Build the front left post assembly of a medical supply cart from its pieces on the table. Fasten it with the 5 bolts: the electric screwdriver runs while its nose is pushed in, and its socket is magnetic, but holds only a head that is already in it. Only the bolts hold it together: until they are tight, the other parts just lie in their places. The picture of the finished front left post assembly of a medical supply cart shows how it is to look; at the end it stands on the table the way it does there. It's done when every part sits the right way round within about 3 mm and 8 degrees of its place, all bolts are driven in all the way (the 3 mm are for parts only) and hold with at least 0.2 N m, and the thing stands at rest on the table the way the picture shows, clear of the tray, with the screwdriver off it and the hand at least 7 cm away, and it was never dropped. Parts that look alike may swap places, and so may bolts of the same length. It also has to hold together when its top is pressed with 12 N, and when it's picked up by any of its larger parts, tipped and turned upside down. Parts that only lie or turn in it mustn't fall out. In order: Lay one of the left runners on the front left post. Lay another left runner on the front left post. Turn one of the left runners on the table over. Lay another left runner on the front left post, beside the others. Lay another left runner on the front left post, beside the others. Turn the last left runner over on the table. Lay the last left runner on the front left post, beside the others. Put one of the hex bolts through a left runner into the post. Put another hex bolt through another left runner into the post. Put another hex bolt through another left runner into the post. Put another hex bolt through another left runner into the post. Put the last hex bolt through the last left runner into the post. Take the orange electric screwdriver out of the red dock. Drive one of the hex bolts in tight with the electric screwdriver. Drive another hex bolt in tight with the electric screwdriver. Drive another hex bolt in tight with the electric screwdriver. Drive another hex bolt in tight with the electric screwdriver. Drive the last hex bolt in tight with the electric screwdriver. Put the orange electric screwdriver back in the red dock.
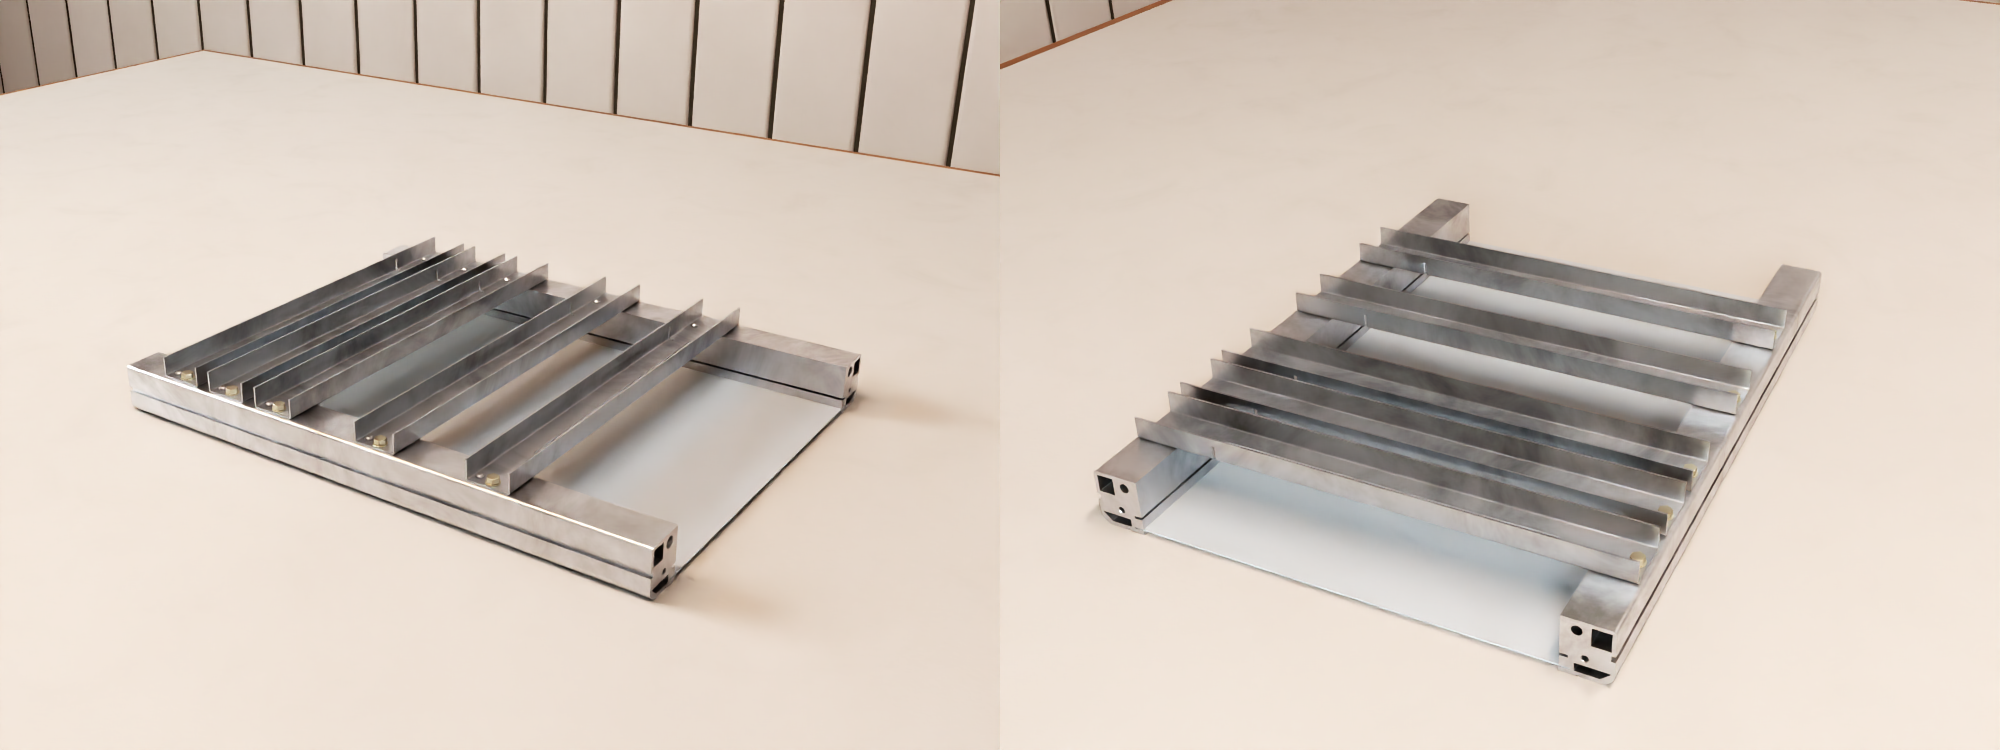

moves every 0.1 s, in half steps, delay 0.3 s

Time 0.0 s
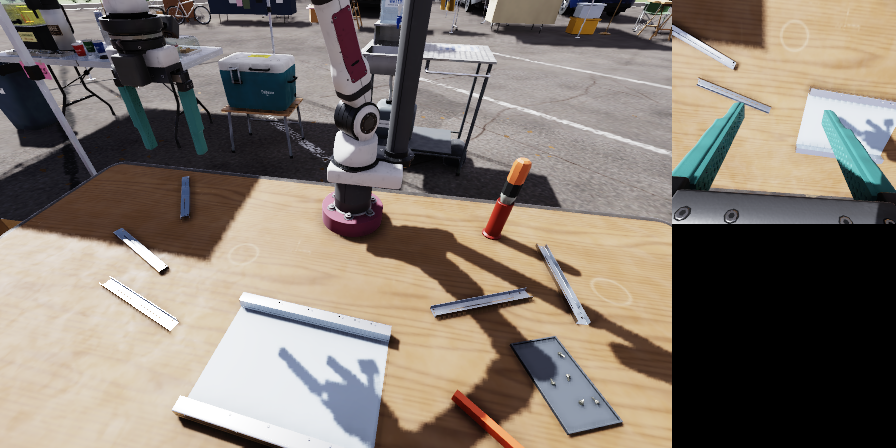C540 R433557365500600500598500481080

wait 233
R500500500500500500466
R492506497500496500500
R482516492500490500500
R472530487500482500500
R461540483500476500500
R452546480500474500500
R445550480498472501500
R443554481499470503500
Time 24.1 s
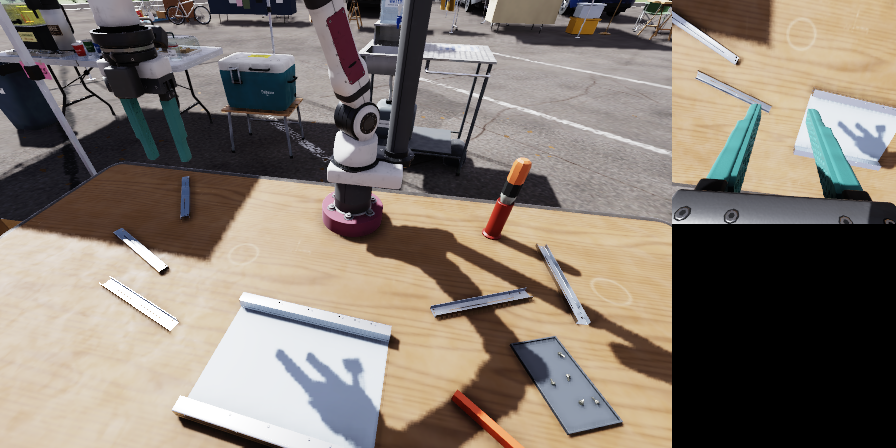C540 R429561363500600500600500490046

R443554479499468503500
R438558479499464503500
R434566478499460503500
R430574480499458503500
R430578480499456503500
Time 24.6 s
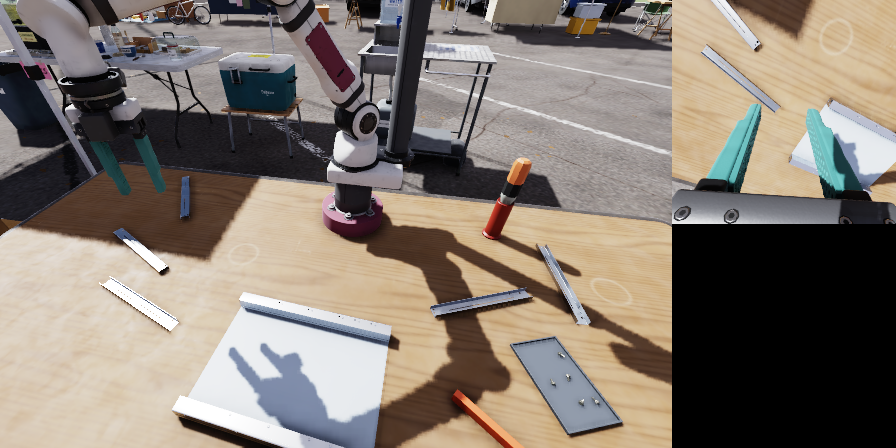C540 R415574358501600501599499517046

R433578483499454503500
R437578488499452503500
R441582491499450503500
R443586492499450503500
R449584496497452503500
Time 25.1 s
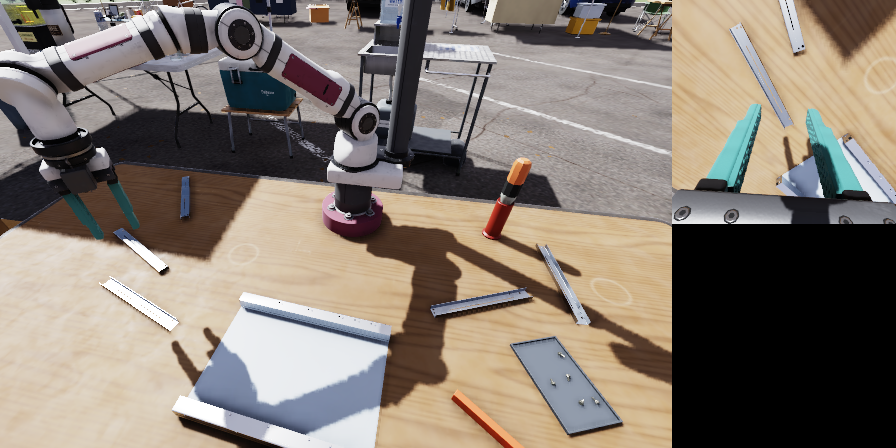C540 R399593353501600501585499553046

R458576501497456503500
R467558502499466503500
R477540500499476503500
R485522501499486503500
hold
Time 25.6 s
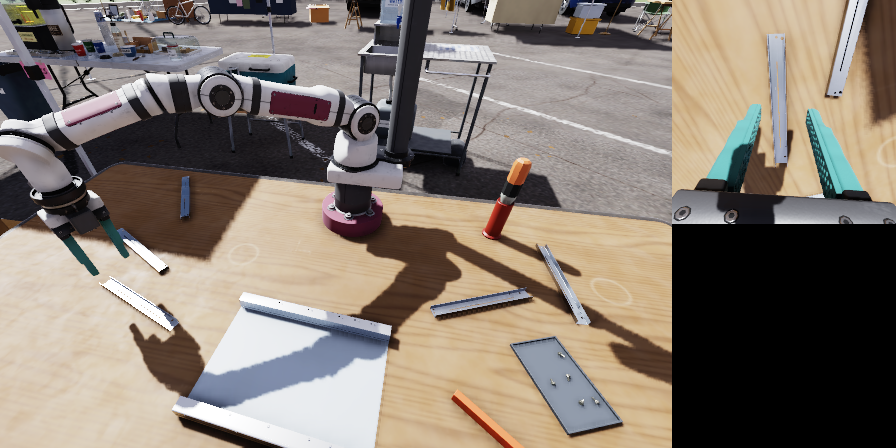C540 R387614353500600501556499583046

hold
R497500499500500500500
hold
hold
hold
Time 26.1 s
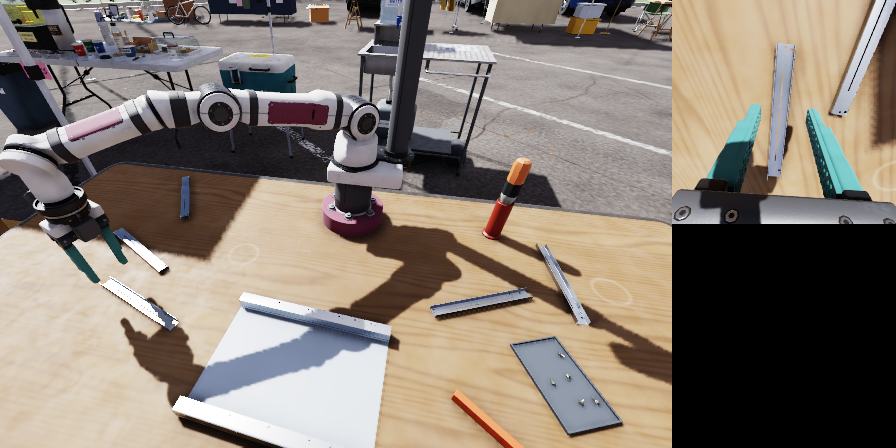C540 R385618353499600500549500587046

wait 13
R500502500500500500468
R503512501
R506522504
R507530506
R504532505
R504534505
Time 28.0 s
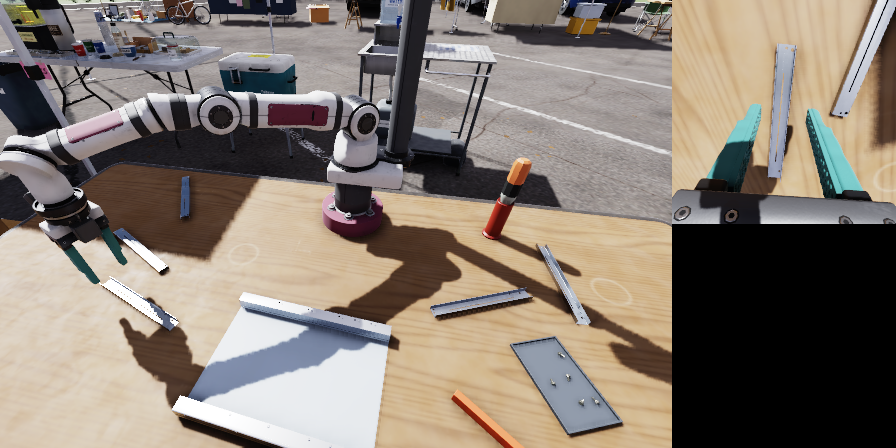C540 R385619353499600500549500587042

R503534503
R501536504
R501536504
R501534502
R500528500
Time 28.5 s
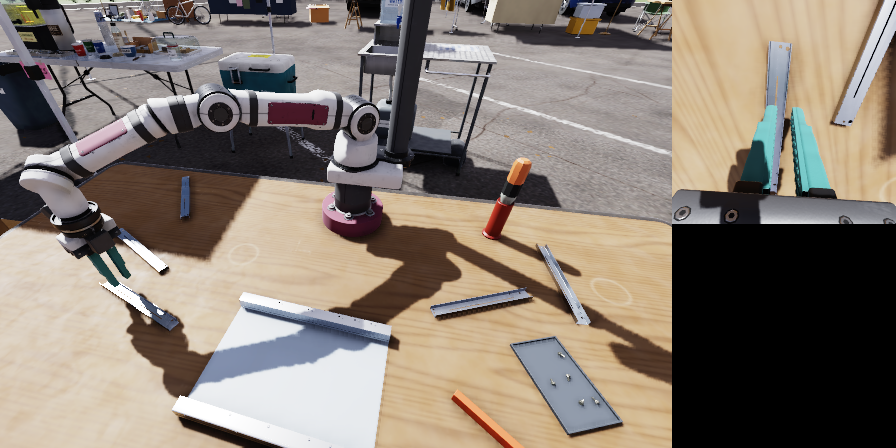C540 R386627354500600500549500587014

R498516501
hold
R500502500
hold
hold
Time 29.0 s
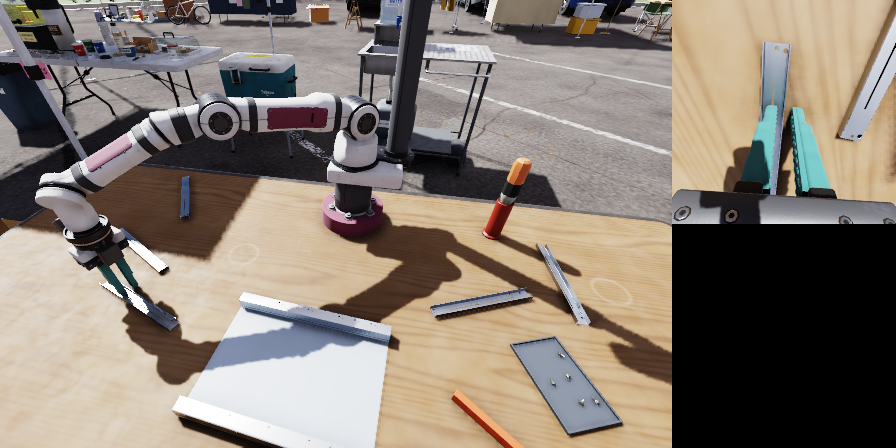C540 R386635355500600500549500587014

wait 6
R500500500500500500486
hold
hold
hold
hold
hold
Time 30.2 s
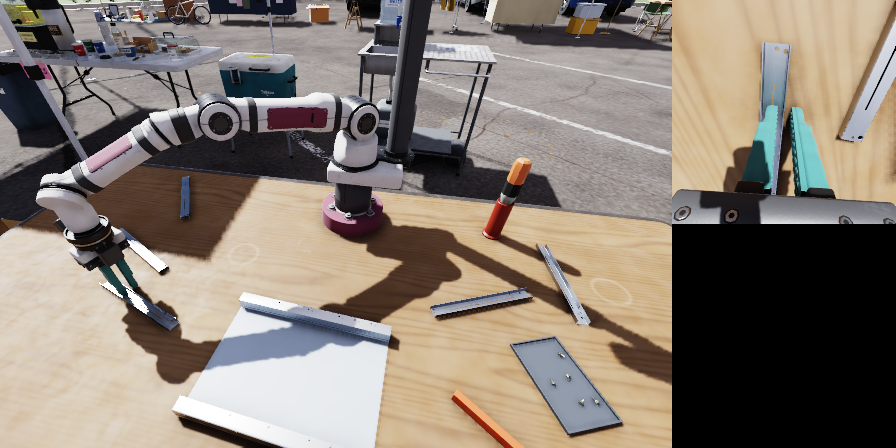C540 R386635355499600500549500587006

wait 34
R500488500
R502472499
R504452499500502500500
R507434495
R518430485500510500500
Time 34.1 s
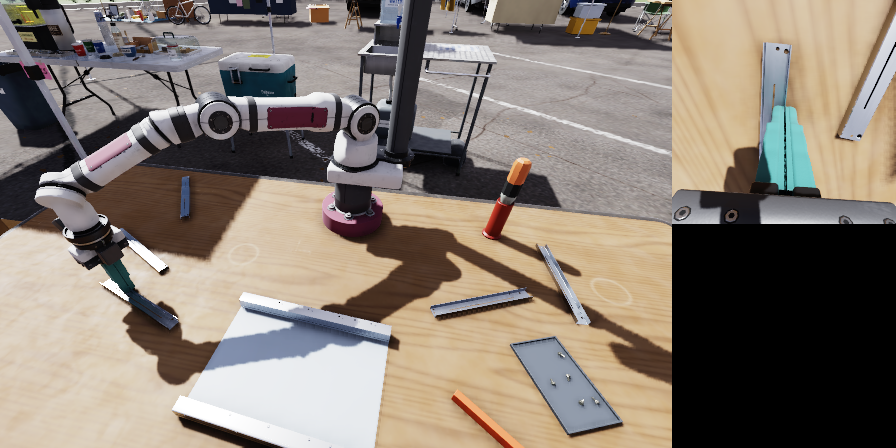C540 R386634355499600500549500587000

R535436467500520500500
R553450449499530498500
R572466436501538497500
R585480431501542497500
R590488433499544498500
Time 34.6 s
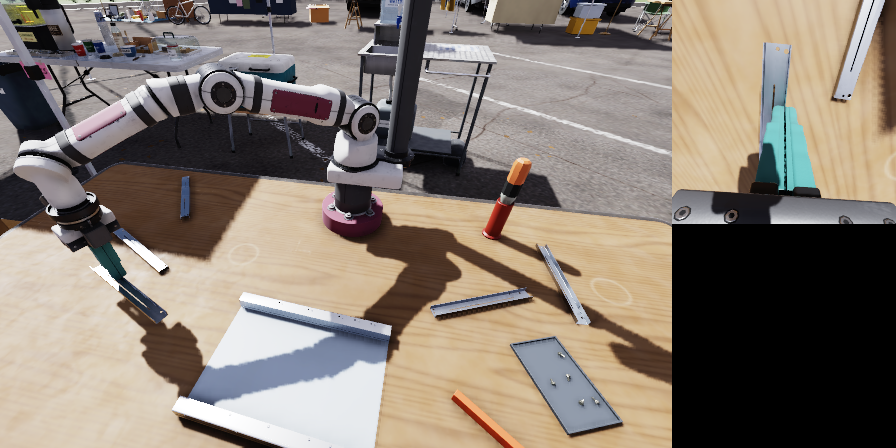C540 R391618350499600500557501582000

R594494442499546498500
R598496449499546498500
R603496456499546498500
R604498464499546498500
R607500472499548498500
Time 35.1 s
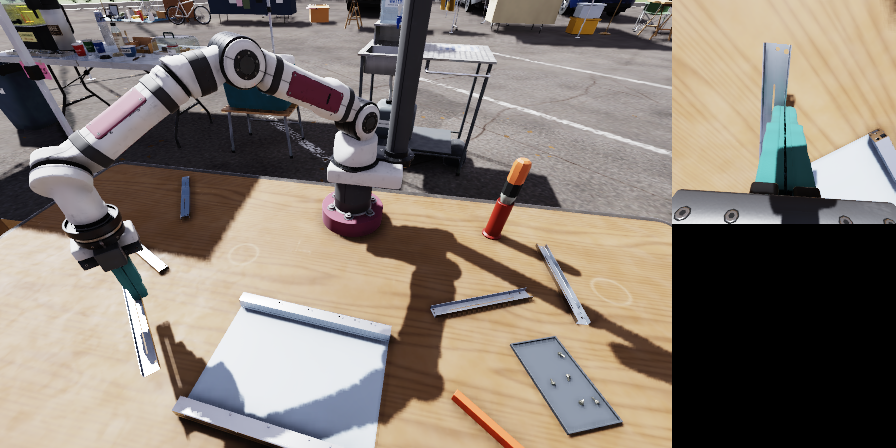C540 R413614334499600500584501554000

R607500478499548498500
R608502486499548498500
R609502494500548496500
R608506501499546496500
R602512508499544498500
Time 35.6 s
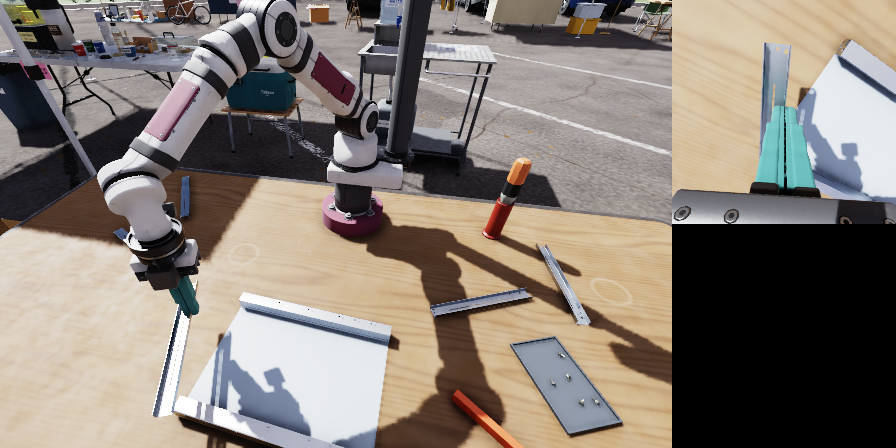C540 R437614326499600500598502519000

R580524512499536498500
R554536507501526497500
R529542504501514497500
R513538501
R506526498
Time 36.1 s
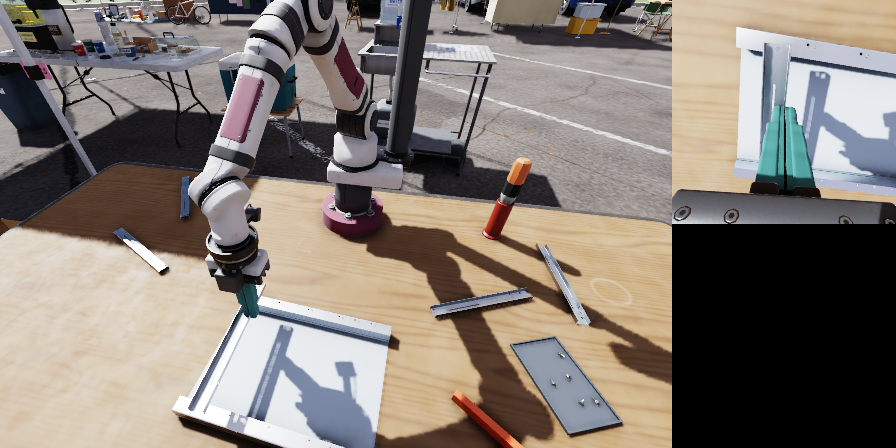C540 R463617327499600499598501478000

R502512499
hold
hold
hold
hold
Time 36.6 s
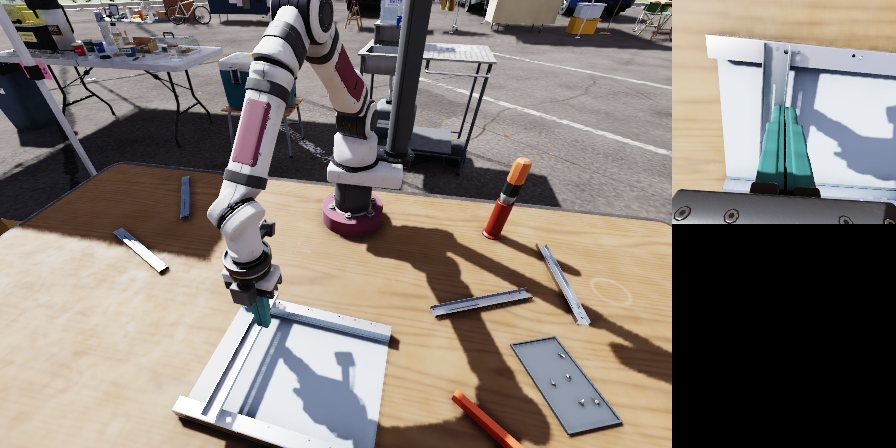C540 R466624327500600500597500474000

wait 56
R502500499
R511502496
R518506495499500498500
R516512496
R508516499
R504514499
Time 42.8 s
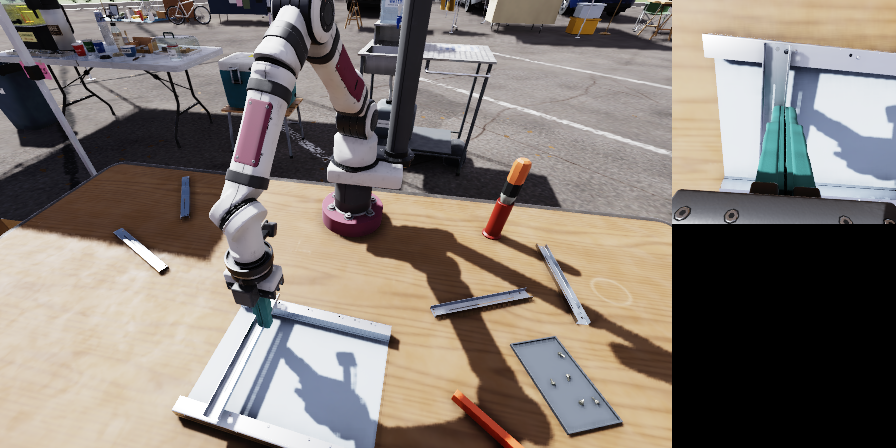C540 R468625326500600500597500474000

R502510499
R499506498
R500506500
R500502500
R500500500500500500514
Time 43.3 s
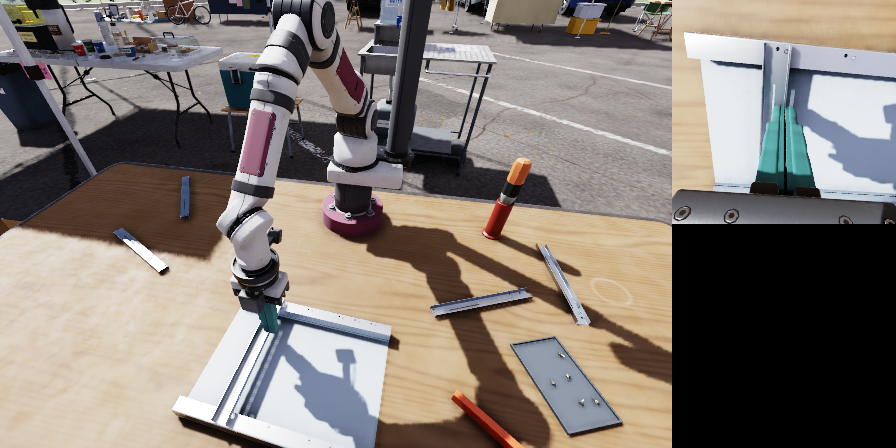C540 R469628326501600499597499474000

R500500500500500500510
hold
hold
hold
hold
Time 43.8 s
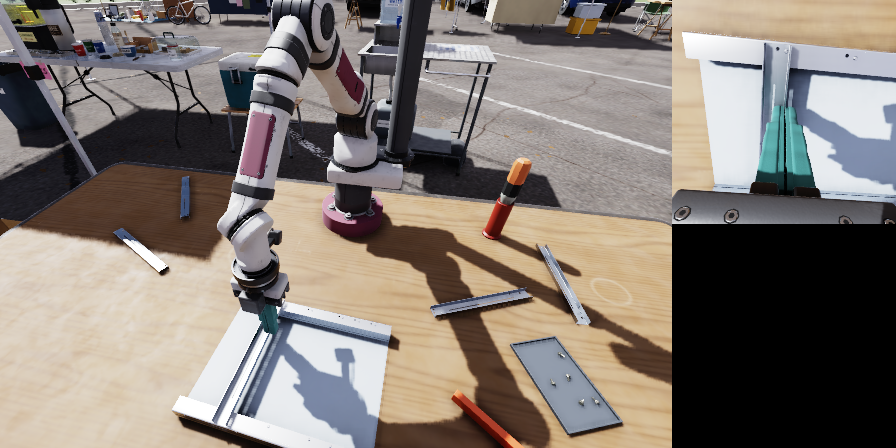C540 R469628326501600499597499474007

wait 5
R500494500
R500480500
R499466498500500500540
R499456498500500500540
R500454500500500500540
R500460500500500500540
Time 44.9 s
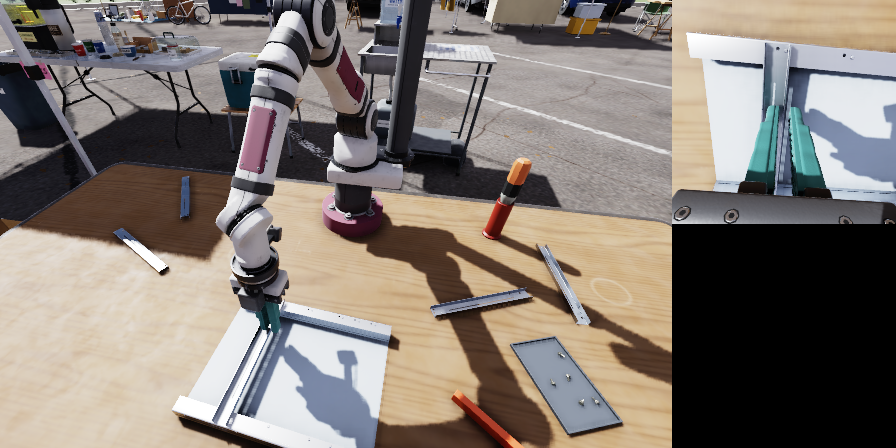C540 R469626326501600499597499474010

R500474500500500500540
R500488500500500500539
hold
hold
hold
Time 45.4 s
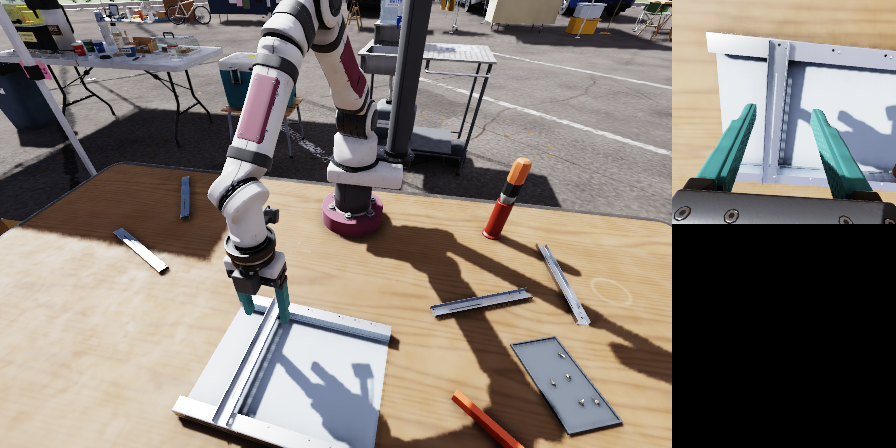C540 R469616326500600499597499474063

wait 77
R504500500500496500466
R518500497500488500500
R538500494500478500500
R561500491500466500500
R580500491500454500500
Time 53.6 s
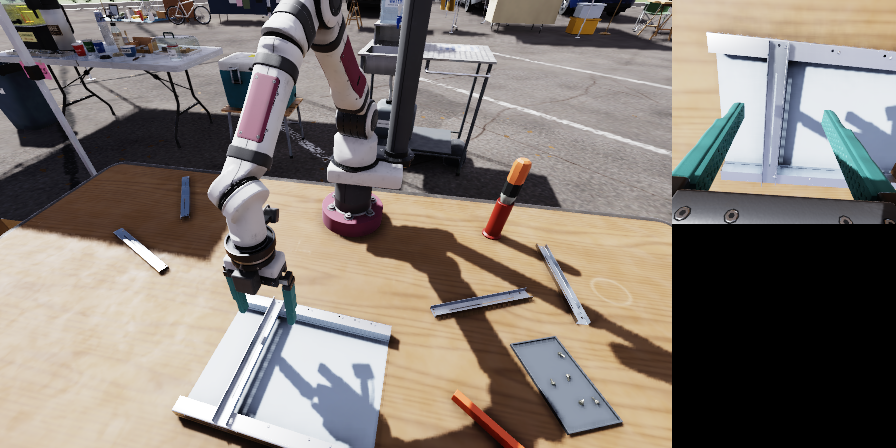C540 R469616326500600499597499475080

R594500487502446499500
R602500486502440499500
R606502491501438497500
R606504498499438498500
R608504501499438498500
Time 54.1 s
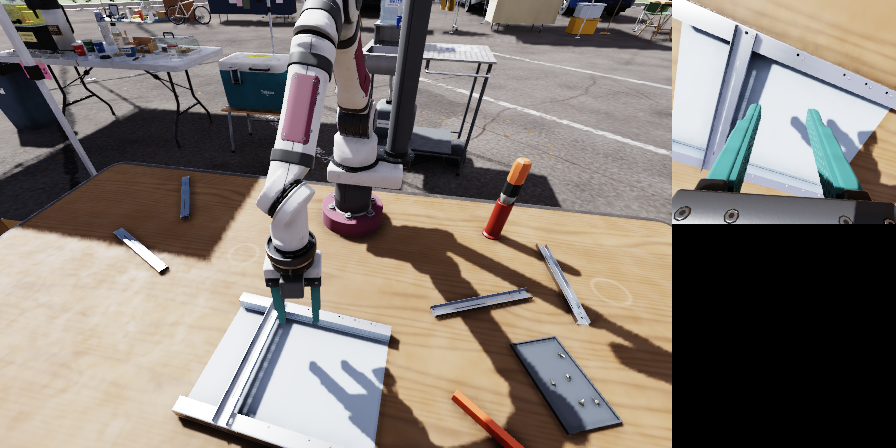C540 R486616324499600500600501508046

R609502505501438497500
R607502510501438497500
R603502516501438497500
R601502523499438498500
R601500529500438496500
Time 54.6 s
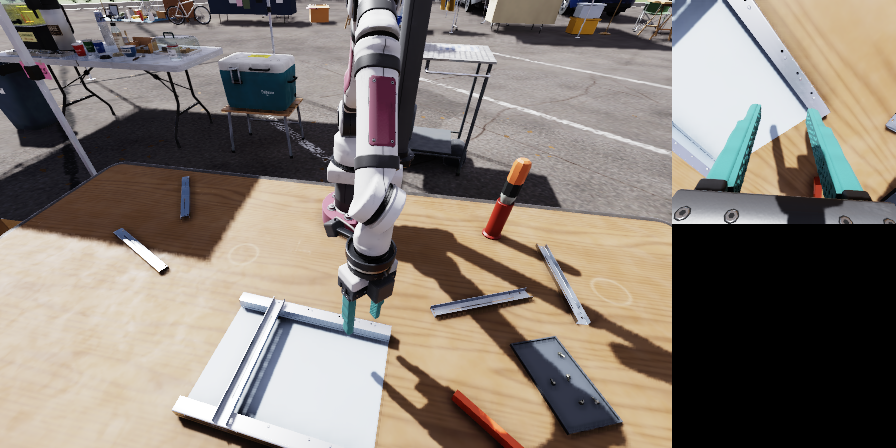C540 R514617323499600500581501559046

R599498535500438496500
R597498540501438497500
R595500545501438497500
R591502546501440497500
R583504543501444497500
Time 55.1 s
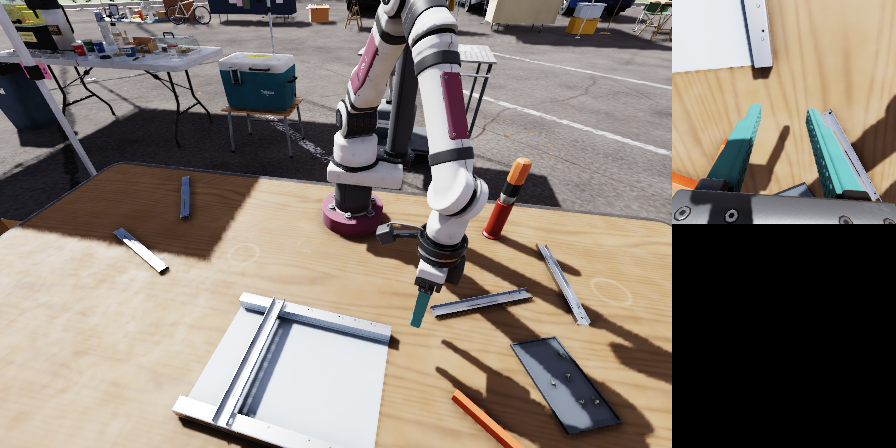C540 R540617330499600500538501593046

R571504539501454497500
R550502530501466497500
R531502520501478497500
hold
R503500503
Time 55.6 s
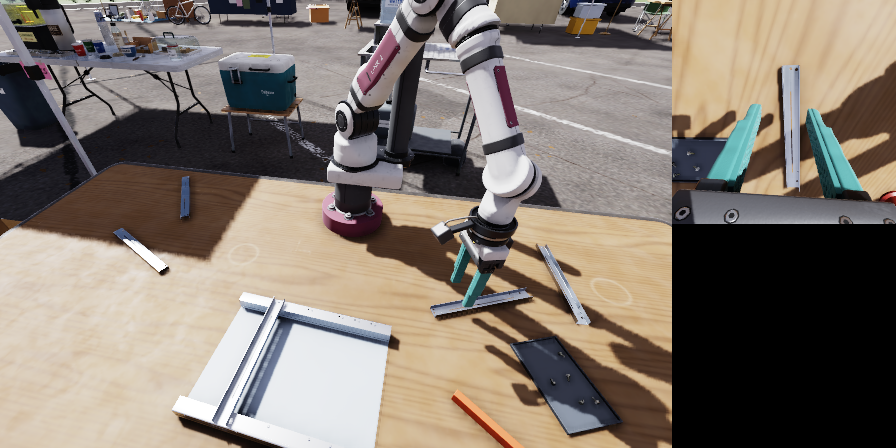C540 R562618341499600499489501599046

hold
hold
hold
hold
hold
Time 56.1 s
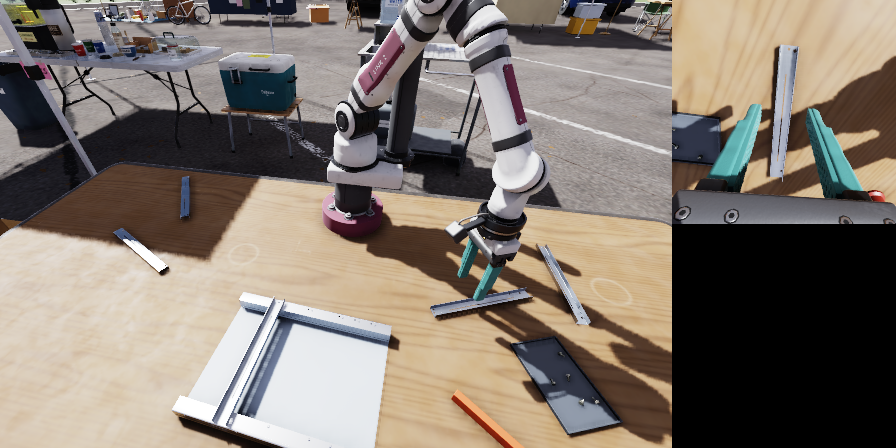C540 R566618344500600499479500598046

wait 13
R501504502500500500468
R501514504
R500524506
R499532509
R500534511
R502534510
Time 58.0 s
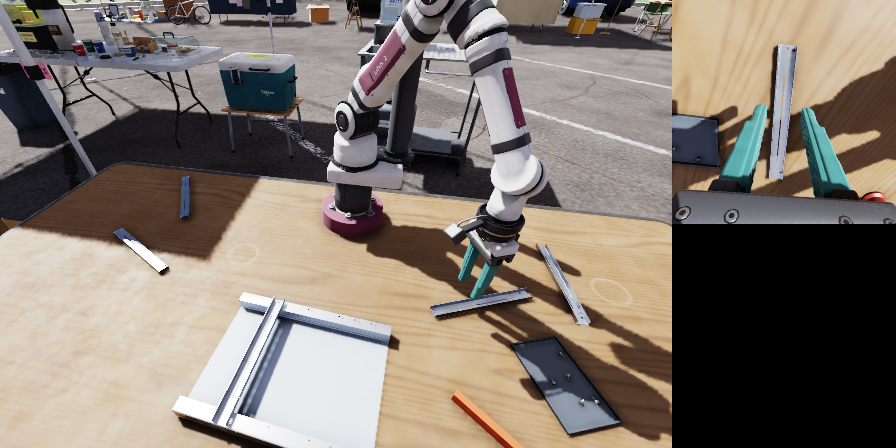C540 R566620344500600500479500598028

R501534508
R500536506
R501536504
R501534502
R500526500
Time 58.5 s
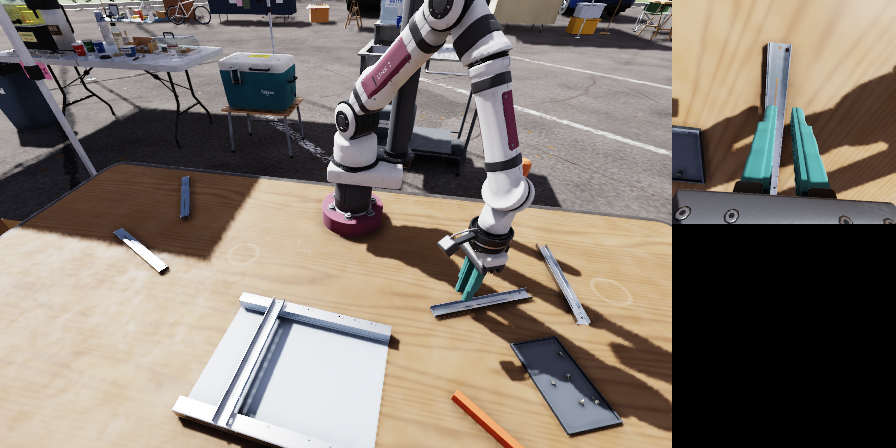C540 R566629346500600500479500598014

hold
hold
R500500500
hold
hold
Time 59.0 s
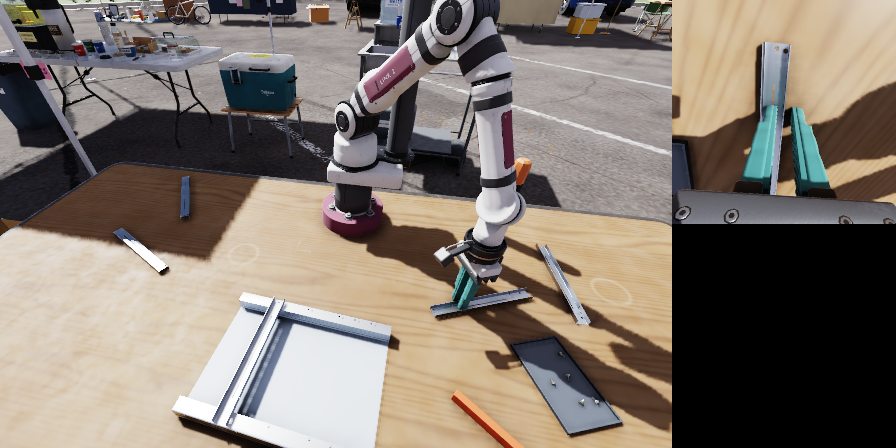C540 R566635347500600500479500598014

hold
hold
hold
hold
hold
hold
R500500500500500500486
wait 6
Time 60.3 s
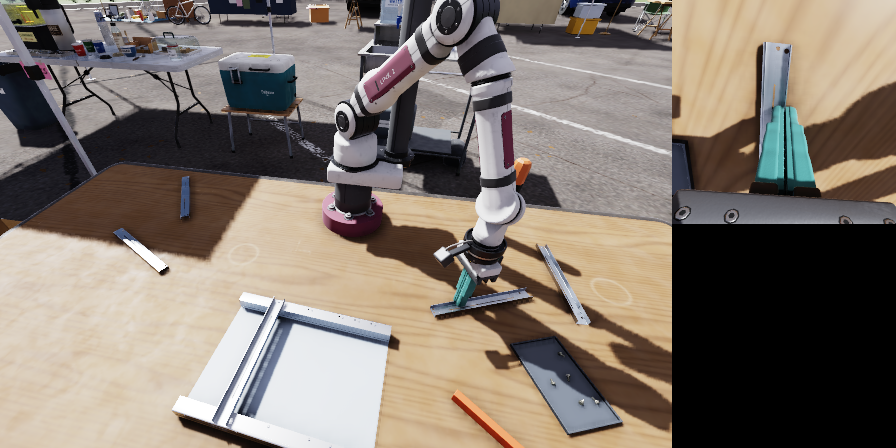C540 R566635347500600500479500598000

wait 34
R500486500
R500468500
R495448498500504500500
R487434494500508500500
R471434481500522500500
R454444469503538501500
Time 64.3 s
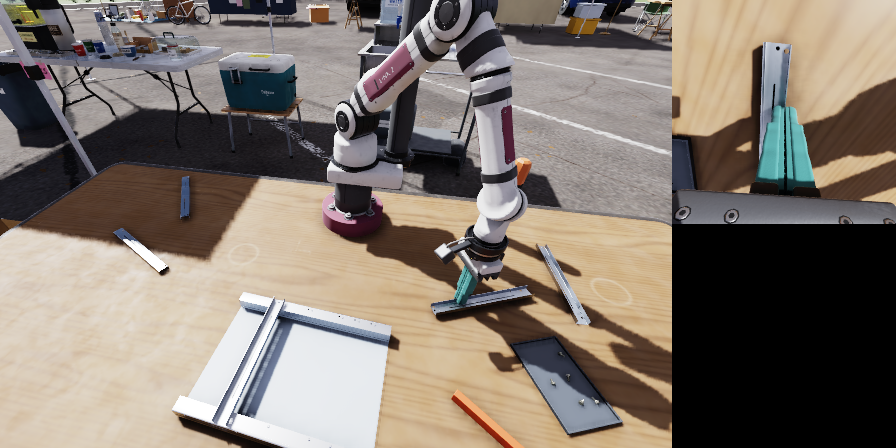C540 R566632347500600499479501598000

R437460458503550501500
R428474453501558502500
R422486453498562501500
R419490456499562503500
R418492459501562502500
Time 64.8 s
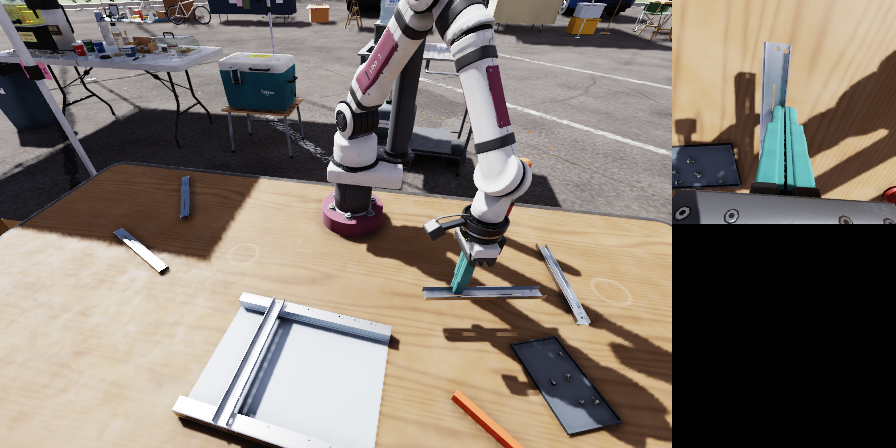C540 R557618341500600500504500600000

R417492461501562502500
R412496466499562503500
R411500470499562503500
R409502475499562503500
R407504480501562502500
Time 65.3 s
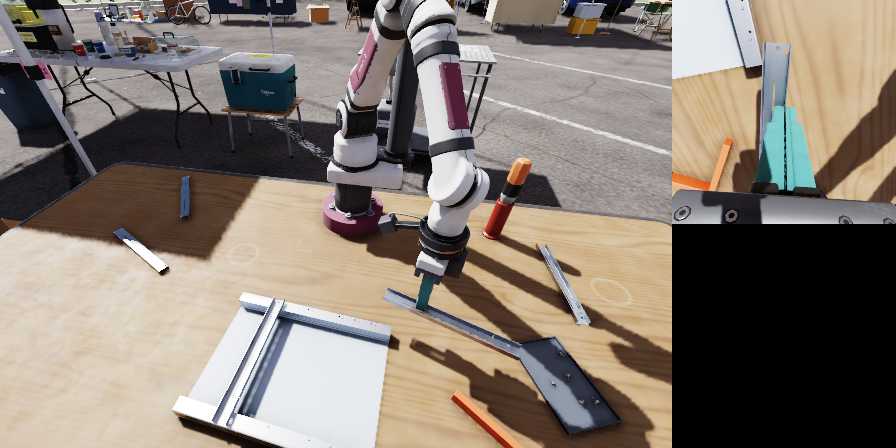C540 R536615330501600501555499583000

R406504485499562503500
R405504487499562503500
R403504493499562503500
R400504498501562502500
R402506501499562503500
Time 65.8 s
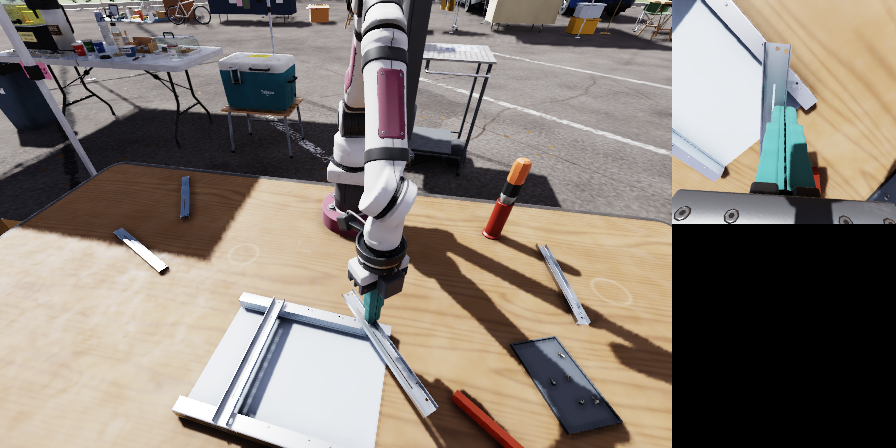C540 R513615323501600500591499542000

R405510504499560503500
R424522504499546503500
R449536500501530502500
R472540500501516502500
R489536500499508503500
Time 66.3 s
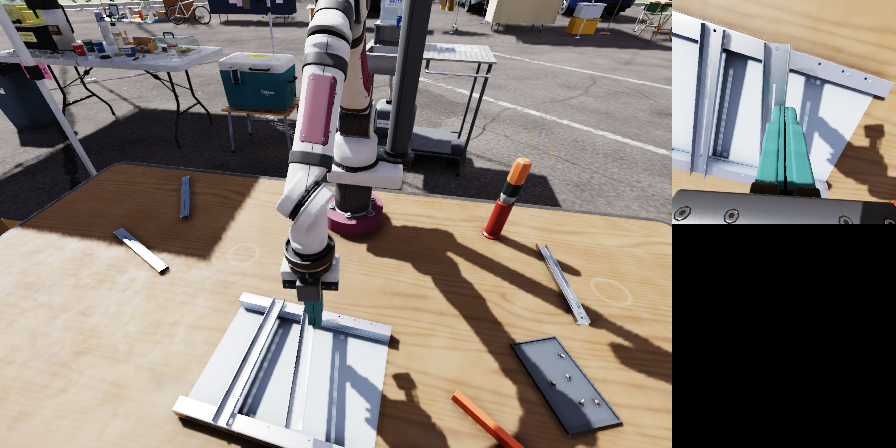C540 R488616323501600500599499489000

R497522499
R500510500
R500502500500500500500
hold
hold
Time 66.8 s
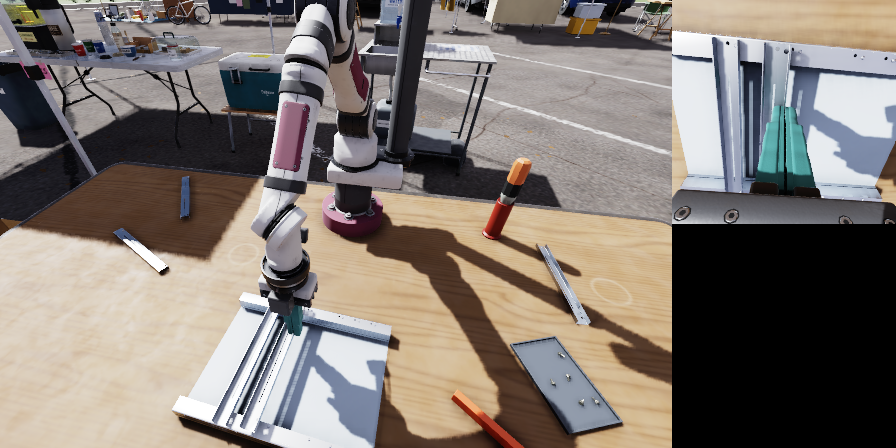C540 R481625323500600500597500474000

hold
hold
hold
hold
hold
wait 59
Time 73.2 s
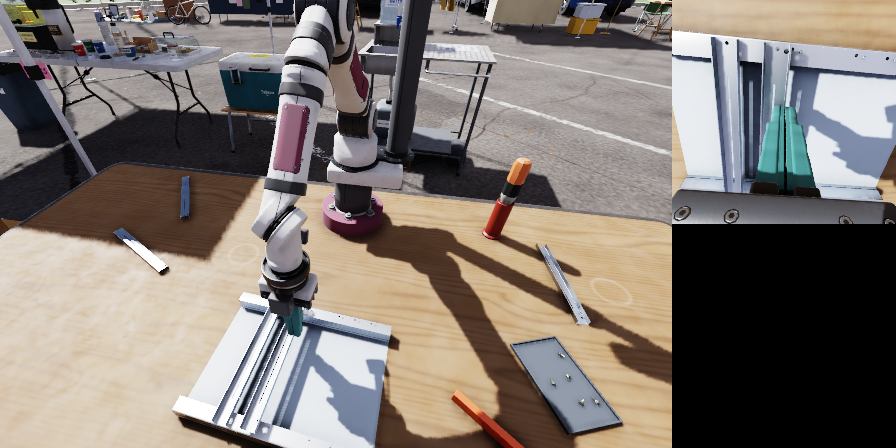C540 R481625323500600500597500474000

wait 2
R502500499
R509500496
R519502495498500501500
R519508495
R512512498
R504512499
R502510499
R500508500
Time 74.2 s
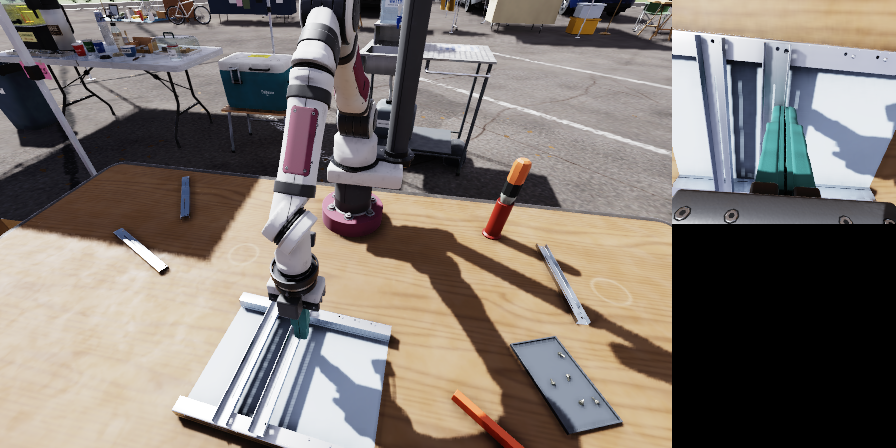C540 R484626322500600499597500474000

R500506500
hold
R500500500500500500514
R500500500500500500510
hold
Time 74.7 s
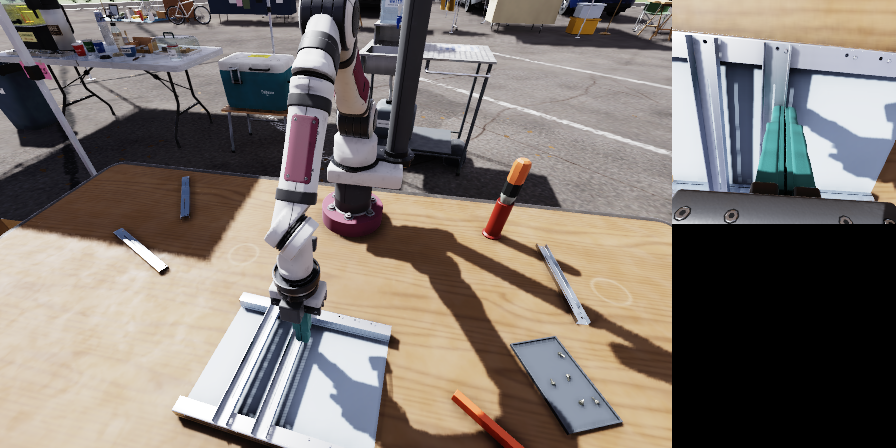C540 R485628322500600499597500474000

hold
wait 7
R500498500
R500486500
R500472500500500500540
R500458500500500500540
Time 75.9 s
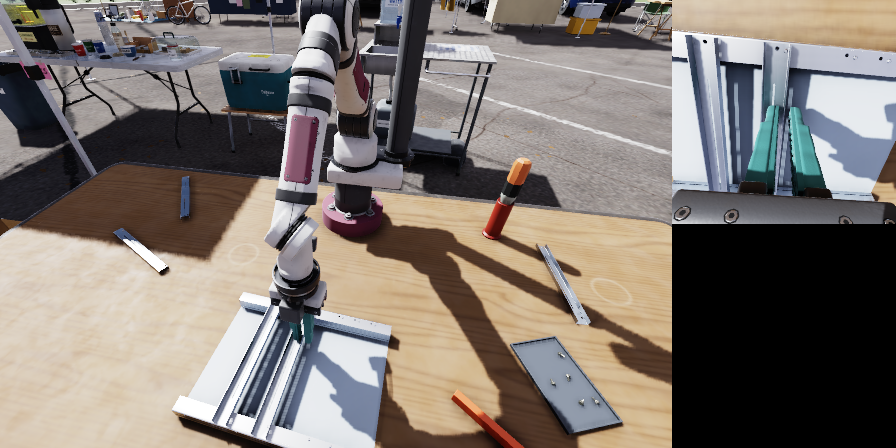C540 R485628322500600499597500474010

R500452500500500500540
R501458502500500500540
R501470502500500500540
R500484500500500500530
R500494500
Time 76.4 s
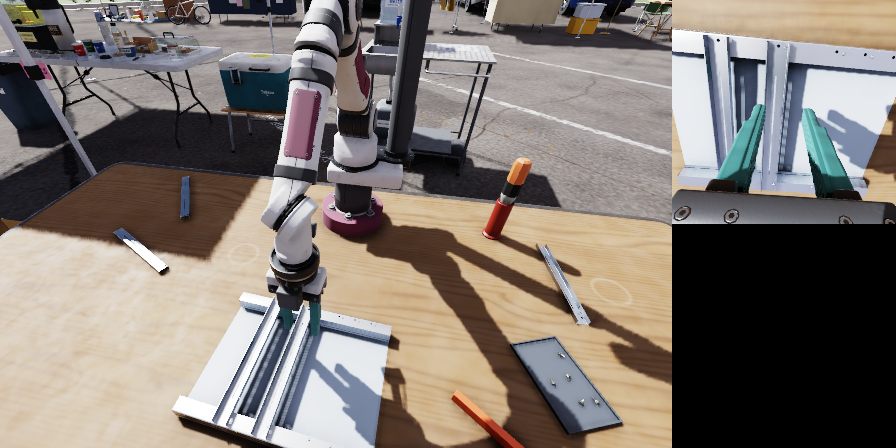C540 R485619322500600499597500474044

hold
R500500500
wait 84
R500500500500500500466
R490500502500506500500
R473500502502514499500
R446502504502526499500
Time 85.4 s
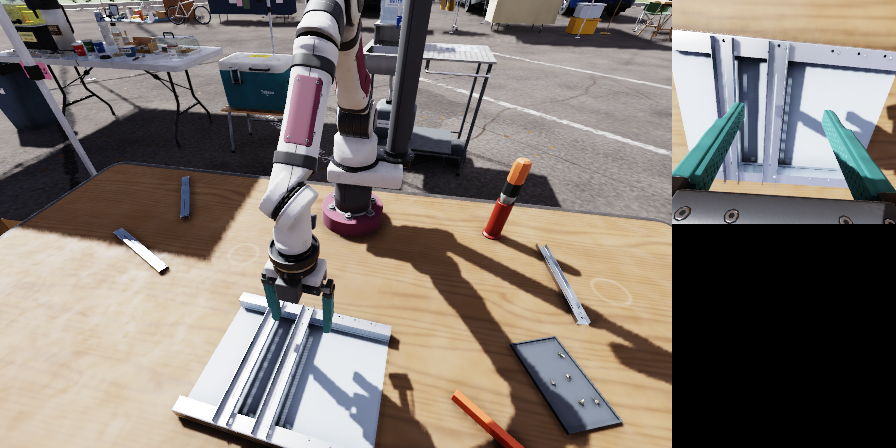C540 R485616322500600499597500474080

R423502506500538500500
R404502511500548500500
R392502514500554500500
R388502520501556502500
R389504528501556502500
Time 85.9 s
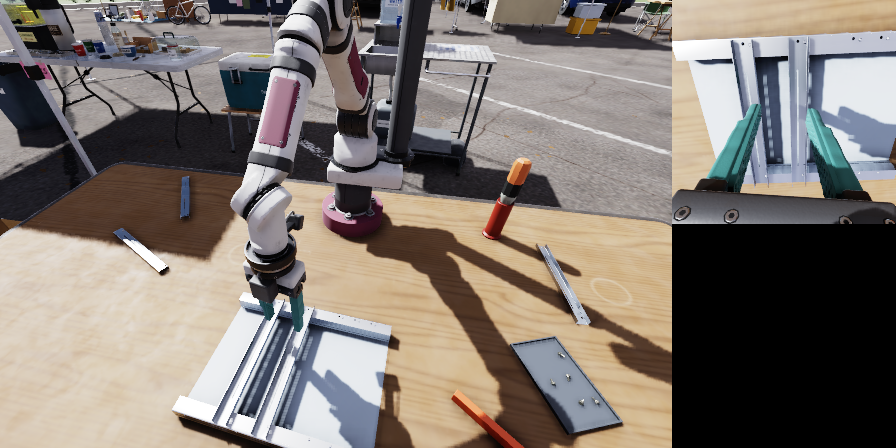C540 R474617323501600499591499458046

R391504534501556502500
R394502537501556502500
R394502543501556502500
R395504549501554504500
R399504554501552504500
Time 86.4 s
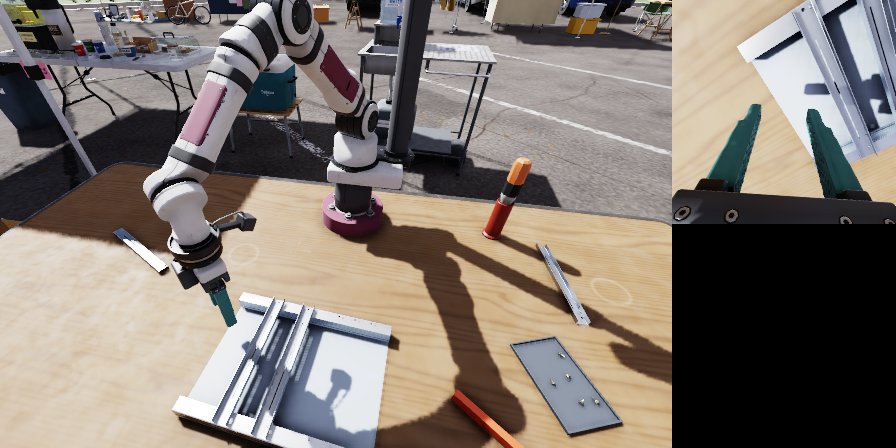C540 R446617329501600499560498420046

R403504559501552502500
R407504564501552502500
R411502571501552502500
R417502575501552502500
R421502580501550502500
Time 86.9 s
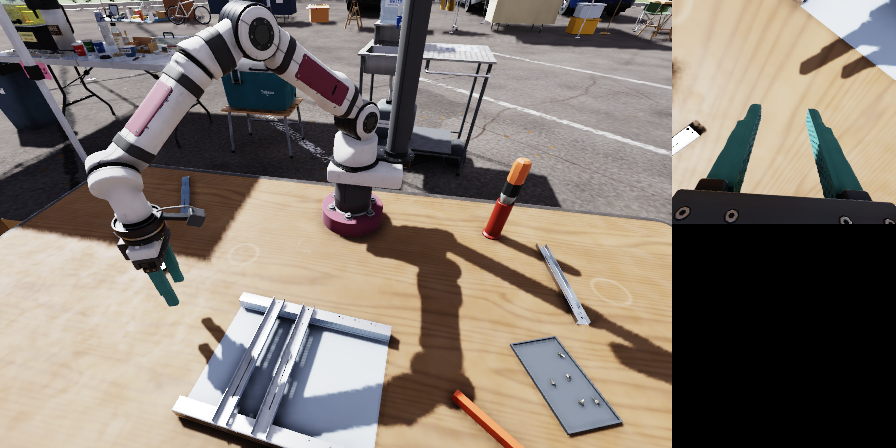C540 R420618342501600499517499401046

R425502583501550504500
R425500585501548504500
R428500581501546502500
R435500576501544502500
R449502563503536501500
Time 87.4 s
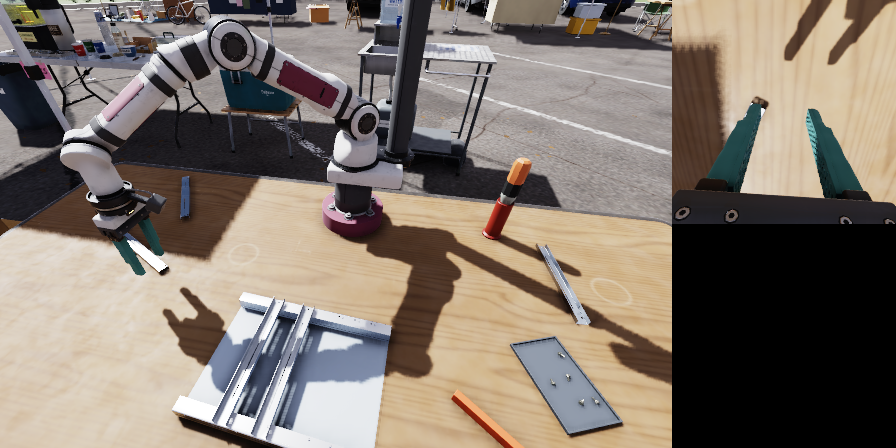C540 R399619361501600499472499404046

R466502545503524501500
R480500527501514502500
hold
hold
hold
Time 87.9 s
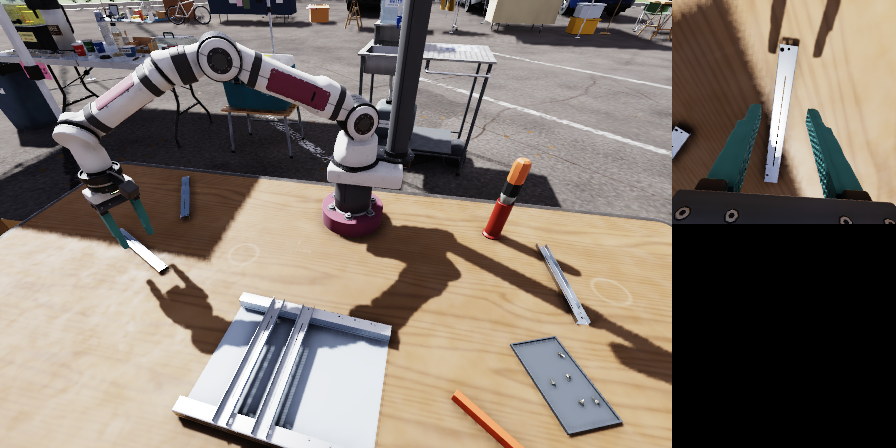C540 R385619379500600499442500419046

hold
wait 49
R503504497500500500494
R510512492
R520522484
R531532475500500500504
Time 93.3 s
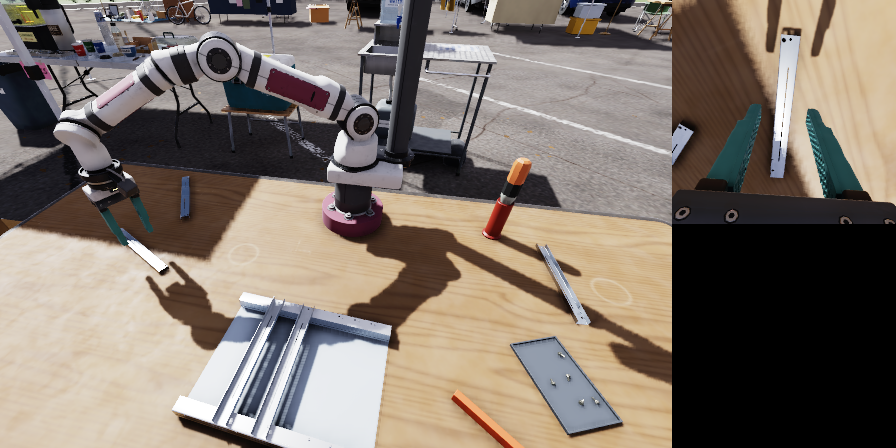C540 R384619380499600499440499420046

R534538472
R531540475
R521540483
R513538489
R506534493
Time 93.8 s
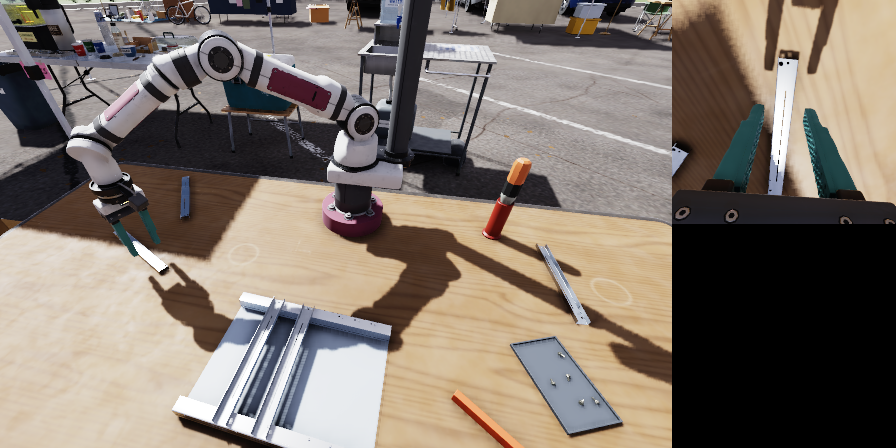C540 R390625376499600499440499420040

R501530497
R500522500
hold
hold
hold
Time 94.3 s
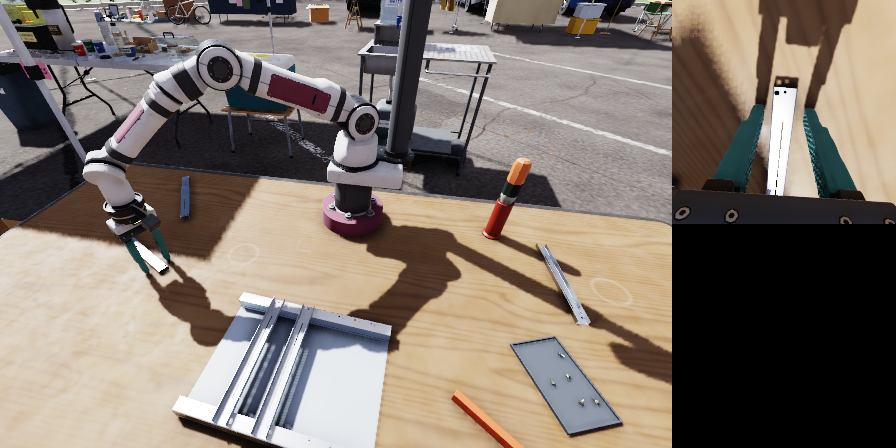C540 R393634373499600499440499420040

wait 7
R500500500500500500497
hold
hold
R500500500500500500497
hold
R500500500500500500497
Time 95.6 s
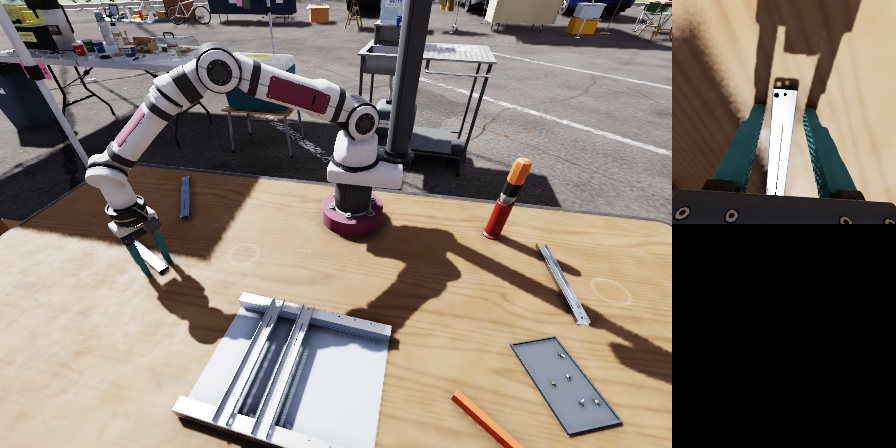C540 R393636373499600499440499420037

hold
R500500500500500500497
hold
R500500500500500500497
hold
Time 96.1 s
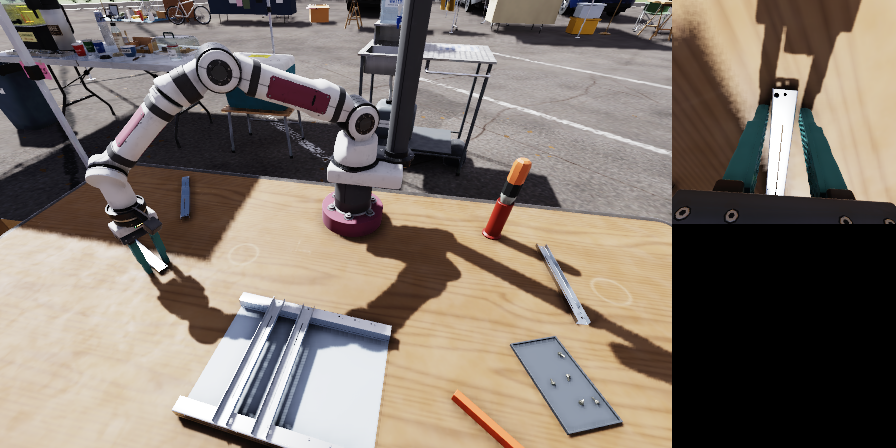C540 R393636373499600499440499420031

R500500500500500500497
hold
R500500500500500500497
hold
hold
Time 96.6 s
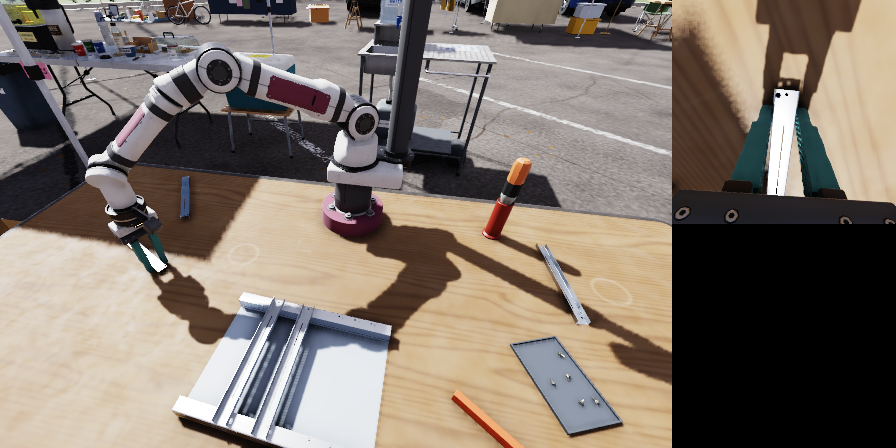C540 R393636373499600499440499420023

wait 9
R500496500499500498500
R500482500499500496500
R500462500496500495500
R499442498496500495500
R499426498496500495500
R503412497498500494500
R512404493495502493500
R532404483491504487500
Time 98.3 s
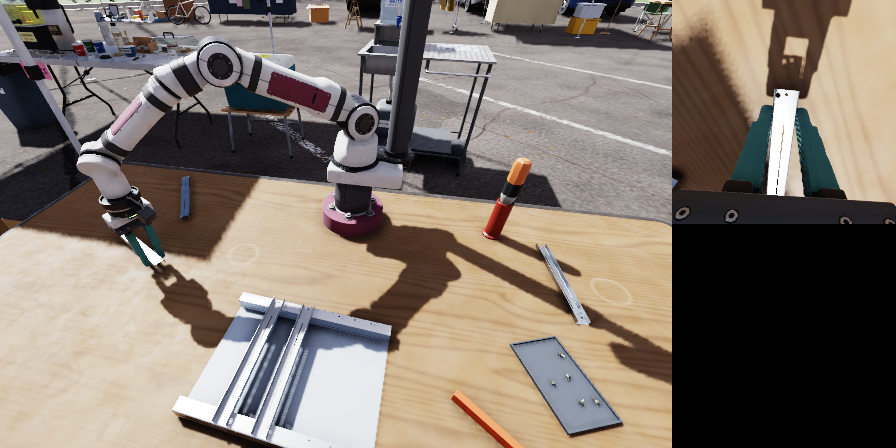C540 R393629373502600497440499420023

R552408474484504476500
R570416464478506466500
R578426457474508461500
R582432451470510456500
R584436446465510454500
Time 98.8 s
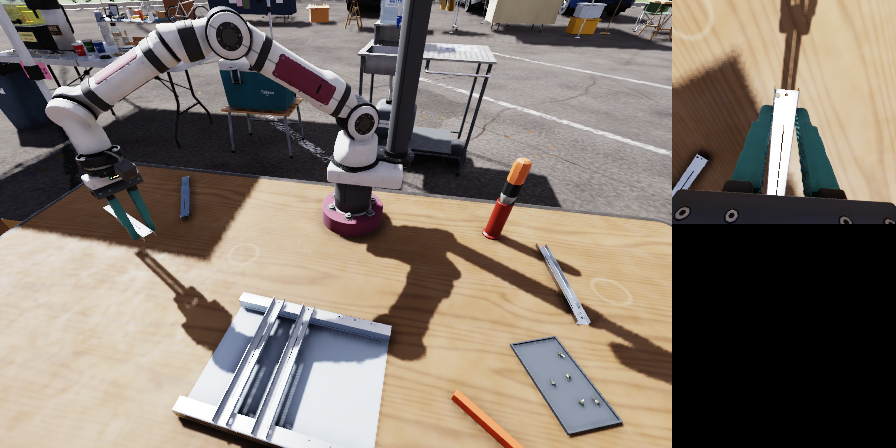C540 R399605370512599490438499422023

R582440440460512453500
R576444436456514453500
R565450434454514453500
R550456436450516455500
R533464440450520459500
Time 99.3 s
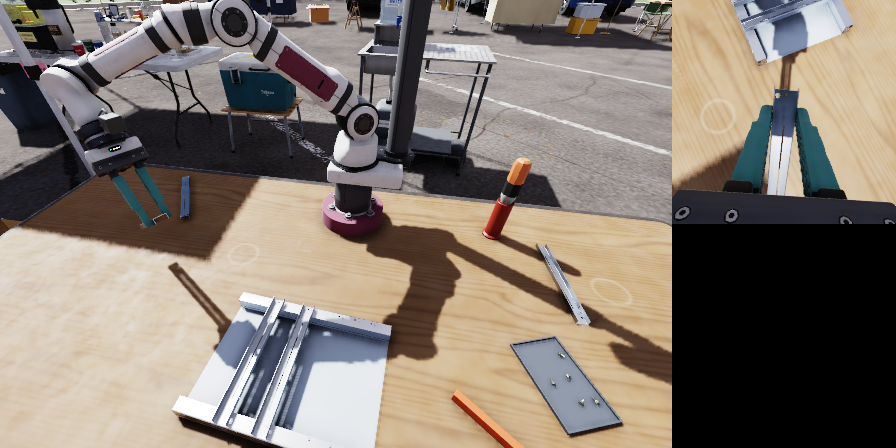C540 R419588357543582462432502427023

R517472449449522462500
R506482455452522465500
R501496463456520470500
R501518476468514478500
R500536489480508486500
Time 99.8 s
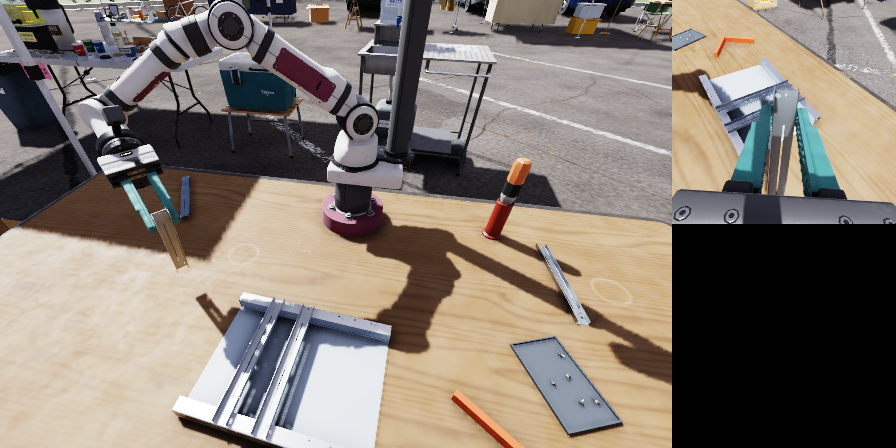C540 R431578341557539428422500438023

R500544496488504492500
R501542502
R495530510499500498500
R488520520
R480512531500500500500
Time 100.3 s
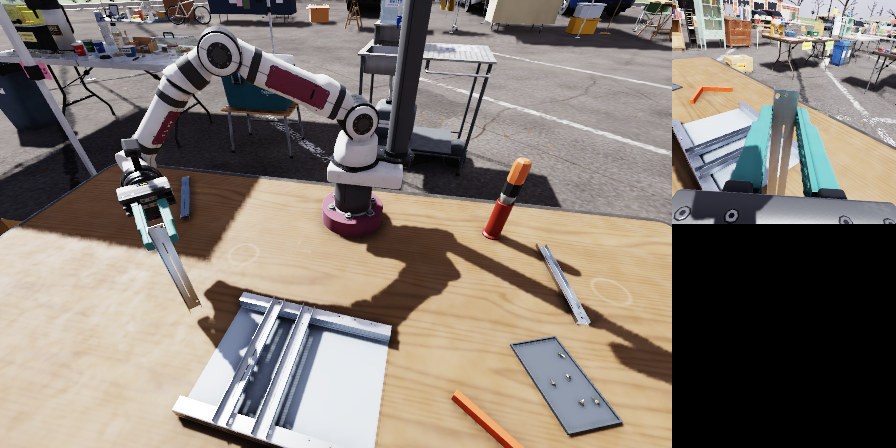C540 R432583336554508416416499446023

R472514543503500501500
R463516559511500506500
R456522570523500515500
R452532576537500524500
R452542576549500533500
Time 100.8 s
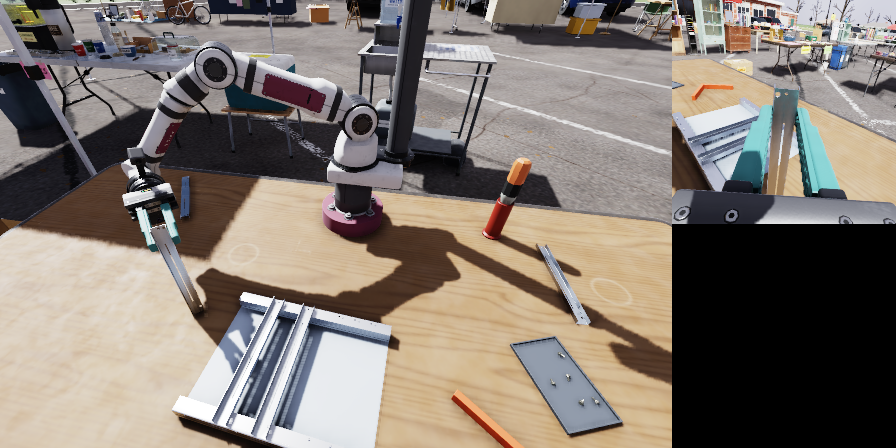C540 R428588342553506416416500447023

R453550572555500537500
R453554567557500536500
R459558561557500538500
R463562555557500538500
R466568552559500537500
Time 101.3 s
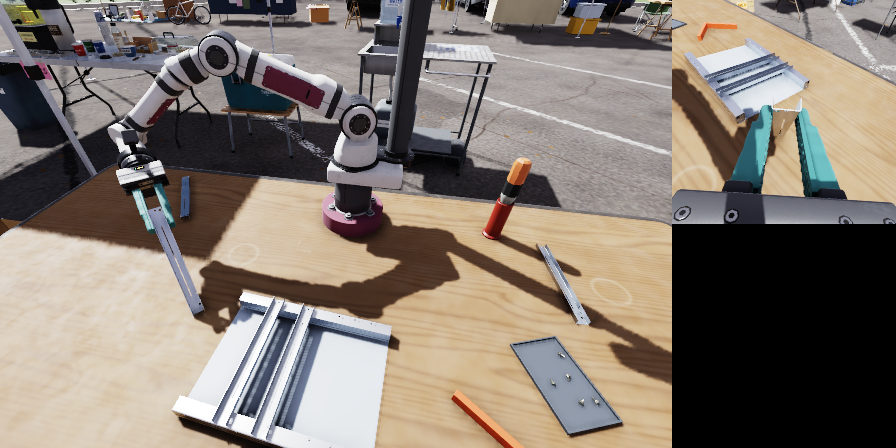C540 R416596361548543424416500446023

R470572550559500537500
R475578542560500539500
R478576532557500538500
R483568522546500531500
R489562515535500525500
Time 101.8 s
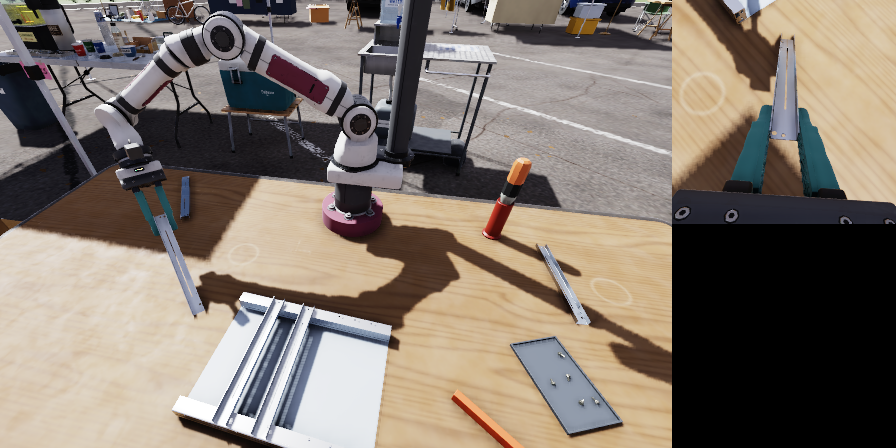C540 R406612375528585456416500446024

R491556510527500520500
R494550507523500515500
R498542505518500512500
R500532504513498510500
hold
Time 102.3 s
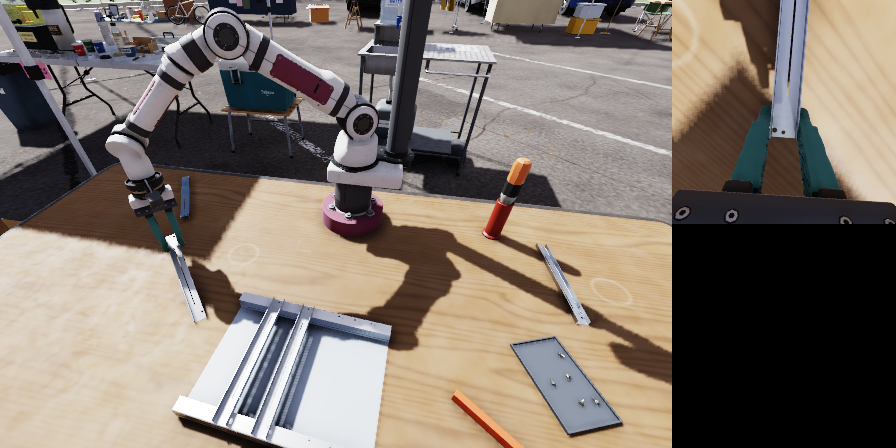C540 R403627380507599488416500446023

R500504500503500501500
hold
hold
hold
R500500500500500500517
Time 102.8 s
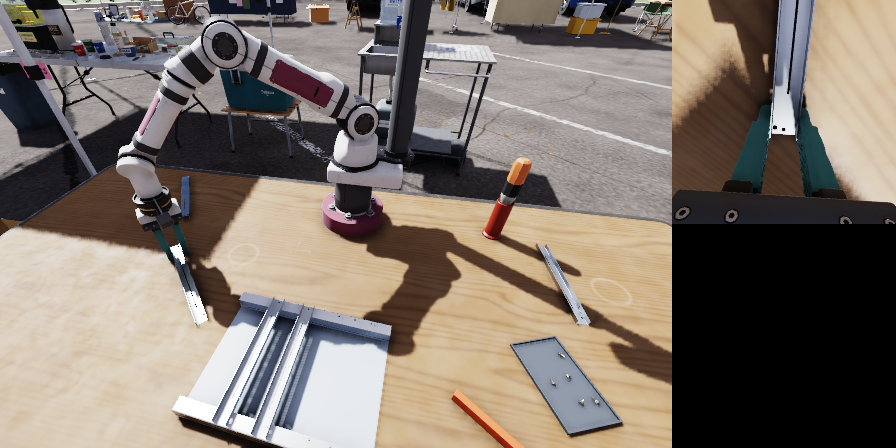C540 R402635381500600499416499446023

hold
hold
hold
hold
hold
hold
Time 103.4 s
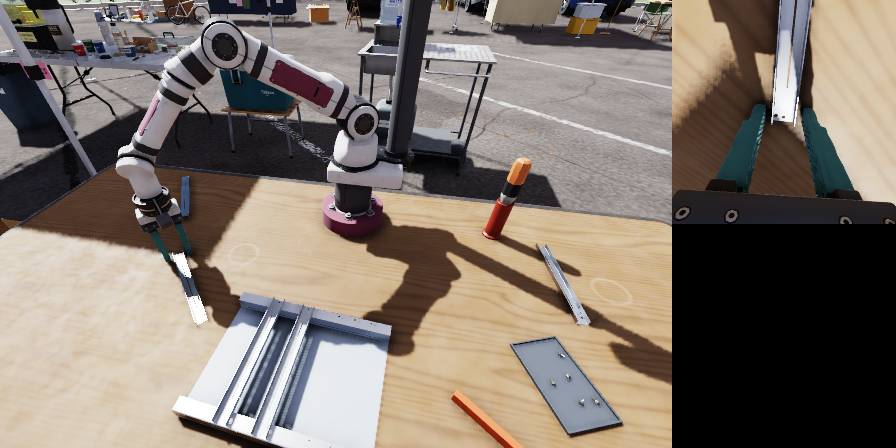C540 R402635381500600499416499446040

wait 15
R500496500
R502482499
R502466499500494500500
R501460497500480500500
R502466495500462500500
R504476494500446500500
R506484493500436500500
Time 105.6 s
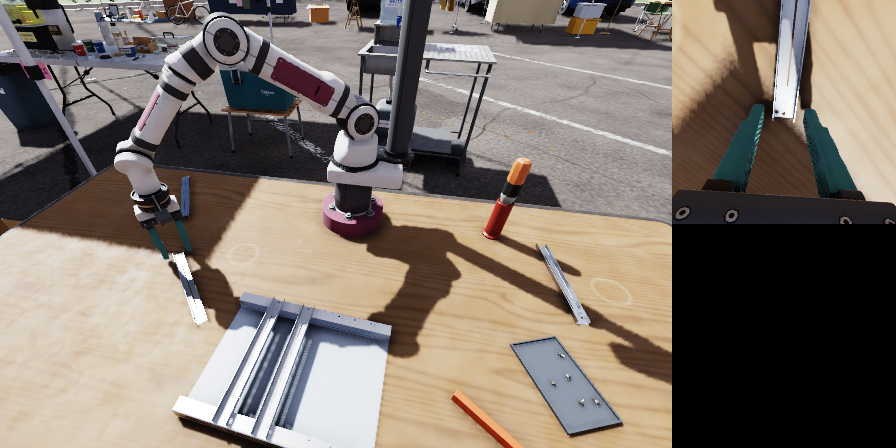C540 R402632381499600499417499445040

R507492491502430499500
R509496490502428499500
R507498491500428500500
R507500491500428500500
R507500491500430500500
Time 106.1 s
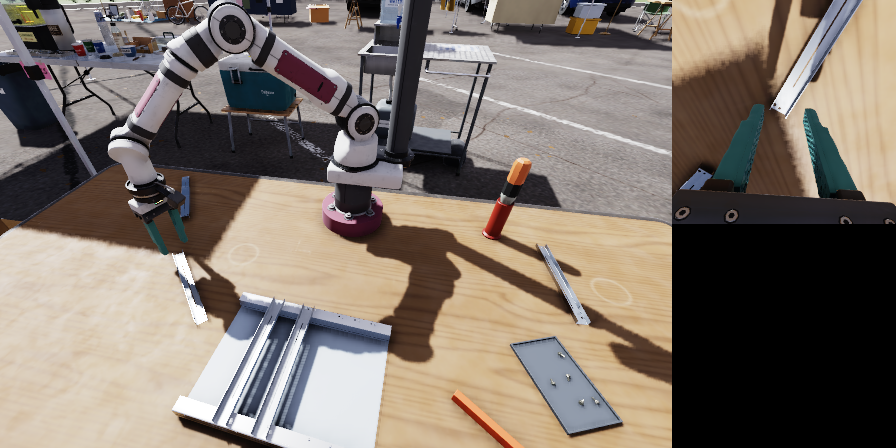C540 R403626379499600499452499412040

R507500491500430500500
R508500493500428500500
R508500493500428500500
R510498492500428500500
R510500492500428500500
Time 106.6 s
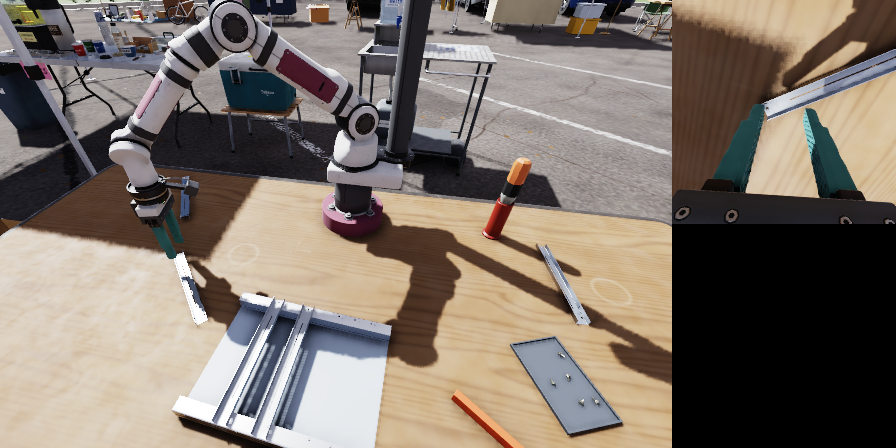C540 R405626377499600500514500401040

R508500493502428499500
R507500491502428499500
R507500491499428498500
R508502493499430498500
R508500493500430500500
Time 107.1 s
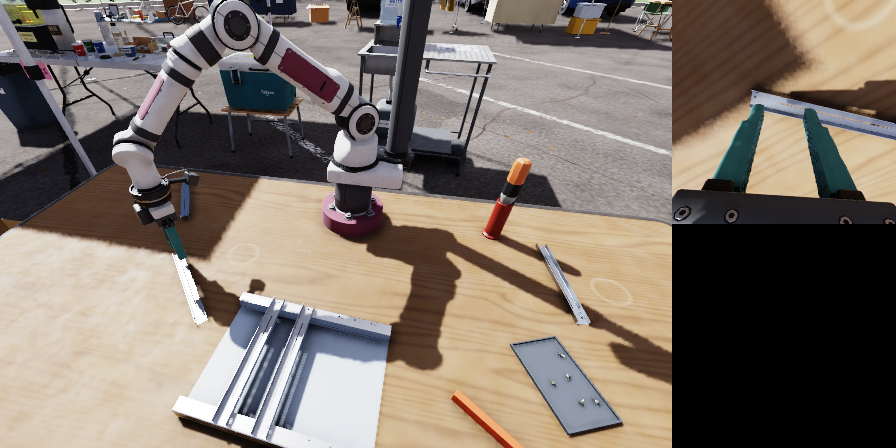C540 R408626374500600500571500429040

R508500493500430500474
R508502493500432500500
R508504493500436500500
R508506493500444500500
R506506493500450500500
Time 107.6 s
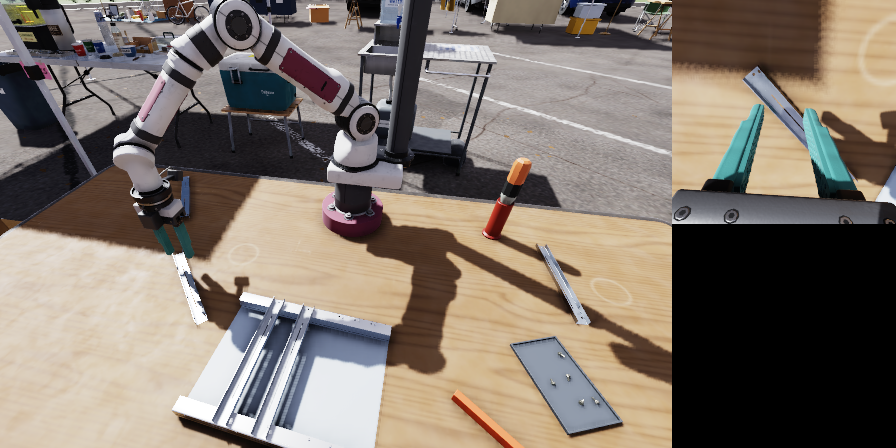C540 R410626372500600500599500485038

R506510493500452500500
R505516496500456500500
R505524496500462500500
R503532497498472501500
R501534497498484501500
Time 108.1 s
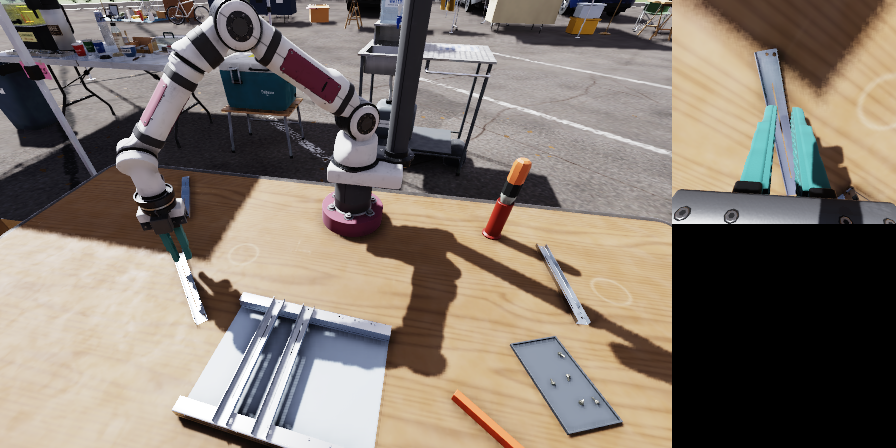C540 R412627370500600501594500535014

R501530502
R501516502
R500506500
hold
hold
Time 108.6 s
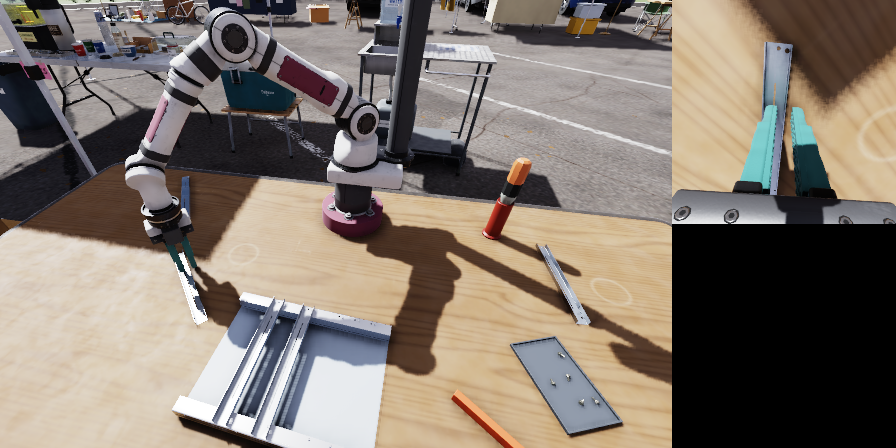C540 R413635370500600500584500554014

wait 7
R500500500500500500486
hold
hold
hold
hold
hold
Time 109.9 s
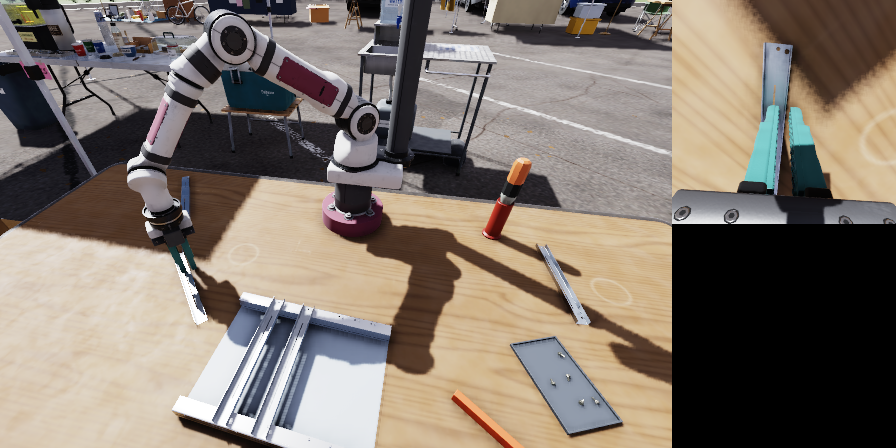C540 R413636370499600500584500554003

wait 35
R500498500
R500486500
R500468500
R503446497500502500500
R506432489
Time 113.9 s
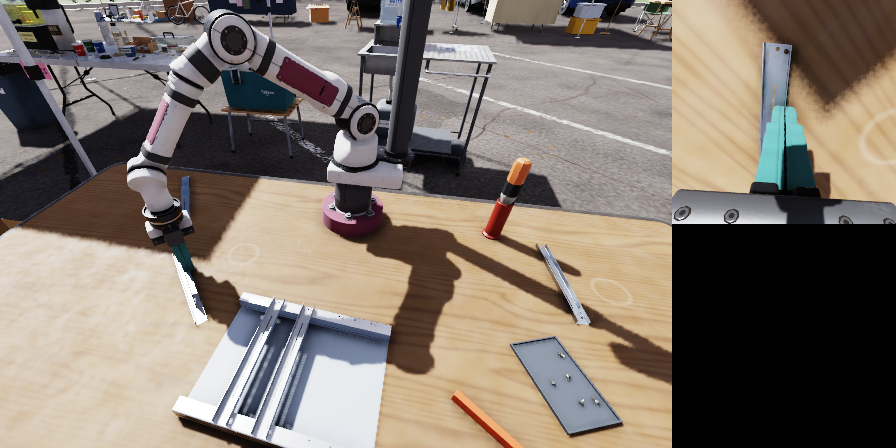C540 R413635370500600500584500554000

R518430474500508500500
R532438455502514499500
R553456437501518497500
R566474425499522498500
R574486420499524498500
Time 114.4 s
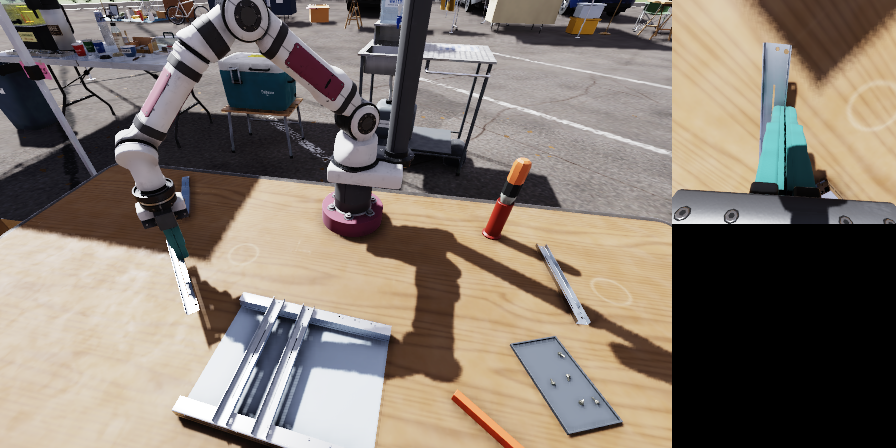C540 R416620366499600500586501551000

R579494420499526498500
R583498425499526498500
R584500429497526499500
R588500434497526499500
R591498437499526498500
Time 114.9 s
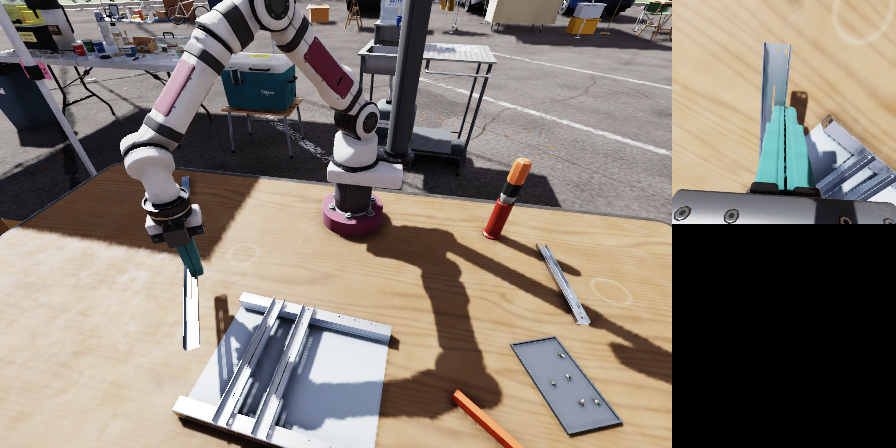C540 R433615347499600501595501532000

R597498441499526498500
R601500446497526499500
R603500451497528497500
R603500456499528496500
R605502462499526496500
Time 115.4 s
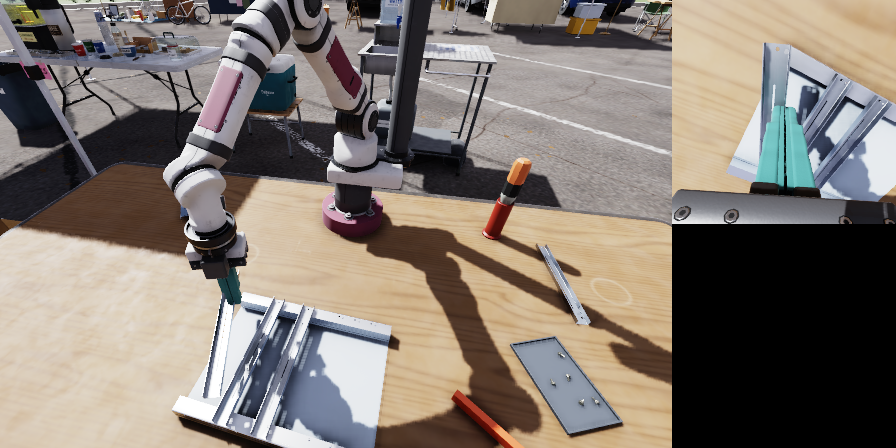C540 R456615331499600501600501510000

R605506468499526498500
R603510477499526498500
R596516482499524498500
R575528488499518498500
R548538492499512498500
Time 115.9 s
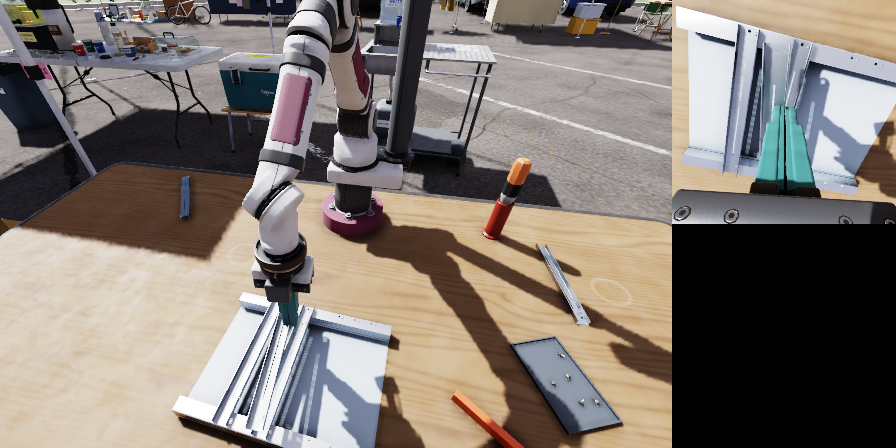C540 R483615321499600500599501486000

R524540495
R509536496
R502522499
hold
R500500500
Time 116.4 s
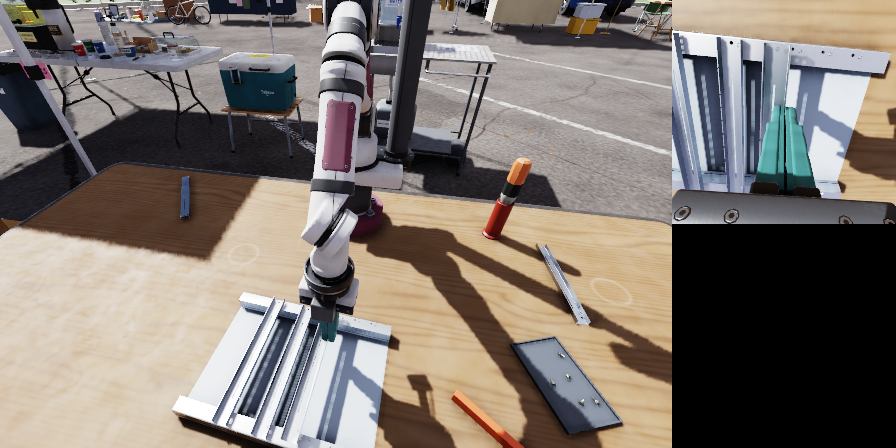C540 R496623319499600501597501474000

hold
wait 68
R509502496497500499500
R517504494
R518508495
R512512498
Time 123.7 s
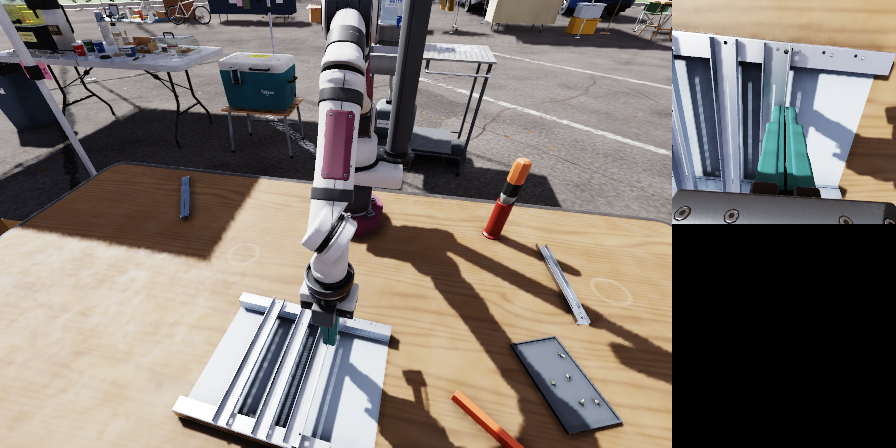C540 R497625319500600500597500475000

R506512500
R502510499
R500508500
R500506500
R500502500
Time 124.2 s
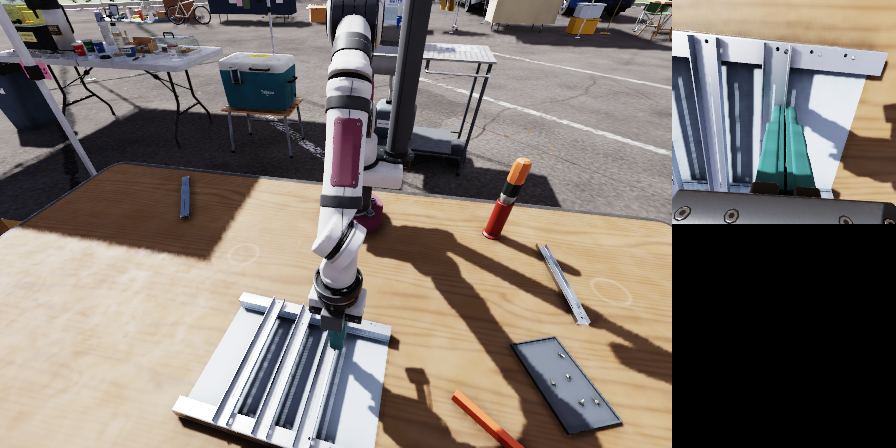C540 R500628318500600499597499475000

R500500500500500500514
R500500500500500500510
hold
hold
hold
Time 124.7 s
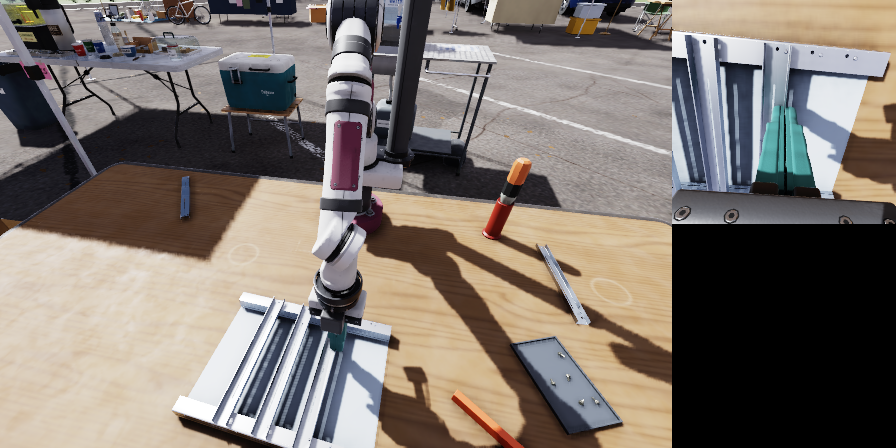C540 R500629318500600499597500474004

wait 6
R500498500
R500486500
R500472500500500500540
R501460502500500500540
R500454500500500500540
R500458500500500500540
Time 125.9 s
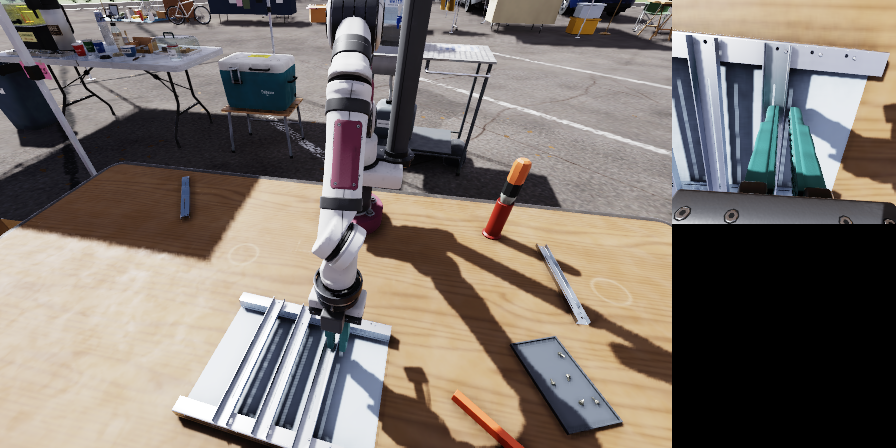C540 R500628318500600499597499474010

R500468500500500500540
R500482500502500499539
hold
hold
hold
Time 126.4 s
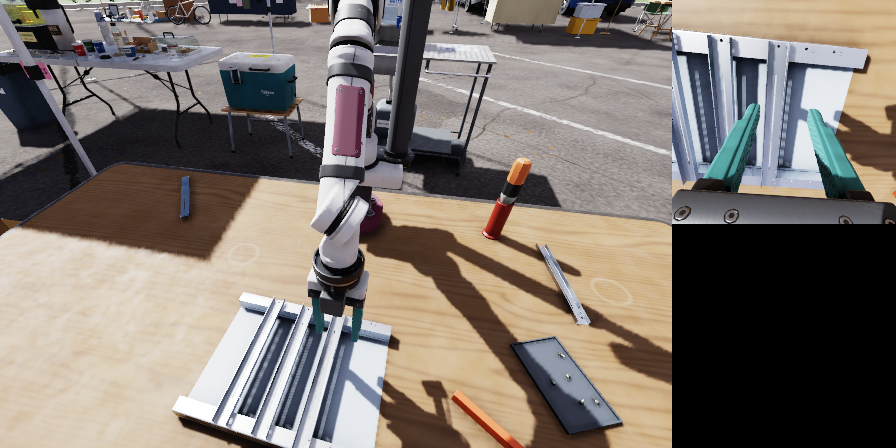C540 R500617318500600499597499474056

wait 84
R503500501500500500466
R516500498
R535502495
R558502490500498500500
R579502487
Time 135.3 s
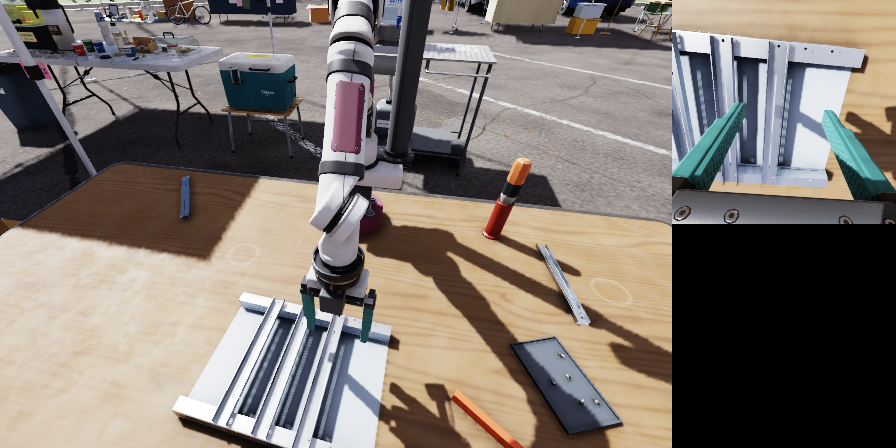C540 R500617318501600499597499474080

R596500487500498500500
R605500488499496498500
R609498492
R611498498499498498500
R612498502499498498500
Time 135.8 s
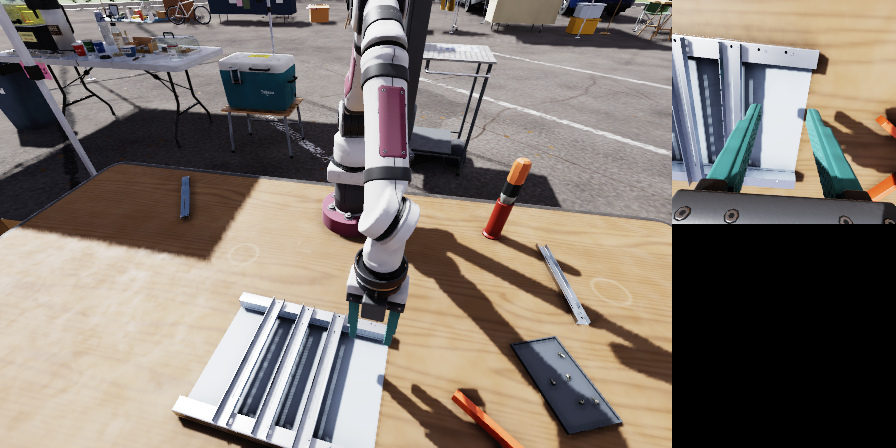C540 R516617316500600500597500475046

R612500508501498497500
R611502515501496497500
R611502521
R608500529499498498500
R604498535499498498500
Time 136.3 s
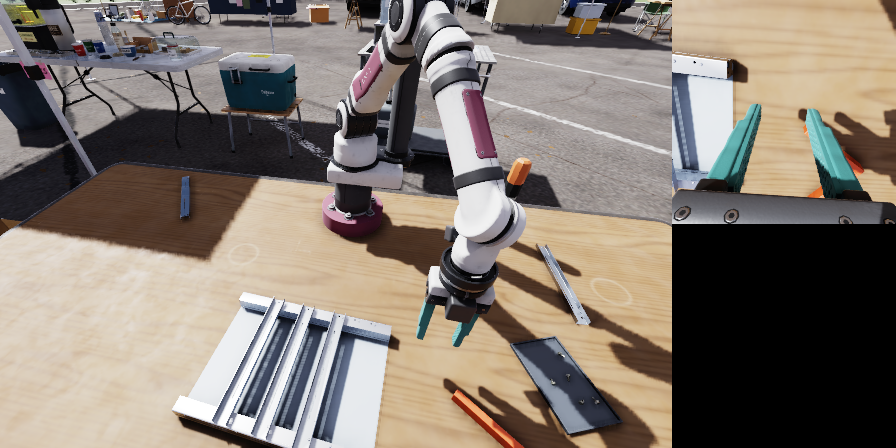C540 R544617315500600500597500478046

R601500540
R601502545501498497500
R599502550501498497500
R596500553501496497500
R593500558
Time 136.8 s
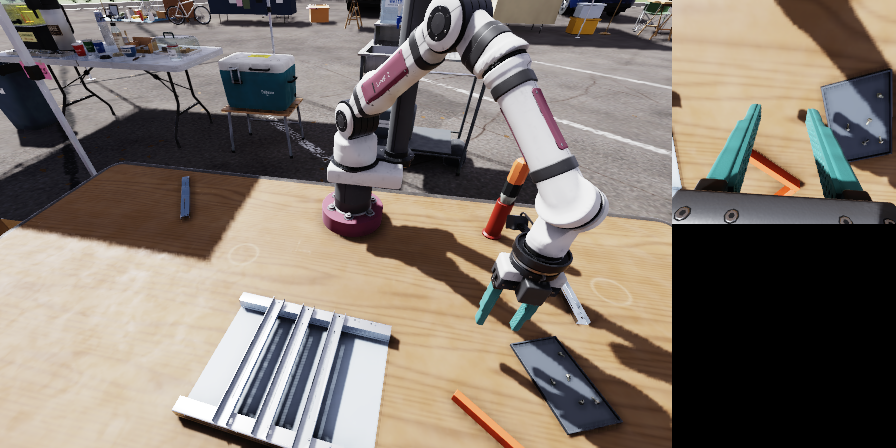C540 R572617323499600499598501480046

R591500563
R587502569
R582504573501498497500
R578502575
R574498576501496497500
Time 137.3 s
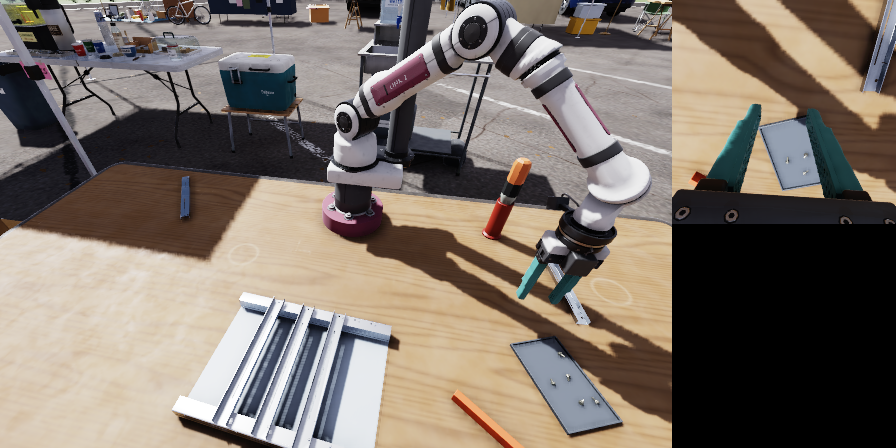C540 R596617337500600500598500482046

R571498580
R568500581
R562502577
R555504569501498497500
R542504553
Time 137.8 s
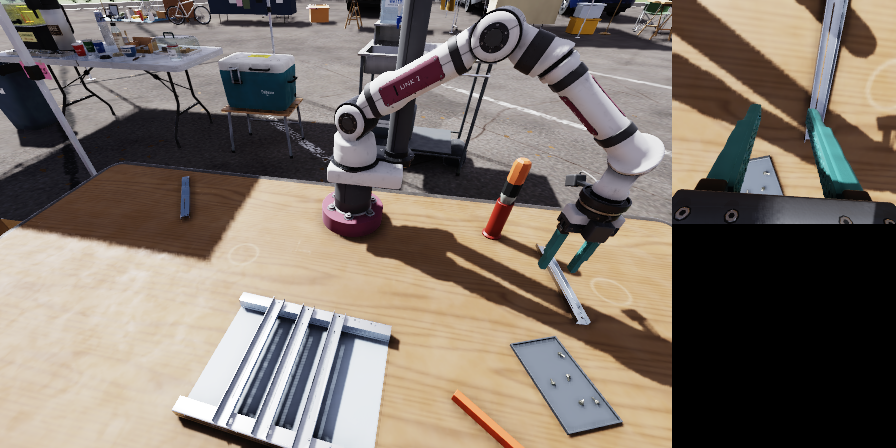C540 R616618357500600500599500484046

R529502536
R516500520
hold
hold
hold
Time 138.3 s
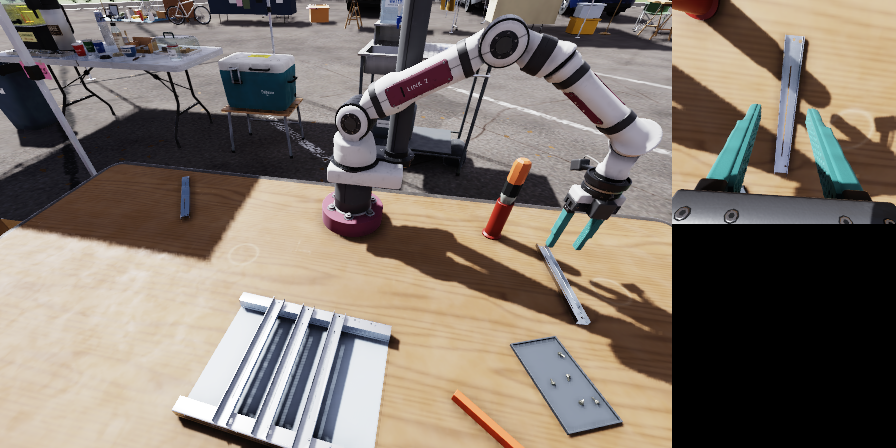C540 R628618372501600500599499485046

hold
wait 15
R502502499500500500468
R504512499
R508524499
R510530498
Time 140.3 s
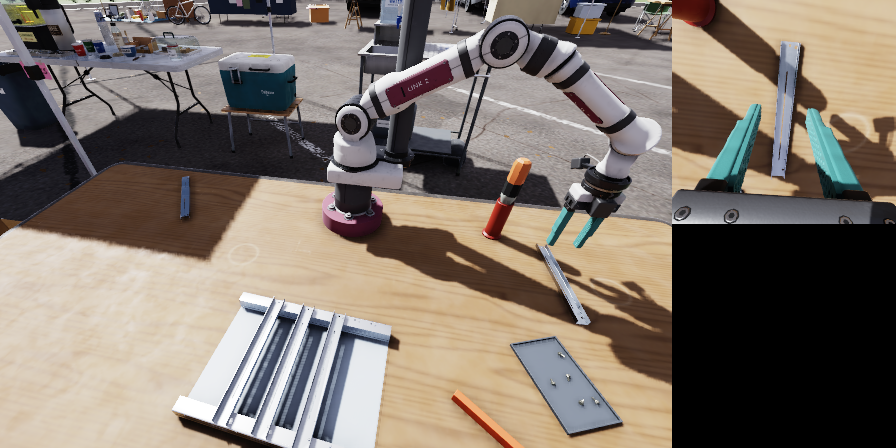C540 R629618373501600500599499485046

R513532499
R511532500
R508534499
R506538498
R506538498
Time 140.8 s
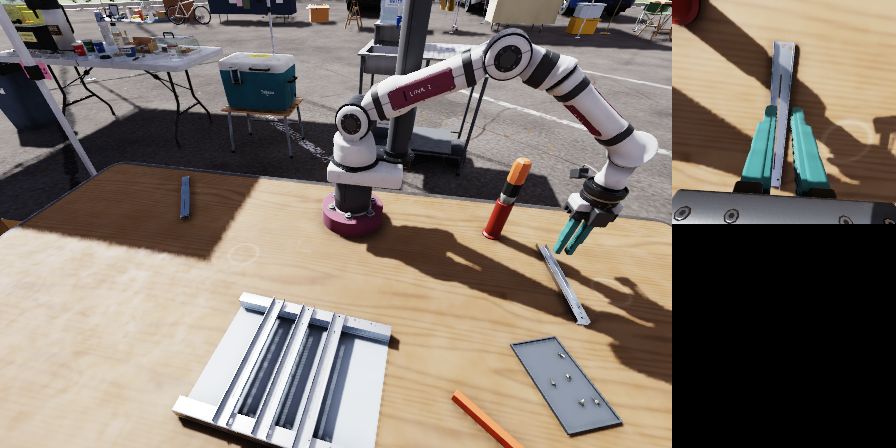C540 R631625373501600500599499485014

R504536499
R502528499
R500516500
hold
R500500500
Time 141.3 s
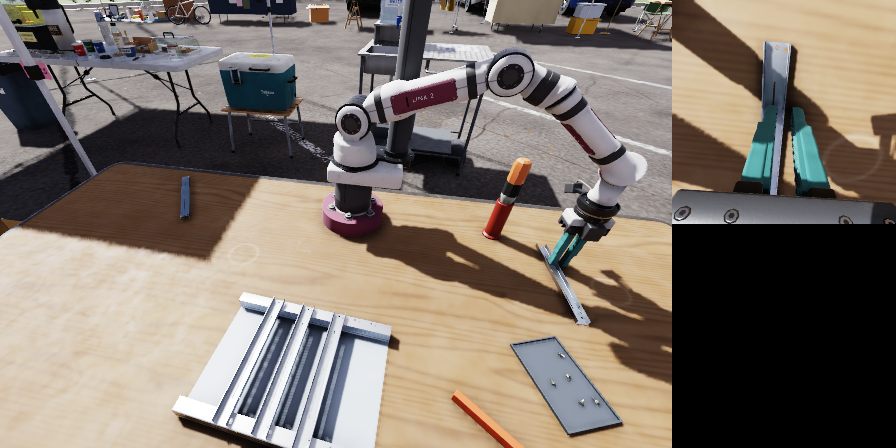C540 R632634373501600500599499485014

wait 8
R500500500500498500486
hold
hold
hold
hold
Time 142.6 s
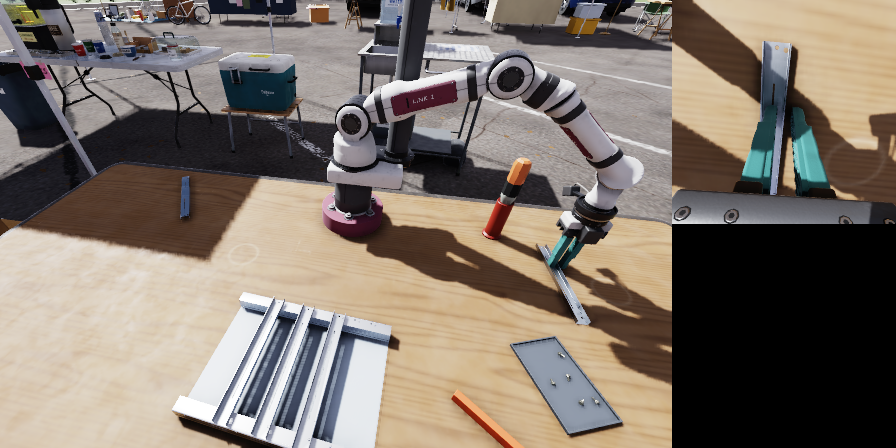C540 R632635373501600500599499486014

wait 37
R500498500
R500484500
R499464498
R498444494
R493432488
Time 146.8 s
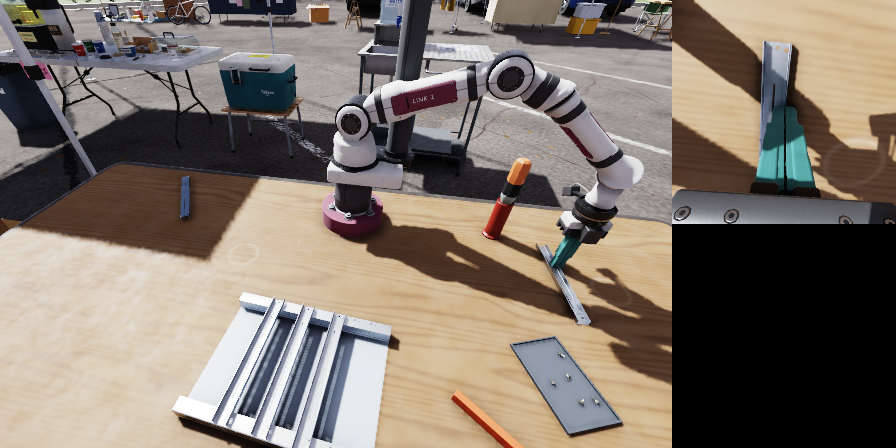C540 R632635373501600500599499486000

R477436468498502501500
R458448447
R441464431501502502500
R432478419
R428486414501502502500
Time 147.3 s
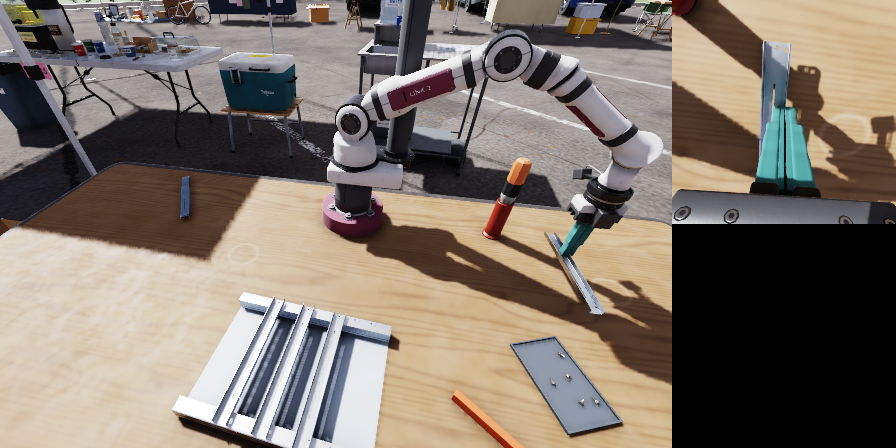C540 R630622369502600500599498485000

R426488415
R423490418499502503500
R420492421
R414494426498502501500
R409494430498504501500
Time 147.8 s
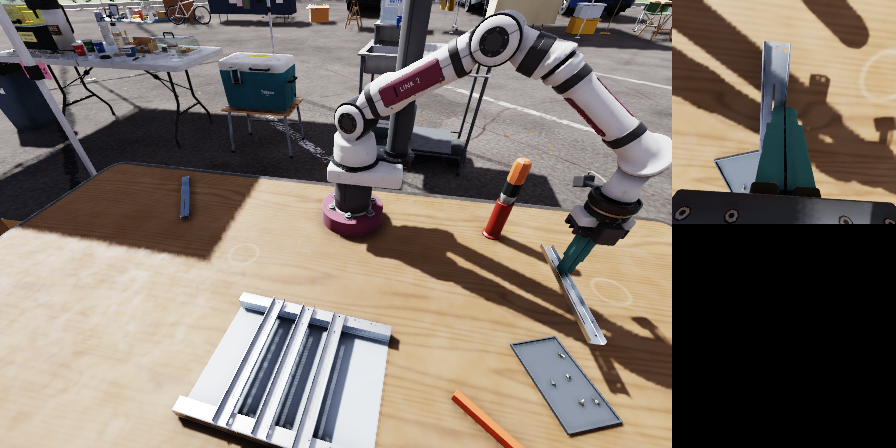C540 R613616349502600501599499483000

R406496435
R403500439499502503500
R401504444499502503500
R399504449499502503500
R397502456499502503500
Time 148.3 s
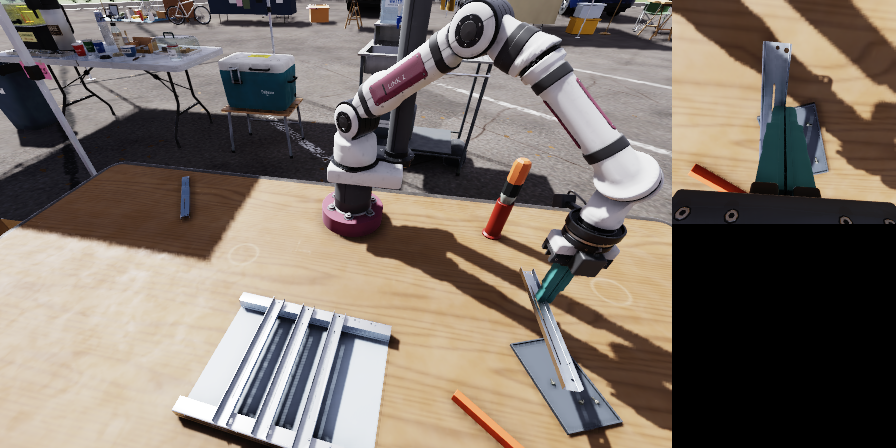C540 R591614331502600500598498481000

R396500463499502503500
R393500468499504503500
R389500474
R387504479
R387504486501502502500
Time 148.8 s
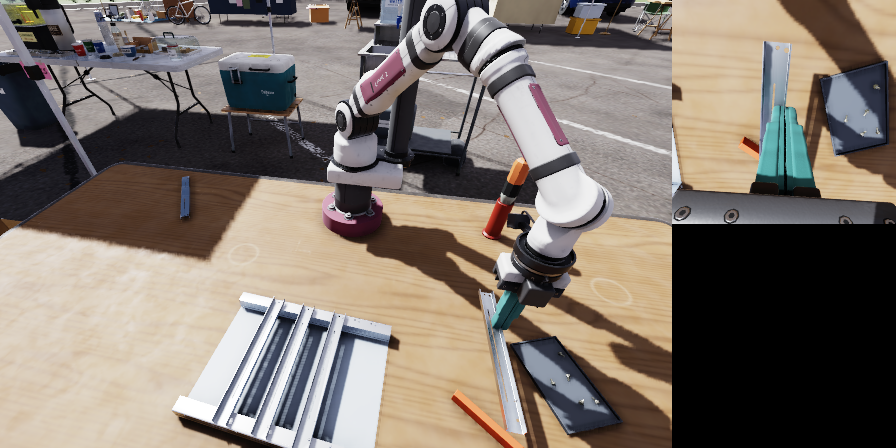C540 R566614319502600500598498480000

R389504491499504503500
R390504499
R394500504499502503500
R393498507501502502500
R396502508501502504500
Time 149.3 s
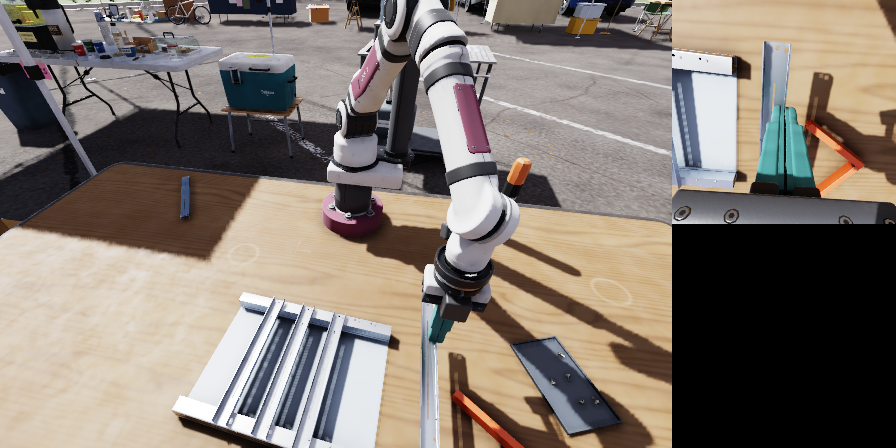C540 R537615314502600500597498477000

R401510510500504504500
R426524509
R453538505
R477540502501500502500
R489534500
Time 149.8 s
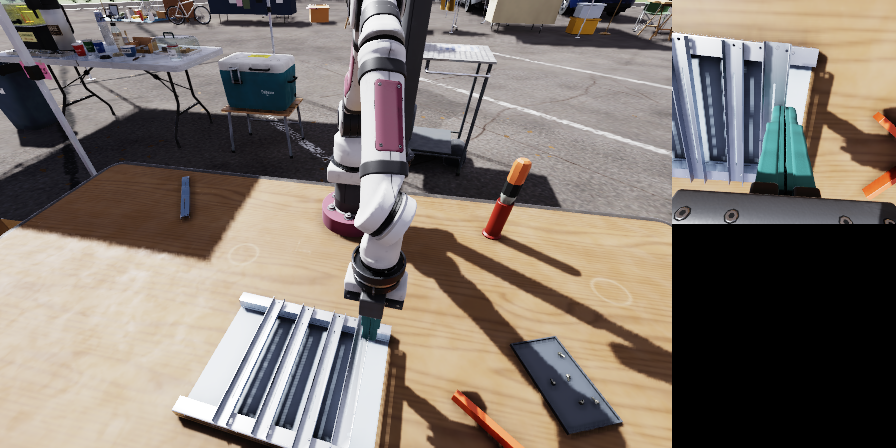C540 R511616316501600499597499475000

R496520500
hold
hold
hold
hold
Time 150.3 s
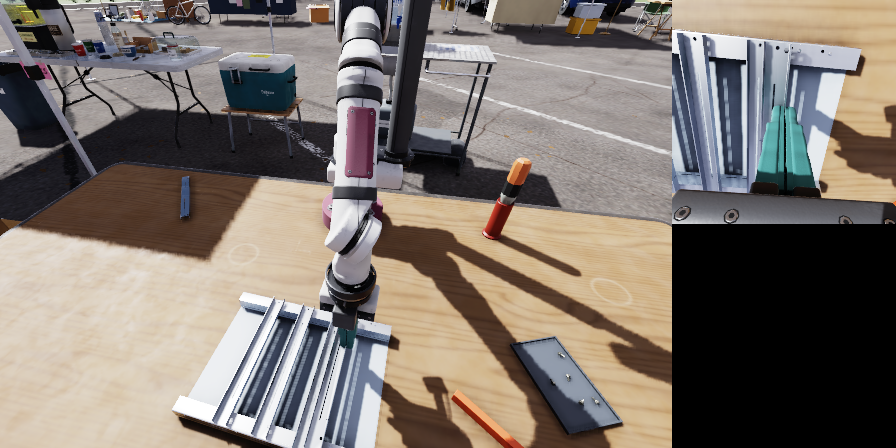C540 R504624317500600500597499474000

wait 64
R507502497
R517504494
R521510494
R514516497
R508518499
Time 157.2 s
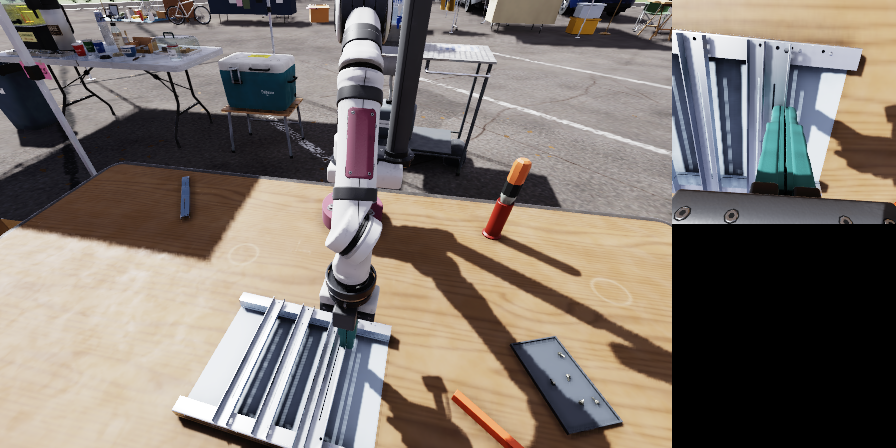C540 R504624316500600499597500474000

R504514499
R500510500
R498508501
hold
hold
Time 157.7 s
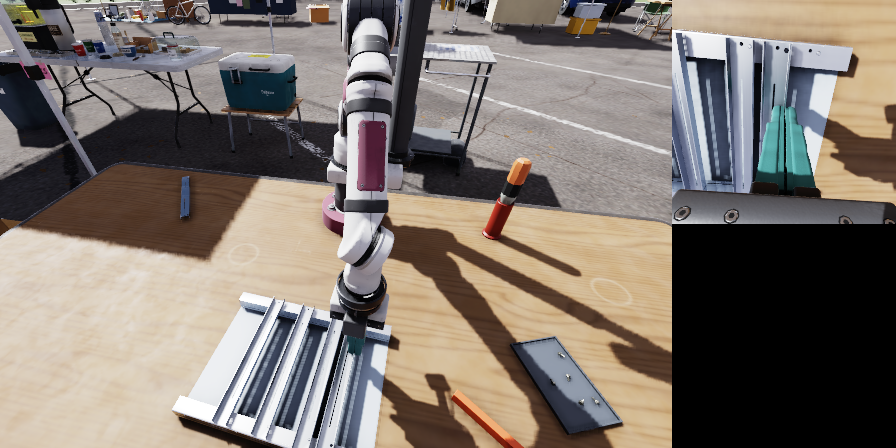C540 R508628315500600500597500474000

R500502500500500500514
R500500500500500500510
hold
hold
hold
hold
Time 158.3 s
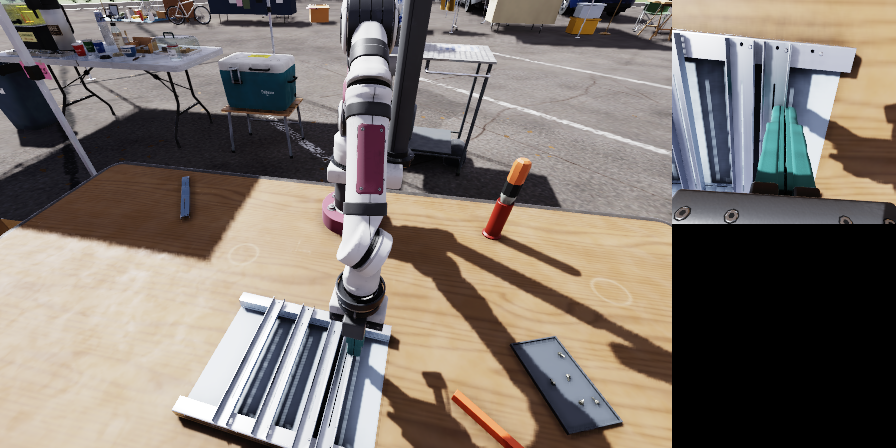C540 R507629316500600499597500474001

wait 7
R500494500
R500482500
R500468500500500500540
R500456500500500500540
R500454500500500500540
R500462500500500500540
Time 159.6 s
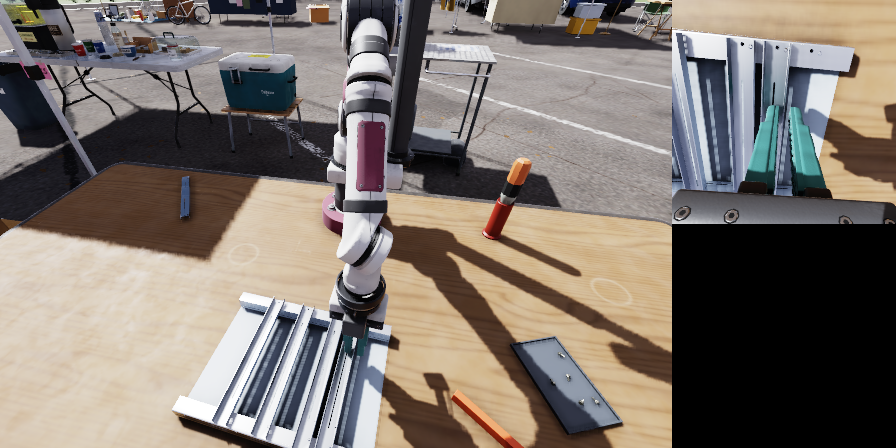C540 R507627316500600499597500474010

R501474502502500499540
R501488502502500499536
hold
hold
hold
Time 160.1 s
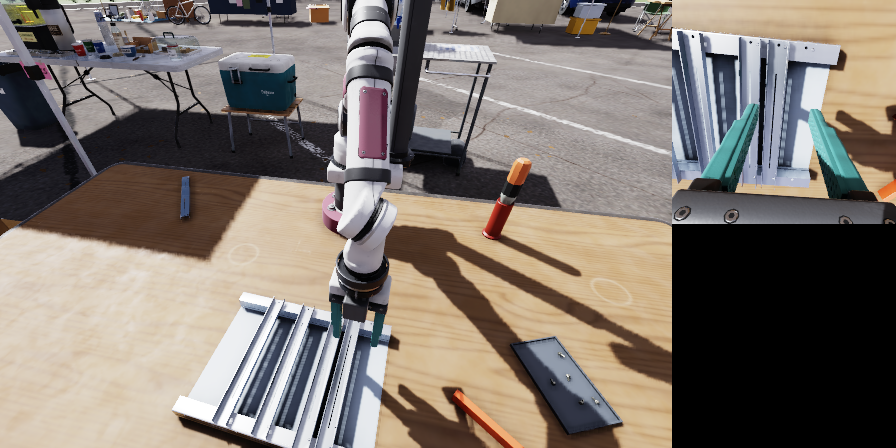C540 R508617316500600499597500474059

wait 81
R494500500500502500466
R478500500500508500500
R458500501500518500500
R432500503500528500500
R413498503500534500500
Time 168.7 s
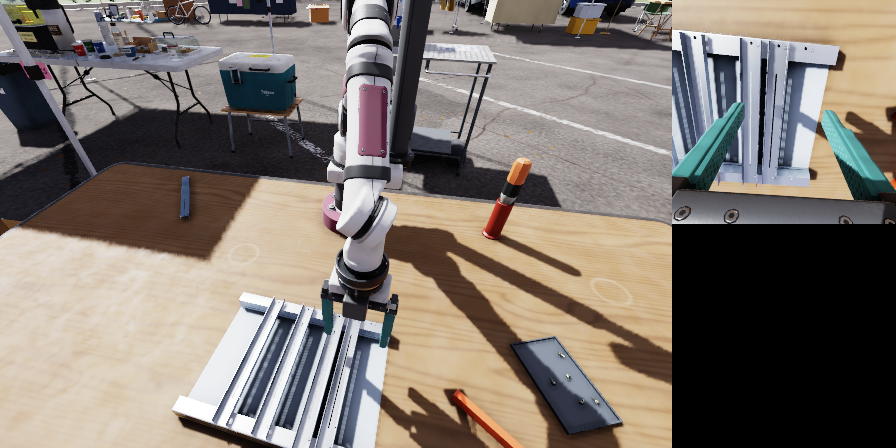C540 R507617316500600500597500474080

R404498507500540500500
R399498511501542502500
R395502517501544502500
R393502522501546502500
R391502529501544502500
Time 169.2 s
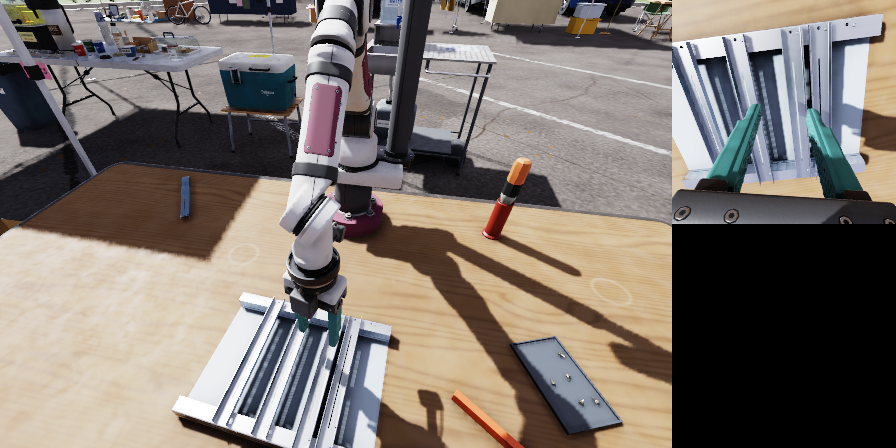C540 R489616317501600499587499451046

R393502533499544503500
R395504534501544502500
R399504537501542504500
R401502543501542504500
R402500551501542504500
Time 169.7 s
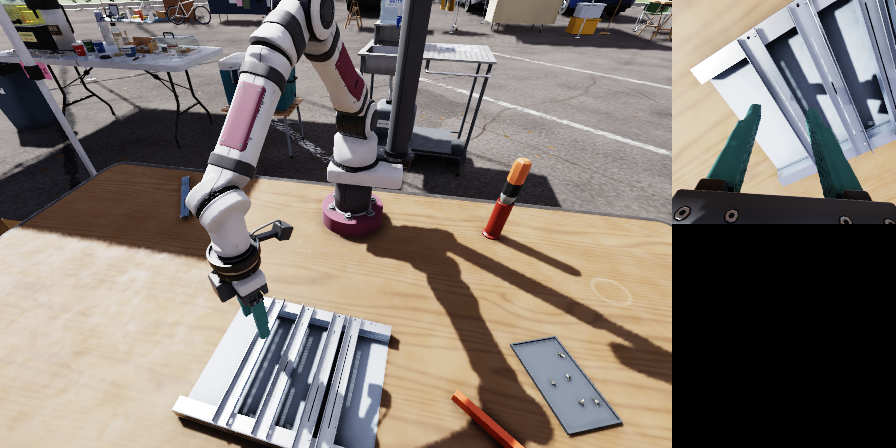C540 R462617323502600499562498421046

R404500556501542502500
R406500562501542502500
R412502566501542502500
R416502571501542502500
R420502576501542502500
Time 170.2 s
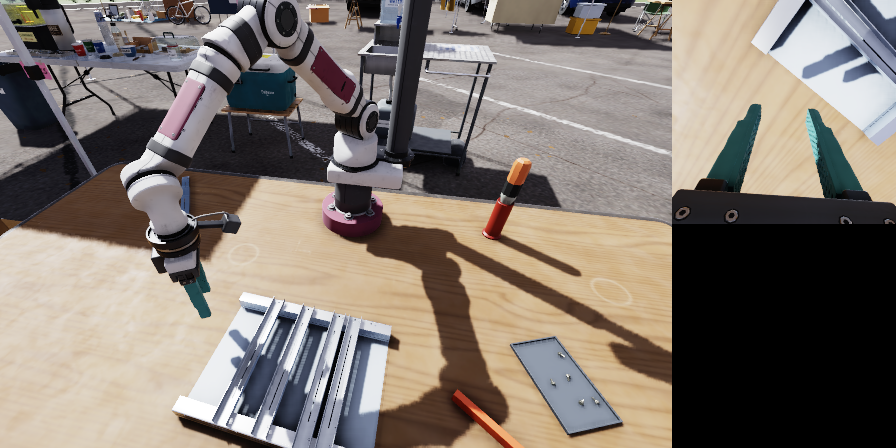C540 R436617335501600499528499404046

R426502580501540504500
R429500583501540504500
R432498586501540502500
R436498589503540501500
R441498591503540501500
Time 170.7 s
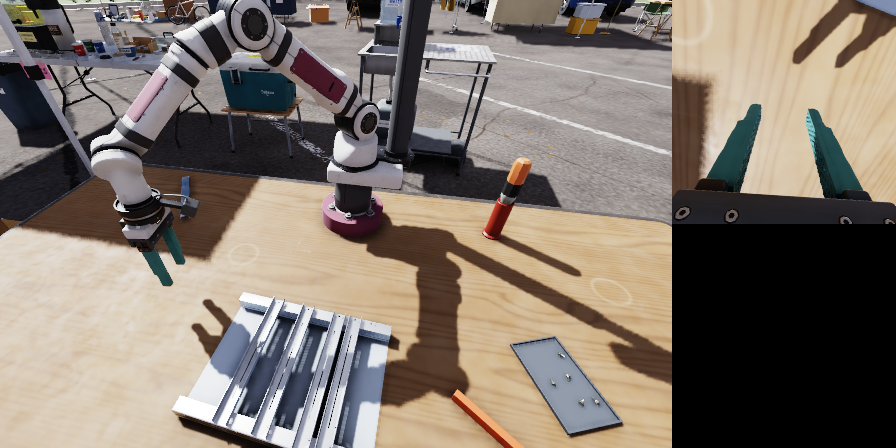C540 R415618354501600499492499400046

R446500594503540501500
R452502598501540502500
R455504599501540502500
R459504599503540501500
R462504601503540501500
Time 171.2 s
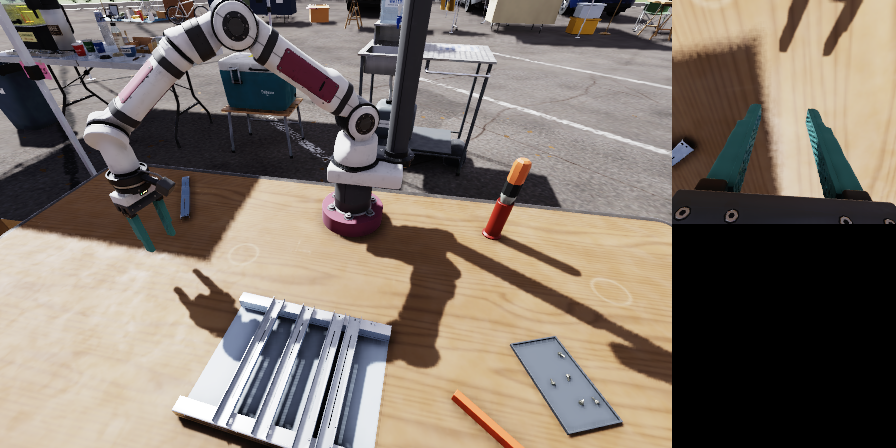C540 R400617377500600499457499409046

R469502602503538501500
R473500603501538502500
R478500603503538501500
R482500603503538501500
R486502602502536499500
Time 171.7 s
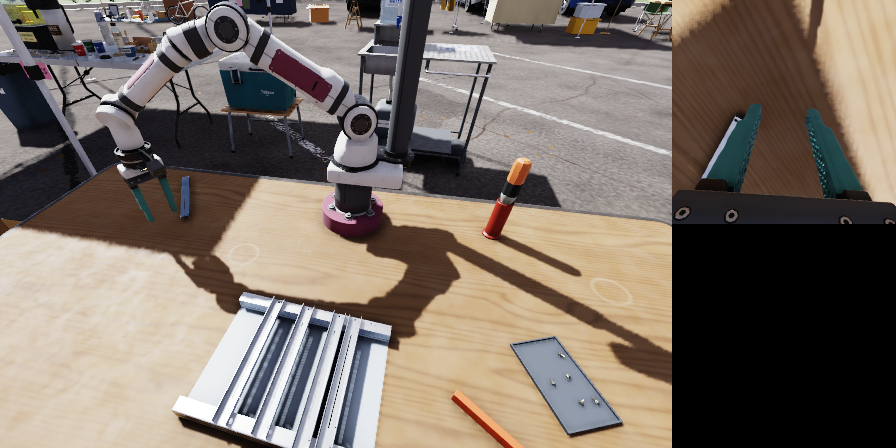C540 R390618403500600499429499430046

R487502595502532499500
R490500581503528501500
R495500560503520501500
R495498538501512502500
R496500519500506500500
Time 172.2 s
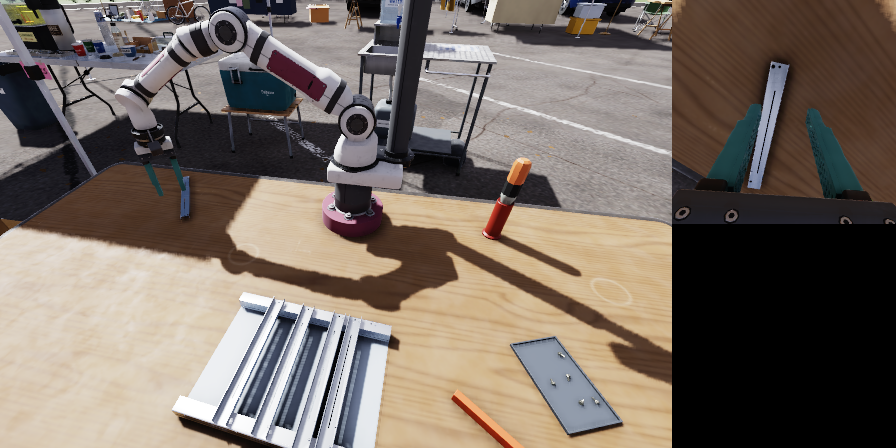C540 R386618429500600499410500456046

hold
hold
hold
hold
hold
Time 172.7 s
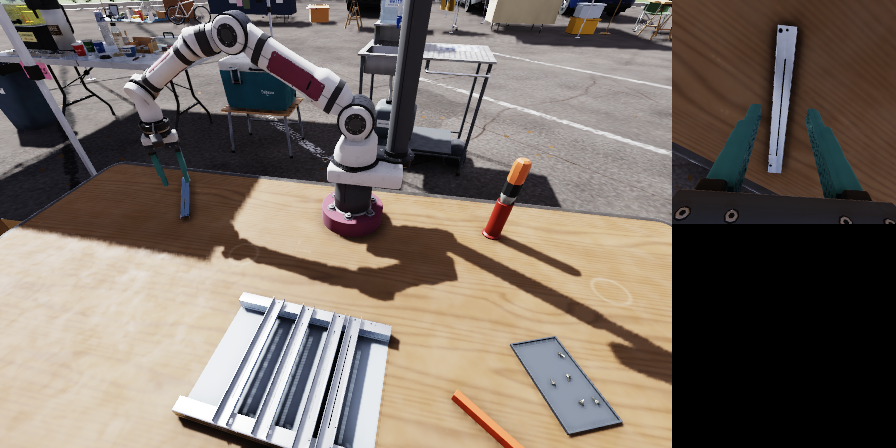C540 R385618438500600499406499466046

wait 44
R502500499500500500494
R503506492
R507514480
R513524467
R519534456
R521540453
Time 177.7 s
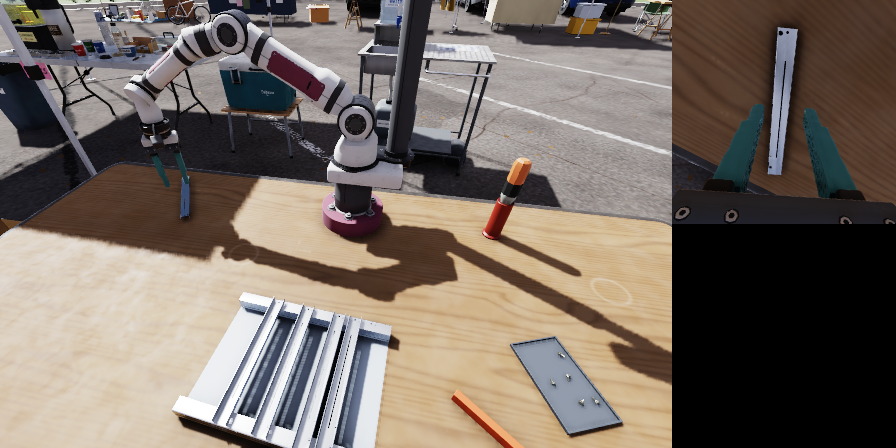C540 R385619437499600499406499466040

R518540459
R512538470
R507538484
R503534492500500500500
R501530497
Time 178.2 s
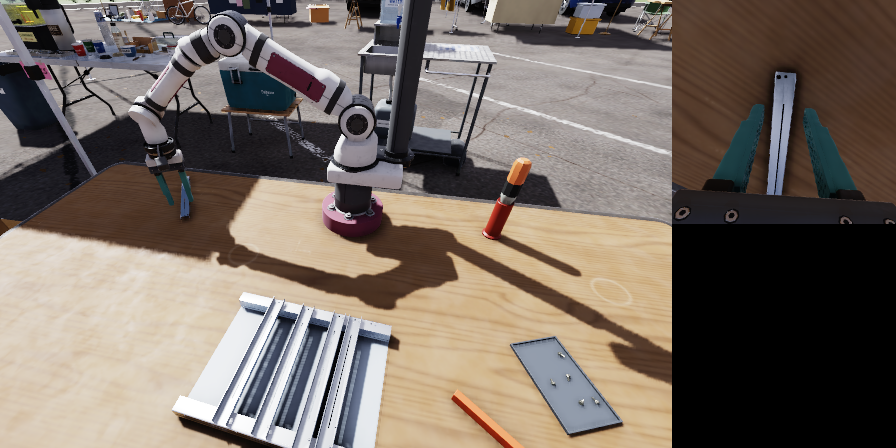C540 R389628426499600500406499466040

R500518500
hold
hold
R500500500
hold
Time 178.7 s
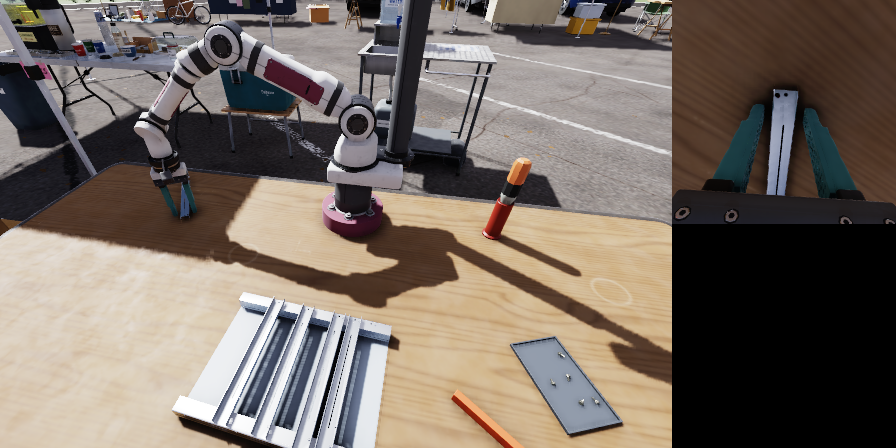C540 R390635425500600500406500466040

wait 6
R500500500500500500497
hold
hold
R500500500500500500497
hold
R500500500500500500497
hold
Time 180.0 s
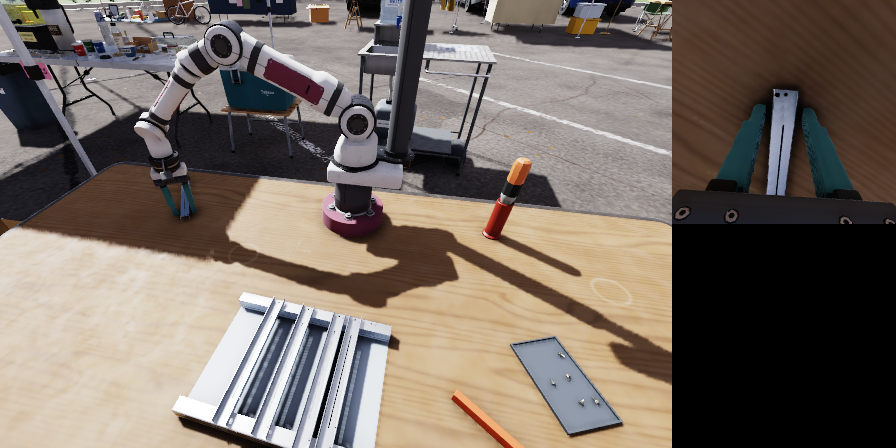C540 R390635425499600500406499466037

R500500500500500500497
hold
R500500500500500500497
hold
R500500500500500500497
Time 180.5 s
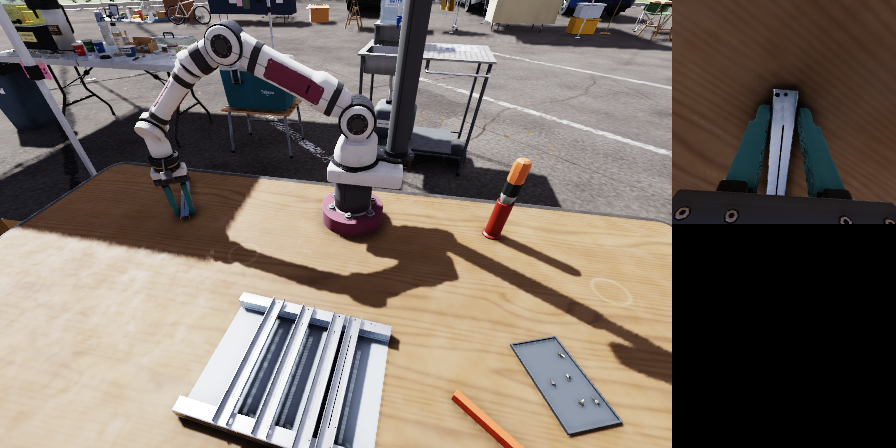C540 R390635425499600500406499466028

hold
R500500500500500500497
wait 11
R500490500498500501500
R500472500496500500500
R500452500493500498500
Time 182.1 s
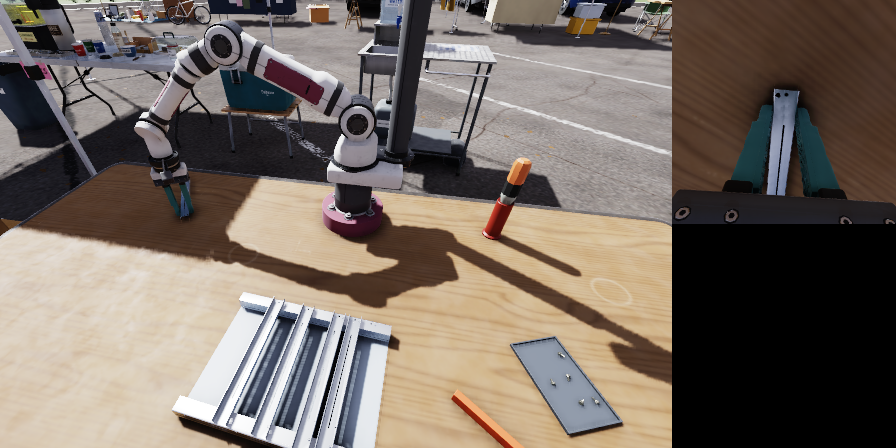C540 R390635425499600500406499466023

R500434500492500497500
R502416499494500496500
R508400499496502495500
R520394490488504492500
R534396476476506483500
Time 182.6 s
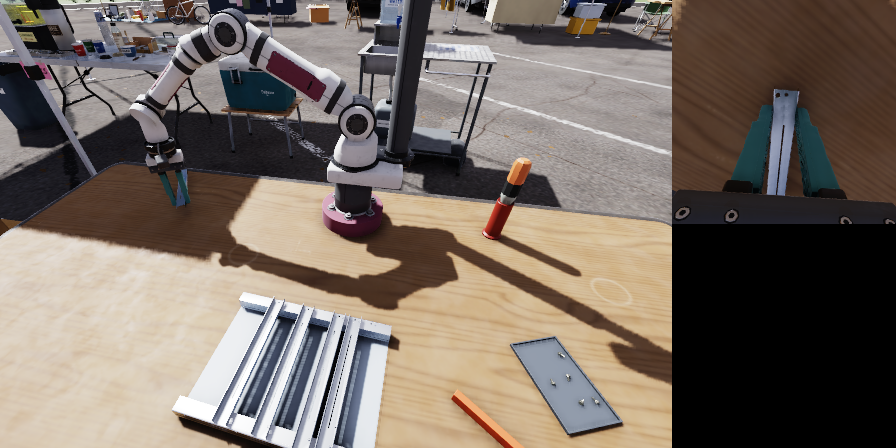C540 R390624425501600495406499466023

R549404462463508476500
R561410453454510470500
R561422447447512469500
R549432443441514474500
R532442445436516480500
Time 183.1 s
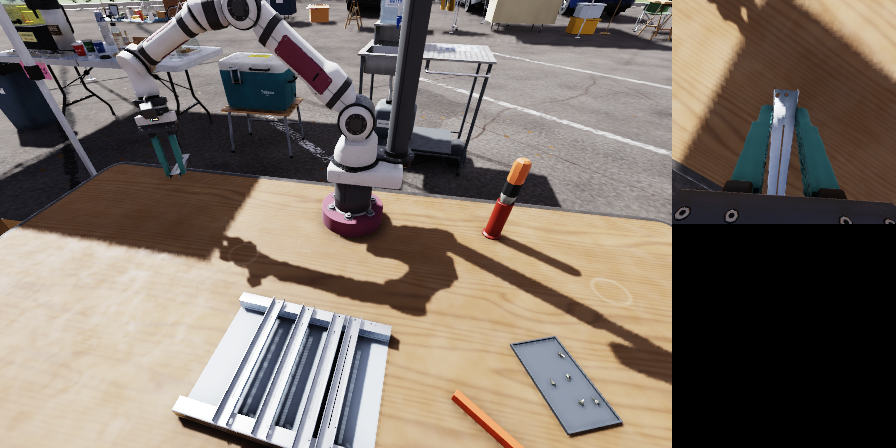C540 R397601420510597479405503470023

R519452450434518485500
R506460459434518489500
R492462469433520494500
R481468479435522497500
R474472489437526503500
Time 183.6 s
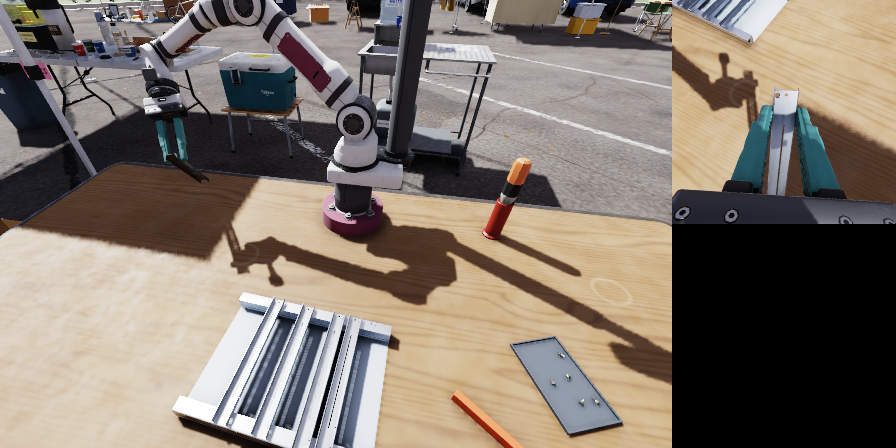C540 R408584406520567428402508480023

R473488496444524505500
R477508500454520503500
R485528501468512501500
R496540500481506501500
R500540504
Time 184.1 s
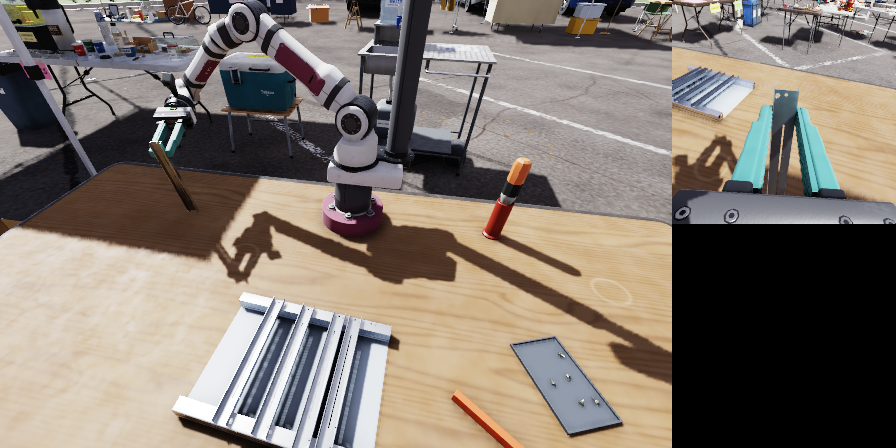C540 R403578401504520402400500496023

R500532511497500499500
R500520522500500500500
R501512530
R500512549504500500500
R501514568508500499500
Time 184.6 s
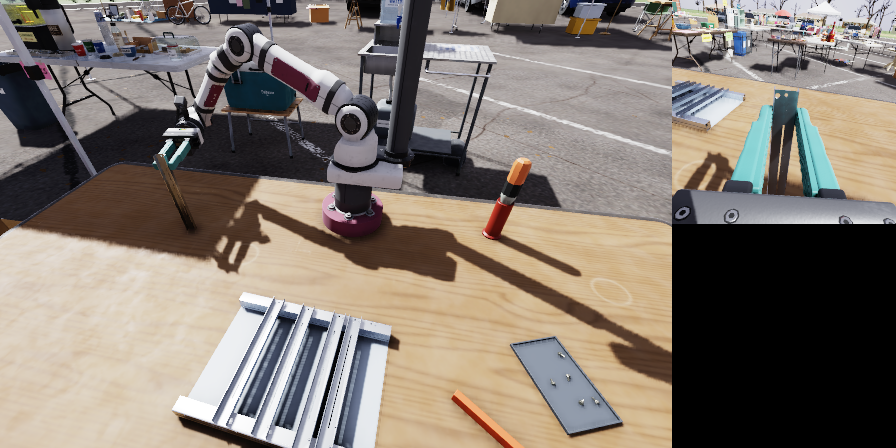C540 R402587403500507400400500500023

R501522585524500501500
R503532591546500502500
R504542593560500500500
R502550589566500500500
R500556584568500499500
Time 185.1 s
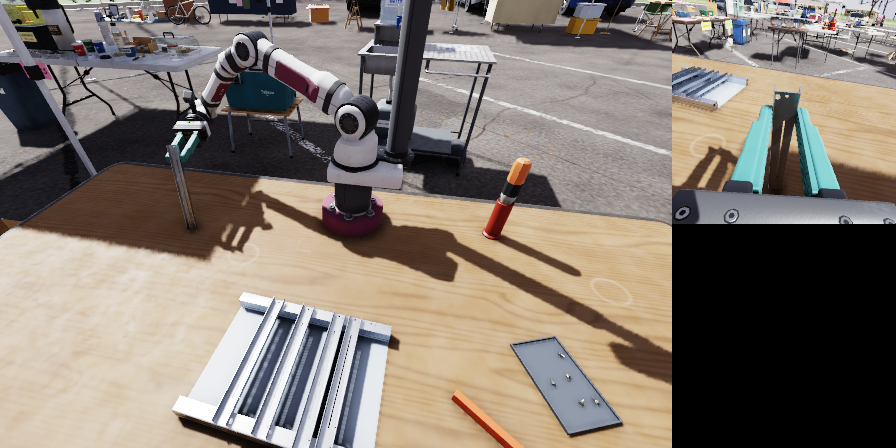C540 R402590419499517401400500500024

R498558578570500499500
R498564572573500500500
R499572565573500500500
R498578556573500500500
R499582548573500500500
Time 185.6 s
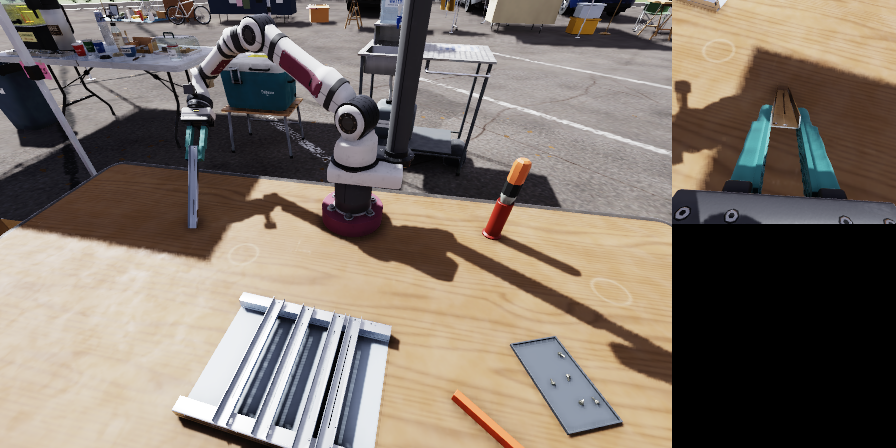C540 R402602441500567426400500500023

R498578539567500502500
R498570529556500502500
R497562520543500501500
R496556512534500500500
R498548507526500501500
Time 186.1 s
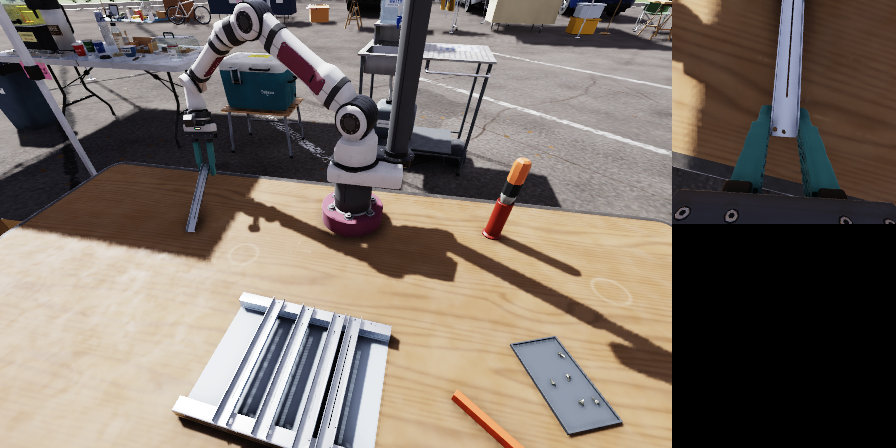C540 R402622453500597475400500500023

R500538504520500501500
R499526503513500501500
R500512500
hold
hold
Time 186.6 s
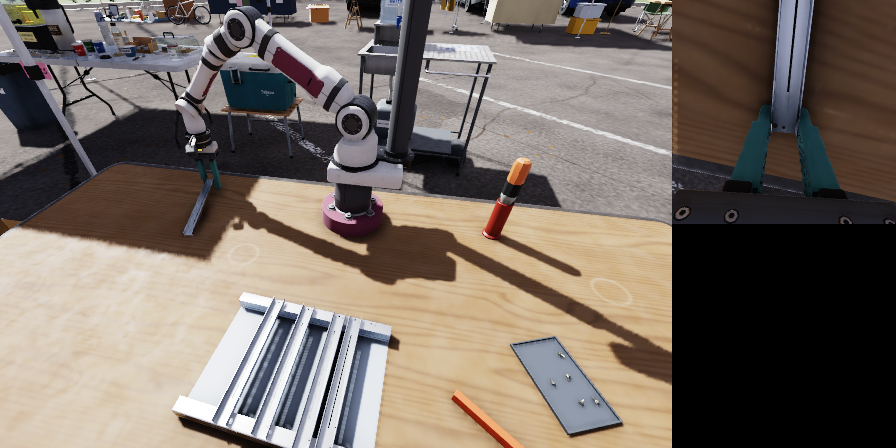C540 R401634456500600498400500500024

hold
hold
R498500501500500500517
hold
R500500500
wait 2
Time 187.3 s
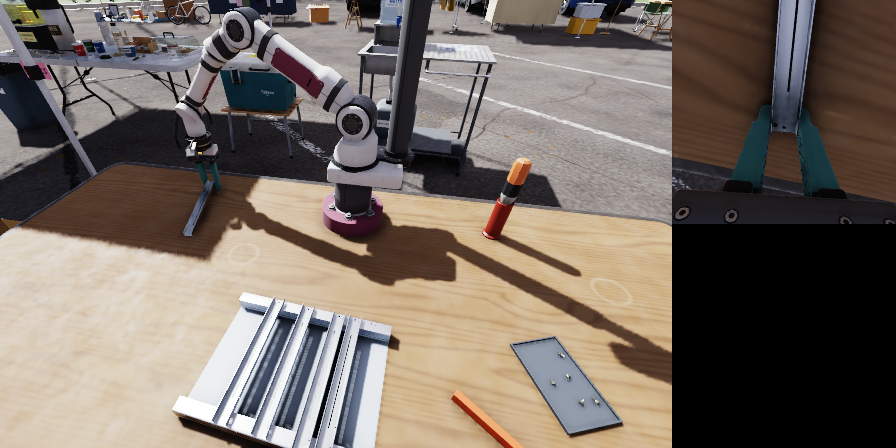C540 R401635456499600500400499500026

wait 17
R500492500
R502476499500498500500
R501464497500490500500
R500462496500474500500
R500468494500458500500
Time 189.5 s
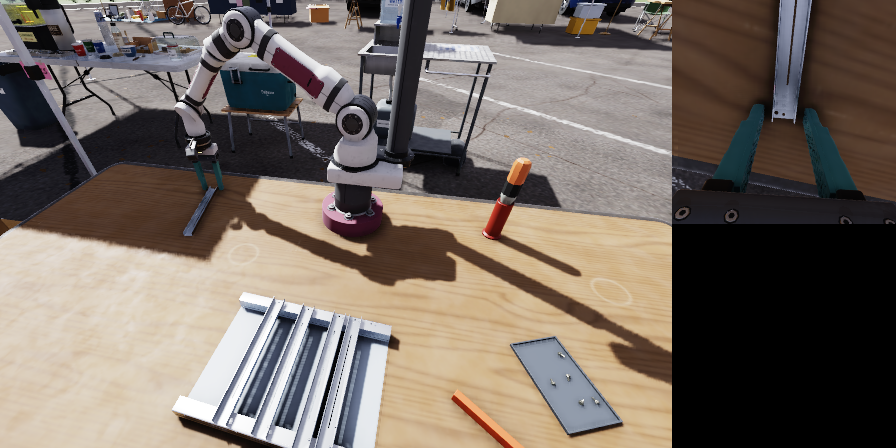C540 R401634456499600500400499500040

R501478491500442500500
R501488491499432498500
R501494491499430498500
R502496489500428500500
R503498486500428500500
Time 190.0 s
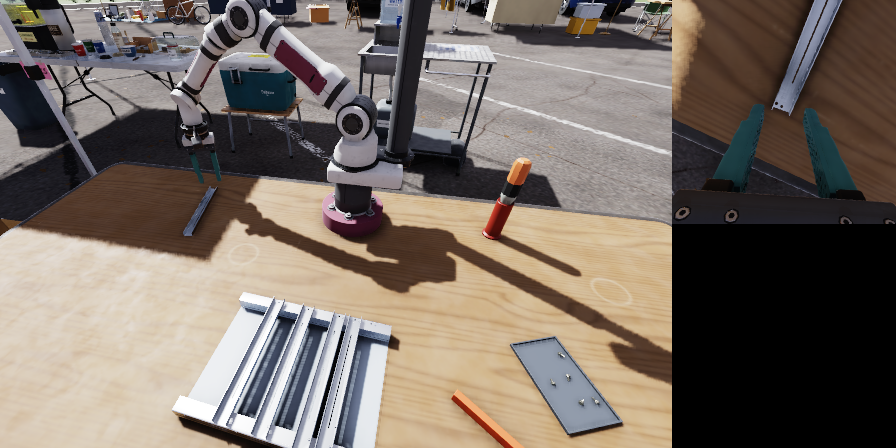C540 R401626454499600500406499467040

R501500487500428500500
R501500487500430500500
R501500487500428500500
R502500489500428500500
R502500489500428500500
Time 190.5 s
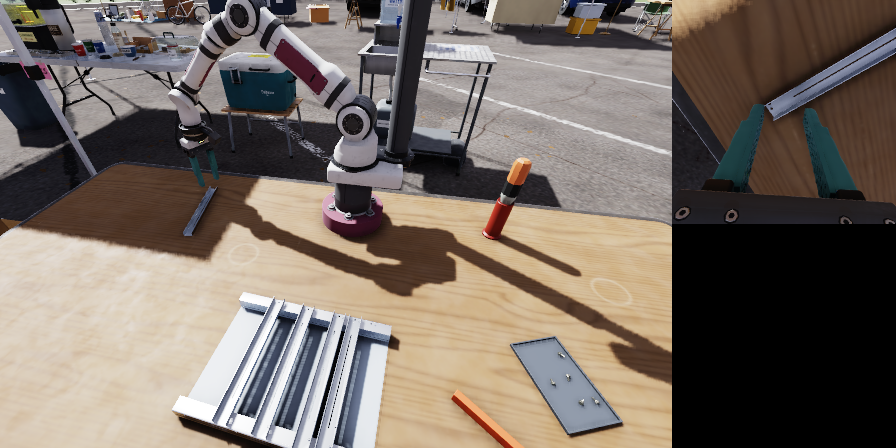C540 R401626451499600500445499417040

R502500489500430500500
R502500489500430500500
R502500489500430500500
R502500489500428500500
R502500489500428500500
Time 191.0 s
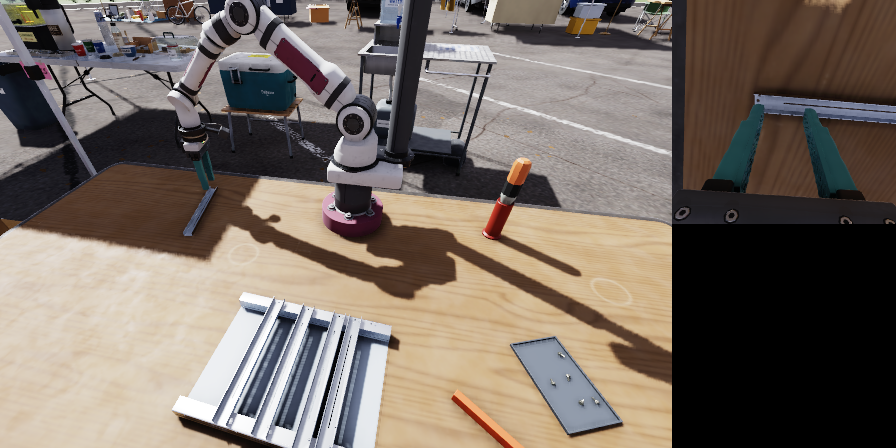C540 R402626447499600500506500400040

R502500489500428500500
R502500489500428500500
R502500489500430500474
R502502489500434500500
R503504490500440500500
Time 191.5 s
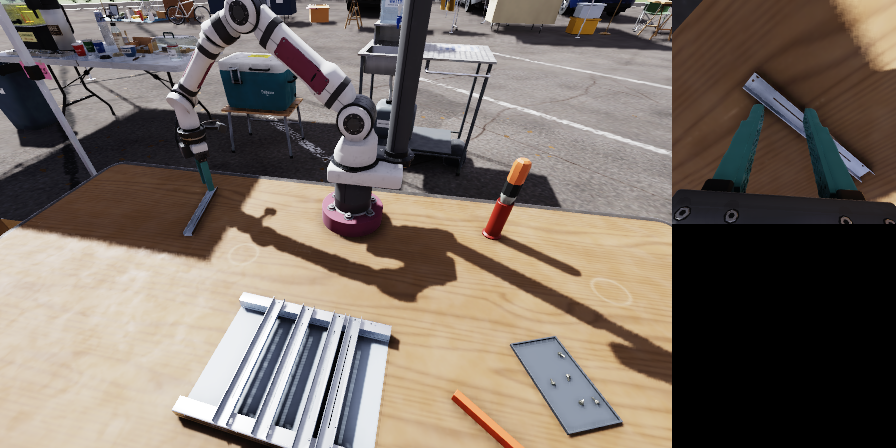C540 R403626444500600500565500424040

R503506490500446500500
R503508492500452500500
R503512492500454500500
R502518493500456500500
R502528495500464500500
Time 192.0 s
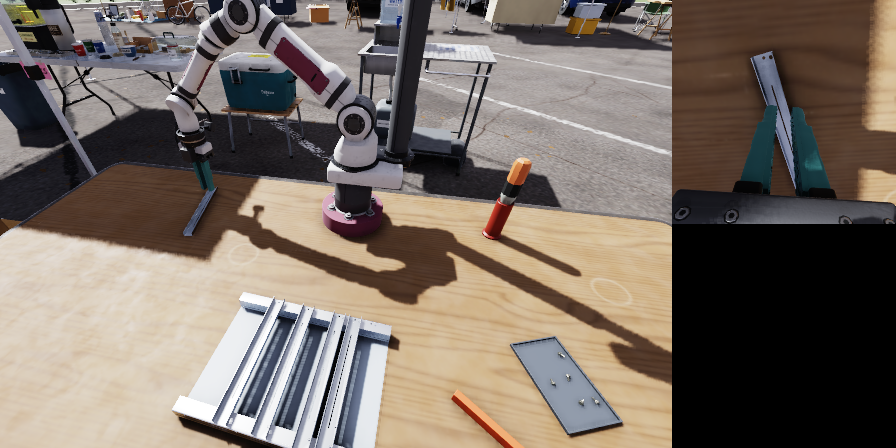C540 R403627441500600500595500469014

R500534496500476500500
R499534498500488500500
R498526501
hold
R500504500
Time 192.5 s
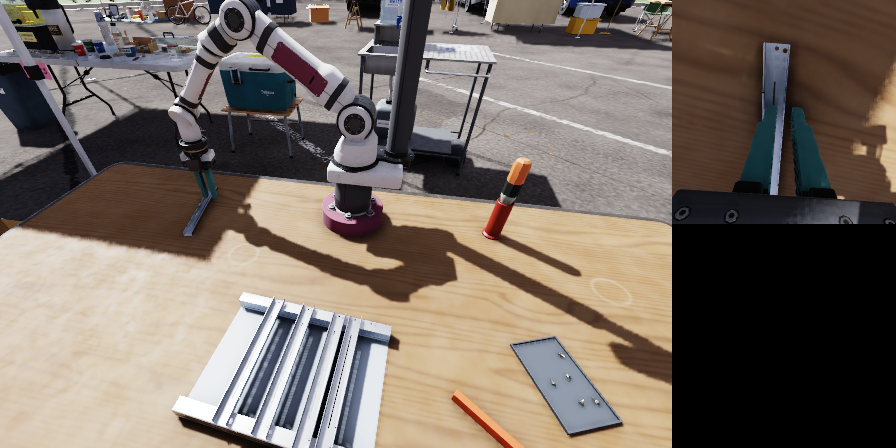C540 R404633440500600500600500499014

hold
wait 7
R500500500500500500486
hold
hold
hold
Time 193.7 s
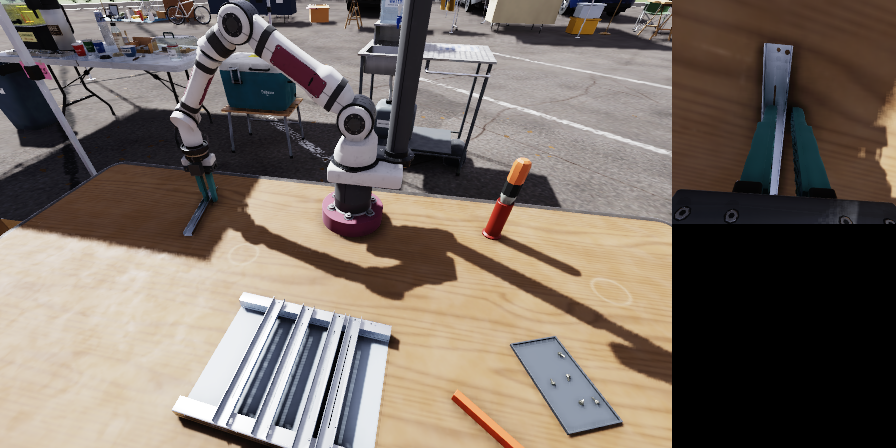C540 R404636440500600500600500500014

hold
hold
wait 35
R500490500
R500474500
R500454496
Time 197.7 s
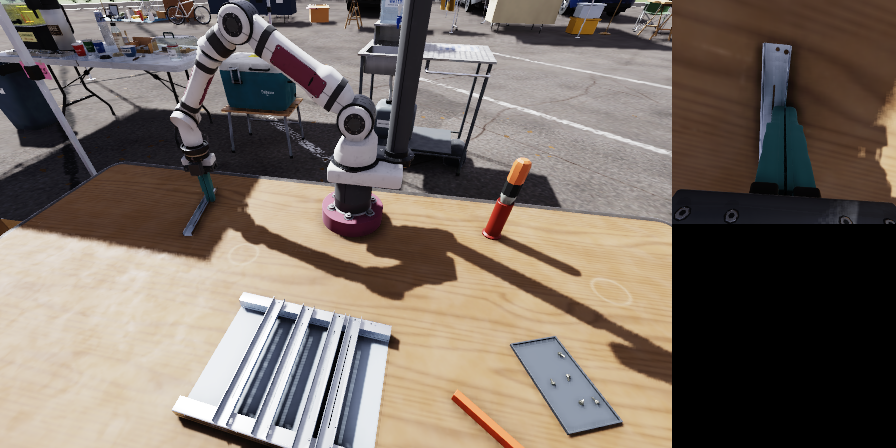C540 R404635440500600500600500500000

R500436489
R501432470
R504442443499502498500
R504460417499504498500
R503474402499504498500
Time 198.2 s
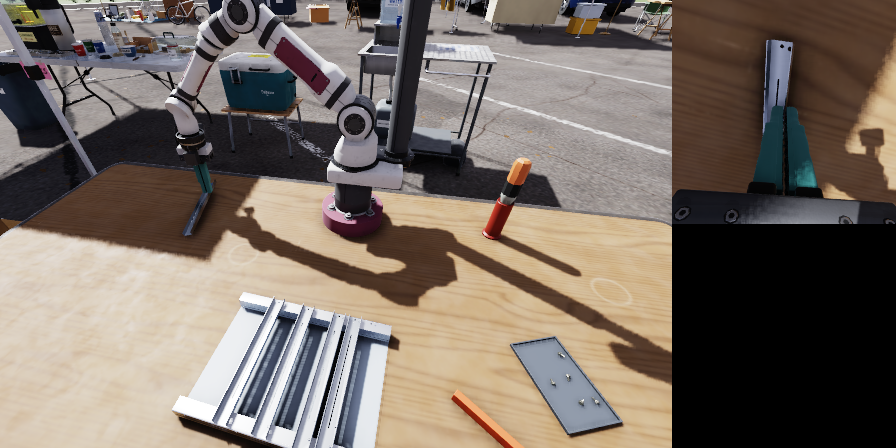C540 R404625438499600500600501500002

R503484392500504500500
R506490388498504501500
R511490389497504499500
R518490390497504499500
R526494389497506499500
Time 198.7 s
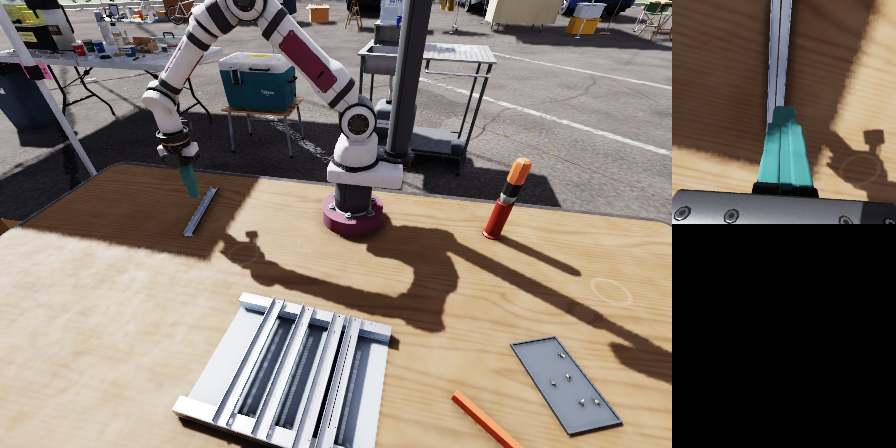C540 R405616415499600501600501496000

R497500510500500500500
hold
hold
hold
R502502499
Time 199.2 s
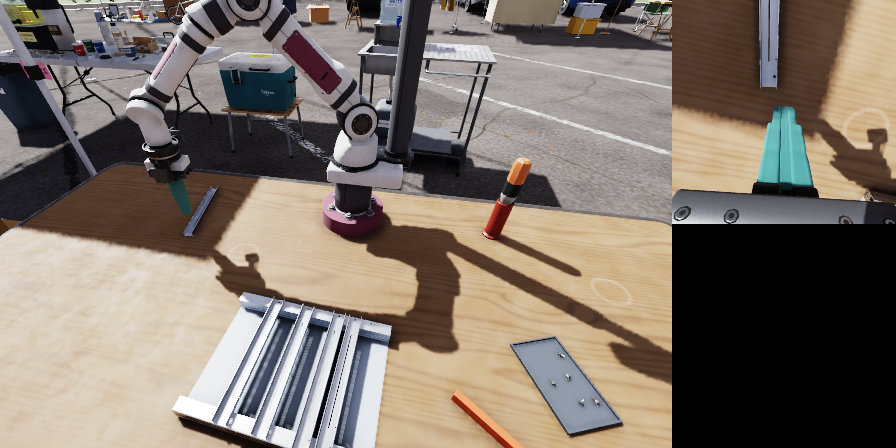C540 R406615402499600502600501494000

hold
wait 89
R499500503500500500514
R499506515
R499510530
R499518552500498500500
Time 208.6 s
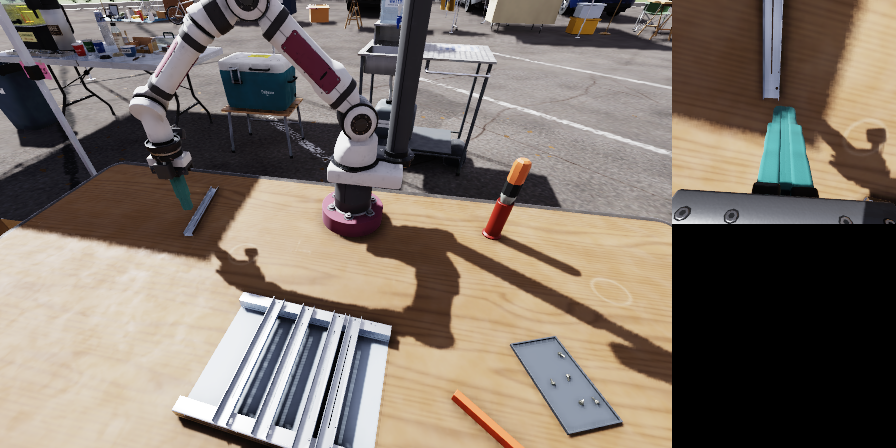C540 R406615402499600501600501495000

R496522568
R497528581500498500500
R498530589500496500500
R499532592
R500532588
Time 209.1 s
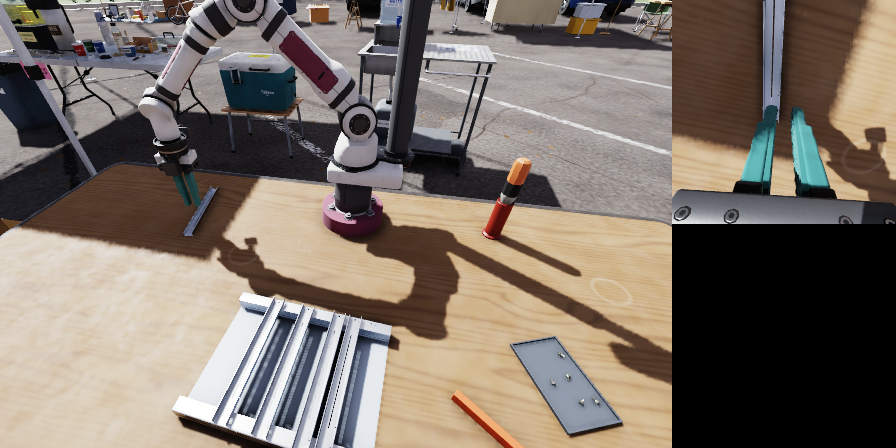C540 R406619412500600501600500496014

R500532577502498499500
R500532562
R500534539
R497534520
R497530508
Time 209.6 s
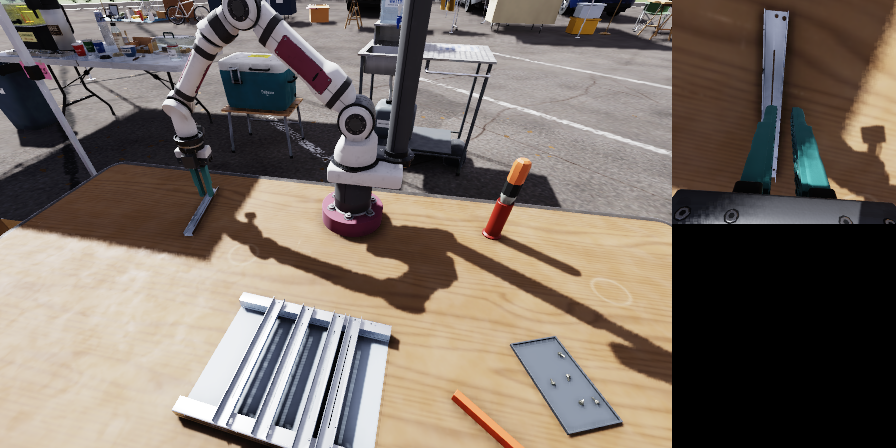C540 R406627434500600500600500498014

R496526501
R499516498
hold
hold
hold
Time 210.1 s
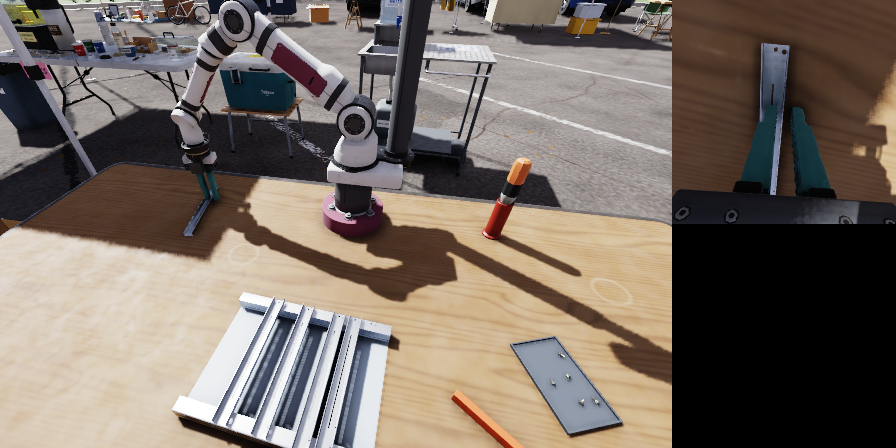C540 R405635440500600501600500498014

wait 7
R500500500500500500486
hold
hold
hold
hold
hold
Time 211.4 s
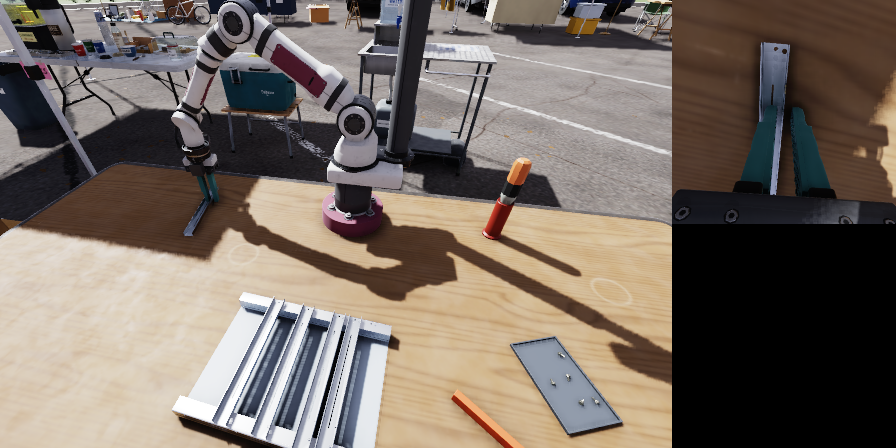C540 R405636440500600501600500498010

hold
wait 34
R500492500
R500476500
R501456497
R500438489
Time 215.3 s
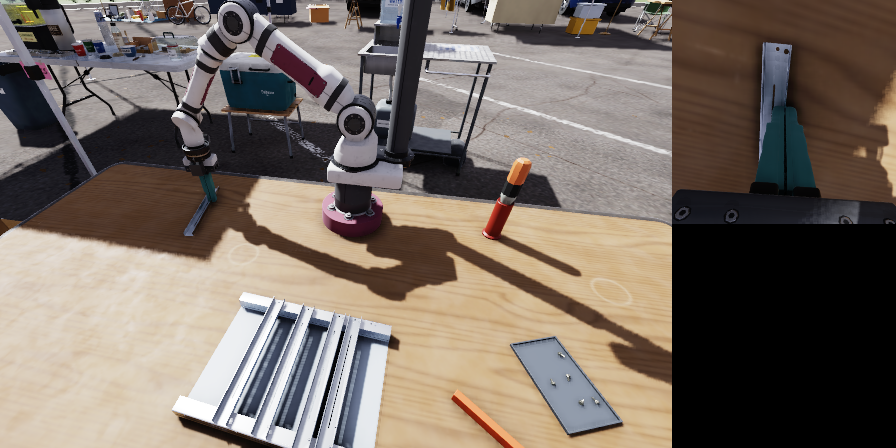C540 R405635440500600501600500498000

R500432472
R499438447
R499454421500502500500
R501470403500504500500
R502482394497504499500
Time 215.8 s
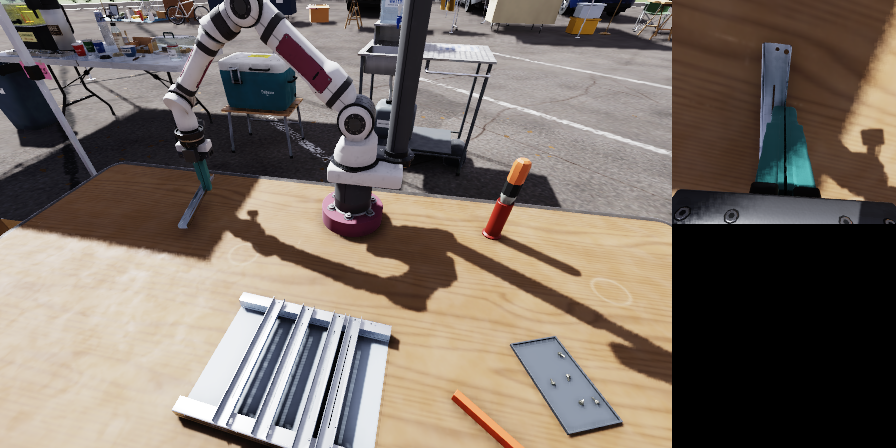C540 R405622436500600501600500498000

R503488392497504499500
R509492389497504499500
R513494390497504499500
R520496390498504501500
R525500392498506501500
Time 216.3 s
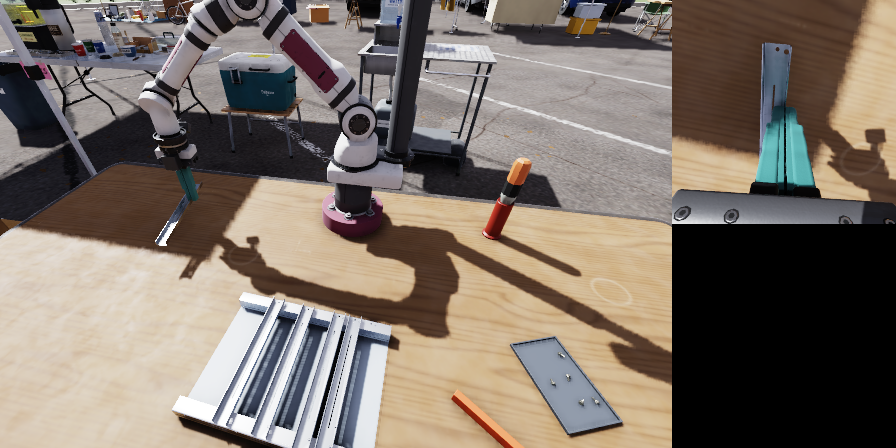C540 R406616410500600502600500495000

R533502391
R538502393497504499500
R545500395497504499500
R552500396497504499500
R559500398497504499500
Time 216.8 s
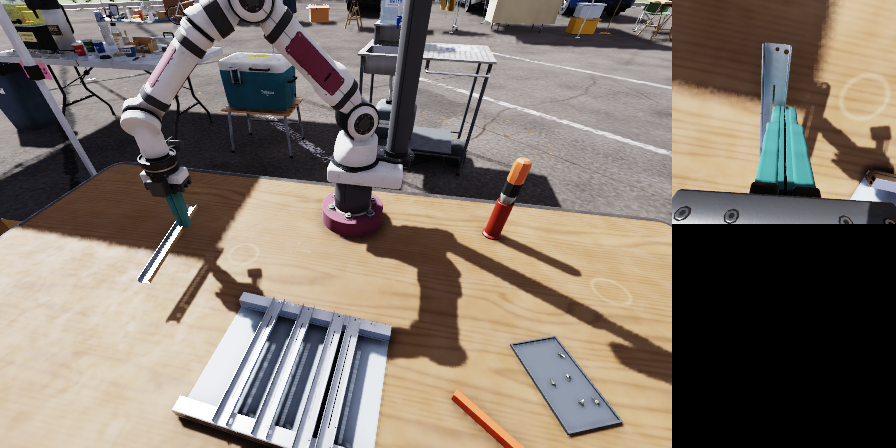C540 R412615383499600502600501491000

R566500404497504499500
R570500409497504499500
R573498412497504499500
R576498415497504499500
R580500420497504499500
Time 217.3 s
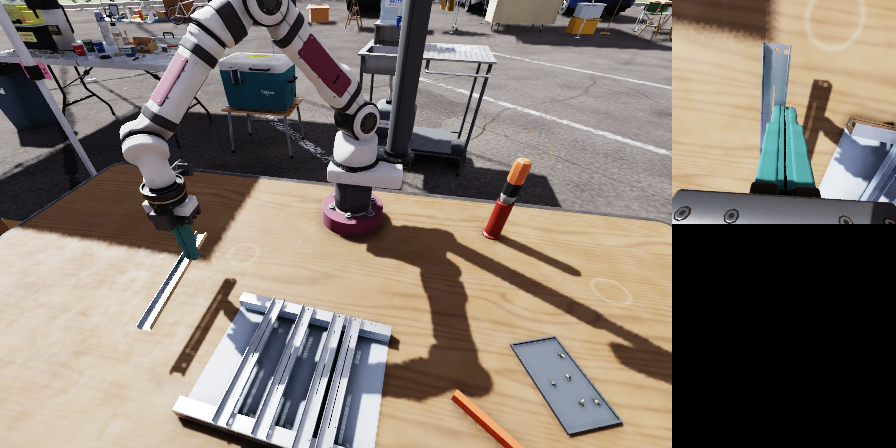C540 R427615357500600502599501487000

R583502425497504499500
R587500430497504499500
R593500436497504499500
R598500443497504499500
R600502448
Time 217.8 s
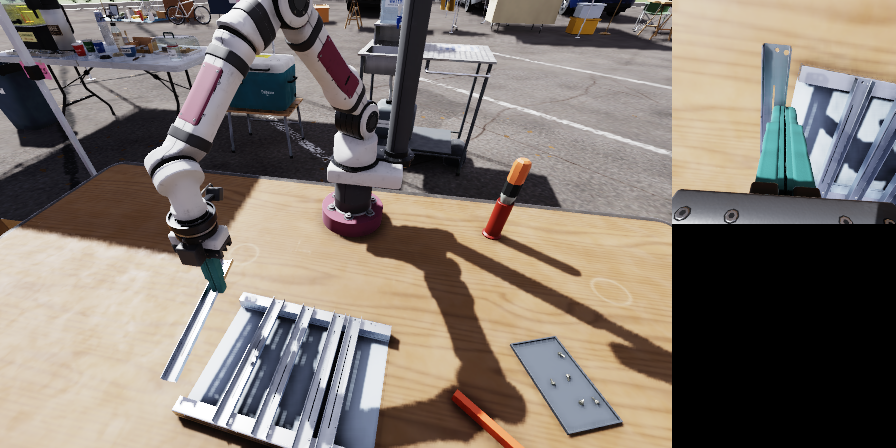C540 R447615337499600501599501483000

R602500452499504496500
R606498459499504496500
R609498465499504498500
R611502470499504498500
R611506476499504498500
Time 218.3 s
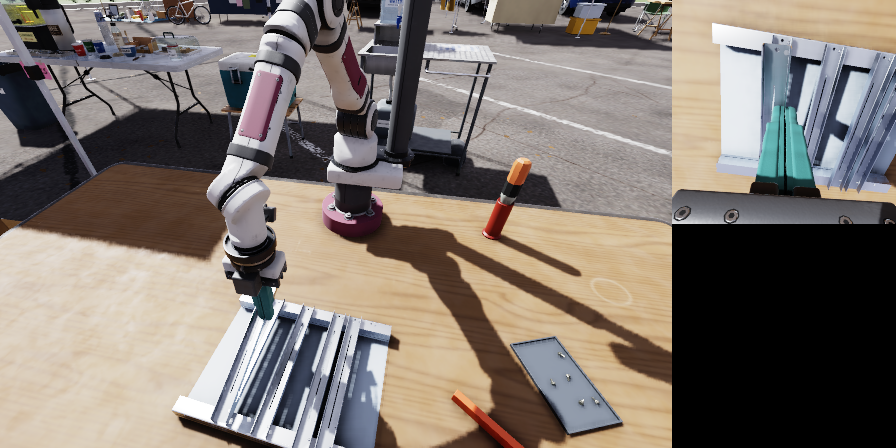C540 R472615323499600501598501480000

R611508481499504496500
R607508482499504496500
R589516487499504498500
R563530491
R536540494
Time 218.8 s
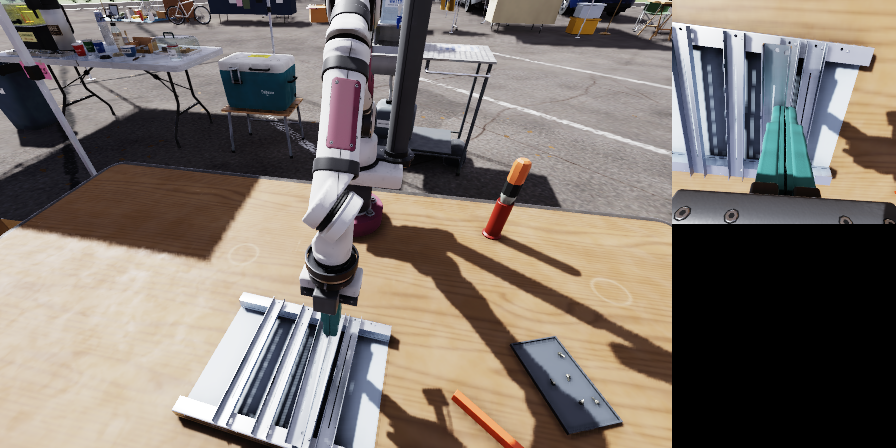C540 R500615317499600500597501476000

R516538498
R506528500
R502514499499500498500
hold
hold
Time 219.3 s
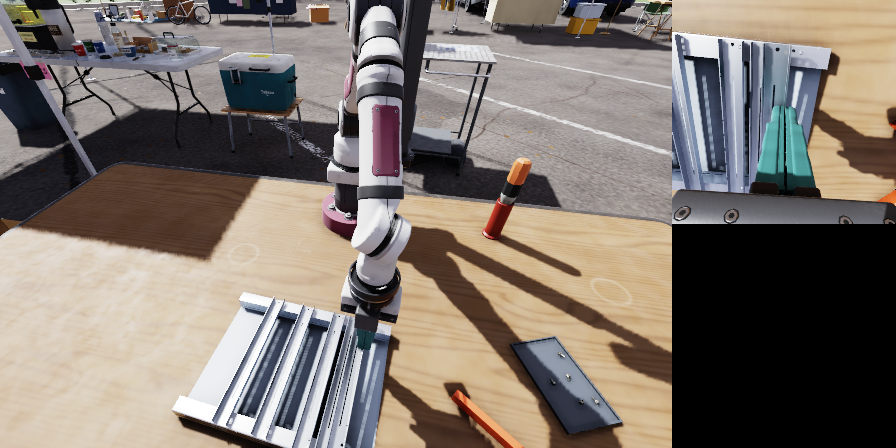C540 R511623315499600500597501475000

hold
hold
hold
hold
hold
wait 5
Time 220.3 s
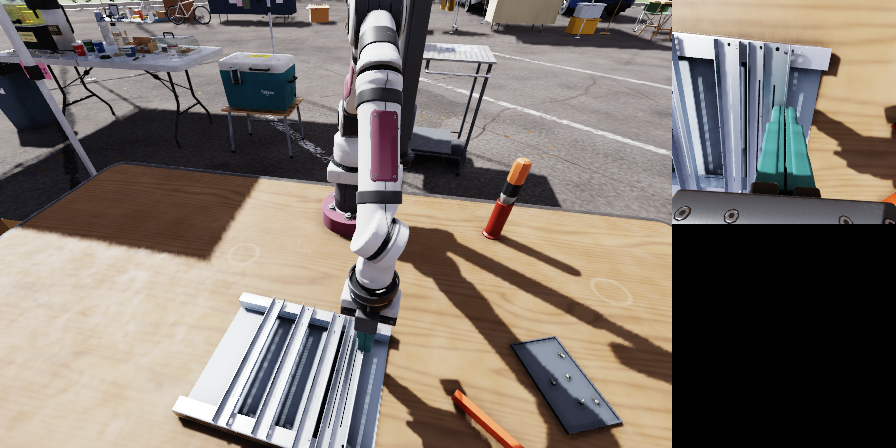C540 R512624315500600500597500475000

hold
hold
hold
hold
hold
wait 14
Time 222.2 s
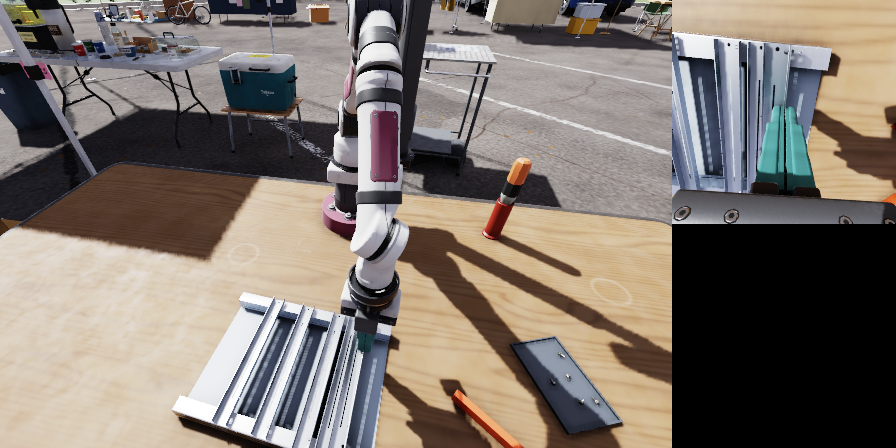C540 R512624315500600500597500475000

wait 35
R502502499
R509504496
R517506494
R518508495500500500500
R514512497
R507514497
R502514499
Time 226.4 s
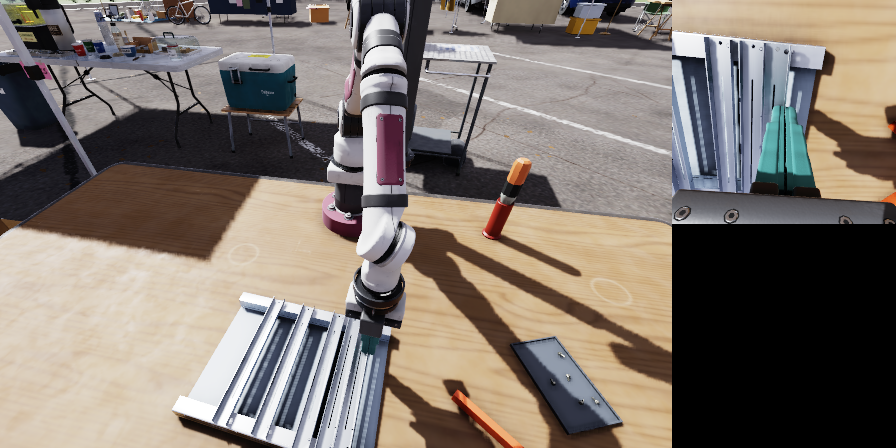C540 R514625314500600500597500475000

R500510500
R500508500
R500506500
R498506501
R498504501
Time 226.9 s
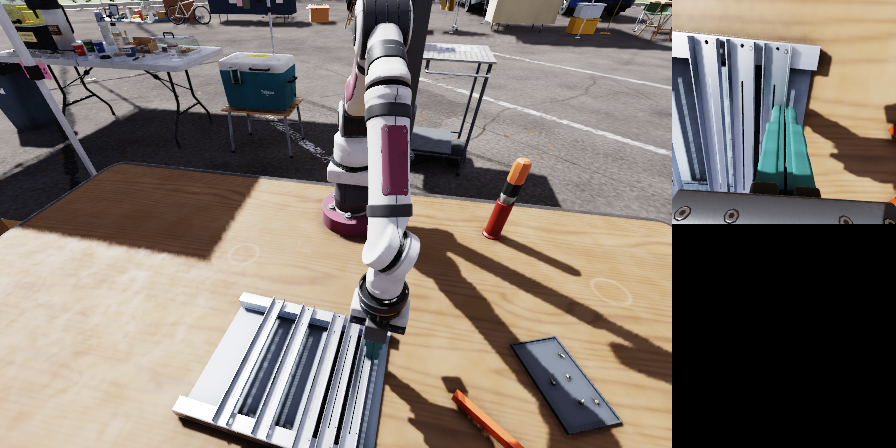C540 R515628314500600499597500474000

R498502501500500500514
R500502500500500500510
hold
hold
hold
hold
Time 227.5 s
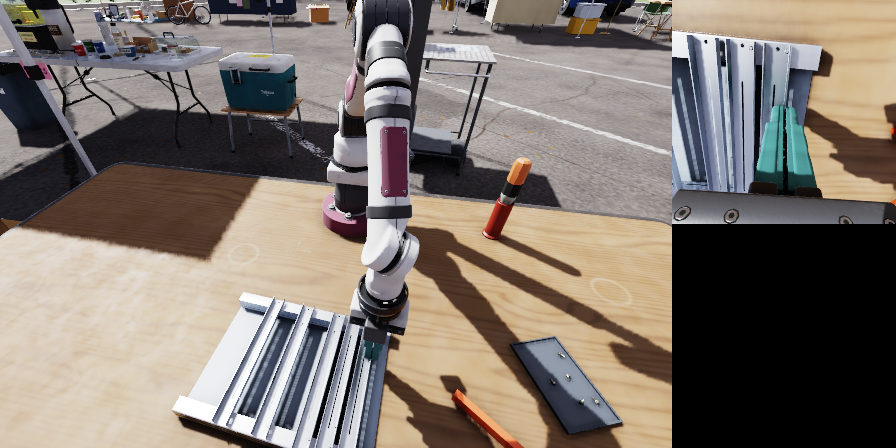C540 R515629314500600499597500474008

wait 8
R500490500
R500478500500500500540
R500464500500500500540
R498456501500500500540
R497456499500500500540
R499464498500500500540
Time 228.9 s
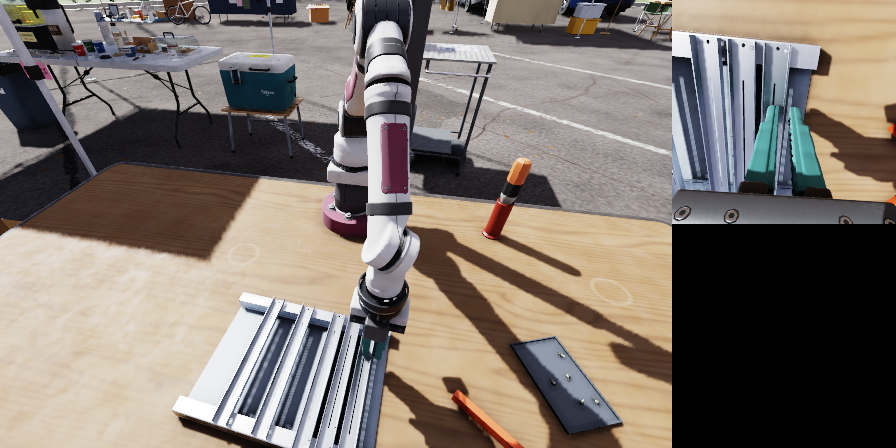C540 R515627314500600499597500474010

R500478500500500500537
R500490500
hold
hold
hold
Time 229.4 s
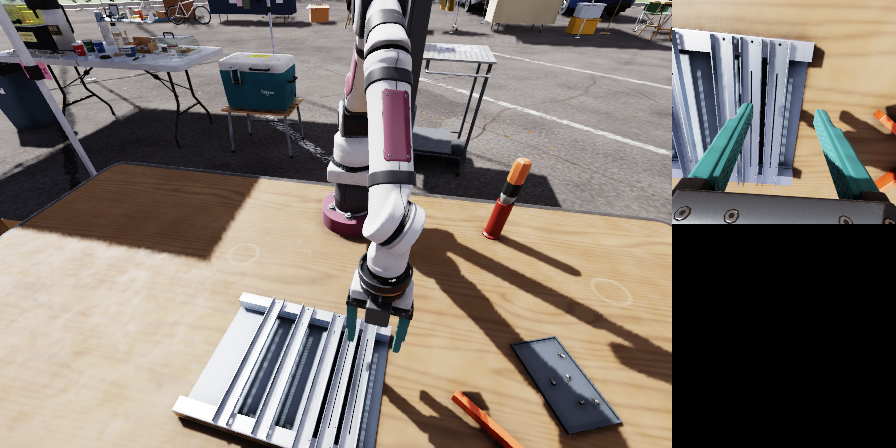C540 R515617314500600499597500474070

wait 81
R510500498500498500500
R525502493502496499500
R549504488502492499500
R571506483500488500500
R590506483500486500500
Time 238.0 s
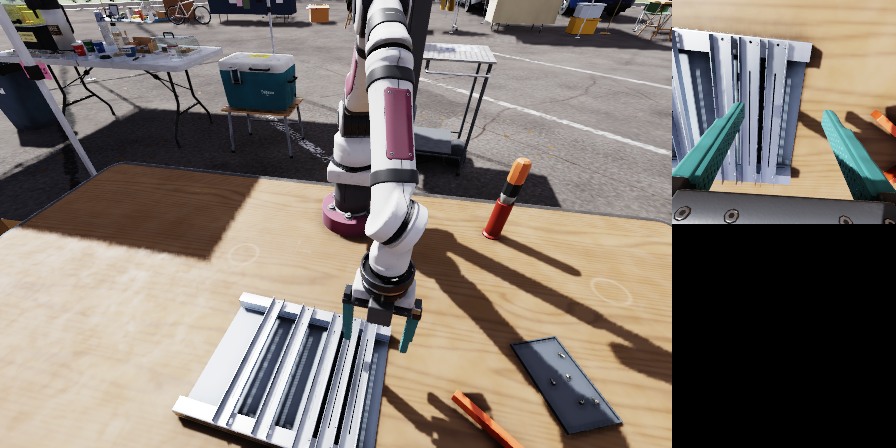C540 R516617313500600499597500475080

R602504480499484498500
R607502482499482498500
R606502487499482498500
R609502492499484498500
R609502494499484496500
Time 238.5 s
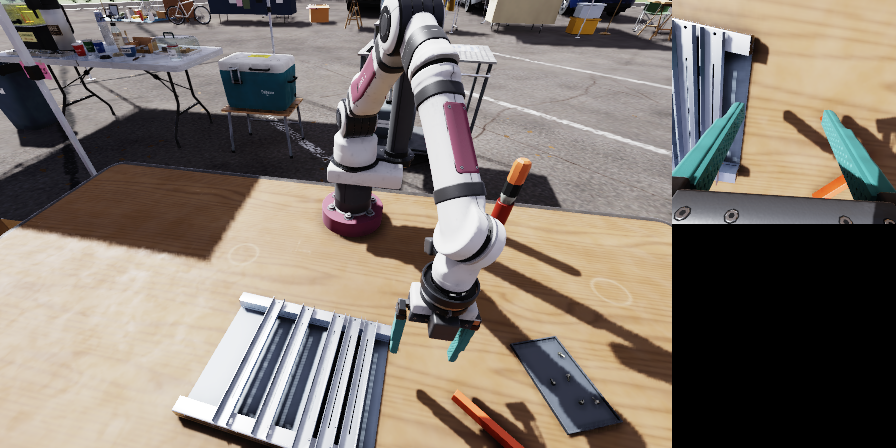C540 R537618309499600500599500487080

R609502499499484496500
R607504504499484498500
R606506508499484498500
R606506513499484498500
R602508514499484498500
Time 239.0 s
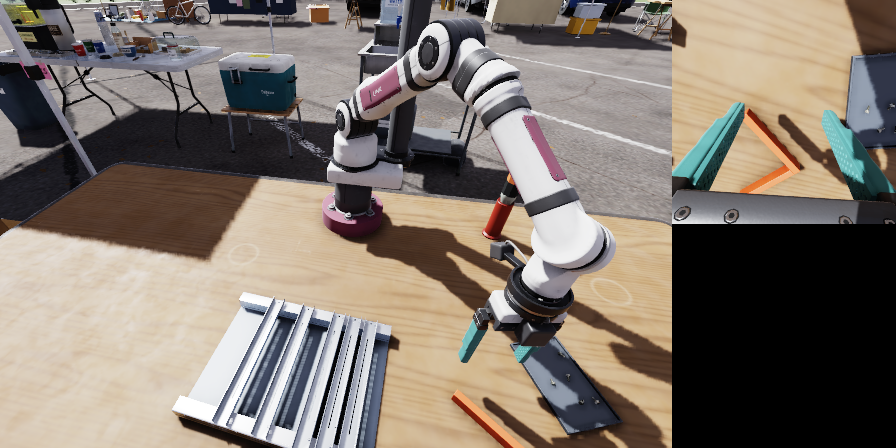C540 R564619308500600500600500501080

R594508515499486498500
R576506514500490496500
R554504511500492496500
R533502507
hold
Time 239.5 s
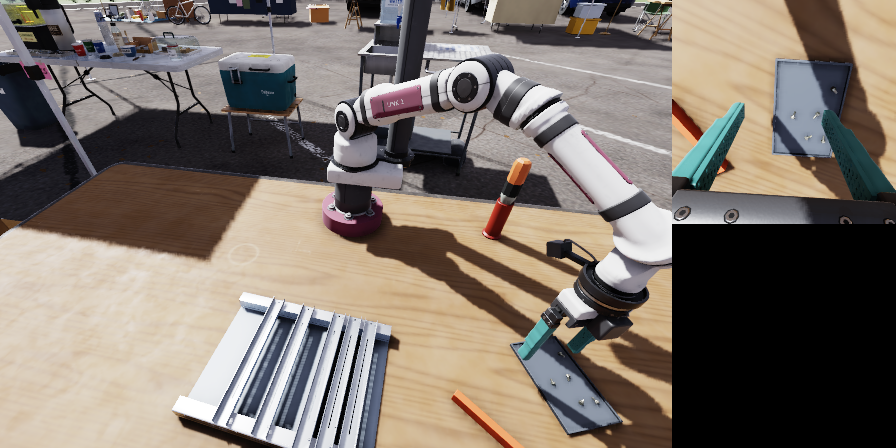C540 R590621311499600500599501514080

hold
hold
hold
hold
hold
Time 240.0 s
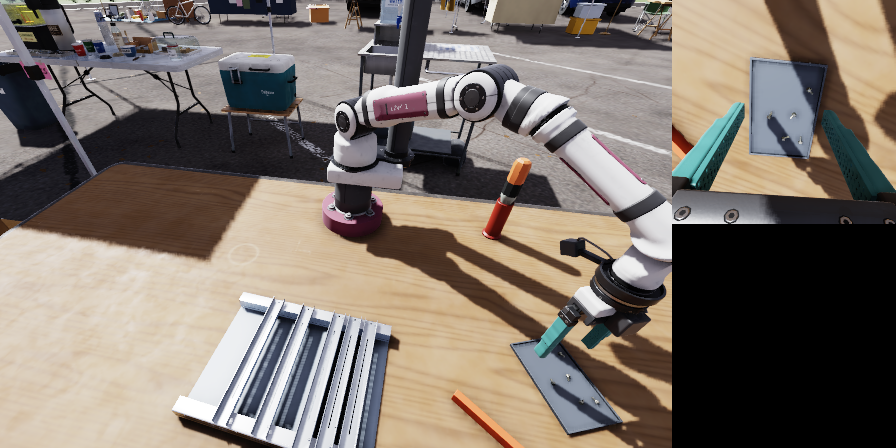C540 R595621313500600500599500517080

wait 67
R496502501500500500460
R488508507500500500460
R480512510500500500460
R478516509
R478514509501500502460
R476514511501500502462
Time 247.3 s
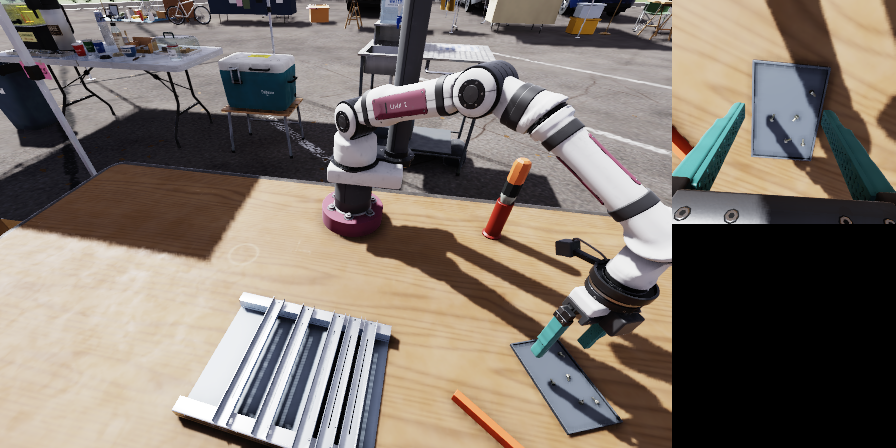C540 R594622313501600500599499517072

R476514511
R476514511500502500500
R476516511
R478520511
R484522508
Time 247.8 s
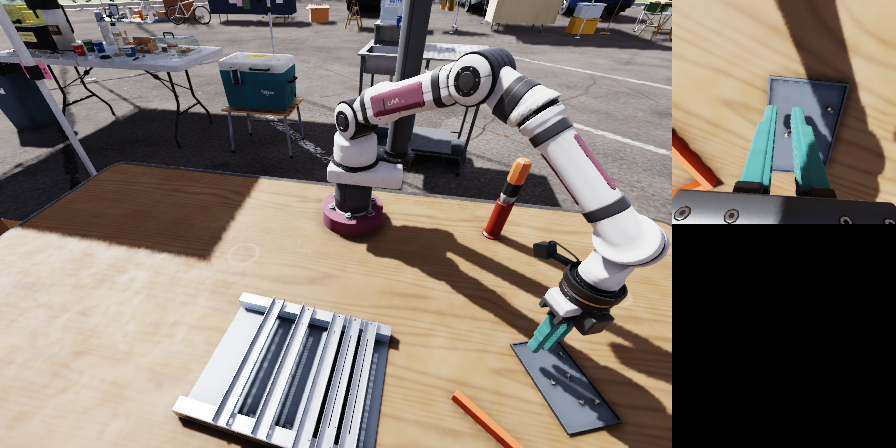C540 R588626316501600500599499517012

R489526504
R493528503
R496526501
R500520500
hold
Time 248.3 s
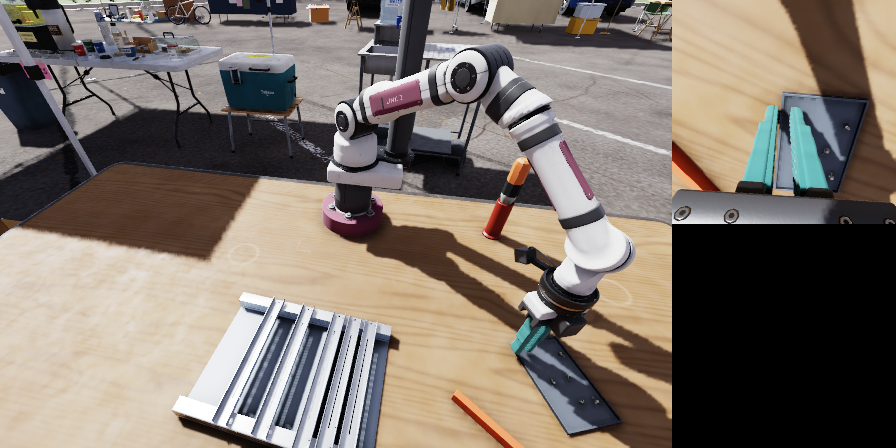C540 R583632318501600500599499516012

hold
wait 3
R500500500500500500488
hold
hold
hold
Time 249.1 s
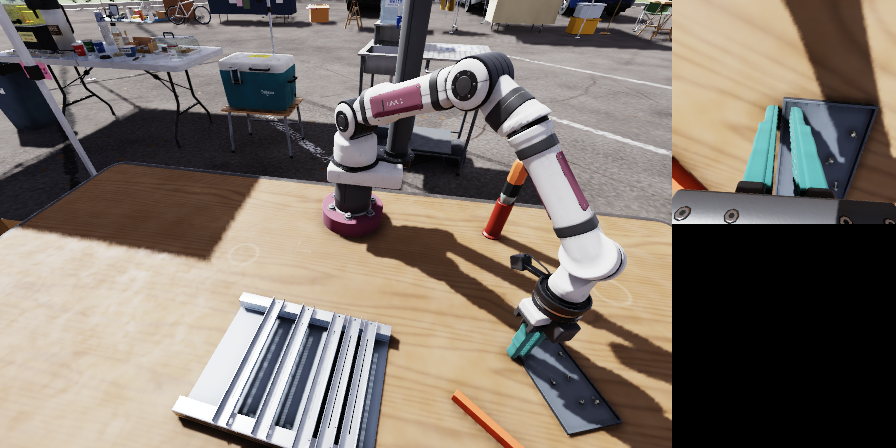C540 R583635318500600500599500516012

hold
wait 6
R499500503
R494500511
R488500520
R482500526
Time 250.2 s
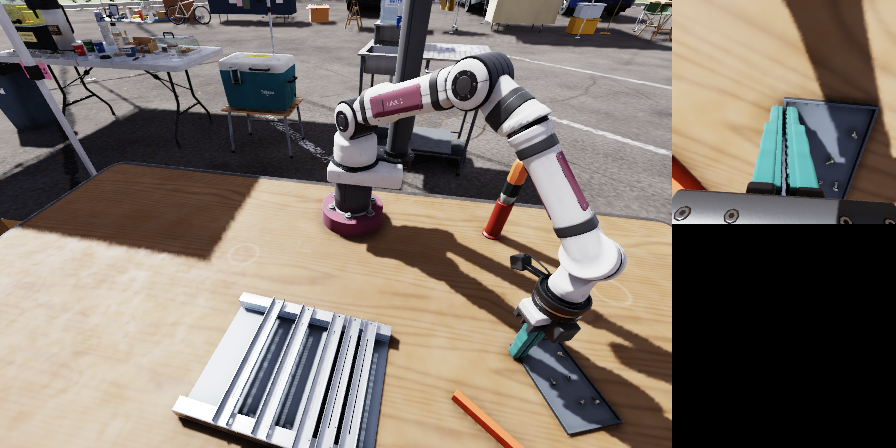C540 R583635318500600500599500516003

R480498527
R478498528
R480498527
R482498524
R483498524
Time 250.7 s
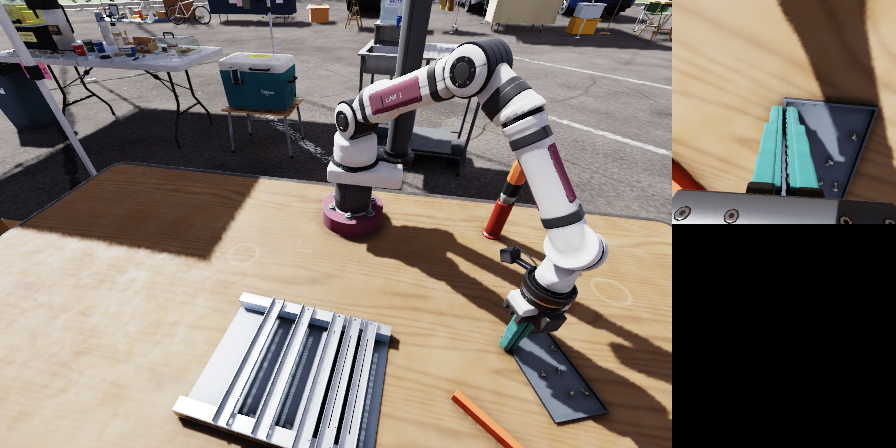C540 R580635322501600499599499516003

R489498515
hold
hold
hold
hold
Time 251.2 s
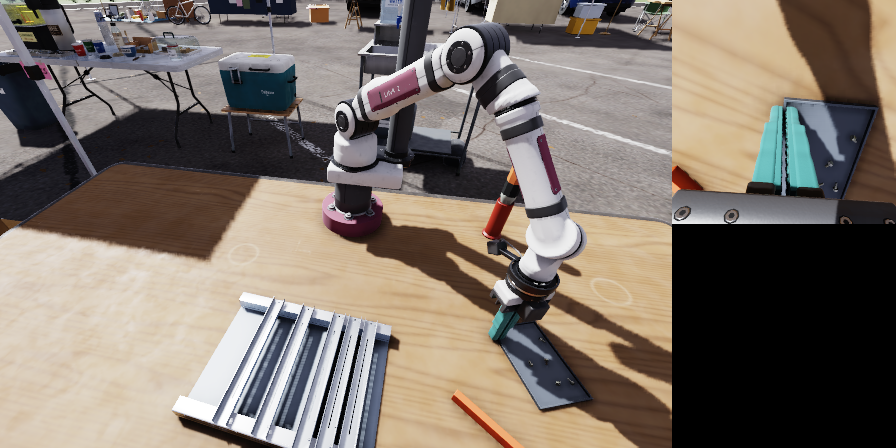C540 R577635327501600500599499516003

hold
R498498501500500500514
R498498501500500500509
hold
R500500500
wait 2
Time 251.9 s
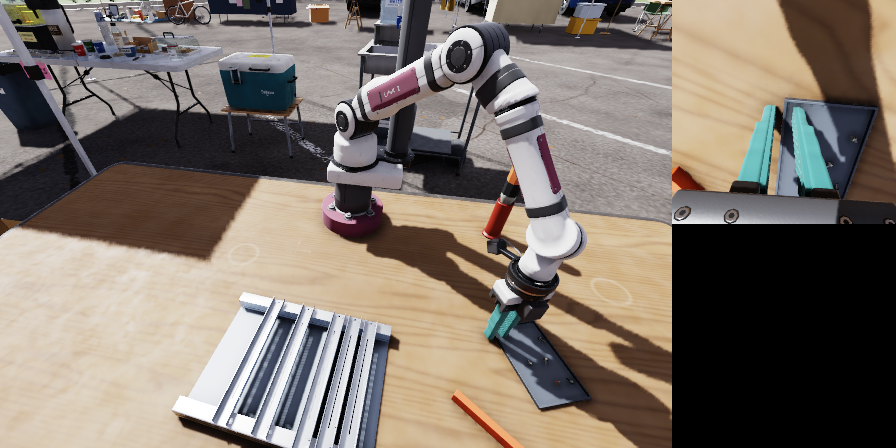C540 R577635327501600500599499516012

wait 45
R500498500
R500486500
R502470499
R516456492500510500500
R535450480500522500506
R559466464500538500500
R575490456500552500500
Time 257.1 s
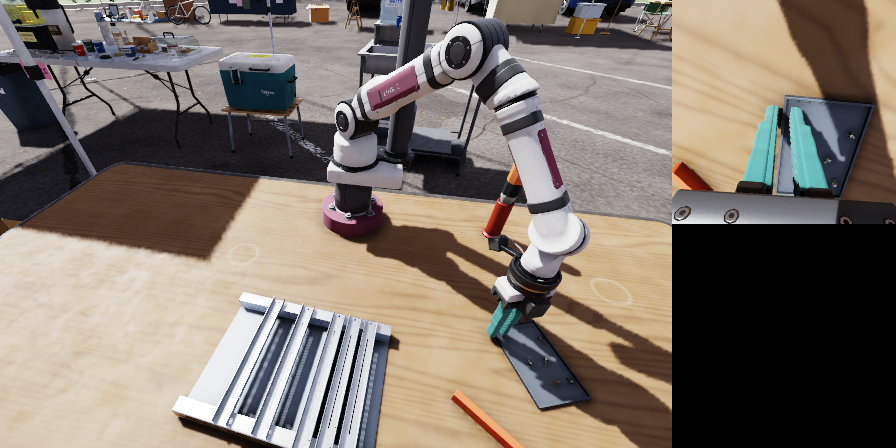C540 R577632327501600500599499516012

R567514463500548500500
R550528474499538498500
R528534485499522498500
R512534493
R502522499
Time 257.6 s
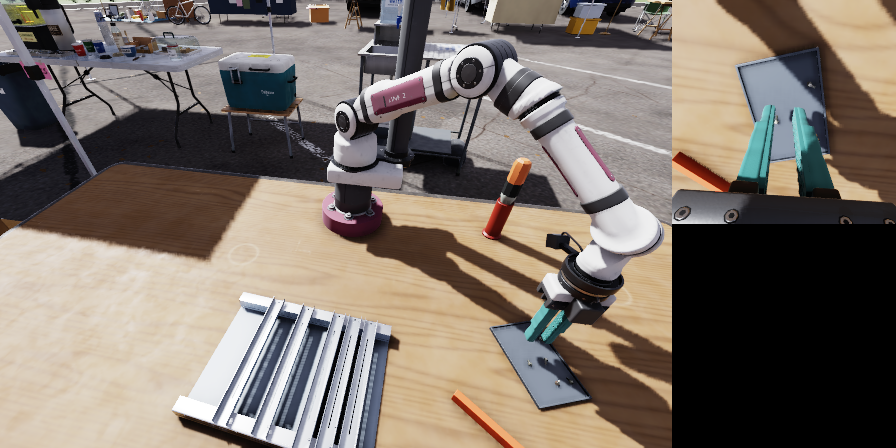C540 R591626319500600500599500483018

hold
R500502500
hold
hold
hold
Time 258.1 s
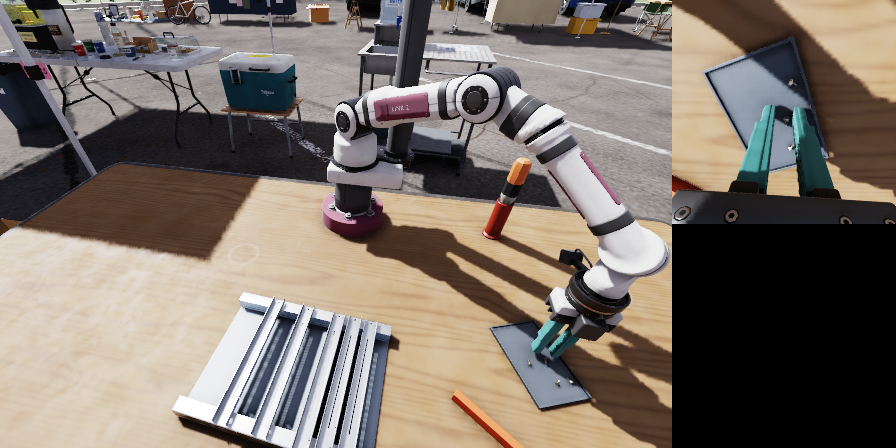C540 R594632317500600500596500474018

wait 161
R502500495500506500500
R505500490500510500500
R503500490500508500500
hold
hold
hold
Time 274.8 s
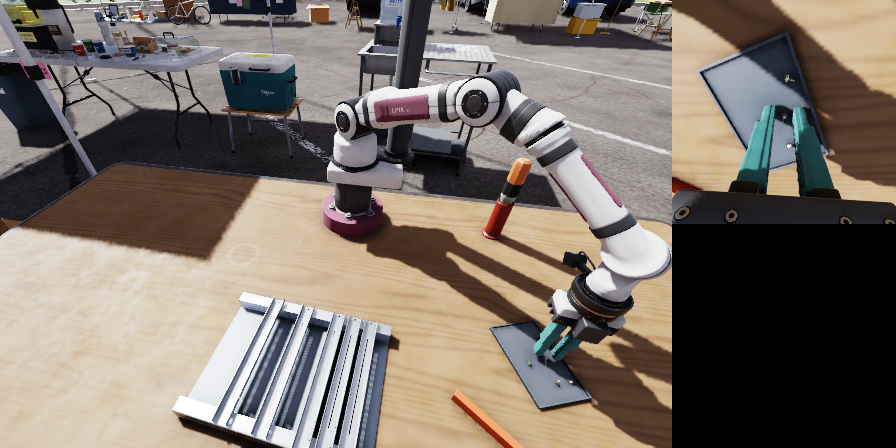C540 R595632316500600500595500470018

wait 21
R502500499500500500494
R502502499
R500508500
R499512498
R499512498
R500508500
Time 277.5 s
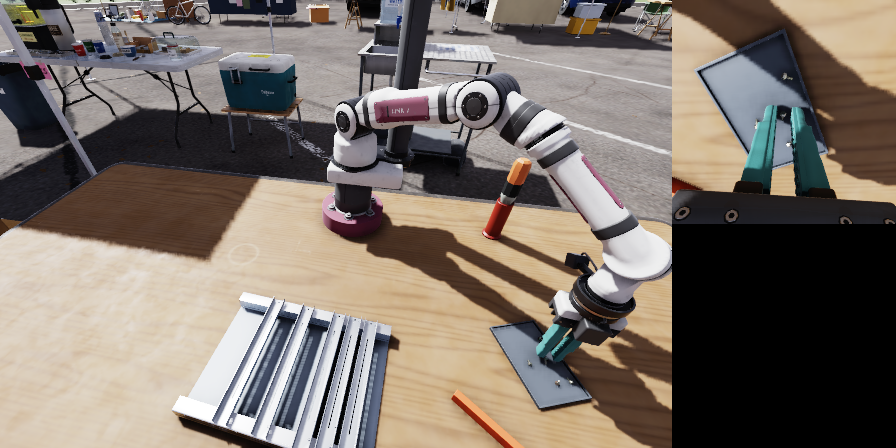C540 R595632316501600500595499469012

R500504500
R500504500
hold
R500502500
R500504500
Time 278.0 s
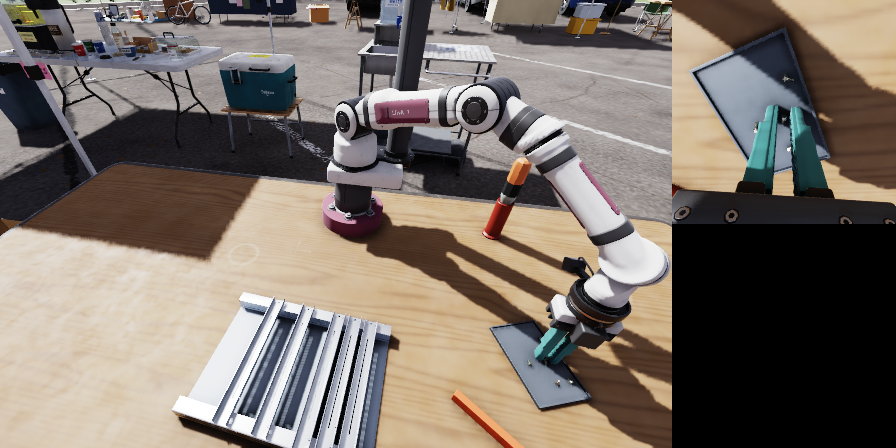C540 R595634315501600500595500469012

hold
R500504500
hold
R500500500
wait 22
R500500500500500500488
hold
hold
hold
hold
hold
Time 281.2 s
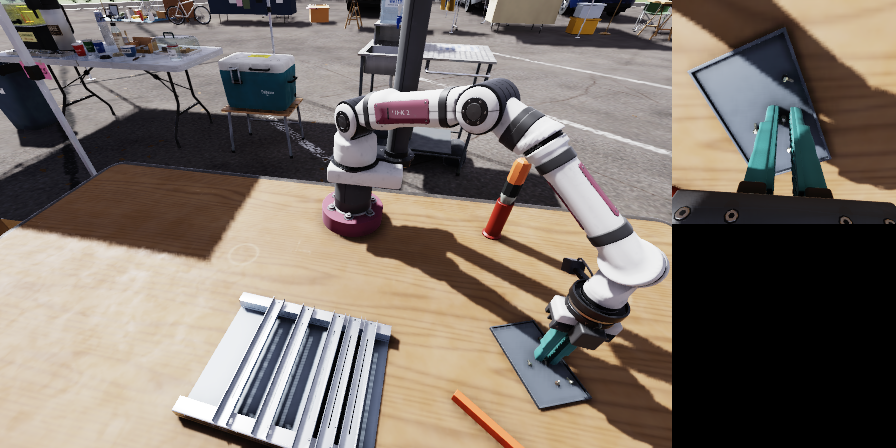C540 R595635315501600500595499469007

hold
hold
hold
hold
hold
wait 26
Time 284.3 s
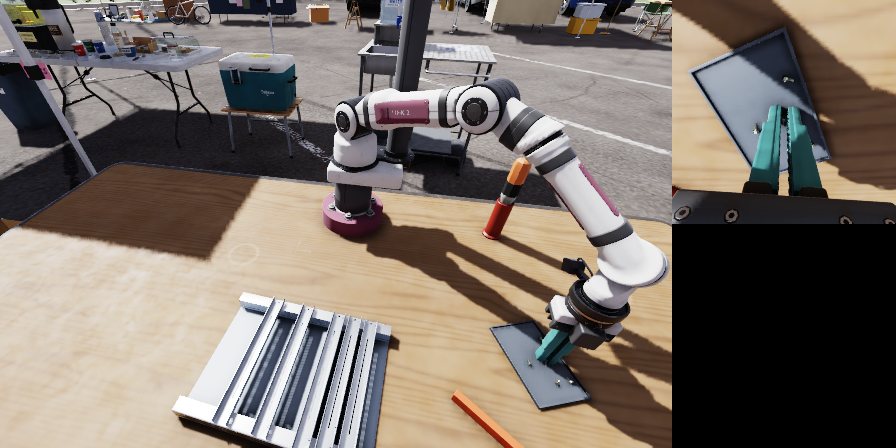C540 R595635315501600500595499469006

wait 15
R500490500
R498474501
R487456499502504499500
R470446499504508500500
R443450496510512498500
R417464496515518499500
R398476492516522498500
R392478492517524500500
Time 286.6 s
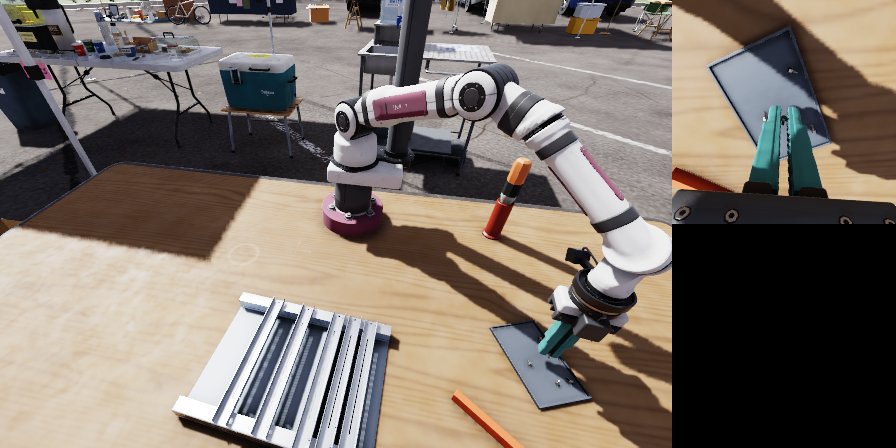C540 R592627315501600501594499467006

R388480494519524499500
R388480494518524497500
R388482498518524495500
R391484506518526495500
R391488512519526493500
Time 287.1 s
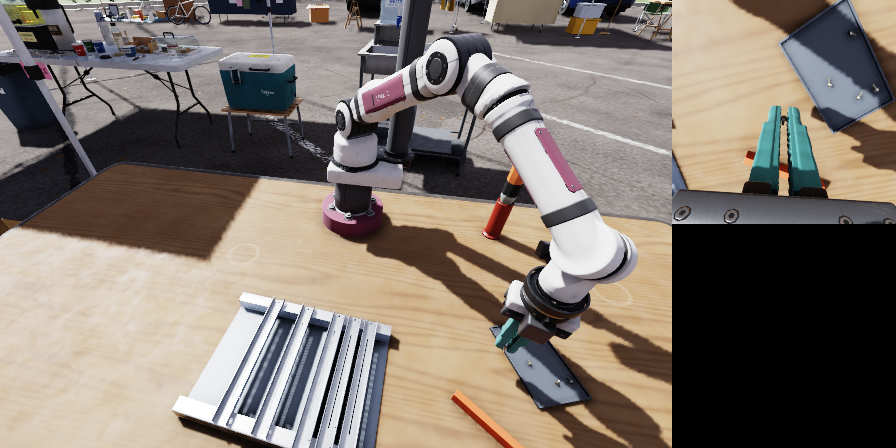C540 R567620313506599513586502450006

R391490518518528491500
R392494525517530489500
R394496530517530489500
R398496535516530487500
R399498539516532485500
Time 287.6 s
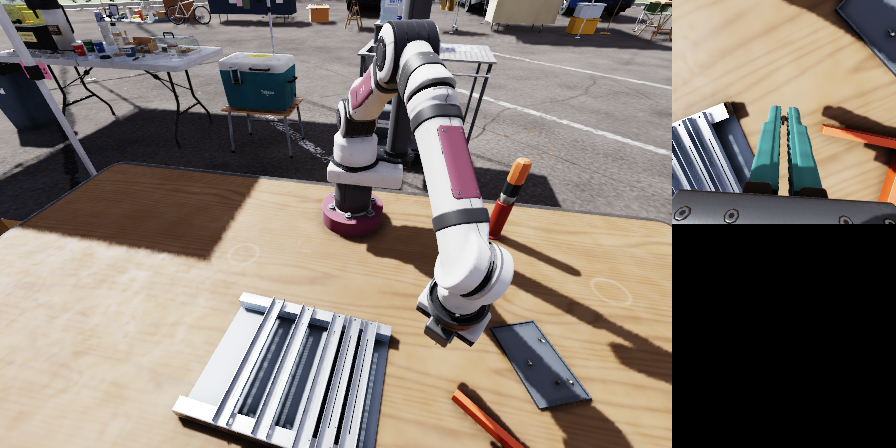C540 R539616315518595525573505432006

R401498544514534482500
R404498550512536480500
R408498557511540479500
R412500562510542477500
R418500566507544474500
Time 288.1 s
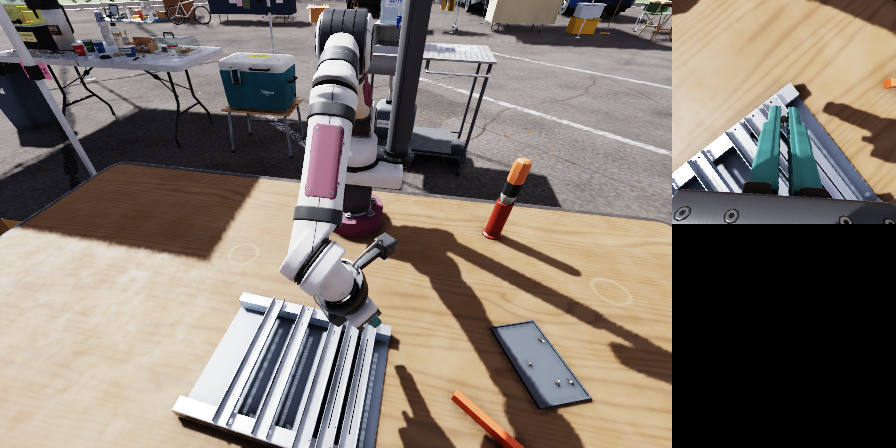C540 R513615324539588529551506414006

R422500569503546473500
R429504570501550474500
R435508570498552473500
R442516561494550474500
R448524548493544477500
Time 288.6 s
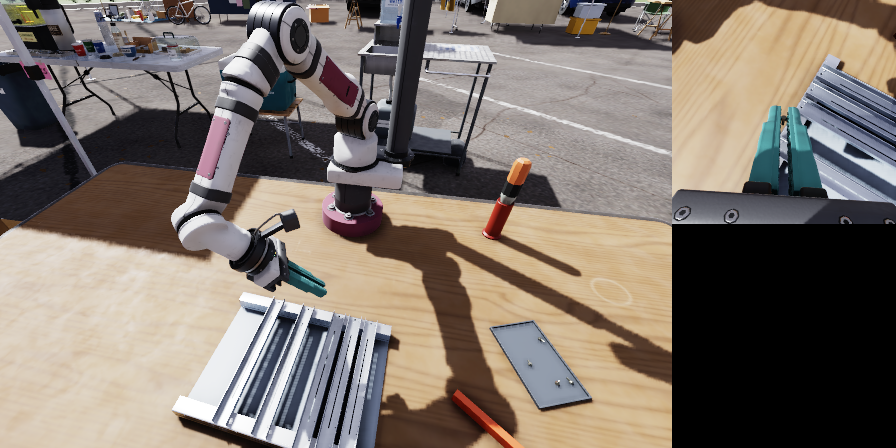C540 R493615339563576516520504402006

R461530526496530484500
R476532505500516494500
R489526494
R496512495500502500500
hold
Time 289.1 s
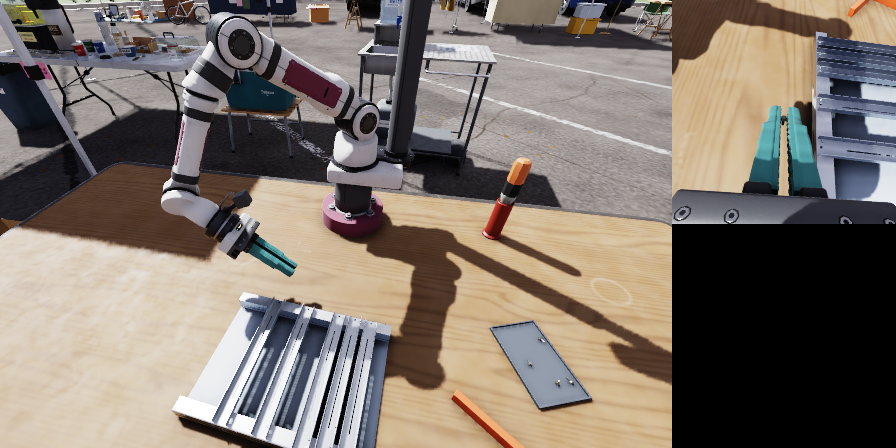C540 R477619354579558481476500403006

hold
hold
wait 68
R498502494
R496504484
R495504476
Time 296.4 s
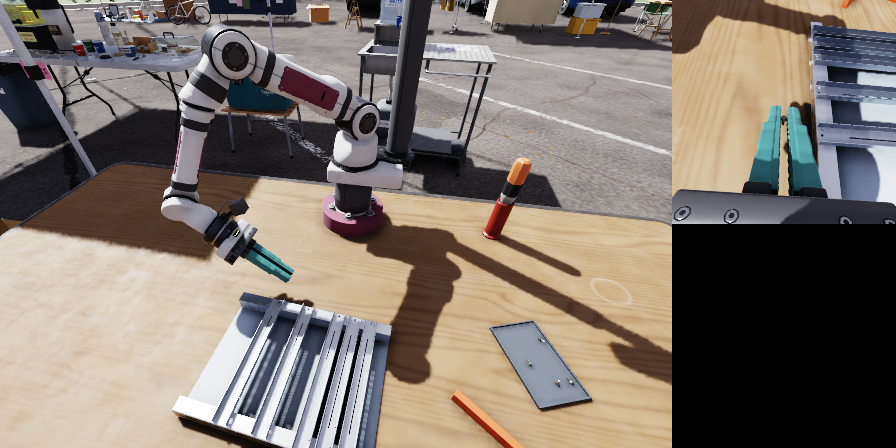C540 R475622353579558479474500403006

R491504471
R490504469498502501500
R491504467
R492506469
R493508477
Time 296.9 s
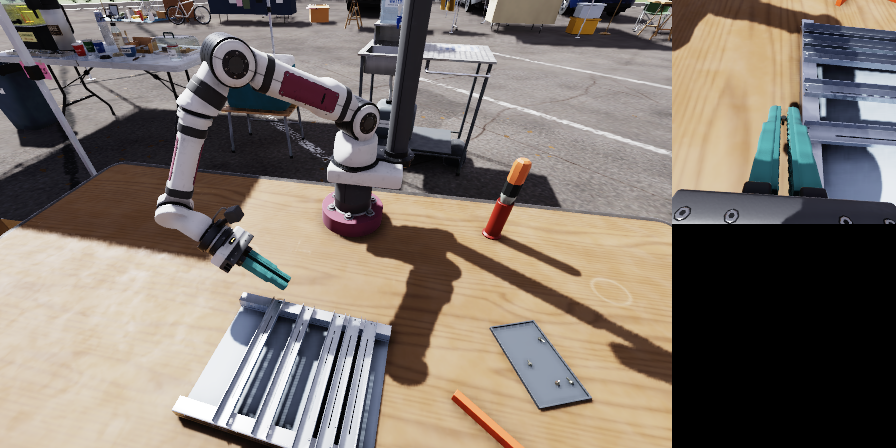C540 R474623348579557479474500403006

R496508484
R499510492
R499510496
hold
hold
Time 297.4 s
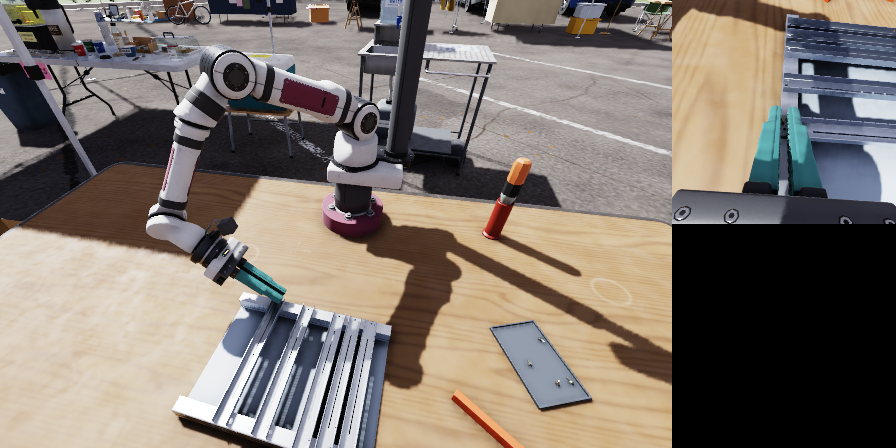C540 R473625342579557478474500404006

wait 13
R498502501
R498506501
R498506501
R500504500
R500504500
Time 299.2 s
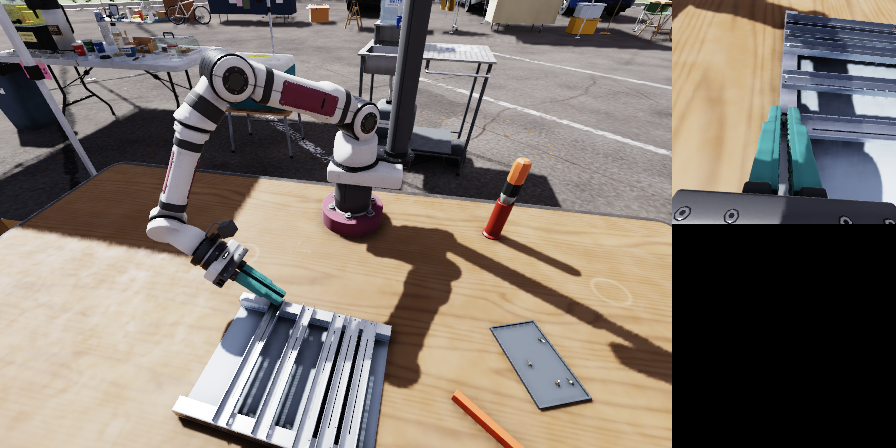C540 R472626342579558478473500404006

R500502500499500498500
R500500500499500496500
R500500500498500494500
hold
R500500500499500496500
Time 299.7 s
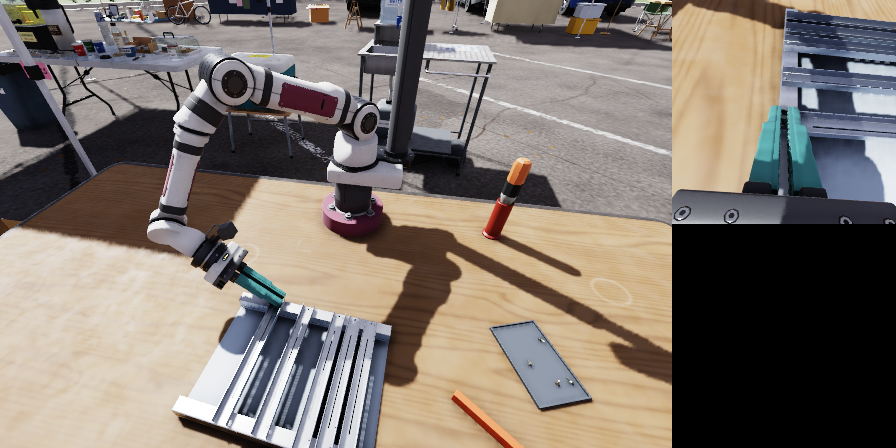C540 R472627342579557478473499404006

R500502500500500500500
R500502500501500502500
hold
R500500500501500502500
hold
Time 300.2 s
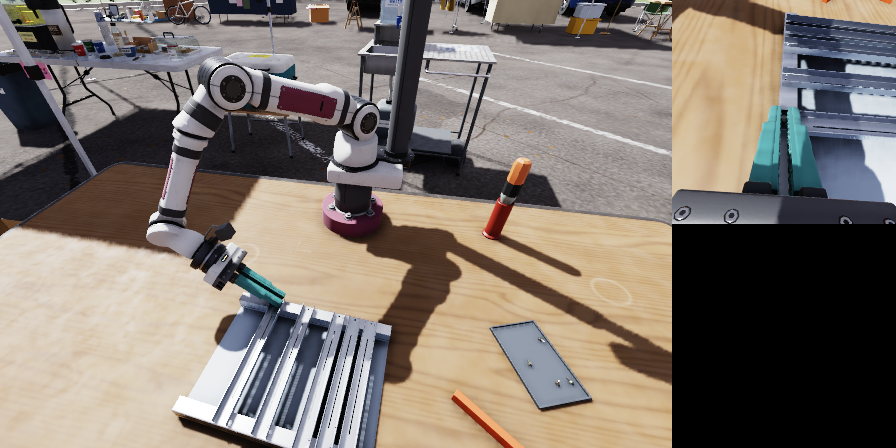C540 R472628342581555477473499404006

hold
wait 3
R500500500500500500514
R500500500500500500505
hold
hold
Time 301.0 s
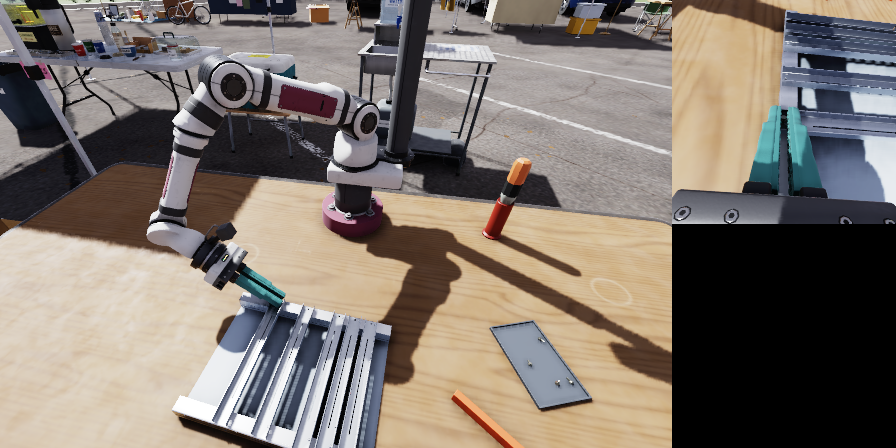C540 R472628342580556478473499404006

hold
hold
hold
hold
hold
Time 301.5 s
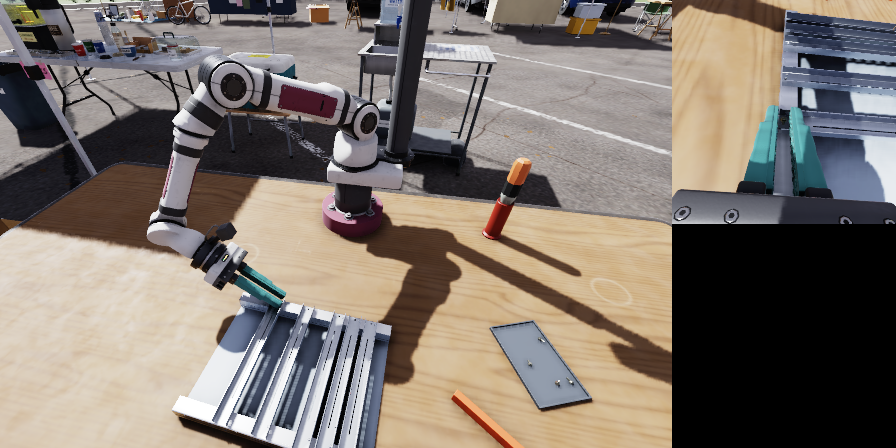C540 R472628342580556478473499404011

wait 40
R500498500
R500484500
R502466499498498501500
R510458492493486505500
R521460481486470508500
R532466473477454513500
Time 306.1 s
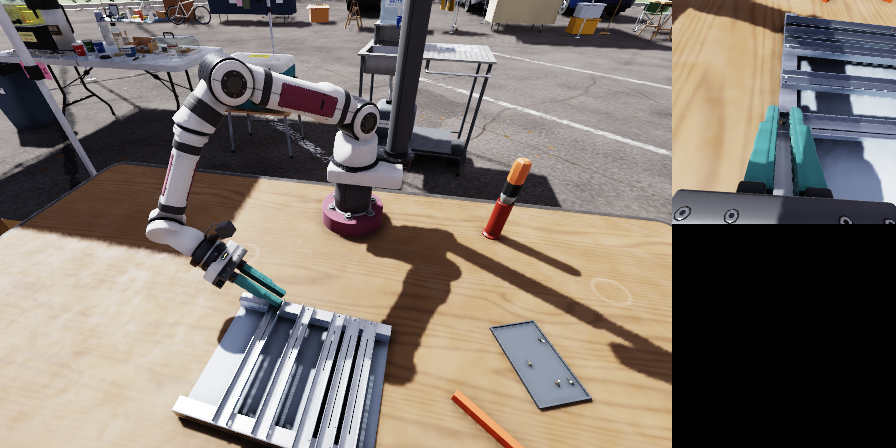C540 R472625342580556477473499404011

R541474467472444515500
R546482463468440517500
R547486460468438517500
R549490462467438515500
R551492461466438513500
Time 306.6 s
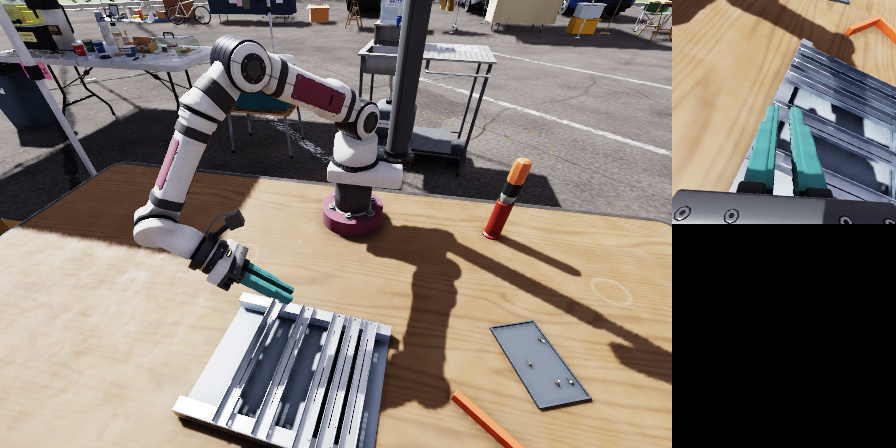C540 R479617336578562495509481402011

R553496460466438511500
R555498459468436510500
R556502461469436510500
R558504462469436508500
R565504462468436506500
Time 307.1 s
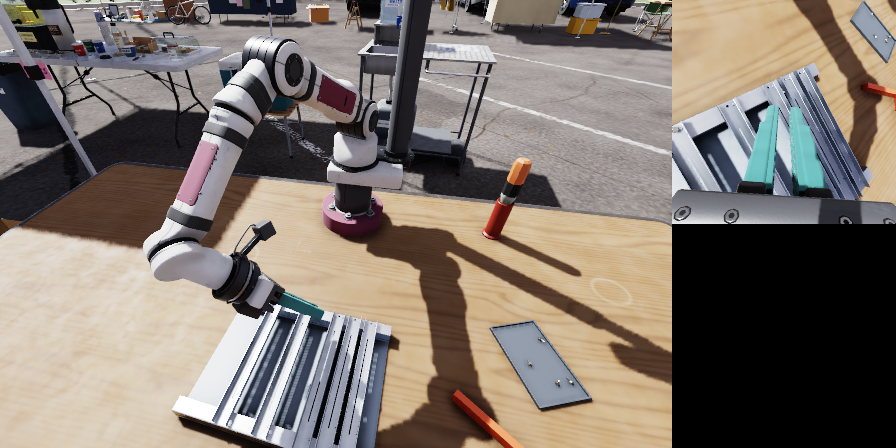C540 R493614325566573517562460432011

R568502461470436505500
R573502461471434503500
R576502464471434503500
R580502467473434502500
R580502467473434502500
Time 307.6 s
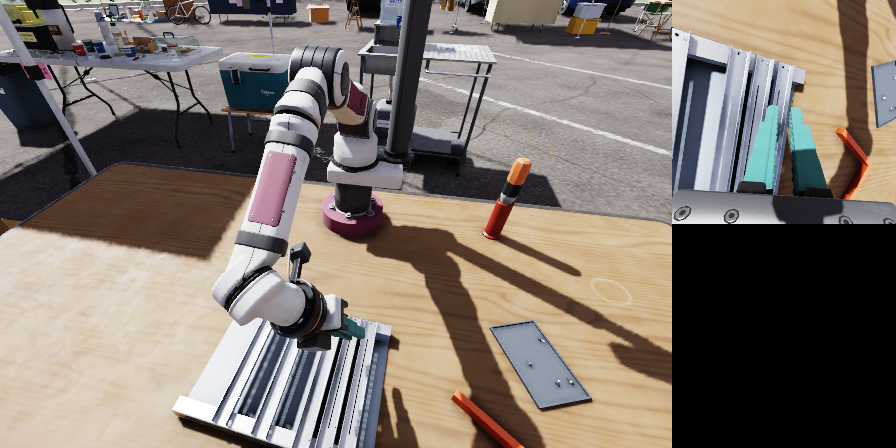C540 R509615315546584530589455491011

R582504468472434500500
R587504469474434499500
R592502473474432499500
R596504478476432499500
R598504481476432499500
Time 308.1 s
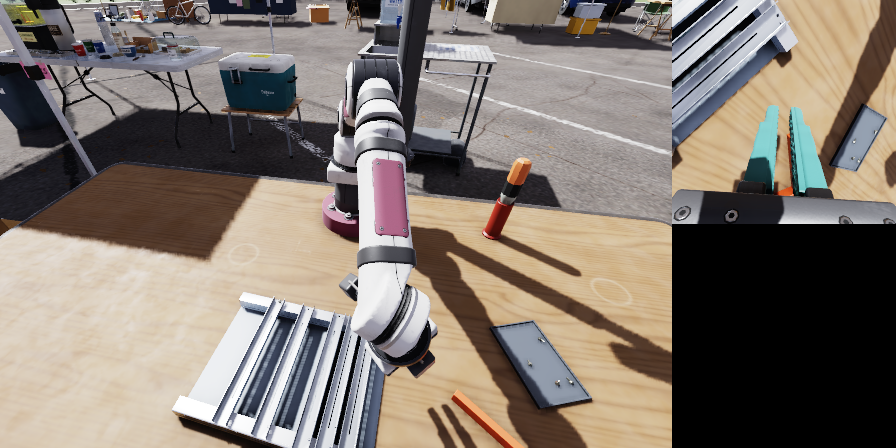C540 R531615306525592530576462553011

R599506485478432498507
R602510493478432498500
R606514496478434498500
R606520502478436500500
R605524505478436500500
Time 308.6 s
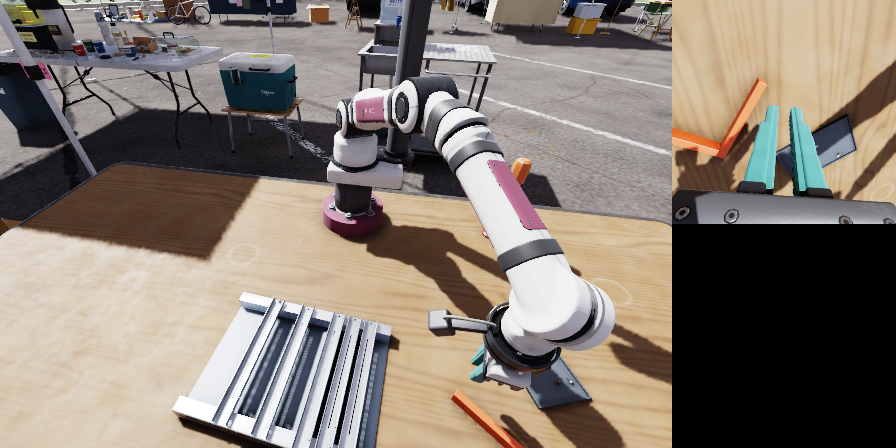C540 R556616302509597522528477593011

R604528507480436499500
R597530507482440498500
R578536507486452497500
R555542503489466498500
R530542501493482498500
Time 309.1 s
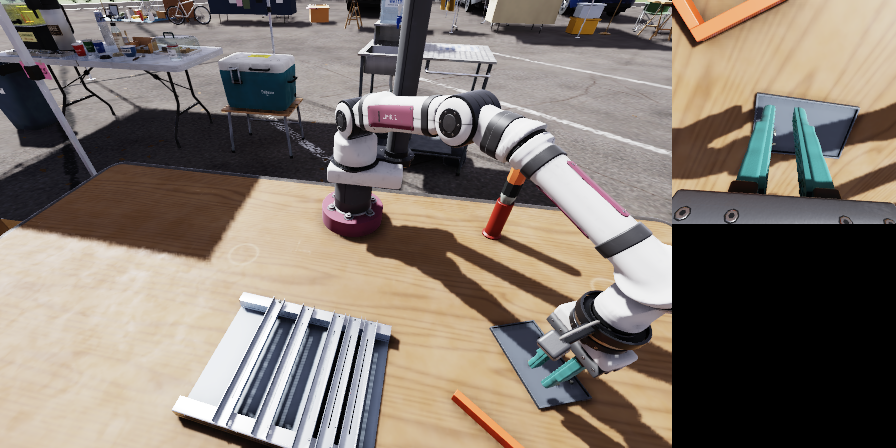C540 R583622304499600506471494595018

R513536499
R501522497499500498500
R499508498
hold
hold
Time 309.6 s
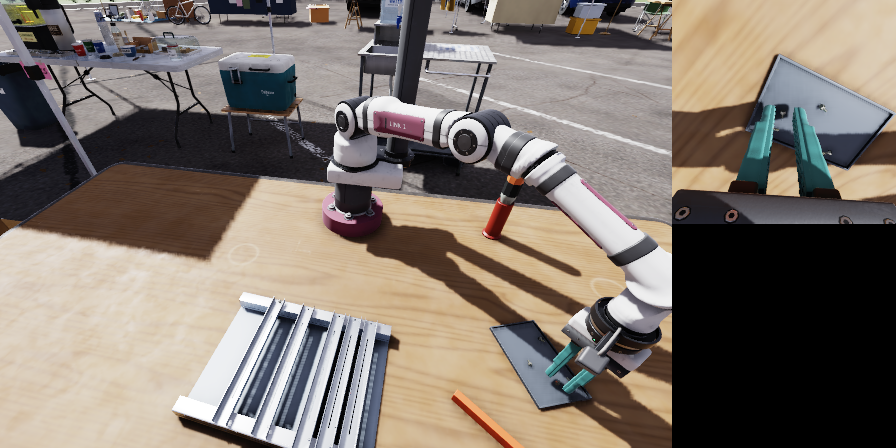C540 R593631305499600500451500587018

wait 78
R500502500500500500494
R500506500500498500500
R500510500
R500512500500498500500
R502510499
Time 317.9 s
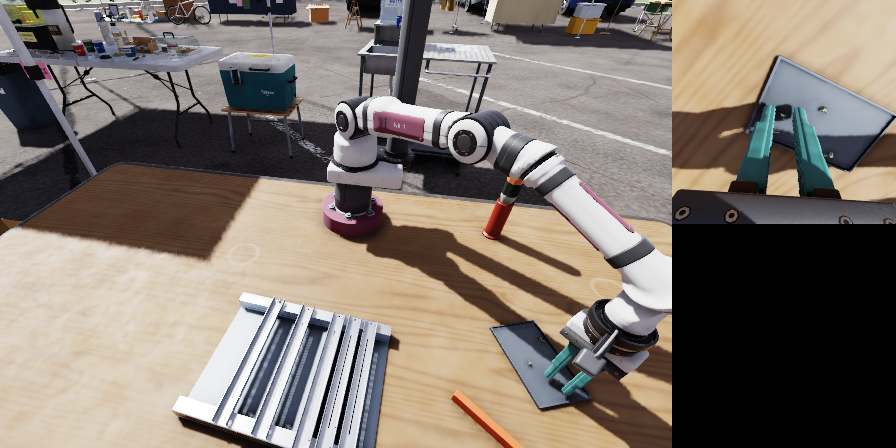C540 R593632305500600500451500587018

R502508499
R500506500
R500504500
R500502500
R500504500
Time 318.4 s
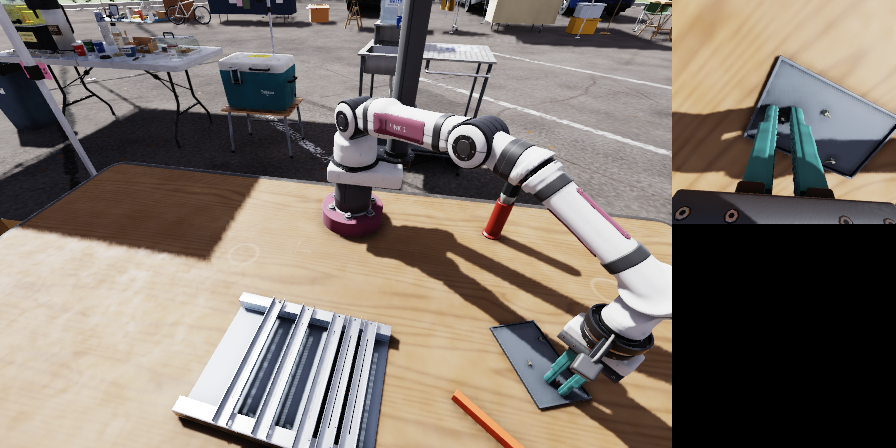C540 R593634305499600500450500587012

hold
R500504500
R500506500
R500500500
hold
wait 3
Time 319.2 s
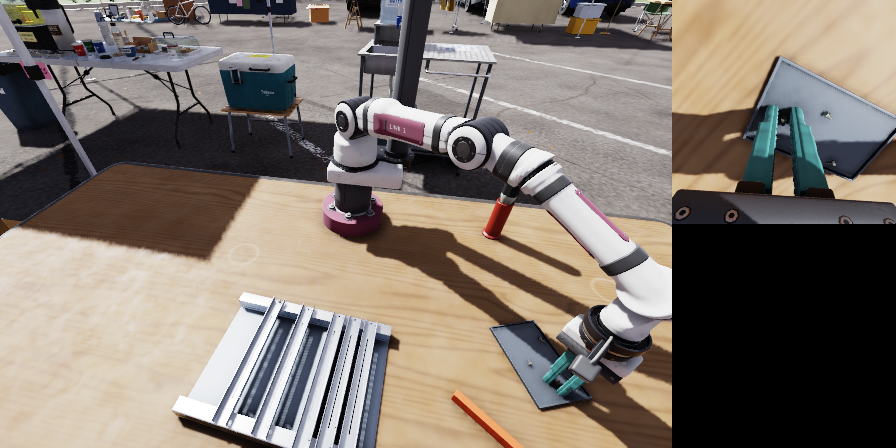C540 R593635305500600500450500587012

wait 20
R500500500500500500488
hold
hold
hold
hold
hold
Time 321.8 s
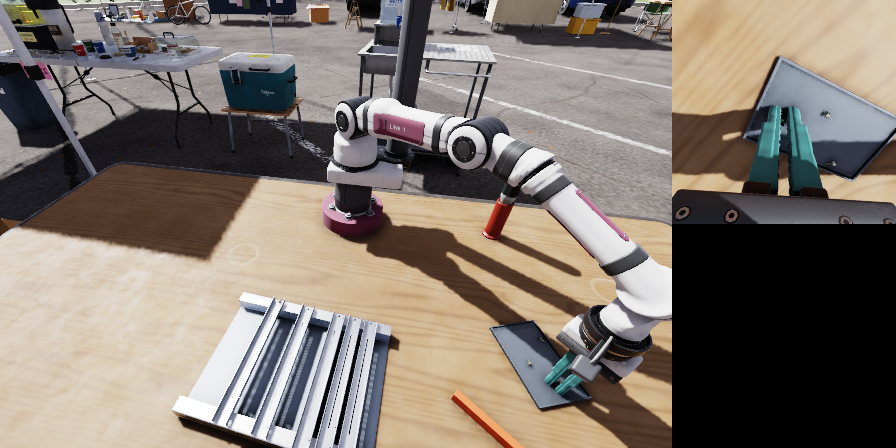C540 R593635305500600500450500587006

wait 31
R500490500
R498474501
R489458500502504499500
R475446501504514500500
R449446502511530500500
R423458502517548500500
R404466501521560498500
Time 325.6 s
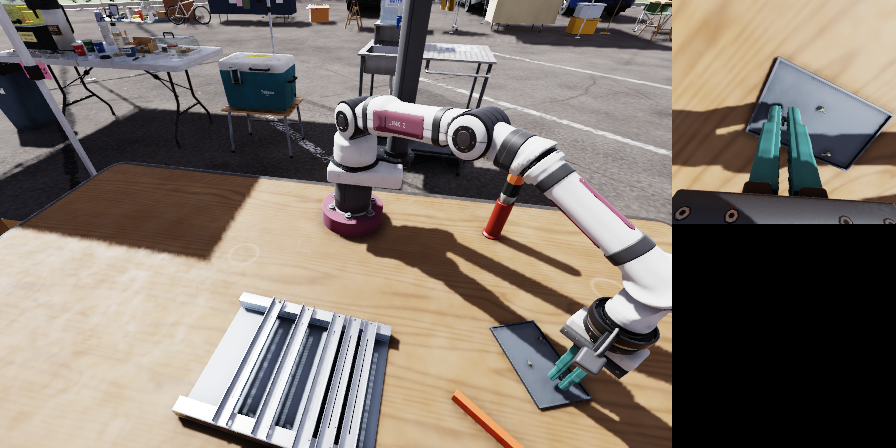C540 R592629304500600500452500588006

R394470502522566500500
R391474506522568500500
R390478510524568501500
R394484515526568501500
R400490517526568501500
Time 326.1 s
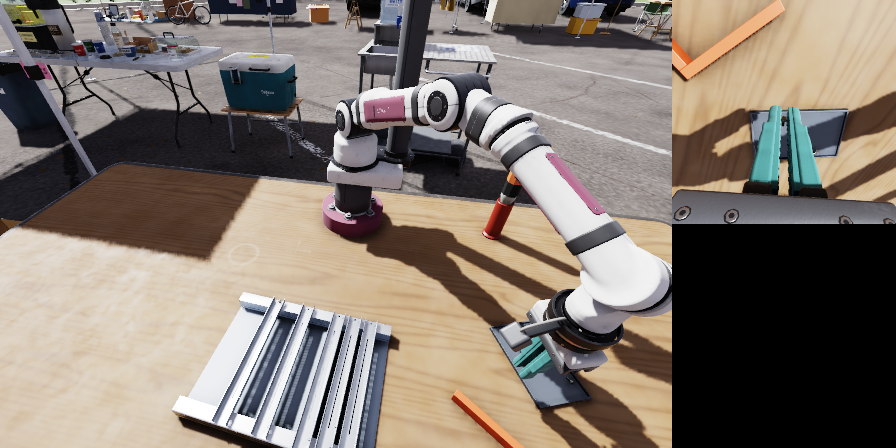C540 R570619304505599513496487599006

R404494522524568501500
R408494527526568501500
R413496531526568501500
R417498534528568500500
R419498535528568500500
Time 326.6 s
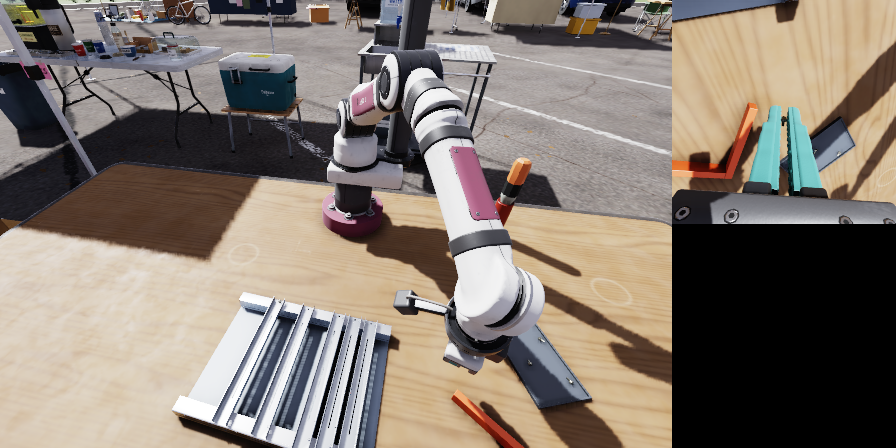C540 R544616308519595526552468579006

R425498538530568499500
R432498539530566499500
R437498542530566499500
R441498542530566499500
R446496542531566497500
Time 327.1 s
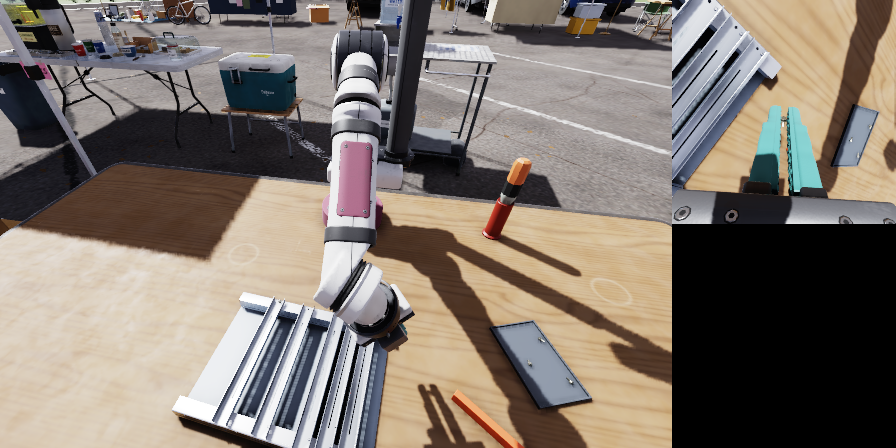C540 R524615317538587531585453526006

R451496545533566496500
R453498546532564494500
R455500545534564493500
R458500546534564493500
R462498547533564491500
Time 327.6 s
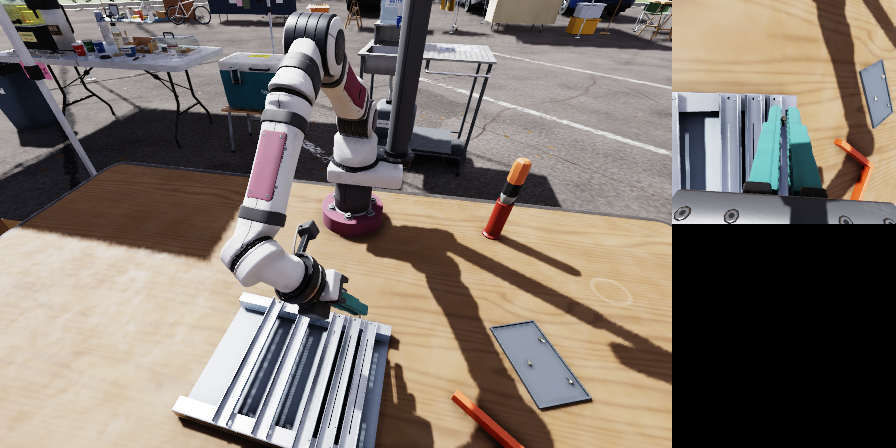C540 R509614328558578524580452463006

R468500545534562489500
R471504541534562489500
R473508541535562486500
R474508538535560484500
R478508537535560484500
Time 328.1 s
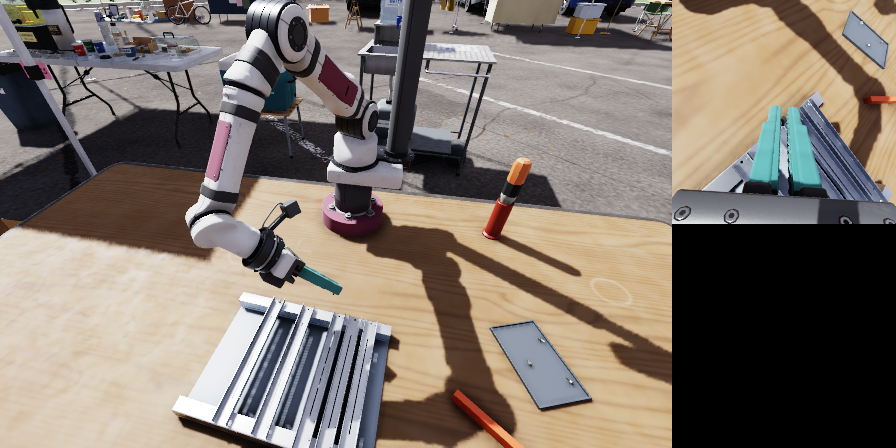C540 R499614340573568507540466415006

R480512531531556486500
R481518522527548487500
R482526509521534492500
R486530497511518496500
R490526491504508499500
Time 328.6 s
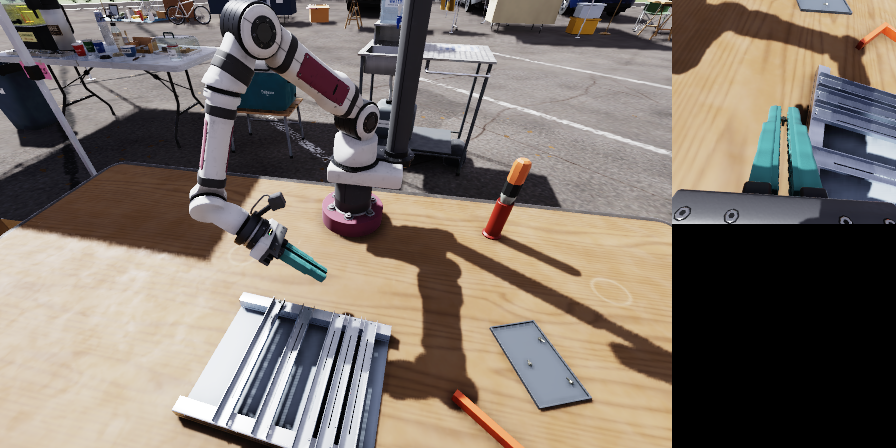C540 R493617349579558484486491401006

R495514493
hold
hold
hold
hold
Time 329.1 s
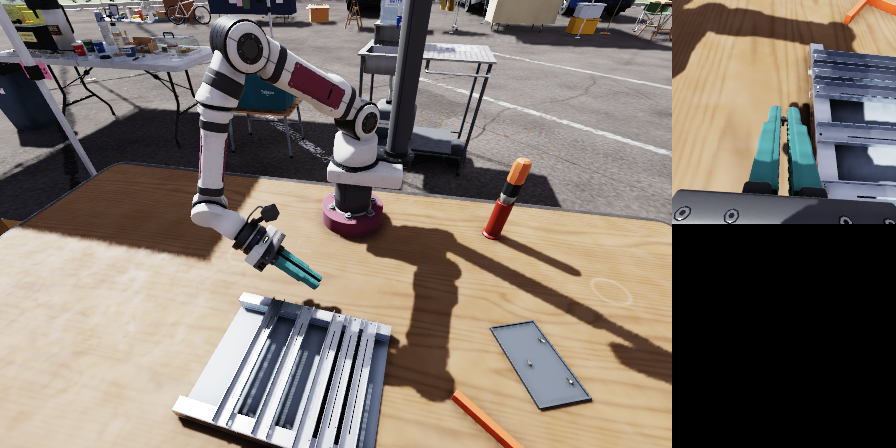C540 R490623349579557478473499404006

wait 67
R500500494
R498502484
R494502474
R493502471
R492504469501500502500
R492504469
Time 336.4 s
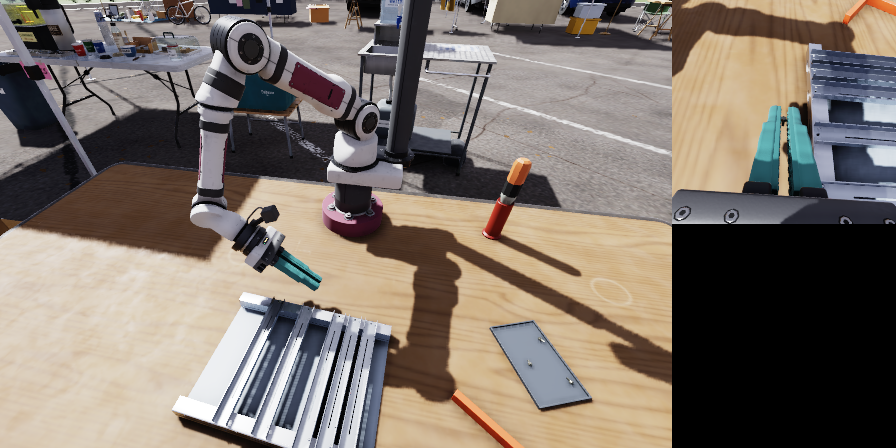C540 R490623347579557478474499403006

R491504471
R494508479
R497510486
R497510493
R499508496
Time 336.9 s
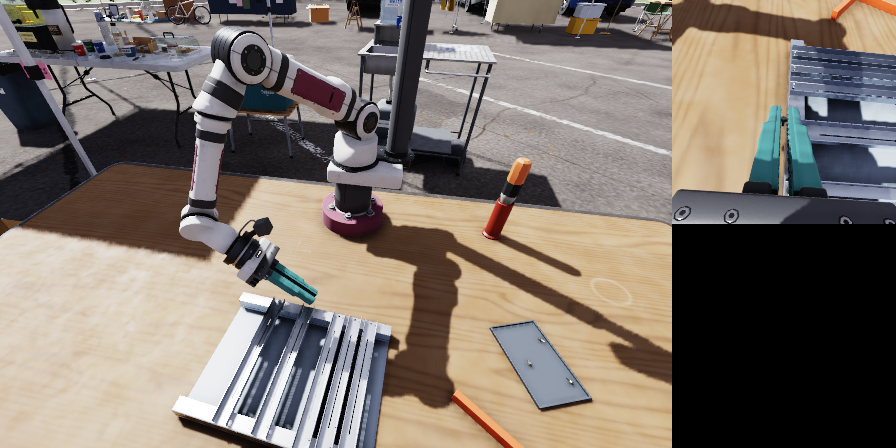C540 R488624340579558479474500403006

hold
hold
hold
hold
hold
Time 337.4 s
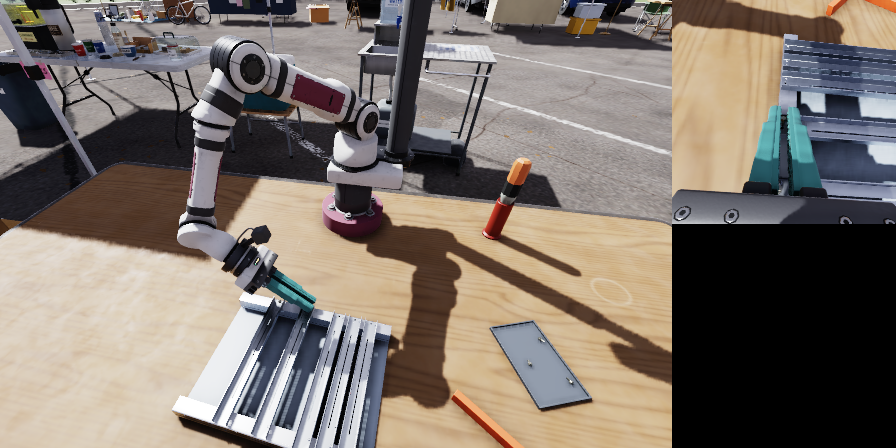C540 R488626338579558478474500403006

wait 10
R498504501
R498506501
R498506501
R498504501
R500502500499500498500
R500502500
R500502500500500496500
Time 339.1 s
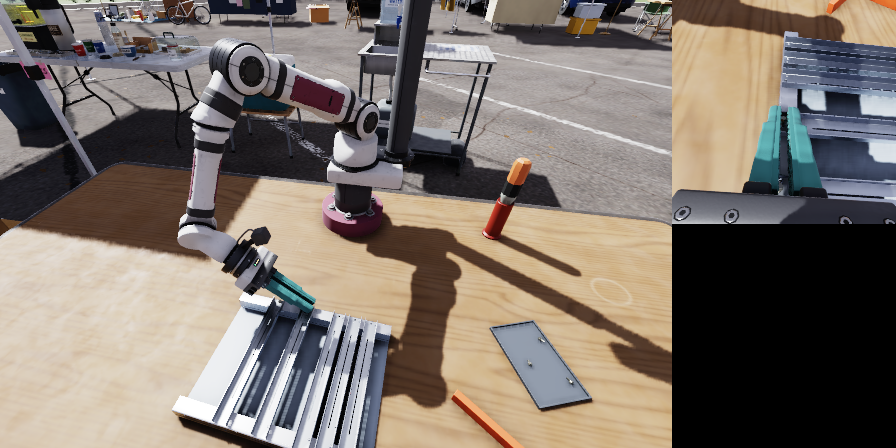C540 R487627338579558478474500403006

R500500500500500496500
R502500499499500496500
hold
R500502500500500500500
R498502501501500502500
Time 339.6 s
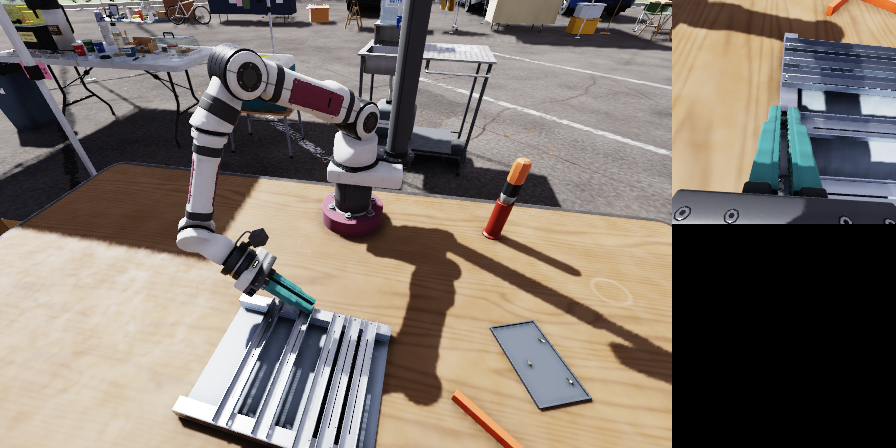C540 R487627338580556478474500403006

hold
hold
hold
hold
hold
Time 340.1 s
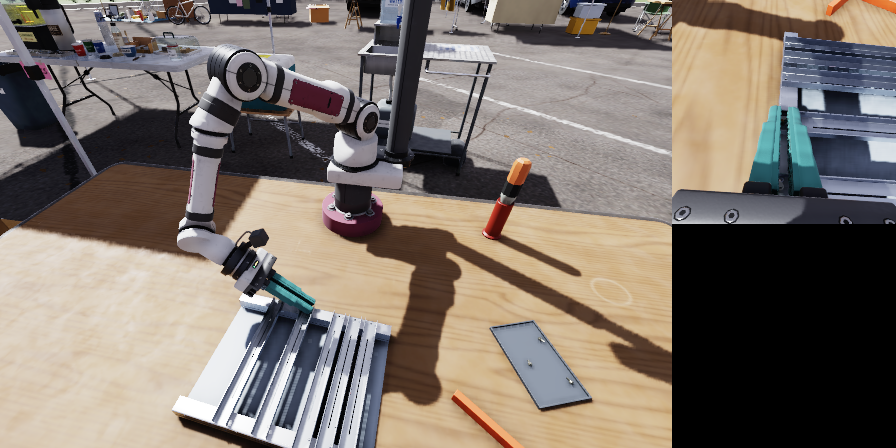C540 R487627338580556478474500403006

hold
hold
R500500500500500500514
R500500500500500500505
hold
hold
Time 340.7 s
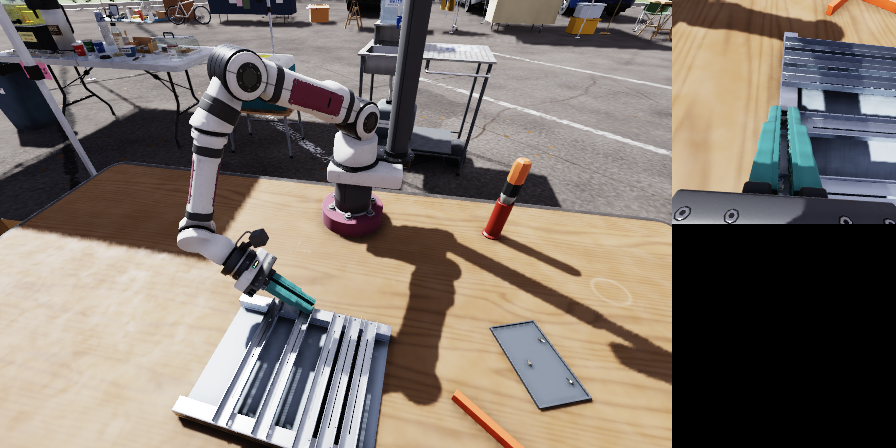C540 R487627338580556478474500403006

hold
hold
hold
hold
hold
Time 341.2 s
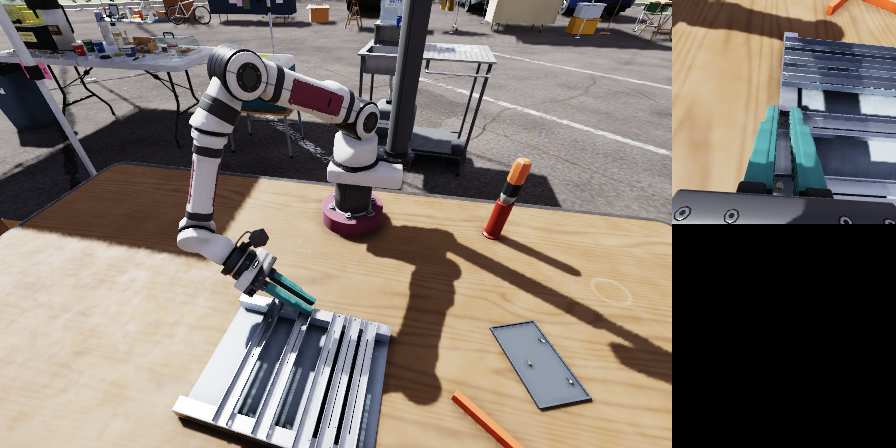C540 R487627338580556478474500403011

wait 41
R500496500
R502482499
R506466498498498501500
R511458496491486505500
R519458493484472508500
R526466490475458512500
R533474485467448515500
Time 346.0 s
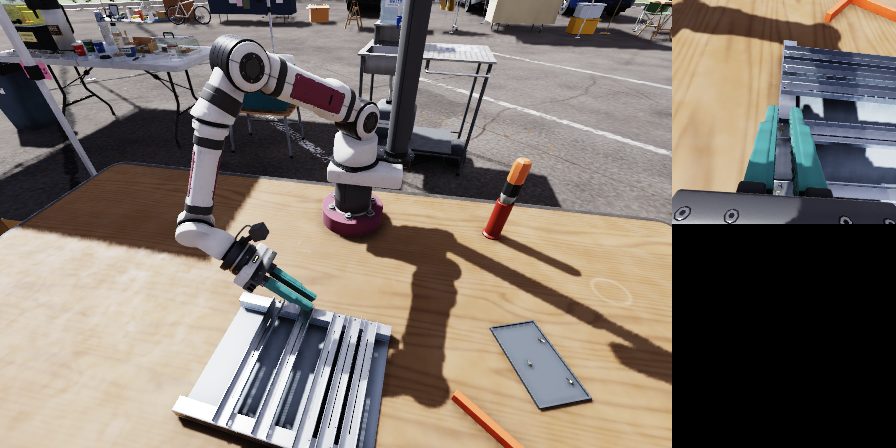C540 R488623338580556479475498403011

R537480484463442514500
R537484484463440514500
R537490484462440513500
R536492482462440513500
R535496480463440510500
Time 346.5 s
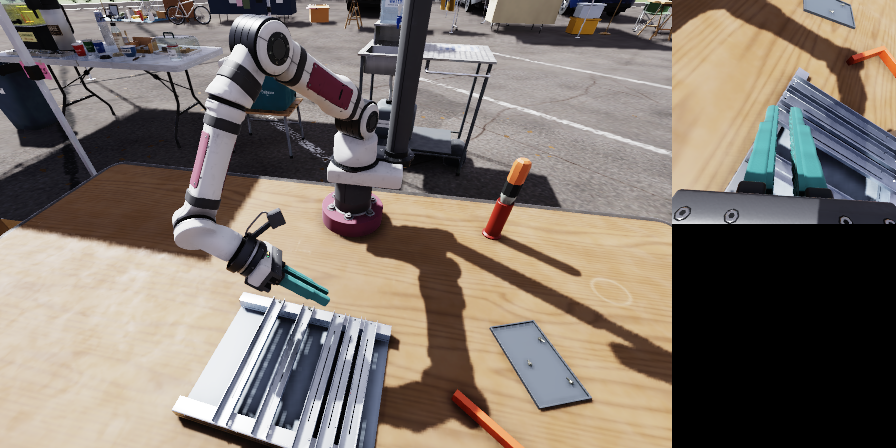C540 R496615334578563497519472406011

R535500480464440507500
R536504482464438507500
R535504480464438506500
R537502479465438505500
R539502479467438502500
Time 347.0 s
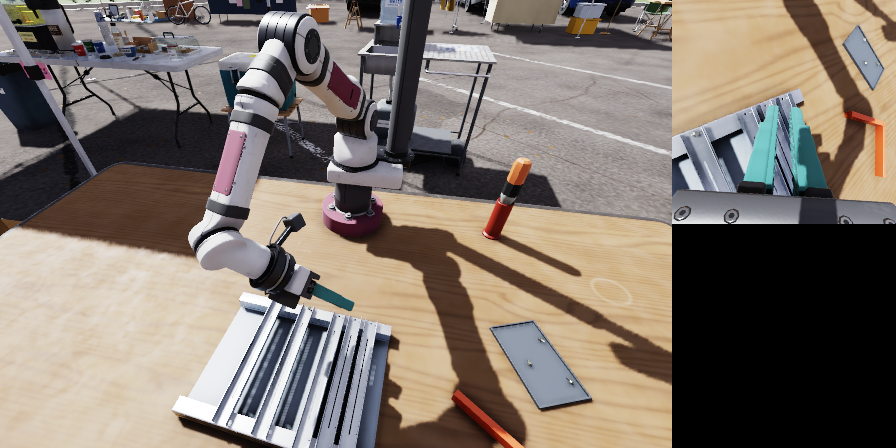C540 R505614329567572515566451443011

R541502480468436501500
R541504480468436501500
R542502482468436501500
R542502482470436499500
R544500481471436498500
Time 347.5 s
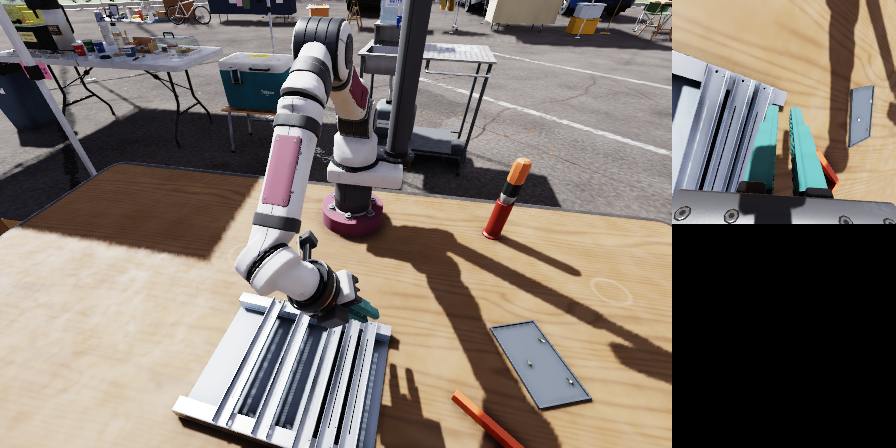C540 R516614323552581527583445504011

R546502480471434498500
R549500481471434496500
R553500482473434496500
R556502483475434497500
R557504482475434497500
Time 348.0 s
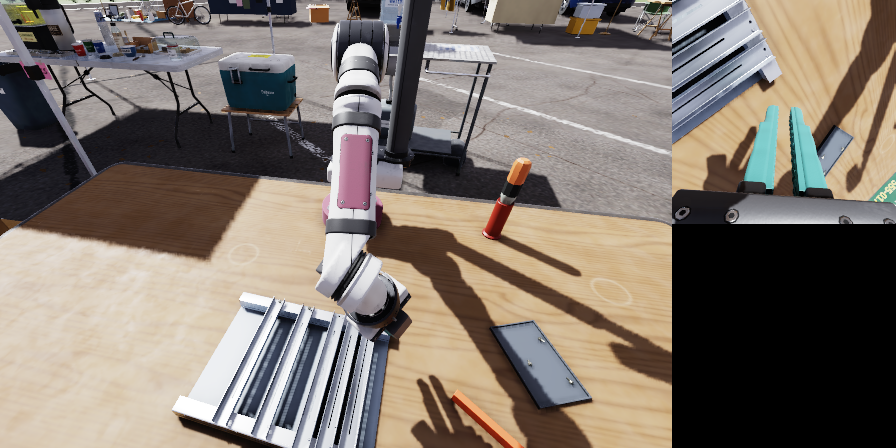C540 R527615318535588531562453563011

R558504484477434496500
R561502485477432496500
R563502486477432496500
R565502486479432495500
R565502486480432497500
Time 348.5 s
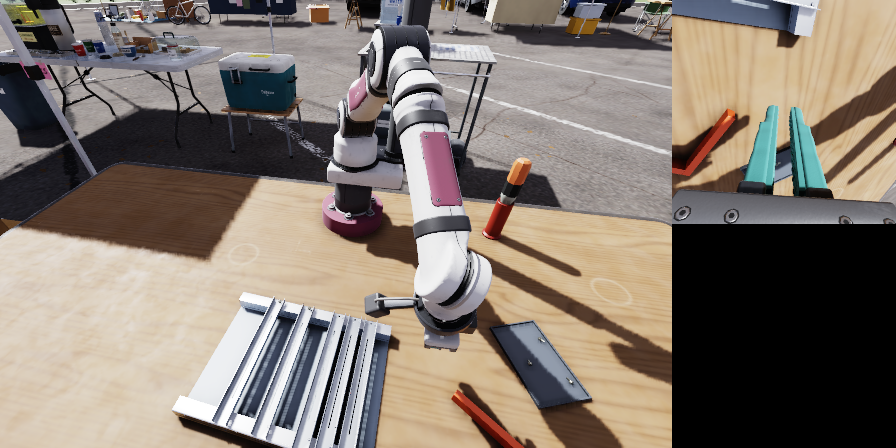C540 R542615315519594528511470595011

R566504487480432497507
R568506489481432496500
R572510492481432496500
R573518495481430496500
R577526498482430498500
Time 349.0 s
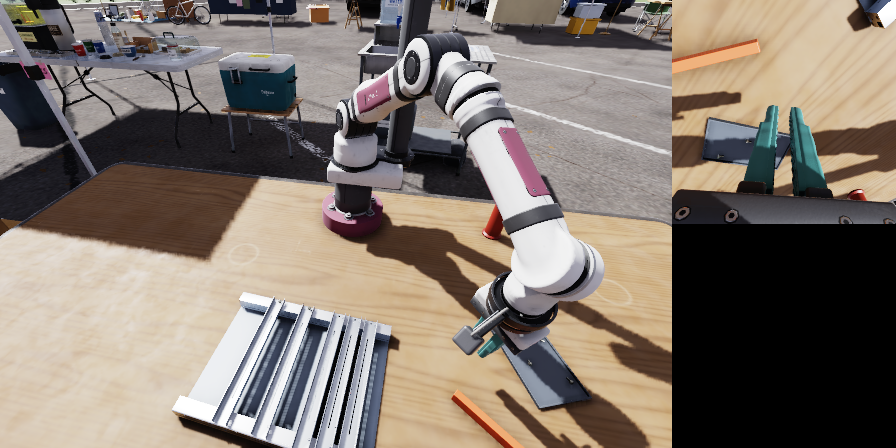C540 R559616312507598518452487587012

R579532499482432498500
R575536501484436498500
R561540502487448499500
R545542500489462498500
R525540499493478498500
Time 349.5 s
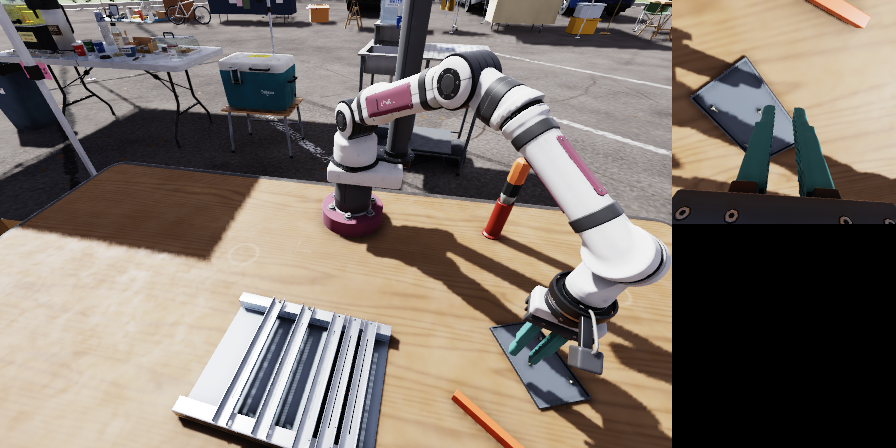C540 R579622311500600505410498543018

R511534500
R502518499
hold
hold
R498500501
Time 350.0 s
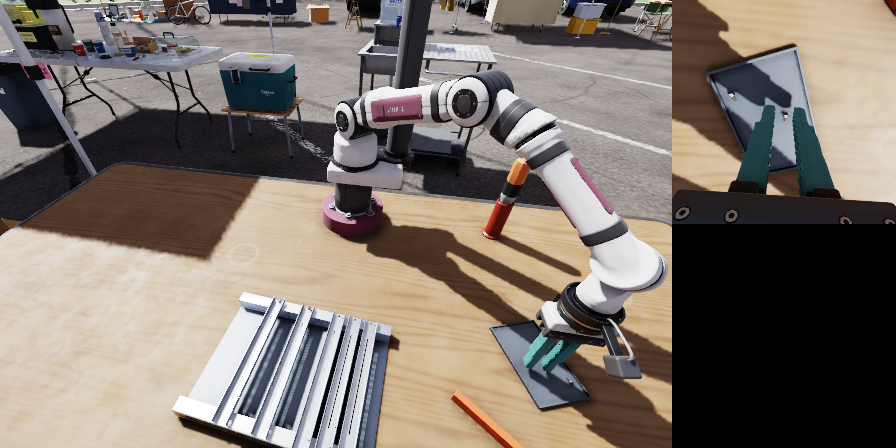C540 R587631312499600499402500520018

hold
hold
hold
hold
hold
hold
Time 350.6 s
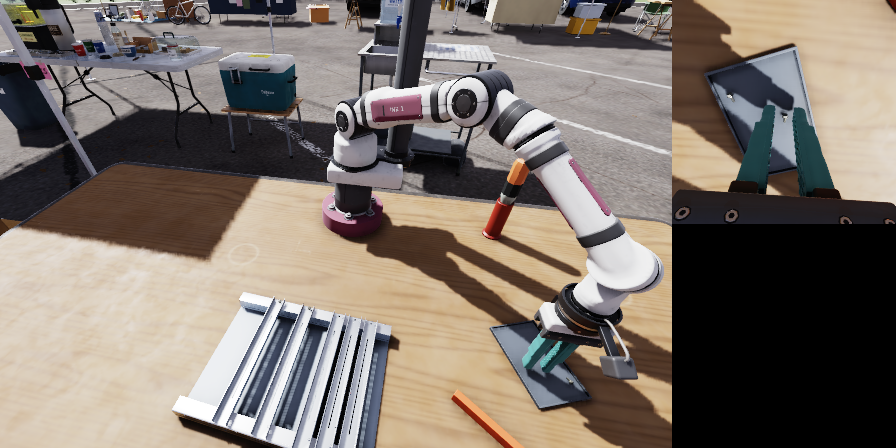C540 R587632312500600499402500521018

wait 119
R500502500500500500494
R500504500500496500500
R499508503500490500500
R499510503500488500500
R499512503500490500500
R499510503500492500500
R499508503500494500500
hold
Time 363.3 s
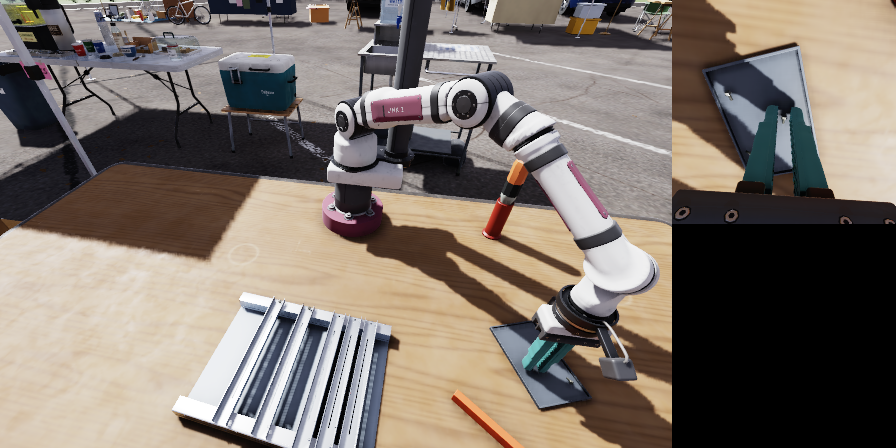C540 R586633312500600499401500515012

R500502500
R500502500
R500504500
R500504500
hold
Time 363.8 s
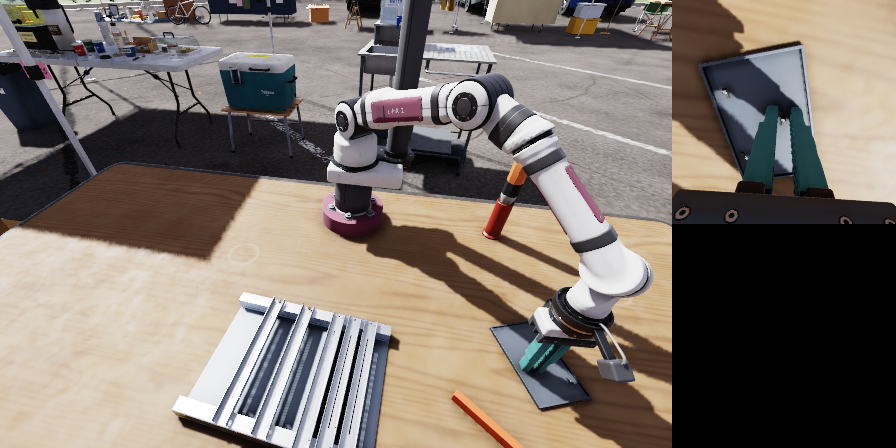C540 R586635312500600499401500511012

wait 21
R500504500500500500488
hold
hold
hold
hold
hold
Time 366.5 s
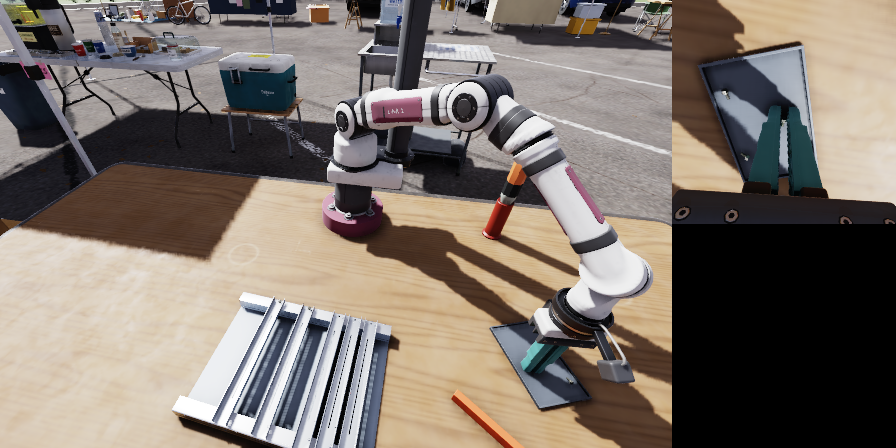C540 R586635312500600499401500511006

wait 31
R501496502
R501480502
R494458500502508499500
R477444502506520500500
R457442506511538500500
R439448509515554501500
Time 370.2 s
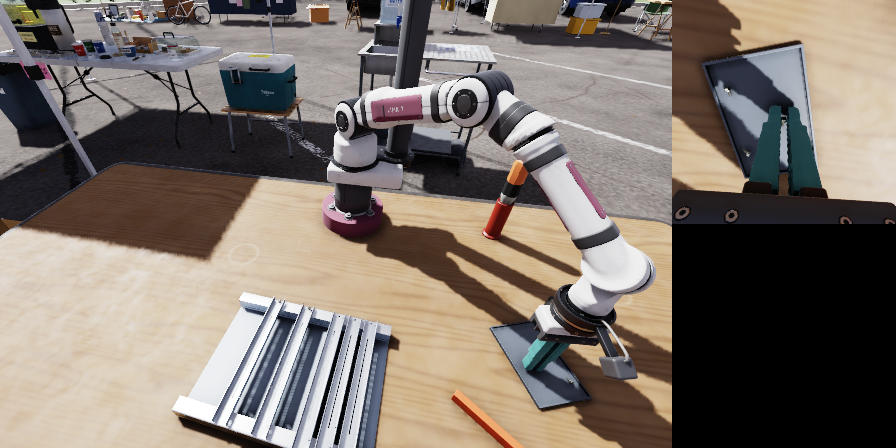C540 R586632313500600499401500511006

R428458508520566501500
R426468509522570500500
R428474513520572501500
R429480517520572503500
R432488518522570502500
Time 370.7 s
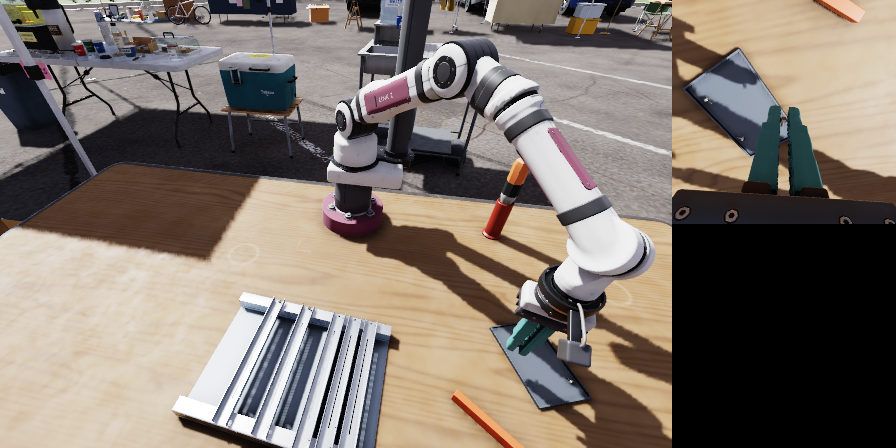C540 R573619314503599510414498552007

R434494519522570502500
R437496520523570504500
R441498519524570506500
R444498522524570506500
R446498527525570503500
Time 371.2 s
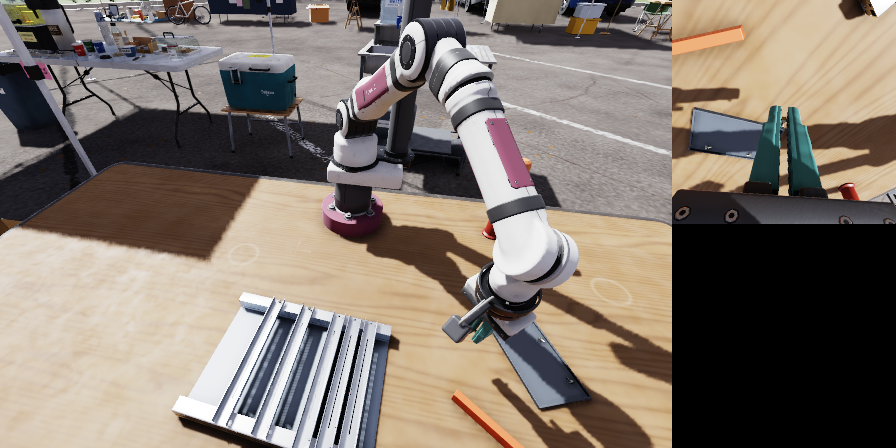C540 R556616318513597522461485591006

R449498528525568503500
R450498526526568505500
R452498525527568504500
R456498525529568504500
R461500526529566504500
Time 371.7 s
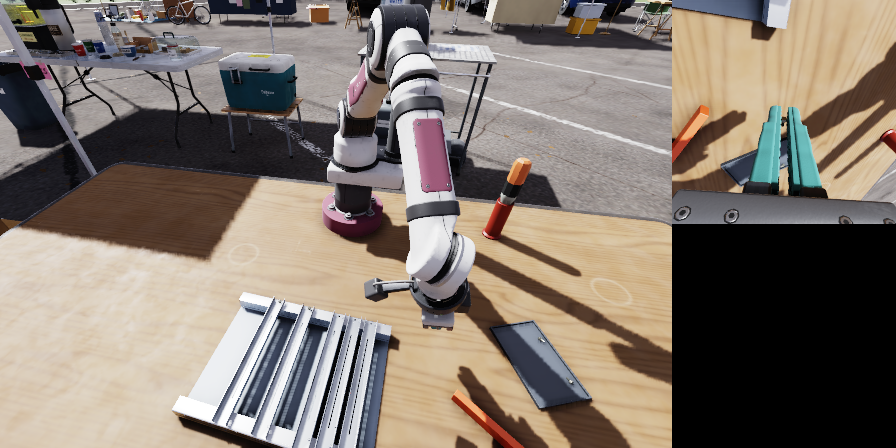C540 R542615323527592530520464591006

R461500528529564504500
R463498527529564504500
R465498526531566503500
R467498526533564502500
R469498525532564500500
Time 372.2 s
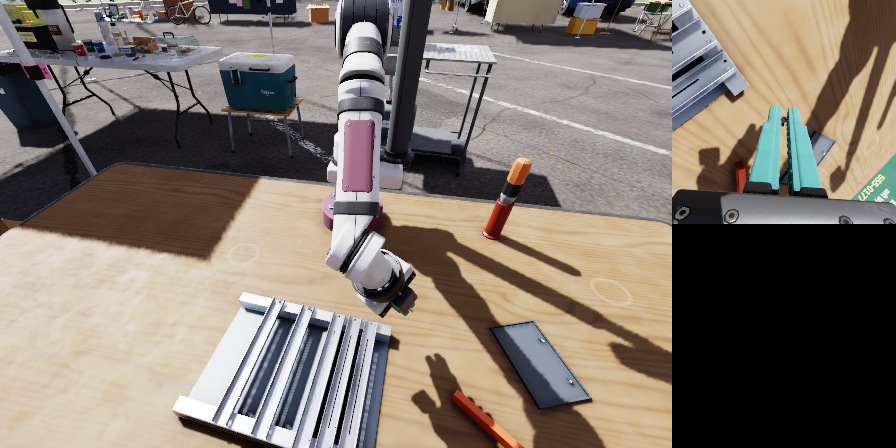C540 R531615330544585530567447552006

R470498522534564500500
R472498522534562500500
R474498521536562499500
R477498519535562497500
R477498519536562494500
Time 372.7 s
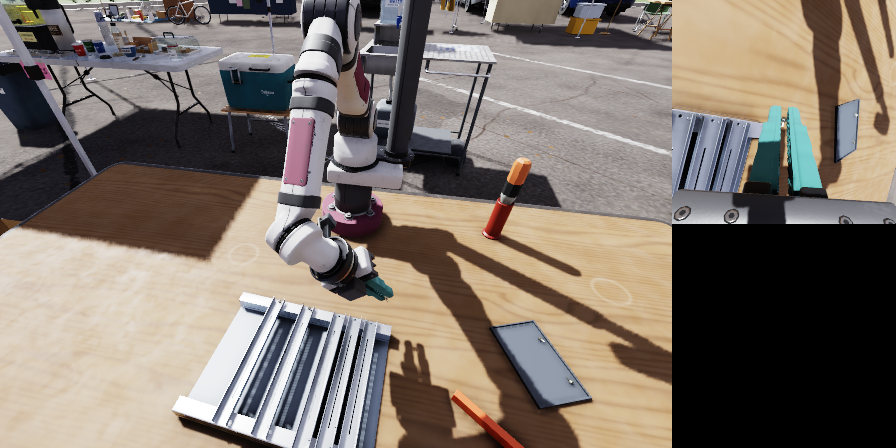C540 R522614336559577523580441490006

R477498519538560494500
R477498518538560494500
R479500517538560492500
R479502517539560491500
R479504517539558489500
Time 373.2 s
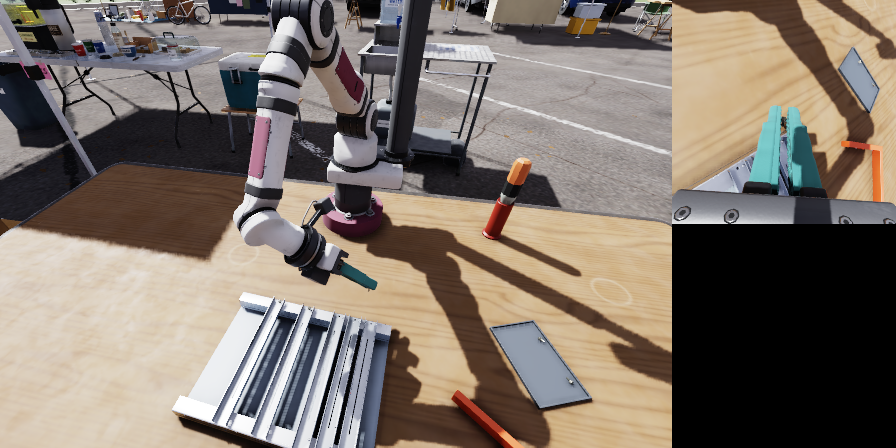C540 R515614341572569510556452432006

R478506515540558487500
R480508514540558487500
R480514510535554486500
R482522503530546488500
R485528495522532491500
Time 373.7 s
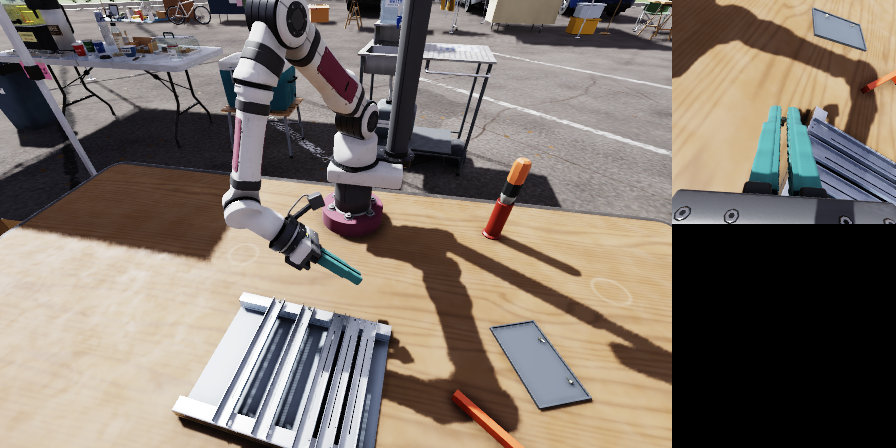C540 R510615346579561491505479402006

R489530487514518497500
R493524488506508500500
R497512493
hold
R500500500
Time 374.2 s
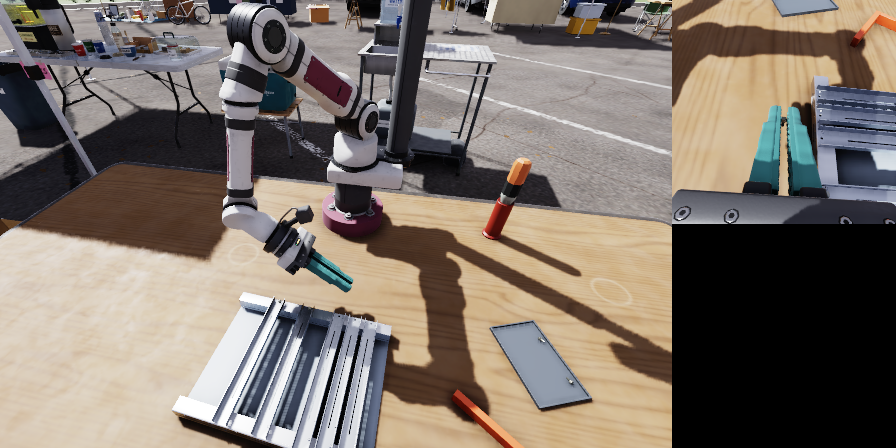C540 R506621345579557479475500403006

hold
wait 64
R499500496
R497500486
R495502476
R493504471
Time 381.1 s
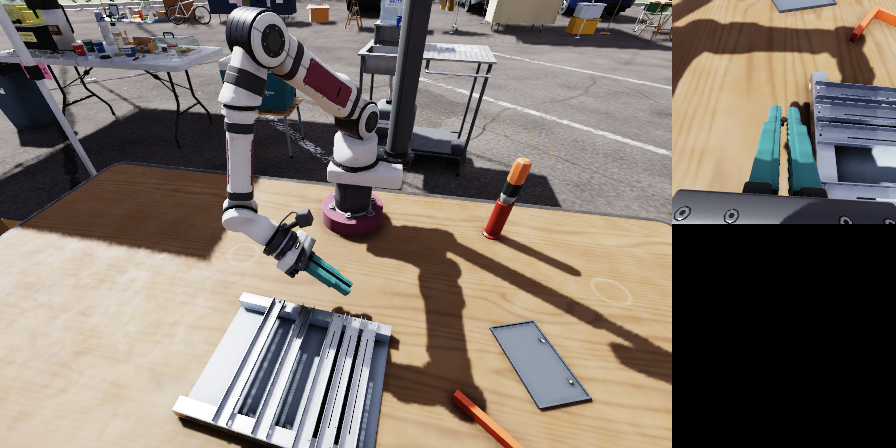C540 R506622345579558479474500403006

R492504469
R491504467498502501500
R493504471
R493508477
R496510484
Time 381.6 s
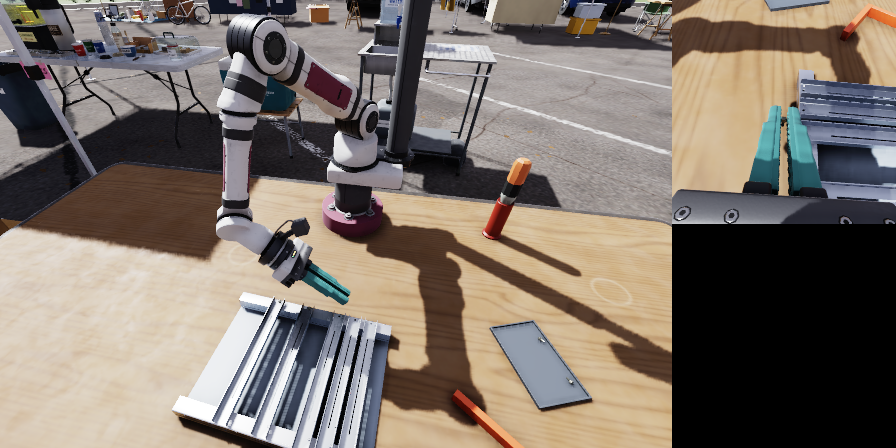C540 R504623339579558479474500403006

R496512491
R496510495
hold
hold
hold
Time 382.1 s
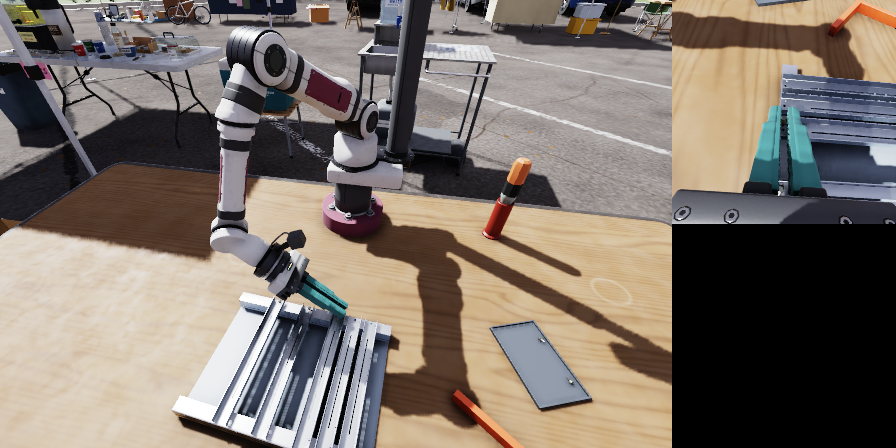C540 R503625334579558478474500404006

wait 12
R500502500503500501500
R500504500505500502500
R501506502
R501506502
hold
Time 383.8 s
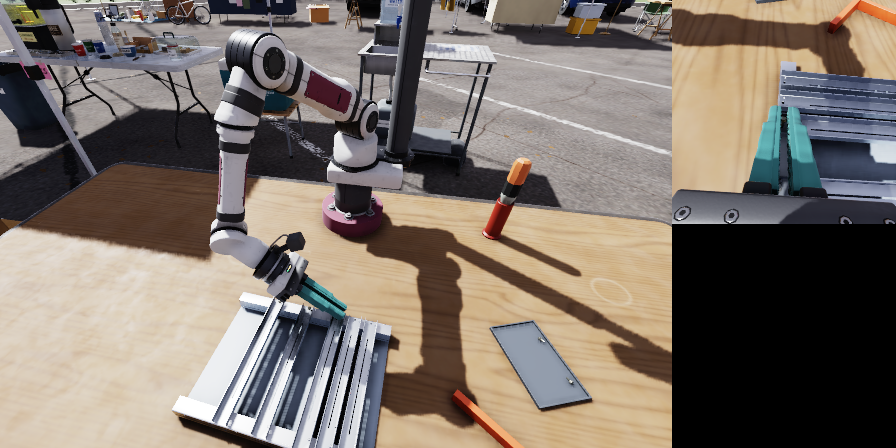C540 R503626334578558478473500404006

R499502498499500498500
hold
R500502500499500496500
R500502500497500497500
R500502500497500497500
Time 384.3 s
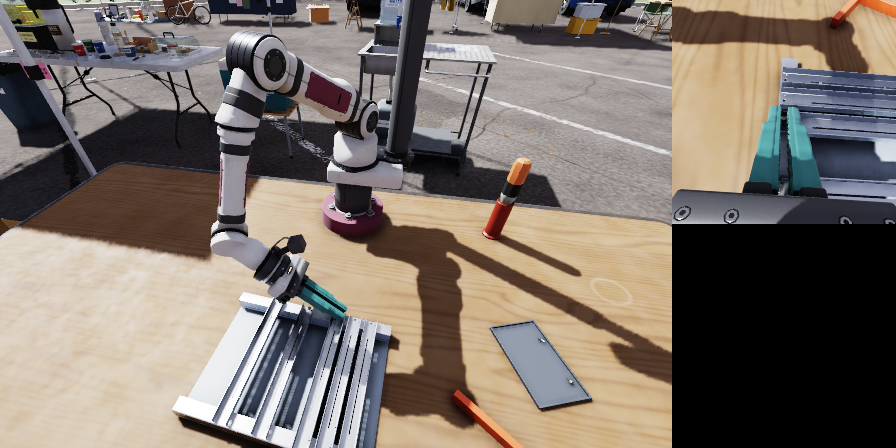C540 R503627334578559479474501404006

hold
R500500500503500501500
hold
R500500500501500502500
hold
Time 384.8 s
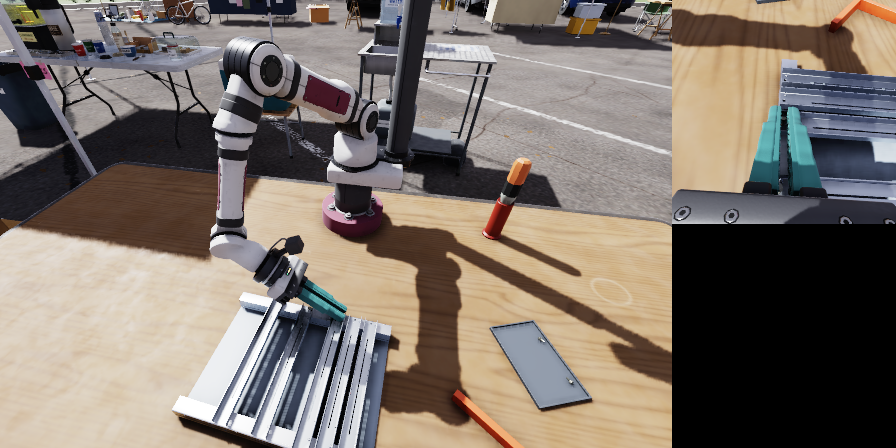C540 R503627334580556478474500404006

hold
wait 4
R500500500500500500514
R500500500500500500505
hold
hold
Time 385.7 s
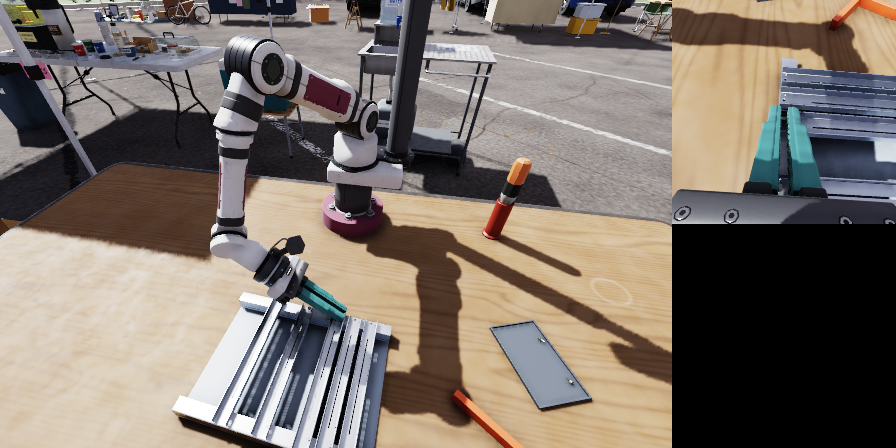C540 R503627334579557479474501404006

hold
hold
hold
hold
hold
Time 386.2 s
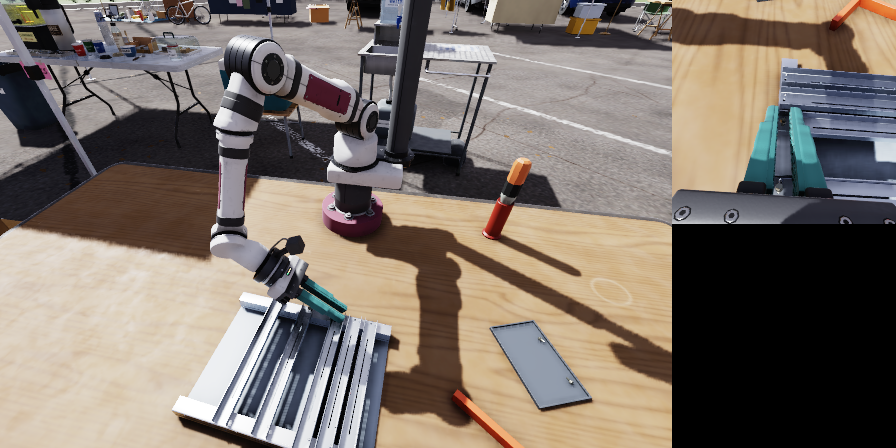C540 R503627334579557479474501404011

hold
hold
hold
hold
hold
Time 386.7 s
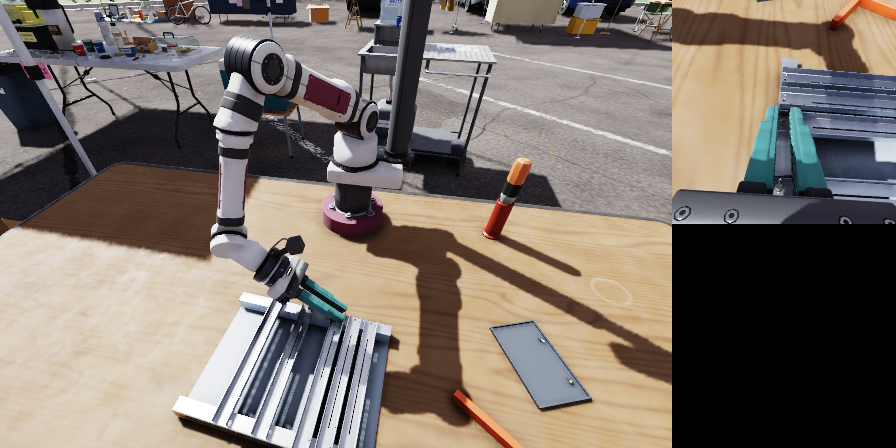C540 R503627334579557479474501404011

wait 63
R500492500
R500478500
R506464500499494503500
R516458498493482505500
R531464497487468509500
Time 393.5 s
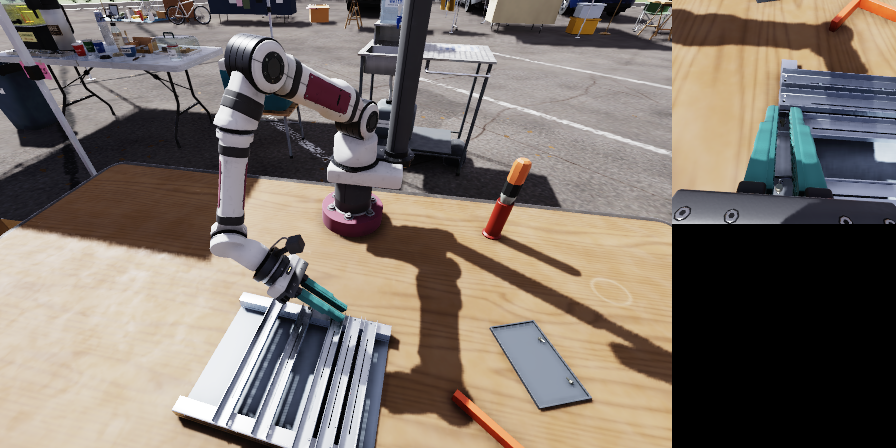C540 R503626334579557479474501404011

R544474496482454514500
R552482495478442515500
R552486495476438516500
R554488494476438516500
R554490494476438516500
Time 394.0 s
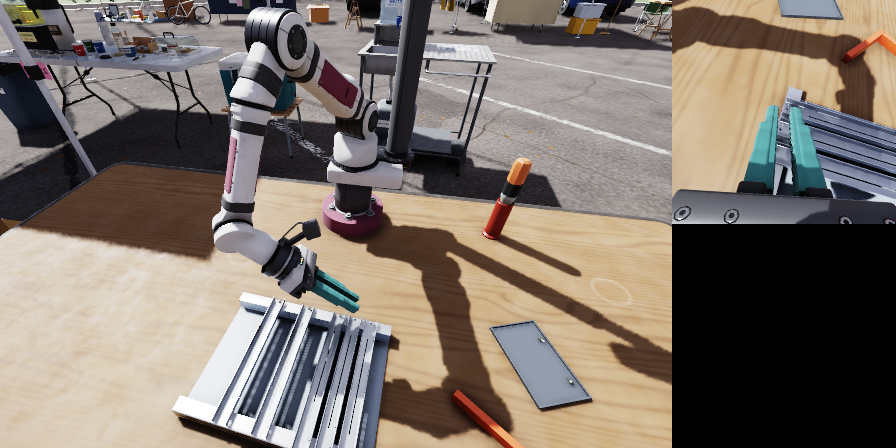C540 R510618333578563493500490401011

R555492492475438514500
R554494490475438512500
R555498487474438510500
R555500487474440510500
R558502488475438507500
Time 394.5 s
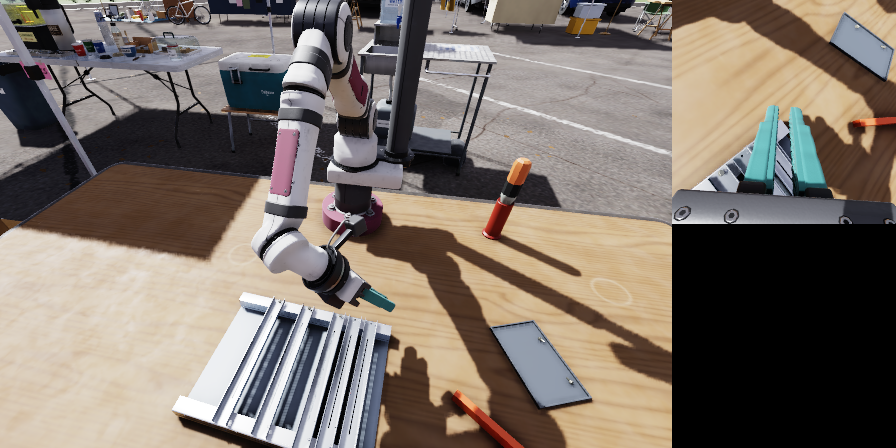C540 R524615330564575519555474421011

R560502490475438507500
R562504489475438507500
R564506488474438506500
R566506487474438506500
R566504487474438504500
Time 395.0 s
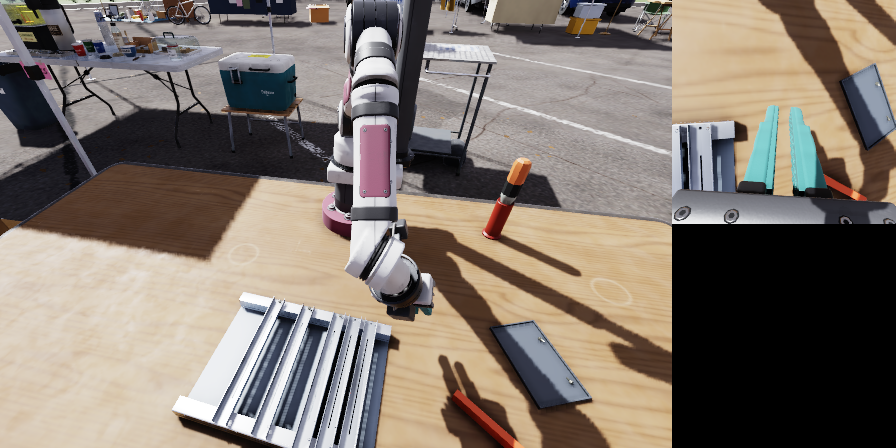C540 R539615327542585531590467470011

R571504490474436504500
R576506492475436503500
R581510494475438503507
R582514496475438503500
R585518497475436501500
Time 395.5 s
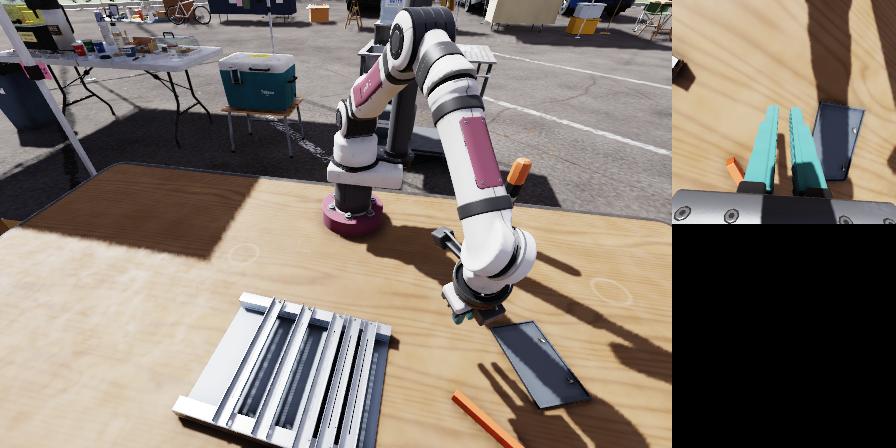C540 R557616324519594529591472531011

R590524500475436501500
R595526502475438501500
R598526505477440500500
R586530505478448500500
R563538503485460499500
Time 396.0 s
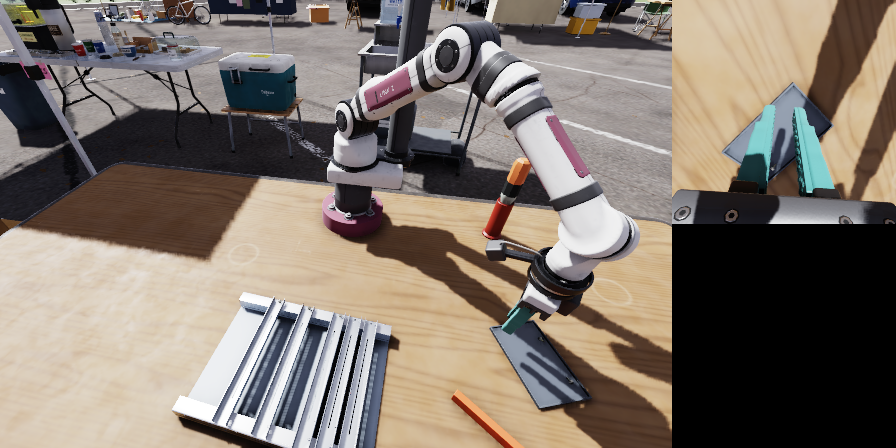C540 R580621324503599514559487580018

R537540501490476497500
R515538499495490498500
R504526499
R499512498499500498500
hold
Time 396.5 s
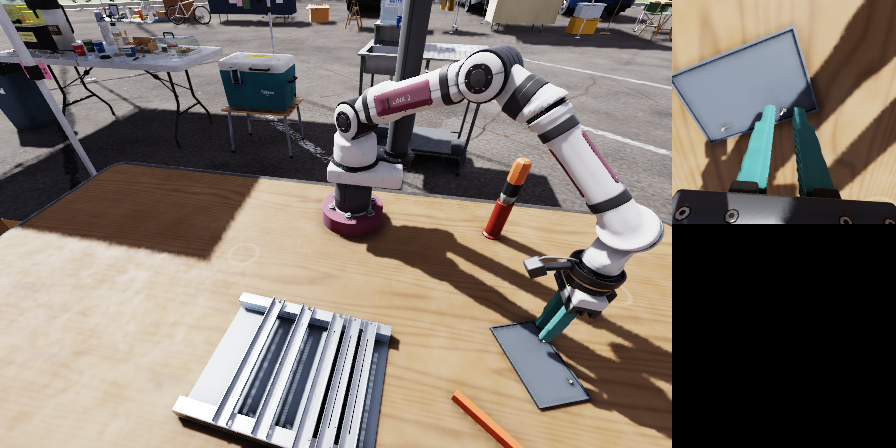C540 R597629325500600500526500597018

hold
R500500500
hold
hold
hold
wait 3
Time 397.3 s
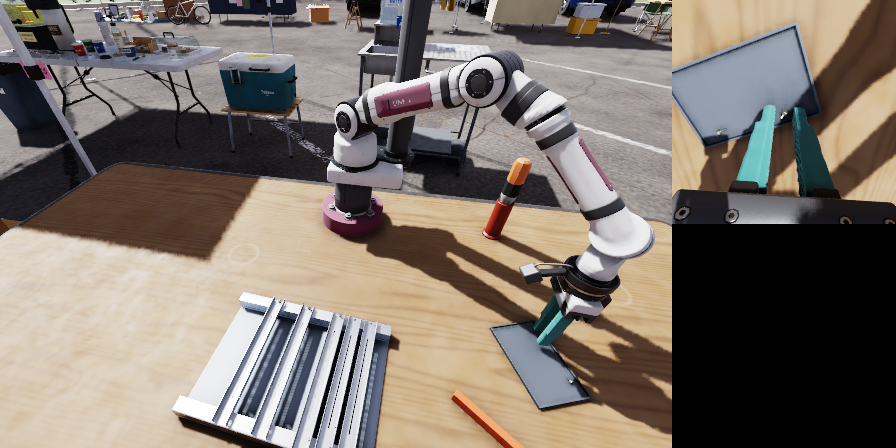C540 R597632325500600500526500597018

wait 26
R500500500500500500492
R500504500
R500508500
R500512500
R500512500
R500510500
R500506500
R500504500
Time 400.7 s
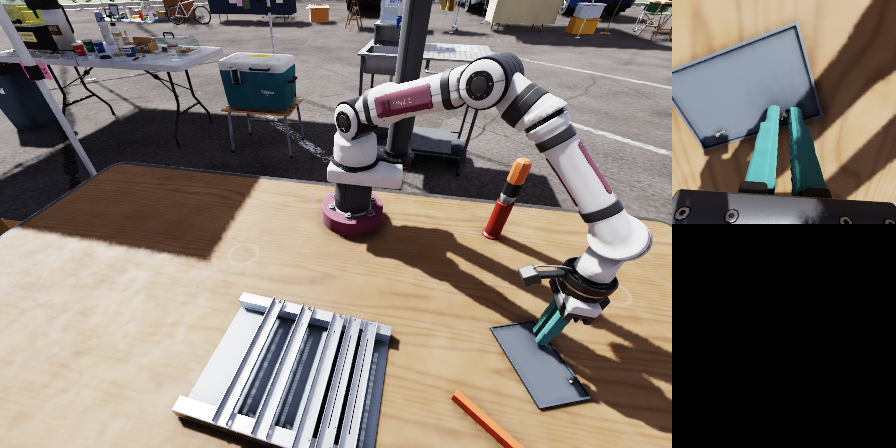C540 R597633325500600500526500597010

R500504500
hold
R500502500
hold
R500504500
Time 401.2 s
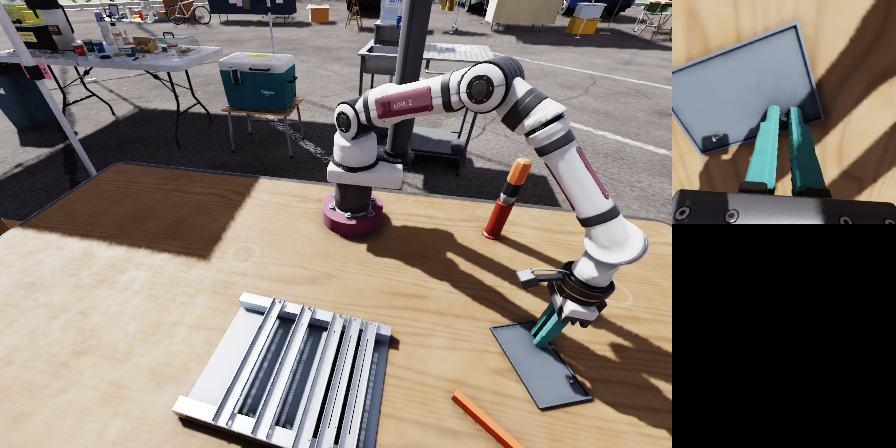C540 R597635325500600500526500597010

hold
R500500500
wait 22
R500500500500500500490
hold
hold
hold
hold
hold
hold
hold
hold
hold
hold
hold
R498494501
R494486502
R492490501
R489500500
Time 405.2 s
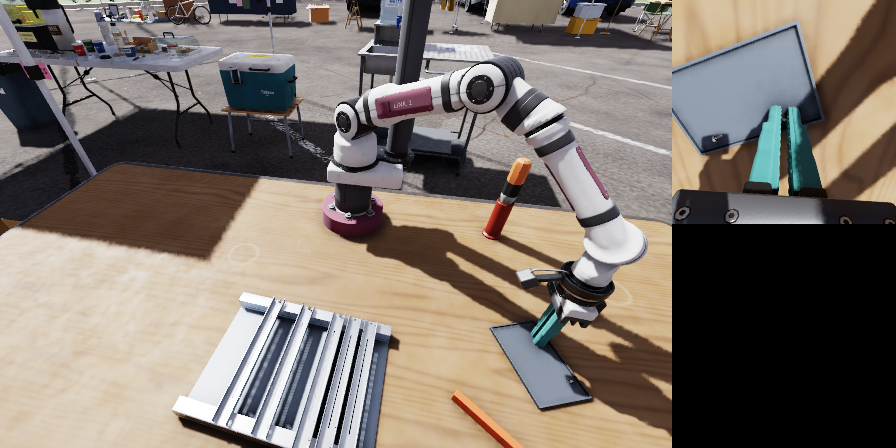C540 R597635325500600500526500597006

R491508499
R496510500
R500508500
R500504500
hold
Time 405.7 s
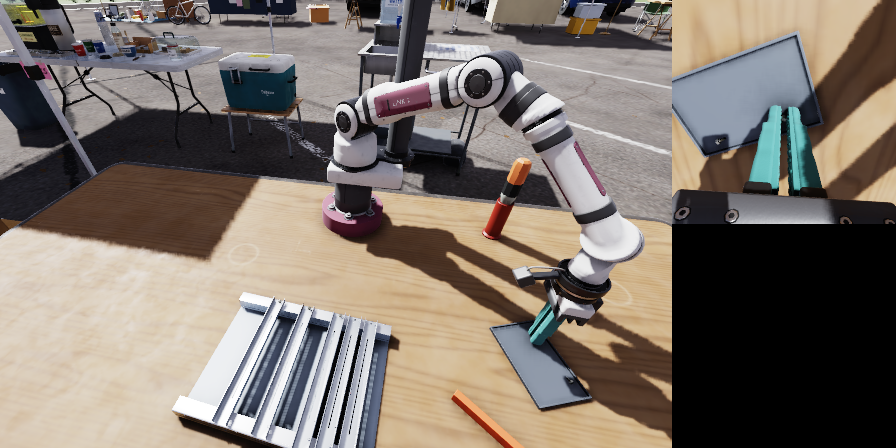C540 R595634325500600500526500597006

hold
hold
hold
R500500500500500500514
R500500500500500500504
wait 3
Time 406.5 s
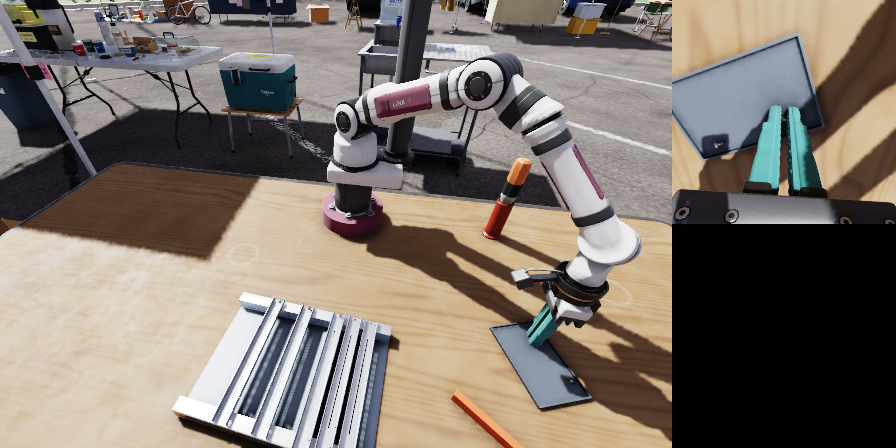C540 R595635325500600500526500597006

hold
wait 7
R500494500500502500508
R500484500500506500500
R500482500500514500500
R500488500500524500500
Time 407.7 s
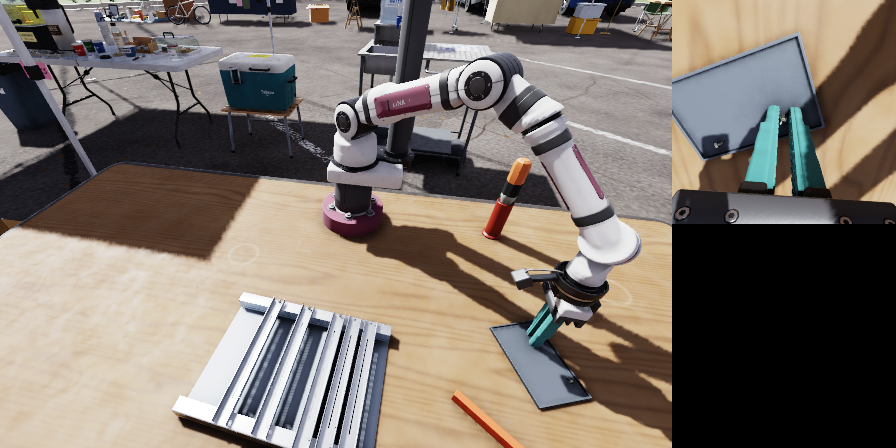C540 R595635325500600500526500597010

R501494502500530500500
R501498502500534500500
R501500502500532500500
R500500500500526500500
R500498500500516500500
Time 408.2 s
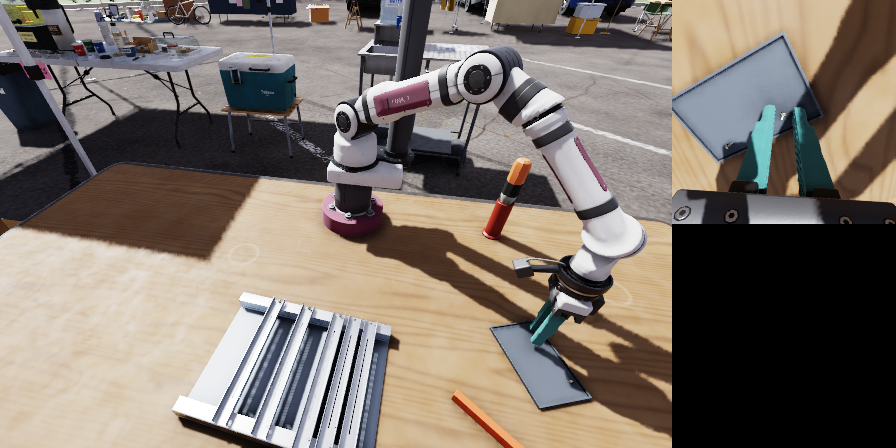C540 R595632325500600500543500590018

hold
hold
hold
hold
hold
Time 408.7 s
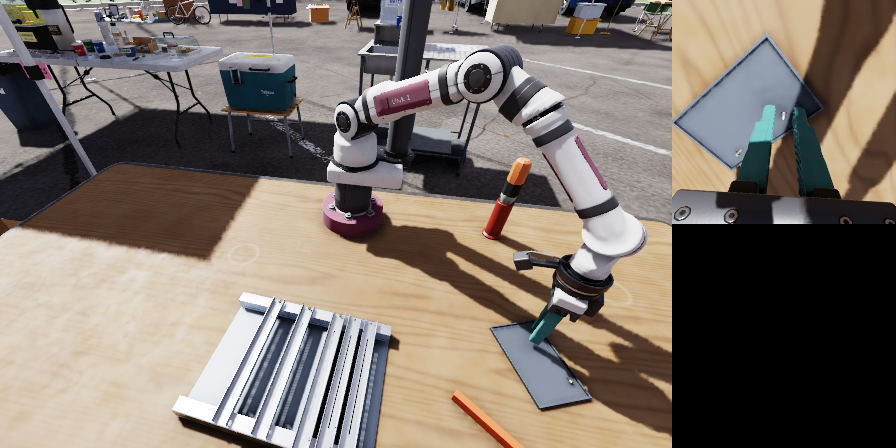C540 R595632325501600500557500582018

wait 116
R500504500500502500494
R500508500
R500510500
R500510500
R498510501
R500508500
R500506500
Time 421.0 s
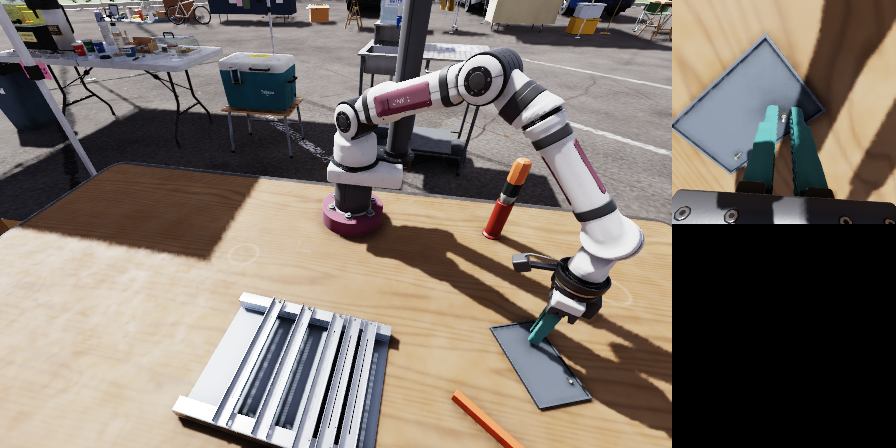C540 R595633325500600500558500582012

R502504499
R500504500
R500504500
hold
R500500500
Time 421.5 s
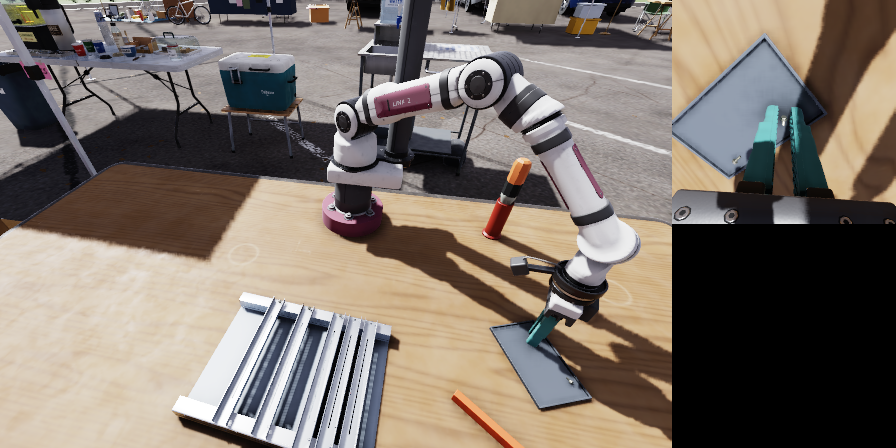C540 R595635325500600500558500582012

hold
hold
hold
hold
hold
hold
hold
hold
hold
hold
hold
hold
hold
hold
hold
hold
hold
hold
hold
hold
hold
hold
hold
R500500500500500500488
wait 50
R500486500
R497468499500502500500
R483452500504508500500
R465446503511518500500
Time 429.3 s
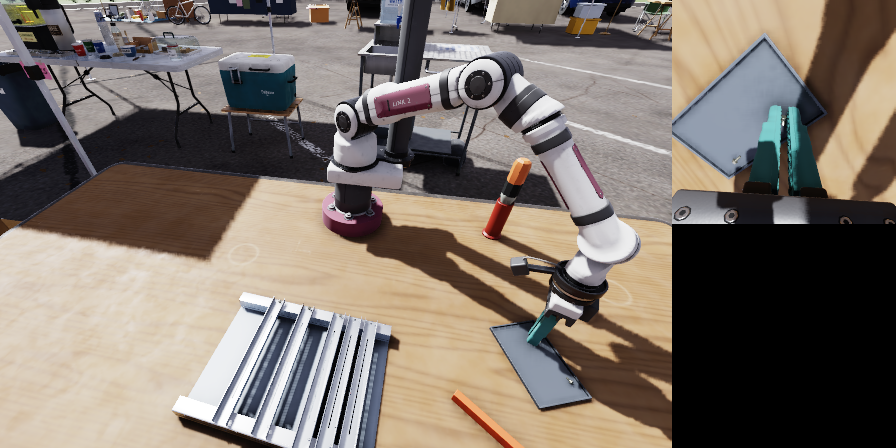C540 R595635325501600500558500582006

R438448507516534498500
R413458508523548498500
R397464512529558497500
R394468515531562497500
R398474518531564497500
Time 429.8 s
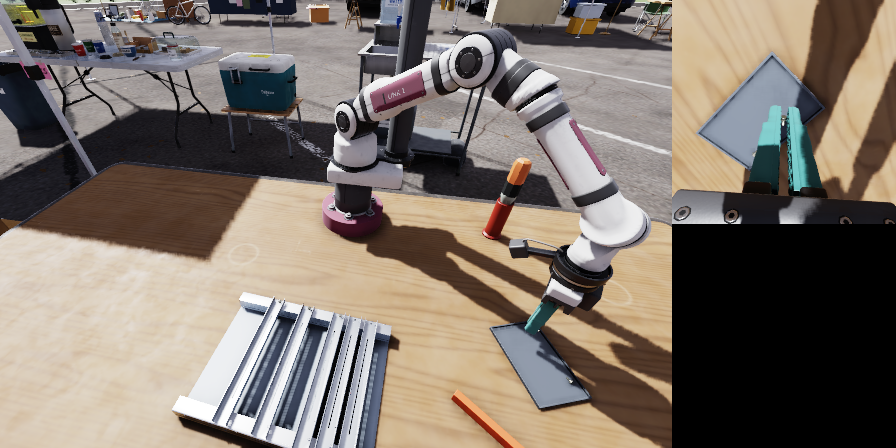C540 R588624326502600505568495573006

R404482522533564496500
R409488526532566494500
R416492526529566493500
R420494527529566493500
R427498526531566490500
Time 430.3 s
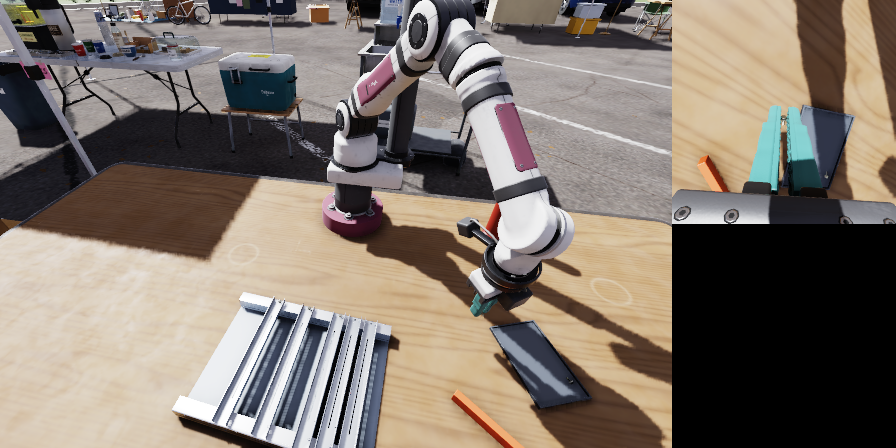C540 R562616329516595525594478525006

R435498525531566490500
R440498523528566489500
R445496523528566489500
R449498524527568487500
R453498522527566485500
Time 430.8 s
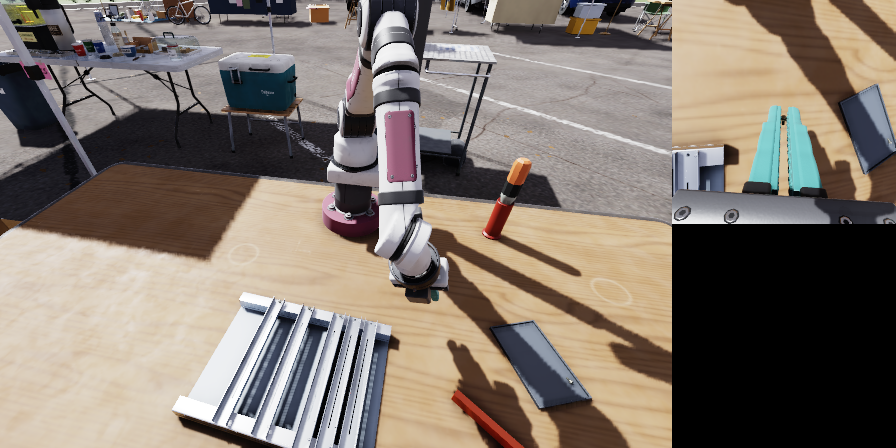C540 R542615336542585532588471462006

R454498520525566486500
R455500517525566486500
R456504515524564484500
R458508512523564482500
R456510508523564482500
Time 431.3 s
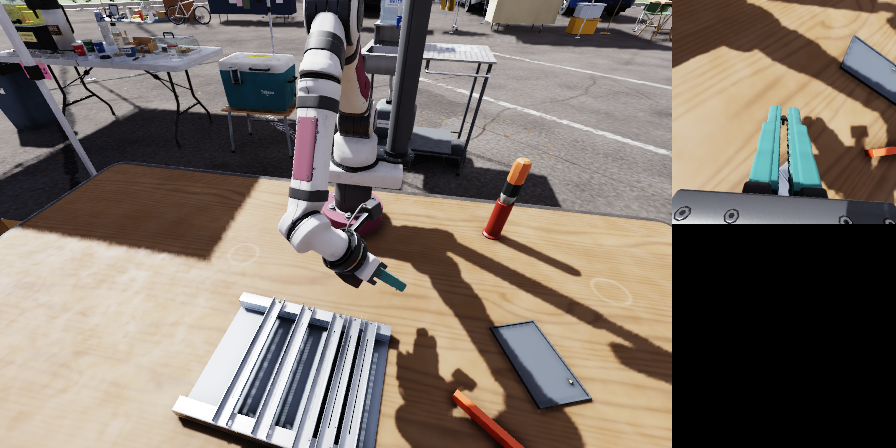C540 R528615342567572517546477414006

R458516503520558486500
R464524497517548489500
R475530490510530494500
R483530485505516496500
R493520488502506499500
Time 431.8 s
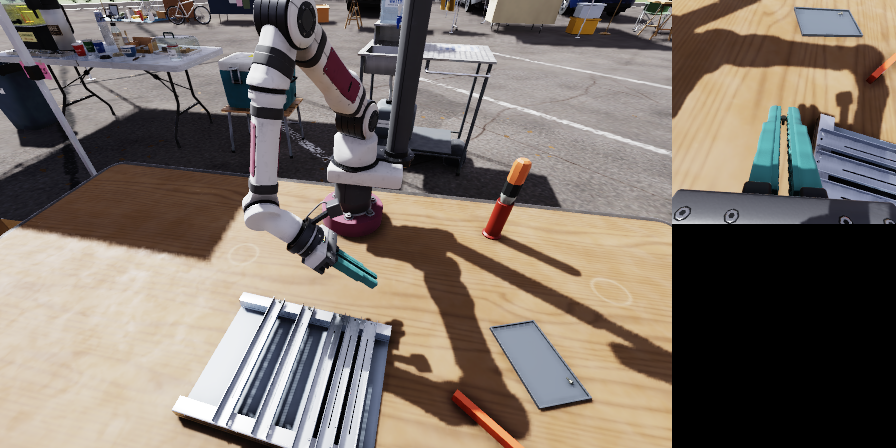C540 R517617345579560487489494401006

hold
hold
hold
R500500500
hold
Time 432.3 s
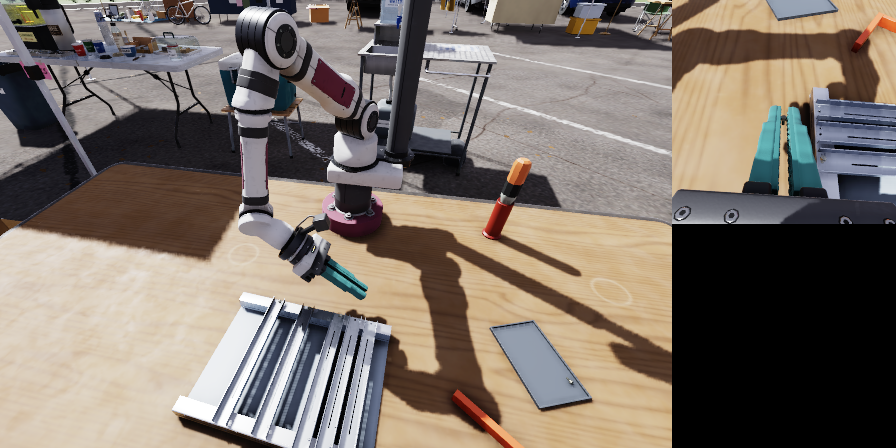C540 R513623343579558479474500403006

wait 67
R499500496
R498502488
R494502479
R494502472
R492502469
R490504469
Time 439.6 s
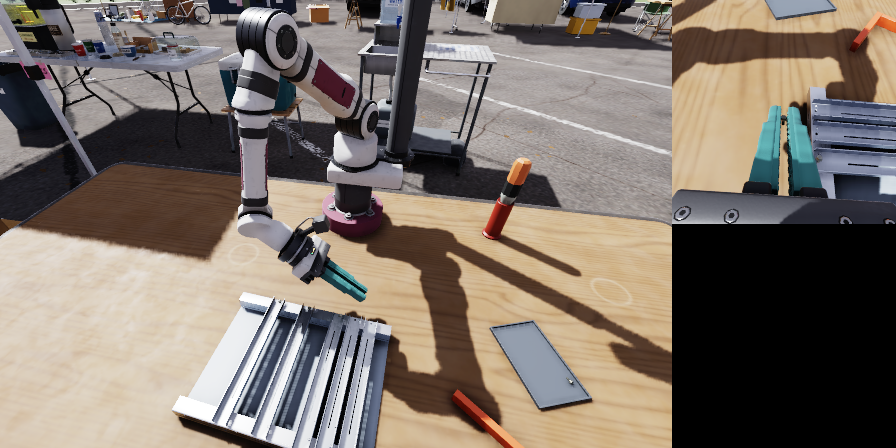C540 R513623341579558479474500403006

R490504469
R493508477
R496510484
R497510493
R499510496
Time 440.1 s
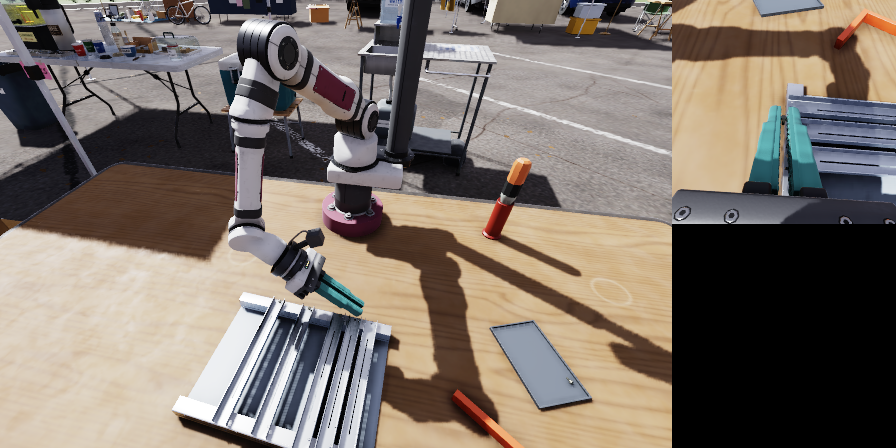C540 R511624333579558479474500403006

hold
hold
hold
hold
hold
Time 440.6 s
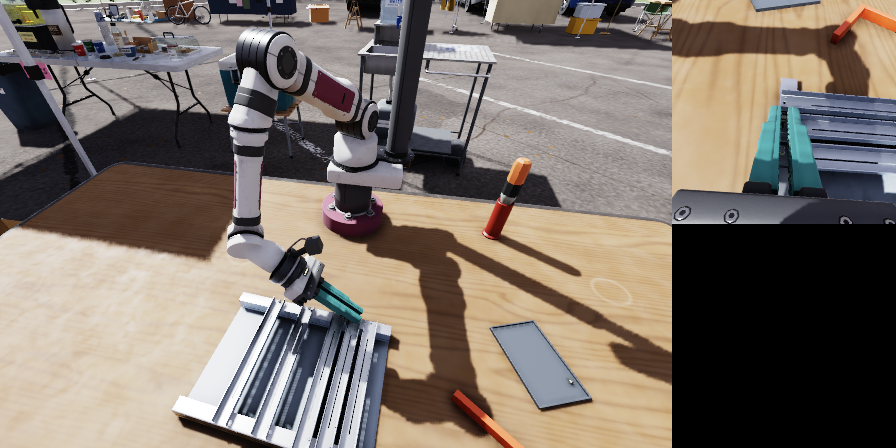C540 R510626332579558479474500403006

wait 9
R500502500
R498504501
R498506501
hold
R499504498
R499504498499500498500
hold
R500502500499500496500
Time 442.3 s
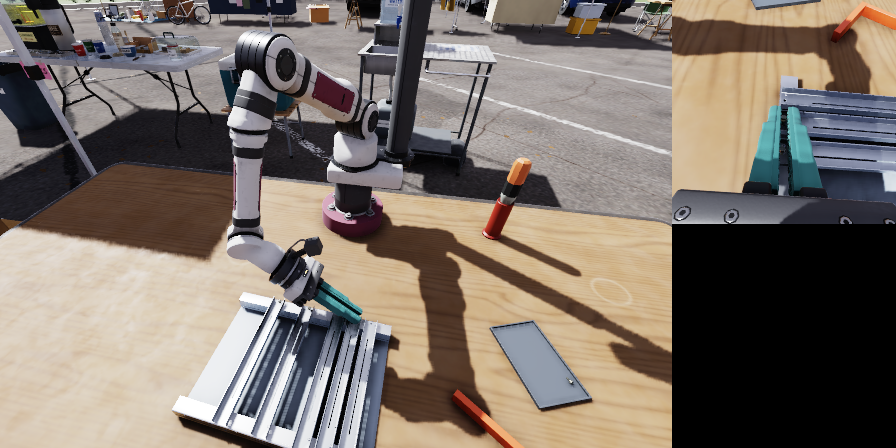C540 R510627332579558479474500403006

R500502500499500496500
R502502499499500496500
hold
R500502500
R500502500501500502500
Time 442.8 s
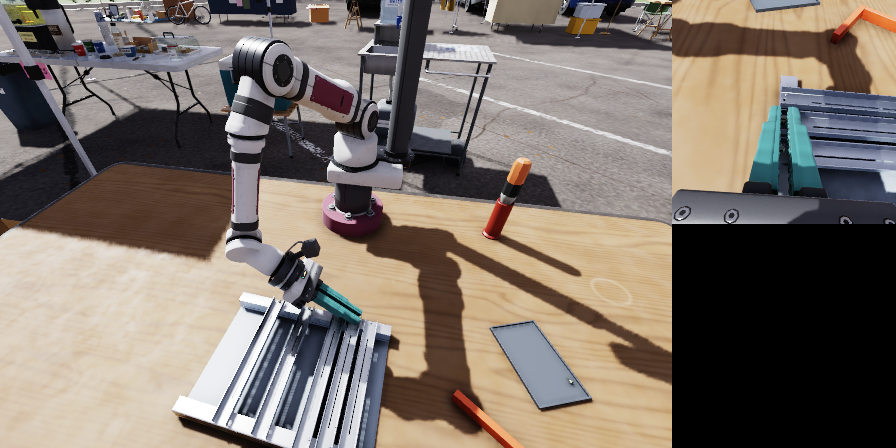C540 R510627332580555478474500403006

R500502500
hold
hold
hold
hold
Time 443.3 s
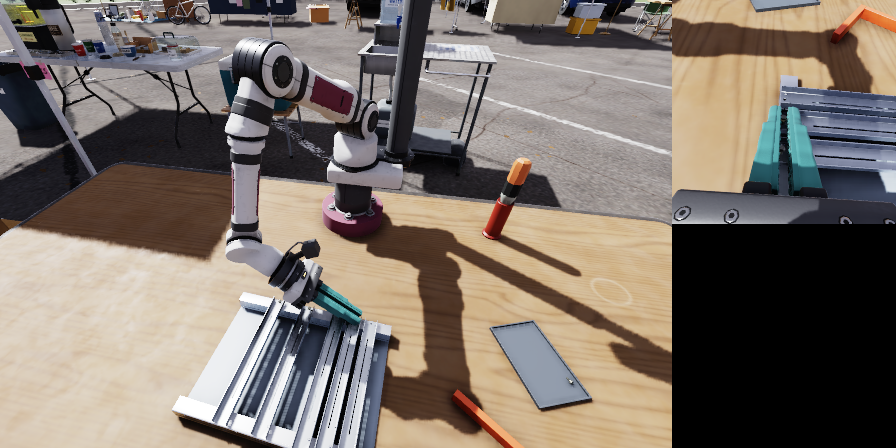C540 R510628332580555478474500403006

hold
hold
R500500500500500500514
R500500500500500500505
hold
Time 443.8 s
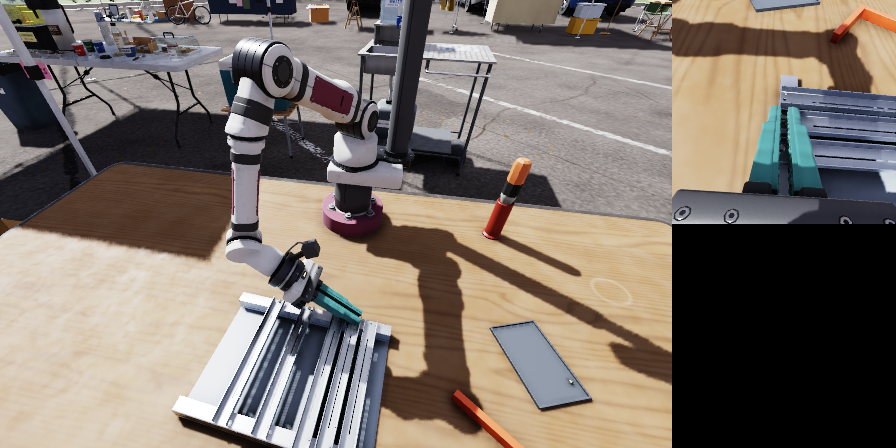C540 R510628332580555478474500403006

hold
hold
hold
hold
hold
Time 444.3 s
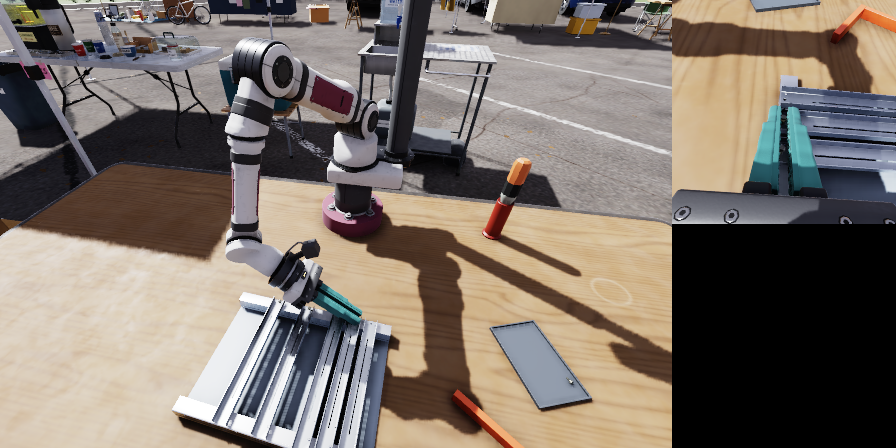C540 R510628332580555478474500403006

hold
hold
hold
hold
hold
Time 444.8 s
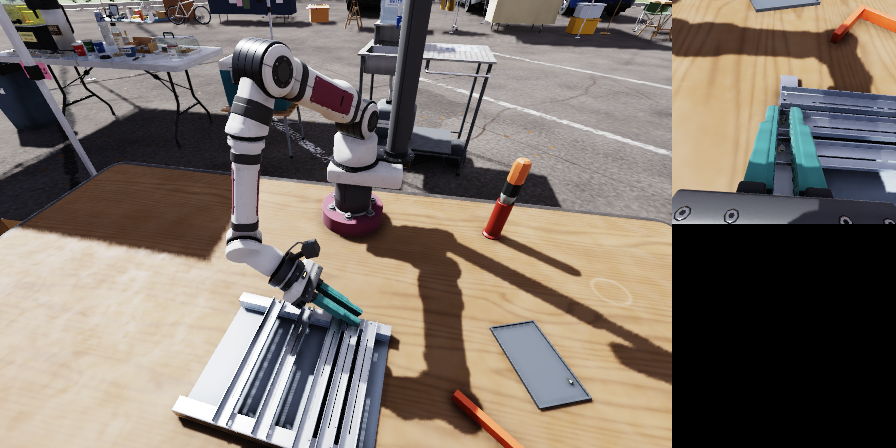C540 R510628332580555478474500403011

hold
hold
hold
hold
hold
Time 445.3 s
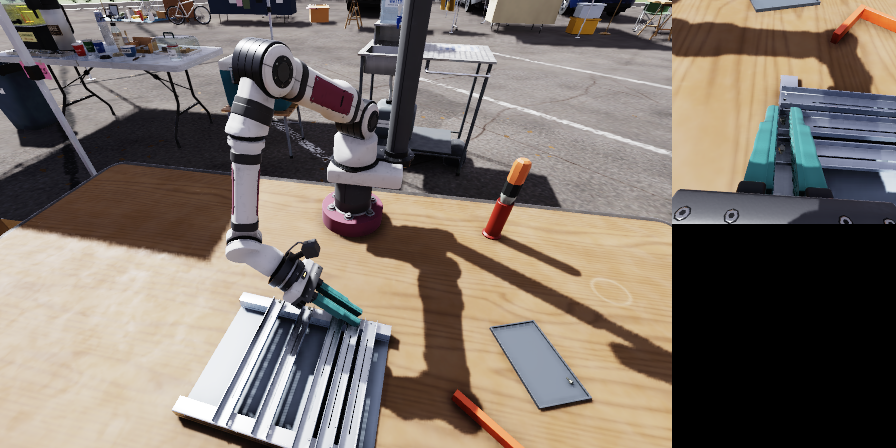C540 R510628332580555478474500403011

hold
hold
hold
hold
hold
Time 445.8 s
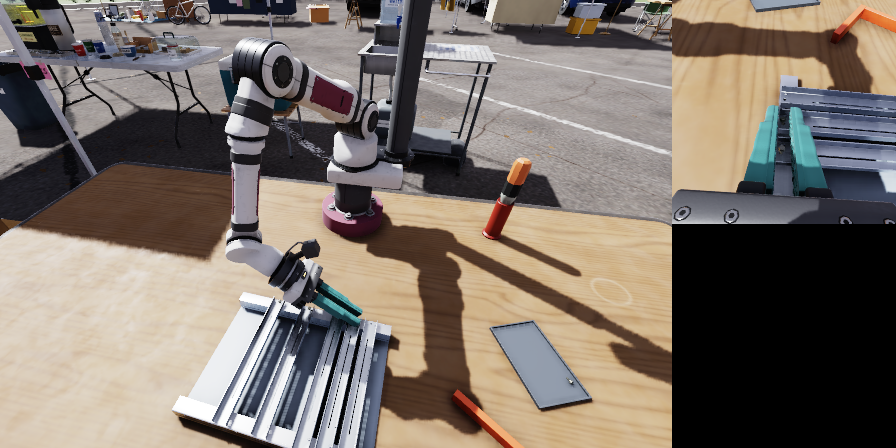C540 R510628332580555478474500403011

hold
hold
hold
hold
hold
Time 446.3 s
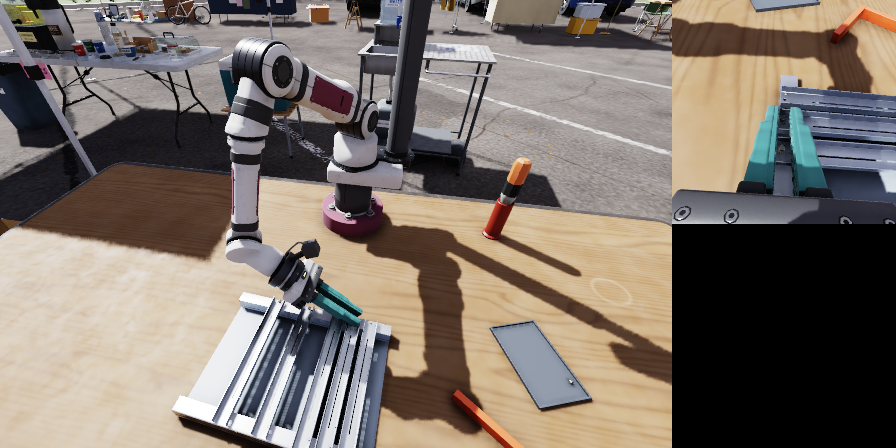C540 R510628332580555478474500403011

hold
hold
hold
hold
hold
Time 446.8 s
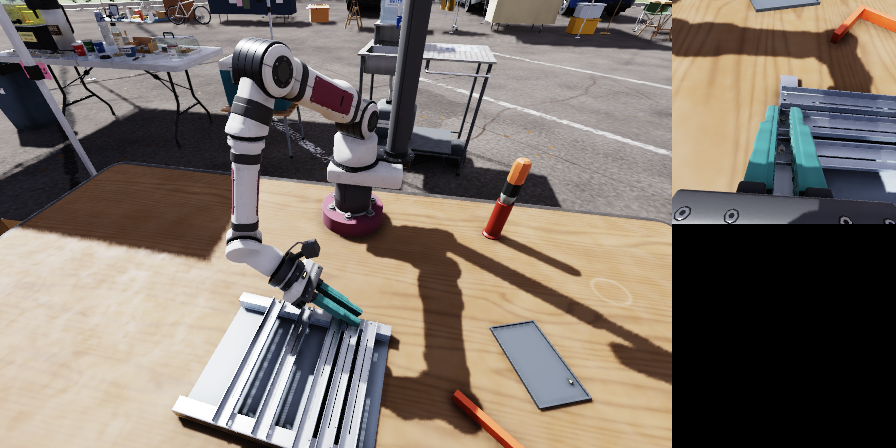C540 R510628332580555478474500403011

hold
hold
hold
hold
hold
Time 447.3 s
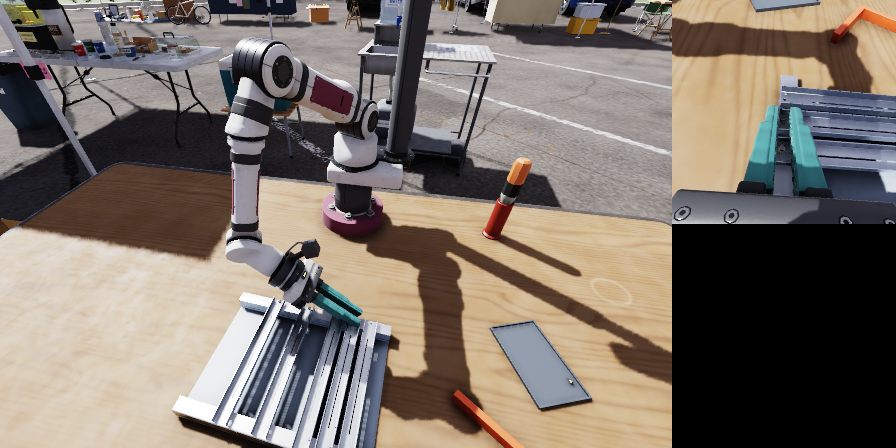C540 R510628332580555478474500403011

hold
hold
hold
hold
hold
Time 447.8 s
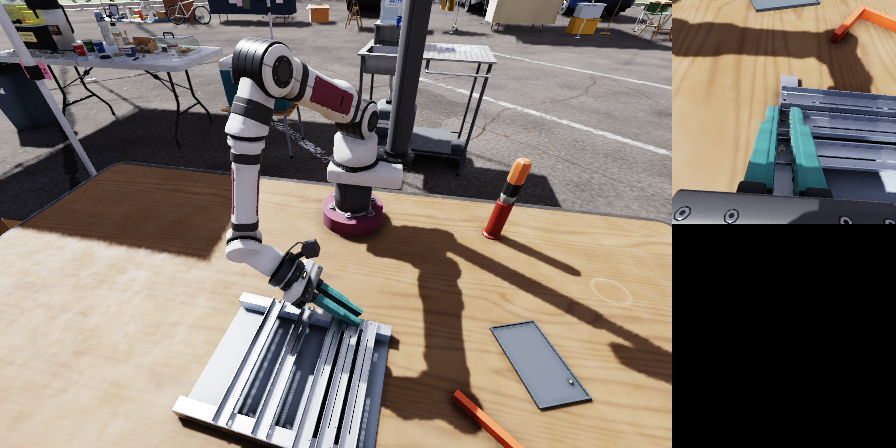C540 R510628332580555478474500403011

hold
hold
hold
hold
hold
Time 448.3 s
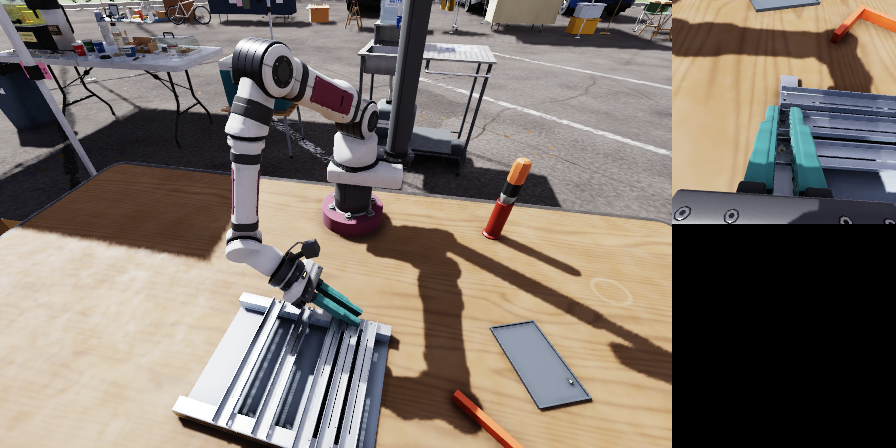C540 R510628332580555478474500403011

hold
hold
hold
hold
hold
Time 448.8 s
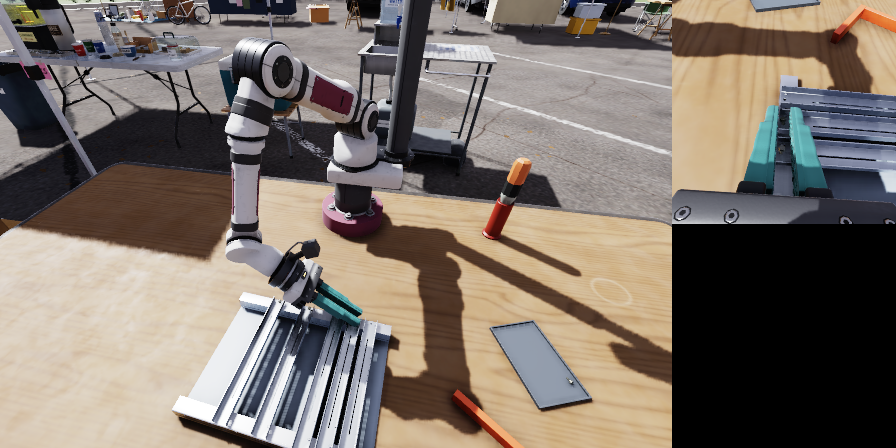C540 R510628332580555478474500403011

hold
hold
hold
hold
hold
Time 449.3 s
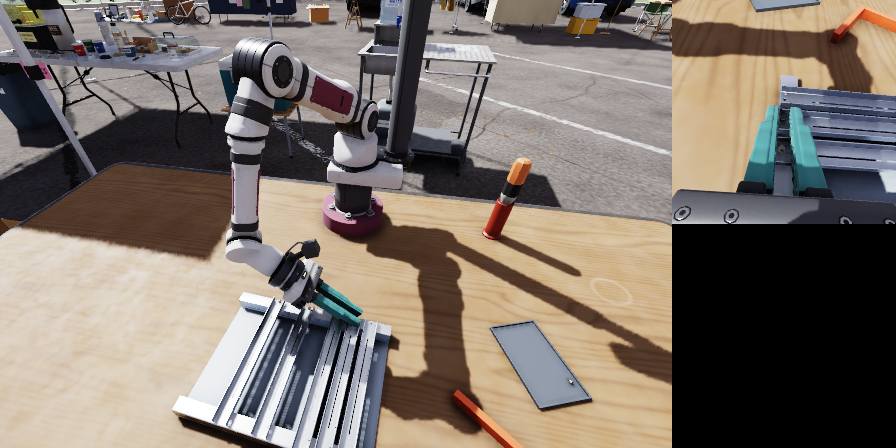C540 R510628332580555478474500403011

hold
hold
hold
hold
hold
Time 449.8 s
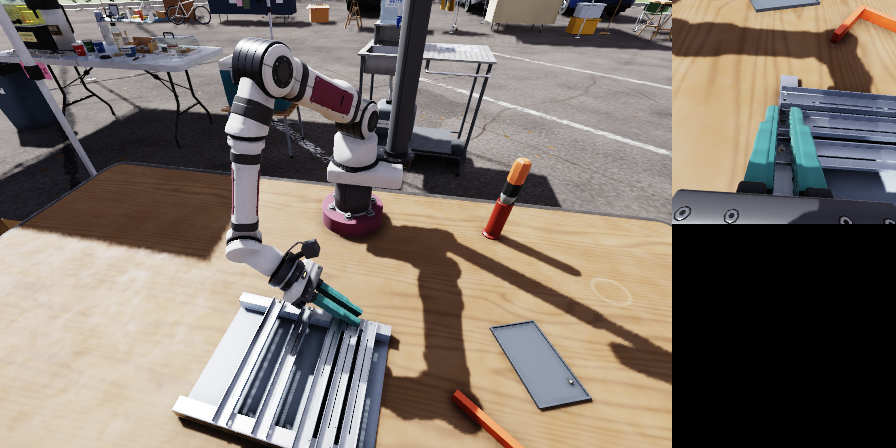C540 R510628332580555478474500403011

hold
hold
hold
hold
hold
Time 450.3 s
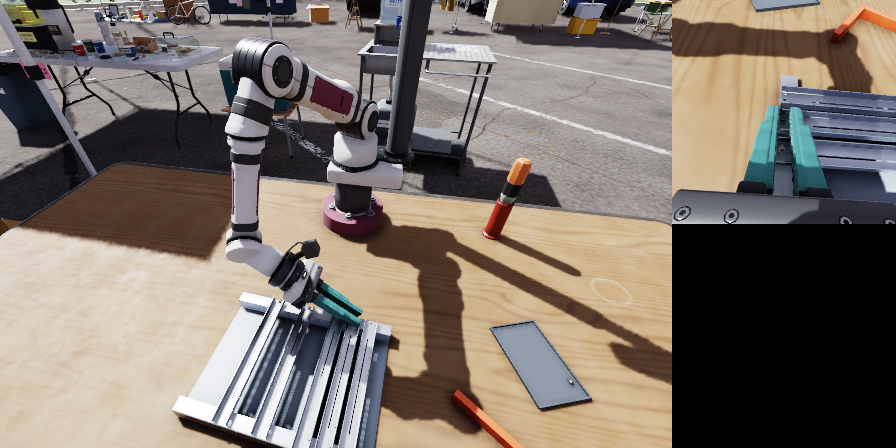C540 R510628332580555478474500403011

hold
hold
hold
hold
hold
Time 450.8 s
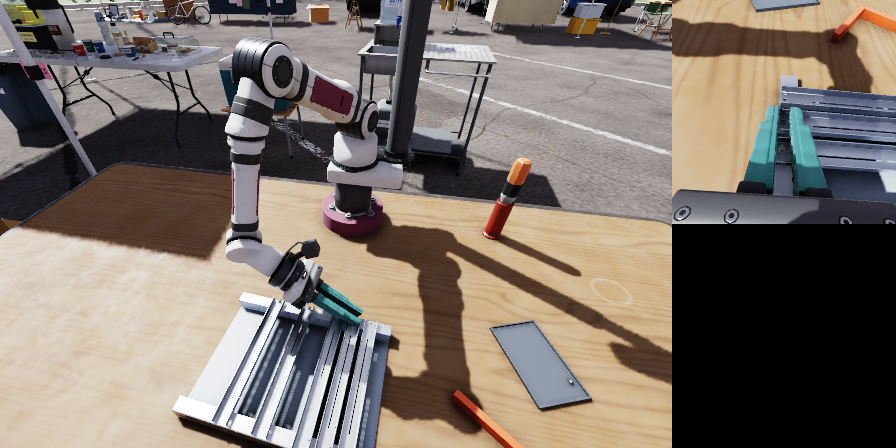C540 R510628332580555478474500403011

hold
hold
hold
hold
hold
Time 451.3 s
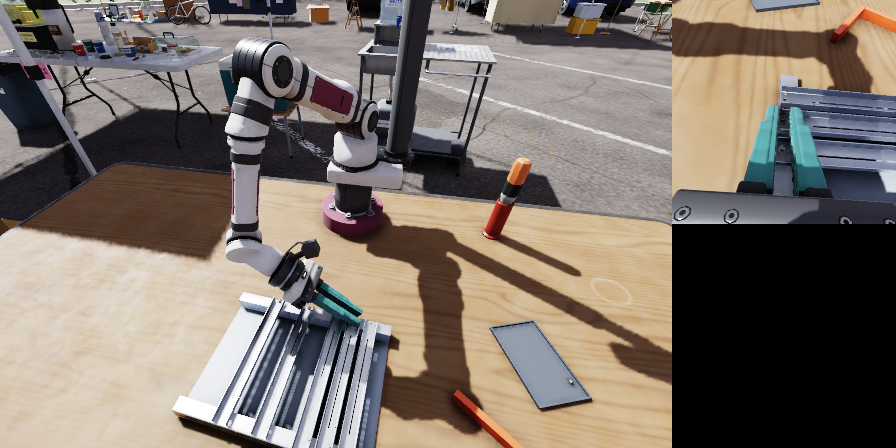C540 R510628332580555478474500403011

hold
hold
R500490500
R502474499
R507462495494492502500
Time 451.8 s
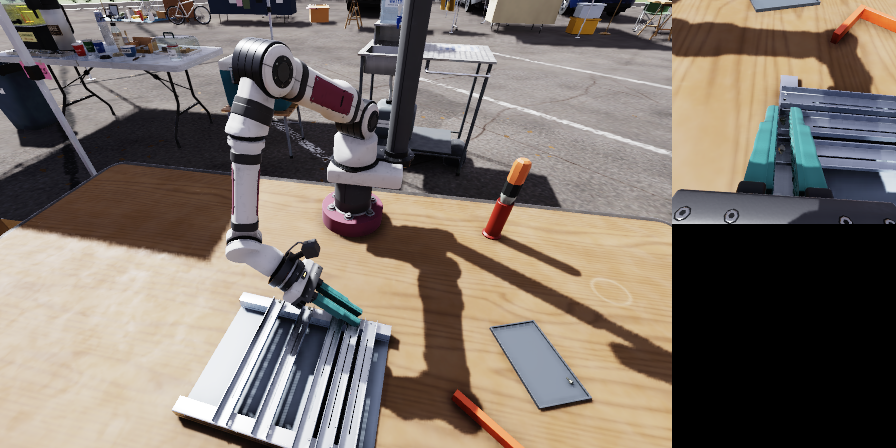C540 R510628332580555478474500403011

R513460491487478505500
R524466484479464508500
R533476481472452511500
R541482478468444512500
R543484477466440513500
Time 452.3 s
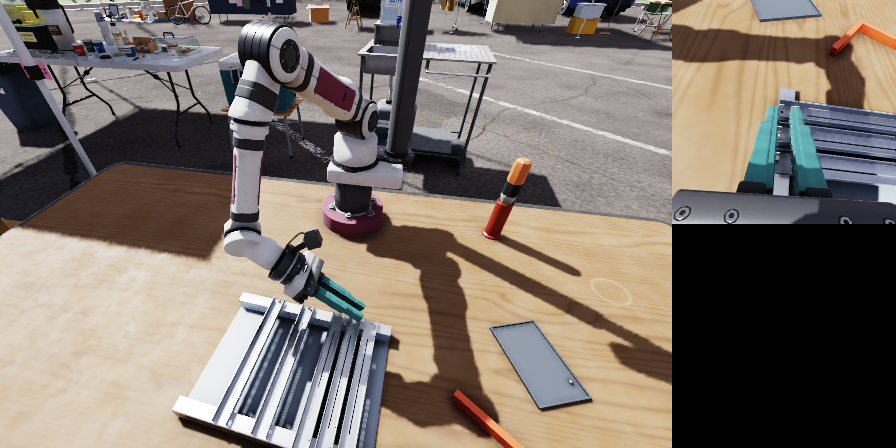C540 R511621331581556481481495402011

R543484477466440511500
R541488478465440509500
R543492479467440509500
R545494478467440509500
R546496480467440509500
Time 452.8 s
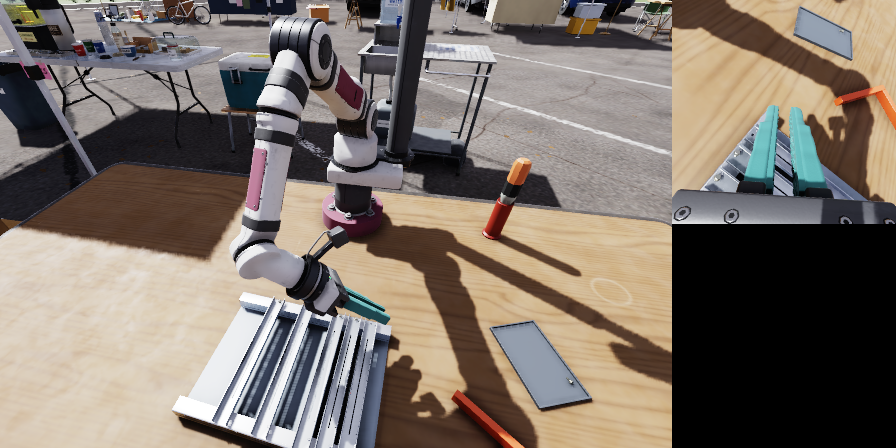C540 R521616325577563505530470410011

R548500479466440507500
R549502477468438506500
R550504474468438506500
R553504475468438506500
R555504477469438503500
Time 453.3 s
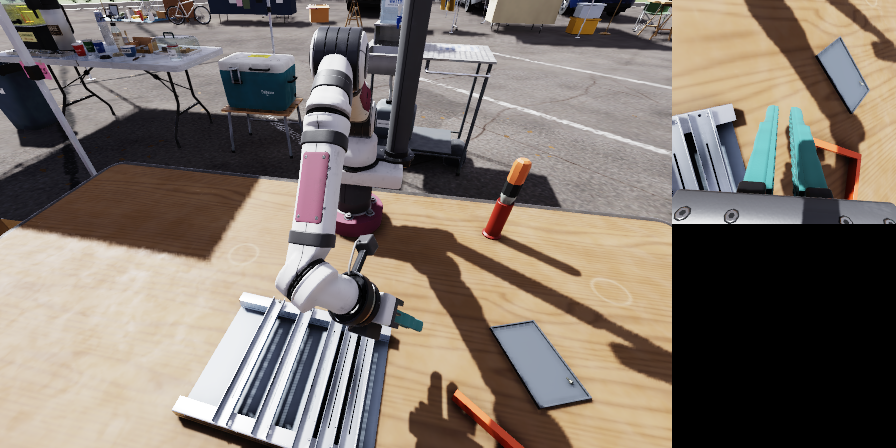C540 R533614319564573524573452451011

R558502478469438503500
R559504480469438503500
R565504479469438503500
R569504480471438503500
R574506480472438504500
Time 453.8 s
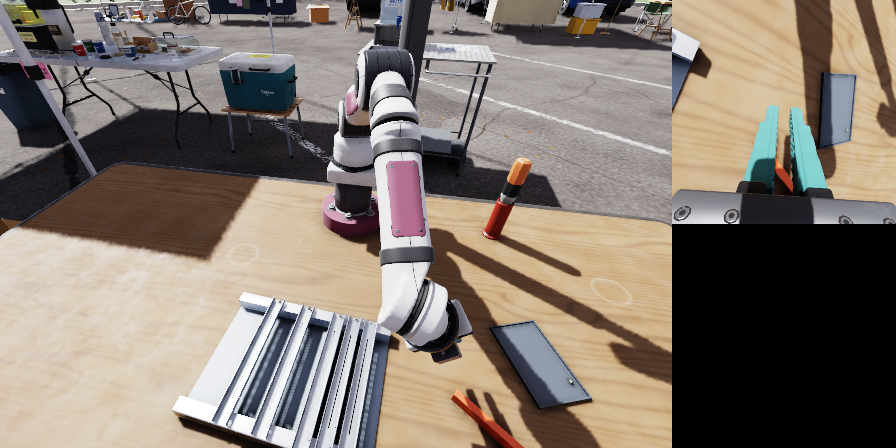C540 R548615313543584533586451512011

R572508481472436504507
R575512484471436503500
R581516488471436503500
R586520490472436504500
R589524491472436504500
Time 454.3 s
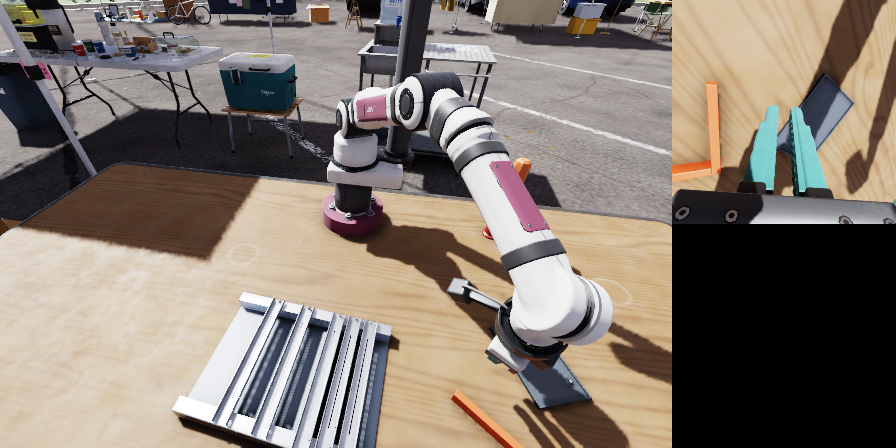C540 R566616308520593529564465568011

R590526493474438504500
R588528496474438504500
R576534496477446502500
R559540497481460501500
R535542497489478500500
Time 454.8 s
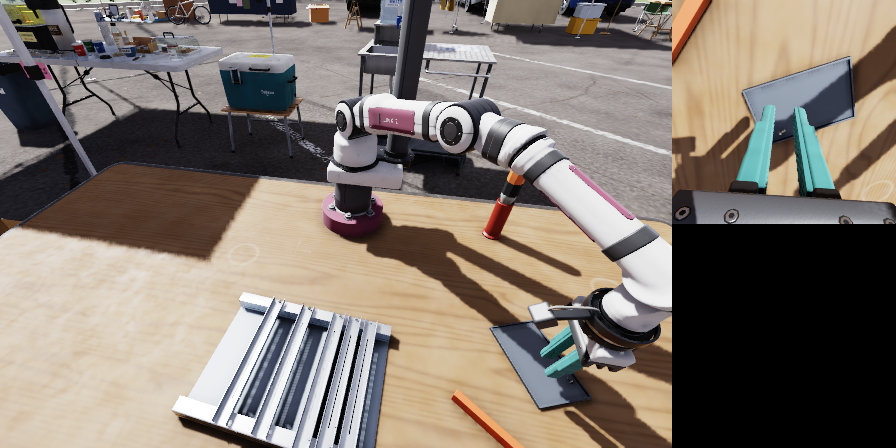C540 R588621306504599513515487598018

R514538497496492500500
R501526497497498499500
R499512498
hold
hold
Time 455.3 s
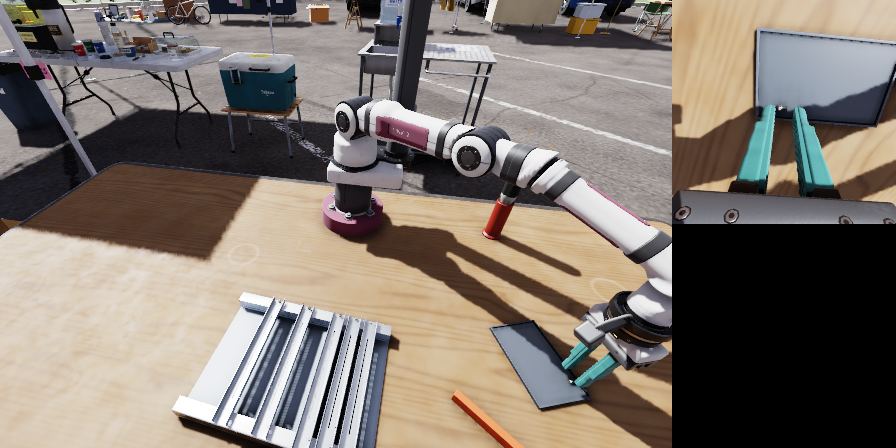C540 R600630306499600500484499599018

R500500500
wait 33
R500500500500500500496
R500502500
R502508499
R502510499500500500507
R502512499
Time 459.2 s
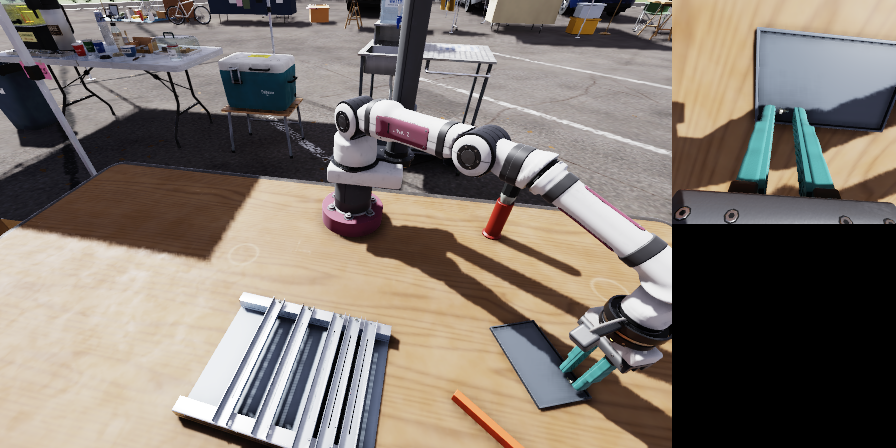C540 R600632306500600500484500599018

R502510499
hold
R502504499
R500504500
R501504502
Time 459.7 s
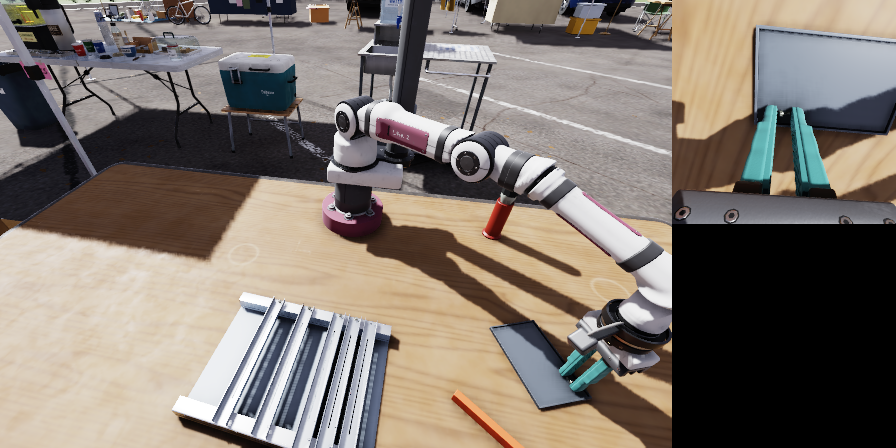C540 R601634306500600500484500599014

R500504500
hold
R500506500
R500500500
hold
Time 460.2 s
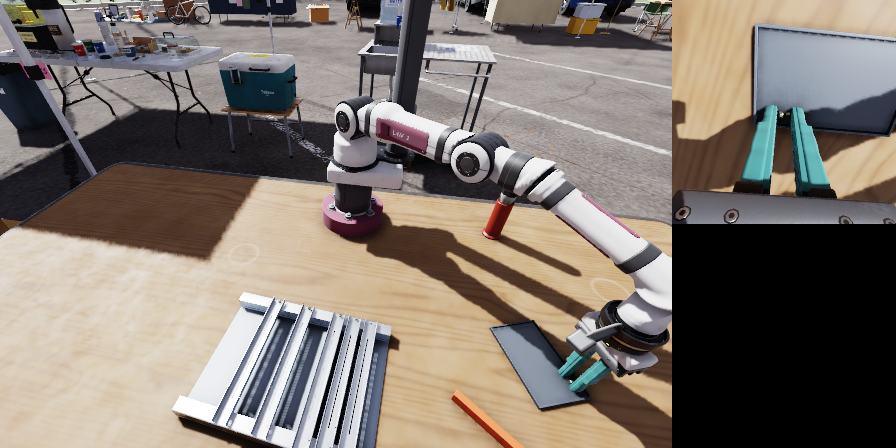C540 R601635306500600499484501599014

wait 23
R500500500500500500486
hold
hold
hold
hold
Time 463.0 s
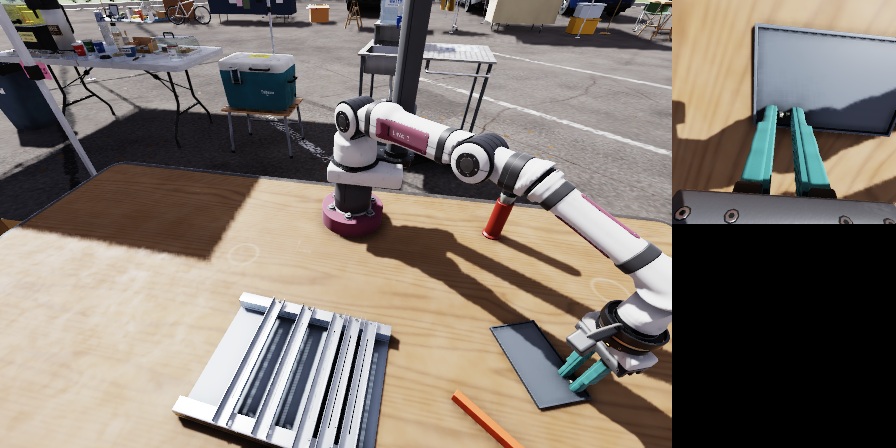C540 R601635306500600500484500599014

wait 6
R500498500500502500500
R498492501500506500500
R498486501500514500500
R496490501500526500500
R496496500500536500500
R493500498502538499500
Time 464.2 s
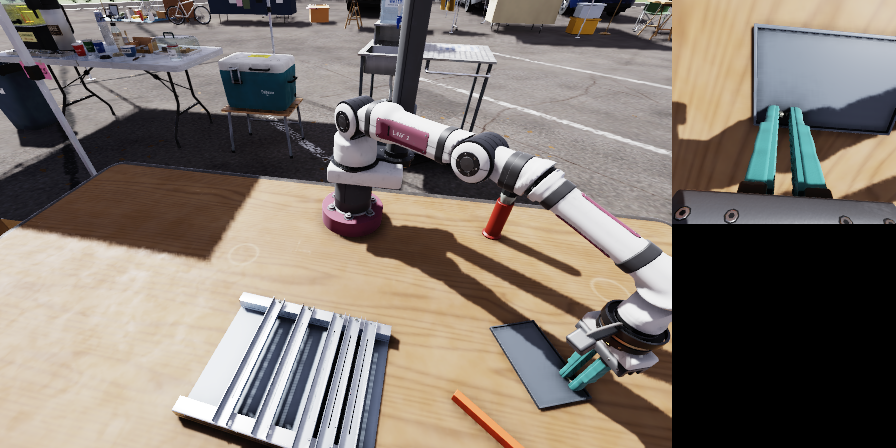C540 R601634306500600499486500599010

R495500498502536499500
R496502500500532500500
R496506500500526500500
R497508499500516500500
R500510500
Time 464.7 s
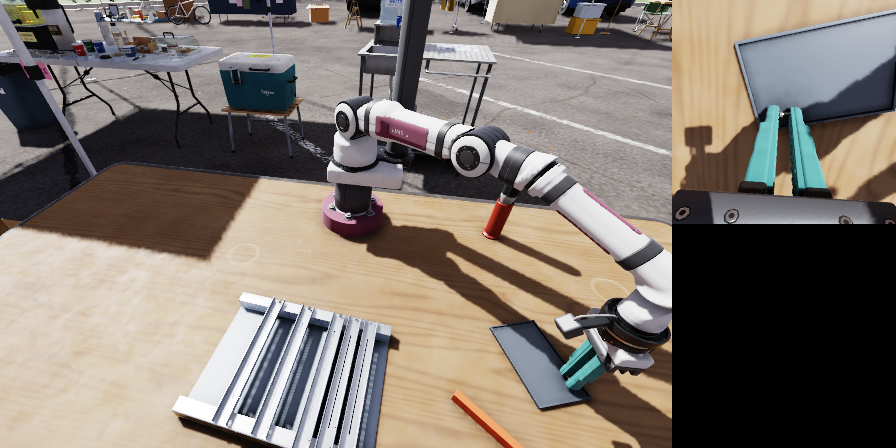C540 R600633306500600500515500599010

R500506500
hold
hold
hold
hold
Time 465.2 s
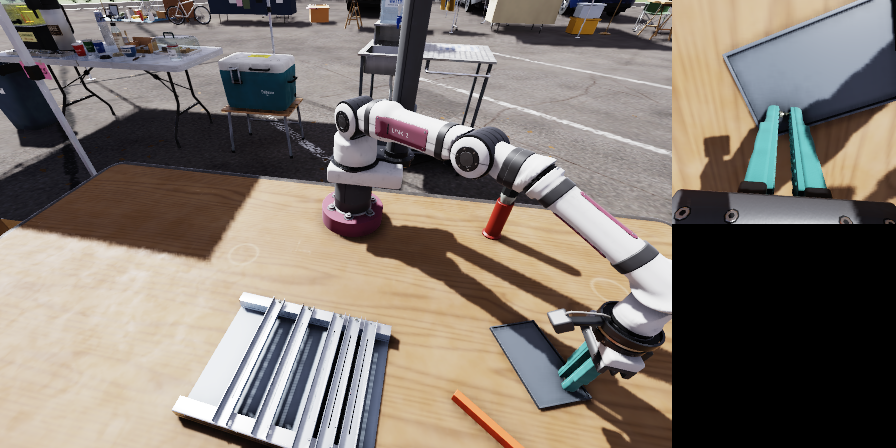C540 R599635306500600500527500596010

R500500500500500500515
R500500500500500500504
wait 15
R500486500
R500470500
R500456500500494500500
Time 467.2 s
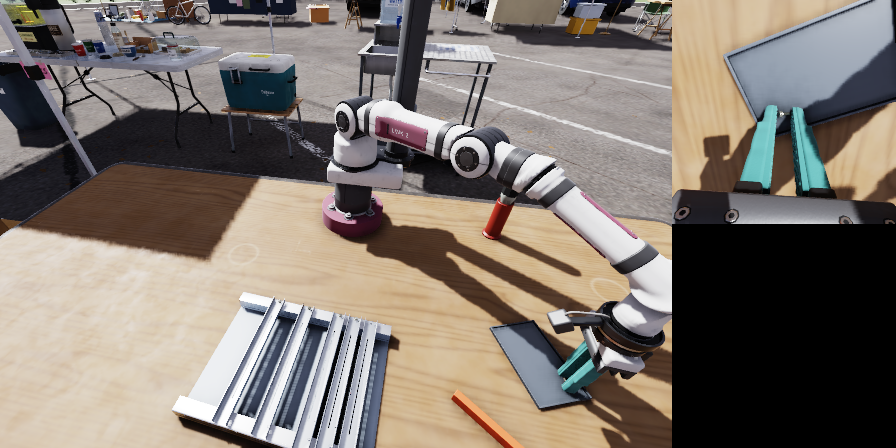C540 R599635306500600500527500596014

R498452501500484500500
R500464500500468500500
R500482500501452502500
R501496497501442502500
R499500496500436500500
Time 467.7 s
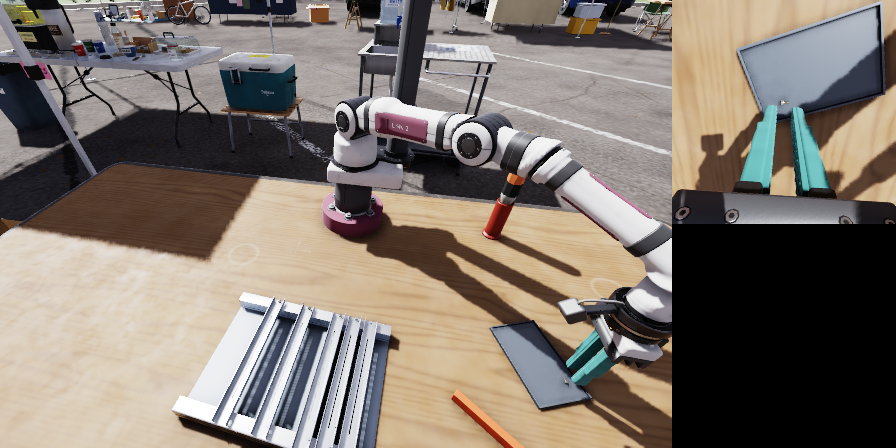C540 R599626306500600500519500598014

R499502496500434500500
R501500497500432500500
R501500497500432500500
R500500496500434500504
R499500496500434500500
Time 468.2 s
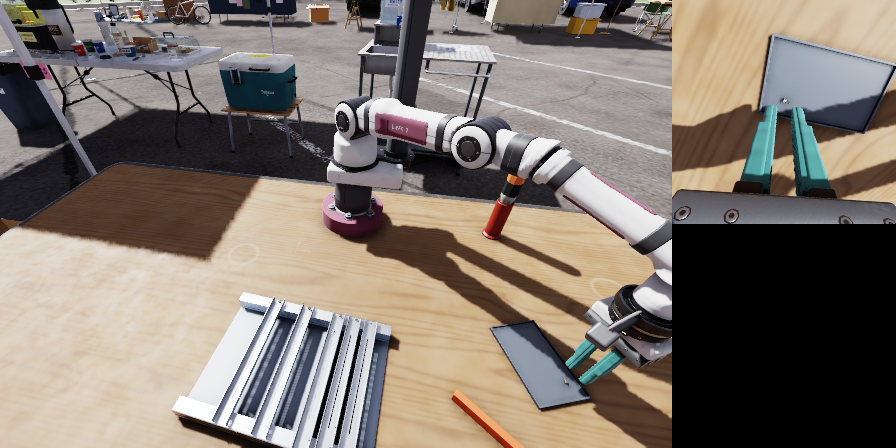C540 R599625305499600500466500594014

R499502496500434500500
R499502496499434498500
R499504496499436498500
R499512498500446500500
R499524498500460500500
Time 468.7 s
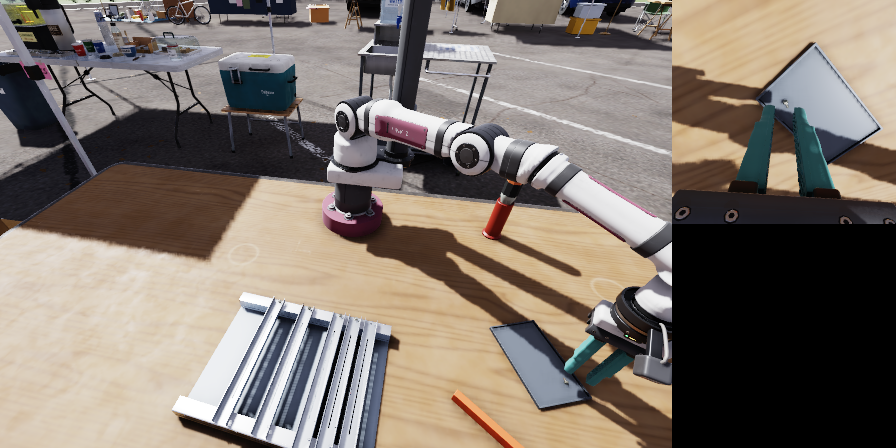C540 R599625305499600500419500559018

R499530498500478500500
R499530498500492500500
R502520499
hold
hold
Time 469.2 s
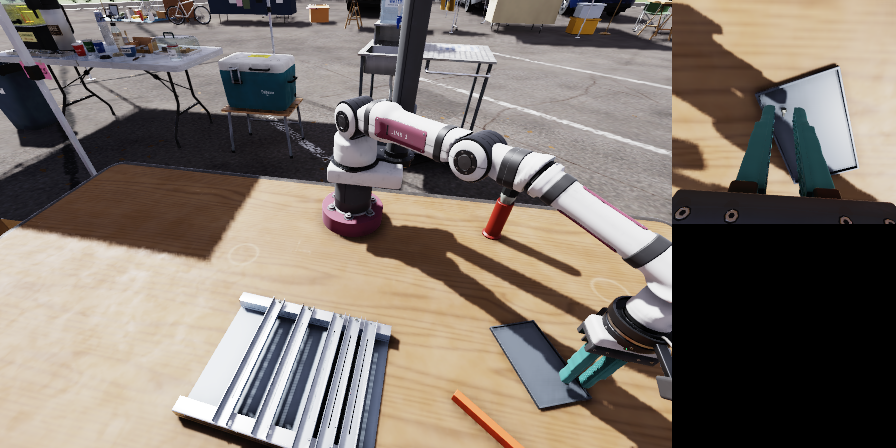C540 R598630305500600500403500526018

hold
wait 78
R500500500500498500494
R498504501
R498510501
R498512501
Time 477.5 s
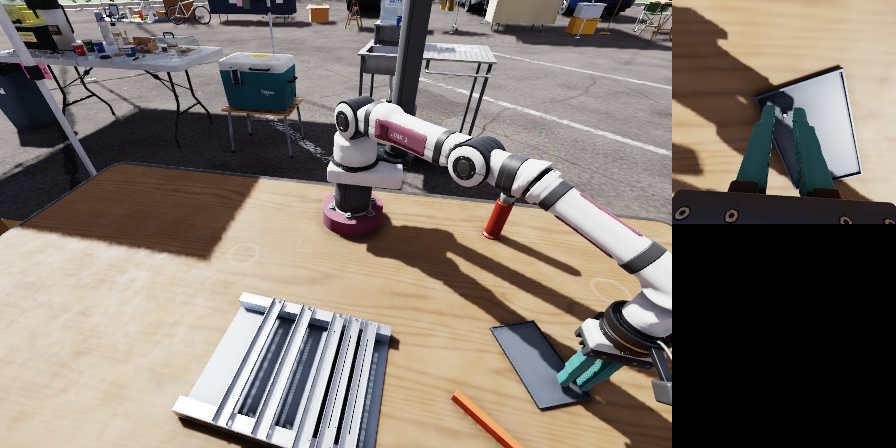C540 R598632304500600500403500526018

R498512501
R498508501500498500500
R500506500
R500504500
R500504500
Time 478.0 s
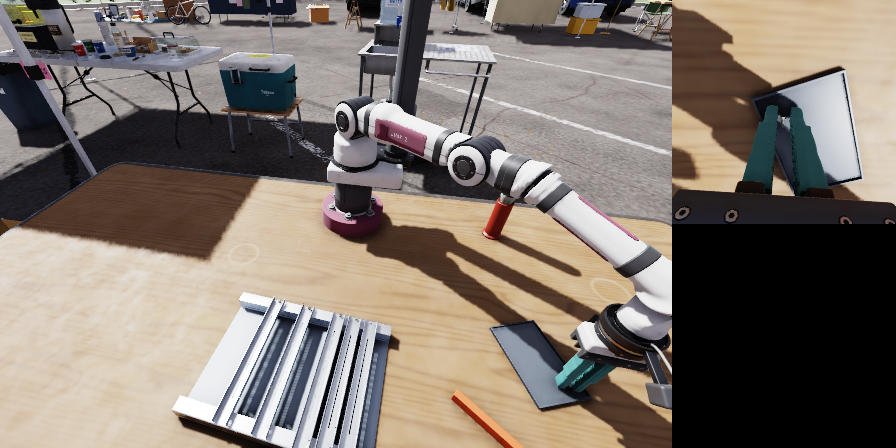C540 R598634305500600500403500525012

hold
R500504500
hold
R501504497
R500500500
hold
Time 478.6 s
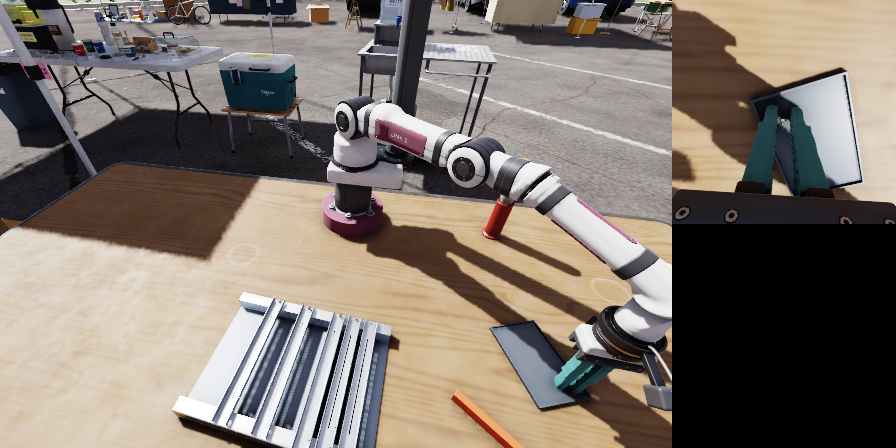C540 R598635305500600500403500524013

hold
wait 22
R500500500500500500488
hold
hold
hold
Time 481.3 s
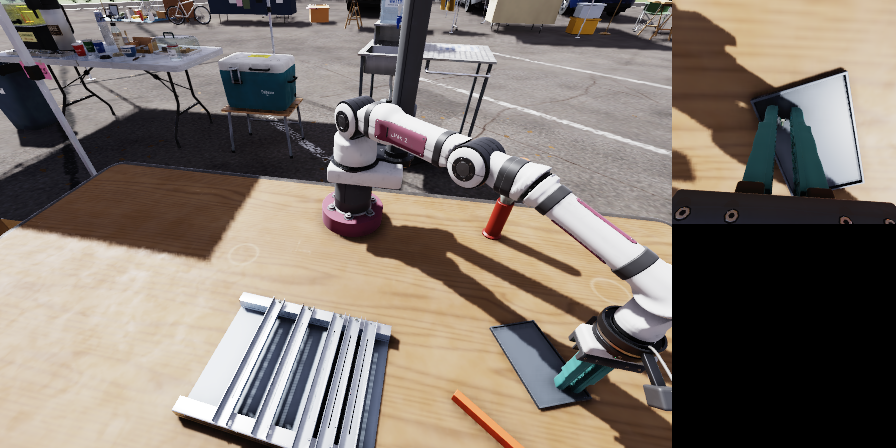C540 R598635305500600500403500524012

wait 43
R500494500
R499478498
R495460498500506500500
R483446500504516500500
R467442504512530498500
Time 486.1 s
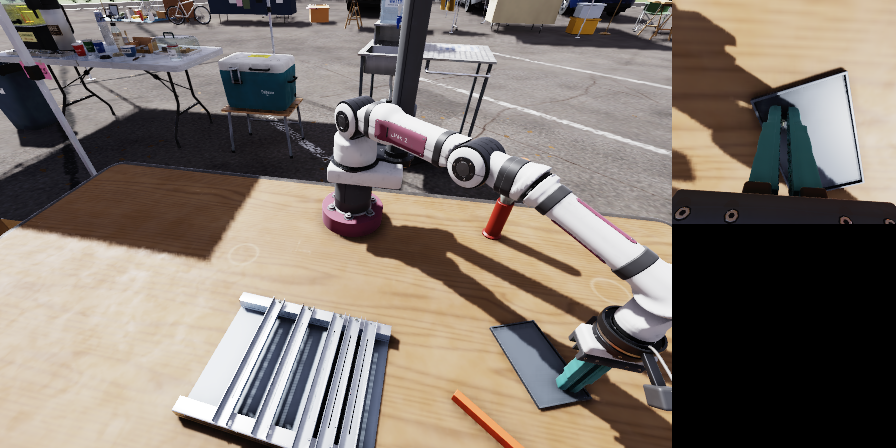C540 R598635305500600500403500524006

R449450507518548497500
R437460509523560498500
R432466511525566499500
R432472513525566499500
R436480516525566499500
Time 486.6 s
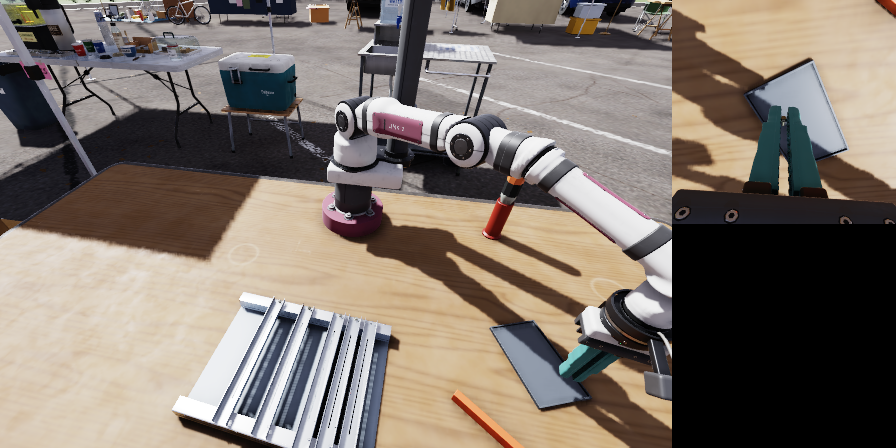C540 R592622305502600506410499544006

R437488520526568501500
R439494519526568501500
R443498520528566500500
R446498521529566502500
R448498522529566502500
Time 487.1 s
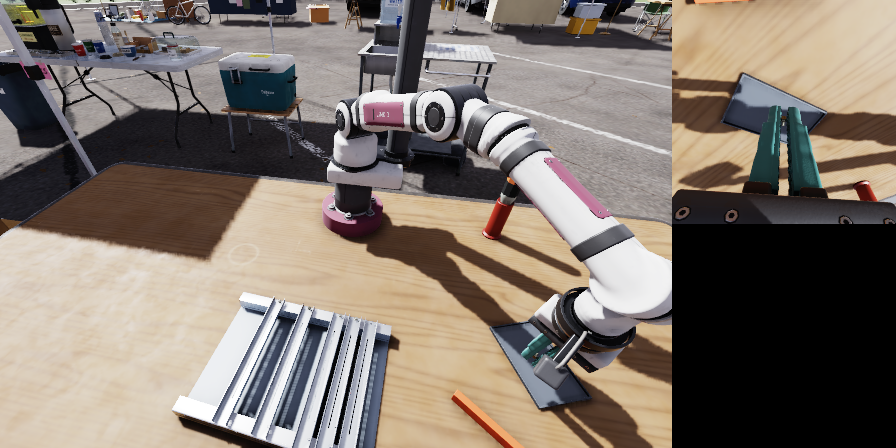C540 R575616307513597522449487585006

R451498523529564502500
R454498524529564504500
R456498524531564503500
R456498524531564503500
R457498523531562503500
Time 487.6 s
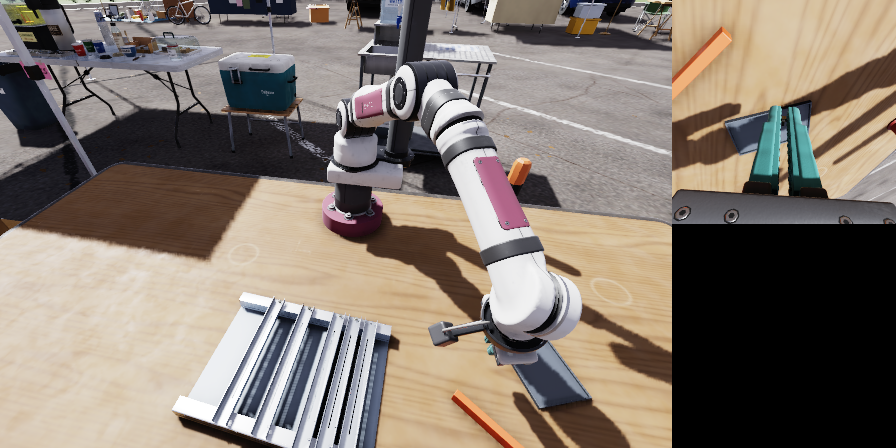C540 R562615312530590532504465594006

R458498525534562504500
R461496526534562504500
R463498525533562502500
R464498524535560502500
R464498524535560502500
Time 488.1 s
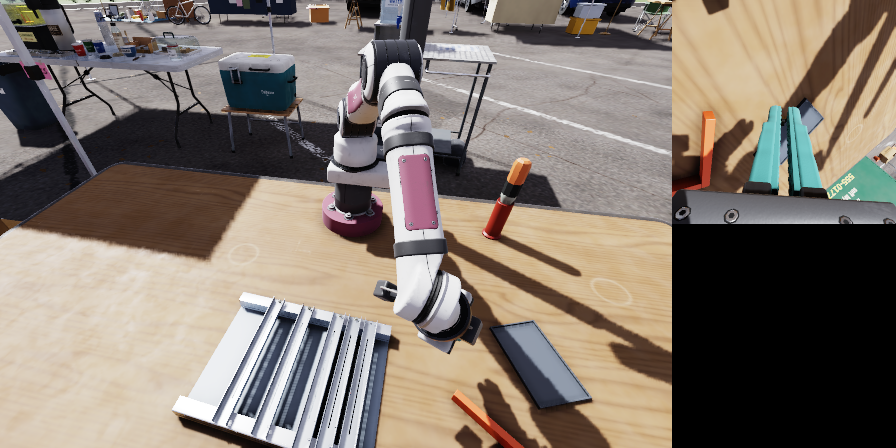C540 R550615318547582533552444564006

R468496523537560503500
R470496522537558501500
R471496524539558500500
R471498526539558500500
R471498526540558498500
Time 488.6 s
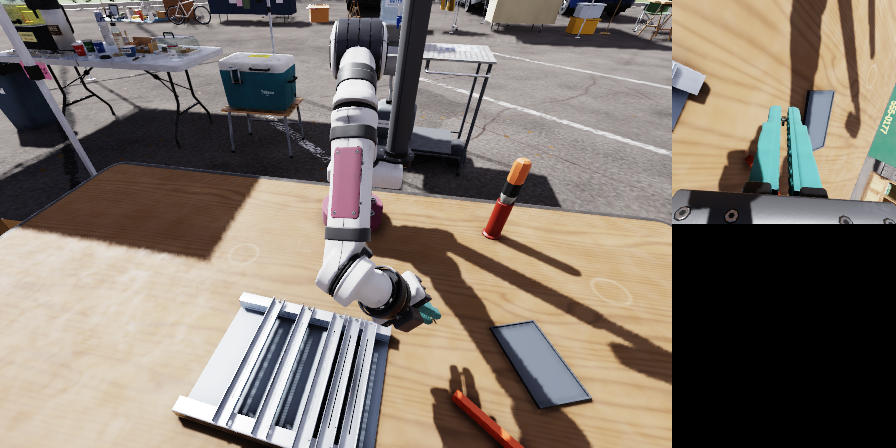C540 R541614324563573526574433508006

R471498526540556498500
R473498525540556498500
R477498524540556498500
R478502526541556495500
R478504526542556492500
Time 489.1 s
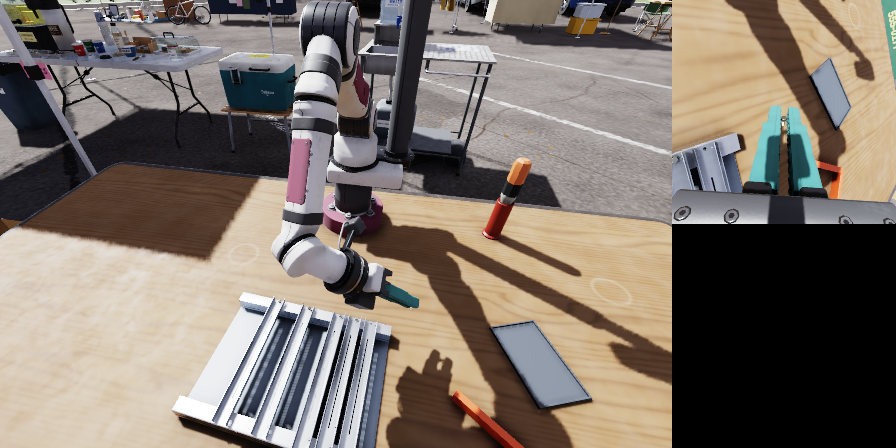C540 R533614331575565513561440448006

R480508525542556492500
R480510525542554492500
R480510527541554490500
R481512522539550491500
R481520512534544493500
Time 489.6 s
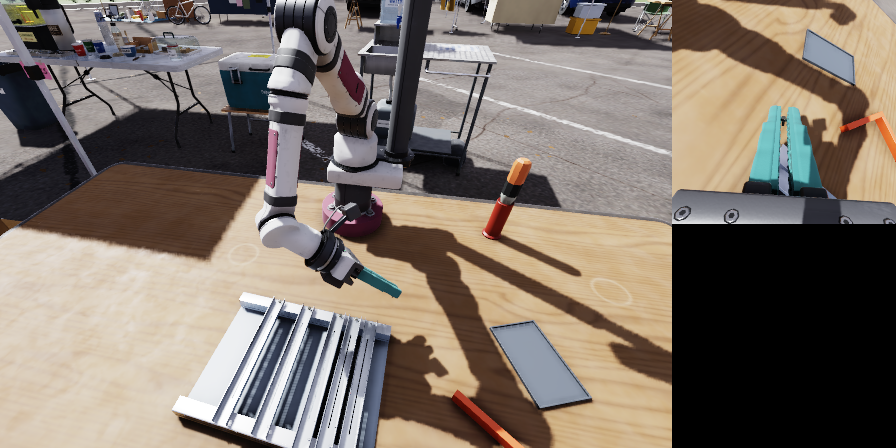C540 R527615338580559495520465408006

R483528500526532494500
R488530492516520496500
R494526490
R497514493501504502500
hold
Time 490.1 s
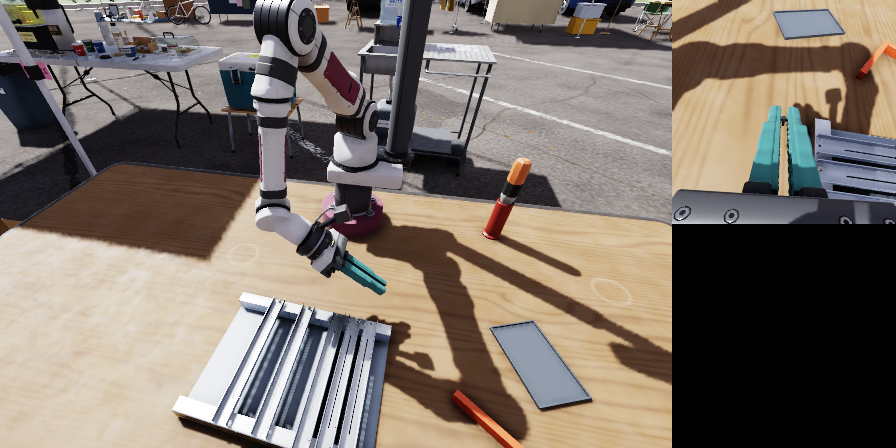C540 R522619342580557480478496403006

hold
hold
hold
hold
hold
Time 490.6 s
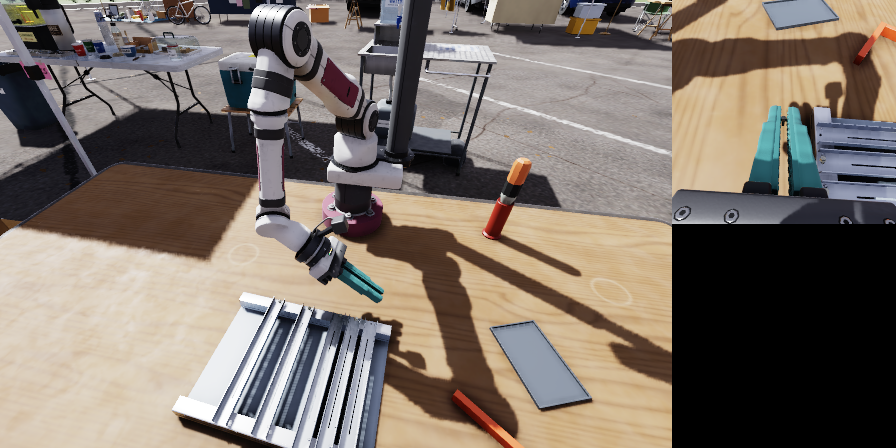C540 R521623341579558478474499404006

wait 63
R499500496
R497502486
R495504476
R493504471
R490502469500500500500
R490504469
R490506469
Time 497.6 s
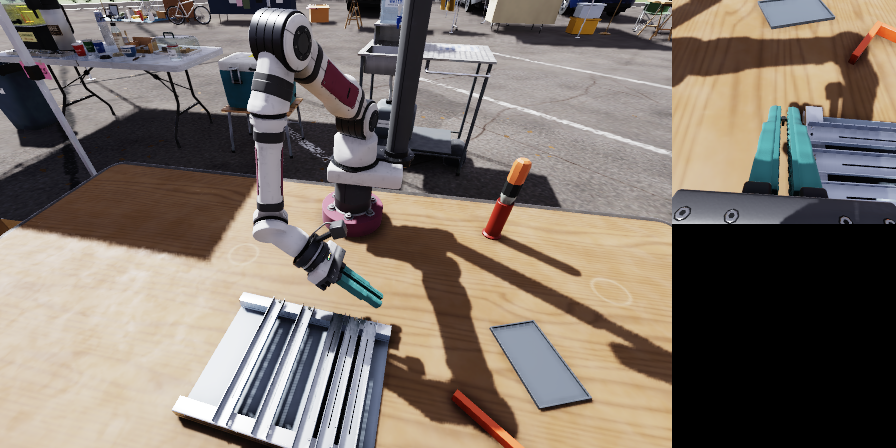C540 R520623337579558478474499403006

R493508475
R496508484
R497510493
R499510496
hold
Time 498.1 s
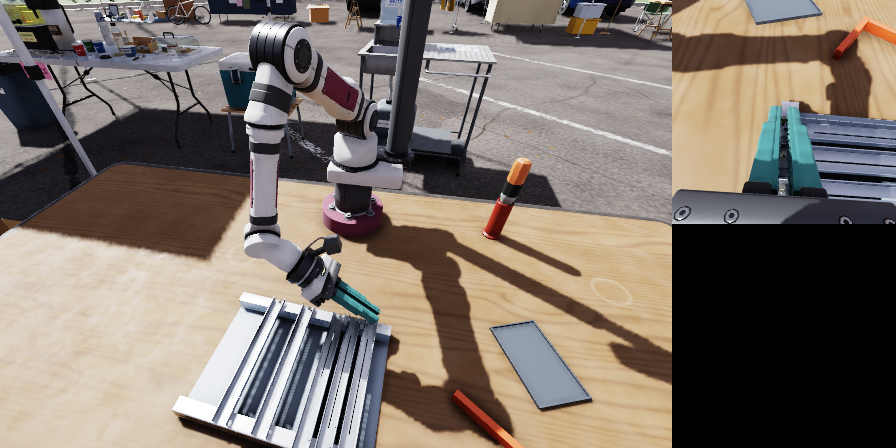C540 R518625330579557479474500403006

hold
hold
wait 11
R500502500503500501500
R500504500503500503500
R500506500503500503500
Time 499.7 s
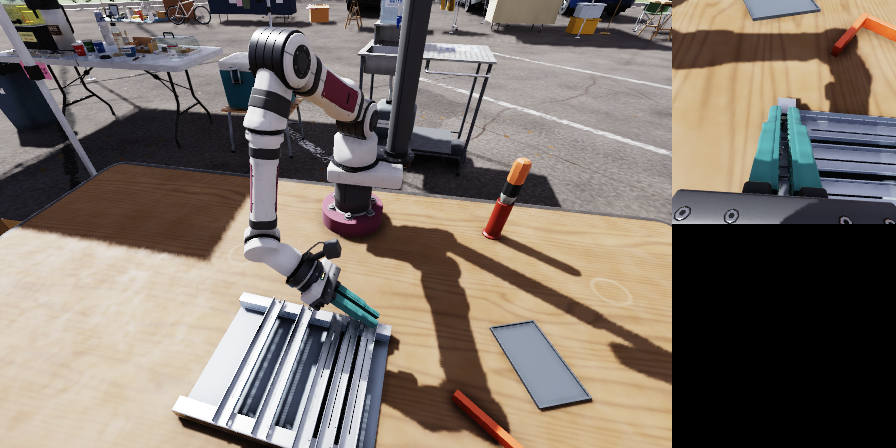C540 R518626329579558478474499403006

R500506500
R500506500
hold
R500502500499500498500
hold
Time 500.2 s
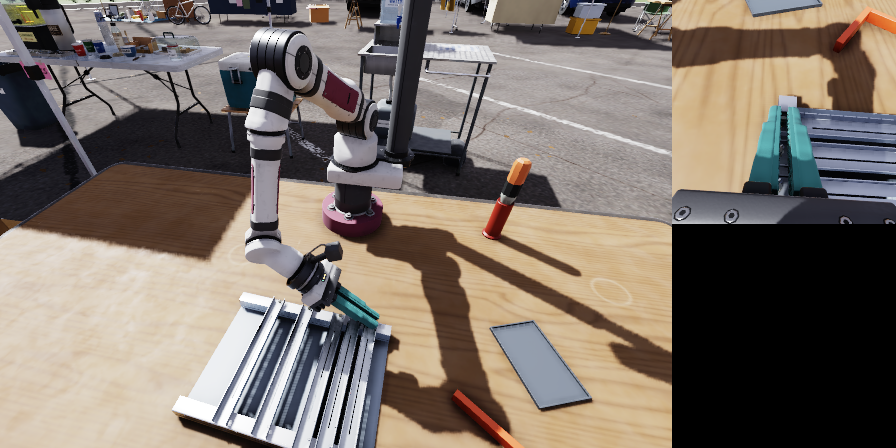C540 R518627330578559480474501403006

R502500499500500496500
R502500499500500494500
hold
R500502500501500502500
hold
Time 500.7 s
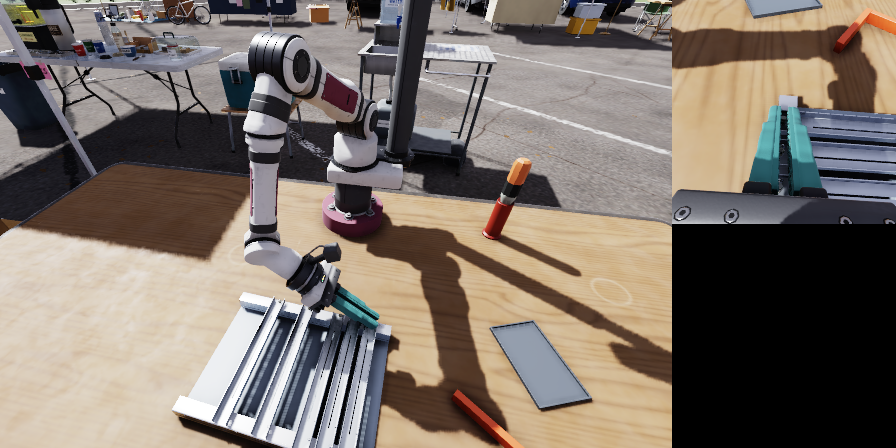C540 R518627330579557480474502403006

R502502499
hold
hold
hold
hold
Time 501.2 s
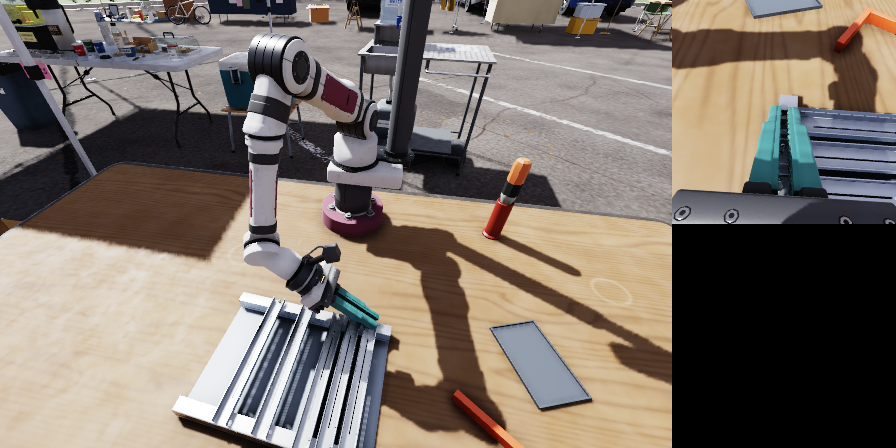C540 R518628330579558480474502403006

hold
hold
R502502499498500501515
R502502499498500501505
hold
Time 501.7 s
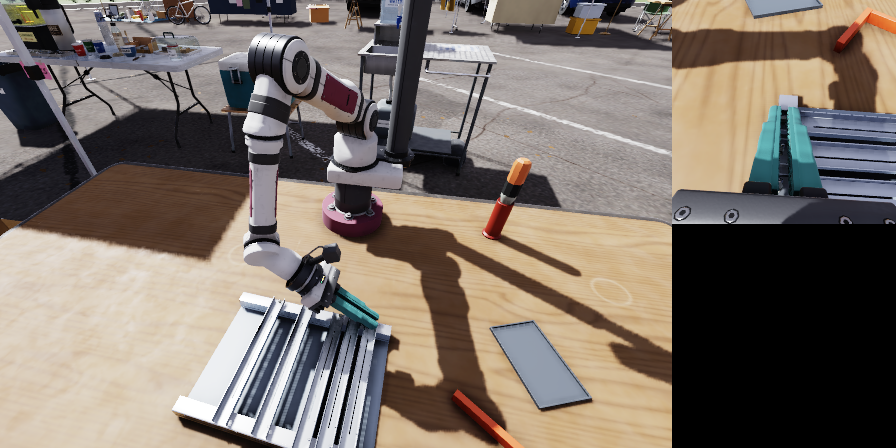C540 R518628330579558480474502403006

R500500500
hold
hold
hold
hold
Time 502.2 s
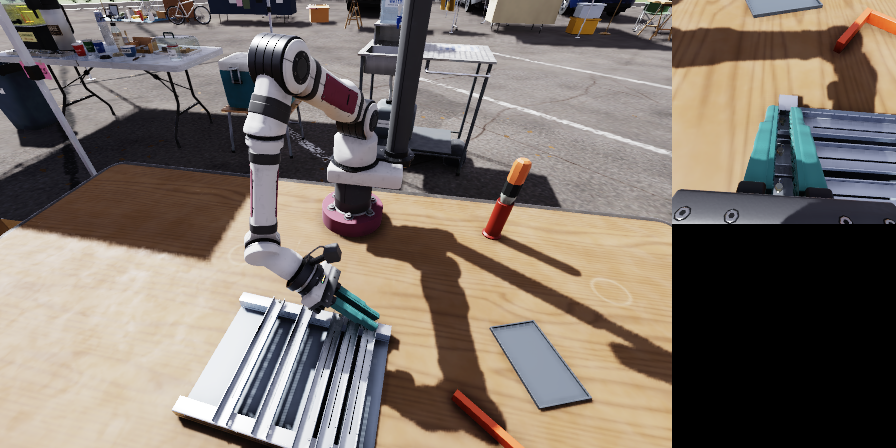C540 R518628330579558479474501403011

hold
hold
hold
hold
hold
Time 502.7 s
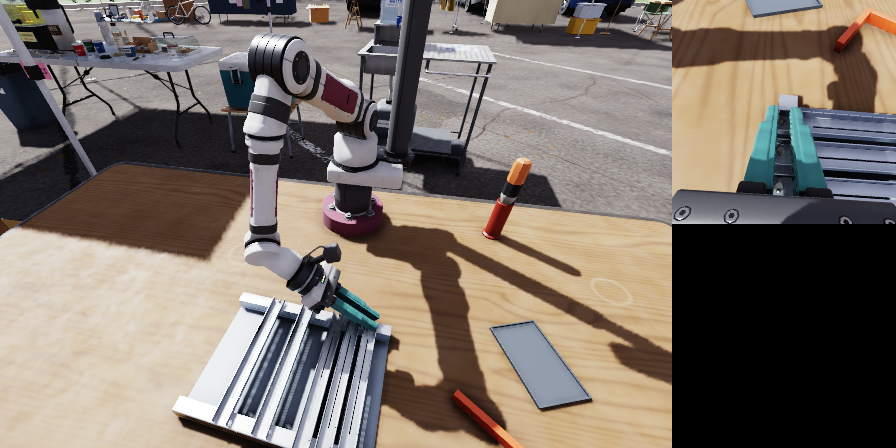C540 R518628330579558479474501403011

hold
hold
hold
hold
hold
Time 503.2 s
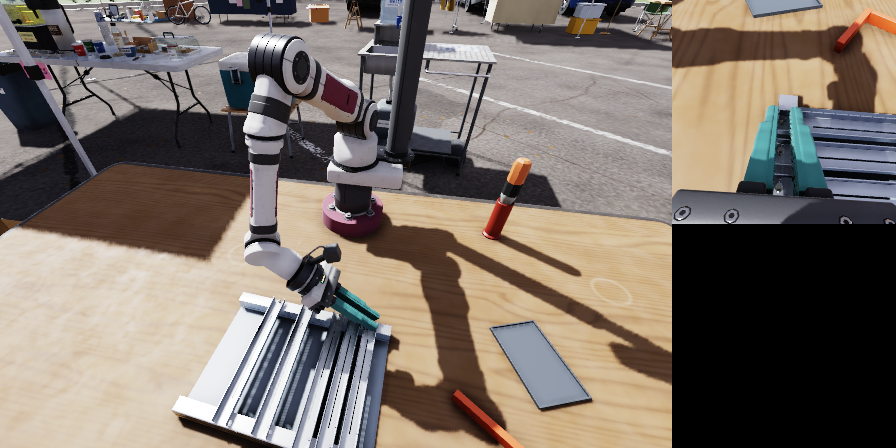C540 R518628330579558479474501403011

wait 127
R500496500
R500484500
R503468501502500499540
R515456499504496500540
R530452495507492502540
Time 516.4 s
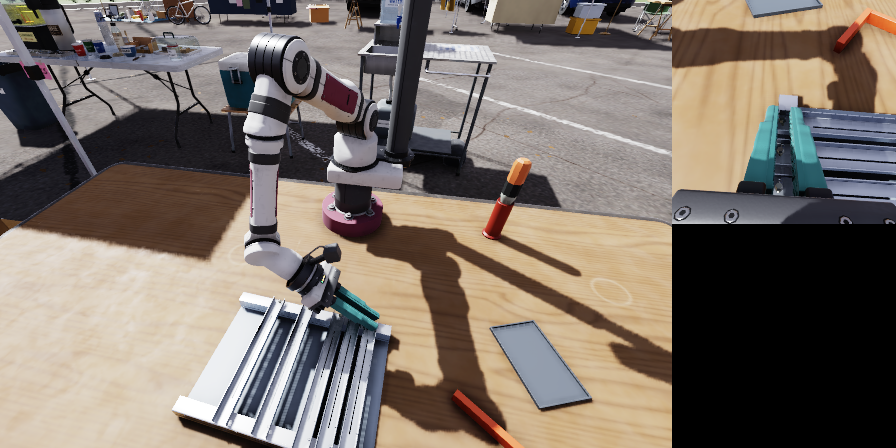C540 R518627330579558479474501403011

R555452487513484501540
R577456483518476502540
R590458483520472503533
R593460486520472503500
R594464489521472505500
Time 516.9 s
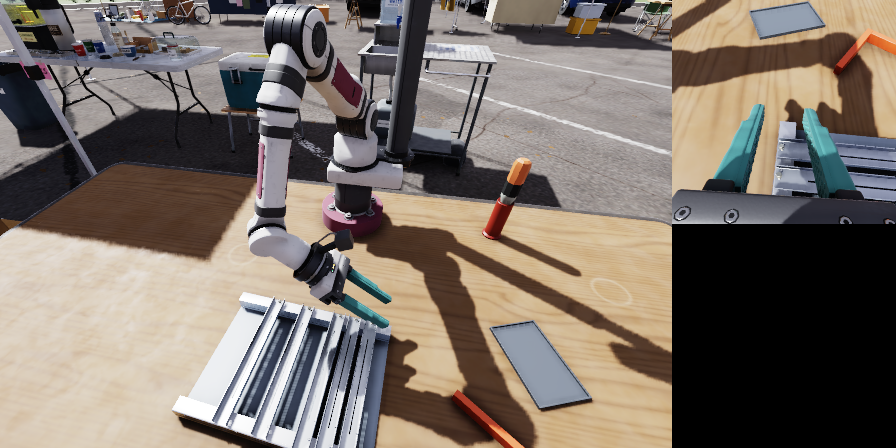C540 R524617328579560487480506402047

R597472495523470508500
R600480504524470512500
R603490516522472517500
R603492527521474522500
R599488535518474523500
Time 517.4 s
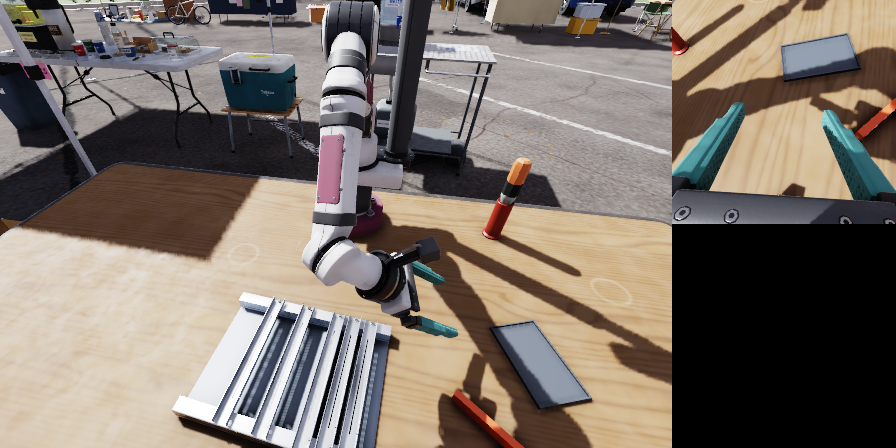C540 R548607325575564519504525403080

R591482542515474527500
R585476549512476530500
R582474556509478533500
R578472562507480534500
R574472564502482533500
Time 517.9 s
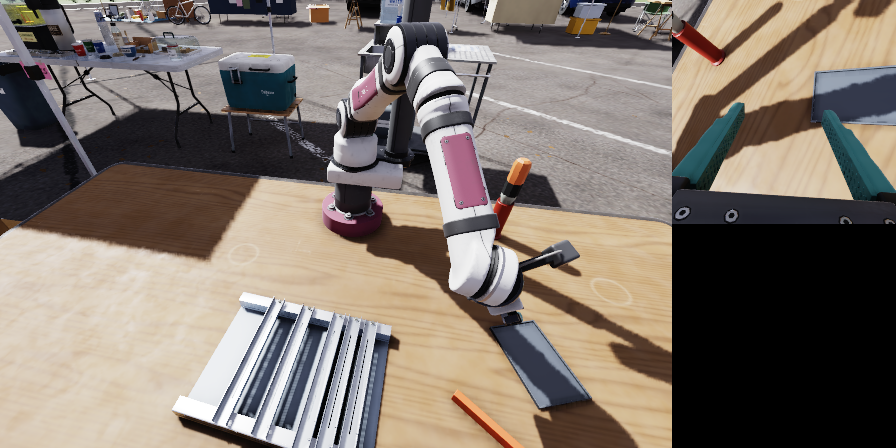C540 R573604332552571547519544412080

R571470563498482533500
R568470564492484535500
R564470565488488535500
R557470570483490532500
R548468576480492531500
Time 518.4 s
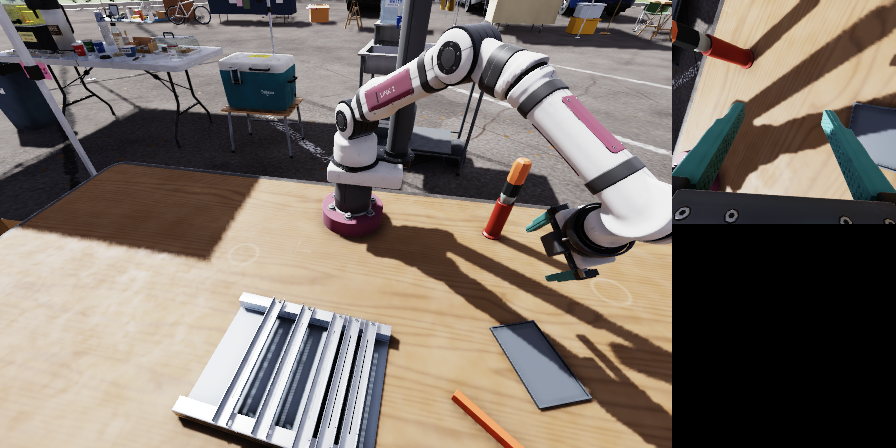C540 R593596347518581556519553417080

R542468580477494528500
R536470583473496525500
R529472585472498522500
R521472588469500519500
R514468591466502513500
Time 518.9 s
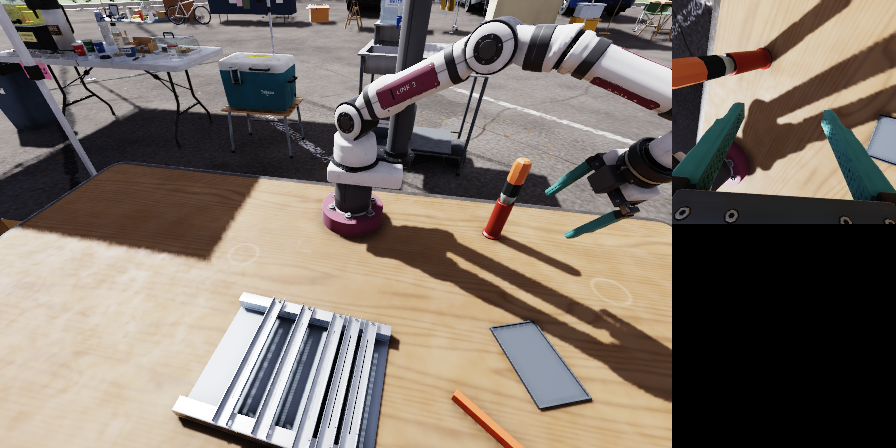C540 R607588366488590542512543411080

R509466589467504509500
R504468582470504505500
R501474575471504503500
R499482558479504502500
R500488539487502501500
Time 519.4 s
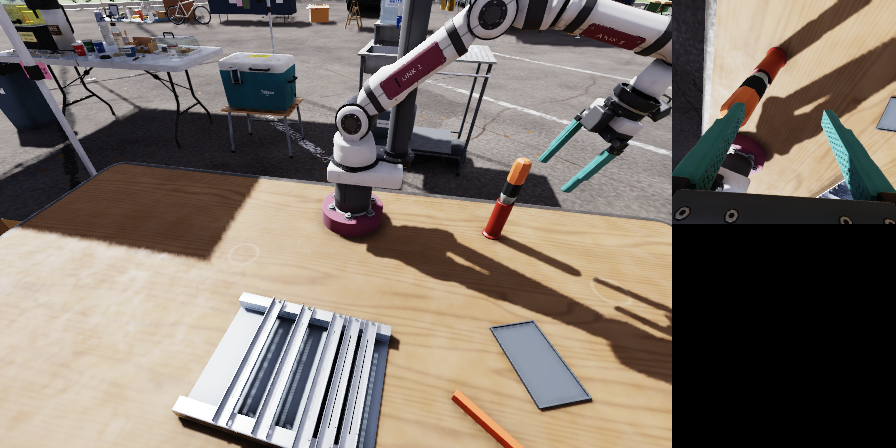C540 R612580389475596514507516402080

R501494519
R500498506498500501500
hold
R500500500
hold
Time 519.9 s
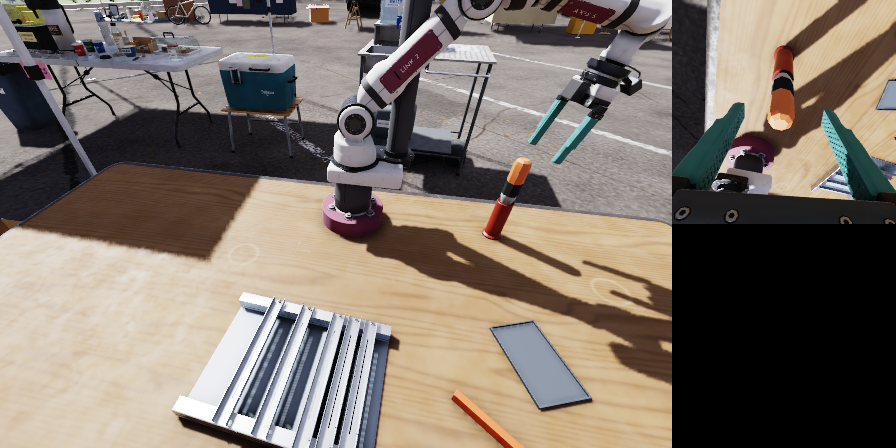C540 R613575402474596498505499400080

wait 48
R500500500500502500472
R497506499500508500500
R497512499500514500500
R497518497500518500500
R494520496500520500500
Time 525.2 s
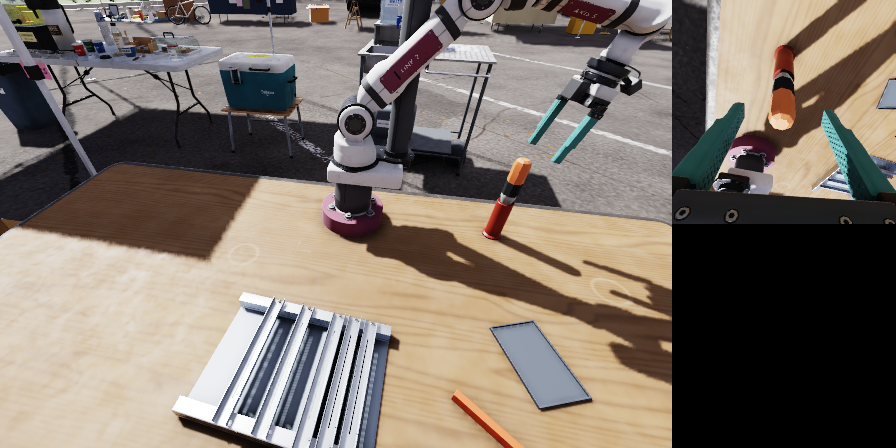C540 R612575402473596498503499400080

R492522495500520500500
R490526497500516500500
R484538498500512500500
R478550500500508500500
R474558504
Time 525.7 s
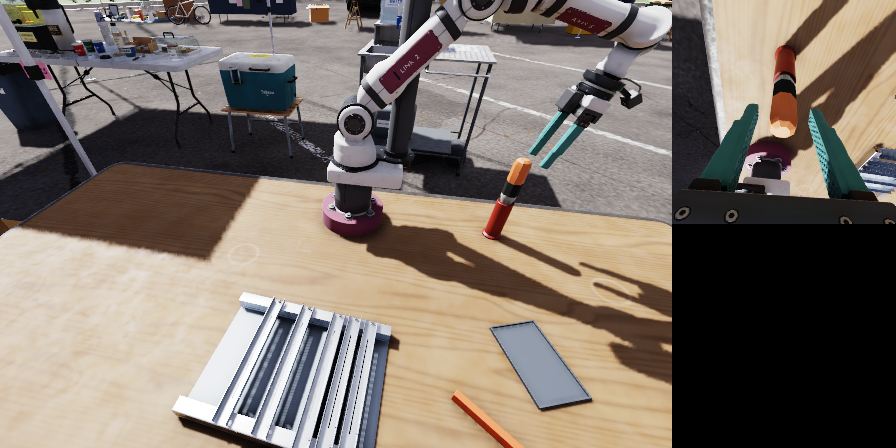C540 R611581401473596503487499401052

R474560506
R479550506
R482538505
R486530503
R488524502
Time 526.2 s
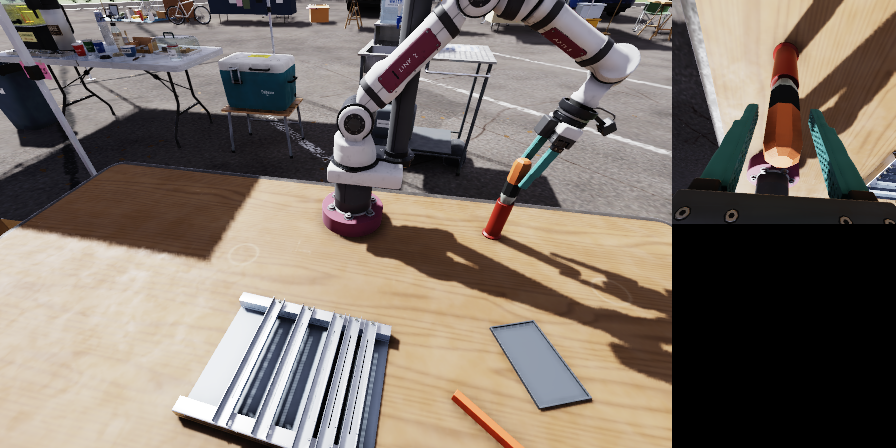C540 R605594402473596504482500402052

hold
R498504501
hold
hold
hold
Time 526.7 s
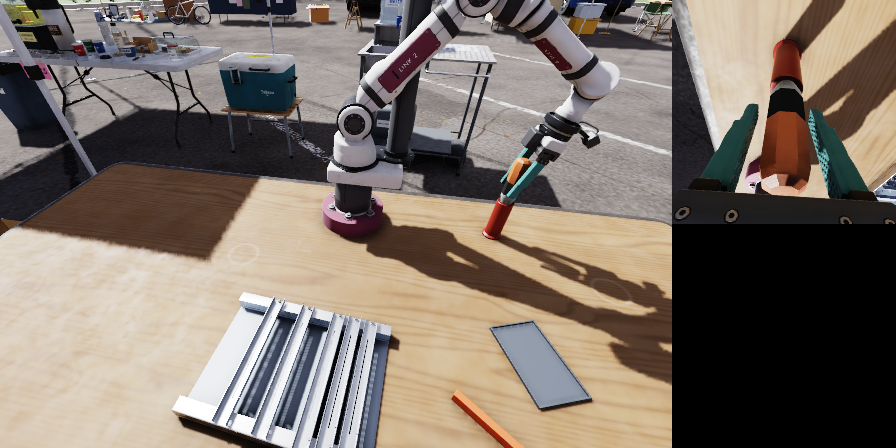C540 R602600403473596504482500402052

hold
R500500500500500500460
R500500500500500500460
R500500500500500500460
R500500500500500500460
R500500500500500500465
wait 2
R501500502
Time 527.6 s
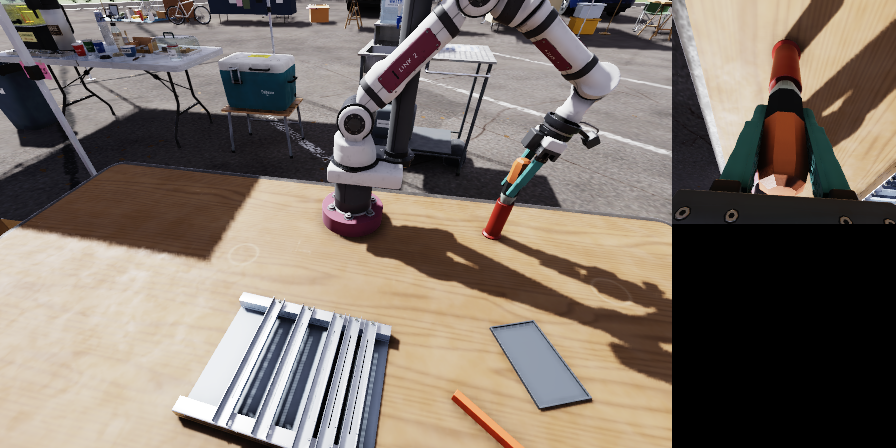C540 R602600403473596504482499402034

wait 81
R501488502
R501472502
R503444501
R504422499
R504412499501500502500
R506410498502500506500
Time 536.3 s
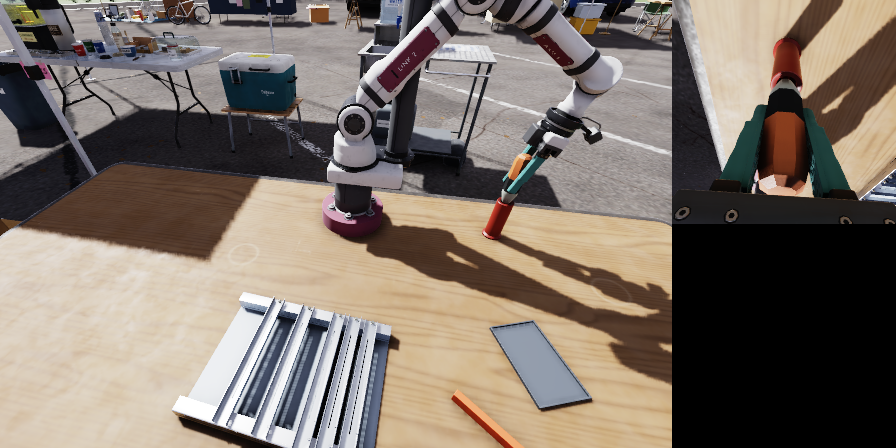C540 R602597403474596504482500402034

R506408498501500508500
R503410497500500506500
R502422482500494504500
R499440460501488504500
R496468429501478504500
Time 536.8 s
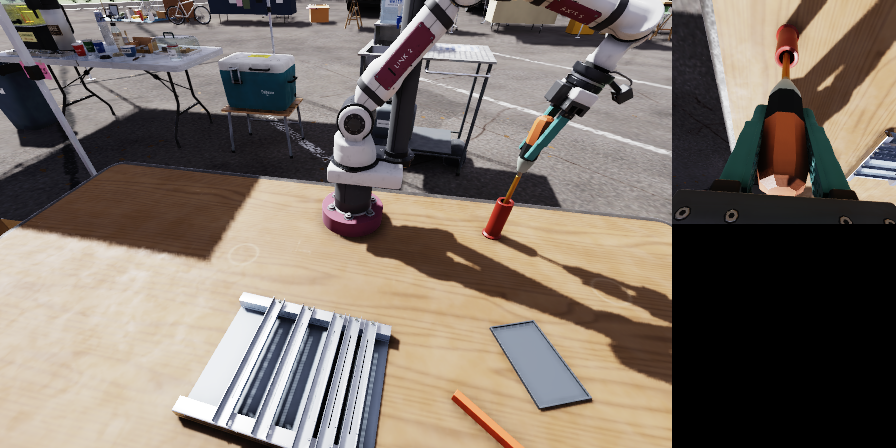C540 R603574402471595505482500402034

R492494402501470502500
R487510389498466501500
R482516387498464501500
R473516390501462502500
R465516391501460504500
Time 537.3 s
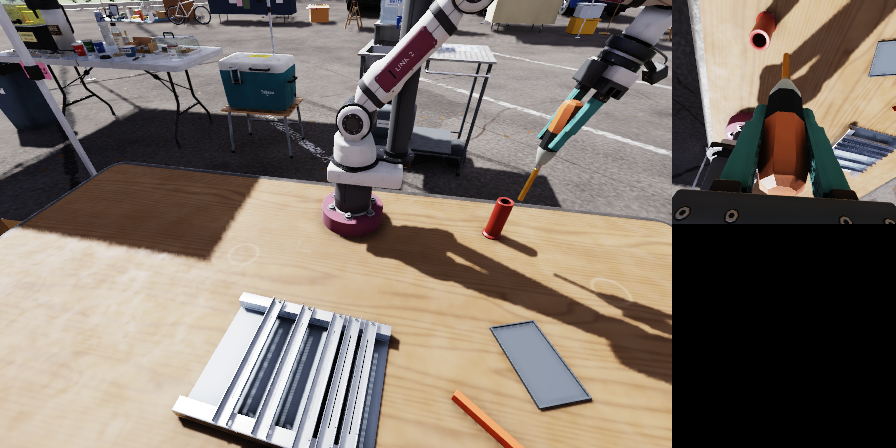C540 R602565386468595501500501400034

R453514396501460504500
R443514402500460504500
R432512408500460506500
R426510415503458507500
R420506420505458509500
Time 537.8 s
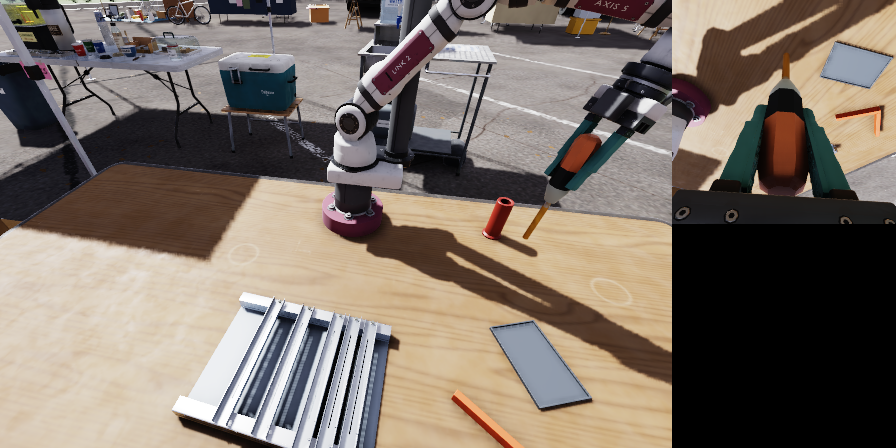C540 R593569359467594492533503406034

R413508424506456510500
R407508431505456513500
R405504438505456513500
R405506453507456512500
R400514470509454513500
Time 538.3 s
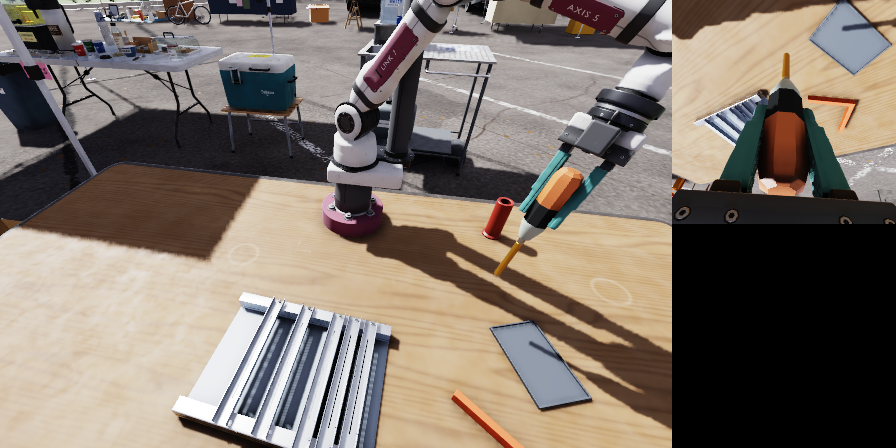C540 R573572337466592483565510424034

R397520484510454515500
R395522495512456515500
R408528501509462513500
R426538503508470510500
R454542503505482507500
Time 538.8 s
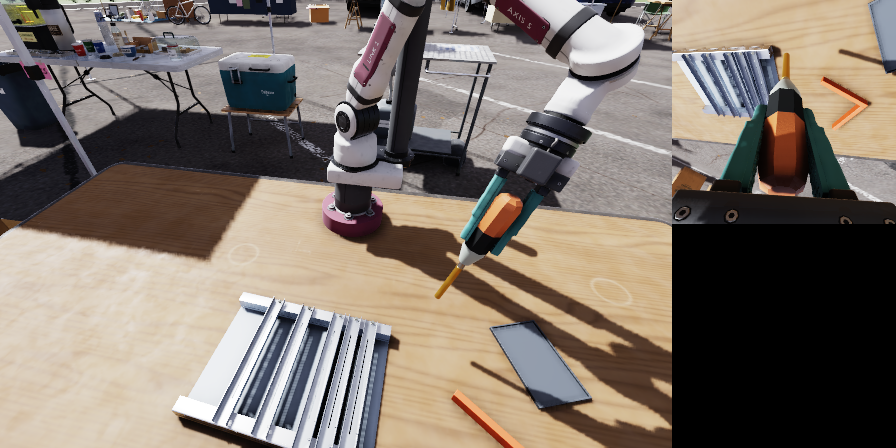C540 R548576328464590476587523456034

R480538503503492503500
R496524501
R500510500
hold
hold
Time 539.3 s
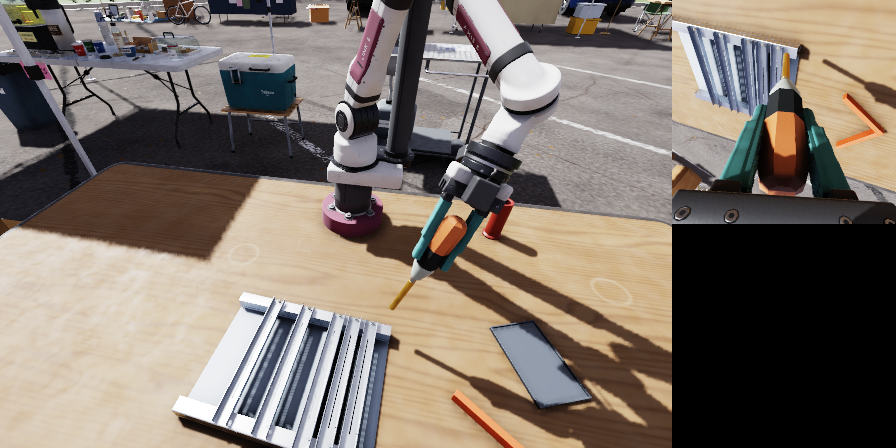C540 R535586329463589473592530474034

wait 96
R494504500
R482512498
R473520496
R470522494
R475520497
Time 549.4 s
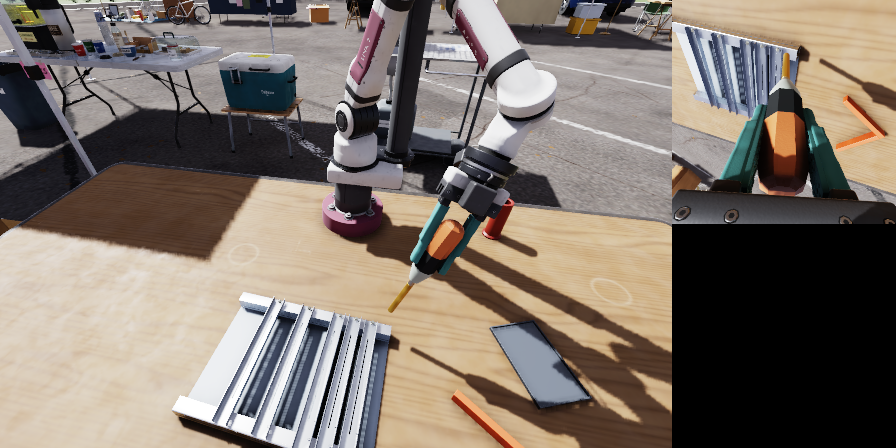C540 R534587328464589473592530475034

R484518498
R491514499
R494512502
R496508501
R499506503
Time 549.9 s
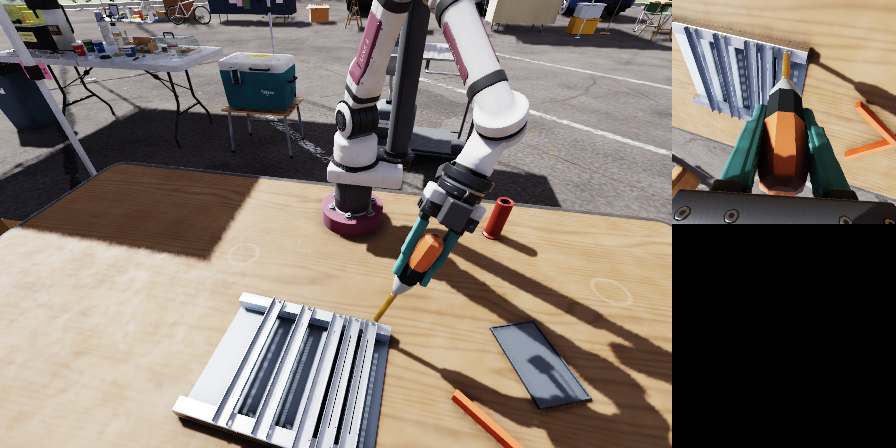C540 R528593327464589473592530475034

R499506503
R498506501
R498506501
R498506501500500500500
R498508501
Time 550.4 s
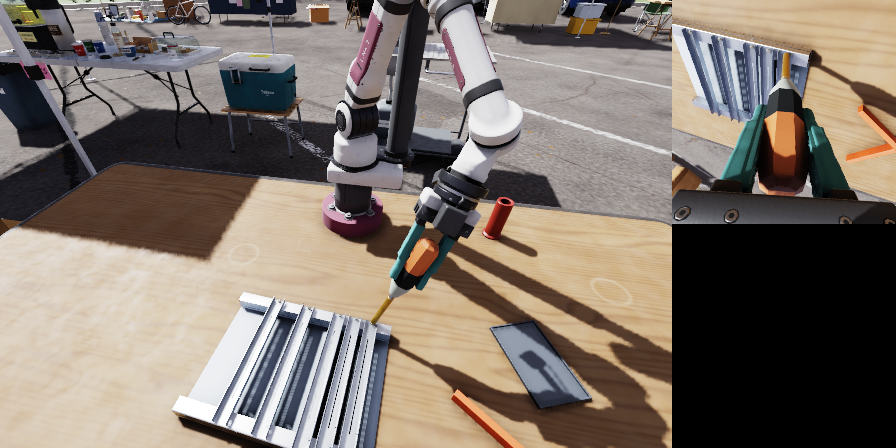C540 R527595328463589473592530474034

hold
hold
hold
hold
hold
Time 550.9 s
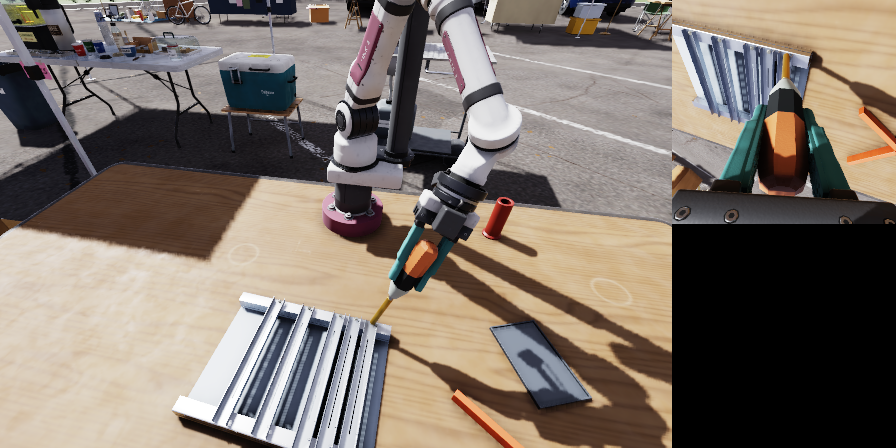C540 R527596328463589473592531474034

hold
hold
hold
R498502501
R500498500
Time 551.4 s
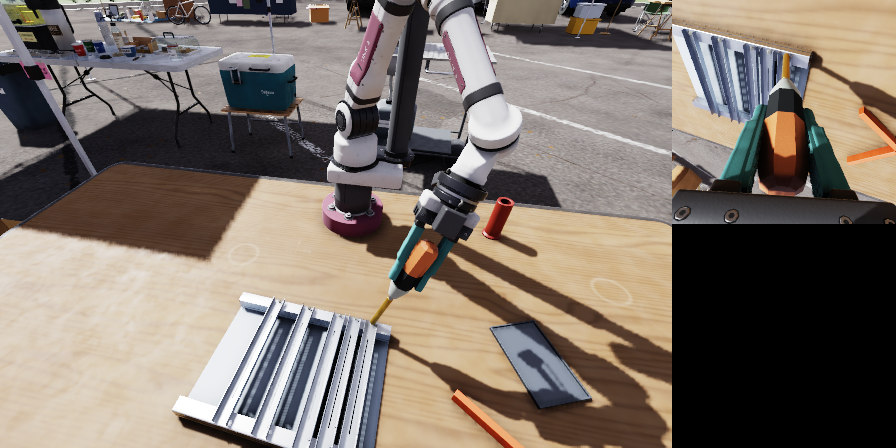C540 R527596328463589473592531474034

R500496500501500497500
R496496500500500494500
R487496501499500487500
R479494502500500483500
R474494499500500478500
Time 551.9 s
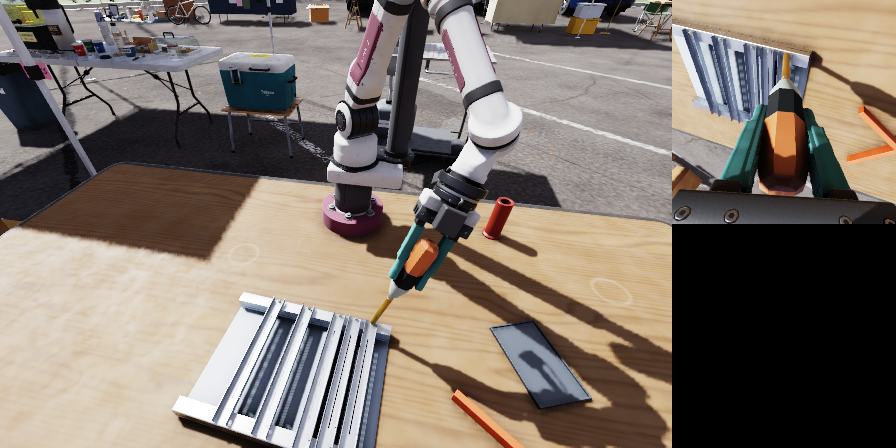C540 R527596328463589473592530475034

R470494501501500476500
R470496501501500476500
R472498500500502478500
R476498499499502481500
R480500499499500485500
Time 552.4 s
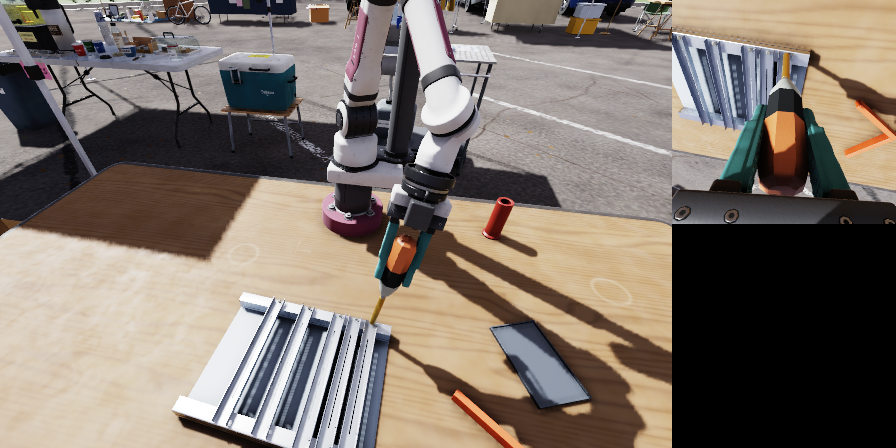C540 R521594328481594473596513475034

R487500501499500492500
R494498500
hold
hold
hold
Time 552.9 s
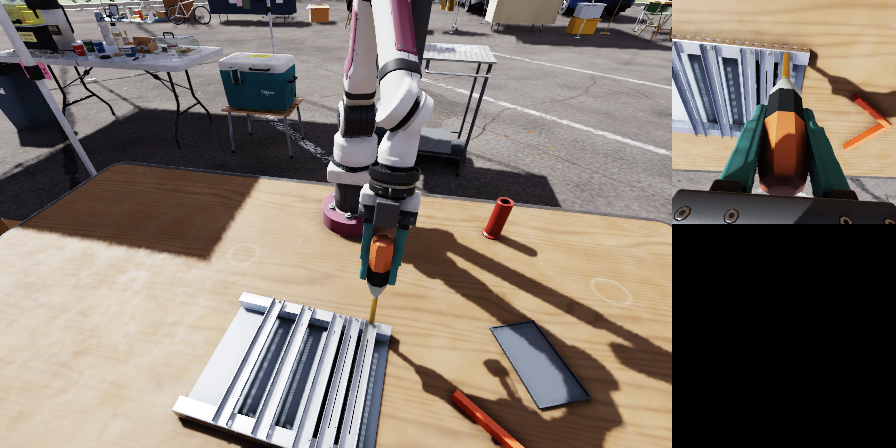C540 R516594328493596473597499474034

hold
hold
hold
hold
hold
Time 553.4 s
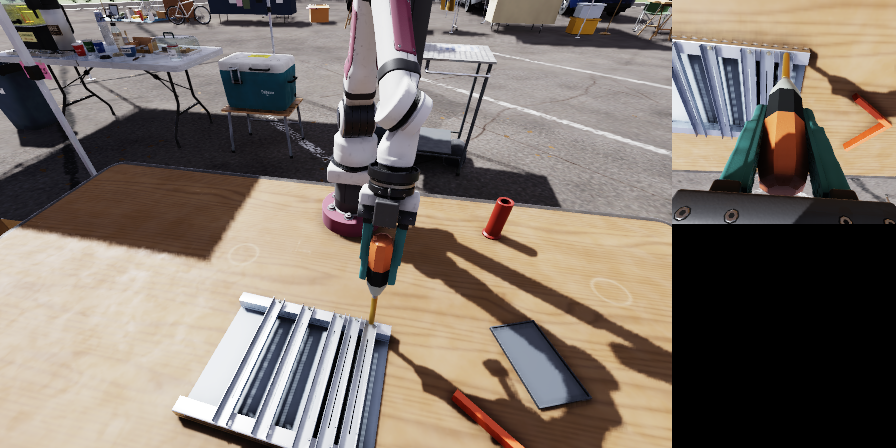C540 R516594328494596473597499474034

hold
hold
hold
hold
hold
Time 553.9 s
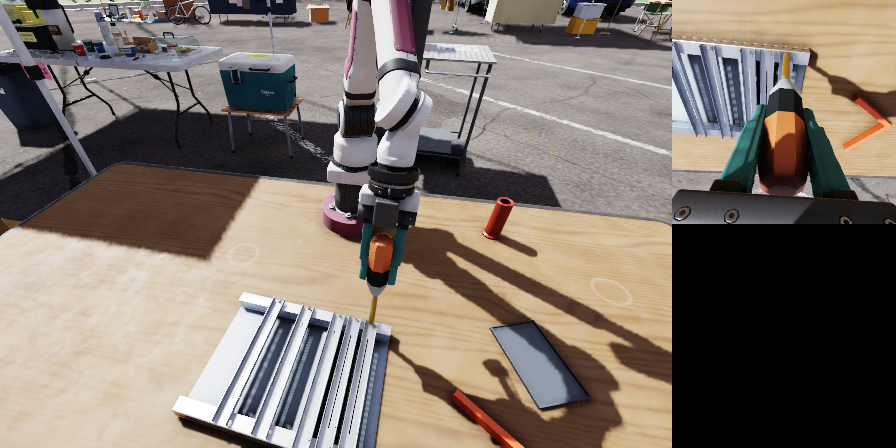C540 R516594328494596473597499474034

hold
hold
hold
hold
hold
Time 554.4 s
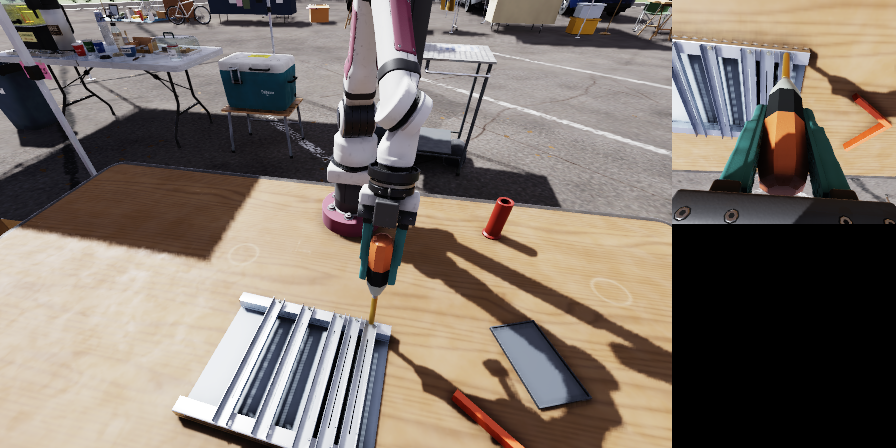C540 R516594328494596473597499474034

hold
hold
hold
hold
hold
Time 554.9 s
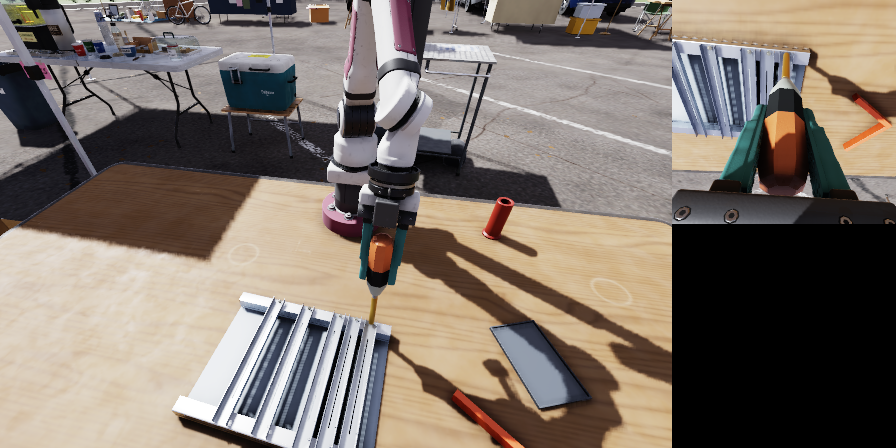C540 R516594328494596473597499474034

hold
hold
hold
hold
hold
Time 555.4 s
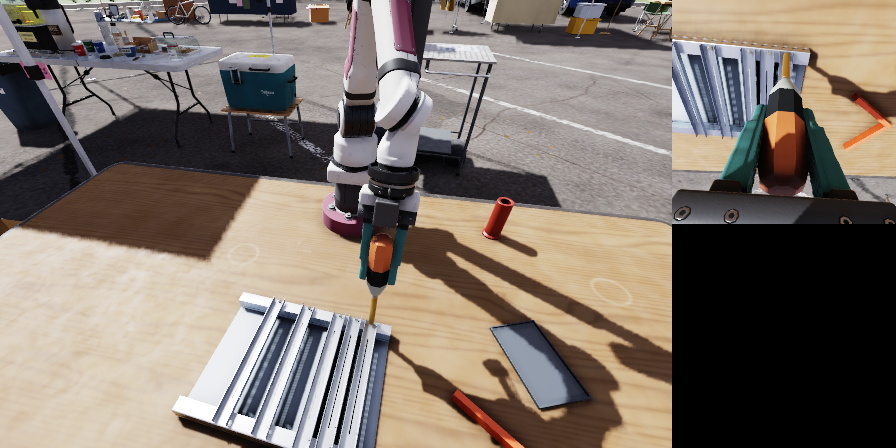C540 R516594328494596473597499474034

hold
hold
hold
hold
hold
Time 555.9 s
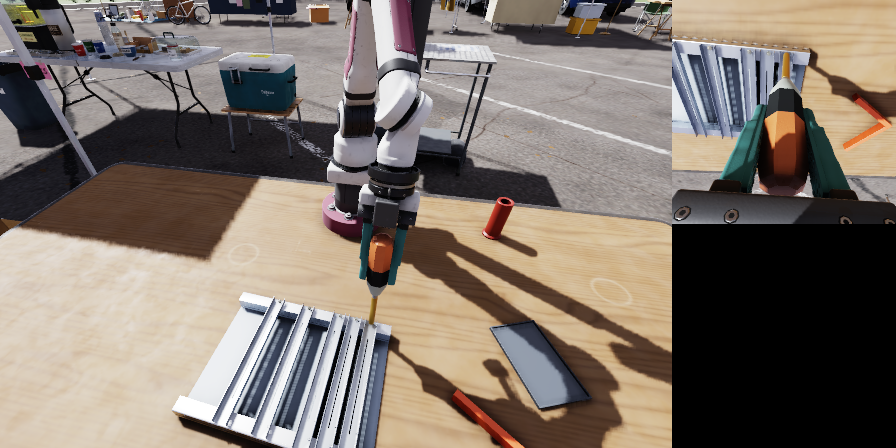C540 R516594328494596473597499474034

hold
hold
hold
hold
hold
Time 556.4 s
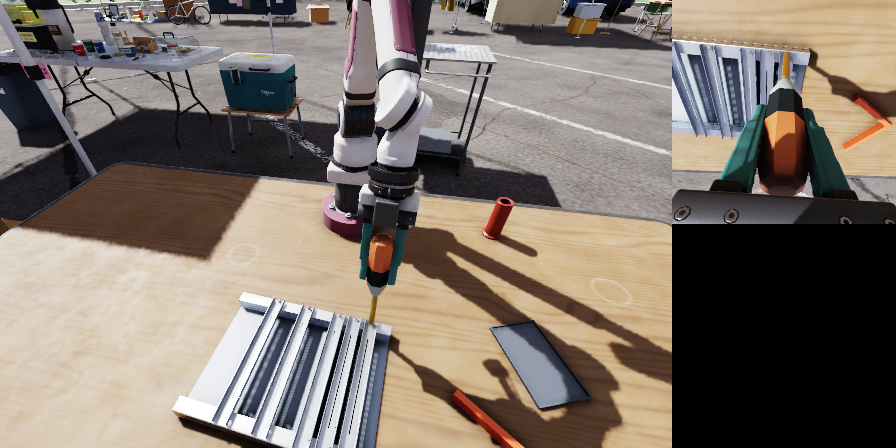C540 R516594328494596473597499474034

hold
hold
hold
hold
hold
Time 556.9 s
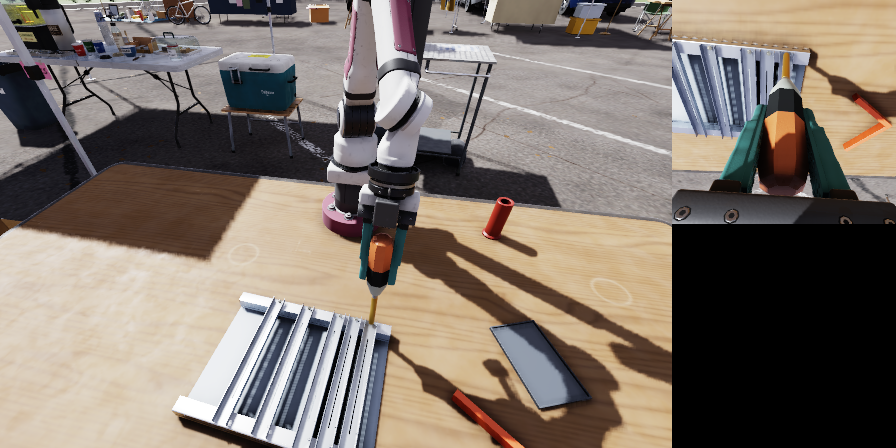C540 R516594328494596473597499474034

hold
hold
hold
hold
hold
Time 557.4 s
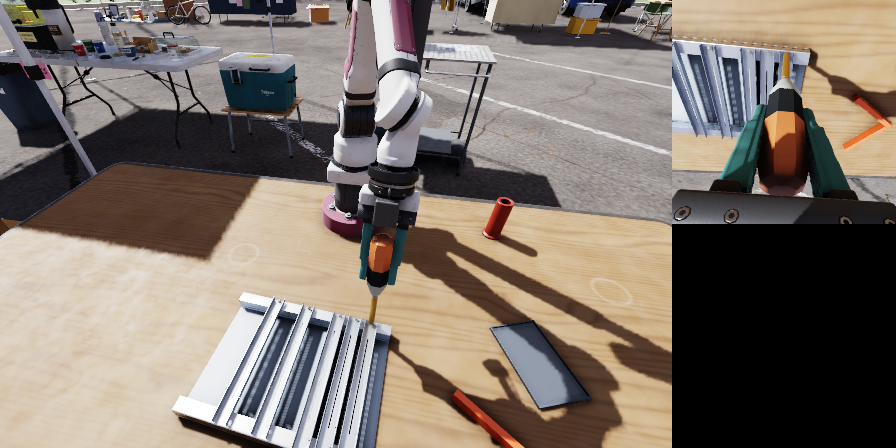C540 R516594328494596473597499474034

hold
hold
hold
R500500500
R501500502
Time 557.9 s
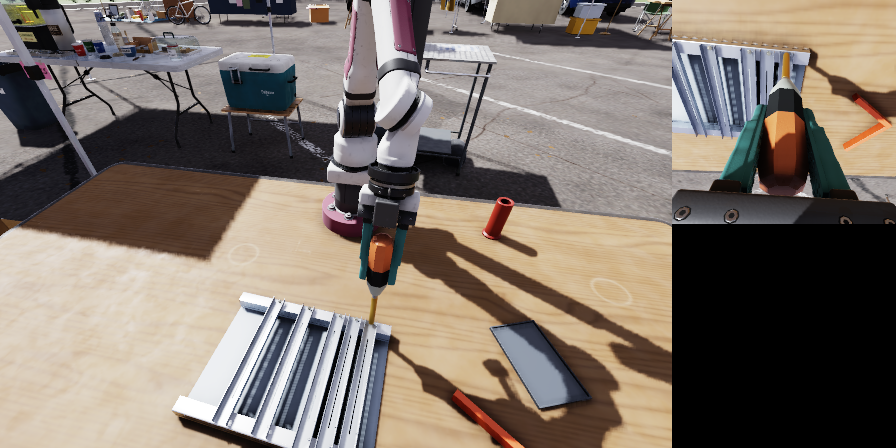C540 R516594328494596473597499474034

R501500502500500500500
R500502500
R500504500
R501506502
hold
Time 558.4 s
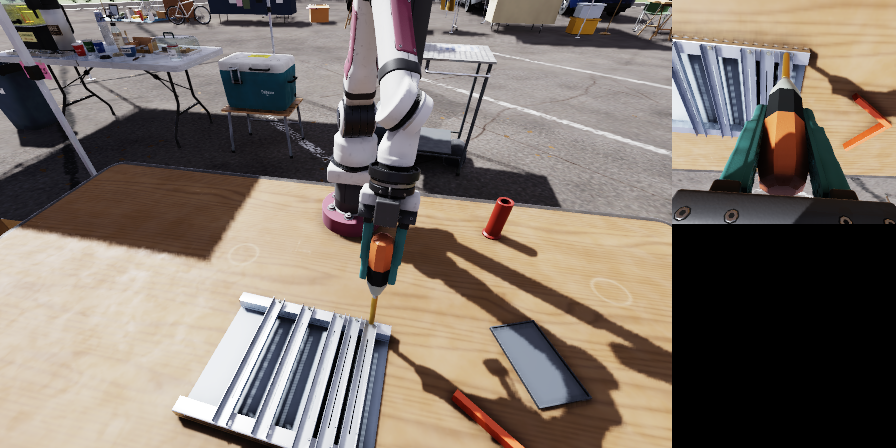C540 R516594328493596473597500474034

R502504499
R502506499
hold
hold
R501504502
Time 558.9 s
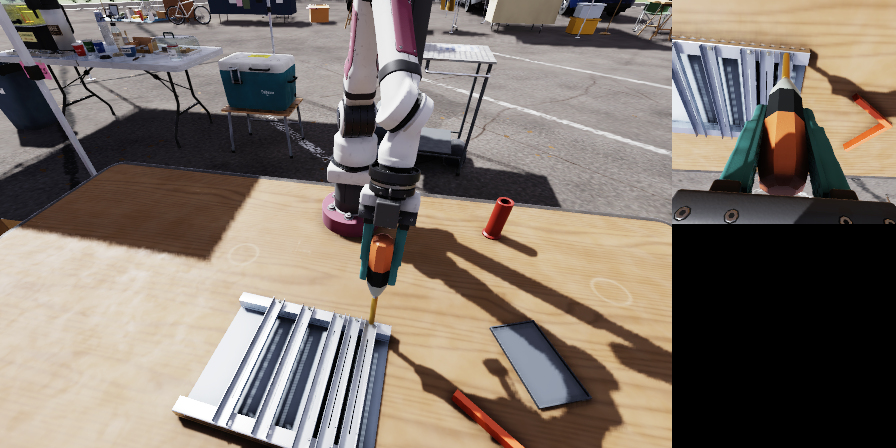C540 R516594328493596473597500474034

R501506502
hold
hold
hold
R500506500
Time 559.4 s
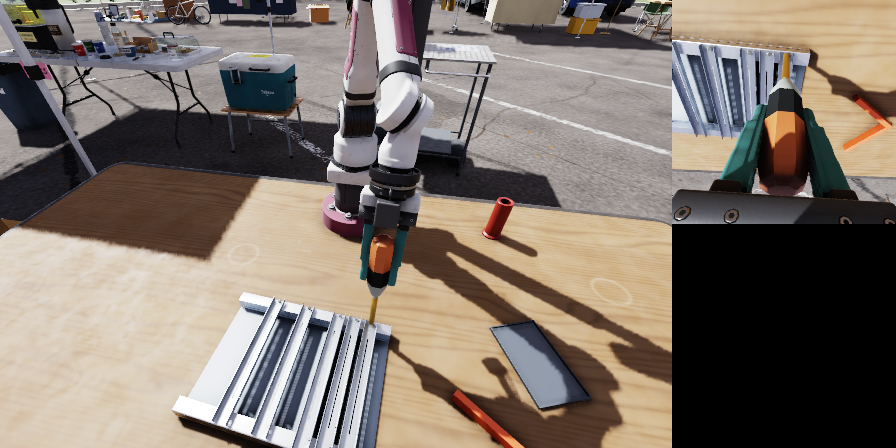C540 R516595328493596473597500474034

hold
R500506500
hold
R501506502
hold
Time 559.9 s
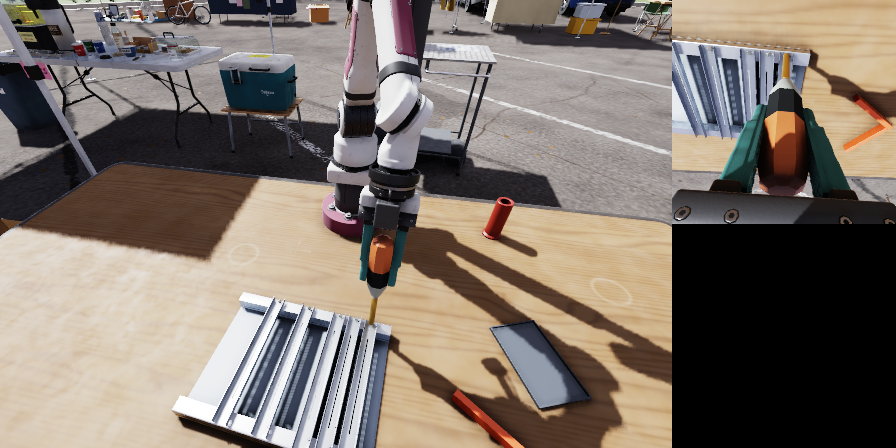C540 R516595328493596473597500474034

R501506502
hold
R500508500
hold
hold
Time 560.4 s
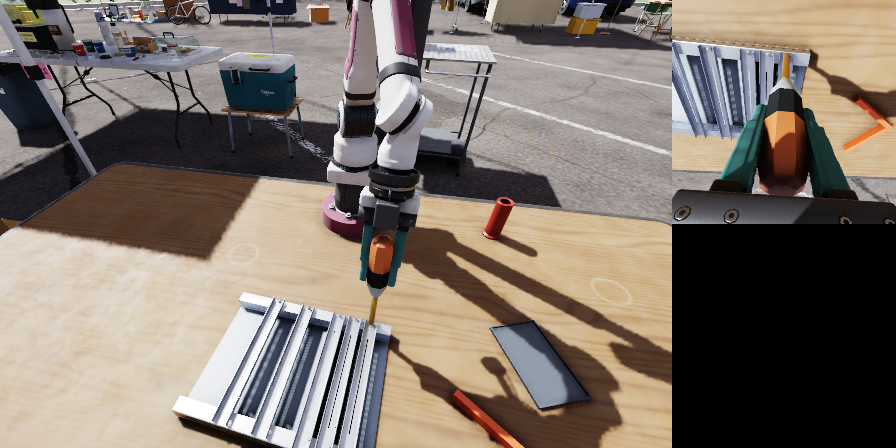C540 R516595328493596473597500474034

R503506501
hold
R502508499
hold
hold
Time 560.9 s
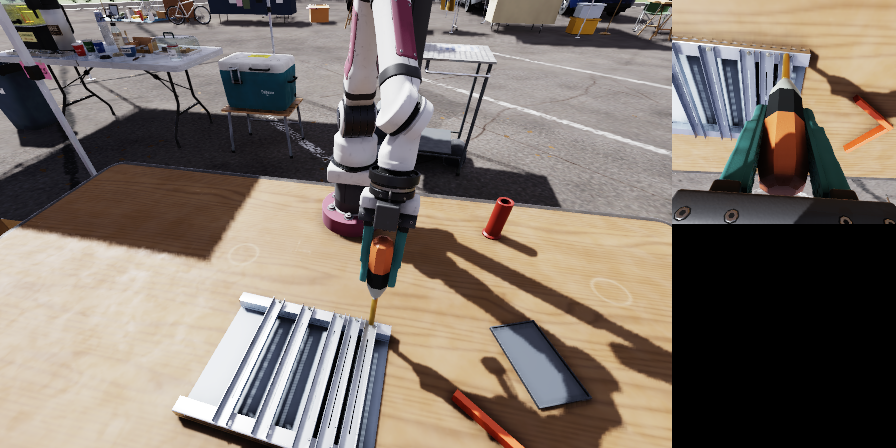C540 R516595328493596473597500475034

hold
hold
hold
hold
hold
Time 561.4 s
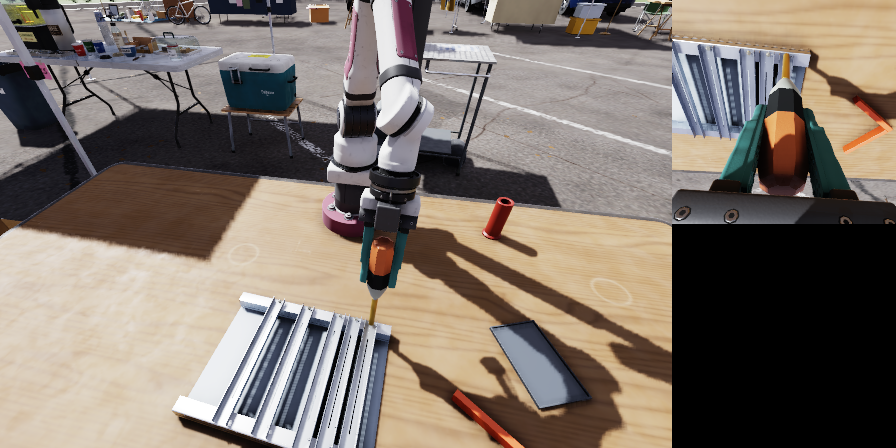C540 R516596328493596473597500475034

hold
hold
hold
hold
hold
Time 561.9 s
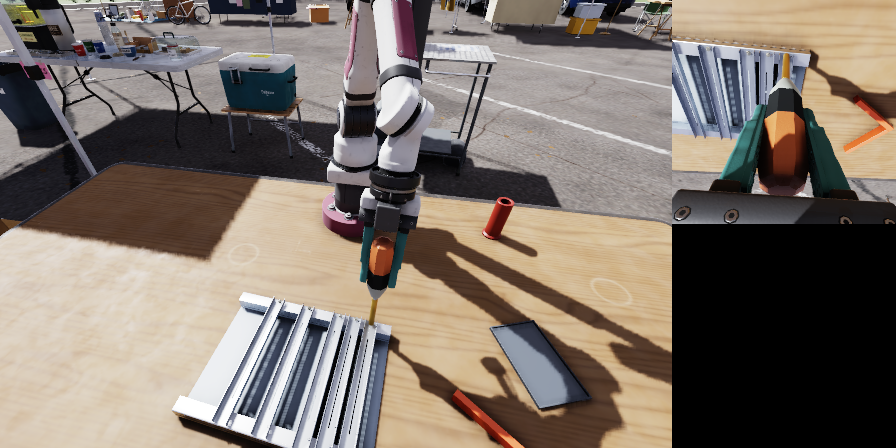C540 R516596328493596473597500475034

hold
hold
hold
hold
hold
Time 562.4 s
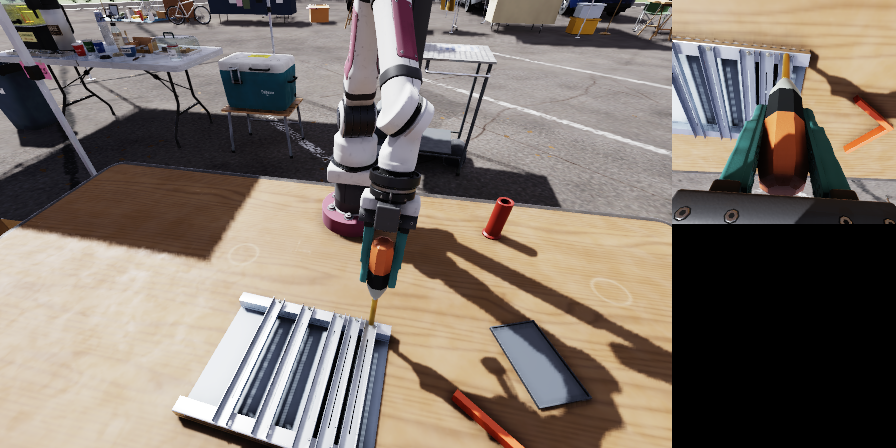C540 R516596328493596473597500475034

hold
hold
hold
hold
hold
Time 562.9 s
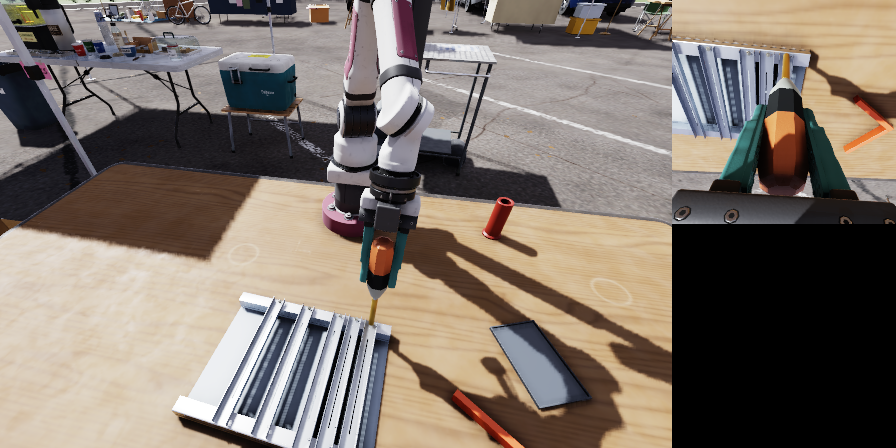C540 R516596328493596473597500475034

hold
hold
hold
hold
hold
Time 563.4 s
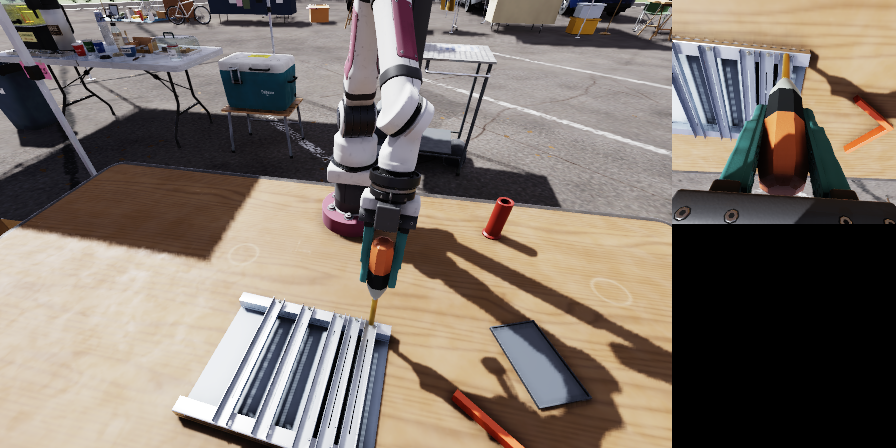C540 R516596328493596473597500475034

hold
hold
hold
hold
hold
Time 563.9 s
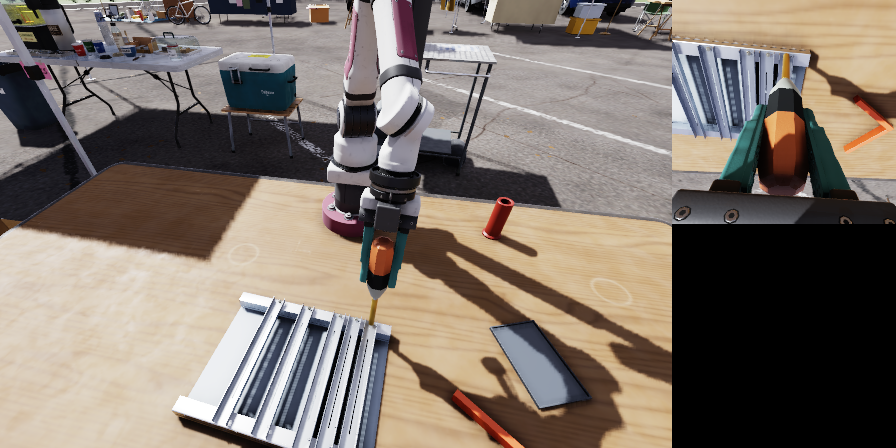C540 R516596328493596473597500475034

hold
hold
hold
hold
hold
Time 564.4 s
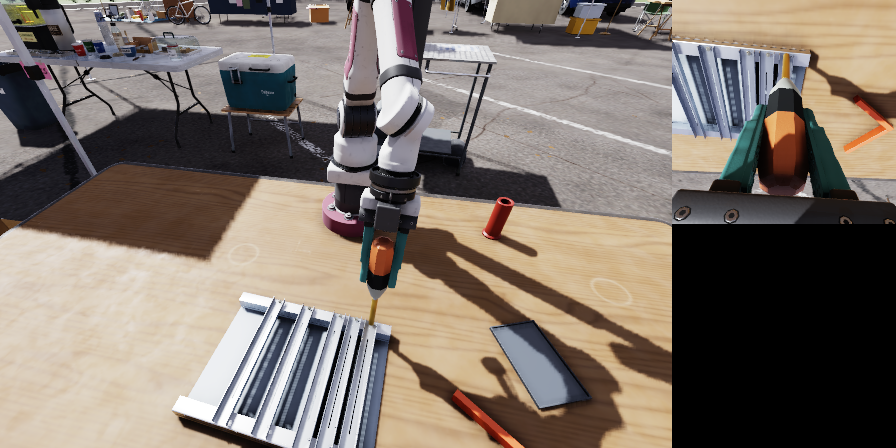C540 R516596328493596473597500475034

hold
hold
hold
hold
hold
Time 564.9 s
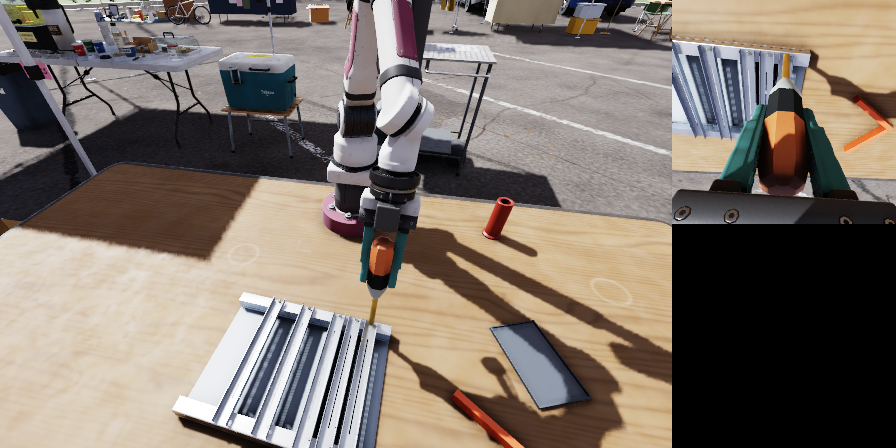C540 R516596328493596473597500475034

hold
hold
hold
hold
hold
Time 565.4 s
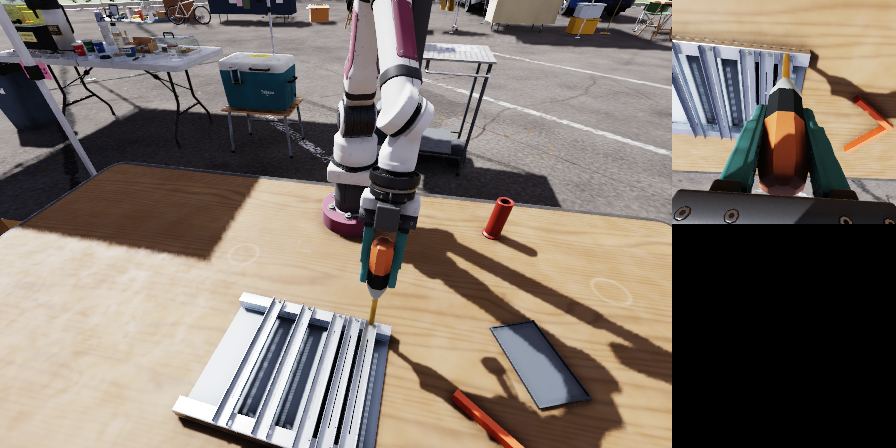C540 R516596328493596473597500475034

hold
hold
hold
hold
hold
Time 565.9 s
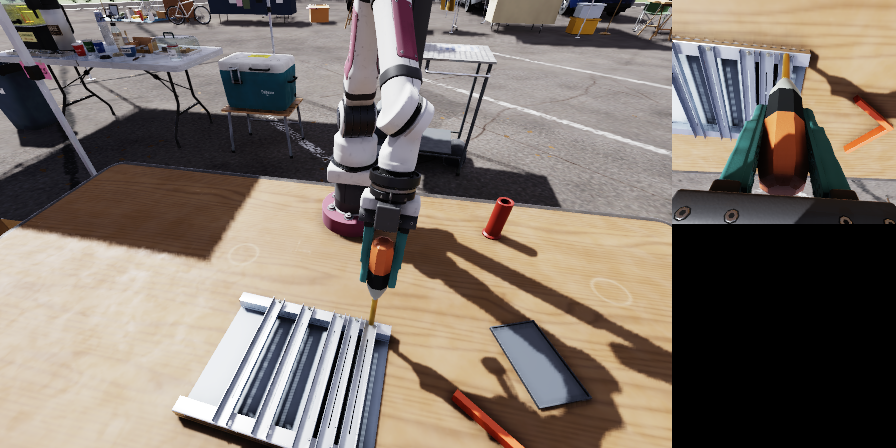C540 R516596328493596473597500475034

hold
hold
hold
hold
hold
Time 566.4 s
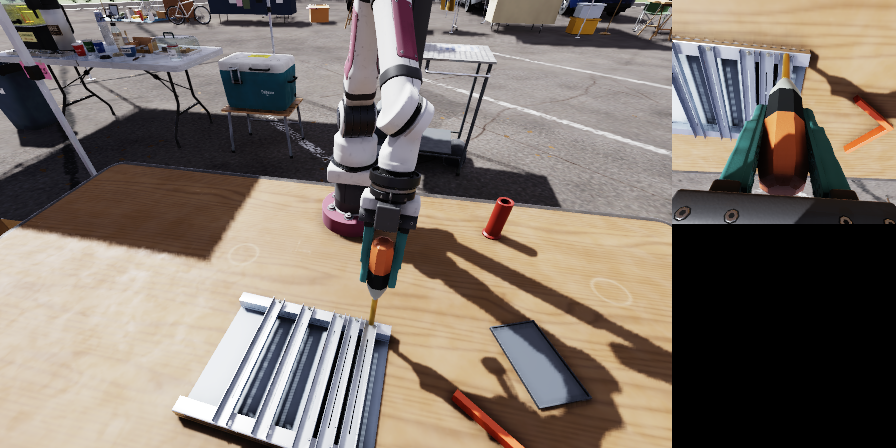C540 R516596328493596473597500475034

hold
hold
hold
hold
hold
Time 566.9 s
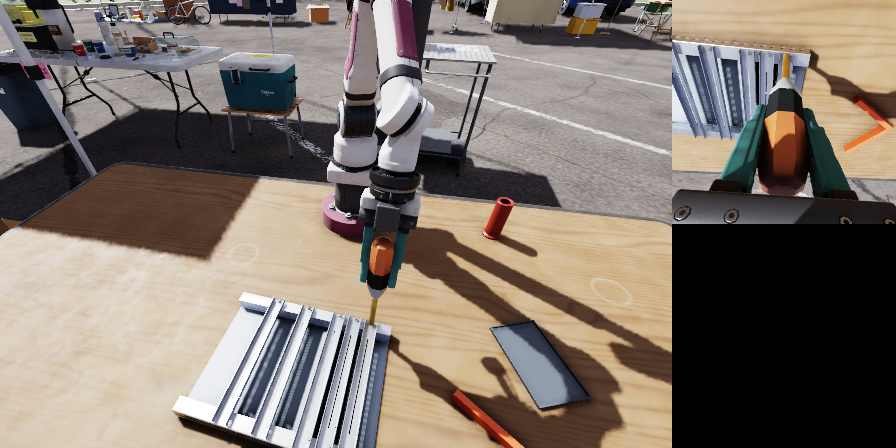C540 R516596328493596473597500475034

hold
hold
hold
hold
hold
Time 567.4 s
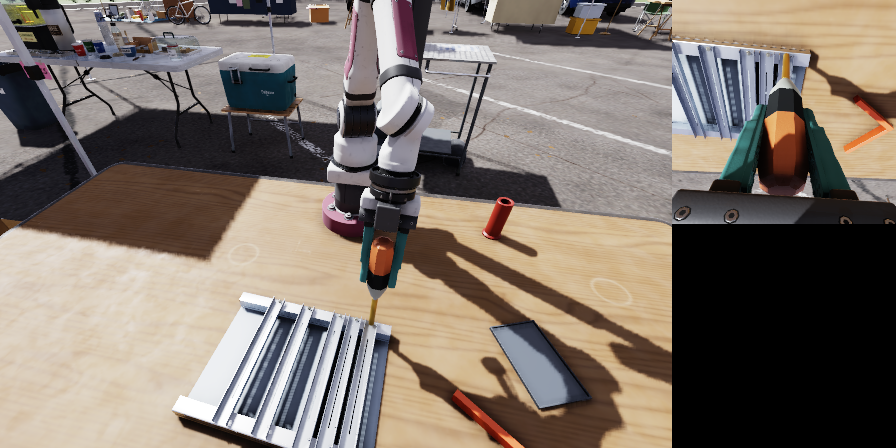C540 R516596328493596473597500475034

hold
hold
hold
hold
hold
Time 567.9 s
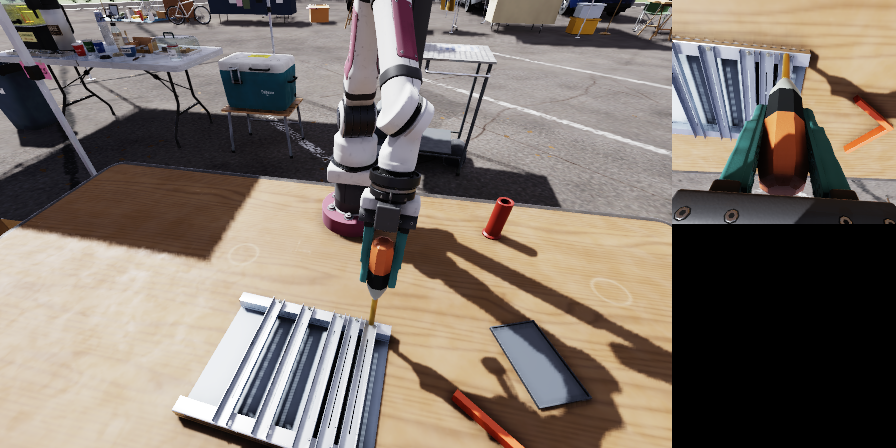C540 R516596328493596473597500475034

hold
hold
hold
hold
R501502502
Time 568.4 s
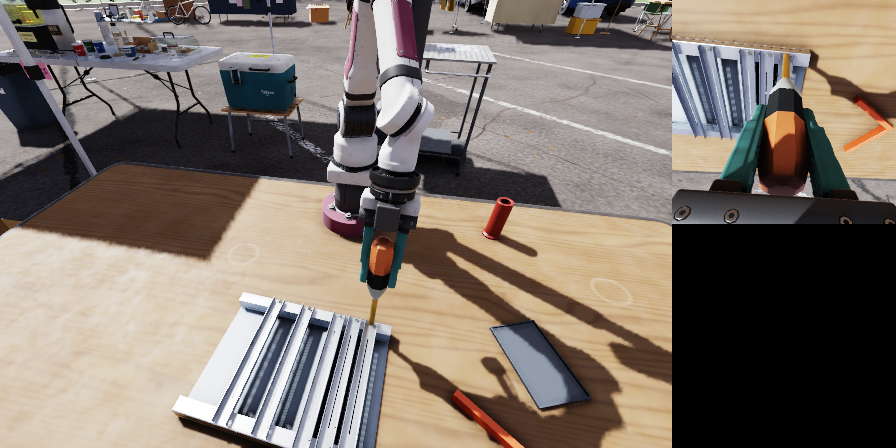C540 R516596328493596473597500475034

R501494502
R501486502
R503474501
R512466504502500506500
R524470508501500519500
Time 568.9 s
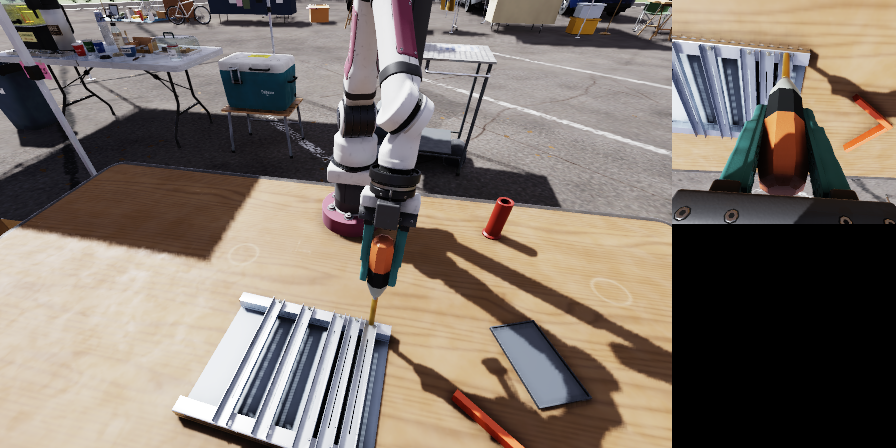C540 R516595328493596473597500474034

R534480510499500530500
R537486512500500532500
R535490512499500530500
R530490512499500526500
R523492508498500518500
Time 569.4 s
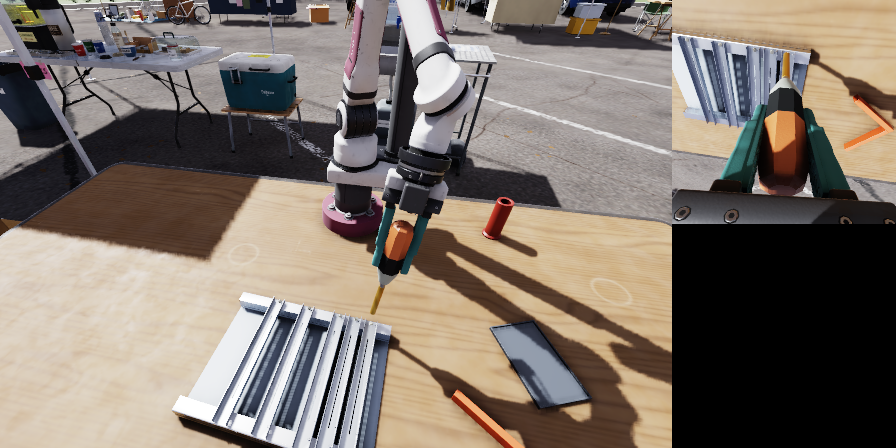C540 R521589330478594473596515474034

hold
R503498501501498502500
R500498500
hold
hold
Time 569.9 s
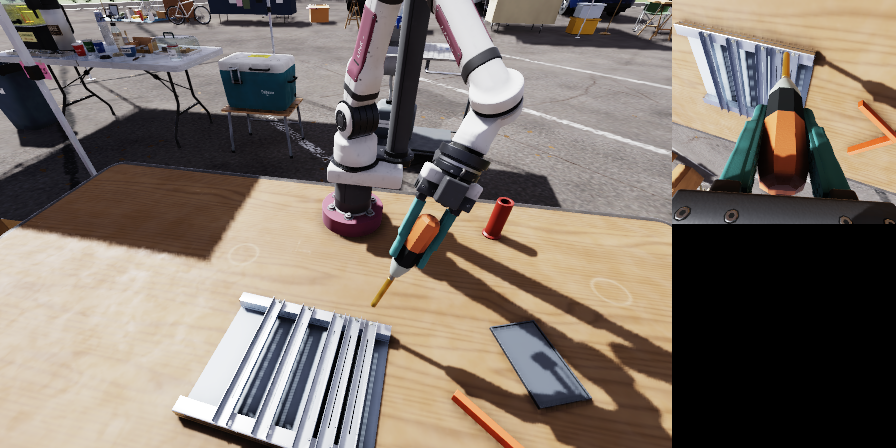C540 R527587332463589472592530474034

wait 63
R491506499
R481514495
R474520493
R474520493
R481518496
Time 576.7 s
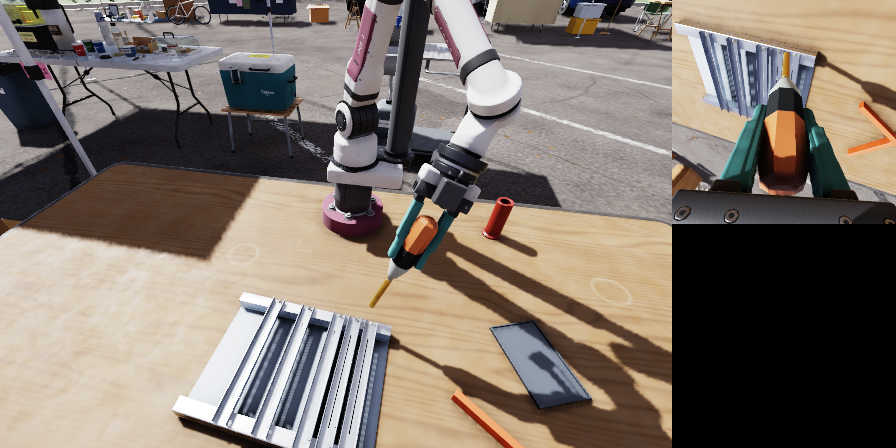C540 R526588331463589473592530475034

R487514499
R494512500
R496510500
R496508500
R496506500
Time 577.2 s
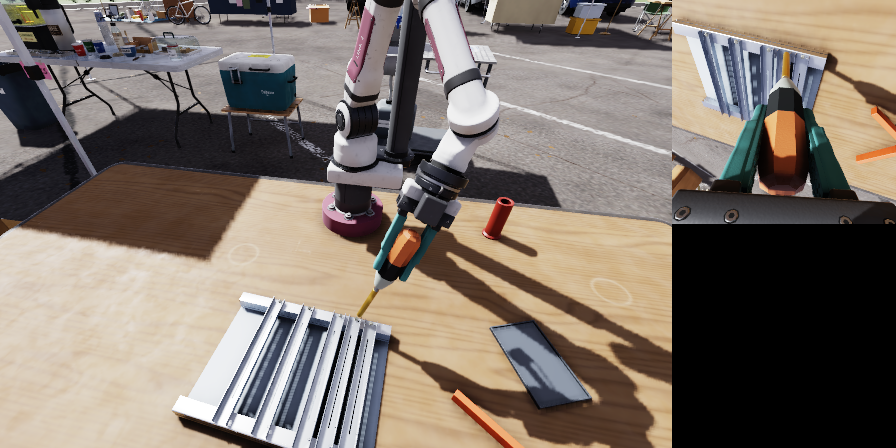C540 R520593330463589473592530475034

R498504501
R498504501
R496506500
R496506500
hold
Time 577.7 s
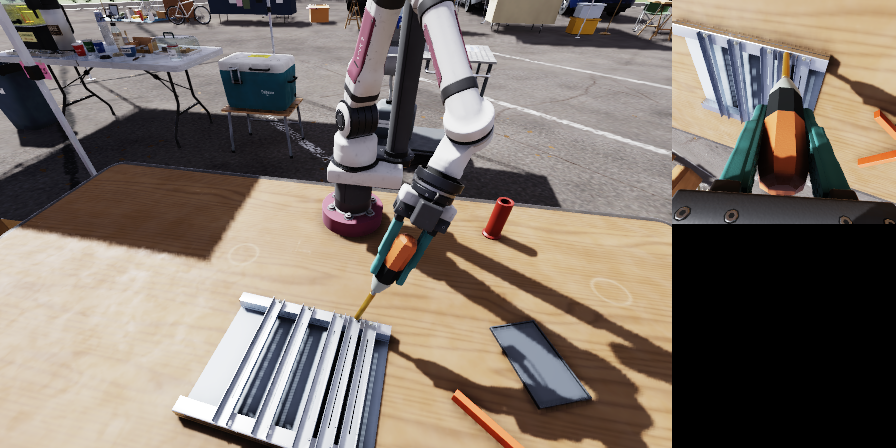C540 R520595330463589473592530475034

hold
hold
hold
hold
hold
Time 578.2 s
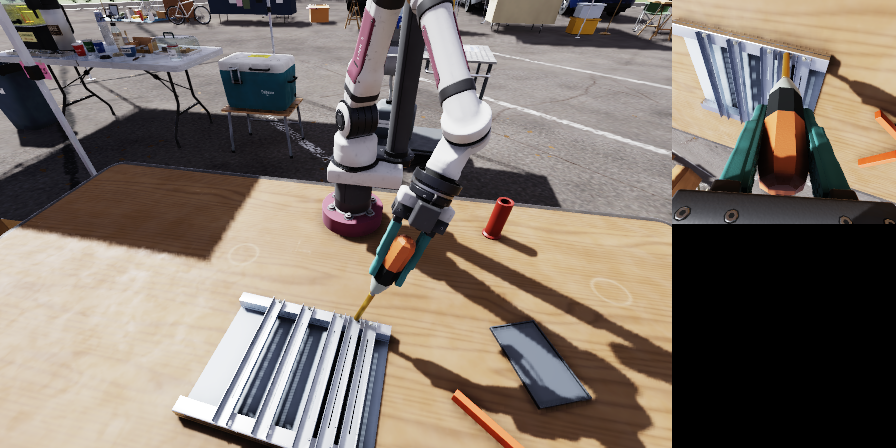C540 R519596330464589472592530475034

hold
hold
hold
R500500500
R500496500502502499500
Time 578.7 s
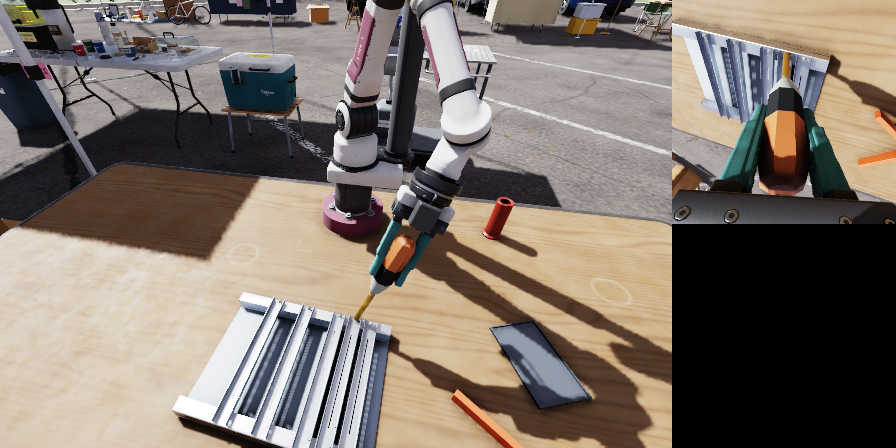C540 R519596330464589472592530475034

R496494500500502496500
R489496500501500491500
R481494501501500485500
R475494501501500480500
R473494502502500478500
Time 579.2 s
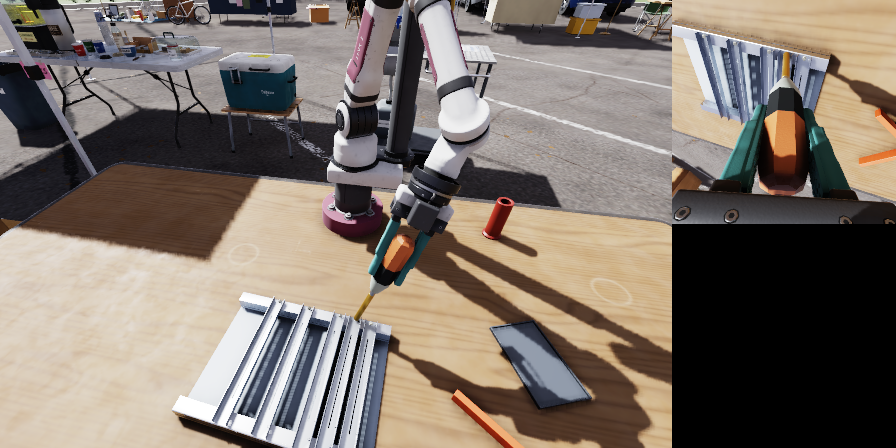C540 R519595330465590473593528474034

R471496503502500478500
R470496501500502478500
R472498500501502480500
R480498499501500485500
R487498501501500491500
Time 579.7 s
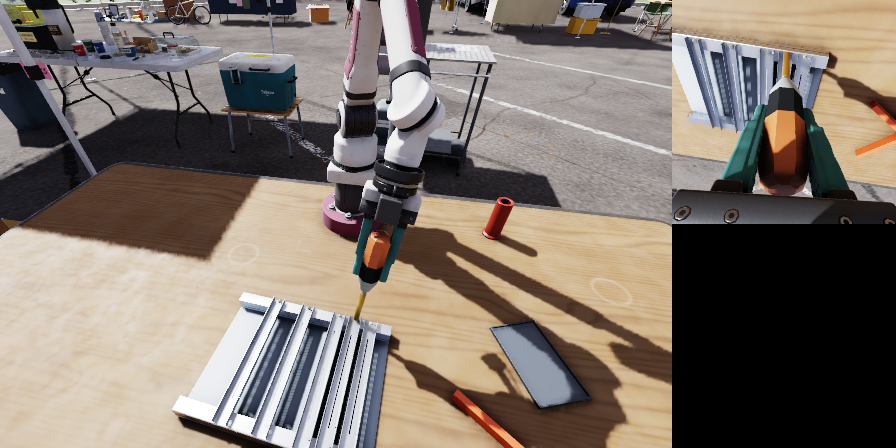C540 R512594330484595473596509475034

R494498500500500496500
hold
R498500501
R500502500
hold
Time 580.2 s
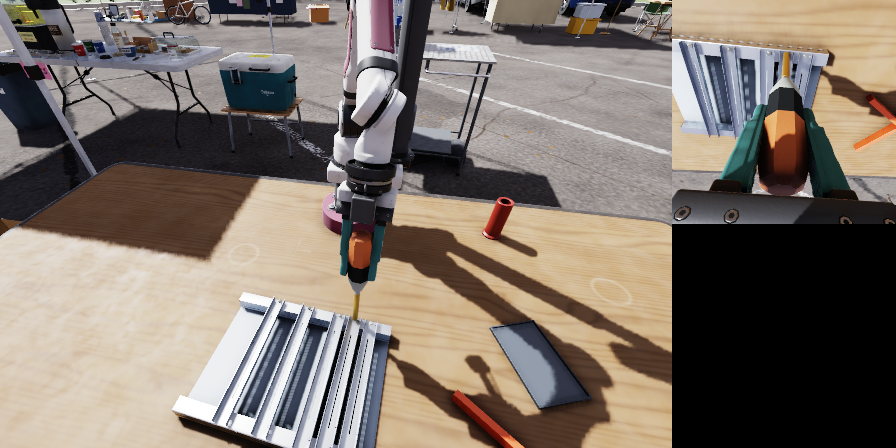C540 R508594330494596473597499475034

R500504500
hold
R500506500
hold
hold
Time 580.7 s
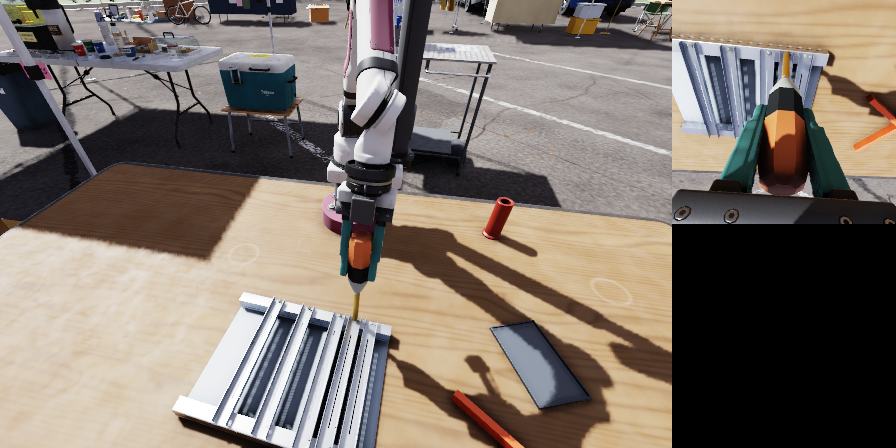C540 R508594329494596473597499475034

R501504502
hold
hold
R500506500
hold
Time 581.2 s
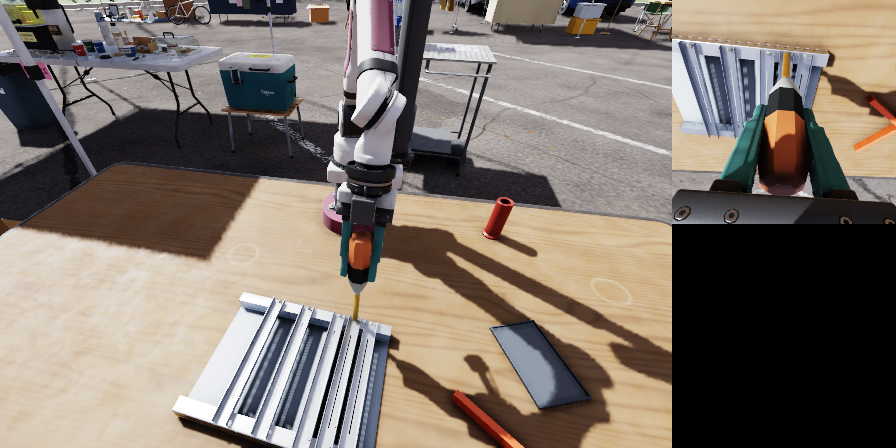C540 R508594330493596473597500475034

R500506500
hold
R500506500
hold
R500506500
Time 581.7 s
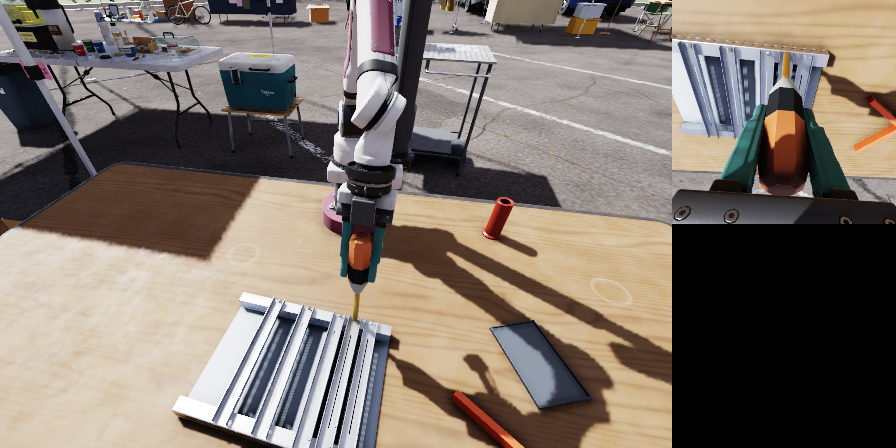C540 R508595330493596473597500475034

hold
R500508500
hold
hold
R500506500
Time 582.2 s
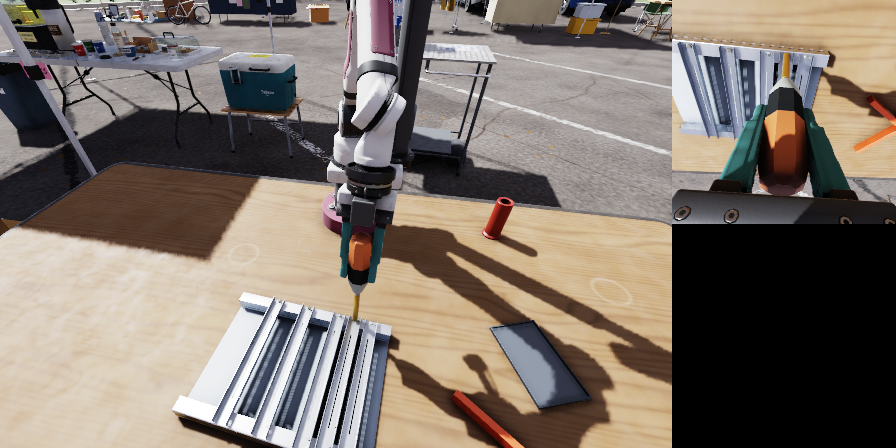C540 R508595329493596473597500475034

hold
R500508500
hold
hold
R500508500
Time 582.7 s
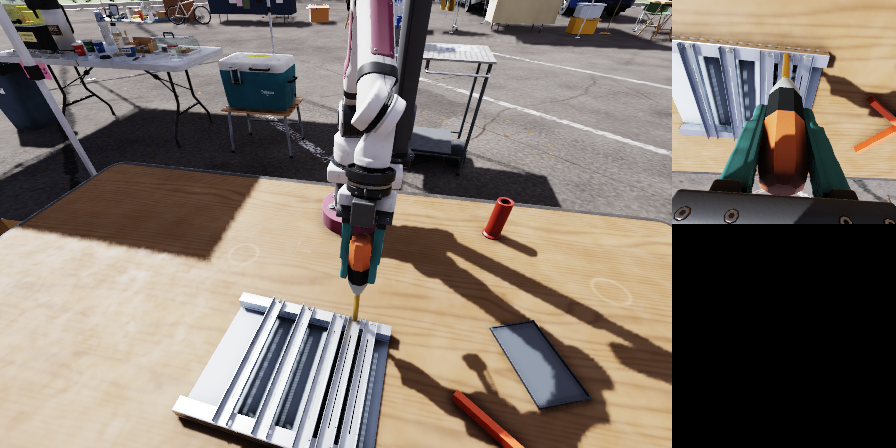C540 R508595329493596473597500475034

hold
hold
hold
hold
hold
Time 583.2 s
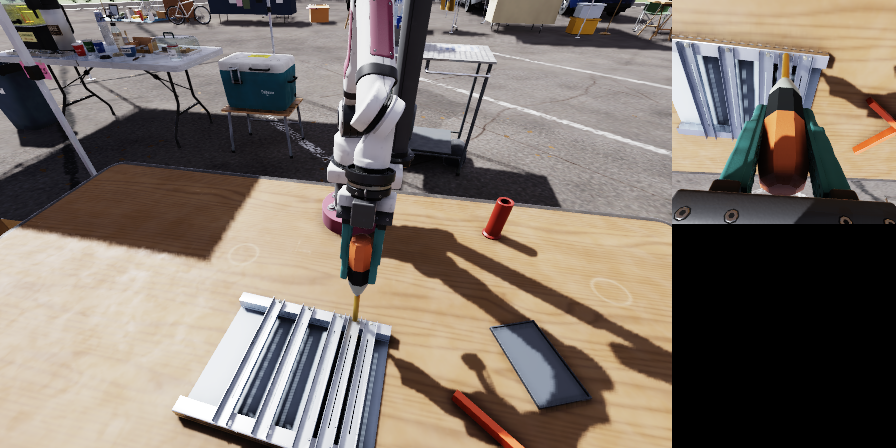C540 R508596329494596473597499476034

hold
hold
hold
hold
hold
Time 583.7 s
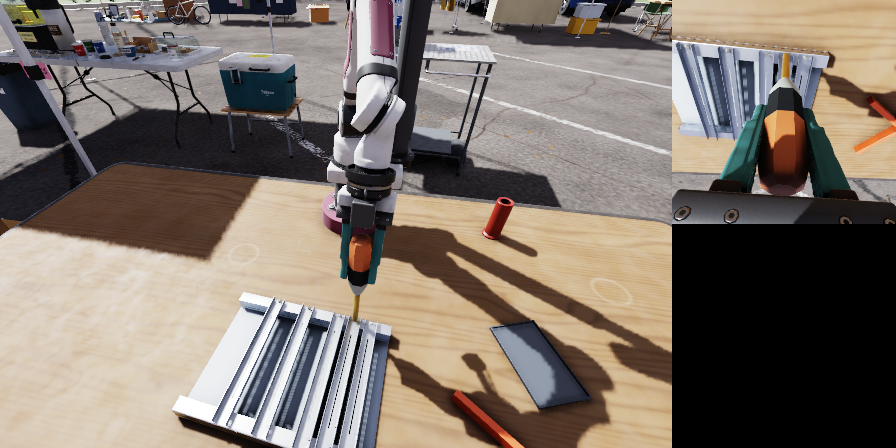C540 R508596329494596473597499475034

hold
hold
hold
hold
hold
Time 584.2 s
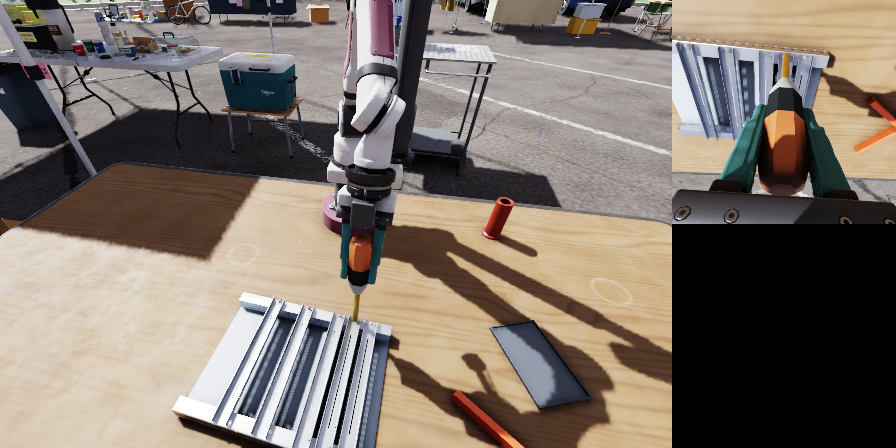C540 R508596329494596473597499475034

hold
hold
hold
hold
hold
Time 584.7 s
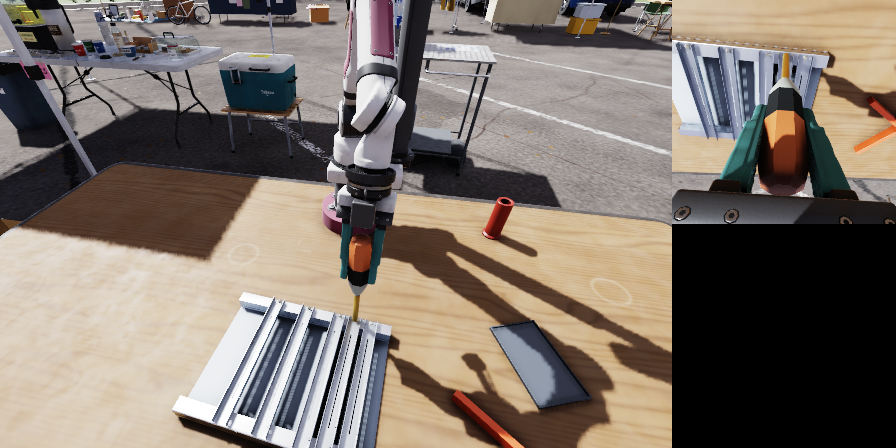C540 R508596329494596473597499475034

hold
hold
hold
hold
hold
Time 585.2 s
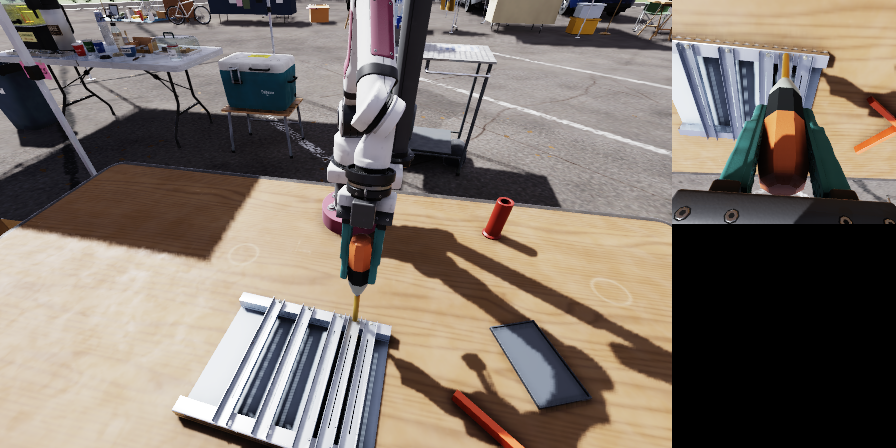C540 R508596329494596473597499475034

hold
hold
hold
hold
hold
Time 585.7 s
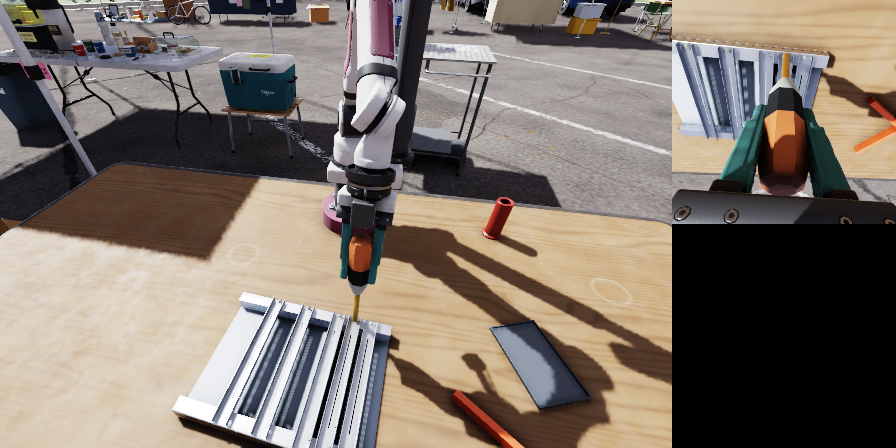C540 R508596329494596473597499475034

hold
hold
hold
hold
hold
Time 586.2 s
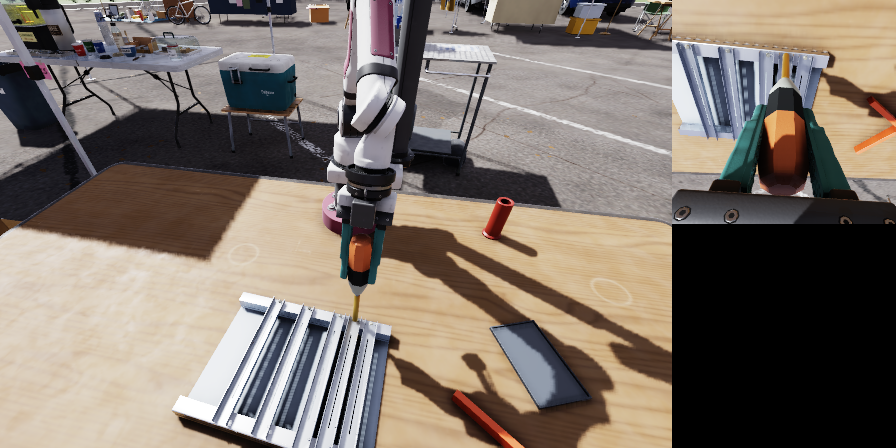C540 R508596329494596473597499475034

hold
hold
hold
hold
hold
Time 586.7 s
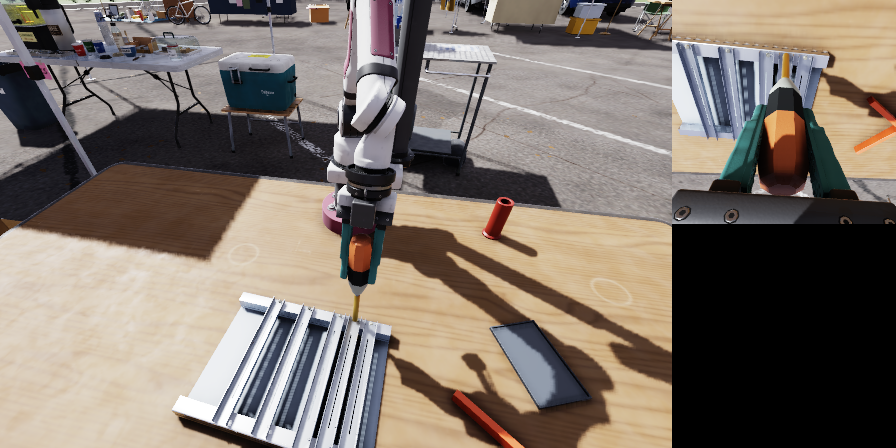C540 R508596329494596473597499475034

hold
hold
hold
hold
hold
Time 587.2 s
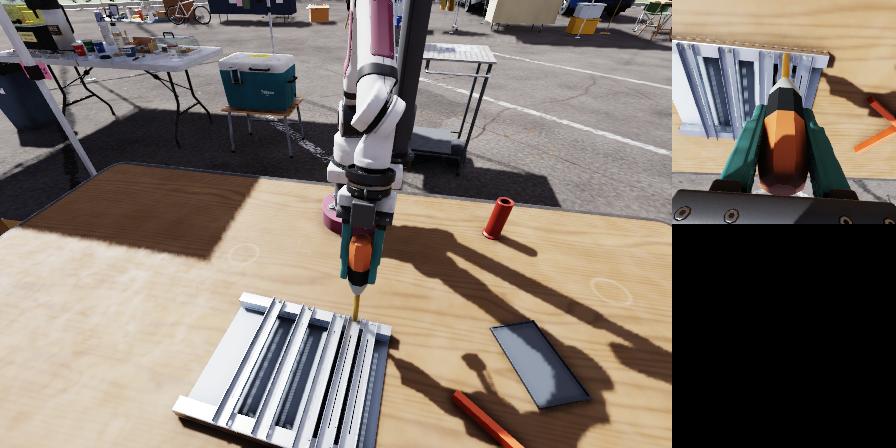C540 R508596329494596473597499475034

hold
hold
hold
hold
hold
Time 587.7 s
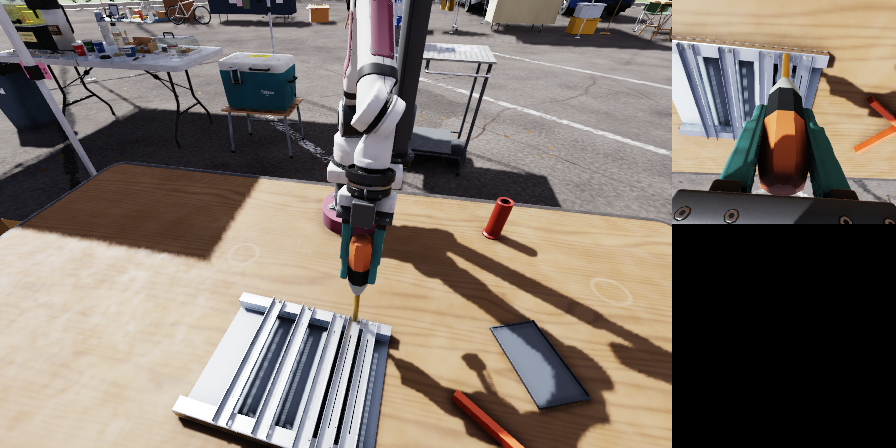C540 R508596329494596473597499475034

hold
hold
hold
hold
hold
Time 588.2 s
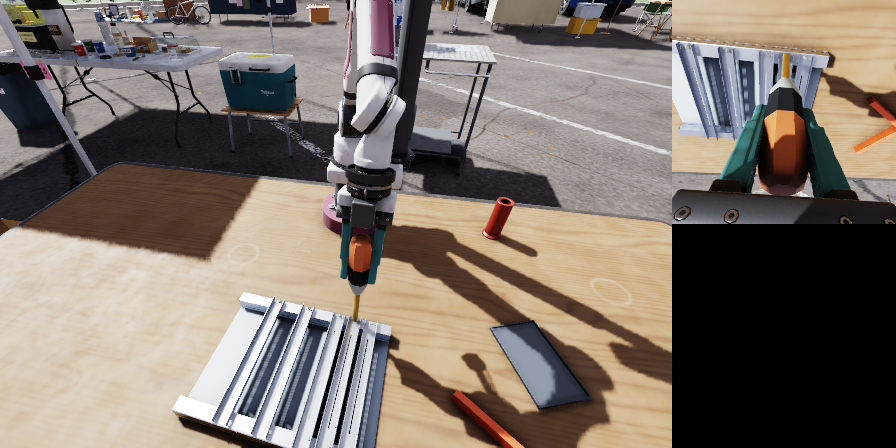C540 R508596329494596473597499475034

hold
hold
hold
hold
hold
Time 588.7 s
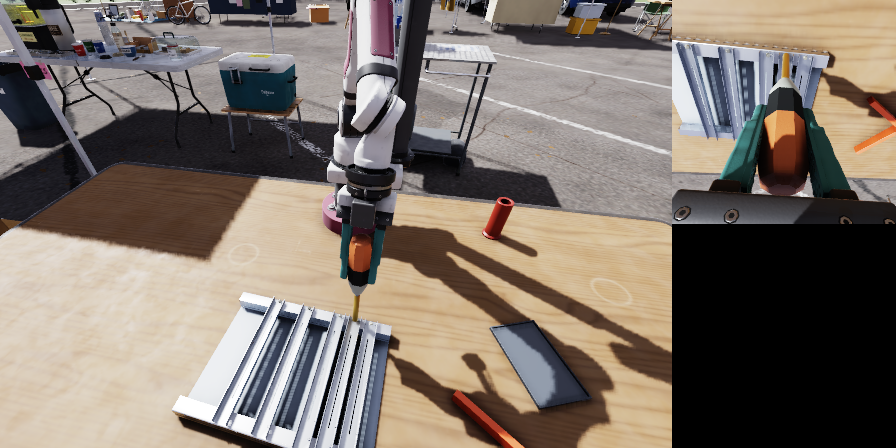C540 R508596329494596473597499475034

hold
hold
hold
hold
hold
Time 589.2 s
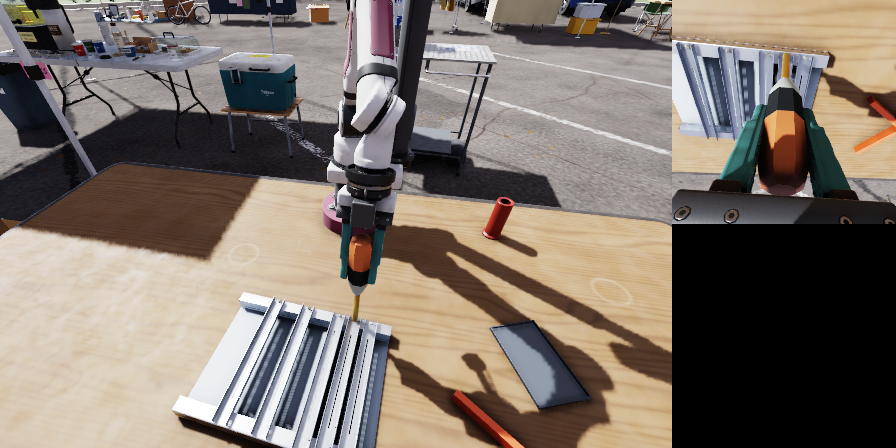C540 R508596329494596473597499475034

hold
hold
hold
hold
hold
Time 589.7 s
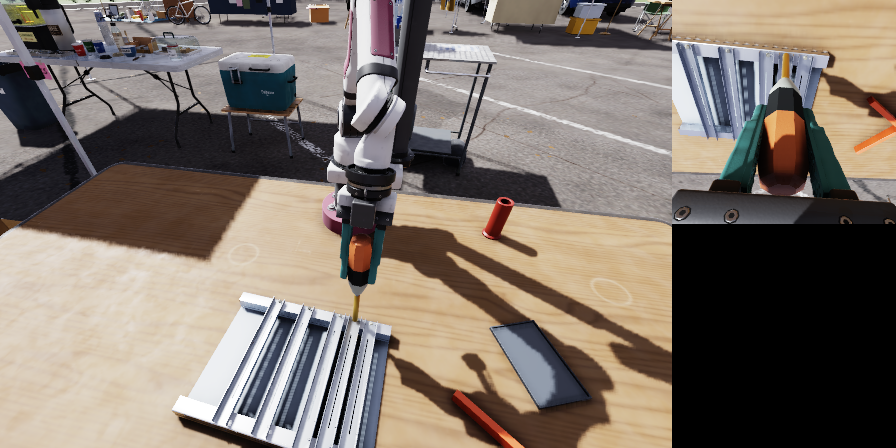C540 R508596329494596473597499475034

hold
hold
hold
hold
hold
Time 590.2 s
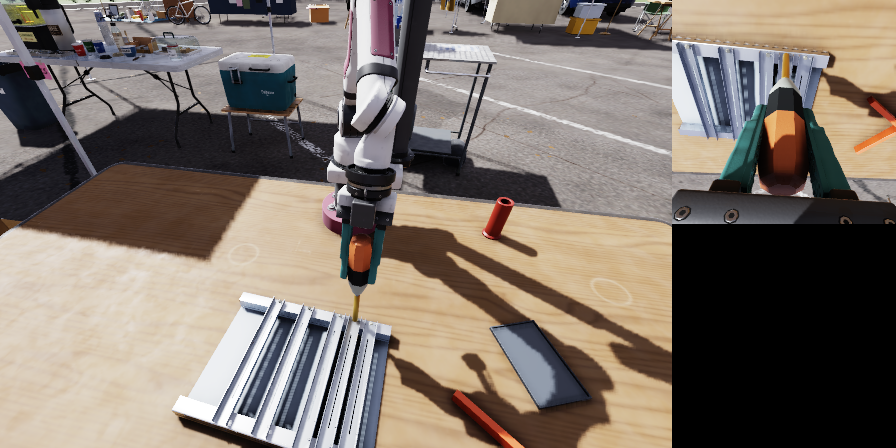C540 R508596329494596473597499475034

hold
R498504501
R499496503
R499486503
R500476500501500502500
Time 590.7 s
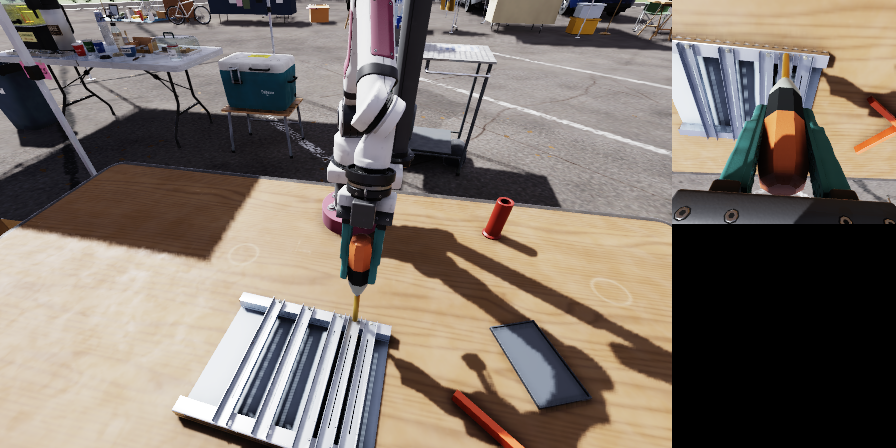C540 R508596329494596473597499475034

R508466499503500507500
R520468497506500517500
R532476494510500526500
R536484493512500532500
R536490493510500531500
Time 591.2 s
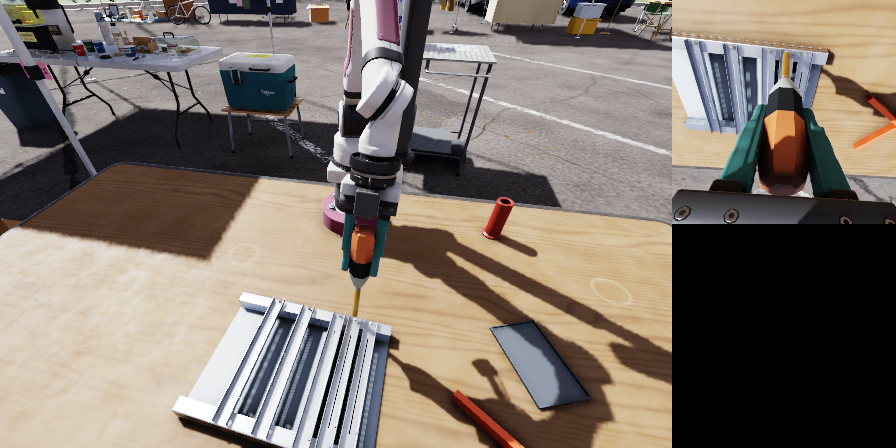C540 R509590330490596474597503475034

R532492494507500525500
R524492495505500518500
R512496498
R504498499
hold
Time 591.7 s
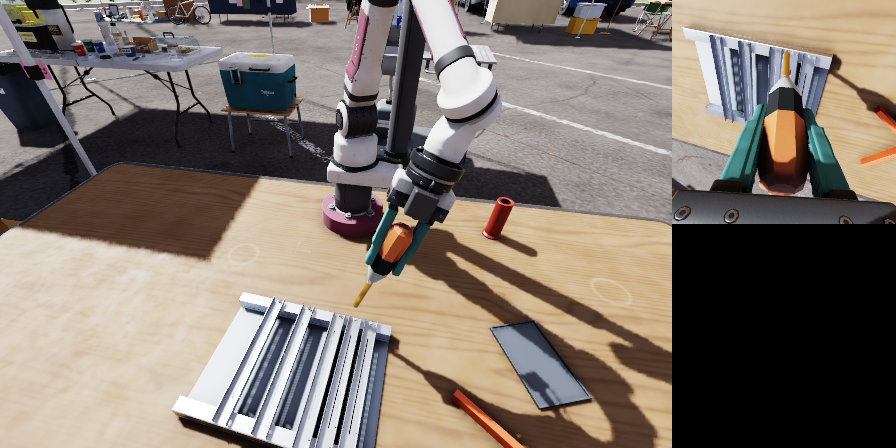C540 R518587328466593483592529476034

R500496500
hold
hold
hold
hold
hold
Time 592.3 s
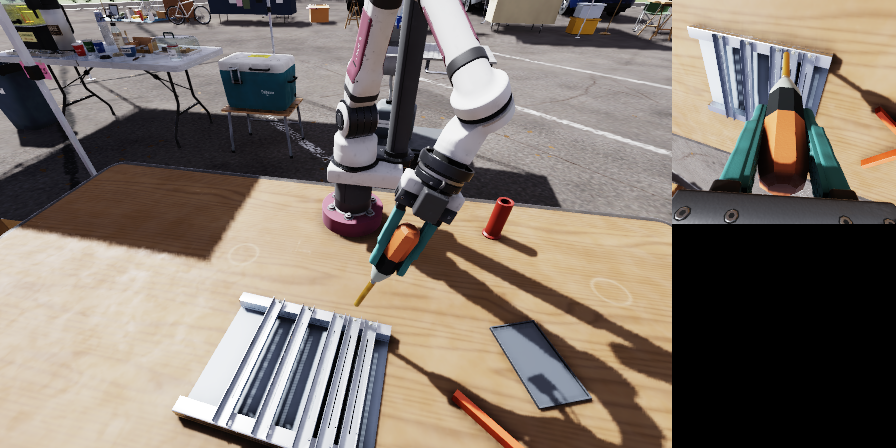C540 R518587328464592483592531476034

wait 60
R498500501
R489510498
R478518498
R473522497
R476522499
R483518500
R488514502
R493510503
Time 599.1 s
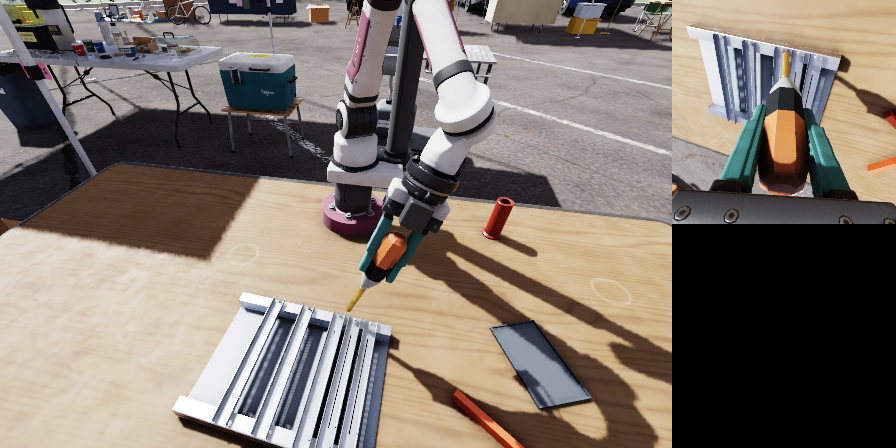C540 R514591327465592483592531476034

R496508501
R499506503
R499506503
R498506501
R496506501
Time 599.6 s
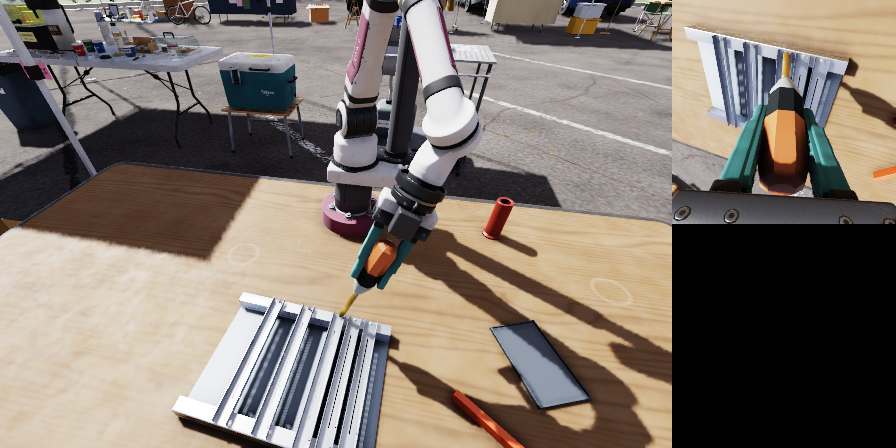C540 R512595328465592483592531476034

R496508501
R497508503
hold
R498506501
R498506501
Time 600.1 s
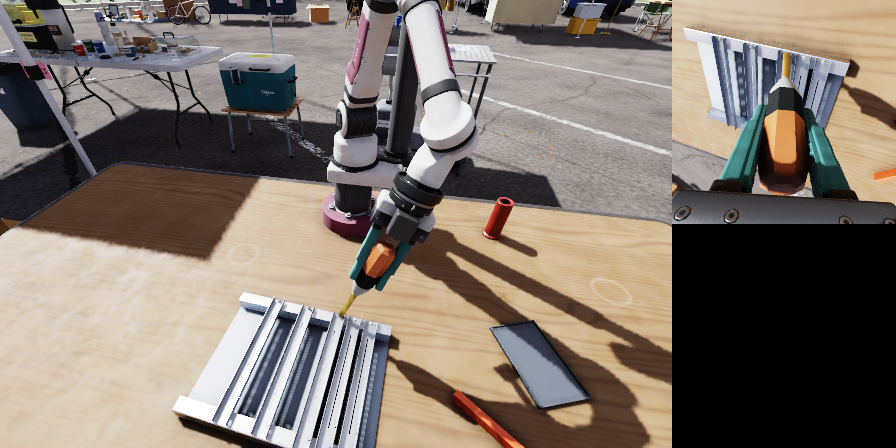C540 R511596328464592483592531476034

hold
hold
hold
hold
hold
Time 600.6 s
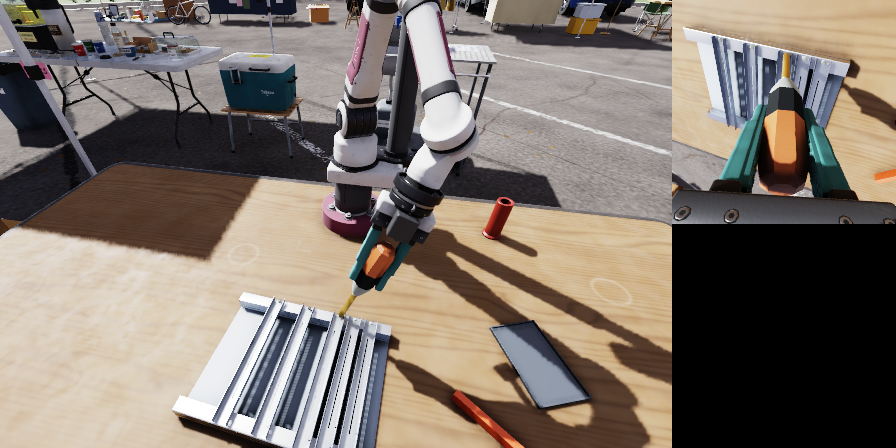C540 R511596328464592483592531476034

R498504501
R500500500
R498498501
R493498503498500494500
R487498505496500489500
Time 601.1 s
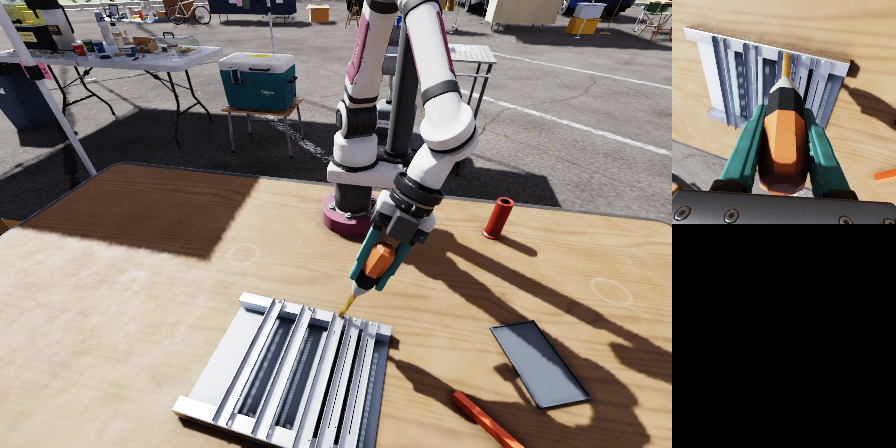C540 R511596328464592483592531476034

R481496507495500482500
R476496511494500479500
R472496511493500477500
R471496509494502479500
R473498508495502481500
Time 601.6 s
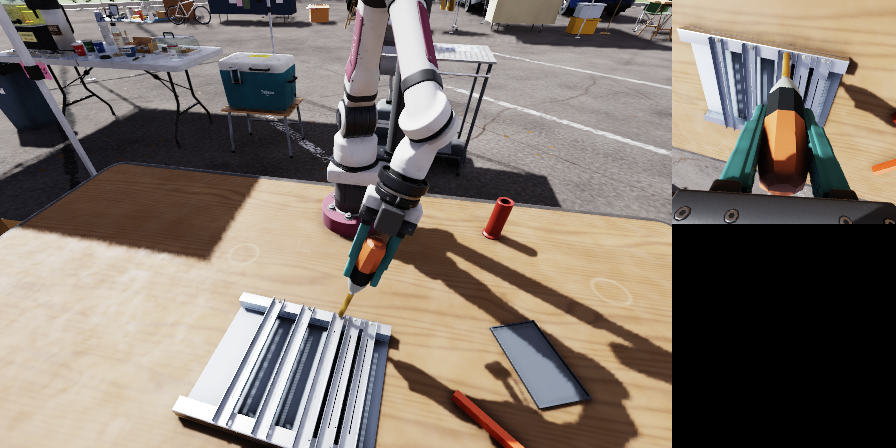C540 R508595329473594480594522476034

R476500509494500483500
R481502507495500487500
R486502503497500493500
hold
hold
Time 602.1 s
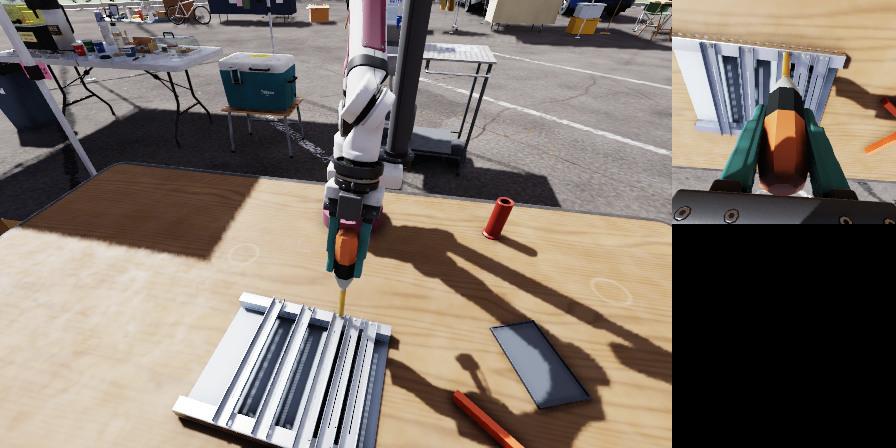C540 R502594331491596474597502475034

R501504502
R501506502
R500508500
R498508501
R500508500
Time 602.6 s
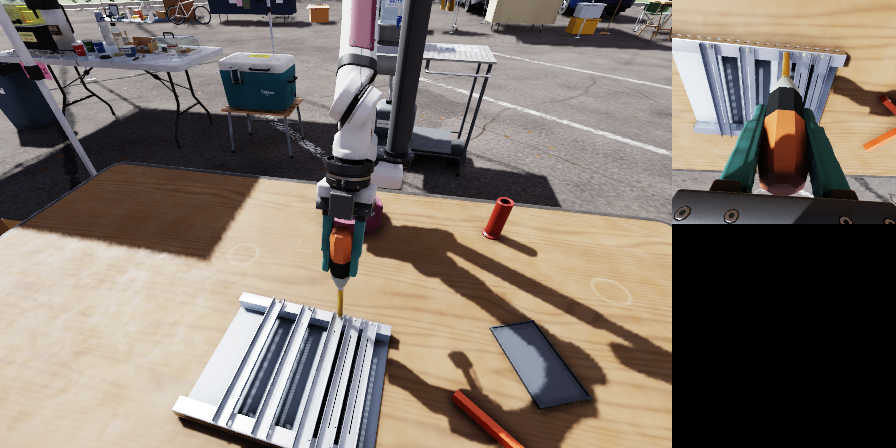C540 R501594332493596473597499475034

R501508502
hold
hold
R501508502
hold
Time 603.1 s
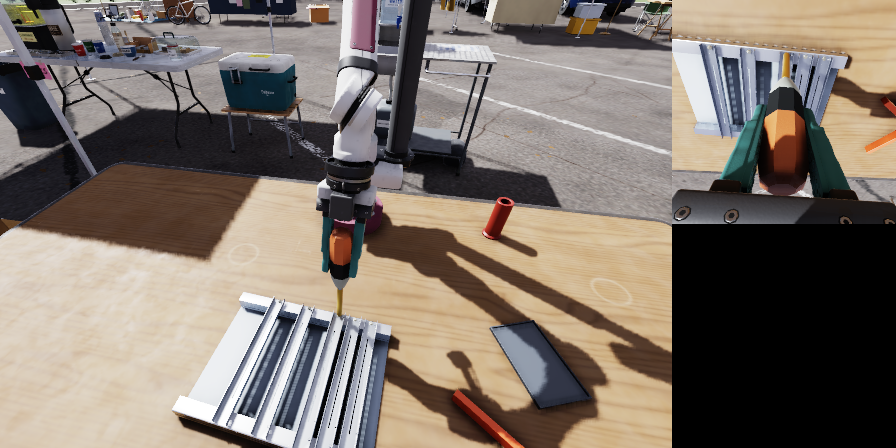C540 R500594332493596473597500475034

R501506502
hold
hold
hold
R501506502
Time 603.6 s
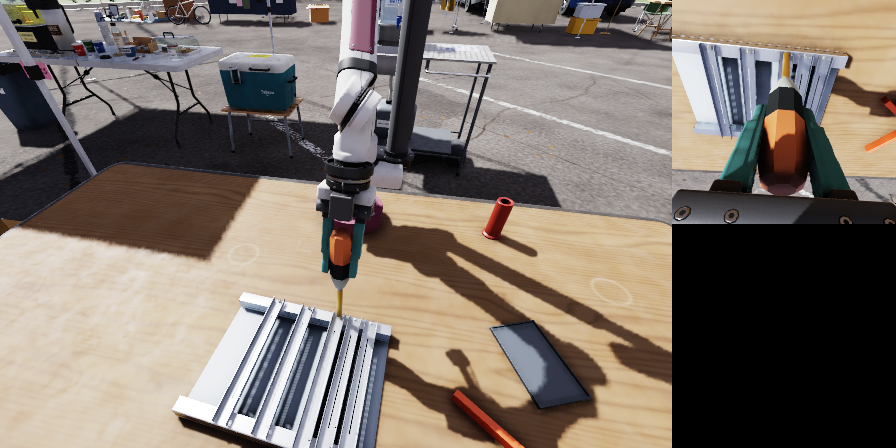C540 R500595332493596473597500475034

hold
R500506500
R500506500
hold
R500506500
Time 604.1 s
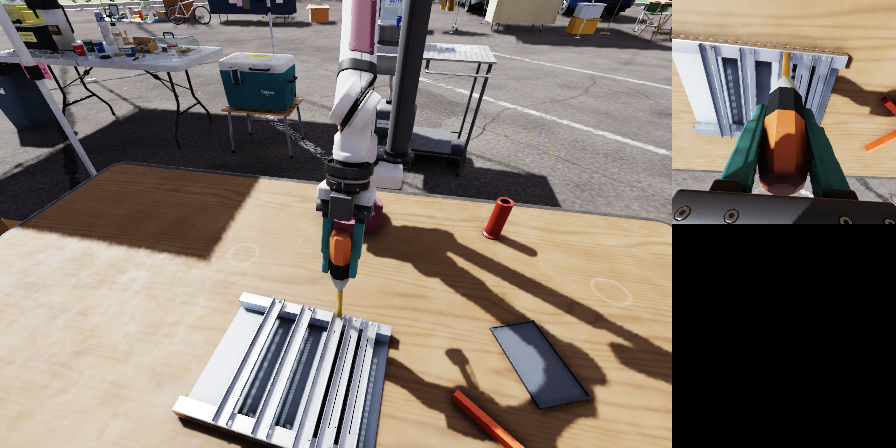C540 R500595332493596472597500475034

R500506500
R501508502
R501508502
hold
R502508499
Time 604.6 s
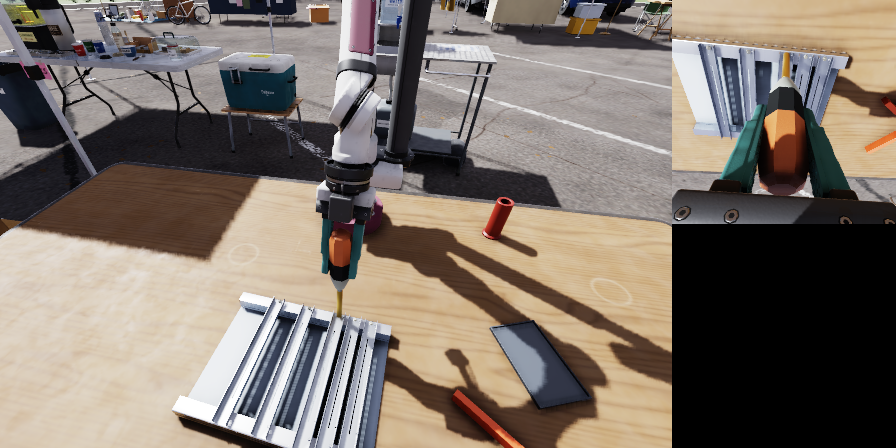C540 R500595332493596473597500475034

hold
hold
hold
R501506502
hold
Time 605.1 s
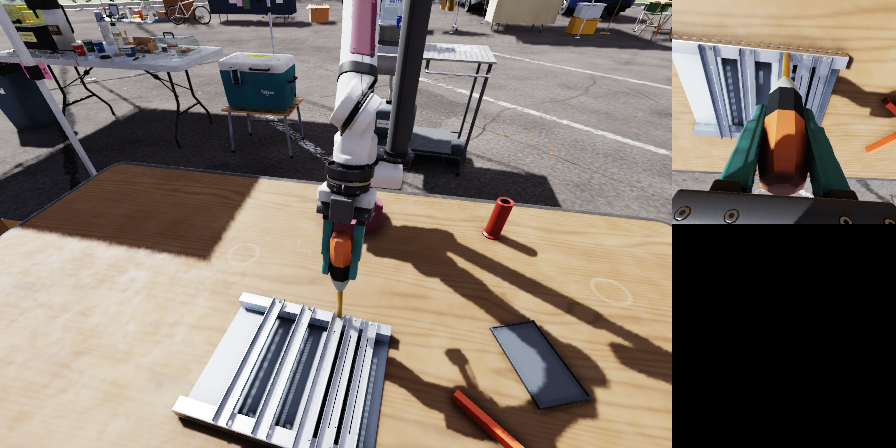C540 R501596332493596473597500475034

hold
hold
hold
hold
hold
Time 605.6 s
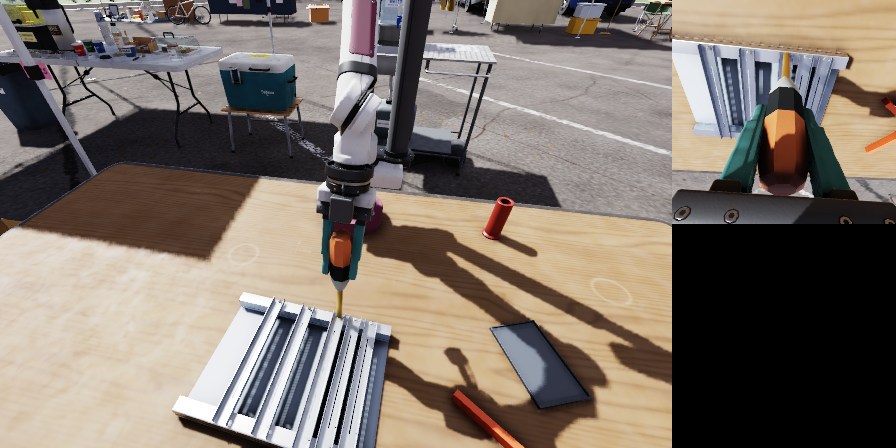C540 R501596332493596472597500475034

hold
hold
hold
hold
hold
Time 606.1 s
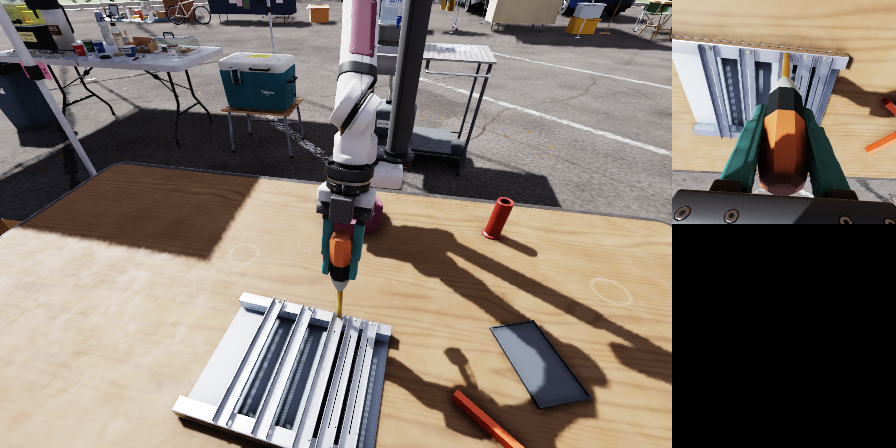C540 R501596332493596473597500475034

hold
hold
hold
hold
hold
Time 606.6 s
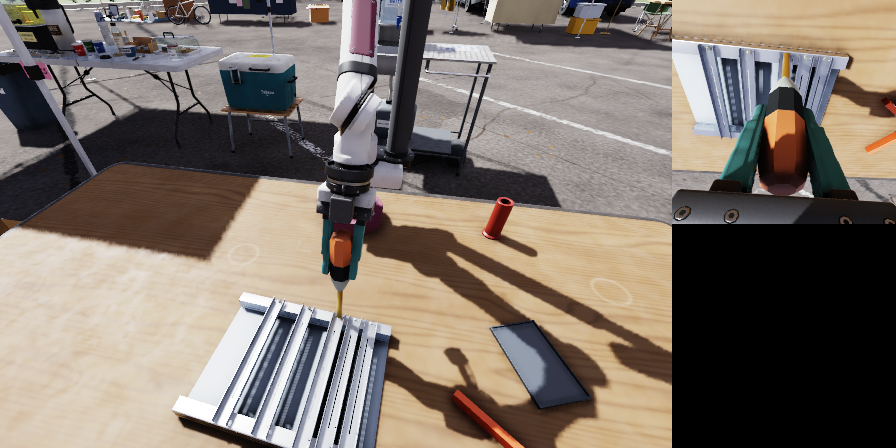C540 R501596332493596473597500475034

hold
hold
hold
hold
hold
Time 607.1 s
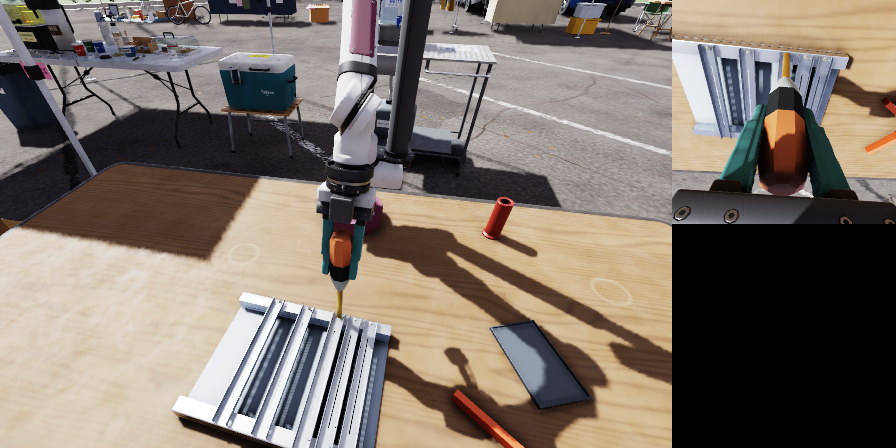C540 R501596332493596473597500475034

hold
hold
hold
hold
hold
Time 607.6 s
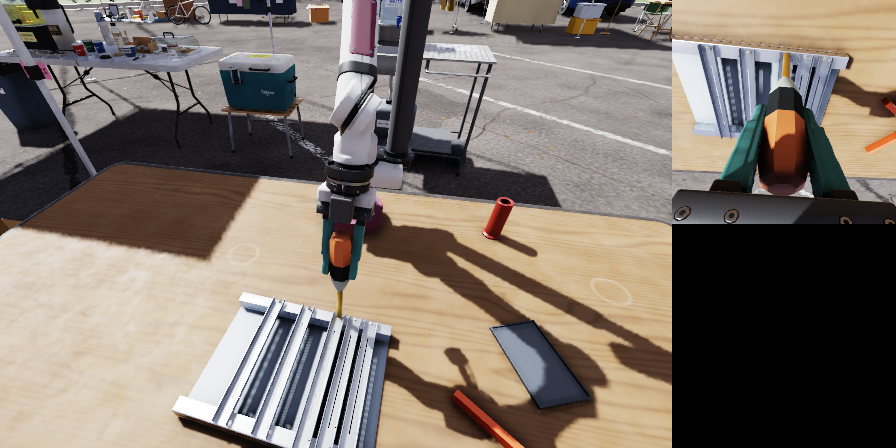C540 R501596332493596473597500475034

hold
hold
hold
hold
hold
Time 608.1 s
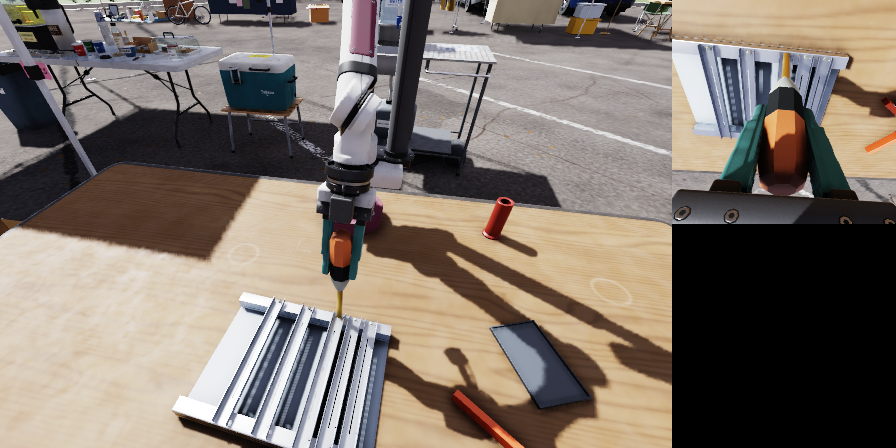C540 R501596332493596473597500475034

hold
hold
hold
hold
hold
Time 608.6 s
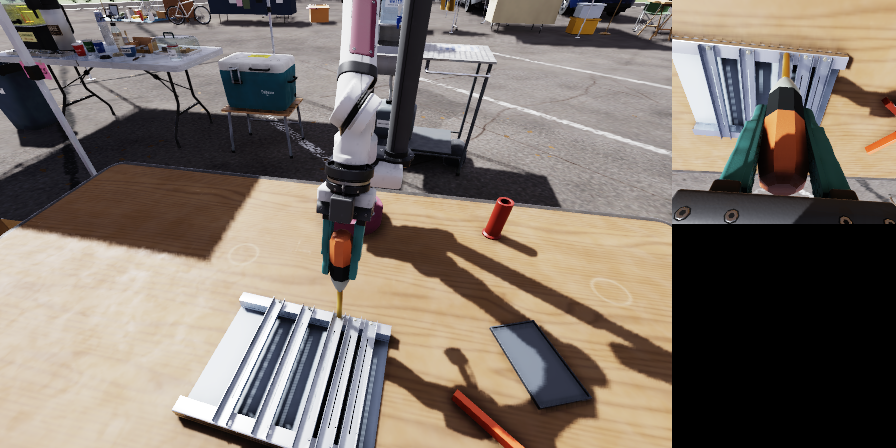C540 R501596332493596473597500475034

hold
hold
hold
hold
hold
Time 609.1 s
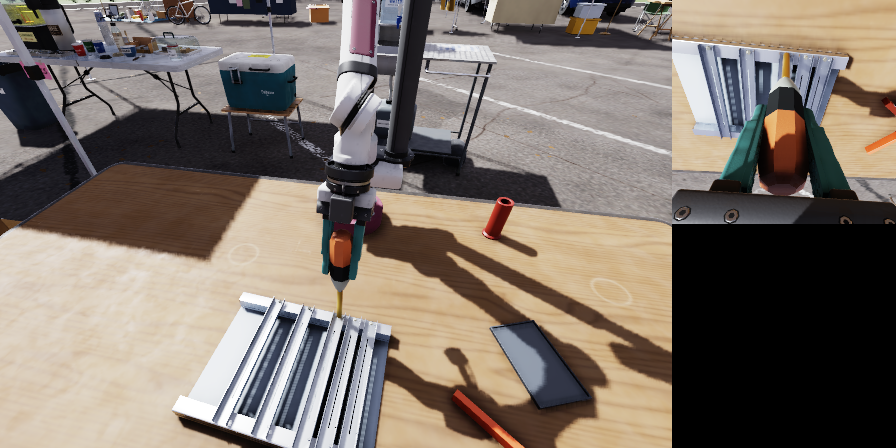C540 R501596332493596473597500475034

hold
hold
hold
hold
hold
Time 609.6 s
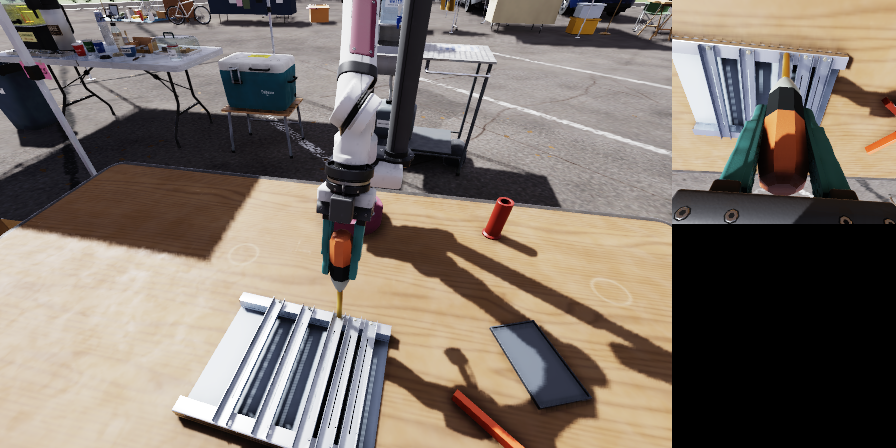C540 R501596332493596473597500475034

hold
hold
hold
hold
hold
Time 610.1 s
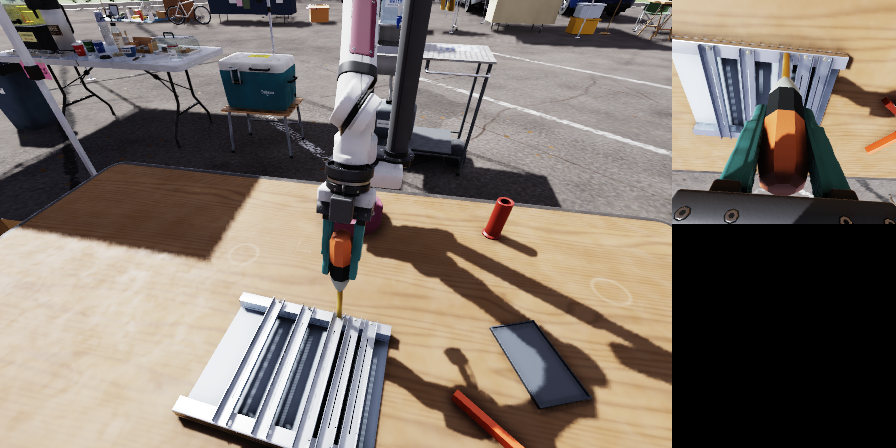C540 R501596332493596473597500475034

hold
hold
hold
hold
hold
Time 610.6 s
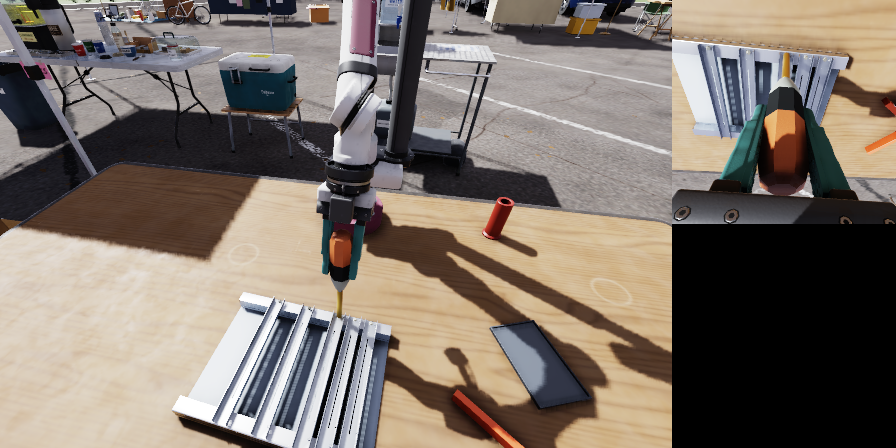C540 R501596332493596473597500475034

hold
hold
hold
hold
hold
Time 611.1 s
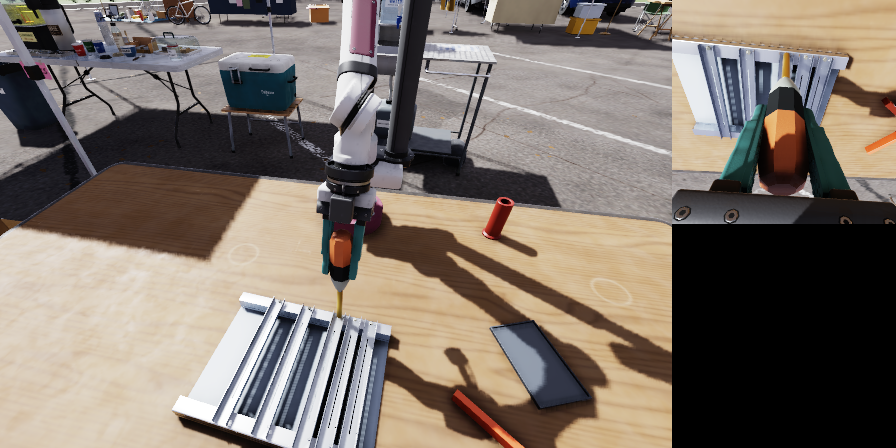C540 R501596332493596473597500475034

hold
hold
hold
hold
hold
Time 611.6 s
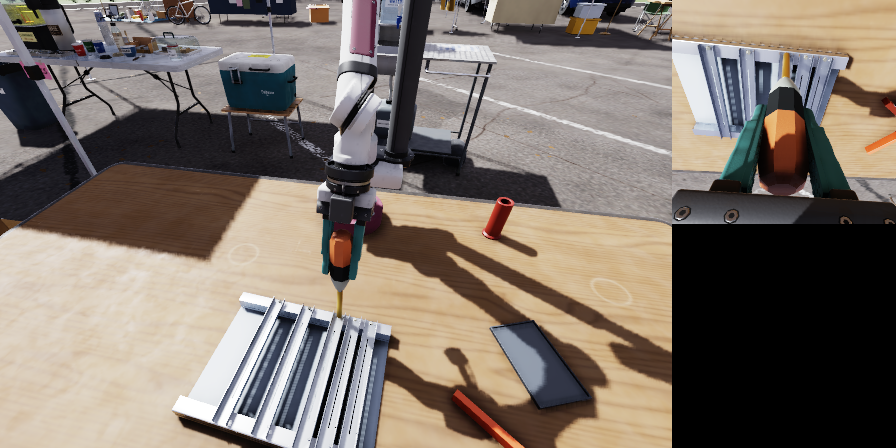C540 R501596332493596473597500475034

hold
hold
hold
hold
hold
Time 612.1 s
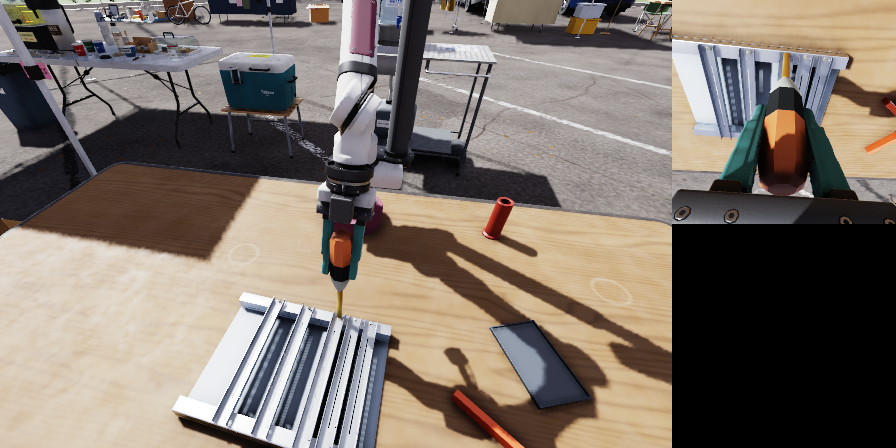C540 R501596332493596473597500475034

hold
hold
R500500500
R500492500
R503482501
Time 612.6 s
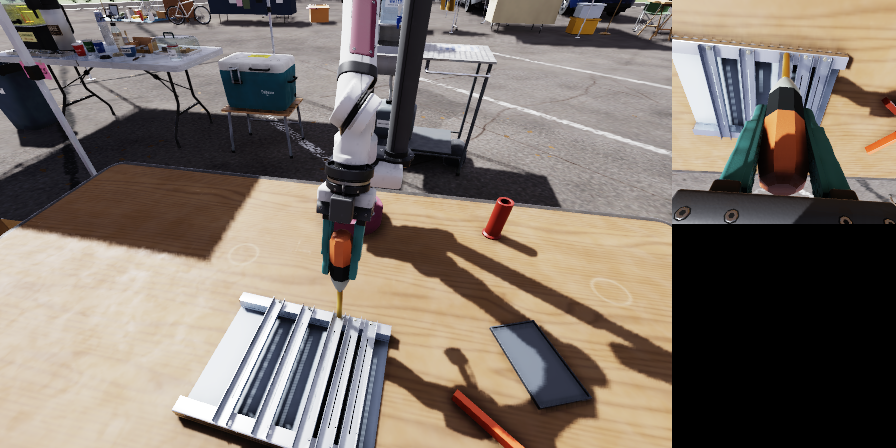C540 R501596332493596473597500475034

R503474501501500502500
R505468502504500509500
R508472503506500521500
R510480505510500531500
R510484505509500533500
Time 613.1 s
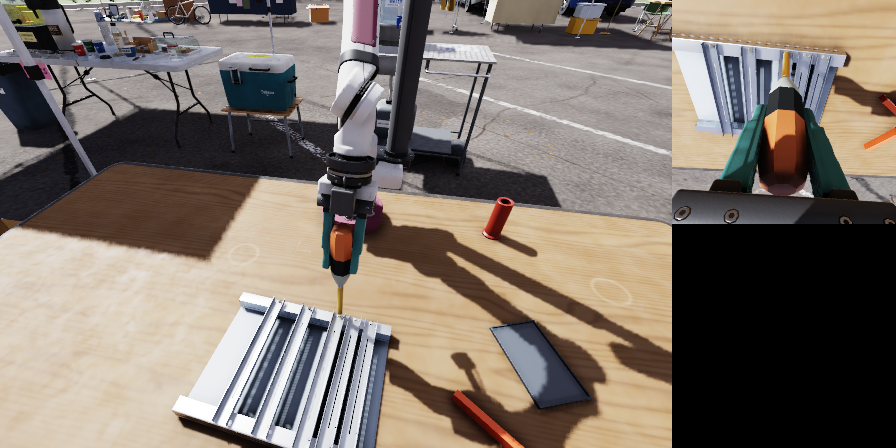C540 R501592332492596473597501475033

R508488503507500529500
R506490504505500524500
R505496502503500514500
R503496501502500506500
hold
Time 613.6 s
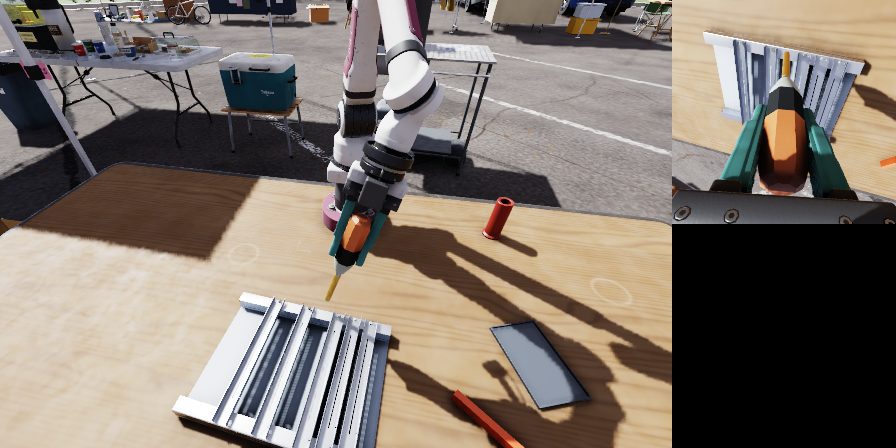C540 R503587333468592480593527476034

hold
hold
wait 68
R494504500
R483512500
R475518497
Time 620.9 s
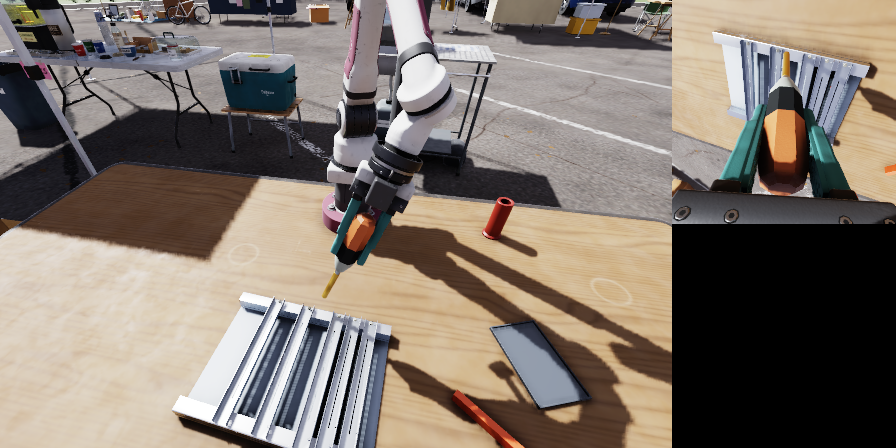C540 R504587333464591481592531476034

R472520494
R477518496
R485516499
R490514502
R494512502
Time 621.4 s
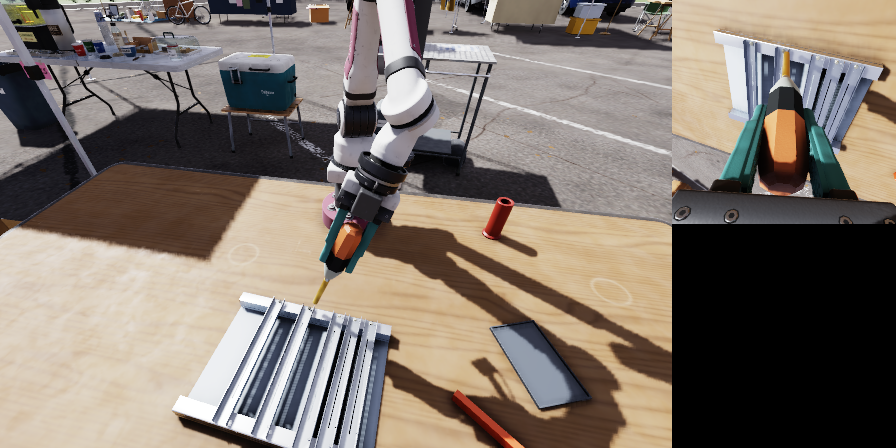C540 R498591332464591481592531476034

R496508501
R498506501
R498504501
R498506501
R498508501
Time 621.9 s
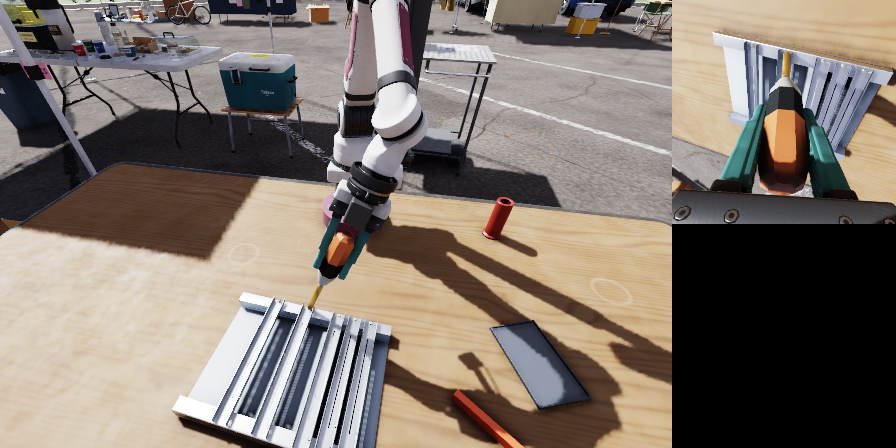C540 R496595333464591481592531476034

R498506501
R496506501
hold
hold
hold
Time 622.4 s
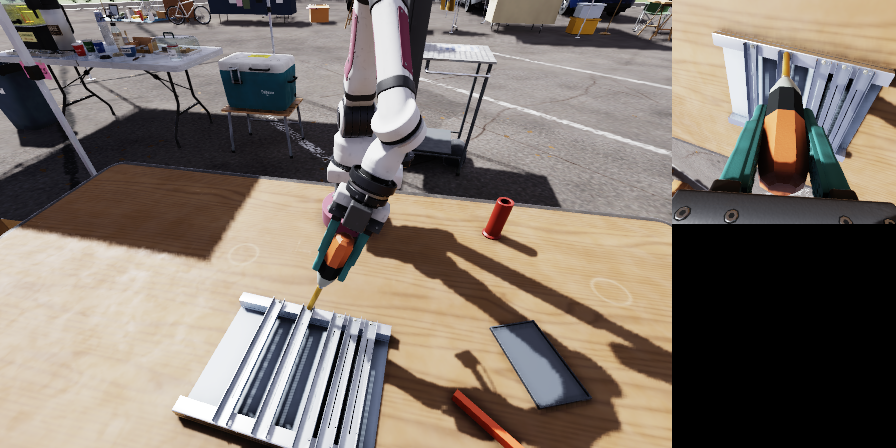C540 R496596333464591481592532476034

hold
hold
hold
hold
hold
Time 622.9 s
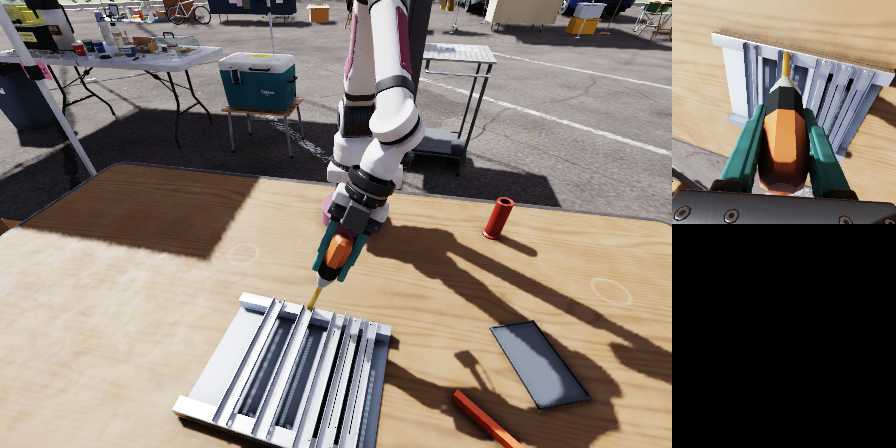C540 R496596333464591481592531476034

R501500502
R501496502
R497496503500500496500
R491496504499500492500
R483496506497502486500
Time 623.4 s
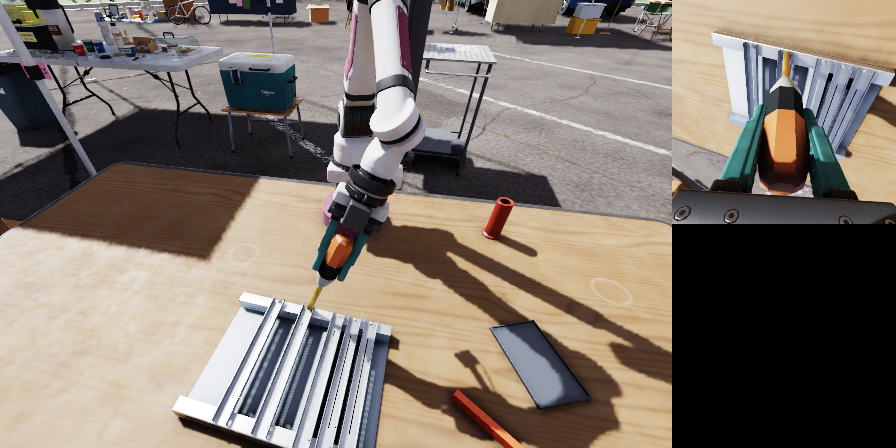C540 R496596333464591481592531476034

R478496509497502480500
R474496510496500478500
R473496508496500478500
R473498508496502478500
R475500507497502480500
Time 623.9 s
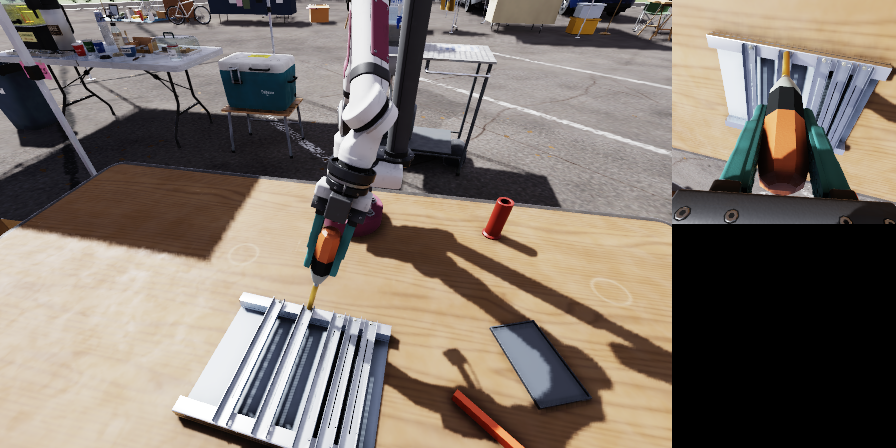C540 R492594334475594477595519475034

R481500507498500484500
R487500505498500490500
R494500502500500496500
R498500501
R500502500
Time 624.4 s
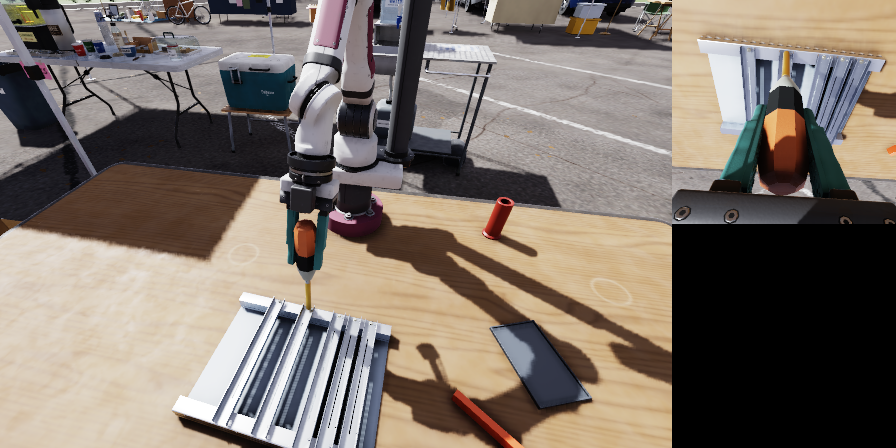C540 R486594335492596473597501475034

hold
R499504503
R499506503
hold
R498504501
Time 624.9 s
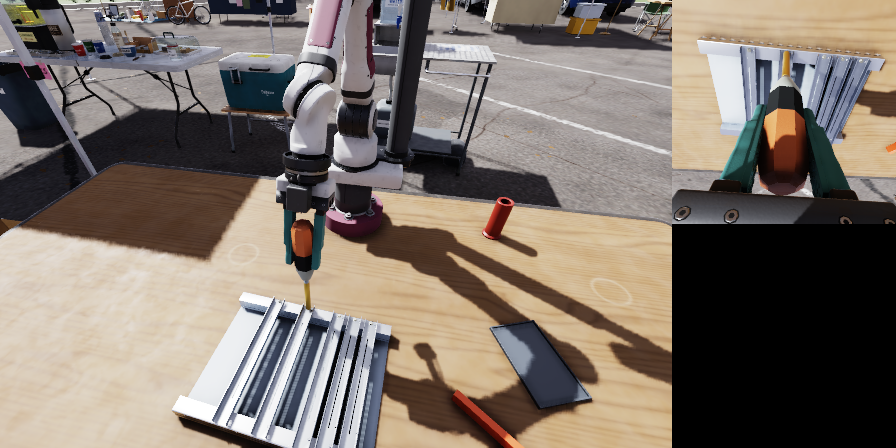C540 R485594335493596473597500475034

hold
R498504501
R498506501
R500506500
R500506500
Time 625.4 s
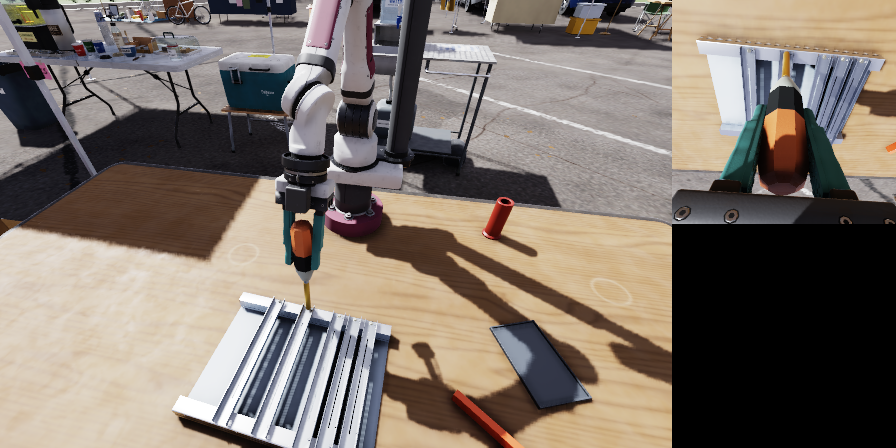C540 R485594336493596473597500475034

hold
R498506501
hold
R498506501
hold
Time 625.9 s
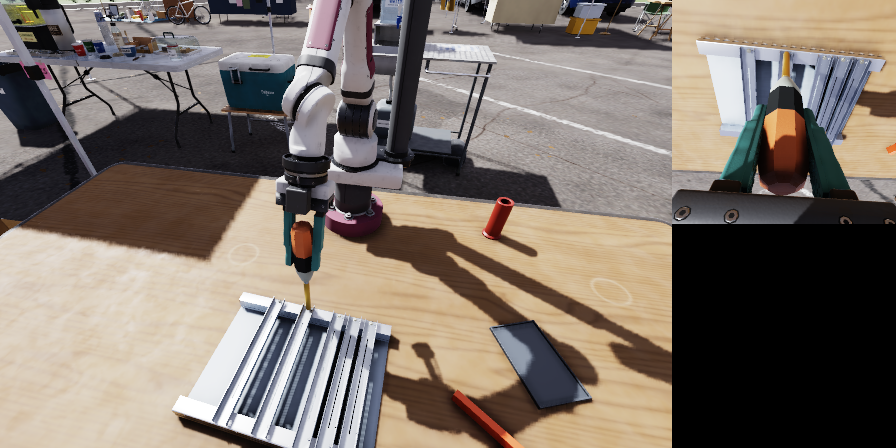C540 R485595335493596473597500475034

R500506500
hold
R498506501
R498506501
hold
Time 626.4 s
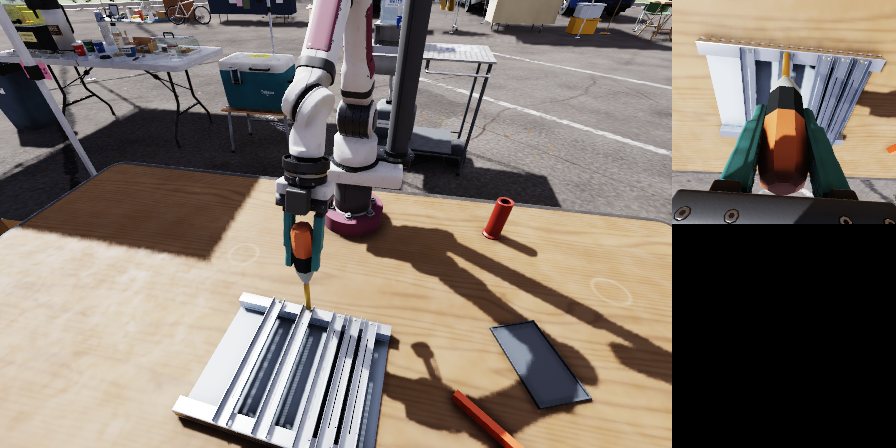C540 R485595335493596473597500475034

R501508502
hold
R498506501
R498508501
hold
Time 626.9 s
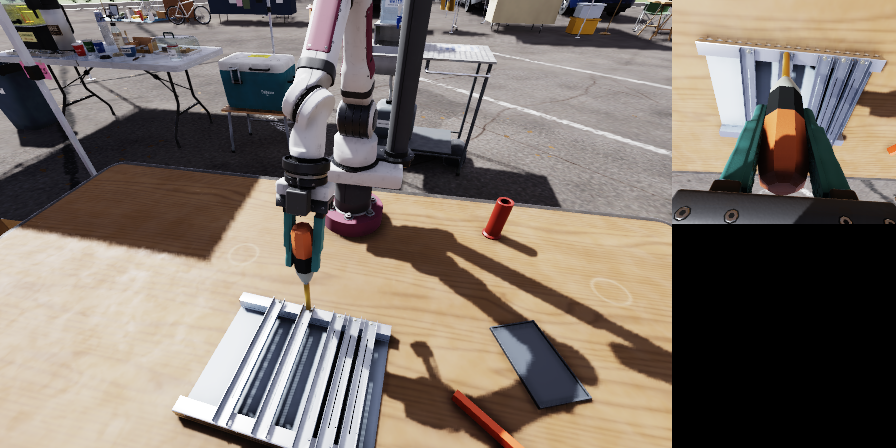C540 R485595335493596473597500475034

hold
hold
hold
hold
hold
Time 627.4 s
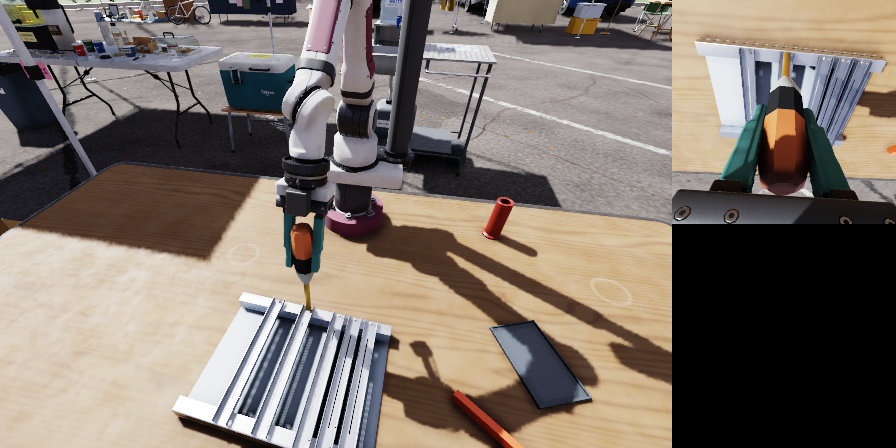C540 R485596335493596473597500475034

hold
hold
hold
hold
hold
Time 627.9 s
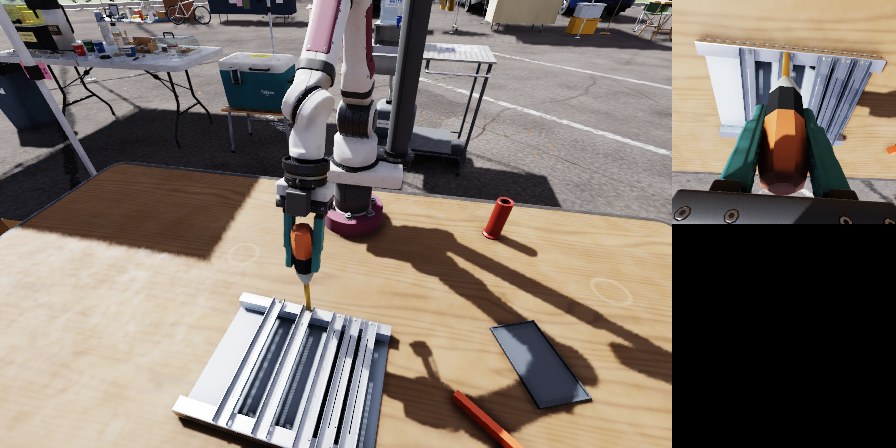C540 R485596335493596473597500475034

hold
hold
hold
hold
hold
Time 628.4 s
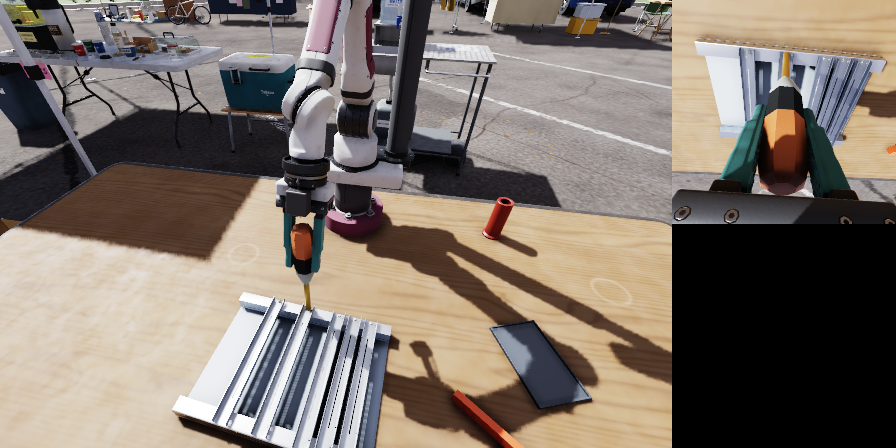C540 R485596335493596473597500475034

hold
hold
hold
hold
hold
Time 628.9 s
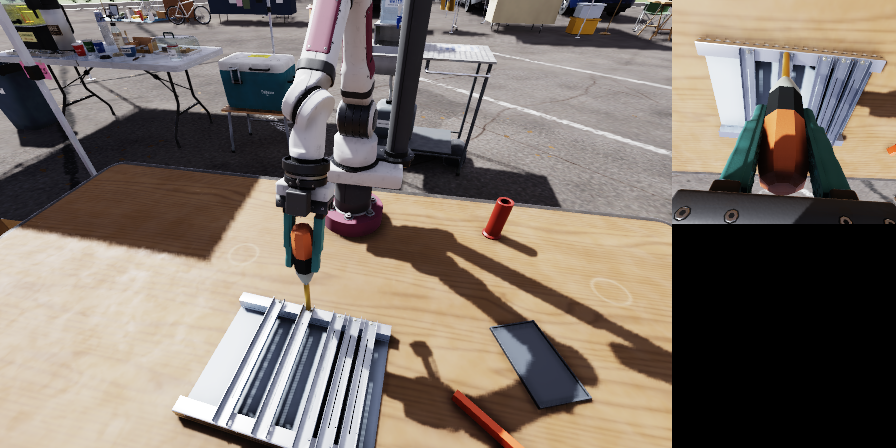C540 R485596335493596473597500475034

hold
hold
hold
hold
hold
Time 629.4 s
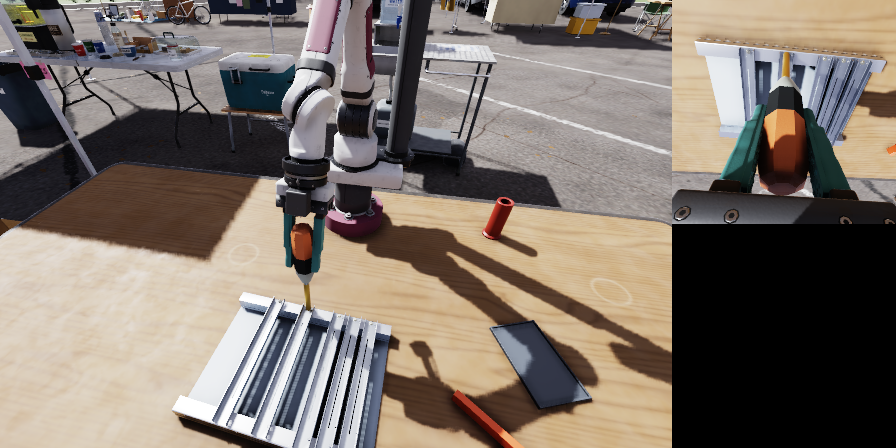C540 R485596335493596473597500475034

hold
hold
hold
hold
hold
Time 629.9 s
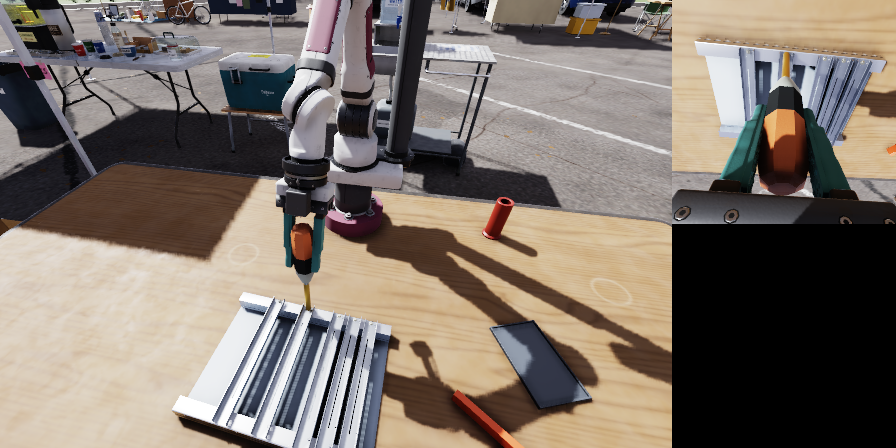C540 R485596335493596473597500475034

hold
hold
hold
hold
hold
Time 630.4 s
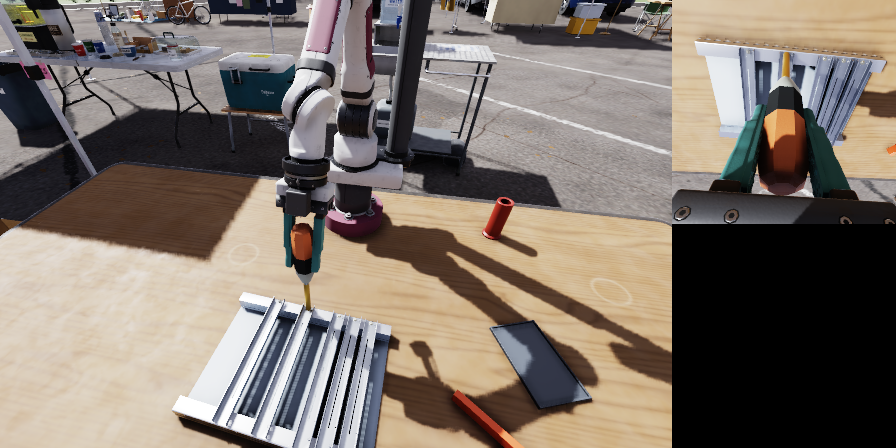C540 R485596335493596473597500475034

hold
hold
hold
hold
hold
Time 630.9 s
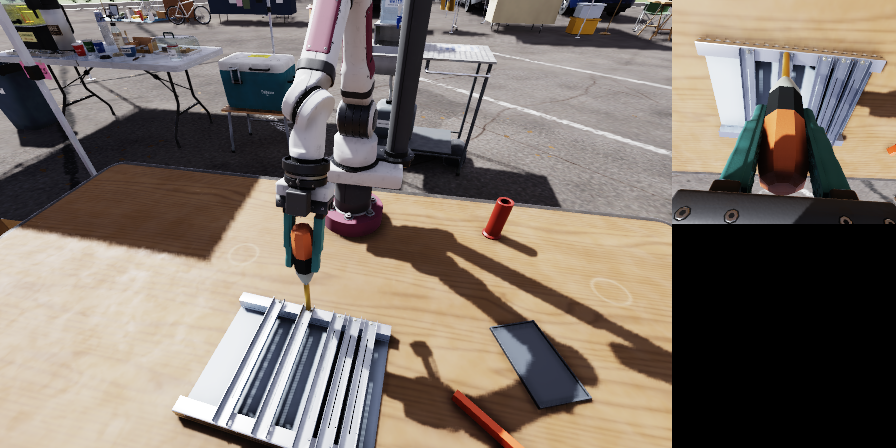C540 R485596335493596473597500475034

hold
hold
hold
hold
hold
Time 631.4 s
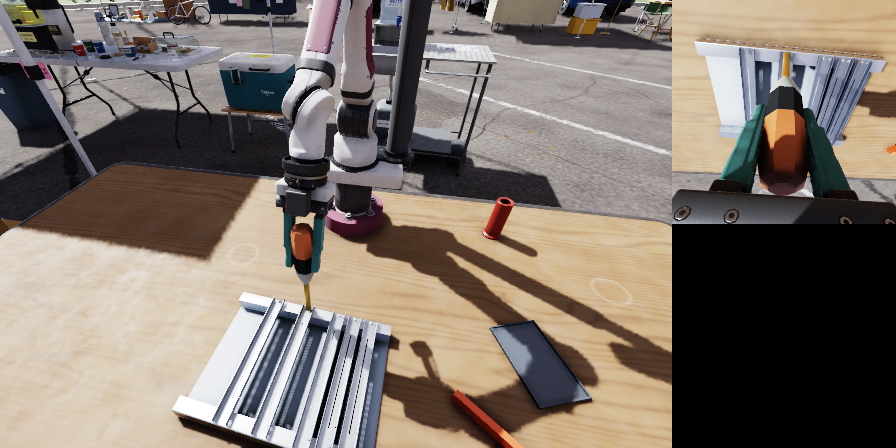C540 R485596335493596473597500475034

hold
hold
hold
hold
hold
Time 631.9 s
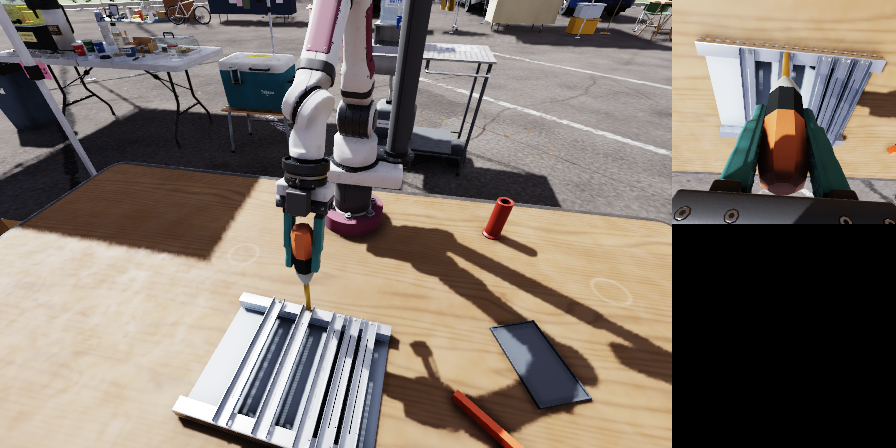C540 R485596335493596473597500475034

hold
hold
hold
hold
hold
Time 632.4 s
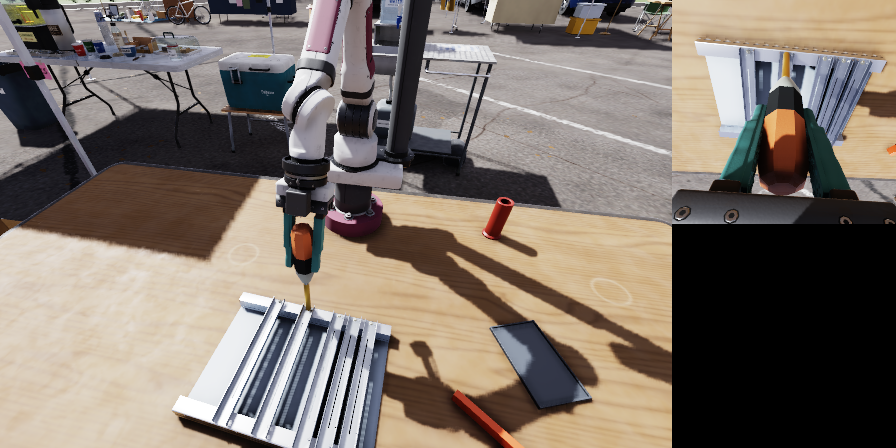C540 R485596335493596473597500475034

hold
hold
hold
hold
hold
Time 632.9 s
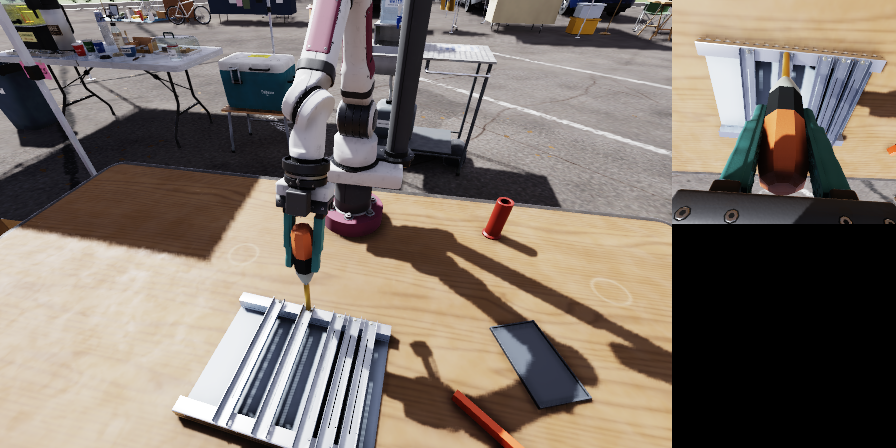C540 R485596335493596473597500475034

hold
hold
hold
hold
hold
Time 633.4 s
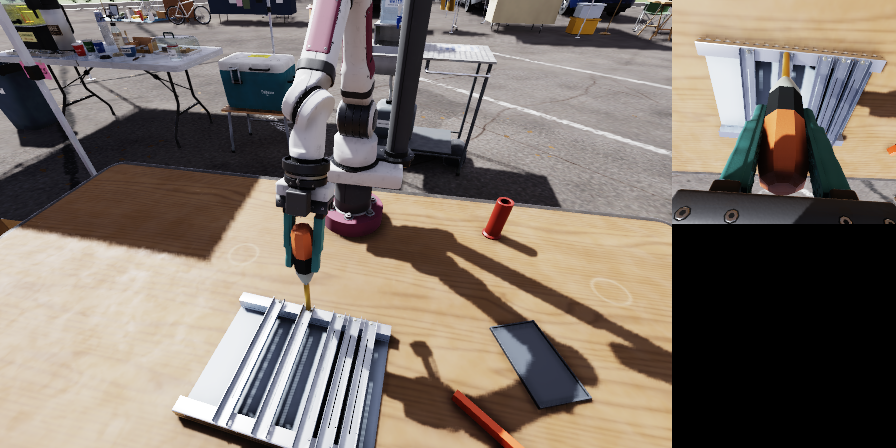C540 R485596335493596473597500475034

hold
hold
hold
hold
hold
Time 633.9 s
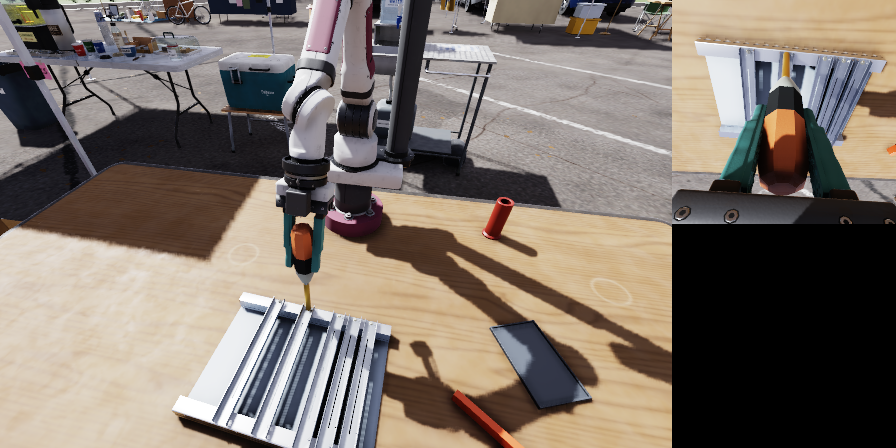C540 R485596335493596473597500475034

hold
hold
hold
hold
hold
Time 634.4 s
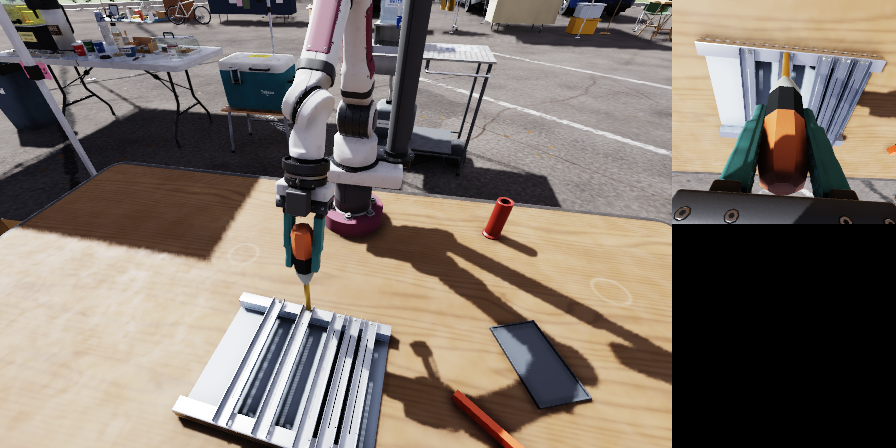C540 R485596335493596473597500475034

hold
hold
hold
hold
R500504500
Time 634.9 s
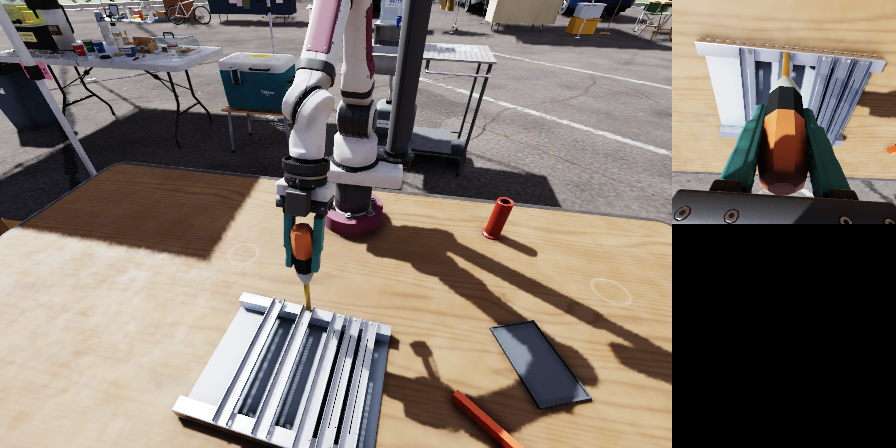C540 R485596335493596473597500475034

R501498502
R501488502
R499476503
R501470504502500506500
R506468504505500518500
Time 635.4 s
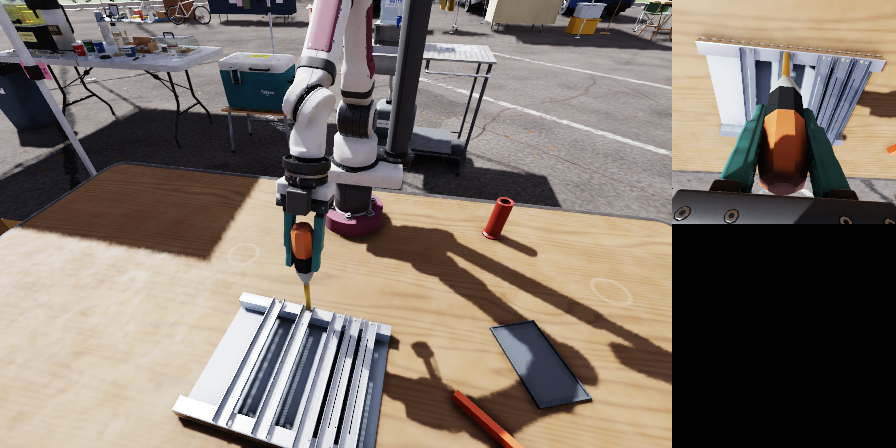C540 R485595335493596473597500475034

R509476507506500528500
R512482508509500533500
R511486506506500532500
R508490505504500526500
R506494504502500516500
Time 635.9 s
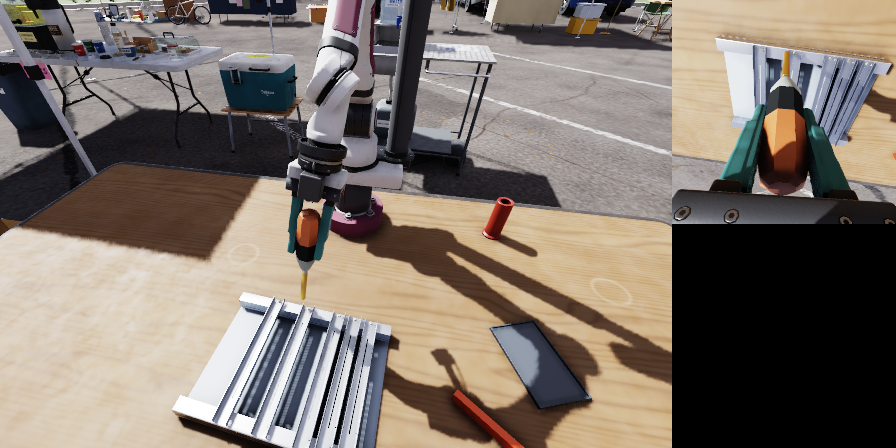C540 R487589337479595476596514475034

R503496503503500507500
hold
R500498500
hold
hold
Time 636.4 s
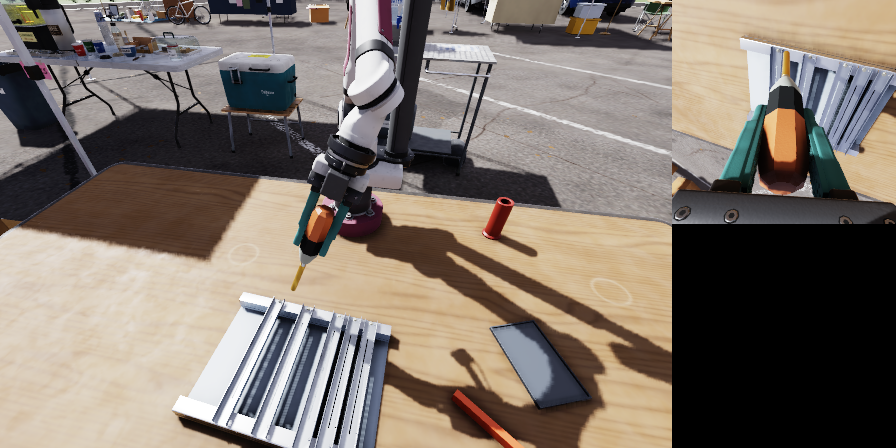C540 R488587338463591480592532476034

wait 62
R497500499
R489508498
R479514495
R474518495
R474520495
R480518499
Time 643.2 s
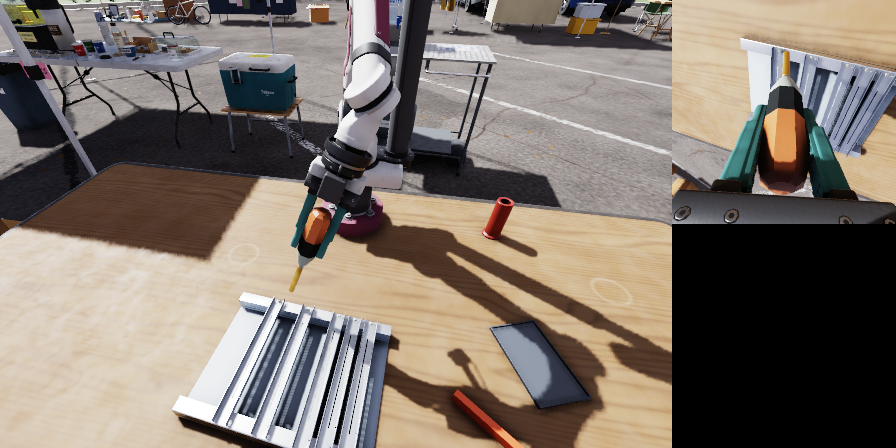C540 R487588338464591480592531476034

R489514500
R494512500
R496510501
R496508501
R496506501
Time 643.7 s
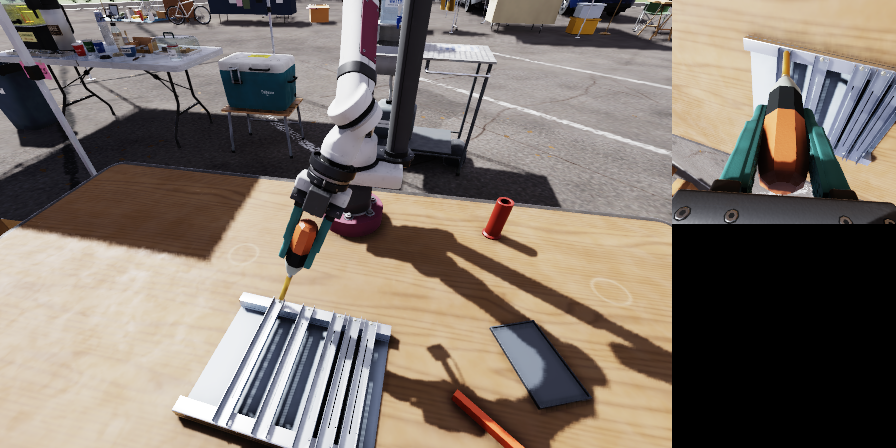C540 R482593337464591480592531476034

R498504501
R499506503
R498508501
R498510501
hold
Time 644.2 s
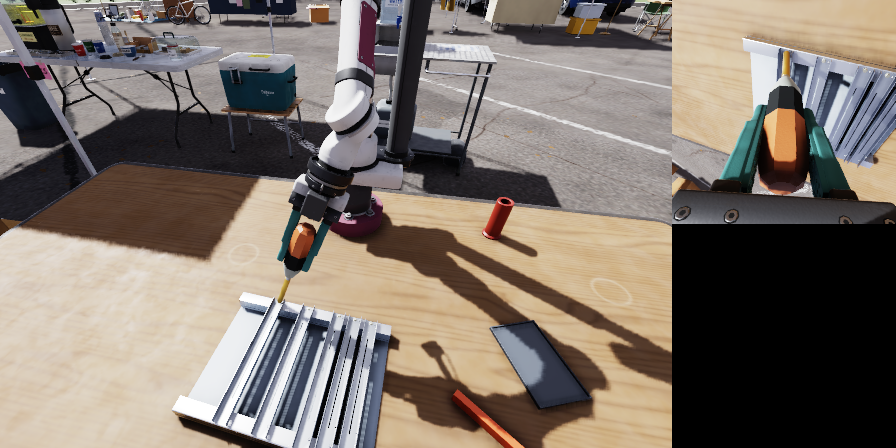C540 R481595337463591479592531476034

hold
hold
hold
hold
hold
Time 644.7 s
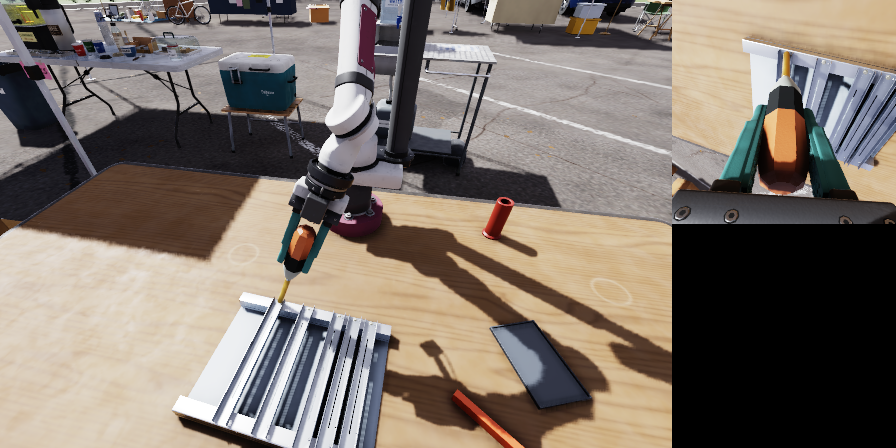C540 R481596337463591480592532476034

R498504501
hold
R498502501
R501498502
R501494502
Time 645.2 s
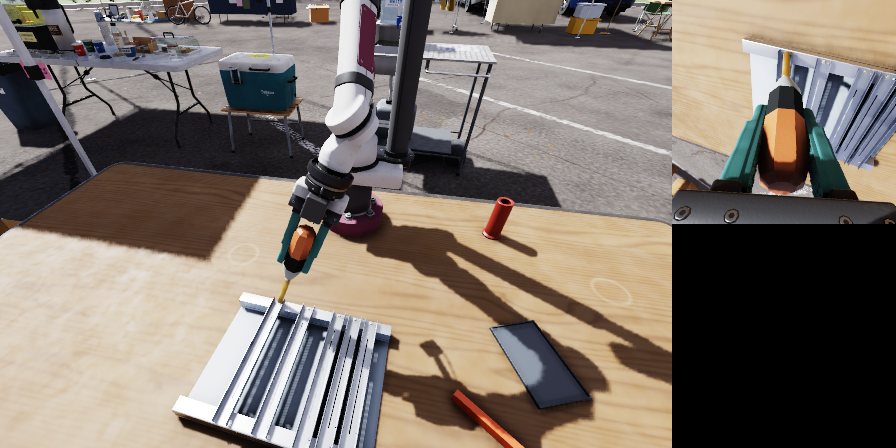C540 R481596337463591480592532476034

R495496504500500496500
R489496504498500490500
R481494507497502482500
R475494507497502480500
R472494506498502477500
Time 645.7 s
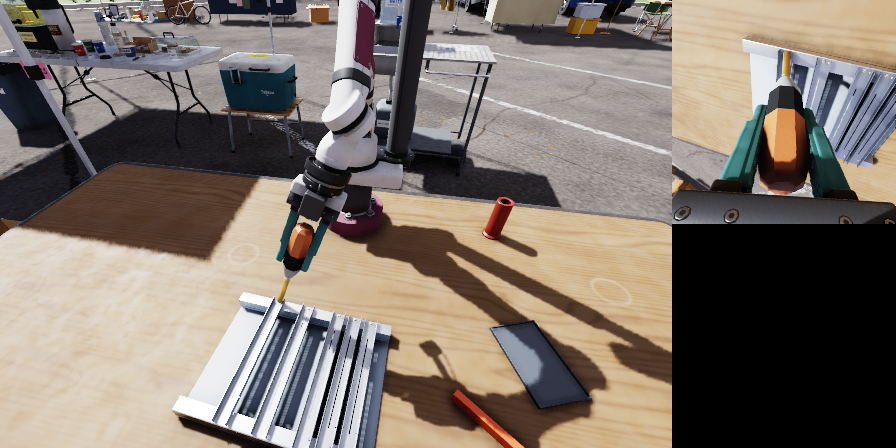C540 R480595337466592479593529476034

R472496506498500477500
R472498506496500478500
R474498506497500482500
R480500503499500485500
R488500502499500492500
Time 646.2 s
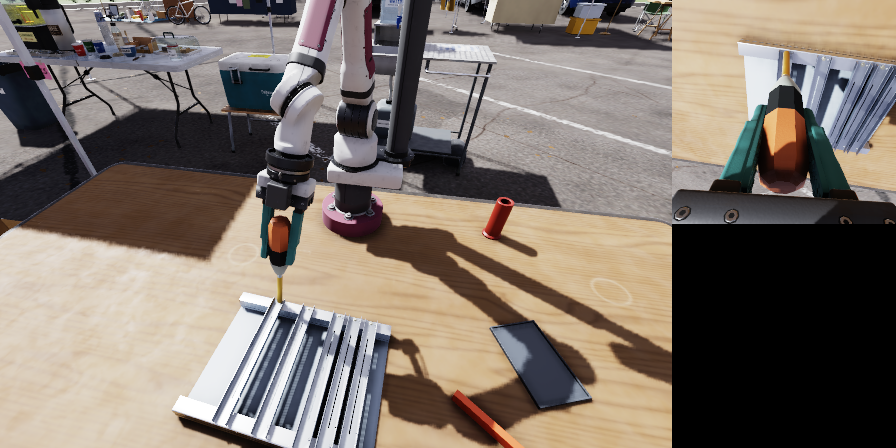C540 R474594339484595475596510475034

R494500502
hold
R498502501
R498504501
hold
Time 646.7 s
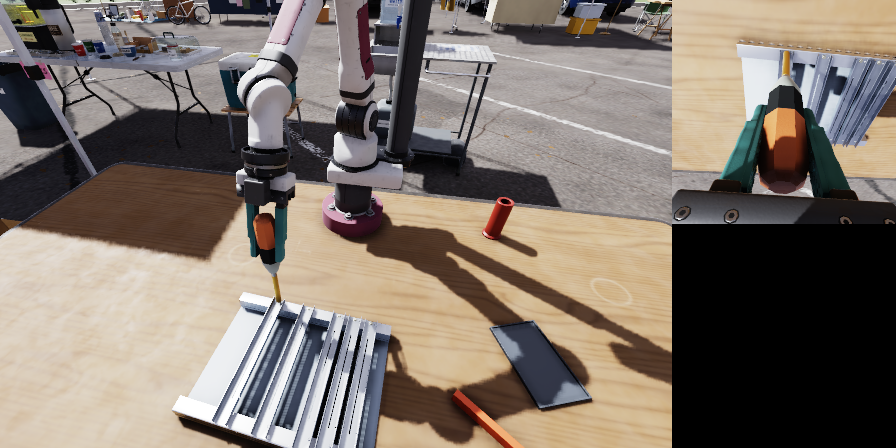C540 R470594339493596473597500475034

R500506500
hold
hold
R499506503500500500500
hold
hold
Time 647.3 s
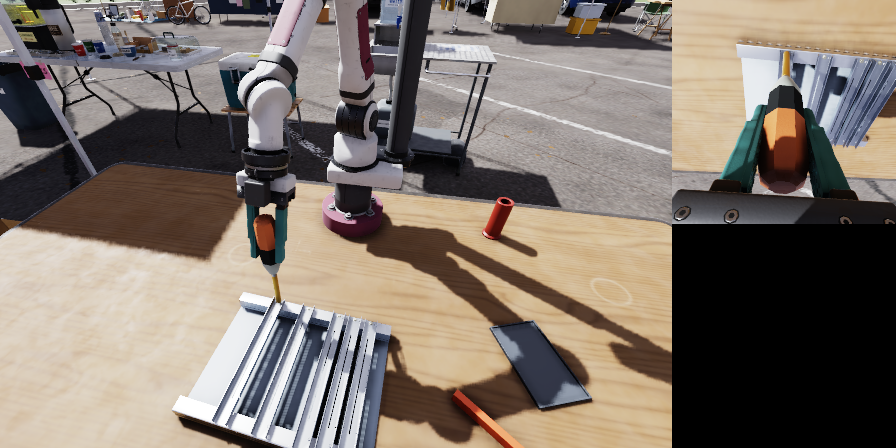C540 R470594339493596473597500475034

R500506500
hold
hold
R500506500
hold
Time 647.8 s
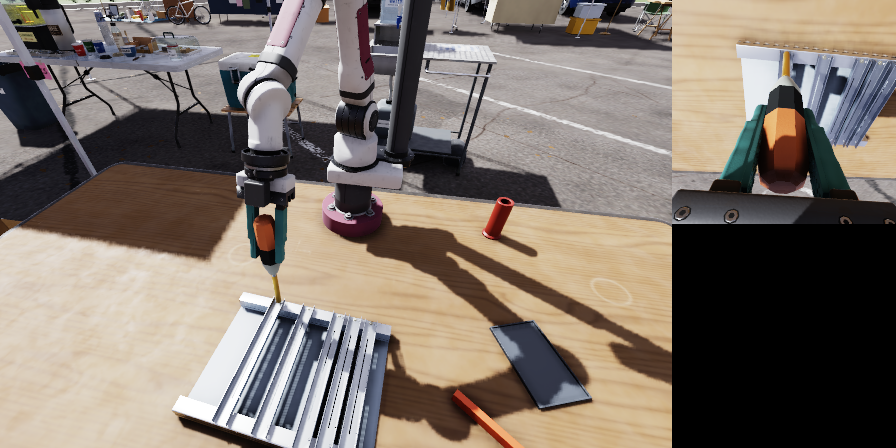C540 R470594339493596473597500475034

hold
R498506501
hold
R500506500
hold
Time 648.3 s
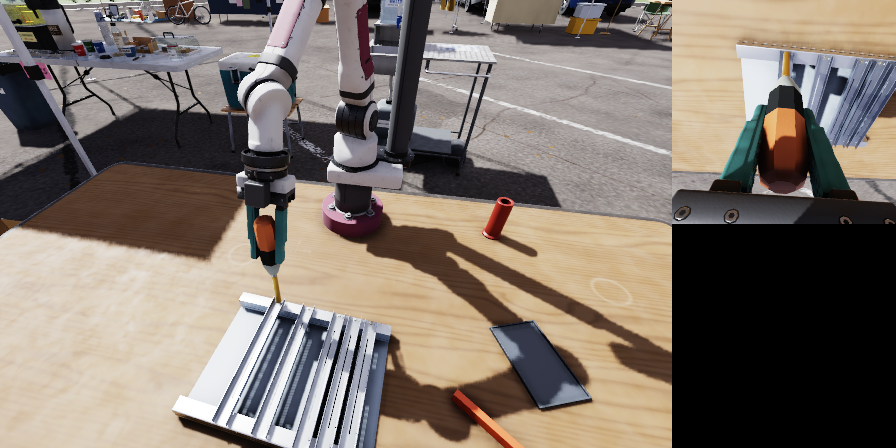C540 R470595339493596473597500475034

R501508502
hold
R500508500
hold
hold
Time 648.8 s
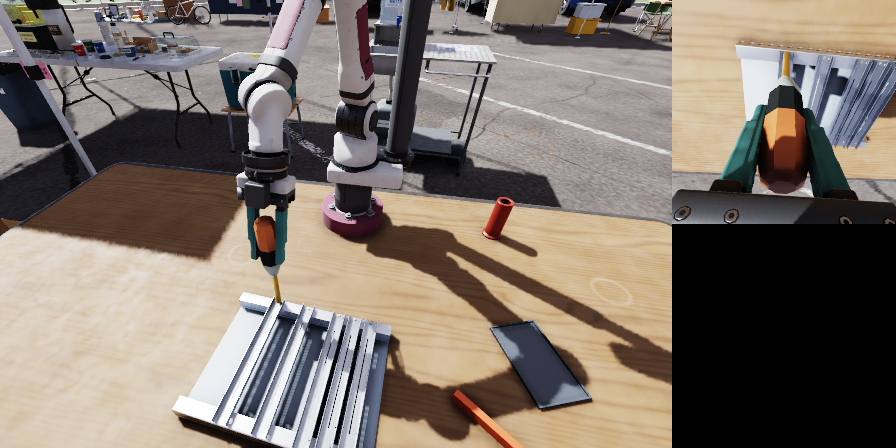C540 R470595339493596473597500475034

hold
R501508502
hold
hold
hold
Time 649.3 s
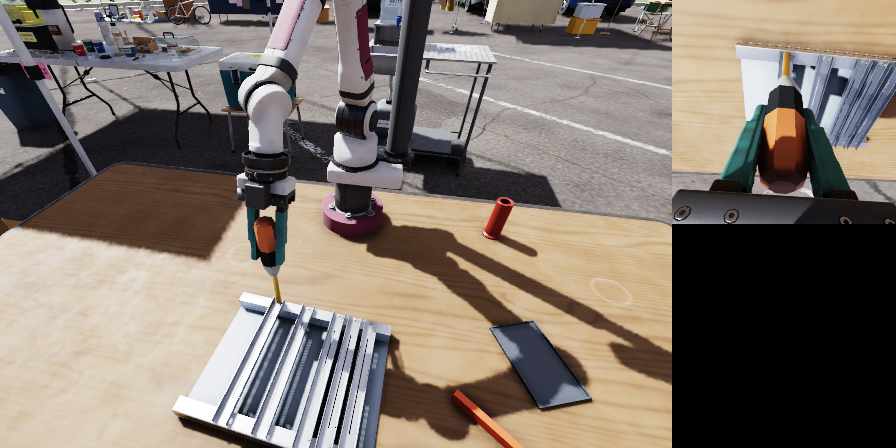C540 R470595339493596473597500475034

hold
hold
hold
hold
hold
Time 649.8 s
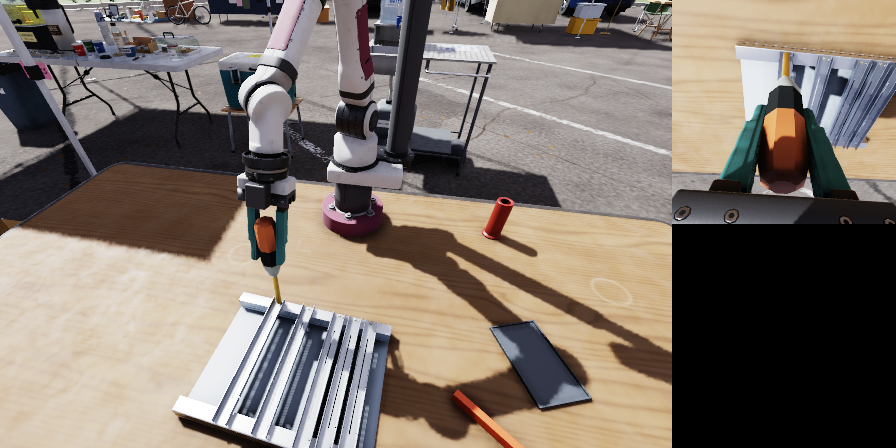C540 R470595339493596473597500475034

hold
hold
hold
hold
hold
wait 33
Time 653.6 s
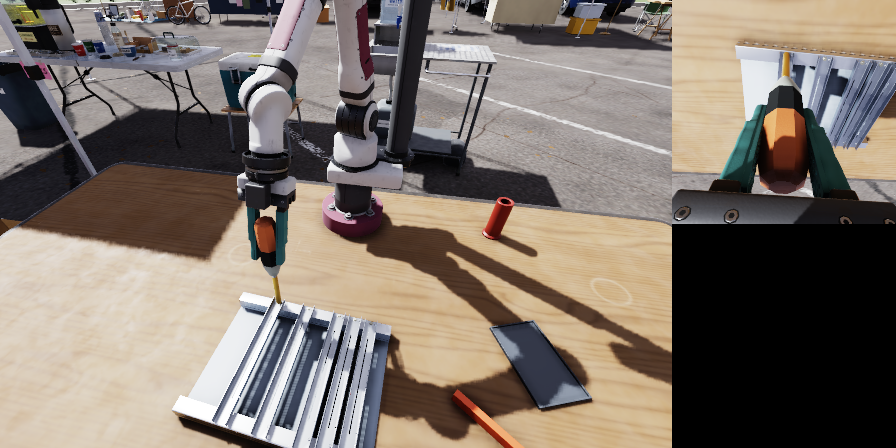C540 R470595339493596473597500475034

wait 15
R498504501
R500494500
R500482500
R500472500
R500452500
R505434496500502500500
R516424487501504497500
R542430469506510493500
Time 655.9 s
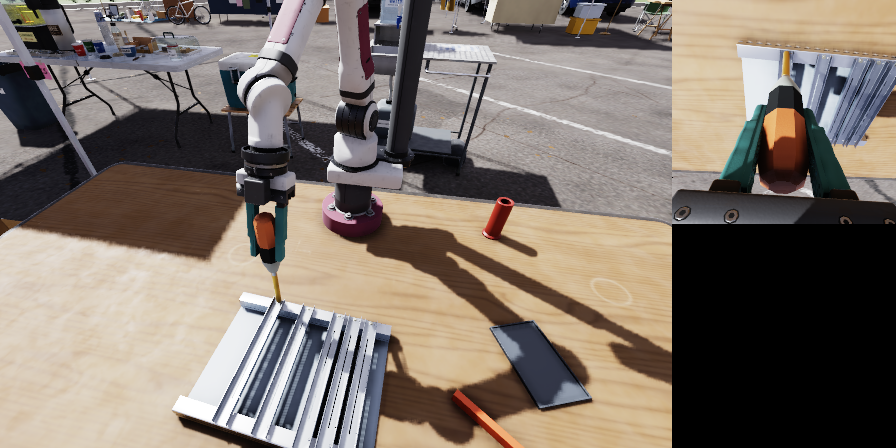C540 R470592340493596473597500475034

R566444453508514488500
R583460442510518487500
R591470441509518486500
R598478443510520487500
R603484450509520490500
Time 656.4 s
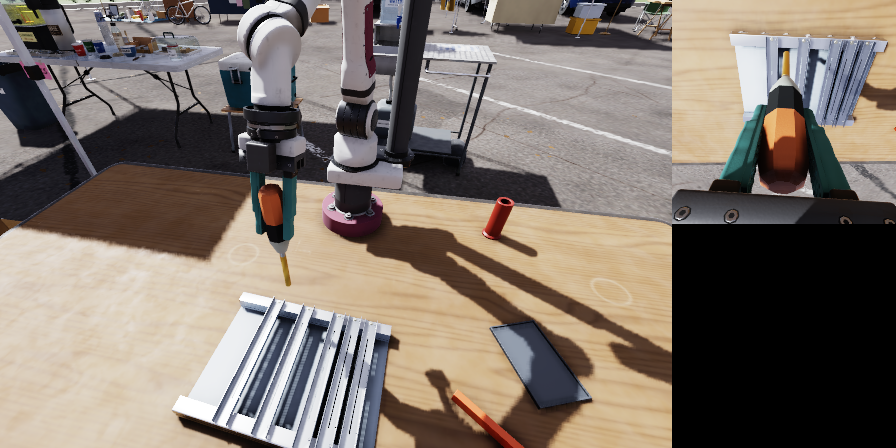C540 R478576334495597478595498468034

R606490457510522492500
R610494468510522492500
R614496478510522494500
R616498490511524496500
R614498501512524498500
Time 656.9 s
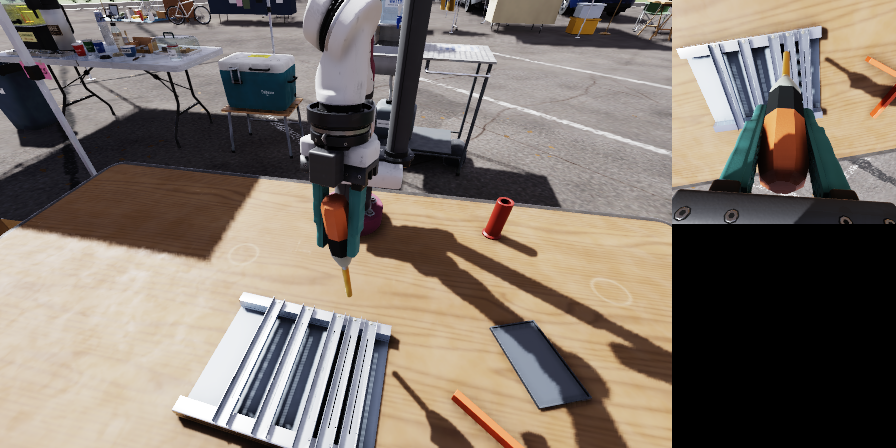C540 R502571321500599488587494451034

R613496510511524500500
R608494518510524503500
R604492526510524503500
R603492533510524503500
R603494539508526505500
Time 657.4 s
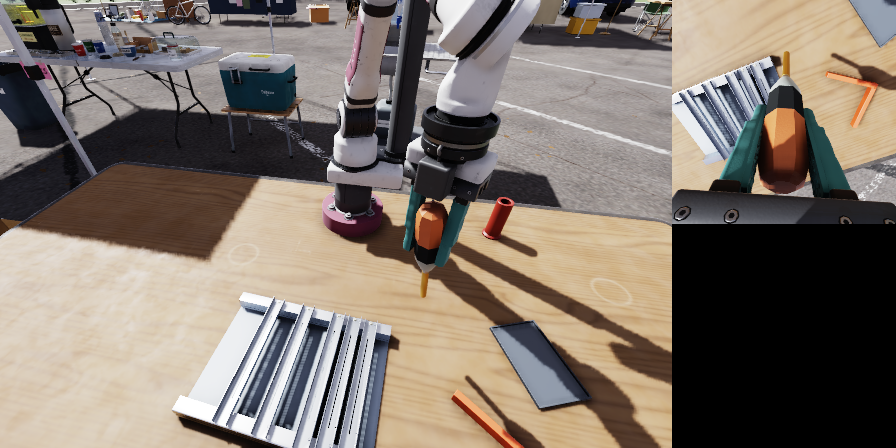C540 R531571319500600498575499434034

R601496545507526508500
R601496551505526509500
R598496554504526509500
R593496558502526510500
R589494564502526510500
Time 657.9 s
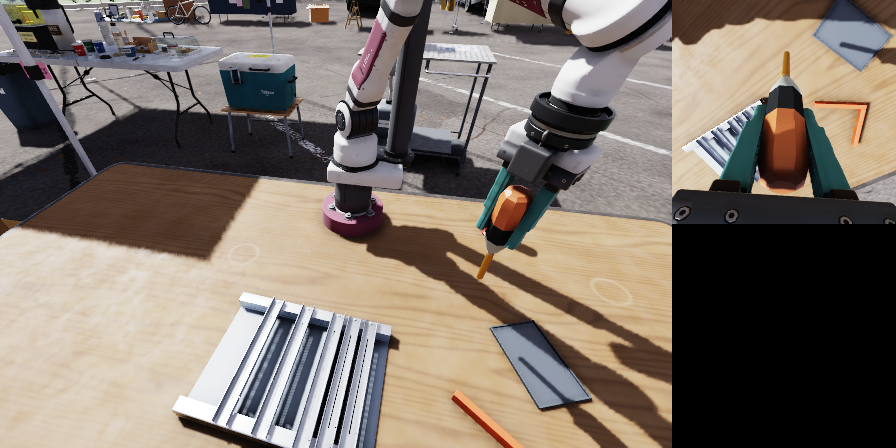C540 R557570328494600506558508419034

R584492568500526511500
R579490577500526511500
R572488586498526511500
R561486592495526510500
R552486596495526510500
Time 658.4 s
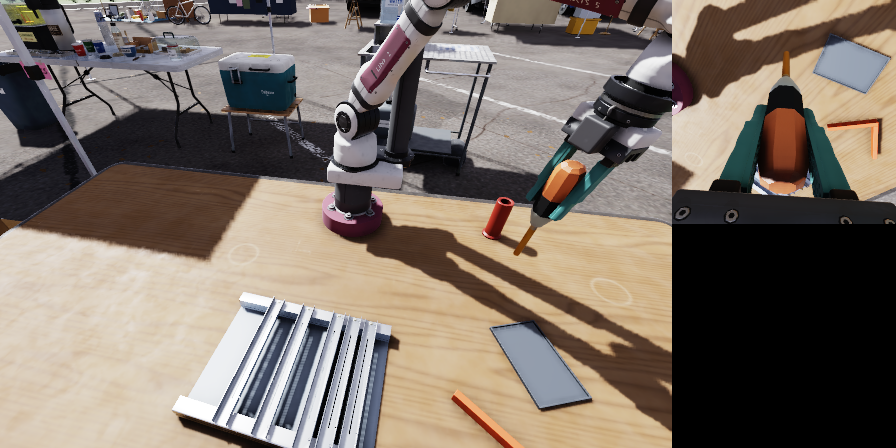C540 R580568344486599509537514408034

R546488602494528511500
R543488606494528511500
R537486608491526510500
R533486607491526510500
R527488608491526510500
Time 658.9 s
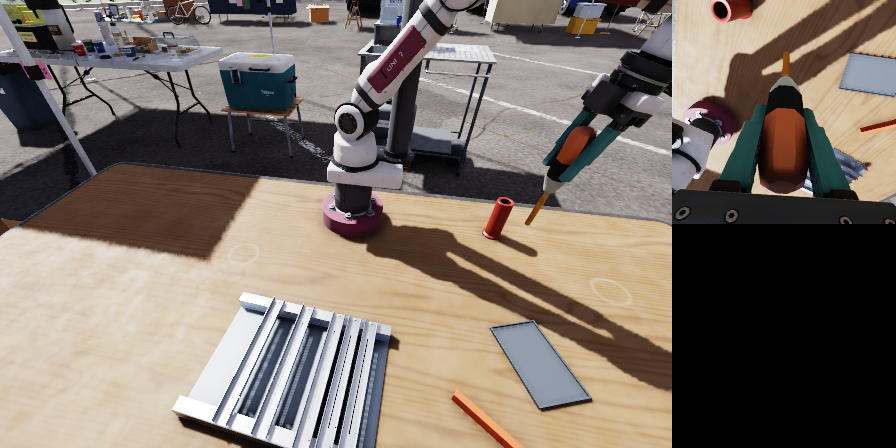C540 R595566367478597509513512402034

R521492599493526509500
R513500585492522507500
R509512563493516505500
R503530535
R499544513499504498500
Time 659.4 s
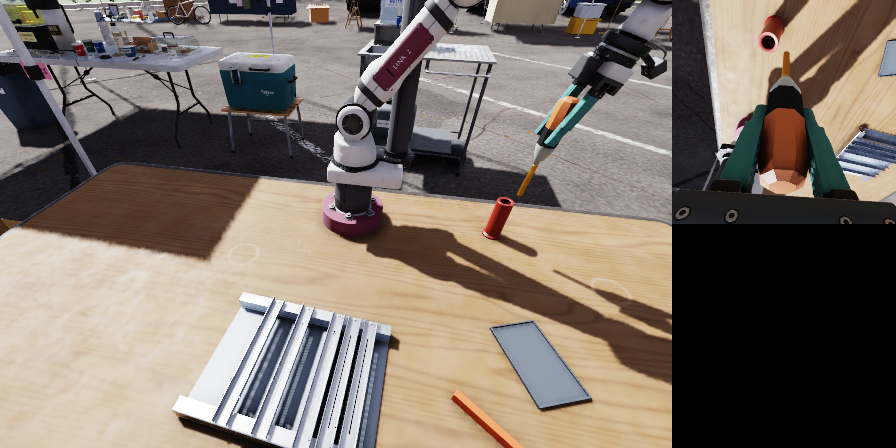C540 R602563394470595506490503401034

R496554501
R496558500500500496500
R494560502500500496500
R493562503498500494500
R494566500
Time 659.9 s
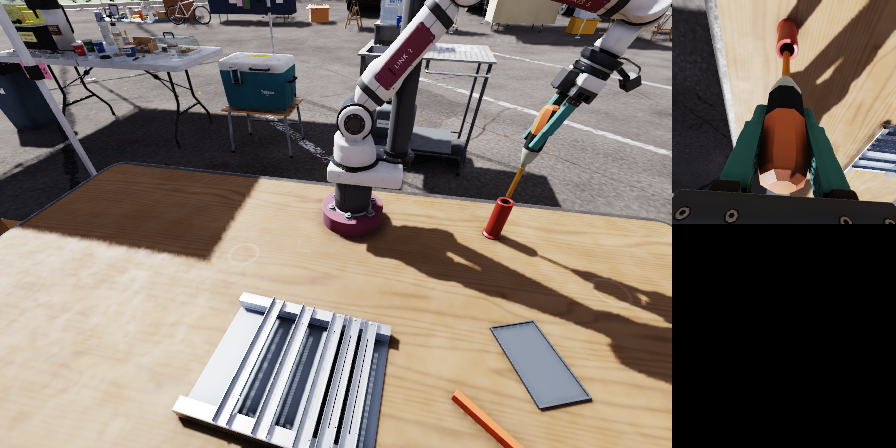C540 R603572402470595505482499402034

R495566498500500496500
R497560499
R500550500499500498500
R503536501
R503522501
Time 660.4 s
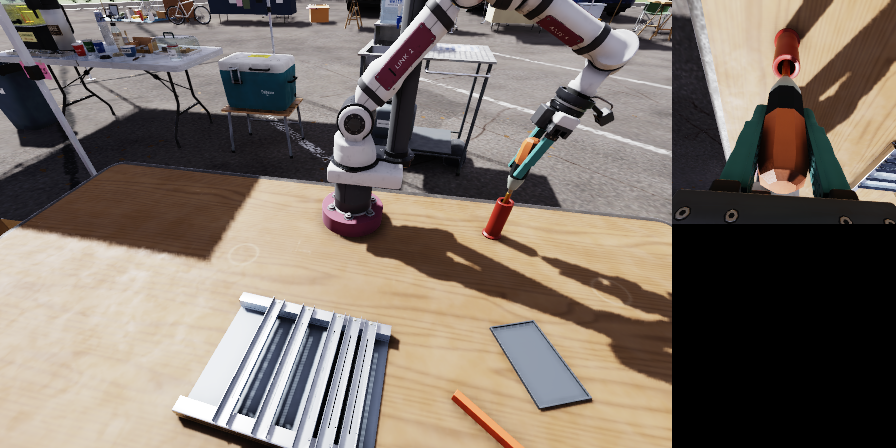C540 R602590403473596505482500402034

R501516502
R500512500
R500506500
hold
hold
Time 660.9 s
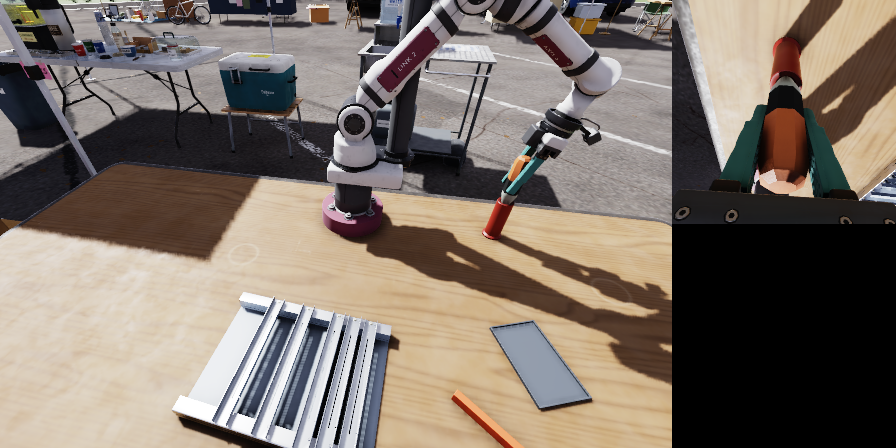C540 R602599403473596504482500402034

hold
hold
hold
hold
R501500502502500499518
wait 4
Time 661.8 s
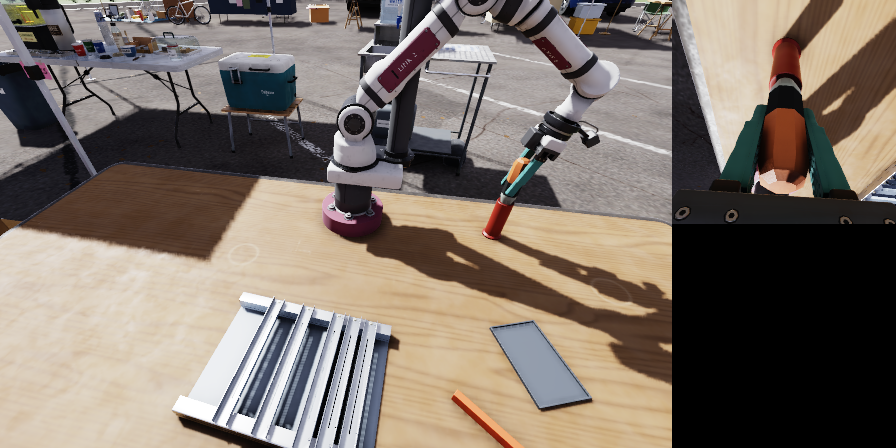C540 R602600403474596504482500402041

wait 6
R504494499
R511480496
R521460494
R531440497
R536428494
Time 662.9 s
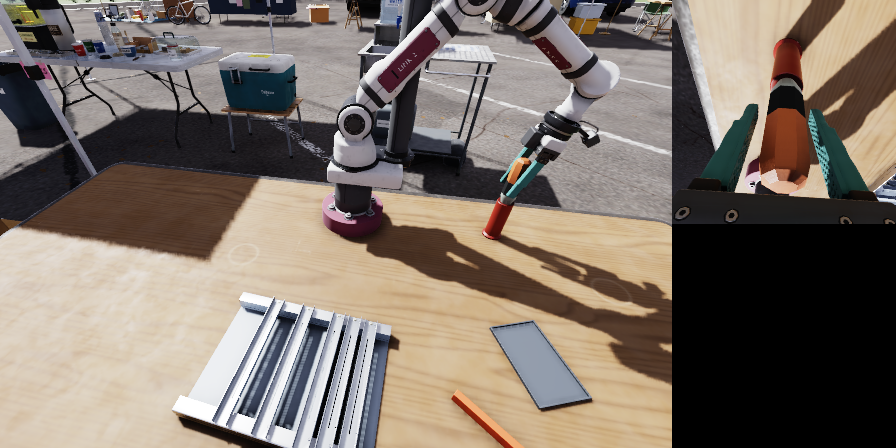C540 R602600403474596505482500402052

R536422494
R532430494
R523450498
R515470499
R506486500
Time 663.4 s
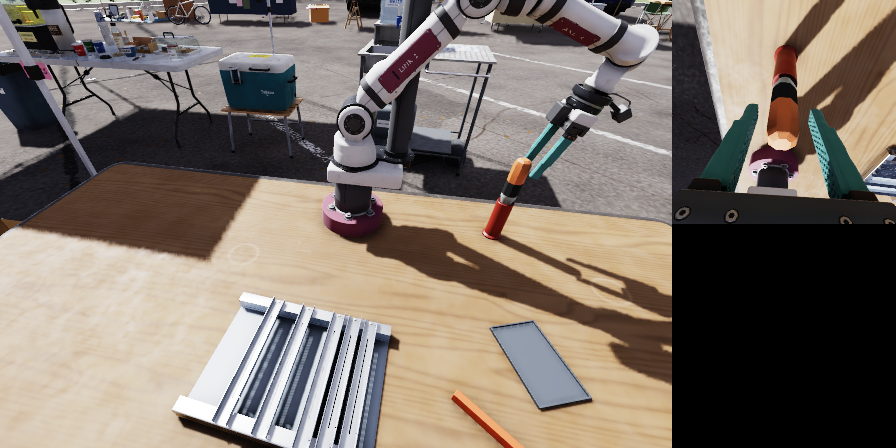C540 R610584401474596505482500402052

hold
hold
hold
hold
hold
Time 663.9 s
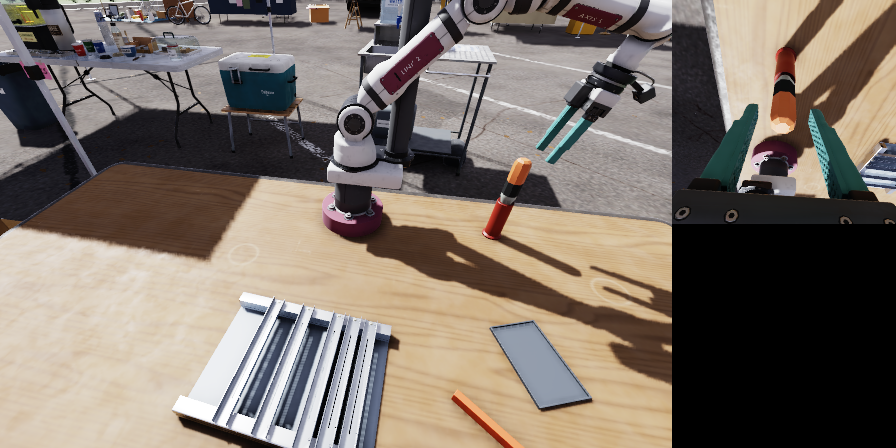C540 R613576401474596505482500402052

hold
hold
hold
hold
hold
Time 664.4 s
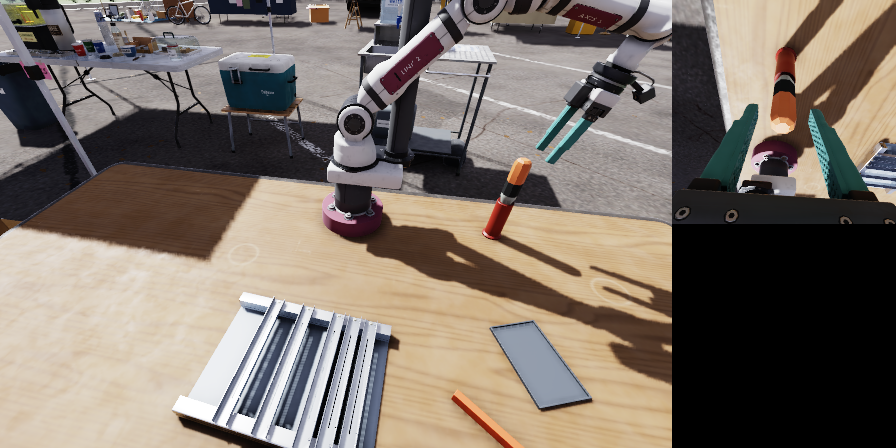C540 R613577401474596505482500402052

hold
hold
hold
hold
hold
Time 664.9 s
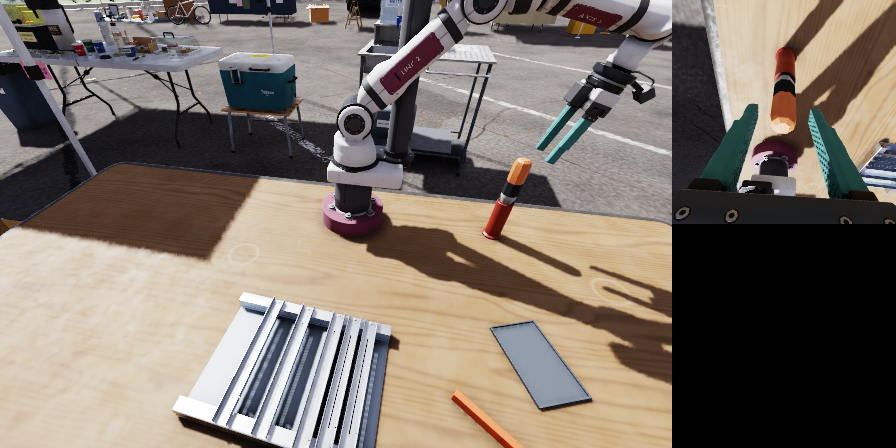C540 R613577401474596505482500402052

done
